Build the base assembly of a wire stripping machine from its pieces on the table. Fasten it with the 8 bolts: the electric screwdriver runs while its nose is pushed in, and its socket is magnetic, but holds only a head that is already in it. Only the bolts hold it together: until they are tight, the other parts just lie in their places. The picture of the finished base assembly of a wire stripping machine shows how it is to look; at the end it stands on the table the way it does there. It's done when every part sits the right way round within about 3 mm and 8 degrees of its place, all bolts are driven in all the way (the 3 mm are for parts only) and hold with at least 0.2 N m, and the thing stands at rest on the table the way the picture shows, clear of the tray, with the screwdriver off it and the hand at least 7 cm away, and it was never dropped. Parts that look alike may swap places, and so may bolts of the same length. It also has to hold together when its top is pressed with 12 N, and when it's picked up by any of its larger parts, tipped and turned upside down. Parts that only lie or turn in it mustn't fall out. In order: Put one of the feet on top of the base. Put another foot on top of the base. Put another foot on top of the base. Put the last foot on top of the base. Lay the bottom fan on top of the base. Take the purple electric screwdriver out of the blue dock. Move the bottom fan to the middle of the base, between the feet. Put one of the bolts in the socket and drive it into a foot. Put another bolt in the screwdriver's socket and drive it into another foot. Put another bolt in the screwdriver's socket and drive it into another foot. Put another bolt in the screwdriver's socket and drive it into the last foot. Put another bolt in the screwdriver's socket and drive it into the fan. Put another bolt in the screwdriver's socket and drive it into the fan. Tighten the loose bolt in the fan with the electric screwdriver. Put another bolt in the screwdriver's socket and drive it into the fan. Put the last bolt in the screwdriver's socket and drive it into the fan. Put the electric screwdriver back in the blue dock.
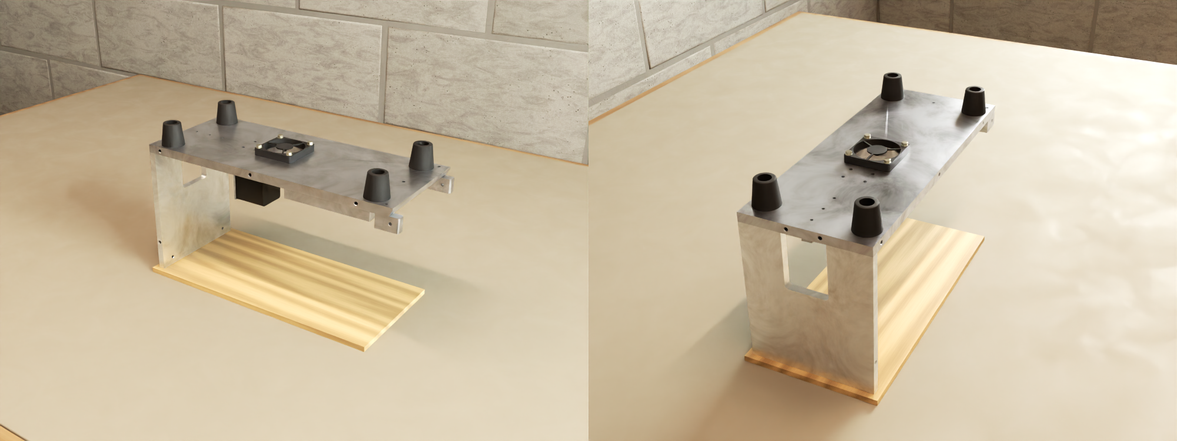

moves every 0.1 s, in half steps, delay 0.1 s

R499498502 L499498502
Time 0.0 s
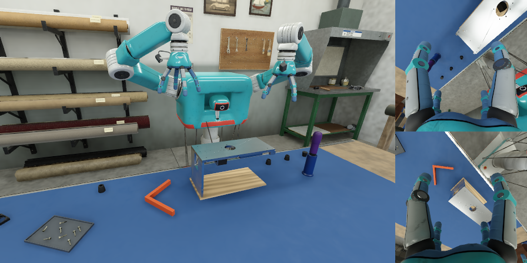C521 R485525423500600500595500532126t500427623i572500623m500572623r428500623e425504446 L581530433500600500405500469126t500573623i573500623m500427623r427500623e624502485

hold
hold
hold
hold
hold
hold
hold
hold
hold
hold
R500496503
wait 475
B496500500
B485500500
B472500500
B466500500
R497494508 B470500500
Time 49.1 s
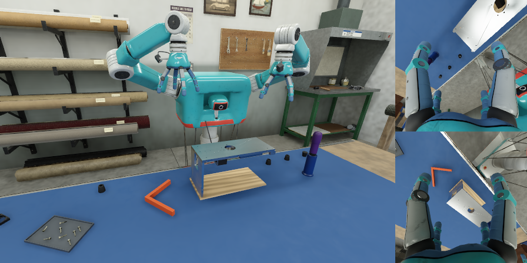C521 R483525429500600501595500532126t500427623i572500623m500572623r428500623e423504453 L579530439500600501405500469126t500573623i573500623m500427623r427500623e622502492

L502500497 B483500500
L503502492 B494500498
R496500495 L497500490 B498500493
R487496508500504500500 L485496496500504500500 B499500485
R475494516498506499500 L476492499498506499500 B500500477
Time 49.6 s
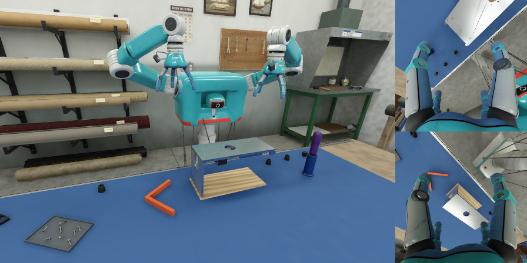C521 R480525437500600501595500531126t500427623i572500623m500572623r428500623e419504461 L576530446500600501405500469126t500573623i573500623m500427623r427500623e619502499

R472496514500506500500 L473496492500506500500 B500499471
R473498510500506500500 L474500488500506500500 B501498465
R473498510500506500500 L474498491500506500500 B501497459
R474496511500506500500 L473496492500506500500 B500495454
R476496512500504500500 L474496495 B500494450
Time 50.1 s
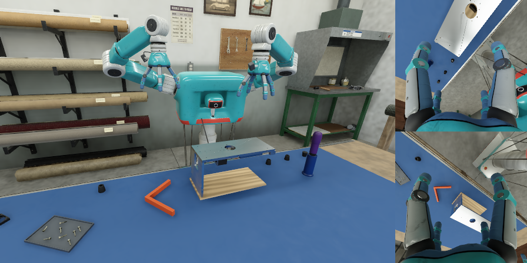C521 R461525446500600500599500514126t500427623i572500623m500572623r428500623e405505478 L558530439500600500401500486126t500573623i573500623m500427623r427500623e606502487

R476496512500504500500 L475496496500504500500 B500492445
R477498510500504500500 L475498496500506500500 B501490441
R479498512500504500500 L474496498 B501488436
R478496513500504500500 L472496501497504500500 B501486433
R480496513500504500500 L476496502 B501483430
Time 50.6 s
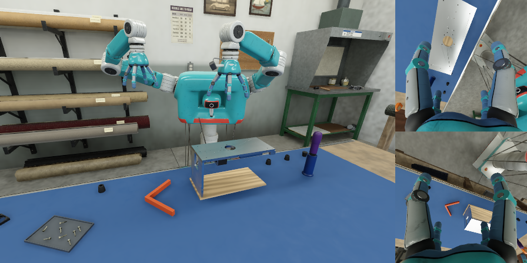C521 R433525468500600500599500486126t500427623i572500623m500572623r428500623e388505519 L524530434500600500401500514126t500573623i573500623m500427623r427500623e579501468

R479496514 L478498503500504500500 B502481426
R479498514500504500500 L475498504 B503478422
R481498516 L475498506500504500500 B505476421
R488498509 L482496507 B505473428
R494498495500498500500 L497496500500498500500 B504470434
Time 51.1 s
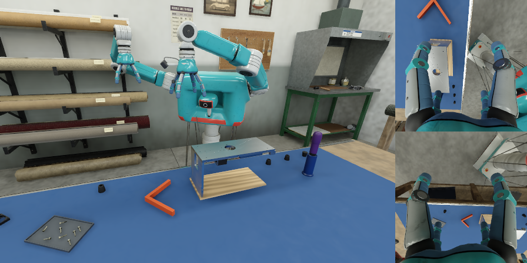C521 R409525505500600500588499453126t500427623i572500623m500572623r428500623e386505567 L482530441500600500412500548126t500573623i573500623m500427623r427500623e546501457

R496496492 L504498498 B504467430
R491496506e503494510 L492498507 B504465427
R488498509 L487498510 B504462435
R493496500500498500500 L498496503500498500500 B503459438
R494496495502496501500 L503496500500496500500 B503456440
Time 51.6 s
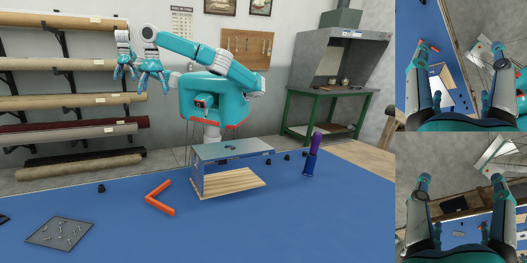C521 R399525536500600499572499430126t500427623i572500623m500572623r428500623e396505600 L452530455501600500428500570126t500573623i573500623m500427623r427500623e520501453

R491498498 L499498502 B503453442
R490498500500498500500 L496498505500498500500 B502451444
R493496500 B502448447
R494496498500498500500 L503496502499498502500 B502445453
R488498493500496500500 L500498497500496500500 B500443456
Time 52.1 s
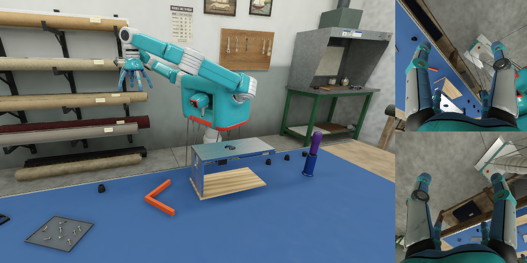C521 R398524569500600500551500414126t500427623i572500623m500572623r428500623e414505630 L428530477501600500450500586126t500573623i573500623m500427623r427500623e492501456

R489498494500496500500 L502498497500496500500 B500441459
R495496496500496500500 L506496499500496500500 B500439465
R490498490500496500500e498494493 L503498492502496501500 B499436471
R488498489500496500500 L504498491500496500500 B499435475
R491494488500496500500 L507496490500494500500 B498433481
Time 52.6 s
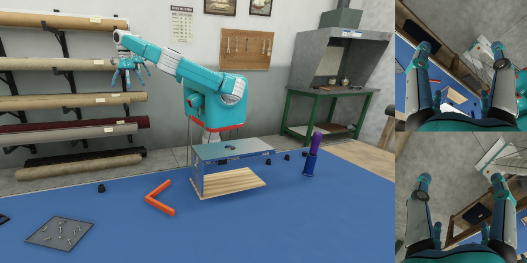C521 R401525592501600500534500406126t500427623i572500623m500572623r428500623e432505648 L413530496500600500466500594126t500573623i573500623m500427623r427500623e471501460

R490496487500494500500 L506496489500494500500 B497431488
R489498484500494500500 L506496485500494500500 B497430491
R496496492 B497429492
R498496493499496502500 L508496496500498500500 B497427501
R494498485 L507498488500496500500 B496427502
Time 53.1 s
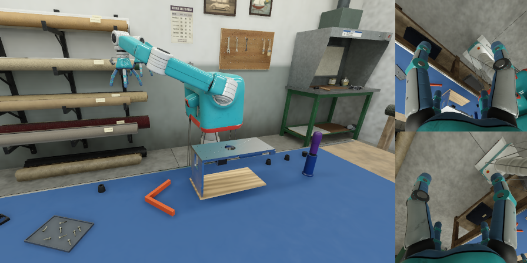C521 R402524599501600500528499404126t500427623i572500623m500572623r428500623e439504651 L409530502500600500472501596126t500573623i573500623m500427623r427500623e462501460

R500496493 L506498492502498501500 B498429485
R514496525500504500500 L498496523500504500500 B509429476
R510498530 L497496530 B527428500
R476504472501494498500 L495502474500494500500 B540429521
R464498435503488500500 L501504436503488500500 B549431523
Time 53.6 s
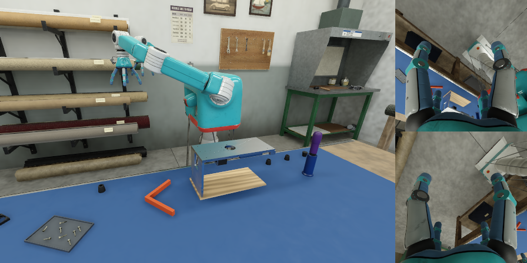C521 R401524605499600498524499403126t500427623i572500623m500572623r428500623e439504654 L404529509500600499476501597126t500573623i573500623m500427623r427500623e454501462

R481496458502492501500 L511496458500492500500 B556432523
R496496489500496500500 L512492491500496500500 B559433523
R499498494 L506496495500498500500 B558434523
R503496490 L503498490 B554434523
R505496494 L503496492 B545435523
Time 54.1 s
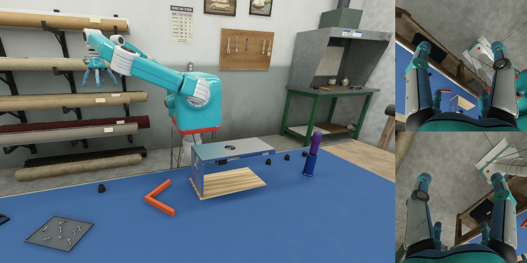C521 R368525588500600500531500405126t500427623i572500623m500572623r428500623e405504640 L377530491500600500470500595126t500573623i573500623m500427623r427500623e427501445

R507494500 B533435524
R510494497 L511494498 B519435524
R508494493 L511496496 B509435527
R503496492499498502500 L510496493500498500500 B504435532
R500498487 L507496488 B502436529
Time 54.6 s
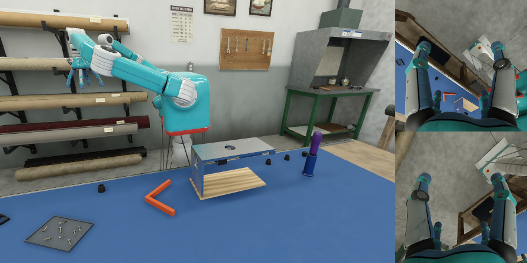C521 R355524581500600500532500405126t500427623i572500623m500572623r428500623e390504635 L365530485500600500468500595126t500573623i573500623m500427623r427500623e416501440

R506498499501500498500 L500500497500502500500 B499439510
R516496532500506500500 L494496528500506500500 B500440507
R515498524 L499494522 B501440519
R501498486500498500500 L510498487500498500500 B501440540
R486498442501488498500 L523500447500490500500 B499440559
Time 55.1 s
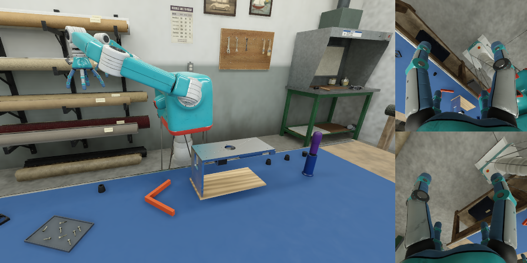C521 R352524574500600499538500408126t500427623i572500623m500572623r428500623e383504630 L369529479500600500462500592126t500573623i573500623m500427623r427500623e424501437

R487496430500488500500 L527500440502486501500 B496442557
R505494474 L522494481500494500500 B494446537
R512494521499504502500 L501492518498504499500 B494449533
R509498514 L498496509 B495451548
R509498472500496500500 L518500473500496500500 B494452561
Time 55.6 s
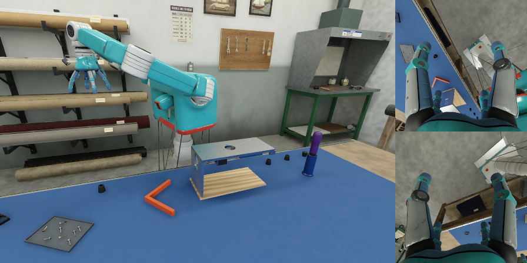C521 R346524538500600500563500422126t500427623i572500623m500572623r428500623e360504601 L390529452500600500437500578126t500573623i573500623m500427623r427500623e451502423

R510496450500492500500 L532498461502492501500 B493454570
R513496462500494500500 L532496477500494500500 B493458562
R510496493 B493462554
R506498502500502500500 L503498500500502500500 B494465562
R515498486500500500500 L517496488500500500500 B496468567
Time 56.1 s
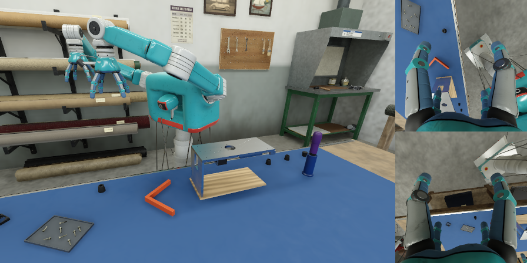C521 R354524498501600500584499446126t500427623i572500623m500572623r428500623e345503562 L422530430500600500416500554126t500573623i573500623m500427623r427500623e489502420

R520496480 L526496485500498500500 B496471571
R517498478500496500500e504504471 L527498488500496500500 B496473578
R521496478500494500500 L529496492500496500500 B497477575
R518496489500498500500 L519496494 B498480575
R515498494 L515498496500498500500 B499483579
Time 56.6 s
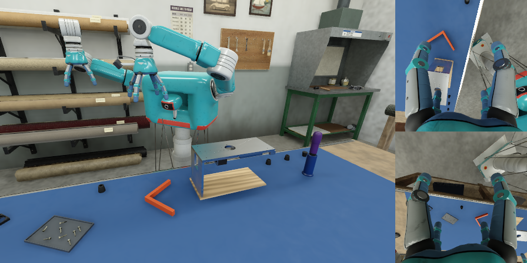C521 R373524464501600500597499475126t500427623i572500623m500572623r428500623e344504521 L460530420500600500403500526126t500573623i573500623m500427623r427500623e526502430

R518498493499498502500 L520498497 B499485579
R516496495 L518496496 B499488579
R513496500500500500500 L513496500 B501491574
R504496505 L503496500 B502494571
R502498504500502500500 L502498497500502500500 B502496572
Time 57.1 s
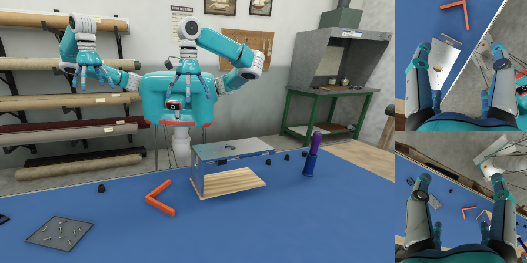C521 R400524439500600500600500504126t500427623i572500623m500572623r428500623e354503484 L495530422500600500400500497126t500573623i573500623m500427623r427500623e556503450

R508496506 L506498499 B502499568
R503496510500502500500 L500496500500502500500 B503501561
R494498508500504500500 L494496495500504500500 B503503556
R490498507500506500500 L492498494500506500500 B503505551
R492498511500506500500 L491498496500506500500 B502507545
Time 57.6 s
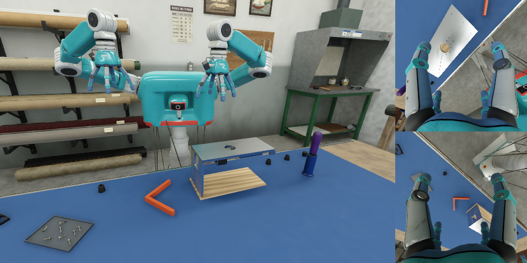C521 R424524426500600500597500525126t500427623i572500623m500572623r428500623e367503458 L520530429500600500403500475126t500573623i573500623m500427623r427500623e572503472

R488496513500506500500 L488496493500504500500 B501509537
R482496514500506500500 L483496492500506497500 B501511530
R482496514500506500500 L483496492500506500500 B501512524
R482496511498506499500 L483496492500506500500 B500514517
R479496512498506499500 L480496493500506500500 B499514510
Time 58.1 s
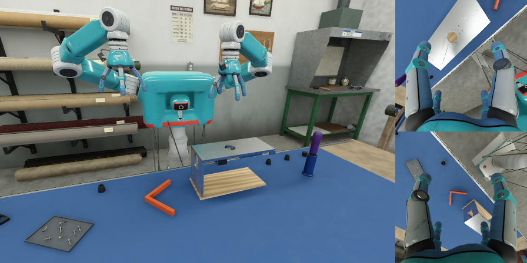C521 R435525422500600500595500533126t500427623i572500623m500572623r428500623e374503445 L531530432500600500406500467126t500573623i573500623m500427623r427500623e576503483

R476496515501506498500 L479496494498506499500 B500515505
R482498514501504498500 L484496495498506499500 B507515503
R488500506500504500500 L490498493500504500500 B521516499
R490500500500504503500 L491502486502504501500 B536515486
R475502496502506501500 L476504475502506501500 B546513480
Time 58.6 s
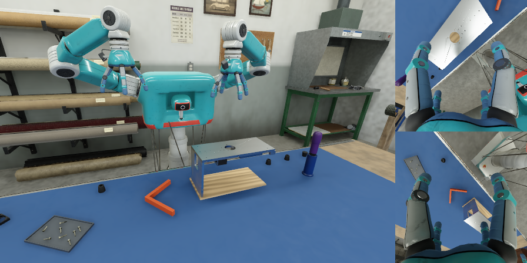C521 R437524419501600499594499533126t500427623i572500623m500572623r428500623e376503438 L534529430501600499406500467126t500573623i573500623m500427623r427500623e576502482

R468500503501508498500 L470498483500506500500 B550512479
R479494512 L480494497500504500500 B548512477
R489492512 L489494502 B540511477
R492496504 L491496498498502499500 B527511477
R489496504500502500500 L490494503
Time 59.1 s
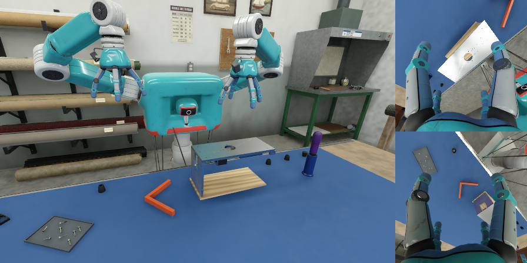C521 R441525395501600500596499530126t500427623i572500623m500572623r428500623e379503417 L537530403500600501404500470126t500573623i573500623m500427623r427500623e578502457

hold
R500494507497498500500 L498494513500498500500
R524498488499494502500 L521500508502494501500
R529500482502494501500 L529504504502494501500
R514498495500496500500 L514496508
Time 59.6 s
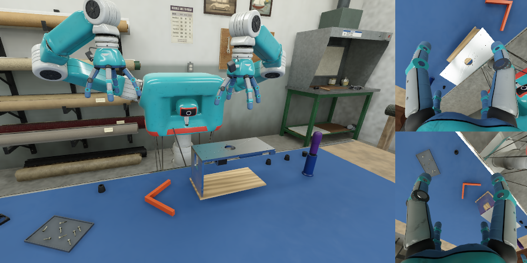C521 R438524394500600500596500527126t500427623i572500623m500572623r428500623e378503418 L535530399500600501404500473126t500573623i573500623m500427623r427500623e578502450

R501494506 L500492510498498499500
L500494507
R504498498 L504498501
hold
R498496503 L498496503 B500500500
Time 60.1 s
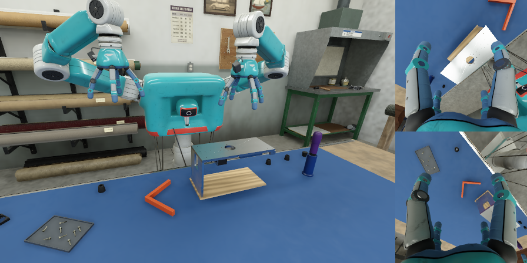C521 R440525393500600500596500528126t500427623i572500623m500572623r428500623e380503417 L537530400501600500404501471126t500573623i573500623m500427623r427500623e581502451

hold
hold
hold
hold
hold
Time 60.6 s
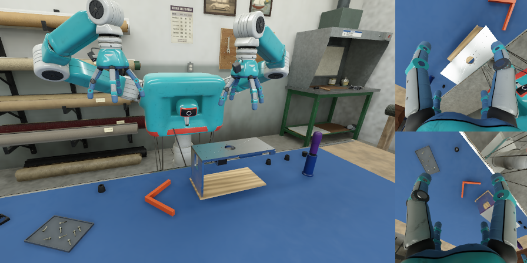C521 R440525393500600500596500528126t500427623i572500623m500572623r428500623e380503417 L537530400501600500404501471126t500573623i573500623m500427623r427500623e581502451

hold
hold
hold
hold
hold
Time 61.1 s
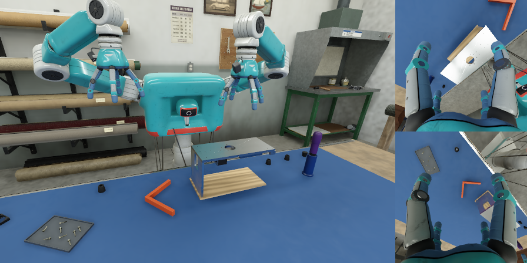C521 R440525393500600500596500528126t500427623i572500623m500572623r428500623e380503417 L537530400501600500404501471126t500573623i573500623m500427623r427500623e581502451

hold
hold
hold
hold
hold
hold
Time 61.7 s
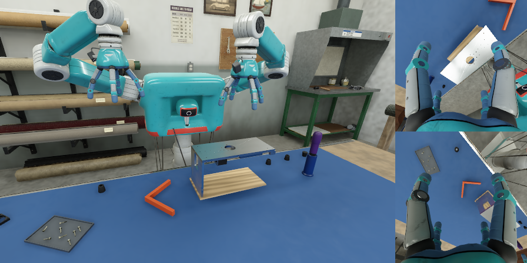C521 R440525393500600500596500528126t500427623i572500623m500572623r428500623e380503417 L537530400501600500404501471126t500573623i573500623m500427623r427500623e581502451

hold
hold
hold
hold
hold
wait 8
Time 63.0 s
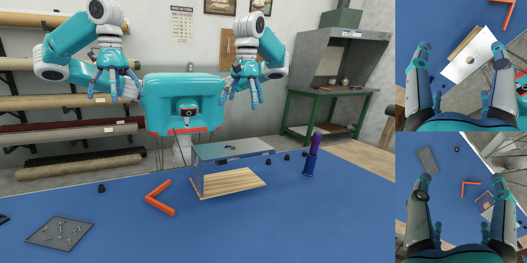C521 R440525393500600500596500528126t500427623i572500623m500572623r428500623e380503417 L537530400501600500404501471126t500573623i573500623m500427623r427500623e581502451

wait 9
L500498503t500496500i496500500m500504500r504500500
L510502510t500488500i488500500m500512500r512500500e516496509
L522510517500502500500t500488500i488500500m500512500r512500500e533488520
L543522533500506500500t500490500i489500500m500511500r511500500e555484537
L561534546500510500500t500494500i489500500m500511500r511500500e575484554
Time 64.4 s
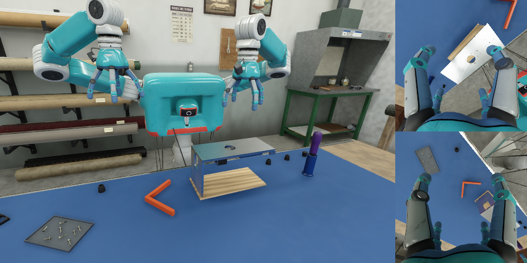C521 R440525393500600500596500528126t500427623i572500623m500572623r428500623e380503417 L539531402501600500404501472112t500562623i563500624m500438624r437500624e584501453

L576546555500510500500t500495500i489500500m500511500r511500500
L584548558500510500500t500495500i489500500m500511500r511500500
L587554561500510500500t500494500i489500500m500511500r511500500e585526569
L586552562500512500500t500493500i489500500m500511500r511500500
L586552562502512501500t500492500i488500500m500512500r512500500
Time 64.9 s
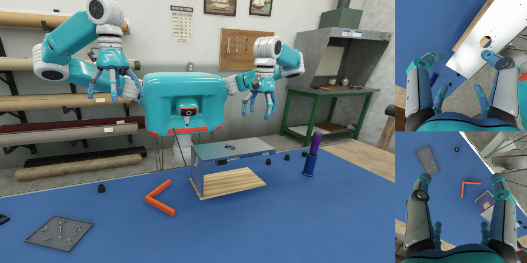C521 R440525393500600500596500528126t500427623i572500623m500572623r428500623e380503417 L559544416501600500402501481087t500553624i547500624m500453624r453500624e606503469

L587550561502512501500t500491500i490500500m500510500r510500500
L587550561500510500500t500491500i495500500m500505500r505500500
L586552562500510500500t500489500i496500500m500504500r504500500
L586552562500512500500t500496499i492500498m500508498r508500498
L585552559500512500500t500487497i478500493m500522493r522500493
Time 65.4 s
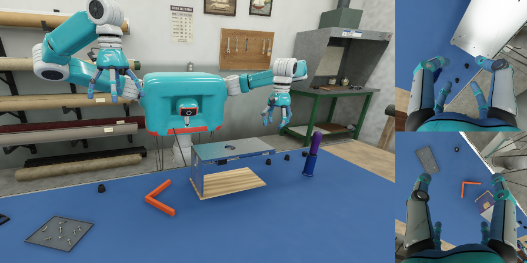C521 R440525393500600500596500528126t500427623i572500623m500572623r428500623e379503417 L583560432500600500400500492062t500540624i535500624m500465624r465500624e623511493

L584552561501512498500t500478492i468500485m500532485r532500485
L586554562501512498500t500498501i506500502m500494502r494500502
L586554562500510500500
L585556559500510500500t500511504i521500507m500479507r479500507
L587554558500512500500i510500502m500490502r490500502
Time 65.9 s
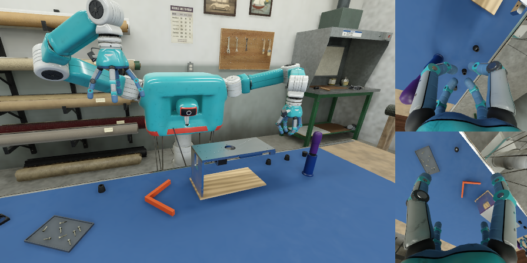C521 R440524393500600500596500528126t500427623i572500623m500572623r428500623e379503417 L606575449500600500400500503039t500529622i524500621m500476621r476500621e628514518

L587554561500512500500
L586554562500512500500
L584554561500512500500
L584554561498512499500
L583554560498510499500
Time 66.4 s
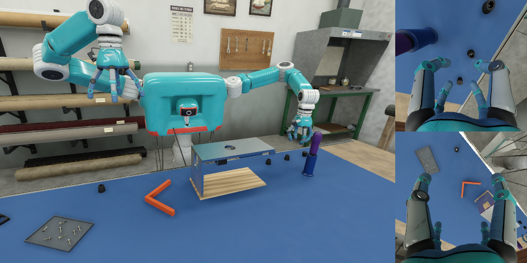C521 R440524393500600500596500528126t500427623i572500623m500572623r428500623e379503417 L630591465500600500401500514053t500534623i533500623m500467623r467500623e626512533

L576548555500510500500
L568542549500510500500
L549530535
L529516522501504498500
L512506511
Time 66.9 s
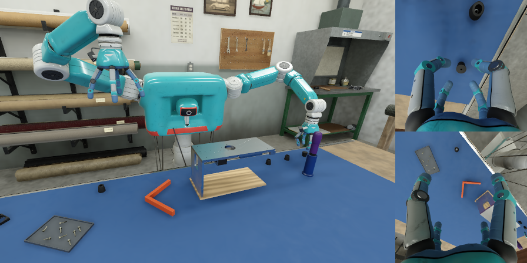C521 R440524393500600500596500528126t500427623i572500623m500572623r428500623e379503417 L649604478499600500402499522054t500534623i533500623m500467623r467500623e625513536

hold
hold
L500496500
hold
hold
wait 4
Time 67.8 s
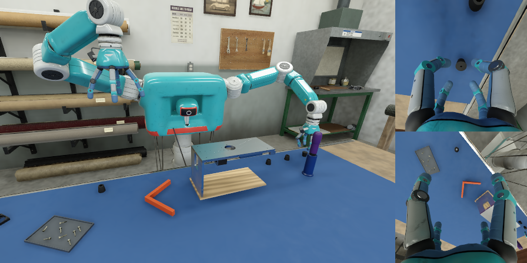C521 R440524393500600500596500528126t500427623i572500623m500572623r428500623e379503417 L651605480500600500403500523054t500534623i533500623m500467623r467500623e626513536

hold
hold
hold
hold
hold
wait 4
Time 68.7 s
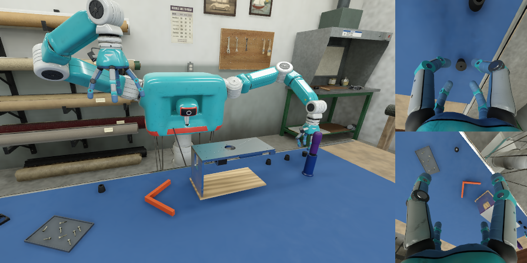C521 R440524393500600500596500528126t500427623i572500623m500572623r428500623e379503417 L651605480500600500403500523054t500534623i533500623m500467623r467500623e626513536

hold
hold
hold
hold
hold
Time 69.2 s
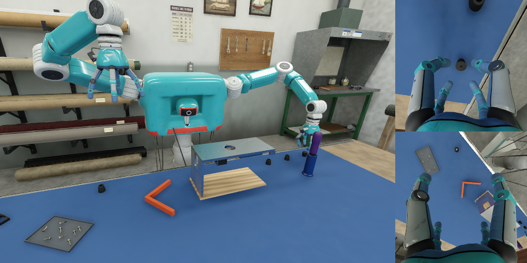C521 R440524393500600500596500528126t500427623i572500623m500572623r428500623e379503417 L651605480500600500403500523054t500534623i533500623m500467623r467500623e626513536

hold
hold
hold
hold
hold
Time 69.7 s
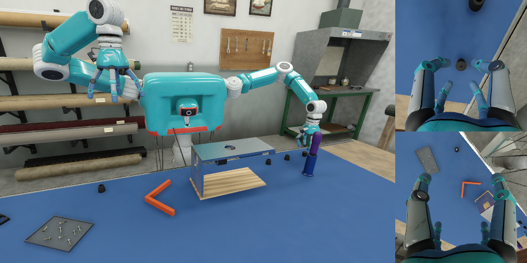C521 R440524393500600500596500528126t500427623i572500623m500572623r428500623e379503417 L651605480500600500403500523054t500534623i533500623m500467623r467500623e626513536

hold
hold
hold
hold
hold
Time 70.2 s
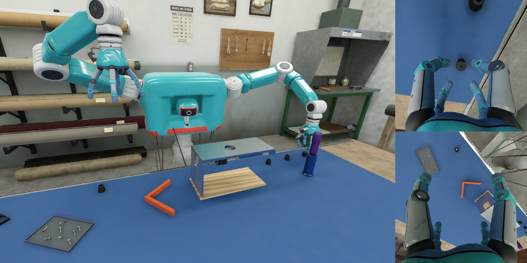C521 R440524393500600500596500528126t500427623i572500623m500572623r428500623e379503417 L651605480500600500403500523054t500534623i533500623m500467623r467500623e626513536

hold
hold
hold
hold
hold
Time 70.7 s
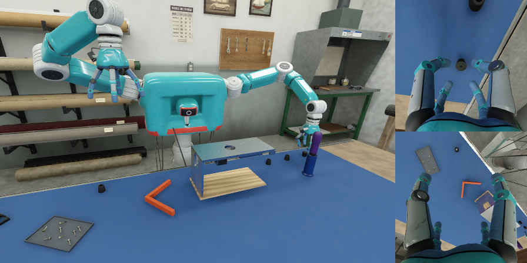C521 R440524393500600500596500528126t500427623i572500623m500572623r428500623e379503417 L651605480500600500403500523054t500534623i533500623m500467623r467500623e626513536

hold
hold
hold
L499498502
L500506503
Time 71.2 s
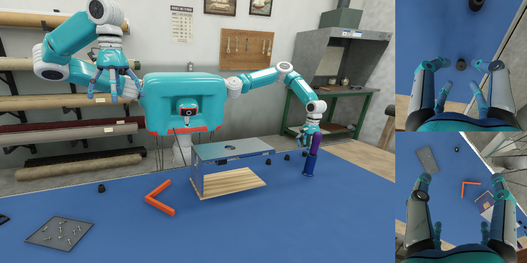C521 R440524393500600500596500528126t500427623i572500623m500572623r428500623e379503417 L651605480500600500403500523054t500534623i533500623m500467623r467500623e626513536

L502516501
L503526502
L502530501
L500528500
L502524501
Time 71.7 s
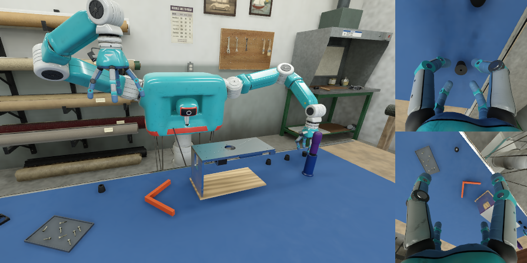C521 R440524393500600500596500528126t500427623i572500623m500572623r428500623e379503417 L651611480500600501403500523054t500534623i533500623m500467623r467500623e627516534

L502518501
L499508502
L499500502
L499498502
Lt500497500i497500500m500503500r503500500
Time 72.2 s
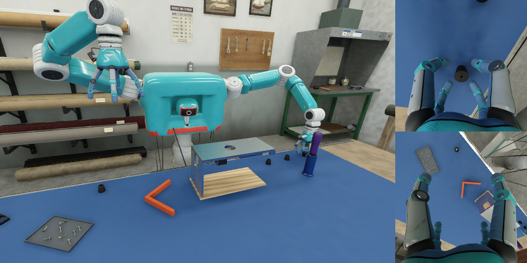C521 R440524393500600500596500528126t500427623i572500623m500572623r428500623e379503417 L651615480500600500403500523054t500534623i533500623m500467623r467500623e627518532

Lt500489500i489500500m500511500r511500500
Lt500487500i488500500m500512500r512500500
Lt500487500i488500500m500512500r512500500
Lt500487500i487500500m500513500r513500500
Lt500492499i491500499m500508499r509500499
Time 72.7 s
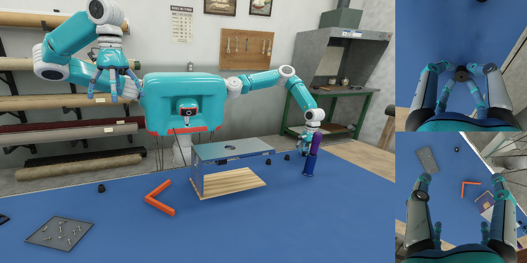C521 R440524393500600500596500528126t500427623i572500623m500572623r428500623e379503417 L651616480500600500403500523030t500521624i523500623m500477623r477500623e627518532

Lt500494497i490500496m500510496r510500496
Lt500489493i484500491m500518490r516500491
Lt500484489i477500485m500525484r523500485
Lt500484490i478500486m500524485r522500486
Lt500485492m500523486
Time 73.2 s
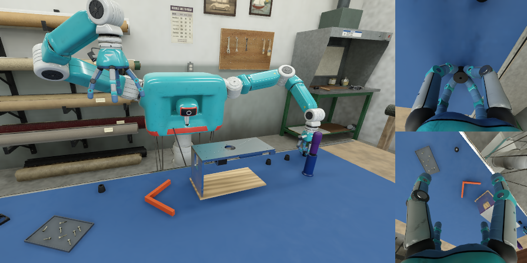C521 R440524393500600500596500528126t500427623i572500623m500572623r428500623e379503417 L651616480500600500403500523019t500515622i516500623m500483623r484500623e627518532

Li479500487r521500487
hold
hold
hold
hold
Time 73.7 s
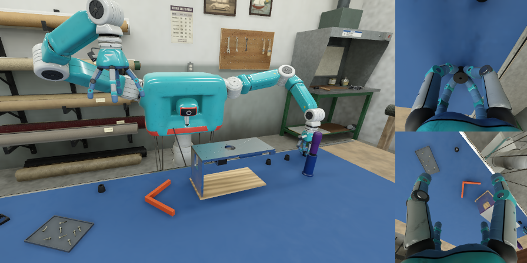C521 R440524393500600500596500528126t500427623i572500623m500572623r428500623e379503417 L651616480500600500403500523018t500515622i516500622m500483623r484500622e627518532

hold
hold
hold
hold
hold
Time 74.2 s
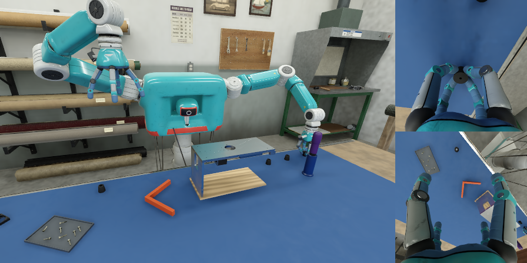C521 R440524393500600500596500528126t500427623i572500623m500572623r428500623e379503417 L651616480500600500403500523018t500515622i516500622m500483623r484500622e627518532

hold
Li479500488
hold
hold
hold
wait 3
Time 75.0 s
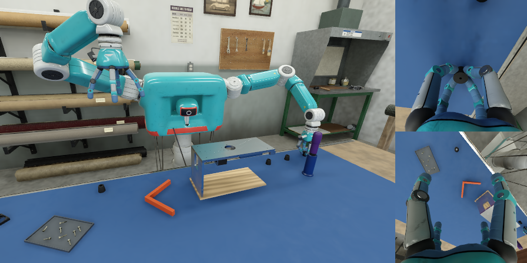C521 R440524393500600500596500528126t500427623i572500623m500572623r428500623e379503417 L651616480500600500403500523018t500515622i516500622m500483623r484500622e627518532

hold
Rt500502500i498500500m500498500r502500500
R503498502501492496500t500511500i489500500m500489500r511500500 L500494500
R509502504502482491500t500512500i488500500m500488500r512500500e493494510 L500488500
R518506506500466483500t500510499i489500499m500489499r511500499e484488518 L499476502
R526508509500448473500t500507499i490500499m500490499r510500499 L496464502499500502500m500524485
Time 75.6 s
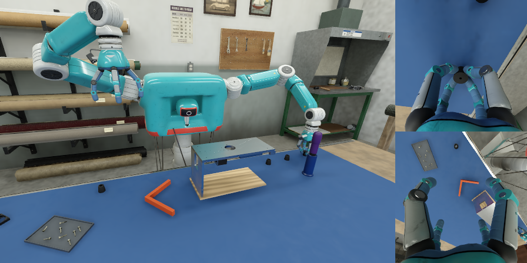C521 R442525393505600501593495537110t500438623i562500624m500561624r438500624e379503418 L651615480500600501403500523018t500515622i516500622m500483623r484500622e627518533

R532514511498434466500t500506500i489500500m500489500r511500500 L488448496496500505500
R536520509495426461500t500505500i488500500m500488500r512500500 L474436488497502508500
R540520510490422457500t500506500i488500500m500488500r512500500 L456430479496504515500
R542518511485424454500t500507500i488500500m500488500r512500500 L438428469493504522500r521500488
R542518511479426452500t500508500i488500500m500488500r512500500 L425430463491504528500
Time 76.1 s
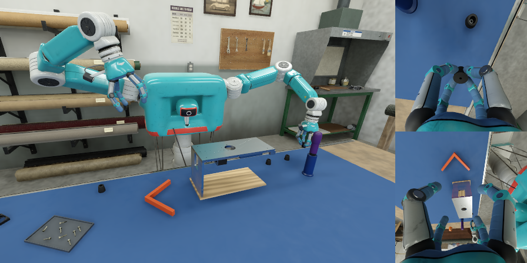C521 R452530396536593509545474586084t500448623i545500623m500545623r455500623e373509419 L644600476491600497403492525018t500515622i516500622m500483623r484500622e625512537

R542518511472428451500t500509500i493500500m500493500r507500500 L417430460490506530500
R540520510467432450500t500509500i495500500m500495500r505500500 L415432461490506530500
R540520510464436448500t500512500i496500500m500496500r504500500 L415434461490504530500
R539520512458440446500t500505499i490500498m500490498r510500498 L416432459490504530500
R540520513454444445500t500516496i473500491m500473491r527500491 L414432458490506530500
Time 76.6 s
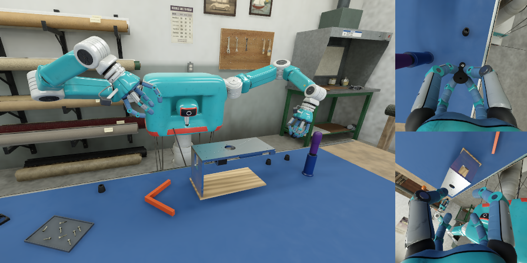C521 R465536399570569519470503595057t500463623i534500623m500534623r466500623e368526419 L618580464462592488411467532018t500515622i516500622m500483623r484500622e624510538

R543520513449448444500t500526490i462500481m500462481r538500481 L413432459489506532500
R542520511445454443500t500501501i507500502m500507502r493500502 L414434458489504532500
R540522513443460442500t500491504 L414434458487504530500
R542522511441464443500 L414436458487504530500
R543520513437470440500 L411446458487504530500
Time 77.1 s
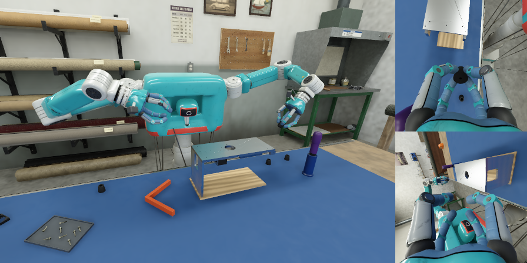C521 R476542402588541525454561565043t500469622i526500622m500526622r474500622e369544419 L597564453440578482423450539018t500515622i516500622m500483623r484500622e625510535

R543520513436476439500 L408458456487504530500e508504466
R543520513438482443500 L404472455488504529500
R546518512441488448500 L401484453487502528500t500486492
R548514513454494458500i501500500m500501500r499500500 L398498453487502530500
R549508515467498470500 L396500452487502530500
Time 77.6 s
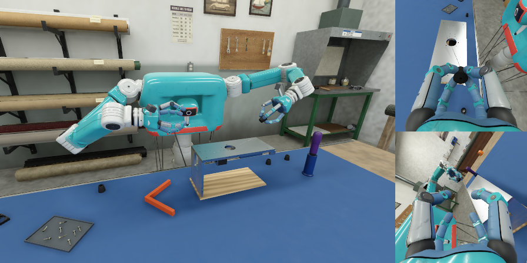C521 R489547405596507528490599512053t500467623i533500623m500533623r467500623e380574422 L570556440421557477440436548018t500515622i516500622m500483623r484500622e627513524

R546504515482498484500 L396500449486502529500e504534425
R542498514 L396500449486502529500
R532496511498500499500 L396498449486502529500
R521494508 L396494452486500529500
R511498506 L398486453486500529500
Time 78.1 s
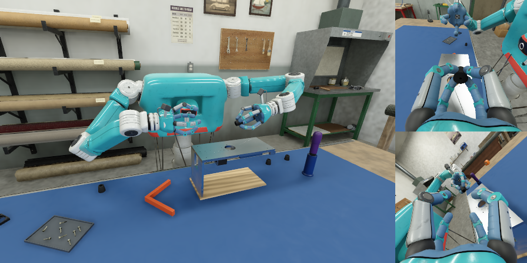C521 R499548408596500528500600500054t500467623i534500623m500534623r466500623e391582422 L541556426408529474461429558018t500515622i516500622m500483623r484500622e628524503

L399478454487500528500
L409472459486500525500
L421470465488500523500
L443476472491500518500e469542452
L463482482494498511500
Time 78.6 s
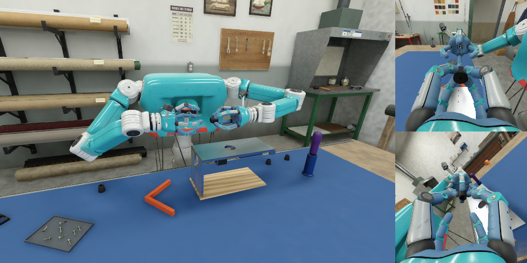C521 R500548408596500528500600500054t500467623i534500623m500534623r466500623e392582421 L516549414404503472479429567018t500515622i516500622m500483623r484500622e619544479

L480488493496498505500
hold
hold
hold
hold
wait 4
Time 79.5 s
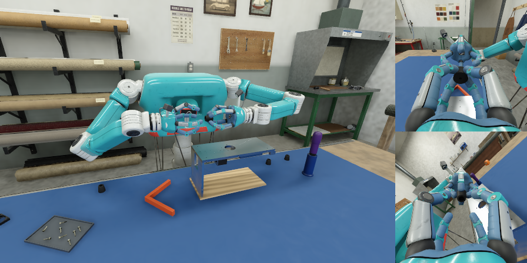C521 R500548408596500528500600500054t500467623i534500623m500534623r466500623e392582422 L513548412404500472480429568018t500515622i516500622m500483623r484500622e617546477

hold
hold
Lm500524485
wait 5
R503496502
R509496504
R520496507 Li480500488
R527498508
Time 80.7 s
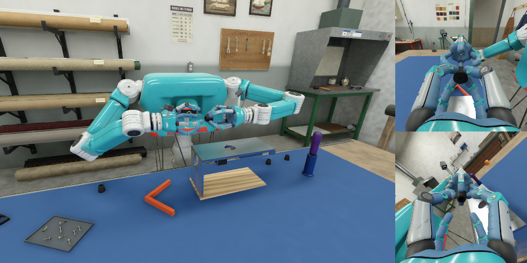C521 R501548409596500528500600500054t500467623i534500623m500534623r466500623e392582421 L513548412404500472480429568018t500515622i516500622m500483623r484500622e617546477

R527496508
R526496509
R520496510
R515496506
hold
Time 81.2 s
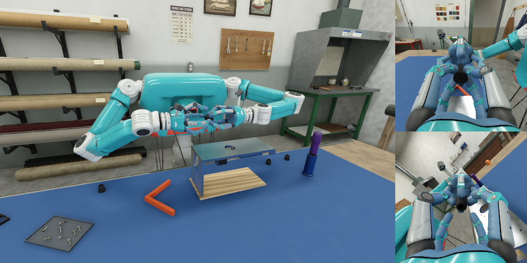C521 R508548411596500528500600500054t500467623i534500623m500534623r466500623e397581419 L513548412404500472480429568018t500515622i516500622m500483623r484500622e617546477

hold
Rt500502500i499500500m500499500r501500500
Rt500510500i490500500m500490500r510500500
R500498503t500512500i488500500m500488500r512500500
Rt500512500i488500500m500488500r512500500
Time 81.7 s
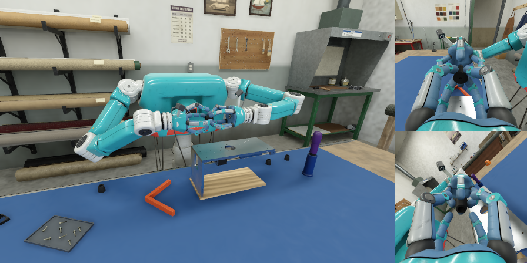C521 R509548411596500528500600500044t500472623i529500623m500529623r471500623e398581419 L513548412404500472480429568018t500515622i516500622m500483623r484500622e617546477

Rt500513500i488500500m500488500r512500500 Lm500524484
Rt500511500i488500500m500488500r512500500
Rt500506500i494500500m500494500r508500500
R499496502t500500499i494500499m500496499r506500499
Rt500507497i492500496m500491496r508500496 Lm500524485
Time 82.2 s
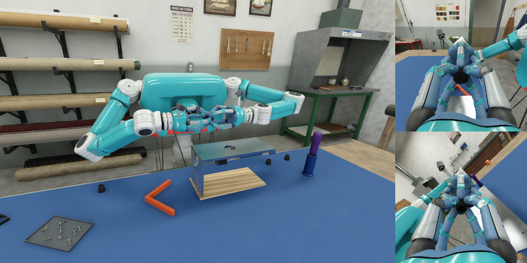C521 R509548411596500528500600500019t500484624i516500624m500517624r484500624e398581419 L513548412404500472480429568018t500515622i516500622m500483622r484500622e617546477

Rt500514493i483500491m500482491r516500491
Rt500520489i476500484m500475484r524500484
Ri476500484m500475484r524500484
Ri476500485
Rr523500485
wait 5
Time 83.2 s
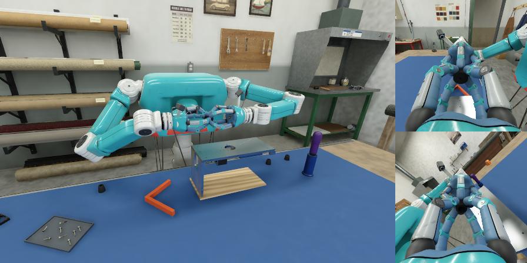C521 R509548411596500528500600500016t500486623i515500623m500516623r485500623e398581419 L513548412404500472480429568018t500515622i516500622m500483622r484500622e617546477

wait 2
Lr521501488
Lr521501488
Lr521501488
Lr521501488
Lr521501488
Lr521501488
Lr521501488
Lr521501488
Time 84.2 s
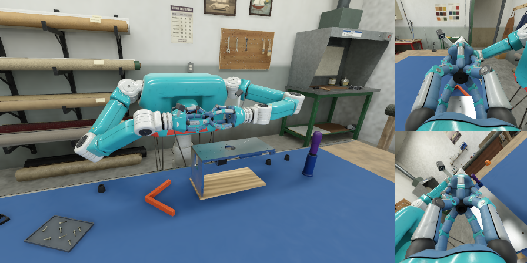C521 R509548411596500528500600500016t500486623i515500623m500516623r485500623e398581419 L513548412404500472480429568018t500515622i516500622m500483622r484500622e617546477

Lr521501488
Lr521501488
Li480501488r521501488
Ri477500486 Li480501488r521501488
Li480501488r521501488
Li480501488r521501488
Li480501488r521501488
Li480501488r521501488
Rr523500486 Li480501489m499524485r521501488
Li480501489m499524485r521501488
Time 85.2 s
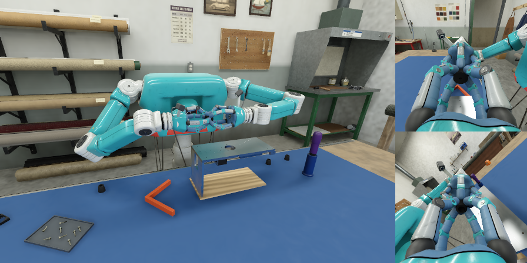C521 R509548411596500528500600500016t500486623i515500623m500516623r485500623e398581419 L513548412404500472480429568018t500515622i516500622m500483622r484500622e617546477

Li480501488m499524485r521501488
Li480501488m499524485r521501488
Li480501488m499524485r521501488
Li480501488m499524485r521501488
Li480501488m499524485
Li480501488m499524485
Li480501488m499524485
Li480501488m499524485
Li480501488m499524485
Li480501488m499524485
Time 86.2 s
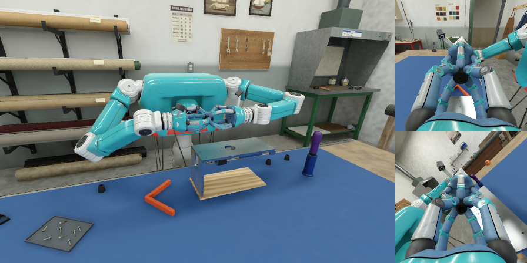C521 R509548411596500528500600500016t500486623i515500623m500516623r485500623e398581419 L513548412404500472480429568018t500515622i516500622m500483622r484500622e617546477

Li480501488m499524485
Lt500488494i483501491m499521488r518501490
Lt500495498i492500497m500509496r508500497
Lt500501500i501500500m500499500r499500500
Lt500502500i502500500m500498500r498500500
Lt500503500i503500500m500498500r497500500
Lt500504500i503500500m500497500r497500500
Rm501475484 Lt500511500i510500500m500490500r490500500
Lt500514500i514500500m500486500r486500500
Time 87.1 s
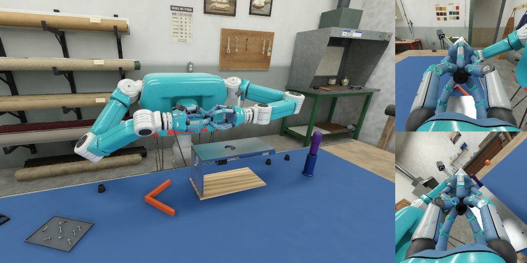C521 R509548411596500528500600500016t500486623i515500623m500516623r485500623e398581419 L513548412404500472480429568027t500520623i520500623m500479623r480500623e617546477

Rm501475484 Lt500512500m500489500
Rm501475484
Rm501475484 Li504500500
Rm501475484
Rm501475484
Rm501475484
Rm501475484
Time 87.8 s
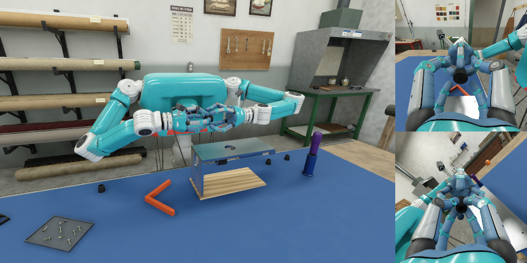C521 R509548411596500528500600500016t500486623i515500623m500516623r485500623e398581419 L513548412404500472480429568053t500533623i534500623m500467623r467500623e617546477

R496496499m501475484 L508496503
R491496498m501475484 L520496507
R485498494498500509500m501475484 L539498515
R482502491494500521500m501475484 L557500521498500499500
R490506487487498540500m501475484 L574506528496502492500
R498510486481498558500m501475484 L582518534495502484500
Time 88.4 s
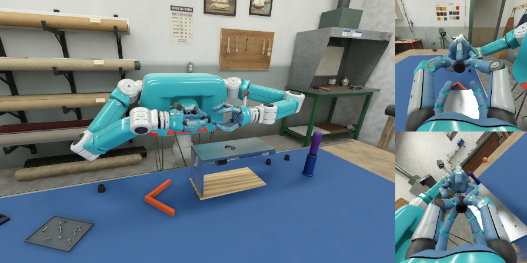C521 R506549409596507528493600498016t500486623i515500623m500516623r485500623e395577417 L521548415404500471479430568053t500533623i534500623m500467623r467500623e621545484

R504512481477500573500m501475484 L583532540492502471500
R510514480476500582500m501475484 L578544546489504462500e525442566
R514516478475502586500m501475484 L579544552487506455500
R514518478475502586500m501475484 L582538554486508452500
R514516481473500585500m501475484 L585522557486512449500
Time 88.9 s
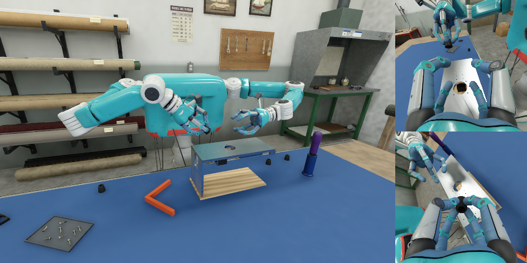C521 R507555404568570521432571480016t500486623i515500623m500515623r486500623e404544402 L543559426407525473463444574053t500533623i534500623m500467623r467500623e629533503

R513518482473500582500m501475484 L590508560486514449500
R514522485478500569500m501475484 L591500561487514450500e496436572
R510528490483500552500m501475484e594466515 L590496563490516450500
R505532494490500533500m501475484 L589496562492520451500
R501536498495500516500m501475484 L587502558493522452500
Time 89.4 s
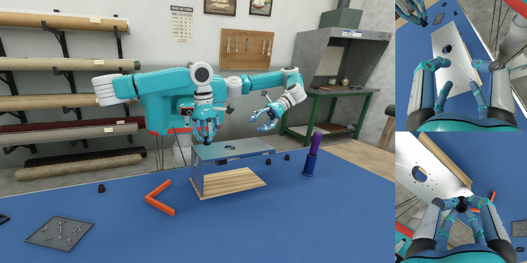C521 R510563398508600502404508472016t500486623i515500623m500515623r486500623e434522402 L568563442425562478454475585053t500533623i534500623m500467623r467500623e628516523

R500524500m501475484 L577518548495524451500
R500516503m501475484 L560540540496524452500
Rm501475484 L540566527498526453500
R500500503m501475484 L525588516501526453500
Rm501475484 L516602512502526454500
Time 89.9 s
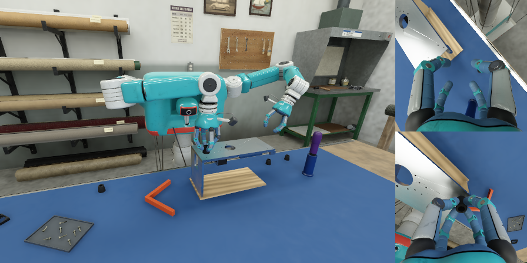C521 R510570398500600500404501472016t500486623i515500623m500515623r486500623e438525402 L588573454456589488468497595053t500533623i534500623m500467623r467500623e626512531

Rm501475484 L512606511504528455500
Rm501475484 L510598510506528459500
Rm501475484 L511584508505524464500e507544448
Rm501475484 L508562506504516471500
Rm501475484 L504538505503510482500
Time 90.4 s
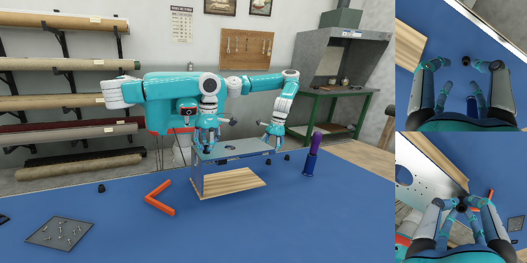C521 R510570398501600500404501472016t500486623i515500623m500515623r486500623e438525402 L592601457491600498492501600053t500533623i534500623m500467623r467500623e630523518

Rm501475484 L502520504502506491500
Rm501475484
Rm501475484
Ri477499486m501475484
Ri477499486m501475484 L499496502
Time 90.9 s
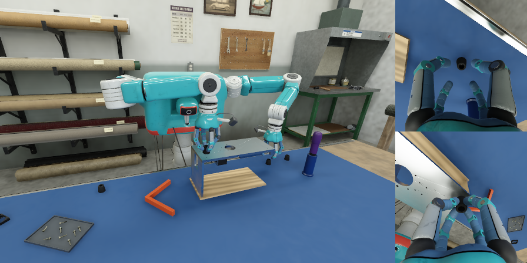C521 R510570398501600500404501472016t500486623i515500623m500515623r486500623e438525402 L593607458500600500498500600053t500533623i534500623m500467623r467500623e630527515

Ri477499486m501475484
Ri477499486m501475484
Ri477499486m501475484
Ri477499486m501475484
Ri477499486m501475484
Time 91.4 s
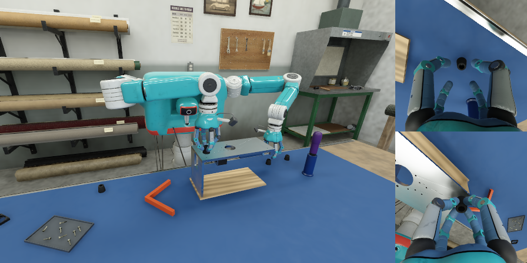C521 R510570398501600500404501472016t500486623i515500623m500515623r486500623e438525402 L593607458500600500497500600053t500533623i534500623m500467623r467500623e630527515

Ri477499486m501475484
Ri477499486m501475484
Ri477499486m501475484r523499486
Ri477499486m501475484r523499486
Ri477499486m501475484r523499486
Ri477499486m501475484r523499486
Ri477499486m501475484r523499486
Ri477499486m501475484r523499486
Ri477499486m501475484r523499486
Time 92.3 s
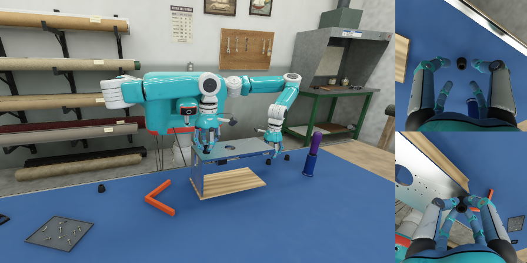C521 R510570398501600500404501472016t500486623i515500623m500515623r486500623e438525402 L593607458500600500497500600053t500533623i534500623m500467623r467500623e630527515

Ri477499486m501475484r523499486
Ri477499486m501475484r523499486
Ri477499486m501475484r523499486
Ri477499486m501475484
Ri477499486m501475484
Ri477499486m501475484
Ri477499486m501475484
Ri477499486m501475484
Ri477499486m501475484r523499485
Ri477499486m501475484r523499485
Ri477499486m501475484r523499486
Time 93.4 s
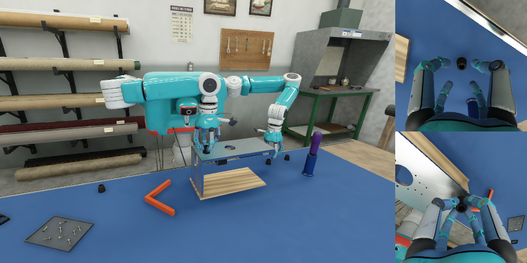C521 R510570398501600500404501472016t500486623i515500623m500515623r486500623e438525402 L593607458500600500497500600053t500533623i534500623m500467623r467500623e630527515

Ri477499486m501475484r523499486
R499500502i477499486m501475484r523499486
R499506502498500499500i477499486m501475484r523499486
R500512500i477499486m501475484r523499486
R502514501500500497500i477499486m502475484r523499486
R500514503i477499486m502475484r523499486
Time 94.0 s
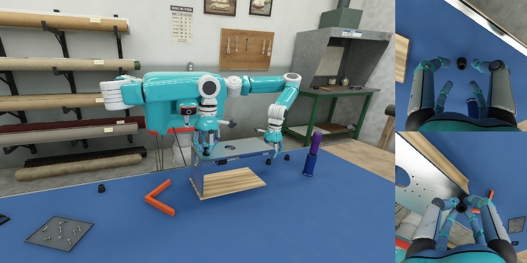C521 R510572398501600500404501472016t500486623i515500623m500515623r486500623e437526402 L593607458500600500497500600053t500533623i534500623m500467623r467500623e630527515

R499512502i477499486m502475484r523499486
R499508502i477499486m502475484r523499486
R500504503i477499486m502475484r523499486
Ri477499486m502475484r523499486
Ri477499486m502475484r523499486
Ri477499486m502475484r523499486
Ri477499486m502475484r523499486
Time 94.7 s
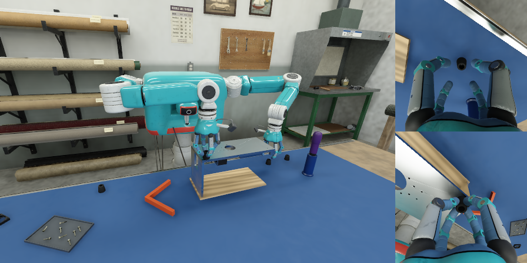C521 R510575398502600500404502472015t500486623i515500623m500515623r486500623e437528402 L593607458500600500497500600053t500533623i534500623m500467623r467500623e630527515

Ri477499486m502475484r523499486
Ri477499486m502475484r523499486
Ri477499486m502475484r523499486
Ri477499486m502475484r523499486
Ri477499486m502475484r523499486
Ri477499486m502475484r523499486
Ri477499486m502475484r523499486
Ri477499486m502475484r523499486
Ri477499486m502475484r523499486
Ri477499486m502475484r523499486
Ri477499486m502475484r523499486
Ri477499486m502475484r523499486
Ri477499486m502475484r523499486
Ri477499486m502475484r523499486
Ri477499486m502475484r523499486
Ri477499486m502475484r523499486
Ri477499486m502475484r523499486
Ri477499486m502475484r523499486
Ri477499486m502475484r523499486
Ri477499486m502475484r523499486
Ri477499486m502475484r523499486
Ri477499486m502475484r523499486
Ri477499486m502475484r523499486
Ri477499486m502475484r523499486
Ri477499486m502475484r523499486
Ri478499486m502475484r523499486
Ri478499486m502475484r523499486
Ri477499486m502475484r523499486
Ri478499487m502475484r523499486
Ri478499487m502475484r523499486
Ri478499487m502475484r523499486
Ri478499487m502475484r523499486
Ri478499487m502475484r523499486
Ri478499487m502475484r523499486
Rt501518489i478499487m502475484r523499486
Rt501518489i478499487m502475484r523499486
Rt501518489i478499487m502475484r523499486
Rt501518489i478499487m502475484r523499486
Rt501518489i478499486m502475484r523499486
Rt500511495i486499493m502484492r514499493 L500500500
Rt500502499i497500499m500497499r503500499 L500508503
Rt500499500i501500500m500501500r499500500 L500518503
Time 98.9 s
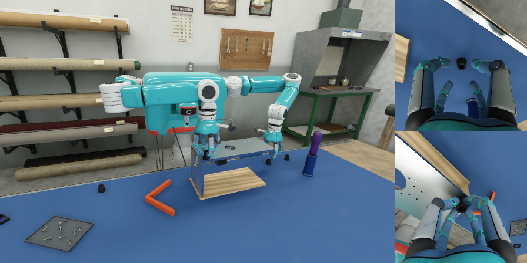C521 R510575398502600500404502472016t500486623i515500623m500516623r486500623e437528402 L593607458500600500497500600053t500533623i534500623m500467623r467500623e630527515

Rt500498500i502500500m500502500r498500500 L500526503
R499498502t500497500i503500500m500503500r497500500 L500530500
R499492502t500493500i506500500m500506500r494500500 L500528500
R499480502t500485499i516500499m500515499r485500499 L499524502
R502458501t500484500i515500500m500515500r484500500 L499516502
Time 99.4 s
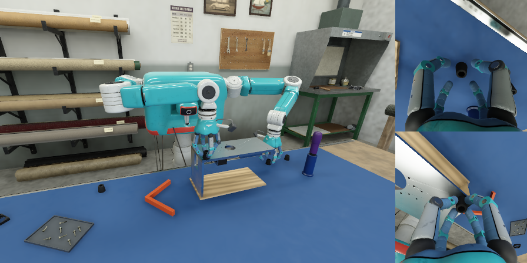C521 R510575398502600500404502472024t500482624i519500623m500520623r482500623e437528402 L593614458500600500497500600053t500533623i534500623m500467623r467500623e630531513

R500446500m500511500r488500500 L499508502t500494500i494500500m500506500r506500500
R499452502t500495500 Lt500489500i489500500m500511500r511500500
R499466502 Lt500489500i489500500m500511500r511500500
Lt500489500i488500500m500512500r512500500
Lt500489500i488500500m500512500r512500500
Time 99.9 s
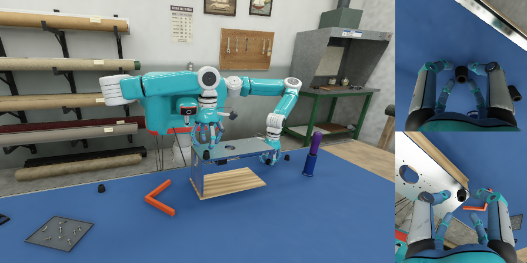C521 R510565398502600500404502472054t500466623i533500623m500534623r467500623e437522403 L593617458500600500497500600036t500524623i526500623m500475623r475500623e630533512

Lt500489500i488500500m500512500r512500500
Lt500497499i495500498m500505498r505500498
L499498502t500493495i489500493m500513492r512500492
Lt500486491i480500487m500521486r521500486
Lt500485491i479500487m500522486r522500486
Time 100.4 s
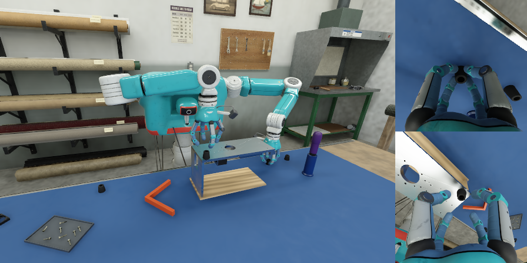C521 R510564398502600500404502472054t500466623i533500623m500534623r466500623e437522403 L593617458500600500497500600018t500516623i516500622m500484623r484500622e630533512

hold
Lr521500488
L500492500
L500484500
L502472501
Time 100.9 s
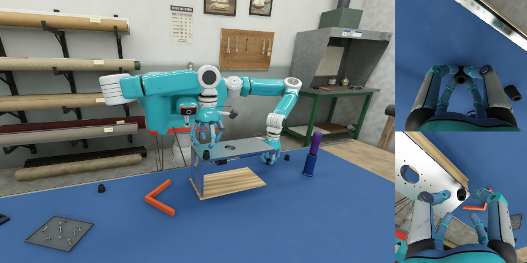C521 R510564398502600500404502472054t500466623i533500623m500534623r466500623e437522403 L593617458500600500497500600017t500515622i515500622m500484622r485500622e630533512

L499456502
L496434499
L492418497
L486404495
L485394494
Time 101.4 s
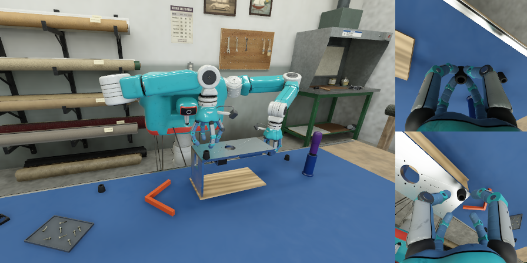C521 R510564398502600500404502472054t500466623i533500623m500534623r466500623e437522403 L592601457500600500497500600017t500515622i515500622m500484622r485500622e630526515

L483388492
L480390490
L475396486
L464408481e492476464
L450428473m500521488
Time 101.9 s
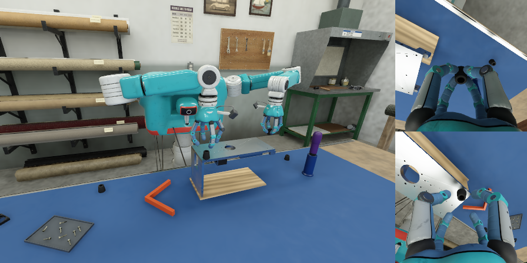C521 R510564398502600500404502472054t500466623i533500623m500534623r466500623e437522403 L586573454500600500497500600017t500515622i516500622m500484622r485500622e628517514

L437452465
L424476458
L424492458
L437504467
L458512479
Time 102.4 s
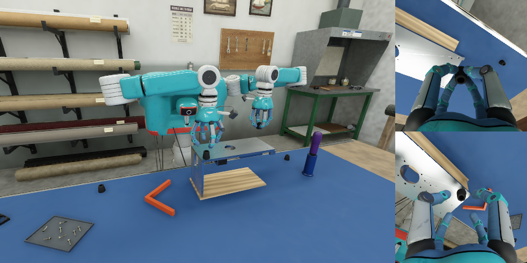C521 R510564398502600500404502472054t500466623i533500623m500534623r466500623e437522403 L568565444500600500497500600017t500515622i516500622m500484622r485500622e624517492

L480520490
L492522497
L497518500i480501488r520501488
L499510502i480501488r520501488
Li480501488r520501488
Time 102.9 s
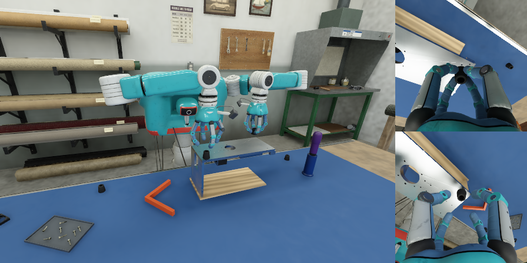C521 R510564398502600500404502472054t500466623i533500623m500534623r466500623e437522403 L564570441500600500497500600017t500515622i515500622m500484622r485500622e622520485

Li480501488r520501488
Li480501488r520501488
Li480501488r520501488
Li480501488r520501488
Li480501488r520501488
Li480501488r520501488
Lt500485491i480501488r520501488
Li480501488r520501488
Li480501488r520501488
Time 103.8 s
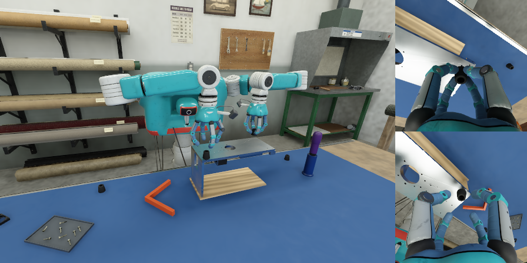C521 R510564398502600500404502472054t500466623i533500623m500534623r466500623e437522403 L564571441500600500497500600017t500515622i515500622m500484622r485500622e622521485

Li480501488r520501488
Li480501488r520501488
Li480501488r520501488
Li480501488r520501488
Li480501488r520501488
Li480501488r520501488
Li480501488r520501488
Li480501488r520501488
Li480501488r520501488
Li480501488r520501488
Li480501488r520501488
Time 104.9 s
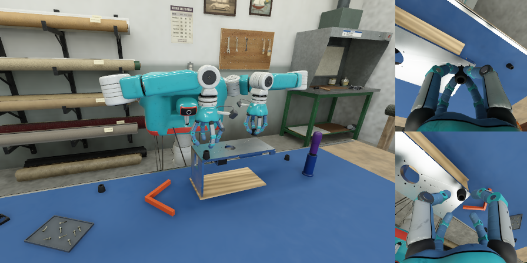C521 R510564398502600500404502472054t500466623i533500623m500534623r466500623e437522403 L564571441500600500497500600017t500515622i515500622m500484622r485500622e622521485

Li480501488r520501488
Li480501488r520501488
Li480501488r520501488
Li480501488r520501488
Li480501488r520501488
Li480501488r520501488
Li480501488r520501488
Li480501488r520501488
Li480501489r520501489
Li480501489r520501489
Li480501488r520501488
L499500502i480501488r520501488
L499506504498500499500i480501488r520501488
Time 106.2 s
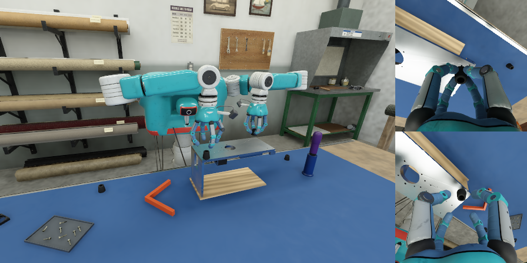C521 R510564398502600500404502472054t500466623i533500623m500534623r466500623e437522403 L564571441500600500497500600017t500515622i515500622m500484622r485500622e622521485

L498512506496500499500i480501488r520501488
L499516504496500499500i480501488r520501488
L499516504i480501488r520501488
L500512503498500499500i480501488r520501488
L499508502i480501488r520501488e500498500
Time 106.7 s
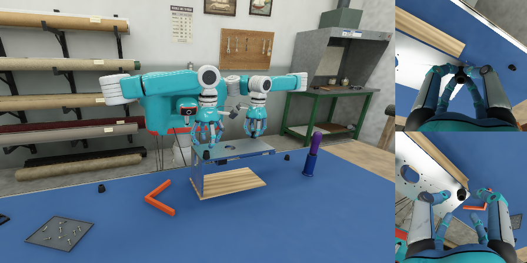C521 R510564398502600500404502472054t500466623i533500623m500534623r466500623e437522403 L564575442500600498497502600017t500515622i515500622m500484622r485500622e622523486

L499504502i480501488r520501488
Li480501488r520501488
Li481501488r520501488
Li481501489r520501489
Li481501489m499521487r520501488
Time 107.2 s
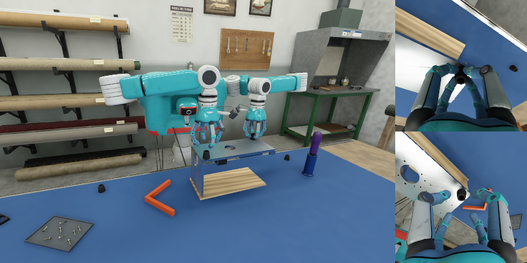C521 R510564398502600500404502472054t500466623i533500623m500534623r466500623e437522403 L564577442501600497497503600017t500515622i515500622m500484622r485500622e622522486

Li481501489r520501488
Li481501489r520501488
Li481501489r520501488
Li481501489r520501488
Li481501489r520501488
Li481501489r520501488
Li481501489r520501488
Li481501489r520501488
Li481501489m499521487r520501488
Li481501489m499521487r520501488
Li481501489m499521487r520501488
Li481501489m499521487r520501488
Li481501489m499521487r520501488
Li481501489m499521487r520501488
Li481501489m499521487r520501488
Li481501489m499521487r520501488
Li481501489m499521487r520501488
Li481501489m499521487r520501488
Li481501489m499521487r520501488
Li481501489m499521487r520501488
Li481501489m499521487r520501488
Li481501489m499521487r520501488
Li481501489m499521487r520501488
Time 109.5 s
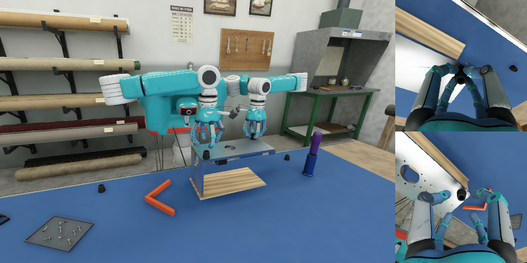C521 R510564398502600500404502472054t500466623i533500623m500534623r466500623e437522403 L564577442501600497497503600017t500515622i515500622m500484622r485500622e622522486

Li481501489m499521487r520501488
Li481501489m499521487r520501488
Li481501489m499521487r520501488
Li481501489m499521487r520501488
Li481501489m499521487r520501488
Li481501489m499521487r520501488
Li481501489m499521487r520501488
Li481501489m499521487r520501488
Li481501489m499521487r520501488
Li481501489m499521487r520501488
Li481501489m499521487r520501488
Lt500488493i485501492m499518490r516501491
Lt500495498i494500497m500507497r507500497
Lt500501500i501500500m500499500r499500500
Lt500502500i502500500m500498500r498500500
Lt500503500i503500500m500497500r497500500
Lt500504500i504500500m500497500r496500500
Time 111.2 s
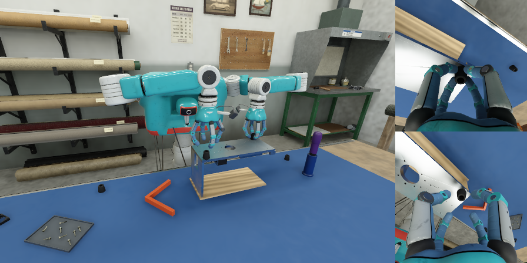C521 R510564398502600500404502472054t500466623i533500623m500534623r466500623e437522403 L564577442501600497497503600021t500516622i517500622m500482623r483500622e622522486

Lt500512500i512500500m500489500r488500500
Lt500514501i514500501m500486501r486500501
Lt500512501
hold
Li503500500r497500500
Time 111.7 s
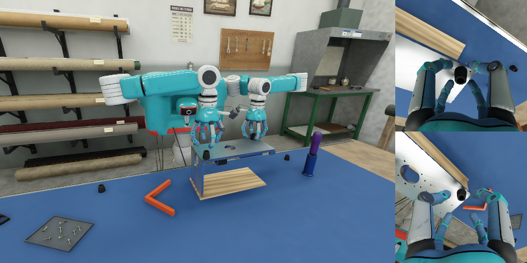C521 R510564398502600500404502472054t500466623i533500623m500534623r466500623e437522403 L564577442501600497497503600048t500531623i530500623m500470623r470500623e622522486

Li502500500r498500500
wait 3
L499494502
L499490502
L499476502
L500464503
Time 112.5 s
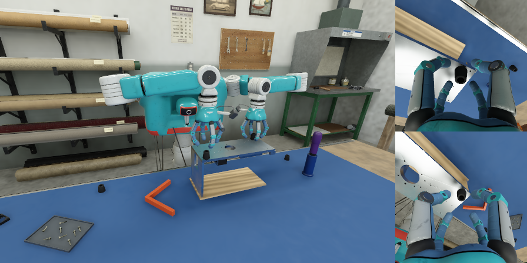C521 R510564398502600500404502472054t500466623i533500623m500534623r466500623e437522403 L564576442501600497497503600053t500533623i534500623m500467623r467500623e622522486

L508454506500492500500
L519448512500484500500
L540454520500472500500
L560466530500460500500
L577486541500450503500
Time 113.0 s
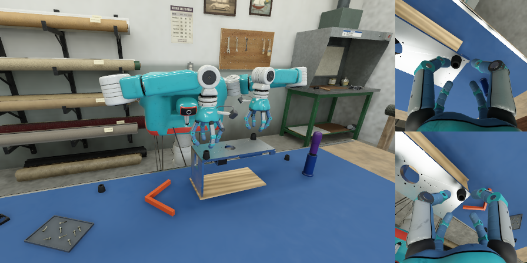C521 R510564398502600500404502472054t500466623i533500623m500534623r466500623e437522403 L569565444501600497485503599053t500533623i534500623m500467623r467500623e624516492

L586504545500446503500
L587524543502442501500
L580544540502442501500
L575562537500442500500
L572574534500442500500
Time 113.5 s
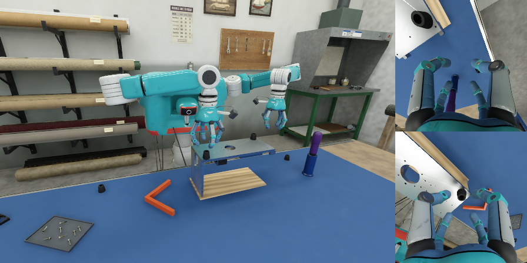C521 R510564398502600500404502472054t500466623i533500623m500534623r466500623e437522403 L591569455500600498439501579053t500533623i534500623m500467623r466500623e628513518

L569580535502442501500
L568580533502442501500
L566578532500442500500
L566578532500442500500
L560570530500448500500
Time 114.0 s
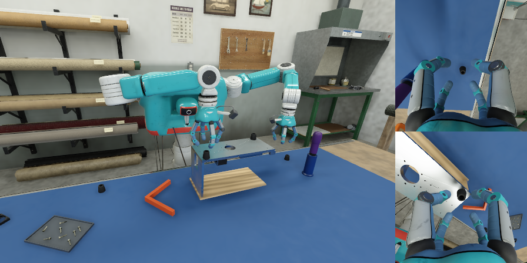C521 R510564398502600500404502472054t500466623i533500623m500534623r466500623e437522403 L610591464500600499406500535053t500533623i534500623m500467623r466500623e627514530

L552560527501454498500
L538542519501468498500
L523526512500480500500
L510510507500490500500
hold
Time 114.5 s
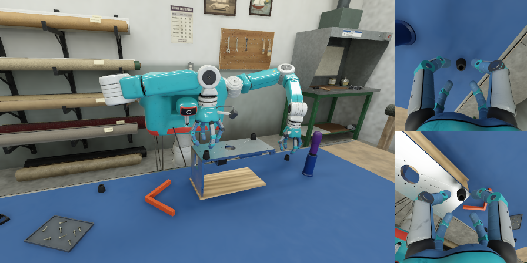C521 R510564398502600500404502472054t500466623i533500623m500534623r466500623e437522403 L622606470500600500400500499053t500533623i534500623m500467623r466500623e627516532

hold
hold
hold
hold
L500496500
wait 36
L499504502
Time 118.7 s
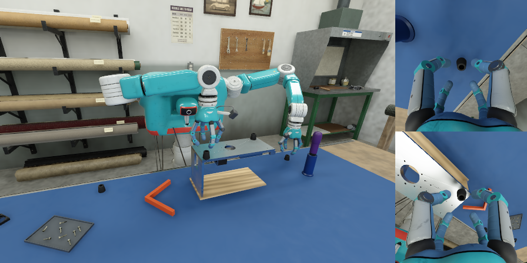C521 R510564398502600500404502472054t500466623i533500623m500534623r466500623e437522403 L622607470500600500400500498053t500533623i534500623m500467623r466500623e627516532

L499512502
L499522502
L499528502
L500528503498500499500
L500526503e504508488
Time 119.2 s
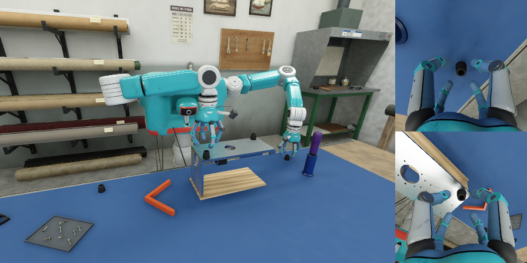C521 R510564398502600500404502472054t500466623i533500623m500534623r466500623e437522403 L622613470500600500400500498053t500533623i534500623m500467623r466500623e628519530

L499520502
L498512499
hold
L500498503
Lt500497500i497500500m500504500r503500500
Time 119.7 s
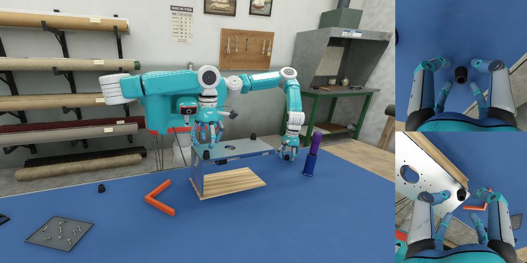C521 R510564398502600500404502472054t500466623i533500623m500534623r466500623e437522403 L622617470500600500400500498053t500533623i534500623m500467623r466500623e629521528

Lt500488500i489500500m500512500r512500500
Lt500488500i488500500m500512500r512500500
Lt500488500i488500500m500513500r512500500
Lt500488500i488500500m500513500r513500500
Lt500489500i488500500m500511500r512500500
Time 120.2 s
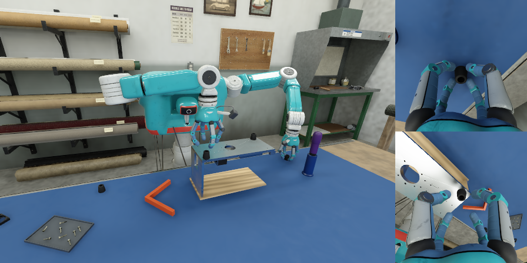C521 R510564398502600500404502472054t500466623i533500623m500534623r466500623e437521403 L622617470500600500400500498027t500520623i522500623m500480624r479500623e629520528

Lt500495498i493500497m500507497r507500497
Lt500491494i487500493m500515491r513500492
Lt500485489i480500486m500524484r521500485
Lt500484490i479500487m500524485r522500486
hold
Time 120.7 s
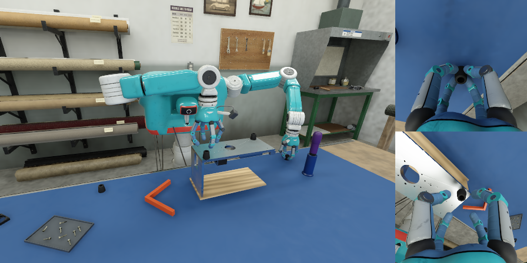C521 R510564398502600500404502472054t500466623i533500623m500534623r466500623e437521403 L622617470500600500400500498018t500515622i516500622m500484623r485500622e629520528

Lr520500488
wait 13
Lm500523485
hold
hold
hold
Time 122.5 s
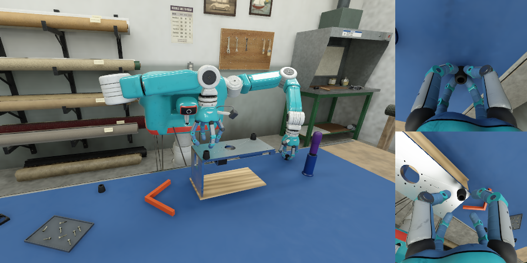C521 R510564398502600500404502472054t500466623i533500623m500534623r466500623e437521403 L622617470500600500400500498017t500515622i516500622m500484623r485500622e629520528

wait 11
Lr520501489
hold
hold
R496494502
R486494502500498500500 L499492502i480501488
R470492503500494500500 L499484502i480501488
R445492503500492500500 L500468500i480501488
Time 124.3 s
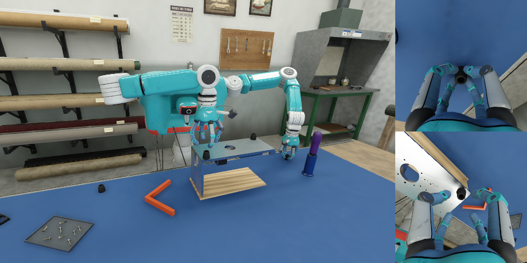C521 R509564398502600500404502471054t500466623i533500623m500534623r466500623e436521402 L622617470500600500400500498017t500515622i516500622m500484623r485500622e629520528

R421494505500490500500 L495454496i480501488
R401500505500486500500 L484436488i480501488
R391508505500484500500 L472422474i480501488
R390522507499486502500 L457418460i480501488
R392534506500486503500 L447418450i480501488
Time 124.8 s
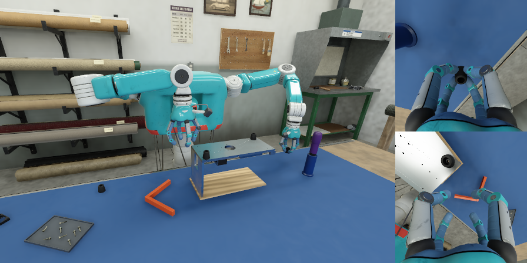C521 R487565399502600500408502460054t500466623i534500623m500534623r466500623e414523401 L619604467500600500400500498017t500515622i516500622m500484623r485500622e627515530

R397544507502484501500 L442418444i480501488
R400550507502484501500 L437416440i480501488
R400554507500486500500 L436414439i480501488
R400554507499486502500 L437414437i480501488e498500426
R400554507500484503500 L438418436i480501488
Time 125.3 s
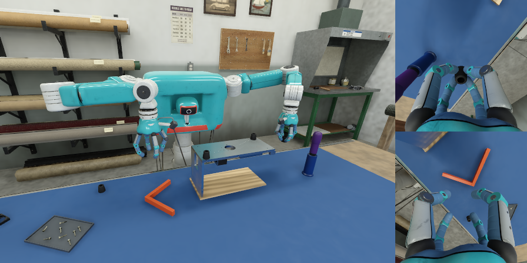C521 R458577400502600500414502448054t500466623i534500623m500534623r466500623e386529407 L603582452501600500400501498017t500515622i516500622m500484623r485500622e629517519

R399554504502484501500 L437428435i480501489r520501489
R401554505500484500500 L432444431i480501489r520501489
R402554507499486502500 L427460427i480501489r520501489
R401556505499486502500 L425476426i480501489r519501489
R404554505502486501500 L427490430i480501489r519501489
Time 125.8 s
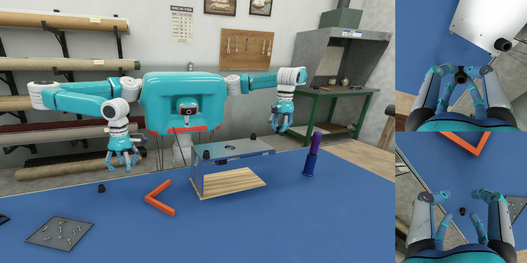C521 R431593402501600500423500436054t500466623i534500623m500534623r466500623e362531424 L585565433500600500400500498017t500515622i516500622m500484623r485500622e625517493

R412548507502486501500 L439502444i480501489r519501489e464504428
R426538505500488500500 L459512461i480501489r519501489
R448524506500492500500 L478520479i480501489r519501489
R469514504499496502500 L490524493499500502500i480501489r519501489
R486506502 L498520499i480501489r519501489
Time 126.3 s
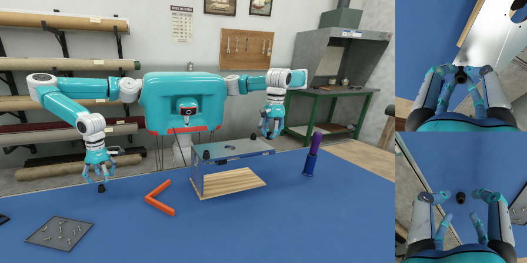C521 R410606403501600500431501428054t500466623i534500623m500534623r466500623e352526438 L572567419501600500400501498017t500515622i516500622m500484623r485500622e616519476

L502512501i480501489r519501489
L499504502i480501489r519501489
Li480501489r519501489
Li480501489r519501489
Li480501489r519501489
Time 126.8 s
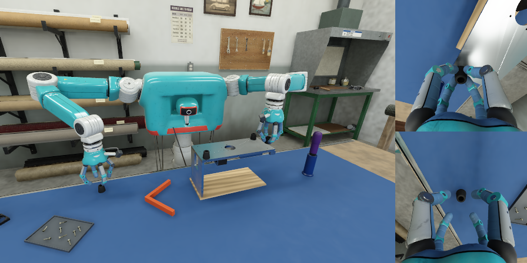C521 R408607403500600500431500428054t500466623i534500623m500534623r466500623e351526438 L571571419500600500400500498017t500515622i516500622m500485623r485500622e617521476

Li480501489r519501489
Li480501489r519501489
Lt500484491i480501489r519501489
Li480501489r519501489
Li480501488r519501489
Li480501488r519501489
Li480501489r519501489
Li480501489r519501489
Li480501489r519501489
Li480501488r519501489
Li480501488r519502489
Li480502488r519502489
Li480502489r519502490
Li480502489r519502490
Li480502488r519502489
Li480502489r519502489
Li480502489r519502489
Li480502488r519502489
Li480502488r519502489
Li480502488r519502489
Li480502488r519502489
Li481502489r519502490
Li481502489r519502490
Li481502488r519502489
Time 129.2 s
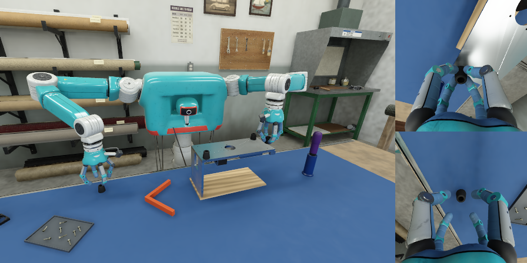C521 R408607403500600500431500428054t500466623i534500623m500534623r466500623e351526438 L571571419500600500400500498017t500515622i516500622m500484623r485500622e617521476

Li480502488r519502489
Li481502489r519502489
Li481502489r519502489
Li481502489m499523485r519502489
L502502501i481502489m499523485r519502489
L502508501i481502489r519502489
L502514501i481502489r519502489
L502518501i481502489r519502489
L500516503i481502489r519502489
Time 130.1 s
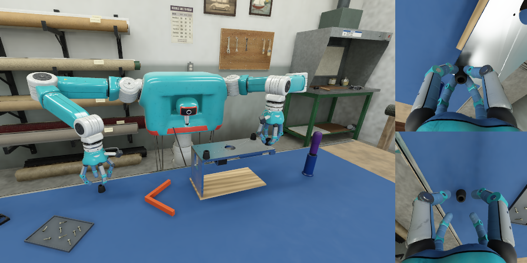C521 R408607403500600500431500428054t500466623i534500623m500534623r466500623e351526438 L572573419500600500400500498017t500515622i516500622m500485622r485500622e617522476

L499512502i481502489r519502489
L499508502i481502489r519502489
Li481502489r519502489
L500500503t500485491i482502490m499522487r518502490
Li482502490m499521487r517502490
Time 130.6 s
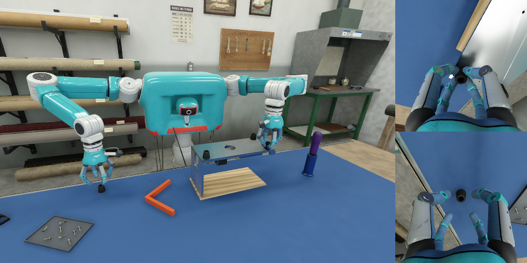C521 R408607403500600500431500428054t500466623i534500623m500534623r466500623e351526438 L572577419500600500400500498013t500513621i514500621m500487621r486500621e617524476

Li482502490m499521487r517502490
Li482502490m499521487r517502490
Li482502490m499521487r517502490
Li482502490m499521487r517502490
Li482502490m499521487r517502490
Li482502490m499521487r517502490
Li482502490m499521487r517502490
Li482502490m499521487r517502490
Li482502490m499521487r517502490
Li482502489m499521487r517502490
Li482502489m499521487r517502490
Li482502489m499521487r517502490
Li482502490r517502491
Li482502490m499521488r517503491
Li482502489m499521487r517503490
Li482503490m499521487r517503490
Li482503490m499521487r518503490
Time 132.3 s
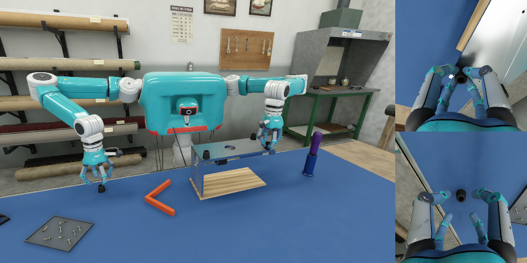C521 R408607403500600500431500428054t500466623i534500623m500534623r466500623e351526438 L572577419500600500400500498013t500513621i514500621m500487622r487500622e617524476

Li482503490m499521487r518503490
Li482503490m499521487r518503490
Li482503490m499521487r518503490
Li482503490m499521487r518503490
Li482503490m499521487r518503490
Li482503490m499521487r518503490
Li482503490m499521487r518503490
Li482503490m499521488r518503490
Li482503490m499521488r518503490
Li482503490m499521488r518503490
L500500500499500502500i482503490m499521487r518503490
Li482503490m499521487r518503490
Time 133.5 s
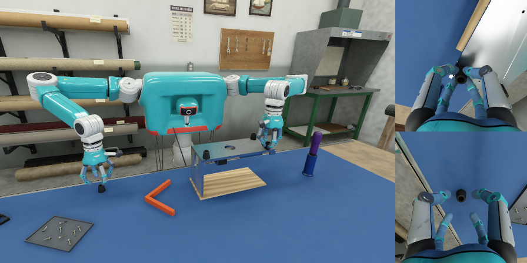C521 R408607403500600500431500428054t500466623i534500623m500534623r466500623e351526438 L572577419500600499400500498013t500513621i514500621m500487622r487500622e617524476

Li482503490m499521487r518503490
Li482503490m499521487r518503490
Li482503490m499521487r518503490
Li482503490m499521487r518503490
Li482503490m499521487r518503490
Li482503489m499521487r518503489
Li482503489m499521487r518503489
Li482503489m499521487r518503489
Li482503489m499521487r518503489
Li482503489m499521487r518503489
Li482503489m499521487r518503489
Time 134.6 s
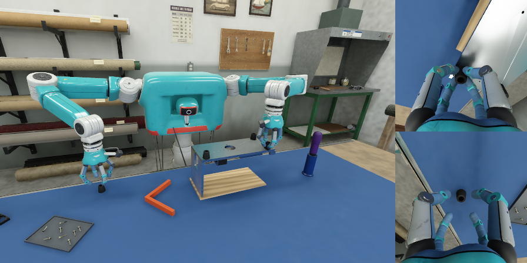C521 R408607403500600500431500428054t500466623i534500623m500534623r466500623e351526438 L572577419500600499400500498013t500513621i514500622m500487622r487500622e617524476

Li482503489m499521487r518503489
R500500500 L500500503t500491495i489502494m499513493r511502494
R499506502 Lt500498499i498500499m500502499r502500499
R499516502 Lt500501500i501500500m500499500r499500500
R499524502 Lt500502500i503500500m500497500r497500500
R499530502501500498500 L499496502t500504500i504500500m500496500r496500500
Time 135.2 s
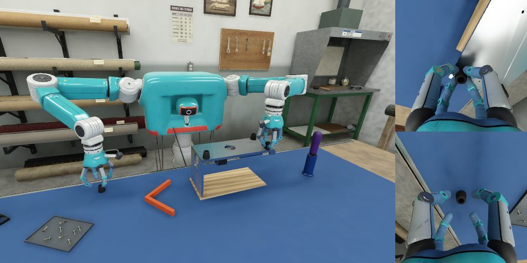C521 R408610403500600500431500428054t500466623i534500623m500534623r466500623e351527438 L572577419499600499400499498015t500514622i515500622m500486622r486500622e617524476

R499528502 L499490502t500507500i507500500m500492500r492500500
R499524502 L500478500t500516501i515500501m500484501r484500501
R499516502 L502458501t500515501i515500501m500484501r484500501
R500508500t500507500i493500500m500493500r507500500 L500448500t500511501i512500501
R500502500t500513500i488500500m500488500r512500500 L499452502
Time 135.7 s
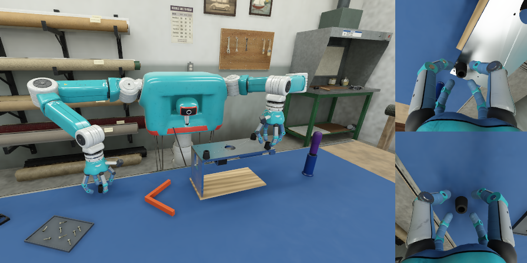C521 R408617403501600500431501428052t500468623i533500623m500533623r467500623e352532437 L572570419499600499400499498049t500532623i531500623m500469623r469500623e617521476

Rt500513500i488500500m500488500r512500500 L499466502
Rt500513500i487500500m500487500r512500500
Rt500512500i487500500m500487500r513500500
Rt500506500i491500500m500489500r511500500
Rt500501499i496500499m500499499r506500499
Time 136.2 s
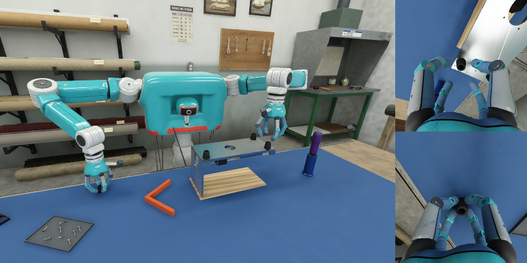C521 R408617403501600500431501428020t500485624i517500624m500518624r483500624e352532437 L572566419499600499400499498053t500533623i533500623m500467623r467500623e617519476

Rt500507496i491500495m500490495r508500496
Rt500514493i482500490m500481489r516500490
Rt500519489i474500484m500474484r524500484
Ri474500484m500473484
Rt500518490
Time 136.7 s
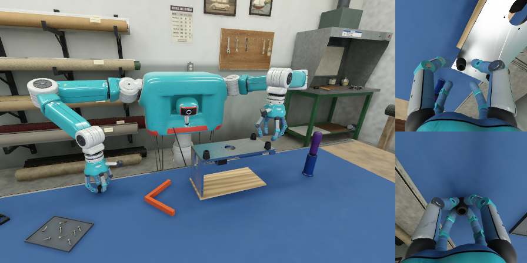C521 R408617403501600500431501428017t500486623i516500623m500517623r485500623e352532437 L572566419499600499400499498053t500533623i533500623m500467623r467500623e617519476

hold
R499492502
R499482502
R502470501t500517490
R506456502
R516444505e503472500
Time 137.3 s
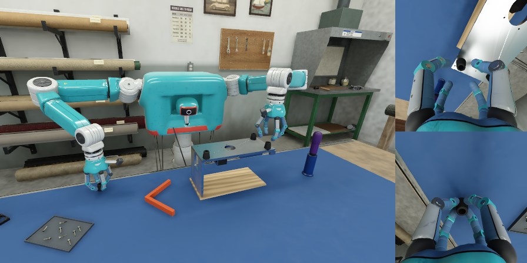C521 R408614403501600500431501428017t500486623i516500623m500517624r485500623e352530437 L572566419499600499400499498053t500533623i533500623m500467623r467500623e617519476

R536438509
R559436512
R579436515m501474484
R591438516m501474484
R596438519m501474484
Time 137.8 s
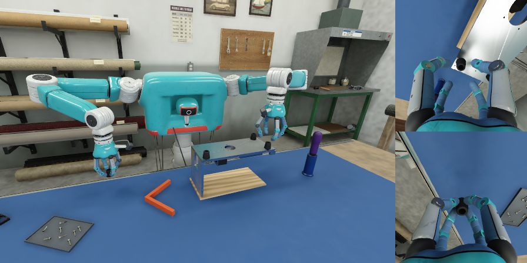C521 R421599405501600500431501428017t500486623i516500623m500517624r485500623e355527432 L572566419499600499400499498053t500533623i533500623m500467623r467500623e617519476

R597438521m501474484
R597438521m501474484
R597440521m501474484e587496431
R597440521m501474484r523501486 Le500494500
R597440521i474501484m501474484e602486444
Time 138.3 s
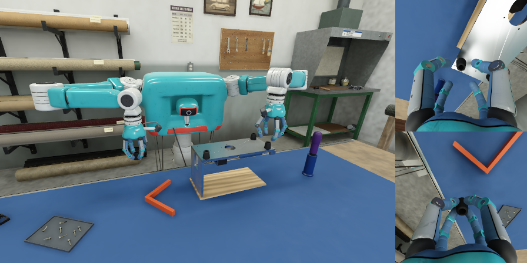C521 R447583410501600500431501427017t500486623i516500623m500517623r485500623e374530414 L572566419499600499400499498053t500533623i533500623m500467623r467500623e617520476

R597438521m501474484r522501486 L499490502
R596446522m501474484r522501486
R601446519m501474484r522501486
R603460523i474501484m501474484r522501487
R602470522i474501484m501474484r522501487
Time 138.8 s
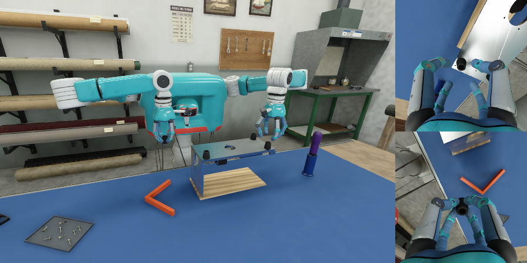C521 R476567416500600501431501428017t500486623i516500623m500517623r485500623e410524401 L572566419499600499400499498053t500533623i533500623m500467623r467500623e617519476

R602480522t500517491i474501484m501474484r522501487
R591492519i474501484m501474484r522501487
R571504516i474501484m502474484r522501487
R544512511i474501484m502473484r522501487
R522520507i474501483m502473484r522501486
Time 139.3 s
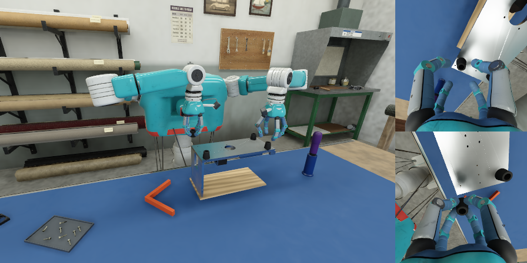C521 R499565420500600501431501428017t500487623i516500623m500517624r485500623e430522401 L572566419499600499400499498053t500533623i533500623m500467623r467500623e617519476

R509522502i474501483m502473484r522501486
R502516501i474501484m502473484r522501487
R499510502i474501484m502473484r522501487
Ri474501484m502473484r522501487
Ri474501484m502473484r522501487
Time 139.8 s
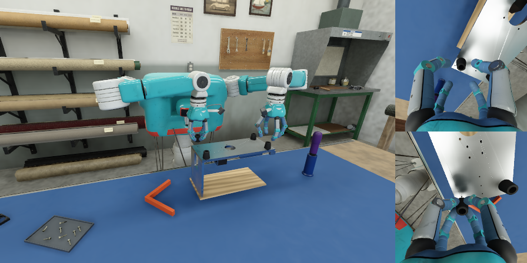C521 R502570421500600501431501428017t500487623i516500623m500517624r485500623e433525401 L572566419499600499400499498053t500533623i533500623m500467623r467500623e617519476

Ri474501484m502473484r522501487
Ri474501484m502473484r522501487
Ri474501484m502473484r522502487
Ri474502484m502473484r522502487
Ri474502484m502473484r522502487
Ri474502484m502473484r522502487
Ri474502484m502473484r522502487
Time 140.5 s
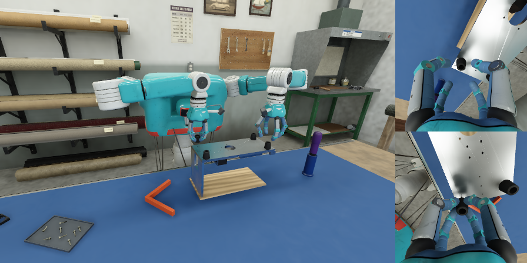C521 R502570421501600501431501428017t500487623i516500623m500517624r485500623e433525401 L572566419499600499400499498053t500533623i533500623m500467623r467500623e617519476

Ri474502484m502473484r522502487
Ri474502484m502473484r522502487
Ri474502484m502473484r522502487
Ri474502484m502473484r522502487
Ri474502484m503473484r522502487
Ri474502484m503473484r522502487
Rt501517490i474502483m503473483r522502487
Rt501517490i474502483m503473483r522502487
Rt501517490i474502483m503473483r522502487
Rt501517490i474502483m503473483r522502487
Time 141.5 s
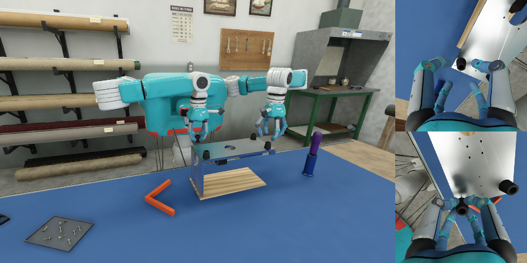C521 R502570421501600501431501428017t500487623i516500623m500517623r485500623e433525401 L572566419499600499400499498053t500533623i533500623m500467623r467500623e617519476

Rt501517490i474502483m503473483r522502487
Rt501517490i474502483m503473483r522502487
Rt501517490i474502483m503473483r522502487
Rt501517490i474502483m503473483r522502487
Rt501517490i474502483m503473483r522502487
Rt501516490i474502483m503473483r522503487
Rt501516490i474502483m503473483r522503487
Ri474502483m503473483r521503487
Rt501516491i474502484m503473484r521503488
Rt501516491i474503483m503473483r521503487
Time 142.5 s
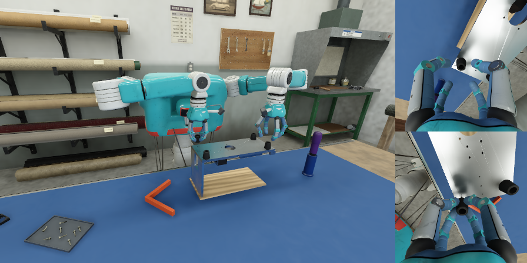C521 R502570421501600501431501428017t500487623i516500623m500517623r485500623e433525401 L572566419499600499400499498053t500533623i533500623m500467623r467500623e617519476

Rt501516491i474503483m503473483r521503487
Rt501516491i474503483m503473483r521503487
Rt501516491i474503483m503473483r521503487
R500500503t501516491i474503483m503473483r521503487
R500504503497500500500t501516491i474503483m503473483r521503487
R502512504496500499500t501516491i474503483m503473483r521503487
R502516504t501516491i474503483m503473483r521503487
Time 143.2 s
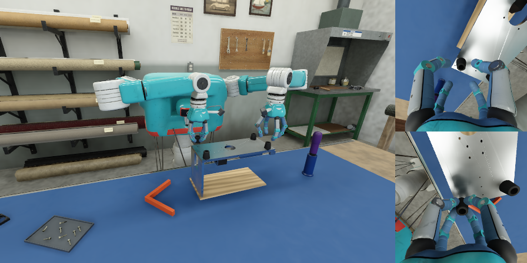C521 R502572421501600499431500428017t500487623i516500623m500517623r485500623e433526401 L572566419499600499400499498053t500533623i533500623m500467623r467500623e617519476

R500518503498500499500t501516491i474503483m503473483r521503488
R499514502t501516491i474503483m503473483r521503488
R499510502t501516491i474503483m503473483r521503488
R499504502t501516491i474503483m503473483r521503488
R499500502t501516491i474503483m503473483r521503488
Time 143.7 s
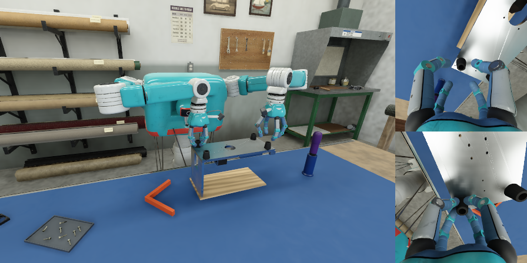C521 R502576421501600498431500428017t500487623i515500623m500517623r485500623e433528401 L572566419499600499400499498053t500533623i533500623m500467623r467500623e617519476

Rt501516491i474503483m503473483r521503488
Rt501516491i474503483m503473483r521503488
Rt501516491i474503483m503473483r521503488
Rt501516491i474503483m503473483r521503488
Rt501516491i474503483m503473483r521503488
Rt501516491i474503483m503473483r521503488
Rt501516491i474503483m503473483r521503488
Rt501516491i474503483m503473483r521503488
Rt501516491i474503483m503473483r521503488
Rt501516491i474503483m503473483r521503488
Rt501516492i474503483m503473483r521503488
Rt501515492i474503483m503473483r521503488
Rt501516491i474503483m503473483r521503488
Rt501516491i474503483m503473483r520503488
Rt501516491i474503483m503473483r520503488
Rt501516491i474503483m503473483r520503488
Rt501516491i474503483m503473482r520504488
Rt501516491i474503483m504473482r520504488
Rt501516491i474503483m504473483r520504488
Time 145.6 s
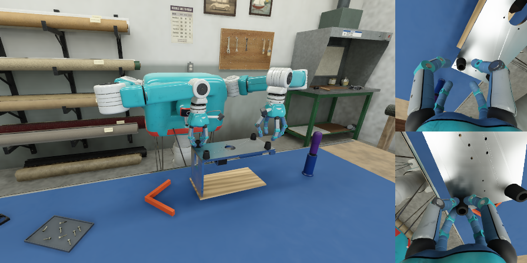C521 R502576421501600498431500427017t500486623i515500623m500517623r485500623e433528401 L572566419499600499400499498053t500533623i533500623m500467623r467500623e617519476

Rt501516491i474503483m504473483r520504488
Rt501516491i474503483m504473483r520504488
Rt501516491i474503483m504473483r520504488
Rt501516491i474503483m504473483r520504488
Rt501516491i474503483m504473483r520504488
Rt501516491i474503483m504473483r520504488
Rt501516491i474503483m504473483r520504488
Rt501516491i474503483m504473483r520504489
Rt501516491i474503483m504473483r520504489
Rt501515491i474503483m504473483r520504489
Rt501515491i474504483m504473483r520504489
Rt501515492i474504483m504473483r520504489
Rt501515492i474504483m504473483r520504489
Rt501515492i474504483m504473483r520504489
Rt501515492i474504483m504473483r520504489
Rt501515492i474504483m504473483r520504489
Rt501515492i474504483m504473483r520504489
Rt501515492i474504483m504473483r520504489
Rt501515492i474504483m504473483r520504489
Rt501508496i486502493m502485493r511502495
Rt500500499i499500500m500499500r501500500
Rt500498500i501500500m500501500r499500500
Rt500497500i502500500m500502500r497500500
Rt500497500i503500499m500503499r496500499
Rt500492500i507500500m500507500r492500500
Rt500485500i517500499m500516499r484500500
Rt500485500i514500500m500513500
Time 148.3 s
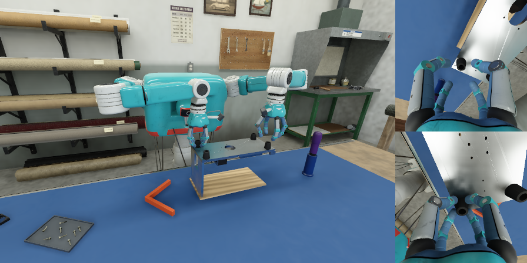C521 R502577421501600498431500428027t500481623i520500623m500521623r480500623e433529401 L572566419499600499400499498053t500533623i533500623m500467623r467500623e617519476

Rt500490500
Rm500503500
hold
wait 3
R499494502
R499490502
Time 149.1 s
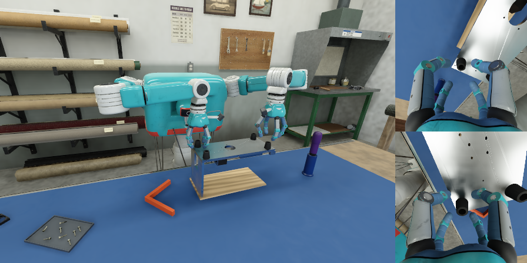C521 R502577421501600498431500428054t500466623i534500623m500534623r466500623e433528401 L572566419499600499400499498053t500533623i533500623m500467623r467500623e617519476

R499480502
R500468503
R494456501t500492500i508500500m500508500r492500500
R482448497499504502500t500484500i516500500m500517500r483500500
R463452489500510500500t500477500i524500500m500524500r476500500
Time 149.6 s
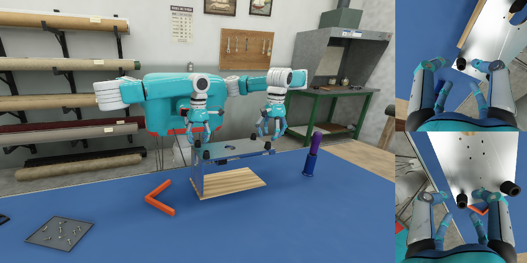C521 R502571421501600498431500428057t500465623i535500623m500535623r465500623e432525401 L572566419499600499400499498053t500533623i533500623m500467623r467500623e617519476

R440464480500514500500t500474500i527500500m500527500r473500500
R420480473500518500500t500477499i525500499m500525499r475500499
R406494469500520500500t500486500
R398506466500522500500t500492499r492500499
R396518462502522501500i503500500
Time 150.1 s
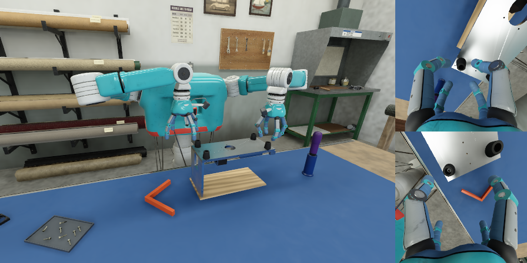C521 R485563415501600498422500438126t500430623i570500623m500570623r430500623e414522401 L572566419499600499400499498053t500533623i533500623m500467623r467500623e617519476

R398524463502522501500
R397528464500522500500
R395532466500522500500
R395532463500522500500
R396530462500522500500
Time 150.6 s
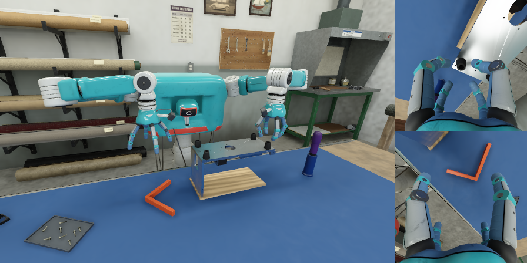C521 R454572403501600499409500458126t500427623i573500623m500573623r428500623e379526411 L572566419499600499400499498053t500533623i533500623m500467623r467500623e617519476

R395530463500522500500
R395530463502522501500
R398528463502522501500e439484561
R399528461500522500500
R398528463500522500500
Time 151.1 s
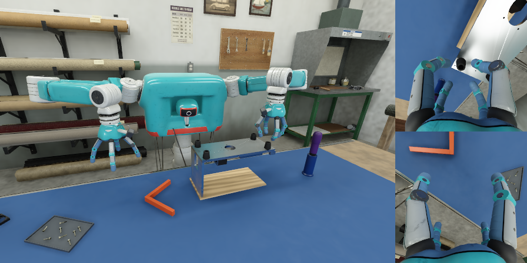C521 R428580394501600499403501475126t500427623i573500623m500573623r428500623e362525425 L572566419499600499400499498053t500533623i533500623m500467623r467500623e617520476

R395530463500522500500
R395532463499522502500
R395532463499522502500
R397530464500522500500
R397530464500524500500
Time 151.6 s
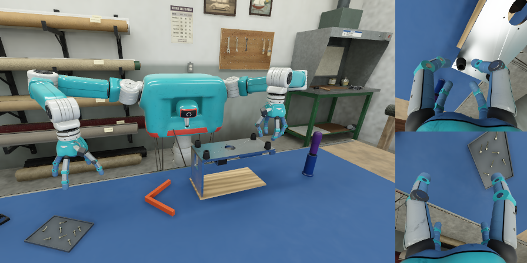C521 R400590383501600499400501496126t500427623i573500623m500573623r428500623e353522437 L572566419499600499400499498053t500533623i533500623m500467623r467500623e617520476

R398530463500524500500
R398532463500522500500
R397532464499522502500e499508494
R395532466499522502500
R395530466500522500500
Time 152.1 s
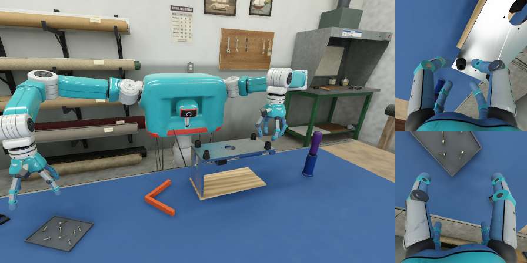C521 R372599373501600500402501518126t500427623i573500623m500573623r428500623e351524439 L572566419499600499400499498053t500533623i533500623m500467623r467500623e617519476

R402532467500520500500
R411526468499518502500
R430518477499514502500
R454510485499510502500 L500496503
R476504492499506502500
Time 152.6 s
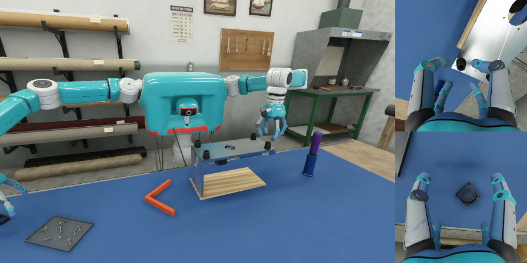C521 R347607364501600500406501535126t500427623i573500623m500573623r428500623e354533434 L572566419499600499400499498053t500533623i533500623m500467623r467500623e617519476

R490498497
hold
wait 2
Ri501500500r499500500
Ri506500497r494500498
Ri514500492r486500493
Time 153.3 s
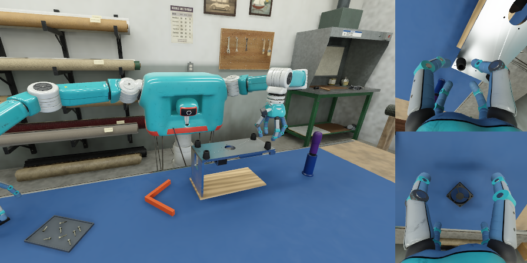C521 R344608363500600499407500537126t500427623i573500623m500573623r427500623e355535432 L572566419499600499400499498053t500533623i533500623m500467623r467500623e617519476

Ri515500492
Ri518500488r483500488
Ri511500492r489500492
Ri507500494r491500493
Rr495500496
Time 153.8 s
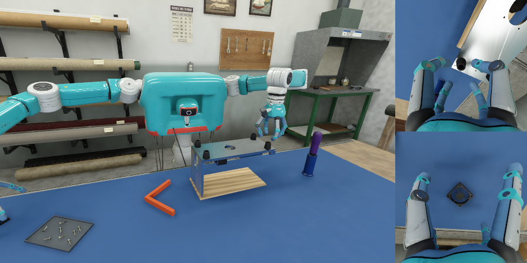C521 R344608363500600499407500537126t500427623i593500611m500573623r409500612e355535432 L572566419499600499400499498053t500533623i533500623m500467623r467500623e617519476

Ri502500498
hold
hold
hold
hold
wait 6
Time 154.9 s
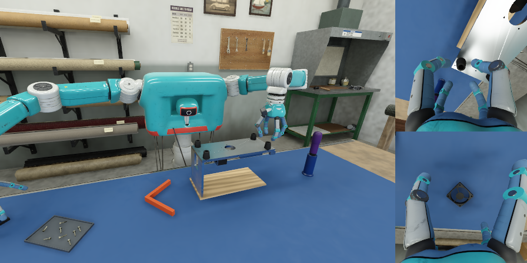C521 R344608363500600499407500537126t500427623i596500608m500573623r404500608e355535432 L572566419499600499400499498053t500533623i533500623m500467623r467500623e617519476

hold
hold
hold
hold
hold
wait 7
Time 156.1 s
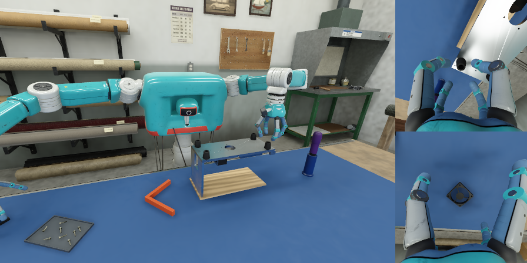C521 R344608363500600499407500537126t500427623i596500608m500573623r404500608e355535432 L572566419499600499400499498053t500533623i533500623m500467623r467500623e617519476

hold
hold
hold
hold
hold
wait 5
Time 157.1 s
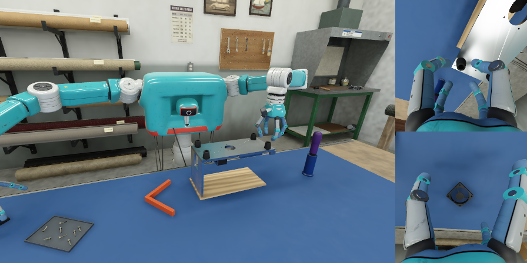C521 R344608363500600499407500537126t500427623i596500608m500573623r404500608e355535432 L572566419499600499400499498053t500533623i533500623m500467623r467500623e617519476

hold
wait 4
Rt500501500m500499500
Rt500510500m500490500
Rt500513500m500487500
Rt500512500m500488500
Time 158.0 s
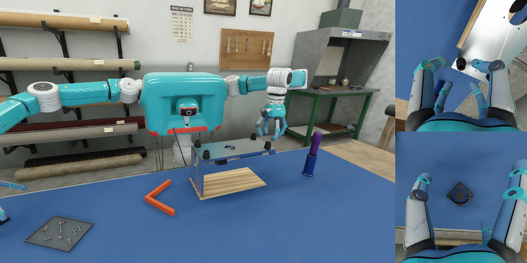C521 R344608363500600499407500537126t500430623i596500608m500570623r404500608e355535432 L572566419499600499400499498053t500533623i533500623m500467623r467500623e617519476

Rt500508500m500488500
Rt500506500m500488500
Rt500505500m500488500
Rt500505500m500488500
Rt500506500m500495500
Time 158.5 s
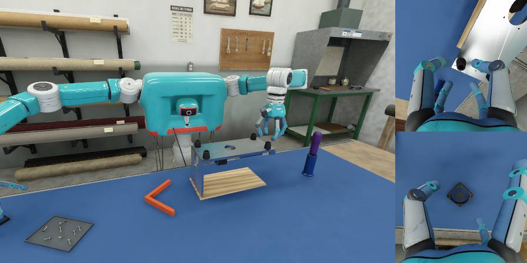C521 R344608363500600499407500537091t500445623i596500608m500550623r404500608e355535432 L572566419499600499400499498053t500533623i533500623m500467623r467500623e617519476

Rt500508500m500495500
Rt500509500
Rt500498500
Rt500501500i498500502m500490499r502500502
Rt500509499i495500504m500483497r505500504
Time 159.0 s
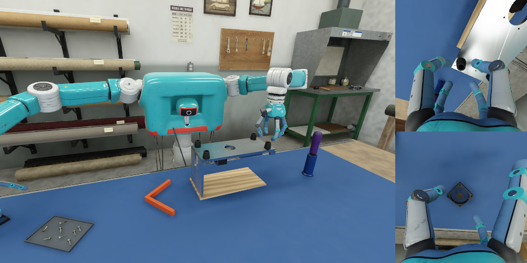C521 R344608363500600499407500537076t500453623i596500608m500542623r404500608e355535432 L572566419499600499400499498053t500533623i533500623m500467623r467500623e617519476

Rt500516498i495500504m500479495
Rt500503500i502500498m500507501r498500498
Ri504500497r496500497
hold
hold
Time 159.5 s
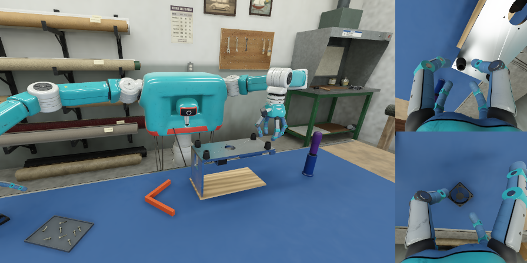C521 R344608363500600499407500537061t500461623i595500610m500535623r405500610e355535432 L572566419499600499400499498053t500533623i533500623m500467623r467500623e617519476

hold
Rm500501500
R502502501
R502510501
R500522503
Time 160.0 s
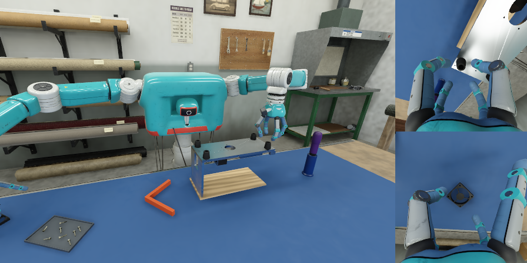C521 R344609363500600499407500537070t500459623i596500608m500542623r404500608e355535432 L572566419499600499400499498053t500533623i533500623m500467623r467500623e617519476

R502530504
R502532504
R500530503
R499524502
R499516502
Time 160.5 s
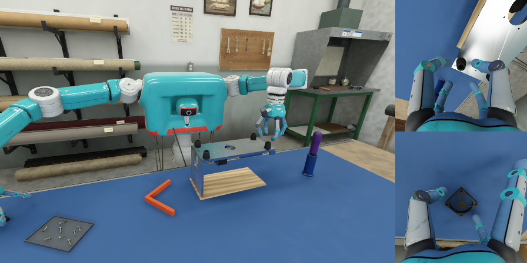C521 R344617363500600499407500537070t500459623i596500608m500542623r404500608e356539431 L572566419499600499400499498053t500533623i533500623m500467623r467500623e617519476

R502508501
R502504501
R502504501501500498500
Rt500501500m500499501
Rt500509500m500491501
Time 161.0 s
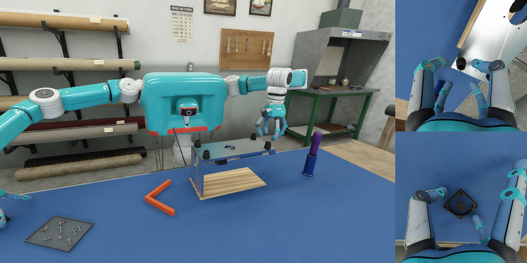C521 R344619363500600499407500537070t500459623i596500608m500542623r404500609e357540431 L572566419499600499400499498053t500533623i533500623m500467623r467500623e617519476

Rt500512500m500488500
Rt500512500m500488500
Rt500513500m500488500
Rt500506500m500488500
Rt500506500m500488500
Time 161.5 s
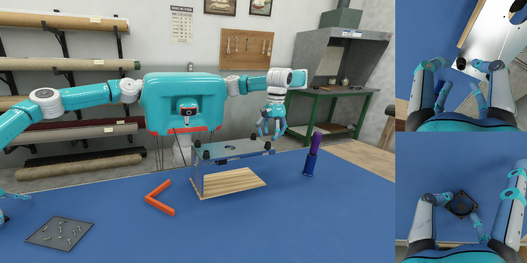C521 R344618363500600499407500537047t500473624i596500608m500533623r404500609e357540430 L572566419499600499400499498053t500533623i533500623m500467623r467500623e617519476

Rt500504498m500495498
Rt500510496i498500502m500488496r502500502
Rt500515493i495500505m500481492r505500504
R500504503i493500505m500479493r507500505
Ri494500505r506500504
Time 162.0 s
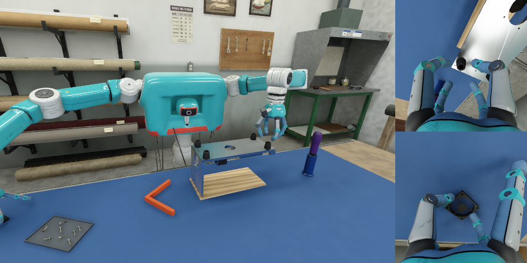C521 R344619363500600499407500537042t500475623i593500611m500531622r407500611e357540430 L572566419499600499400499498053t500533623i533500623m500467623r467500623e617519476

Ri495500504r505500504
Ri494500504r506500504
hold
Rr506500504
R500500503i495500503r506500503 L500494503
R500496503i494500503r506500503 L500488507
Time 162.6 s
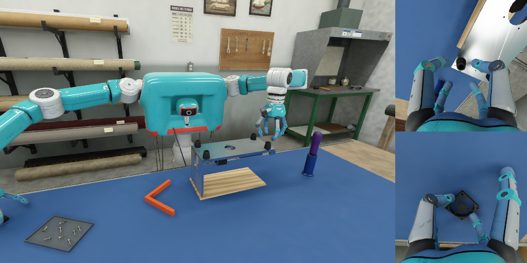C521 R344619363500600499407500537042t500476623i584500618m500531622r416500618e357540430 L572566419499600499400499498053t500533623i533500623m500467623r467500623e617519476

R503486502 L504478518
R503468502r504500502 L511470536
R511452506500496500500i496500502 L516464555501500498500
R526444512500490500500 L521460571
R551444516500482500500 L523462575
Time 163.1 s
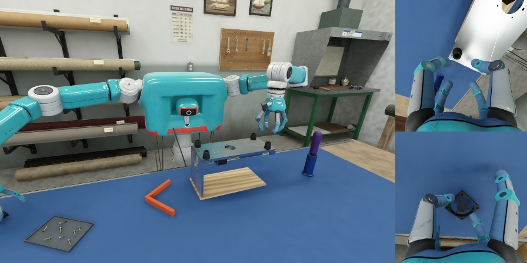C521 R345613364500600500407500536042t500476623i578500621m500531623r423500621e355537432 L574561426500600499400500498053t500533623i533500623m500467623r467500623e619516482

R576448522500474500500 L523466570
R597454528500468500500r501500500 L516474555
R604458531501464498500 L511482536
R609462532501462498500 L507488520
R610464533501462498500m500480493
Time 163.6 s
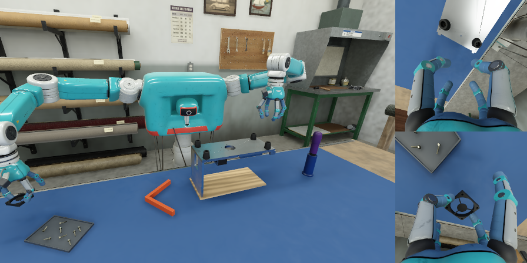C521 R367601370500600500401500512042t500476623i575500622m500531623r425500622e352526438 L579553442500600499400500498053t500533623i533500623m500467623r467500623e624512498

R610462533498462499500
R608460534500462500500
R609460532501462498500e517496478
R607462531501462498500t500513495 Le499500502
R609462532501462498500
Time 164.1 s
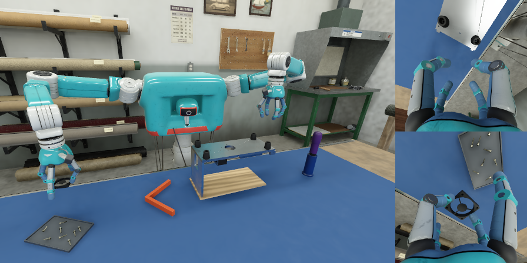C521 R396591379500600500403500476042t500476623i575500622m500531623r425500622e354524436 L579553443500600500400500498053t500533623i533500623m500467623r467500623e624512498

R609462532500462500500
R609464535500462500500
R610464533501462498500
R610462533501462498500
R609460535500462500500
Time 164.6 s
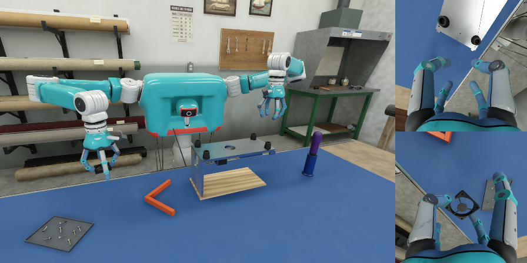C521 R426582387500600500418500443042t500476623i575500622m500531623r425500622e363526423 L580553443500600500400500498053t500533623i533500623m500467623r467500623e624511499

R609460535500462500500
R609460532501462498500
R610460530501462498500
R609462532500462500500
R610464533500462500500
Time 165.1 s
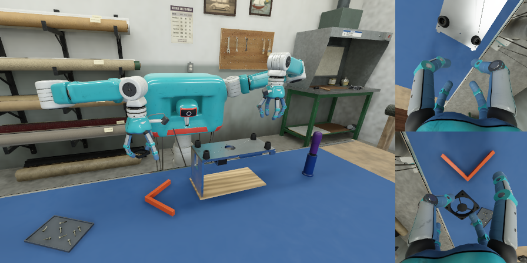C521 R456572396501600501444501417042t500476623i575500622m500531623r425500622e385528408 L580553443500600500400500498053t500533623i533500623m500467623r467500623e624511499

R610466533500464500500e607482471
R608470534498462499500 Le500500500
R609476535498462499500e610486488
R611484536500462500500m500479492
R615486534500462497500
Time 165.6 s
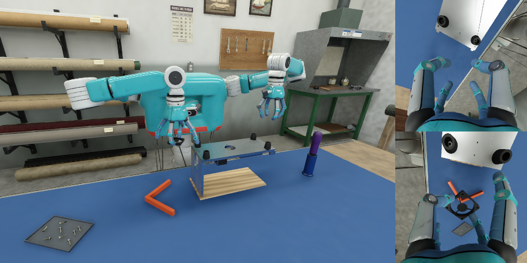C521 R486565405500600501476500403042t500476623i575500622m500531623r425500622e415525400 L579553443500600500400500498053t500533623i533500623m500467623r467500623e624511499

R613496536501462498500
R615496534500462500500
R613498533498464499500m500480493
R609498535498464499500
R594504531500468497500
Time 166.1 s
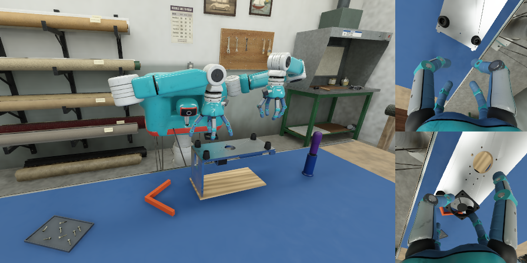C521 R517564414500600501512501401042t500475623i575500622m500531623r425500622e446522405 L580553443500600500400500498053t500533623i533500623m500467623r467500623e624511499

R574514525500474497500
R546522515498484499500
R522528507498492499500
R506526505
R500518503
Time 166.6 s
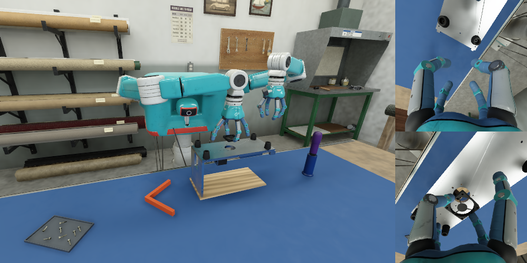C521 R535569419500600500532500405042t500475623i575500622m500531623r425500622e463524414 L580553443500600500400500498053t500533623i533500623m500467623r467500623e624511499

R500508503
R499502502
R499498502
hold
hold
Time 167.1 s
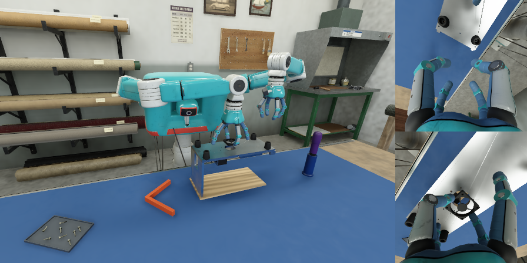C521 R535572419501600500532500405042t500475623i575500622m500531623r425500622e463526413 L580553443500600500400500498053t500533623i533500623m500467623r467500623e624511499

hold
hold
hold
hold
hold
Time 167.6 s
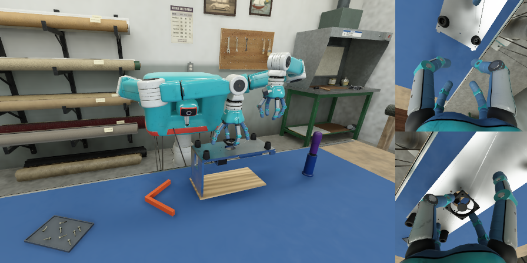C521 R535572419501600500532500405042t500475623i575500622m500531623r425500622e463526413 L580553443500600500400500498053t500533623i533500623m500467623r467500623e624511499

hold
hold
hold
hold
hold
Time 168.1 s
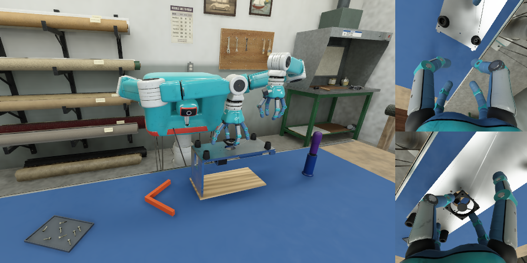C521 R535572419501600500532500405042t500475623i575500622m500531623r425500622e463526413 L580553443500600500400500498053t500533623i533500623m500467623r467500623e624511499

hold
hold
hold
hold
hold
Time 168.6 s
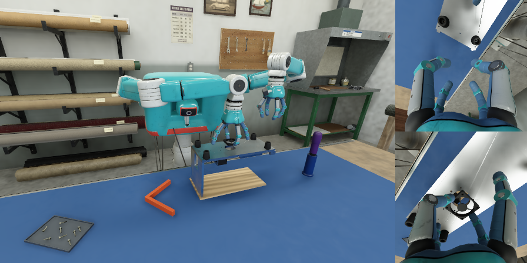C521 R535572419501600500532500405042t500475623i575500622m500531623r425500622e463526413 L580553443500600500400500498053t500533623i533500623m500467623r467500623e624511499

hold
hold
hold
hold
hold
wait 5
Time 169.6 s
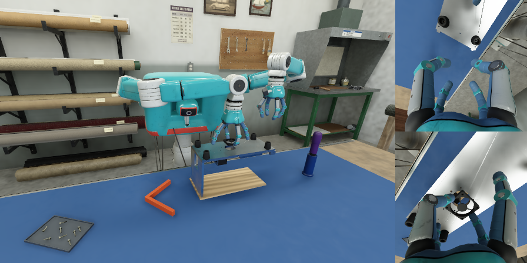C521 R535572419501600500532500405042t500475623i575500622m500531623r425500622e463526413 L580553443500600500400500498053t500533623i533500623m500467623r467500623e624511499

hold
hold
hold
hold
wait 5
R499500502
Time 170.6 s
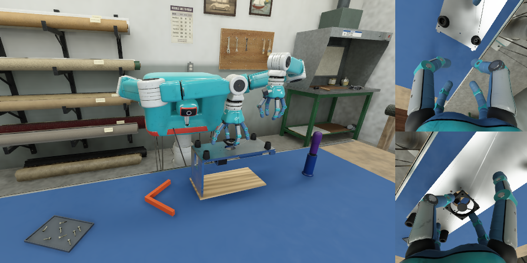C521 R535572419501600500532500405042t500475623i575500622m500531623r425500622e463526413 L580553443500600500400500498053t500533623i533500623m500467623r467500623e624511499

R498506503499500502500
R498512503
R498516503499498502500
R499516502
R499512502
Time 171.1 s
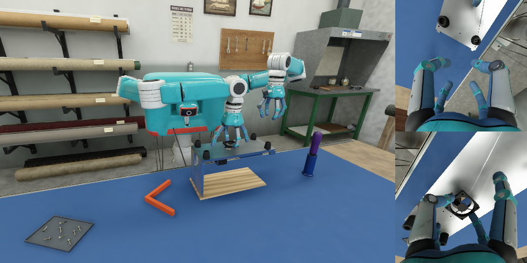C521 R534575420500600500532500405042t500475623i575500622m500531623r425500622e463527413 L580553443500600500400500498053t500533623i533500623m500467623r467500623e624511499

R499506502
R499502502
R499500502
hold
Rm500479492
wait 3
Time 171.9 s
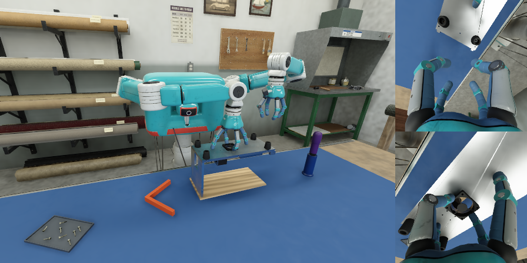C521 R534578420500600500533500405042t500475623i575500622m500531623r425500622e463528413 L580553443500600500400500498053t500533623i533500623m500467623r467500623e624511499

hold
hold
hold
hold
hold
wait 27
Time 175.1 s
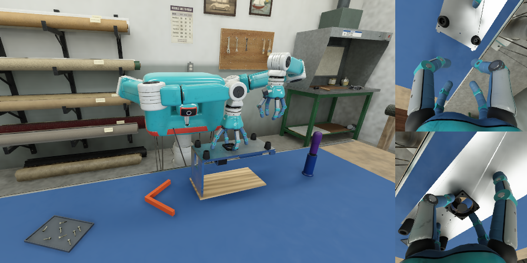C521 R534578420500600500533500405042t500475623i575500622m500531623r425500622e463528413 L580553443500600500400500498053t500533623i533500623m500467623r467500623e624511499

Rt500510496m500485495
hold
Rt500509496m500487495
Rt500506498m500493498
Rm500494498
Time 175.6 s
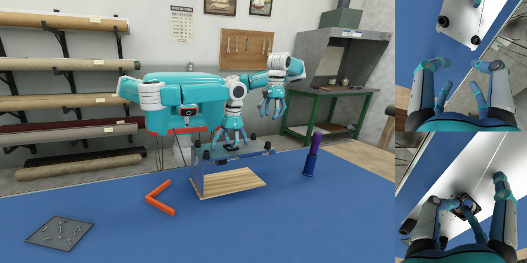C521 R534578420500600500533500405014t500487618i575500622m500515617r425500622e462528413 L580553443500600500400500498053t500533623i533500623m500467623r467500623e624511499

Rt500505499m500494498
Rt500502501m500498501
Rt500499503m500503503
Rt500496503m500506504
Rt500495503i502500499m500508504r498500499
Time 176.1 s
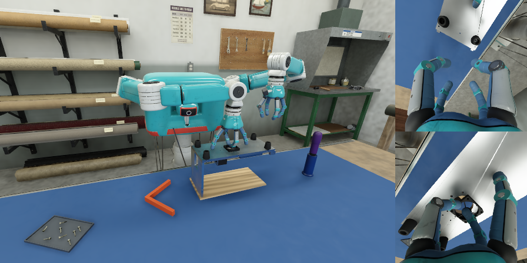C521 R534578420500600500533500405007t500491619i575500622m500511618r425500622e463528413 L579553443500600500400500498053t500533623i533500623m500467623r467500623e624511499

Rt500492503i505500497m500506504r495500498
Rt500497503i508500496r492500496
Rt500494501i509500495m500506504r491500495
Rt500493501i514500491m500511505r486500491
Rt500494501m500513506r488500492
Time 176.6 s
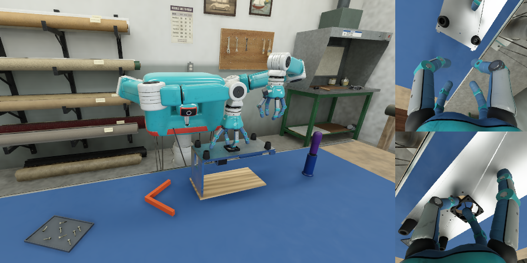C521 R534578420500600500533500405014t500485622i582500619m500512618r418500618e462528413 L580553443500600500400500498053t500533623i533500623m500467623r467500623e624511499

Ri511500492m500515507
Rm500516507r494500495
Rt500499500m500518507
Rm500519508
Rm500520508
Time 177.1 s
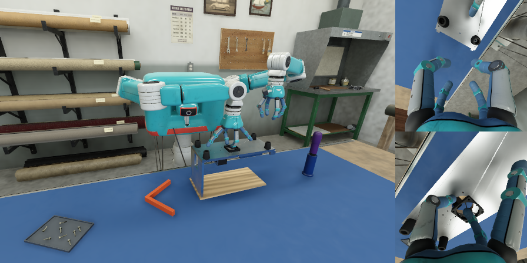C521 R534577420500600500533500405022t500479623i596500609m500514619r405500609e463528413 L579553443500600500400500498053t500533623i533500623m500467623r467500623e624511499

Rm500521508
Rm500522507
Rm500523507
Rm500524507
Rm500524507
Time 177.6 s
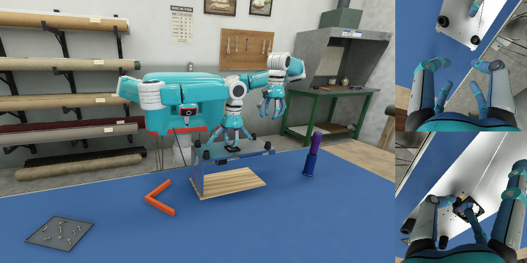C521 R534577420500600500533500405026t500478623i596500609m500517621r404500608e463528413 L579553443500600500400500498053t500533623i533500623m500467623r467500623e624511499

Rm500525506
Rm500525506
Rm500526506
hold
Rm500525506
Rm500526506
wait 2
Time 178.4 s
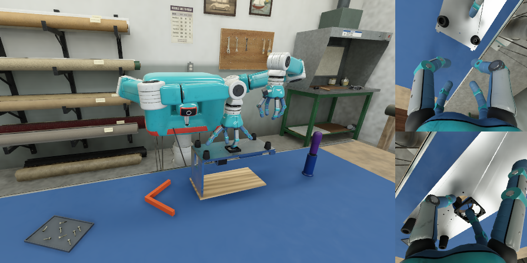C521 R534577420500600499533499405029t500478623i596500609m500521623r404500608e463528413 L579553443500600500400500498053t500533623i533500623m500467623r467500623e624511499

Rm500526505
hold
hold
hold
hold
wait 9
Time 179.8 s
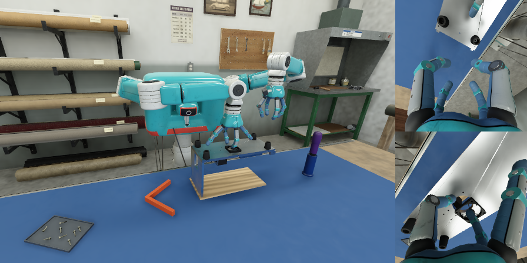C521 R534576420500600499533499405031t500478623i596500609m500522623r404500608e462528413 L579553443500600500400500498053t500533623i533500623m500467623r467500623e624511499

hold
hold
hold
Rm500524505
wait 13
Rm500523505
hold
hold
hold
hold
hold
Rt500497500m500526504 L503498500t500503500i503500500m500497500r497500500
Rt500489500m500536501 L511500498500494500500t500512500i511500500m500489500r489500500
Rt500481500m500547497 L525502496500484500500t500511500m500489500
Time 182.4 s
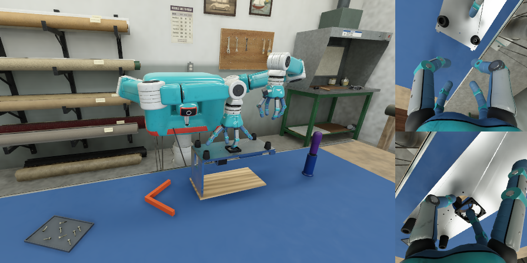C521 R534576420500600499533499405031t500478623i596500609m500522623r404500608e462528413 L580553443500600500400500498054t500534623i534500623m500466623r466500623e624511499

Rm500547495 L552504491500470500500
Rm500535495 L577506488500456500500i504500500
R501500498m500507498 L597508488500444500500
R502490501m500485502 L610508488500436500500
R500474503t500499500m500477503 L614510486500434500500
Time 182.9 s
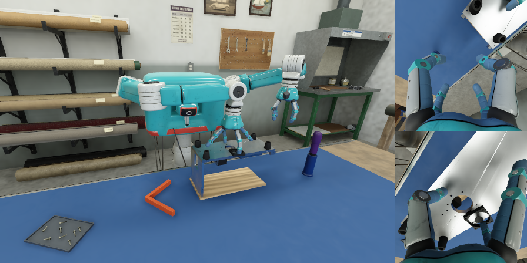C521 R534578419500600499532500405095t500459623i596500609m500568620r404500608e463528413 L596555440500600500406500465075t500545623i544500623m500456623r456500623e626512506

R499460502m500480502 L614510486500434500500
R488448499m500487500 L605508487500438497500
R474442498m500493500 L594508488500444497500
R452450494m500497500 L569506492498460499500
R428464489 L544502495498474499500
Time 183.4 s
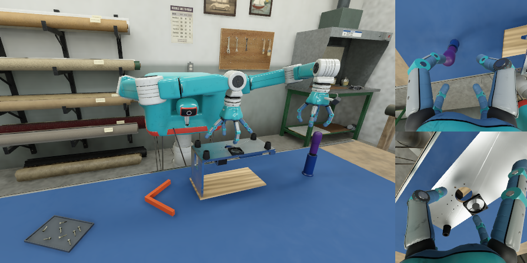C521 R532567419500600499532500405071t500458623i596500609m500543623r404500608e461523412 L625558437500600500442500419076t500545623i544500623m500455623r456500623e627514508

R405478483 L520498497500486500500
R390486480e393484462
R384488480502500501500 L499496502e499496502
R383482482
R386480482
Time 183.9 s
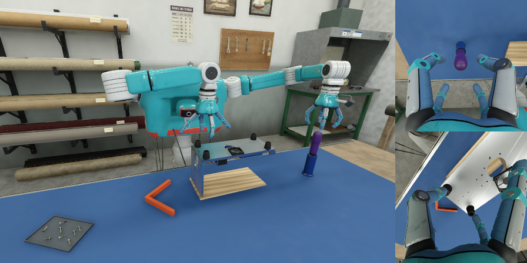C521 R506562414500600499533500405070t500458623i596500609m500542623r404500608e436519403 L631559436500600500452500412076t500545623i544500623m500455623r456500623e627515507

R386484479
R386480479502500501500
R384478480
R383478482
R384480480
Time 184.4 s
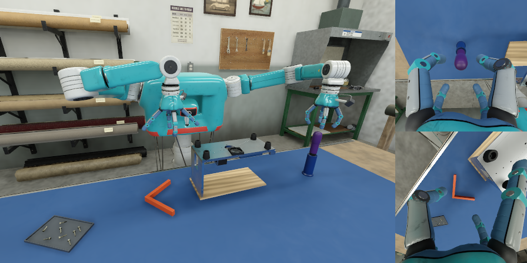C521 R475557408500600500533500405070t500458623i596500609m500542623r404500608e405518402 L631559436500600500452500412076t500545623i544500623m500455623r456500623e627514508

R393480482
R406482485
R430486490500500500500
R455490493
R478492496e481492516
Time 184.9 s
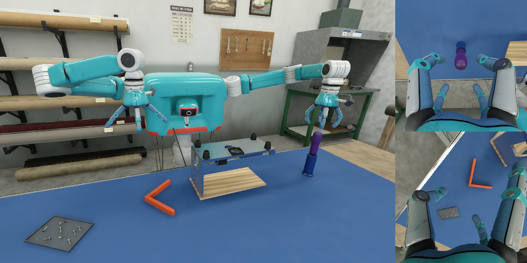C521 R449553404500600500533500405070t500458623i596500609m500542623r404500608e379517412 L631559436500600500452500412076t500545623i544500623m500455623r456500623e627514508

hold
hold
hold
hold
hold
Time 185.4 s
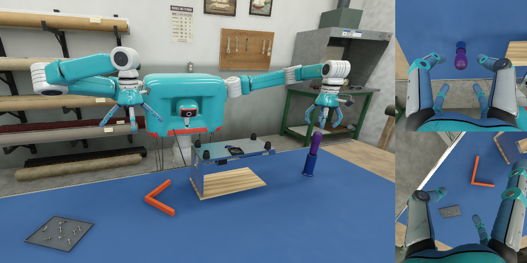C521 R446553403500600500533500406070t500458623i596500609m500542623r404500608e377516414 L631559436500600500452500412076t500545623i544500623m500455623r456500623e627515508

hold
hold
hold
hold
hold
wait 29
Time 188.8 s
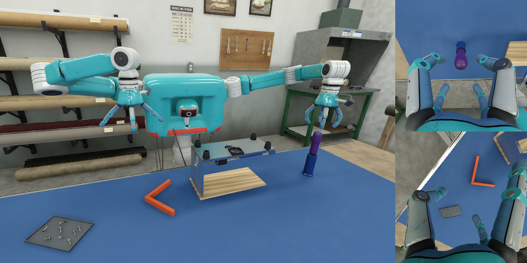C521 R446553403500600500533500405070t500458623i596500609m500542623r404500608e377516414 L631559436500600500452500412076t500545623i544500623m500455623r456500623e627515508

hold
hold
hold
hold
hold
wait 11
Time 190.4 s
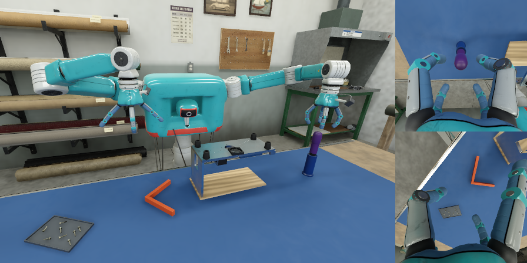C521 R446553403500600500533500405070t500458623i596500609m500542623r404500608e377516414 L631559436500600500452500412076t500545623i544500623m500455623r456500623e627515508

hold
hold
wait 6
Rt500494502m500506502
Rt500483503m500517503
Rt500478502m500525501
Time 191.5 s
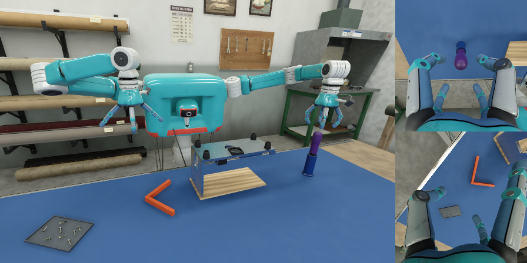C521 R446553403500600500533500405084t500451625i596500609m500548625r404500608e377516414 L631559436500600500452500412076t500545623i544500623m500455623r456500623e627515508

Rt500476498m500524498
hold
hold
Rm500503499
hold
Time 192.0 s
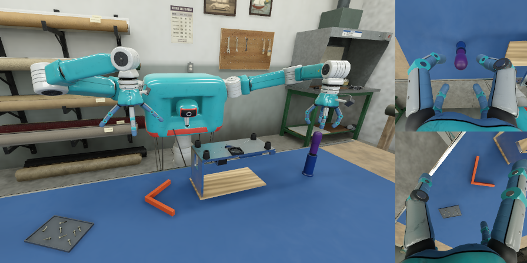C521 R446553403500600500533500405126t500427623i596500609m500572623r404500608e377516414 L631559436500600500452500412076t500545623i544500623m500455623r456500623e627515508

hold
hold
hold
hold
hold
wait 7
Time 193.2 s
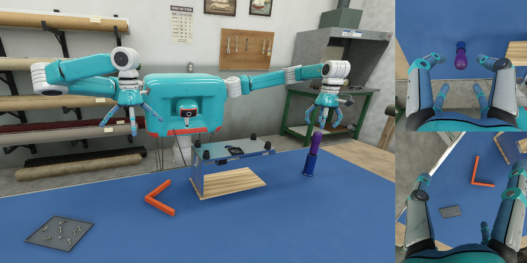C521 R446553403500600500533500405126t500427623i596500609m500572623r404500608e377516414 L631559436500600500452500412076t500545623i544500623m500455623r456500623e627515508

hold
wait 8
L499498502
L500504503
L500516503
L500530503
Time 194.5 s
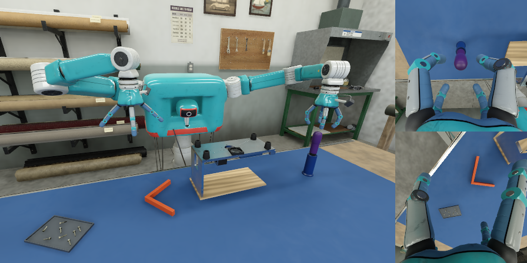C521 R446553403500600500533500405126t500427623i596500609m500572623r404500608e377516414 L631560436500600500452500412076t500545623i544500623m500455623r456500623e627515508

L499542502
L499552502498500499500
Rt500506500m500495500 L500560503
L502562501e503510500
Rt500505500 L500556500500500500500
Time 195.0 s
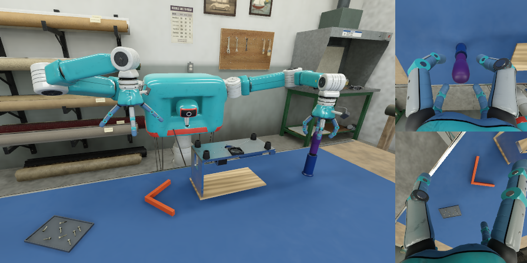C521 R446553403500600500533500405126t500428623i596500609m500571623r404500608e377516414 L631573436500600500452500412076t500545623i544500623m500455623r456500623e628519509

Rt500504500m500496500 L497548500
Rm500496500 L498538503
Rt500503500m500496500 L500526503
Rt500503500m500496500 L499516502
Rm500496500 L499512502
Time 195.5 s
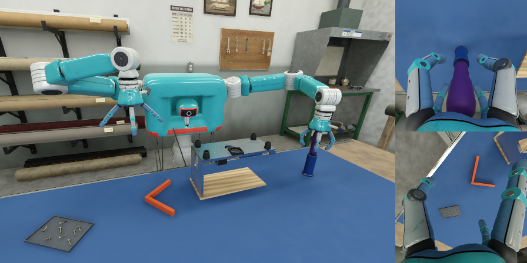C521 R446553403500600500533500405114t500436623i596500609m500563624r404500608e377516414 L631585436500600500452500412076t500545623i544500623m500455623r456500623e628522508

Rt500503500m500496500 L499506502
Rt500503500m500496500
Rt500503500m500496500 L500498503
Rt500503500m500496500
Rt500503500m500496500
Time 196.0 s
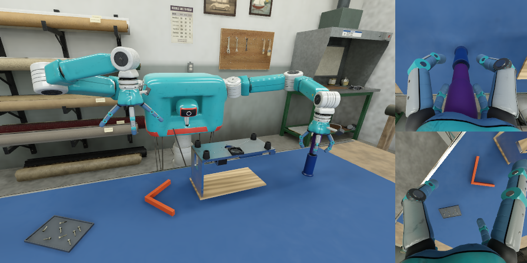C521 R446553403500600500533500405102t500442623i596500609m500557623r404500608e377516414 L631588436500600500452500412076t500545623i544500623m500455623r456500623e629523508

Rt500503500m500496500 L500498500
Rt500503500m500496500
Rt500503500m500496500 Lt500495500i495500500m500505500r505500500
Rt500503500m500496500
Rt500503500m500496500 Lt500495500i495500500m500505500r505500500
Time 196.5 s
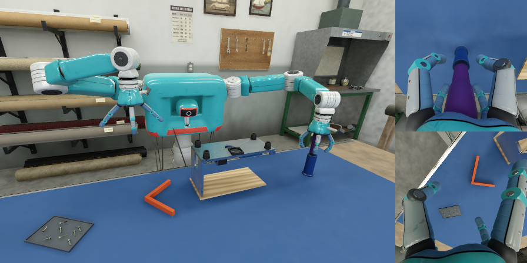C521 R446553403500600500533500405092t500446623i596500609m500552623r404500608e377516414 L631588436500600500452500412072t500542623i542500623m500457623r458500623e629523508

Rt500503500m500496500 Lt500495500i495500500m500505500r505500500
Rt500503500m500495500 Lt500495500i495500500m500505500r505500500
Rt500503500 Lt500495500i495500500m500505500r505500500
Rt500503500m500495500 Lt500495500i495500500m500505500r504500500
Rt500503500m500495499 Lt500495500i495500500m500505500r504500500
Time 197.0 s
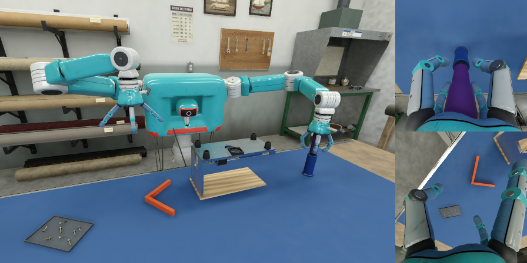C521 R446553403500600500533500405082t500450623i596500609m500546623r404500608e377516414 L631588436500600500452500412057t500535623i536500623m500464623r465500623e629523508

Rt500503500m500495498 Lt500495500i495500500m500505500r504500500
Rt500503500m500495496 Lt500495500i495500500m500505500r504500500
Rt500504500m500495495 Lt500495500i495500500m500505500r504500500
Rt500504499m500496495 Lt500495500i495500500m500505500r504500500
Rt500505498m500496495 Lt500495500i495500500m500505500r504500500
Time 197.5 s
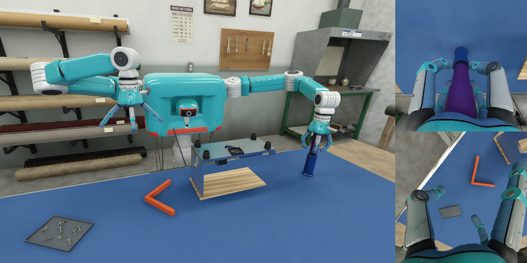C521 R446553403500600500533500405069t500455623i596500609m500537619r404500608e377516414 L631588436500600500452500412042t500527623i529500623m500471623r470500623e629523508

Rt500505497m500496495 Lt500495500i495500500m500505500r504500500
Rt500506495m500496495 Lt500495500i495500500m500505500r504500500
Rt500505495m500495496 Lt500495500i495500500m500505500r504500500
Rt500504495m500495498 Lt500495500i495500500m500505500r504500500
Rt500504495m500495499 Lt500497500i495500500m500505500r504500500
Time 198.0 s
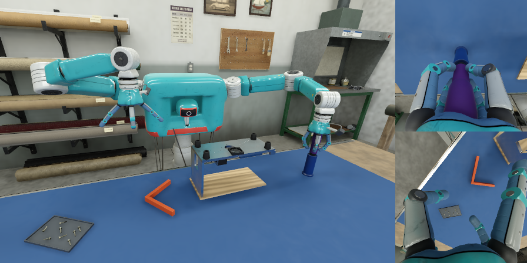C521 R446553403500600500533500405054t500464617i596500609m500531612r404500608e377516414 L631588436500600500452500412028t500520623i522500623m500478623r476500623e629523508

Rt500504496m500495500 Lt500501500i495500500m500505500r504500500
Rt500503497m500495500 Li500500499m500500499r504500501
Rt500503498m500495500 Li501500499m500500499r504500500
Rt500504499m500495500 Lt500499499i498500499m500502499r501500500
Rt500504499m500495500 Lt500488495i483500493m500518493r515500493
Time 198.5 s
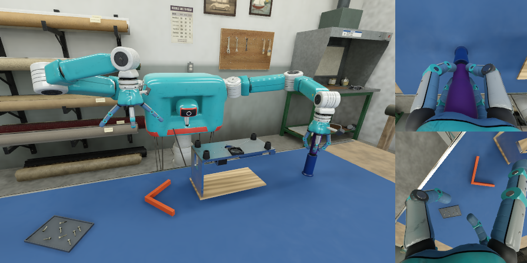C521 R446553403500600500533500405041t500469612i596500609m500524611r404500608e377516414 L631588436500600500452500412028t500521623i521500623m500479623r480500624e629523508

Rm500495500 Lt500477487i467500480m500533480r530500480
Rt500502500m500495500 Lt500469478i458500465m500542464r540500465
Rt500506500m500495500 Lr539500466
Rt500506500m500495500 Lt500471479i460500466r539500467
Rt500506500m500495500
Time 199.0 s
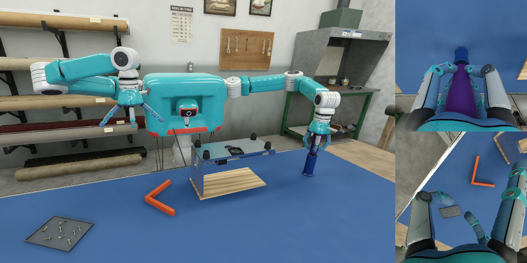C521 R446553403500600500533500405028t500475612i596500609m500517612r404500608e377516414 L631588436500600500452500412022t500517622i517500622m500482623r482500622e629523508

Rt500505500m500494500
Rt500505500m500494500 Lr538500468
Rt500505500m500494500
Rt500505499m500494499
Rt500505499m500494499
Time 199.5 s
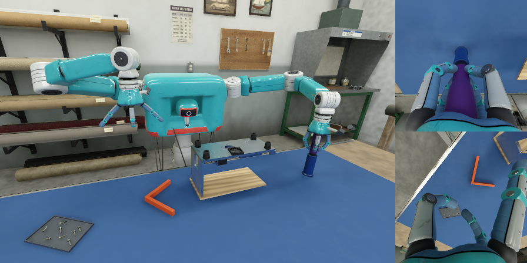C521 R446553403500600500533500405012t500483612i596500609m500509612r404500608e377516414 L631588436500600500452500412022t500517622i518500622m500482623r482500622e629523508

Rt500505500m500495500
Rt500505500m500496500
Rt500505500
Rt500505500
Rt500505500
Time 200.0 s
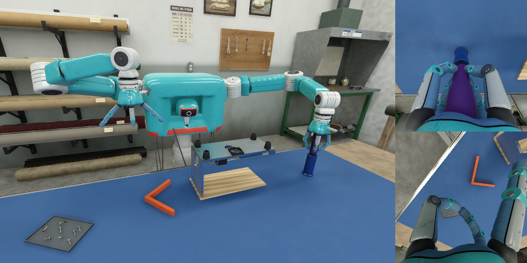C521 R446553403500600500533500405000t500491611i596500609m500503612r404500608e377516414 L631588436500600500452500412022t500517622i518500622m500482623r482500622e629523508

Rt500505500
Rt500501499m500497498
Rt500503497i497500502m500494495r503500503
Ri495500504r504500504
Ri495500504r505500504
Ri495500504r505500504
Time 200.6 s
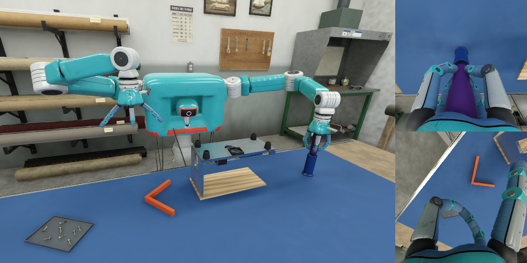C521 R446553403500600500533500405000t500494611i594500611m500503611r405500610e377516414 L631588436500600500452500412022t500517622i518500622m500482623r482500622e629523508

Ri495500504r504500503
Ri495500504r505500504
Ri495500504r505500503
Ri497500502r503500502 Lm499541464
Ri499500500 Lm499541464
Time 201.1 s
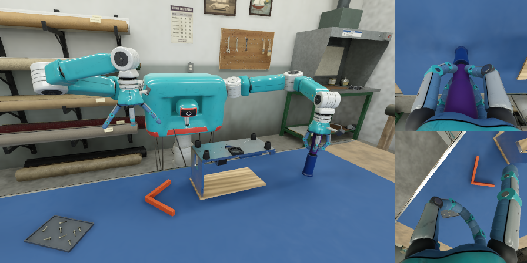C521 R446553403500600500533500405000t500494611i587500616m500503611r413500616e377516414 L631588436500600500452500412022t500517622i518500622m500482623r482500622e629523508

Ri502500499r502500501 Lm499541464r538500469
Ri499500500 Lm499541464
Ri498500501r503500501 Li460500465m499541464
Ri498500501r502500501 Lm499541464
Ri498500501 Lm499541464
Lm499541464
Lm499541464
Lm499541464
Lm499541464
Lm499541464
Lm499541463
Lm499541463
Lm499541463
Lm499541464
Lm499541464
Lm499541463
Lm499541463
Lm499541464r538500470
Lm499541464
Lm499541464
Lm499541464
Lm499541463
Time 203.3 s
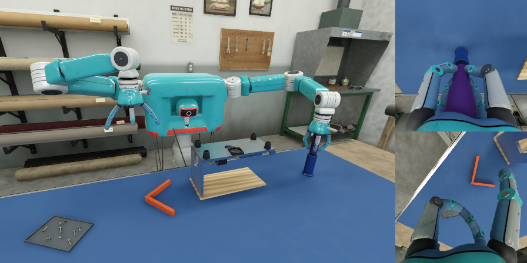C521 R446553403500600500533500405000t500494611i583500618m500503611r417500618e377516414 L631588436500600500452500412022t500518622i517500622m500482623r482500622e629523508

Lm499541463
Lm499541463
Lm499541463
Lm499541463
Lm499541463
Lm499541463
Lm499541463
Lm499541463
Lm498541463
Lm498541463
Lm498541463
Lm498541463
Lm498541463
Lm498541463
Lm498541463
Lm498541463
Lm498541463
Lm498541463
Lm498541463r537500471
Lm498541463
Lm498541463
Lt499472480m498541463
Rm500495497 Lm498541463
Rt500498503i501500499m500501502r498500499 Lm498541463
Rt500481512i506500497m500518511r494500496 Lm498541463
Rt500458516i509500494m500547516r491500494 Lm498541463
Rt500447510i510500492m500560510r488500492 Li460500464m498541462
Rt500459502i507500494m500546503r491500493 Lm498541462
Rt500472496i507500493m500530496 Lm498541462
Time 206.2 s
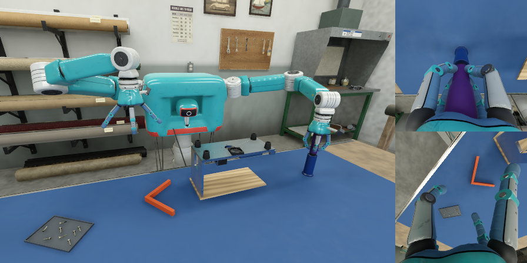C521 R446553403500600500533500405089t500448628i590500614m500550628r407500611e377516414 L631588436500600500452500412022t500518622i517500622m500482623r482500622e629523508

Rt500485496m500516496 Lm498541462
Ri503500497 Lm498541462
Rt500497499i503500497 Lm498541462
R500498503 Lm498541462
R510498503500506500500 Lm498541462
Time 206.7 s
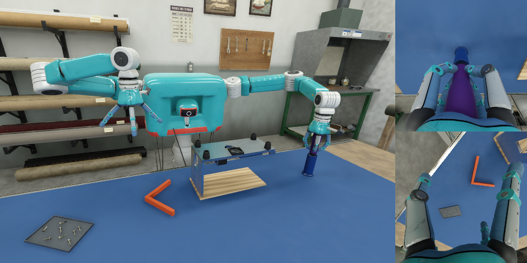C521 R446553403500600500533500405126t500427623i593500612m500572624r404500608e377516414 L631588436500600500452500412022t500518622i517500622m500482623r482500622e629523508

R525500504500514500500t500504500m500497500 Lm498541462
R549504505500526500500t500512500m500489500 Lm498541462
R571506506500538500500t500512500 Lm498541462
R590508507500548500500t500510499m500490499 Lm498541462
R601512509500554500500t500507499m500490499 Lt499472480m498541462
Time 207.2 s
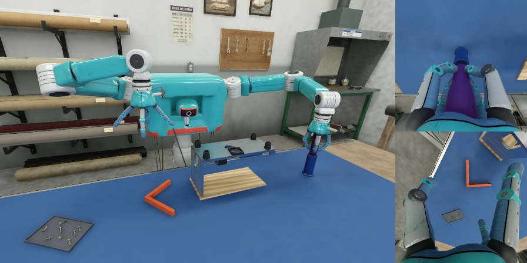C521 R459555404500600501510501400110t500439624i593500612m500562624r404500608e386516409 L631588436501600500452500412022t500518622i517500622m500482623r482500622e629523508

R608512509498558499500t500505500m500490500 Lt499472480m498541462
R611512509498560499500t500505500m500489500 Lt499472480m498541462
R611512509498560499500t500506500m500488500 Lt499472480m498541462
R608512509498558499500t500507500m500490500 Lt499472480m498541462
R607512508500558497500t500508500m500495500 Lt499472480m498541462
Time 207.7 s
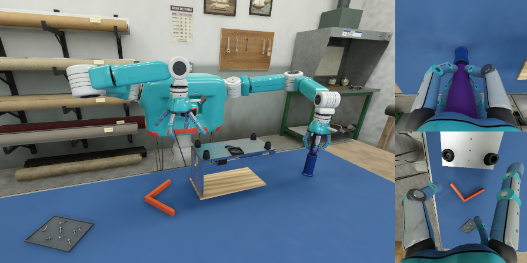C521 R488559406500600500457500410085t500448623i593500612m500546623r404500608e414516402 L631588436501600500452500412022t500518622i517500622m500482623r482500622e629523508

R608514509500558497500t500508500m500497500 Lt499472480m498541462
R608516509500558500500t500497500 Lt499472480m498541462
R610514510500558500500t500499500i502500498m500491499r503500502 Lt499472480m498541462
R607512511498558499500t500502500i499500500r504500504 Lt499472480m498541462
R602510512498556499500i498500501r505500504 Lt499472480m498541462
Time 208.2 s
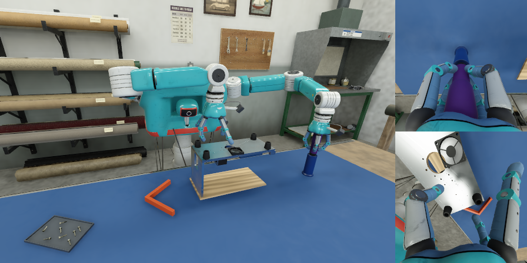C521 R518564408500600501416500446073t500452623i592500612m500539623r405500609e444517405 L631588436501600500452500412022t500518622i517500622m500482623r482500622e629523508

R588510509498550499500t500505500i502500498m500505500r498500498 Lt499472480m498541462
R572508507498542499500i505500496r497500497 Lt499472480m498541462
R546506505498528499500 Lt499472480m498541462
R525502504498516499500 Lt499472480m498541462
R510500500498508499500i503500497 Lt499472480m498541462
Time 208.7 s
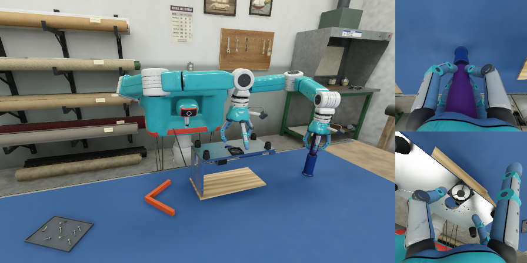C521 R538567410500600501402500481070t500458623i592500612m500541623r404500609e465518416 L631588436500600500452500412022t500518622i517500622m500482623r482500622e629523508

Ri503500497 Lt499472480m498541461
Ri503500497 Lt499472480m497541462
Ri502500498 Lt499472480m497541462
Lt499472480m497541462
Lt499472480m497541461
Ri502500498 Lt499472480m497541461
Lt499472480m497541461
Lt499472480m497541461
Lt499472480m497541461
Lt499472480m497541461
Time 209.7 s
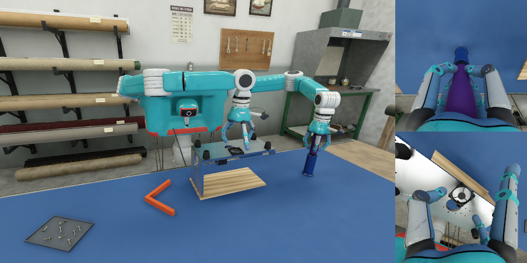C521 R538567410500600500401500483070t500458623i590500614m500542623r404500608e466518417 L631588436500600500452500412022t500518622i517500622m500482622r482500622e629523508

Lt499472480m497541461
Lt499472480m497541461
Lt499472480m497541461
Lt499472480m497541461
Lt499472480m497541461
Lt499472480m497541461
Lt499472480m497541461
Lt499472480m497541461
Lt499472480m497541461
Lt499472480m497541461
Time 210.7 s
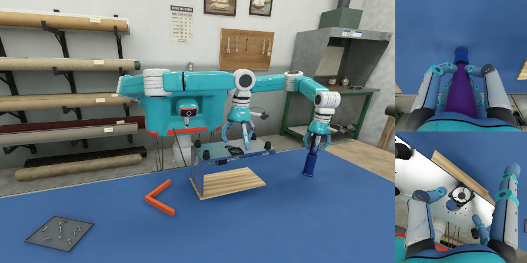C521 R538567410500600500401500483070t500458623i590500614m500542623r404500608e466518417 L631588436500600500452500412022t500518622i517500622m500482622r482500622e629523508

Lt499472480m497541461
Lt499472480m497541461
Lt499472480m497541461
Lt499472480m497541461
Lt499472480m497541461r537500472
Lt499472480m497541461
Lt499472480m497541461
Lt499472480m497541461
Lt499472480m497541461
Lt499472480m497541461
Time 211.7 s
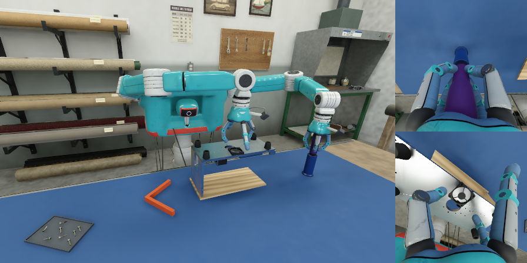C521 R538567410500600500401500483070t500458623i590500614m500542623r404500608e466518417 L631588436500600500452500412022t500518622i517500622m500482622r482500622e629523508

Lt499472480m497541461
Lt499472480m497541461
Lt499472480m497541461
Lt499472480m497541461
Lt499472480m497541461
Lt499472480m497541461
Lt499472480m497541461
Lt499472480m497541461
Lt499472480m497541461
Lt499472480m497541461
Lt499472480m497541461
Lt499472480m497541461
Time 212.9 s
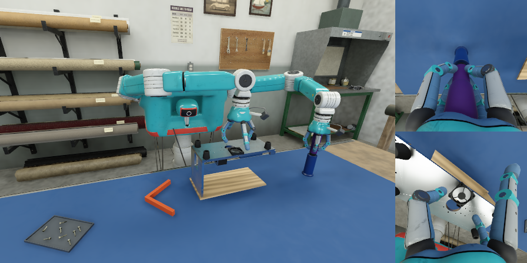C521 R538567410500600500401500483070t500458623i590500614m500542623r404500608e466518417 L631588436500600500452500412022t500518622i517500622m500482622r482500622e629523508

R499504502 Lt499472480m497541461
R499514502 Lt499472480m497541461
R498526499 Lt499472480m497541461
R498532499 Lt499472480m497541461
R497530500 Lt499472480m497541461
R499526502 Lt499472480m497541461
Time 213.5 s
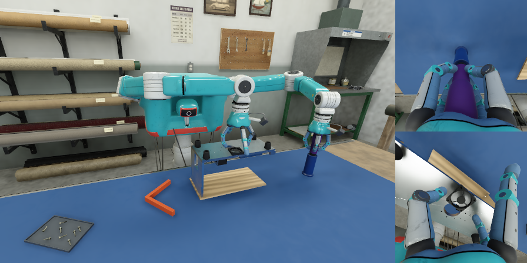C521 R538573409500600500401500483070t500458623i590500614m500542623r404500608e466521416 L631588436500600500452500412022t500518622i517500622m500482622r482500622e629523508

R499520502 Lt499472480m497541461
R500512503 Lt499472480m497541461
Lt499472480i461500465m497541461
R499502502501500498500m500500501 Lt499472480m497541461
R499502502 Lt499472480m497541461
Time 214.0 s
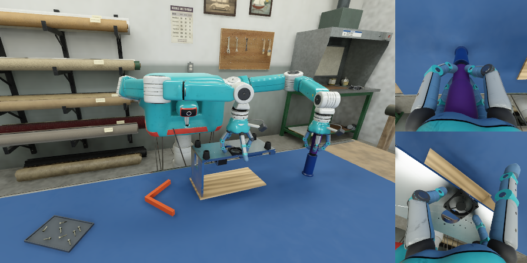C521 R538578409500600500401500483071t500458623i590500614m500542622r404500608e466524416 L631588436500600500452500412022t500518622i517500622m500482622r482500622e629523508

Rt500508500i506500495m500492501 Lt499472480m497541461
Rt500512500m500488501 Lt499472481m497541461
Rt500512500 Lt499472480m497541461
R502488501t500512500m500488500 Lt499472480m497541461
R502504501m500488500 Lt499474482i463500467m497539463r535500474
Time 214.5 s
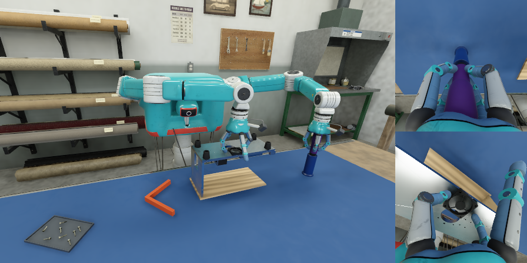C521 R538577409500600500401500483055t500468623i595500610m500537623r404500608e466523416 L631588436501600500452500412018t500516621i515500621m500485621r484500621e629523508

R500502500500500500500i501500499m500489500 L500502500t500474481i463500468m500538467r537500467
Rt500502499m500497499 Lt500474482i465500470r538500467
Rt500505498i499500501m500496498r502500502 L500514500
Ri497500502r503500503
Rt500506499i497500503m500494499r504500503
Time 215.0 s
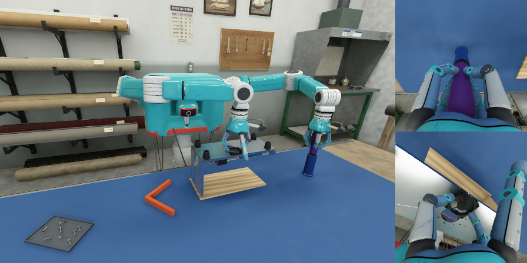C521 R538577410500600500401500483040t500475623i595500610m500528623r404500609e466524416 L631585436501600500452500412017t500514620i514500620m500483622r482500622e629522508

R501496498t500510497m500487496r505500504
R501492498t500512496i495500504m500483494r505500504
R500488500t500512495m500481493r505500504
R499482504500498500500t500513494i495500504m500480492r506500504
R498478509500496500500i495500503m500479491r506500504
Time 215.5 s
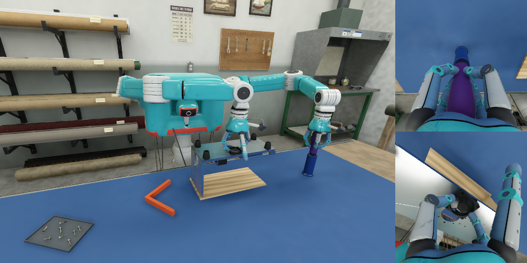C521 R538576410500600500401500483038t500477623i589500615m500528623r411500615e466523416 L631585436501600500452500412017t500514620i514500620m500483622r482500622e629522508

R496480519500490500500t500514494m500478491r506500504
R492486527500486500500i497500502r506500503
R490490533500484500500i495500503r506500503
R490492533500486500500i495500503r505500503
R494494525500490500500i497500502r505500502
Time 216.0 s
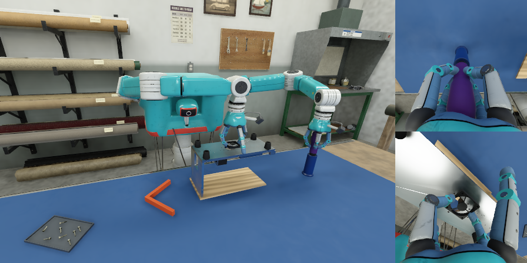C521 R536573415500600500404500474037t500477623i584500618m500528623r420500619e463520415 L631585436501600500452500412017t500514620i514500620m500483622r482500622e629522508

R496494515502494501500i498500501
R498496506502496501500
hold
Ri499500500
Ri498500501
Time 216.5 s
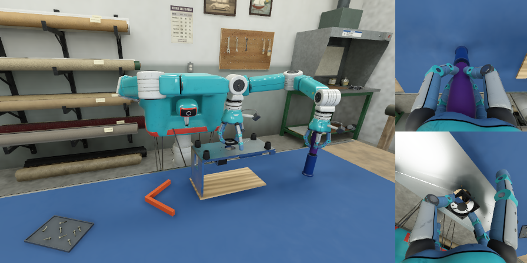C521 R534572419500600500405500468037t500477623i578500621m500528623r425500622e462520414 L631585436501600500452500412017t500514620i514500620m500483622r482500622e629522508

hold
R503498500i498500501
hold
hold
Ri499500500
hold
Ri499500500
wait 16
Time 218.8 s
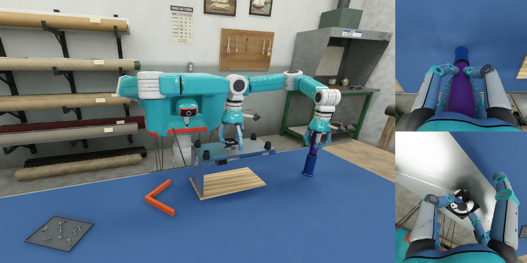C521 R534572419500600500405500468037t500477623i575500622m500528623r425500622e462520414 L631585436501600500452500412017t500514620i514500620m500483622r482500622e629522508

hold
hold
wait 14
R503502500
R503508500500502500500
R503514500
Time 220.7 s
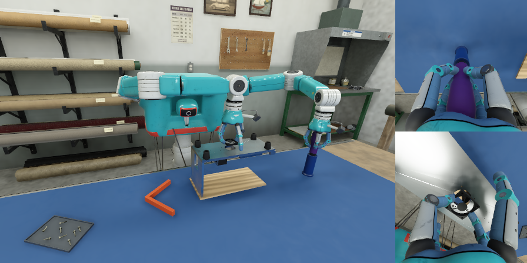C521 R534573419500600500405500468037t500477623i575500622m500528623r425500622e462520414 L631585436501600500452500412017t500514620i514500620m500483622r482500622e629522508

R504518501498502499500
R504518501
R503514500
R501508498
R501504498
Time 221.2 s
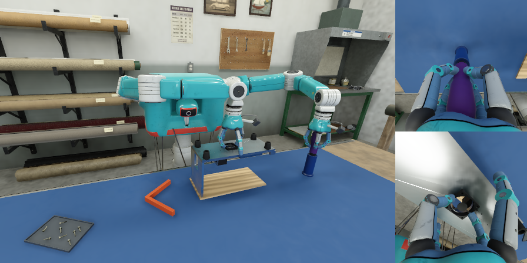C521 R535577419501600500405501469037t500477623i575500622m500528623r425500622e463522414 L631585436501600500452500412017t500514620i514500620m500483622r482500622e629522508

hold
hold
hold
hold
hold
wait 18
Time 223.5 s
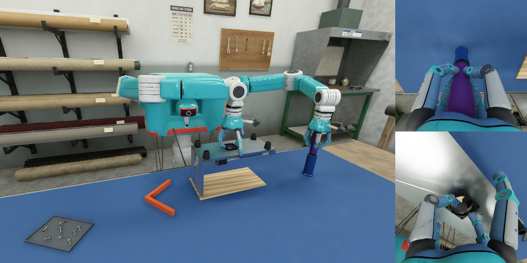C521 R535578419501600500405501469037t500477623i575500622m500528623r425500622e463523414 L631585436501600500452500412017t500514620i514500620m500483622r482500622e629522508

hold
hold
hold
hold
hold
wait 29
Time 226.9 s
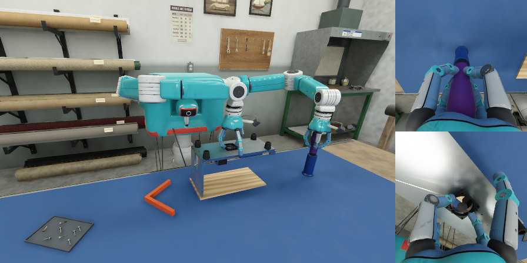C521 R535578419501600500405501469037t500477623i575500622m500528623r425500622e463523414 L631585436501600500452500412017t500514620i514500620m500483622r482500622e629522508

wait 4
Rt500510496m500485495 Lt500482488i472500481m500530479r530500479
Rt500503499m500495499 Lt500494498i491500496m500510496r510500496
Rt500499500m500501500 Lt500501500i501500500m500499500r499500500
Rt500498500m500502500 Lt500502500i502500500m500498500r498500500
Rt500497500m500504500 Lt500503500i504500500m500497500r496500500
R500500500t500495500i501500499m500505500r499500499 Lt500504500i505500501m500496500r495500500
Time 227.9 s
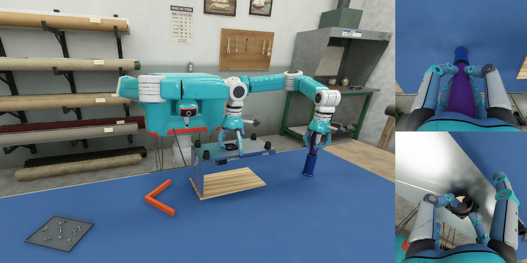C521 R535578419501600500405501469041t500475623i575500622m500529623r425500622e463523414 L631587436501600500452500412023t500517620i516500621m500480623r480500623e629522508

Rt500483500i510500495m500515501r489500494 Lt500516502i517500502m500485500r485500500
Rt500479499i514500492m500518500r487500493 Lt500529502i529500502m500474500r476500500
Rt500484499i513500493m500519500r484500491 Lt500523502i524500501m500478500r480500500
Rt500495500i510500493m500516500r489500493 Lt500512501i514500501m500487500
Rt500502501i508500494m500511500r492500494 Lt500503500i505500500m500496500
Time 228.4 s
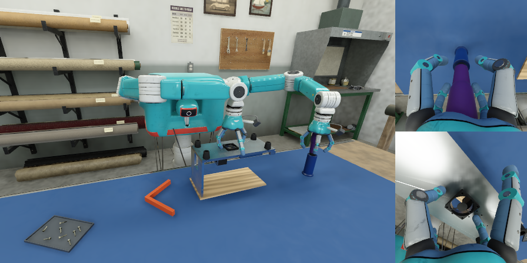C521 R535578419501600500405501469077t500455622i589500614m500545622r410500613e463523414 L631588436500600500452500412073t500543623i542500623m500457623r458500623e629523508

Rt500504501
hold
Ri503500497m500501501
Rm500496501r499500499
Rm500494501
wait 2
Rm500494501
Rm500499501
Rt500507499i502500498m500490500r501500501
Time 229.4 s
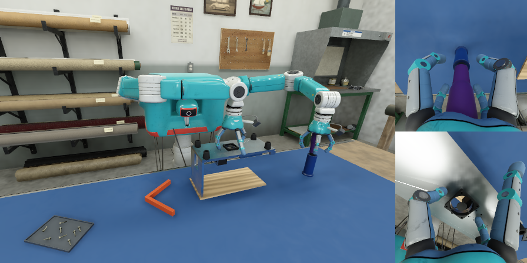C521 R535578419500600500405500469078t500458623i593500611m500550623r404500609e463523414 L631588436500600500452500412076t500545623i544500623m500455623r455500623e629523508

Rt500512497i499500501m500482498r505500504
Rt500515496i496500503m500475496
Rt500508498i495500504m500480497r505500504
Rt500489502i504500496m500506501r496500497
R499496502500500500500t500486503m500513503
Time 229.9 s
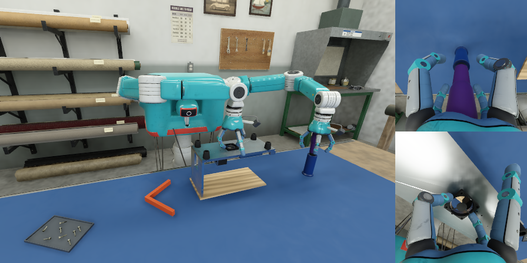C521 R535578419501600500405501469044t500472620i590500614m500529620r409500613e463523414 L631587436500600500452500412076t500545623i544500623m500455623r455500623e629523508

Ri503500497m500512502
Rt500495501i503500497m500510502
Rm500508501
R500498500i504500497m500508501
Rm500508501
Rt500501500
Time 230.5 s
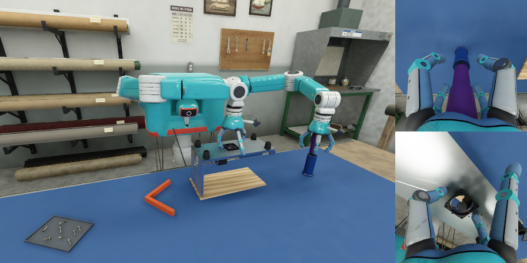C521 R535578419500600500405500469069t500458623i591500613m500541623r403500608e463523414 L631588436500600500452500412076t500545623i544500623m500455623r455500623e629523508

Ri503500497
Ri503500497
hold
Ri502500498
Rm500503501
hold
Ri502500498
Rm500502501
hold
Ri502500498
hold
Ri502500498m500501500
Ri502500498
hold
Ri503500497
hold
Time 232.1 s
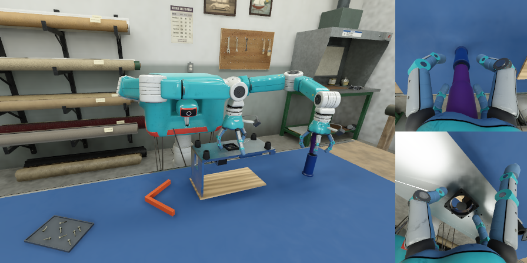C521 R535577419500600500405500469071t500458623i590500614m500543624r403500608e463523414 L631588436500600500452500412076t500545623i544500623m500455623r455500623e629523508

Rm500500501
hold
hold
hold
Rm500499500
hold
hold
hold
Rm500499500
hold
hold
hold
hold
Rm500498500
hold
hold
hold
hold
hold
Rm500498500
hold
hold
hold
Rm500497501
hold
hold
Rm500497500
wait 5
R500498503
R500492503
R502484501
R500468500m500501500
R497452500
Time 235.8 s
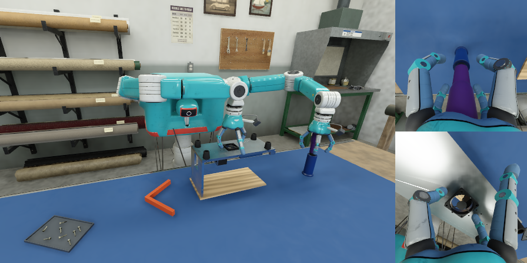C521 R535576419500600500405500469068t500458623i590500614m500540623r403500608e463522414 L631588436500600500452500412076t500545623i544500623m500455623r455500623e629523508

R488444499
R475446496
R449458491m500501500
R420474487
R399486484
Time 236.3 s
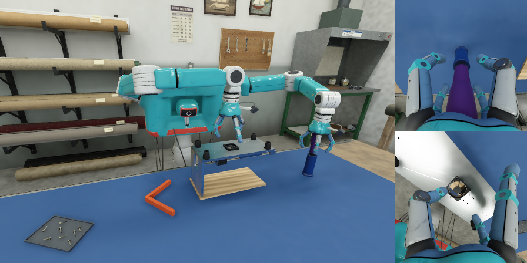C521 R529564418501600499405500469069t500458623i590500614m500541623r403500608e457515412 L632588436500600500452500412076t500545623i544500623m500455623r455500623e629523508

R394488485
R392486484
R392484484
R390482482
R390480482
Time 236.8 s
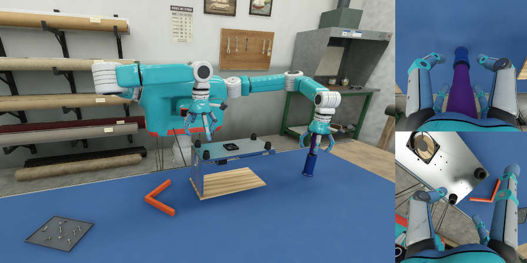C521 R501561413501600499405501469070t500459623i590500614m500541623r403500608e429514403 L631588436500600500452500412076t500545623i544500623m500455623r455500623e629523508

R390480482
R390482482
R390482480
R392480481
R393480482502500501500
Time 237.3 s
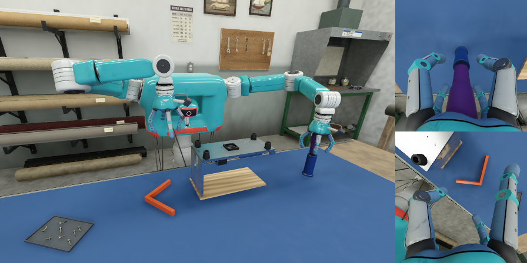C521 R471557407501600499405501469070t500459623i590500614m500541623r403500608e399513405 L631588436500600500452500412076t500545623i544500623m500455623r455500623e629523508

R398480483
R418484486
R446488492
R474492498
hold
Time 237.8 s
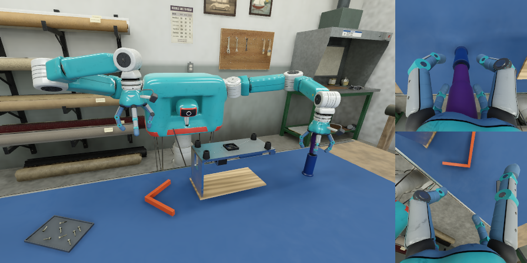C521 R447553403501600500405501469070t500459623i590500614m500541623r403500608e377513415 L631588436500600500452500412076t500545623i544500623m500455623r455500623e629523508

hold
R500496500
hold
hold
hold
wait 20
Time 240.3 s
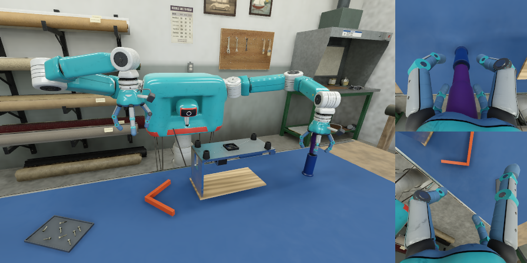C521 R446553403500600500405500469070t500459623i590500614m500541623r403500608e376513415 L631588436500600500452500412076t500545623i544500623m500455623r455500623e629523508

hold
hold
hold
hold
hold
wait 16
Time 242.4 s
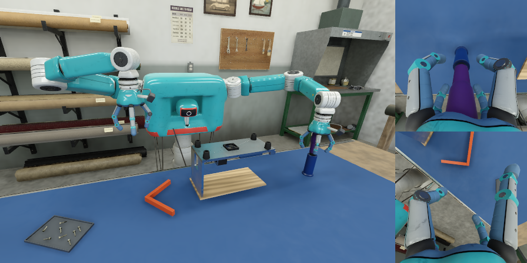C521 R446553403500600500405500469070t500459623i590500614m500541623r403500608e376513415 L631588436500600500452500412076t500545623i544500623m500455623r455500623e629523508

hold
hold
hold
hold
hold
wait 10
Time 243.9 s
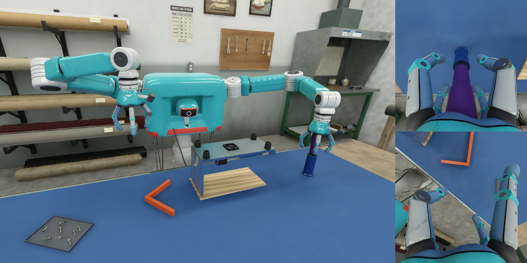C521 R446553403500600500405500469070t500459623i590500614m500541623r403500608e376513415 L631588436500600500452500412076t500545623i544500623m500455623r455500623e629523508

hold
hold
hold
hold
hold
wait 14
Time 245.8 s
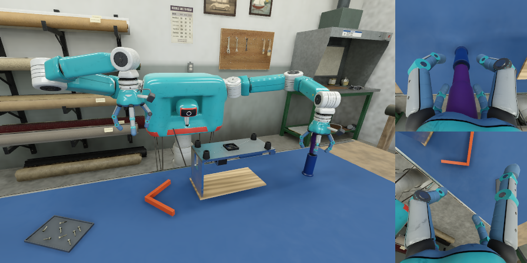C521 R446553403500600500405500469070t500459623i590500614m500541623r403500608e376513415 L631588436500600500452500412076t500545623i544500623m500455623r455500623e629523508

hold
hold
hold
hold
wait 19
Rt500499500
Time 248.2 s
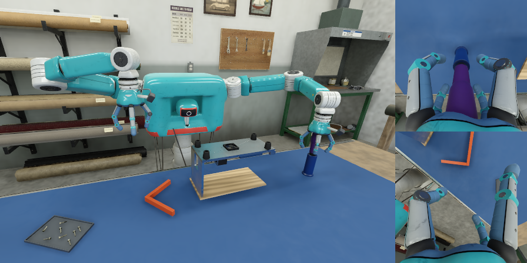C521 R446553403500600500405500469070t500458623i590500614m500541623r403500608e376513415 L631588436500600500452500412076t500545623i544500623m500455623r455500623e629523508

Rt500494501m500506501
Rt500486502i502500498m500515502
Rt500477501i504500497m500525501
Rt500476499m500525499
Ri503500497
Rt500492498i503500497
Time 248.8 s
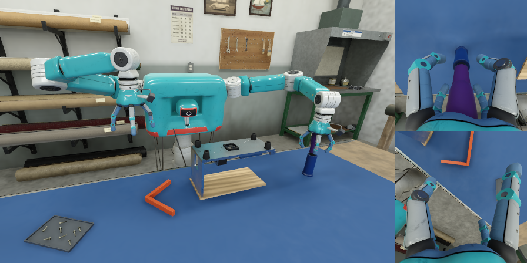C521 R446553403500600500405500469121t500433625i592500612m500567625r403500608e376513415 L631588436500600500452500412076t500545623i544500623m500455623r455500623e629523508

Rt500496499i504500496m500503499
hold
Rt500501500m500499500
Rt500506500m500496500
Rt500505500m500496500
Rt500504500m500496500
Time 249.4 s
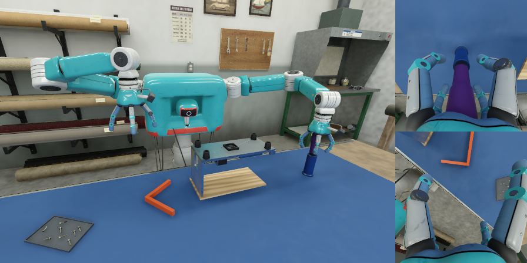C521 R446553403500600500405500469125t500431624i596500608m500569624r403500608e376513415 L631588436500600500452500412076t500545623i544500623m500455623r455500623e629523508

Rt500504500m500496500
hold
Rm500497499
Rt500502499m500497499
Rt500503500m500497500
Rt500503500m500495500
Rt500503500m500495500
Rt500503500
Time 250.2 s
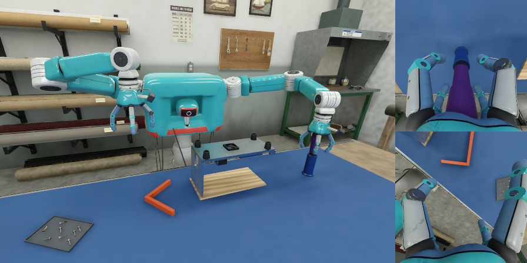C521 R446553403500600500405500469109t500438623i596500608m500561623r403500608e376513415 L631588436500600500452500412076t500545623i544500623m500455623r455500623e629523508

Rt500503500m500495500
Rt500503500m500495500
Rt500503500m500495500
Rt500503500m500495500
Rt500503500m500495500
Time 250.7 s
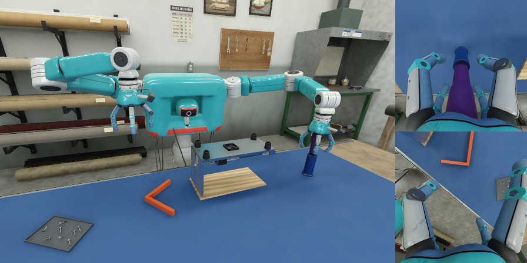C521 R446553403500600500405500469097t500443623i596500608m500554623r403500608e376513415 L631588436500600500452500412076t500545623i544500623m500455623r455500623e629523508

Rt500503500m500495500
Rt500504500m500495500
Rt500504500m500495500
Rt500504500m500495500
Rt500504500m500495499
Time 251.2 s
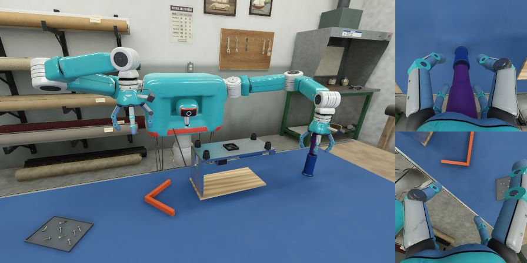C521 R446553403500600500405500469085t500448623i596500608m500547623r403500608e376513415 L631588436500600500452500412076t500545623i544500623m500455623r455500623e629523508

Rm500495498
Rt500503500m500495497
Rt500504500m500495495
Rt500504500m500495495
Rt500505499m500496495
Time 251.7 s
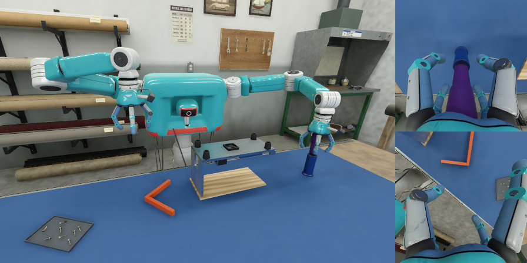C521 R446553403500600500405500469072t500453623i596500608m500539620r403500608e376513415 L631588436500600500452500412076t500545623i544500623m500455623r455500623e629523508

Rt500505498m500496495
Rt500505496m500496495
Rt500505495m500495496
Rt500505495m500495498
Rt500505494m500495499
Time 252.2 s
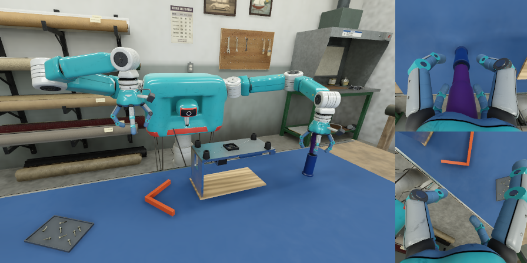C521 R446553403500600500405500469057t500461619i596500608m500532612r403500608e376513415 L631588436500600500452500412076t500545623i544500623m500455623r455500623e629523508

Rt500504496m500495500
Rt500504496m500495500
Rt500504497m500495500
Rt500504498m500495500
Rt500504499m500495500
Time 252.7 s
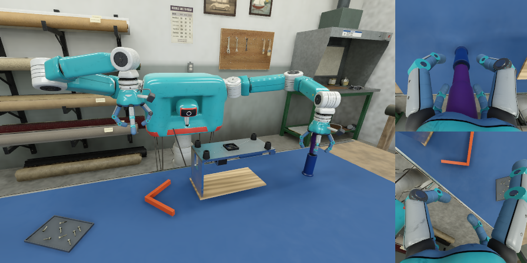C521 R446553403500600500405500469043t500468612i596500608m500525611r403500608e376513415 L631588436500600500452500412076t500545623i544500623m500455623r455500623e629523508

Rm500495500
Rt500502500m500495500
Rt500506500m500495500
Rt500506500m500495500
Rt500506500m500494500
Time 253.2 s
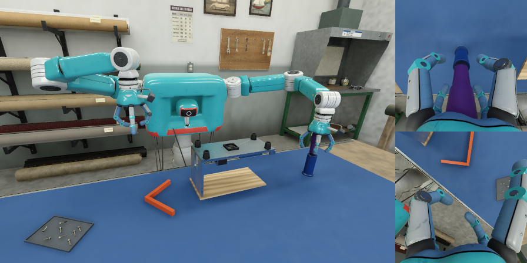C521 R446553403500600500405500469031t500474611i596500608m500518612r403500608e376513415 L631588436500600500452500412076t500545623i544500623m500455623r455500623e629523508

Rt500505500m500494500
Rt500505500m500494500
Rt500505500m500494500
Rt500505499m500494499
Rt500505499m500494499
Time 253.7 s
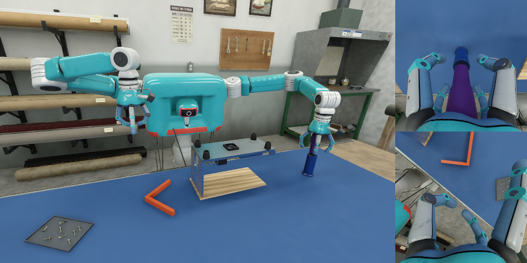C521 R446553403500600500405500469014t500482612i596500608m500510612r403500608e376513415 L631588436500600500452500412076t500545623i544500623m500455623r455500623e629523508

Rt500505500m500495500
Rt500504500
Rt500505500m500498500
Rt500505500
Rt500505500
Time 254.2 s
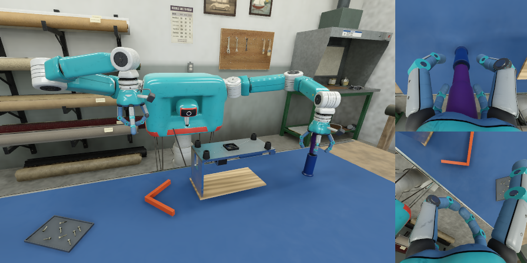C521 R446553403500600500405500469000t500490611i596500608m500503612r403500608e376513415 L631588436500600500452500412076t500545623i544500623m500455623r455500623e629523508

Rt500505500
Rt500501499m500498498
Rt500503498i498500502m500494496r502500502
Rt500503497i497500503r504500504
Ri495500504r505500504
Ri495500504r505500504
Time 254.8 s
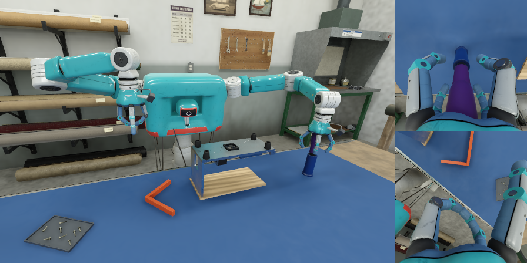C521 R446553403500600500405500469000t500494611i595500609m500503611r405500610e376513415 L631588436500600500452500412076t500545623i544500623m500455623r455500623e629523508

Ri495500504r504500503
Ri495500504r505500504 L499498502t500497500i497500500m500503500r503500500
Ri494500504r505500503 Lt500495500i495500500m500505500r505500500
Rr503500502 Lt500495500i495500500m500505500
Ri496500502 Lt500495500i495500500m500505500r505500500
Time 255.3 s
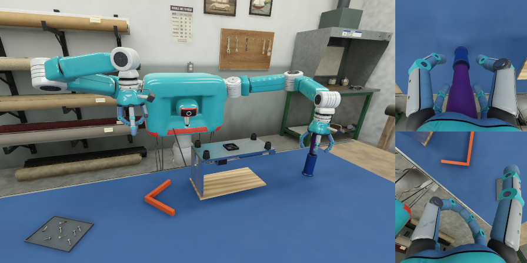C521 R446553403500600500405501469000t500494611i588500615m500503612r412500615e376513415 L631588436500600500452500412072t500542623i542500623m500457623r457500623e629523508

Ri497500502r503500501 Lt500495500i495500500m500505500r505500500
Lt500495500i495500500m500505500r505500500
Rr503500502 Lt500495500i495500500m500505500r505500500
Rr501500501 Lt500495500i495500500m500505500r505500500
Lt500495500i495500500m500505500r505500500
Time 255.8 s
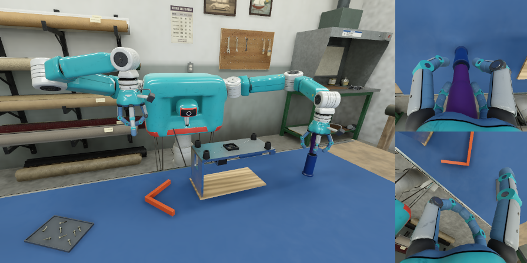C521 R446553403500600500405501469000t500494611i583500618m500503612r417500618e376513415 L631588436500600500452500412057t500535623i536500623m500464623r464500623e629523508

Lt500495500i495500500m500505500r505500500
Lt500495500i495500500m500505500r505500500
Lt500495500i495500500m500505500r505500500
Lt500495500i495500500m500505500r505500500
Lt500495500i495500500m500505500r505500500
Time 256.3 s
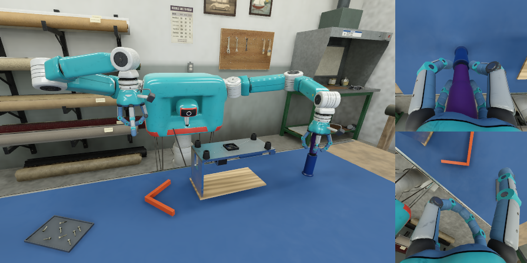C521 R446553403500600500405500469000t500494611i583500618m500503612r417500618e376513415 L631588436500600500452500412042t500527623i529500623m500471623r471500623e629523508

Lt500495500i495500500m500505500r505500500
Lt500495500i495500500m500505500r505500500
Lt500495500i495500500m500505500r505500500
Lt500495500i495500500m500505500r505500500
Lt500497500i495500500m500505500r505500500
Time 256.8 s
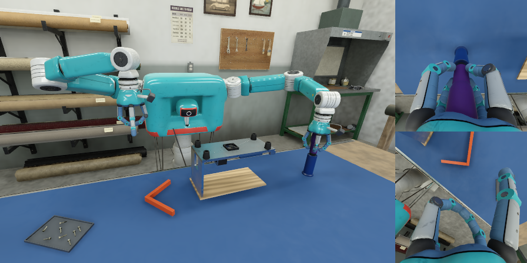C521 R446553403500600500405501469000t500494611i583500618m500503612r417500618e376513415 L631588436500600500452500412028t500519623i522500623m500478623r478500623e629523508

Lt500501500i495500500m500500499r500500499
Lt500496498i495500498m500506498r505500498
Lt500483491i478500487m500524487r523500487
Lt500473482i465500473m500537474r537500474
Lt500469477i461500465m500542465r542500465
Li461500466r541500466
Lr540500467
L502494501
L502490501
L500482503i462500467
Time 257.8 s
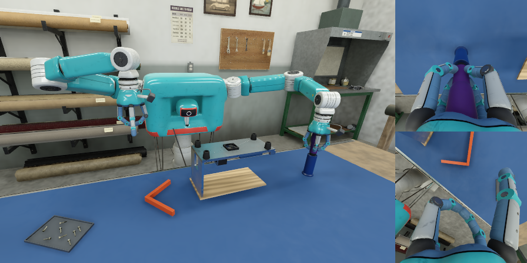C521 R446553403500600500405500469000t500494611i583500618m500503612r417500618e376513415 L631588436500600500452500412022t500517622i516500622m500481623r481500622e629523508

L499472502
L499460502t500470479
L499448502
L499438502
L499428502
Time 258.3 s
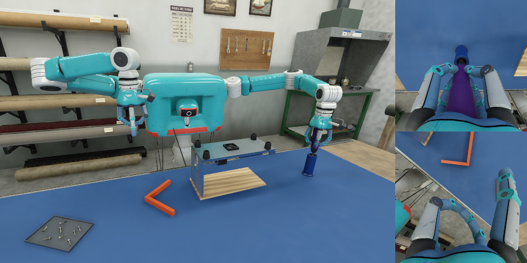C521 R446553403500600500405500469000t500494611i583500618m500503612r417500618e376513415 L631581436500600500452500412022t500516622i516500622m500481623r481500622e628520509

L499418502
L493414502
L481414506
L462420507
L441426505
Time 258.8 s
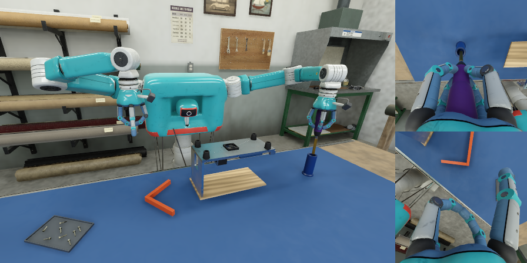C521 R446553403500600500405500469000t500494611i583500618m500503612r417500618e376513415 L630560436500600500452500412022t500516622i516500622m500481623r481500622e627515509

L420434507
L407436507
L403438509e490474480
L403438509
L401440508502500501500
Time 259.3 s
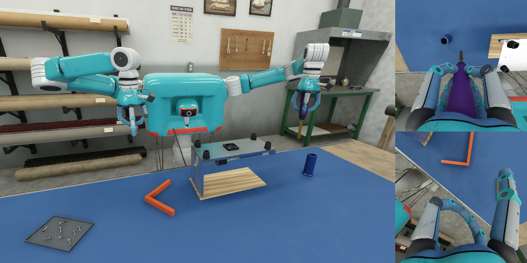C521 R446553403500600500405500469000t500494611i583500618m500503612r417500618e376513415 L608543438501600500452500412022t500516622i516500622m500481623r481500622e625509506

R499498502 L400442510
L400444510
L404450511e474460465
L414456508m499540466
L432464507m499540466
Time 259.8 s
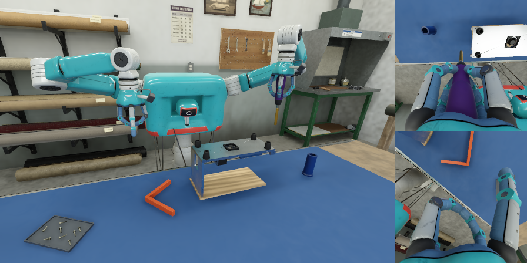C521 R446553403500600500405500469000t500494611i583500618m500503612r417500618e376513415 L582529440501600500452500412022t500516622i516500622m500481623r481500622e620502496

L454476505m499540466e482480481
L475484504m499540466
L488490503m499540466
Lm499541466
Lm499541466
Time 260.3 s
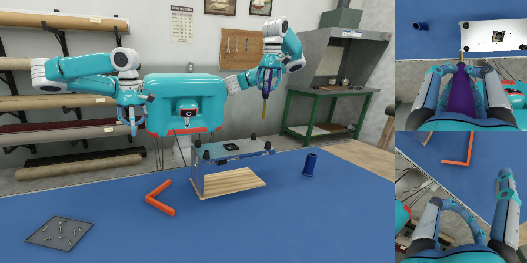C521 R446553403500600500405500469000t500494611i583500618m500503612r417500618e376513415 L571524441500600500452500412022t500516622i516500622m500481623r481500622e616497491

Lm499541466
Lm499540466
Lm499540466
Lm499540466
Lm499541466
Lm499541466
Lm499541465 B495500500
Lm499540465 B483500500
Lm499540465 B468500500
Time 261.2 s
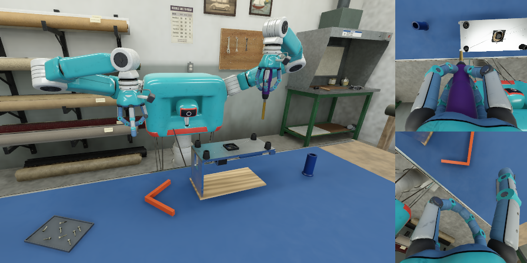C521 R446553404500600501405500469000t500494611i583500618m500503612r417500618e376513416 L570525442500600501452501412022t500516622i516500622m500481623r481500622e616497492

Lm499540465 B456500500
Lm499540465 B450500500
Lt500471479m499541465 B449500500
Lm499541465 B455500500
L500496500m499540465 B466500500
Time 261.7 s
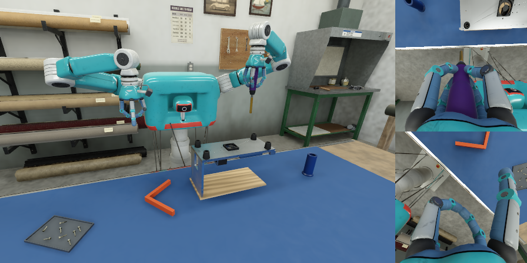C521 R439553428500600500405500469000t500494611i583500618m500503612r417500618e369513438 L563524466500600500452500412022t500516622i516500622m500481623r481500622e609497514

Lm499540465 B481500500
Lm499540465 B493500498
R498500496 L500498490m499540465 B499500493
R489498504500504500500e489492512 L493496490502502501500m499540465 B500500485
R479494512500506500500 L484492491500506500500m499540465 B500500478
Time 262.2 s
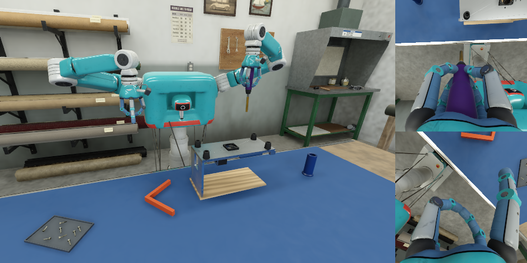C521 R436553435500600500404500471000t500494611i583500618m500503612r417500618e366513448 L561525470500600500451500413022t500516622i516500622m500481623r481500622e606497522

R473494512500506500500 L481492488498506499500m499540465 B501499472
R476498509500506500500 L480496483500506500500m499540465 B501498465
R476500509500506500500 L480498480502506501500m499540465 B501497459
R474496511500506500500 L479496484500506500500m499540465 B501496454
R477496510500506500500 L478494489497506500500m498540465 B500494450
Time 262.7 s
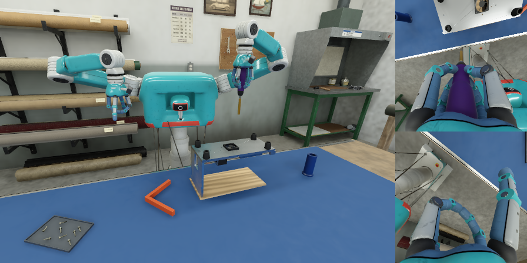C521 R418553443500600500401500488000t500494611i583500618m500503612r417500618e352512466 L547524456500600501436501423022t500516622i516500622m500481623r481500622e601497501

R478498509500504500500 L480494490m498540465 B500493445
R479498512500504500500 L479494492500504500500m498540465 B500491439
R476496512500504500500 L476496489501506498500m498540465 B500489435
R478496513500504500500 L476496492500506500500m498540465 B501487431
R479496514500504500500 L478494496m498540465 B501485426
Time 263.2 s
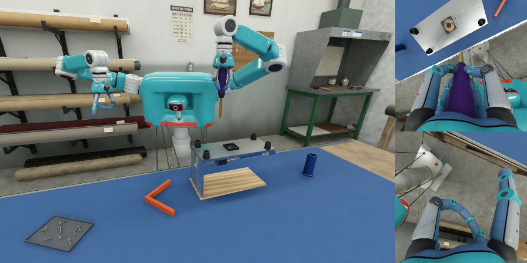C521 R394553462500600500401500515000t500494611i583500618m500503612r417500618e338511500 L523524440500600500418501443022t500516622i516500622m500481623r481500622e587496471

R480498513500504500500 L477496498500504500500m498540465 B502482424
R485498514500504500500 L479494502m498540465 B503480420
R483498512 L479496502500502500500m498540465 B504477423
R489498504 L490496503m498540465 B504475426
R495494504 L497496508m498540465 B505472426
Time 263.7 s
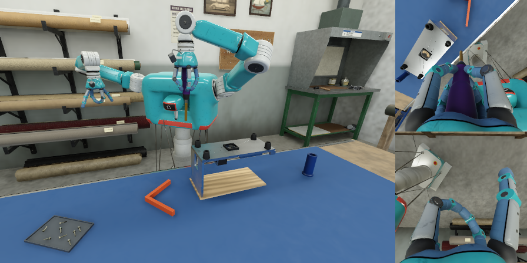C521 R373553493500600500412501547000t500494611i583500618m500503612r417500618e334511549 L487524430500600501404500473022t500516622i516500622m500481623r481500622e558496439

R493496500500498500500 L495494506500498500500m498540465 B504469431
R490498497 L495496506m498540465 B503467433
R494498501500498500500 L500494507m498540465e502490501 B503465430
R492496507 L493496510m498540465 B503462432
R489498504 L494496508500498500500m498540465 B502459439
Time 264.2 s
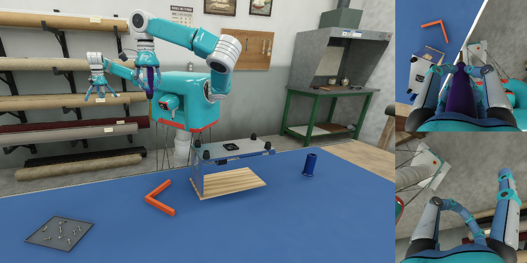C521 R363553525500600499430501572000t500494611i583500618m500503612r417500618e347510592 L452524430500600500400500504022t500516622i516500622m500481623r481500622e521495414

R492498497500498500500 L504498505500496500500m498540465 B502457442
R495496494500496500500 L509494504499496502500m498540465 B502454446
R492498494500496500500 L506494505500496500500m498540465 B501451450
R490498497500496500500 L502496507m498540465 B500449453
R494496498 L506496505500498500500m498540465 B500447457
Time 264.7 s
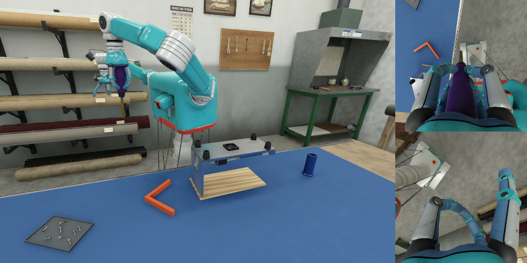C521 R361553553501600499451501587000t500494611i583500618m500503612r417500618e367510622 L423524439501600500404500529022t500516622i516500622m500481623r481500622e484494403

R492496497502496501500 L508494503499496502500m498540465 B500444462
R492498494502496501500 L507494500500494500500i462501467m498540465 B499442467
R492498491500496500500 L507496500i462501467m498540465 B499440471
R493496492500496500500 L513496500500496500500i462501467m498540465 B498438478
R490496490500494500500 L512496497500494500500t499471479i462501467m498540465r540501467 B498436484
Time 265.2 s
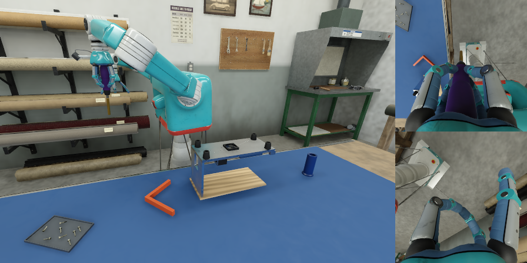C521 R364553572500600500467500594000t500494611i583500618m500503612r417500618e385511639 L406524449500600500411500545022t500516622i516500622m500481623r481500622e455494400

R491496488 L514494495t499471479i462501467m498540465r540501467 B497435485
R495496494499496502500 L511494498500496500500t499471479i462501467m498540465 B497434492
R494498488500494500500 L514494495500496500500t499471479i462501467m498540465 B496433497
R497496490 L514494495500496500500t499471479i462501467m498540465 B496433494
R503496500500500500500 L507494500t499471479m498540465r539501467
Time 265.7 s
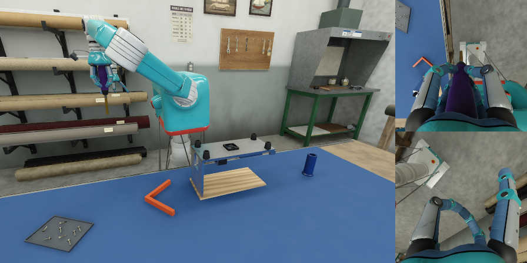C521 R362553572501600500465500594000t500494611i583500618m500503612r417500618e388512640 L405524449501600500410501544022t500516622i516500622m500481623r481500622e450493399

R510496517499504502500 L493496512500504500500t499471479m498540465r539501467 B503434479
R508498516 L493496512t499471479m498540465r539501467 B518433486
R490502493500498500500 L500496497500498500500t499471479m498540465r539501467 B536434510
R471502456501490498500 L512500467500490500500t499471479m498540465r540501467 B547436523
R477496448501490498500 L523500460500488500500t499471479m498540465r539501467 B553438524
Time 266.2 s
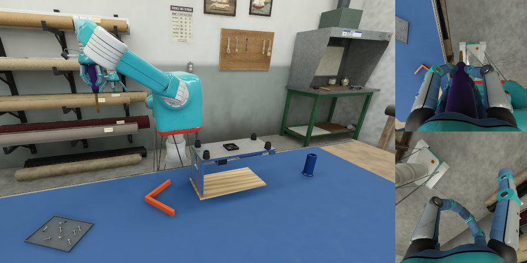C521 R355553577500600499472500596000t500494611i583500618m500503612r417500618e388512644 L389524452500600500414500550022t500516622i516500622m500481623r481500622e433493399

R494494471500494500500 L524494481t499471479m498540465r539501467 B556439524
R500496490 L514492495500498500500t499471479m498540465r539501467 B555440524
R499498492500498500500 L505494494t499471479i462501467m498540465r539501467 B550440524
R503496492 L506494492t499471479i462501467m498540465r540501467 B540441524
R507494498 L510494497500498500500t499471479i462501467m498540465r540501467 B527441524
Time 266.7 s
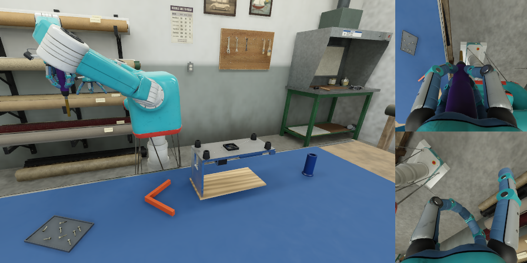C521 R324553562501600500467500595000t500494611i583500618m500503612r417500618e351513629 L365524439500600500411500546022t500516622i516500622m500481623r481500622e409494386

R510494500 L513494500t499471479i462501467m498540465r539501467
R508496496 L511494498t499471479i462501467m498540465r539501467 B505441529
R506496489500498500500 L510494493t499471479i462501467m498540465r540501467 B502442523
R507498508500502500500 L493498502500504500500t499471479i462501467m498540465r540501467 B500444505
R507500520500504500500 L483494512t499471479i462501467m498540465r540501467 B501445515
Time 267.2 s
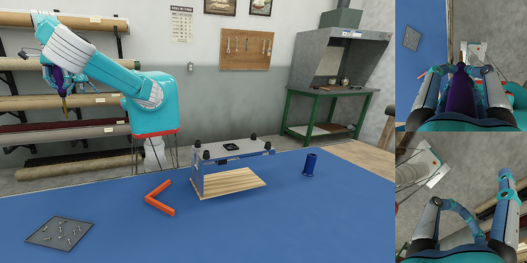C521 R320553553500600500460500592000t500494611i583500618m500503612r417500618e340513622 L370524433500600500408500539022t500516622i516500622m500481623r481500622e417494384

R508496503 L504492501t499471479i462501467m498540465r539501467 B501445527
R501494476499496502500 L525494484500496500500t499471479i462501467m498540465r539501467 B500445542
R494498458500490500500 L533498472502490501500t499471479i462501467m498540465r540501467 B498446546
R499496472 L522496484t499471479i462501467m498540465r539501467 B497449536
R504496498500500500500 L506494499500500500500t499471479i462501467m498540465r539501467 B497452533
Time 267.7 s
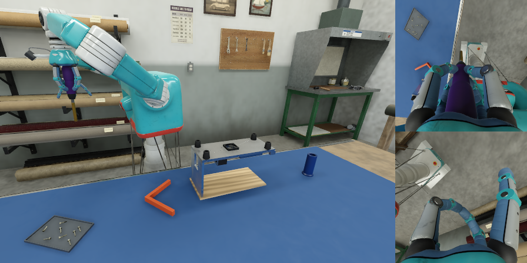C521 R317553535500600500445500584000t500494611i583500618m500503612r417500618e325514607 L386524424500600501403500523022t500516622i516500622m500481623r481500622e438495384

R504498495499500502500 L504494498498500499500t499471479i462501467m498540465r539501467 B497452554
R505496464500494500500 L532494481500494500500t499471479i462501467m498540465r539501467 B496453569
R509494449500490500500 L544496475500490500500t499471479i462501467m498540465r539501467 B494456567
R512496474 L526496489500496500500i462501467m498540465r539501468 B492460557
R508498503500502500500 L503494500500502500500i462501467m498540465r539501468 B493464553
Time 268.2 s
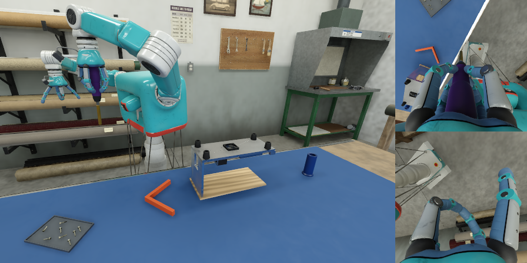C521 R318553502500600500424500565000t500494611i583500618m500503612r417500618e306514576 L416524416500600500400500495022t500516622i516500622m500481623r482500622e474496390

R508498503 L499494494t499471479i462501467m498540465r539501467 B494467557
R511498486500500500500 L512498487t499471479i462501467m498540465r539501467 B495468570
R519496472500494500500e503494470 L532496491500494500500t499471479i462501467m498540465r539501467 B496470577
R519496474499494502500 L534494498i462501467m498540465r539501468e533500512 B496474576
R516498482 L522494497498496499500i462501467m498540465r539501468 B496477578
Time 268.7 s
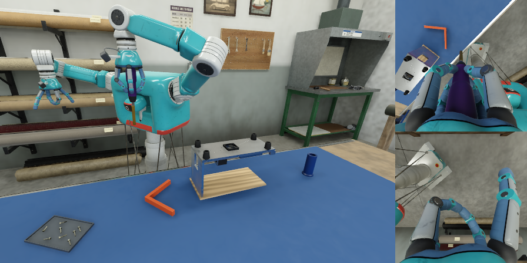C521 R330553474500600500409500542000t500494611i583500618m500503612r417500618e296514540 L447524418500600501405500468022t500516622i516500622m500481623r482500622e510497409

R515498486500498500500 L519494494i462501467m498540465r539501468 B497480581
R517498488 L521496496500498500500i462501467m498540465r539501468 B498483582
R517496490500498500500 L518496499i462501467m498540465r539501468 B499485583
R515496494498498499500 L516494499500498500500i462501467m498540465r539501468 B499488583
R514496495 L514496498i462501467m498540465r539501468 B500491583
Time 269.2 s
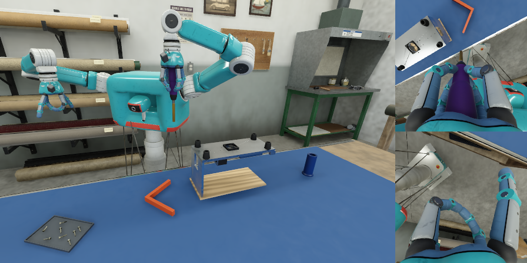C521 R353553446500600500401500511000t500494611i583500618m500503612r417500618e299513497 L482524429500600500420500440021t500516622i516500622m500481623r482500622e544497444

R512496501 L510496500i462501467m498540465r539501468 B501494578
R505498504500502500500 L505496496500502500500i462501467m498540465r539501468 B502496576
R504498505 L504494495i462501467m498540465r539501468 B502498574
R502498507500502500500 L504494495500502500500i462501467m498540465r539501468 B502501570
R500496507500502500500 L502496494500504500500i462501467m498540465r539501468 B502503565
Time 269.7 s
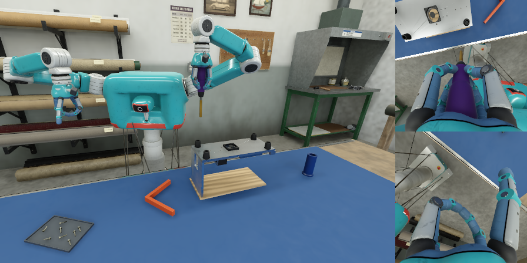C521 R381553427501600500402501482000t500494611i583500618m500503612r417500618e315513454 L509524449500600501442500419021t500516622i516500622m500481623r482500622e563498488

R497496508500504500500 L499496492500504500500i462501467m498540465r539501468 B502505560
R494498508500504500500 L496494489500504500500i462501467m498540465r539501468 B502507556
R491498508500504500500 L497494488500504500500i462501467m498540465r539501468 B502509549
R488498509500506500500 L495496486500506500500i462501467m498540465r539501468 B502510542
R486496509500506500500 L494496485500506500500i462501467m498540465r539501468 B501512535
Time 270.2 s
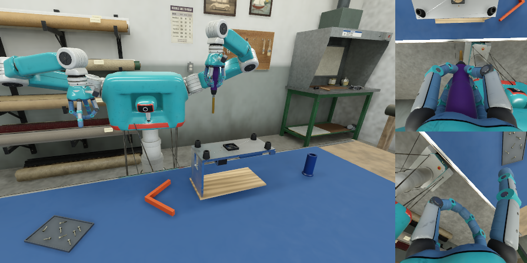C521 R398553420500600500406500466000t500494611i583500618m500503612r417500618e328513432 L521524462500600501455500411021t500516622i516500622m500481623r482500622e566498511

R484496511500506500500 L492496484498506499500i462501467m498540465r539501468 B500514528
R483496510500506500500 L492496484498506499500i462501467m498540465r539501468 B500515523
R483496510500506500500 L492494487500506500500i462501467m498540465r539501468 B499516518
R486498509500506500500 L492494487500506500500i462501467m498540465r539501468 B499517511
R483498510500506500500 L491494488500506500500i462501467m498540465r539501468
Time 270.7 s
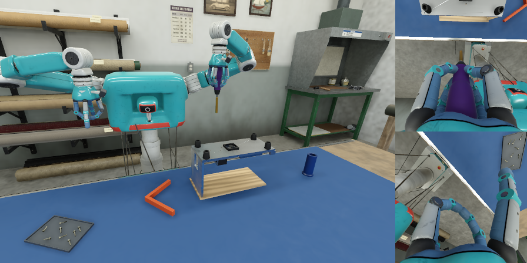C521 R401553419500600500407500464000t500494611i583500618m500503612r417500618e330512427 L524524463500600500457500410021t500516622i516500622m500481623r482500622e565498516

R484496508500504500500 L493496490500504500500i462501467m498540465r539501468 B507518502
R487496508500504500500 L493496490500502500500i462501467m498540465r539501468 B521518501
R490500500500504500500 L497498480500504500500i462501467m498540465r539501468 B536517488
R479502494502506501500 L488500466502508501500i462501467m498540465r539501468 B546515479
R470500500500506500500 L479496472500508500500i462501467m498540465r539501468 B551514478
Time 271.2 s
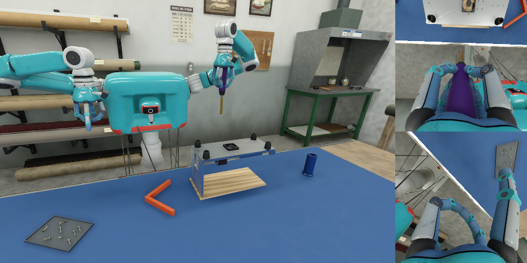C521 R407553408500600500407500464000t500494611i583500618m500503612r417500618e335512415 L529524454500600500457500410021t500516622i516500622m500481623r482500622e567498511

R478496506500506500500 L485494486i462501467m498540465r539501468 B548513478
R488494509 L491494498i462501467m498540465r539501468 B540513478
R491494506 L492494501500502500500i462501467m498540465r539501468 B527513477
R491496506 L492494504i462501467m498540465r539501468
R491496508 L492492507i462501467m498540465r539501468
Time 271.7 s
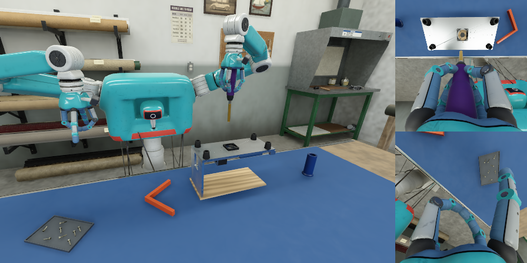C521 R409553390500600501405500468000t500494611i583500618m500503612r417500618e338512397 L532524430500600501454501411021t500516622i516500622m500481623r482500622e573498486

R499496504498498499500 L496492512498498499500i462501467m498540465r539501468
R519498492500494500500 L510496517500494500500i462501467m498540465r539501468
R523498490500494500500 L515500516500494500500i462501467m498540465r539501468
R512496497 L506496515500496500500i462501467m498540465r539501468
R503494502498498499500 L499492512i462501467m498540465r539501468
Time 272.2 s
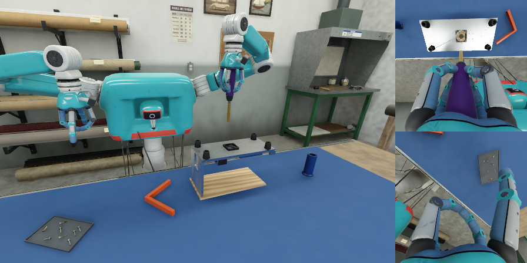C521 R408553390500600500405500468000t500494611i583500618m500503612r417500618e337512399 L532524430500600500454500411021t500516622i516500622m500481623r482500622e574498482

L500494507500498500500i462501467m498540465r539501468
R503498500 L503496502i462501467m498540465r539501468
Li462501467m498540465r539501468
L498496503i462501467m498540465r539501468 B500500500
R498496503 Li462501467m498540465r539501468
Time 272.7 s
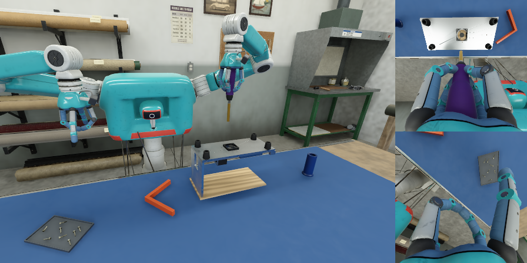C521 R409553390501600500406501467000t500494611i583500618m500503612r417500618e338513399 L532524431500600501454500411021t500516622i516500622m500481623r482500622e575498483

Li462501467m498540465r539501468
L500494500i462501467m498540465r539501468
Li462501467m498540465r539501468
Li462501467m498540465r539501468
Li462501467m498540465r539501468
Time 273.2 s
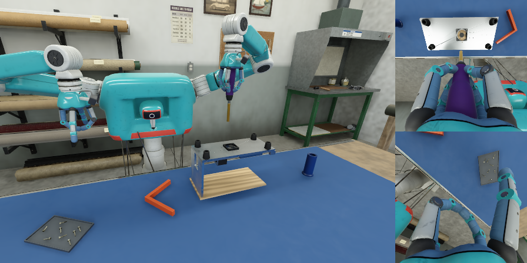C521 R408553390501600500406501467000t500494611i583500618m500503612r417500618e338512399 L532524431500600501454500411021t500516622i516500622m500481623r482500622e575498483

Li462501467m498540465r539501468
Li462501467m498540465r539501468
Li462501467m498540465r539502468
Li462501467m498540465r539502468
Li462501467m498540465r539502468
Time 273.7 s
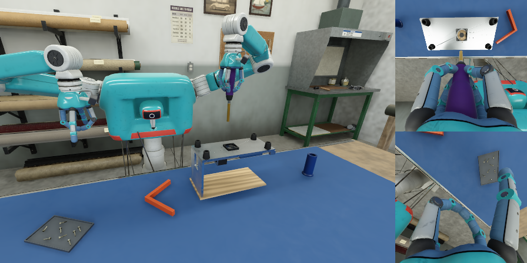C521 R408553390501600500406501467000t500494611i583500618m500503612r417500618e338512399 L532524431500600501454500411021t500516622i516500622m500481623r482500622e575498483

Li462501467m498540465r539502468
Li462502467m498540465r539502468
Li462502467m498540465r539502468
Li462502467m498540465r539502468
Li462502467m498540465r539502468
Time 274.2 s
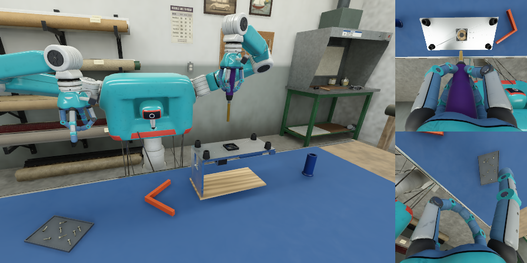C521 R408553390501600500406501467000t500494611i583500618m500503612r417500618e338512399 L532524431500600501454500411021t500516622i516500622m500481623r482500622e575498483

Li462502467m498540465r539502468
Li462502467m498540465r539502468
Li462502467m498540465r539502468
Li462502467m498540465r539502468
Li462502467m498540465r539502468
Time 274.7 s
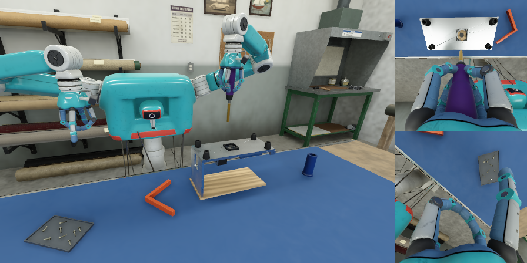C521 R408553390501600500406501467000t500494611i583500618m500503612r417500618e338512399 L532524431500600501454500411021t500516622i516500622m500481623r482500622e575498483

Li462502467m498540465r539502468
Li462502467m498540465r539502468
Li462502467m498540465r539502468
Li462502467m498540465r539502468
Li462502467m498540465r539502468
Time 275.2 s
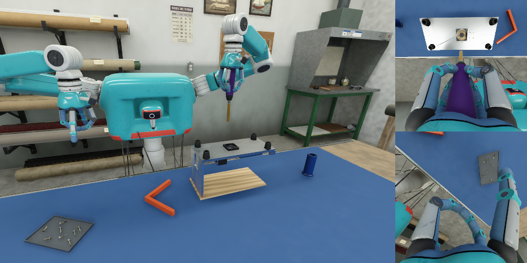C521 R408553390501600500406501467000t500494611i583500618m500503612r417500618e338512399 L532524431500600501454500411021t500516622i516500622m500481623r482500622e575498483

Li462502467m498540465r539502468
Li462502467m498540465r539502468
Li462502467m498540465r539502468
Li462502467m498540465r539502468
Li462502467m498540465r539502468
Li462502467m498540465r539502468
Li462502467m498540465r539502468
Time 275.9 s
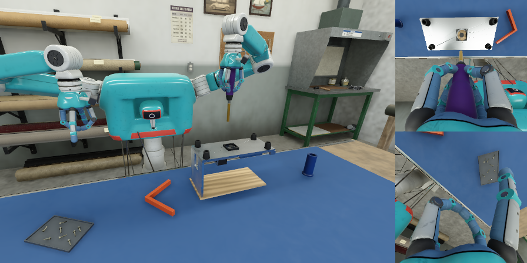C521 R408553390501600500406501467000t500494611i583500618m500503612r417500618e338512399 L532524431500600501454500411021t500516622i516500622m500481623r482500622e575498483

Li462502467m498540465r539502468
Li462502467m498540465r539502468
Li462502467m498540465r539502468
Li462502467m498540465r539502468
Li462502467m498540465r539502468
Li462502467m498540465r539502468
R499498502 L499496502i462502467m498540465r539502468
Li462502467m498540465r539502468
R499498502e497488500 Li462502467m498540465r539502468e504486505
Re497480500 L499496502i462502467m498540465r539502468e507476508
Re497478500 Li462502467m498540465r539502468e507474508
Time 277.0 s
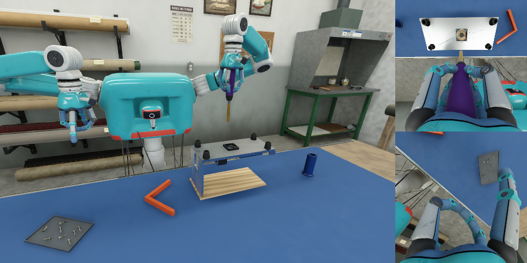C521 R408553390501600500406501467000t500494611i583500618m500503612r417500618e337510399 L532524431500600500454500411021t500516622i516500622m500481623r482500622e575495483

Re497480500 Li462502467m498540465r539502468e507478508
Re497480500 Li462502467m498540465r539502468e505476506
Re498480499 Li462502467m498540465r539502468e506476505
R500496503 L499492504i462502467m498540465r539502468
Re500486500 Li462502466m498540465r539502468e502484504
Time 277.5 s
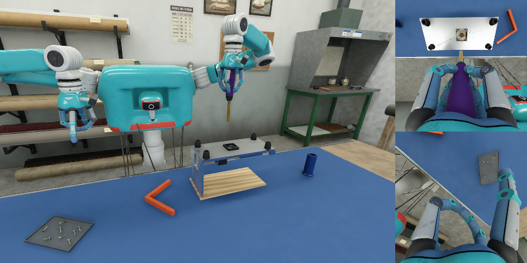C521 R408553390501600500406501467000t500494611i583500618m500503612r417500618e337506399 L532525431500600501454500411021t500516622i516500622m500481623r482500622e576490484

R499496502 Li462502466m498540465r539502468
Li462502467m498540465r539502468
Li462502467m498540465r539502468
Li462502467m498540465r539502468
Li462502467m498540465r539502468
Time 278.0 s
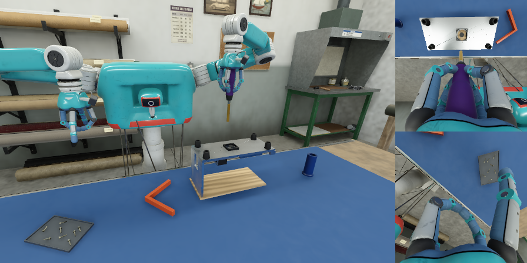C521 R409553390501600500406501467000t500494611i583500618m500503612r417500618e336504399 L532524431500600501454500411021t500516622i516500622m500481623r482500622e577488485

Li462502467m498540465r539502468
L499494502i462502466m498540465r539502468
Li462502466m498540465r539502468
Li462502467m498540465r539502468
Li462502467m498540465r539502468
Li462502467m498540465r539502468
Li462502466m498540465r539502468
Li462502466m498540465r539502468
Li462502466m498540465r539502468
Li462502467m498540465r539502468
Li462502467m498540465r539502468
Li462502466m498540465r539502468
R498500499500506500500 Li462502466m498540465r539502468
R496506495500518500500 Li462502466m498540465r539502468
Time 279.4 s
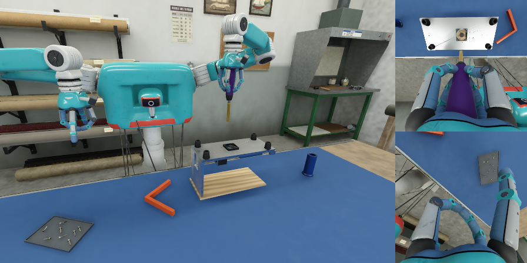C521 R408553390501600500406501467000t500494611i583500618m500503612r417500618e336504399 L532524431500600501454500411021t500516622i516500622m500481622r482500622e577488485

R495518486500536500500t500502498i501500499m500496496r499500499 Li462502467m498540465r539502468
R492530477500558500500t500500499i506500496m500500498r494500496 Li462502467m498540465r539502468
R491544468500578500500t500498500i511500492m500505499r489500492 Li462502466m498540465r539502468
R492552461500594500500t500497500i512500491m500506500r488500491 Li462502466m498540465r539502468
R490558457500602500500i508500494r492500494 Li462502466m498540465r539502468
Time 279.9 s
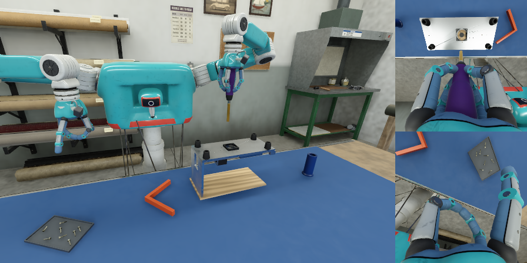C521 R407560385500600500400500509000t500493611i588500615m500505611r412500615e336507399 L532524431500600500454500411021t500516622i516500622m500481622r482500622e577488485

R490558457500604500500i505500496r495500496e504520495 Li462502466m498540465r539502468
R490556457500604500500 Li462502466m498540465r539502468
R488554456498604499500 Li462502466m498540465r539502468
R487556458500606500500 Li462502466m498540465r539502468
R487556458499606502500 Li462502466m498540465r539502468
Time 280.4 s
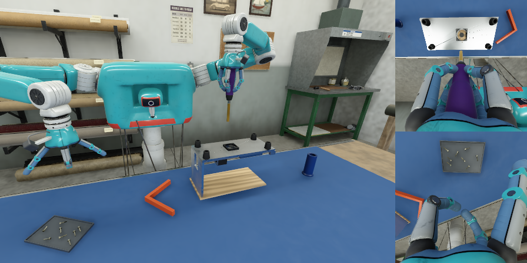C521 R405577373501600500452500587005t500490611i596500608m500509611r404500608e337514398 L532524431500600500454500411021t500516622i516500622m500481622r482500622e577488485

R487556458499604502500 Li462502466m498540465r539502468
R487556458500604500500 Li462502466m498540465r539502468
R489556459498602499500 Li462502466m498540465r539502468
R489556462497594500500 Li462502466m498540465r539502468
R490554470499576502500 Li462502466m498540465r539502468
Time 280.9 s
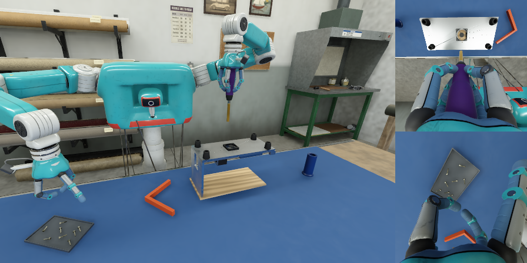C521 R401593360500600501546499589005t500490611i596500608m500509611r404500608e340523396 L532524431500600500454500411021t500516622i516500622m500481622r482500622e577488485

R493554480500556500500 Li462502466m498540465r539502468
R496552489498534499500 Li462502466m498540465r539502468
R497546498498514499500e511520498 Li462502466m498540465r539502468
R498534499500504500500 Li462502466m498540465r539502468
R500520500 Li462502466m498540465r539502468
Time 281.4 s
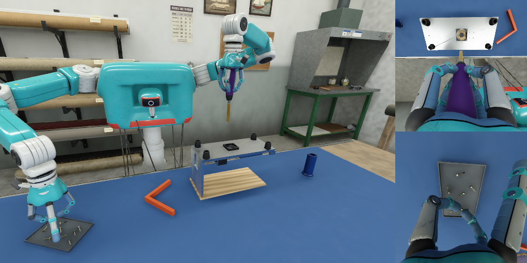C521 R400609355500600501580499559005t500490611i596500608m500509611r404500608e344532395 L532524431500600501454500411021t500516622i516500622m500481622r482500622e577488485

R500510503 Li462502466m498540465r539502468
Li462502466m498540465r539502468
Li462502466m498540465r539502468
Li462502466m498540465r539502468
Li462502466m498540465r539502468
Li462502466m498540465r539502468
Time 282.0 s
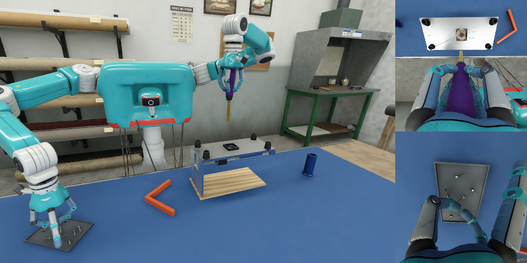C521 R400612355500600501581499559005t500490611i596500608m500509611r404500608e345533395 L532524431500600501454500411021t500516622i516500622m500481622r482500622e577488485

Li462502466m498540465r539502468
Li462502466m498540465r539502468
Li462502466m498540465r539502468
Li462502466m498540465r539502468
Li462502466m498540465r539502468
Li462502466m498540465r539502468
Li462502466m498540465r539502468
Li462502466m498540465r539502468
Li462502466m498540465r539502468
Li462502466m498540465r539502468
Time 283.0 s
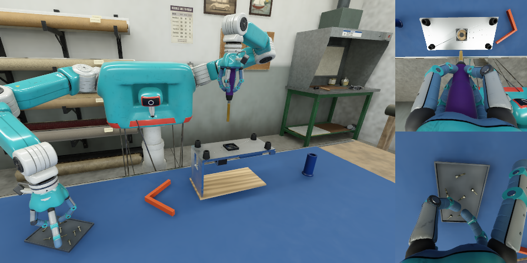C521 R400612355500600501581499559005t500490611i596500608m500509611r404500608e345533395 L532524431500600501454500411021t500516622i516500622m500481622r482500622e577488485

Li462502466m498540465r539502468
Li462502466m498540465r539502468
Li462502466m498540465r539502468
Li462502466m498540465r539502468
Li462502466m498540465r539502468
Li462502466m498540465r539502468
Li462502466m498540465r539502468
Li462502466m498540465r539502468
Li462502466m498540465r539502468
Li462502466m498540465r539502468
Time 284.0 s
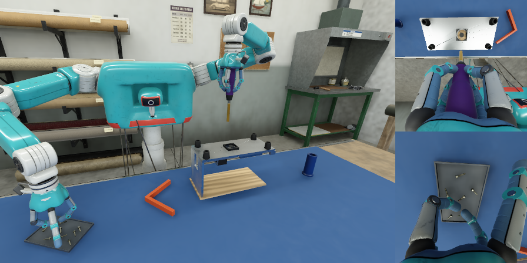C521 R400612355500600501581499559005t500490611i596500608m500509611r404500608e345533395 L532524431500600501454500411021t500516622i516500622m500481622r482500622e577488485

Li462502466m498540465r539503468
Li462502466m498540465r539503468
Li462502466m498540465r539503468
Li462502466m498540465r539503468
Li462502466m498540465r539503468
Li462502466m498540465r539503468
Li462502466m498540465r539503468
Li462502466m498540465r539503468
Li462502466m498540465r539503468
Li462502466m498540465r539503468
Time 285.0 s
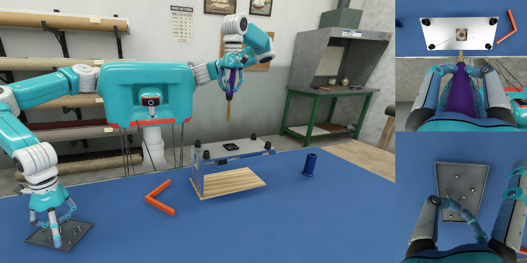C521 R400612355500600501581499559005t500490611i596500608m500509611r404500608e345533395 L532524431500600501454500411021t500516622i516500622m500481622r482500622e577488485

Li462502466m498540465r539503468
Li462502466m498540465r539503468
Li462503466m498540465r539503468
Li462503466m498540465r539503468
Li462503466m498540465r539503468
Li462503466m498540465r539503468
Li462503466m498540465r539503468
Li462503466m498540465r539503468
Li462503466m498540465r539503468
Li462503466m498540465r539503468
Li462503466m498540465r539503468
Li462503466m498540465r539503468
Li462503466m498540465r539503468
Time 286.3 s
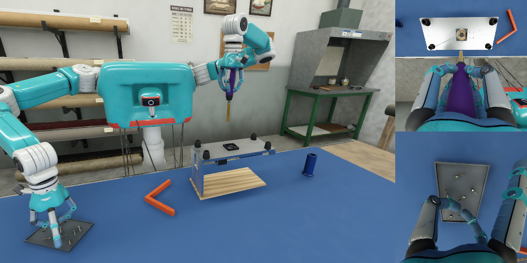C521 R400612355500600501581499559005t500490611i596500608m500509611r404500608e345533395 L532524431500600501454500411021t500516622i516500622m500481622r482500622e577488485

Li462503466m498540465r539503468
Li462503466m498540465r539503468
Li462503466m498540465r539503468
Li462503466m498540465r539503468
Li462503466m498540465r539503468
Li462503466m498540465r539503468
Li462503466m498540465r539503468
Li462503466m498540465r539503468
Li462503466m498540465r539503468
Li462503466m498540465r539503468
Li462503466m498540465r539503468
Li462503466m498540465r539503468
Li462503466m498540465r539503468
Li462503466m498540465r539503468
Li462503466m498540465r539503468
Li462503466m498540465r539503468
Li462503466m498540465r539503468
Li462503466m498540465r539503468
Li462503466m498540465r539503468
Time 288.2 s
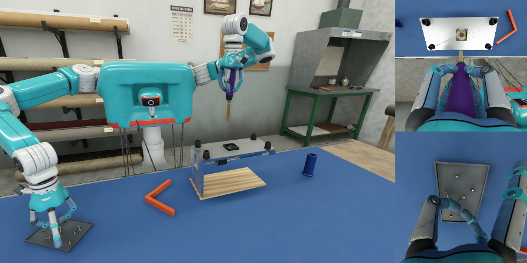C521 R400612355500600501581499559005t500490611i596500608m500509611r404500608e345533395 L532524431500600501454500411021t500516622i516500622m500481622r482500622e577488485

Li462503466m498540465r539503468
Li462503466m498540465r539503468
Li462503466m498540465r539503468
Li462503466m498540465r539503468
Li462503466m498540465r539503468
Li462503466m498540465r539503468
Li462503466m498540465r539503468
Li462503466m498540465r539503468
Li462503466m498540465r539503468
Li462503466m498540465r539503468
Li462503466m498540465r539503468
Li462503466m498540465r539503468
Li462503466m498540465r539503468
Li462503466m498540465r539503468
Li462503466m498540465r539503468
Li462503466m498540465r539503468
Li462503466m498540465r539503468
Li462503466m498540465r539503468
Li462503466m498540465r539503468
Li462503466m498540465r539503468
Li462503466m498540465r539503468
Li462503466m498540465r539503468
Li462503466m498540465r539503468
Li462503466m498540465r539503468
Li462503466m498540465r539503468
Li462503466m498540465r539503468
Li462503466m498540465r539503468
Li462503466m498540465r539503468
Li462503466m498540465r539503468
Li462503466m498540465r539503468
Li462503466m498540465r539503468
Li462503466m498540465r539503468
Li462503466m498540465r539503468
Li462503466m498540465r539503468
Li462503466m498540465r539503468
Li462503466m498540465r539503468
Li462503466m498540465r539503468
Li462503466m498540465r539503468
Li462503466m498540465r539503468
Li462503466m498540465r539503468
Li462503466m498540465r539503468
Li462503466m498540465r539503468
Li462503466m498540465r539503468
Li462503466m498540465r539503468
Li462503466m498540465r539503468
Li462503466m498540465r539503468
Li462503466m498540465r539503468
Li462503466m498540465r539503468
Li462503466m498540465r539503468
Li462503466m498540465r539503468
Li462503466m498540465r539503468
Li462503466m498540465r539503468
Li462503466m498540465r539503468
Li462503466m498540465r539503468
Li462503466m498540465r539503468
Li462503466m498540465r539503468
Li462503466m498540465r539503468
Li462503466m498540465r539503468
Li462503466m498540465r539503468
Li462503466m498540465r539503468
Li462503466m498540465r539503468
Li462503466m498540465r539503468
Li462503466m498540465r539503468
Li462503466m498540465r539503468
Li462503466m498540465r539503468
Li462503466m498540465r539503468
Li462503466m498540465r539503468
Li462503466m498540465r539503468
Li462503466m498540465r539503468
Li462503466m498540465r539503468
Li462503466m498540465r539503468
Li462503466m498540465r539503468
Li462503466m498540465r539503468
Li462503466m498540465r539503468
Li462503466m498540465r539503468
Li462503466m498540465r539503468
R499498502 Li462503466m498540465r539503468
R500504500 Li462503466m498540465r539503468
R500514500500498500500 Li462503466m498540465r539503468
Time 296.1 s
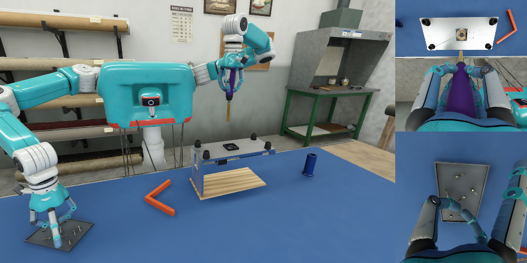C521 R400612355500600501581499559005t500490611i596500608m500509611r404500608e345533395 L532524431500600501454500411021t500516622i516500622m500481622r482500622e577488485

R502526501499496502500 Li462503466m498540465r539503468
R500532503 Li462503466m498540465r539503468
R499528502498498499500 Li462503466m498540465r539503468
R499520502 Li462503466m498540465r539503468
R499510502 Li462503466m498540465r539504468
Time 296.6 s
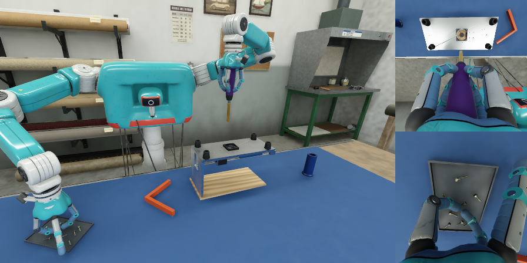C521 R400620355500600500579500561005t500490611i596500608m500509611r404500608e347537395 L532524431500600501454500411021t500516622i516500622m500481622r482500622e577488485

R500504500 Li462503466m498540465r539504468
Li462503466m498540465r539504468
R499500502t500500501 Li462503466m498540465r539504468
Li462503466m498540465r539504468
Rm500501501 Li462503466m498540465r539504468
Li462503466m498540465r539504468
R499502502t500500502m500501502 Li462503466m498540465r539504468
Rt500502501m500498501 Li462503466m498540465r539504468
Rt500504501m500496501 Li462503466m498540465r539504468
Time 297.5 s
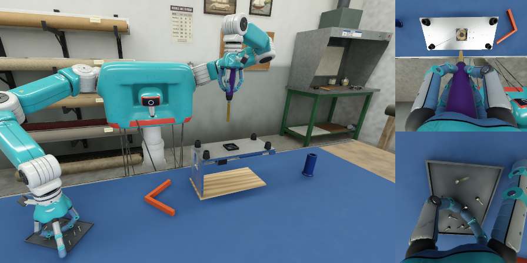C521 R400621355500600500579500561004t500492610i596500608m500509610r404500608e347538395 L532524431500600500454500411021t500516622i516500622m500481622r482500622e577488485

Rt500504501m500496501 Li462503466m498540465r539504468
Rt500504501m500496501 Li462503466m498540465r539504468
Rt500500499i499500501m500498498r501500501 Li462503466m498540465r539504468
Rt500501498i495500504m500496497r505500504 Li462503466m498540465r539504468
Rm500496496 Li462503466m498540465r539504468
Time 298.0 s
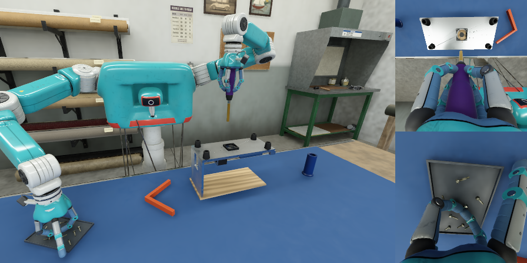C521 R400621354501600500579500561000t500495611i596500608m500506612r404500608e347538395 L532524431500600500454500411021t500516622i516500622m500481622r482500622e577488485

Ri495500504m500497498r505500504 Li462503466m498540465r539504468
Ri495500504r505500504 Li462503466m498540465r539504468
R498500503i495500504r505500504 Li462503466m498540465r539504468
R499496504i495500504r506500504 Li462503466m498540465r539504468
R498492503i495500504 Li462503466m498540465r539504468
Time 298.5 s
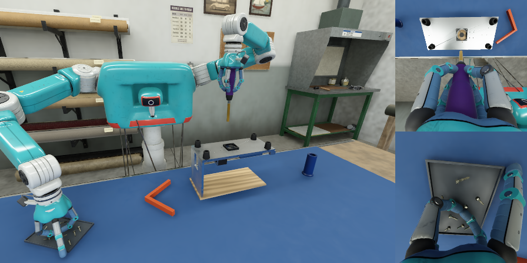C521 R400621355500600500579500561000t500494610i590500613m500506610r410500614e347538395 L532524431500600500454500411021t500516622i516500622m500481622r482500622e577488485

R499488502i496500502 Li462503466m498540465r539504468
R500484500i499500501r504500503 Li462503466m498540465r539504468
R502478501i501500499 Li462503466m498540465r539504468
R500472503 Li462503466m498540465r539504468
R499468502r501500500 Li462503466m498540465r539504468
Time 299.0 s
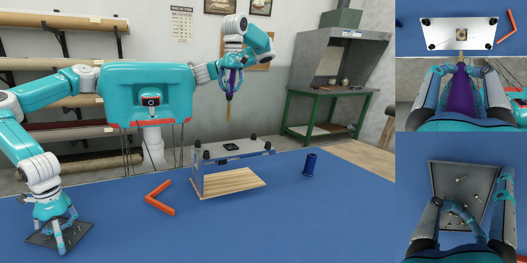C521 R400619355500600500579500561000t500494610i586500617m500506610r416500618e347537395 L532524431500600501454500411021t500516622i516500622m500481622r482500622e577488485

R500470500r499500499 Li462503466m498540465r539504468
R500476500t500502498r500500499 Li462503466m498540465r539504468
R499484502r501500500 Li462504466m498540465r539504468
Li462504466m498540465r539504468
Li462504466m498540465r539504468
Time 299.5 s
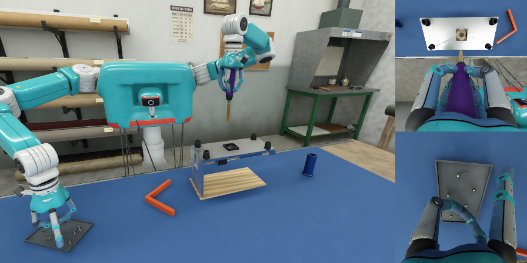C521 R400613355500600500579500561000t500494610i585500617m500506610r417500618e345534395 L532524431500600501454500411021t500516622i516500622m500481622r482500622e577488485

Li462504466m498540465r539504468
Li462504466m498540465r539504468
Li462504466m498540465r539504468
Li462504466m498540465r539504468
Li462504466m498540465r539504468
Li462504466m498540465r539504468
Li462504465m498540465r539504468
Li462504465m498540465r539504468
Li462504466m498540465r539504468
Li462504466m498540465r539504468
Li462504466m498540465r539504468
Li462504466m498540465r539504468
Li462504466m498540465r539504468
Li462504466m498540465r539504468
Li462504466m498540465r539504468
Li462504466m498540465r539504468
Li462504466m498540465r539504468
Li462504466m498540465r539504468
Li462504466m498540465r539504468
Li462504466m498540465r539504468
Li462504466m498540465r539504468
Li462504466m498540465r539504468
Li462504466m498540465r539504468
Li462504466m498540465r539504468
Li462504466m498540465r539504468
Li462504466m498540465r539504468
Li462504466m498540465r539504468
Li462504466m498540465r539504468
Li462504466m498540465r539504468
Li462504466m498540465r539504468
Li462504466m498540465r539504468
Li462504466m498540465r539504468
Li462504466m498540465r539504468
Li462504466m498540465r539504468
Li462504466m498540465r539504468
Li462504466m498540465r539504468
Li462504466m498540465r539504468
Li462504466m498540465r539504468
Li462504466m498540465r539504468
Li462504466m498540465r539504468
R500488503500496500500 Li462504466m498540465r539504468
R502476504500492500500 Li462504466m498540465r539504468
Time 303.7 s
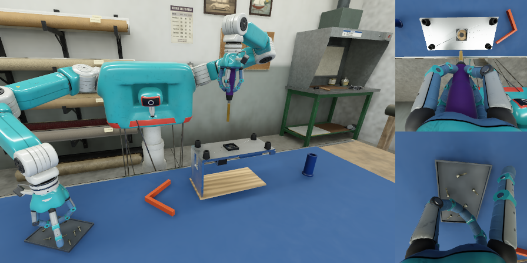C521 R400613355500600500579500561000t500494610i586500617m500506610r418500618e345534395 L532524431500600501454500411021t500516622i516500622m500481622r482500622e577488485

R508450506500476500500 Li462504466m498540465r539504468
R516424509500456497500 Li462504466m498540465r539504468
R522404511501438496500 L495498496499502504500i462504466m498540465r539504468
R528394513499426494500 L490500487498506509500i462504466m498540465r539504468
R529390514498422496500 L480508473497514518500i462504466m498540465r539504468
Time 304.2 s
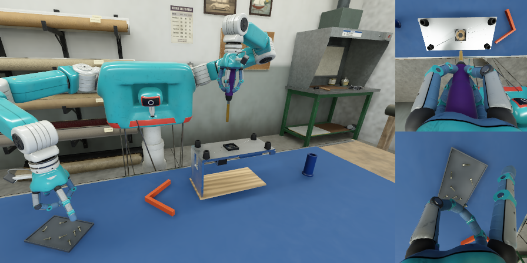C521 R404595357502600500550499587000t500494610i587500616m500506610r418500618e343526395 L531525430498600500453499412021t500516622i516500622m500481622r482500622e577488485

R529390514498420496500 L471516458494520528500i462504466m498540465r539504468
R528400513498418496500 L463524447491526536500i462504466m498539465r539504468
R523414512496414495500 L457530437488530539500i462504466m498540465r539504468
R514442508495408494500 L452538431484532541500t499471480i462504466m498539465r539504468
R506468505495402494500 L449542429482530544500i462504466m498539465r539504468
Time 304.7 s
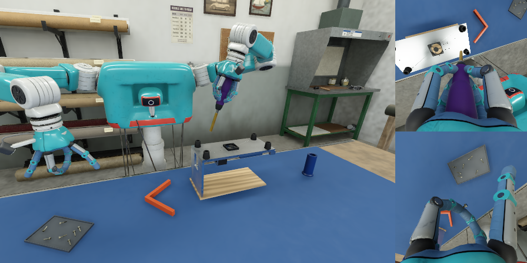C521 R412570360507600500475501597000t500494610i587500616m500506610r418500618e344515394 L521532416468595497438477425021t500516622i516500622m500481622r482500622e577496478

R503486502493400492500e496496502 L449542429480528543500i462504466m498539465r539504468
R502494501490398493500 L446538429477528543500i462504466m498539465r539504468
R499496502490398493500 L440534430476526542500i462504466m498539465r539504468
R496498502489396492500 L439532429471524541500i462504466m498539465r539504468
R497498500486396492500 L436528429470522540500i462504466m498539465r539504468
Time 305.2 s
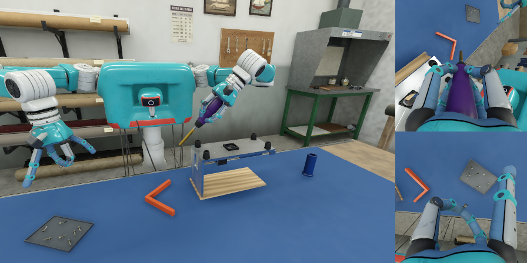C521 R412567360512599502407511536000t500494610i587500616m500506610r418500618e343514395 L506543396433574493438439450021t500516622i516500622m500481622r482500622e574514465

R499498502486396492500 L433526429470520540500i462504466m498539465r539504468
R499498502486398492500 L429526429469518542500i462504466m498539465r539504468
R499498502483398492500 L426530429467516540500i462504466m498539465r539504468
R499498502482398491500 L428528436468512536500i462504466m498539465r539504468
R498496503482398491500 L437524445472510531500i462504466m498539465r539504468
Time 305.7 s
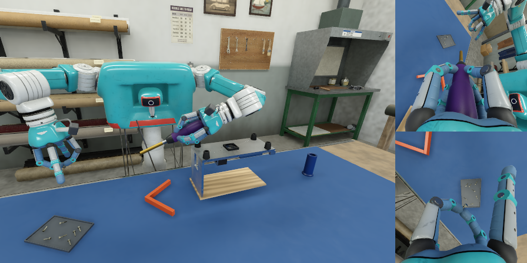C521 R412568360518598502420516443000t500494610i587500616m500506610r418500618e340517396 L486551376409541491461410482021t500516622i516500622m500482622r482500622e559536451

R498496503480398493500e495502504 L453516459479506524500t499471479i462504466m498539465r539504468
R500496503480398493500 L468512476486504515500i462504466m498539466r539504468
R500496503479400492500 L483502490491502508500i462504466m498539466r539504468
R499500502479404492500 Li462504466m498539466r539504468
R499496502483424492500 L500494500i462504466m498539466r539504468
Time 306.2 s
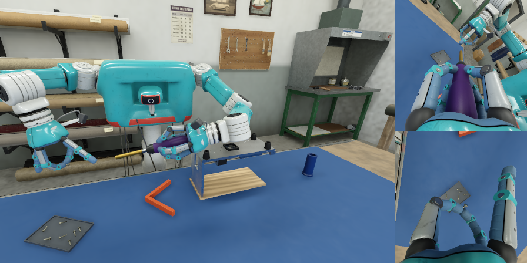C521 R412568360523597503501503400000t500494610i587500616m500506610r418500618e339518397 L477555367403524490476403497021t500516622i516500622m500482622r482500622e543544444

R500496503488450496500 Li462504466m498539466r539504468
R499496502492474497500 L500496503i462504466m498539466r539504468
Li462504466m498539466r539504468
R499498502500498500500 Li462504466m498539466r539504468
Li462504466m498539466r539504468
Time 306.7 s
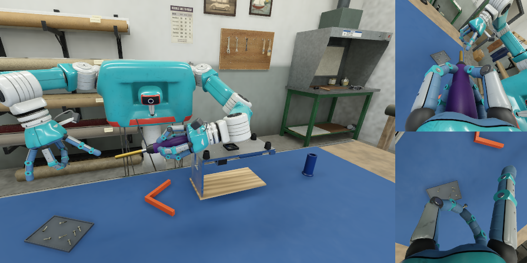C521 R412568360525597504533495406000t500494610i587500616m500506610r418500618e338519397 L477555367403524490476403497021t500516622i516500622m500482622r482500622e543544444

R500496503 Li462504466m498539466r539504468
Li462504466m498539466r539504468
Li462504466m498539466r539504468
Li462504466m498539466r539504468
Li462504466m498539466r539504468
Li462504466m498539466r539504468
Li462504466m498539466r539504468
Li462504466m498539466r539504468
Li462504466m498539466r539504468
Li462504466m498539466r539504468
Li462504466m498539466r539504468
Li462504466m498539466r539504468
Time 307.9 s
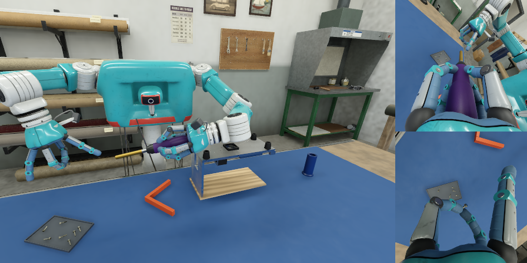C521 R412568360525597504533495406000t500494610i587500616m500506610r418500618e338519397 L477555367403524490476403497021t500516622i516500622m500482622r482500622e543544444

Li462504466m498539466r539504468
Li462504466m498539466r539504468
Li462504466m498539466r539504468
Li462504466m498539466r539504468
Li462504466m498539466r539504468
Li462504466m498539466r539504468
Li462504466m498539466r539504468
Li462504466m498539466r539504468
Li462504466m498539466r539504468
Li462504466m498539466r539504468
Li462504466m498539466r539504468
Li462504466m498539466r539504468
Li462504466m498539466r539504468
Li462504466m498539466r539504468
Li462504466m498539466r539504468
Li462504466m498539466r539504468
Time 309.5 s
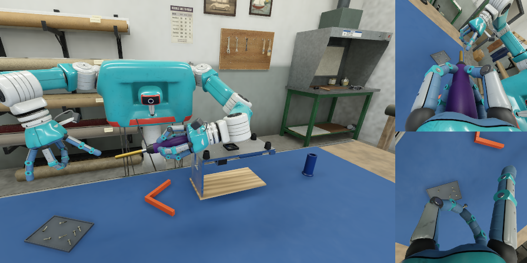C521 R412568360525597504533495406000t500494610i587500616m500506610r418500618e338519397 L477555367403524490476403497021t500516622i516500622m500482622r482500622e543544444

Li462504466m498539466r539504468
Li462504466m498539466r539504468
Li462504466m498539466r539504468
Li462504466m498539466r539504468
Li462504466m498539466r539504468
Li462504466m498539466r539504468
Li462504466m498539466r539504468
Li462504466m498539466r539504468
Li462504466m498539466r539504468
Li462504466m498539466r539504468
Li462504466m498539466r539504468
Li462504466m498539466r539504468
Li462504466m498539466r539504468
Li462504466m498539466r539504468
Li462504466m498539466r539504468
Li462504466m498539466r539504468
L492496501496500499500i462504466m498539466r539504468
L477498500491502498500i462504466m498539466r539504468
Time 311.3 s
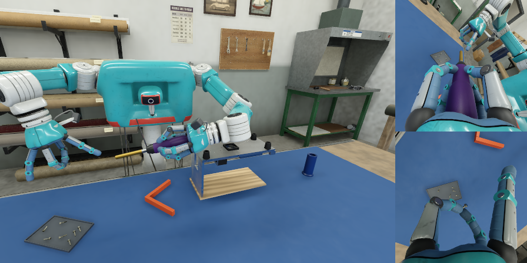C521 R412568360525597504533495406000t500494610i587500616m500506610r418500618e338519397 L477555367403524490476403497021t500516622i516500622m500482622r482500622e543544444

L454502498482504497500i462504466m498539466r539504468
L428504496474506495500i462504466m498539466r539504468
L416506495468506496500i462504466m498539466r539505468
L416506495468506496500i462504466m498539466r539505468
L430504497475504496500i462504466m498539466r539505468
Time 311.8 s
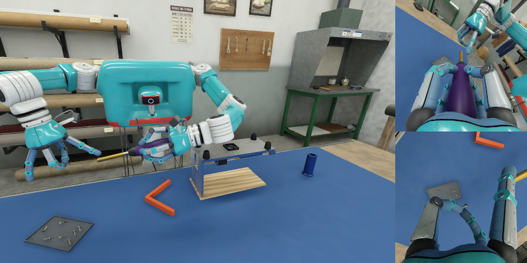C521 R412568360525597504533495406000t500494610i587500616m500506610r418500618e338519397 L463557366404525489474405516021t500516622i516500622m500482622r482500622e536546441

L444502501487502498500i462504466m498539466r539505468
L463502502493502500500i462504466m498539466r539505468
L478500503i462504466m498539466r539505468
L488498503i462504466m498539466r539505468
Li462504466m498539466r539505468
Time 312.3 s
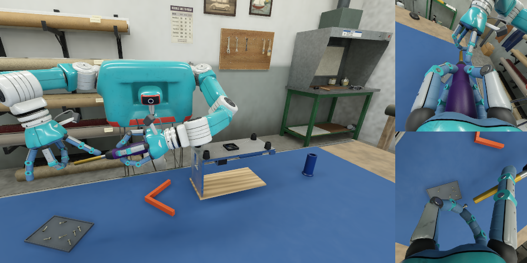C521 R412568360525597504533495406000t500494610i587500616m500506610r418500618e338519397 L449559365404525489473408529021t500516622i516500622m500482622r482500622e528547439

Li462504466m498539466r539505468
Li462504466m498539467r539505468
Li462504466m498539467r539505468
Li462504466m498539466r539505468
Li462504466m498539466r539505468
Li462504466m498539467r539505468
Li462504466m498539467r539505468
Li462504466m498539467r539505468
Li462504466m498539467r539505468
Li462504466m498539467r539505468
Li462504466m498539467r539505468
Li462504466m498539467r539505468
Li462504466m498539467r539505468
Li462504466m498539467r539505468
Li462504466m498539467r539505468
Li462504466m498539467r539505468
Li462504466m498539467r539505468
Li462504466m498539467r539505468
Li462504466m498539467r539505468
Li462504466m498539467r539505468
Li462504466m498539467r539505468
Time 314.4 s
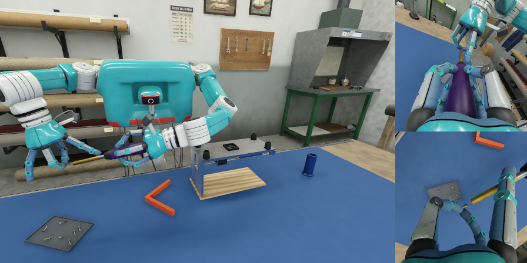C521 R412568360525597504533495406000t500494610i587500616m500506610r418500618e338519397 L449559365404525489473408529021t500516622i516500622m500481622r482500622e527547439

Li462504466m498539467r539505468
Li462504466m498539467r539505468
Li462504466m498539467r539505468
Li462504466m498539467r539505468
Li462504466m498539467r539505468
Li462504466m498539467r539505468
Li462504466m498539467r539505468
Li462504466m498539467r539505468
Li462504466m498539467r539505468
Li462504466m498539467r539505468
Li462504466m498539467r539505468
Li462504466m498539467r539505468
Rt500502499 Li462504466m498539467r539505468
Li462504466m498539467r539505468
Li462504466m498539467r539505468
Li462504466m498539467r539505468
Li462504466m498539467r539505468
Li462505466m498539467r539505468
Li462505466m498539467r539505468
Li462505466m498539467r539505468
Li462505466m498539467r539505468
Li462505466m498539467r539505468
Li462505466m498539467r539505468
Li462505466m498539467r539505468
Li462505466m498539467r539505468
Li462505466m498539467r539505468
Li462505466m498539467r539505468
Li462505466m498539467r539505468
Li462505466m498539467r539505468
Li462505466m498539467r539505468
Li462505466m498539467r539505468
Li462505466m498539467r539505468
Li462505466m498539467r539505468
Li462505466m498539467r539505468
Li462505466m498539467r539505468
Li462505466m498539467r539505468
Li462505466m498539467r539505468
L498496503i462505466m498539467r539505468
L494496505500498500500i462505466m498539467r539505468
L491496506i462505466m498539467r539505468
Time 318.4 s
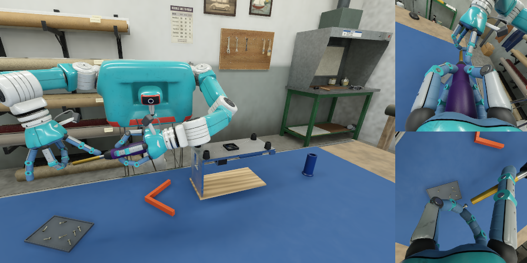C521 R412568360525597504533495406000t500495610i587500616m500506610r418500618e338519397 L449559365404525489473408529021t500516622i516500622m500481622r482500622e527547439

L489498504499498502500i462505466m498539467r539505468
L492498504499498502500i462505466m498539467r539505468
L496496502i462505466m498539467r539505468
Li462505466m498539467r539505468
L497496500i462505466m498539467r539505468
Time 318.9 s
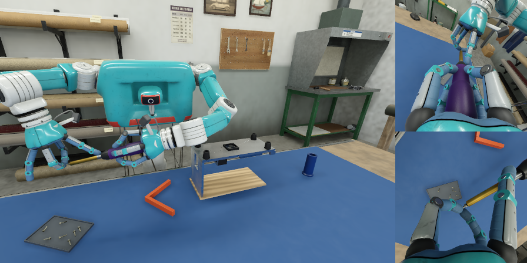C521 R412568360525597504533495406000t500495610i587500616m500506610r418500618e338519397 L447559366404524487473408528021t500516622i516500622m500481622r482500622e527548439

L496496502i462505466m498539467r539505468
Li462505466m498539467r539505468
L499496504i462505466m498539467r539505468
L499496504i462505466m498539467r539505468
Li462505466m498539467r539505468
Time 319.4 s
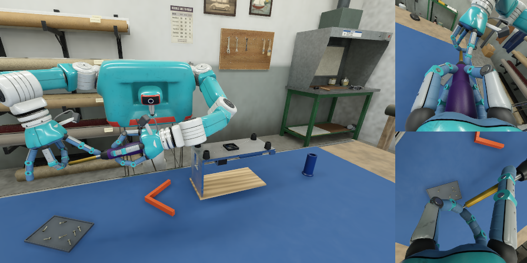C521 R412568360525597504533495406000t500495610i587500616m500506610r418500618e338519397 L446559366404524487473408529021t500516622i516500622m500482622r482500622e527548439

L499496502i462505466m498539467r539505468
Li462505466m498539467r539505468
L498494503t499471480i462505466m498539467r539505468
L499494502i462505466m498539467r539505468
L500494500t499471479i462505466m498539467r539505468
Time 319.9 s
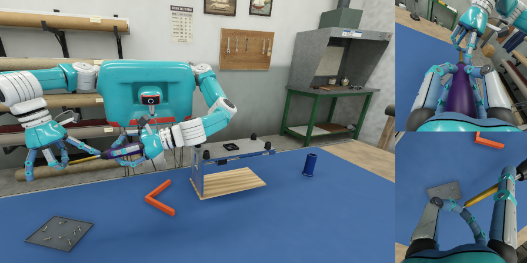C521 R412568360525597504533495406000t500495610i587500616m500506610r418500618e338519397 L446559366404524487473408529021t500516622i516500622m500481622r482500622e527548439

Lt499471480i462505466m498539467r539505468
L499494504i462505466m498539467r539505468
Li462505466m498539467r539505468
L498496503i462505466m498539467r539505468
Li462505466m498539467r539505468
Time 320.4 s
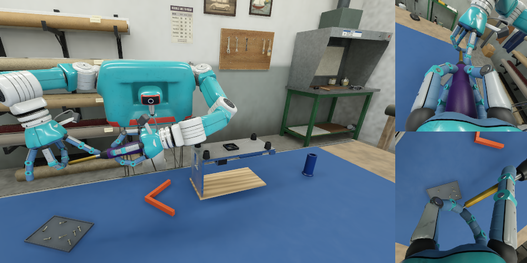C521 R412568360525597504533495406000t500495610i587500616m500506610r418500618e338519397 L446559366404524487473408529021t500516622i516500622m500481622r482500622e527548439

R499496502 L497498500i462505466m498539467r539505468
R500498503 Li462505466m498539467r539505468
R500496503 Li462505466m498539467r539505468
Li462505466m498539467r539505468
L502496501i462505466m498539467r539505468
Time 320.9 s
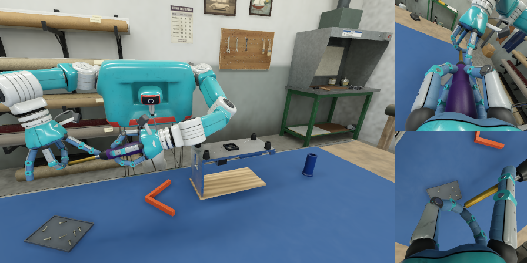C521 R412568360525597504533495406000t500495610i587500616m500506610r418500618e338519397 L446559366404524487473408529021t500516622i516500622m500481622r482500622e527548439

L503494502i462505466m498539467r539505468
L505494504i462505466m498539467r539505468
Li462505466m498539467r539505468
L503496502i462505466m498539467r539505468
Li462505466m498539467r539505468
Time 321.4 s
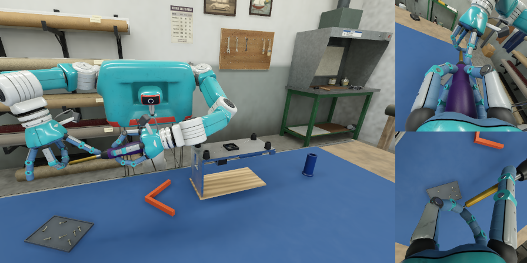C521 R412567360525597504533495406000t500495610i587500616m500506611r418500618e338519397 L446559366404524487473408529021t500516622i516500622m500481622r482500622e527548439

Li462505466m498539467r539505468
Li462505466m498539467r539505468
Li462505466m498539467r539505468
Li462505466m498539467r539505468
Li462505466m498539467r539505468
Li462505466m498539467r539505468
Li462505466m498539467r539505468
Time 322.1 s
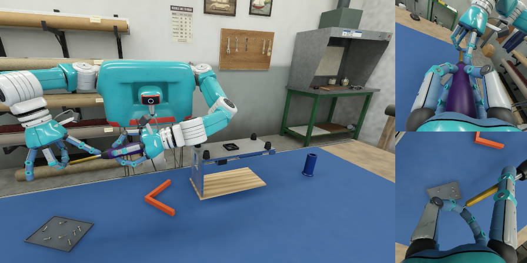C521 R412567360525597504533495406000t500495610i587500616m500506611r418500618e338519397 L447559366404524487473408529021t500516622i516500622m500481622r482500622e527548439

Li462505466m498539467r539505468
Li462505466m498539467r539505468
Li462505466m498539467r539505468
Li462505466m498539467r539505468
Li462505466m498539467r539505468
Li462505466m498538467r539505468
Li462505466m498538467r539505468
Li462505466m498538467r539505468
Li462505466m498538467r539505468
Li462505466m498538467r539505468
Li462505466m498538468r539505468
Li462505466m498538468r539505468
Li462505466m498538468r539505468
Li462505466m498538468r539505468
Li462505466m498538468r539505468
Li462505466m498538468r539505468
Li462505466m498538468r539505468
Li462505466m498538468r539505468
Li462505466m498538468r539505468
Li462505466m498538468r539505468
Li462505466m498538468r539505468
Li462505466m498538468r539505468
Li462505466m498538468r539505468
Li462505466m498538468r539505468
Li462505466m498538468r539505468
Li462505466m498538468r539505468
Li462505466m498538468r539505468
Li462505466m498538468r539505468
Li462505466m498538468r539505468
Li462505466m498538468r539505468
Li462505466m498538468r539505468
Li462505466m498538468r539505468
Li462505466m498538468r539505468
Li462505466m498538468r539505468
Li462505466m498538468r539505468
Li462505466m498538468r539505468
Li462505466m498538468r539505468
Li462505466m498538468r539505468
Li462505466m498538468r539505468
Li462505466m498538468r539505468
Li462505466m498538468r539505468
Li462505466m498538468r539505468
Li462505466m498538468r539505468
Li462505466m498538468r539505468
Li462505466m498538468r539505468
R499498502t500501499i501500499m500497498 Li462505466m498538468r539505468
Rt500501500m500499500 Li462505466m498538468r539505468
Rt500499500i501500500m500501500 Li462505466m498538468r539505468
Rt500497500m500503500 Li462505466m498538468r539505468
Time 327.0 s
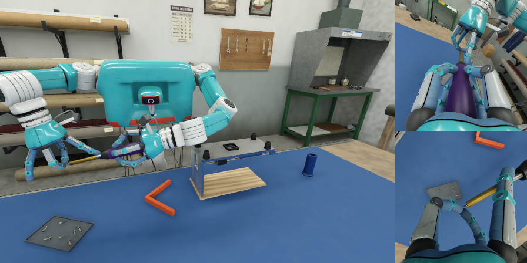C521 R412568360525597504533495406000t500494611i585500617m500506611r418500618e338519397 L447559366404524487473408529021t500516622i516500622m500481622r482500622e527548439

Li462505466m498538468r539505468
Rm500502500 Li462505466m498538468r539505468
Ri499500501 Li462505466m498538468r539505468
Li462505466m498538468r539505468
Ri499500501 Li462505466m498538468r539505468
Ri501500500 Li462505466m498538468r539505468
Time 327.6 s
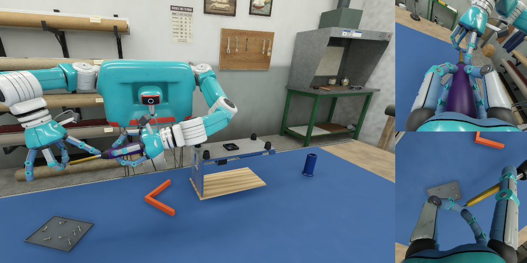C521 R412568360525597504533495406004t500492611i587500616m500509611r418500618e338519397 L447559366404524487473408529021t500516622i516500622m500481622r482500622e527548439

L503494502i462505466m498538468r539505468
L514494505i462505466m498538468r539505468
R496496502 L527492508i462505466m498538468r539505468
R492494501i505500496r494500497 L547490511500500497500i462505466m498538468r539505468
R487492500i504500497r490500494 L566482519502500491500i462505466m498538468r539505468
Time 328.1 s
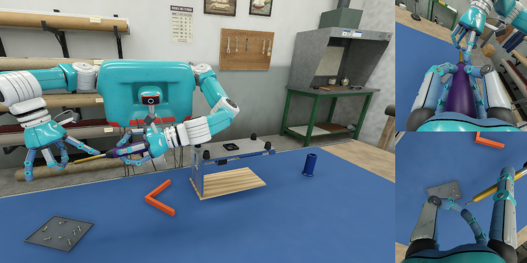C521 R412567360525597504533495406004t500492611i586500617m500509611r418500618e338519397 L451558367404525487473408529021t500516622i516500622m500481622r482500622e530548440

R484492501i509500493r490500493 L579472535503500482500i462505466m498538468r539505468
R484492501r493500494 L583460550503502472500i462505466m498538468r539505468
R483496500502508501500t500499501i506500495r495500496 L579448562505502461500i462505466m498538468r539505468
R484502498503520502500i504500497r496500497 L573440570509502452500i462505466m498538468r539505468
R488512496508540506500i503500497 L566440572509500449500i462505466m498538468r539505468
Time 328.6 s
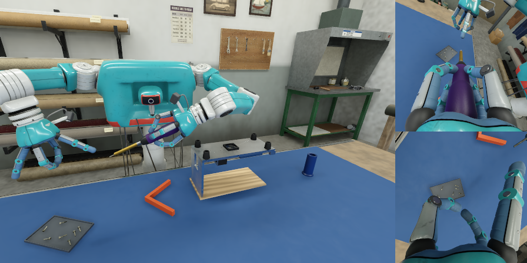C521 R408567359525597504529496404004t500491611i594500611m500509611r405500610e335519399 L472550378413548489450417526021t500516622i516500622m500481622r482500622e551538446

R491522496512560507500i502500498 L562442574508500446500i462505466m498538468r539505468
R495532494516582509500i502500498 L557448573508502446500i462505466m498538468r539505468
R497540490519596512500 L550452573508502446500i462505466m498538468r539505468
R499542492519602512500 L544456571508502446500i462505466m498538468r539505468
R499542492516606512500 L541460571508502446500i462505466m498538468r539505468
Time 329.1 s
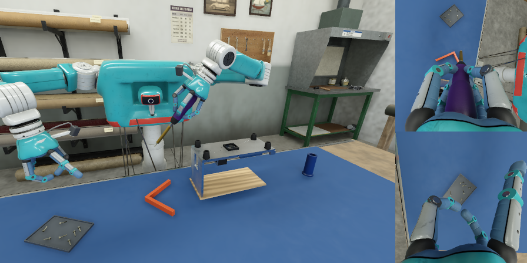C521 R406575357518598503461510408005t500491611i595500610m500509611r404500609e337521398 L488538398447585494416449521021t500516622i516500622m500482622r482500622e564512453

R499542492514606511500 L537468571508500446500i462505466m498538468r539505468
R500542490512606511500 L534474568507500448500t499471479i462505466m498538468r539505468
R498542489510606510500 L529480562508502453500i462505466m498538468r539505468
R499542492507606510500 L525490554507502458500i462505466m498538468r539505468
R497542490507606510500 L517502540504500468500i462505466m498538468r539505468e487470500
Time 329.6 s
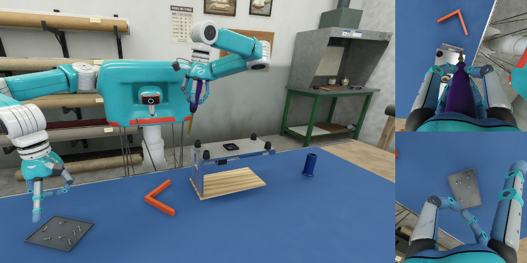C521 R406588354510600501402510484005t500491611i595500610m500509611r404500609e342526396 L499532416491600501402491519021t500516622i516500622m500482622r482500622e563494456

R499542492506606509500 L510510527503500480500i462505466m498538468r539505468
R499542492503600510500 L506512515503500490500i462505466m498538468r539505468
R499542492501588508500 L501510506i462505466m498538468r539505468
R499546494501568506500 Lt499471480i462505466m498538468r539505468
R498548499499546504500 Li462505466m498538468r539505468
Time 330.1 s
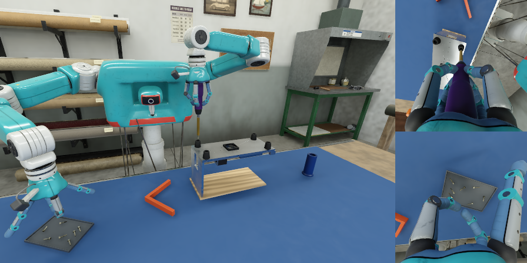C521 R405602351501600501430500571005t500491611i595500610m500509611r404500609e348534394 L502536421505600503402504519021t500516622i516500622m500482622r482500622e561491456

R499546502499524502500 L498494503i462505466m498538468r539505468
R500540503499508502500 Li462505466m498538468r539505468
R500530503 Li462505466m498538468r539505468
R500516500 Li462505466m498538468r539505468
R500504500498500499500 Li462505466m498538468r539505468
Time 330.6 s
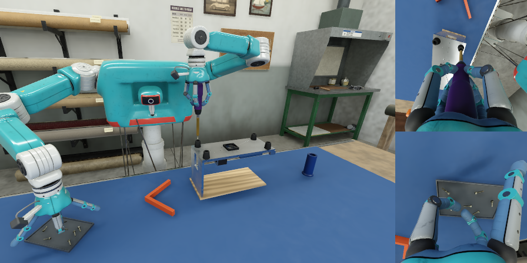C521 R405612351500600500438499578005t500491611i595500610m500509611r404500609e351539394 L502536421504600503402504519021t500516622i516500622m500482622r482500622e561491456

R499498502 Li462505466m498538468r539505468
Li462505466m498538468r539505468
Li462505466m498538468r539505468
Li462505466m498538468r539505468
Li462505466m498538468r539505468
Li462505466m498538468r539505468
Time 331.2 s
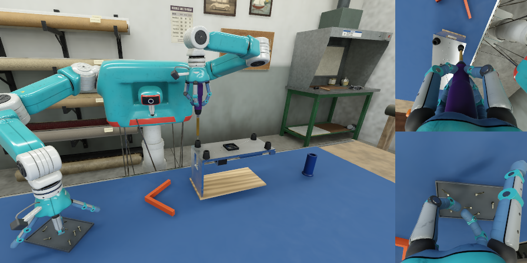C521 R405613351500600500438500578005t500491611i595500610m500509611r404500609e351539395 L502536421504600503402504519021t500516622i516500622m500482622r482500622e561491456

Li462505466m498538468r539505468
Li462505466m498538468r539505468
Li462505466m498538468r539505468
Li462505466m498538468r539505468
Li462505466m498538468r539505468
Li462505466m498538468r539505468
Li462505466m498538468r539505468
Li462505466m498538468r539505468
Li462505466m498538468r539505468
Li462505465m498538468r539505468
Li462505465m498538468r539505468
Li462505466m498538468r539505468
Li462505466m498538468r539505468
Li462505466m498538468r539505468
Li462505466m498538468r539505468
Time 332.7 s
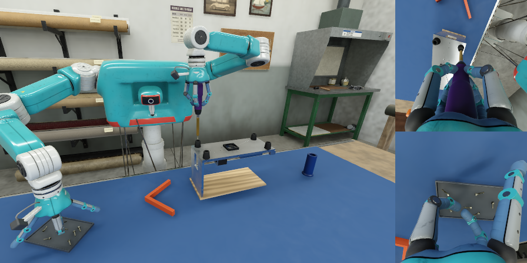C521 R405613351500600500438500578005t500491611i595500610m500509611r404500609e351539395 L502536421504600503402504519021t500516622i516500622m500482622r482500622e561491456

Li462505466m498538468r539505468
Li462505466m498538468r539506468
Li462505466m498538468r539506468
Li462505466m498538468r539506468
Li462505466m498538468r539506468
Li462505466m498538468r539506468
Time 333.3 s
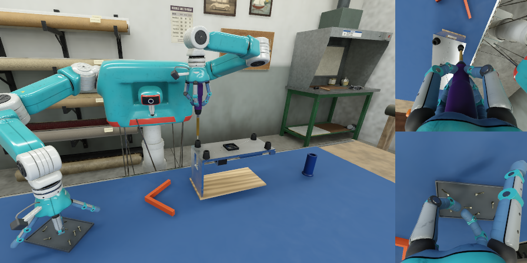C521 R405613351500600500438500578005t500491611i595500610m500509611r404500609e351539395 L502536421504600503402504519021t500516622i516500622m500482622r482500622e561491456

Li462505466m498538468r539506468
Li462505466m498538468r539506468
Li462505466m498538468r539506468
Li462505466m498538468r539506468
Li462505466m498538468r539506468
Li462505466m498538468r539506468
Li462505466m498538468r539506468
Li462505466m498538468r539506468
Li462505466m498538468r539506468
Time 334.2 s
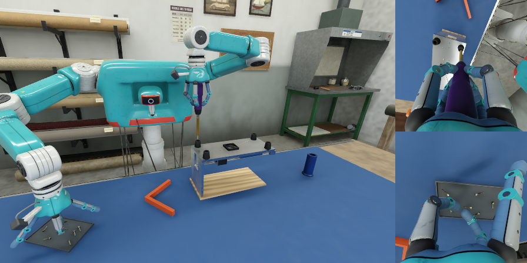C521 R405613351500600500438500578005t500491611i595500610m500509611r404500609e351539395 L502536421504600503402504519021t500516622i516500622m500482622r482500622e561491456

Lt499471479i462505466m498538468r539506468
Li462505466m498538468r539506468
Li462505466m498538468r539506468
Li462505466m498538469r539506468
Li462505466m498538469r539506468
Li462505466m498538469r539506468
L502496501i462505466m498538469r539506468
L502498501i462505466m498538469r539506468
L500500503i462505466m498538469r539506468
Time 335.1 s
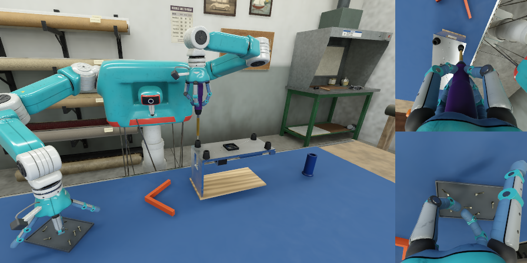C521 R405613351500600500438500578005t500491611i595500610m500509611r404500609e351539395 L502536421504600503402504519021t500516622i516500622m500482622r482500622e561491456

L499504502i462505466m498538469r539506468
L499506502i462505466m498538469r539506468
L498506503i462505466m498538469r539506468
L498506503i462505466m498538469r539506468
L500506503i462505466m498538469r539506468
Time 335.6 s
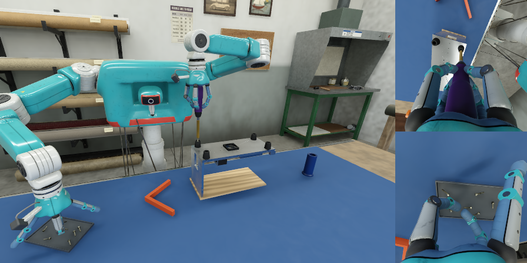C521 R405613351500600500438500578005t500491611i595500610m500509611r404500609e351539395 L502539421504600503402504519021t500516622i516500622m500482622r482500622e561492456

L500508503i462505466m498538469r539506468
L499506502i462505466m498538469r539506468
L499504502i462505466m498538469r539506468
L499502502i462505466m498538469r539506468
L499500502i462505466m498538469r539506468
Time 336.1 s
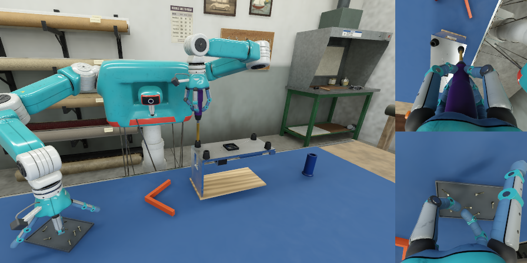C521 R405613351500600500438500578005t500491611i595500610m500509611r404500609e351539395 L502542421504600503402504519021t500516622i516500622m500482622r482500622e562494455

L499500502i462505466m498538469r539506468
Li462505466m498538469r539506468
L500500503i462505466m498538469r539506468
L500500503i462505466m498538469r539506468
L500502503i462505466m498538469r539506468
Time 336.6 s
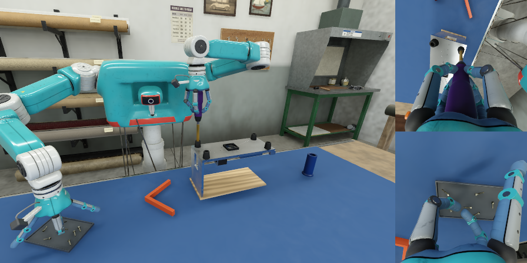C521 R405613351500600500438500578005t500491611i595500610m500509611r404500609e351539395 L502543421504600503402504519021t500516622i516500622m500482622r482500622e562494455

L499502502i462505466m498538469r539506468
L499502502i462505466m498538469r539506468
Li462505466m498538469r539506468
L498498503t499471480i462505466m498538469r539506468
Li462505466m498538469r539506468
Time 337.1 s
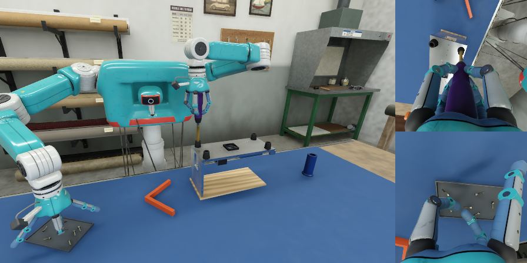C521 R405613351500600500438500578005t500491611i595500610m500509611r404500609e351539395 L502544420504600503402504519021t500516622i516500622m500482622r482500622e562495455

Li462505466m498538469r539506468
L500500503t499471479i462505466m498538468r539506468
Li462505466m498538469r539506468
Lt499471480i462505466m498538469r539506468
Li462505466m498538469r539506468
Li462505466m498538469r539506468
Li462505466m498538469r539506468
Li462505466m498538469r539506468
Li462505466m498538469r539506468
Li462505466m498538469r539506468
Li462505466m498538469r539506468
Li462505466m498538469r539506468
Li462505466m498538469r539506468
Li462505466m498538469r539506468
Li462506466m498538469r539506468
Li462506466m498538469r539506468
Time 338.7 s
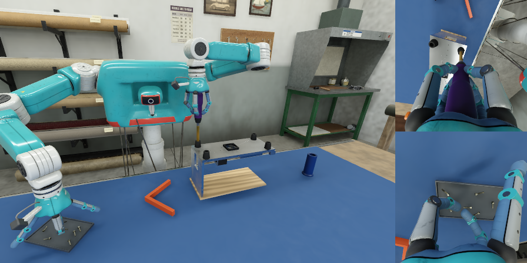C521 R405613351500600500438500578005t500491611i595500610m500509611r404500609e351539395 L502544421505600502402504519021t500516622i516500622m500482622r482500622e562495455

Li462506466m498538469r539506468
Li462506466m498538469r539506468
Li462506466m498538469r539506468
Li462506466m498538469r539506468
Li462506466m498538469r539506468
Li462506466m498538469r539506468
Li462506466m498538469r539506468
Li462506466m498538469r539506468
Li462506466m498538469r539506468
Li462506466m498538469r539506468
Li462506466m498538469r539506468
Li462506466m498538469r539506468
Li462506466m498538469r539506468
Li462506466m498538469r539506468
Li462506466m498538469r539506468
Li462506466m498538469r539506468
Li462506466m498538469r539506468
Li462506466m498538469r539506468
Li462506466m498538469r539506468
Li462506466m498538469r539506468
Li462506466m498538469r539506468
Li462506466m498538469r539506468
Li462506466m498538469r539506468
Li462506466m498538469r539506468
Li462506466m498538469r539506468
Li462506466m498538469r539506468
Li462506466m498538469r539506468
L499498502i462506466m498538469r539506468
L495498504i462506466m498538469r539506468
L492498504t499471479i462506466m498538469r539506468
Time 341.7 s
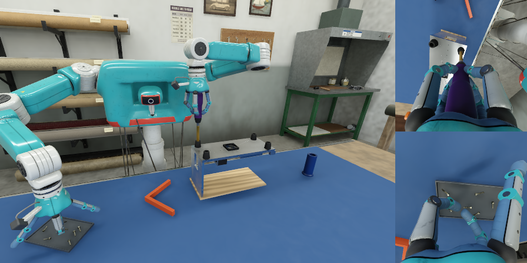C521 R405613351500600500438500578005t500491611i595500610m500509611r404500609e351539395 L502544421505600502402504519021t500516622i516500622m500482622r482500622e562495455

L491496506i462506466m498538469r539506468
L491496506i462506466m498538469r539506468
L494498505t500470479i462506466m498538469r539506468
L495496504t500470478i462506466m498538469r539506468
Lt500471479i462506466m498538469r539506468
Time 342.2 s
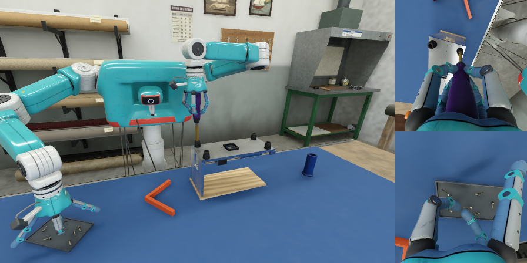C521 R405613351500600500438500578005t500491611i595500610m500509611r404500609e351539395 L500544421505600502402505519021t500516622i516500622m500481622r482500622e561495454

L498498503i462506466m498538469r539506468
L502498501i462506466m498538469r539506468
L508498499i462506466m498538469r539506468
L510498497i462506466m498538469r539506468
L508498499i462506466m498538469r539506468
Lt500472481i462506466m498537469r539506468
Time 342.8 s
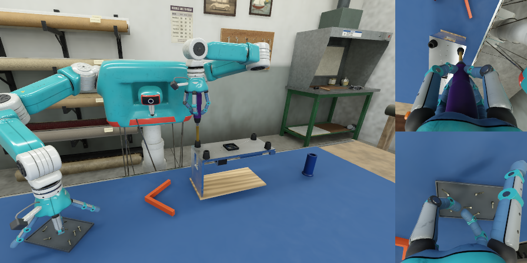C521 R405613351500600500438500578005t500491611i595500610m500509611r404500609e351539395 L501544421505600503402504519021t500516622i516500622m500482622r482500622e562495455

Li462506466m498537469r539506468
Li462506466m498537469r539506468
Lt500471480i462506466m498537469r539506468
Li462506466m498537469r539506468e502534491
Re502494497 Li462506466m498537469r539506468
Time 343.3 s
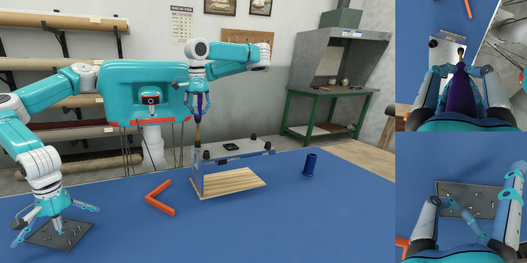C521 R405613351500600500438500578005t500491611i595500610m500509611r404500609e351539395 L502544421504600503402503519021t500516622i516500622m500482622r482500622e562495455

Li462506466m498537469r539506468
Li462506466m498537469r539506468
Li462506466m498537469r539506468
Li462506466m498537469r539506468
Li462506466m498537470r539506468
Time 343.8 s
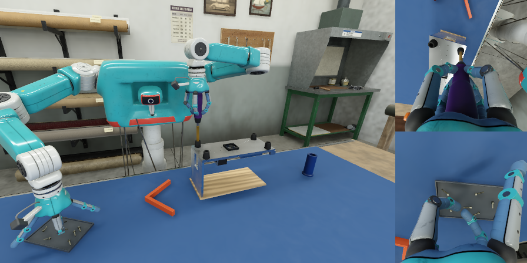C521 R405613351500600500438500578005t500491611i595500610m500509611r404500609e351538394 L502544421504600503402503519021t500516622i516500622m500482622r482500622e562499454

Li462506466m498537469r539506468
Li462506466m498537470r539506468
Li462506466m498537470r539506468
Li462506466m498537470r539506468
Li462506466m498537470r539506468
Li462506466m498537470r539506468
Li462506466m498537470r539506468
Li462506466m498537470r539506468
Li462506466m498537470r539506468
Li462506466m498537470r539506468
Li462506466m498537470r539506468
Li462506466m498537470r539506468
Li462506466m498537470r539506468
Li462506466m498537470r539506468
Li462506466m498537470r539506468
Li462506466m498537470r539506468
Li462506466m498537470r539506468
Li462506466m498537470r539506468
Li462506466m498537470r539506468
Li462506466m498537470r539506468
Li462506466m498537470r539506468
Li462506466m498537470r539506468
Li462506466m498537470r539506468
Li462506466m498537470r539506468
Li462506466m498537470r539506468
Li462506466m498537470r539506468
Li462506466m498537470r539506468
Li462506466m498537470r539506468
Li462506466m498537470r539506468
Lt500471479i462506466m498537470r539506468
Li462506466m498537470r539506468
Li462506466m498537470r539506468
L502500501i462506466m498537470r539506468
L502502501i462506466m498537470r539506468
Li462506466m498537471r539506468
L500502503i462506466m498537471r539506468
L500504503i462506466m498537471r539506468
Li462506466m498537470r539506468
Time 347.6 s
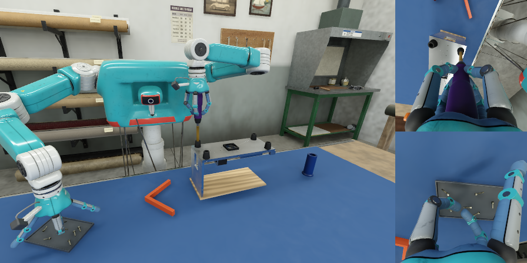C521 R405613351500600500438500578005t500491611i595500610m500509611r404500609e351538394 L501545421504600503402503519021t500516622i516500622m500482622r482500622e563500454

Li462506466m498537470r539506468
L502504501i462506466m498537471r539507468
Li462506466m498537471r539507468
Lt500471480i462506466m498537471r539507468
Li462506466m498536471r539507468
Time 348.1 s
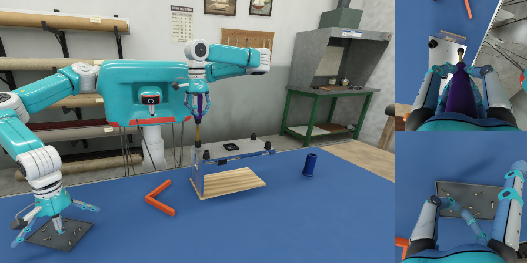C521 R405613351500600500438500578005t500491611i595500610m500509611r404500609e351538394 L502545421504600503402503519021t500516622i516500622m500482622r482500622e563500454

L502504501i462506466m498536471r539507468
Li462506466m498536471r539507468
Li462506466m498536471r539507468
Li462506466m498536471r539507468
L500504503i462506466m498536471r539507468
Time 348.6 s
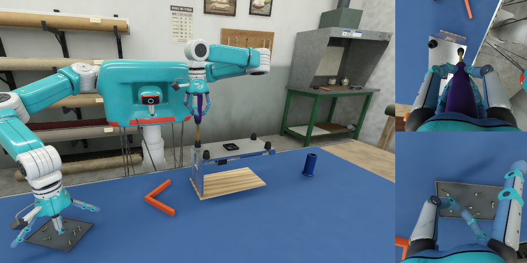C521 R405613351500600500438500578005t500491611i595500610m500509611r404500609e351538394 L502545421504600503402503519021t500516622i516500622m500482622r482500622e563500454

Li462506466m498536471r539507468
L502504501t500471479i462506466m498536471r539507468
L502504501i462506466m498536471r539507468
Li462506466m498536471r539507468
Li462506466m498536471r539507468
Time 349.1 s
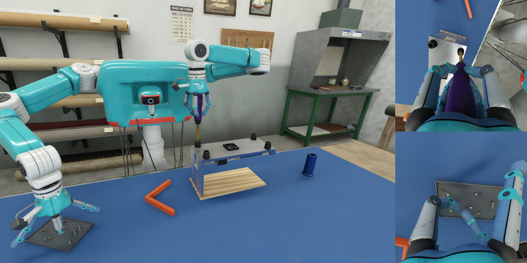C521 R405613351500600500438500578005t500491611i595500610m500509611r404500609e351538394 L502545421504600503402503519021t500516622i516500622m500482622r482500622e563500454

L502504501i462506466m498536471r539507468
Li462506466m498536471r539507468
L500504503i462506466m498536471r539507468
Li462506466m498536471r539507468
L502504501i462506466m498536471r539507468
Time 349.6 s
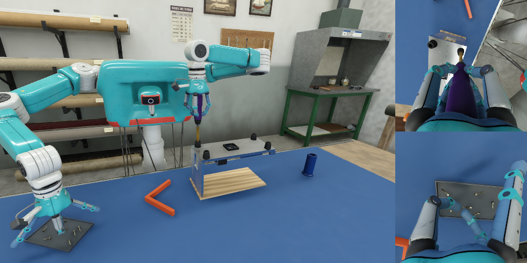C521 R405613351500600500438500578005t500491611i595500610m500509611r404500609e351538394 L501546421504600503402503519021t500516622i516500622m500482622r482500622e563500454

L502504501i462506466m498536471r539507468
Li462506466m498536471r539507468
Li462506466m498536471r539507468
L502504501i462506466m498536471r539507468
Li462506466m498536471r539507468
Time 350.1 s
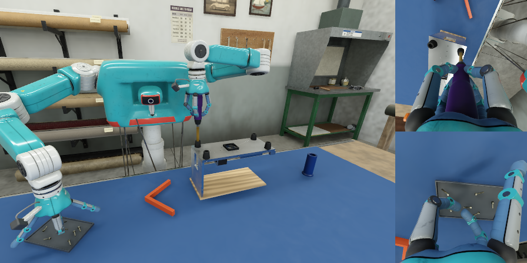C521 R405613351500600500438500578005t500491611i595500610m500509611r404500609e351538394 L502546421504600503402503519021t500516622i516500622m500482622r482500622e563500454

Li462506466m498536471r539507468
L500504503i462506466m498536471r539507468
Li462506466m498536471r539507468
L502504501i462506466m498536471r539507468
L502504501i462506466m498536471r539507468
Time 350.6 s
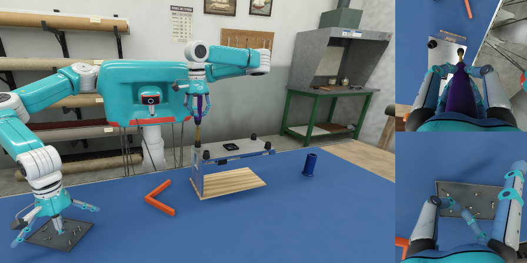C521 R405613351500600500438500578005t500491611i595500610m500509611r404500609e351538394 L501546421504600503402503519021t500516622i516500622m500482622r482500622e563500454

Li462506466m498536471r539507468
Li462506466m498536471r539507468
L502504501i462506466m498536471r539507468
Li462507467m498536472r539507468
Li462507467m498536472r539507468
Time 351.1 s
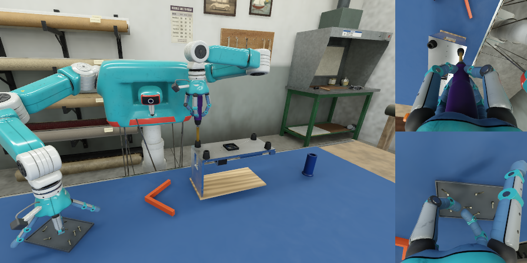C521 R405613351500600500438500578005t500491611i595500610m500509611r404500609e351538394 L502546421504600503402503519021t500516622i516500622m500482622r482500622e563501454

L500504503i462507467m498536472r539507468
Li462507467m498536472r539507468
L502504501i462507467m498536472r539507468
Li462507467m498536472r539507468
L502504501i462507467m498536472r539507468
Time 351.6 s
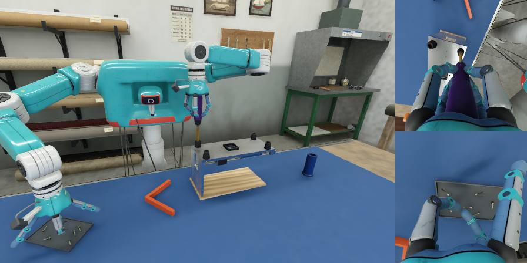C521 R405613351500600500438500578005t500491611i595500610m500509611r404500609e351538394 L502547421504600503402503519021t500516622i516500622m500482622r482500622e563501454

Li462507467m498536472r539507468
Li462507467m498536472r539507468
L502504501i462507467m498536472r539507468
Li462507467m498536472r539507468
Li462507467m498536472r539507468
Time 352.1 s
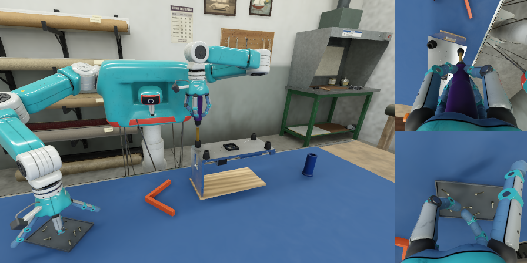C521 R405613351500600500438500578005t500491611i595500610m500509611r404500609e351538394 L502547421504600503402503519021t500516622i516500622m500482622r482500622e563501454

L500504503i462507467m498536472r539507468
Li462507467m498536472r539507468
Li462507467m498536472r539507468
Li462507467m498536472r539507468
Li462507467m498536472r539507468
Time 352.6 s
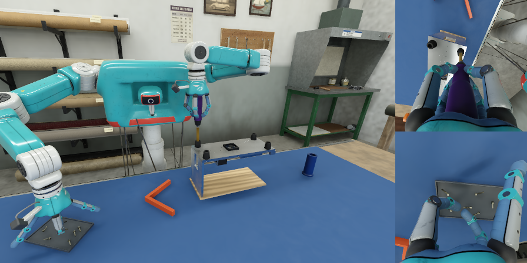C521 R405613351500600500438500578005t500491611i595500610m500509611r404500609e351538394 L501547421504600503402503519021t500516622i516500622m500482622r482500622e563501454

Li462507467m498536472r539507468
Li462507467m498536472r539507468
Li462507467m498536472r539507468
Li462507467m498536472r539507468
Li462507467m498536472r539507468
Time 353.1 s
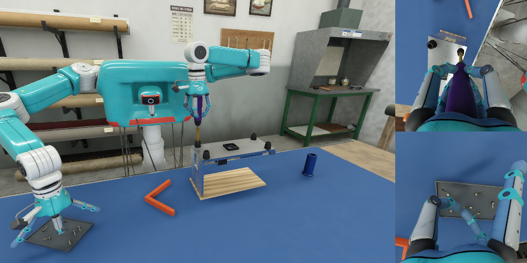C521 R405613351500600500438500578005t500491611i595500610m500509611r404500609e351538394 L501547421504600502402503519021t500516622i516500622m500482622r482500622e563501454

Li462507467m498536472r539507468
Li462507467m498536472r539507468
Li462507467m498536472r539507468
Li462507467m498536472r539507468
Li462507467m498536472r539507468
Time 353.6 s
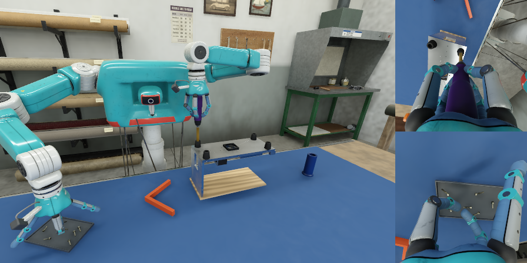C521 R405613351500600500438500578005t500491611i595500610m500509611r404500609e351538394 L501547421504600502402503519021t500516622i516500622m500482622r482500622e563501454

Li462507467m498536472r539507468
Li462507467m498536472r539507468
Li462507467m498536472r539507468
Li462507467m498536472r539507468
Li462507467m498536472r539507468
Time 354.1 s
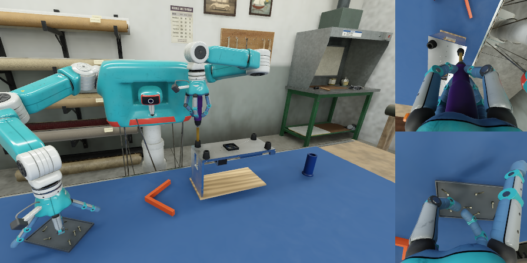C521 R405613351500600500438500578005t500491611i595500610m500509611r404500609e351538394 L501547421504600502402503519021t500516622i516500622m500482622r482500622e563501454

Li462507467m498536473r539507468
Li462507467m498536473r539507468
Li462507467m498536473r539507468
Li462507467m498536473r539507468
Li462507467m498536473r539507468
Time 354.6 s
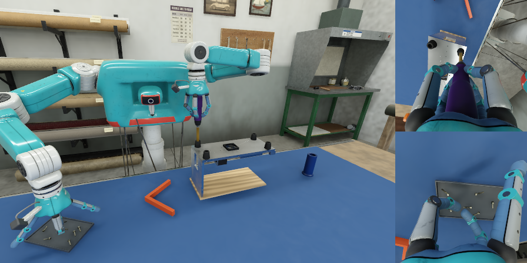C521 R405613351500600500438500578005t500491611i595500610m500509611r404500609e351538394 L501547421504600502402503519021t500516622i516500622m500482622r482500622e563501454

Li462507467m498536473r539507468
Li462507467m498536473r539507468
Li462507467m498536473r539507468
Li462507467m498536473r539507468
Li462507467m498536473r539507468
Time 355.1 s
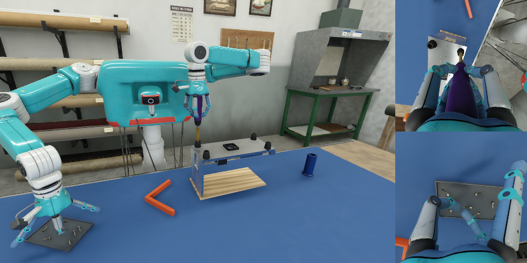C521 R405613351500600500438500578005t500491611i595500610m500509611r404500609e351538394 L501547421504600502402503519021t500516622i516500622m500482622r482500622e563501454

Li462507467m498536473r539507468
Li462507467m498536473r539507468
Li462507467m498536473r539507468
Li462507467m498536473r539507468
Lt500471478i462507467m498536473r539507468
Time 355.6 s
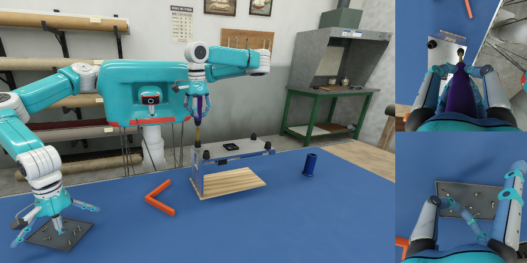C521 R405613351500600500438500578005t500491611i595500610m500509611r404500609e351538394 L501547421504600502402503519021t500516622i516500622m500482622r482500622e563501454

Li462507467m498536473r539507468
Li462507467m498536473r539507468
Lt500471479i462507467m498536473r539507468
L502504501i462507467m498536473r539507468
Li462507467m498536473r539507468
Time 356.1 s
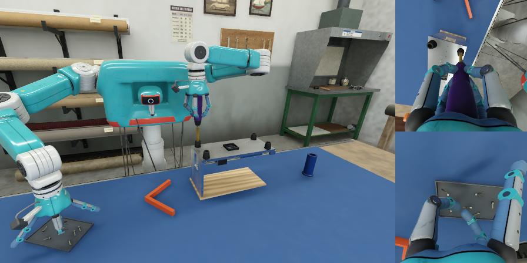C521 R405613351500600500438500578005t500491611i595500610m500509611r404500609e351538394 L501547421504600502402503519021t500516622i516500622m500482622r482500622e563501454

Li462507467m498536473r539507468
Li462507467m498536473r539507468
Li462507467m498536473r539507468
Li462507467m498536473r539507468
Li462507467m498536473r539507468
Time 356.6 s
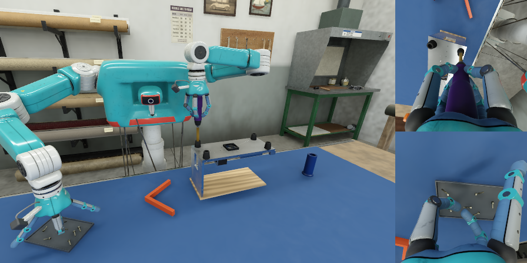C521 R405613351500600500438500578005t500491611i595500610m500509611r404500609e351538394 L501547421504600503402503519021t500516622i516500622m500482622r482500622e563501454

Li462507467m498536473r539507468
Li462507467m498536473r539507468
Li462507467m498536473r539507468
Li462507467m498536473r539507468
Li462507467m498536473r539507468
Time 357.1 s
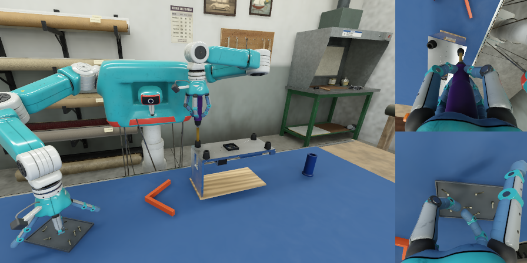C521 R405613351500600500438500578005t500491611i595500610m500509611r404500609e351538394 L501547421504600503402503519021t500516622i516500622m500482622r482500622e563501454

Li462507467m498536473r539507468
Li462507467m498536473r539507468
Li462507467m498536473r539507468
Li462507467m498536473r539507468
Li462507467m498535473r539507468
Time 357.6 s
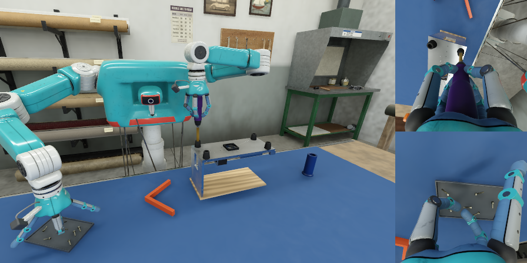C521 R405613351500600500438500578005t500491611i595500610m500509611r404500609e351538394 L501547421504600503402503519021t500516622i516500622m500482622r482500622e563501454

Li462507467m498535473r539507468
Li462507467m498535473r539507468
Li462507467m498535473r539507468
Li462507467m498535473r539507468
Li462507467m498535473r539507468
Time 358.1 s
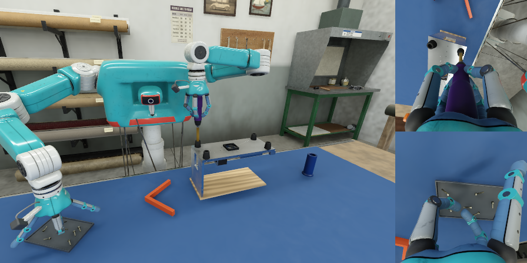C521 R405613351500600500438500578005t500491611i595500610m500509611r404500609e351538394 L501547421504600503402503519021t500516622i516500622m500482622r482500622e563501454

Li462507467m498535473r539507468
Li462507467m498535473r539507468
Li462507467m498535473r539507468
Li462507467m498535473r539507468
Li462507467m498535473r539507468
Li462507467m498535473r539507468
Li462507467m498535473r539507468
Li462507467m498535473r539507468
Li462507467m498535473r539507468
Li462507467m498535473r539507468
Li462507467m498535473r539507468
Li462507467m498535473r539507468
Li462507467m498535473r539507468
Li462507467m498535473r539507468
Li462507467m498535473r539507468
Li462507467m498535473r539507468
Li462507467m498535473r539507468
Li462507467m498535473r539507468
Li463507467m498535473r539507468
Li463507467m498535473r539507468
Li462507467m498535473r539507468
Li463507467m498535473r539507468
Li463507467m498535473r539507468
Li463507467m498535473r539507468
Li463507467m498535473r539507468
Li463507467m498535473r539507468
Li463507467m498535473r539507468
Li463507467m498535473r539507468
Li463507467m498535473r539507468
Li463507468m498535474r539507468
Li463507468m498535474r539507468
Li463507468m498535474r539507468
Li463507468m498535474r539507468
Li463507468m498535474r539507468
Li463507468m498535474r539507468
Li463507468m498535474r539507468
Li463507468m498535474r539507468
Li463507468m498535474r539507468
Li463507468m498535474r539507468
Li463507468m498535474r539507468
Li463507468m498535474r539507468
Li463507468m498535474r539507468
Li463507468m498535474r539507468
Li463507468m498535474r539507468
Li463507468m498535474r539507468
Li463507468m498535474r539507468
Li463507468m498535474r539507468
Li463507468m498535474r539507468
Li463507468m498535474r539507468
Li463507468m498535474r539507468
Li463507468m498535474r539507468
Li463507468m498535474r539507468
Li463507468m498535474r539507468
Li463507468m498535474r539507468
Li463507468m498535474r539507468
Li463507468m498535474r539507468
R500496503500504500500 Li463507468m498535474r539507468
R499496504500514500500 Li463507468m498535474r539507468
R497498508500532500500 Li463507468m498535474r539507468
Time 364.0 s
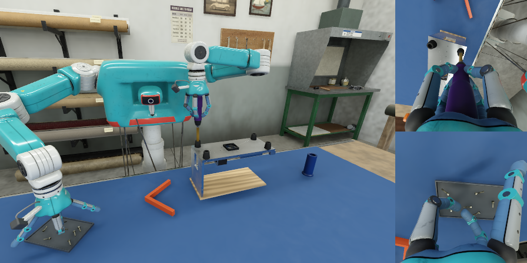C521 R405613351500600500440500580005t500491611i595500610m500509611r404500609e351538394 L501547421504600503402503519021t500516622i516500622m500482622r482500622e563501454

R492498514500556500500 Li463507468m498535474r539507468
R490496520500574500500 Li463507468m498535474r539507468
R490496523500582500500 Li463507468m498535474r539507468
R492496521500576500500 Li463507468m498535474r539507468
R494496515500556500500 Li463507468m498535474r539507468
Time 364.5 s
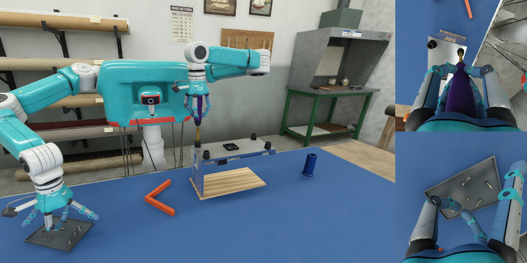C521 R403613355500600500495500600005t500491611i595500610m500509611r404500609e347539396 L501547421504600503402503519021t500516622i516500622m500482622r482500622e563501454

R497496510500534500500 Li463507468m498535474r539507468
R499496504500516500500 Li463507468m498535474r539508468
Li463507468m498535474r539508468
Li463507468m498535474r539508468
Li463507468m498535474r539508468
Li463507468m498535474r539508468
Li463507468m498535474r539508468
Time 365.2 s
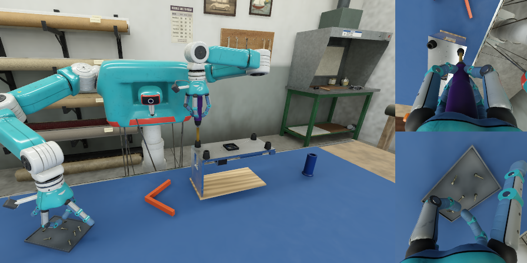C521 R402612357500600500517500598005t500491611i595500610m500509611r404500609e345540397 L501547421504600503402503519021t500516622i516500622m500482622r482500622e563501454

Li463507468m498535474r539508468
Li463507468m498535474r539508468
Li463507468m498535474r539508468
Li463507468m498535474r539508468
Lt500471478i463507468m498535474r539508468
Li463507468m498535474r539508468
Li463507468m498535474r539508468
Li463507468m498535474r539508468
Li463507468m498535474r539508468
Li463507468m498535474r539508468
Li463507468m498535474r539508468
Li463507468m498535474r539508468
Li463507468m498535474r539508468
Li463507468m498535474r539508468
Li463507468m498535474r539508468
Li463507468m498535474r539508468
Li463507468m498535474r539508468
Li463508468m498535474r539508468
Li463508468m498535474r539508468
Li463508468m498535474r539508468
Li463508468m498535474r539508468
Li463508468m498535474r539508468
Li463508468m498535474r539508468
Li463508468m498535474r539508468
Li463508468m498535474r539508468
Li463508468m498535474r539508468
Li463508468m498535474r539508468
Li463508468m498535474r539508468
R500502500500498500500 L502500501i463508468m498535474r539508468
R502510501500494500500 L502498501i463508468m498535474r539508468
R500520503500490500500 L500490500i463508468m498535474r539508468
R502528501500486500500 L500480500i463508468m498535474r539508468
R500528500500488500500 L500468503i463508468m498535474r539508468
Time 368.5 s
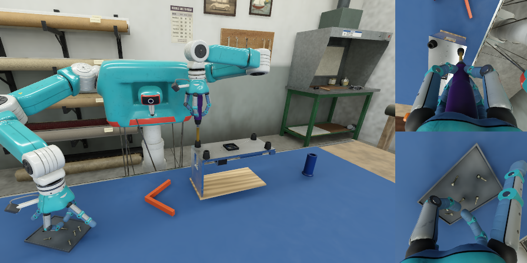C521 R402616357500600500512500599005t500491611i595500610m500509611r404500609e346541397 L502546421504600503402503519021t500516622i516500622m500482622r482500622e563500454

R500522500500492500500 L500452503i463508468m498535474r539508468
R499514502 L500454503i463508468m498535474r539508468
R500508503 L499466502t500470478i463508468m498535474r539508468
L499480502i463508468m498535474r539508468
Li463508468m498535474r539508468
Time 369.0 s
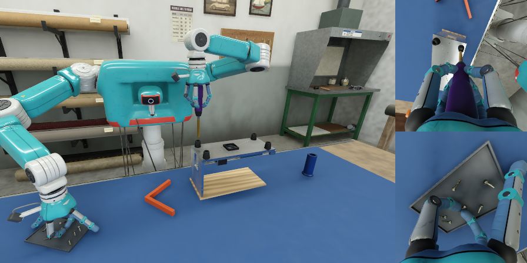C521 R403621357500600500507500600004t500491611i595500610m500509611r404500609e347544398 L502537421504600503402504519021t500516622i516500622m500481622r482500622e562496454

R498500503m500501501 Li463508468m498535474r539508468
Li463508468m498535474r539508468
Li463508468m498535474r539508468
Li463508468m498535474r539508468
R498502503 Li463508468m498535474r539508468
Rt500504501i502500499m500496501 Li463508468m498535474r539508468
R499504504 Li463508468m498535474r539508468
Rt500504501m500496501 Li463508468m498535474r539508468
Rt500499500m500499500 Li463508468m498535474r539508468
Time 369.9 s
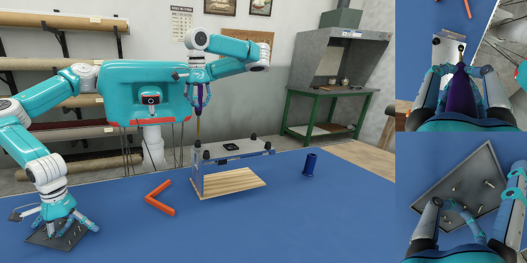C521 R403621357500600500507500600000t500494611i595500609m500506611r404500609e347544398 L502537421504600503402504519021t500516622i516500622m500481622r482500622e562496454

R499504502t500502498i498500502m500497497r502500501 Li463508468m498535474r539508468
Ri495500504r504500503 Li463508468m498535474r539508468
Rt500502499m500497498r505500504 Li463508468m498535474r539508468
Ri495500504r505500504 Li463508468m498535474r539508468
R498500503i495500504r505500504 Li463508468m498535474r539508468
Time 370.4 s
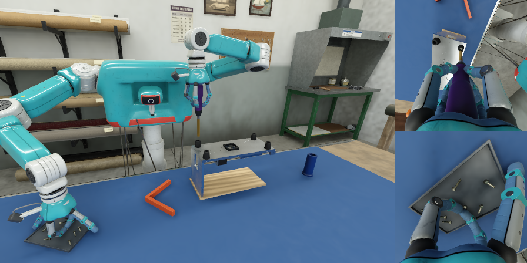C521 R403621357500600500507500600000t500495610i591500612m500506610r408500612e347544398 L502537421504600503402504519021t500516622i516500622m500481622r482500622e562496454

R498498503i495500504r505500504 Li463508468m498535474r539508468
R498496503i495500504r506500504 Li463508468m498535474r539508468
R499492502i496500503 Li463508468m498535474r539508468
R499486502i498500501r504500503 Li463508468m498535474r539508468
R499480502i500500499r504500502 Li463508468m498535474r539508468
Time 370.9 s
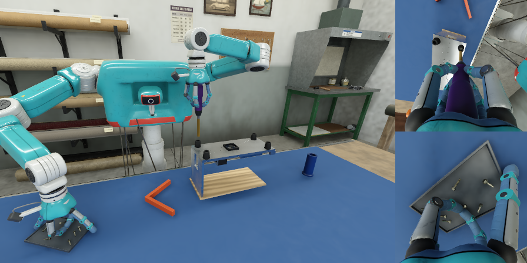C521 R402621357500600500507500600000t500495610i588500616m500506610r413500616e347544398 L502537421504600503402504519021t500516622i516500622m500481622r482500622e562496454

R499474502i499500500r503500502 Li463508468m498535474r539508468
R500470503i497500502r501500501 Li463508468m498535474r539508468
R500470500i496500503r501500501 Li463508468m498535474r539508468
R500472500r501500500 Li463508468m498535474r539508468
R499480502r499500499 Li463508468m498535474r539508468
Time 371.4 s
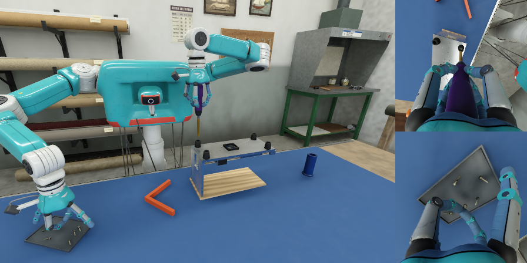C521 R402614357500600500507500600000t500495610i584500618m500506610r417500618e345540397 L502537421504600503402504519021t500516622i516500622m500481622r482500622e562496454

Rr499500499 Li463508468m498535474r539508468
Rr501500500 Li463508468m498535474r539508468
Rr501500501 Li463508468m498535474r539508468
Li463508468m498535474r539508468
Li463508468m498535474r539508468
Li463508468m498535474r539508468
Rr499500499 Li463508468m498535474r539508468
Li463508468m498535474r539508468
Rr499500499 Li463508468m498535474r539508468
Rr501500500 Li463508468m498535474r539508468
Li463508468m498535474r539508468
Li463508468m498535474r539508468
Li463508468m498535474r539508468
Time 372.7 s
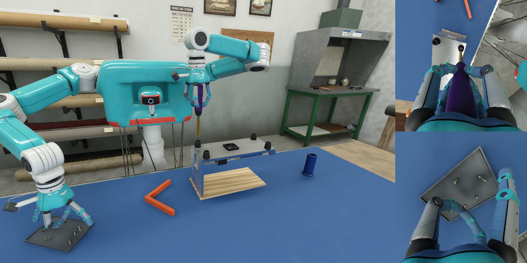C521 R402613357500600500507500600000t500495610i583500618m500506610r418500618e345540397 L502537421504600503402504519021t500516622i516500622m500481622r482500622e562496454

Li463508468m498535474r539508468
Li463508468m498535474r539508468
Li463508468m498535474r539508468
Li463508468m498535474r539508468
Li463508468m498535474r539508468
Li463508468m498535474r539508468
Li463508468m498535474r539508468
Li463508468m498535474r539508468
Li463508468m498535474r539508468
Li463508468m498535474r539508468
Li463508468m498535474r539508468
Li463508468m498535474r539508468
Li463508468m498535474r539508468
Li463508468m498535474r539508468
Li463508468m498535474r539508468
Li463508468m498535474r539508468
Li463508468m498535474r539508468
Li463508468m498535474r539508468
Li463508468m498535474r539508468
Li463508468m498535474r539508468
Li463508468m498535474r539508468
Li463508468m498535474r539508468
Li463508468m498535474r539508468
Li463508468m498535474r539508468
Li463508468m498535474r539508468
Li463508468m498535474r539508468
R500492503500498500500 Li463508468m498535474r539508468
R500484503500496500500 Li463508468m498535474r539508468
R503466502500486497500 Li463508468m498535474r539508468
R508442503500468497500 Li463508468m498535474r539508468
R514420505500448497500 L498494499500500503500i463508468m498535474r539508468
R521402508499430494500 L497494490498498509500i463508468m498535474r539508468
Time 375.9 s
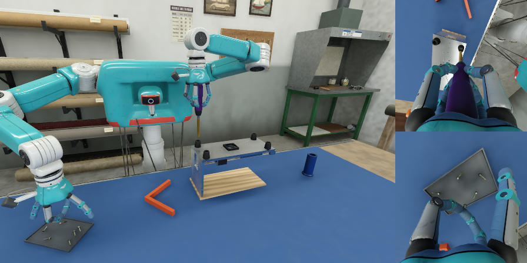C521 R403606357501600500494500600000t500495610i583500618m500506610r418500618e344537397 L502537421504600503402504519021t500516622i516500622m500481622r482500622e562496454

R523392510499420494500 L495496476497496520500i463508468m498535474r539508467
R523390510498414493500 L490500460496492532500i463508468m498535474r539508468
R523396510498412493500 L487504445497490543500i463508468m498535474r539508468
R521404508495412494500 L483506430496488555500i463508468m498535474r539508467
R517422508495410494500 L481512423497488560500i463508468m498535474r539508467
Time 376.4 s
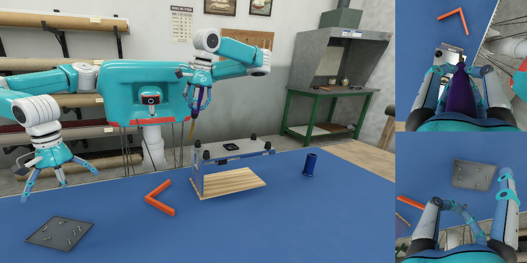C521 R409579359506600501428504569000t500495610i583500618m500506610r418500618e343524395 L499538412481598501403481514021t500516622i516500622m500481622r482500622e564502455

R511448506493408492500 L476516422499488562500i463508468m498535474r539508467
R503472502492404491500 L472522421499488562500i463508468m498535474r539508467
R499488502489400492500 L465528421500488563500t500470477i463508468m498535474r539508467
R498496503489400492500 L457534420502488564500i463508468m498535474r539508467
R499498502489400492500 L453542419502490564500i463508468m498535474r539508467
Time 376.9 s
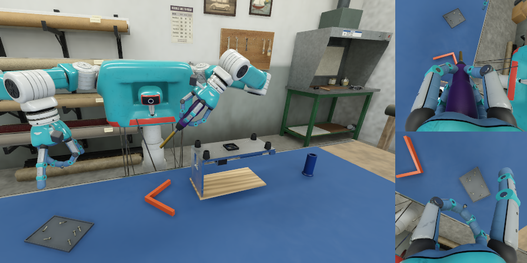C521 R412568360513599501402513488000t500495610i583500618m500506610r418500618e342519395 L491544390431572495428431504021t500516622i516500622m500481622r482500622e563523453

R499498502486400492500 L449544424503492560500i463508468m498535474r539508467
R499498502484400491500 L451540433503494552500i463508468m498535474r539508467
R498496503483400490500 L456532449501494541500i463508468m498535474r539508467
R498496503481402488500 L465522466501496528500i463508468m498535474r539508467
R499496504480404490500 L479510482501498516500i463508468m498535474r539508467
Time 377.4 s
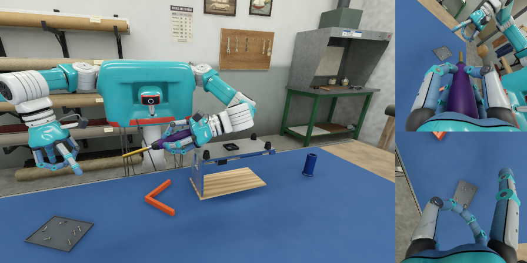C521 R412568360519598503453512413000t500495610i583500618m500506610r418500618e340521396 L478554370405529490471404497021t500516622i516500622m500481622r482500622e546545446

R499498502480406490500 L491500496500500507500i463508469m498535474r539508468
R499498502483420492500 Li463508468m498535474r539508467
R499498502486442495500 Li463508468m498535474r539508467
R500496503490464497500 Li463508468m498535474r539508467
L499496502i463508469m498535474r539508468
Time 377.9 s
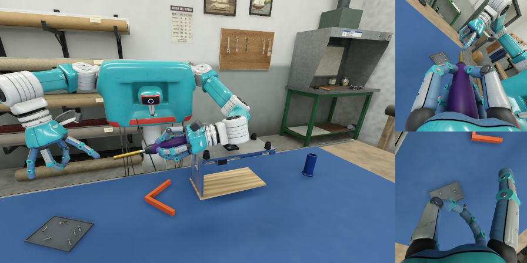C521 R412568360525597504527497404000t500495610i583500618m500506610r418500618e338523397 L476556367403522490479402497021t500516622i516500622m500481622r482500622e541547444

Li463508469m498535474r539508468
R499498502 Li463508469m498535474r539508468
Li463508468m498535474r539508467
Li463508468m498535474r539508467
Li463508469m498535474r539508468
Li463508469m498535474r539508468
Li463508469m498535474r539508468
Li463508469m498535474r539508468
Li463508469m498535474r539508468
Li463508469m498535474r539508468
Li463508469m498535474r539508468
Li463508469m498535474r539508468
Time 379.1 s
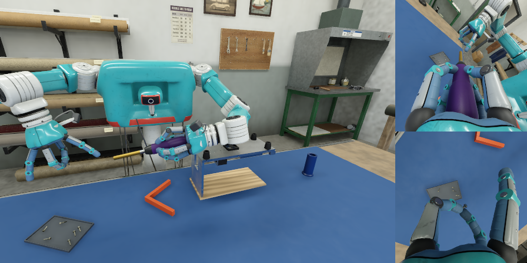C521 R412568360525597503533495406000t500495610i583500618m500506610r418500618e338523397 L476556367403522490478402497021t500516622i516500622m500481622r482500622e541547444

Li463508469m498535474r539508468
Li463508469m498535474r539508468
Li463508469m498535474r539508468
Li463508469m498535474r539508468
Li463508469m498535474r539508468
Li463508469m498535474r539508468
Li463508469m498535474r539508468
Li463508469m498535474r539508468
Li463508469m498535474r539508468
Li463508469m498535474r539508468
Li463508469m498535474r539508468
Li463508469m498535474r539508468
Li463508469m498535474r539508468
Li463508469m498535474r539508468
Li463508469m498535474r539508468
Li463508469m498535474r539508468
Li463508469m498535474r539508468
Li463508469m498535474r539508468
Li463508469m498535474r539508468
Li463508469m498535474r539508468
Li463508469m498535474r539508468
Li463508469m498535474r539508468
Li463508469m498535474r539508468
Li463508469m498535474r539508468
Li463508469m498535474r539508468
Li463508469m498535474r539508468
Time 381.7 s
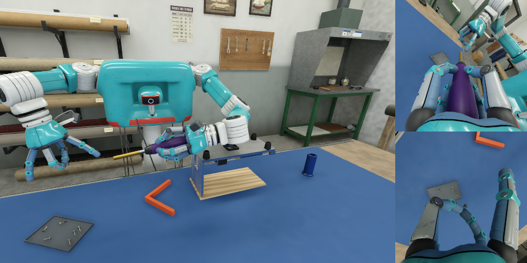C521 R412568360525597503533495406000t500495610i583500618m500506610r418500618e338523397 L476556367403522490478402497021t500516622i516500622m500481622r482500622e541547444

Li463508469m498535474r539508468
Li463508469m498535474r539508468
Li463508469m498535474r539508468
Li463508469m498535474r539508468
Li463508469m498535474r539508468
Li463508469m498535474r539508468
Li463508469m498535474r539508468
Li463508469m498535474r539508468
L487496500i463508469m498535474r539508468
L471498498503500500500i463508469m498535474r539508468
L444502498507498500500i463508468m498535473r539508467
L421506495509498502500i463508468m498535473r539508467
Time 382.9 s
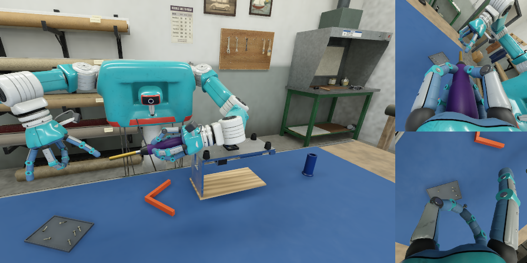C521 R412568360525597503533495406000t500495610i583500618m500506610r418500618e338523397 L472556367403522490478402495021t500516622i516500622m500481622r482500622e540547443

L411506495507498500500i463508469m498535474r539508468
L415506496507498500500i463508469m498535474r539508468
L433504499i463508469m498535474r539508468
L449502501503498500500i463508468m498535473r539508467
L466500502i463508468m498535473r539507467
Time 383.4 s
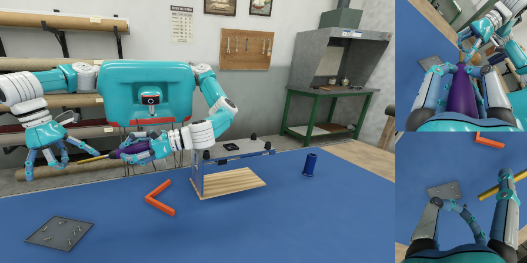C521 R412568360525597503533495406000t500495610i583500618m500506610r418500618e338523397 L451559365403522490479403489021t500516622i516500622m500481622r482500622e528548439

L479498504500500500500i463508469m498535474r539507468
R499494502 L490498503i463508469m498535474r539507468
Li463508469m498535474r539507468
Li463508468m498535473r539507467
Li463508468m498535473r539507467
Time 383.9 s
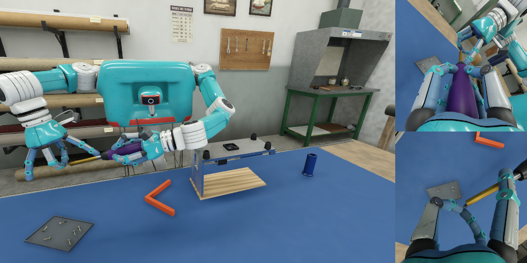C521 R412567360525597503533495406000t500495610i583500618m500506610r418500618e338523397 L447560365403522490479403488021t500516622i516500622m500481622r482500622e525548439

R500498503 Li463508469m498535474r539507468
Li463508469m498535474r539507468
Li463508469m498535474r539507468
Li463508468m498535473r539507467
Li463508468m498535473r539507467
Li463508469m498535474r539507468
Li463508469m498535474r539507468
Li463508469m498535474r539507468
Li463508468m498535473r539507467
Li463508468m498535473r539507467
Li463508469m498535474r539507468
Li463508469m498535474r539507468
Li463508469m498535474r539507468
Li463508468m498535473r539507467
Li463508468m498535473r539507467
Li463508469m498535474r539507468
Li463508469m498535474r539507468
Li463508468m498535473r539507467
Li463508468m498535473r539507467
Li463508469m498535474r539507468
Li463508468m498535473r539507467
Li463508468m498535473r539507467
Li463508468m498535473r539507467
Li463508468m498535473r539507467
Li463508468m498535473r539507467
Li463508468m498535473r539507467
Li463508468m498535473r539507467
Li463508468m498535473r539507467
Li463508468m498535473r539507467
Li463508468m498535473r539507467
Li463508468m498535473r539507467
Li463508468m498535473r539507467
Li463508468m498535473r539507467
Li463508469m498535473r539507467
Li463508469m498535473r539507467
Li463508468m498535473r539507467
Li463508468m498535473r539507467
Li463508468m498535473r539507467
Li463508469m498535473r539507467
Li463508469m498535473r539507467
Li463508469m498535473r539507467
Li463508468m498535473r539507467
Li463508468m498535473r539507467
Li463508469m498535473r539507467
Li463508469m498535473r539507467
Li463508469m498535473r539507467
Li463508469m498535473r539507467
Li463508469m498535473r539507467
Li463508469m498535473r539507467
Li463508469m498535473r539507467
Li463508469m498535473r539507467
Li463508469m498535473r539507467
Li463508469m498535473r539507467
Li463508469m498535473r539507467
Li463508469m498535473r539507467
Li463508469m498535473r539507467
Li463508469m498535473r539507467
L499494504499498502500i463508469m498535473r539507467
Li463508469m498535473r539507467
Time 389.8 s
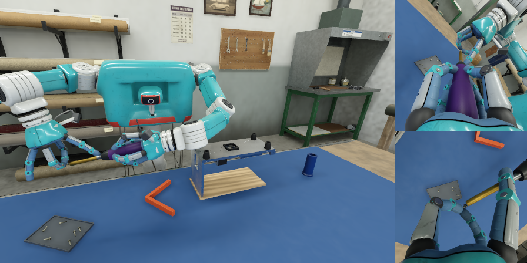C521 R412568360525597503533495406000t500495610i583500618m500506610r418500618e338523397 L447560365403522490479403488021t500516622i516500622m500481622r482500622e525548439

L498496503499498502500i463508469m498535473r539507467
Li463508469m498535473r539507467
Li463508469m498535473r539507467
L498496503i463508469m498535473r539507467
Li463508469m498535473r539507467
L498496503i463507469m498535473r539507467
L498496503i463507469m498535473r539507467
Li463507469m498535473r539507467
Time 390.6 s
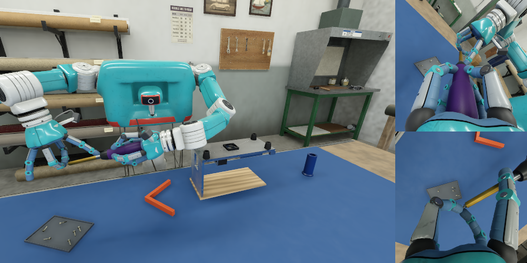C521 R412568360525597503533495406000t500495610i583500618m500506610r418500618e338523397 L446560366403521488481403489021t500516622i516500622m500481622r482500622e526549439

L499496502i463507469m498535473r539507467
R499498502 Li463507468m498535473r539507467
L499494502i463507468m498535473r539507467
Li463507469m498535473r539507467
R500496503 Li463507469m498535473r539507467
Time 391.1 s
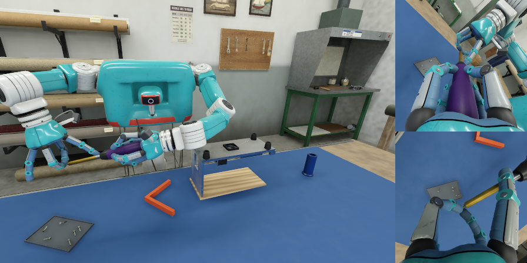C521 R412568360525597503533495406000t500495610i583500618m500506610r418500618e338523397 L446559366403521488481403489021t500516622i516500622m500481622r482500622e525549439

L499494502i463507469m498535473r539507467
Li463507469m498535473r539507467
L499494504i463507469m498535473r539507467
Li463507469m498535473r539507467
L498496503t500469476i463507468m498536473r539507467
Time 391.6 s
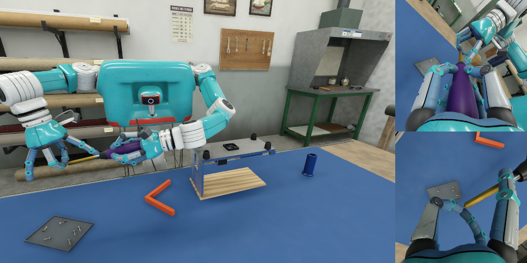C521 R412568360525597503533495406000t500495610i583500618m500506610r418500618e338523397 L446559366403521488480403489021t500516622i516500622m500481622r482500622e526549439

Rm500497499 Li463507468m498536473r539507467
R499498502 L497498500t500470477i463507469m498536473r539507467
Li463507469m498536473r539507467
Rt500502498 Li463507468m498536473r539507467
R500496503 L500494503i463507469m498536473r539507467
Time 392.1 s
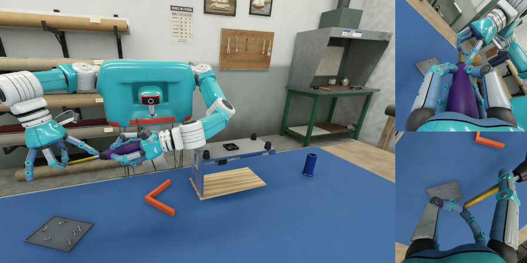C521 R412568360525597503533495406000t500494611i583500618m500506611r418500618e338523397 L446560366403521488480403489021t500516622i516500622m500481622r482500622e525549439

L503494502i463507469m498536473r539507467
Li463507469m498536473r539507467
L505496504i463507469m498536473r539507467
Li463507469m498536473r539507467
R499498502 L503496502i463507469m498536473r539507467
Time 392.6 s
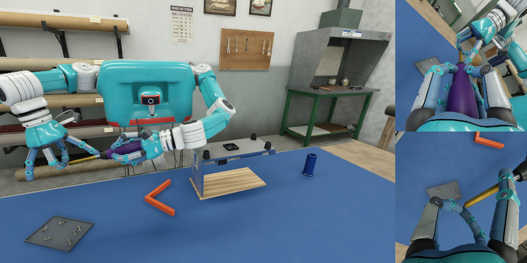C521 R412567360525597503533495406000t500494611i583500618m500506611r418500618e338523397 L446559366403521488480403489021t500516622i516500622m500481622r482500622e526549439

Rt500503498 Li463507469m498536473r539507467
Rm500497498 Li463507469m498536473r539507467
Li463507469m498536473r539507467
Li463507469m498536473r539507467
Li463507469m498536473r539507467
Li463507469m498536473r539507467
Li463507469m498536473r539507467
Li463507469m498536473r539507467
Li463507469m498536473r539507467
Li463507469m498536473r539507467
Li463507469m498536473r539507467
Li463507469m498536473r539507467
Li463507469m498536473r539507467
Li463507469m498536473r539507467
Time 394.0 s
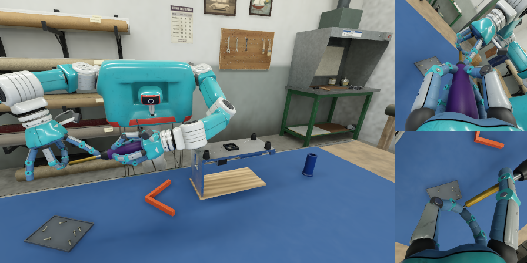C521 R412568360525597503533495406000t500494611i583500618m500506611r418500618e338523397 L446559366403521488480403489021t500516622i516500622m500481622r482500622e526549439

Li463507469m498536473r539507467
Li463507469m498536473r539507467
Li463507469m498536473r539507467
Li463507469m498536473r539507467
Li463507469m498536473r539507467
Li463507469m498536473r539507467
Li463507468m498536472r539507467
Li463507468m498536472r539507467
Li463507468m498536472r539507467
Li463507468m498536472r539507467
Li463507468m498536472r539507467
Li463507468m498536472r539507467
Li463507468m498536472r539507467
Li463507468m498536472r539507467
Li463507468m498536472r539507467
Li463507468m498536472r539507467
Li463507468m498536472r539507467
Li463507468m498536472r539507467
Rm500497497 Li463507468m498536472r539507467
Li463507468m498536472r539507467
Li463507468m498536472r539507467
Rt500502499 Li463507468m498536472r539507467
Li463507468m498536472r539507467
Li463507468m498536472r539507467
Li463507468m498536472r539507467
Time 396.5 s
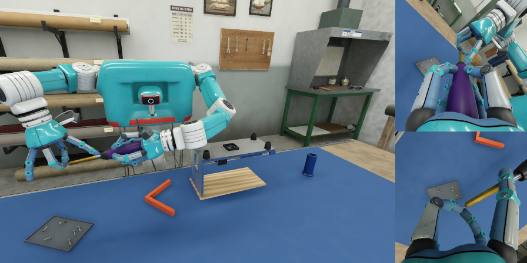C521 R412568360525597503533495406000t500495611i583500618m500506611r418500618e338523397 L446559366403521488481403489021t500516622i516500622m500481622r482500622e526549439

R499496502 Li463507468m498536472r539507467
Li463507468m498536472r539507467
Li463507468m498536472r539507467
Li463507468m498536472r539507467
Li463507468m498536472r539507467
Li463507468m498536472r539507467
Li463507468m498536472r539507467
Li463507468m498536472r539507467
R500498503 Li463507468m498536472r539507467
Li463507468m498536472r539507467
Li463507468m498536472r539507467
R499496502 L499494502i463507468m498536472r539507467
Li463507468m498536472r539507467
Li463507469m498536472r539507467
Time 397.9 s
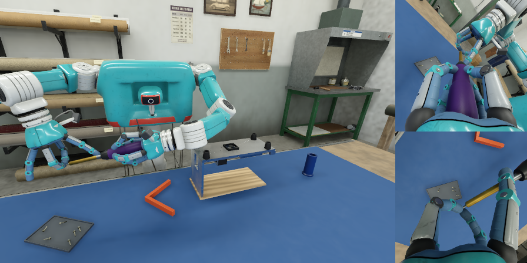C521 R412568360525597503533495406000t500495611i583500618m500506610r418500618e338523397 L446559366403521488480403489021t500516622i516500622m500481622r482500622e526549439

Li463507469m498536472r539507467
Li463507468m498536472r539507467
Li463507468m498536472r539507467
Li463507469m498536472r539507467
Li463507469m498536472r539507467
Rt500502498 Li463507469m498536472r539507467
Li463507468m498536472r539507467
Li463507468m498536472r539507467
Li463507468m498536472r539507467
Li463507469m498536472r539507467
Rm500497498 Li463507469m498536472r539507467
Li463507468m498536472r539507467
Li463507468m498536472r539507467
Li463507469m498536472r539507467
Li463507469m498536472r539507467
Li463507469m498536472r539507467
Li463507469m498536472r539507467
Li463507469m498536472r539507467
Li463507469m498536472r539507467
Li463507469m498536472r539507467
Li463507469m498536472r539507467
Li463507469m498536472r539507467
Li463507469m498536472r539507467
R500498503t500502499m500497499 Li463507469m498536472r539507467
Rt500501500m500499500 Li463507469m498536472r539507467
Rt500499500m500501500 Li463507469m498536472r539507467
Rt500497500m500502500 Li463507469m498536472r539507467
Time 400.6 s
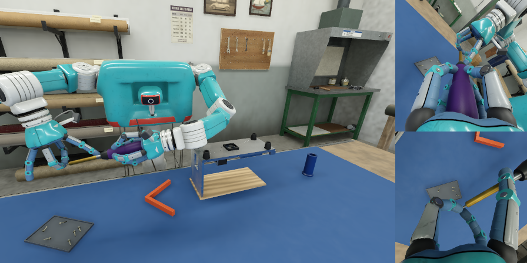C521 R412568360525597503533495406000t500495611i583500618m500506611r418500618e338523397 L446559366403521488480403489021t500516622i516500622m500481622r482500622e526549439

Li463507469m498536472r539507467
Li463507469m498536472r539507467
Li463507469m498536472r539507467
Li463507469m498536472r539507467
Li463507469m498536472r539507467
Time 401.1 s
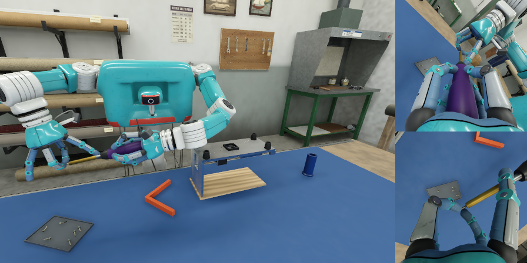C521 R412568360525597503533495406003t500492611i583500618m500508611r418500618e338523397 L446559366403521488480403489021t500516622i516500622m500481622r482500622e526549439

L500496503i463507469m498536472r539507467
L505496504i463507469m498536472r539507467
R496496502 L516494505i463507469m498536472r539507467
R493496502 L530492507t500470478i463507469m498536472r539507467
R492494501i502500499r498500499 L550488513501500496500i463507469m498536472r539507467
R489492502i508500495m500501500r492500495 L570482520500500490500i463507469m498536472r539507467
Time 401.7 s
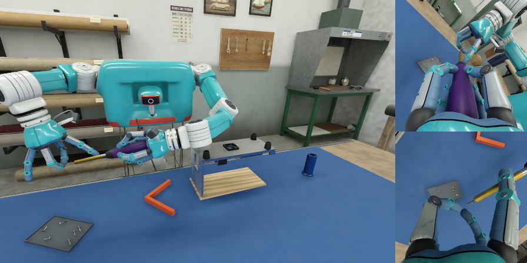C521 R411568360525597503533495406003t500492611i583500618m500508611r418500618e338523397 L451559367403521488480403489021t500516622i516500622m500481622r482500622e529549440

R484492501t500499500i509500493r491500494 L590468527501502478500i463507469m498536472r539507467
R480494500r491500494 L596456535502504467500i463507469m498536472r539507467
R478500499503510502500i506500495r493500495 L591442541502504454500t500470477i463507469m498536472r539507467
R477510498506524505500r495500496 L586436545504504445500i463507469m498536472r539507467
R471528498510548507500i507500494e487498508 L581436546503504442500i463507469m498536472r539507467
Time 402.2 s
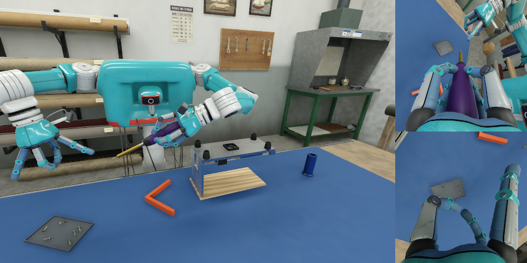C521 R407567359524597504528497404005t500491611i591500613m500509611r406500610e335522399 L475549375413549491452413488021t500516622i516500622m500481622r482500622e549537445

R467546498512570511500i503500497 L576440545503504440500i463507469m498536472r539507467e538388513
R464558498515588514500r498500498 L569446545503506440500i463507469m498536472r539507467
R461566498515600516500 L565450544505506441500i463507469m498536472r539507467
R461570498512606517500i501500499 L557460543506506442500i463507469m498536472r539507467
R462572497509606514500 L553464543506506442500i463507469m498536472r539507467
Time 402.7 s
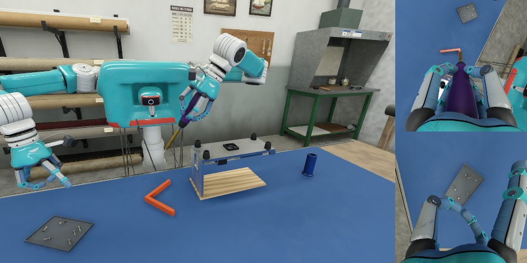C521 R397583358513599502454508411005t500491611i595500609m500509611r406500610e332524401 L496537387452588496413452488021t500516622i516500622m500481622r482500622e559510449

R462572497506604515500 L547472541506506442500i463507469m498536472r539507467
R466568499505596514500 L541478539505506446500i463507469m498536472r539507467
R473566500502574511500 L532492531504506458500i463507469m498536472r539507467
R480562500500552507500 L523504522504504471500i463507469m498536472r539507467
R490556500499530504500 L512512514503502482500t500470478i463507469m498536472r539507467
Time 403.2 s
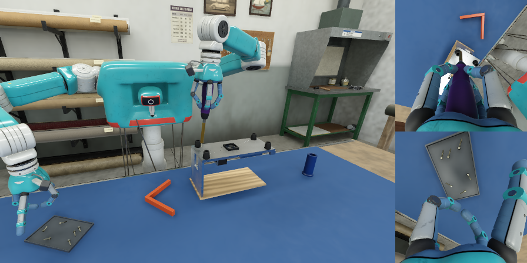C521 R388602357502600500403502475005t500491611i596500608m500509611r406500610e332532402 L508533397496600502400496492021t500516622i516500622m500482622r482500622e556495450

R496546502 L504512508i463507469m498536472r539507467
R500532503 L499508504i463507469m498536472r539507467
R499518502 L500500503500500500500i463507469m498536472r539507467
Li463507469m498536472r539507467
R500500503 Li463507469m498536472r539507467
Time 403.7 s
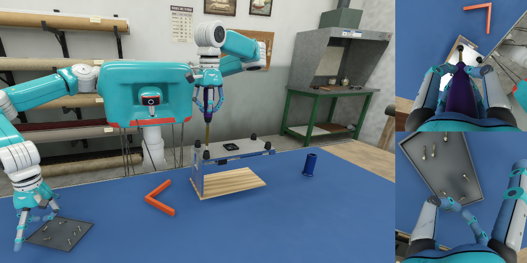C521 R387613357501600500401501483005t500491611i596500608m500509611r406500610e334538402 L510536398501600503400502492021t500516622i516500622m500482622r482500622e556495450

Li463507469m498536472r539507467
Li463507469m498536472r539507467
Li463507469m498536472r539507467
Li463507469m498536472r539507467
Li463507469m498536472r539507467
Li463507469m498536472r539507467
Li463507469m498536472r539507467
Li463507469m498536472r539507467
Li463507469m498536472r539507467
Li463507469m498536472r539507467
Li463507469m498536472r539507467
Li463507469m498536472r539507467
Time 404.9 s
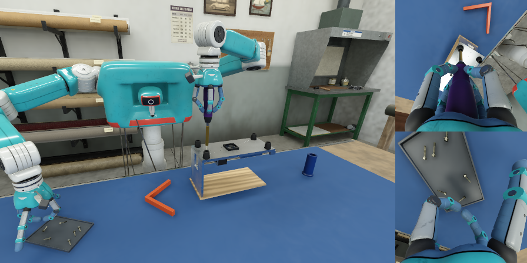C521 R387613357501600500401501483005t500491611i596500608m500509611r406500610e334538402 L510536398501600503400501492021t500516622i516500622m500482622r482500622e556495450

Li463507469m498536472r539507467
Li463507469m498536472r539507467
Li463507469m498536472r539507467
Li463507469m498536472r539507467
Li463507469m498536472r539507467
Li463507469m498536472r539507467
Li463507469m498536472r539507467
Li463507469m498536472r539507467
Li463507469m498536472r539507467
Li463507469m498536472r539507467
Li463507469m498536472r539507467
Li463507469m498536472r539507467
Li463507469m498536472r539507467
Li463507469m498536472r539507467
Li463507469m498536472r539507467
Li463507469m498536472r539507467
Li463507469m498536472r539507467
Li463507469m498536472r539507467
Li463507469m498536472r539507467
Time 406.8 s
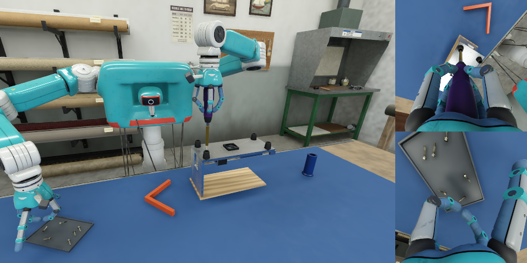C521 R387613357501600500401501483005t500491611i596500608m500509611r406500610e334538402 L510536398501600503400501492021t500516622i516500622m500482622r482500622e556495450

Li463507469m498536472r539507467
Li463507469m498536472r539507467
Li463507469m498536472r539507467
Li463507469m498536472r539507467
Li463507469m498536472r539507467
Li463507469m498536472r539507467
Li463507469m498536472r539507467
Li463507469m498536472r539507467
Li463507469m498536472r539507467
Li463507469m498536472r539507467
L497496500i463507469m498536472r539507467
L497498500i463507469m498536472r539507467
L499502502i463507469m498536472r539507467
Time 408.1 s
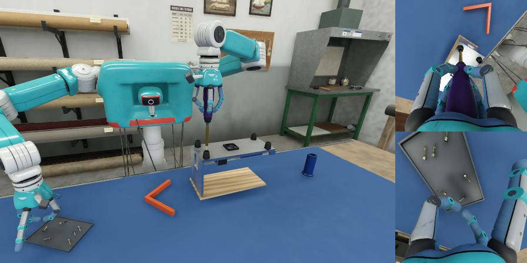C521 R387613357501600500401501483005t500491611i596500608m500509611r406500610e334538402 L509536398501600503400501492021t500516622i516500622m500482622r482500622e556495450

L499504502i463507469m498536472r539507467
L500506503i463507469m498536472r539507467
L499508502i463507469m498536472r539507467
L499508502i463507469m498536472r539507467
L499506502i463507469m498536472r539507467
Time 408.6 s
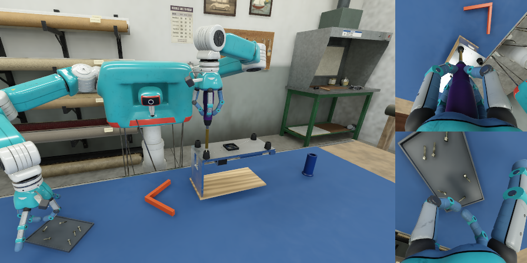C521 R387613357501600500401501483005t500491611i596500608m500509611r406500610e334538402 L509539397501600503400501492021t500516622i516500622m500482622r482500622e556496450

L499506504i463507469m498536472r539507467
L499504504i463507469m498536472r539507467
L499502502i463507469m498536472r539507467
L499500502i463507469m498536472r539507467
L499500502i463507469m498536472r539507467
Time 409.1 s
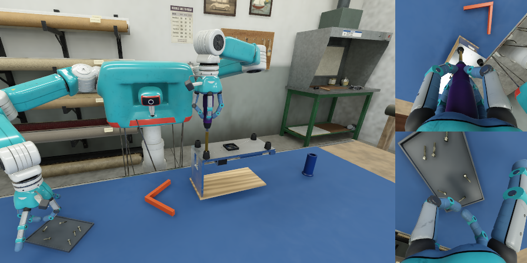C521 R387613357501600500401501483005t500491611i596500608m500509611r406500610e334538402 L509541398501600503400501492021t500516622i516500622m500482622r482500622e557497450

Li463507469m498536472r539507467
L500500503i463507469m498536472r539507467
L500502503i463507469m498536472r539507467
L500504503i463507469m499536472r539507467
L500502503i463507469m499536472r539507467
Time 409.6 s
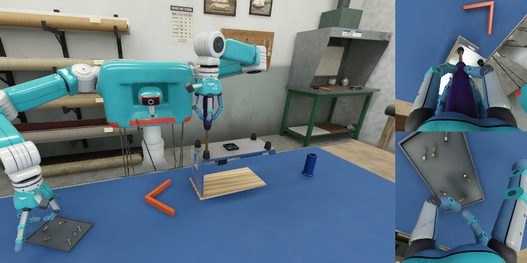C521 R387613357501600500401501483005t500491611i596500608m500509611r406500610e334538402 L509543398501600503400501492021t500516622i516500622m500482622r482500622e557498450

L500500503i463507469m499536472r539507467
L500498503i463507469m499536472r539507467
L499498502i463507469m499536472r539507467
L499498502i463507469m499536472r539507467
L499498502i463507469m499536472r539507467
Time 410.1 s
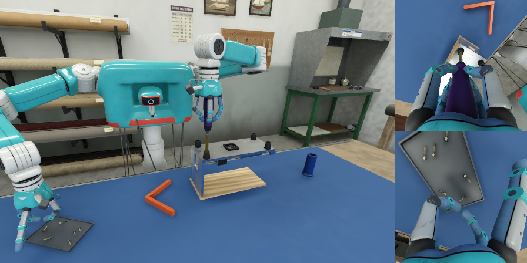C521 R387613357501600500401501483005t500491611i596500608m500509611r406500610e334538402 L510544398501600503400501492021t500516622i516500622m500482622r482500622e557499450

Li463507469m499536472r539507467
Li463507469m499536472r539507467
Li463507469m499536472r539507467
Li463507469m499536472r539507467
Li463507469m499536472r539507467
Li463507469m499536472r539507467
Li463507469m499536472r539507467
Li463507469m499536472r539507467
Li463507469m499536472r539507467
Li463507469m499536472r539507467
Li463507469m499536472r539507467
Li463507469m499536472r539507467
Li463507469m499536472r539507467
Li463507469m499536472r539507467
Li463507469m499536472r539507467
Li463507469m499536472r539507467
Li463507469m499536472r539507467
Li463507469m499536472r539507467
Li463507469m499536472r539507467
Li463507469m499536472r539507467
Li463507469m499536472r539507467
Li463507469m499536472r539507467
Li463507469m499536472r539507467
Li463507469m499536472r539507467
Li463507469m499536472r539507467
Li463507469m499536472r539507467
Li463507469m499536472r539507467
Li463507469m499536472r539507467
Li463507469m499536472r539507467
Li463507469m499536472r539507467
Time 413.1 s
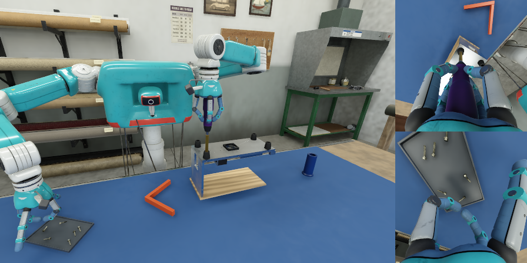C521 R387613357501600500401501483005t500491611i596500608m500509611r406500610e334538402 L509544398501600503400502492021t500516622i516500622m500482622r482500622e557499450

Li463507469m499536472r539507467
Li463507469m499536472r539507467
Li463507469m499536472r539507467
Li463507469m499536472r539507467
Li463507469m499536472r539507467
Li463507469m499536472r539507467
Li463507469m499536472r539507467
Li463507469m499536472r539507467
Li463507469m499536472r539507467
Li463507469m499536472r539507467
Li463507469m499536472r539507467
Li463507469m499536472r539507467
L499498504i463507469m499536472r539507467
L502498507i463507469m499536472r539507467
L503496510i463507469m499536472r539507467
L503496510t500471478i463507469m499536471r539507467
L503496510i463507469m499536471r539507467
Li463507469m499536472r539507467
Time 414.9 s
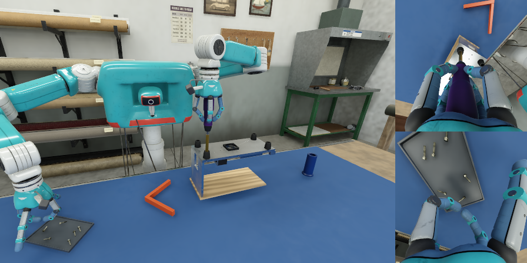C521 R387613357501600500401501483005t500491611i596500608m500509611r406500610e334538402 L510544399501600503400501492021t500516622i516500622m500482622r482500622e559499451

L501496506i463507469m499536472r539507467
L501496506501500498500i463507469m499536471r539507467
L500498503i463507469m499536471r539507467
L497498498i463507469m499536471r539507467
L495498494t500471479i463507469m499536471r539507467
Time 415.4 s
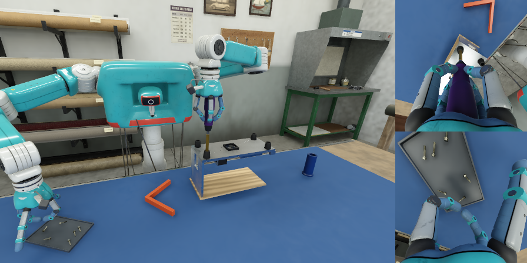C521 R387613357501600500401501483005t500491611i596500608m500509611r406500610e334538402 L510544400501600502400502492021t500516622i516500622m500482622r482500622e559499451

L496498492i463507469m499536471r539507466
L496496495t500471478i463507469m499536471r539507466
L497496498i463507469m499536471r539507467
Li463507469m499536471r539507467
Li463507469m499536471r539507467
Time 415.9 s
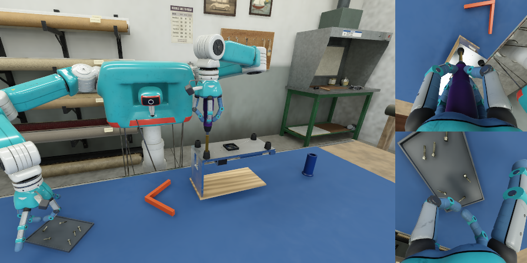C521 R387613357501600500401501483005t500491611i596500608m500509611r406500610e334538402 L510544398502600503400502492021t500516622i516500622m500482622r482500622e557499449

Li463507469m499536471r539507467
Li463507469m499536471r539507467e502516497
Li463507469m499536471r539507467
Li463507469m499536471r539507467
Li463507469m499536471r539507467
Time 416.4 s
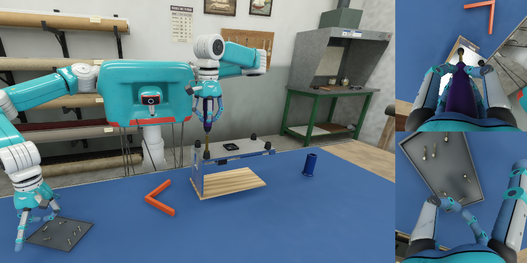C521 R388613357501600500401501483005t500491611i596500608m500509611r406500610e334537402 L509544398502600503400502492021t500516622i516500622m500482622r482500622e557501449

Li463507469m499536471r539507467
Li463507469m499536471r539507467
Li463507469m499536471r539507467
Li463507469m499536471r539507467
Li463507469m499536471r539507467
Li463507469m499536471r539507467
Li463507469m499536471r539507467
Li463507469m499536471r539507467
Li463507469m499536471r539507467
Li463507469m499536471r539507467
Li463507469m499536471r539507467
Li463507469m499536471r539507467
Li463507469m499536471r539507467
Li463507469m499536471r539507467
Li463507469m499536471r539507467
Li463507469m499536471r539507467
Li463507469m499536471r539507467
Li463507469m499536471r539507467
Li463507469m499536471r539507467
Li463507469m499536471r539507467
Li463507469m499536471r539507467
Li463507469m499536471r539507467
Li463507469m499536471r539507467
Li463507469m499536471r539507467
Li463507469m499536471r539507467
Li463507469m499536471r539507467
Li463507469m499536471r539507467
Li463507469m499536471r539507467
Li463507469m499536471r539507467
Li463507469m499536471r539507467
Li463507469m499536471r539507467
Li463507469m499536471r539507467
Li463507469m499536471r539507467
Li463507469m499536471r539507467
L499498502i463507469m499536471r539507467
L499502502i463507469m499536471r539507466
Li463507469m499536471r539507466
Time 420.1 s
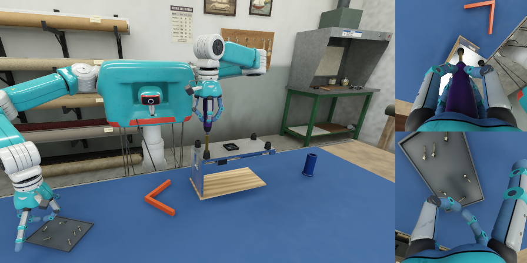C521 R387613357501600500401501483005t500491611i596500608m500509611r406500610e334538402 L509544398502600503400502492021t500516622i516500622m500482622r482500622e557501449

L500504503i463507469m499536471r539507466
Lt500471479i463507469m499536471r539507467
L500504500i463507469m499536471r539507467
L500504500i463507469m499536471r539507467
Li463507469m499536471r539507467
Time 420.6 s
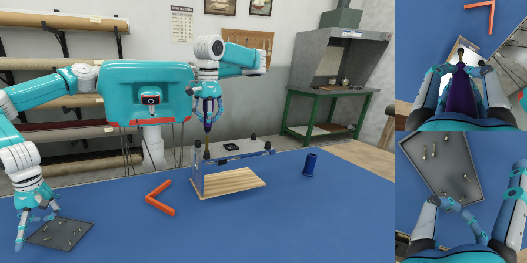C521 R387613357501600500401501483005t500491611i596500608m500509611r406500610e334538402 L509545398502600503400502492021t500516622i516500622m500482622r482500622e557501449

L500506503i463507469m499536471r539507467
Li463507469m499536471r539506467
Li463507469m499536471r539506467
Li463507469m499536471r539506467
Li463507469m499536471r539506467
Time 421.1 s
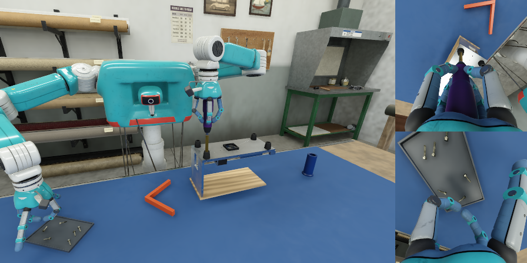C521 R387613357501600500401501483005t500491611i596500608m500509611r406500610e334538402 L509545398502600503400502492021t500516622i516500622m500482622r482500622e557501449

L500506500i463507469m499536471r539506467
Li463507469m499536471r539506467
Li463507469m499536471r539506467
Li463507469m499536471r539506467
Li463507469m499536471r539506467
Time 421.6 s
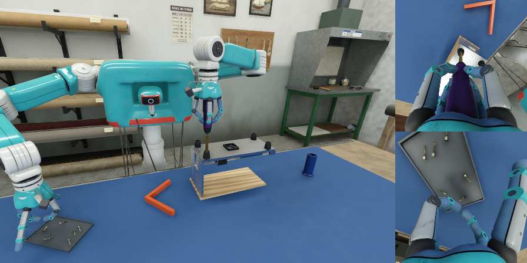C521 R387613357501600500401501483005t500491611i596500608m500509611r406500610e334538402 L509545398502600503400502492021t500516622i516500622m500482622r482500622e557502449

Li463507469m499536471r539506467
L500506503i463507469m499536471r539506467
Li463507469m499536471r539506467
Li463507469m499536471r539506467
Li463507469m499536471r539506467
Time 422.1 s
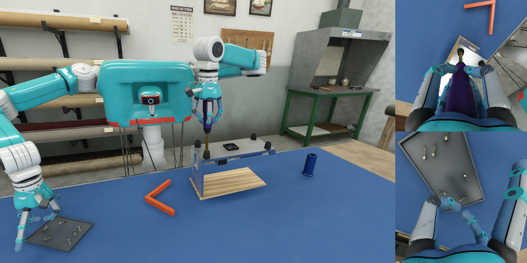C521 R387613357501600500401501483005t500491611i596500608m500509611r406500610e334538402 L509546398502600503400502492021t500516622i516500622m500482622r482500622e557502449

Li463507469m499536471r539506467
L500506500i463507469m499536471r539506467
Li463507469m499536471r539506467
Li463507469m499536471r539506467
Li463507469m499536471r539506467
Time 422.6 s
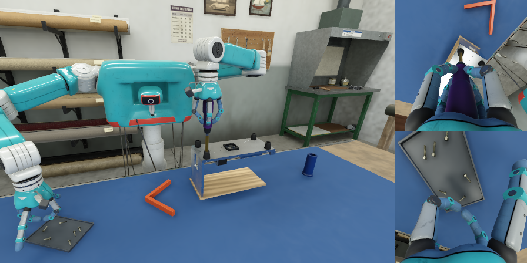C521 R387613357501600500401501483005t500491611i596500608m500509611r406500610e334538402 L509546398502600503400502492021t500516622i516500622m500482622r482500622e557502449

L500506503i463507469m499536471r539506467
Li463507469m499536471r539506467
Li463507469m499536471r539506467
Li463507469m499536471r539506467
Li463507469m499536471r539506467
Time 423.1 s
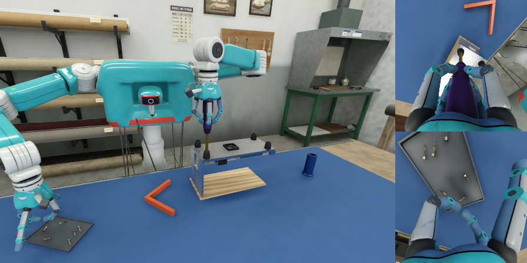C521 R387613357501600500401501483005t500491611i596500608m500509611r406500610e334538402 L509546398502600503400502492021t500516622i516500622m500482622r482500622e557502449

L500506500i463507469m499536471r539506467
Li463507469m499536471r539506467
Li463507469m499536471r539506467
L500506503i463507469m499536471r539506467
Li463507469m499536471r539506467
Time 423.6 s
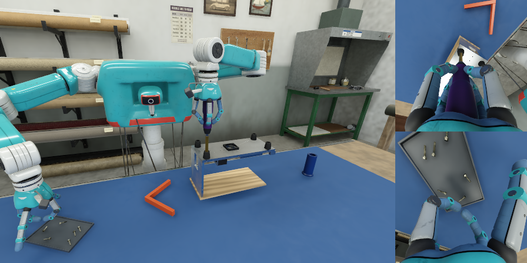C521 R387613357501600500401501483005t500491611i596500608m500509611r406500610e334538402 L509546398502600503400502492021t500516622i516500622m500482622r482500622e557502449

L502506501i463507469m499536471r539506467
Li463507469m499536471r539506467
Li463507469m499536471r539506467
Li463507469m499536471r539506467
L500506500i463507469m499536471r539506467
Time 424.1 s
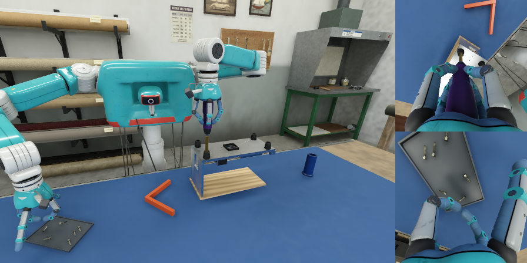C521 R387613357501600500401501483005t500491611i596500608m500509611r406500610e334538402 L509546398502600503400502492021t500516622i516500622m500482622r482500622e557502449

Li463507469m499536471r539506467
Li463507469m499536471r539506467
L500506503i463507469m499537471r539506467
Li463507469m499537471r539506467
Li463507469m499537471r539506467
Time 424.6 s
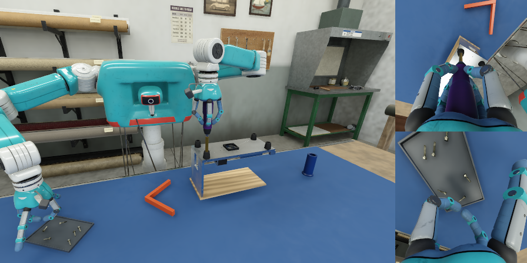C521 R387613357501600500401501483005t500491611i596500608m500509611r406500610e334538402 L509547398502600503400502492021t500516622i516500622m500482622r482500622e557502449

L500506500i463507469m499536471r539506467
Li463507469m499537471r539506467
Li463507469m499537471r540506467
L502508501i463507469m499537471r540506467
Li463507469m499537471r540506467
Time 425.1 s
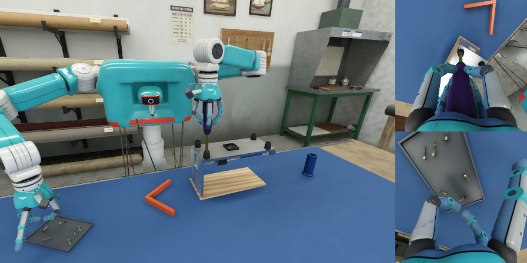C521 R387613357501600500401501483005t500491611i596500608m500509611r406500610e334538402 L509547398502600503400502492021t500516622i516500622m500482622r482500622e557502449

Li463507469m499537471r539506467
Li463507469m499536471r539506467
Li463507469m499536471r539506467
Li463507469m499537471r540506467
Li463507469m499537471r540506467e500542493
Li463507469m499537471r539506467
Li463507469m499537471r539506467
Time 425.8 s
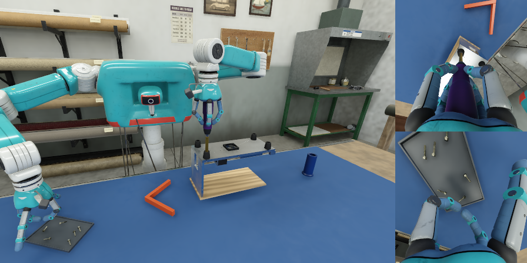C521 R387613357501600500401501483005t500491611i596500608m500509611r406500610e334538402 L509547398502600503400502492021t500516622i516500622m500482622r482500622e557507448

L499506502i463507469m499536471r540506467
Li463507469m499536471r540506467
Li463507469m499537471r539506467
Li463507469m499537471r539506467
Li463507469m499537471r540506467
Li463507469m499537471r540506467
Li463507469m499537471r539506467
Li463507469m499537471r539506467
Li463507469m499537471r539506467
Li463507469m499537471r540506467
Li463507469m499537471r540506467
Li463507469m499537471r540506467
Li463507469m499537471r539506467
Li463507469m499537471r539506467
Li463507469m499537471r539506467
Li463507469m499537471r540506467
Li463507469m499537471r540506467
Li463507469m499537471r539506467
Li463507469m499537471r539506467
Li463507469m499537471r539506467
Li463507469m499537471r540506467
Li463507469m499537471r540506467
Li463507469m499537471r540506467
Li463507469m499537471r539506467
Li463507469m499537471r539506467
Li463507469m499537471r539506467
Li463507469m499537471r540506467
Li463507469m499537471r540506467
Li463507469m499537471r540506467
Li463507469m499537471r539506467
Li463507469m499537471r539506467
Li463507469m499537471r540506467
R500502500 L502504501i463507469m499537471r540506467
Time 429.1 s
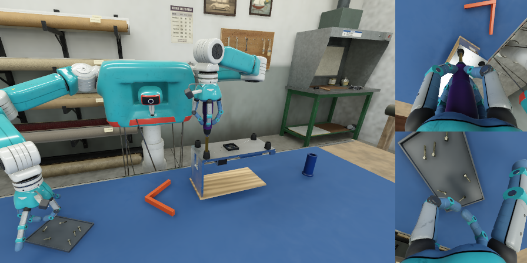C521 R387613357501600500401501483005t500491611i596500608m500509611r406500610e334538402 L509547398502600503400502492021t500516622i516500622m500482622r482500622e557507448

R499512502 L500502503i463507469m499537471r540506467e503494502
R499524502 L500496503i463507469m499537471r539506467
R498534499500498500500 L500486503i463507469m499537471r539506467e499480504
R499536502 L502476501i463507469m499537471r539506467
R500522503 L500458500i463507469m499537471r539506467e495468504
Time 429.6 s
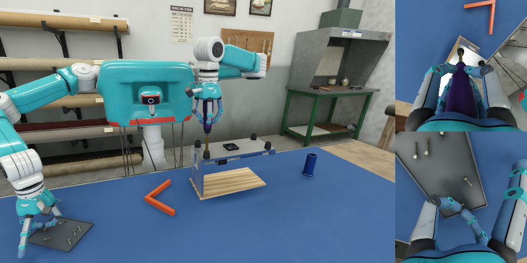C521 R387620357501600500402501482005t500491611i596500608m500509611r406500610e336540402 L510546398502600503400502492021t500516622i516500622m500482622r482500622e557504448

R505506504 L499448502i463507469m499537471r539506467e495458504
R508506506m500501501 L498462503i463507469m499537471r540506467e495466504
R510504503m500502502 L500478500i463507469m499537471r539506467
R509504504 Li463507469m499537471r539506467
R509504504 Li463507469m499537471r539506467
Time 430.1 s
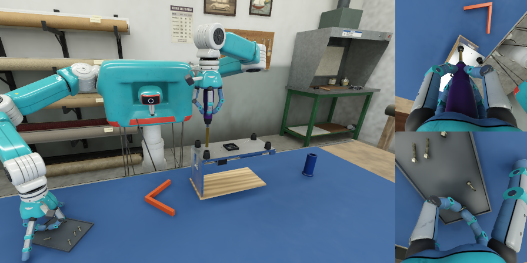C521 R389621357500600500402500482005t500491611i596500608m500509611r406500610e337542402 L510537398502600503400502492021t500516622i516500622m500482622r482500622e556497449

Li463507469m499537471r539506467
R502504504 Li463507469m499537471r539506467
Rm500499501 Li463507469m499537471r539506467
Li463507469m499537471r539506467
Rt500504500m500495500r498500498 L499494502i463507469m499537471r539506467
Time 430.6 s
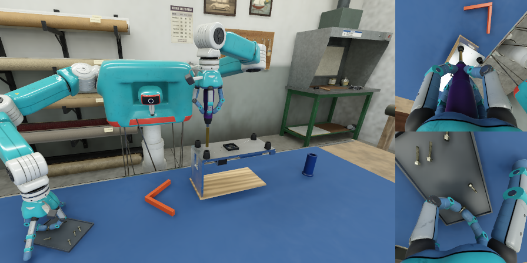C521 R390621357500600500402500482006t500491611i596500608m500510611r406500610e338542402 L510537398502600503400502492021t500516622i516500622m500482622r482500622e556497449

Li463507469m499537471r539506467
Rt500504501m500495500 Li463507469m499537471r539506467
Rt500504500m500496500 Li463507469m499537471r539506467
Rt500501499i499500501m500498498r498500499 Li463507469m499537471r539506467
Rt500501498i495500504m500496497r501500501 Li463507469m499537471r539506467
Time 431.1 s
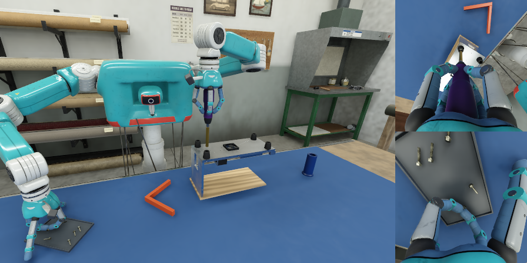C521 R390621357501600500402501482000t500495611i596500608m500506611r406500611e338542402 L510537398502600503400502492021t500516622i516500622m500482622r482500622e556497449

Rr503500502 Li463507469m499537471r539506467
Ri495500504m500497498r504500503 Li463507469m499537471r539506467
Ri495500504r504500503 Li463507469m499537471r539506467
Ri495500504r505500504 Li463507469m499537471r539506467
Ri494500504r505500504 Li463507469m499537471r539506467
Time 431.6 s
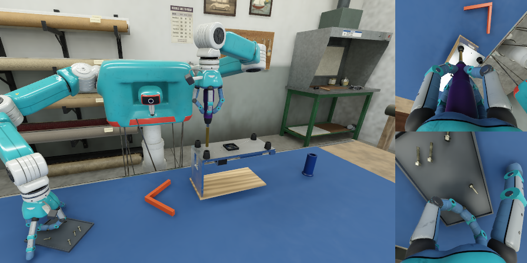C521 R390621357501600500402501482000t500494610i590500613m500506610r409500613e338542402 L510537398502600503400502492021t500516622i516500622m500482622r482500622e556497449

Li463507469m499537471r539506467
Rr502500502 Li463507469m499537471r539506467
R498498503i494500504r501500501 Li463507469m499537471r539506467
R498496503 Li463507469m499537471r539506467
R499492502 Li463507469m499537471r539506467
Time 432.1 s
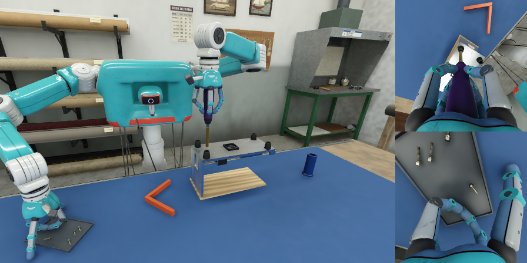C521 R390621358501600500402501482000t500494610i588500615m500506610r411500614e338542402 L510537398502600503400502492021t500516622i516500622m500482622r482500622e556497449

R499488502 Li463507469m499537471r539506467
R499482502 Li463507469m499537471r539506467
R499476502 Li463507469m499537471r539506467
R499470502 Li463507469m499537471r539506467
R499468502 Li463507469m499537471r539506467
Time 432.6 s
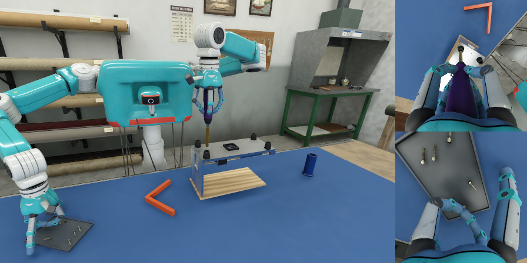C521 R390617358501600500402501482000t500494610i583500618m500506610r411500615e337541402 L510537398502600503400502492021t500516622i516500622m500482622r482500622e556497449

R499472502 Li463507469m499537471r539506467
R499480502 Li463507469m499537471r539506467
Li463507469m499537471r539506467
Li463507469m499537471r539506467
R500496503 Li463507469m499537471r539506467
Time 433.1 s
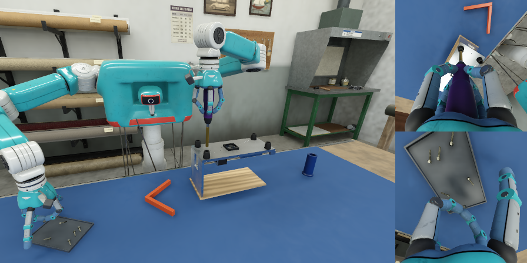C521 R390613358501600500402501482000t500494610i583500618m500506610r411500615e335538402 L510537398502600503400502492021t500516622i516500622m500482622r482500622e556497449

Li463507469m499537471r539506467
Li463507469m499537471r539506467
Li463506469m499537471r539506467
Li463506469m499537471r539506467
Li463506469m499537471r539506467
Li463506469m499537471r539506467
Li463506468m499537471r539506466
Li463506468m499537471r539506466
Li463506469m499537471r539506467
Li463506469m499537471r539506467
Li463506469m499537471r539506467
Li463506468m499537471r539506466
Li463506468m499537471r539506466
Li463506469m499537471r539506467
Li463506469m499537471r539506467
Li463506468m499537471r539506466
Li463506468m499537471r539506466
Li463506468m499537471r539506466
Li463506469m499537471r539506467
Li463506469m499537471r539506467
Li463506468m499537471r539506466
Li463506468m499537471r539506466
Li463506468m499537471r539506466
Li463506469m499537471r539506467
Li463506468m499537471r539506466
Li463506468m499537471r539506466
Li463506468m499537471r539506466
Rm500498499 Li463506468m499537471r539506466
Li463506468m499537471r539506466
Li463506468m499537471r539506466
Rt500502499 Li463506468m499537471r539506466
Li463506468m499537471r539506466
Li463506468m499537471r539506466
Rm500497498 Li463506468m499537471r539506466
Li463506468m499537471r539506466
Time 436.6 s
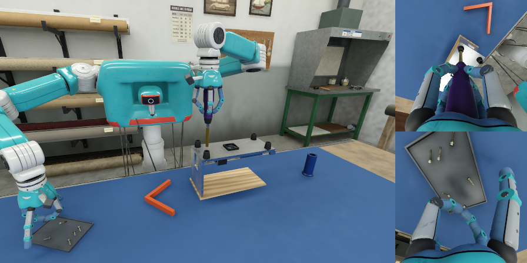C521 R390613358501600500402501482000t500495610i583500618m500506610r411500615e335538402 L510537398502600503400502492021t500516622i516500622m500482622r482500622e556497449

R500494500 L497496500500500503500i463506468m499537471r539506466
R502486501498496499500 L495496496498500509500i463506468m499537471r539506466
R509470502498490499500 L490496487497500520500i463506468m499537471r539506466
R520444503500476497500 L484498475495498536500i463506468m499537471r539506466
R532422504501462496500 L477504465494498551500i463506468m499537471r539506466
R544408505500450493500 L470510457494498561500i463506468m499537471r539506466
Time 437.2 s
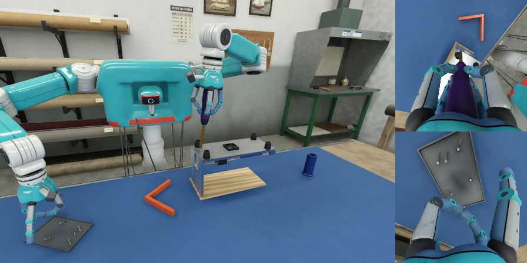C521 R392606358502600500404502473000t500495610i583500618m500506610r411500615e335535401 L507537394486599501401486492021t500516622i516500622m500482622r482500622e558500450

R551400509499444492500 L462516451492498567500i463506468m499537471r539506466
R553398510497442490500 L455524451491496571500i463506468m499537471r539506467
R551400509497440490500 L449534449492496574500i463506468m499537471r539506467
R548406509497438490500 L440542447490498573500i463506469m499537472r539506467
R541418509494432488500 L431546448493498570500i463506468m499537471r539506466
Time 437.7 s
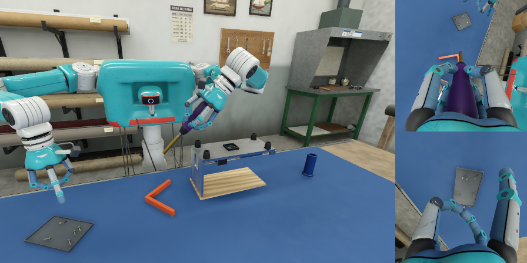C521 R405581359509600501430507429000t500495610i583500618m500506610r411500615e339525397 L495543381430572494429430492021t500516622i516500622m500482622r482500622e559521449

R528442506490422487500 L431546453493496562500i463506468m499537471r539506466
R513466502488412486500 L437542460493496552500i463506468m499537471r539506466
R503484502486406485500 L453530472494498538500t500471478i463506468m499537471r539506466
R499494502484412485500 L471516486498500523500i463506468m499537471r539506466
R499498502487434488500 L486504495i463506468m499537471r539506466
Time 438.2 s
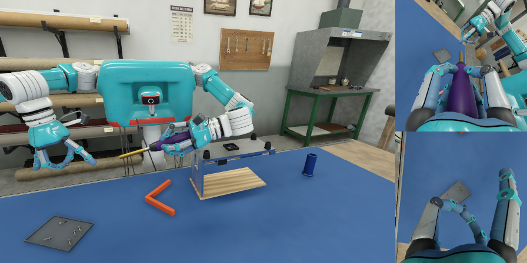C521 R412568360521598503507502400000t500495610i583500618m500506610r411500615e339522397 L477555368403524489476403497021t500516622i516500622m500482622r482500622e542546444

R499498502490458493500 Li463506468m499537471r539506466
R499498502495480496500 Li463506468m499537471r539506466
L500496503500500500500i463506468m499537471r539506467
Li463506468m499537471r539506467
Li463506468m499537471r539506466
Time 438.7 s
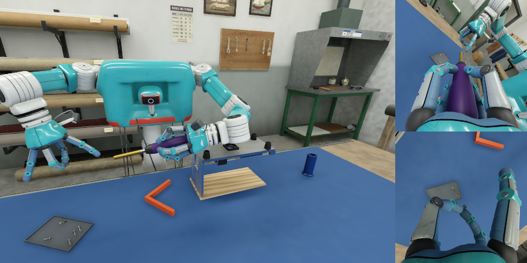C521 R412568360526597504534495406000t500495610i583500618m500506610r411500615e338523397 L476555367403522490478402497021t500516622i516500622m500482622r482500622e542547444

Li463506468m499537471r539506466
Li463506468m499537471r539506466
Li463506468m499537471r539506467
Li463506468m499537471r539506467
Li463506468m499537471r539506466
Li463506468m499537471r539506466
Li463506468m499537471r539506466
Li463506468m499537471r539506467
Li463506468m499537471r539506467
Li463506469m499537471r539506467
Li463506468m499537471r539506466
Li463506468m499537471r539506466
Li463506468m499537471r539506467
Li463506469m499537471r539506467
Li463506469m499537471r539506467
Li463506469m499537471r539506467
Li463506468m499537471r539506466
Li463506468m499537471r539506467
Li463506469m499537471r539506467
Li463506469m499537471r539506467
Li463506469m499537471r539506467
Li463506468m499537471r539506467
Li463506468m499537471r539506467
Li463506468m499537471r539506467
Li463506469m499537471r539506467
Li463506469m499537471r539506467
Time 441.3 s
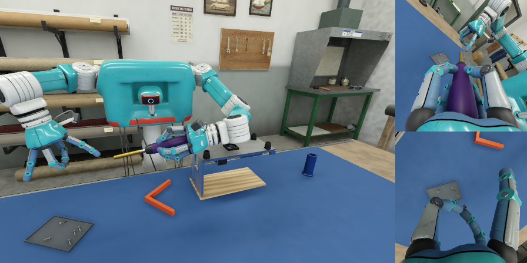C521 R412568360526597504533495406000t500495610i583500618m500506610r411500615e338523397 L476555367403522490478402497021t500516622i516500622m500482622r482500622e542547444

Li463506468m499537471r539506467
Li462506468m499537471r539506467
Li463506468m499537471r539506467
Li463506468m499537471r539506467
Li463506468m499537471r539506467
Li463506468m499537471r539506467
Li463506468m499537471r539506467
Li463506468m499537471r539506467
Li463506468m499537471r539506467
Li463506468m499537471r539506467
Li463506468m499537471r539506467
Li462506468m499537471r539506467
Li462506468m499537471r539506467
Li463506468m499537471r539506467
Li463506468m499537471r539506467
Lt500471479i462506468m499537471r539506467
Li462506468m499537471r539506467
L493496502502500501500i462506468m499537471r539506467
L479498502509498502500i463506468m499537470r539506466
L460500500520496503500i462506468m499537470r539506466
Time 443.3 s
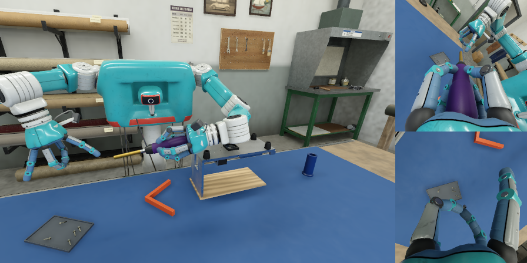C521 R412568360526597504533495406000t500495610i583500618m500506610r411500615e338523397 L476555367403522490479402496021t500516622i516500622m500482622r482500622e541547444

L434502498535492504500i462506468m499537470r539506466
L415506496544490505500i462506468m499537471r539506467
L412506497541490506500i462506468m499537471r539506467
L421506498534492505500i462506468m499537471r539506467
L437504500520496503500i462506468m499537471r539506467
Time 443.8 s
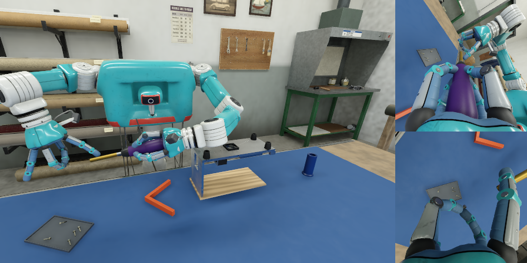C521 R412568360526597504533495406000t500495610i583500618m500506610r411500615e338523397 L458558366403521490484408465021t500516622i516500622m500482622r482500622e533547441

L454502501i462506468m499537471r539506467
L471500498503500500500i462506468m499537471r539506467
L483500502i462506468m499537471r539506467
R500496503 L493498502i462506468m499537471r539506467
Li462506468m499537471r539506467
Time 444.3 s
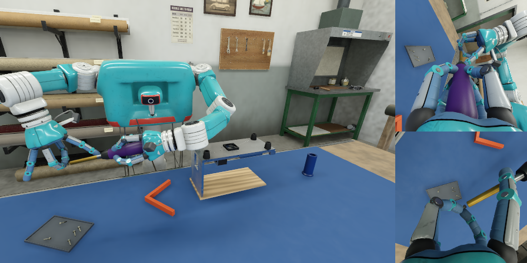C521 R412568360526597504533495406000t500495610i583500618m500506610r411500615e338523397 L447559365403521490486412456021t500516622i516500622m500482622r482500622e525547438

Li462506468m499537471r539506467
Li462506468m499537471r539506467
Li462506468m499537471r539506467
Li462506468m499537471r539506467
Li462506468m499537471r539506467
R499496502 Li462506468m499537471r539506467
Li462506468m499537471r539506467
Li462506468m499537471r539506467
Li462506468m499537471r539506467
Li462506468m499537471r539506467
Li462506468m499537471r539506467
Li462506468m499537471r539506467
Li462506468m499537471r539506467
Li462506468m499537471r539506467
Li462506468m499537471r539506467
Li462506468m499537471r539506467
Li462506468m499537471r539506467
Li462506468m499537471r539506467
Li462506468m499537471r539506467
Li462506468m499537471r539506467
Li462506468m499537471r539506467
Li462506468m499537471r539506467
Li462506468m499537471r539506467
Li462506468m499537471r539506467
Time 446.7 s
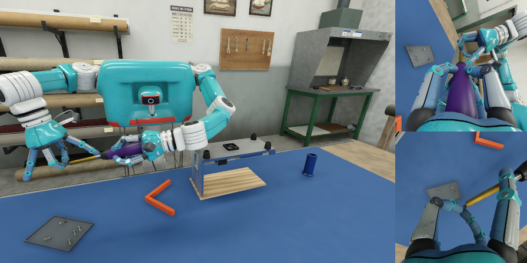C521 R412568360526597504533495406000t500495610i583500618m500506610r411500615e338522397 L447559365403521490486411456021t500516622i516500622m500482622r482500622e525547438

Li462506468m499537471r539506467
Li462506468m499537471r539506467
Li462506468m499537471r539506467
Li462506468m499537471r539506467
Li462506468m499537471r539506467
Li462506468m499537471r539506467
Li462506468m499537471r539506467
Li462506468m499537471r539506467
Li462506468m499537471r539506467
Li462506468m499537471r539506467
Li462506468m499537471r539506467
Li462506468m499537471r539506467
Li462506468m499537471r539506467
Li462506468m499537471r539506467
Li462506468m499537471r539506467
Li462506468m499537471r539506467
Li462506468m499537471r539506467
Li462506468m499537471r539506467
Li462506468m499537471r539506467
Li462506468m499537471r539506467
Li462506468m499537471r539506467
Li462506468m499537471r539506467
Li462506468m499537471r539506467
Li462506468m499537471r539506467
Li462506468m499537471r539506467
Li462506468m499537471r539506467
Li462506468m499537471r539506467
Li462506468m499537471r539506467
Li462506468m499537471r539506467
Li462506468m499537471r539506467
Li462506468m499537471r539506467
Li462506468m499537471r539506467
L499496502494500498500i462506468m499537471r539506467
L498496503488500499500i462506468m499537471r539506467
L499496504487500498500i462506468m499537470r539506467
L499494504487500498500i462506468m499537470r539506467
L498496503490500497500i462506468m499537471r539506467
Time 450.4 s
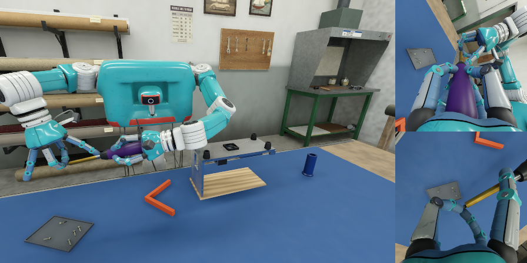C521 R412568360526597504533495406000t500495610i583500618m500506610r411500615e338522397 L446559365403521489485409462021t500516622i516500622m500482622r482500622e526547439

Li462506468m499537471r539506467
L497496500i462506468m499537471r539506467
Li462506468m499537470r539506467
L498494503i462506468m499537470r539506467
Li462506468m499537470r539506467
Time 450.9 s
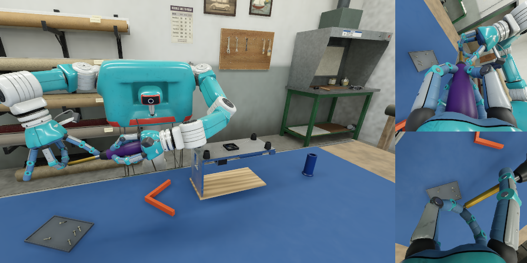C521 R412568360526597504533495406000t500495610i583500618m500506610r411500615e338522397 L446559365403522488483408466021t500516622i516500622m500482622r482500622e526548439

L499496504i462506468m499537471r539506467
Li462506468m499537471r539506467
Li462506468m499537470r539506467
L499496502i462506468m499537470r539506467
Li462506468m499537470r539506467
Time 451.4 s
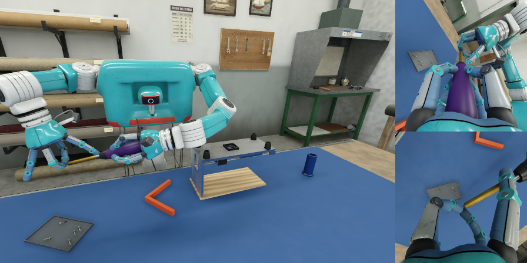C521 R412568360526597504533495406000t500495610i583500618m500506610r411500615e338522397 L446559366403522488484408466021t500516622i516500622m500482622r482500622e526548439

L498494503i462506468m499537470r539506467
Li462506468m499537470r539506467
R500498503 L499494502i462506468m499537471r539506467
Li462506468m499537471r539506467
Li462506468m499537470r539506467
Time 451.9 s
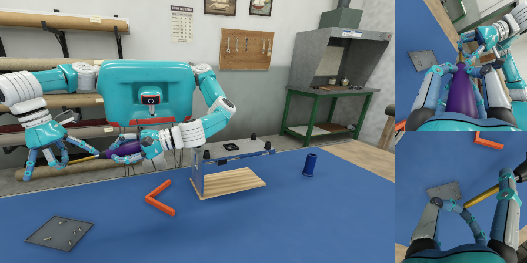C521 R412568360526597504533495406000t500495610i583500618m500506610r411500615e338522397 L446559366403522488483408466021t500516622i516500622m500482622r482500622e526548439

L499494504t500471478i462506467m499537470r539506467
R499496502 L499496504i462506467m499537470r539506467
L498498503i462506467m499537470r539506466
R499498502 L497498500t500471479i462506468m499537470r539506467
Li462506468m499537470r539506467
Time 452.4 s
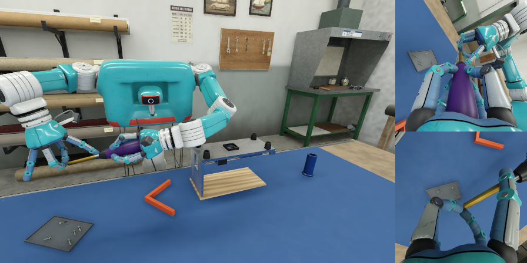C521 R412568360526597504533495406000t500495610i583500618m500506610r411500615e338522397 L445559366403522488483408466021t500516622i516500622m500482622r482500622e526548439

L499496502i462506468m499537470r539506467
Li462506468m499537471r539506467
L502494501i462506468m499537471r539506467
L503494502i462506468m499537470r539506467
L505494504i462506467m499537470r539506467
L505496504t500471478i462506467m499537470r539506467
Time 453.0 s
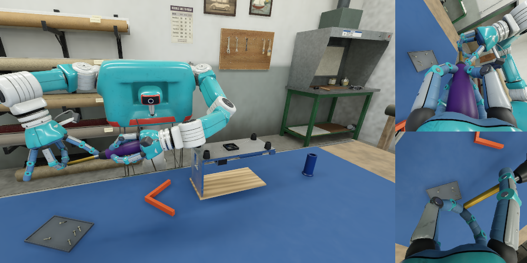C521 R412568360526597504533495406000t500495610i583500618m500506610r411500615e338523397 L445559365403522488483408466021t500516622i516500622m500482622r482500622e526547439

L503496502i462506467m499537470r539506466
Lt500471479i462506468m499537470r539506467
Li462506468m499537470r539506467
Li462506468m499537470r539506467
Li462506467m499537470r539506466
Rm500496498 Li462506467m499537470r539506466
Li462506468m499537470r539506467
Li462506468m499537470r539506467
Li462506467m499537470r539506467
Li462506467m499537470r539506467
Li462506467m499537470r539506467
Li462506467m499537470r539506467
Li462506467m499537470r539506467
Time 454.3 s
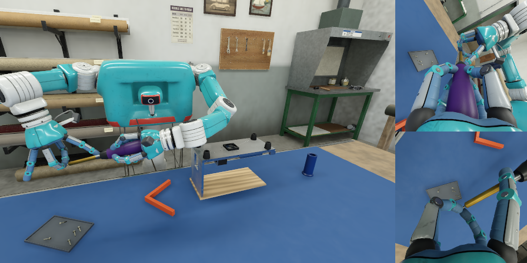C521 R412568360526597504533495406000t500495610i583500618m500506611r411500615e338523397 L446559366403522488483408466021t500516622i516500622m500482622r482500622e527548439

Li462506467m499537470r539506467
Li462506467m499537470r539506467
Li462506467m499537470r539506467
Li462506467m499537470r539506467
Li462506467m499537470r539506467
Li462506467m499537470r539506467
Li462506467m499537470r539506467
Li462506468m499537470r539506467
Li462506468m499537470r539506467
Li462506467m499537470r539506467
Rm500496497 Li462506467m499537470r539506467
Li462506467m499537470r539506467
Li462506468m499537470r539506467
R500496503 Li462506468m499537470r539506467
Li462506468m499537470r539506467
Li462506467m499537470r539506467
Li462506467m499537470r539506467
Li462506467m499537470r539506467
R499498502 Li462506467m499537470r539506467
Li462506467m499537470r539506467
Li462506468m499537470r539506467
R499496502 Li462506468m499537470r539506467
R500498503 Li462506467m499537470r539506467
Li462506467m499537470r539506467
R499496504 Li462506467m499537470r539506467
Rt500502499 Li462506467m499537470r539506467
R499496502 Li462506467m499537470r539506467
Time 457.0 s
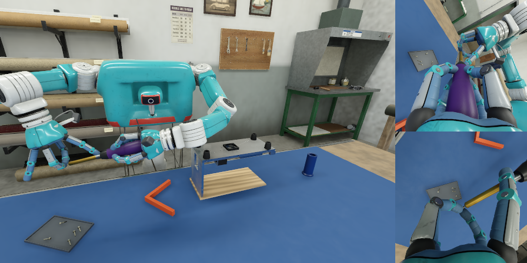C521 R412568360526597504533495406000t500495610i583500618m500506611r411500615e338523397 L446559366403522488483408466021t500516622i516500622m500482622r482500622e527548439

Li462506467m499537470r539506467
Li462506467m499537470r539506467
Li462506467m499537470r539506467
Li462506467m499537470r539506467
Li462506467m499537470r539506467
Li462506467m499537470r539506467
Li462506467m499537470r539506467
Li462506467m499537470r539506467
Li462506467m499537470r539506467
Li462506467m499537470r539506467
Li462506467m499537470r539506467
Li462506467m499537470r539506467
Li462506467m499537470r539506467
Li462506467m499537470r539506467
Li462506467m499537470r539506467
Li462506467m499537470r539506467
Li462506467m499537470r539506467
Li462506467m499537470r539506467
Li462506467m499537470r539506467
Li462506467m499537470r539506467
Li462506467m499537470r539506467
Li462506467m499537470r539506467
Li462506467m499537470r539506467
Li462506467m499537470r539506467
Li462506467m499537470r539506467
Li462506467m499537470r539506467
Li462506467m499537470r539506467
Li462506467m499537470r539506467
Li462506467m499537470r539506467
Li462506467m499537470r539506467
Li462506467m499537470r539506467
Li462506467m499537470r539506467
Li462506467m499537470r539506467
Li462506467m499537470r539506467
Li462506467m499537470r539506467
Li462506467m499537470r539506467
Rt500501499m500497497 Li462506467m499537470r539506467
Rt500501500m500499499 Li462506467m499537470r539506467
Rt500499500m500501500 Li462506467m499537470r539506467
Rt500498500m500502500 Li462506467m499537470r539506467
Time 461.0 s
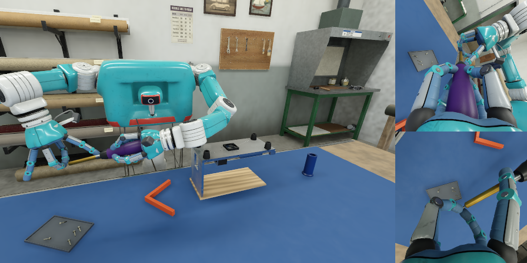C521 R412568360526597504533495406000t500495611i583500618m500506611r411500615e338522397 L446559366403522488483408466021t500516622i516500622m500482622r482500622e527548439

Rt500497500m500502500 Li462506467m499537470r539506467
Li462506467m499537470r539506467
Li462506467m499537470r539506467
Li462506467m499537470r539506467
Li462506467m499537470r539506467
Li462506467m499537470r539506467
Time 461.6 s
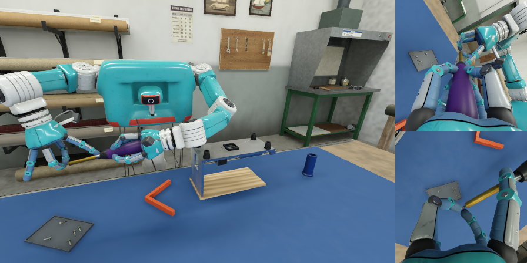C521 R412568360526597504533495406003t500492611i583500618m500508611r411500615e338522397 L446559366403522488483408466021t500516622i516500622m500482622r482500622e527548439

L503496502i462506467m499537470r539506467
R499498502 L512494504i462506467m499537470r539506467
R496496502i502500499r499500499 L524492505i462506467m499537470r539506467
R492494501i507500495m500501500r496500497 L544490511501500498500i462506467m499537470r539506467
R487494500i509500493 L566486519501500496500i462506467m499537470r539506467
R486494499t500499500i509500493r494500495 L586480532497502490500i462506467m499537470r539506467
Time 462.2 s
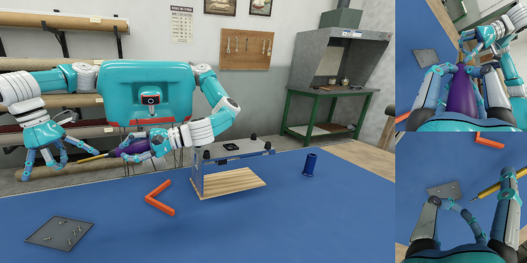C521 R411567360526597504533495406004t500492611i587500616m500509611r410500614e337522398 L454558367403523488483408465021t500516622i516500622m500482622r482500622e531548440

R483492500i507500495r496500497 L597476543498502483500i462506467m499537470r539506467e596474535
R482494501502508501500r497500497 L602470554496502475500i462506467m499537470r539506467
R482500501505518504500i502500498r497500497 L601464562496504469500i462506467m499537470r539506467
R483512502508540506500 L600460563497506468500i462506467m499537470r539506467
R485526504511562508500i501500499 L597460563498506466500i462506467m499537470r539506467
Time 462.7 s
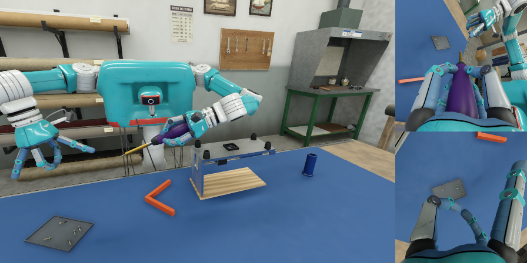C521 R407567359524597504524498403005t500491611i595500610m500509611r405500610e335522399 L480552380410542489463413468021t500516622i516500622m500482622r482500622e556540450

R485536506514582511500i503500497 L593462563498506466500i462506467m499537470r539506467
R487544508518598513500i503500497 L591464561498506466500i462506467m499537470r539506467
R488546509516606512500i503500497 L589464562498508466500i462506467m499537470r539506467
R490546507514608511500i502500498 L586464562497508468500i462506467m499537470r539506467
R487548508512608511500i502500498 L585466564498508466500i462506467m499537470r539506467
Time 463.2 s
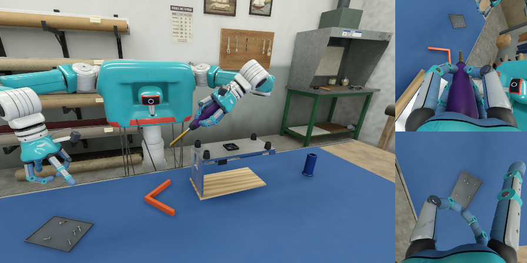C521 R403579361515599501442510419005t500491611i594500611m500509611r404500609e334524400 L506544397427568492436428473021t500516622i516500622m500482622r482500622e573523464

R487548508509608512500 L585468564498508466500i462506467m499537470r539506467
R487546508507608510500 L583468563498508466500i462506467m499537470r539506467
R488546506506608509500i502500498 L580468560500510467500i462506467m499537470r539506467
R488546506503608510500 L579468562501510466500i462506467m499537470r539506467
R488548509500602510500i502500498 L577472561501508466500i462506467m499537470r539506467e513456552
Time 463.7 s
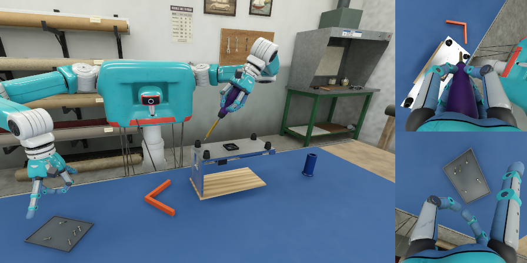C521 R399595362504600499401504517005t500491611i592500612m500509611r404500609e335532400 L531536416454589496413454480021t500516622i516500622m500482622r482500622e582509482

R491548508500586507500i502500498 L576472562501510466500i462506467m499537470r539506467
R492550507499564504500i502500498 L576474562502510467500i462506467m499537470r539506467
R496550502498540503500i502500498 L574480561502510467500i462506467m499537470r539506467
R499548502499518502500 L573484563502510467500i462506467m499537470r539506467
R499536502499506502500 L568490559503508470500i462506467m499537470r539506467
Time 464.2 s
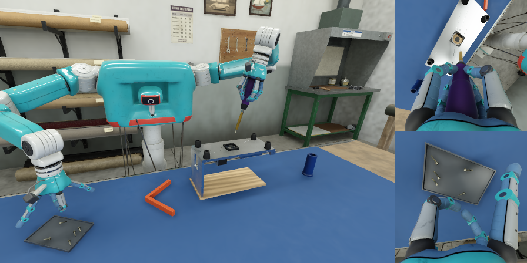C521 R398608363498600498422500563005t500491611i591500613m500509611r404500609e337538401 L551532430481598500403481487021t500516622i516500622m500482622r482500622e584501494

R499524502 L563496553503508472500i462506467m499537470r539506467
R500510500 L547506541503506480500i462506467m499537470r539506467
L530514527501504486500i462506467m499537470r539506467
R499498502 L515514514i462506467m499537470r539506467
L504510505i462506467m499537470r539506467
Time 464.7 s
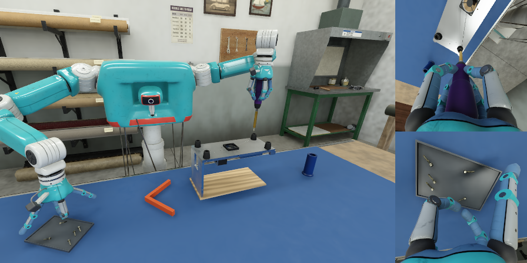C521 R397613363498600497423500564005t500491611i590500614m500509611r404500609e339542401 L564535441501600502400501492021t500516622i516500622m500482622r482500622e584498508

R499496502 L499504502501500498500i462506467m499537470r539506467
Li462506467m499537470r539506467
Li462506467m499537470r539506467
Li462506467m499537470r539506467
Li462506467m499537470r539506467
Li462506467m499537470r539506467
Li462506467m499537470r539506467
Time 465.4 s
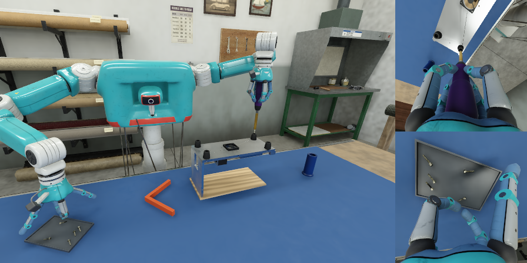C521 R397613363498600497423500564005t500491611i590500614m500509611r404500609e338542401 L564536441501600503400501492021t500516622i516500622m500482622r482500622e584498508

Li462506467m499537470r539506467
Li462506467m499537470r539506467
Li462506467m499537470r539506467
Li462506467m499537470r539506467
Li462506467m499537470r539506467
Li462506467m499537470r539506467
Li462506467m499537470r539505467
Li462505467m499537470r539505467
Li462505467m499537470r539505467
Li462505467m499537470r539505467
Li462505467m499537470r539505467
Li462505467m499537470r539505467
Li462505467m499537470r539505467
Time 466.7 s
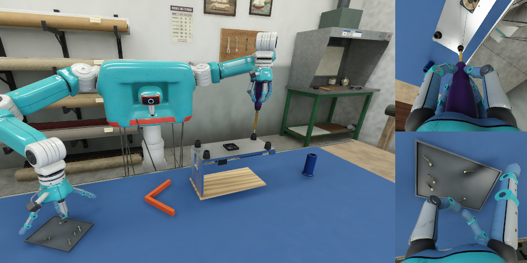C521 R397613363498600497423500564005t500491611i590500614m500509611r404500609e338542401 L564536441501600503400501492021t500516622i516500622m500482622r482500622e584498508

Li462505467m499537470r539505467
Li462505467m499537470r539505467
Li462505467m499537470r539505467
Li462505467m499537470r539505467
Li462505467m499537470r539505467
Li462505467m499537470r539505467
Li462505467m499537470r539505467
Li462505467m499537470r539505467
Li462505467m499537470r539505467
Li462505467m499537470r539505467
Li462505467m499537470r539505467
Li462505467m499537470r539505467
Li462505467m499537470r539505467
Li462505467m499537470r539505467
Li462505467m499537470r539505467
Li462505467m499537470r539505467
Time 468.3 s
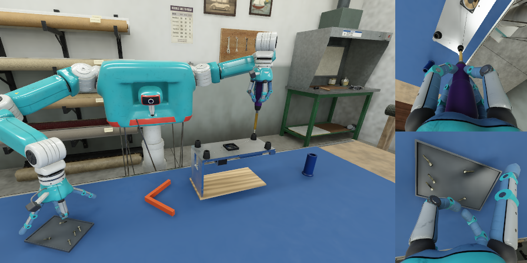C521 R397613363498600497423500564005t500491611i590500614m500509611r404500609e338542401 L564536441501600503400501492021t500516622i516500622m500482622r482500622e584498508

Li462505467m499537470r539505467
Li462505467m499537470r539505467
Li462505467m499537470r539505467
Li462505467m499537470r539505467
Li462505467m499537470r539505467
Li462505467m499537470r539505467
Li462505467m499537470r539505467
L500496500i462505467m499537470r539505467
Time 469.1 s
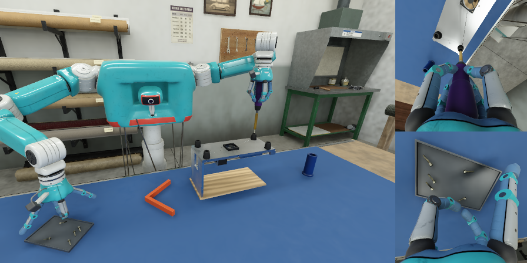C521 R397613363498600497423500564005t500491611i590500614m500509611r404500609e338542401 L564536441501600503400501492021t500516622i516500622m500482622r482500622e584498508

L498496499i462505467m499537470r539505467
L497500498i462505467m499537470r539505467
L497502500i462505467m499537470r539505467
L499506502i462505467m499537470r539505467
L499506502i462505467m499537470r539505467
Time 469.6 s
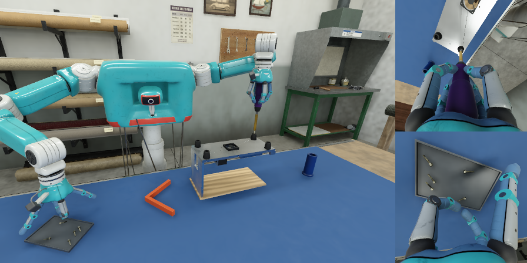C521 R397613363498600497423500564005t500491611i590500614m500509611r404500609e338542401 L564537441501600503400501492021t500516622i516500622m500482622r482500622e584499507

L499506502i462505467m499537470r539505467
L499506502i462505467m499537470r539505467
L500504503i462505467m499537470r539505467
L500504503i462505467m499537470r539505467
L499502502i462505467m499537470r539505467
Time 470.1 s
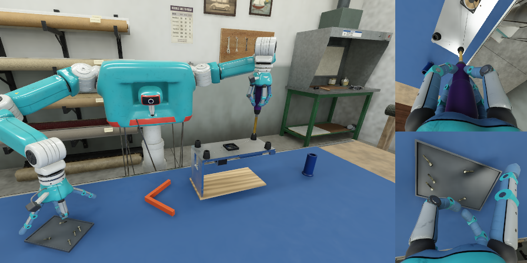C521 R397613363498600497423500564005t500491611i590500614m500509611r404500609e338542401 L564540441501600503400501492021t500516622i516500622m500482622r482500622e585499508

L497500500i462505467m499537470r539505467
L497498500i462505467m499537470r539505467
L499498502i462505467m499537470r539505467
L500498503i462505467m499537470r539505467
L499500504t500471480i462505467m499537470r539505467
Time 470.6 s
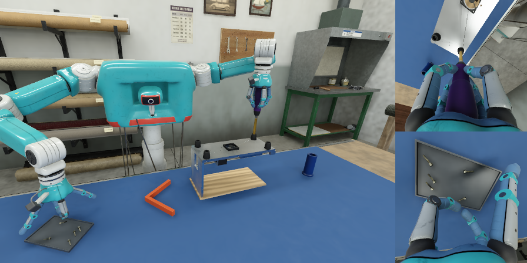C521 R397613363498600497423500564005t500491611i590500614m500509611r404500609e338542401 L564542441501600503400501492021t500516622i516500622m500482622r482500622e585500508

L498502506t500472480i462505467m499537470r539505467
L498504506i462505467m499537470r539505467
L498504506t500471479i462505467m499537470r539505467
L499506504i462505467m499537470r539505467
L499506504i462505467m499537470r539505467
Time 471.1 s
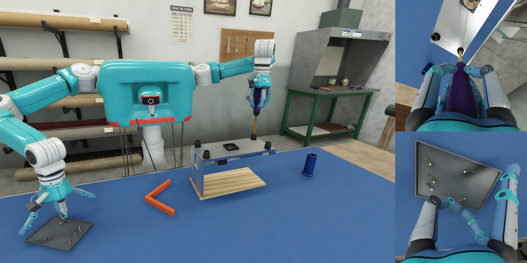C521 R397613363498600497423500564005t500491611i590500614m500509611r404500609e338542401 L564542441502600502400502492021t500516622i516500622m500482622r482500622e585500509

L499506504t500472480i462505467m499537470r539505467
L500508503i462505467m499537470r539505467
L500508503i462505467m499537470r539505467
Lt500471479i462505467m499537470r539505467
Li462505467m499537470r539505467
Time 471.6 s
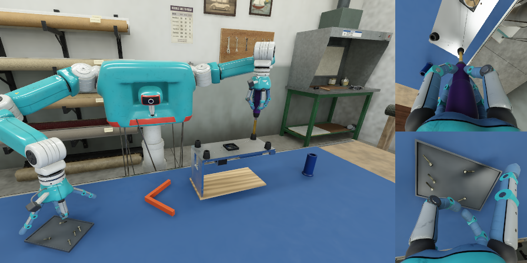C521 R397613363498600497423500564005t500491611i590500614m500509611r404500609e338542401 L564544442501600503400502492021t500516622i516500622m500482622r482500622e585500509

Li462505467m499537470r539505467
Lt500471480i462505467m499537470r539505467
Li462505467m499537470r539505467
Li462505467m499537470r539505467
Lt500471479i462505467m499537470r539505467
Li462505467m499537470r539505467
Li462505467m499537470r539505467
Li462505467m499537470r539505467
Li462505467m499537470r539505467
Li462505467m499537470r539505467
Li462505467m499537470r539505467
Li462505467m499537470r539505467
Li462505467m499537470r539505467
Li462505467m499537470r539505467
Li462505467m499537470r539505467
Li462505467m499537470r539505467
Li462505467m499537470r539505467
Li462505467m499537470r539505467
Li462505467m499537470r539505467
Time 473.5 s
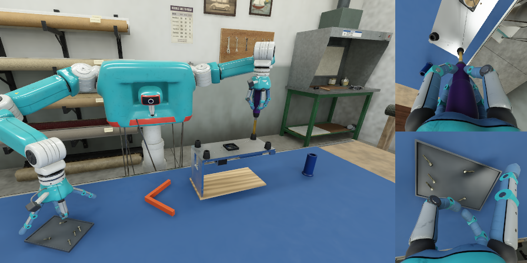C521 R397613363498600497423500564005t500491611i590500614m500509611r404500609e338542401 L564544442501600503400501492021t500516622i516500622m500482622r482500622e585500509

Li462505467m499537470r539505467
Li462505467m499537470r539505467
Li462505467m499537470r539505467
Li462505467m499537470r539505467
Li462505467m499537470r539505467
Li462505467m499537470r539505467
Li462505467m499537470r539505467
Li462505467m499537470r539505467
Li462505467m499537470r539505467
Li462505467m499537470r539505467
Li462505467m499537470r539505467
Li462505467m499537470r539505467
Li462505467m499537470r539505467
Li462505467m499537470r539505467
Li462505467m499537470r539505467
Li462505467m499537470r539505467
Li462505467m499537470r539505467
Li462505467m499537470r539505467
Li462505467m499537470r539505467
Li462505467m499537470r539505467
Li462505467r539505467
Li462505467r539505467
Li462505467r539505467
L499498504i462505467r539505467
L500498507i462505467r539505467
L499498512i462505467r539505467
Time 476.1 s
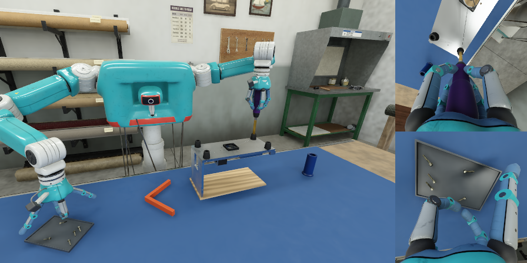C521 R397613363498600497423500564005t500491611i590500614m500509611r404500609e338542401 L564544442501600503400502492021t500516622i516500622m500482622r482500622e585500509

L499498512i462505467r539505467
L500498510i462505467r539505467
Li462505467r539505467
L499498504i462505467r539505467
L500496503i462505467r539505467
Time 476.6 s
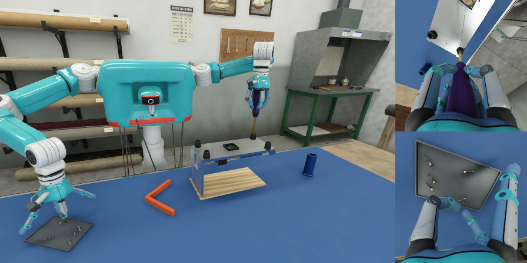C521 R397613363498600497423500564005t500491611i590500614m500509611r404500609e338542401 L564544444501600502400501492021t500516622i516500622m500482622r482500622e584499511

L501496498i462505467r539505467
L500496493i462505467r539505467
L500496490i462505467r539505467
L499498492i462505467r539505467
L499498494i462505467r539505467
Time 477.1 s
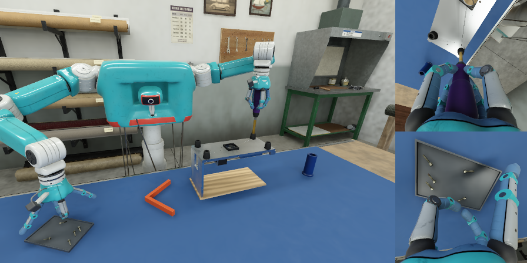C521 R397613363498600497423500564005t500491611i590500614m500509611r404500609e338542401 L564544442501600503400501492021t500516622i516500622m500482622r482500622e585500510

Li462505467r539505467
Li462505467r539505467
Li462505466r539505467
Li462505466r539505467e504518498
Li462505466r539505467
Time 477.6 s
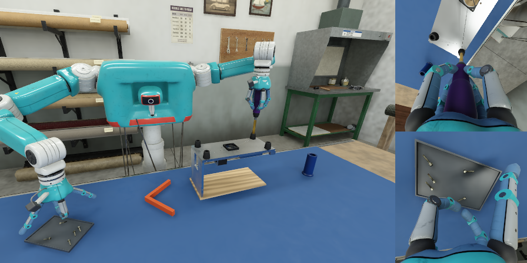C521 R397613363498600497423500564005t500491611i590500614m500509611r404500609e338542401 L564544442501600503400502492021t500516622i516500622m500482622r482500622e585500508

Li462505466r539505467
Li462505467r539505467
Li462505467r539505467
Li462505466r539505467
Li462505466r539505467
Li462505466r539505467
Li462505466r539505467
Li462505466r539505467
Li462505466r539505467
Li462505466r539505467
Li462505466r539505467
Li462505466r539505467
Li462505466r539505467
Li462505466r539505467
Li462505466r539505467
Li462505466r539505467
Li462505466r539505467
Li462505466r539505467
Li462505466r539505467
Li462505466r539505467
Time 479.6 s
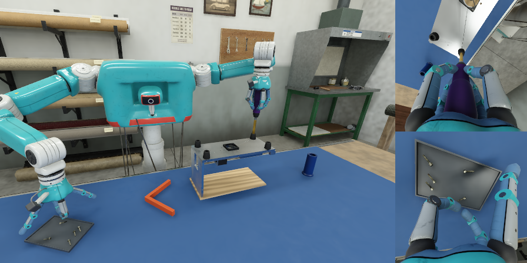C521 R397613363498600497423500564005t500491611i590500614m500509611r404500609e338542401 L564544442501600503400501492021t500516622i516500622m500482622r482500622e585502508

Li462505466r539505467
Li462505466r539505467
Li462505466r539505467
Li462505466r539505467
Li462505466r539505467
Li462505466r539505467
Li462505466r539505467
Li462505466r539505467
Li462505466r539505467
Li462505466r539505467
Li462505466r539505467
Li462505466r539505467
Li462505466r539505467
Li462505466r539505467
Li462505466r539505467
Li462505466r539505467
Li462505466r539505467
L499494502i462505466r539505467
L499492502i462505466r539505467
L500490500t500471478i462505466r539505467
L499488502i462505466r539505467
Li462505466r539505467
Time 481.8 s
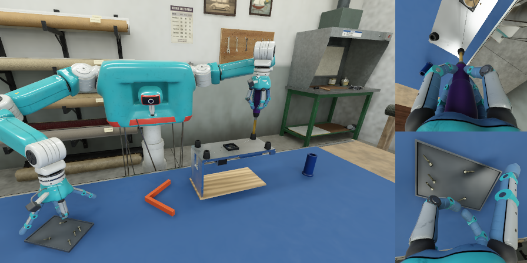C521 R397613363498600497423500564005t500491611i590500614m500509611r404500609e338542401 L564543442501600503400501492021t500516622i516500622m500482622r482500622e585502508

Li462505466r539505467
Li462505466r539505467
Lt500471479i462505467r539505468
Li462505467r539505468
Li462505466r539505467
Li462505466r539505467
Li462505466r539505467
Li462505466r539505467
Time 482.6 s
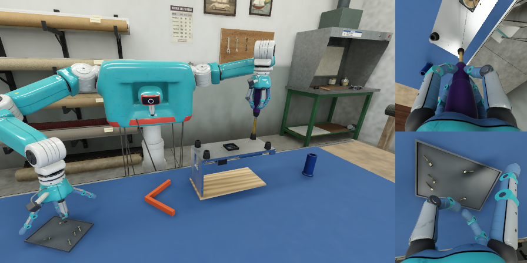C521 R397613363498600497423500564005t500491611i590500614m500509611r404500609e338542401 L564543442501600503400501492021t500516622i516500622m500482622r482500622e585502508

Li462505466r539505467
Li462505466r539505467
Li462505466r539505467
Li462505466r539505467
Li462505466r539505467
Li462505466r539505467
Li462505466r539505467
Li462505466r539505467
Li462505466r539505467
Li462505466r539505467
Li462505466r539505467
Li462505466r539505467
Li462505466r539505467
Li462505466r539505468
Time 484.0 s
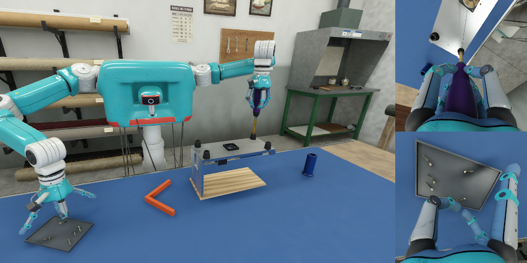C521 R397613363498600497423500564005t500491611i590500614m500509611r404500609e338542401 L564543442501600503400501492021t500516622i516500622m500482622r482500622e585502508

Li462505466r539505468
Li462505466r539505467
Li462505466r539505467
Li462505466r539505468
Li462505466r539505468
Li462505466r539505468
Li462505466r539505467
Li462505466m500537471r539505468
Li462505466r539505468
Li462505466r539505468
Lt500471478i462505466r539505467
Li462505466r539505467
Li462505466r539505468
Li462505466r539505468
Li462505466r539505468
Li462505466r539505468
Li462505466r539505468
Li462505466r539505468
Li462505466r539505468
Li462505466r539505468
Li462505466r539505468
Li462505466r539505468
L500494500i462505466r539505468
L500494500497500500500i462505466r539505468
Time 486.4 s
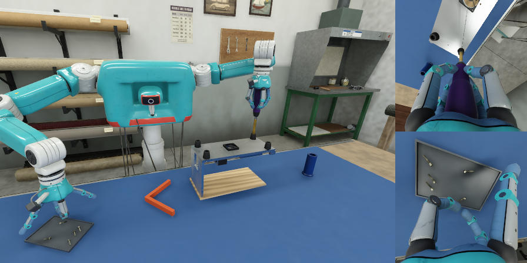C521 R397613363498600497423500564005t500491611i590500614m500509611r404500609e338542401 L564543442501600503400501492021t500516622i516500622m500482622r482500622e585502508

L502496501i462505466r539505468
L500498503497500500500t500471479i462505466r539505468
L499500504i462505466r539505468
Li462505466r539505468
L499498502i462505466r539505468
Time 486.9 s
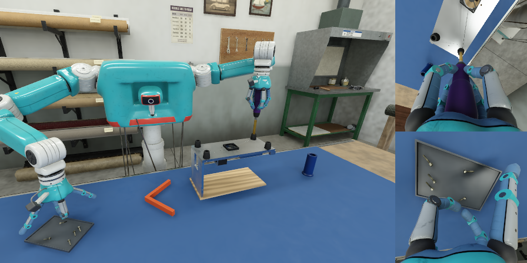C521 R397613363498600497423500564005t500491611i590500614m500509611r404500609e338542401 L564544442501600501400501492021t500516622i516500622m500482622r482500622e585502509

Li462505466r539505468
L499498502i462505466r539505468
Lt500471478i462505466r539505468
Li462505466r539505468
Li462505466r539505468
Li462505466r539505468
Lt500471479i462505466r539505468
Li462505466r539505468
Li462505466r539505468
Li462505466r539505468
Li462505466r539505468
Li462505466r539505468
Li462505466r539505468
Li462505466r539505468
Li462505466r539505468
Li462505466r539505468
Li462505466r539505468
Li462505466r539505468
Li462505466r539505468
Li462505466r539505468
Li462505466r539505468
Li462505466r539505468
Li462505466r539505468
Li462505466r539505468
Li462505466r539505468
Li462505466r539505468
Li462505466r539505468
Li462505466r539505468
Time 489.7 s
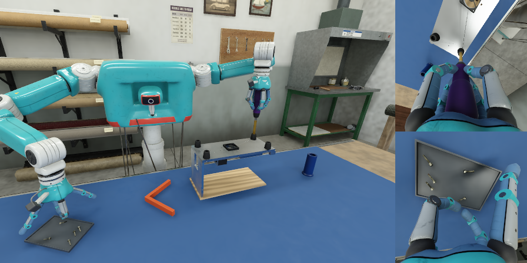C521 R397613363498600497423500564005t500491611i590500614m500509611r404500609e338542401 L564544442501600501400501492021t500516622i516500622m500482622r482500622e585502509

Li462505466r539505468
Li462505466r539505468
Li462505466r539505468
Li462505466r539505468
Li462505466r539505468
Li462505466r539505468
Lt500471478i462505466r539505468
Li462505466r539505468
Li462505466r539505468
Li462505466r539505468
Li462505466r539505468
Li462505466r539505468
Li462505466r539505468
Li462505466r539505468
Li462505466r539505468
Li462505466r539505468
L499496504i462505466r539505468
L498496509i462505466r539505468
L498496513t500471479i462505466r539505468
L498498513i462505466r539505468
L499498512t500471478i462505466r539505467
L498498509i462505466r539505467
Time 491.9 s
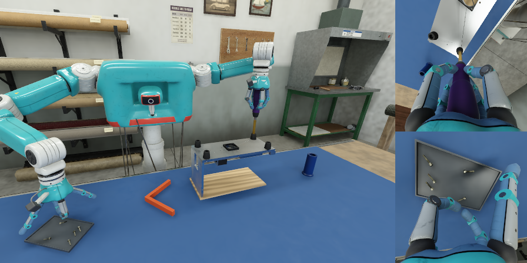C521 R397613363498600497423500564005t500491611i590500614m500509611r404500609e338542401 L563544444501600500400501492021t500516622i516500622m500482622r482500622e585501512

Li462505466r539505467
L499498504i462505466r539505467
L500498500i462505466r539505467
L502496494i462505466r539505467
L503498490i462505466r539505467
L501498488i462505466r539505467
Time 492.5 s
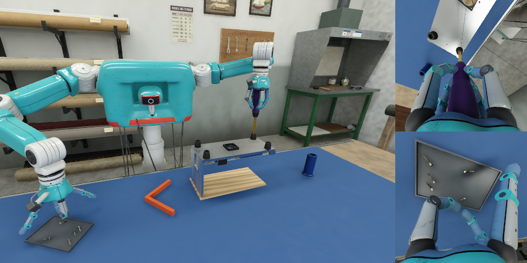C521 R397613363498600497423500564005t500491611i590500614m500509611r404500609e338542401 L564544444501600500400501492021t500516622i516500622m500482622r482500622e585501512

Lt500471479i462505466r539505467
Li462505466r539505467
Li462505466r539505467
Li462505466r539505467
Li462505466r539505467
Li462505466r539505467e504522495
Re498494499 Li462505466r539505467
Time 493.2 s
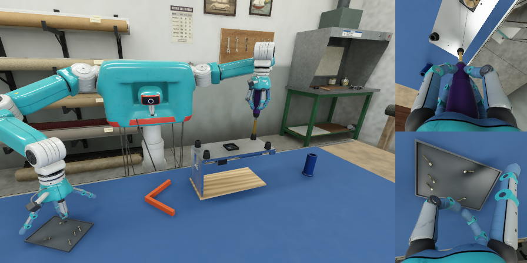C521 R397613363498600497423500564005t500491611i590500614m500509611r404500609e338542401 L564544442501600501400501492021t500516622i516500622m500482622r482500622e585502510

Li462505467r539505468
Li462505466r539505467
Li462505466r539505467
Li462505467r539505468
Li462505467r539505468
Li462505467r539505467
Li462505467r539505467
Li462505467r539505468
Li462505467r539505467
Li462505467r539505467
Li462505467r539505467
Li462505467r539505467
Li462505467r539505467
Li462505467r539505467
Li462505467r539505467
Li462505467r539505467
Li462505467r539505467
Li462505467r539505467
Li462505467r539505467
Li462505467r539505467
Li462505467r539505467
Li462505467r539505467
Li462505467r539505467
Li462505467r539505467
Li462505467r539505467
Li462505467r539505467
Li462505467r539505467
Li462505467r539505467
Li462505467r539505467
Li462505467r539505467
Li462505467r539505467
Li462505467m500537470r539505467
Li462505467r539505467
Li462505467r539505467
Li462505467r539505467
Li462505467r539505467
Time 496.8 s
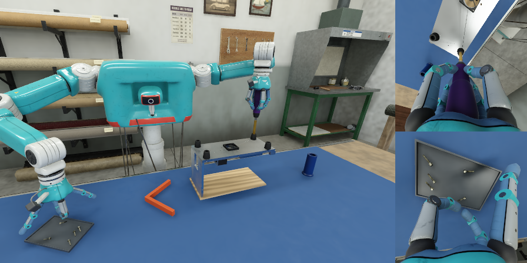C521 R397613363498600497423500564005t500491611i590500614m500509611r404500609e338541401 L564544442501600501400501492021t500516622i516500622m500482622r482500622e586504509

Li462505467r539505467
L499496504i462505467r539505467
L497496508i462505468r539505467
L497496510i462505467r539505466
Li462505467r539505466
L498498506i462505467r539505466
Li462505467r539505466
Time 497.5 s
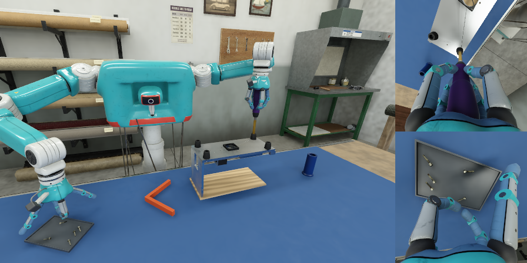C521 R397613363498600497423500564005t500491611i590500614m500509611r404500609e338541401 L563544443501600501400501492021t500516622i516500622m500482622r482500622e585504511

Li462505467r539505466
L500496500t500471478i462505467r539505466
L502496497i462505467r539505466
L502498494i462505467r539505466
L502498494t500471479i462505468r539505467
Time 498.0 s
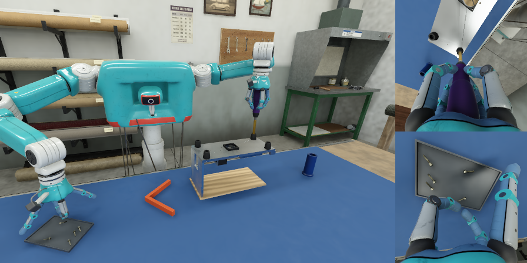C521 R397613363498600497423500564005t500491611i590500614m500509611r404500609e338541401 L564544443501600501400501492021t500516622i516500622m500482622r482500622e585504510

L501496496i462505468r539505467
Li462505468r539505467
Li462505467r539505466
Li462505468r539505467
Li462505467r539505466
Li462505468r539505467e502520497
Li462505468r539505467
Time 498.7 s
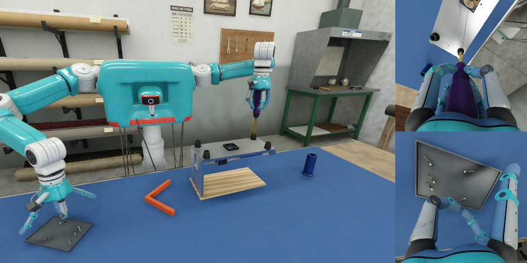C521 R397613363498600497423500564005t500491611i590500614m500509611r404500609e338541401 L564544442501600501400501492021t500516622i516500622m500482622r482500622e586505509

Li462505468r539505467
Li462505467r539505466
Li462505467r539505466
Li462505467r539505466
Li462505468r539505467
Li462505468r539505467
Li462505468r539505467
Li462505467r539505466
Li462505467r539505466
Li462505468r539505467
Li462505468r539505467
Li462505467r539505466
Li462505467r539505466
Li462505468r539505467
Li462505468r539505467
Li462505467r539505466
Li462505467r539505466
Li462505468r539505467
Li462505468r539505467
Li462505467r539505466
Li462505467r539505466
Li462505467r539505466
Li462505468r539505467
Li462505468r539505467
Li462505467r539505466
Li462505467r539505466
Li462505467r539505466
Li462505468r539505467
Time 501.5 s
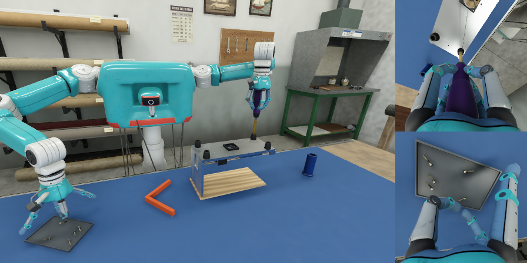C521 R397613363498600497423500564005t500491611i590500614m500509611r404500609e338541401 L564544442501600501400501492021t500516622i516500622m500482622r482500622e586507508

Li462505468r539505467
Li462505467r539505466
Li462505467r539505466
Li462505467r539505466
Li462505468r539505467
Li462505468r539505467
Li462505467r539505466
Li462505467r539505466
L499498502i462505467r539505466
L499502502i462505467r539505466
Li462505468r539505467
L502504501i462505468r539505467
Li462505468r539505467
L499504502i462505468r539505467
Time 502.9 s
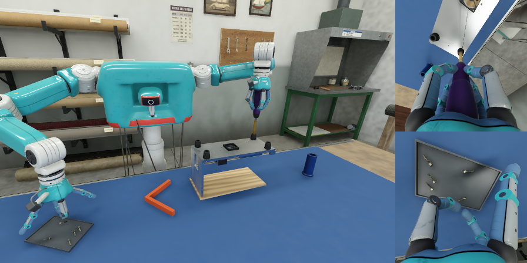C521 R397613363498600497423500564005t500491611i590500614m500509611r404500609e338541401 L564545442501600501400501492021t500516622i516500622m500482622r482500622e586507508

L499504502i462505467r539505466
Li462505468r539505467
Li462505468r539505467
L502504501i462505468r539505467
Li462505468r539505467
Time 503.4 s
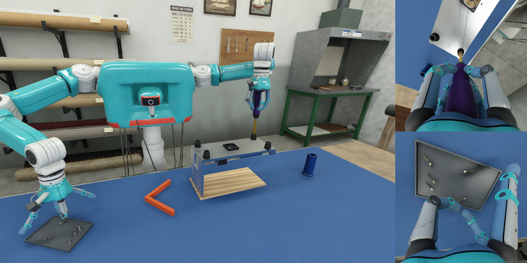C521 R397613363498600497423500564005t500491611i590500614m500509611r404500609e338542401 L564545442501600501400501492021t500516622i516500622m500482622r482500622e586507508

L502504501i462505467r539505466
L499504502i462505467r539505466
L499504502i462505468r539505467
Li462505468r539505467
L502506501i462505468r539505467
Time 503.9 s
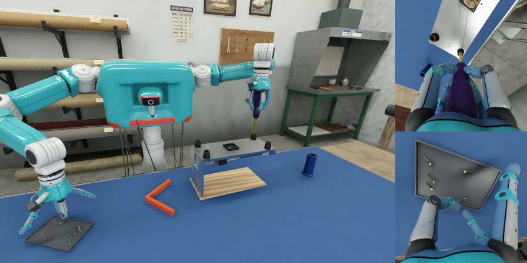C521 R397613363498600497423500564005t500491611i590500614m500509611r404500609e338542401 L564545442501600501400501492021t500516622i516500622m500482622r482500622e586507508

Li462505468r539505467
Li462505467r539505466
Li462505468r539505467
Li462505468r539505467
Li462505468r539505467
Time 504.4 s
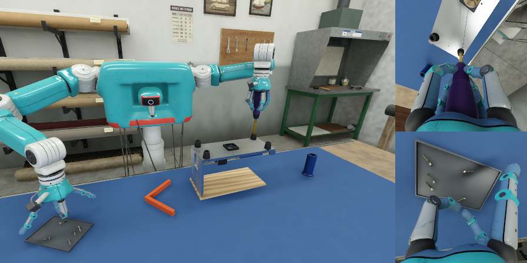C521 R397613363498600497423500564005t500491611i590500614m500509611r404500609e338542401 L564545442501600501400501492021t500516622i516500622m500482622r482500622e586507509

Li462505467r539505466
L500506500i462505467r539505466
Li462505468r539505467
Li462505468r539505467
Li462505468r539505467
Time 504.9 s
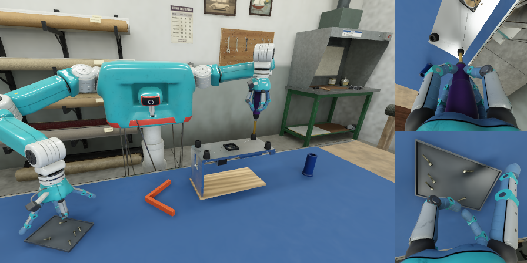C521 R397613363498600497423500564005t500491611i590500614m500509611r404500609e338541401 L564546442501600501400501492021t500516622i516500622m500482622r482500622e586507508

Li462505468r539505467
Li462505468r539505467
Li462505468r539505467
L500506503i462505468r539505467
Li462505468r539505467
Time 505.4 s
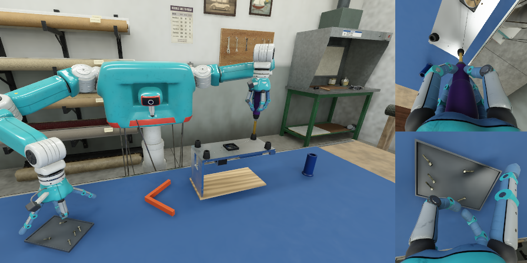C521 R397613363498600497423500564005t500491611i590500614m500509611r404500609e338541401 L564546442501600501400501492021t500516622i516500622m500482622r482500622e586508508

Li462505468r539505467
L500504500i462505468r539505467
Li462505468r539505467
Li462505468r539505467
L502506501i462505468r539505467
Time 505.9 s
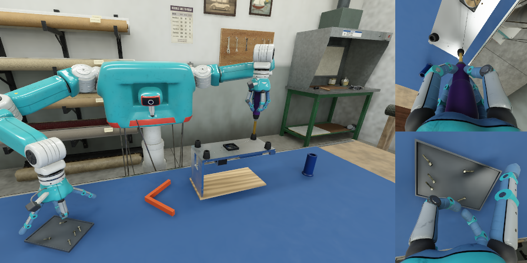C521 R397613363498600497423500564005t500491611i590500614m500509611r404500609e338541401 L564546442501600501400501492021t500516622i516500622m500482622r482500622e586508509

Li462505468r539505467
Li462505467r539505467
Li462505467r539505467
Li462505467r539505467
Li462505468r539505467
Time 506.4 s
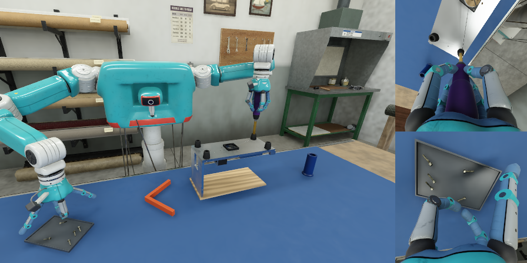C521 R397613363498600497423500564005t500491611i590500614m500509611r404500609e338541401 L564546442501600501400501492021t500516622i516500622m500482622r482500622e586508509

L499506502i462505468r539505467
Li462505467r539505467
Li462505468r539505467
Li462505468r539505467
Li462505468r539505467
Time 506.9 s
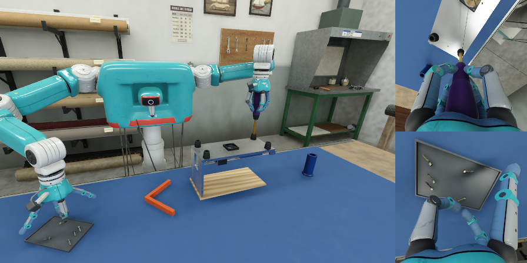C521 R397613363498600497423500564005t500491611i590500614m500509611r404500609e338541401 L564546442501600501400501492021t500516622i516500622m500482622r482500622e586508509

Li462505468r539505467
Li462505468r539505467
L502506501i462505468r539505467
Li462505468r539505467
Li462505467r539505467
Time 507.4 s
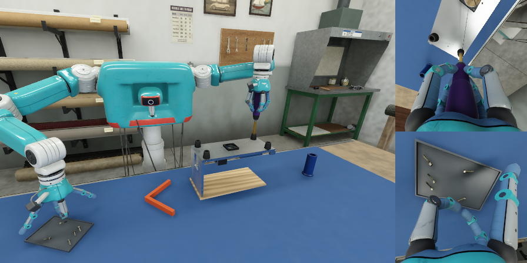C521 R397613363498600497423500564005t500491611i590500614m500509611r404500609e338541401 L564547442501600501400501492021t500516622i516500622m500482622r482500622e586508509

Lt500472479i462505467m500538470r539505467
Li462505467r539505467
Lt500471479i462505467r539505467
Li462505467r539505467
Li462505467r539505467
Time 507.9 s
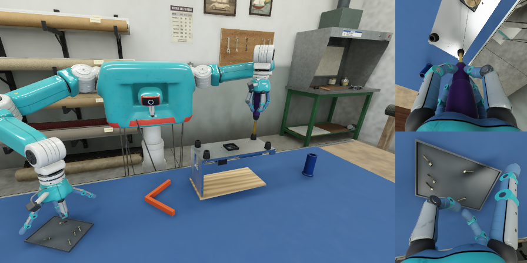C521 R397613363498600497423500564005t500491611i590500614m500509611r404500609e338541401 L564547442501600501400501492021t500516622i516500622m500482622r482500622e586508509

Lt500472479i462505467r539505467
Li462505467r539505467
Li462505467r539505467
Li462505468r539505467
Li462505467r539505467
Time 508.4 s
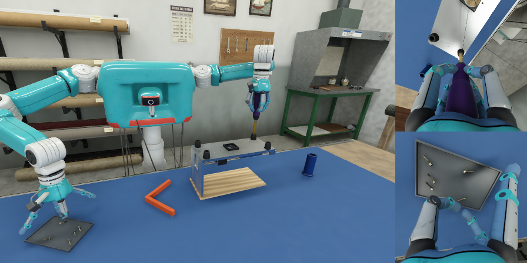C521 R397613363498600497423500564005t500491611i590500614m500509611r404500609e338541401 L564547442501600501400501492021t500516622i516500622m500482622r482500622e586508509

Li462505467r539505467
Li462505467r539505467
Li462505467r539505467
Li462505467r539505467
Li462505467r539505467
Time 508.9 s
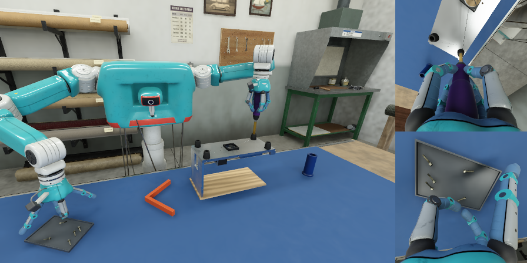C521 R397613363498600497423500564005t500491611i590500614m500509611r404500609e338541401 L564547442501600501400501492021t500516622i516500622m500482622r482500622e586508509

Li462505467r539505467
Li462505467r539505467
Li462505467r539505467
Li462505467r539505467
Li462505467r539505467
Li462505467r539505467
Li462505467r539505467
Li462505467r539505467
Li462505467r539505467
Li462505467r539505467
Li462505467r539505467
Li462505467r539505467
Li462505467r539505467
Li462505467r539505467
Li462505467r539505467
Li462505467r539505467
Li462505467r539505467
Li462505467r539505467
Li462505467r539505467
Li462505467r539505467
Li462505467r539505467
Li462505467r539505467
Li462505467r539505467
Li462505467r539505467
Li462505467r539505467
Li462505467r539505467
Li462505467r539505467
Li462505467r539505467
Li462505467r539505467
Li462505467r539505467
Li462505467r539505467
Li462505467r539505467
Li462505467r539505467
Li462505467r539505467
Li462505467r539505467
Li462505468r539505467
Li462505468r539505467
Li462505467r539505467
Li462505467r539505467
Li462505467r539505467
Li462505468r539505467
Li462505468r539505467
Li462505467r539505467
Li462505467r539505467
Li462505467r539505467
Li462505468r539505467
Li462505468r539505467
Li462505468r539505467
Li462505467r539505467
Li462505467r539505467
Li462505468r539505467
Li462505468r539505467
Li462505468r539505467
Li462505467r539505467
Li462505467r539505467
R500498500 Li462505468r539505467
R500506500 L499502502i462505468r539505467
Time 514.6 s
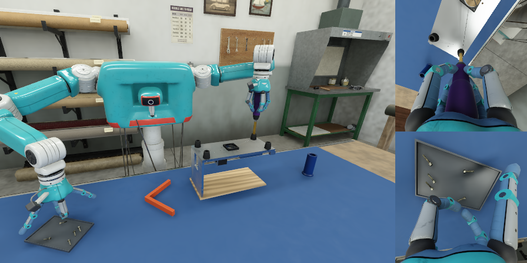C521 R397613363498600497423500564005t500491611i590500614m500509611r404500609e338541401 L564547442501600501400501492021t500516622i516500622m500482622r482500622e586508509

R500514503500502500500 L499498502i462505468r539505467
R500526503 L500488500t500471479i462505467r539505467
R500532503500504500500 L500476500i462505468r539505468
R500528503 L500462500t500471478i462505467r539505467
R499518502 L498452503t500471479i462505467r539505467
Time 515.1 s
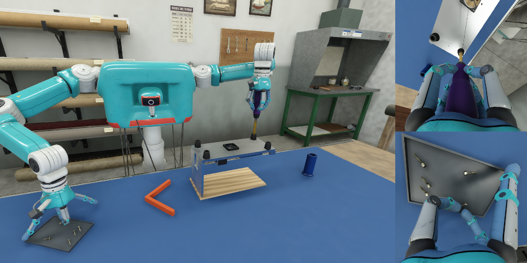C521 R398619363498600498424500566005t500491611i590500614m500509611r404500609e339545401 L564544442501600501400501492021t500516622i516500622m500482622r482500622e586507508

R498508499498500499500 L498460503i462505467r539505467
R500504500i504500496 L500470503i462505467r539505467
Ri505500496 L500482500i462505467r539505467
Rm500500501 Li462505467r539505467
R500502500i505500496 Li462505467r539505467
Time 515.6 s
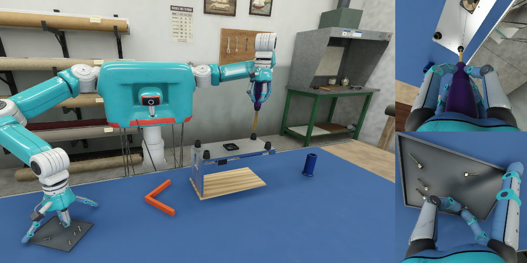C521 R398621363498600497425500566005t500491611i594500611m500509610r404500609e340546401 L564537442501600501400501492021t500516622i516500622m500482622r482500622e586506507

Li462505467r539505467
Rt500502501m500498501 Li462505467r539505467
Rt500504500i501500499m500495500 Li462505467r539505467
Rt500505500 Li462505467r539505467
Rt500505500m500495500 Li462505468r539505468
Rt500500499m500499499 L499494502i462505468r539505468
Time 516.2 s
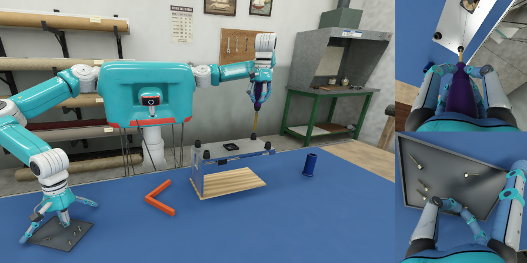C521 R398621363498600497425500566000t500494611i595500609m500506611r404500609e340546401 L564537442501600501400501492021t500516622i516500622m500482622r482500622e586506507

Rt500501498i499500501m500496497r503500503 Li462505467r539505467
Ri497500503r505500504 Li462505467r539505467
Rt500503499i496500504r505500504 Li462505467r539505467
Ri496500504r505500504 Li462505468r539505468
Ri496500503r505500504 Li462505468r539505468
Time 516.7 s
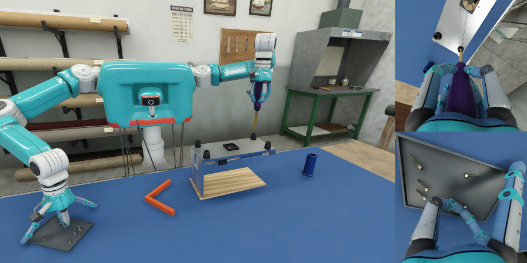C521 R398621363498600497425501566000t500494610i593500612m500506610r407500611e340546401 L564537442501600501400501492021t500516622i516500622m500482622r482500622e586506507

Rr505500504 Li462505467r539505467
Ri496500503r505500504 Li462505467r539505467
Ri495500504 Li462505467r539505467
R500500503r505500504 Li462505468r539505468
R500498503i496500503 Li462505468r539505468
R500494503 Li462505467r539505467
R499490502t500502498r504500503 Li462505467r539505467
R499484502r503500502 Li462505467r539505467
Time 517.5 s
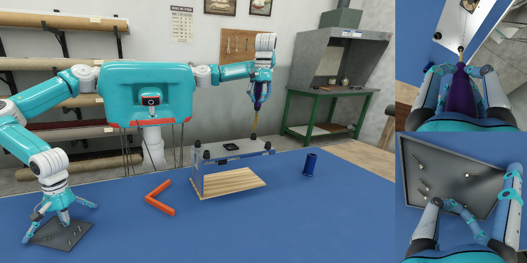C521 R398620363498600497424501566000t500495611i590500613m500506611r410500614e340546401 L564537442501600501400501492021t500516622i516500622m500482622r482500622e586506507

R499478502i497500502 Li462505467r539505467
R499472502i497500502r502500501 Li462505467r539505467
R499470502i497500502r503500502 Li462505467r539505467
R499472502i497500502r504500502 Li462505467r539505467
R500476500r504500502 Li462505467r539505467
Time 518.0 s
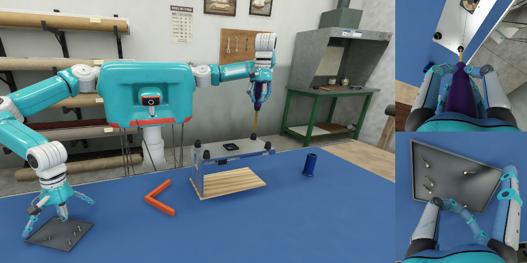C521 R398615363498600497425501566000t500495611i587500616m500506611r414500616e339543401 L564537442501600501400501492021t500516622i516500622m500482622r482500622e586506507

R500482500i498500501 Li462505467r539505467
Li462505467r539505467
Ri499500501 Li462505467r539505467
Ri499500501 Li462505467r539505467
Li462505467r539505467
Ri501500499 Li462505467r539505467
Li462505467r539505467
Ri501500499 Li462505467r539505467
Ri499500500 Li462505467r539505467
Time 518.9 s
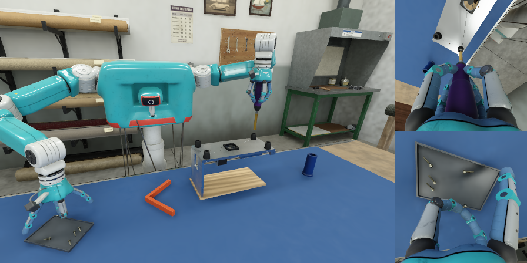C521 R398613363498600497425501566000t500495611i583500618m500506611r417500618e338542401 L564537442501600501400501492021t500516622i516500622m500482622r482500622e586506507

Ri498500501 Li462505467r539505467
Li462505467r539505467
Li462505467r539505467
Li462505467r539505467
Li462504467r539505467
Li462504467r539505467
Li462504467r539505467
Li462504467r539505467
Li462504467r539505467
Li462504467r539505467
Li462504467r539505467
Li462504467r539505467
Li462504467r539505467
Li462504467r539505467
Li462504467r539505467
Li462504467r539505467
Li462504467r539505467
Li462504467m500538469r539504467
Li462504467r539504467
Li462504467r539504467
Li462504467r539504467
Li462504467r539504467
Li462504467r539504467
R500492503 L496494499499500502500i462504467r539504467
R502484501500496500500 L489494492498500506500i462504467r539504467
R506466499501488498500 L480496480499500512500i462504467r539504467e499498482
R514440498501474498500 L465496466498500519500i462504467r539504467
R522416497502458497500 L451498453496498525500i462504467r539504467
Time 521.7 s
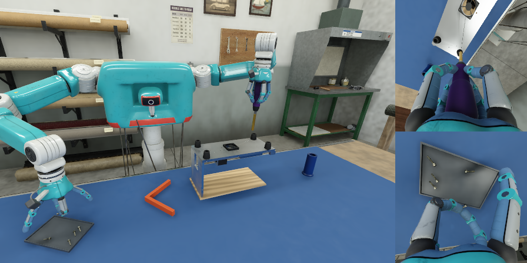C521 R398609363499600497422501562000t500495611i583500618m500506611r417500618e338540400 L562537439496600500400496492021t500516622i516500622m500482622r482500622e586506505

R531400496501446496500 L442502441496498532500i462504467r539504467
R536392495501438496500 L435504436496500535500i462504467r539504467
R538390493501436496500 L432506434495500536500i462504467r539504467e490530440
R535396494500436493500 L429508434495498536500i462504467r539504467
R531406496499432492500 L428512436495498536500i462504467r539504467
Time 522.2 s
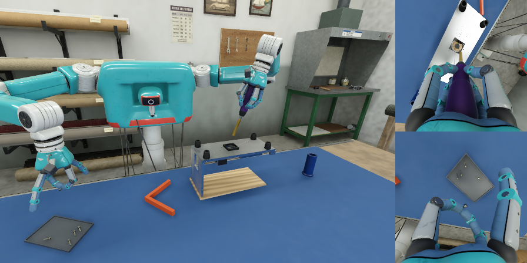C521 R407584361503600498402504517000t500495611i583500618m500506611r417500618e341528396 L545539423468595497406467492021t500516622i516500622m500482622r482500622e584513489

R521428498498428493500 L428518436496498535500i462504467r539504467
R513454500495424494500 L427516435495498536500i462504467r539504467
R504478501493420492500 L424518435495498536500i462504467r539504467
R500490503494416491500 L422518434495500536500i462504467r539504467
R499494502492414491500 L422520434495500536500i462504467r539504467
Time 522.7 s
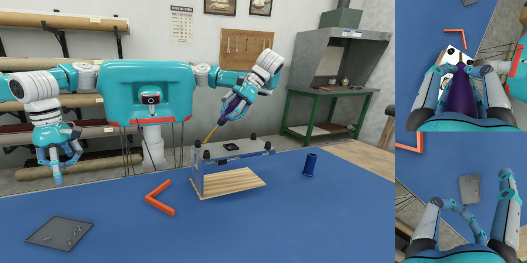C521 R412568360511599500414509450000t500495611i583500618m500506611r417500618e343521395 L525544405438578493422437492021t500516622i516500622m500482622r482500622e578525474

R497498500490414490500 L421520435496498535500i462504467r539504467
R497496500488416489500 L418516436496498535500i462504467r539504467
R497496500487416490500 L417514435495498536500i462504467r539504467
R499498502486416489500 L415516433495498536500t500471478i462504467r539504467
R500498503486418489500 L414518435496498535500i462504467r539504467
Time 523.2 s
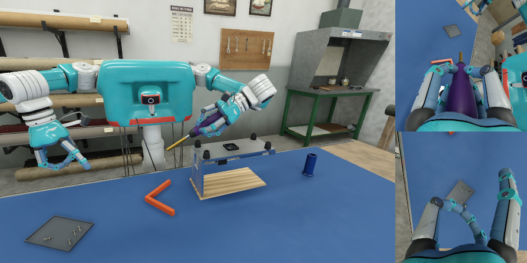C521 R412568360519598503476507403000t500495611i583500618m500506611r417500618e340522396 L502549386415552491448415494021t500516622i516500622m500481622r482500622e565539459

R498496503484428491500 L414518438496500532500i462504467r539504467
R498496503488448493500 L421518445496500529500i462504467r539504467
R499498502494468495500 L434514455496498525500i462504467r539504467e438526466
R499498502497486498500 L456508469497498518500i462504467r539504468
L475502484498498509500i462504467r539504468
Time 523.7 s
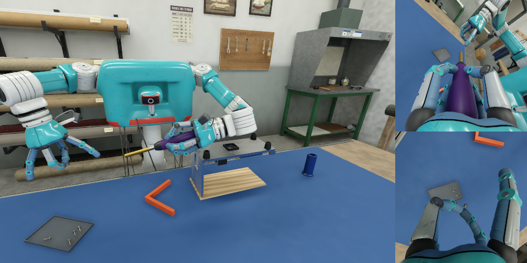C521 R412568360525597504532496405000t500495611i583500618m500506611r417500618e338524397 L480554370404526489475403497021t500516622i516500622m500481622r482500622e544549446

R500492503 L488494496499500504500i462504467r539504467
Li462504467r539504467
Li462504467r539504468
Li462504467r539504468
Li462504467r539504468
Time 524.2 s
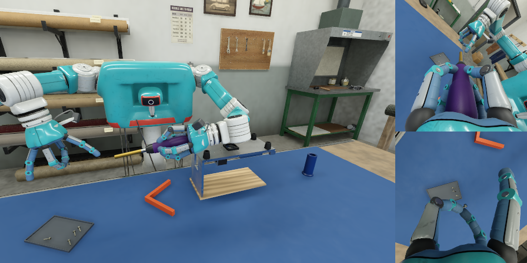C521 R412568360525597504534495406000t500495611i583500618m500506611r417500618e338524397 L477555367403521489479402497021t500516622i516500622m500481622r482500622e541550444

L500496503i462504467r539504468
Li462504467r539504468
Li462504467r539504468
Li462504467r539504468
Li462504467r539504468
Li462504467r539504468
Li462504467r539504468
Li462504467r539504468
Li462504467r539504468
Li462504467r539504468
Li462504467r539504468
Li462504467r539504468
Li462504467r539504468
Li462504467r539504468
Li462504467r539504468
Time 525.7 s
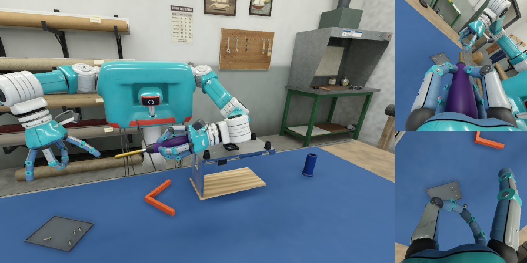C521 R412568360525597504533495406000t500495611i583500618m500506611r417500618e338525397 L477555367403521489479402497021t500516622i516500622m500481622r482500622e541550445

Li462504467r539504468
Li462504467r539504468
Li462504467r539504468
Li462504467r539504468
Li462504467r539504468
Rt500502499 Li462504467r539504468
Li462504467r539504468
Li462504467r539504468
Li462504467r539504468
Lt500471479i462504467r539504468
Li462504467r539504468
Li462504467r539504468
Li462504467r539504467
Li462504467r539504467
Li462504467r539504467
Li462504467r539504468
Li462504467r539504468
Li462504467r539504468
Li462504467r539504468
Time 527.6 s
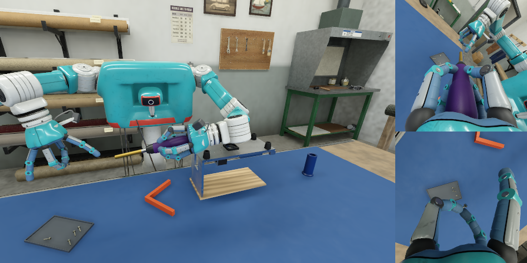C521 R412568360525597504533495406000t500495611i583500618m500506611r417500618e338525397 L477555367403521489479402497021t500516622i516500622m500481622r482500622e541550445

L490498500498500499500i462504467r539504468
L476500499496500499500i462504467r539504468
L450502497493502500500i462504467r539504468
L425506496488502499500i462504467r539504468
L412506497487502498500t500471478i462504467r539504468
L414506498488502499500i462504467r539504468
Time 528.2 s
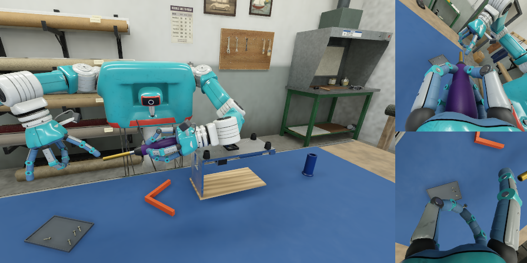C521 R412568360525597504533495406000t500495611i583500618m500506611r417500618e338525397 L467557366403521489478402502021t500516622i516500622m500481622r482500622e536551443

L428504499491502498500i462504467r539504468
L446502502i462504467r539504468
L463500502t500471479i462504467m501539468r539504468
L476500502i462504467r539504468
L487498500i462504467r539504468
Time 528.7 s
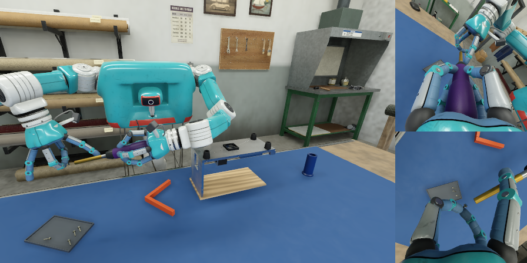C521 R412568360525597504533495406000t500495611i583500618m500506611r417500618e338525397 L450559365403522489477403509021t500516622i516500622m500481622r482500622e526551440

R499496502 L496498502i462504467r539504468
Li462504467r539504468
Li462504467r539504468
Li462504467r539504468
Li462504467r539504468
Li462504467r539504468
Li462504467r539504468
Li462504467r539504468
Li462504467r539504468
Li462504467r539504468
Li462504467r539504468
Li462504467r539504468
Li462504467r539504468
Li462504467r539504468
Li462504467r539504468
Li462504467r539504468
Li462504467m501539468r539504468
Li462504467m501539468r539504468
Li462504467m501539468r539504468
Li462504467m501539468r539504468
Li462504467m501539468r539504468
Li462504467m501539468r539504468
Li462504467m501539468r539504468
Li462504467m501539468r539504468
Li462504467m501539468r539504468
Li462504467m501539468r539504468
Li462504467m501539468r539504468
Li462504467m501539468r539504468
Li462504467m501539468r539504468
Li462504467m501539468r539504468
Li462504467m501539468r539504468
Li462504467m501539468r539504468
Li462504467m501539468r539504468
Li462504467m501539468r539504468
Li462504467m501539468r539504468
Li462504467m501539468r539504468
Li462504467m501539468r539504468
Li462504467m501539468r539504468
Li462504467m501539468r539504468
Li462504467m501539468r539504468
Li462504467m501539468r539504468
Li462504467m501539468r539504468
Li462504467m501539468r538504468
Li462504467m501539468r538504468
Li462504467m501539468r539504468
Li462504467m501539468r539504468
Li462504467m501539468r538504468
Li462504467m501539468r538504468
Li462504467m501539468r538504468
Li462504467m501539468r539504468
Li462504467m501539468r538504468
Li462504467m501539468r538504468
Li462504467m501539468r538504468
Rt500502498 Li462504467m501539468r538504468
Li462504467m501539468r538504468
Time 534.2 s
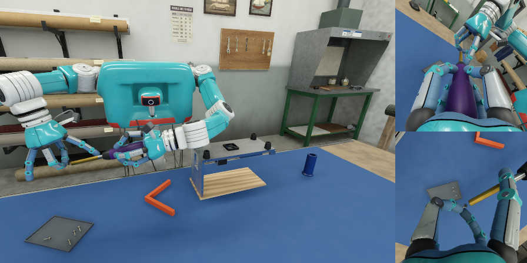C521 R412568360525597504533495406000t500495611i583500618m500506611r417500618e338524397 L448559365403522489477403509021t500516622i516500622m500481622r482500622e525552439

Li462504467m501539468r538504468
Li462504467m501539468r538504468
L496496505497498500500i462504467m501539468r538504468
L492498507497496500500i462504467m501539468r538504468
L494498505i462504467m501539468r538504468
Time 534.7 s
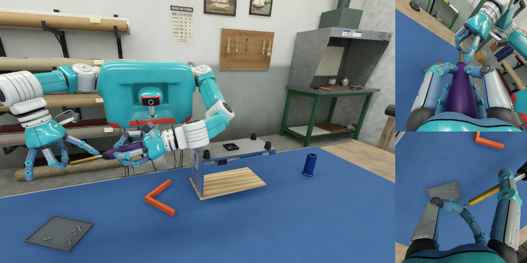C521 R412568360525597504533495406000t500495611i583500618m500506611r417500618e338524397 L448559365403521488478403509021t500516622i516500622m500481622r482500622e525552440

L496496502500498500500i462504467m501539467r538504468
L496496502i462504467m501539467r538504468
Li462504467m501539468r538504468
L498498503i462504467m501539468r538504468
Li462504467m501539467r538504468
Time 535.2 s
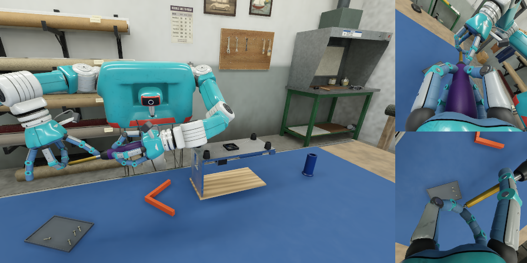C521 R412568360525597504533495406000t500495611i583500618m500506611r417500618e338524397 L446559366403521486477403509021t500516622i516500622m500481622r482500622e525553440

L498496503i462504467m501539467r538504468
Li462504467m501539467r538504468
Li462504467m501539468r538504468
Li462504467m501539467r538504468
Li462504467m501539467r538504468
L500494503i462504467m501539467r538504468
L499494502i462504467m501539467r538504468
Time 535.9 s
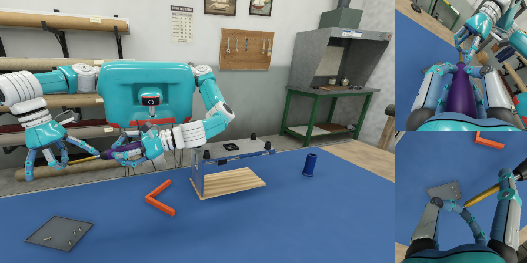C521 R412568360525597504533495406000t500495611i583500618m500506611r417500618e338524397 L446559366403521486478403509021t500516622i516500622m500481622r482500622e525553440

L500494500i462504467m501539467r538504468
Li462504467m501539467r538504468
L498494503i462504467m501539467r538504468
Li462504467m501539467r538504468
Lt500471478i462504467m501539467r538504468
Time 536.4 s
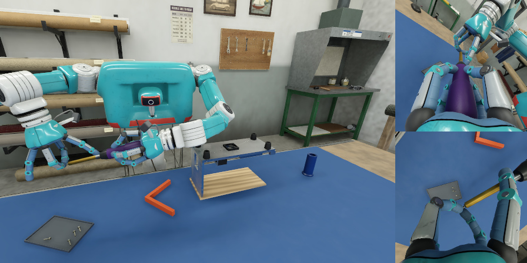C521 R412567360525597504533495406000t500495611i583500618m500506611r417500618e338524397 L446559366403521486477403509021t500516622i516500622m500481622r482500622e525553440

L499498502i462504467m501539467r538504468
Li462503467m501539467r538504468
R500498503 Lt500471479i462503467m501539467r538504468
L499496502i462503467m501539467r538504468
Li462503467m501539467r538504468
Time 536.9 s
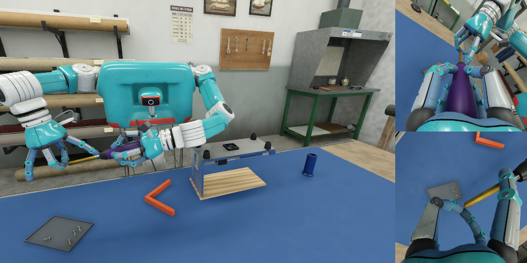C521 R412568360525597504533495406000t500495611i583500618m500506611r417500618e338524397 L446559366403521486477403509021t500516622i516500622m500481622r482500622e525553440

L502494501i462503467m501539467r538504468
L503494502i462503467m501539467r538504468
L506494502t500471478i462503467m501539467r538504468
Li462503467m501539467r538504468
Li462503467m501539467r538504468
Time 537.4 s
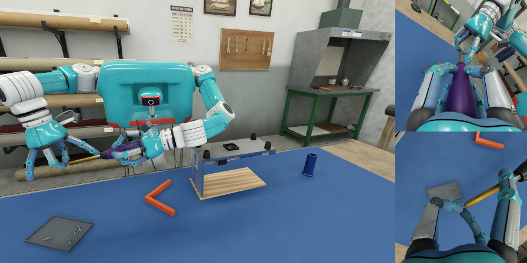C521 R412568360525597504533495406000t500495611i583500618m500506611r417500618e338525397 L447559366403521486477403509021t500516622i516500622m500481622r482500622e525553440

Li462503467m501539467r538504468
Li462503467m501539467r538504468
R499498502 Li462503467m501539467r538504468
Li462503467m501539467r538504468
Li462503467m501539467r538504468
R499496502 Li462503467m501539467r538504468
Li462503467m501539467r538504468
Rt500502499 Li462503467m501539467r538504468
Lt500471479i462503467m501539467r538504468
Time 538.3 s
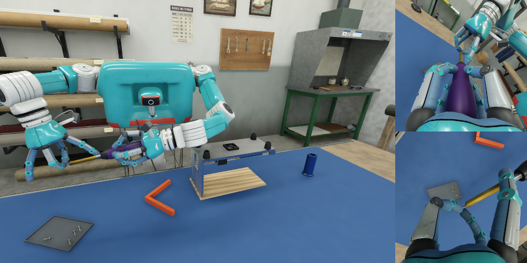C521 R412568360525597504533495406000t500495611i583500618m500506611r417500618e338525397 L447559366403521486477403509021t500516622i516500622m500481622r482500622e525553440

Li462503467m501539467r538504468
Li462503467m501539467r538503468
Li462503467m501539467r538503468
Li462503467m501539467r538503468
Li462503467m501539467r538503468
Li462503467m501539467r538503468
Li462503467m501539467r538503468
Li462503467m501539467r538503468
Rm500496497 Li462503467m501539467r538503468
Li462503467m501539467r538503468
Li462503467m501539467r538503468
Li462503467m501539467r538503468
Li462503467m501539467r538503468
Li462503467m501539467r538503468
Li462503467m501539467r538503468
Li462503467m501539467r538503468
Li462503467m501539467r538503468
Li462503467m501539467r538503468
Li462503467m501539467r538503468
Li462503467m501539467r538503468
Li462503467m501539467r538503468
Li462503467m501539467r538503468
Li462503467m501539467r538503469
Li462503467m501539467r538503469
Li462503467m501539467r538503469
Li462503467m501539467r538503468
Li462503467m501539467r538503469
Li462503467m501539467r538503469
Li462503467m501539467r538503469
Li462503467m501539467r538503469
Li462503467m501539467r538503469
Li462503467m501539467r538503469
Li462503467m501539467r538503469
Li462503467m501539467r538503469
Li462503467m501539467r538503469
Li462503467m501539467r538503469
Li462503467m501539467r538503469
Li462503467m501539467r538503469
Li462503467m501539467r538503469
Li462503467m501539467r538503469
Li462503467m501539467r538503469
Li462503467m501539467r538503469
Li462503467m501539467r538503469
Li462503467m501539467r538503469
Li462503467m501539467r538503469
Li462503467m501539467r538503469
Li462503467m501539467r538503469
Li462503467m501539467r538503469
Li462503467m501539467r538503469
Li462503467m501539467r538503469
Li462503467m501539467r538503469
Li462503467m501539467r538503469
Li462503467m501539467r538503469
Li462503467m501539467r538503469
Li462503467m501539467r538503469
Li462503467m501540467r538503469
Li462503467m501540467r538503469
Li462503467m501540467r538503469
Li462503467m501540467r538503469
Li462503467m501540467r538503469
Li462503467m501540467r538503469
Li462503467m501540467r538503469
Rt500501500m500498499 Li462503467m501540467r538503469
Rt500499500m500501500 Li462503467m501540467r538503469
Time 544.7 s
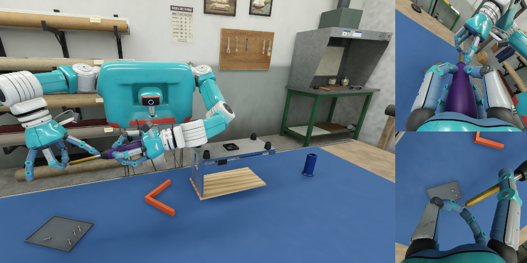C521 R412568360525597504533495406000t500495611i583500618m500506611r417500618e338524397 L447559366403521486477403509021t500516622i516500622m500482622r482500622e525553440

Rt500498500m500502500 Li462503467m501540467r538503469
Rt500497500m500503500 Li462503467m501540467r538503469
Rm500502500 Li462503467m501540467r538503469
Li462503467m501540467r538503469
Li462503467m501540467r538503469
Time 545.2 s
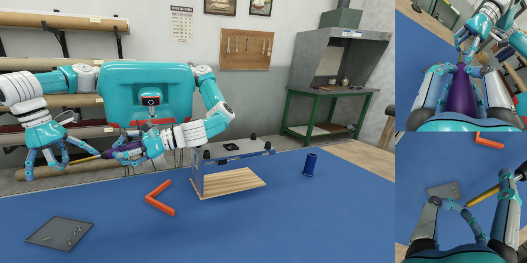C521 R412568360525597504533495406004t500492611i583500618m500509611r417500618e338524397 L447559366403521486477403509021t500516622i516500622m500482622r482500622e526553440

Rt500499500i506500496r494500496 Li462503467m501540467r538503469
Ri509500494r492500495 Li462503467m501540467r538503469
Ri510500493r492500494 L500496503i462503467m501540467r538503469
Ri508500494r493500495 L509494504i462503467m501540467r538503469
R496496502i505500496r494500496 L520494507i462503467m501540467r538503469
R493496502i504500497r495500496 L538492509i462503467m501540467r538503469
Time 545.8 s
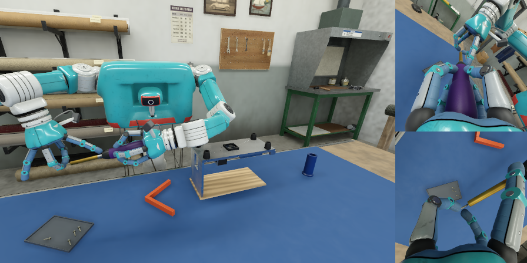C521 R412568360525597504533495406004t500491611i593500611m500509611r408500611e338524397 L448559366403521486477403509021t500516622i516500622m500482622r482500622e526553440

R489494502 L559488515500500497500i462503467m501540467r538503469
R487492500 L582480521502500491500i462503467m501540467r538503469
R484492501 L597474531504500485500i462503467m501540467r538503469
R481498498 L604468538504502478500i462503467m501540467r538503469
R479506494500500503500 L605464544503502472500i462503467m501540467r538503469
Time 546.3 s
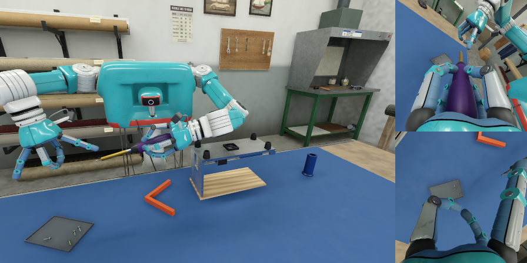C521 R409567360525597504533495406004t500491611i596500608m500509611r404500608e336524398 L469555371405529486469405507021t500516622i516500622m500482622r482500622e541552445

R477524490501502506500 L605460544504502468500i462503467m501540467r538503469
R475546486500506510500 L603462543505502466500i462503467m501540467r538503469
R471570478499508514500 L600462543505500466500i462503467m501540467r538503469
R469586472498510516500 L596464545504500468500i462503467m501540467r538503469
R470594470500510517500 L596464545504502468500i462503467m501540467r538503469
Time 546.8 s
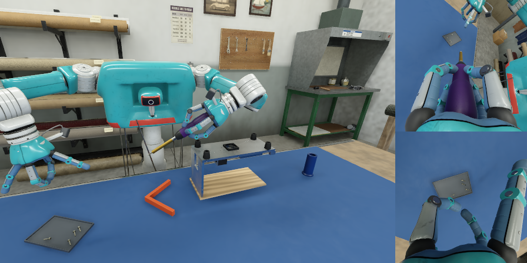C521 R402580355517599503529498404004t500491611i596500608m500509611r404500608e336527399 L497547383418557489443418504021t500516622i516500622m500481622r482500622e562537454

R470594473498510519500 L595466544505502466500i462503467m501540467r538503469
R475590476496508515500 L592468544505500466500i462503467m501540467r538503469
R480582483497506510500 L591468546505500466500i462503467m501540467r538503469
R489568492498504506500 L591468546505502466500i462503467m501540467r538503469
R494554498 L588468546505502466500i462503467m501540467r538503469
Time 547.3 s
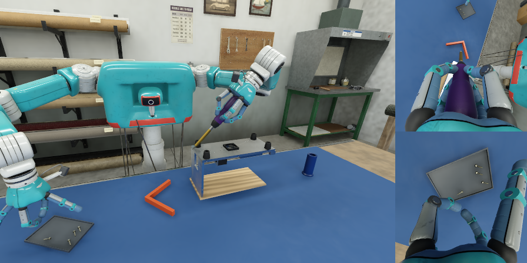C521 R395605348504600502522501402004t500491611i596500608m500509611r404500608e342537397 L523540395440580492420440500021t500516622i516500622m500481622r482500622e573523464

R497538500 L585470544505500466500i462503467m501540466r538503469
R498524503 L583470543505500466500i462503467m501540466r538503469
R500510503 L580474543504502468500i462503467m501540466r538503469
L579478542504500468500i462503467m501540466r538503469e513456535
L579480542505500466500i462503467m501540466r538503469e513448540
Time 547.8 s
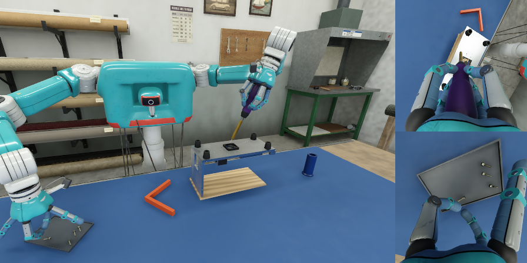C521 R395613348503600501522500402004t500491611i596500608m500509611r404500608e344542398 L547534407467594497406467499021t500516622i516500622m500482622r482500622e578512473

L577482543505500466500i462503467m501540466r538503469e510448543
L574488541504500468500i462503467m501540466r538503469
L568496536504500471500i462503467m501540466r538503469
L554504528504502478500i462503467m501540466r538503469e504480531
L534510521502502484500i462503467m501540466r538503469
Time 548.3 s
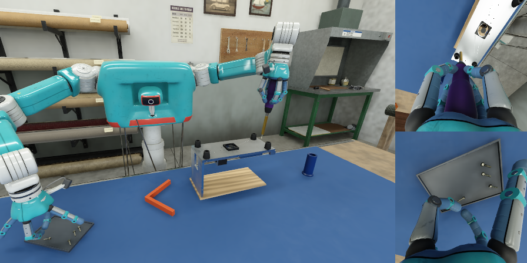C521 R395613348503600501522500402004t500491611i596500608m500509611r404500608e344541398 L567532417495600501400495498021t500516622i516500622m500482622r482500622e581501484

L518512513i462503467m501540466r538503469
L506510505500500497500i462503467m501540466r538503469
L502506501i462503467m501540466r538503469
Li462503467m501540466r538503469
Li462503467m501540466r538503469
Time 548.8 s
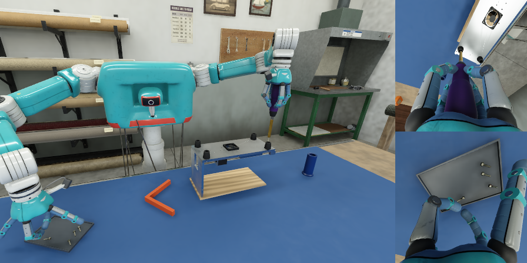C521 R395613348503600501522500402004t500491611i596500608m500509611r404500608e344542398 L571536419500600502400501499021t500516622i516500622m500482622r482500622e582500487

Li462503467m501540466r538503469
Li462503467m501540466r538503469
Li462503467m501540466r538503469
Li462503467m501540466r538503469
Li462503467m501540466r538503469
Li462503467m501540466r538503469
Li462503467m501540466r538503469
Li462503467m501540466r538503469
Li462503467m501540466r538503469
Li462503467m501540466r538503469
Li462503467m501540466r538503469
Li462503467m501540466r538503469
Li462503467m501540466r538503469
Li462503467m501540466r538503469
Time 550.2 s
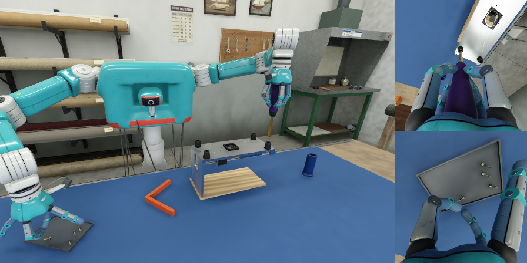C521 R395613348503600501522500402004t500491611i596500608m500509611r404500608e344542398 L571536419500600502400500499021t500516622i516500622m500482622r482500622e582500487

Li462503467m501540466r538503469
Li462503467m501540466r538503469
Li462503467m501540466r538503469
Li462503467m501540466r538503469
Li462503467m501540466r538503469
Li462503467m501540466r538503469
Li462503467m501540466r538503469
Li462503467m501540466r538503469
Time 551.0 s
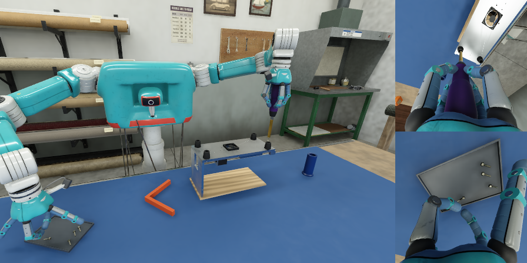C521 R395613348503600501522500402004t500491611i596500608m500509611r404500608e344542398 L571536419500600502400500499021t500516622i516500622m500482622r482500622e582500487

Li462503467m501540466r538503469
Li462503467m502540466r538503469
Li462503467m502540466r538503469
Li462503467m502540466r538503469
Li462503467m502540466r538503469
Li462503467m502540466r538503469
Li462503467m502540466r538503469
Li462503467m502540466r538503469
Li462503467m502540466r538503469
Li462503467m502540466r538503469
Li462503467m502540466r538503469
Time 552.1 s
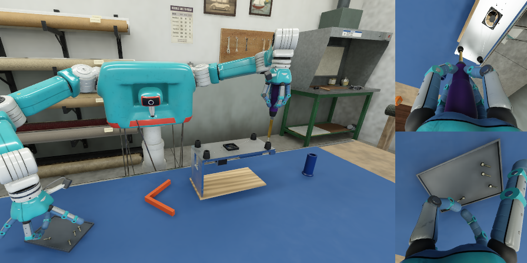C521 R395613348503600501522500402004t500491611i596500608m500509611r404500608e344542398 L571536419500600502400500499021t500516622i516500622m500482622r482500622e582500487

Li462503467m502540466r538503469
Li462503467m502540466r538503469
Li462503467m502540466r538503469
Li462503467m502540466r538503469
Li462503467m502540466r538503469
Li462503467m502540466r538503469
Li462503467m502540466r538503469
L500496503i462503467m502540466r538503469
L502496501i462503467m502540466r538503469
L503500500i462503467m502540466r538503469
L500502500i462503467m502540466r538503469
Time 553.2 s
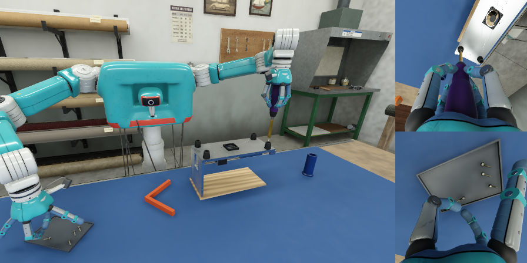C521 R395613348503600501522500402004t500491611i596500608m500509611r404500608e344542398 L572536418500600502400500499021t500516622i516500622m500482622r482500622e582500487

L499506502i462503467m502540466r538503469
L498506503i462503467m502540466r538503469
L500506503i462503467m502540466r538503469
L500504503i462503467m502540466r538503469
L499506502i462503467m502540466r538503469
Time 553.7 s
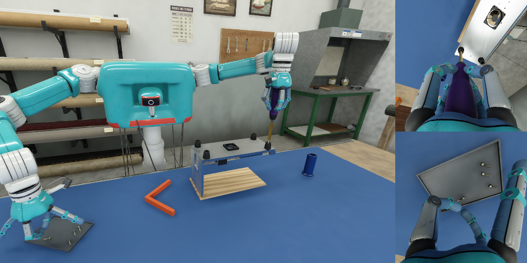C521 R395613348503600501522500402004t500491611i596500608m500509611r404500608e344542398 L572540418500600502400500499021t500516622i516500622m500482622r482500622e582502488

L498504503i462503467m502540466r538503469
L498504503i462503467m502540466r538503469
L500502503i462503467m502540466r538503469
Li462503467m502540466r538503469
L499496502i462503467m502540466r538503469
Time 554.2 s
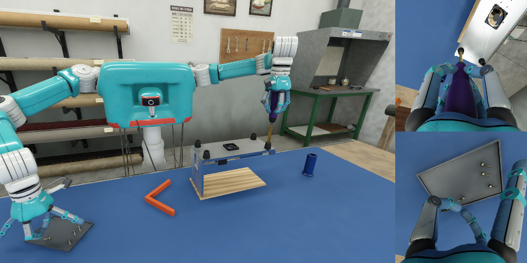C521 R395613348503600501522500402004t500491611i596500608m500509611r404500608e344542398 L572542418500600502400501499021t500516622i516500622m500482622r482500622e582502488

L499498502i462503467m502540466r538503469
L498500503i462502467m502540466r538503469
L498500503i462502467m502540466r538503469
L498500503i462502467m502540466r538503469
L500500503i462502467m502540466r538503469
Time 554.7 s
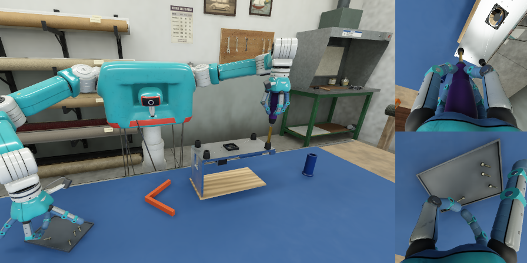C521 R395613348503600501522500402004t500491611i596500608m500509611r404500608e344542398 L572543419500600502400500499021t500516622i516500622m500482622r482500622e582503488

L500500503i462502467m502540466r538503469
Li462502467m502540466r538503469
L499498502i462502467m502540466r538503469
Li462502467m502540466r538503469
L499498502i462502467m502540466r538503470
Li462502466m502540465r538503469
Li462502467m502540466r538503470
Li462502467m502540466r538503470
Li462502467m502540466r538503470
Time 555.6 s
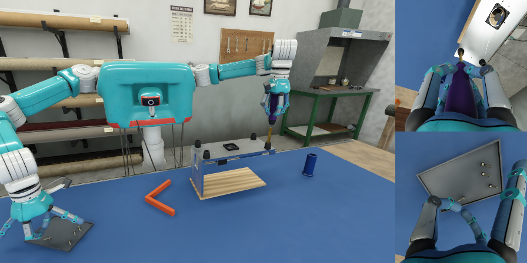C521 R395613348504600501522500402004t500491611i596500608m500509611r404500608e344542398 L572544419501600501400501499021t500516622i516500622m500482622r482500622e583503488

Li462502467m502540466r538503470
Li462502467m502540466r538503470
Li462502467m502540466r538503470
Li462502467m502540466r538503470
Li462502467m502540466r538503470
Li462502467m502540466r538503470
Li462502467m502540466r538503470
Li462502467m502540466r538503470
Li462502467m502540466r538503470
Li462502467m502540466r538503470
Li462502467m502540466r538503470
Li462502467m502540466r538503470
Li462502467m502540466r538503470
Li462502467m502540466r538503470
Li462502467m502540466r538502470
Li462502467m502540466r538502470
Li462502467m502540466r538502470
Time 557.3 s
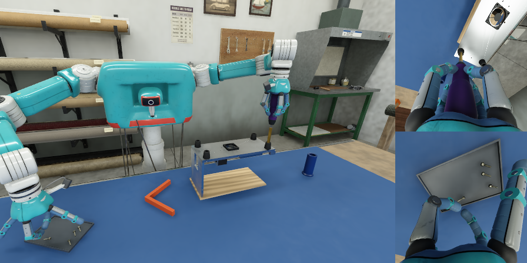C521 R395613348504600501522500402004t500491611i596500608m500509611r404500608e344542398 L572544419501600502400501499021t500516622i516500622m500482622r482500622e583503488

Li462502467m502540466r538502470
Li462502467m502540466r538502470
Li462502467m502540466r538502470
Li462502467m502540466r538502470
Lt501472479i462502467m502540465r538502469
Li462502467m502540465r538502469
Li462502467m502540465r538502469
Lt501471479i462502467m502540466r538502470
Li462502467m502540466r538502470
Li462502467m502540465r538502469
Li462502467m502540465r538502469
Li462502467m502540466r538502470
Li462502467m502540466r538502470
Li462502467m502540466r538502470
Li462502467m502540465r538502469
Lt501472479i462502467m502540465r538502469
Li462502467m502540466r538502470
Lt501471479i462502467m502540465r538502469
Lt501471479i462502467m502540466r538502470
Li462502467m502540465r538502469
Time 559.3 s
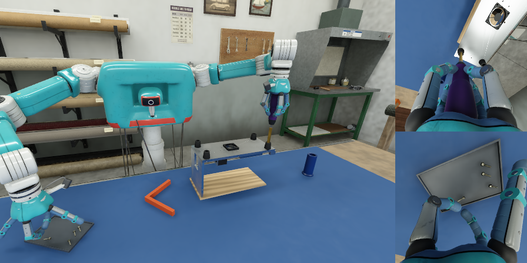C521 R395613348504600501522500402004t500491611i596500608m500509611r404500608e344542398 L572544419501600501400501499021t500516622i516500622m500482622r482500622e583503488

Li462502467m502540466r538502470
Li462502467m502540466r538502470
L500502503i462502467m502540466r538502470
Li462502467m502540466r538502470
L500504503i462502467m502540466r538502470
Li462502467m502540466r538502470
Li462502467m502540466r538502470
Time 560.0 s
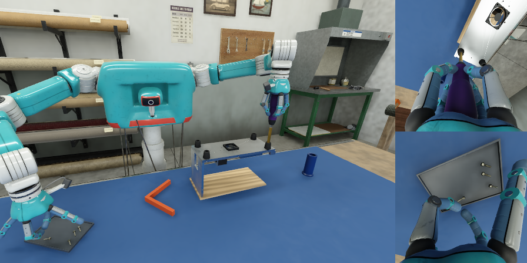C521 R395613348504600501522500402004t500491611i596500608m500509611r404500608e344542398 L572544419501600501400501499021t500516622i516500622m500482622r482500622e583503489

L499504502i462502467m502540466r538502470
Li462502467m502540466r538502470
Lt501472480i462502467m502540466r538502470
L502504501i462502467m502540466r538502470
L502506501t501471479i462502467m502540465r538502469
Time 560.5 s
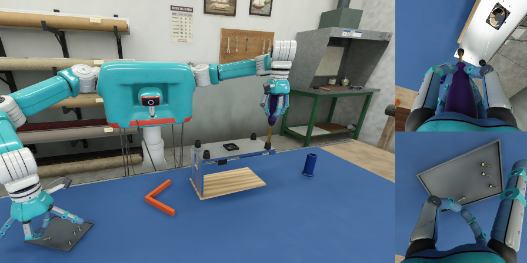C521 R395613348504600501522500402004t500491611i596500608m500509611r404500608e344542398 L572545419501600501400501499021t500516622i516500622m500482622r482500622e583503489

Lt501471479i462502467m502540465r538502469
Li462502467m502540466r538502470
Li462502467m502540466r538502470
L499504502i462502467m502540466r538502470
Li462502467m502540466r538502470
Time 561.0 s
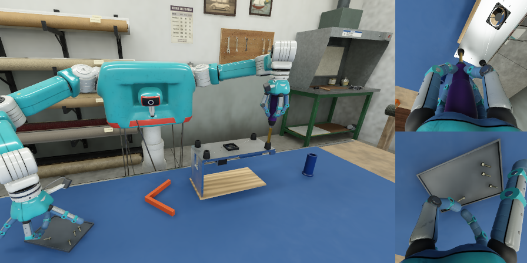C521 R395613348504600501522500402004t500491611i596500608m500509611r404500608e344542398 L572545419500600501400500499021t500516622i516500622m500482622r482500622e583504489

L500506503i462502467m502540466r538502470
Li462502467m502540466r538502470
Li462502467m502540466r538502470
Li462502467m502540466r538502470
Li462502467m502540466r538502470
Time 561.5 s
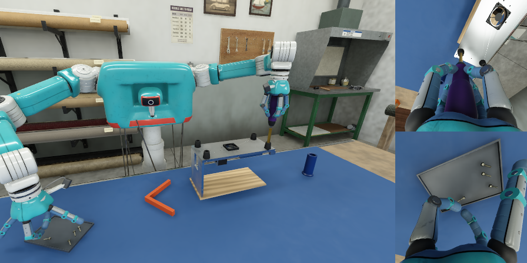C521 R395613348504600501522500402004t500491611i596500608m500509611r404500608e344542398 L572545419501600501400501499021t500516622i516500622m500482622r482500622e583504489

Li462502467m502540466r538502470
Li462502467m502540466r538502470
L500506503i462502467m502540466r538502470
Li462502467m502540466r538502470
Li462502467m502540466r538502470
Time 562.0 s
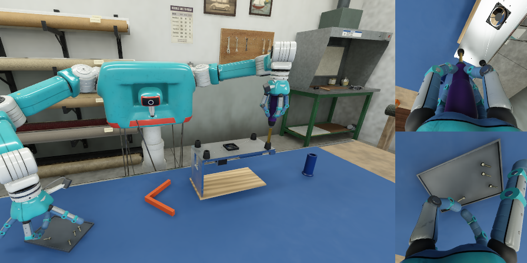C521 R395613348504600501522500402004t500491611i596500608m500509611r404500608e344542398 L572546419501600501400501499021t500516622i516500622m500482622r482500622e583504489

Li462502467m502540466r538502470
Li462502467m502540466r538502470
Li462502467m502540466r538502470
Lt501472479i462502467m502540465r538502470
L500506500t501472479i462502467m502540465r538502470
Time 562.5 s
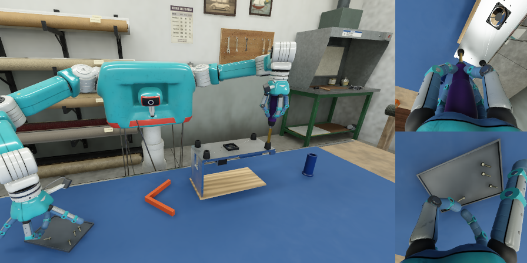C521 R395613348504600501522500402004t500491611i596500608m500509611r404500608e344542398 L572546419501600501400501499021t500516622i516500622m500482622r482500622e583504489

Lt501472479i462502467m502540465r538502470
Lt501471479i462502467m502540465r538502470
L500504503t501472479i462502467m502540465r538502470
Li462502467m502540466r538502470
Li462502467m502540466r538502470
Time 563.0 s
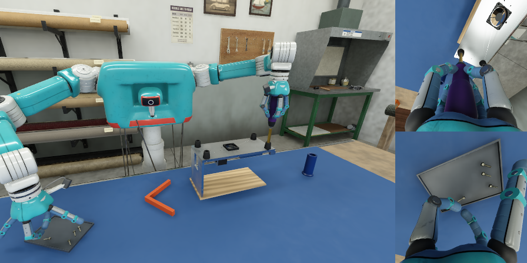C521 R395613348504600501522500402004t500491611i596500608m500509611r404500608e344542398 L572546419501600501400501499021t500516622i516500622m500482622r482500622e583504489

Li462502467m502540465r538502470
L500506503i462502467m502540465r538502470
Lt501472479i462502467m502540465r538502470
Lt501472479i462502467m502540465r538502470
Lt501472479i462502467m502540465r538502470
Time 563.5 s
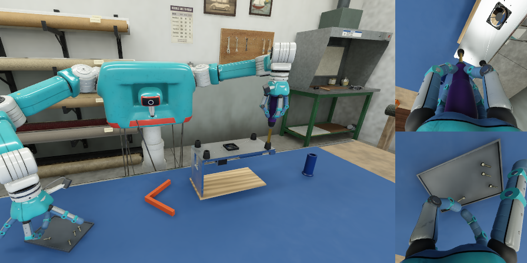C521 R395613348504600501522500402004t500491611i596500608m500509611r404500608e344542398 L572546419501600501400501499021t500516622i516500622m500482622r482500622e583504489

Li462502467m502540466r538502470
Lt501472479i462502467m502540465r538502470
Lt501472479i462502467m502540465r538502470
Lt501472479i462502467m502540465r538502470
L502506501t501472479i462502467m502540465r538502470
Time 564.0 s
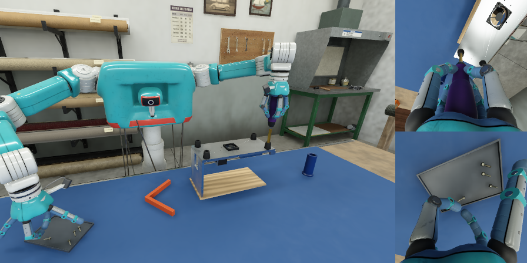C521 R395613348504600501522500402004t500491611i596500608m500509611r404500608e344542398 L572546419501600501400501499021t500516622i516500622m500482622r482500622e583504489

Lt501472479i462502467m502540465r538502470
Lt501472480i462502467m502540465r538502470
Lt501472480i462502467m502540465r538502470
Lt501472480i462502467m502540466r538502470
Lt501472479i462502467m502540465r538502470
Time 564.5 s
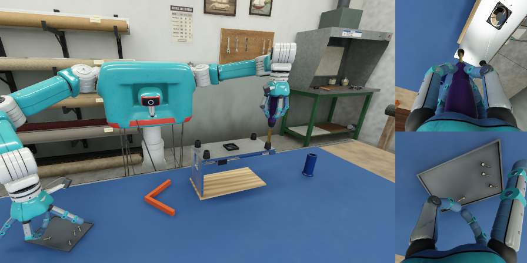C521 R395613348504600501522500402004t500491611i596500608m500509611r404500608e344542398 L572546419500600501400500499021t500516622i516500622m500482622r482500622e583504489

Lt501472479i462502467m502540465r538502470
Li461502467m502540466r538502470
Lt501472480i461502467m502540466r538502470
Lt501472480i461502467m502540465r538502470
Lt501472480i461502467m502540465r538502470
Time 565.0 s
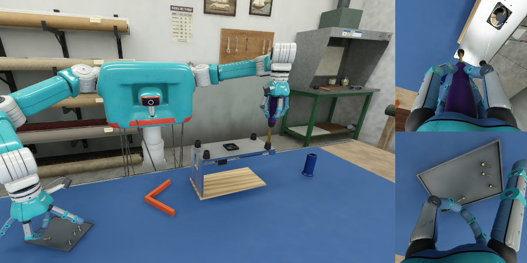C521 R395613348504600501522500402004t500491611i596500608m500509611r404500608e344542398 L572546419500600501400500499021t500516622i516500622m500481622r482500622e583504489

Lt501472479i461502467m502540465r538502470
Li461502467m502540466r538502470e504568485
Re503498500 Lt501472480i461502467m502540466r538502470
L502508501t501472479i461502467m502540465r538502470e502530494
Lt500471479i462500467m500540467r539500468
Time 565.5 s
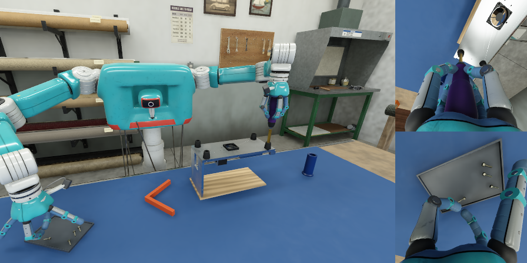C521 R395613348503600501522500402004t500491611i596500608m500509611r404500608e343543398 L572547419500600501400500498021t500516622i516500622m500482622r482500622e583511487

hold
hold
hold
L500504503
hold
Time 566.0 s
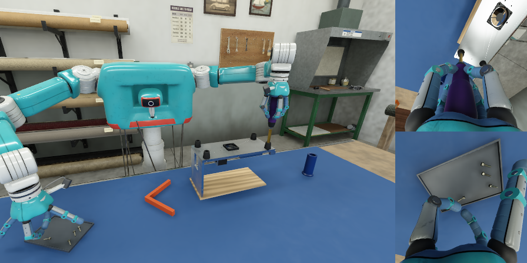C521 R395613348504600501522500402004t500491611i596500608m500509611r404500608e343542398 L572547419501600501400501498021t500516622i516500622m500482622r482500622e583512487

hold
hold
hold
hold
hold
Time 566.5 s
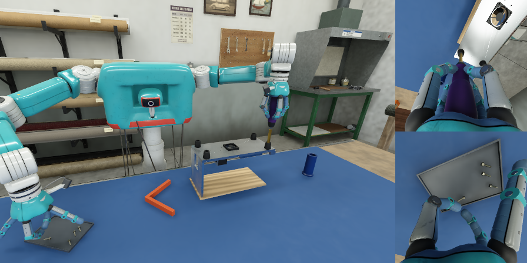C521 R395613348504600501522500402004t500491611i596500608m500509611r404500608e343542398 L572547419501600501400501499021t500516622i516500622m500482622r482500622e583512487

hold
hold
hold
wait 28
R500498500
R499506502500502500500 L500502503
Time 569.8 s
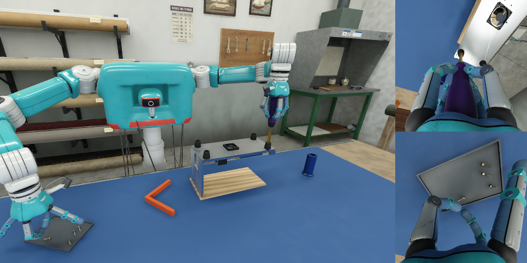C521 R395613348504600501522500402004t500491611i596500608m500509611r404500608e343542398 L572547419501600501400501499021t500516622i516500622m500482622r482500622e583512487

R499516502500504500500 L500498503e499492502
R499528502500506500500 L499490502
R499534502500506500500 L500478500e498482499
R499526502 L502466501
R499518504 L500452503m500540466e494464498
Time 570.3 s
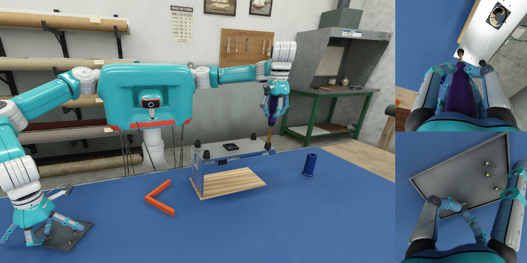C521 R395619348504600501518500402004t500491611i596500608m500509611r404500608e344545398 L572545419500600502400500499021t500516622i516500622m500481622r482500622e583510487

R497510510 L498458503
R495504514m500502502 L497466500e496476499
R495502514m500503503 L499478502
R496502512
hold
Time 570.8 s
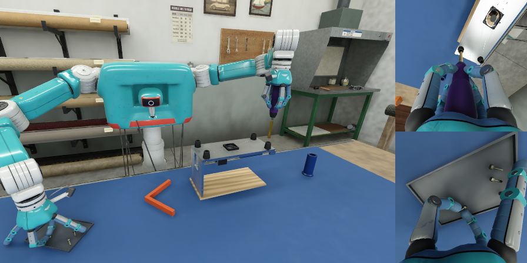C521 R394621350504600500518500402003t500491611i596500608m500508610r404500608e344546399 L572537419500600501400500499021t500516622i516500622m500481622r482500622e582503487

R496502505502500501500m500502502
L498494499
hold
hold
Rt500505500m500496500
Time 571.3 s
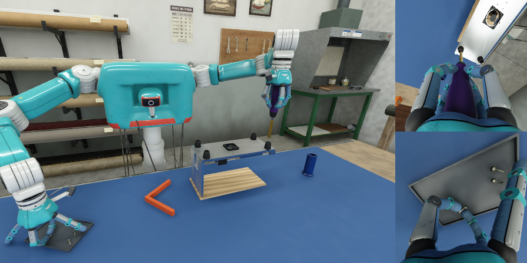C521 R394621350503600500518500402005t500491611i596500608m500509611r404500608e343546399 L572537419500600502400500499021t500516622i516500622m500481622r482500622e582503487

Rm500495500
Rt500505500
hold
Rt500501498i499500501m500497497r501500501
Rt500502497i497500503m500496496r503500503
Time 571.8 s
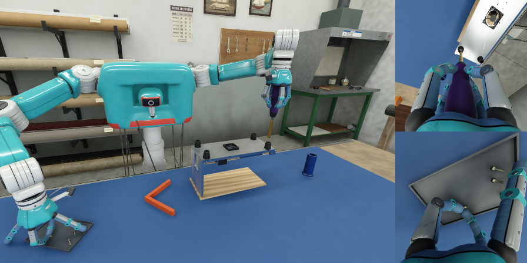C521 R394621350503600500518500402000t500495611i596500609m500507611r404500608e343546399 L572537419500600502400500499021t500516622i516500622m500481622r482500622e582503487

R499504504t500502498i495500504r504500504
Ri495500504m500497498r505500504
R499500504i496500503r505500504
R499498504i495500504r505500504
R499496504i495500504r505500504
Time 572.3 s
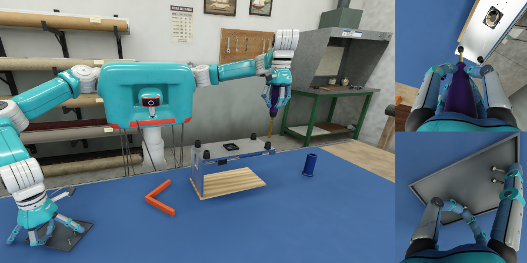C521 R394621350503600500518500402000t500495610i591500613m500507610r408500612e343546399 L572537419500600502400500499021t500516622i516500622m500481622r482500622e582503487

R499490504i496500503r505500504
R499484504i499500500m500496498r504500503
R499478502i501500499
R499472502i499500500
R499468502i497500502
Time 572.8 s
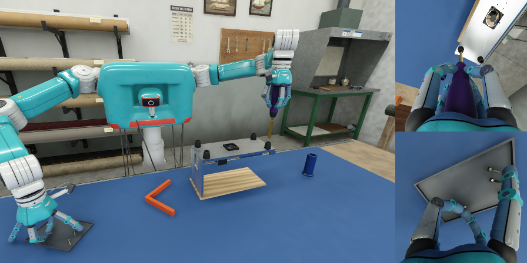C521 R394618351503600501518500402000t500496611i587500615m500507611r412500616e343545399 L572537419500600502400500499021t500516622i516500622m500481622r482500622e582503487

R500470500r501500500
R500474500i497500502
R499482502r502500501
Rr504500502
hold
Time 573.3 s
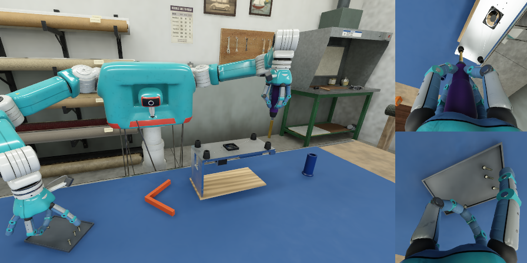C521 R394613351503600501518500402000t500495611i584500618m500507611r414500616e341542399 L572537419500600502400500499021t500516622i516500622m500481622r482500622e582503487

hold
hold
hold
hold
hold
hold
hold
hold
hold
hold
hold
hold
hold
hold
Lm500540465
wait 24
R500494503 L497494500
R502484504 L490494497499498504500
R505470504 L480494490498498509500
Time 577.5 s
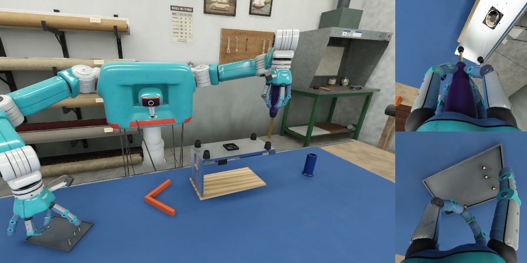C521 R394612351503600501518500402000t500495611i583500618m500507611r417500618e341541399 L571537418500600502400500499021t500516622i516500622m500482622r482500622e582503487

R516444509500500497500 L464496481498498516500
R528420516501498496500 L449498471498498523500
R536404522501496496500 L435500463496498532500
R541396526501496496500 L427504457496498535500
R544394525501496496500 L425506456496496535500
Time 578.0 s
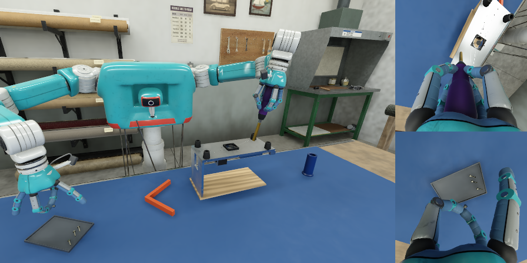C521 R401594354506600501520500402000t500495611i583500618m500507611r417500618e340535397 L558538410479598499402479497021t500516622i516500622m500481622r482500622e581506481

R545396524501496496500 L424508455495496536500
R540404523502496494500 L423510457495496536500
R533418520502496494500 L421514458495498536500e487530468
R519444514500494493500 L420516457495498536500
R508472509500494493500 L420520457496496535500
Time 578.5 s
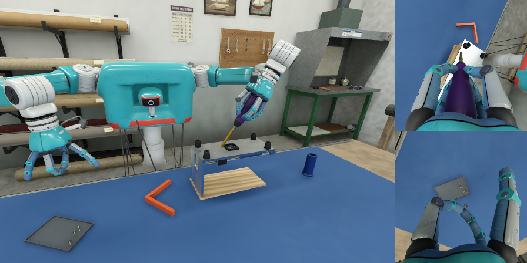C521 R411569360511599502524499403000t500496611i583500618m500507611r417500618e343524395 L536541398448585495415447495021t500516622i516500622m500481622r482500622e577514471

R502490504500494493500 L418520456496496535500
R500496500500494493500 L415520453497498538500
R499498502500496493500 L413520457497498538500
R499496502499496492500 L411518455496498535500
R498496503499494492500 L411518455496498535500
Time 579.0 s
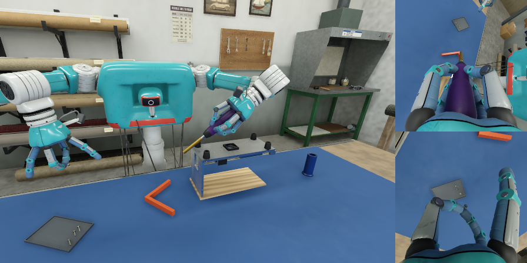C521 R412568360517598503528498404000t500496611i583500618m500507611r417500618e341524395 L513548385422562491438422495021t500516622i516500622m500481622r482500622e570527460

R499498502500494493500 L405518456498498536500
R499498502500494493500 L405520456498498536500
R499498502500494493500 L405520456496498535500
R498498503499496494500 L412518461497498530500
L424514468498498526500
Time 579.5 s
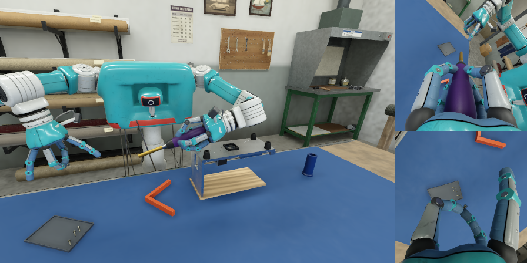C521 R412568360524597504533496406000t500496611i583500618m500507611r417500618e339525397 L487553372406534489467406496021t500516622i516500622m500481622r482500622e555542449

L448508479498498519500
L468504489499498512500
L485500496
L494496501
hold
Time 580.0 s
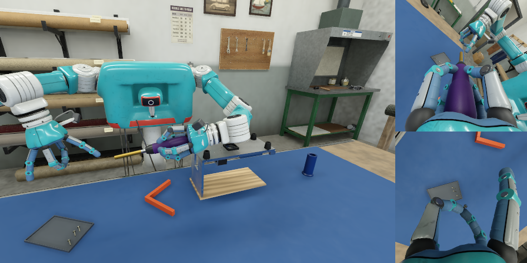C521 R412568360525597504534495406000t500496611i583500618m500507611r417500618e338525397 L477555367403522488479402497021t500516622i516500622m500481622r482500622e544548445

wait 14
Rm500496497
hold
hold
hold
hold
hold
hold
hold
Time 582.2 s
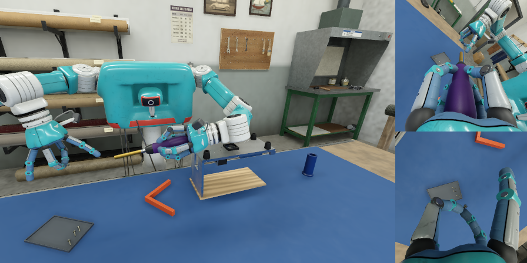C521 R412568360524597504534495406000t500496611i583500618m500507611r417500618e338525397 L477555367403522488478402497021t500516622i516500622m500481622r482500622e544548445

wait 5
Lm501541464
hold
hold
hold
hold
Lm501541464
Lm501541464
Lm501541464
Lm501541464
Lm501541464
Lm501541464
Lm501541464
Lm501541464
L493496502497500500500m501541464
L480498500493502500500m501541464r538499468
L458502499486504499500m501541464r538499468
L432504497477504498500m501541464r538499468
L415504496471506496500m501541464r538499468
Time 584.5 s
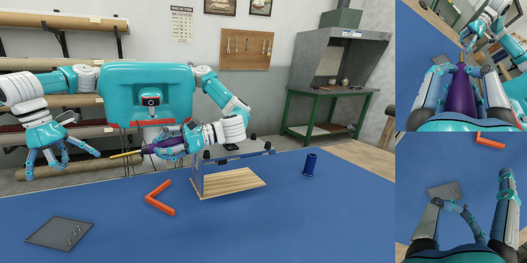C521 R412568360524597504534495406000t500496611i583500618m500507611r417500618e338525397 L472556367403521488478402502021t500516622i516500622m500481622r482500622e541548444

L411504495471506496500m501541464r538499468
L420506497477504498500m501541464r538499468
L438506499487502498500m501541464r538499468
L459502501m501541464r538499468
L473500502m501541464r538499468
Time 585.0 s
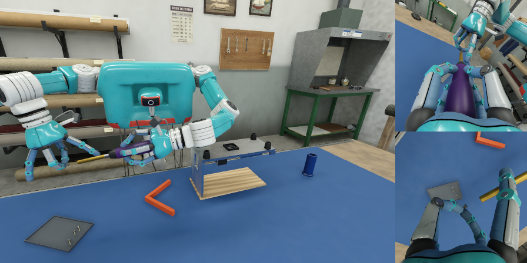C521 R412568360524597504534495406000t500496611i583500618m500507611r417500618e338525397 L451559365403522487476406524021t500516622i516500622m500481622r482500622e529550440

L485498504m501541464r538499468
R499494502 L493498502m501541464r538499468
Lm501541464r538499468
L500496503m501541464r538499468
Lm501541464r538499468
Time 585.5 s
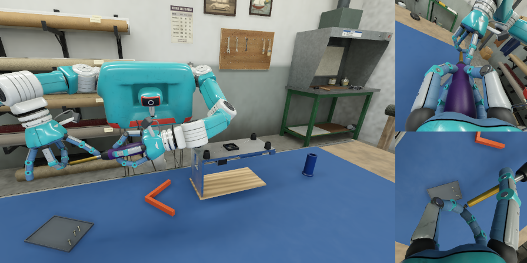C521 R412567360525597504534495406000t500496611i583500618m500507611r417500618e338525397 L447559365403522487475406524021t500516622i516500622m500481622r482500622e527550439

Lm501541464r538499468
Lm501541464r538499468
Lm501541464r538499468
Lm501541464r538499468
Lm501541464r538499468
Li462499468m501541464
Li462499468m501541464
Li462499468m501541464
Li462499468m501541464
Li462499468m501541464
Li462499468m501541464
Li462499468m501541464
Li462499468m501541464
Li462499468m501541464
Li462499468m501541464
Li462499468m501541464
Li462499468m501541464
Li462499468m501541464
Li462499468m501541464r538499469
Li462499468m501541464r538499469
Li462499467r538499468
Li462499467r538499468
Li462499468m501541464r538499469
Li462499468m501541464r538499469
Li462499468m501541464r538499469
Li462499467r538499468
Li462499467r538499468
Li462499468m501541464r538499469
Li462499468m501541464r538499469
Li462499467m501541463r538499468
Li462499467m501541463r538499468
Li462499468m501541464r538499469
Li462499468m501541464r538499469
Li462499468m501541464r538499469
Li462499467m501541463r538499468
Li462499467m501541463r538499468
Li462499468m501541464r538499469
Li462499468m501541464r538499469
Li462499468r538499469
Li462499467m501541463r538499468
Li462499467m501541463r538499468
Li462499468r538499469
Li462499468r538499469
Li462499468r538499469
Li462499467m501541463r538499468
Li462499467m501541463r538499468
Li462499468r538499469
Li462499468r538499469
Li462499468r538499469
Li462499467m501541463r538499468
Li462499467m501541463r538499468
L498496503497500500500i462499468r538499469
L496498505499498502500i462499468r538499469
L496498505499498502500i462499468r538499469
L498498503i462499467m501541463r538499468
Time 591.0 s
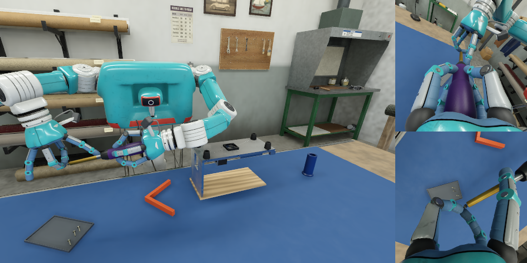C521 R412568360524597504534495406000t500496611i583500618m500507611r417500618e338525397 L447559366403521486476406525021t500516622i516500622m500481622r482500622e527551440

Li462499467m501541463r538499468
L496498502i462499468r538499469
Li462499468r538499469
L498496503i462499468r538499469
Li462499467m501541463r538499468
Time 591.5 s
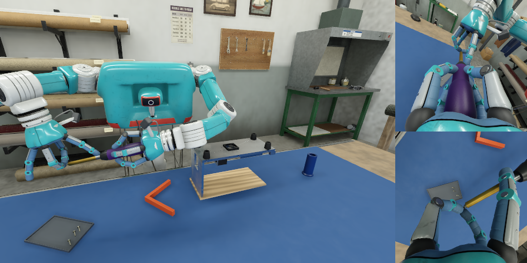C521 R412568360524597504534495406000t500496611i583500618m500507611r417500618e338525397 L446560366403521486476406525021t500516622i516500622m500481622r482500622e527552440

L499496504i462499467m501541463r538499468
Lt500472480i462499468m501541463r538499469
L499494502i462499468m501541463r538499469
Li462499468m501541463r538499469
Li462499468m501541463r538499469
Li462499468m501541463r538499469
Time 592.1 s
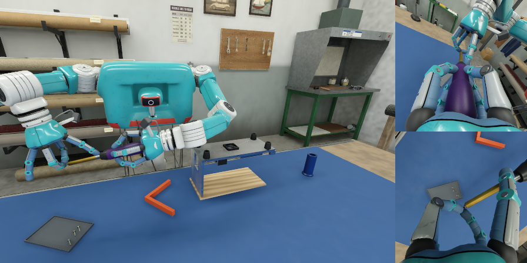C521 R412568360524597504534495406000t500496611i583500618m500507611r417500618e338525397 L446559366403521486476406525021t500516622i516500622m500481622r482500622e527551440

Li462499468m501541463r538499469
L499494502i462499468m501541463r538499469
Li462499468m501541463r538499469
L499494504i462499468m501541463r538499469
R500498503 L499496504i462499468m501541463r538499469
Li462499468m501541463r538499469
L497498500i462499468m501541463r538499469
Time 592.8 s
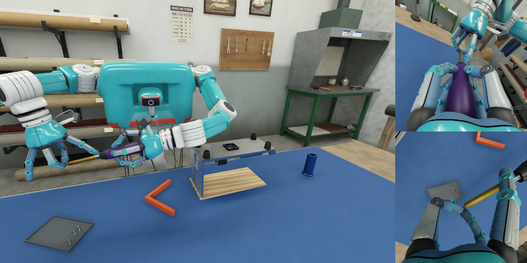C521 R412568360525597504534495406000t500496611i583500618m500507611r417500618e338525397 L446559366403521486476406525021t500516622i516500622m500481622r482500622e527551440

Li462499468m501541463r538499469
Li462499468m501541463r538499469
Li462499468m501541463r538499469
L502496501i462499468m501541463r538499469
L503496502i462499468m501541463r538499469
L505494504i462499468m501541463r538499469
R499498502 Li462499468m501541463r538499469
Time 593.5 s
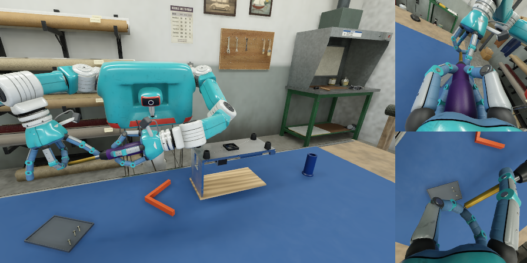C521 R412568360525597504534495406000t500495611i583500618m500507611r417500618e338525397 L446559366403521486476406525021t500516622i516500622m500481622r482500622e527551440

R499498502 L503496502i462499468m501541463r538499469
R499496502 L502496501i462499468m501541463r538499469
Li462499468m501541463r538499469
R499498502 Li462499468m501541463r538499469
Li462499468m501541463r538499469
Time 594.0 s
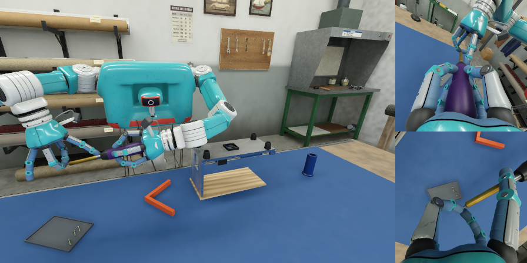C521 R412568360524597504534495406000t500495611i583500618m500507611r417500618e339525397 L447559366403521486476406525021t500516622i516500622m500481622r482500622e527551440

Li462499468m501541463r538499469
Li462499468m501541463r538499469
Li462499468m501541463r538499469
Li462499468m501541463r538499469
Li462499468m501541463r538499469
Li462499468m501541463r538499469
Li462499468m501541463r538499469
Li462499468m501541463r538499469
Li462499468m501541463r538499469
Li462499468m501541463r538499469
Li462499468m501541463r538499469
Li462499468m501541463r538499469
Li462499468m501541463r538499469
Li462499468m501541463r538499469
Li462499468m501541463r538499469
Li462499468m501541463r538499469
Li462499468m501541463r538499469
Li462499468m501541463r538499469
Li462499468m501541463r538499469
Li462499468m501541463r538499469
Li462499468m501541463r538499469
Li462499468m501541463r538499469
Li462499468m501541463r538499469
Li462499468m501541463r538499469
Li462499468m501541463r538499469
Li462499468m501541463r538499469
Li462499468m501541463r538499469
Li462499468m501541463r538499469
Li462499468m501541463r538499469
Li462499468m501541463r538499469
Li462499468m501541463r538499469
Li462499468m501541463r538499469
Li462499468m501541463r538499469
Li462499468m501541463r538499469
Li462499468m501541463r538499469
Li462499468m501541463r538499469
Li462499468m501541463r538499469
Li462499468m501541463r538499469
Li462499468m501541463r538499469
Li462499468m501541463r538499469
Li462499468m501541463r538499469
Li462499468m501541463r538499469
Li462499468m501541463r538499469
Li462499468m501541463r538499469
Li462499468m501541463r538499469
Li462499468m501541463r538499469
Li462499468m501541463r538499469
Li462499468m501541463r538499469
Li462499468m501541463r538499469
Li462499468m501541463r538499469
Li462499468m501541463r538499469
Li462499468m501541463r538499469
Li462499468m501541463r538499469
Li462499468m501541463r538499469
Li462499468m501541463r538499469
Li462499468m501541463r538499469
Li462499468m501541463r538499469
Li462499468m501541463r538499469
Li462499468m501541463r538499469
Li462499468m501541463r538499469
Li462499468m501541463r538499469
Li462499468m501541463r538499469
Li462499468m501541463r538499469
Li462499468m501541463r538499469
Li462499468m501541463r538499469
Li462499468m501541463r538499469
Li462499468m501541463r538499469
Li462499468m501541463r538499469
Li462499468m501541463r538499469
Li462499468m501541463r538499469
Li462499468m501541463r538499469
Li462499468m501541463r538499469
Li462499468m501541462r538499469
Li462499468m501541462r538499469
Rt500501500m500498499 Li462499468m501541463r538499469
Rt500499500m500501500 Li462499468m501541463r538499469
Rt500498500m500502500 Li462499468m501541462r538499469
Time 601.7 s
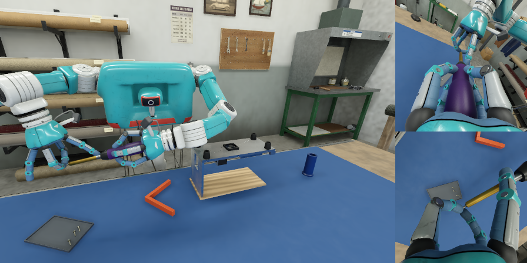C521 R412568360524597504533495406000t500495611i583500618m500507611r417500618e338525397 L447559366403521486476406525021t500516622i516500622m500481622r482500622e527551440

Rt500497500m500503500 Li462499468m501541462r538499469
Rm500501500 Li462499468m501541463r538499469
Li462499468m501541463r538499469
Li462499468m501541463r538499469
Li462499468m501541462r538499469
L500496503i462499468m501541462r538499469
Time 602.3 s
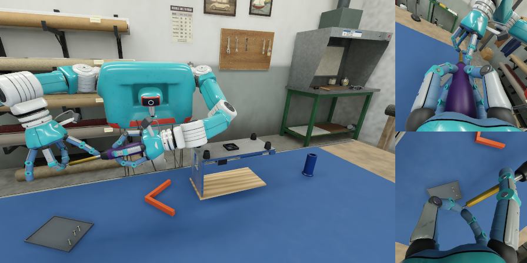C521 R412568360524597504534495406003t500492611i583500618m500509611r417500618e338525397 L447559366403521486476406525021t500516622i516500622m500482622r482500622e527551440

L502494504i462499468m501541462r538499469
R498496503 L512494504i462499468m501541462r538499469
R496496502 L525494506i462499468m501541462r538499469
R492494501t500499500i502500499r498500499 L546490512501500498500i462499468m501541462r538499469
R487492500i507500495r493500495 L567484518501500496500i462499468m501541462r538499469
R484492501i510500493m500501500r491500494 L584474531501500486500i462499468m501541462r538499469
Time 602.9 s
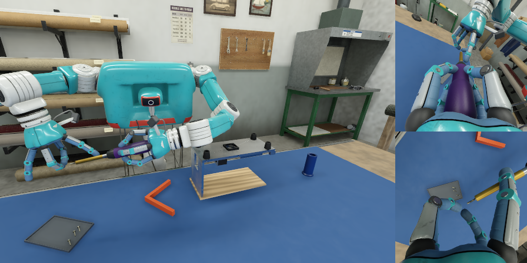C521 R411568360525597504533495406003t500492611i584500618m500509611r417500618e338525397 L452559367403522486475406525021t500516622i516500622m500481622r482500622e532552441

R483492500i509500493r492500495 L595466544504500475500i462499468m501541462r538499469
R484494498503508500500i506500495r495500496 L596456555505500466500i462499468m501541462r538499469
R487498498504522501500i503500497r495500496 L591450561506500459500i462499468m501541462r538499469
R492508497509544504500 L587446563505500456500i462499468m501541462r538499469
R496516495515566506500 L586448565507502455500i462499468m501541462r538499469
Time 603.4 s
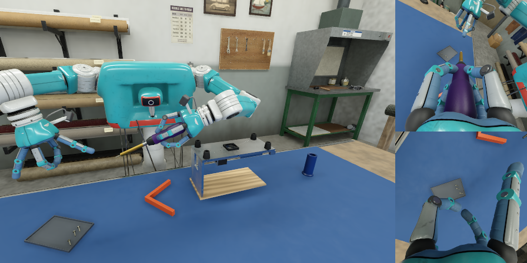C521 R407567359525597504526497404005t500491611i592500612m500509611r407500611e335524399 L477550379412545486453414521021t500516622i516500622m500481622r482500622e556540450

R502522491520586507500r498500499 L583452563508502456500i462499468m501541462r538499469
R503524490520600510500 L579456562507500455500i462499468m501541462r538499469
R506526489520606510500 L573458563507500455500i462499468m501541462r538499469
R507528490518608509500 L570460563507502455500i462499468m501541462r538499469
R506528489518610509500 L567464561507502455500i462499468m501541462r538499469
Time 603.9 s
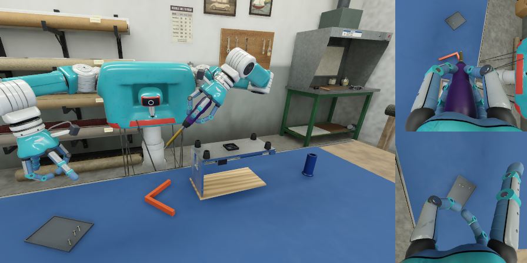C521 R408573356520598503448513415005t500491611i592500612m500509611r404500608e338526397 L500540396438578490422440517021t500516622i516500622m500482622r482500622e570518460

R506528489517610510500 L565466559507500455500i462499468m501541462r538499469
R506526489516610509500 L563468560507500455500i462499468m501541462r538499469
R507526490514610508500 L560472560508500453500i462499468m501541462r538499469
R504528491511610508500 L554478558508500456500i462499468m501541462r538499469
R506528489510610510500 L550488553507500460500i462499468m501541462r538499469
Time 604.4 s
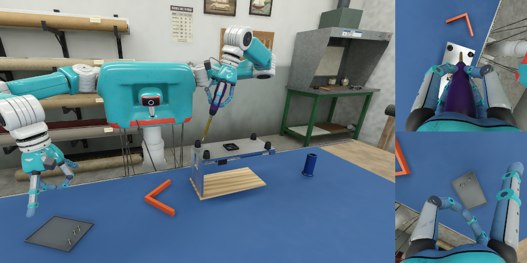C521 R409582353513599502401513503005t500491611i592500612m500509611r404500608e344529395 L518533412476597496404477514021t500516622i516500622m500482622r482500622e574503468

R507528490511610508500 L540502543506502469500i462499468m501541462r538499469
R507526490510610507500 L528516529503502480500i462499468m501541462r538499469e505490516
R506526489507610508500 L514524515501500488500i462499468m501541462r538499469
R504526488506610509500 L502524507i462499468m501541462r538499469
R506528489506610509500 L500520503501500498500i462499468m501541462r538499469
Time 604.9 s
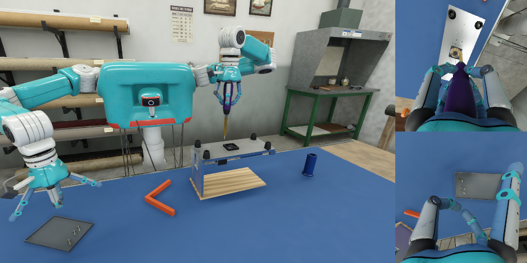C521 R411590350507600502452502588005t500491611i592500612m500509611r404500608e350534393 L529536422501600500401501514021t500516622i516500622m500482622r482500622e576499474

R506528489504610508500 L500514503i462499468m501541462r538499469
R506528489501606508500 L499504502i462499468m501541462r538499469
R506528492501602508500 L498498503i462499468m501541462r538499469
R505534494501584506500 Li462499468m501541462r538499469
R502542494499562504500 Li462499468m501541462r538499469
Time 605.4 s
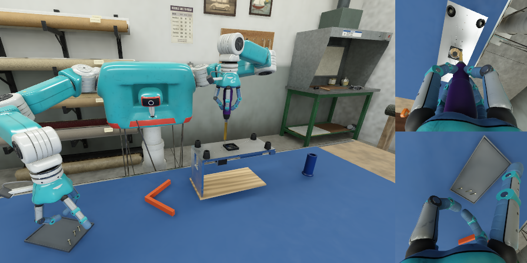C521 R413599346500600502548498588005t500491611i592500612m500509611r404500608e357539392 L529540422501600500401501514021t500516622i516500622m500482622r482500622e576501474

R500544497498538503500 Li462499468m501541462r538499469
R500544500499516502500 Li462499468m501541462r538499469
R500534500500504500500 Li462499468m501541462r538499469
R502522501 Li462499468m501541462r538499469
R502510501498500499500 Li462499468m501541462r538499469
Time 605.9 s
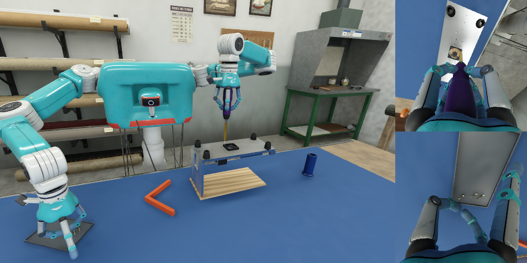C521 R413611345498600502573500568005t500491611i592500612m500509611r404500608e361545393 L529540422501600500401501514021t500516622i516500622m500482622r482500622e576501474

R499502502 Li462499468m501541462r538499469
Li462499468m501541462r538499469
Li462499468m501541462r538499469
Li462499468m501541462r538499469
Li462499468m501541462r538499469
Li462499468m501541462r538499469
Li462499468m501541462r538499469
Li462499468m501541462r538499469
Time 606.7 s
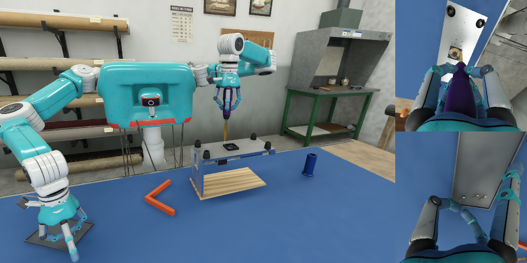C521 R413613345499600502573500568005t500491611i592500612m500509611r404500608e362546393 L529540422501600500401501514021t500516622i516500622m500482622r482500622e576501474

Li462499468m501541462r538499469
Li462499468m501541462r538499469
Li462499468m501541462r538499469
Li462499468m501541462r538499469
Li462499468m501541462r538499469
Li462499468m501541462r538499469
Li462499468m501541462r538499469
Li462499468m501541462r538499469
Li462499468m501541462r538499469
Li462499468m501541462r538499469
Li462499468m501541462r538499469
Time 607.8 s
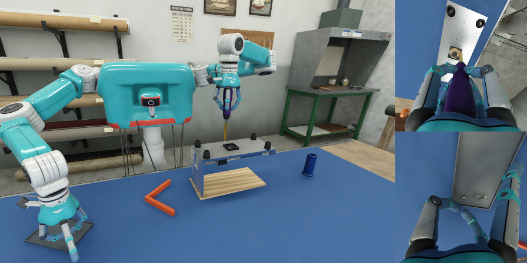C521 R413613345499600502573500568005t500491611i592500612m500509611r404500608e362546393 L529540422501600500401501514021t500516622i516500622m500482622r482500622e576501474

Li462499468m501541462r538499469
Li462499468m501541462r538499469
Li462499468m501541462r538499469
Li462499468m501541462r538499469
Li462499468m501541462r538499469
Li462499468m501541462r538499469
Li462499468m501541462r538499469
Li462499468m501541462r538499469
Li462499468m501541462r538499469
Li462499468m501541462r538499469
Li462499468m501541462r538499469
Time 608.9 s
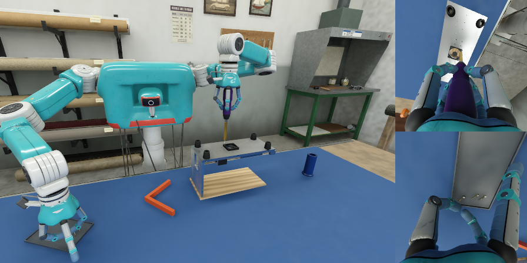C521 R413613345499600502573500568005t500491611i592500612m500509611r404500608e362546393 L529540422501600500401501514021t500516622i516500622m500482622r482500622e576501474

Li462499468m501541462r538499469
Li462499468m501541462r538499469
Li462499468m501541462r538499469
Li462499468m501541462r538499469
Li462499468m501541462r538499469
Li462499468m501541462r538499469
Li462499468m501541462r538499469
Li462499468m501541462r538499469
Li462499468m501541462r538499469
Li462499468m501541462r538499469
Li462499468m501541462r538499469
Li462499468m501541462r538499469
L499496502i462499468m501541462r538499469
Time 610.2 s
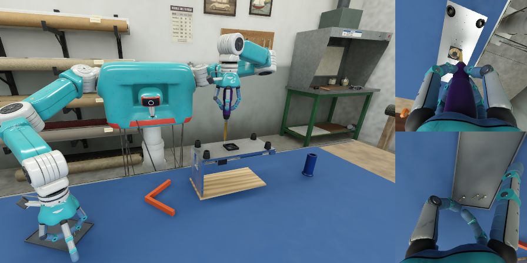C521 R413613345499600502573500568005t500491611i592500612m500509611r404500608e362546393 L529540422501600500401501514021t500516622i516500622m500482622r482500622e576501474

L497498500i462499468m501541462r538499469
L497500500i462499468m501541462r538499469
L499502502i462499468m501541462r538499470
L499502504i462499468m501541462r538499470
L499502504i462499468m501541462r538499469
L499500502i462499468m501541462r538499469
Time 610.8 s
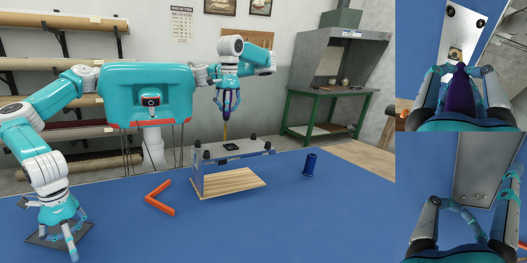C521 R413613345499600502573500568005t500491611i592500612m500509611r404500608e362546393 L528542422501600500401501514021t500516622i516500622m500482622r482500622e577501474

L499500502i462499468m501541462r538499470
Li462499468m501541462r538499470
Li462499468m501541462r538499470
L500502503i462499468m501541462r538499470
Li462499468m501541462r538499470
Li462499468m501541462r538499470
Li462499468m501541462r538499470
Li462499468m501541462r538499470
Li462499468m501541462r538499470
Li462499468m501541462r538499470
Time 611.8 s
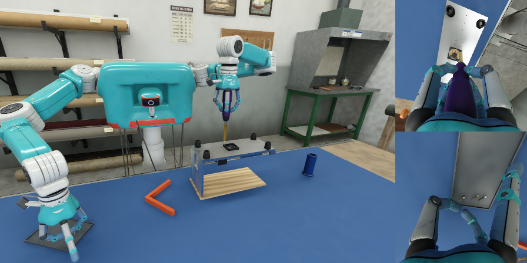C521 R413613345499600502573500568005t500491611i592500612m500509611r404500608e362546393 L528542422501600500401501514021t500516622i516500622m500482622r482500622e577502474

Li462499468m501541462r538499470
L499500502i462499468m501541462r538499470
Li462499468m501541462r538499470
Li462499468m501541462r538499470
L500500503i462499468m501541463r538499470
Li462499468m501541463r538499470
Li462499468m501541462r538499470
Li462499468m501541462r538499470
Li462499468m501541463r538499470
Li462499468m501541463r538499470
Li462499468m501541463r538499470
Li462499468m501541462r538499470
Li462499468m501541462r538499470
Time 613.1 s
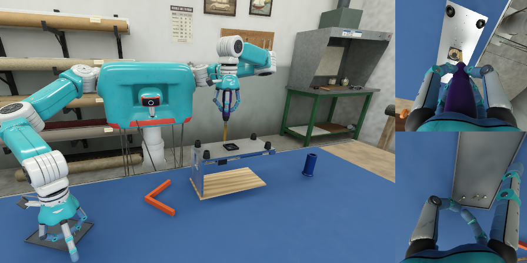C521 R413613345499600502573500568005t500491611i592500612m500509611r404500608e362546393 L528542422501600500401501514021t500516622i516500622m500482622r482500622e577502474

Li462499468m501541463r538499470
Li462499468m501541463r538499470
Li462499468m501541463r538499470
Li462499468m501541463r538499470
Li462499468m501541463r538499470
Li462499468m501541463r538499470
Li462499468m501541463r538499470
Li462499468m501541463r538499470
Li462499468m501541463r538499470
Li462499468m501541463r538499470
Li462499468m501541463r538499470
Li462499468m501541463r538499470
Li462499468m501541463r538499470
Li462499468m501541463r538499470
Li462499468m501541463r538499470
Li462499468m501541463r538499470
Li462499468m501541463r538499470
Li462499468m501541463r538499470
Li462499468m501541463r538499470
Li462499468m501541463r538499470
Li462499468m502541463r538499470
Li462499468m502541463r538499470
Li462499468m502541463r538499470
L499496502i462499468m502541463r538499470
L499492502i462499468m502541463r538499470
L499492502i462499468m502541463
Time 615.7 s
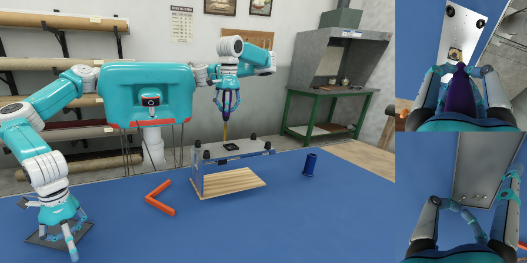C521 R413613345499600502573500568005t500491611i592500612m500509611r404500608e362546393 L528542422501600500401501514021t500516622i516500622m500482622r482500622e577502474

L500490503i462499468m502541463
Li462499468m502541463
L499494502m502541462
Lm502541463
L499498502m502541463
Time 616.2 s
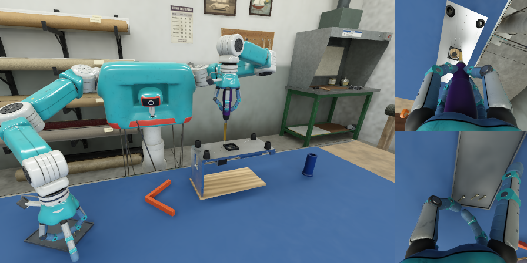C521 R413612345499600502573500568005t500491611i592500612m500509611r404500608e362546393 L528541422501600500401501514021t500516622i516500622m500482622r482500622e577501474

L499498502m502541463
L499500502m502541463
L499500502m502541463
L499500502m502541463
Lm502541463
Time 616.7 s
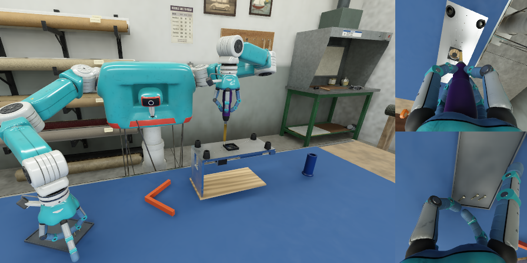C521 R413612345499600502573500568005t500491611i592500612m500509611r404500608e362546393 L528542422501600500401501514021t500516622i516500622m500482622r482500622e577502473

L499498502m502541463
Lm502541463
Lm502541463
Lm502541463
Lm502541463
Lm502541463
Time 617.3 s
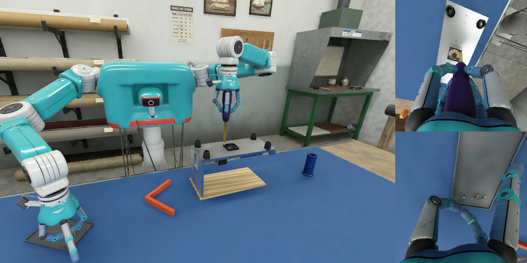C521 R413612345499600502573500568005t500491611i592500612m500509611r404500608e362546393 L528543422501600500401501514021t500516622i516500622m500482622r482500622e577502473

Lm502541463
Lm502541463
Lm502541463
Lm502541463
Lm502541463
Lm502541463
Lm502541463
Lm502541463
Lm502541463
Lm502541463
Lm502541463
Lm502541463
Lm502541463
Lm502541463
Lm502541463
Lm502541463
Lm502541463
Lm502541463
Lm502541463
Lm502541463
Lm502541463
Lm502541463
Lm502541463
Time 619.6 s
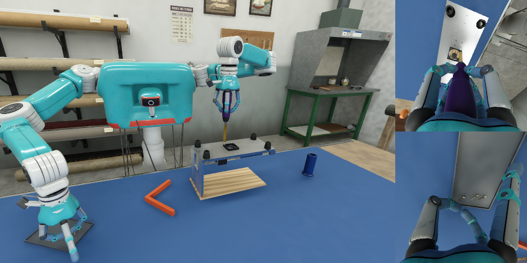C521 R413613345499600502573500568005t500491611i592500612m500509611r404500608e362546393 L528542422501600500401501514021t500516622i516500622m500482622r482500622e577502473

Lm502541463
Lm502541463
Lm502541463
Lm502541463
Lm502541463
Lm502541463
Lm502541463
Lm502541463
Lm502541463
Lm502541463
Lm502541463
Lm502541463
Lm502541463
Lm502541463
Lm502541463
L498498503m502541463
L496498505m502541463
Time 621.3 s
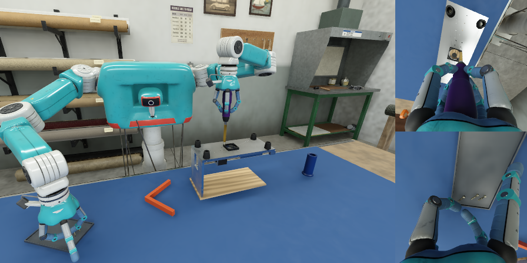C521 R413613345499600502573500568005t500491611i592500612m500509611r404500608e362546393 L528542422501600500401501514021t500516622i516500622m500482622r482500622e577502473

L496498505m502541463
L495498504m502541463
L496500505m502541463
L498500503m502541463
L500500503m502541463
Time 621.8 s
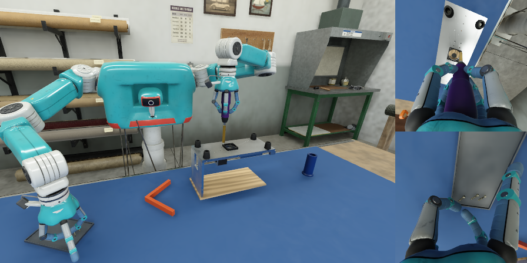C521 R413613345499600502573500568005t500491611i592500612m500509611r404500608e362546393 L527544422501600500401501514021t500516622i516500622m500482622r482500622e577502473

L499500502m502541463
Lm502541463
L498498503m502541463
Lm502541463
Lm502541463
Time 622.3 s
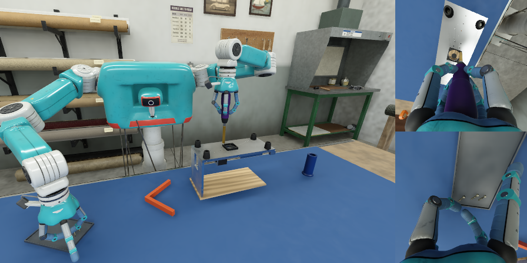C521 R413613345499600502573500568005t500491611i592500612m500509611r404500608e362546393 L527544422501600500401501514021t500516622i516500622m500482622r482500622e577503473

Lm502541463
Lm502541463
Lm502541463
Lm502541463
Lm502541463
Lm502541463
Lt501471479m502541463
Lt501471479m502541463
Lm502541463
Lm502541463
Lm502541463
Lm502541463
Lm502541463
Lm502541463
Lm502541463
Lm502541463
Lm502541463
Lm502541463
Lm502541463
Lt501471479m502541463
Lt501471479m502541463
Lt501471479m502541463
Lt501471479m502541463
Lt501471479m502541463
Lt501471479m502541463
Lt501471479m502541463
Lt501471479m502541463
Lt501471479m502541463
Lt501471479m502541463
Lt501471479m502541463
Lt501471479m502541463
Lt501471479m502541463
Lt501471479m502541463
Lt501471479m502541463
Lt501471479m502541463
Lt501471479m502541463
Lt501471479m502541463
Lt501471479m502541463
Lt501471479m502541463
Lt501471479m502541463
Lt501471479m502541463
L500502503t501471479m502541463
L500506503t501471479m502541463
L499506502t501471479m502541463
Lt501471479m502541463
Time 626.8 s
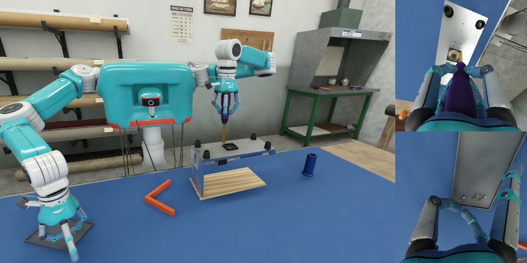C521 R413613345499600502573500568005t500491611i592500612m500509611r404500608e362546393 L527545422501600500401501514021t500516622i516500622m500482622r482500622e577503473

Lt501471479m502541463
L502504501t501471479m502541463
Lt501471479m502541463
Lt501471479m502541463
Lt501471479m502541463
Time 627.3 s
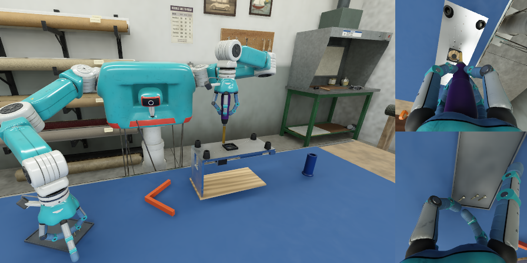C521 R413613345499600502573500568005t500491611i592500612m500509611r404500608e362546393 L527545422501600500401501514021t500516622i516500622m500482622r482500622e577503473

Lt501471479m502541463
L500504503t501471479m502541463
Lt501471479m502541463
Lt501471479m502541463
Lt501471479m502541463
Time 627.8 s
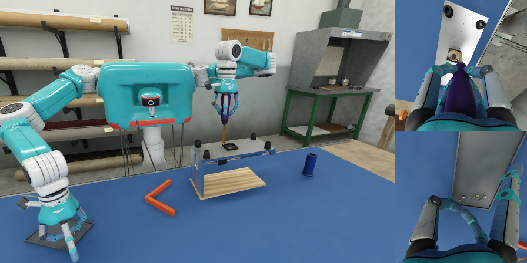C521 R413613345499600502573500568005t500491611i592500612m500509611r404500608e362546393 L527545422501600500401501514021t500516622i516500622m500482622r482500622e577503473

L500504503t501471479m502541463
Lt501471479m502541463
Lt501471479m502541463
L500504500t501471479m502541463
Lt501471479m502541463
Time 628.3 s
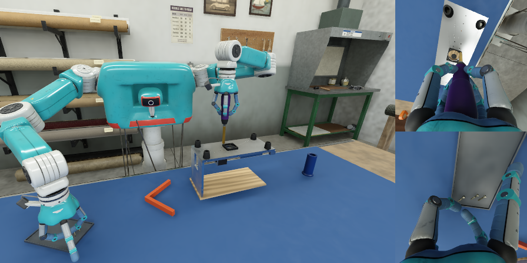C521 R413613345499600502573500568005t500491611i592500612m500509611r404500608e362546393 L527545422501600500401501514021t500516622i516500622m500482622r482500622e577503473

L500504503t501471479m502541463
Lt501471479m502541463
Lt501471479m502541463
Lt501471479m502541463
Lt501471479m502541463
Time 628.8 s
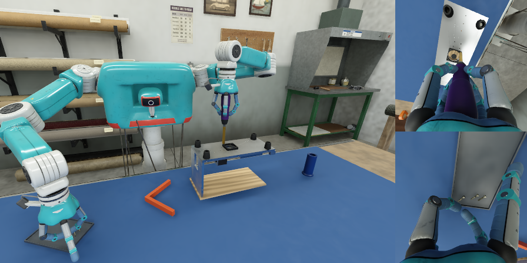C521 R413613345499600502573500568005t500491611i592500612m500509611r404500608e362546393 L527546422501600500401501514021t500516622i516500622m500482622r482500622e577503473

Lt501471479m502541463
Lt501471479m502541463
Lt501471479m502541463
Lt501471479m502541463
Lt501471479m502541463
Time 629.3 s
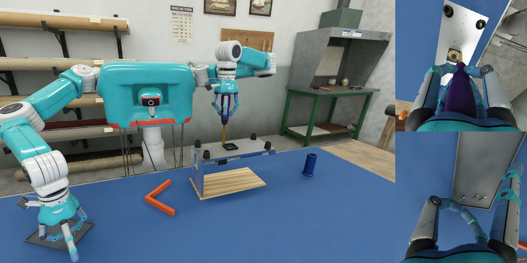C521 R413613345499600502573500568005t500491611i592500612m500509611r404500608e362546393 L527546422501600500401501514021t500516622i516500622m500482622r482500622e577503473

Lt501471479m502541463
Lt501471479m502541463
Lt501471479m502541463
Lt501471479m502541463
Lt501471479m502541463
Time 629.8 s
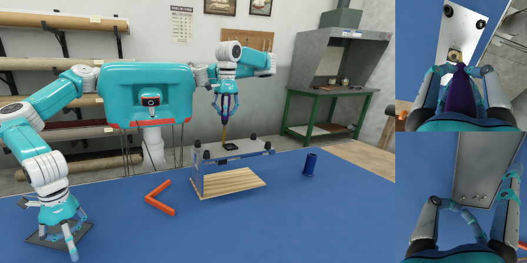C521 R413613345499600502573500568005t500491611i592500612m500509611r404500608e362546393 L527546422501600500401501514021t500516622i516500622m500482622r482500622e577504473

Lt501471479m502541463
Lt501471479m502541463
Lt501471479m502541463
Lt501471479m502541463
Lt501471479m502541463
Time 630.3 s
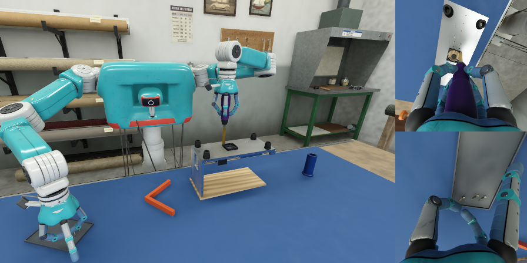C521 R413613345499600502573500568005t500491611i592500612m500509611r404500608e362546393 L527546422501600500401501514021t500516622i516500622m500482622r482500622e577504473

Lt501471479m502541463
Lt501471479m502541463
Lt501471479m502541463
Lt501471479m502541463
Lt501471479m502541463
Lt501471479m502541463
Lt501471479m502541463
Lt501471479m502541463
Lt501471479m502541463
Lt501471479m502541463
Lt501471479m502541463
Lt501471479m502541463
Lt501471479m502541463
Lt501471479m502541463
Lt501471479m502541463
Lt501471479m502541463
Lt501471479m502541463
Lt501471479m502541463
Lt501471479m502541463
Lt501471479m502541463
Lt501471479m502541463
Lt501471479m502541463
Lt501471479m502541463
Lt501471479m502541463
Lt501471479m502541463
Lt501471479m502541463
Lt501471479m502541463
Lt501471479m502541463
Lt501471479m502541463
Lt501471479m502541463
Lt501471479m502541463r538501470
Lt501471479m502541463r538501470
Lt501471479m502541463r538501470
Lt501471479m502541463r538501470
Lt501471479m502541463r538501470
Lt501471479m502541463r538501470
Lt501471479m502541463r538501470
Lt501471479m502541463r538501470
Lt501471479i462501468m502541463r538501470
Lt501471479i462501468m502541463r538501470
Lt501471479i462501468m502541463r538501470
Lt501471479i462501468m502541463r538501470
Lt501471479i462501468m502541463r538501470
Lt501471479i462501468m502541463r538501470
Lt501471479m502541463r538501470
Lt501471479m502541463r538501470
Lt501471479m502541463r538501470
Lt501471479m502541463r538501470
Lt501471479m502541463r538501470
Lt501471479m502541463r538501470
Lt501471479m502541463r538501470
Lt501471479m502541463r538501470
Lt501471479m502541463r538501470
Lm502541463r538501470
Lm502541463r538501470
R499498502500498500500 Lm502541463r538501470
R499504502500492500500 L499498502m502541463r538501470
R499514502500482500500 L499494502m502541463r538501470
R502524501500472500500 L499486502m502541463r538501470
R502530501500466500500 L499476502i462501467m502541463r538501470
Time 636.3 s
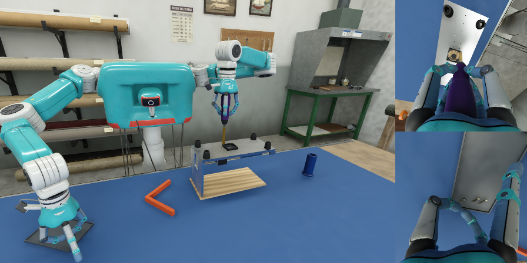C521 R413615345499600502566500575005t500491611i592500612m500509611r404500608e362546393 L527545422501600500401501514021t500516622i516500622m500482622r482500622e577503473

R500528503500472500500 L499460502i462501467m502541463r538501470
R499520504498484499500 L499454502t501471479i462501467m502541463r538501470
R501512506 L499462502t501471479i462501467m502541463r538501470
R505504506500498500500 L499472502t501471479i462501467m502541463r538501470
R504502508t500499501 Lt501471479i462501467m502541463r538501470
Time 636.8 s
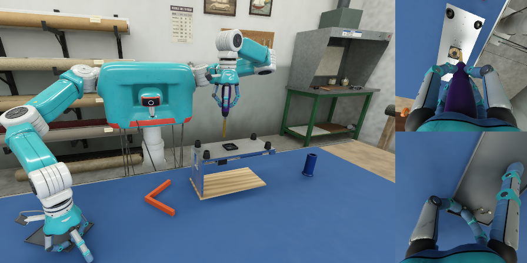C521 R413621346499600501552500585004t500492610i592500612m500509611r404500608e364549394 L527537422501600500401501514021t500516622i516500622m500482622r482500622e576500473

R502502507m500500501 Lt501471479i462501467m502541463r538501470
R501502506t500498501 Lt501471479i462501467m502541463r538501470
Lt501471479i462501467m502541463r538501470
Rt500499501 Lt501471479i462501467m502541463r538501470
Rt500499502 Lt501471479i462501467m502541463r538501470
Rt500501501m500499501 Lt501471479i462501467m502541463r538501470
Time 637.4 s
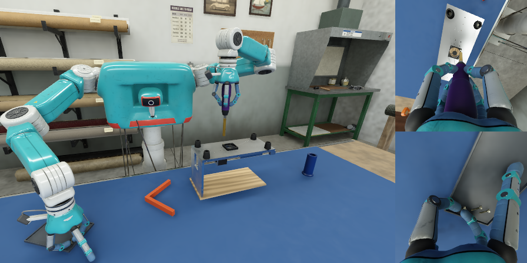C521 R414621346498600501552500585004t500491610i592500612m500508610r404500608e364549394 L527536422501600500401501514021t500516622i516500622m500482622r482500622e576500473

Rt500504501m500496501 Lt501471479i462501467m502541463r538501470
Lt501471479i462501467m502541463r538501470
Rt500504500m500496500 Li462501467m502541463r538501470
Rt500500499m500498498 Li462501467m502541463r538501470
Rt500501498i501500499m500497497r503500503 Li462501467m502541463r538501470
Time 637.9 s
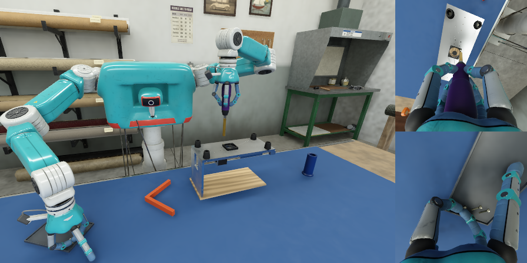C521 R414621346498600501552500585000t500494611i592500612m500505611r404500608e364549394 L527536422501600500401501514021t500516622i516500622m500482622r482500622e576500473

Ri499500501r505500504 Li462501467m502541463r538501470
Ri498500502r505500504 Li462501467m502541463r538501470
Rr505500504 Li462501467m502541463r538501470
R499500502i497500502r505500504 Li462501467m502541463r538501470
R499496502r505500504 Li462501467m502541463r538501470
R500492503 Li462501467m502541463r538501470
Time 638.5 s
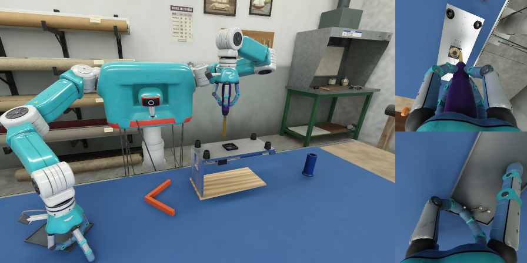C521 R414621346498600501552500585000t500494610i592500613m500505610r408500612e364549394 L527536422501600500401501514021t500516622i516500622m500482622r482500622e576500473

R500490503i496500503r503500503 Li462501467m502541463r538501470
R499484502i495500503 Li462501467m502541463r538501470
R499476502i496500503r501500501 Li462501467m502541463r538501470
R499470502i497500502 Li462501467m502541463r538501470
R499470502i497500502 Li462501467m502541463r538501470
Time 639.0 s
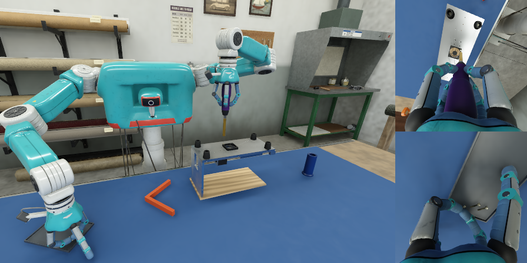C521 R414618347499600501552500585000t500494610i586500616m500505610r412500616e363548394 L527536422501600500401501514021t500516622i516500622m500482622r482500622e576500473

R500472503i499500501 Li462501467m502541463r538501470
R500476503i499500500 Li462501467m502541463r538501470
R499484502 Li462501467m502541463r538501470
Ri501500499 Li462501467m502541463r538501470
Ri499500500 Li462501467m502541463r538501470
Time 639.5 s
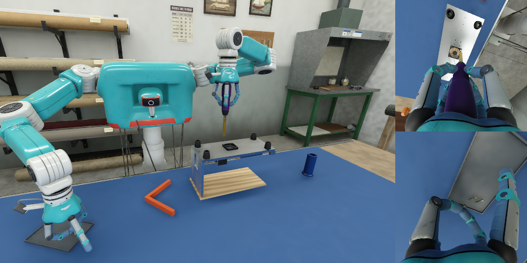C521 R414613347498600501552500585000t500494610i583500618m500505610r412500615e361545393 L527536422501600500401501514021t500516622i516500622m500482622r482500622e576500473

Li462501467m502541463r538501470
Li462501467m502541463r538501470
Li462501467m502541463r538501470
Li462501467m502541463r538501470
Li462501467m502541463r538501470
Li462501467m502541463r538501470
Li462501467m502541463r538501470
Li462501467m502541463r538501470
Li462501467m502541463r537501470
Li462501467m502541463r537501470
Li462501467m502541463r537501470
Li462501467m502541463r538501470
Li462501467m502541463r537501470
Li462501467m502541463r537501470
Li462501467m502541463r537501470
Li462501467m502541463r537501470
Li462501467m502541463r537501470
Lt501471479i462501467m502541464r537501471
Lt501471479i462501467m502541464r537501471
Lt501471479i462501467m502541464r537501471
Li462501467m502541463r538501470
Li462501467m502541463r538501470
Lt501471479i462501467m502541464r537501471
Lt501471479i462501467m502541464r537501471
Lt501471479i462501467m502541464r537501471
Lt501471479i462501467m502541464r537501471
Lt501471479i462501467m502541464r537501471
Lt501471479i462501467m502541464r537501471
Lt501471479i462501467m502541464r537501471
Lt501471479i462501467m502541464r537501471
Lt501471479i462501467m502541464r537501471
Lt501471479i462501467m502541464r537501471
R500494503 Lt501471479i462501467m502541464r537501471
R500486503500496500500 Lt501471479i462501467m502541464r537501471
R499470504498486499500 Lt501471479i462501467m502541464r537501471
R498446513500466497500 Lt501471479i462501467m502541464r537501471
R496422522501444496500 L497494500499500502500t501471479i462501467m502541464r537501471
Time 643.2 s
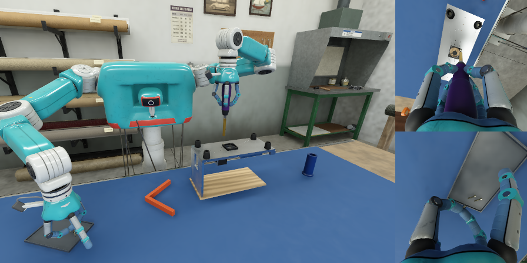C521 R414610347499600501548500588000t500494610i582500618m500505610r412500615e360544393 L527536422501600500401501514021t500516622i516500622m500482622r482500622e576500473

R496406529499424494500 L493494492500498507500t501471479i462501467m502541464r537501471
R495398534500410493500 L486496482498496516500t501471479i462501467m502541464r537501471
R493396535500406493500 L477500468497494528500t501471479i462501467m502541464r537501471
R496396535498406493500 L468504453496494535500t501471479i462501467m502541464r537501471
R496404532496406492500 L459508441495492544500t501471479i462501467m502541464r537501471
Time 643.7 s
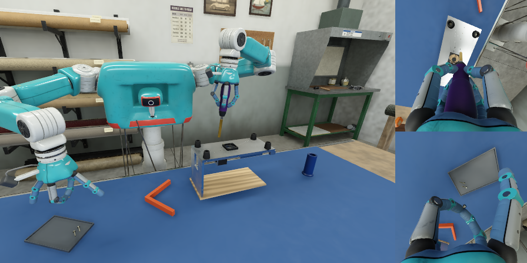C521 R413586354504600501479500598000t500494610i582500618m500505610r412500615e350531393 L524537418489599499401489511021t500516622i516500622m500482622r482500622e576502471

R495418526496406492500 L452510434495490549500t501471479i462501467m502541464r537501471
R496444519495404494500 L448514433496490552500t501471479i462501467m502541464r537501471e489546474
R499468512493402492500e489490504 L446518432497490553500t501471479i462501467m502541464r537501471
R498486506492402491500 L443522432499490552500t501471479i462501467m502541464r537501471e481564468
R500490500489402492500 L439522431499492552500t501471478i462501467m502541463r537501470
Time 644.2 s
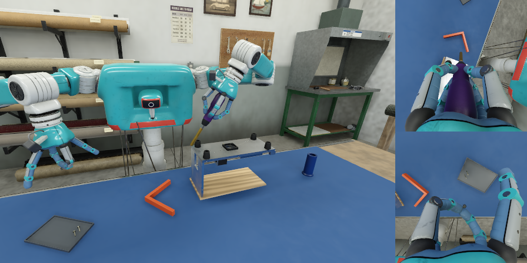C521 R412569360509600502411507544000t500494610i582500618m500505610r411500615e344524394 L510542400447585494415447504021t500516622i516500622m500482622r482500622e573514464

R498502503489400492500 L435532433499492552500t501471478i462501467m502541463r537501470
R499498502489400492500 L431530428500492553500t501471479i462501467m502541464r537501471
R499496502486402492500 L426532429500494553500t501471479i462501467m502541464r537501471
R499496502484402491500 L425532433500494550500t501471478i462501467m502541463r537501470
R499498502483402490500 L429530441501496546500t501471478i462501467m502541463r537501470
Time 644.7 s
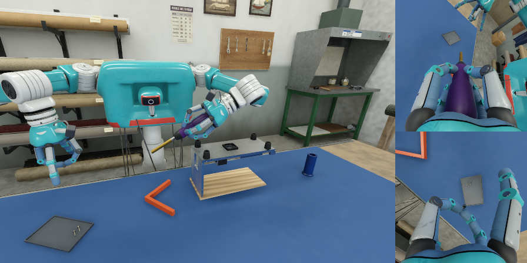C521 R412568360516599502412515455000t500494610i582500618m500505610r411500615e342523395 L492549380414550489450413499021t500516622i516500622m500482622r482500622e561535453

R497496500483402490500 L439526451501498538500t501471478i462501467m502541463r537501470
R499496502482402491500 L455520466500498527500t501471479i462501467m502540464r537501471
R499498502479404492500 L473510480501498516500t501471479i462501467m502540464r537501471
R499498504479406492500 L488502493500498507500t501471478i462501467m502541463r537501470
R499496502482416491500 Lt501471478i462501467m502541463r537501470
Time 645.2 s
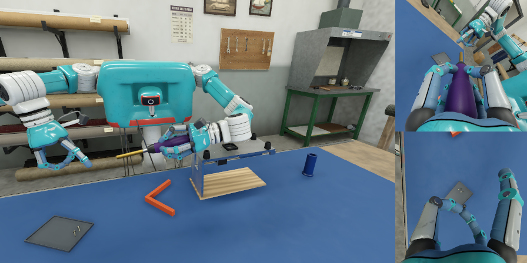C521 R412568360522597503484507401000t500494610i582500618m500505610r411500615e339525397 L478556368403521487479402497021t500516622i516500622m500482622r482500622e544547445

R499496502486438495500 Lt501471478i462501467m502540463r537501470
R500498503491462496500 Lt501471479i462501467m502540464r537501471
R500498503496482499500 Lt501471479i462501467m502540464r537501471
Lt501471479i462501467m502541464r537501471
R499496502500500500500 Lt501471478i462501467m502541463r537501470
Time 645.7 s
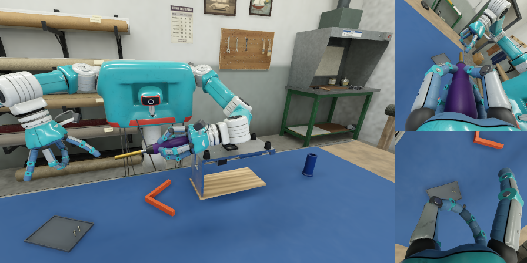C521 R412568360525597504533495406000t500494610i582500618m500505610r411500615e338526397 L477556367403520487480402497021t500516622i516500622m500482622r482500622e544548446

Lt501471478i462501467m502541463r537501470
Lt501471478i462501467m502540463r537501470
Lt501471479i462501467m502540464r537501471
Lt501471479i462501467m502540464r537501471
Lt501471479i462501467m502540464r537501471
Lt501471478i462501467m502541463r537501470
Lt501471478i462501467m502541463r537501470
Lt501471479i462501467m502540464r537501471
Lt501471479i462501467m502540464r537501471
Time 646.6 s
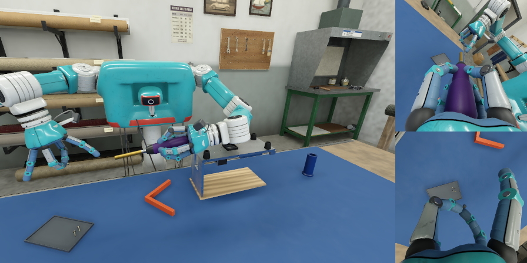C521 R412568360525597504533495406000t500494610i582500618m500505610r411500615e338526397 L477556367403521487480402497021t500516622i516500622m500482622r482500622e544548446

Lt501471479i462501467m502540464r537501471
Lt501471478i462501467m502541463r537501470
Lt501471478i462501467m502541463r537501470
Lt501471479i462501467m502540464r537501471
Lt501471479i462501467m502540464r537501471
Lt501471479i462501467m502540464r537501471
Lt501471478i462501467m502541463r537501470
Rm500498499 Lt501471478i462501467m502540463r537501470
Lt501471479i462501467m502540464r537501471
Lt501471479i462501467m502540464r537501471
Lt501471479i462501467m502540464r537501471
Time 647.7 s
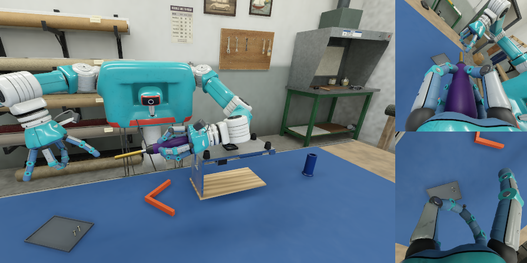C521 R412568360525597504533495406000t500494610i582500618m500505610r411500615e338526397 L477556367403521487480402497021t500516622i516500622m500482622r482500622e544548446

Lt501471478i462501467m502540463r537501470
Lt501471478i462501467m502540463r537501470
Lt501471479i462501467m502540464r537501471
Lt501471479i462501467m502540464r537501471
Lt501471479i462501467m502540464r537501471
Lt501471478i462501467m502540463r537501470
Lt501471478i462501467m502540463r537501470
Lt501471479i462501467m502540464r537501471
Lt501471479i462501467m502540464r537501471
Lt501471479i462501467m502540464r537501471
Lt501471478i462501467m502540463r537501470
Lt501471478i462501467m502540463r537501470
Lt501471479i462501467m502540464r537501471
Lt501471479i462501467m502540464r537501471
L497496500t501471479i462501467m502540464r537501471
L484496501506500502500t501471478i462501467m502540463r537501470
L467498500513498502500t501471478i462501467m502540463r537501470
L438502499523496502500t501471479i462501467m502540464r537501471
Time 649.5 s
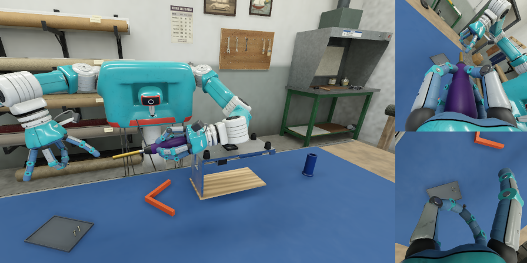C521 R412568360525597504533495406000t500494610i582500618m500505610r411500615e338526397 L474556367403520487481402492021t500516622i516500622m500482622r482500622e542548445

L415506496530494503500t501471479i462501467m502540464r537501471
L411506495530494503500t501471479i462501467m502540464r537501471
L417504497526494502500t501471479i462501467m502540464r537501471
L433504499516496502500t501471479i462501467m502540464r537501471
L452502501507498500500t501471479i462501467m502540464r537501471
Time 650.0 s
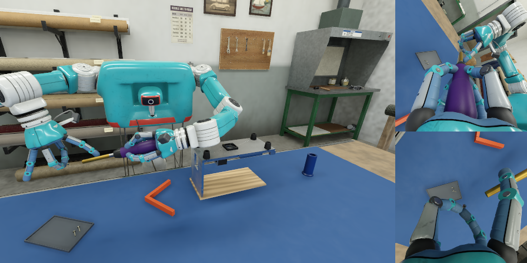C521 R412568360525597504533495406000t500494610i582500618m500505610r411500615e338526397 L454558366403521488484406469021t500516622i516500622m500482622r482500622e533548440

L469500502503498500500t501471479i462501467m502540464r537501471
L480498503t501471479i462501467m502540464r537501471
L490498503t501471479i462501467m502540464r537501471
R500496503 L496496502t501471479i462501467m502540464r537501471
Lt501471479i462501467m502540464r537501471
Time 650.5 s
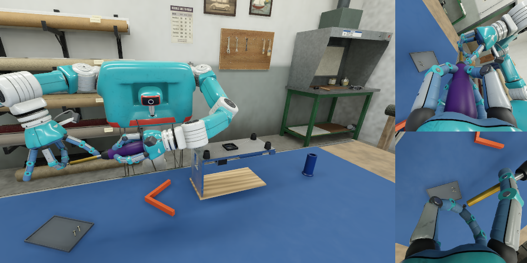C521 R412568360525597504533495406000t500494610i582500618m500505610r411500615e338526397 L447559365403521487484407467021t500516622i516500622m500482622r482500622e528548439

Lt501471479i462501467m502540464r537501471
Lt501471479i462501467m502540464r537501471
L500496503t501471479i462501467m502540464r537501471
Lt501471479i462501467m502540464r537501471
Lt501471479i462501467m502540464r537501471
Lt501471479i462501467m502540464r537501471
Lt501471479i462501467m502540464r537501471
Lt501471479i462501467m502540464r537501471
Rm500497498 Lt501471479i462501467m502540464r537501471
Lt501471479i462501467m502540464r537501471
Lt501471479i462501467m502540464r537501471
Lt501471479i462501467m502540464r537501471
Lt501471479i462501467m502540464r537501471
Lt501471479i462501467m502540464r537501471
Lt501471479i462501467m502540464r537501471
Lt501471479i462501467m502540464r537501471
Lt501471479i462501467m502540464r537501471
Lt501471479i462501467m502540464r537501471
Lt501471479i462501467m502540464r537501471
Lt501471479i462501467m502540464r537501471
Lt501471479i462501467m502540464r537501471
Lt501471479i462501467m502540464r537501471
Lt501471479i462501467m502540464r537501471
Lt501471479i462501467m502540464r537501471
Li462501467m502540464r537501471
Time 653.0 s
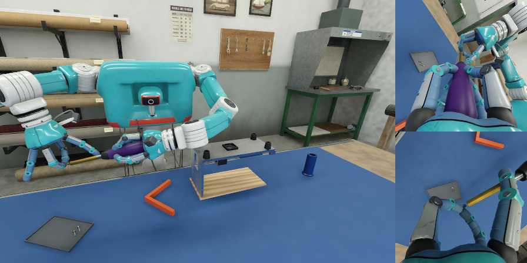C521 R412568360525597504533495406000t500494610i582500618m500505610r411500615e338526397 L447559365403521487484407467021t500516622i516500622m500482622r482500622e528548439

Li462501467m502540464r537501471
Li462501467m502540464r537501471
Li462501467m502540464r537501471
Li462501467m503540464r537501471
Li462501467m503540464r537501471
Li462501467m503540464r537501471
Li462501467m503540464r537501471
Li462501467m503540464r537501471
Li462501467m503540464r537501471
Li462501467m503540464r537501471
Li462501467m503540464r537501471
Li462501467m503540464r537501471
Li462501467m503540464r537501471
Li462501467m503540464r537501471
Li462501467m503540464r537501471
Li462501467m503540464r537501471
Li462501467m503540464r537501471
Li462501467m503540464r537501471
Li462501467m503540464r537501471
Li462501467m503540464r537501471
Li462501467m503540464r537501471
Li462501467m503540464r537501471
Li462501467m503540464r537501471
Li462501467m503540464r537501471
L498496503i462501467m503540464r537501471
L496496505500498500500i462501467m503540464r537501471
L496498505i462501467m503540464r537501471
L498498503i462501467m503540464r537501471
Li462501467m503540464r537501471
L496496502i462501467m503540464r537501471
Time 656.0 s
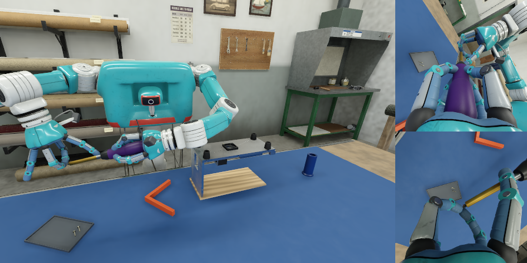C521 R412568360525597504533495406000t500494610i582500618m500505610r411500615e338526397 L447559366403521486485407467021t500516622i516500622m500482622r482500622e529549439

Li462501467m503540464r537501471
L498496503i462501467m503540464r537501471
L499496504i462501467m503540464r537501471
L499496504i462501467m503540464r537501471
Li461501467m503540464r537501471
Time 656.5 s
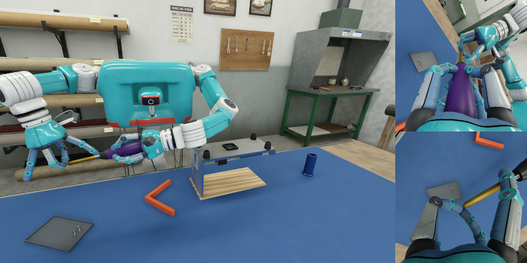C521 R412568360525597504533495406000t500494610i582500618m500505610r411500615e338526397 L446559366403521486485407467021t500516622i516500622m500482622r482500622e529549439

L499496502i461501467m503540464r537501471
Li462501467m503540464r537501471
L498494503t501471479i462501467m503540464r537501471
Lt501471479i462501467m503540464r537501471
L500494500i461501467m503540464r537501471
L500494500t501471478i461501467m503540464r537501470
Li461501467m503540464r537501471
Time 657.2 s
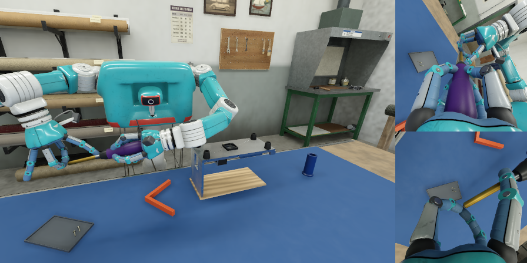C521 R412568360525597504533495406000t500494610i582500618m500505610r411500615e338526397 L446559366403521486485407467021t500516622i516500622m500482622r482500622e528548439

L499494504t501471479i462501467m503540464r537501471
L499496504t501471479i462501467m503540464r537501471
L498498503t501471478i461501467m503540464r537501470
L496498502t501471478i461501467m503540464r537501470
L497498500t501471479i461501467m503540464r537501471
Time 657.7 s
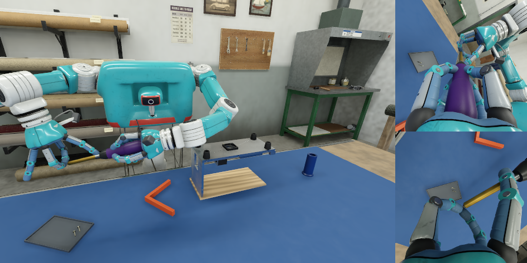C521 R412568360525597504533495406000t500494610i582500618m500505610r411500615e338526397 L446559366403521486485407467021t500516622i516500622m500482622r482500622e528548439

Lt501471479i461501467m503540464r537501471
Lt501471479i461501467m503540464r537501471
L500496503t501471479i461501467m503540464r537501471
L503494502t501471479i461501467m503540464r537501471
L506494502i461501467m503540464r537501471
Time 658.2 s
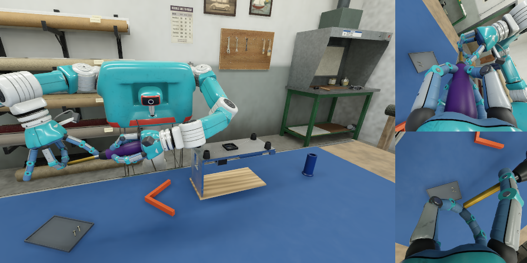C521 R412568360525597504533495406000t500493610i582500618m500505610r411500615e338526397 L446559366403521486485407467021t500516622i516500622m500482622r482500622e528548439

Li461501467m503540464r537501471
L503496502i461501467m503540464r537501471
Li461501467m503540464r537501471
Li461501467m503540464r537501471
Rt500502499 Li461501467m503540464r537501471
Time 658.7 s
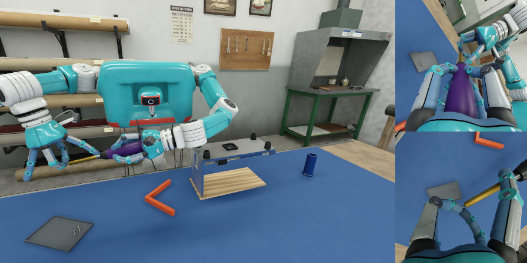C521 R412568360525597504533495406000t500493610i582500618m500505610r411500615e339526397 L446559366403521486485407467021t500516622i516500622m500482622r482500622e529548439

Li461501467m503540464r537501471
Li461501467m503540464r537501471
Li461501467m503540464r537501471
Li461501467m503540464r537501471
Li461501467m503540464r537501471
Li461501467m503540464r537501471
Li461501467m503540464r537501471
Li461501467m503540464r537501471
Li461501467m503540464r537501471
Li461501467m503540464r537501471
Li461501467m503540464r537501471
Li461501467m503540464r537501471
Li461501467m503540464r537501471
Li461501467m503540464r537501471
Li461501467m503540464r537501471
Li461501467m503540464r537501471
Li461501467m503540464r537501471
Li461501467m503540464r537501471
Li461501467m503540464r537501471
Li461501467m503540464r537501471
Li461501467m503540464r537501471
Li461501467m503540464r537501471
Li461501467m503540464r537501471
Li461501467m503540464r537501471
Li461501467m503540464r537501471
Li461501467m503540464r537501471
Li461501467m503540464r537501471
Li461501467m503540464r537501471
Li461501467m503540464r537501471
Li461501467m503540464r537501471
Li461501467m503540464r537501471
Li461501467m503540464r537501471
Li461501467m503540464r537501471
Li461501467m503540464r537501471
Lt501471478i461501467m503540464r537501470
Lt501471478i461501467m503540464r537501470
Lt501471479i461501467m503540464r537501471
Lt501471479i461501467m503540464r537501471
Lt501471479i461501467m503540464r537501471
Li461501467m503540464r537501471
Li461501467m503540464r537501471
Lt501471478i461501466m503540464r537501470
Lt501471478i461501466m503540464r537501470
Rm500498498 Lt501471479i461501467m503540464r537501471
Lt501471479i461501467m503540464r537501471
Lt501471479i461501467m503540464r537501471
Lt501471478i461501466m503540464r537501470
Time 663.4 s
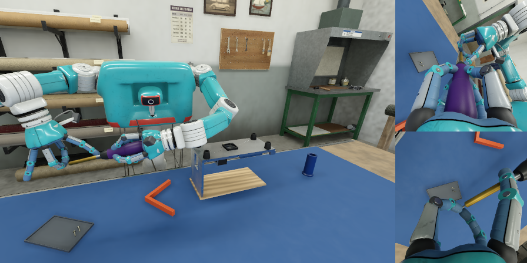C521 R412568360525597504533495406000t500494610i582500618m500505610r411500615e338526397 L447559366403521486485407467021t500516622i516500622m500482622r482500622e529548439

Lt501471478i461501466m503540464r537501470
Lt501471479i461501467m503540464r537501471
Lt501471479i461501467m503540464r537501471
Lt501471479i461501467m503540464r537501471
Lt501471478i461501466m503540464r537501470
Lt501471478i461501466m503540464r537501470
Lt501471479i461501467m503540464r537501471
Lt501471479i461501467m503540464r537501471
Lt501471479i461501467m503540464r537501471
Lt501471478i461501466m503540464r537501470
Lt501471478i461501466m503540464r537501470
Lt501471478i461501466m503540464r537501470
Rm500497499 Lt501471479i461501467m503540464r537501471
Rt500501499m500499499 Lt501471479i461501467m503540464r537501471
Rt500499500m500501500 Lt501471478i461501466m503540464r537501470
Rt500498500m500502500 Lt501471478i461501466m503540464r537501470
Lt501471478i461501466m503540464r537501470
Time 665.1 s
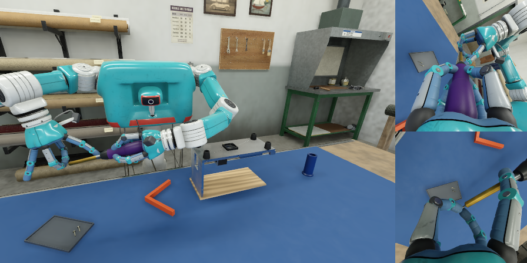C521 R412568360525597504533495406000t500493610i582500618m500506610r411500615e338526397 L447559366403521486485407467021t500516622i516500622m500482622r482500622e529548439

Lt501471479i461501467m503540464r537501471
Lt501471478i461501466m503540464r537501470
Lt501471478i461501466m503540464r537501470
Lt501471478i461501466m503540464r537501470
L500496503t501471478i461501466m503540464r537501470
L503496502t501471478i461501466m503540464r537501470
R499498502 L512494504t501471478i461501466m503540464r537501470
R496496502 L524492505t501471478i461501466m503540464r537501470
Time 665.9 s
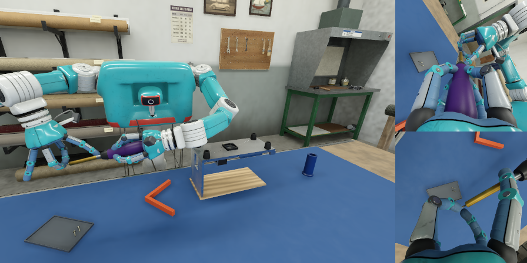C521 R412568360525597504533495406002t500492610i582500618m500507610r411500615e338526397 L447559366403521486485407467021t500516622i516500622m500482622r482500622e529548439

R492494501i502500499m500501500r499500499 L543488510498500499500t501471479i461501467m503540464r537501471
R489494502i507500496r496500497 L564484515498500496500t501471479i461501467m503540464r537501471
R484494501i509500495m500502501 L584478525498500489500t501471478i461501466m503540464r537501470
R483492500t500499501i509500494r494500495 L595470537498502479500t501471478i461501466m503540464r537501470
R483492500500506500500i507500494r494500495 L601460546496504469500t501471478i461501466m503540464r537501470
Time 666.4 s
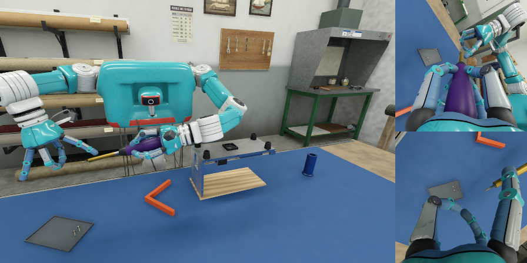C521 R410567360525597504533495406003t500492610i588500615m500508611r410500614e337525398 L461557369404525486481407468021t500516622i516500622m500482622r482500622e541547443

R486496499503516502500r497500497 L599452552496506462500t501471479i461501467m503540464r537501471
R490504497509538504500i503500497r497500497 L596452555497506458500t501471479i461501467m503540464r537501471e581414536
R495512496514562505500r498500498 L595452554497506458500t501471478i461501466m503540464r537501470
R500520497518582506500 L592454554497506458500t501471478i461501466m503540464r537501470
R502522497520596507500i501500499 L587456553497508458500t501471478i461501466m503540464r537501470
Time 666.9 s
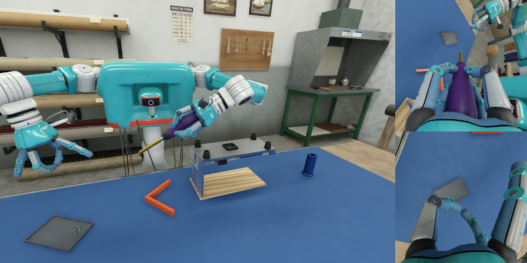C521 R407568359524597504506502400005t500491611i595500609m500509611r405500610e335525399 L488547382418556488449419472021t500516622i516500622m500482622r482500622e563528453

R502526497521604508500 L583460553498510456500t501471478i461501466m503540464r537501470
R504526495521608508500 L577462551498510456500t501471478i461501466m503540464r537501470
R505524496521608508500 L574464551500510457500t501471478i461501466m503540464r537501470
R504526498518608509500 L576466552501510458500t501471478i461501466m503540464r537501470
R504526498516608509500 L574468551501510458500t501471478i461501466m503540464r537501470
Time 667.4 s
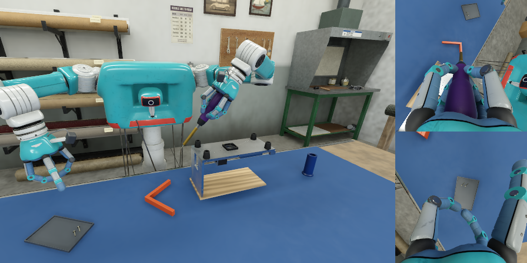C521 R408576357519598503422517440005t500491611i596500608m500509611r404500609e338528397 L511538396446584492419445478021t500516622i516500622m500482622r482500622e572510464

R505526496516608509500 L571470549501510458500t501471478i461501466m503540464r537501470
R504526495515608506500 L568474549503512457500t501471478i461501466m503540464r537501470
R505526496512608507500 L567480548504512458500t501471478i461501466m503540464r537501470
R504524498512608507500 L557488543503510462500t501471478i461501466m503540464r537501470e507470528
R505524496511610508500 L549498537502508467500t501471478i461501466m503540464r537501470
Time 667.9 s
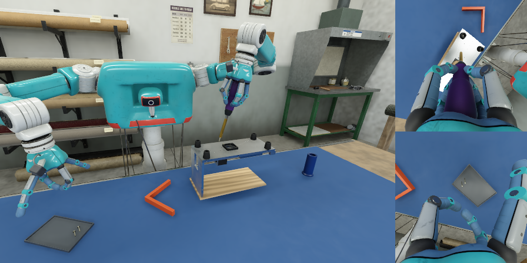C521 R409584356513599501408511536005t500491611i596500608m500509611r404500609e342532396 L532532410481598498403481487021t500516622i516500622m500482622r482500622e575500472

R504526495510610507500 L534510528502508477500t501471478i461501466m503540464r537501470
R504526495510608507500 L520522517502504487500t501471478i461501466m503540464r537501470
R504524495508608506500 L508526509502502494500t501471478i461501466m503540464r537501470
R504522495505610506500 L502524504t501471478i461501466m503540464r537501470
R504524495505610506500 L498516503t501471478i461501466m503540464r537501470
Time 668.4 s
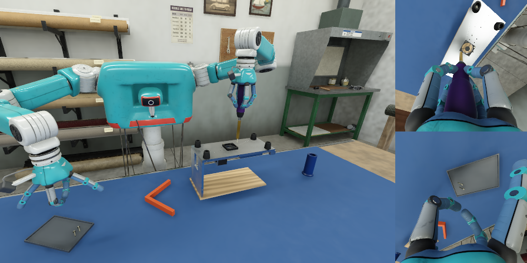C521 R410592354507600501493499600005t500491611i596500608m500509611r404500609e348537395 L541538416500600500400500492021t500516622i516500622m500482622r482500622e577499477

R505526496505608506500 L496508502t501471478i461501466m503540464r537501470
R504526495502606507500 L499502502t501471478i461501466m503540464r537501470
R504526495501600506500 Lt501471478i461501466m503540464r537501470
R504532498499582504500 Lt501471478i461501466m503540464r537501470
R503540500500560503500 Lt501471478i461501466m503540464r537501470
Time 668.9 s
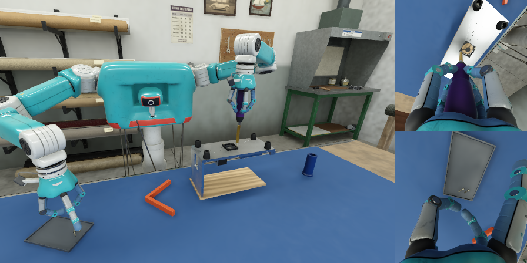C521 R411600352502600501573498568005t500491611i596500608m500509611r404500609e352542395 L540541416500600500400500492021t500516622i516500622m500482622r482500622e578500477

R500544500500534503500 L499494502t501471478i461501466m503540464r537501470
R499542502500514500500 Lt501471478i461501466m503540464r537501470
R500532503500504500500 Lt501471478i461501466m503540464r537501470
R499520502 Lt501471478i461501466m503540464r537501470
R499508502 Lt501471478i461501466m503540464r537501470
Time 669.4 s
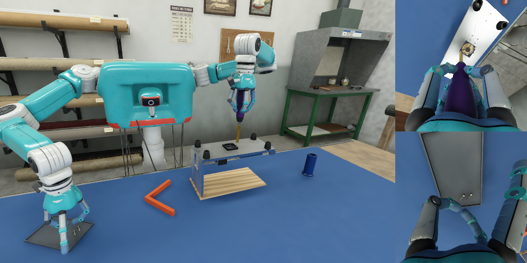C521 R412611352500600501590499543005t500491611i596500608m500509611r404500609e355548396 L540540416500600500400500492021t500516622i516500622m500482622r482500622e578500477

Lt501471478i461501466m503540464r537501470
Lt501471478i461501466m503540464r537501470
Lt501471478i461501466m503540464r537501470
Lt501471478i461501466m503540464r537501470
Lt501471478i461501466m503540464r537501470
Lt501471478i461501466m503540464r537501470
Lt501471478i461501466m503540464r537501470
Lt501471478i461501466m503540464r537501470
Lt501471478i461501466m503540464r537501470
Lt501471478i461501466m503540464r537501470
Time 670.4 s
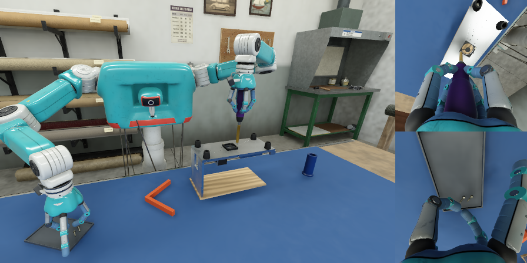C521 R412613352500600501590500543005t500491611i596500608m500509611r404500609e355548396 L540541416500600500400500492021t500516622i516500622m500482622r482500622e578500477

Lt501471478i461501466m503540464r537501470
Lt501471478i461501466m503540464r537501470
Lt501471478i461501466m503540464r537501470
Lt501471478i461501466m503540464r537501470
Lt501471478i461501466m503540464r537501470
Lt501471478i461501466m503540464r537501470
Lt501471478i461501466m503540464r537501470
Lt501471478i461501466m503540464r537501470
Lt501471478i461501466m503540464r537501470
Lt501471478i461501466m503540464r537501470
Lt501471478i461501466m503540464r537501470
Lt501471478i461501466m503540464r537501470
Lt501471478i461501466m503540464r537501470
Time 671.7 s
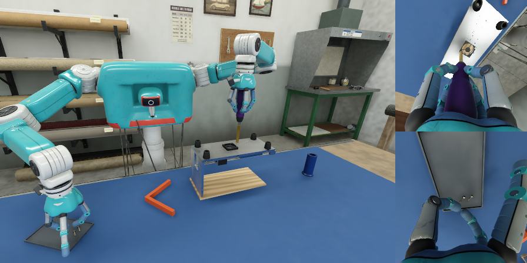C521 R412613352500600501590500543005t500491611i596500608m500509611r404500609e355548396 L540541416500600500400500492021t500516622i516500622m500482622r482500622e578500477

Lt501471478i461501466m503540464r537501470
Lt501471478i461501466m503540464r537501470
Lt501471478i461501466m503540464r537501470
Lt501471478i461501466m503540464r537501470
Lt501471478i461501466m503540464r537501470
Lt501471478i461501466m503540464r537501470
Lt501471478i461501466m503540464r537501470
Lt501471478i461501466m503540464r537501470
Lt501471478i461501466m503540464r537501470
Lt501471478i461501466m503540464r537501470
Lt501471478i461501466m503540464r537501470
Lt501471478i461501466m503540464r537501470
Lt501471478i461501466m503540464r537501470
Lt501471478i461501466m503540464r537501470
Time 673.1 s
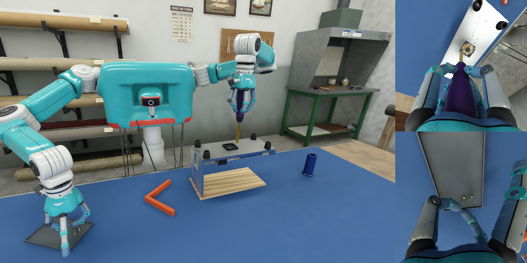C521 R412613352500600501590500543005t500491611i596500608m500509611r404500609e355548396 L540541416500600500400500492021t500516622i516500622m500482622r482500622e578500477

Lt501471478i461501466m503540464r537501470
Lt501471478i461501466m503540464r537501470
Lt501471478i461501466m503540464r537502470
Lt501471478i461501466m503540464r537502470
Lt501471478i461501466m503540464r537502470
L502496501t501471478i461501466m503540464r537502470
Lt501471478i461501466m503540464r537502470
L502498501t501471478i461501466m503540464r537502470
L500498503t501471478i461501466m503540464r537502470
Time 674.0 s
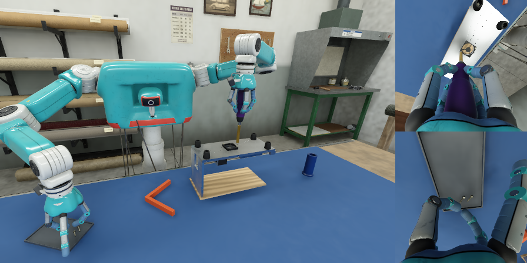C521 R412613352500600501590500543005t500491611i596500608m500509611r404500609e355548396 L541541416500600500400500492021t500516622i516500622m500482622r482500622e578500477

L500498503t501471478i461501466m503540464r537502470
L499498502t501471478i461501466m503540464r537502470
L499500502t501471478i461501466m503540464r537502470
Lt501471478i461501466m503540464r537502470
L499498502t501471478i461501466m503540464r537502470
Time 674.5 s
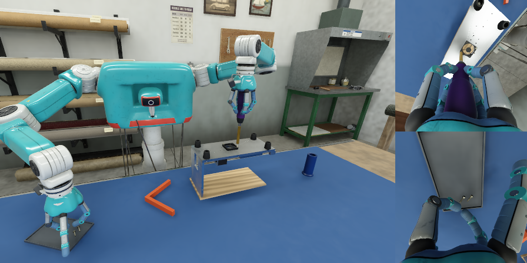C521 R412613352500600501590500543005t500491611i596500608m500509611r404500609e355548396 L541542416500600500400500492021t500516622i516500622m500482622r482500622e578500477

Lt501471478i461501466m503540464r537502470
Lt501471478i461501466m503540464r537502470
Lt501471478i461501466m503540464r537502470
Lt501471478i461501466m503540464r537502470
Lt501471478i461501466m503540464r537502470
Lt501471478i461501466m503540464r537502470
Lt501471478i461501466m503540464r537502470
Lt501471478i461501466m503540464r537502470
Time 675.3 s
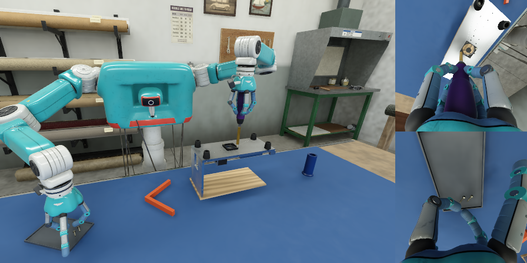C521 R412613352500600501590500543005t500491611i596500608m500509611r404500609e355548396 L541542416500600500400500492021t500516622i516500622m500482622r482500622e578501477

Lt501471478i461501466m503540464r537502470
Lt501471478i461501466m503540464r537502470
Lt501471478i461501466m503540464r537502470
Lt501471478i461501466m503540464r537502470
Lt501471478i461501466m503540464r537502470
Lt501471478i461501466m503540464r537502470
Lt501471478i461501466m503540464r537502470
Lt501471478i461501466m503540464r537502470
Lt501471478i461501466m503540464r537502470
Lt501471478i461501466m503540464r537502470
Lt501471478i461501466m503540464r537502470
Lt501471478i461501466m503540464r537502470
Lt501471478i461501466m503540464r537502470
Lt501471478i461502466m503540464r537502470
Lt501471478i461502466m503540464r537502470
Lt501471478i461502466m503540464r537502470
Lt501471478i461502466m503540464r537502470
Lt501471478i461502466m503540464r537502470
Lt501471478i461502466m503540464r537502470
Lt501471478i461502466m503540464r537502470
Lt501471478i461502466m503540464r537502470
Lt501471478i461502466m503540464r537502470
Lt501471478i461502466m503540464r537502470
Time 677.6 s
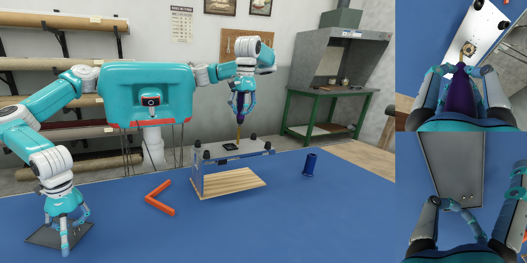C521 R412613352500600501590500543005t500491611i596500608m500509611r404500609e355548396 L541542416500600500400500492021t500516622i516500622m500482622r482500622e578501477

Lt501471478i461502466m503540464r537502470
Lt501471478i461502466m503540464r537502470
Lt501471478i461502466m503540464r537502470
Lt501471478i461502466m503540464r537502470
Lt501471478i461502466m503540464r537502470
Lt501471478i461502466m503540464r537502470
Lt501471478i461502466m503540464r537502470
Lt501471478i461502466m503540464r537502470
Lt501471478i461502466m503540464r537502470
Lt501471478i461502466m503540464r537502470
Lt501471478i461502466m503540464r537502470
Lt501471478i461502466m503540464r537502470
L500496503t501471478i461502466m503540464r537502470
Lt501471478i461502466m503540464r537502470
L499498502t501471478i461502466m503540464r537502470
L499500502t501471478i461502466m503540464r537502470
Lt501471478i461502466m503540464r537502470
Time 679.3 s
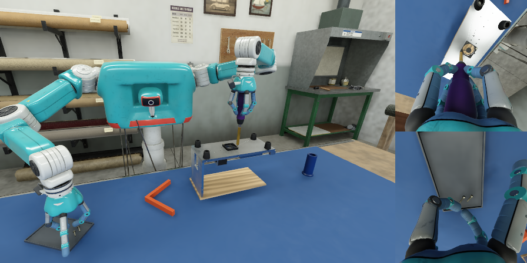C521 R412613352500600501590500543005t500491611i596500608m500509611r404500609e355548396 L541543416500600500400500492021t500516622i516500622m500482622r482500622e578501477

L499498502t501471478i461502466m503540464r537502470
L499498502t501471478i461502466m503540464r537502470
Lt501471478i461502466m503540464r537502470
L499498504t501471478i461502466m503540464r537502470
Li461502466m503540464r537502470
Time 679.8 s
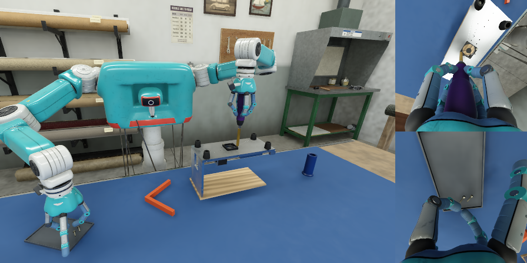C521 R412613352500600501590500543005t500491611i596500608m500509611r404500609e355548396 L541544415500600500400500492021t500516622i516500622m500482622r482500622e578501477

Lt501471479i461502467m503540465r537502471
Li461502466m503540464r537502470
Lt501471478i461502466m503540464r537502470
Lt501471478i461502466m503540464r537502470
Lt501471478i461502466m503540464r537502470
Lt501471479i461502467m503540465r537502471
Lt501471479i461502467m503540465r537502471
Lt501471478i461502466m503540464r537502470
Lt501471478i461502466m503540464r537502470
Lt501471478i461502466m503540464r537502470
Lt501471479i461502467m503540465r537502471
Lt501471479i461502467m503540465r537502471
Lt501471478i461502466m503540464r537502470
Lt501471478i461502466m503540464r537502470
Lt501471478i461502466m503540464r537502470
Lt501471479i461502467m503540465r537502471
Lt501471479i461502466m503540465r537502470
Lt501471478i461502466m503540464r537502470
Lt501471478i461502466m503540464r537502470
Lt501471478i461502466m503540464r537502470
Lt501471479i461502466m503540465r537502470
Lt501471479i461502466m503540465r537502470
Li461502466m503540464r537502470
Lt501471478i461502466m503540464r537502470
Lt501471478i461502466m503540464r537502470
Lt501471478i461502466m503540464r537502470
Lt501471479i461502466m503540465r537502470
Lt501471479i461502466m503540465r537502470
Lt501471478i461502466m503540464r537502470
Lt501471478i461502466m503540464r537502470
Lt501471478i461502466m503540464r537502470
Lt501471479i461502466m503540465r537502470
Lt501471479i461502466m503540465r537502470
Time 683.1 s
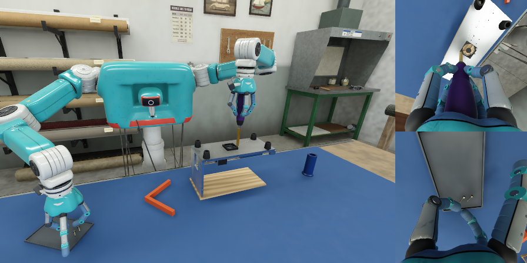C521 R412613352500600501590500543005t500491611i596500608m500509611r404500609e355548396 L541544416500600500400500492021t500516622i516500622m500482622r482500622e578501477

Li461502466m503540464r537502470
Lt501471478i461502466m503540464r537502470
Lt501471478i461502466m503540465r537502470
Lt501471479i461502466m503540465r537502470
Lt501471479i461502466m503540465r537502470
Lt501471478i461502466m503540464r537502470
Lt501471478i461502466m503540465r537502470
Lt501471479i461502467m503540465r537502470
Lt501471479i461502466m503540465r537502470
Lt501471478i461502466m503540464r537502470
L500496507t501471478i461502466m503540465r537502470
L499498512t501471479i461502467m503540465r537502470
L499496512t501471478i461502466m503540465r537502470
L498496509t501471479i461502467m503540465r538502470
L500496507t501471478i461502466m503540465r538502470
Lt501471478i461502467m503540465r538502470
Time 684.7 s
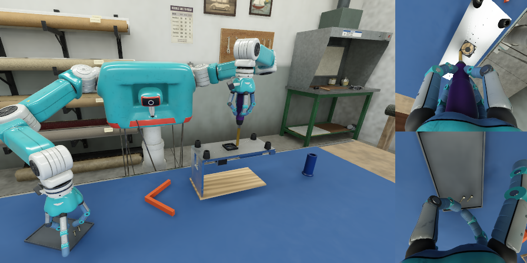C521 R412613352500600501590500543005t500491611i596500608m500509611r404500609e355548396 L541544417500600500400500492021t500516622i516500622m500482622r482500622e579501478

L499498504i462502467m503540465r538502470
L500498500t501471478i462502467m503540465r538502469
L499496494t501471478i462502467m503540464r538502469
L499498492i461502467m503540465r538502470
L499498492t501471479i461502467m503540465r538502470
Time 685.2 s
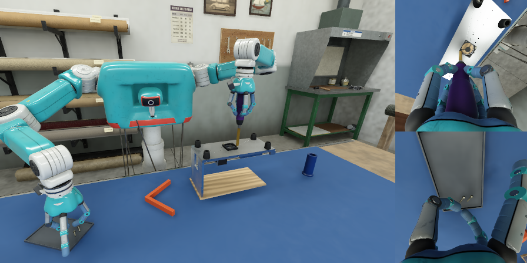C521 R412613352500600501590500543005t500491611i596500608m500509611r404500609e355548396 L541544417500600500400500492021t500516622i516500622m500482622r482500622e579501478

L501496496t501471479i461502467m503540465r538502470
Lt501471479i461502467m503540465r538502470
Lt501471479i461502467m503540465r538502470
Lt501471479i461502467m503540465r538502470
Lt501471479i461502467m503540465r538502470
Lt501471479i461502467m503540465r538502470e503530492
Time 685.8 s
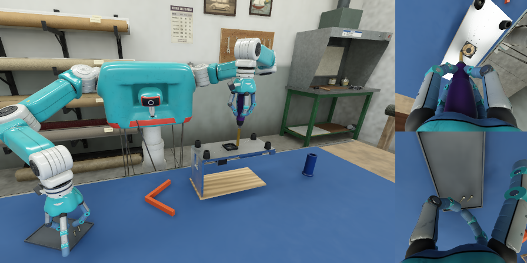C521 R412613352500600501590500543005t500491611i596500608m500509611r404500609e355548396 L541544416500600500400500492021t500516622i516500622m500482622r482500622e578501477

Lt501471479i461502467m503540465r538502470
Lt501471478i461502466m503540465r538502469
Lt501471478i461502466m503540465r538502469
Lt501471478i461502466m503540465r537502469
Lt501471478i461502466m503540465r538502469
Lt501471479i461502466m503540465r537502470
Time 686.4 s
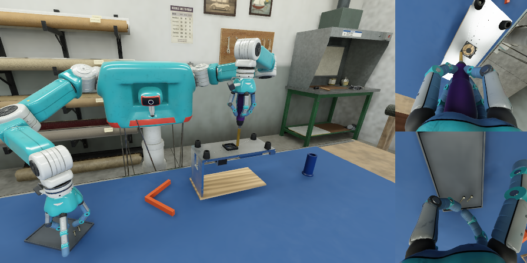C521 R412613352500600501590500543005t500491611i596500608m500509611r404500609e355548396 L541544416500600500400500492021t500516622i516500622m500482622r482500622e579505476

Lt501471479i461502466m503540465r537502470
Lt501471479i461502466m503540465r537502470
Lt501471478i461502466m503540465r537502469
Lt501471478i461502466m503540465r537502469
Lt501471479i461502466m503540465r537502470
Lt501471479i461502466m503540465r537502470
Lt501471479i461502466m503540465r537502470
Lt501471479i461502466m503540465r537502470
Lt501471479i461502466m503540465r537502470
Lt501471479i461502466m503540465r537502470
Lt501471479i461502466m503540465r537502470
Lt501471479i461502466m503540465r537502470
Lt501471479i461502466m503540465r537502470
Lt501471479i461502466m503540465r537502470
Lt501471479i461502466m503540465r537502470
Lt501471479i461502466m503540465r537502470
Lt501471479i461502466m503540465r537502470
Lt501471479i461502466m503540465r537502470
Lt501471479i461502466m503540465r537502470
Lt501471479i461502466m503540465r537502470
Lt501471479i461502466m503540465r537502470
Lt501471479i461502466m503540465r537502470
Lt501471479i461502466m503540465r537502470
Lt501471479i461502466m503540465r537502470
Lt501471479i461502466m503540465r537502470
Lt501471479i461502466m503540465r537502470
Lt501471479i461502466m503540465r537502470
Lt501471479i461502466m503540465r537502470
Lt501471479i461502466m503540465r537502470
Lt501471479i461502466m503540465r537502470
Lt501471479i461502466m503540465r537502470
L499498502t501471479i461502466m503540465r537502470
L499502502t501471479i461502466m503540465r537502470
L499504502t501471479i461502466m503540465r537502470
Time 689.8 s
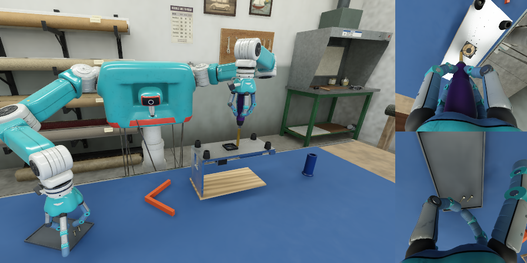C521 R412613352500600501590500543005t500491611i596500608m500509611r404500609e355548396 L541544416500600500400500492021t500516622i516500622m500482622r482500622e579505476

Lt501471479i461502466m503540465r537502470
L500504503t501471479i461502466m503540465r537502470
Lt501471479i461502466m503540465r537502470
L500504503t501471479i461502466m503540465r537502470
L499504502t501471479i461502466m503540465r537502470
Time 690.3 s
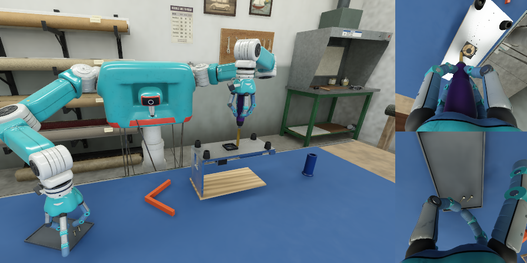C521 R412613352500600501590500543005t500491611i596500608m500509611r404500609e355548396 L541545416500600500400500492021t500516622i516500622m500482622r482500622e579505476

L499506502t501471479i461502466m503540465r537502470
Lt501471479i461502466m503540465r537502470
Lt501471479i461502466m503540465r537502470
Lt501471479i461502466m503540465r537502470
L500504503t501471479i461502466m503540465r537502470
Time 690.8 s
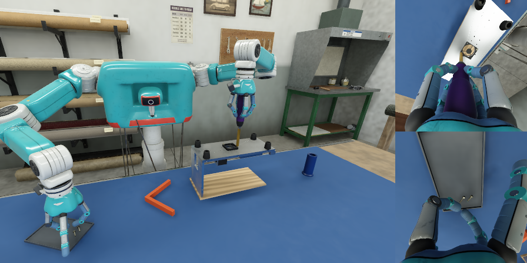C521 R412613352500600501590500543005t500491611i596500608m500509611r404500609e355548396 L541545416500600500400500492021t500516622i516500622m500482622r482500622e579506476

L500506503t501471479i461502466m503540465r537502470
Lt501471479i461502466m503540465r537502470
Lt501471479i461502466m503540465r537502470
Lt501471479i461502466m503540465r537502470
Lt501471479i461502466m503540466r537502470
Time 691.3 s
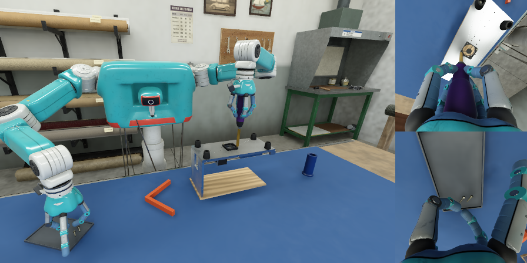C521 R412613352500600501590500543005t500491611i596500608m500509611r404500609e355548396 L541545416500600500400500492021t500516622i516500622m500482622r482500622e579506476

Lt501471479i461502466m503540466r537502470
L499506502t501471479i461502466m503540466r537502470
Lt501471479i461502466m503540465r537502470
Lt501471479i461502466m503540466r537502470
Lt501471479i461502466m503540466r537502470
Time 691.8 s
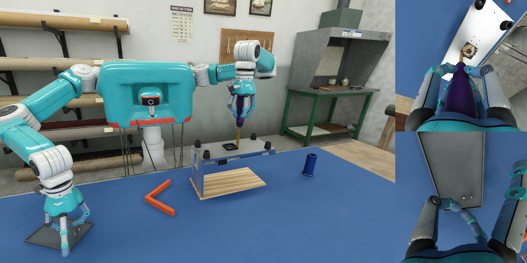C521 R412613352500600501590500543005t500491611i596500608m500509611r404500609e355548396 L541545416500600500400500492021t500516622i516500622m500482622r482500622e579506476

Lt501471479i461502466m503540466r537502470
L500506503t501471479i461502466m503540466r537502470
Lt501471479i461502466m503540466r537502470
Lt501471479i461502466m503540466r537502470
Lt501471479i461502466m503540466r537502470
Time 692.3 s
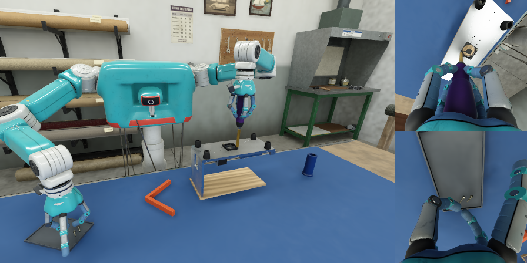C521 R412613352500600501590500543005t500491611i596500608m500509611r404500609e355548396 L541546416500600500400500492021t500516622i516500622m500482622r482500622e579506476

Lt501471479i461502466m503540466r537502470
Lt501471479i461502466m503540466r537502470
Lt501471479i461502466m503540466r537502470
L499506502t501471479i461502466m503540466r537502470
Lt501471479i461502466m503540466r537502470
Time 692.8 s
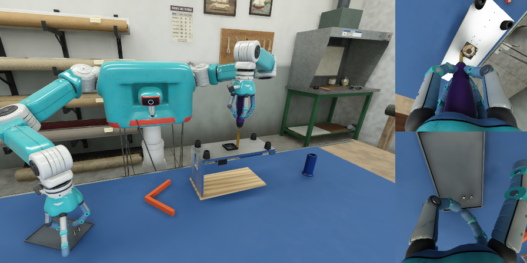C521 R412613352500600501590500543005t500491611i596500608m500509611r404500609e355548396 L541546416500600500400500492021t500516622i516500622m500482622r482500622e579506476

Lt501471479i461502466m503540466r537502470
Lt501471479i461502466m503540466r537502470
Lt501471479i461502466m503540466r537502470
Lt501471479i461502466m503540466r537502470
L502506501t501471479i461502466m503540466r537502470
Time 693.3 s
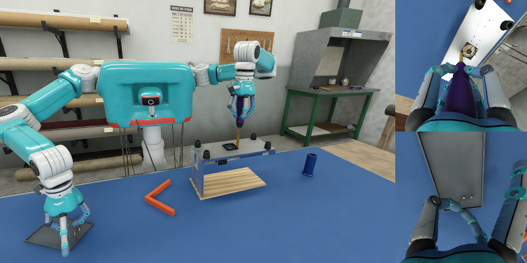C521 R412613352500600501590500543005t500491611i596500608m500509611r404500609e355548396 L541546416500600500400500492021t500516622i516500622m500482622r482500622e579506476

Lt501471479i461502466m503540466r537502470
Lt501471479i461502466m503540466r537502470
Lt501471479i461502466m503540466r537502470
Lt501471479i461502466m503540466r537502470
Lt501471479i461502466m503540466r537502470
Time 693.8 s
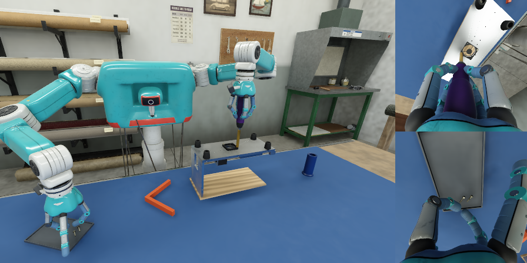C521 R412613352500600501590500543005t500491611i596500608m500509611r404500609e355548396 L541546416500600500400500492021t500516622i516500622m500482622r482500622e579506476

L499506502t501471479i461502466m503540466r537502470
Lt501471479i461502466m503540466r537502470
Lt501471479i461502466m503540466r537502470
L500504503t501471479i461502466m503540466r537502470
Lt501471479i461502466m503540466r537502470
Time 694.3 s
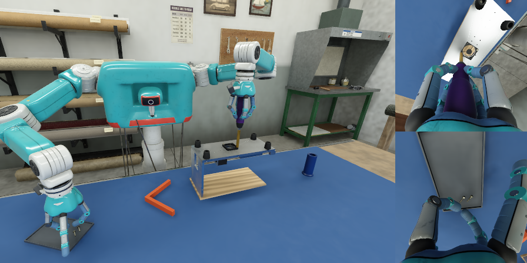C521 R412613352500600501590500543005t500491611i596500608m500509611r404500609e355548396 L541546416500600500400500492021t500516622i516500622m500482622r482500622e579506476

L500506503t501471479i461502466m503540466r537502470
Lt501471479i462502467m503540466r537502470
Lt501471479i461502466m503540466r537502470
Lt501471479i461502466m503540466r537502470
Lt501471479i461502466m503540466r537502470
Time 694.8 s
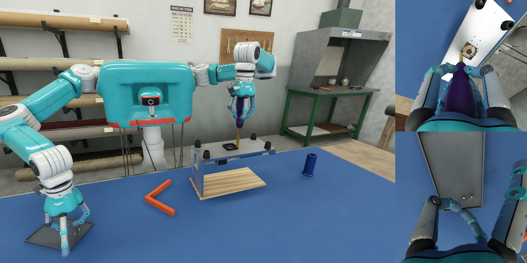C521 R412613352500600501590500543005t500491611i596500608m500509611r404500609e355548396 L541547416500600500400500492021t500516622i516500622m500482622r482500622e579506476

Lt501471479i461502466m503540466r537502470
Lt501471479i461502466m503540466r537502471
Lt501471479i461502466m503540466r537502471
Lt501471479i461502466m503540466r537502471
Lt501471479i461502466m503540466r537502470
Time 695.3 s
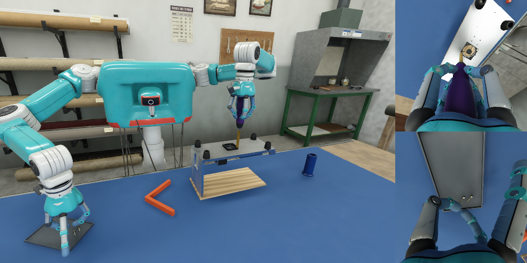C521 R412613352500600501590500543005t500491611i596500608m500509611r404500609e355548396 L541547416500600500400500492021t500516622i516500622m500482622r482500622e579506476

L500502503t501471479i461502466m503540466r537502470
L499496502t501471479i461502466m503540466r537502471
L499486502t501471479i461502466m503540466r537502471
L499476502t501471479i461502466m503540466r537502471
L491470506t501471478i461502465m503540465r537502470
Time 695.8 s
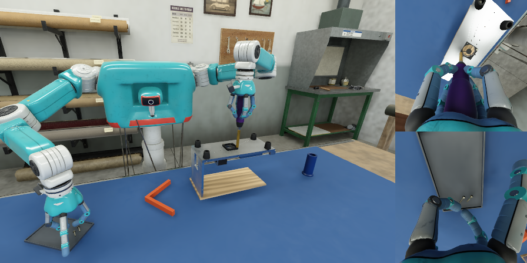C521 R412613352500600501590500543005t500491611i596500608m500509611r404500609e355548396 L541545416500600501400500492021t500516622i516500622m500482622r482500622e579506476

R499496502 L478468513t501471478i461502465m503540465r537502470
L462478521t501471478i461502465m503540465r537502470
L451488525t501471478i461502465m503540465r537502470
L451496525t501471478i461502465m503540465r537502470
L462502521t501471478i461502465m503540465r537502470
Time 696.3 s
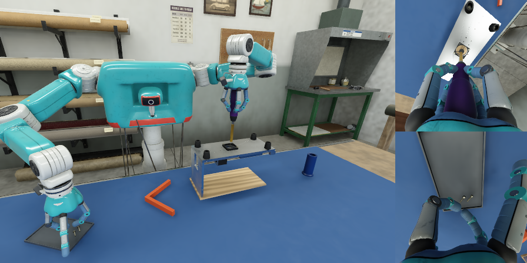C521 R412613352500600501590500543005t500491611i596500608m500509611r404500609e355548396 L534541419500600500400500492021t500516622i516500622m500482622r482500622e578504474

L476506515t501471478i461502465m503540465r537502470
L488506509t501471478i461502465m503540465r537502470
L495504504t501471478i461502465m503540465r537502470
Lt501471479i461502465m503540466r537502470
Lt501471479i461502465m503540466r537502470
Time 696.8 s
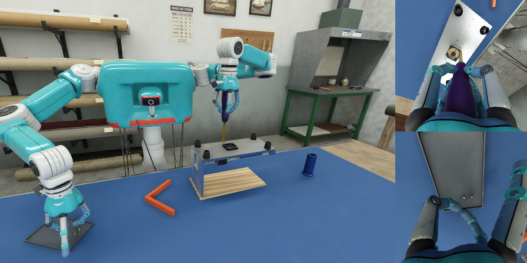C521 R412613352500600501590500543005t500491611i596500608m500509611r404500609e355548396 L528543422500600500400500492021t500516622i516500622m500482622r482500622e577504473

L500494503t501471478i461502465m503540465r537502470
Lt501471478i461502465m503540466r537502470
Lt501471478i461502465m503540466r537502470
Lt501471478i461502465m503540465r537502470
Lt501471478i461502465m503540465r537502470
Lt501471479i461502465m503540466r537502470
Lt501471479i461502465m503540466r537502470
Lt501471478i461502465m503540465r537502470
Lt501471478i461502465m503540466r537502470
Lt501471478i461502465m503540466r537502470
Lt501471479i461502465m503540466r537502470
Lt501471479i461502465m503540466r537502470
Lt501471478i461502465m503540466r537502470
Lt501471478i461502465m503540466r537502470
Lt501471478i461502465m503540466r537502470
Lt501471479i461502465m503540466r537502470
Lt501471479i461502465m503540466r537502470
Lt501471478i461502465m503540466r537502470
Lt501471478i461502465m503540466r537502470
Lt501471478i461502465m503540466r537502470
Lt501471479i461502465m503540466r537502470
Lt501471479i461502465m503540466r537502470
Lt501471478i461502465m503540466r537502470
Lt501471478i461502465m503540466r537502470
Lt501471478i461502465m503540466r537502470
Lt501471479i461502465m503540466r537502470
Lt501471479i461502465m503540466r537502470
Lt501471478i461502465m503540466r537502470
Lt501471478i461502465m503540466r537502470
Lt501471478i461502465m503540466r537502470
Lt501471479i461502465m503540466r537502470
Lt501471479i461502465m503540466r537502470
Lt501471478i461502465m503540466r537502470
Lt501471478i461502465m503540466r537502470
Lt501471478i461502465m503540466r537502470
Lt501471479i461502465m503540466r537502470
Lt501471479i461502465m503540466r537502470
Lt501471479i461502465m503540466r537502471
Lt501471478i461502465m503540466r537502470
Lt501471478i461502465m503540466r537502470
Lt501471479i461502465m503540466r537502470
L499496502t501471479i461502465m503540466r537502470
L502496501t501471479i461502465m503540466r537502471
L502496501t501471478i461502465m503540466r537502470
L502496501t501471478i461502465m503540466r537502470
L499498502t501471479i461502465m503540466r537502470
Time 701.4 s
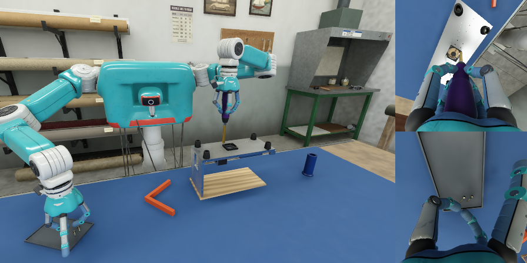C521 R412613352500600501590500543005t500491611i596500608m500509611r404500609e355548396 L528544422500600500400500492021t500516622i516500622m500482622r482500622e577505473

L499498502t501471479i461502465m503540466r537502470
Lt501471479i461502465m503540466r537502471
L500496503498500499500t501471479i461502465m503540466r537502471
L500498503t501471478i461502464m503540466r537502470
L499498502t501471478i461502464m503540466r537502470
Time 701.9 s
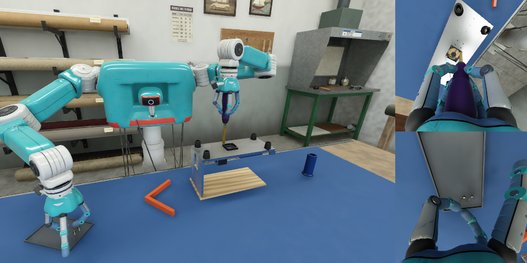C521 R412613352500600501590500543005t500491611i596500608m500509611r404500609e355548396 L528544422500600500400500492021t500516622i516500622m500482622r482500622e577505473

Lt501471479i461502465m503540466r537502470
L499496502t501471479i461502465m503540466r537502470
Lt501471479i461502465m503540466r537502470
Lt501471478i461502464m503540466r537502470
Lt501471478i461502464m503540466r537502470
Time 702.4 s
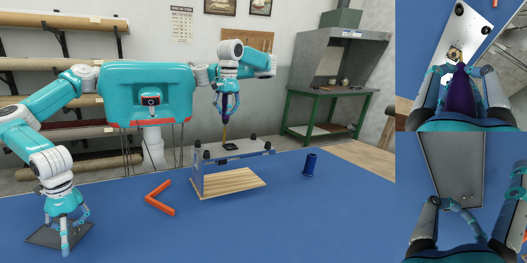C521 R412613352500600501590500543005t500491611i596500608m500509611r404500609e355548396 L528545422500600500400500492021t500516622i516500622m500482622r482500622e577505473

Lt501471479i461502465m503540466r537502470
Lt501471479i461502465m503540466r537502470
Lt501471479i461502465m503539466r537502470
Lt501471478i461502464m503539466r537502470
Lt501471478i461502464m503539466r537502470
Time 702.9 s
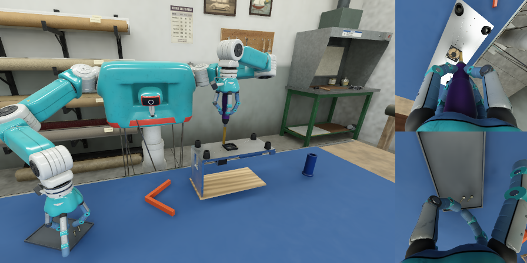C521 R412613352500600501590500543005t500491611i596500608m500509611r404500609e355548396 L528545422500600500400500492021t500516622i516500622m500482622r482500622e577505473

Lt501471479i461502465m503539467r537502471
Lt501471479i461502465m503539466r537502470
Lt501471478i461502464m503540466r537502470
Lt501471478i461502464m503540466r537502470
Lt501471479i461502465m503539467r537502471
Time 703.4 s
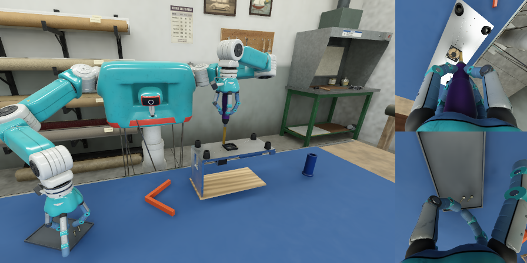C521 R412613352500600501590500543005t500491611i596500608m500509611r404500609e355548396 L528545422500600500400500492021t500516622i516500622m500482622r482500622e577505473

Lt501471479i461502464m503539466r537502470
Lt501471478i461502464m503539466r537502470
Lt501471478i461502464m503539466r537502470
Lt501471479i461502465m503539467r537502471
Lt501471479i461502464m503539466r537502470
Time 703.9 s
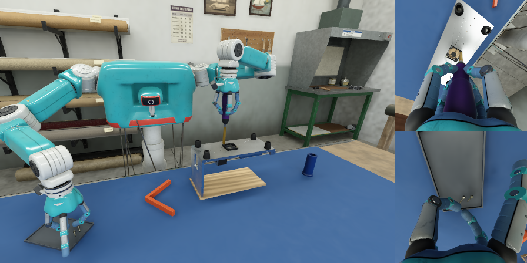C521 R412613352500600501590500543005t500491611i596500608m500509611r404500609e355548396 L528545422500600500400500492021t500516622i516500622m500482622r482500622e577505473

Lt501471478i461502464m503539466r537502470
Lt501471478i461502464m503539466r537502470
Lt501471479i461502465m503539467r537502471
Lt501471479i461502464m503539466r537502470
Lt501471478i460502464m503539466r537502470
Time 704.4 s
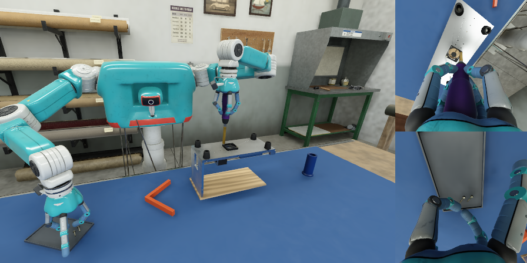C521 R412613352500600501590500543005t500491611i596500608m500509611r404500609e355548396 L528545422500600500400500492021t500516622i516500622m500482622r482500622e577505473

Lt501471478i460502464m503539466r537502470
Lt501471479i461502465m503539467r537502471
Lt501471479i461502465m503539466r537502470
Lt501471478i460502464m503539466r537502470
Lt501471478i460502464m503539466r537502470
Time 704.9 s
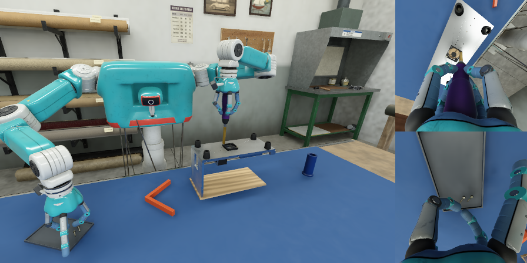C521 R412613352500600501590500543005t500491611i596500608m500509611r404500609e355548396 L528545422500600500400500492021t500516622i516500622m500482622r482500622e577505473

Lt501471479i460502465m503539467r537502471
Lt501471479i461502465m503539467r537502471
Lt501471478i460502464m503539466r537502470
Lt501471478i460502464m503539466r537502470
Lt501471478i460502464m503539466r537502470
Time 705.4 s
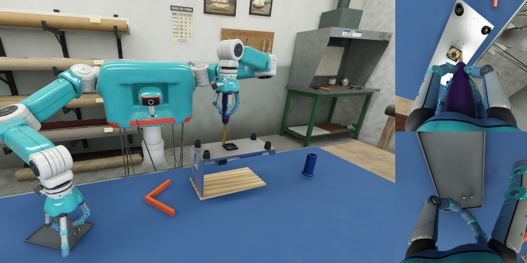C521 R412613352500600501590500543005t500491611i596500608m500509611r404500609e355548396 L528545422500600500400500492021t500516622i516500622m500482622r482500622e577505473

Lt501471479i461502465m503539467r537502471
Lt501471479i461502465m503539467r537502471
Lt501471478i460502464m503539466r537502470
Lt501471478i460502464m503539466r537502470
Lt501471478i460502464m503539466r537502470
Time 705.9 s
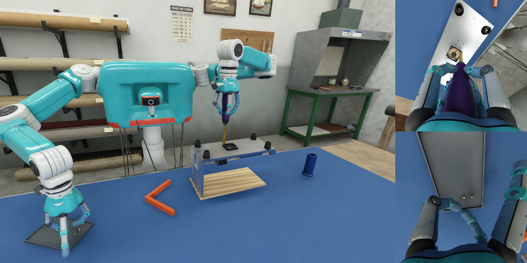C521 R412613352500600501590500543005t500491611i596500608m500509611r404500609e355548396 L528545422500600500400500492021t500516622i516500622m500482622r482500622e577505473

Lt501471479i461502465m503539467r537502471
Lt501471479i461502465m503539467r537502471
Lt501471479i460502464m503539466r537502470
Lt501471478i460502464m503539466r537502470
L499498502t501471478i460502464m503539466r537502470
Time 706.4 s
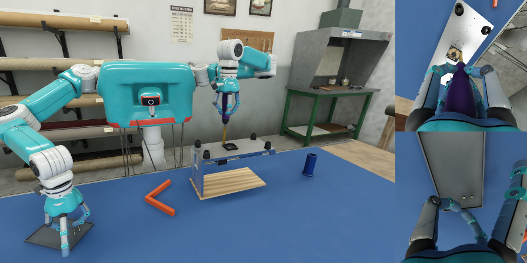C521 R412613352500600501590500543005t500491611i596500608m500509611r404500609e355548396 L528545422500600500400500492021t500516622i516500622m500482622r482500622e577505473

L499500502t501471479i461502465m503539467r537502471
L499502502t501471479i461502465m503539466r537502470
L500504503t501471479i461502464m503539466r537502470
L500504503t501471479i460502464m503539466r537502470
L500504503t501471479i461502465m503539467r537502471
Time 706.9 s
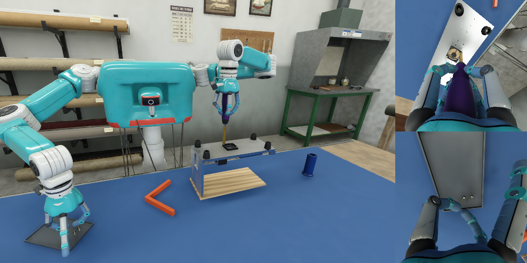C521 R412613352500600501590500543005t500491611i596500608m500509611r404500609e355548396 L528545422500600499400500492021t500516622i516500622m500482622r482500622e577505473

Lt501471479i461502465m503539466r537502470
L499504502t501472479i461502465m503539466r537502470
L499502502t501472479i460502464m503539466r537502470
L500504503t501471479i460502464m503539466r537502470
Lt501471479i461502465m503539467r537502471
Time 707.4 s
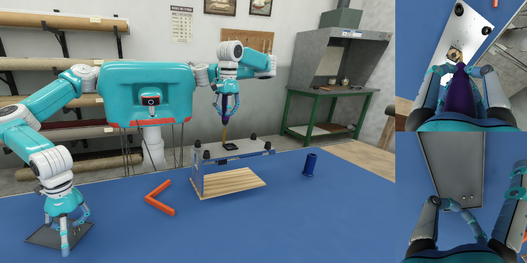C521 R412613352500600501590500543005t500491611i596500608m500509611r404500609e355548396 L528546422500600499400500492021t500516622i516500622m500482622r482500622e577505473

L500504503t501471479i461502465m503539466r537502470
Lt501472480i461502465m503539467r537502471
Lt501472480i461502465m503539467r537502471
L500506503t501471479i461502465m503539467r537502471
Lt501471479i460502465m503539467r537502471
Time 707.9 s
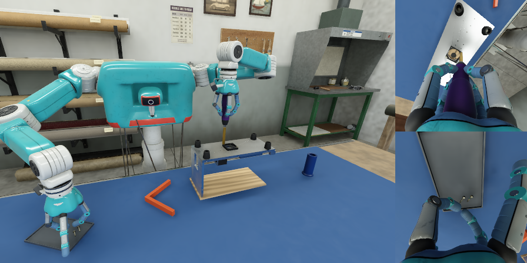C521 R412613352500600501590500543005t500491611i596500608m500509611r404500609e355548396 L528546422500600499400500492021t500516622i516500622m500482622r482500622e578506474

Lt501471479i461502465m503539467r537502471
Lt501472480i461502465m503539467r537502471
Lt501472480i461502465m503539467r537502471
Lt501471479i461502465m503539467r537502471
L500506503t501471479i461502465m503539467r537502471
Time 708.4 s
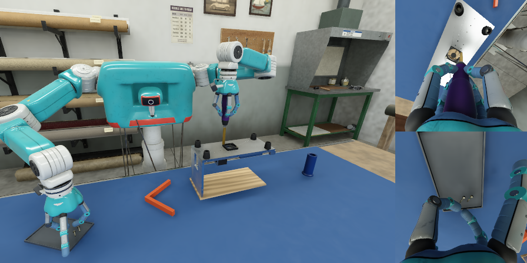C521 R412613352500600501590500543005t500491611i596500608m500509611r404500609e355548396 L528546422500600499400500492021t500516622i516500622m500482622r482500622e578506474

Lt501471479i461502465m503539467r537502471
Lt501472480i461502465m503539467r537502471
Lt501471479i461502466m503539467r537502471
Lt501471479i460502465m503539467r537502471
L502506501t501471479i460502464m503539466r537502470
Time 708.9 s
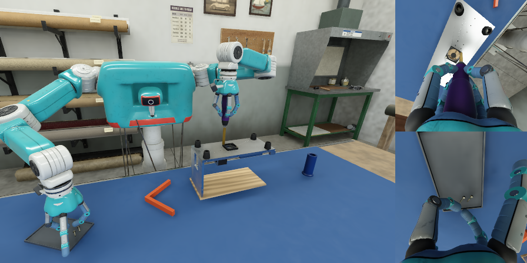C521 R412613352500600501590500543005t500491611i596500608m500509611r404500609e355548396 L528546422500600499400500491021t500516622i516500622m500482622r482500622e578506474

Lt501472480i461502465m503539467r537502471
Lt501472479i461502465m503539467r537502471
Lt501472480i461502465m503539467r537502471
Lt501471479i460502464m503539467r537502471
Lt501471479i460502464m503539467r537502471
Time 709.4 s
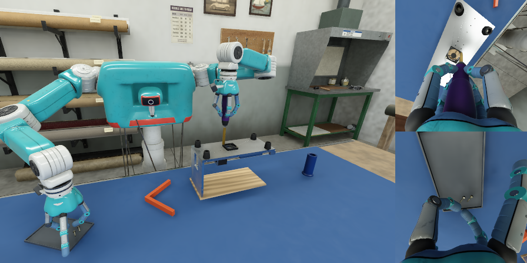C521 R412613352500600501590500543005t500491611i596500608m500509611r404500609e355548396 L528547422500600499400500492021t500516622i516500622m500482622r482500622e578506474

Lt501472480i461502465m503539467r537502471
Lt501472479i461502465m503539467r537502471
Lt501472480i461502465m503539467r537502471
Lt501471479i460502464m503539467r537502471
Lt501471479i460502464m503539467r537502471
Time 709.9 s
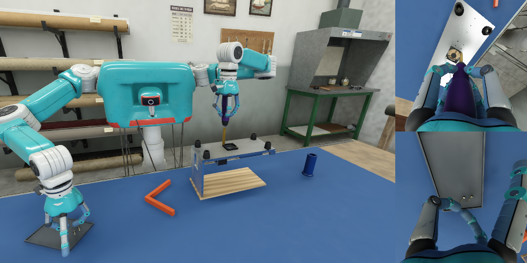C521 R412613352500600501590500543005t500491611i596500608m500509611r404500609e355548396 L528547422500600499400500492021t500516622i516500622m500482622r482500622e578506474

Lt501472480i461502465m503539467r537502471
Lt501472479i461502465m503539467r537502471
Lt501472479i461502465m503539467r537502471
Lt501471479i460502464m503539467r537502471
Lt501472479i460502464m503539467r537502471
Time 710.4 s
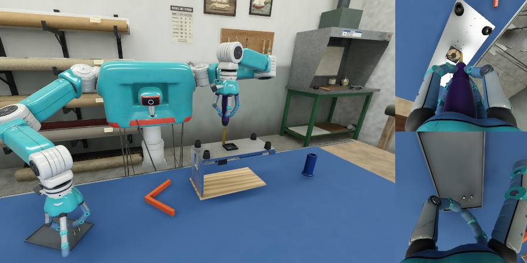C521 R412613352500600501590500543005t500491611i596500608m500509611r404500609e355548396 L528547422500600499400500492021t500516622i516500622m500482622r482500622e578506474

Lt501472480i461502465m503539467r537502471
Lt501472479i461502465m503539467r537502471
Lt501472480i461502465m503539467r537502471
Lt501472479i460502464m503539467r537503471
Lt501472479i460502464m503539467r537503471
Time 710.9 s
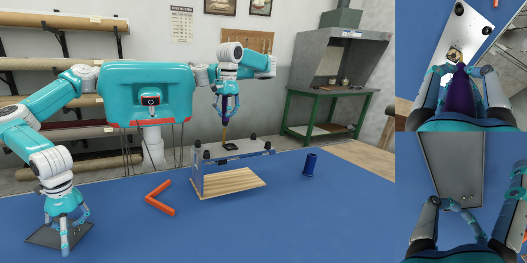C521 R412613352500600501590500543005t500491611i596500608m500509611r404500609e355548396 L528547422500600499400500492021t500516622i516500622m500482622r482500622e578506474

Lt501472480i461502465m503539467r537503471
Lt501472479i461502465m503539467r537503471
Lt501472480i461502465m503539467r537503471
Lt501472479i460502464m503539467r537503471
Lt501472479i460502464m503539467r537503471
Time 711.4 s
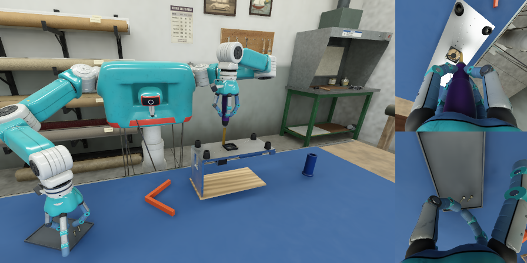C521 R412613352500600501590500543005t500491611i596500608m500509611r404500609e355548396 L528547422500600499400500492021t500516622i516500622m500482622r482500622e578506474

Lt501472480i461502465m503539467r537503471
Lt501472480i461502465m503539467r537503471
Lt501472480i461502465m503539467r537503471
Lt501472479i460502464m503539467r537503471
Lt501472479i460502464m503539467r537503471
Lt501472480i461502465m503539467r537503471
Lt501472480i461502465m503539467r537503471
Lt501472480i461502465m503539467r537503471
Lt501472479i460502464m503539467r537503471
Lt501472479i460502464m503539467r537503471
Lt501472480i461502465m503539467r537503471
Lt501472480i461502465m503539467r537503471
Lt501472480i461502465m503539467r537503471
Lt501472479i460502464m504539467r537503471
Lt501472479i460502464m504539467r537503471
Lt501472479i461502464m504539467r537503470
Lt501472480i461502465m504539467r537503471
Lt501472480i461502465m504539467r537503471
Lt501472479i461502464m504539467r537503471
Lt501472479i460502464m504539467r537503471
Lt501472479i461502464m504539467r537503470
Lt501472480i461502465m504539467r537503471
Lt501472480i461502465m504539467r537503471
Lt501472479i461502464m504539467r537503470
Lt501472479i460502464m504539467r537503470
Lt501472479i461502464m504539467r537503470
Lt501472479i461502465m504539467r537503471
Lt501472479i461502465m504539467r537503471
Lt501472480i461502465m504539467r537503471
Lt501472479i460502464m504539467r537503471
Lt501472479i460502464m504539467r537503471
Lt501472480i461502465m504539468r537503471
Lt501472480i461502465m504539467r537503471
Lt501472480i461502465m504539467r537503471
Lt501472479i460502464m504539467r537503471
Lt501472479i460502464m504539467r537503471
Lt501472480i461502465m504539468r537503471
Lt501472479i461502465m504539467r537503471
Lt501472480i461502465m504539468r537503471
Lt501472479i460502464m504539467r537503471
Lt501472479i460502464m504539467r537503471
Lt501472480i461502465m504539468r537503471
Lt501472479i461502465m504539467r537503471
Lt501472480i461502465m504539468r537503471
Lt501472479i460502464m504539467r537503471
Lt501472479i460502464m504539467r537503471
Lt501472480i461502465m504539468r537503471
Lt501472479i461502465m504539467r537503471
Lt501472480i461502465m504539468r537503471
Lt501472479i460502464m504539467r537503471
Lt501472479i460502464m504539467r537503471
Lt501472480i461502465m504539468r537503471
Lt501472480i461502465m504539468r537503471
Lt501472480i461502465m504539468r537503471
Lt501472479i460502464m504539467r537503471
Lt501472479i460502464m504539467r537503471
Lt501472480i461502465m504539468r537503471
Lt501472480i461502465m504539468r537503471
Lt501472480i461502465m504539468r537503471
Lt501472479i460502464m504539467r537503471
Lt501472479i460502464m504539467r537503471
Lt501472480i461502465m504539468r537503471
Lt501472480i461502465m504539468r537503471
Lt501472480i461502465m504539468r537503471
R500498500 L500504503t501472479i460502464m504539467r537503471
R502506501 L500500503t501472479i460502464m504539467r537503471
R502514501 L500494503t501472480i461502465m504539468r537503471
R502524501 L502484501t501472480i461502465m504539468r537503471
R500530500 L502472501t501472479i460502464m504539467r537503471
R502528501498498499500 L499458502t501471479i460502463m504539467r537503471
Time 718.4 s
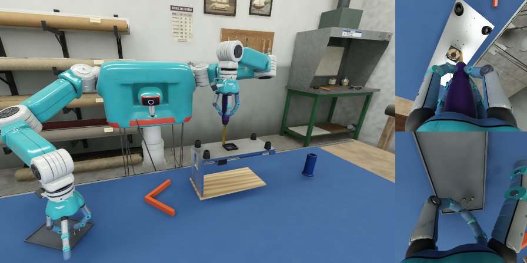C521 R412616352500600501590499543005t500491611i596500608m500509611r404500609e356550396 L528545422500600500400500492021t500516622i516500622m500482622r482500622e577505474

R500518503 L498452503t501471479i460502464m504539467r537503471
R499510502 L498460503t501472479i460502464m504539467r537503470
R500506500 L499474502t501472479i460502464m504539467r537503470
L500486500t501472479i460502464m504539467r537503471
Lt501471479i460502464m504539467r537503471
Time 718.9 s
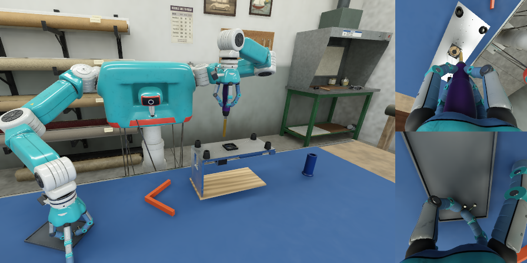C521 R412621352501600500590499544004t500491611i596500608m500509611r404500609e357552397 L528537422500600500400500492021t500516622i516500622m500482622r482500622e576502473

Lt501471479i460502464m504539467r537503471
Lt501472480i460502464m504539467r537503471
Rt500503501m500497501 Lt501472480i460502464m504539467r537503471
Rt500504501m500496501 Lt501471479i460502464m504539467r537503471
Rt500504501m500496501 Lt501471479i460502464m504539467r537503471
Rt500499500m500500499 Lt501471479i460502464m504539467r537503471
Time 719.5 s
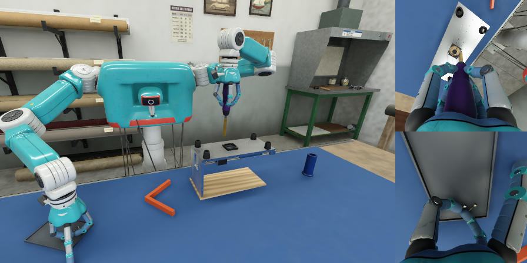C521 R412621352501600500590499544000t500494610i596500608m500506610r404500609e357552397 L528536422500600500400500492021t500516622i516500622m500482622r482500622e576502473

Rt500501498i499500501m500497497r502500502 Lt501472480i460502464m504539467r537503471
Ri497500503r505500504 Lt501472480i460502464m504539467r537503471
Ri496500503 Lt501471479i460502464m504539467r537503471
Ri495500504m500497499r505500504 Lt501471479i460502464m504539467r537503471
Ri495500504r505500504 Lt501472480i460502464m504539468r537503471
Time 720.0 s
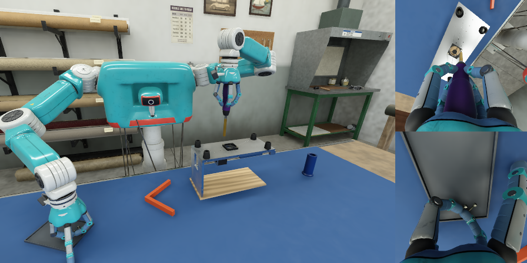C521 R412621352501600500590499544000t500494610i594500610m500506610r408500612e357552397 L528536422500600500400500492021t500516622i516500622m500482622r482500622e576502473

R497498500i496500503r505500504 Lt501472480i460502464m504539468r537503471
R497496500i495500503 Lt501471479i460502464m504539467r537503471
R497492500i495500504r503500502 Lt501471479i460502464m504539467r537503471
R498488503i496500503r502500501 Lt501471480i460502464m504539468r537503471
R499482502i496500503r502500501 Lt501472480i460502464m504539468r537503471
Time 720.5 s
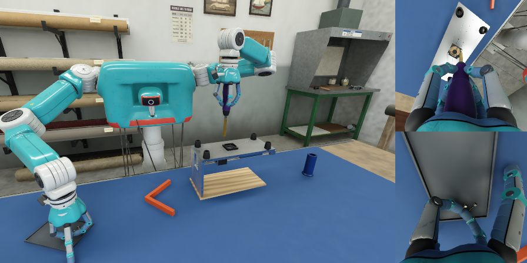C521 R412621352501600500590499544000t500494610i588500614m500506610r411500615e357552397 L528536422500600500400500492021t500516622i516500622m500482622r482500622e576502473

R500476503t500502499i496500503r502500501 Lt501471479i460502464m504539467r537503471
R500470503i497500502r504500502 Lt501470478i460502464m504539468r537503471
R499468502 Lt501470478i460502464m504539468r537503471
R500472500 Lt501471479i460502464m504539468r537503471
R499478502 Lt501471479i460502464m504539467r537503471
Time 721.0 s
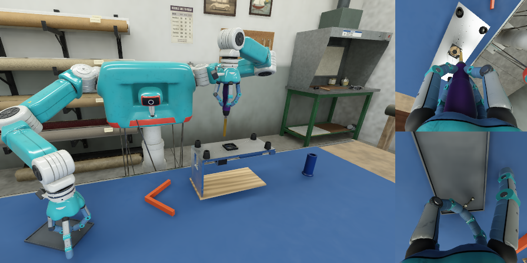C521 R412615352501600500590499544000t500494610i583500618m500505610r416500617e356549396 L528536422500600500400500492021t500516622i516500622m500482622r482500622e576502473

R499486502m500497498 Lt501471479i460502464m504539468r537503471
Lt501471479i460502464m504539468r537503471
Lt501471478i460502463m504539467r537503470
R500496503 Lt501471478i460502463m504539467r537503470
Lt501471479i460502464m504539468r537503471
Lt501471478i461502464m504539467r537503470
Lt501471479i460502464m504539468r537503471
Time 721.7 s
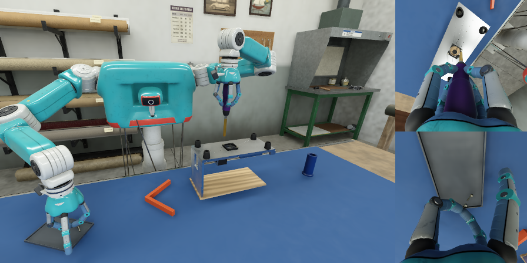C521 R412613352501600500590499544000t500494610i583500618m500505610r417500618e355548396 L528536422500600500400500492021t500516622i516500622m500482622r482500622e576502473

Lt501471479i460502464m504539468r537503471
Lt501471479i460502464m504539468r537503471
Lt501471479i460502464m504539468r537503471
Lt501471478i460502463m504539467r537503470
Lt501471478i460502463m504539467r537503470
Lt501471479i460502464m504539468r537503471
Lt501471478i461502464m504539467r537503470
Lt501471479i460502464m504539468r537503471
Lt501471479i460502464m504539468r537503471
Lt501471479i460502464m504539468r537503471
Lt501471479i460502464m504539468r537503471
Lt501471479i460502464m504539468r537503471
Lt501471479i460502464m504539468r537503471
Lt501471479i460502464m504539468r537503471
Lt501471479i460502464m504539468r537503471
Lt501471479i460502464m504539468r537503471
Lt501471479i460502464m504539468r537503471
Lt501471479i460502464m504539468r537503471
Lt501471479i460502464m504539468r537503471
Lt501471479i460502464m504539468r537503471
Lt501471479i460502464m504539468r537503471
Lt501471479i460502464m504539468r537503471
Lt501471479i460502464m504539468r537503471
Lt501471479i460502464m504539468r537503471
Lt501471479i460502464m504539468r537503471
Lt501471479i460502464m504539468r537503471
Lt501471479i460502464m504539468r537503471
Lt501471479i460502464m504539468r537503471
Lt501471479i460502464m504539468r537503471
Lt501471479i460502464m504539468r537503471
Lt501471479i460502464m504539468r537503471
Lt501471479i460502464m504539468r537503471
Lt501471479i460502464m504539468r537503471
Lt501471479i460502464m504539468r537503471
R499486502500498500500 Lt501471479i460502464m504539468r537503471
R500474503500492500500 Lt501471479i460502464m504539468r537503471
R500448507500474500500 Lt501471478i460502464m504539468r537503471
R498422513500452497500 Lt501471478i460502464m504539468r537503471
R498400519498432496500 Lt501471479i460502464m504539468r537503471
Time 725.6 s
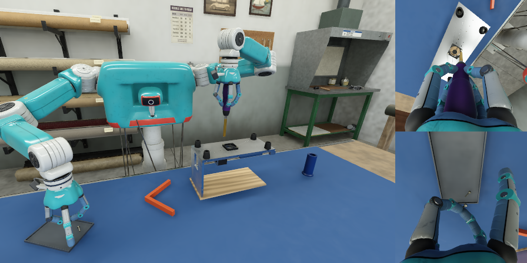C521 R412605353501600500583499556000t500494610i583500618m500505610r417500618e354546395 L528536422500600500400500492021t500516622i516500622m500482622r482500622e576502473

R499388522499418494500 Lt501471479i460502464m504539468r537503471
R500384523499414494500 L495496496499500504500t501471479i460502464m504539468r537503471
R498386523498412496500 L490496487499500512500t501471479i460502464m504539468r537503471
R499402522498410496500 L478496473497498520500t501471479i460502464m504539468r537503471
R498420519496406495500 L469500459496498532500t501471478i460502464m504539468r537503471
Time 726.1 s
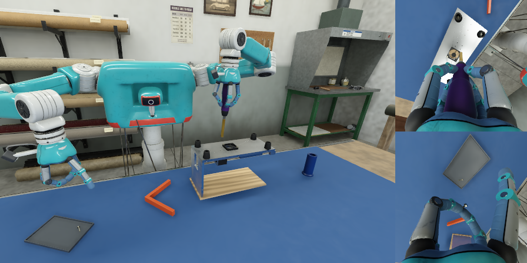C521 R412576358505600500519499598000t500494610i583500618m500505610r417500618e347531394 L527536419494600499401494491021t500516622i516500622m500482622r482500622e576502472

R499448512495402494500 L460506447496498542500t501471478i460502464m504539468r537503471
R499476504492398494500 L454510438494498548500t501471479i460502464m504539468r537503471
R499492502492396494500 L449514434493498550500t501471479i460502464m504539468r537503471
R499496502490394493500 L448516433493498550500t501471479i460502464m504539468r537503471
R499496502489394492500 L443520432494498551500t501471478i460502464m504539468r537503471
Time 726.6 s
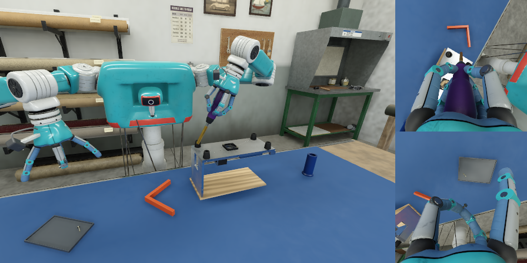C521 R412568360510599501432506573000t500494610i583500618m500505610r417500618e344525394 L514540403455589494412454491021t500516622i516500622m500482622r482500622e574512466

R499496502489394492500 L441524433493498552500t501471478i460502464m504539468r537503471
R499498502488394493500 L438528433491498551500t501471478i460502464m504539468r537503471
R499498502485394494500 L435528431493498550500t501471479i460502464m504539468r537503471
R498498503483394492500 L427530430494500551500t501471479i460502464m504539468r537503471
R498498503484394491500 L422532431494500551500t501471479i460502464m504539468r537503471
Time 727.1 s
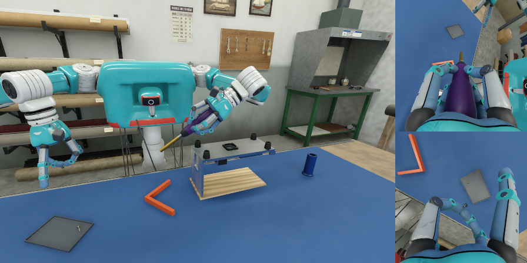C521 R412567360515599502403516482000t500494610i583500618m500505610r417500618e342526395 L496547383419557489443418493021t500516622i516500622m500482622r482500622e566532457

R499498502483396492500 L425532436495498546500t501471479i460502464m504539468r537503471
R499496502482396491500 L434530445494498541500t501471479i460502464m504539468r537503471
R499496502480394490500 L447522460496498529500t501471479i460502464m504539468r537503471
R499496502479396492500 L462512477498500519500t501471478i460502464m504539468r537503471
R499498502478398493500 L480502490497500510500t501471478i460502464m504539468r537503471
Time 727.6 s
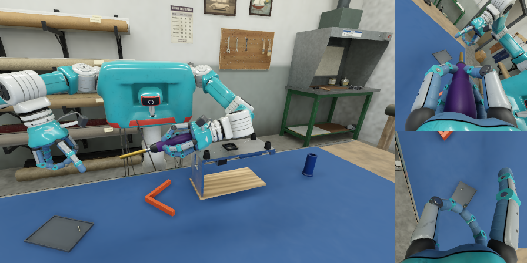C521 R412568360522598503472509404000t500494610i583500618m500505610r417500618e340527396 L478555368403523487478403496021t500516622i516500622m500482622r482500622e544549446

R499498502479402492500 Lt501471479i460502464m504539468r537503471
R500496503483422492500 Lt501471479i460502464m504539468r537503471
R500496503486448495500 Lt501471479i460502464m504539468r537503471
R500498503492472497500 Lt501471479i460502464m504539468r537503471
Lt501471479i460502464m504539468r537503471
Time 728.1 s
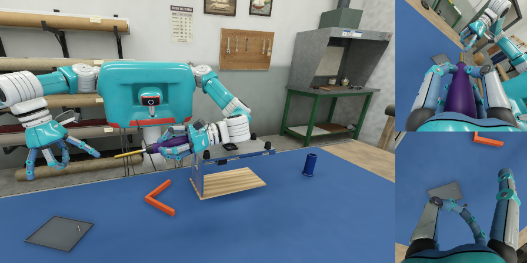C521 R412568360525597504532495405000t500494610i583500618m500505610r417500618e339527397 L477555368403521487479402497021t500516622i516500622m500482622r482500622e543550446

R499496502500498500500 Lt501471479i460502464m504539468r537503471
Lt501471479i460502464m504539468r537503471
Lt501471479i460502464m504539468r537503471
Lt501471479i460502464m504539468r537503471
Lt501471479i460502464m504539468r537503471
Rt500502499 Lt501471479i460502464m504539468r537503471
Lt501471479i460502464m504539468r537503471
Lt501471479i460502464m504539468r537503471
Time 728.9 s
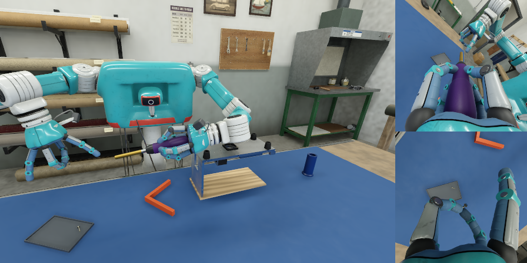C521 R412568360525597504534495406000t500494610i583500618m500505610r417500618e339528397 L477555368403521487479402497021t500516622i516500622m500482622r482500622e543550446

Lt501471479i460502464m504539468r537503471
Lt501471479i460502464m504539468r537503471
Lt501471479i460502464m504539468r537503471
Lt501471479i460502464m504539468r537503471
Lt501471479i460502464m504539468r537503471
Lt501471479i460502464m504539468r537503471
Lt501471479i460502464m504539468r537503471
Lt501471479i460502464m504539468r537503471
Lt501471479i460502464m504539468r537503471
Lt501471479i460502464m504539468r537503471
Lt501471479i460502464m504539468r537503471
Lt501471479i460502464m504539468r537503471
Lt501471479i460502464m504539468r537503471
Lt501471479i460502464m504539468r537503471
Lt501471479i460502464m504539468r537503471
Lt501471479i460502464m504539468r537503471
Lt501471479i460502464m504539468r537503471
Lt501471479i460502464m504539468r537503471
Lt501471479i460502464m504539468r537503471
Lt501471479i460502464m504539468r537503471
Lt501471479i460502464m504539468r537503471
Lt501471479i460502464m504539468r537503471
Lt501471479i460502464m504539468r537503471
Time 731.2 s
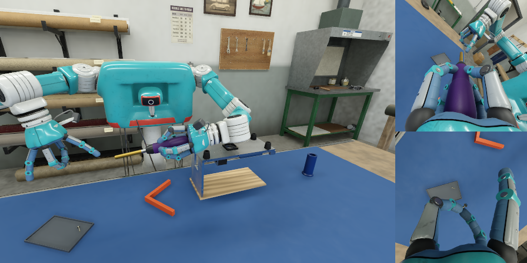C521 R412568360525597504534495406000t500494610i583500618m500505610r417500618e339528397 L477555368403521487479402497021t500516622i516500622m500482622r482500622e543550446

Lt501471479i460502464m504539468r537503471
Lt501471479i460502464m504539468r537503471
Lt501471479i460502464m504539468r537503471
Lt501471479i460502464m504539468r537503471
Lt501471479i460502464m504539468r537503471
Lt501471479i460502464m504539468r537503471
Lt501471479i460502464m504539468r537503471
Lt501471479i460502464m504539468r537503471
Lt501471479i460502464m504539468r537503471
Lt501471479i460502464m504539468r537503471
L489496502502500501500t501471479i460502464m504539468r537503471
L473498500503500500500t501471479i460502464m504539468r537503471
L445502496506498499500t501471479i460502464m504539468r537503471
L424506495507498500500t501471479i460502464m504539468r537503471
L414506495509498502500t501471478i460502464m504539467r537503470
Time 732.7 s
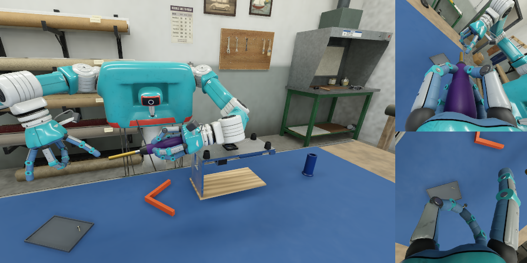C521 R412568360525597504534495406000t500494610i583500618m500505610r417500618e339528397 L471556367403522487479402495021t500516622i516500622m500482622r482500622e540550444

L418506496507498500500t501471479i460502464m504539468r537503471
L431504498504498501500t501471479i460502464m504539468r537503471
L446502502t501471479i460502464m504539468r537503471
L465500503t501471479i460502464m504539468r537503471
L480498503t501471479i460502464m504539468r537503471
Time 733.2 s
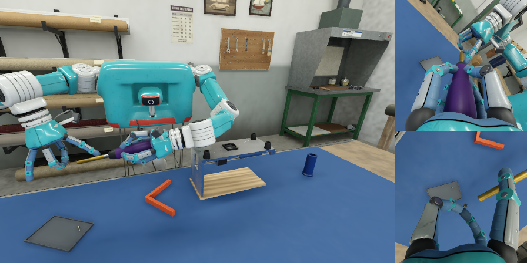C521 R412568360525597504534495406000t500494610i583500618m500505610r417500618e339528397 L451559366403521487480403489021t500516622i516500622m500482622r482500622e529551440

L490496503t501471479i460502464m504539468r537503471
L496496502t501471479i460502464m504539468r537503471
Lt501471479i460502464m504539468r537503471
Lt501471479i460502464m504539468r537503471
Lt501471479i460502464m504539468r537503471
Lt501471479i460502464m504539468r537503471
Lt501471479i460502464m504539468r537503471
Lt501471479i460502464m504539468r537503471
Lt501471479i460502464m504539468r537503471
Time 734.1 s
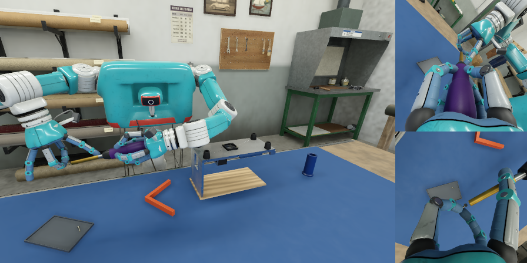C521 R412568360525597504534495406000t500494610i583500618m500505610r417500618e339528397 L448559366403521486480403489021t500516622i516500622m500482622r482500622e528551440

Lt501471479i460502464m504539468r537503471
Lt501471479i460502464m504539468r537503471
Lt501471479i460502464m504539468r537503471
Lt501471479i460502464m504539468r537503471
Lt501471479i460502464m504539468r537503471
Lt501471479i460502464m504539468r537503471
Lt501471479i460502464m504539468r537503471
Lt501471479i460502464m504539468r537503471
Lt501471479i460502464m504539468r537503471
Lt501471479i460502464m504539468r537503471
Lt501471479i460502464m504539468r537503471
Lt501471479i460502464m504539468r537503471
Lt501471479i460502464m504539468r537503471
Lt501471479i460502464m504539468r537503471
Lt501471479i460502464m504539468r537503471
Lt501471479i460502464m504539468r537503471
Lt501471479i460502464m504539468r537503471
Lt501471479i460502464m504539468r537503471
Lt501471479i460502464m504539468r537503471
Lt501471479i460502464m504539468r537503471
Lt501471479i460502464m504539468r537503471
Lt501471479i460502464m504539468r537503471
Lt501471479i460502464m504539468r537503471
Lt501471479i460502464m504539468r537503471
Lt501471479i460502464m504539468r537503471
Lt501471479i460502464m504539468r537503471
Lt501471479i460502464m504539467r537503470
Lt501471479i460502464m504539467r537503470
Lt501471479i460502464m504539467r537503470
Lt501471479i460502464m504539467r537503470
Lt501471479i460502464m504539467r537503470
Lt501471479i460502464m504539467r537503470
Lt501471479i460502464m504539467r537503470
Lt501471479i460502464m504539467r537503470
Lt501471479i460502464m504539467r537503470
Lt501471479i460502464m504539467r537503470
Lt501471479i460502464m504539467r537503470
Lt501471479i460502464m504539467r537503470
Lt501471479i460502464m504539467r537503470
Lt501471479i460502464m504539467r537503470
Lt501471479i460502464m504539467r537503470
Lt501471479i460502464m504539467r537503470
Lt501471479i460502464m504539467r537503470
Lt501471479i460502464m504539467r537503470
Lt501471479i460502464m504539467r537503470
Lt501471479i460502464m504539467r537503470
L496498505t501471479i460502464m504539467r537503470
L495498506500498500500t501471479i460502464m504539467r537503470
L495498506t501471479i460502464m504539467r537503470
L495496504500498500500t501471479i460502464m504539467r537503470
Lt501471479i460502464m504539467r537503470
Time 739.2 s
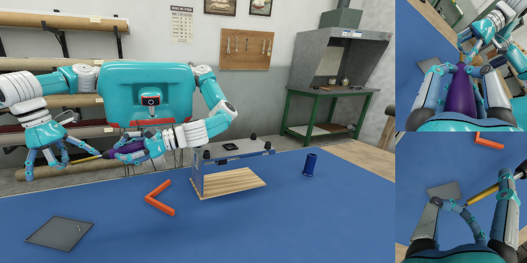C521 R412568360525597504534495406000t500494610i583500618m500505610r417500618e339528397 L448559366403521486480403489021t500516622i516500622m500482622r482500622e528552440

L496496502t501471479i460502464m504539467r537503470
Lt501471479i460502464m504539467r537503470
L498496503t501471479i460502464m504539467r537503470
Lt501471479i460502464m504539467r537503470
Rt500503498 L498496503t501471479i460502464m504539467r537503470
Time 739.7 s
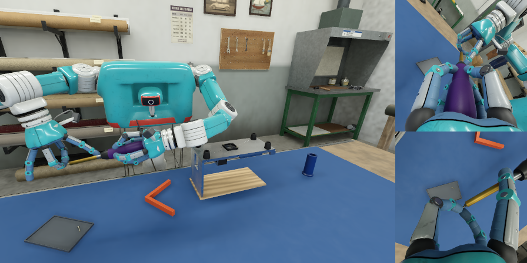C521 R412568360525597504534495406000t500494610i583500618m500505610r417500618e339528397 L447559366403521485480403489021t500516622i516500622m500482622r482500622e528552440

Lt501471479i461502464m504539467r537503470
Lt501471479i461502464m504539467r537503470
Lt501471479i460502464m504539467r537503470
Lt501471479i460502464m504539467r537503470
L498494503t501471479i461502464m504539467r537503470
Lt501471479i461502464m504539467r537503470
L500494500t501471479i461502465m504539468r537503471
Lt501471479i461502465m504539467r537503470
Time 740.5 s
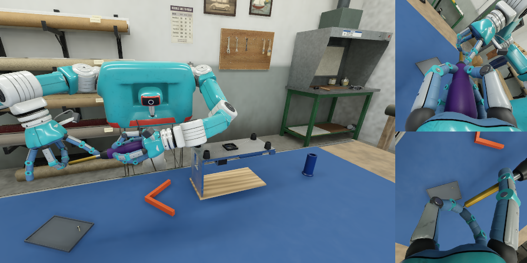C521 R412568360525597504534495406000t500494610i583500618m500506610r417500618e339528397 L446559366403521485480403489021t500516622i516500622m500482622r482500622e528552440

L500494503t501471479i460502464m504539467r537503470
Lt501471479i460502464m504539468r537503471
L499496504t501471478i461502464m504539467r537503470
Lt501471479i461502465m504539468r537503470
L499498502t501471479i461502465m504539467r537503470
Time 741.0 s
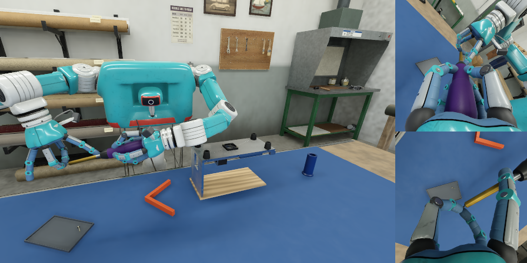C521 R412568360525597504534495406000t500494610i583500618m500506610r417500618e339528397 L446559366403521485480403489021t500516622i516500622m500482622r482500622e528551440

L497498500t501471479i461502465m504539467r537503470
Lt501471479i460502464m504539467r537503470
L499496502t501471479i460502464m504539467r537503470
R500496503 L502496501t501471479i461502465m504539467r537503470
L503494502t501471479i461502465m504539467r537503470
L505494504t501471479i460502464m504539467r537503470
Lt501471479i460502464m504539467r537503470
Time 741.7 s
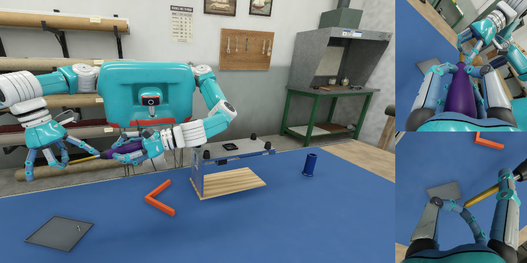C521 R412567360525597504534495406000t500494610i583500618m500506611r417500618e339528397 L446559366403521485480403489021t500516622i516500622m500482622r482500622e528551440

L503496502t501471479i460502464m504539467r537503470
Lt501471479i461502464m504539467r537503470
Lt501471479i461502464m504539467r537503470
Lt501471479i460502464m504539467r537503470
Lt501471479i460502464m504539467r537503470
Lt501471479i460502464m504539467r537503470
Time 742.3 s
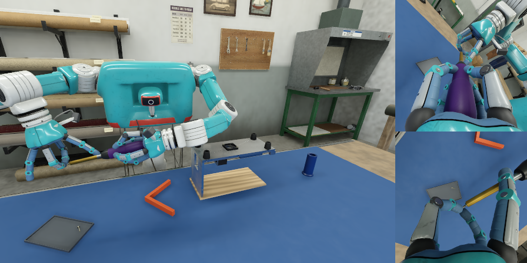C521 R412567360525597504534495406000t500494610i583500618m500506611r417500618e339528397 L447559366403521485480403489021t500516622i516500622m500482622r482500622e528552440

Lt501471479i461502464m504539467r537503470
Lt501471479i461502464m504539467r537503470
Lt501471479i460502464m504539467r537503470
Lt501471479i460502464m504539467r537503470
Lt501471479i460502464m504539467r537503470
Lt501471479i461502464m504539467r537503470
Lt501471479i461502464m504539467r537503470
Lt501471479i460502464m504539467r537503470
Lt501471479i460502464m504539467r537503470
Lt501471479i460502464m504539467r537503470
Lt501471479i461502464m504539467r537503470
Lt501471479i461502464m504539467r537503470
Lt501471479i460502464m504539467r537503470
Lt501471479i460502464m504539467r537503470
Lt501471479i460502464m504539467r537503470
Lt501471479i461502464m504539467r537503470
Lt501471479i461502464m504539467r537503470
Lt501471479i460502464m504539467r537503470
Lt501471479i460502464m504539467r537503470
Lt501471479i460502464m504539467r537503470
Lt501471479i461502464m504539467r537503470
Rt500502499 Lt501471479i461502464m504539467r537503470
Lt501471479i460502464m504539467r537503470
Lt501471479i460502464m504539467r537503470
Lt501471479i460502464m504539467r537503470
Rt500502498 Lt501471479i461502464m504539467r537503470
Lt501471479i461502464m504539467r537503470
Lt501471479i460502464m504539467r537503470
Lt501471479i460502464m504539467r537503470
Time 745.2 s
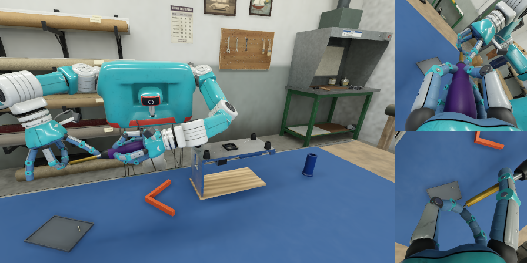C521 R412567360525597504534495406000t500494611i583500618m500506611r417500618e339528397 L447559366403521485480403489021t500516622i516500622m500482622r482500622e528551440

Lt501471479i460502464m504539467r537503470
Lt501471479i461502464m504539467r537503470
Lt501471479i461502464m504539467r537503470
Lt501471479i460502464m504539467r537503470
Lt501471479i460502464m504539467r537503470
Lt501471479i460502464m504539467r537503470
Lt501471479i461502464m504539467r537503470
Lt501471479i461502464m504539467r537503470
Lt501471479i460502464m504539467r537503470
Lt501471479i460502464m504539467r537503470
Lt501471479i460502464m504539467r537503470
Lt501471479i461502464m504539467r537503470
Lt501471479i461502464m504539467r537503470
Lt501471479i460502464m504539467r537503470
Lt501471479i460502464m504539467r537503470
Lt501471479i460502464m504539467r537503470
Lt501471479i461502464m504539467r537503470
Lt501471479i461502464m504539467r537503470
Rm500496497 Lt501471479i460502464m504539467r537503470
Lt501471479i460502464m504539467r537503470
Lt501471479i460502464m504539467r537503470
Lt501471479i461502464m504539467r537503470
Lt501471479i461502464m504539467r537503470
Lt501471479i460502464m504539467r537503470
Lt501471479i460502464m504539467r537503470
Lt501471479i460502464m504539467r537503470
Lt501471479i461502464m504539467r537503470
Lt501471479i461502464m504539467r537503470
Lt501471479i460502464m504539467r537503470
Lt501471479i460502464m504539467r537503470
Rt500501499m500498498 Lt501471479i460502464m504539467r537503470
Rt500501500m500499500 Lt501471479i461502464m504539467r537503470
Rt500499500m500501500 Lt501471479i461502464m504539467r537503470
Rt500497500m500503500 Lt501471479i461502465m504539467r537503470
Lt501471479i461502465m504539467r537503470
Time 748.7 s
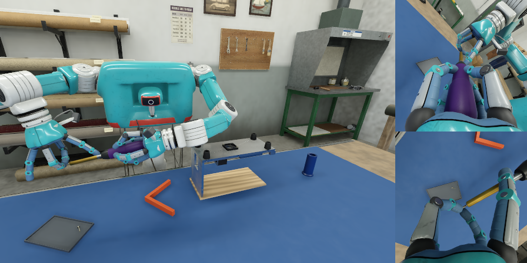C521 R412567360525597504534495406000t500494611i583500618m500506611r417500618e339528397 L447559366403521485480403489021t500516622i516500622m500482622r482500622e528551440

Rm500502500 Lt501471479i461502465m504539467r537503470
Lt501471479i460502464m504539467r537503470
Lt501471479i460502464m504539467r537503470
Lt501471479i461502464m504539467r537503470
L502496504t501471479i461502465m504539467r537503470
R498498503 L508494503t501471479i461502464m504539467r537503470
R496498502 L519492504t501471479i460502464m504539467r537503470
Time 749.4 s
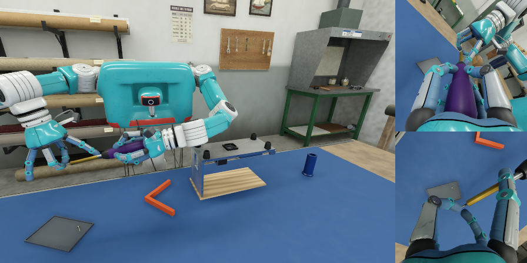C521 R412568360525597504534495406004t500491611i583500618m500509611r417500618e339528397 L448559366403521485480403489021t500516622i516500622m500482622r482500622e529552441

R494496501i505500497r495500497 L536490509498500499500t501471479i460502464m504539467r537503470
R490494500i509500494r492500495 L561488516499500494500t501471479i461502464m504539467r537503470
R486492499i510500493r490500493 L580480523500500490500t501471479i461502464m504539467r537503470
R483492500i508500494r492500494 L595468534500500480500t501471479i460502464m504539467r537503470
R482494501500504500500i505500495r494500495 L597458543503502470500t501471479i460502464m504539467r537503470
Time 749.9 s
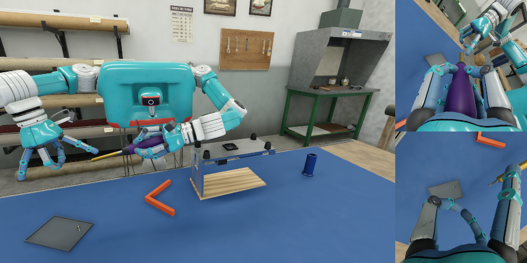C521 R410567360525597504534495406004t500491611i592500613m500509611r409500613e337527398 L463556370405527485475404489021t500516622i516500622m500482622r482500622e539551444

R484496501502516501500r496500497 L597450551502502461500t501471479i460502464m504539467r537503470
R490502500508534503500t500499501i502500498 L593448555503502457500t501471479i460502464m504539467r537503470
R496510499514558505500i502500498r499500499 L588448556502502454500t501471479i460502464m504539467r537503470
R500518500517580508500i502500498 L585452554503504452500t501471479i460502464m504539467r537503470
R503524500521596508500 L583454553505504454500t501471479i460502464m504539467r537503470
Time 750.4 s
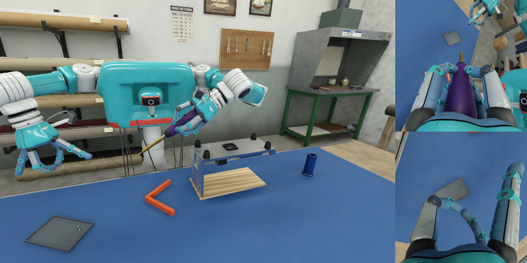C521 R407569359523597503501503400005t500491611i593500612m500509611r404500609e336527399 L489545384422561487440421488021t500516622i516500622m500482622r482500622e561532452

R506528499521604508500i502500498 L580456553505504454500t501471479i460502464m504539467r537503470
R506528499520608510500i502500498 L577460551504504455500t501471479i460502464m504539467r537503470
R506528499520610510500i502500498 L571462549504504455500t501471479i460502464m504539467r537503470
R507528500518610509500 L568464549505504454500t501471479i460502464m504539467r537503470e512434524
R507528500517610508500 L565468549505506454500t501471479i460502464m504539467r537503470
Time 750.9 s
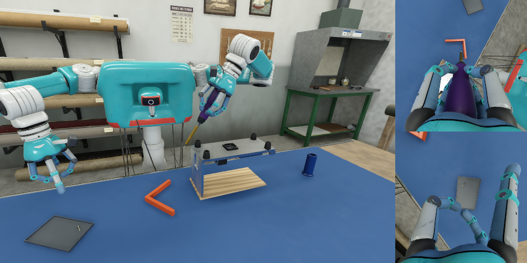C521 R408577358517599503417516446005t500490611i590500614m500509611r404500608e339530397 L510536397454588492413453487021t500516622i516500622m500482622r482500622e570512460

R506528499514610508500i504500497 L563472550507506455500t501471479i460502464m504539467r537503470
R507526498514610508500 L559476547505504456500t501471479i460502464m504539467r537503470
R506528499514610508500 L555488544506504459500t501471479i460502464m504539467r537503470
R506528499511610508500i503500497 L542500537505504466500t501471479i460502464m504539467r537503470
R506528499510610507500i503500497 L528514526502502477500t501471479i460502464m504539467r537503470
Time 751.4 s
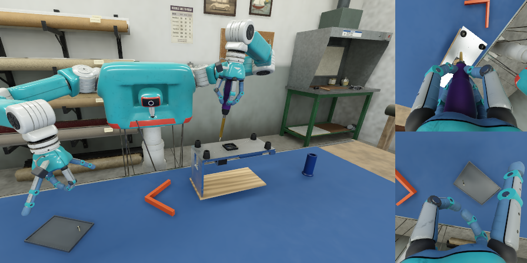C521 R410586358511599502411509545005t500490611i593500611m500509611r404500608e343535396 L528532410492600498401492490021t500516622i516500622m500482622r482500622e572500467

R508526499510612507500i503500497 L518522516502502487500t501471479i460502464m504539467r537503470
R507526500507612508500 L508526509t501471479i460502464m504539467r537503470
R507526500507610508500 L500524503501500498500t501471479i460502464m504539467r537503470
R506528499505610506500 L499514502t501471479i460502464m504539467r537503470
R507528498502610507500 L499506502t501471479i460502464m504539467r537503470
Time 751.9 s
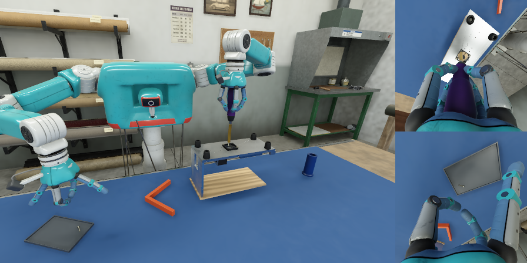C521 R412595357505600501504499600005t500490611i593500611m500509611r404500608e348541395 L531540413501600500400501491021t500516622i516500622m500482622r482500622e574502469

R506528499502606507500 L499500502t501471479i460502464m504539467r537503470
R503532500501594506500 Lt501471479i460502464m504539467r537503470
R503538500499570504500e518532509 Lt501471479i460502464m504539467r537503470
R502544501500546503500 Lt501471479i460502464m504539467r537503470
R502544501500524500500 Lt501471479i460502464m504539467r537503470
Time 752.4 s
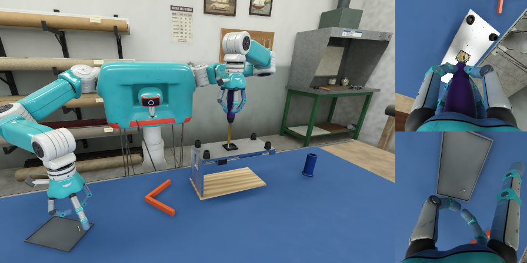C521 R413604356501600500569499572005t500490611i593500611m500509611r404500608e352547396 L531540412500600500400500491021t500516622i516500622m500482622r482500622e574502469

R500540503500510500500 Lt501471479i460502464m504539467r537503470
R499528502 Lt501471479i460502464m504539467r537503470
R499514502 Lt501471479i460502464m504539467r537503470
R499502502 Lt501471479i460502464m504539467r537503470
Lt501471479i460502464m504539467r537503470
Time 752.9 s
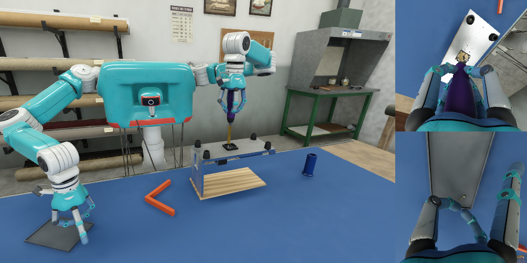C521 R413612356500600501574499567005t500490611i593500611m500509611r404500608e354552398 L531540412500600500400500491021t500516622i516500622m500482622r482500622e574502469

Lt501471479i460502464m504539467r537503470
Lt501471479i460502464m504539467r537503470
Lt501471479i460502464m504539467r537503470
Lt501471479i460502464m504539467r537503470
Lt501471479i460502464m504539467r537503470
Lt501471479i460502464m504539467r537503470
Lt501471479i460502464m504539467r537503470
Lt501471479i460502464m504539467r537503470
Lt501471479i460502464m504539467r537503470
Lt501471479i460502464m504539467r537503470
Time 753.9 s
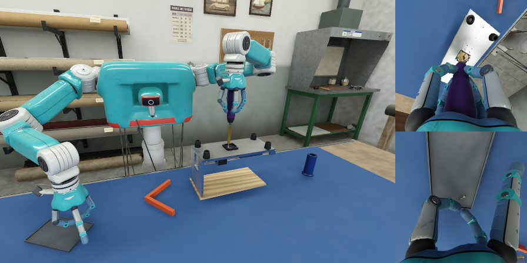C521 R413612356500600501574499567005t500490611i593500611m500509611r404500608e354552398 L531540412500600500400500491021t500516622i516500622m500482622r482500622e574502469

Lt501471479i460502464m504539467r537503470
Lt501471479i460502464m504539467r537503470
Lt501471479i460502464m504539467r537503470
Lt501471479i460502464m504539467r537503470
Lt501471479i460502464m504539468r537503470
Lt501471479i460502464m504539468r537503470
Lt501471479i460502464m504539467r537503470
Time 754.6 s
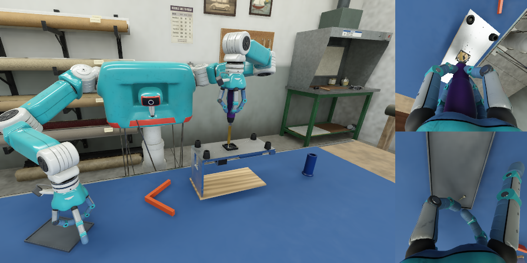C521 R413612356500600501574499567005t500490611i593500611m500509611r404500608e354552398 L531540412500600500400500491021t500516622i516500622m500482622r482500622e574502469

Lt501471479i460502464m504539467r537503470
Lt501471479i460502464m504539467r537503470
Lt501471479i460502464m504539468r537503470
Lt501471479i460502464m504539468r537503470
Lt501471479i460502464m504539468r537503470
Lt501471479i460502464m504539467r537503470
Lt501471479i460502464m504539467r537503470
Lt501471479i460502464m504539468r537503470
Lt501471479i460502464m504539468r537503470
Lt501471479i460502464m504539468r537503470
Lt501471479i460502464m504539468r537503470
Lt501471479i460502464m504539468r537503470
Lt501471479i460502464m504539468r537503470
Lt501471479i460502464m504539468r537503470
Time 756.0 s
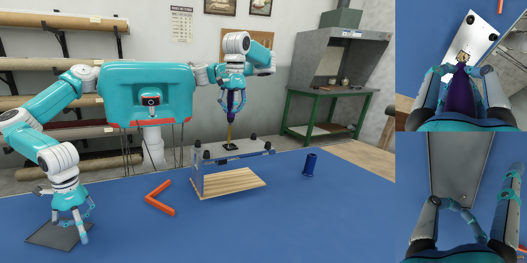C521 R413612356500600501574499567005t500490611i593500611m500509611r404500608e354552398 L531540412500600500400500491021t500516622i516500622m500482622r482500622e574502469

Lt501471479i460502464m504539468r537503470
Lt501471479i460502464m504539467r537503469
Lt501471479i460502464m504539467r537503469
Lt501471479i460502464m504539467r537503469
Lt501471479i460502464m504539467r537503469
Lt501471479i460502464m504539467r537503469
Lt501471479i460502464m504539467r537503469
Lt501471479i460502464m504539467r537503469
Lt501471479i460502464m504539468r537503470
Lt501471479i460502464m504539468r537503470
Lt501471479i460502464m504539468r537503470
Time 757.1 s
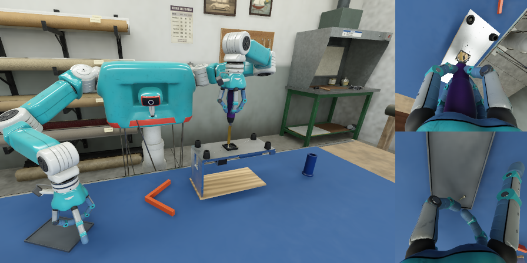C521 R413612356500600501574499567005t500490611i593500611m500509611r404500608e354552398 L531540412500600500400500491021t500516622i516500622m500482622r482500622e574502469

L499498504t501471479i460502464m504539467r537503469
L499500504t501471479i460502464m504539467r537503469
L499502502t501471479i460502464m504539467r537503469
L499502502t501471479i460502464m504539467r537503469
Lt501471479i460502464m504539467r537503469
L500498503t501471479i460502464m504539467r537503469
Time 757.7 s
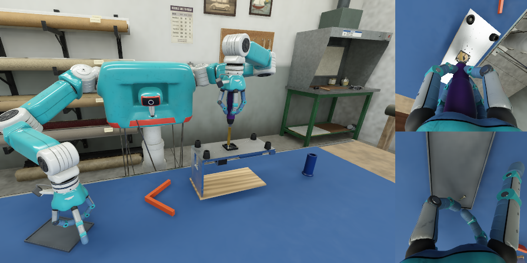C521 R413613356500600501574499567005t500490611i593500611m500509611r404500608e354552398 L531542413500600500400500491021t500516622i516500622m500482622r482500622e574502469

Lt501471479i460502464m504539467r537503469
L499498502t501471479i460502464m504539467r537503469
Lt501471480i460502465m504539468r537503470
L498496503t501471479i460502464m504539467r537503469
Lt501471479i460502464m504539468r537503470
Lt501471479i460502464m504539468r537503470
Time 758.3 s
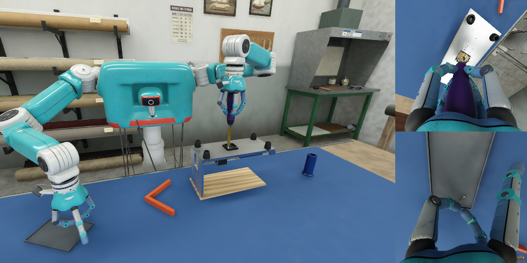C521 R413612356500600501574499567005t500490611i593500611m500509611r404500608e354552398 L531542413500600500400500491021t500516622i516500622m500482622r482500622e574503469

Lt501471479i460502465m504539468r537503470
Lt501471479i460502465m504539468r537503470
Lt501471479i460502464m504539468r537503470
Lt501471479i460502464m504539468r537503470
Lt501471479i460502465m504539468r537503470
Lt501471479i461502465m504539468r537503470
Lt501471479i460502465m504539468r537503470
Lt501471479i460502464m504539468r537503470
Lt501471479i460502464m504539468r537503470
Lt501471479i460502465m504539468r537503470
Lt501471479i460502465m504539468r537503470
Lt501471479i460502464m504539468r537503470
Lt501471479i460502464m504539468r537503470
Lt501471479i460502465m504539468r537503470
Lt501471479i461502465m504539468r537503470
Lt501471479i460502465m504539468r537503470
Lt501471479i460502464m504539468r537503470
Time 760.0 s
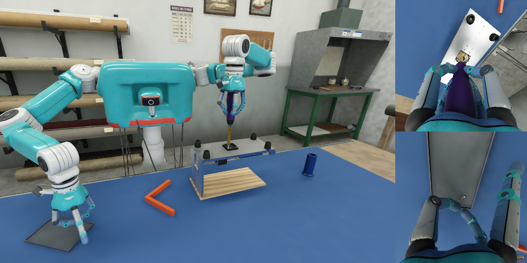C521 R413612356500600501574499567005t500490611i593500611m500509611r404500608e354552398 L531542413500600500400500491021t500516622i516500622m500482622r482500622e574503469

Lt501471479i460502464m504539468r537503470
Lt501471479i460502465m504539468r537503470
Lt501471479i461502465m504539468r537503470
Lt501471479i460502465m504539468r537503470
Lt501471479i460502464m504539468r537503470
Lt501471479i460502464m504539468r537503470
Lt501471479i460502465m504539468r537503470
Lt501471479i461502465m504539468r537503470
Lt501471479i460502465m504539468r537503470
Lt501471479i460502464m504539468r537503470
Lt501471479i460502464m504539468r537503470
Lt501471479i460502465m504539468r537503470
Lt501471479i461502465m504539468r537503470
Lt501471479i460502465m504539468r537503470
Lt501471479i460502464m504539468r537503470
Lt501471479i460502464m504539468r537503470
Lt501471479i460502465m504539468r537503470
Lt501471479i461502465m504539468r537503470
Lt501471479i460502465m504539468r537503470
Lt501471479i460502464m504539468r537503470
Lt501471479i460502464m504539468r537503470
Lt501471479i460502465m504539468r537503470
Lt501471479i461502465m504539468r537503470
L499498502t501471479i460502465m504539468r537503470
L499500502t501471479i460502464m504539468r537503470
L499502502t501471479i460502464m504539468r537503470
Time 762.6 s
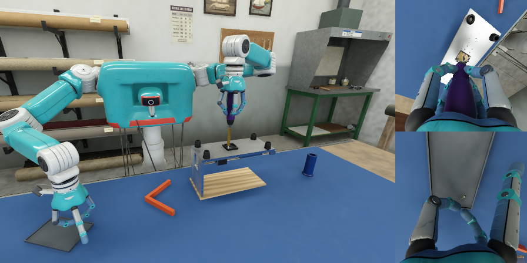C521 R413612356500600501574499567005t500490611i593500611m500509611r404500608e354552398 L531542413500600500400500491021t500516622i516500622m500482622r482500622e574503469

Lt501471479i460502465m504539468r537503470
L498498503t501471479i461502465m504539468r537503470
L498498503t501471479i460502465m504539468r537503470
L499500502t501471479i460502464m504539468r537503470
Lt501471479i460502464m504539468r537503470
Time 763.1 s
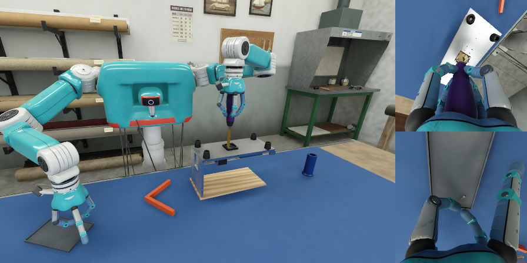C521 R413612356500600501574499567005t500490611i593500611m500509611r404500608e354552398 L531544413500600500400500491021t500516622i516500622m500482622r482500622e575503469

Lt501471479i461503465m504539468r537503470
L500496503t501471479i461503465m504539468r537503470
Lt501471479i460502465m504539468r537503470
Lt501471479i460502464m504539468r537503470
Lt501471479i460502465m504539468r537503470
Lt501471479i461503465m504539468r537503470
Lt501471479i461503465m504539468r537503470
Lt501471479i460503465m504539468r537503470
Lt501471479i460502465m504539468r537503470
Lt501471479i461503465m504539468r537503470
Lt501471479i461503465m504539468r537503470
Lt501471479i461503465m504539468r537503470
Lt501471479i460503465m504539468r537503470
Lt501471479i460503465m504539468r537503470
Lt501471479i461503465m504539468r537503470
Lt501471479i461503465m504539468r537503470
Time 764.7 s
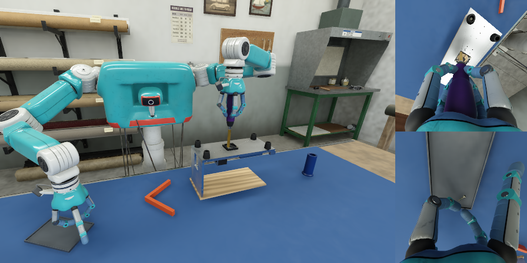C521 R413613356500600501574499567005t500490611i593500611m500509611r404500608e354552398 L531544413500600500400500491021t500516622i516500622m500482622r482500622e575503469

Lt501471479i461503465m504539468r537503470
Lt501471479i460503465m504539468r537503470
Lt501471479i460503465m504539468r537503470
Lt501471479i461503465m504539468r537503470
Lt501471479i461503465m504539468r537503470
Lt501471479i461503465m504539468r537503470
Lt501471479i460503465m504539468r537503470
Lt501471479i460503465m504539468r537503470
Lt501471479i461503465m504539468r537503470
Lt501471479i461503465m504539468r537503470
Lt501471479i461503465m504539468r537503470
Lt501471479i460503465m504539468r537503470
Lt501471479i460503465m504539468r537503470
Lt501471479i461503465m504539468r537503470
Lt501471479i461503465m504539468r537503470
Lt501471479i461503465m504539468r537503470
Lt501471479i460503465m504539468r537503470
Lt501471479i460503465m504539468r537503470
Lt501471479i461503465m504539468r537503470
Lt501471479i461503465m504539468r537503470
Lt501471479i461503465m504539468r537503470
Lt501471479i460503465m504539468r537503470
Lt501471479i460503465m504539468r537503470
Lt501471479i461503465m504539468r537503470
Lt501471479i461503465m504539468r537503470
Lt501471479i461503465m504539468r537503470
Lt501471479i460503465m504539468r537503470
L499500502t501471479i460503465m504539468r537503470
L499502502t501471479i461503465m504539468r537503470
L499504502t501471479i461503465m504539468r537503470
L500504503t501471479i461503465m504539468r537503470
L500504503500500500500t501471479i461503465m504539468r537503470
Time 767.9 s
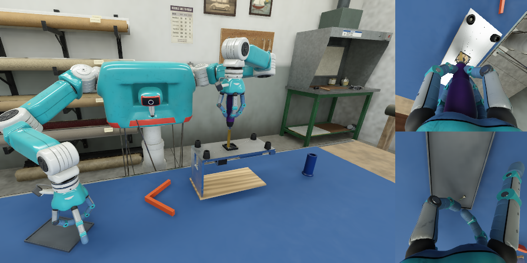C521 R413612356501600501574499567005t500490611i593500611m500509611r404500608e354552398 L531544412500600500400500491021t500516622i516500622m500482622r482500622e575504469

L500504503t501471479i461503465m504539468r537503470
Lt501471479i461503465m504539468r537503470
L500506503t501471479i461503465m505539468r537503470
Lt501471479i461503465m505539468r537503470
Lt501471479i461503465m505539468r537503470
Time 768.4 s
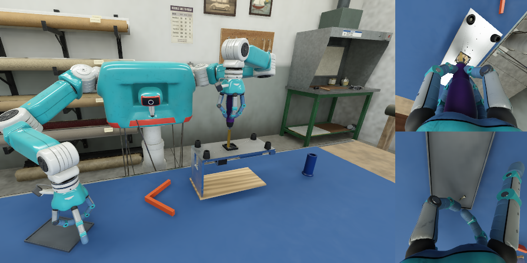C521 R413612356501600501574499567005t500490611i593500611m500509611r404500608e354552398 L531545413500600499400500491020t500516622i516500622m500482622r482500622e575504469

Lt501471479i461503465m505539468r537503469
L502506501t501471479i461503465m505539468r537503469
Lt501471479i461503465m505539468r537503469
Lt501472479i461503466m505539468r537503470
Lt501472480i461503466m505539468r537503470
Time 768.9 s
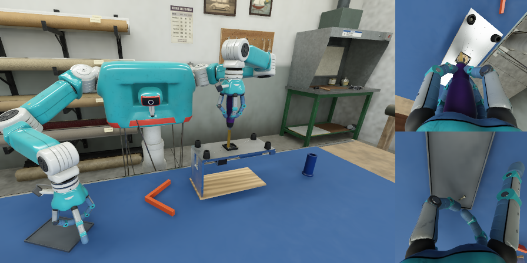C521 R413612356501600501574499567005t500490611i593500611m500509611r404500608e354552398 L531545413500600499400500491020t500516622i516500622m500482622r482500622e575504469

Lt501471479i461503465m505539468r537503470
L500506503t501471479i461503465m505539468r537503470
Lt501471479i461503465m505539468r537503470
Lt501472480i461503466m505539468r537503470
L500506503t501472480i461503466m505539468r537503470
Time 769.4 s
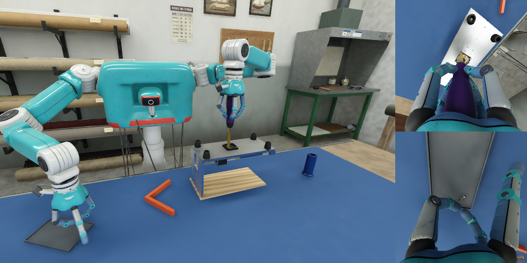C521 R413612356501600501574499567005t500490611i593500611m500509611r404500608e354552398 L531545413500600499400500491020t500516622i516500622m500482622r482500622e575504469

Lt501471479i461503465m505539468r537503470
Lt501471479i461503465m505538468r537503470
Lt501471479i461503465m505539468r537503470
L500506503t501472480i461503466m505539468r537503470
Lt501472480i461503466m505539468r537503470
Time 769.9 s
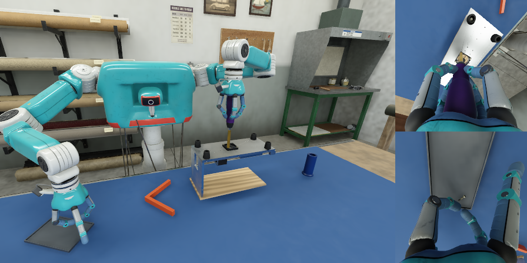C521 R413612356501600501574499567005t500490611i593500611m500509611r404500608e354552398 L531545413500600499400500491020t500516622i516500622m500482622r482500622e575504469

Lt501471479i461503466m505538468r537503470
Lt501471479i461503465m505538468r536503470
L502506501t501471479i461503465m505538468r536503470
Lt501472480i461503466m505538468r537503470
L499506502t501472480i461503466m505538468r536503470
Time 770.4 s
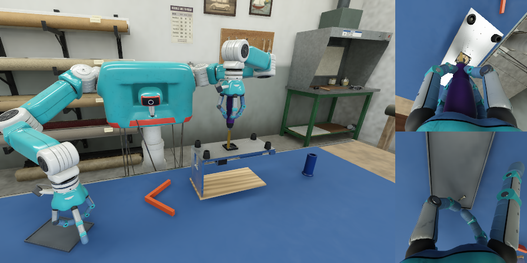C521 R413612356501600501574499567005t500490611i593500611m500509611r404500608e354552398 L531546412500600499400500491020t500516622i516500622m500482622r482500622e575504469

Lt501472479i461503465m505538468r536503470
L500506503t501471479i461503465m505538468r536503470
Lt501471479i461503465m505538468r536503470
L500506503t501472480i461503466m505538469r536503471
Lt501472480i461503466m505538469r536503471
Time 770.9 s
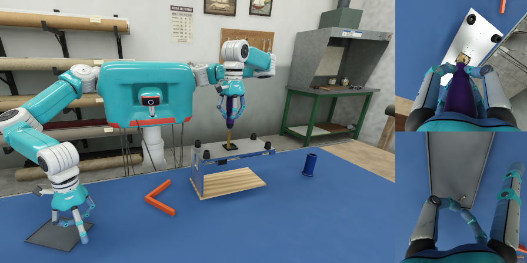C521 R413612356501600501574499567005t500490611i593500611m500509611r404500608e354552398 L531546413500600499400500491020t500516622i516500622m500482622r482500622e575504469

L500506503t501472480i461503466m505538469r536503471
Lt501471479i461503465m505538468r536503470
L500506503t501471479i461503465m505538468r536503470
Lt501472480i461503466m505538469r536503471
L500506503t501472480i461503466m505538469r536503471
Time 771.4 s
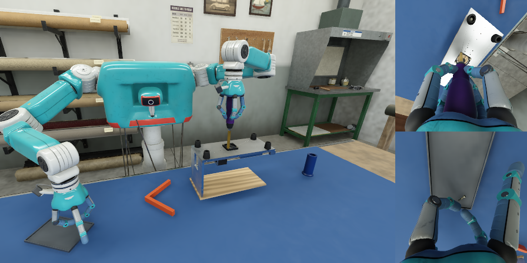C521 R413612356501600501574499567005t500490611i593500611m500509611r404500608e354552398 L531546413500600499400500491020t500516622i516500622m500482622r482500622e575504469

Lt501471480i461503466m505538469r536503471
L500506503t501471479i461503466m505538469r536503471
Lt501471480i461503466m505538469r536503471
L502506501t501472480i461503466m505538469r536503471
Lt501472480i461503466m505538469r536503471
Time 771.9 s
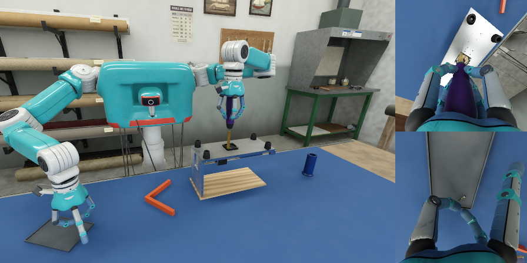C521 R413612356501600501574499567005t500490611i593500611m500509611r404500608e354552398 L531546413500600499400500491020t500516622i516500622m500482622r482500622e575505469

L500506503t501471479i461503465m505538468r536503470
Lt501471479i461503465m505538469r536503471
L500506503t501472480i461503466m505538469r536503471
Lt501472480i461503466m505538469r536503471
Lt501471480i461503466m505538469r536503471
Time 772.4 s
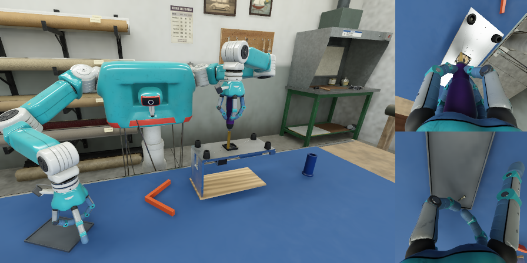C521 R413612356501600501574499567005t500490611i593500611m500509611r404500608e354552398 L531546413500600499400500491020t500516622i516500622m500482622r482500622e575505469

L500506503t501471479i461503466m505538469r536503471
Lt501472480i462503467m505538469r536503471
Lt501471479i461503466m505538468r536503470
Lt501471479i461503466m505538469r536503471
Lt501471479i461503466m505538469r536503471
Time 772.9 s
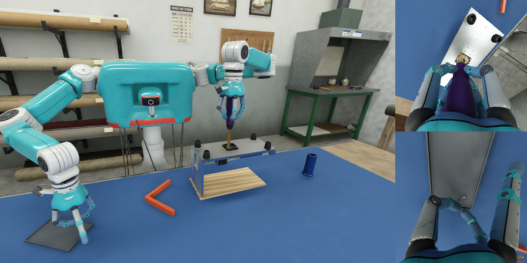C521 R413612356501600501574499567005t500490611i593500611m500509611r404500608e354552398 L531546413500600499400500491021t500516622i516500622m500482622r482500622e575505469

Lt501472480i461503467m505538469r536503471
Lt501472480i461503467m505538469r536503471e499572482
Lt501471479i461503466m505538469r536503471
Lt501471478i461503466m505538469r536503471
Li462500467m500540467r538500468
hold
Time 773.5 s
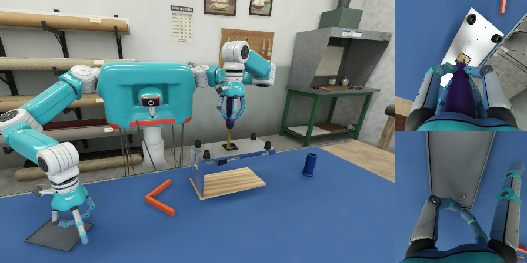C521 R413612356501600501574499567005t500490611i593500611m500509611r404500608e354553398 L531546412500600499400500491020t500516622i516500622m500482622r482500622e575513467

Lt500471479
hold
L499506502
hold
hold
hold
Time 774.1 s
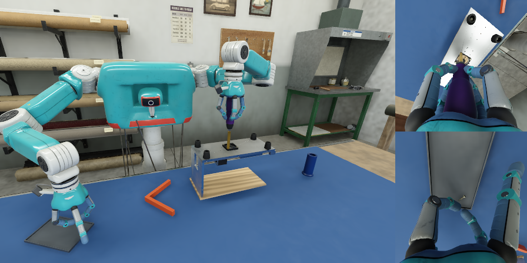C521 R413612356501600501574499567005t500490611i593500611m500509611r404500608e354553398 L531546413500600499400500491020t500516622i516500622m500482622r483500622e575513467

hold
hold
hold
hold
hold
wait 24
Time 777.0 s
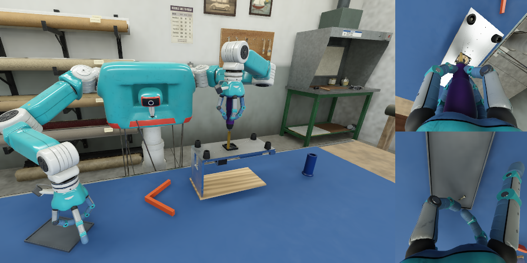C521 R413612356501600501574499567005t500490611i593500611m500509611r404500608e354553398 L531546413500600499400500491020t500516622i516500622m500482622r483500622e575513467

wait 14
Li461500466
hold
hold
hold
hold
hold
hold
hold
hold
hold
R502500501 L500504503
R500508503 L500502503e502494504
R499518502 L500494503e502482504
R499528502e505510506 L500484503e501472506
R499530502499498502500 L500472503e498462506
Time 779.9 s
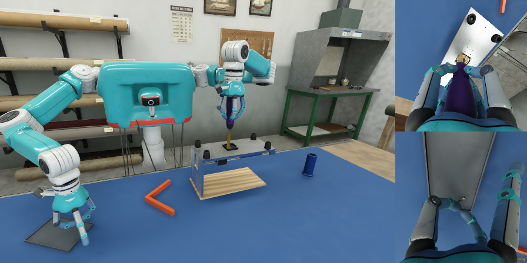C521 R413615356501600501574499567005t500490611i593500611m500509611r404500608e355553398 L531546413500600499400500491020t500516622i516500622m500482622r483500622e575511467

R499530504 L499454502e496456505
R500512500 L497446500m500540466e495454504
R499508502 L500462503e496464505
R499508502 L500478503
Rm500501501
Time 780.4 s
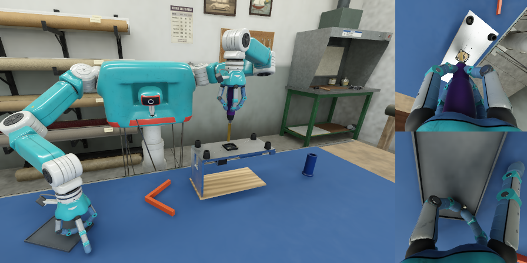C521 R413621356500600500574500568004t500491611i593500611m500509611r404500608e356555399 L531537413500600500400500491021t500516622i516500622m500482622r483500622e574501469

R500502503
hold
Rm500502502
Rt500503502m500497502
Rt500504501m500497501
Rm500496501
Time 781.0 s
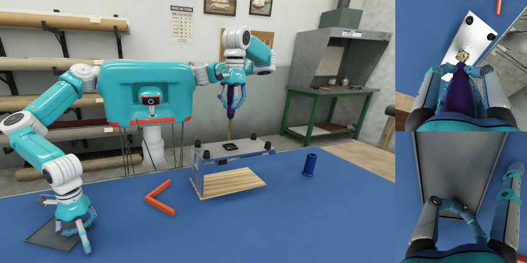C521 R413621356500600500574500568000t500493610i593500611m500507610r404500608e356555399 L531536413500600500400500491021t500516622i516500622m500482622r483500622e574500469

Rt500499500m500499500
Rt500501498i501500499m500497497r502500502
Ri499500501r504500503
Rt500502499i498500502m500497498r505500504
Rt500502500i498500502m500497499r505500504
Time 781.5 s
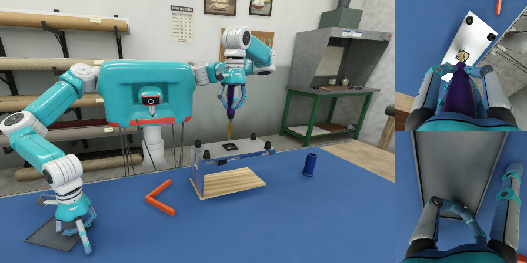C521 R413622356500600500574500568000t500494609i592500613m500506609r407500611e356555399 L531537413500600500400500491021t500516622i516500622m500482622r483500622e574500469

Rr504500503
R498498503i498500502r505500503
R498494503r505500504
R499490502r504500503
R500486503i499500501
R500480503r505500503
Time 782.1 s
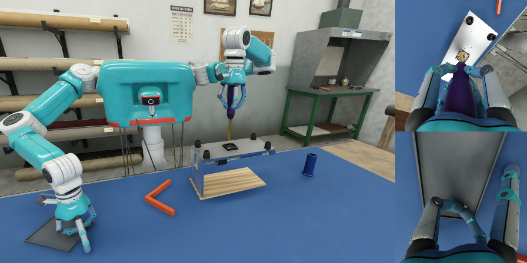C521 R413621356500600500574500568000t500494610i589500614m500506610r412500615e356555399 L531537412500600500400500491021t500516622i516500622m500482622r483500622e574500469

R499474502
R499470502r503500502
R499470502
R499474502 L500494503
R499478502
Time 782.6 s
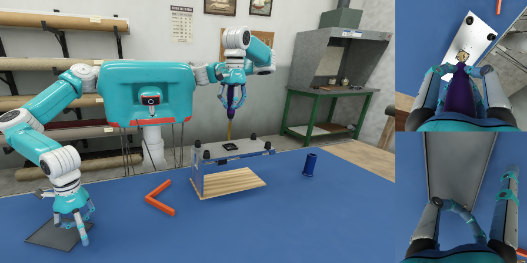C521 R413614357500600500574500568000t500494610i589500615m500506610r417500618e355553398 L531536413500600500400500491021t500516622i516500622m500482622r483500622e574500469

hold
hold
hold
hold
hold
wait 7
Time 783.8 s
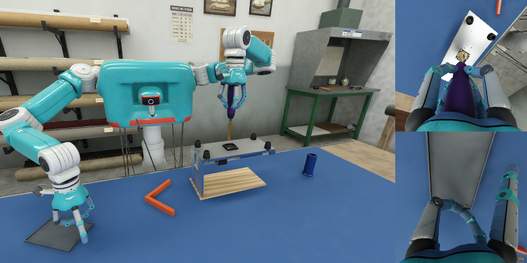C521 R413613357500600500574500568000t500494610i589500615m500506610r417500618e354552398 L531536413500600500400500491021t500516622i516500622m500482622r483500622e574500469

Rt500502498
Lt500472479
hold
hold
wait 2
Lm500540465
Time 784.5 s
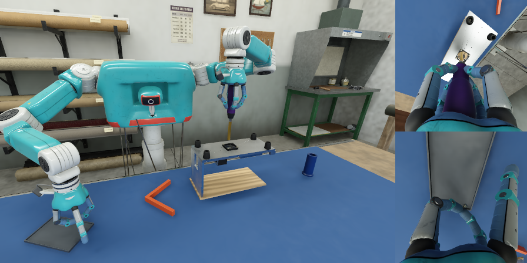C521 R413613357500600500574500568000t500494610i589500615m500506610r417500618e354552398 L531536413500600500400500491021t500516622i516500622m500482622r483500622e574500469

hold
hold
hold
hold
hold
hold
hold
hold
hold
hold
Lt500472480
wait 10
R499490502498498499500
R499480502498496499500
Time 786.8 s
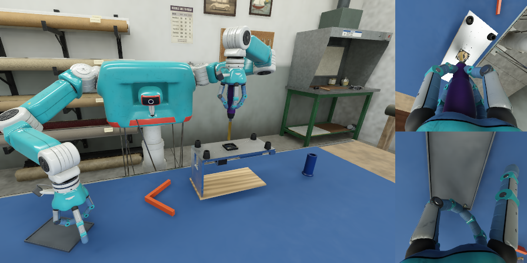C521 R413613357500600500574500568000t500494610i589500615m500506610r417500618e354552398 L531536413500600500400500491021t500516622i516500622m500482622r483500622e574500469

R499458504501482498500
R500432507501462498500
R498410509500444497500
R497398510499428494500
R496390512499420494500 L494496498498500503500
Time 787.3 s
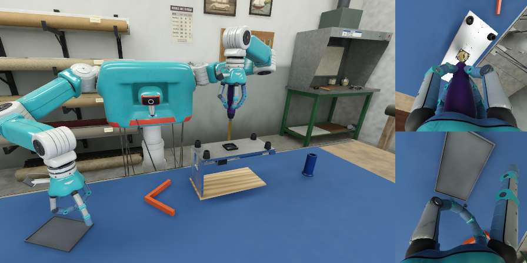C521 R413599357501600500553499585000t500494610i589500615m500506610r417500618e351545396 L531536413500600500400500491021t500516622i516500622m500482622r483500622e574500469

R496388512498420496500 L489496492498500509500
R496396509498418496500 L482498481498500519500
R497410508496416495500 L470498470496498529500
R498436506495410494500 L459502459493498540500
R498464506495404494500 L450506450492498547500
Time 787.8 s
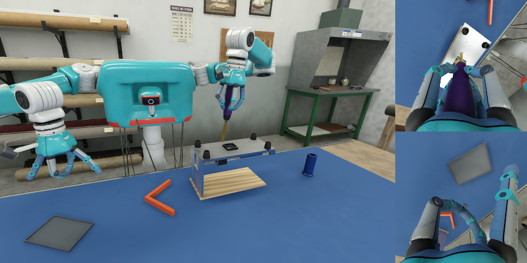C521 R412572360506600500480501598000t500494610i589500615m500506610r417500618e346530394 L527537408487599498401487490021t500516622i516500622m500482622r483500622e573503467

R498484503495402494500 L447512445493498550500
R499494502492400494500e493504502 L443516442494498551500
R499496502490400493500 L442520444494498551500e484556475
R499496502489398492500e492504504 L438524446491498551500
R499496502487398490500 L434524445491498551500e475568474
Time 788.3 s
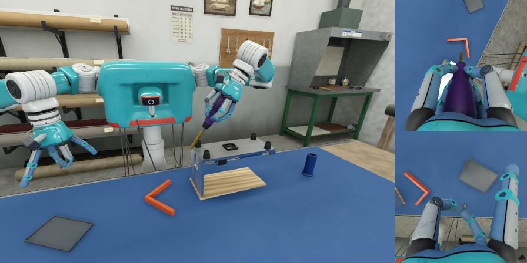C521 R412567360512599502407511534000t500494610i589500615m500506610r417500618e344528395 L509542391440580491421440491020t500516622i516500622m500482622r483500622e569520459

R498502503488398493500 L429534444494498551500
R498494499483400492500 L426526442493498550500
R498498503483400492500 L421534445494500551500
R499496504484400491500 L421532448494500548500
R499496502483398492500 L426532452494498541500
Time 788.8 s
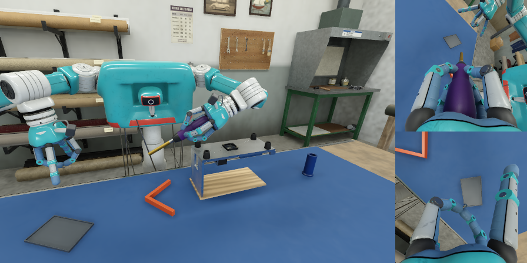C521 R412568360517599502414516451000t500494610i589500615m500506610r417500618e342529396 L491549377413547487454412494020t500516622i516500622m500482622r483500622e559537452

R499498502482398491500 L442524461496498532500
R500498503480400490500 L460514477496498522500
R499498502479404492500 L479506492499500512500m501540465
R499496502479406492500 L493500500499500504500m501540465
R500496503482422494500 Lm501540465
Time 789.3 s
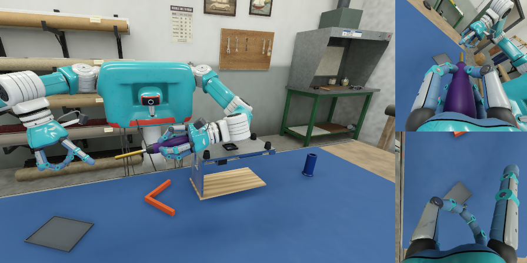C521 R412568360523597503490506401000t500494610i589500615m500506610r417500618e340529397 L477555367403522485479402497020t500516622i516500622m500482622r483500622e545548446

R500498503486446495500 L499496502
R500498503492470497500
hold
R499496502500498500500
hold
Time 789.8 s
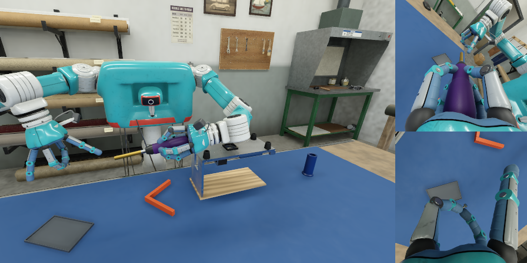C521 R412568360525597504534495406000t500494610i589500615m500506610r417500618e339530397 L477556367403521485479402497020t500516622i516500622m500482622r483500622e544549446

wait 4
Lm501540464
Lm501540464
Lm501540464
Lm501540464
Lm501540464
Lm501540464
Lm501540464
Lm501540464
Lm501540464
Lm501540464
Lm501540464
Lm501540464
Lm501540464
Lm501540464
Lm501540464
Lm501540464
Lm501540464
Lm501540464
Lm501540464
Lm501540464
Lm501540464
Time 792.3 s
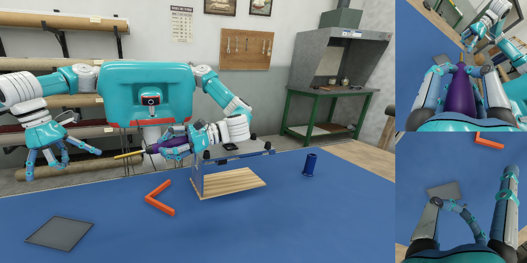C521 R412568360525597504534495406000t500494610i589500615m500506610r417500618e339530397 L477555367403521485479402497020t500516622i516500622m500482622r483500622e544548446

Lm501540464
Lm501540464
Lm501540464
Lm501540464r538500469
Lm501540464
Lm501540464
Lm501540464
Lm501540464
Lm501540464
Lm501540464
Lm501540464
Lm501540464
Lm501540464
Lm501540464
Lm501540464
Lm501540464
Lm501540464
Lm501540464
Lm501540464
Lt500472481m501540464
L498496503m501540464
L483498502506498499500m501540464
L466500502513498502500m501540464
L438502499525496504500t500472480m501540464
L418506496532494504500m501540464
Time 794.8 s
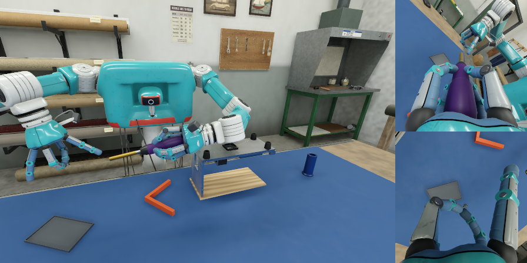C521 R412568360525597504534495406000t500494610i589500615m500506610r417500618e339530397 L472556367403521485480403490020t500516622i516500622m500482622r483500622e543549445

L412508497532492504500m501540464
L420506497528492503500m501540464
L436502499516496502500m501540464
L452502501507498500500m501540464
L469500502m501540464
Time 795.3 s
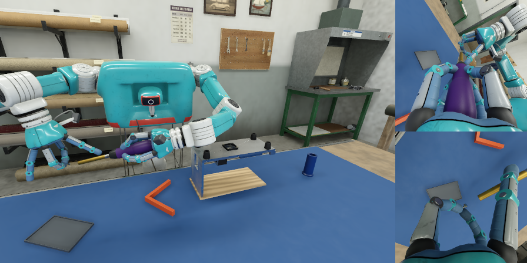C521 R412568360525597504534495406000t500494610i589500615m500506610r417500618e339530397 L451559366404522486484407466020t500516622i516500622m500482622r483500622e532549440

L483498502m501540464
L490498503500500500500m501540464
Lm501540464
Lm501540464
Lm501540464
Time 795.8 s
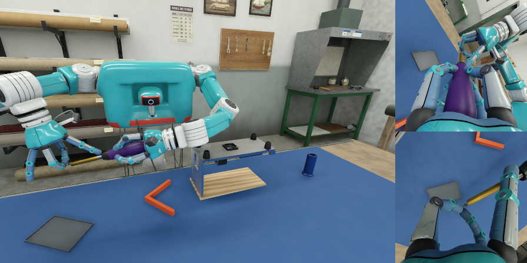C521 R412568360525597504534495406000t500494610i589500615m500506610r417500618e339530397 L448559366404522486484408465020t500516622i516500622m500482622r483500622e529549440

Lm501540464
Lm501540464
Lm501540464
Lm501540464
Lm501540464
Lm501540464
Lm501540464
Lm501540464
Lm501540464
Lm501540464
Lm501540464
Lm501540464
Lm501540464
Lm501540464
Lm501540464
Lm501540464
Lm501540464
Lm501540464
Lm501540464
Lm501540464
Lm501540464
Lm501540464
Lm501540464
Lm501540464
Lm501540464
Lm501540464
Lm501540464
Lm501540464
Lm501540464
Lm501540464
Lm501540464
Lm501540464
Lm501540464
Lm501540464
Lm501540464
Lm501540464
Lm501540464
Lm501540464
Lm501540464
Lm501540464
Lm501540464
Lm501540464
Rt500502499 Lm501540464
Lm501540464
Lm501540464
Lm501540464
Lm501540464
Lm501540464
Lm501540464
Lm501540464
Lm501540464
Lm501540464
Lm501540464
Lm501540464
Lm501540464
Lm501540464
Lm501540464
L498496503499498502500m501540464
L496496505m501540464
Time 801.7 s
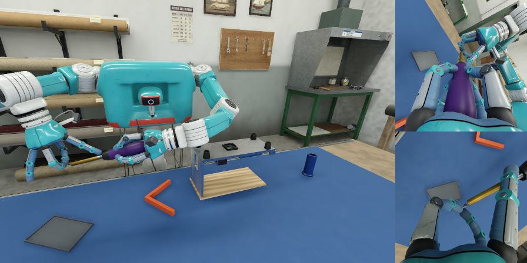C521 R412568360525597504534495406000t500495610i589500615m500506610r417500618e339530397 L448559366404522486484408466020t500516622i516500622m500482622r483500622e529549440

L498498506499498502500m501540464
L496498505m501540464
Lm501540464
L496496502m501540464
Lm501540464
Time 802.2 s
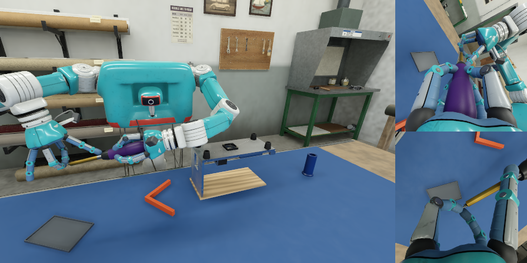C521 R412568360525597504534495406000t500495610i589500615m500506610r417500618e339530397 L447560366404521484485407466020t500516622i516500622m500482622r483500622e530550440

L498496503m501540464
Lm501540464
L498496503500498500500m501540464
L499496504m501540464
L499496504m501540464
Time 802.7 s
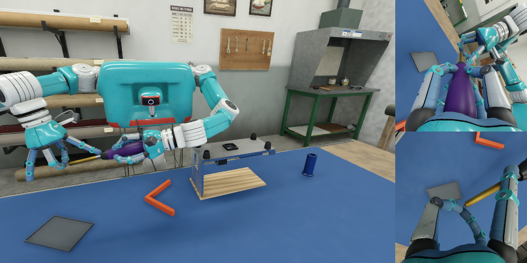C521 R412568360525597504534495406000t500494611i589500615m500506610r417500618e339530397 L447560366404521483486407466020t500516622i516500622m500482622r483500622e530550440

L500494500m501540464
Lm501540464
L498494503m501540464
Lm501540464
L502496501m501540464
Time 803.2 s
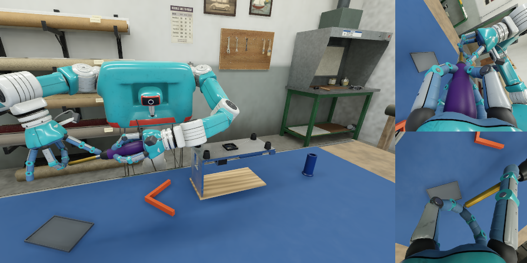C521 R412568360525597504534495406000t500494611i589500615m500506610r417500618e339530397 L446559366404521483486407466020t500516622i516500622m500482622r483500622e530550440

L500494500m501540464
R499496502 Lm501540464
Lm501540464
L499496504m501540464
Lm501540464
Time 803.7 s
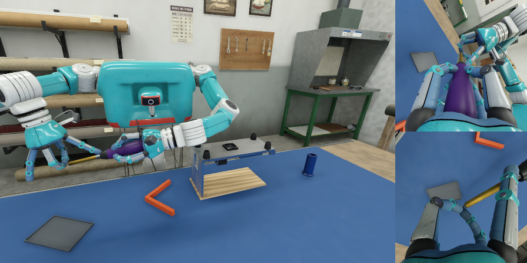C521 R412568360525597504534495406000t500494611i589500615m500506610r417500618e339529397 L446559366404521483486407466020t500516622i516500622m500482622r483500622e530550440

L499498502m501540464
L497498500m501540464
Lm501540464
R500498503 L500496503m501540464
L503496502m501540464
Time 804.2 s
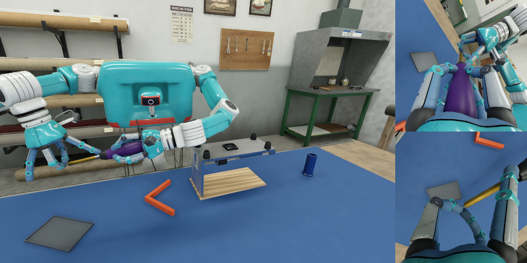C521 R412568360525597504534495406000t500494611i589500615m500506610r417500618e339529397 L446559366404521483486407466020t500516622i516500622m500482622r483500622e530550440

L504496501m501540464
L506494502m501540464
Lm501540464
Lm501540464
Lm501540464
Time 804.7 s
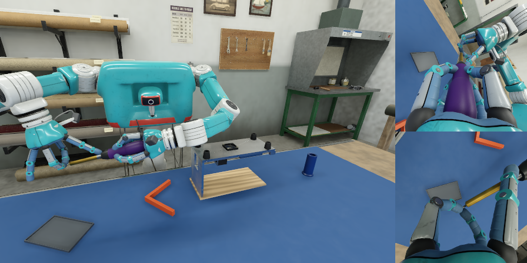C521 R412568360525597504534495406000t500494611i589500615m500506611r417500618e339530397 L447559366404521483486407466020t500516622i516500622m500482622r483500622e530550440

Lm501540464
Lm501540464
Lm501540464
Lm501540464
Lm501540464
Lm501540463
Lm501540463
Lm501540464
Lm501540464
Lm501540464
Lm501540464
Lm501540463
Lm501540463
Lm501540464
Lm501540464
Lm501540464
Lm501540463
Lm501540463
Lm501540464
Lm501540464
Lm501540463
Lm501540463
Lm501540463
Lm501540464
Lm501540464
Lm501540463
Lm501540463
Lm501540463
Lm501540464
Lm501540464
Lm501540463
Lm501540463
Lm501540463
Lm501540463
Lm501540463
Lm501540463
Lm501540463
Lm501540463
Lm501540463
Lm501540464
Lm501540464
Lm501540463
Lm501540463
Lm501540463
Lm501540464
Lm501540464
Lm501540463
Lm501540463
Lm501540464
Lm501540464
Lm501540464
Lm501540463
Lm501540463
Lm501540464
Lm501540464
Lm501540464
Rt500501499m500498499 Lm501540463
Rt500499500m500501500 Lm501540463
Rt500498500m500502500 Lm501540464
Rt500498500m500503500 Lm501540464
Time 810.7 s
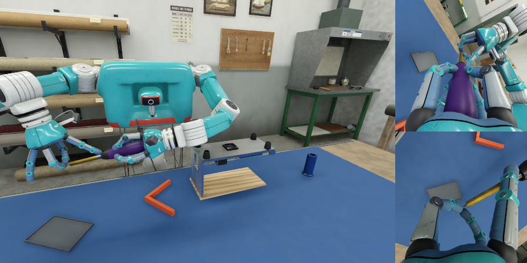C521 R412568360525597504534495406000t500494611i589500615m500506611r417500618e339530397 L447559366404521483486407466020t500516622i516500622m500482622r483500622e530550440

Rt500498500m500502500 Lm501540464
Lm501540464
Ri501500499r498500499 Lm501540464
Ri504500497r493500495 Lm501540464
Rr490500493 L500496503m501540464
Rt500499500r490500493 L502496504m501540464
R498496503i504500497r493500495 L512494504m501540464
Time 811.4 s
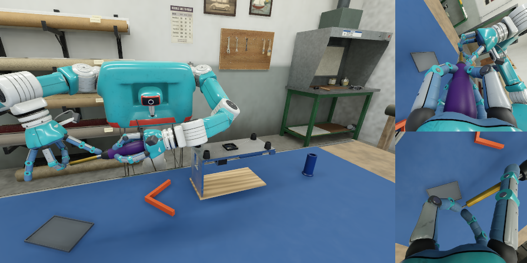C521 R412568360525597504534495406004t500492611i591500613m500509611r412500615e339530397 L447559366404521483486407466020t500516622i516500622m500482622r483500622e530550440

R496496502i504500497r496500497 L524494505m501540464
R492494501 L543490513m501540464
R487494500i503500497r499500499 L564486518499502494500m501540464
R484492501 L584478528498502486500m501540464
R483492500 L597468541497502478500m501540464
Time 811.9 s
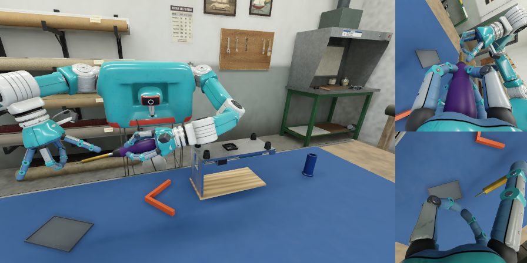C521 R411567360525597504534495406005t500491611i595500610m500509611r404500609e338529398 L457558368404523483484407466020t500516622i516500622m500482622r483500622e538550443

R483492500 L600460553497502470500m501540464
R484492501r498500498 L597454561496504462500m501540464
R487492500 L592452564497506458500m501540464
R492494501 L587452563497506458500m501540464
L584452561497506458500m501540464
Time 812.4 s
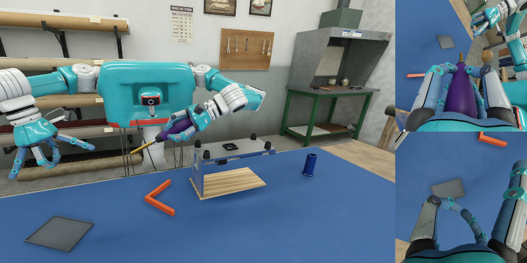C521 R407566359525597504534495406005t500491611i596500608m500509611r405500610e335528399 L483549382414550485456415469020t500516622i516500622m500482622r483500622e562534454

L583454560498508456500m501540464
L579458562498510456500m501540464
L576460562500510457500m501540464
L573462560500510457500m501540464
L571464559500510457500m501540464
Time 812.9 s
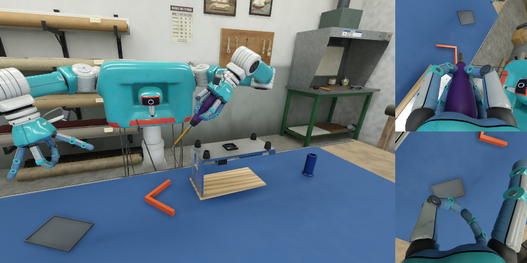C521 R406566359525597504534495406005t500491611i596500608m500509611r405500610e335528399 L506539399440579489425439475020t500516622i516500622m500482622r483500622e574515465

L568468559501510458500m501540464e514444538
R499496502 L565470559503510457500m501540464
L563472560504512458500m501540464
L561476559504512458500m501540464
L556486552505510461500m501540464
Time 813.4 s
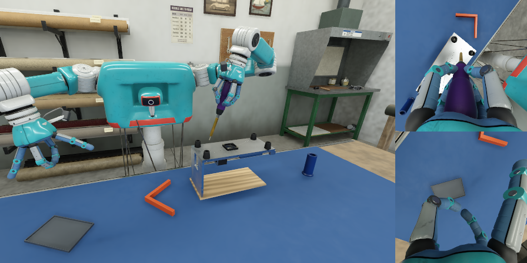C521 R406566359525597504534495406005t500491611i596500608m500509611r405500610e335528399 L525533415474596494405473483020t500516622i516500622m500482622r483500622e578501476

L549496545504508468500m501540464r538501469
L535508534504506478500m501540464r538501469
L520522520504504485500m501540464r538501469
L508526509502504491500i461501465m501540464r538501469
L502524504i461501465m501540464r538501469
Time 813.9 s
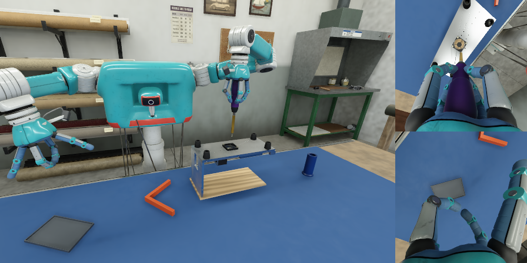C521 R406566359525597504534495406005t500491611i596500608m500509611r405500610e335528399 L537535425499600498401499489020t500516622i516500622m500482622r483500622e580498482

L499518502500500500500i461501465m501540464r538501469
L499510502i461501465m501540464r538501469
Li461501465m501540464r538501469
Li461501465m501540464r538501469
Li461501465m501540464r538501469
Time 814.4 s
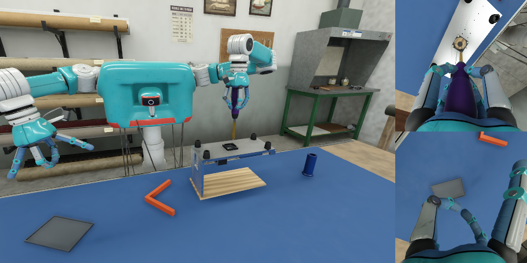C521 R406566359525597504534495406005t500491611i596500608m500509611r405500610e335528399 L537540425501600499401501489020t500516622i516500622m500482622r483500622e580500483

Li461501465m501540464r538501469
L499496502i461501465m501540464r538501469
Li461501465m501540464r538501469
Li461501465m501540464r538501469
Li461501465m501540464r538501469
Li461501465m501540464r538501469
Li461501465m501540464r538501469
Li461501465m501540464r538501469
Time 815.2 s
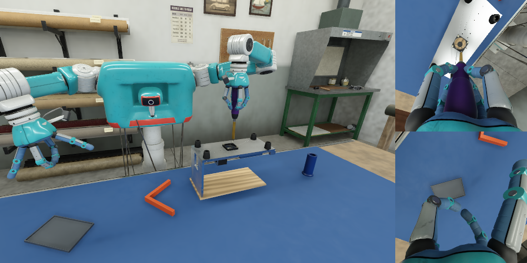C521 R406566359525597504534495406005t500491611i596500608m500509611r405500610e335528399 L537540425501600499401501489020t500516622i516500622m500482622r483500622e580500483

Li461501465m501540464r538501469
Li461501465m501540464r538501469
Li461501465m501540464r538501469
Li461501465m501540464r538501469
Li461501465m501540464r538501469
Li461501465m501540464r538501469
Li461501465m501540464r538501469
Li461501465m501540464r538501469
Li461501465m501540464r538501469
Li461501465m501540464r538501469
Li461501465m501540464r538501469
Li461501465m501540464r538501469
Li461501465m502540464r538501469
Li461501465m502540464r538501469
Li461501465m502540464r538501469
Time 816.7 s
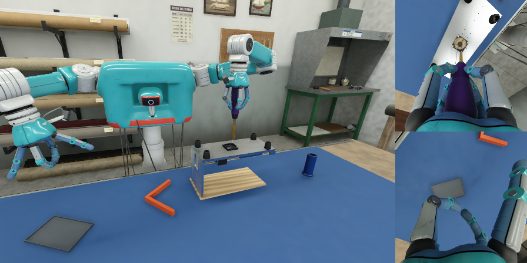C521 R406566359525597504534495406005t500491611i596500608m500509611r405500610e335528399 L537540425501600499401501490020t500516622i516500622m500482622r483500622e580500483

Li461501465m502540464r538501469
Li461501465m502540464r538501469
Li461501465m502540464r538501469
Li461501465m502540464r538501469
Li461501465m502540464r538501469
Li461501465m502540464r538501469
Li461501465m502540464r538501469
Li461501465m502540464r538501469
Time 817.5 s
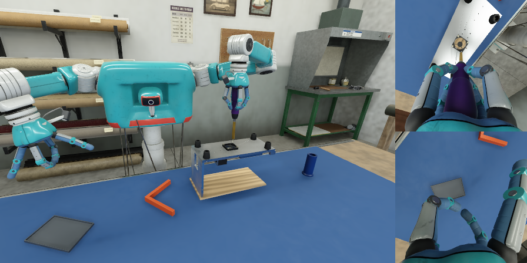C521 R406566359525597504534495406005t500491611i596500608m500509611r405500610e335528399 L537540425501600499401501490020t500516622i516500622m500482622r483500622e580500483

Li461501465m502540464r538501469
Li461501465m502540464r538501469
Li461501465m502540464r538501469
Li461501465m502540464r538501469
Li461501465m502540464r538501469
Li461501465m502540464r538501469
Li461501465m502540464r538501469
Li461501465m502540464r538501469
Li461501465m502540464r538501469
L498494503i461501465m502540464r538501469
L496496505i461501465m502540464r538501469
L496498505i461501465m502540464r538501469
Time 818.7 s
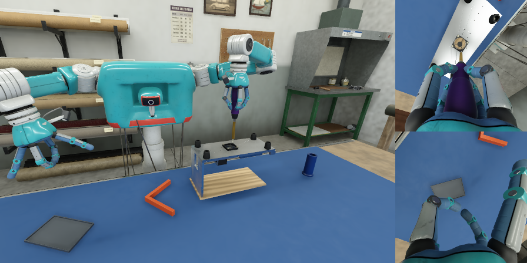C521 R406566359525597504534495406005t500491611i596500608m500509611r405500610e335528399 L537540425501600499401501490020t500516622i516500622m500482622r483500622e580500483

L498502503i461501465m502540464r538501469
L499502502i461501465m502540464r538501469
L499500502i461501465m502540464r538501469
L499498502i461501465m502540464r538501469
L500498503i461501465m502540464r538501469
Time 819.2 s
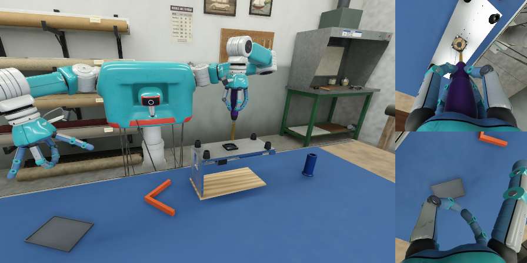C521 R406566359525597504534495406005t500491611i596500608m500509611r405500610e335528399 L537542425501600499401501490020t500516622i516500622m500482622r483500622e580501483

L500498503i461501465m502540464r538501469
Li461501465m502540464r538501469
L499496502i461501465m502540464r538501469
Li461501465m502540464r538501469
Li461501465m502540464r538501469
Li461501465m502540464r538502469
Li461501465m502540464r538502469
Li461501465m502540464r538502469
Li461501465m502540464r538502469
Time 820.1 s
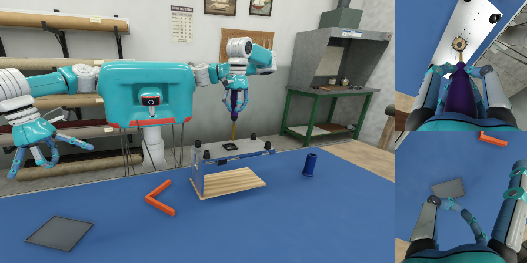C521 R406566359525597504534495406005t500491611i596500608m500509611r405500610e335528399 L537542425501600499401501489020t500516622i516500622m500482622r483500622e580501483

Li461501465m502540464r538502469
Li461501465m502540464r538502469
Li461501465m502540464r538502469
Li461501465m502540464r538502469
Li461501465m502540464r538502469
Li461502465m502540464r538502469
Li461502465m502540464r538502469
Li461502465m502540464r538502469
Li461502465m502540464r538502469
Li461502465m502540464r538502469
Li461502465m502540464r538502469
Li461502465m502540464r538502469
Li461502465m502540464r538502469
Li461502465m502540464r538502469
Li461502465m502540464r538502469
Li461502465m502540464r538502469
Li461502465m502540464r538502469
Li461502465m502540464r538502469
Li461502465m502540464r538502469
Li461502465m502540464r538502469
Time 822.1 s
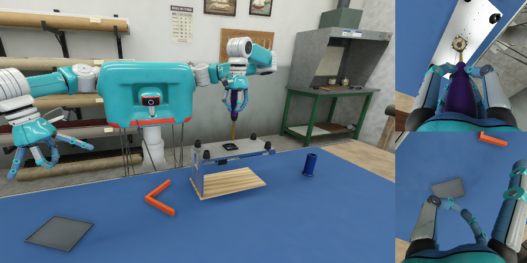C521 R406566359525597504534495406005t500491611i596500608m500509611r405500610e335528399 L537542425501600499401501490020t500516622i516500622m500482622r483500622e580501483

Li461502465m502540464r538502469
Li461502465m502540464r538502469
Li461502465m502540464r538502469
Li461502465m502540464r538502469
Li461502465m502540464r538502469
Li461502465m502540464r538502469
Li461502465m502540464r538502469
Li461502465m502540464r538502469
Li461502465m502540464r538502469
Li461502465m502540465r538502469
Li461502465m502540465r538502469
Li461502465m502540465r538502469
Li461502465m502540464r538502469
Li461502465m502540464r538502469
Li461502465m502540465r538502469
Li461502465m502540465r538502469
Li461502465m502540465r538502469
L499498502i461502465m502540465r538502469
L499500502i461502465m502540465r538502469
L499500502i461502465m502540465r538502469
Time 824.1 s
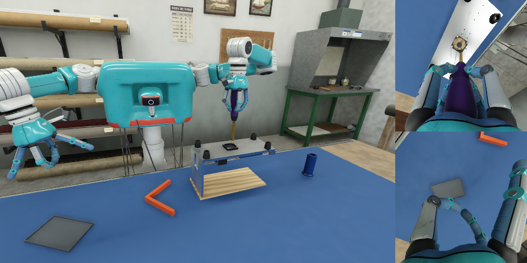C521 R406566359525597504534495406005t500491611i596500608m500509611r405500610e335528399 L537543425501600498401501489020t500516622i516500622m500482622r483500622e580501483

L499498502i461502465m502540465r538502469
L498498503i461502465m502540465r538502469
L499498504i461502465m502540465r538502469
L500498503i461502465m502540465r538502469
L499498502i461502465m502540465r538502469
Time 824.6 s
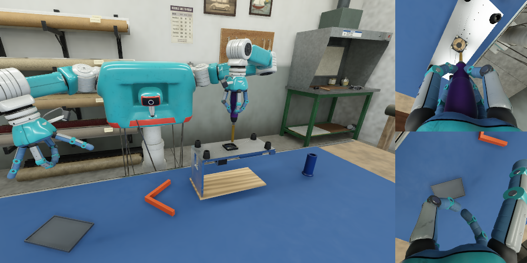C521 R406566359525597504534495406005t500491611i596500608m500509611r405500610e335528399 L537544426501600498401501490020t500516622i516500622m500482622r483500622e581502483

Li461502465m502540465r538502469
Li461502465m502540465r538502469
Li461502465m502540465r538502469
Li461502465m502540465r538502469
Li461502465m502540465r538502469
Li461502465m502540465r538502469
Li461502465m502540465r538502469
Li461502465m502540465r538502470
Li461502465m502540465r538502470
Li461502465m502540465r538502469
Li461502465m502540465r538502469
Li461502465m502540465r538502469
Li461502465m502540465r538502469
Li461502465m502540465r538502469
Li461502465m502540465r538502469
Li461502465m502540465r538502469
Li461502465m502540465r538502469
Li461502465m502540465r538502469
Li461502465m502540465r538502469
Li461502465m502540465r538502469
Li461502465m502540465r538502469
Li461502465m502540465r538502469
Li461502465m502540465r538502469
Li461502465m502540465r538502469
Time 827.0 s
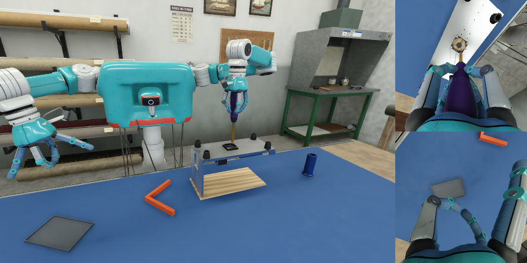C521 R406566359525597504534495406005t500491611i596500608m500509611r405500610e335528399 L537544426501600498401501490020t500516622i516500622m500482622r483500622e581502483

Li461502465m502540465r538502469
Li461502465m502540465r538502469
Li461502465m502540465r538502469
Li461502465m502540465r538502469
Li461502465m502540465r538502469
Li461502465m502540465r538502469
Li461502465m502540465r538502469
Li461502465m502540465r538502469
Li461502465m502540465r538502469
Li461502465m502540465r538502469
Li461502465m502540465r538502469
Li461502465m502540465r538502469
Li461502465m502540465r538502469
Li461502465m502540465r538502469
Li461502465m502540465r538502469
Li461502465m502540465r538502469
Li461502465m502540465r538502469
Li461502465m502540465r538502469
Li461502465m502540465r538502469
L496498502i461502465m502540465r538502469
L493496502i461502465m502540465r538502469
L490496503i461502465m502540465r538502469
L490496503i461502465m502539466r538502469
L493496502i461502465m502539466r538503469
L496496502t500471479i461502465m502539466r538503469
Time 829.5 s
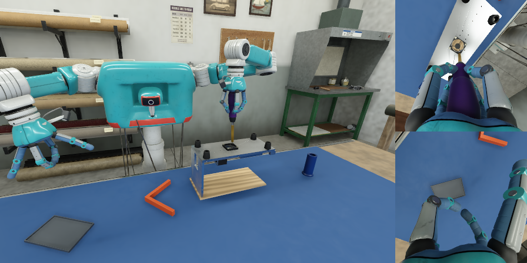C521 R406566359525597504534495406005t500491611i596500608m500509611r405500610e335528399 L535544426501600498401501490020t500516622i516500622m500482621r483500622e580502482

L496496502i461502465m502539467r538503469
Li461502465m502539467r538503469
L503498502i461502465m502539467r538503469
L509496502i461502465m502539467r538503469
L510496500i461502465m502539467r538503469
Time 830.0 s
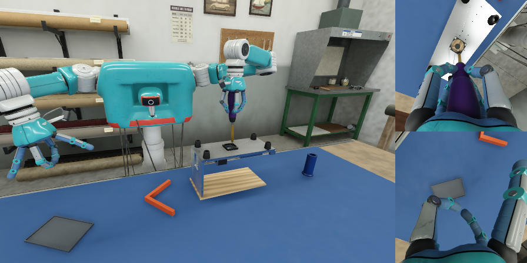C521 R406566359525597504534495406005t500491611i596500608m500509611r405500610e335528399 L535544426501600498401501490020t500516622i516500622m500482621r483500622e580502482

L509498502i461502465m502539467r538503469
Li461502465m502539467r538503469
Li461502465m502539467r538503469
Li461502465m502539467r538503469
Li461502465m502539467r538503469
Li461502465m502539467r538503469e502528491
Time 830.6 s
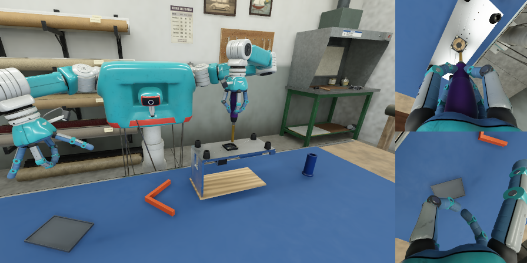C521 R406566359525597504534495406005t500491611i596500608m500509611r405500610e335528399 L537544426501600498401500490020t500516622i516500622m500482622r483500622e581502483

Li461502465m502539467r538503469
L502498501i461502465m502539467r538503469
Li461502465m502539467r538503469
Li461502465m502539467r538503469
Li461502465m502539467r538503469
Li461502465m502539467r538503469
Li461503465m502539467r538503469
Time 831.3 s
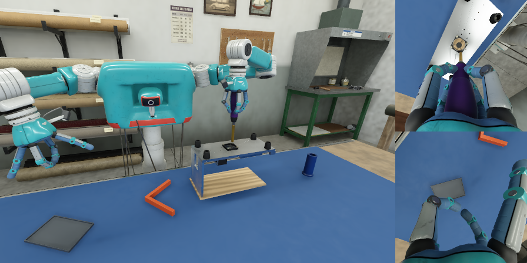C521 R406566359525597504534495406005t500491611i596500608m500509611r405500610e335528399 L537544426501600498401501489020t500516622i516500622m500482622r483500622e581505482

Li461503465m502539467r538503469
Li461503465m502539467r538503469
Li461503465m502539467r538503469
Li461503465m502539467r538503469
Li461503465m502539467r538503469
Li461503465m502539467r538503469
Li461503465m502539467r538503469
Li461503465m502539467r538503469
Li461503465m502539467r538503469
Li461503465m502539467r538503469
Li461503464m502539467r538503469
Li461503464m502539467r538503469
Li461503464m502539467r538503469
Li461503465m502539468r538503469
Li461503465m502539468r538503469
Li461503465m502539468r538503469
Li461503464m501539467r538503469
Li461503464m501539467r538503469
Li461503465m501539468r538503469
Li461503465m501539468r538503469
Li461503465m501539468r538503469
Li461503465m501539468r538503469
Li461503465m501539468r538503469
Li461503465m501539468r538503469
Li461503465m501539468r538503469
Lt500471478i461503464m501539467r538503469
Li461503464m501539467r538503469
Li461503465m501539468r538503469
Li461503465m501539468r538503469
Lt500471479i461503465m501539468r538503469
Li461503465m501539468r538503469
L499500502i461503465m501539468r538503469
L499502502i461503465m501539468r538503469
Li461503465m501539468r538503469
L499502502i461503465m501539468r538503469
L500504500i461503465m501539468r538503469
Li461503465m501539468r538503469
L500502503i461503465m501539468r538503469
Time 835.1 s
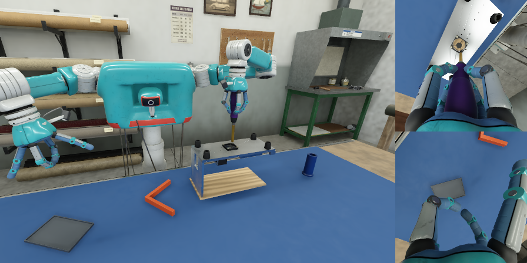C521 R406566359525597504534495406005t500491611i596500608m500509611r405500610e335528399 L537544425501600498401501489020t500516622i516500622m500482622r483500622e581506482

L500504503i461503465m501539468r538503469
Li461503465m501539468r538503469
Li461503465m501539468r538503469
Li461503465m501539468r538503469
L499504502i461503465m501539468r538503469
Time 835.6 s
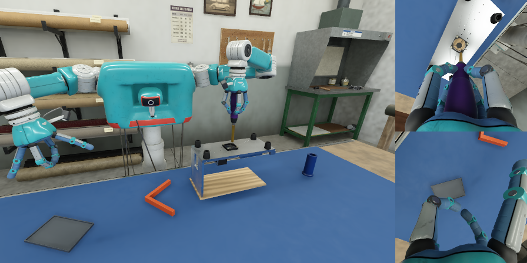C521 R406566359525597504534495406005t500491611i596500608m500509611r405500610e335528399 L537545426501600498401501489020t500516622i516500622m500482622r483500622e581506482

Li461503465m501539468r538503469
Li461503465m501539468r538503469
L500504503i461503465m501539468r538503469
Li461503465m501539468r538503469
Li461503465m501539468r538503469
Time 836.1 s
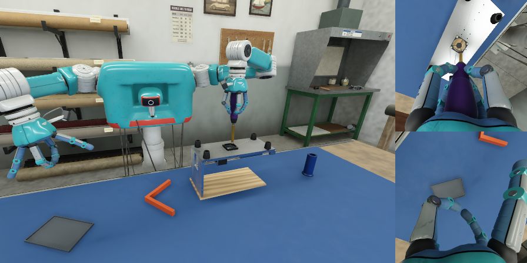C521 R406566359525597504534495406005t500491611i596500608m500509611r405500610e335528399 L537545426501600498401501489020t500516622i516500622m500482622r483500622e581506482

L499504502i461503465m501539468r538503469
Li461503465m501539468r538503469
Li461503465m501539468r538503469
L500504503i461503465m501539468r538503469
Li461503464m501539468r538503469
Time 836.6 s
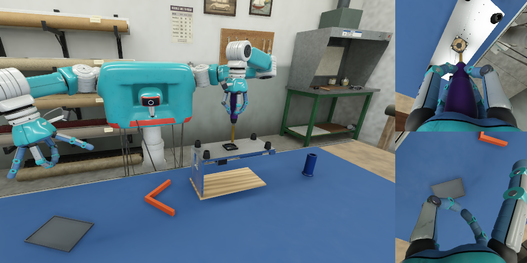C521 R406566359525597504534495406005t500491611i596500608m500509611r405500610e335528399 L537545426501600498401501489020t500516622i516500622m500482622r483500622e581506482

Li461503464m501539468r538503469
L500504500i461503465m501539468r538503469
Li461503465m501539468r538503469
L499506502i461503464m501539468r538503469
Li461503464m501539468r538503469
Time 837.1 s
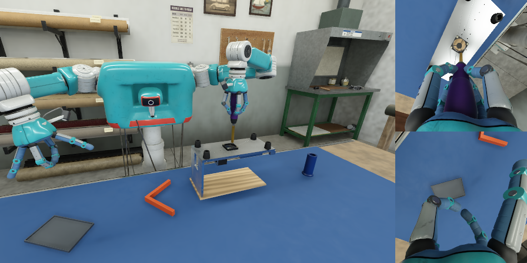C521 R406566359525597504534495406005t500491611i596500608m500509611r405500610e335528399 L537545425501600498401501489020t500516622i516500622m500482622r483500622e581506482

L500504503i461503464m501539468r538503469
Li461503465m501539468r538503469
Li461503465m501539468r538503469
Li461503464m501539468r538503469
L499504502i461503464m501539468r538503469
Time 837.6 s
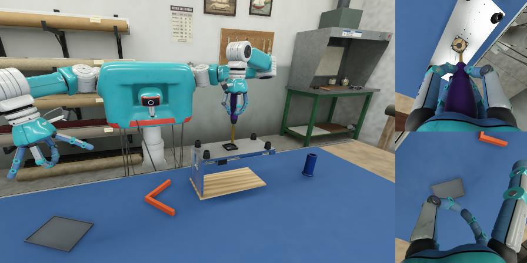C521 R406566359525597504534495406005t500491611i596500608m500509611r405500610e335528399 L537545426501600498401501489020t500516622i516500622m500482622r483500622e581506482

Li461503464m501539468r538503469
L500506503i461503464m501539468r538503469
Li461503465m501539469r538503469
Li461503465m501539468r538503469
Li461503465m501539468r538503469
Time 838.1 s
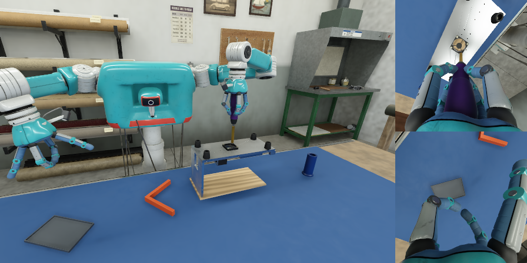C521 R406566359525597504534495406005t500491611i596500608m500509611r405500610e335528399 L537546426501600498401501489020t500516622i516500622m500482622r483500622e581506482

Li461503464m501539468r538503469
Li461503465m501539469r538503469
L499504502i461503465m501539469r538503469
Li461503465m501539469r538503469
Li461503465m501539469r538503469
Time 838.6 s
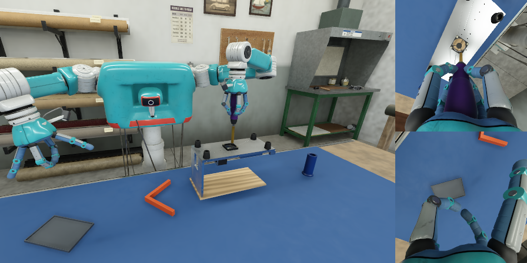C521 R406566359525597504534495406005t500491611i596500608m500509611r405500610e335528399 L537546426501600498401501489020t500516622i516500622m500482622r483500622e581506482

L500504503i461503465m501539469r538503469
L500506503i461503465m501539469r538503469
Li461503465m501539469r538503469
Li461503465m501539469r538503469
Li461503465m501539469r538503469
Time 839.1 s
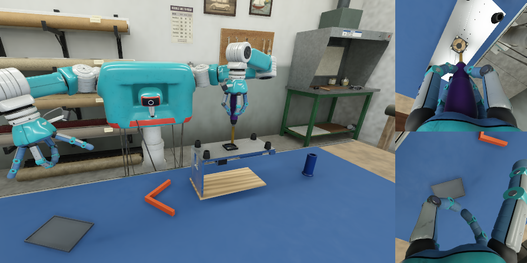C521 R406566359525597504534495406005t500491611i596500608m500509611r405500610e335528399 L537546426501600498401501489020t500516622i516500622m500482622r483500622e581506482

Li461503465m501539469r538503469
Li461503465m502539469r538503469
Li461503465m502539469r538503469
Li461503465m502539469r538503469
Li461503464m502539469r538503469
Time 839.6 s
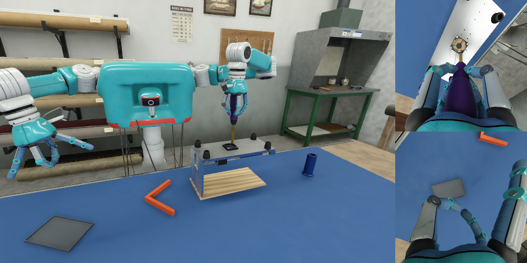C521 R406566359525597504534495406005t500491611i596500608m500509611r405500610e335528399 L537546426501600498401501489020t500516622i516500622m500482622r483500622e581506482

L499506502i461503466m502538469r538503469
Li461503465m501539469r538503469
Li461503465m502539469r538503469
Li461503465m502539469r538503469
Li461503465m502539469r538503469e500578477
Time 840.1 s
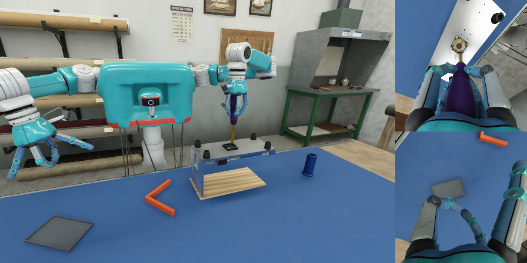C521 R406566359525597504534495406005t500491611i596500608m500509611r405500610e335528399 L537546425501600498401501489020t500516622i516500622m500482622r483500622e581507482

Li461503465m502539469r538503469
Li461503465m502539469r538503469
Li462500467m500539468r538500468
Lm500540467
hold
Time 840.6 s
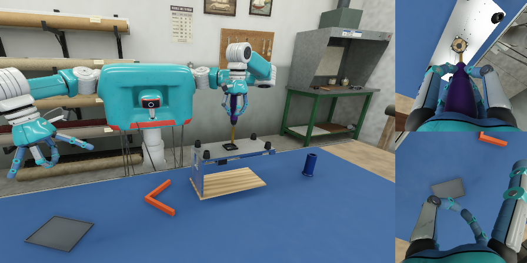C521 R406566359525597504534495406005t500491611i596500608m500509611r405500610e335530399 L537546426501600498401501489020t500516622i516500622m500482622r483500622e581516479

hold
hold
hold
hold
hold
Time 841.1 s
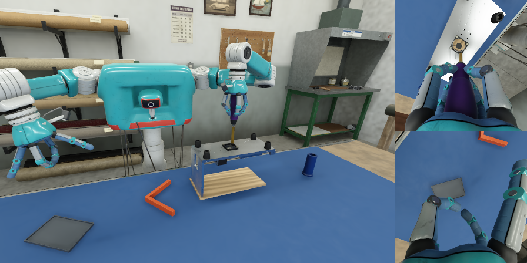C521 R406566359525597504534495406005t500491611i596500608m500509611r405500610e335530399 L537546426501600498401501489020t500516622i516500622m500482622r483500622e581516479

hold
hold
hold
hold
hold
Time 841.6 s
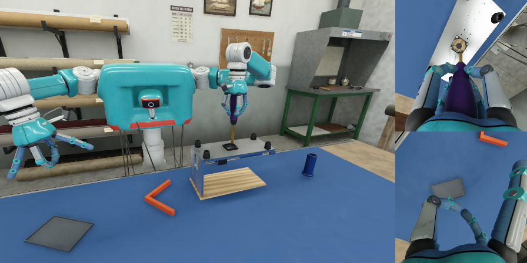C521 R406566359525597504534495406005t500491611i596500608m500509611r405500610e335530399 L537546426501600498401501489020t500516622i516500622m500482622r483500622e581516479

hold
hold
hold
hold
hold
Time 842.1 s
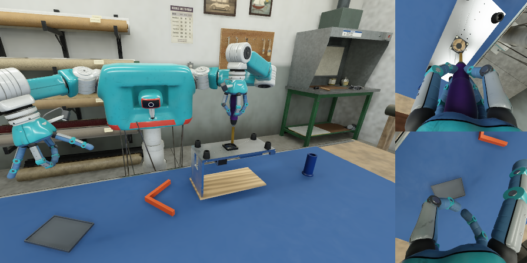C521 R406566359525597504534495406005t500491611i596500608m500509611r405500610e335530399 L537546426501600498401501489020t500516622i516500622m500482622r483500622e581516479

hold
hold
hold
hold
hold
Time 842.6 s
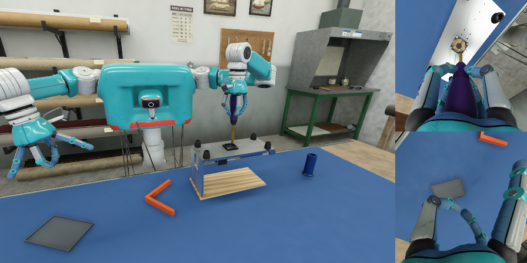C521 R406566359525597504534495406005t500491611i596500608m500509611r405500610e335530399 L537546426501600498401501489020t500516622i516500622m500482622r483500622e581516479

hold
hold
hold
hold
hold
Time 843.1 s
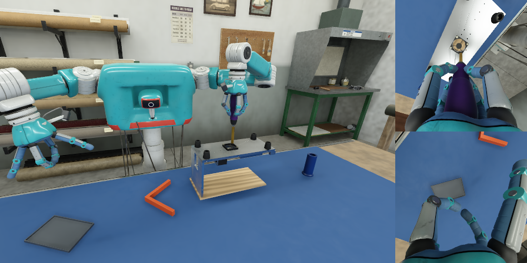C521 R406566359525597504534495406005t500491611i596500608m500509611r405500610e335530399 L537546426501600498401501489020t500516622i516500622m500482622r483500622e581516479

hold
hold
hold
hold
L500502503
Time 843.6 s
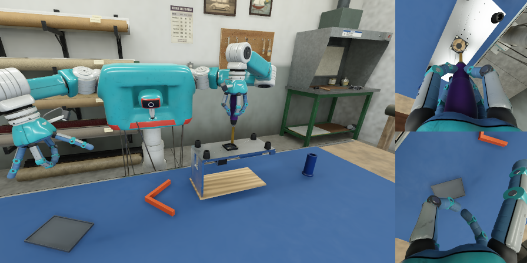C521 R406566359525597504534495406005t500491611i596500608m500509611r405500610e335530399 L537546426501600498401501489020t500516622i516500622m500482622r483500622e581516479

L500500503e502492504
Re500500500 L499492502
L499486502e499478504
L500474500e498464506
L500458500e497456508
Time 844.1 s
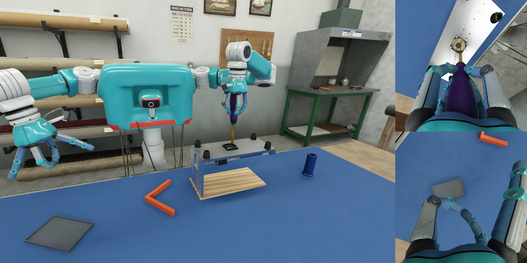C521 R406566360525597504534495406005t500491611i596500608m500509611r405500610e335530399 L537545426501600499401501490020t500516622i516500622m500482622r483500622e581514479

L506452505e497456510
L516452505e500460517
L541458506
L567472511
L590480513
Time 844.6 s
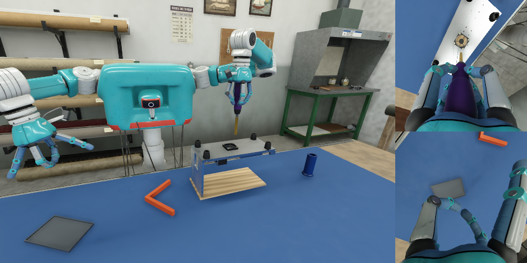C521 R406566359525597504534495406005t500491611i596500608m500509611r405500610e335530399 L541535426501600499401501489020t500516622i516500622m500482622r483500622e581503484

L606488515
L614494516i461500466
L614496516e507494548
L612496514
L612498514
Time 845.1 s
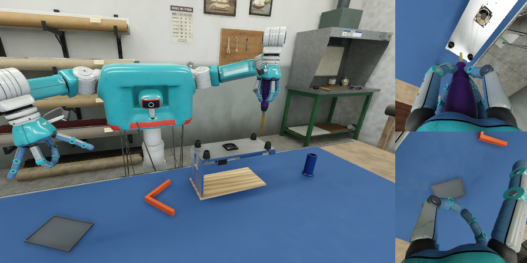C521 R406566359525597504534495406005t500491611i596500608m500509611r405500610e335530399 L570533429500600499401500489020t500516622i516500622m500482622r483500622e584503498

L612506514
L608516514
L605530514
L602542514
L599548515
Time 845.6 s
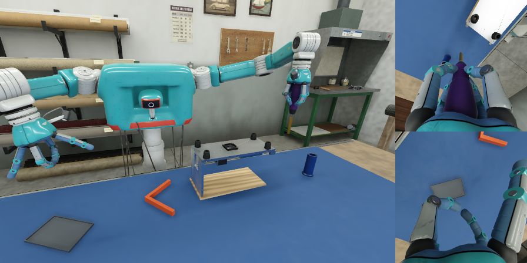C521 R406566359525597504534495406005t500491611i596500608m500509611r405500610e335530399 L600538433500600499401500489020t500516622i516500622m500482622r483500622e585505502

L598550513
L590548513
L580542510
L558530506
L536518505
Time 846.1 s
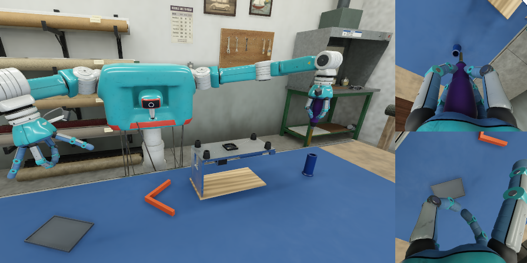C521 R406566359525597504534495406005t500491611i596500608m500509611r405500610e335530399 L625552436500600499401500489020t500516622i516500622m500482622r483500622e585511496

L516504502
L504496501
hold
hold
hold
hold
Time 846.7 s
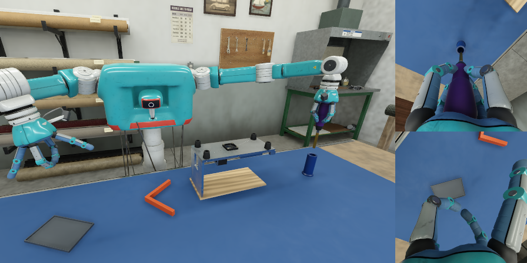C521 R406566359525597504534495406005t500491611i596500608m500509611r405500610e335530399 L631555437501600499401500490020t500516622i516500622m500482622r483500622e585512493

hold
hold
hold
hold
hold
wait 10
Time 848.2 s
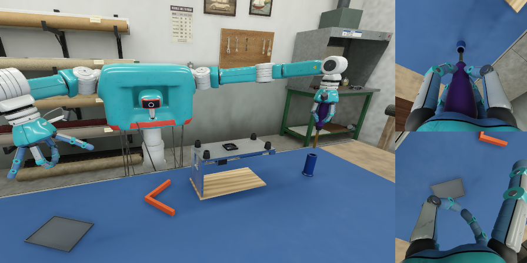C521 R406566359525597504534495406005t500491611i596500608m500509611r405500610e335530399 L631555437501600499401500490020t500516622i516500622m500482622r483500622e585512493

hold
hold
hold
hold
hold
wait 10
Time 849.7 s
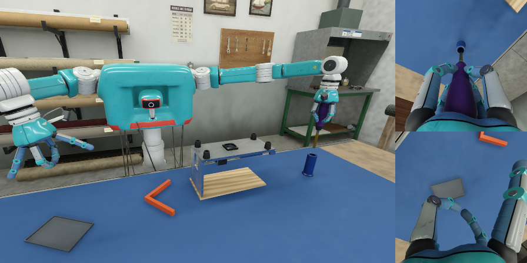C521 R406566359525597504534495406005t500491611i596500608m500509611r405500610e335530399 L631555437501600499401500490020t500516622i516500622m500482622r483500622e585512493

hold
hold
hold
hold
hold
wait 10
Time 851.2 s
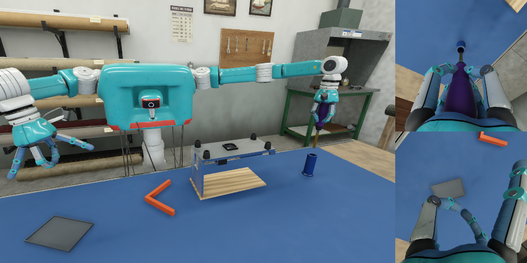C521 R406566359525597504534495406005t500491611i596500608m500509611r405500610e335530399 L631555437501600499401500490020t500516622i516500622m500482622r483500622e585512493

hold
Lr538500469
hold
hold
hold
hold
hold
hold
Lm501540466
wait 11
Li461500465
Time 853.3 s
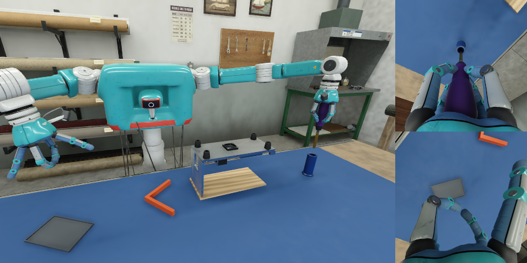C521 R406566359525597504534495406005t500491611i596500608m500509611r405500610e335530399 L631555437501600499401500490020t500516622i516500622m500482622r483500622e585512493

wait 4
Lm501540466
Lm501540466
Lm501540466
Lm501540466
Lm501540466
Lm501540466
Lm501540466
Lm501540466
Lm501540466
Lm501540466
Lm501540466
Lm501540466
Lm501540466
Lm501540466
Lm501540466
Lm501540466
Lm501540466
Lm501540466
Lm501540466
Lm501540466
Lm501540466
Lm501540466
Lm501540466
Lm501540466
Lm501540466
Lm501540466
Lm501540466
Lm501540466
Lm501540466
Lm501540466
Lm501540466
Lm501540466
Lm501540466
Lm501540466
Lm501540466
Lm501540466
Lm501540466
Lm501540466
Lm501540466
Lm501540466
Lm501540466
Lm501540466
Lm501540466
Lm501540466
Lm501540466
Lm501540466
Lm501540466
Lm501540466
Lm501540466
L499496502m501540466
L499500502m501540466
L500506500m501540466
L500516500499500502500m501540466
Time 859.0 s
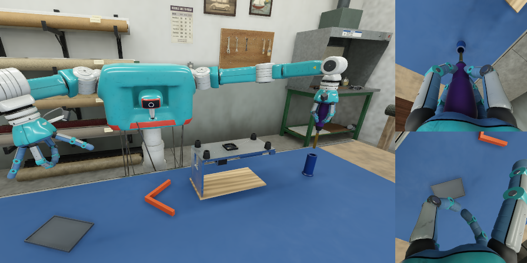C521 R406566359525597504534495406005t500491611i596500608m500509611r405500610e335530399 L631556437501600499401501489020t500516622i516500622m500482622r483500622e585512493

L501526498m501540466
L501536498499500502500m501540466
L500544500m501540466
L499548502m501540466
L500550503m501540466
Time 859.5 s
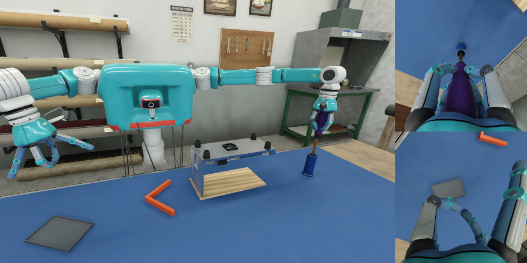C521 R406566359525597504534495406005t500491611i596500608m500509611r405500610e335530399 L631565436499600498401499489020t500516622i516500622m500482622r483500622e585516493

L500550503m501540466
L499546502m501540466
L497540500m501540466
L499532502m501540466
L500524503m501540466
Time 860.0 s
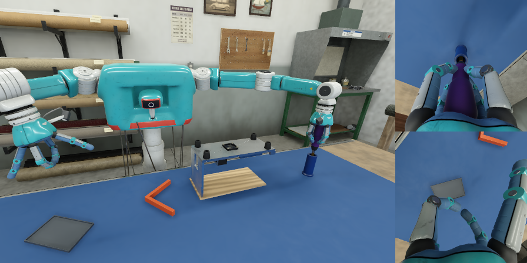C521 R406566359525597504534495406005t500491611i596500608m500509611r405500610e335530399 L631580436499600498401499490020t500516622i516500622m500482622r483500622e585522493

L500518503m501540466
L499510502m501540466
L499504502m501540466
Lm501540466
Lm501540466
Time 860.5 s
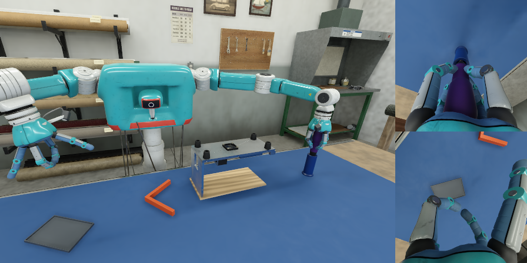C521 R406566359525597504534495406005t500491611i596500608m500509611r405500610e335530399 L631586436499600498401499489020t500516622i516500622m500482622r483500622e585525493

Lm501540466
Lm501540466
L499494502m501540466
L499498502m501540466
L499500502m501540466
L499502502m501540466
L499502502m501540466
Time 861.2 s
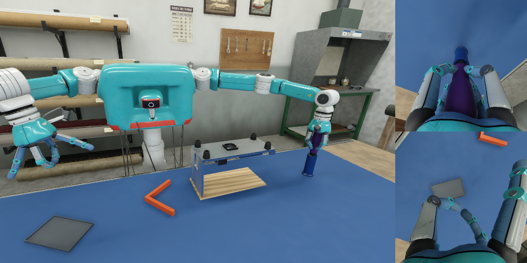C521 R406566359525597504534495406005t500491611i596500608m500509611r405500610e335530399 L631587436499600498401499489020t500516622i516500622m500482622r483500622e585526493

L499504502m501540466
L499504502t500472480m501540466
L499496502m501540466
Lm501540466
Lm501540466
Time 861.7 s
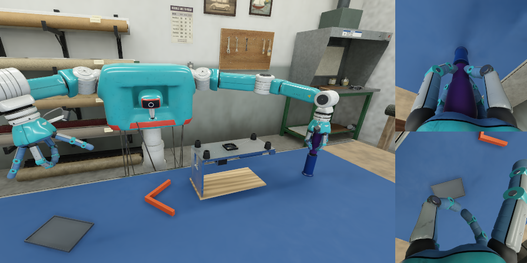C521 R406566359525597504534495406005t500491611i596500608m500509611r405500610e335530399 L631587436499600498401499489020t500516622i516500622m500482622r483500622e585526493

Lm501540466
Lm501540466
Lm501540466
Lt500480488i471500480m501530481r528500483
Lt500495498i492500497m500508497r507500497
L500498500502500501500t500501500i501500500m500499500r499500500
L500498500t500502500i502500500m500498500r498500500
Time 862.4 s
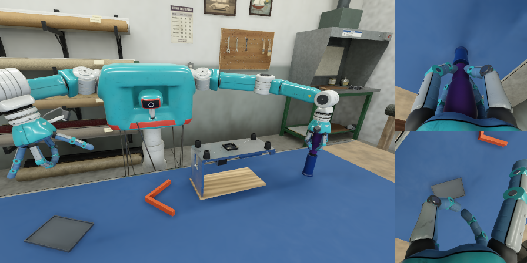C521 R406566359525597504534495406005t500491611i596500608m500509611r405500610e335530399 L631587436500600498401499489022t500516622i517500622m500481622r482500622e585526493

Lt500503500i503500500m500497500r497500500
Lt500505500i505500500m500496500r496500500
Lt500515500i515500500m500486500r485500500
Lt500522500i522500500m500479500r478500500
Lt500520500i521500500m500480500r480500500
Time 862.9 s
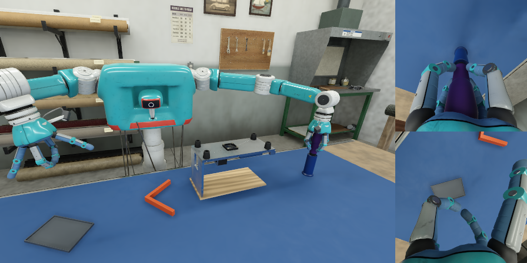C521 R406566359525597504534495406005t500491611i596500608m500509611r405500610e335530399 L631587436499600499401499490036t500525623i524500623m500475623r476500623e585526492

Li514500500m500487500r487500500
hold
hold
hold
hold
hold
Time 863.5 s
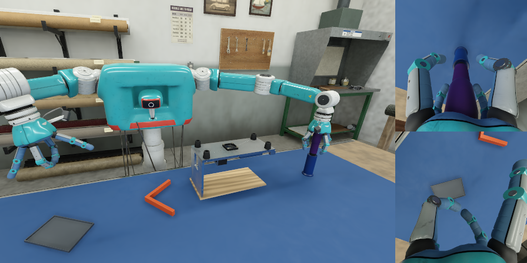C521 R406566359525597504534495406005t500491611i596500608m500509611r405500610e335530399 L631587436499600499401499489075t500544623i544500623m500456623r456500623e585526492

hold
L499490502
L499480502
Rt500494500m500507500 L499468502
Rt500485501m500515500 L500454503
Rt500479501m500523502 L500442503
Rt500480505m500523507 L500432500
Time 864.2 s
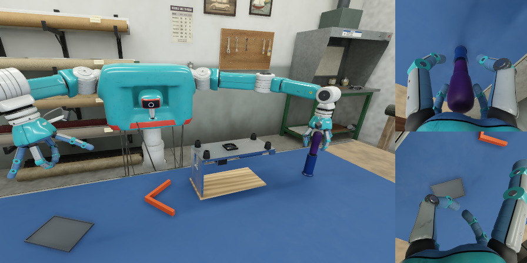C521 R406566359525597504534495406016t500485611i596500608m500514611r405500610e335530399 L631581436499600499401499489075t500544623i544500623m500456623r456500623e585523493

Rt500486505m500516506 L497426500
L494420505
Rt500497502 L483416512
L469418522
L456428529
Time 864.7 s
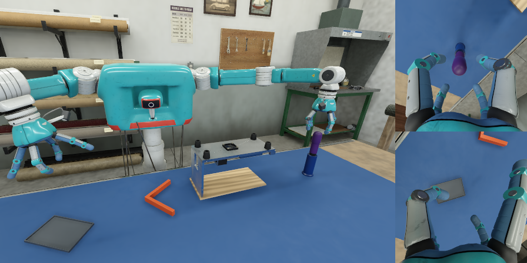C521 R406566359525597504534495406059t500463617i596500608m500536617r405500610e335530399 L630562437499600499401499489075t500544623i544500623m500456623r456500623e585515495

L446442535
L448456533
L462470524
L478480513
L490490507
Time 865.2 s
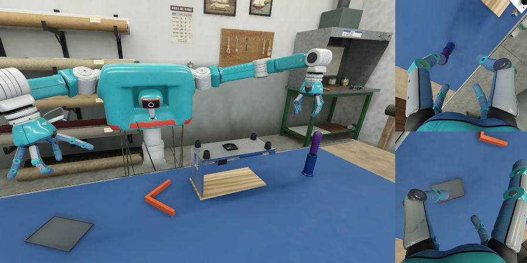C521 R406566359525597504534495406060t500463617i596500608m500536617r405500610e335530399 L617548444500600499401499489075t500544623i544500623m500456623r456500623e585507509

hold
hold
hold
hold
hold
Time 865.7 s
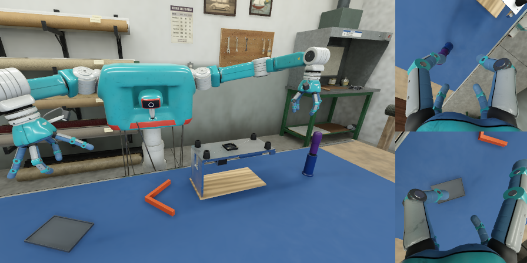C521 R406566359525597504534495406060t500463617i596500608m500536617r405500610e335530399 L616547445499600499401499489075t500544623i544500623m500456623r456500623e585506510

hold
hold
hold
hold
hold
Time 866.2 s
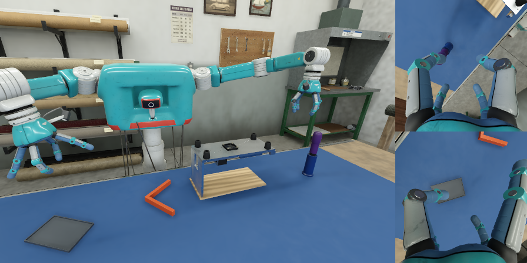C521 R406566359525597504534495406060t500463617i596500608m500536617r405500610e335530399 L616547445499600499401499489075t500544623i544500623m500456623r456500623e585506510

done
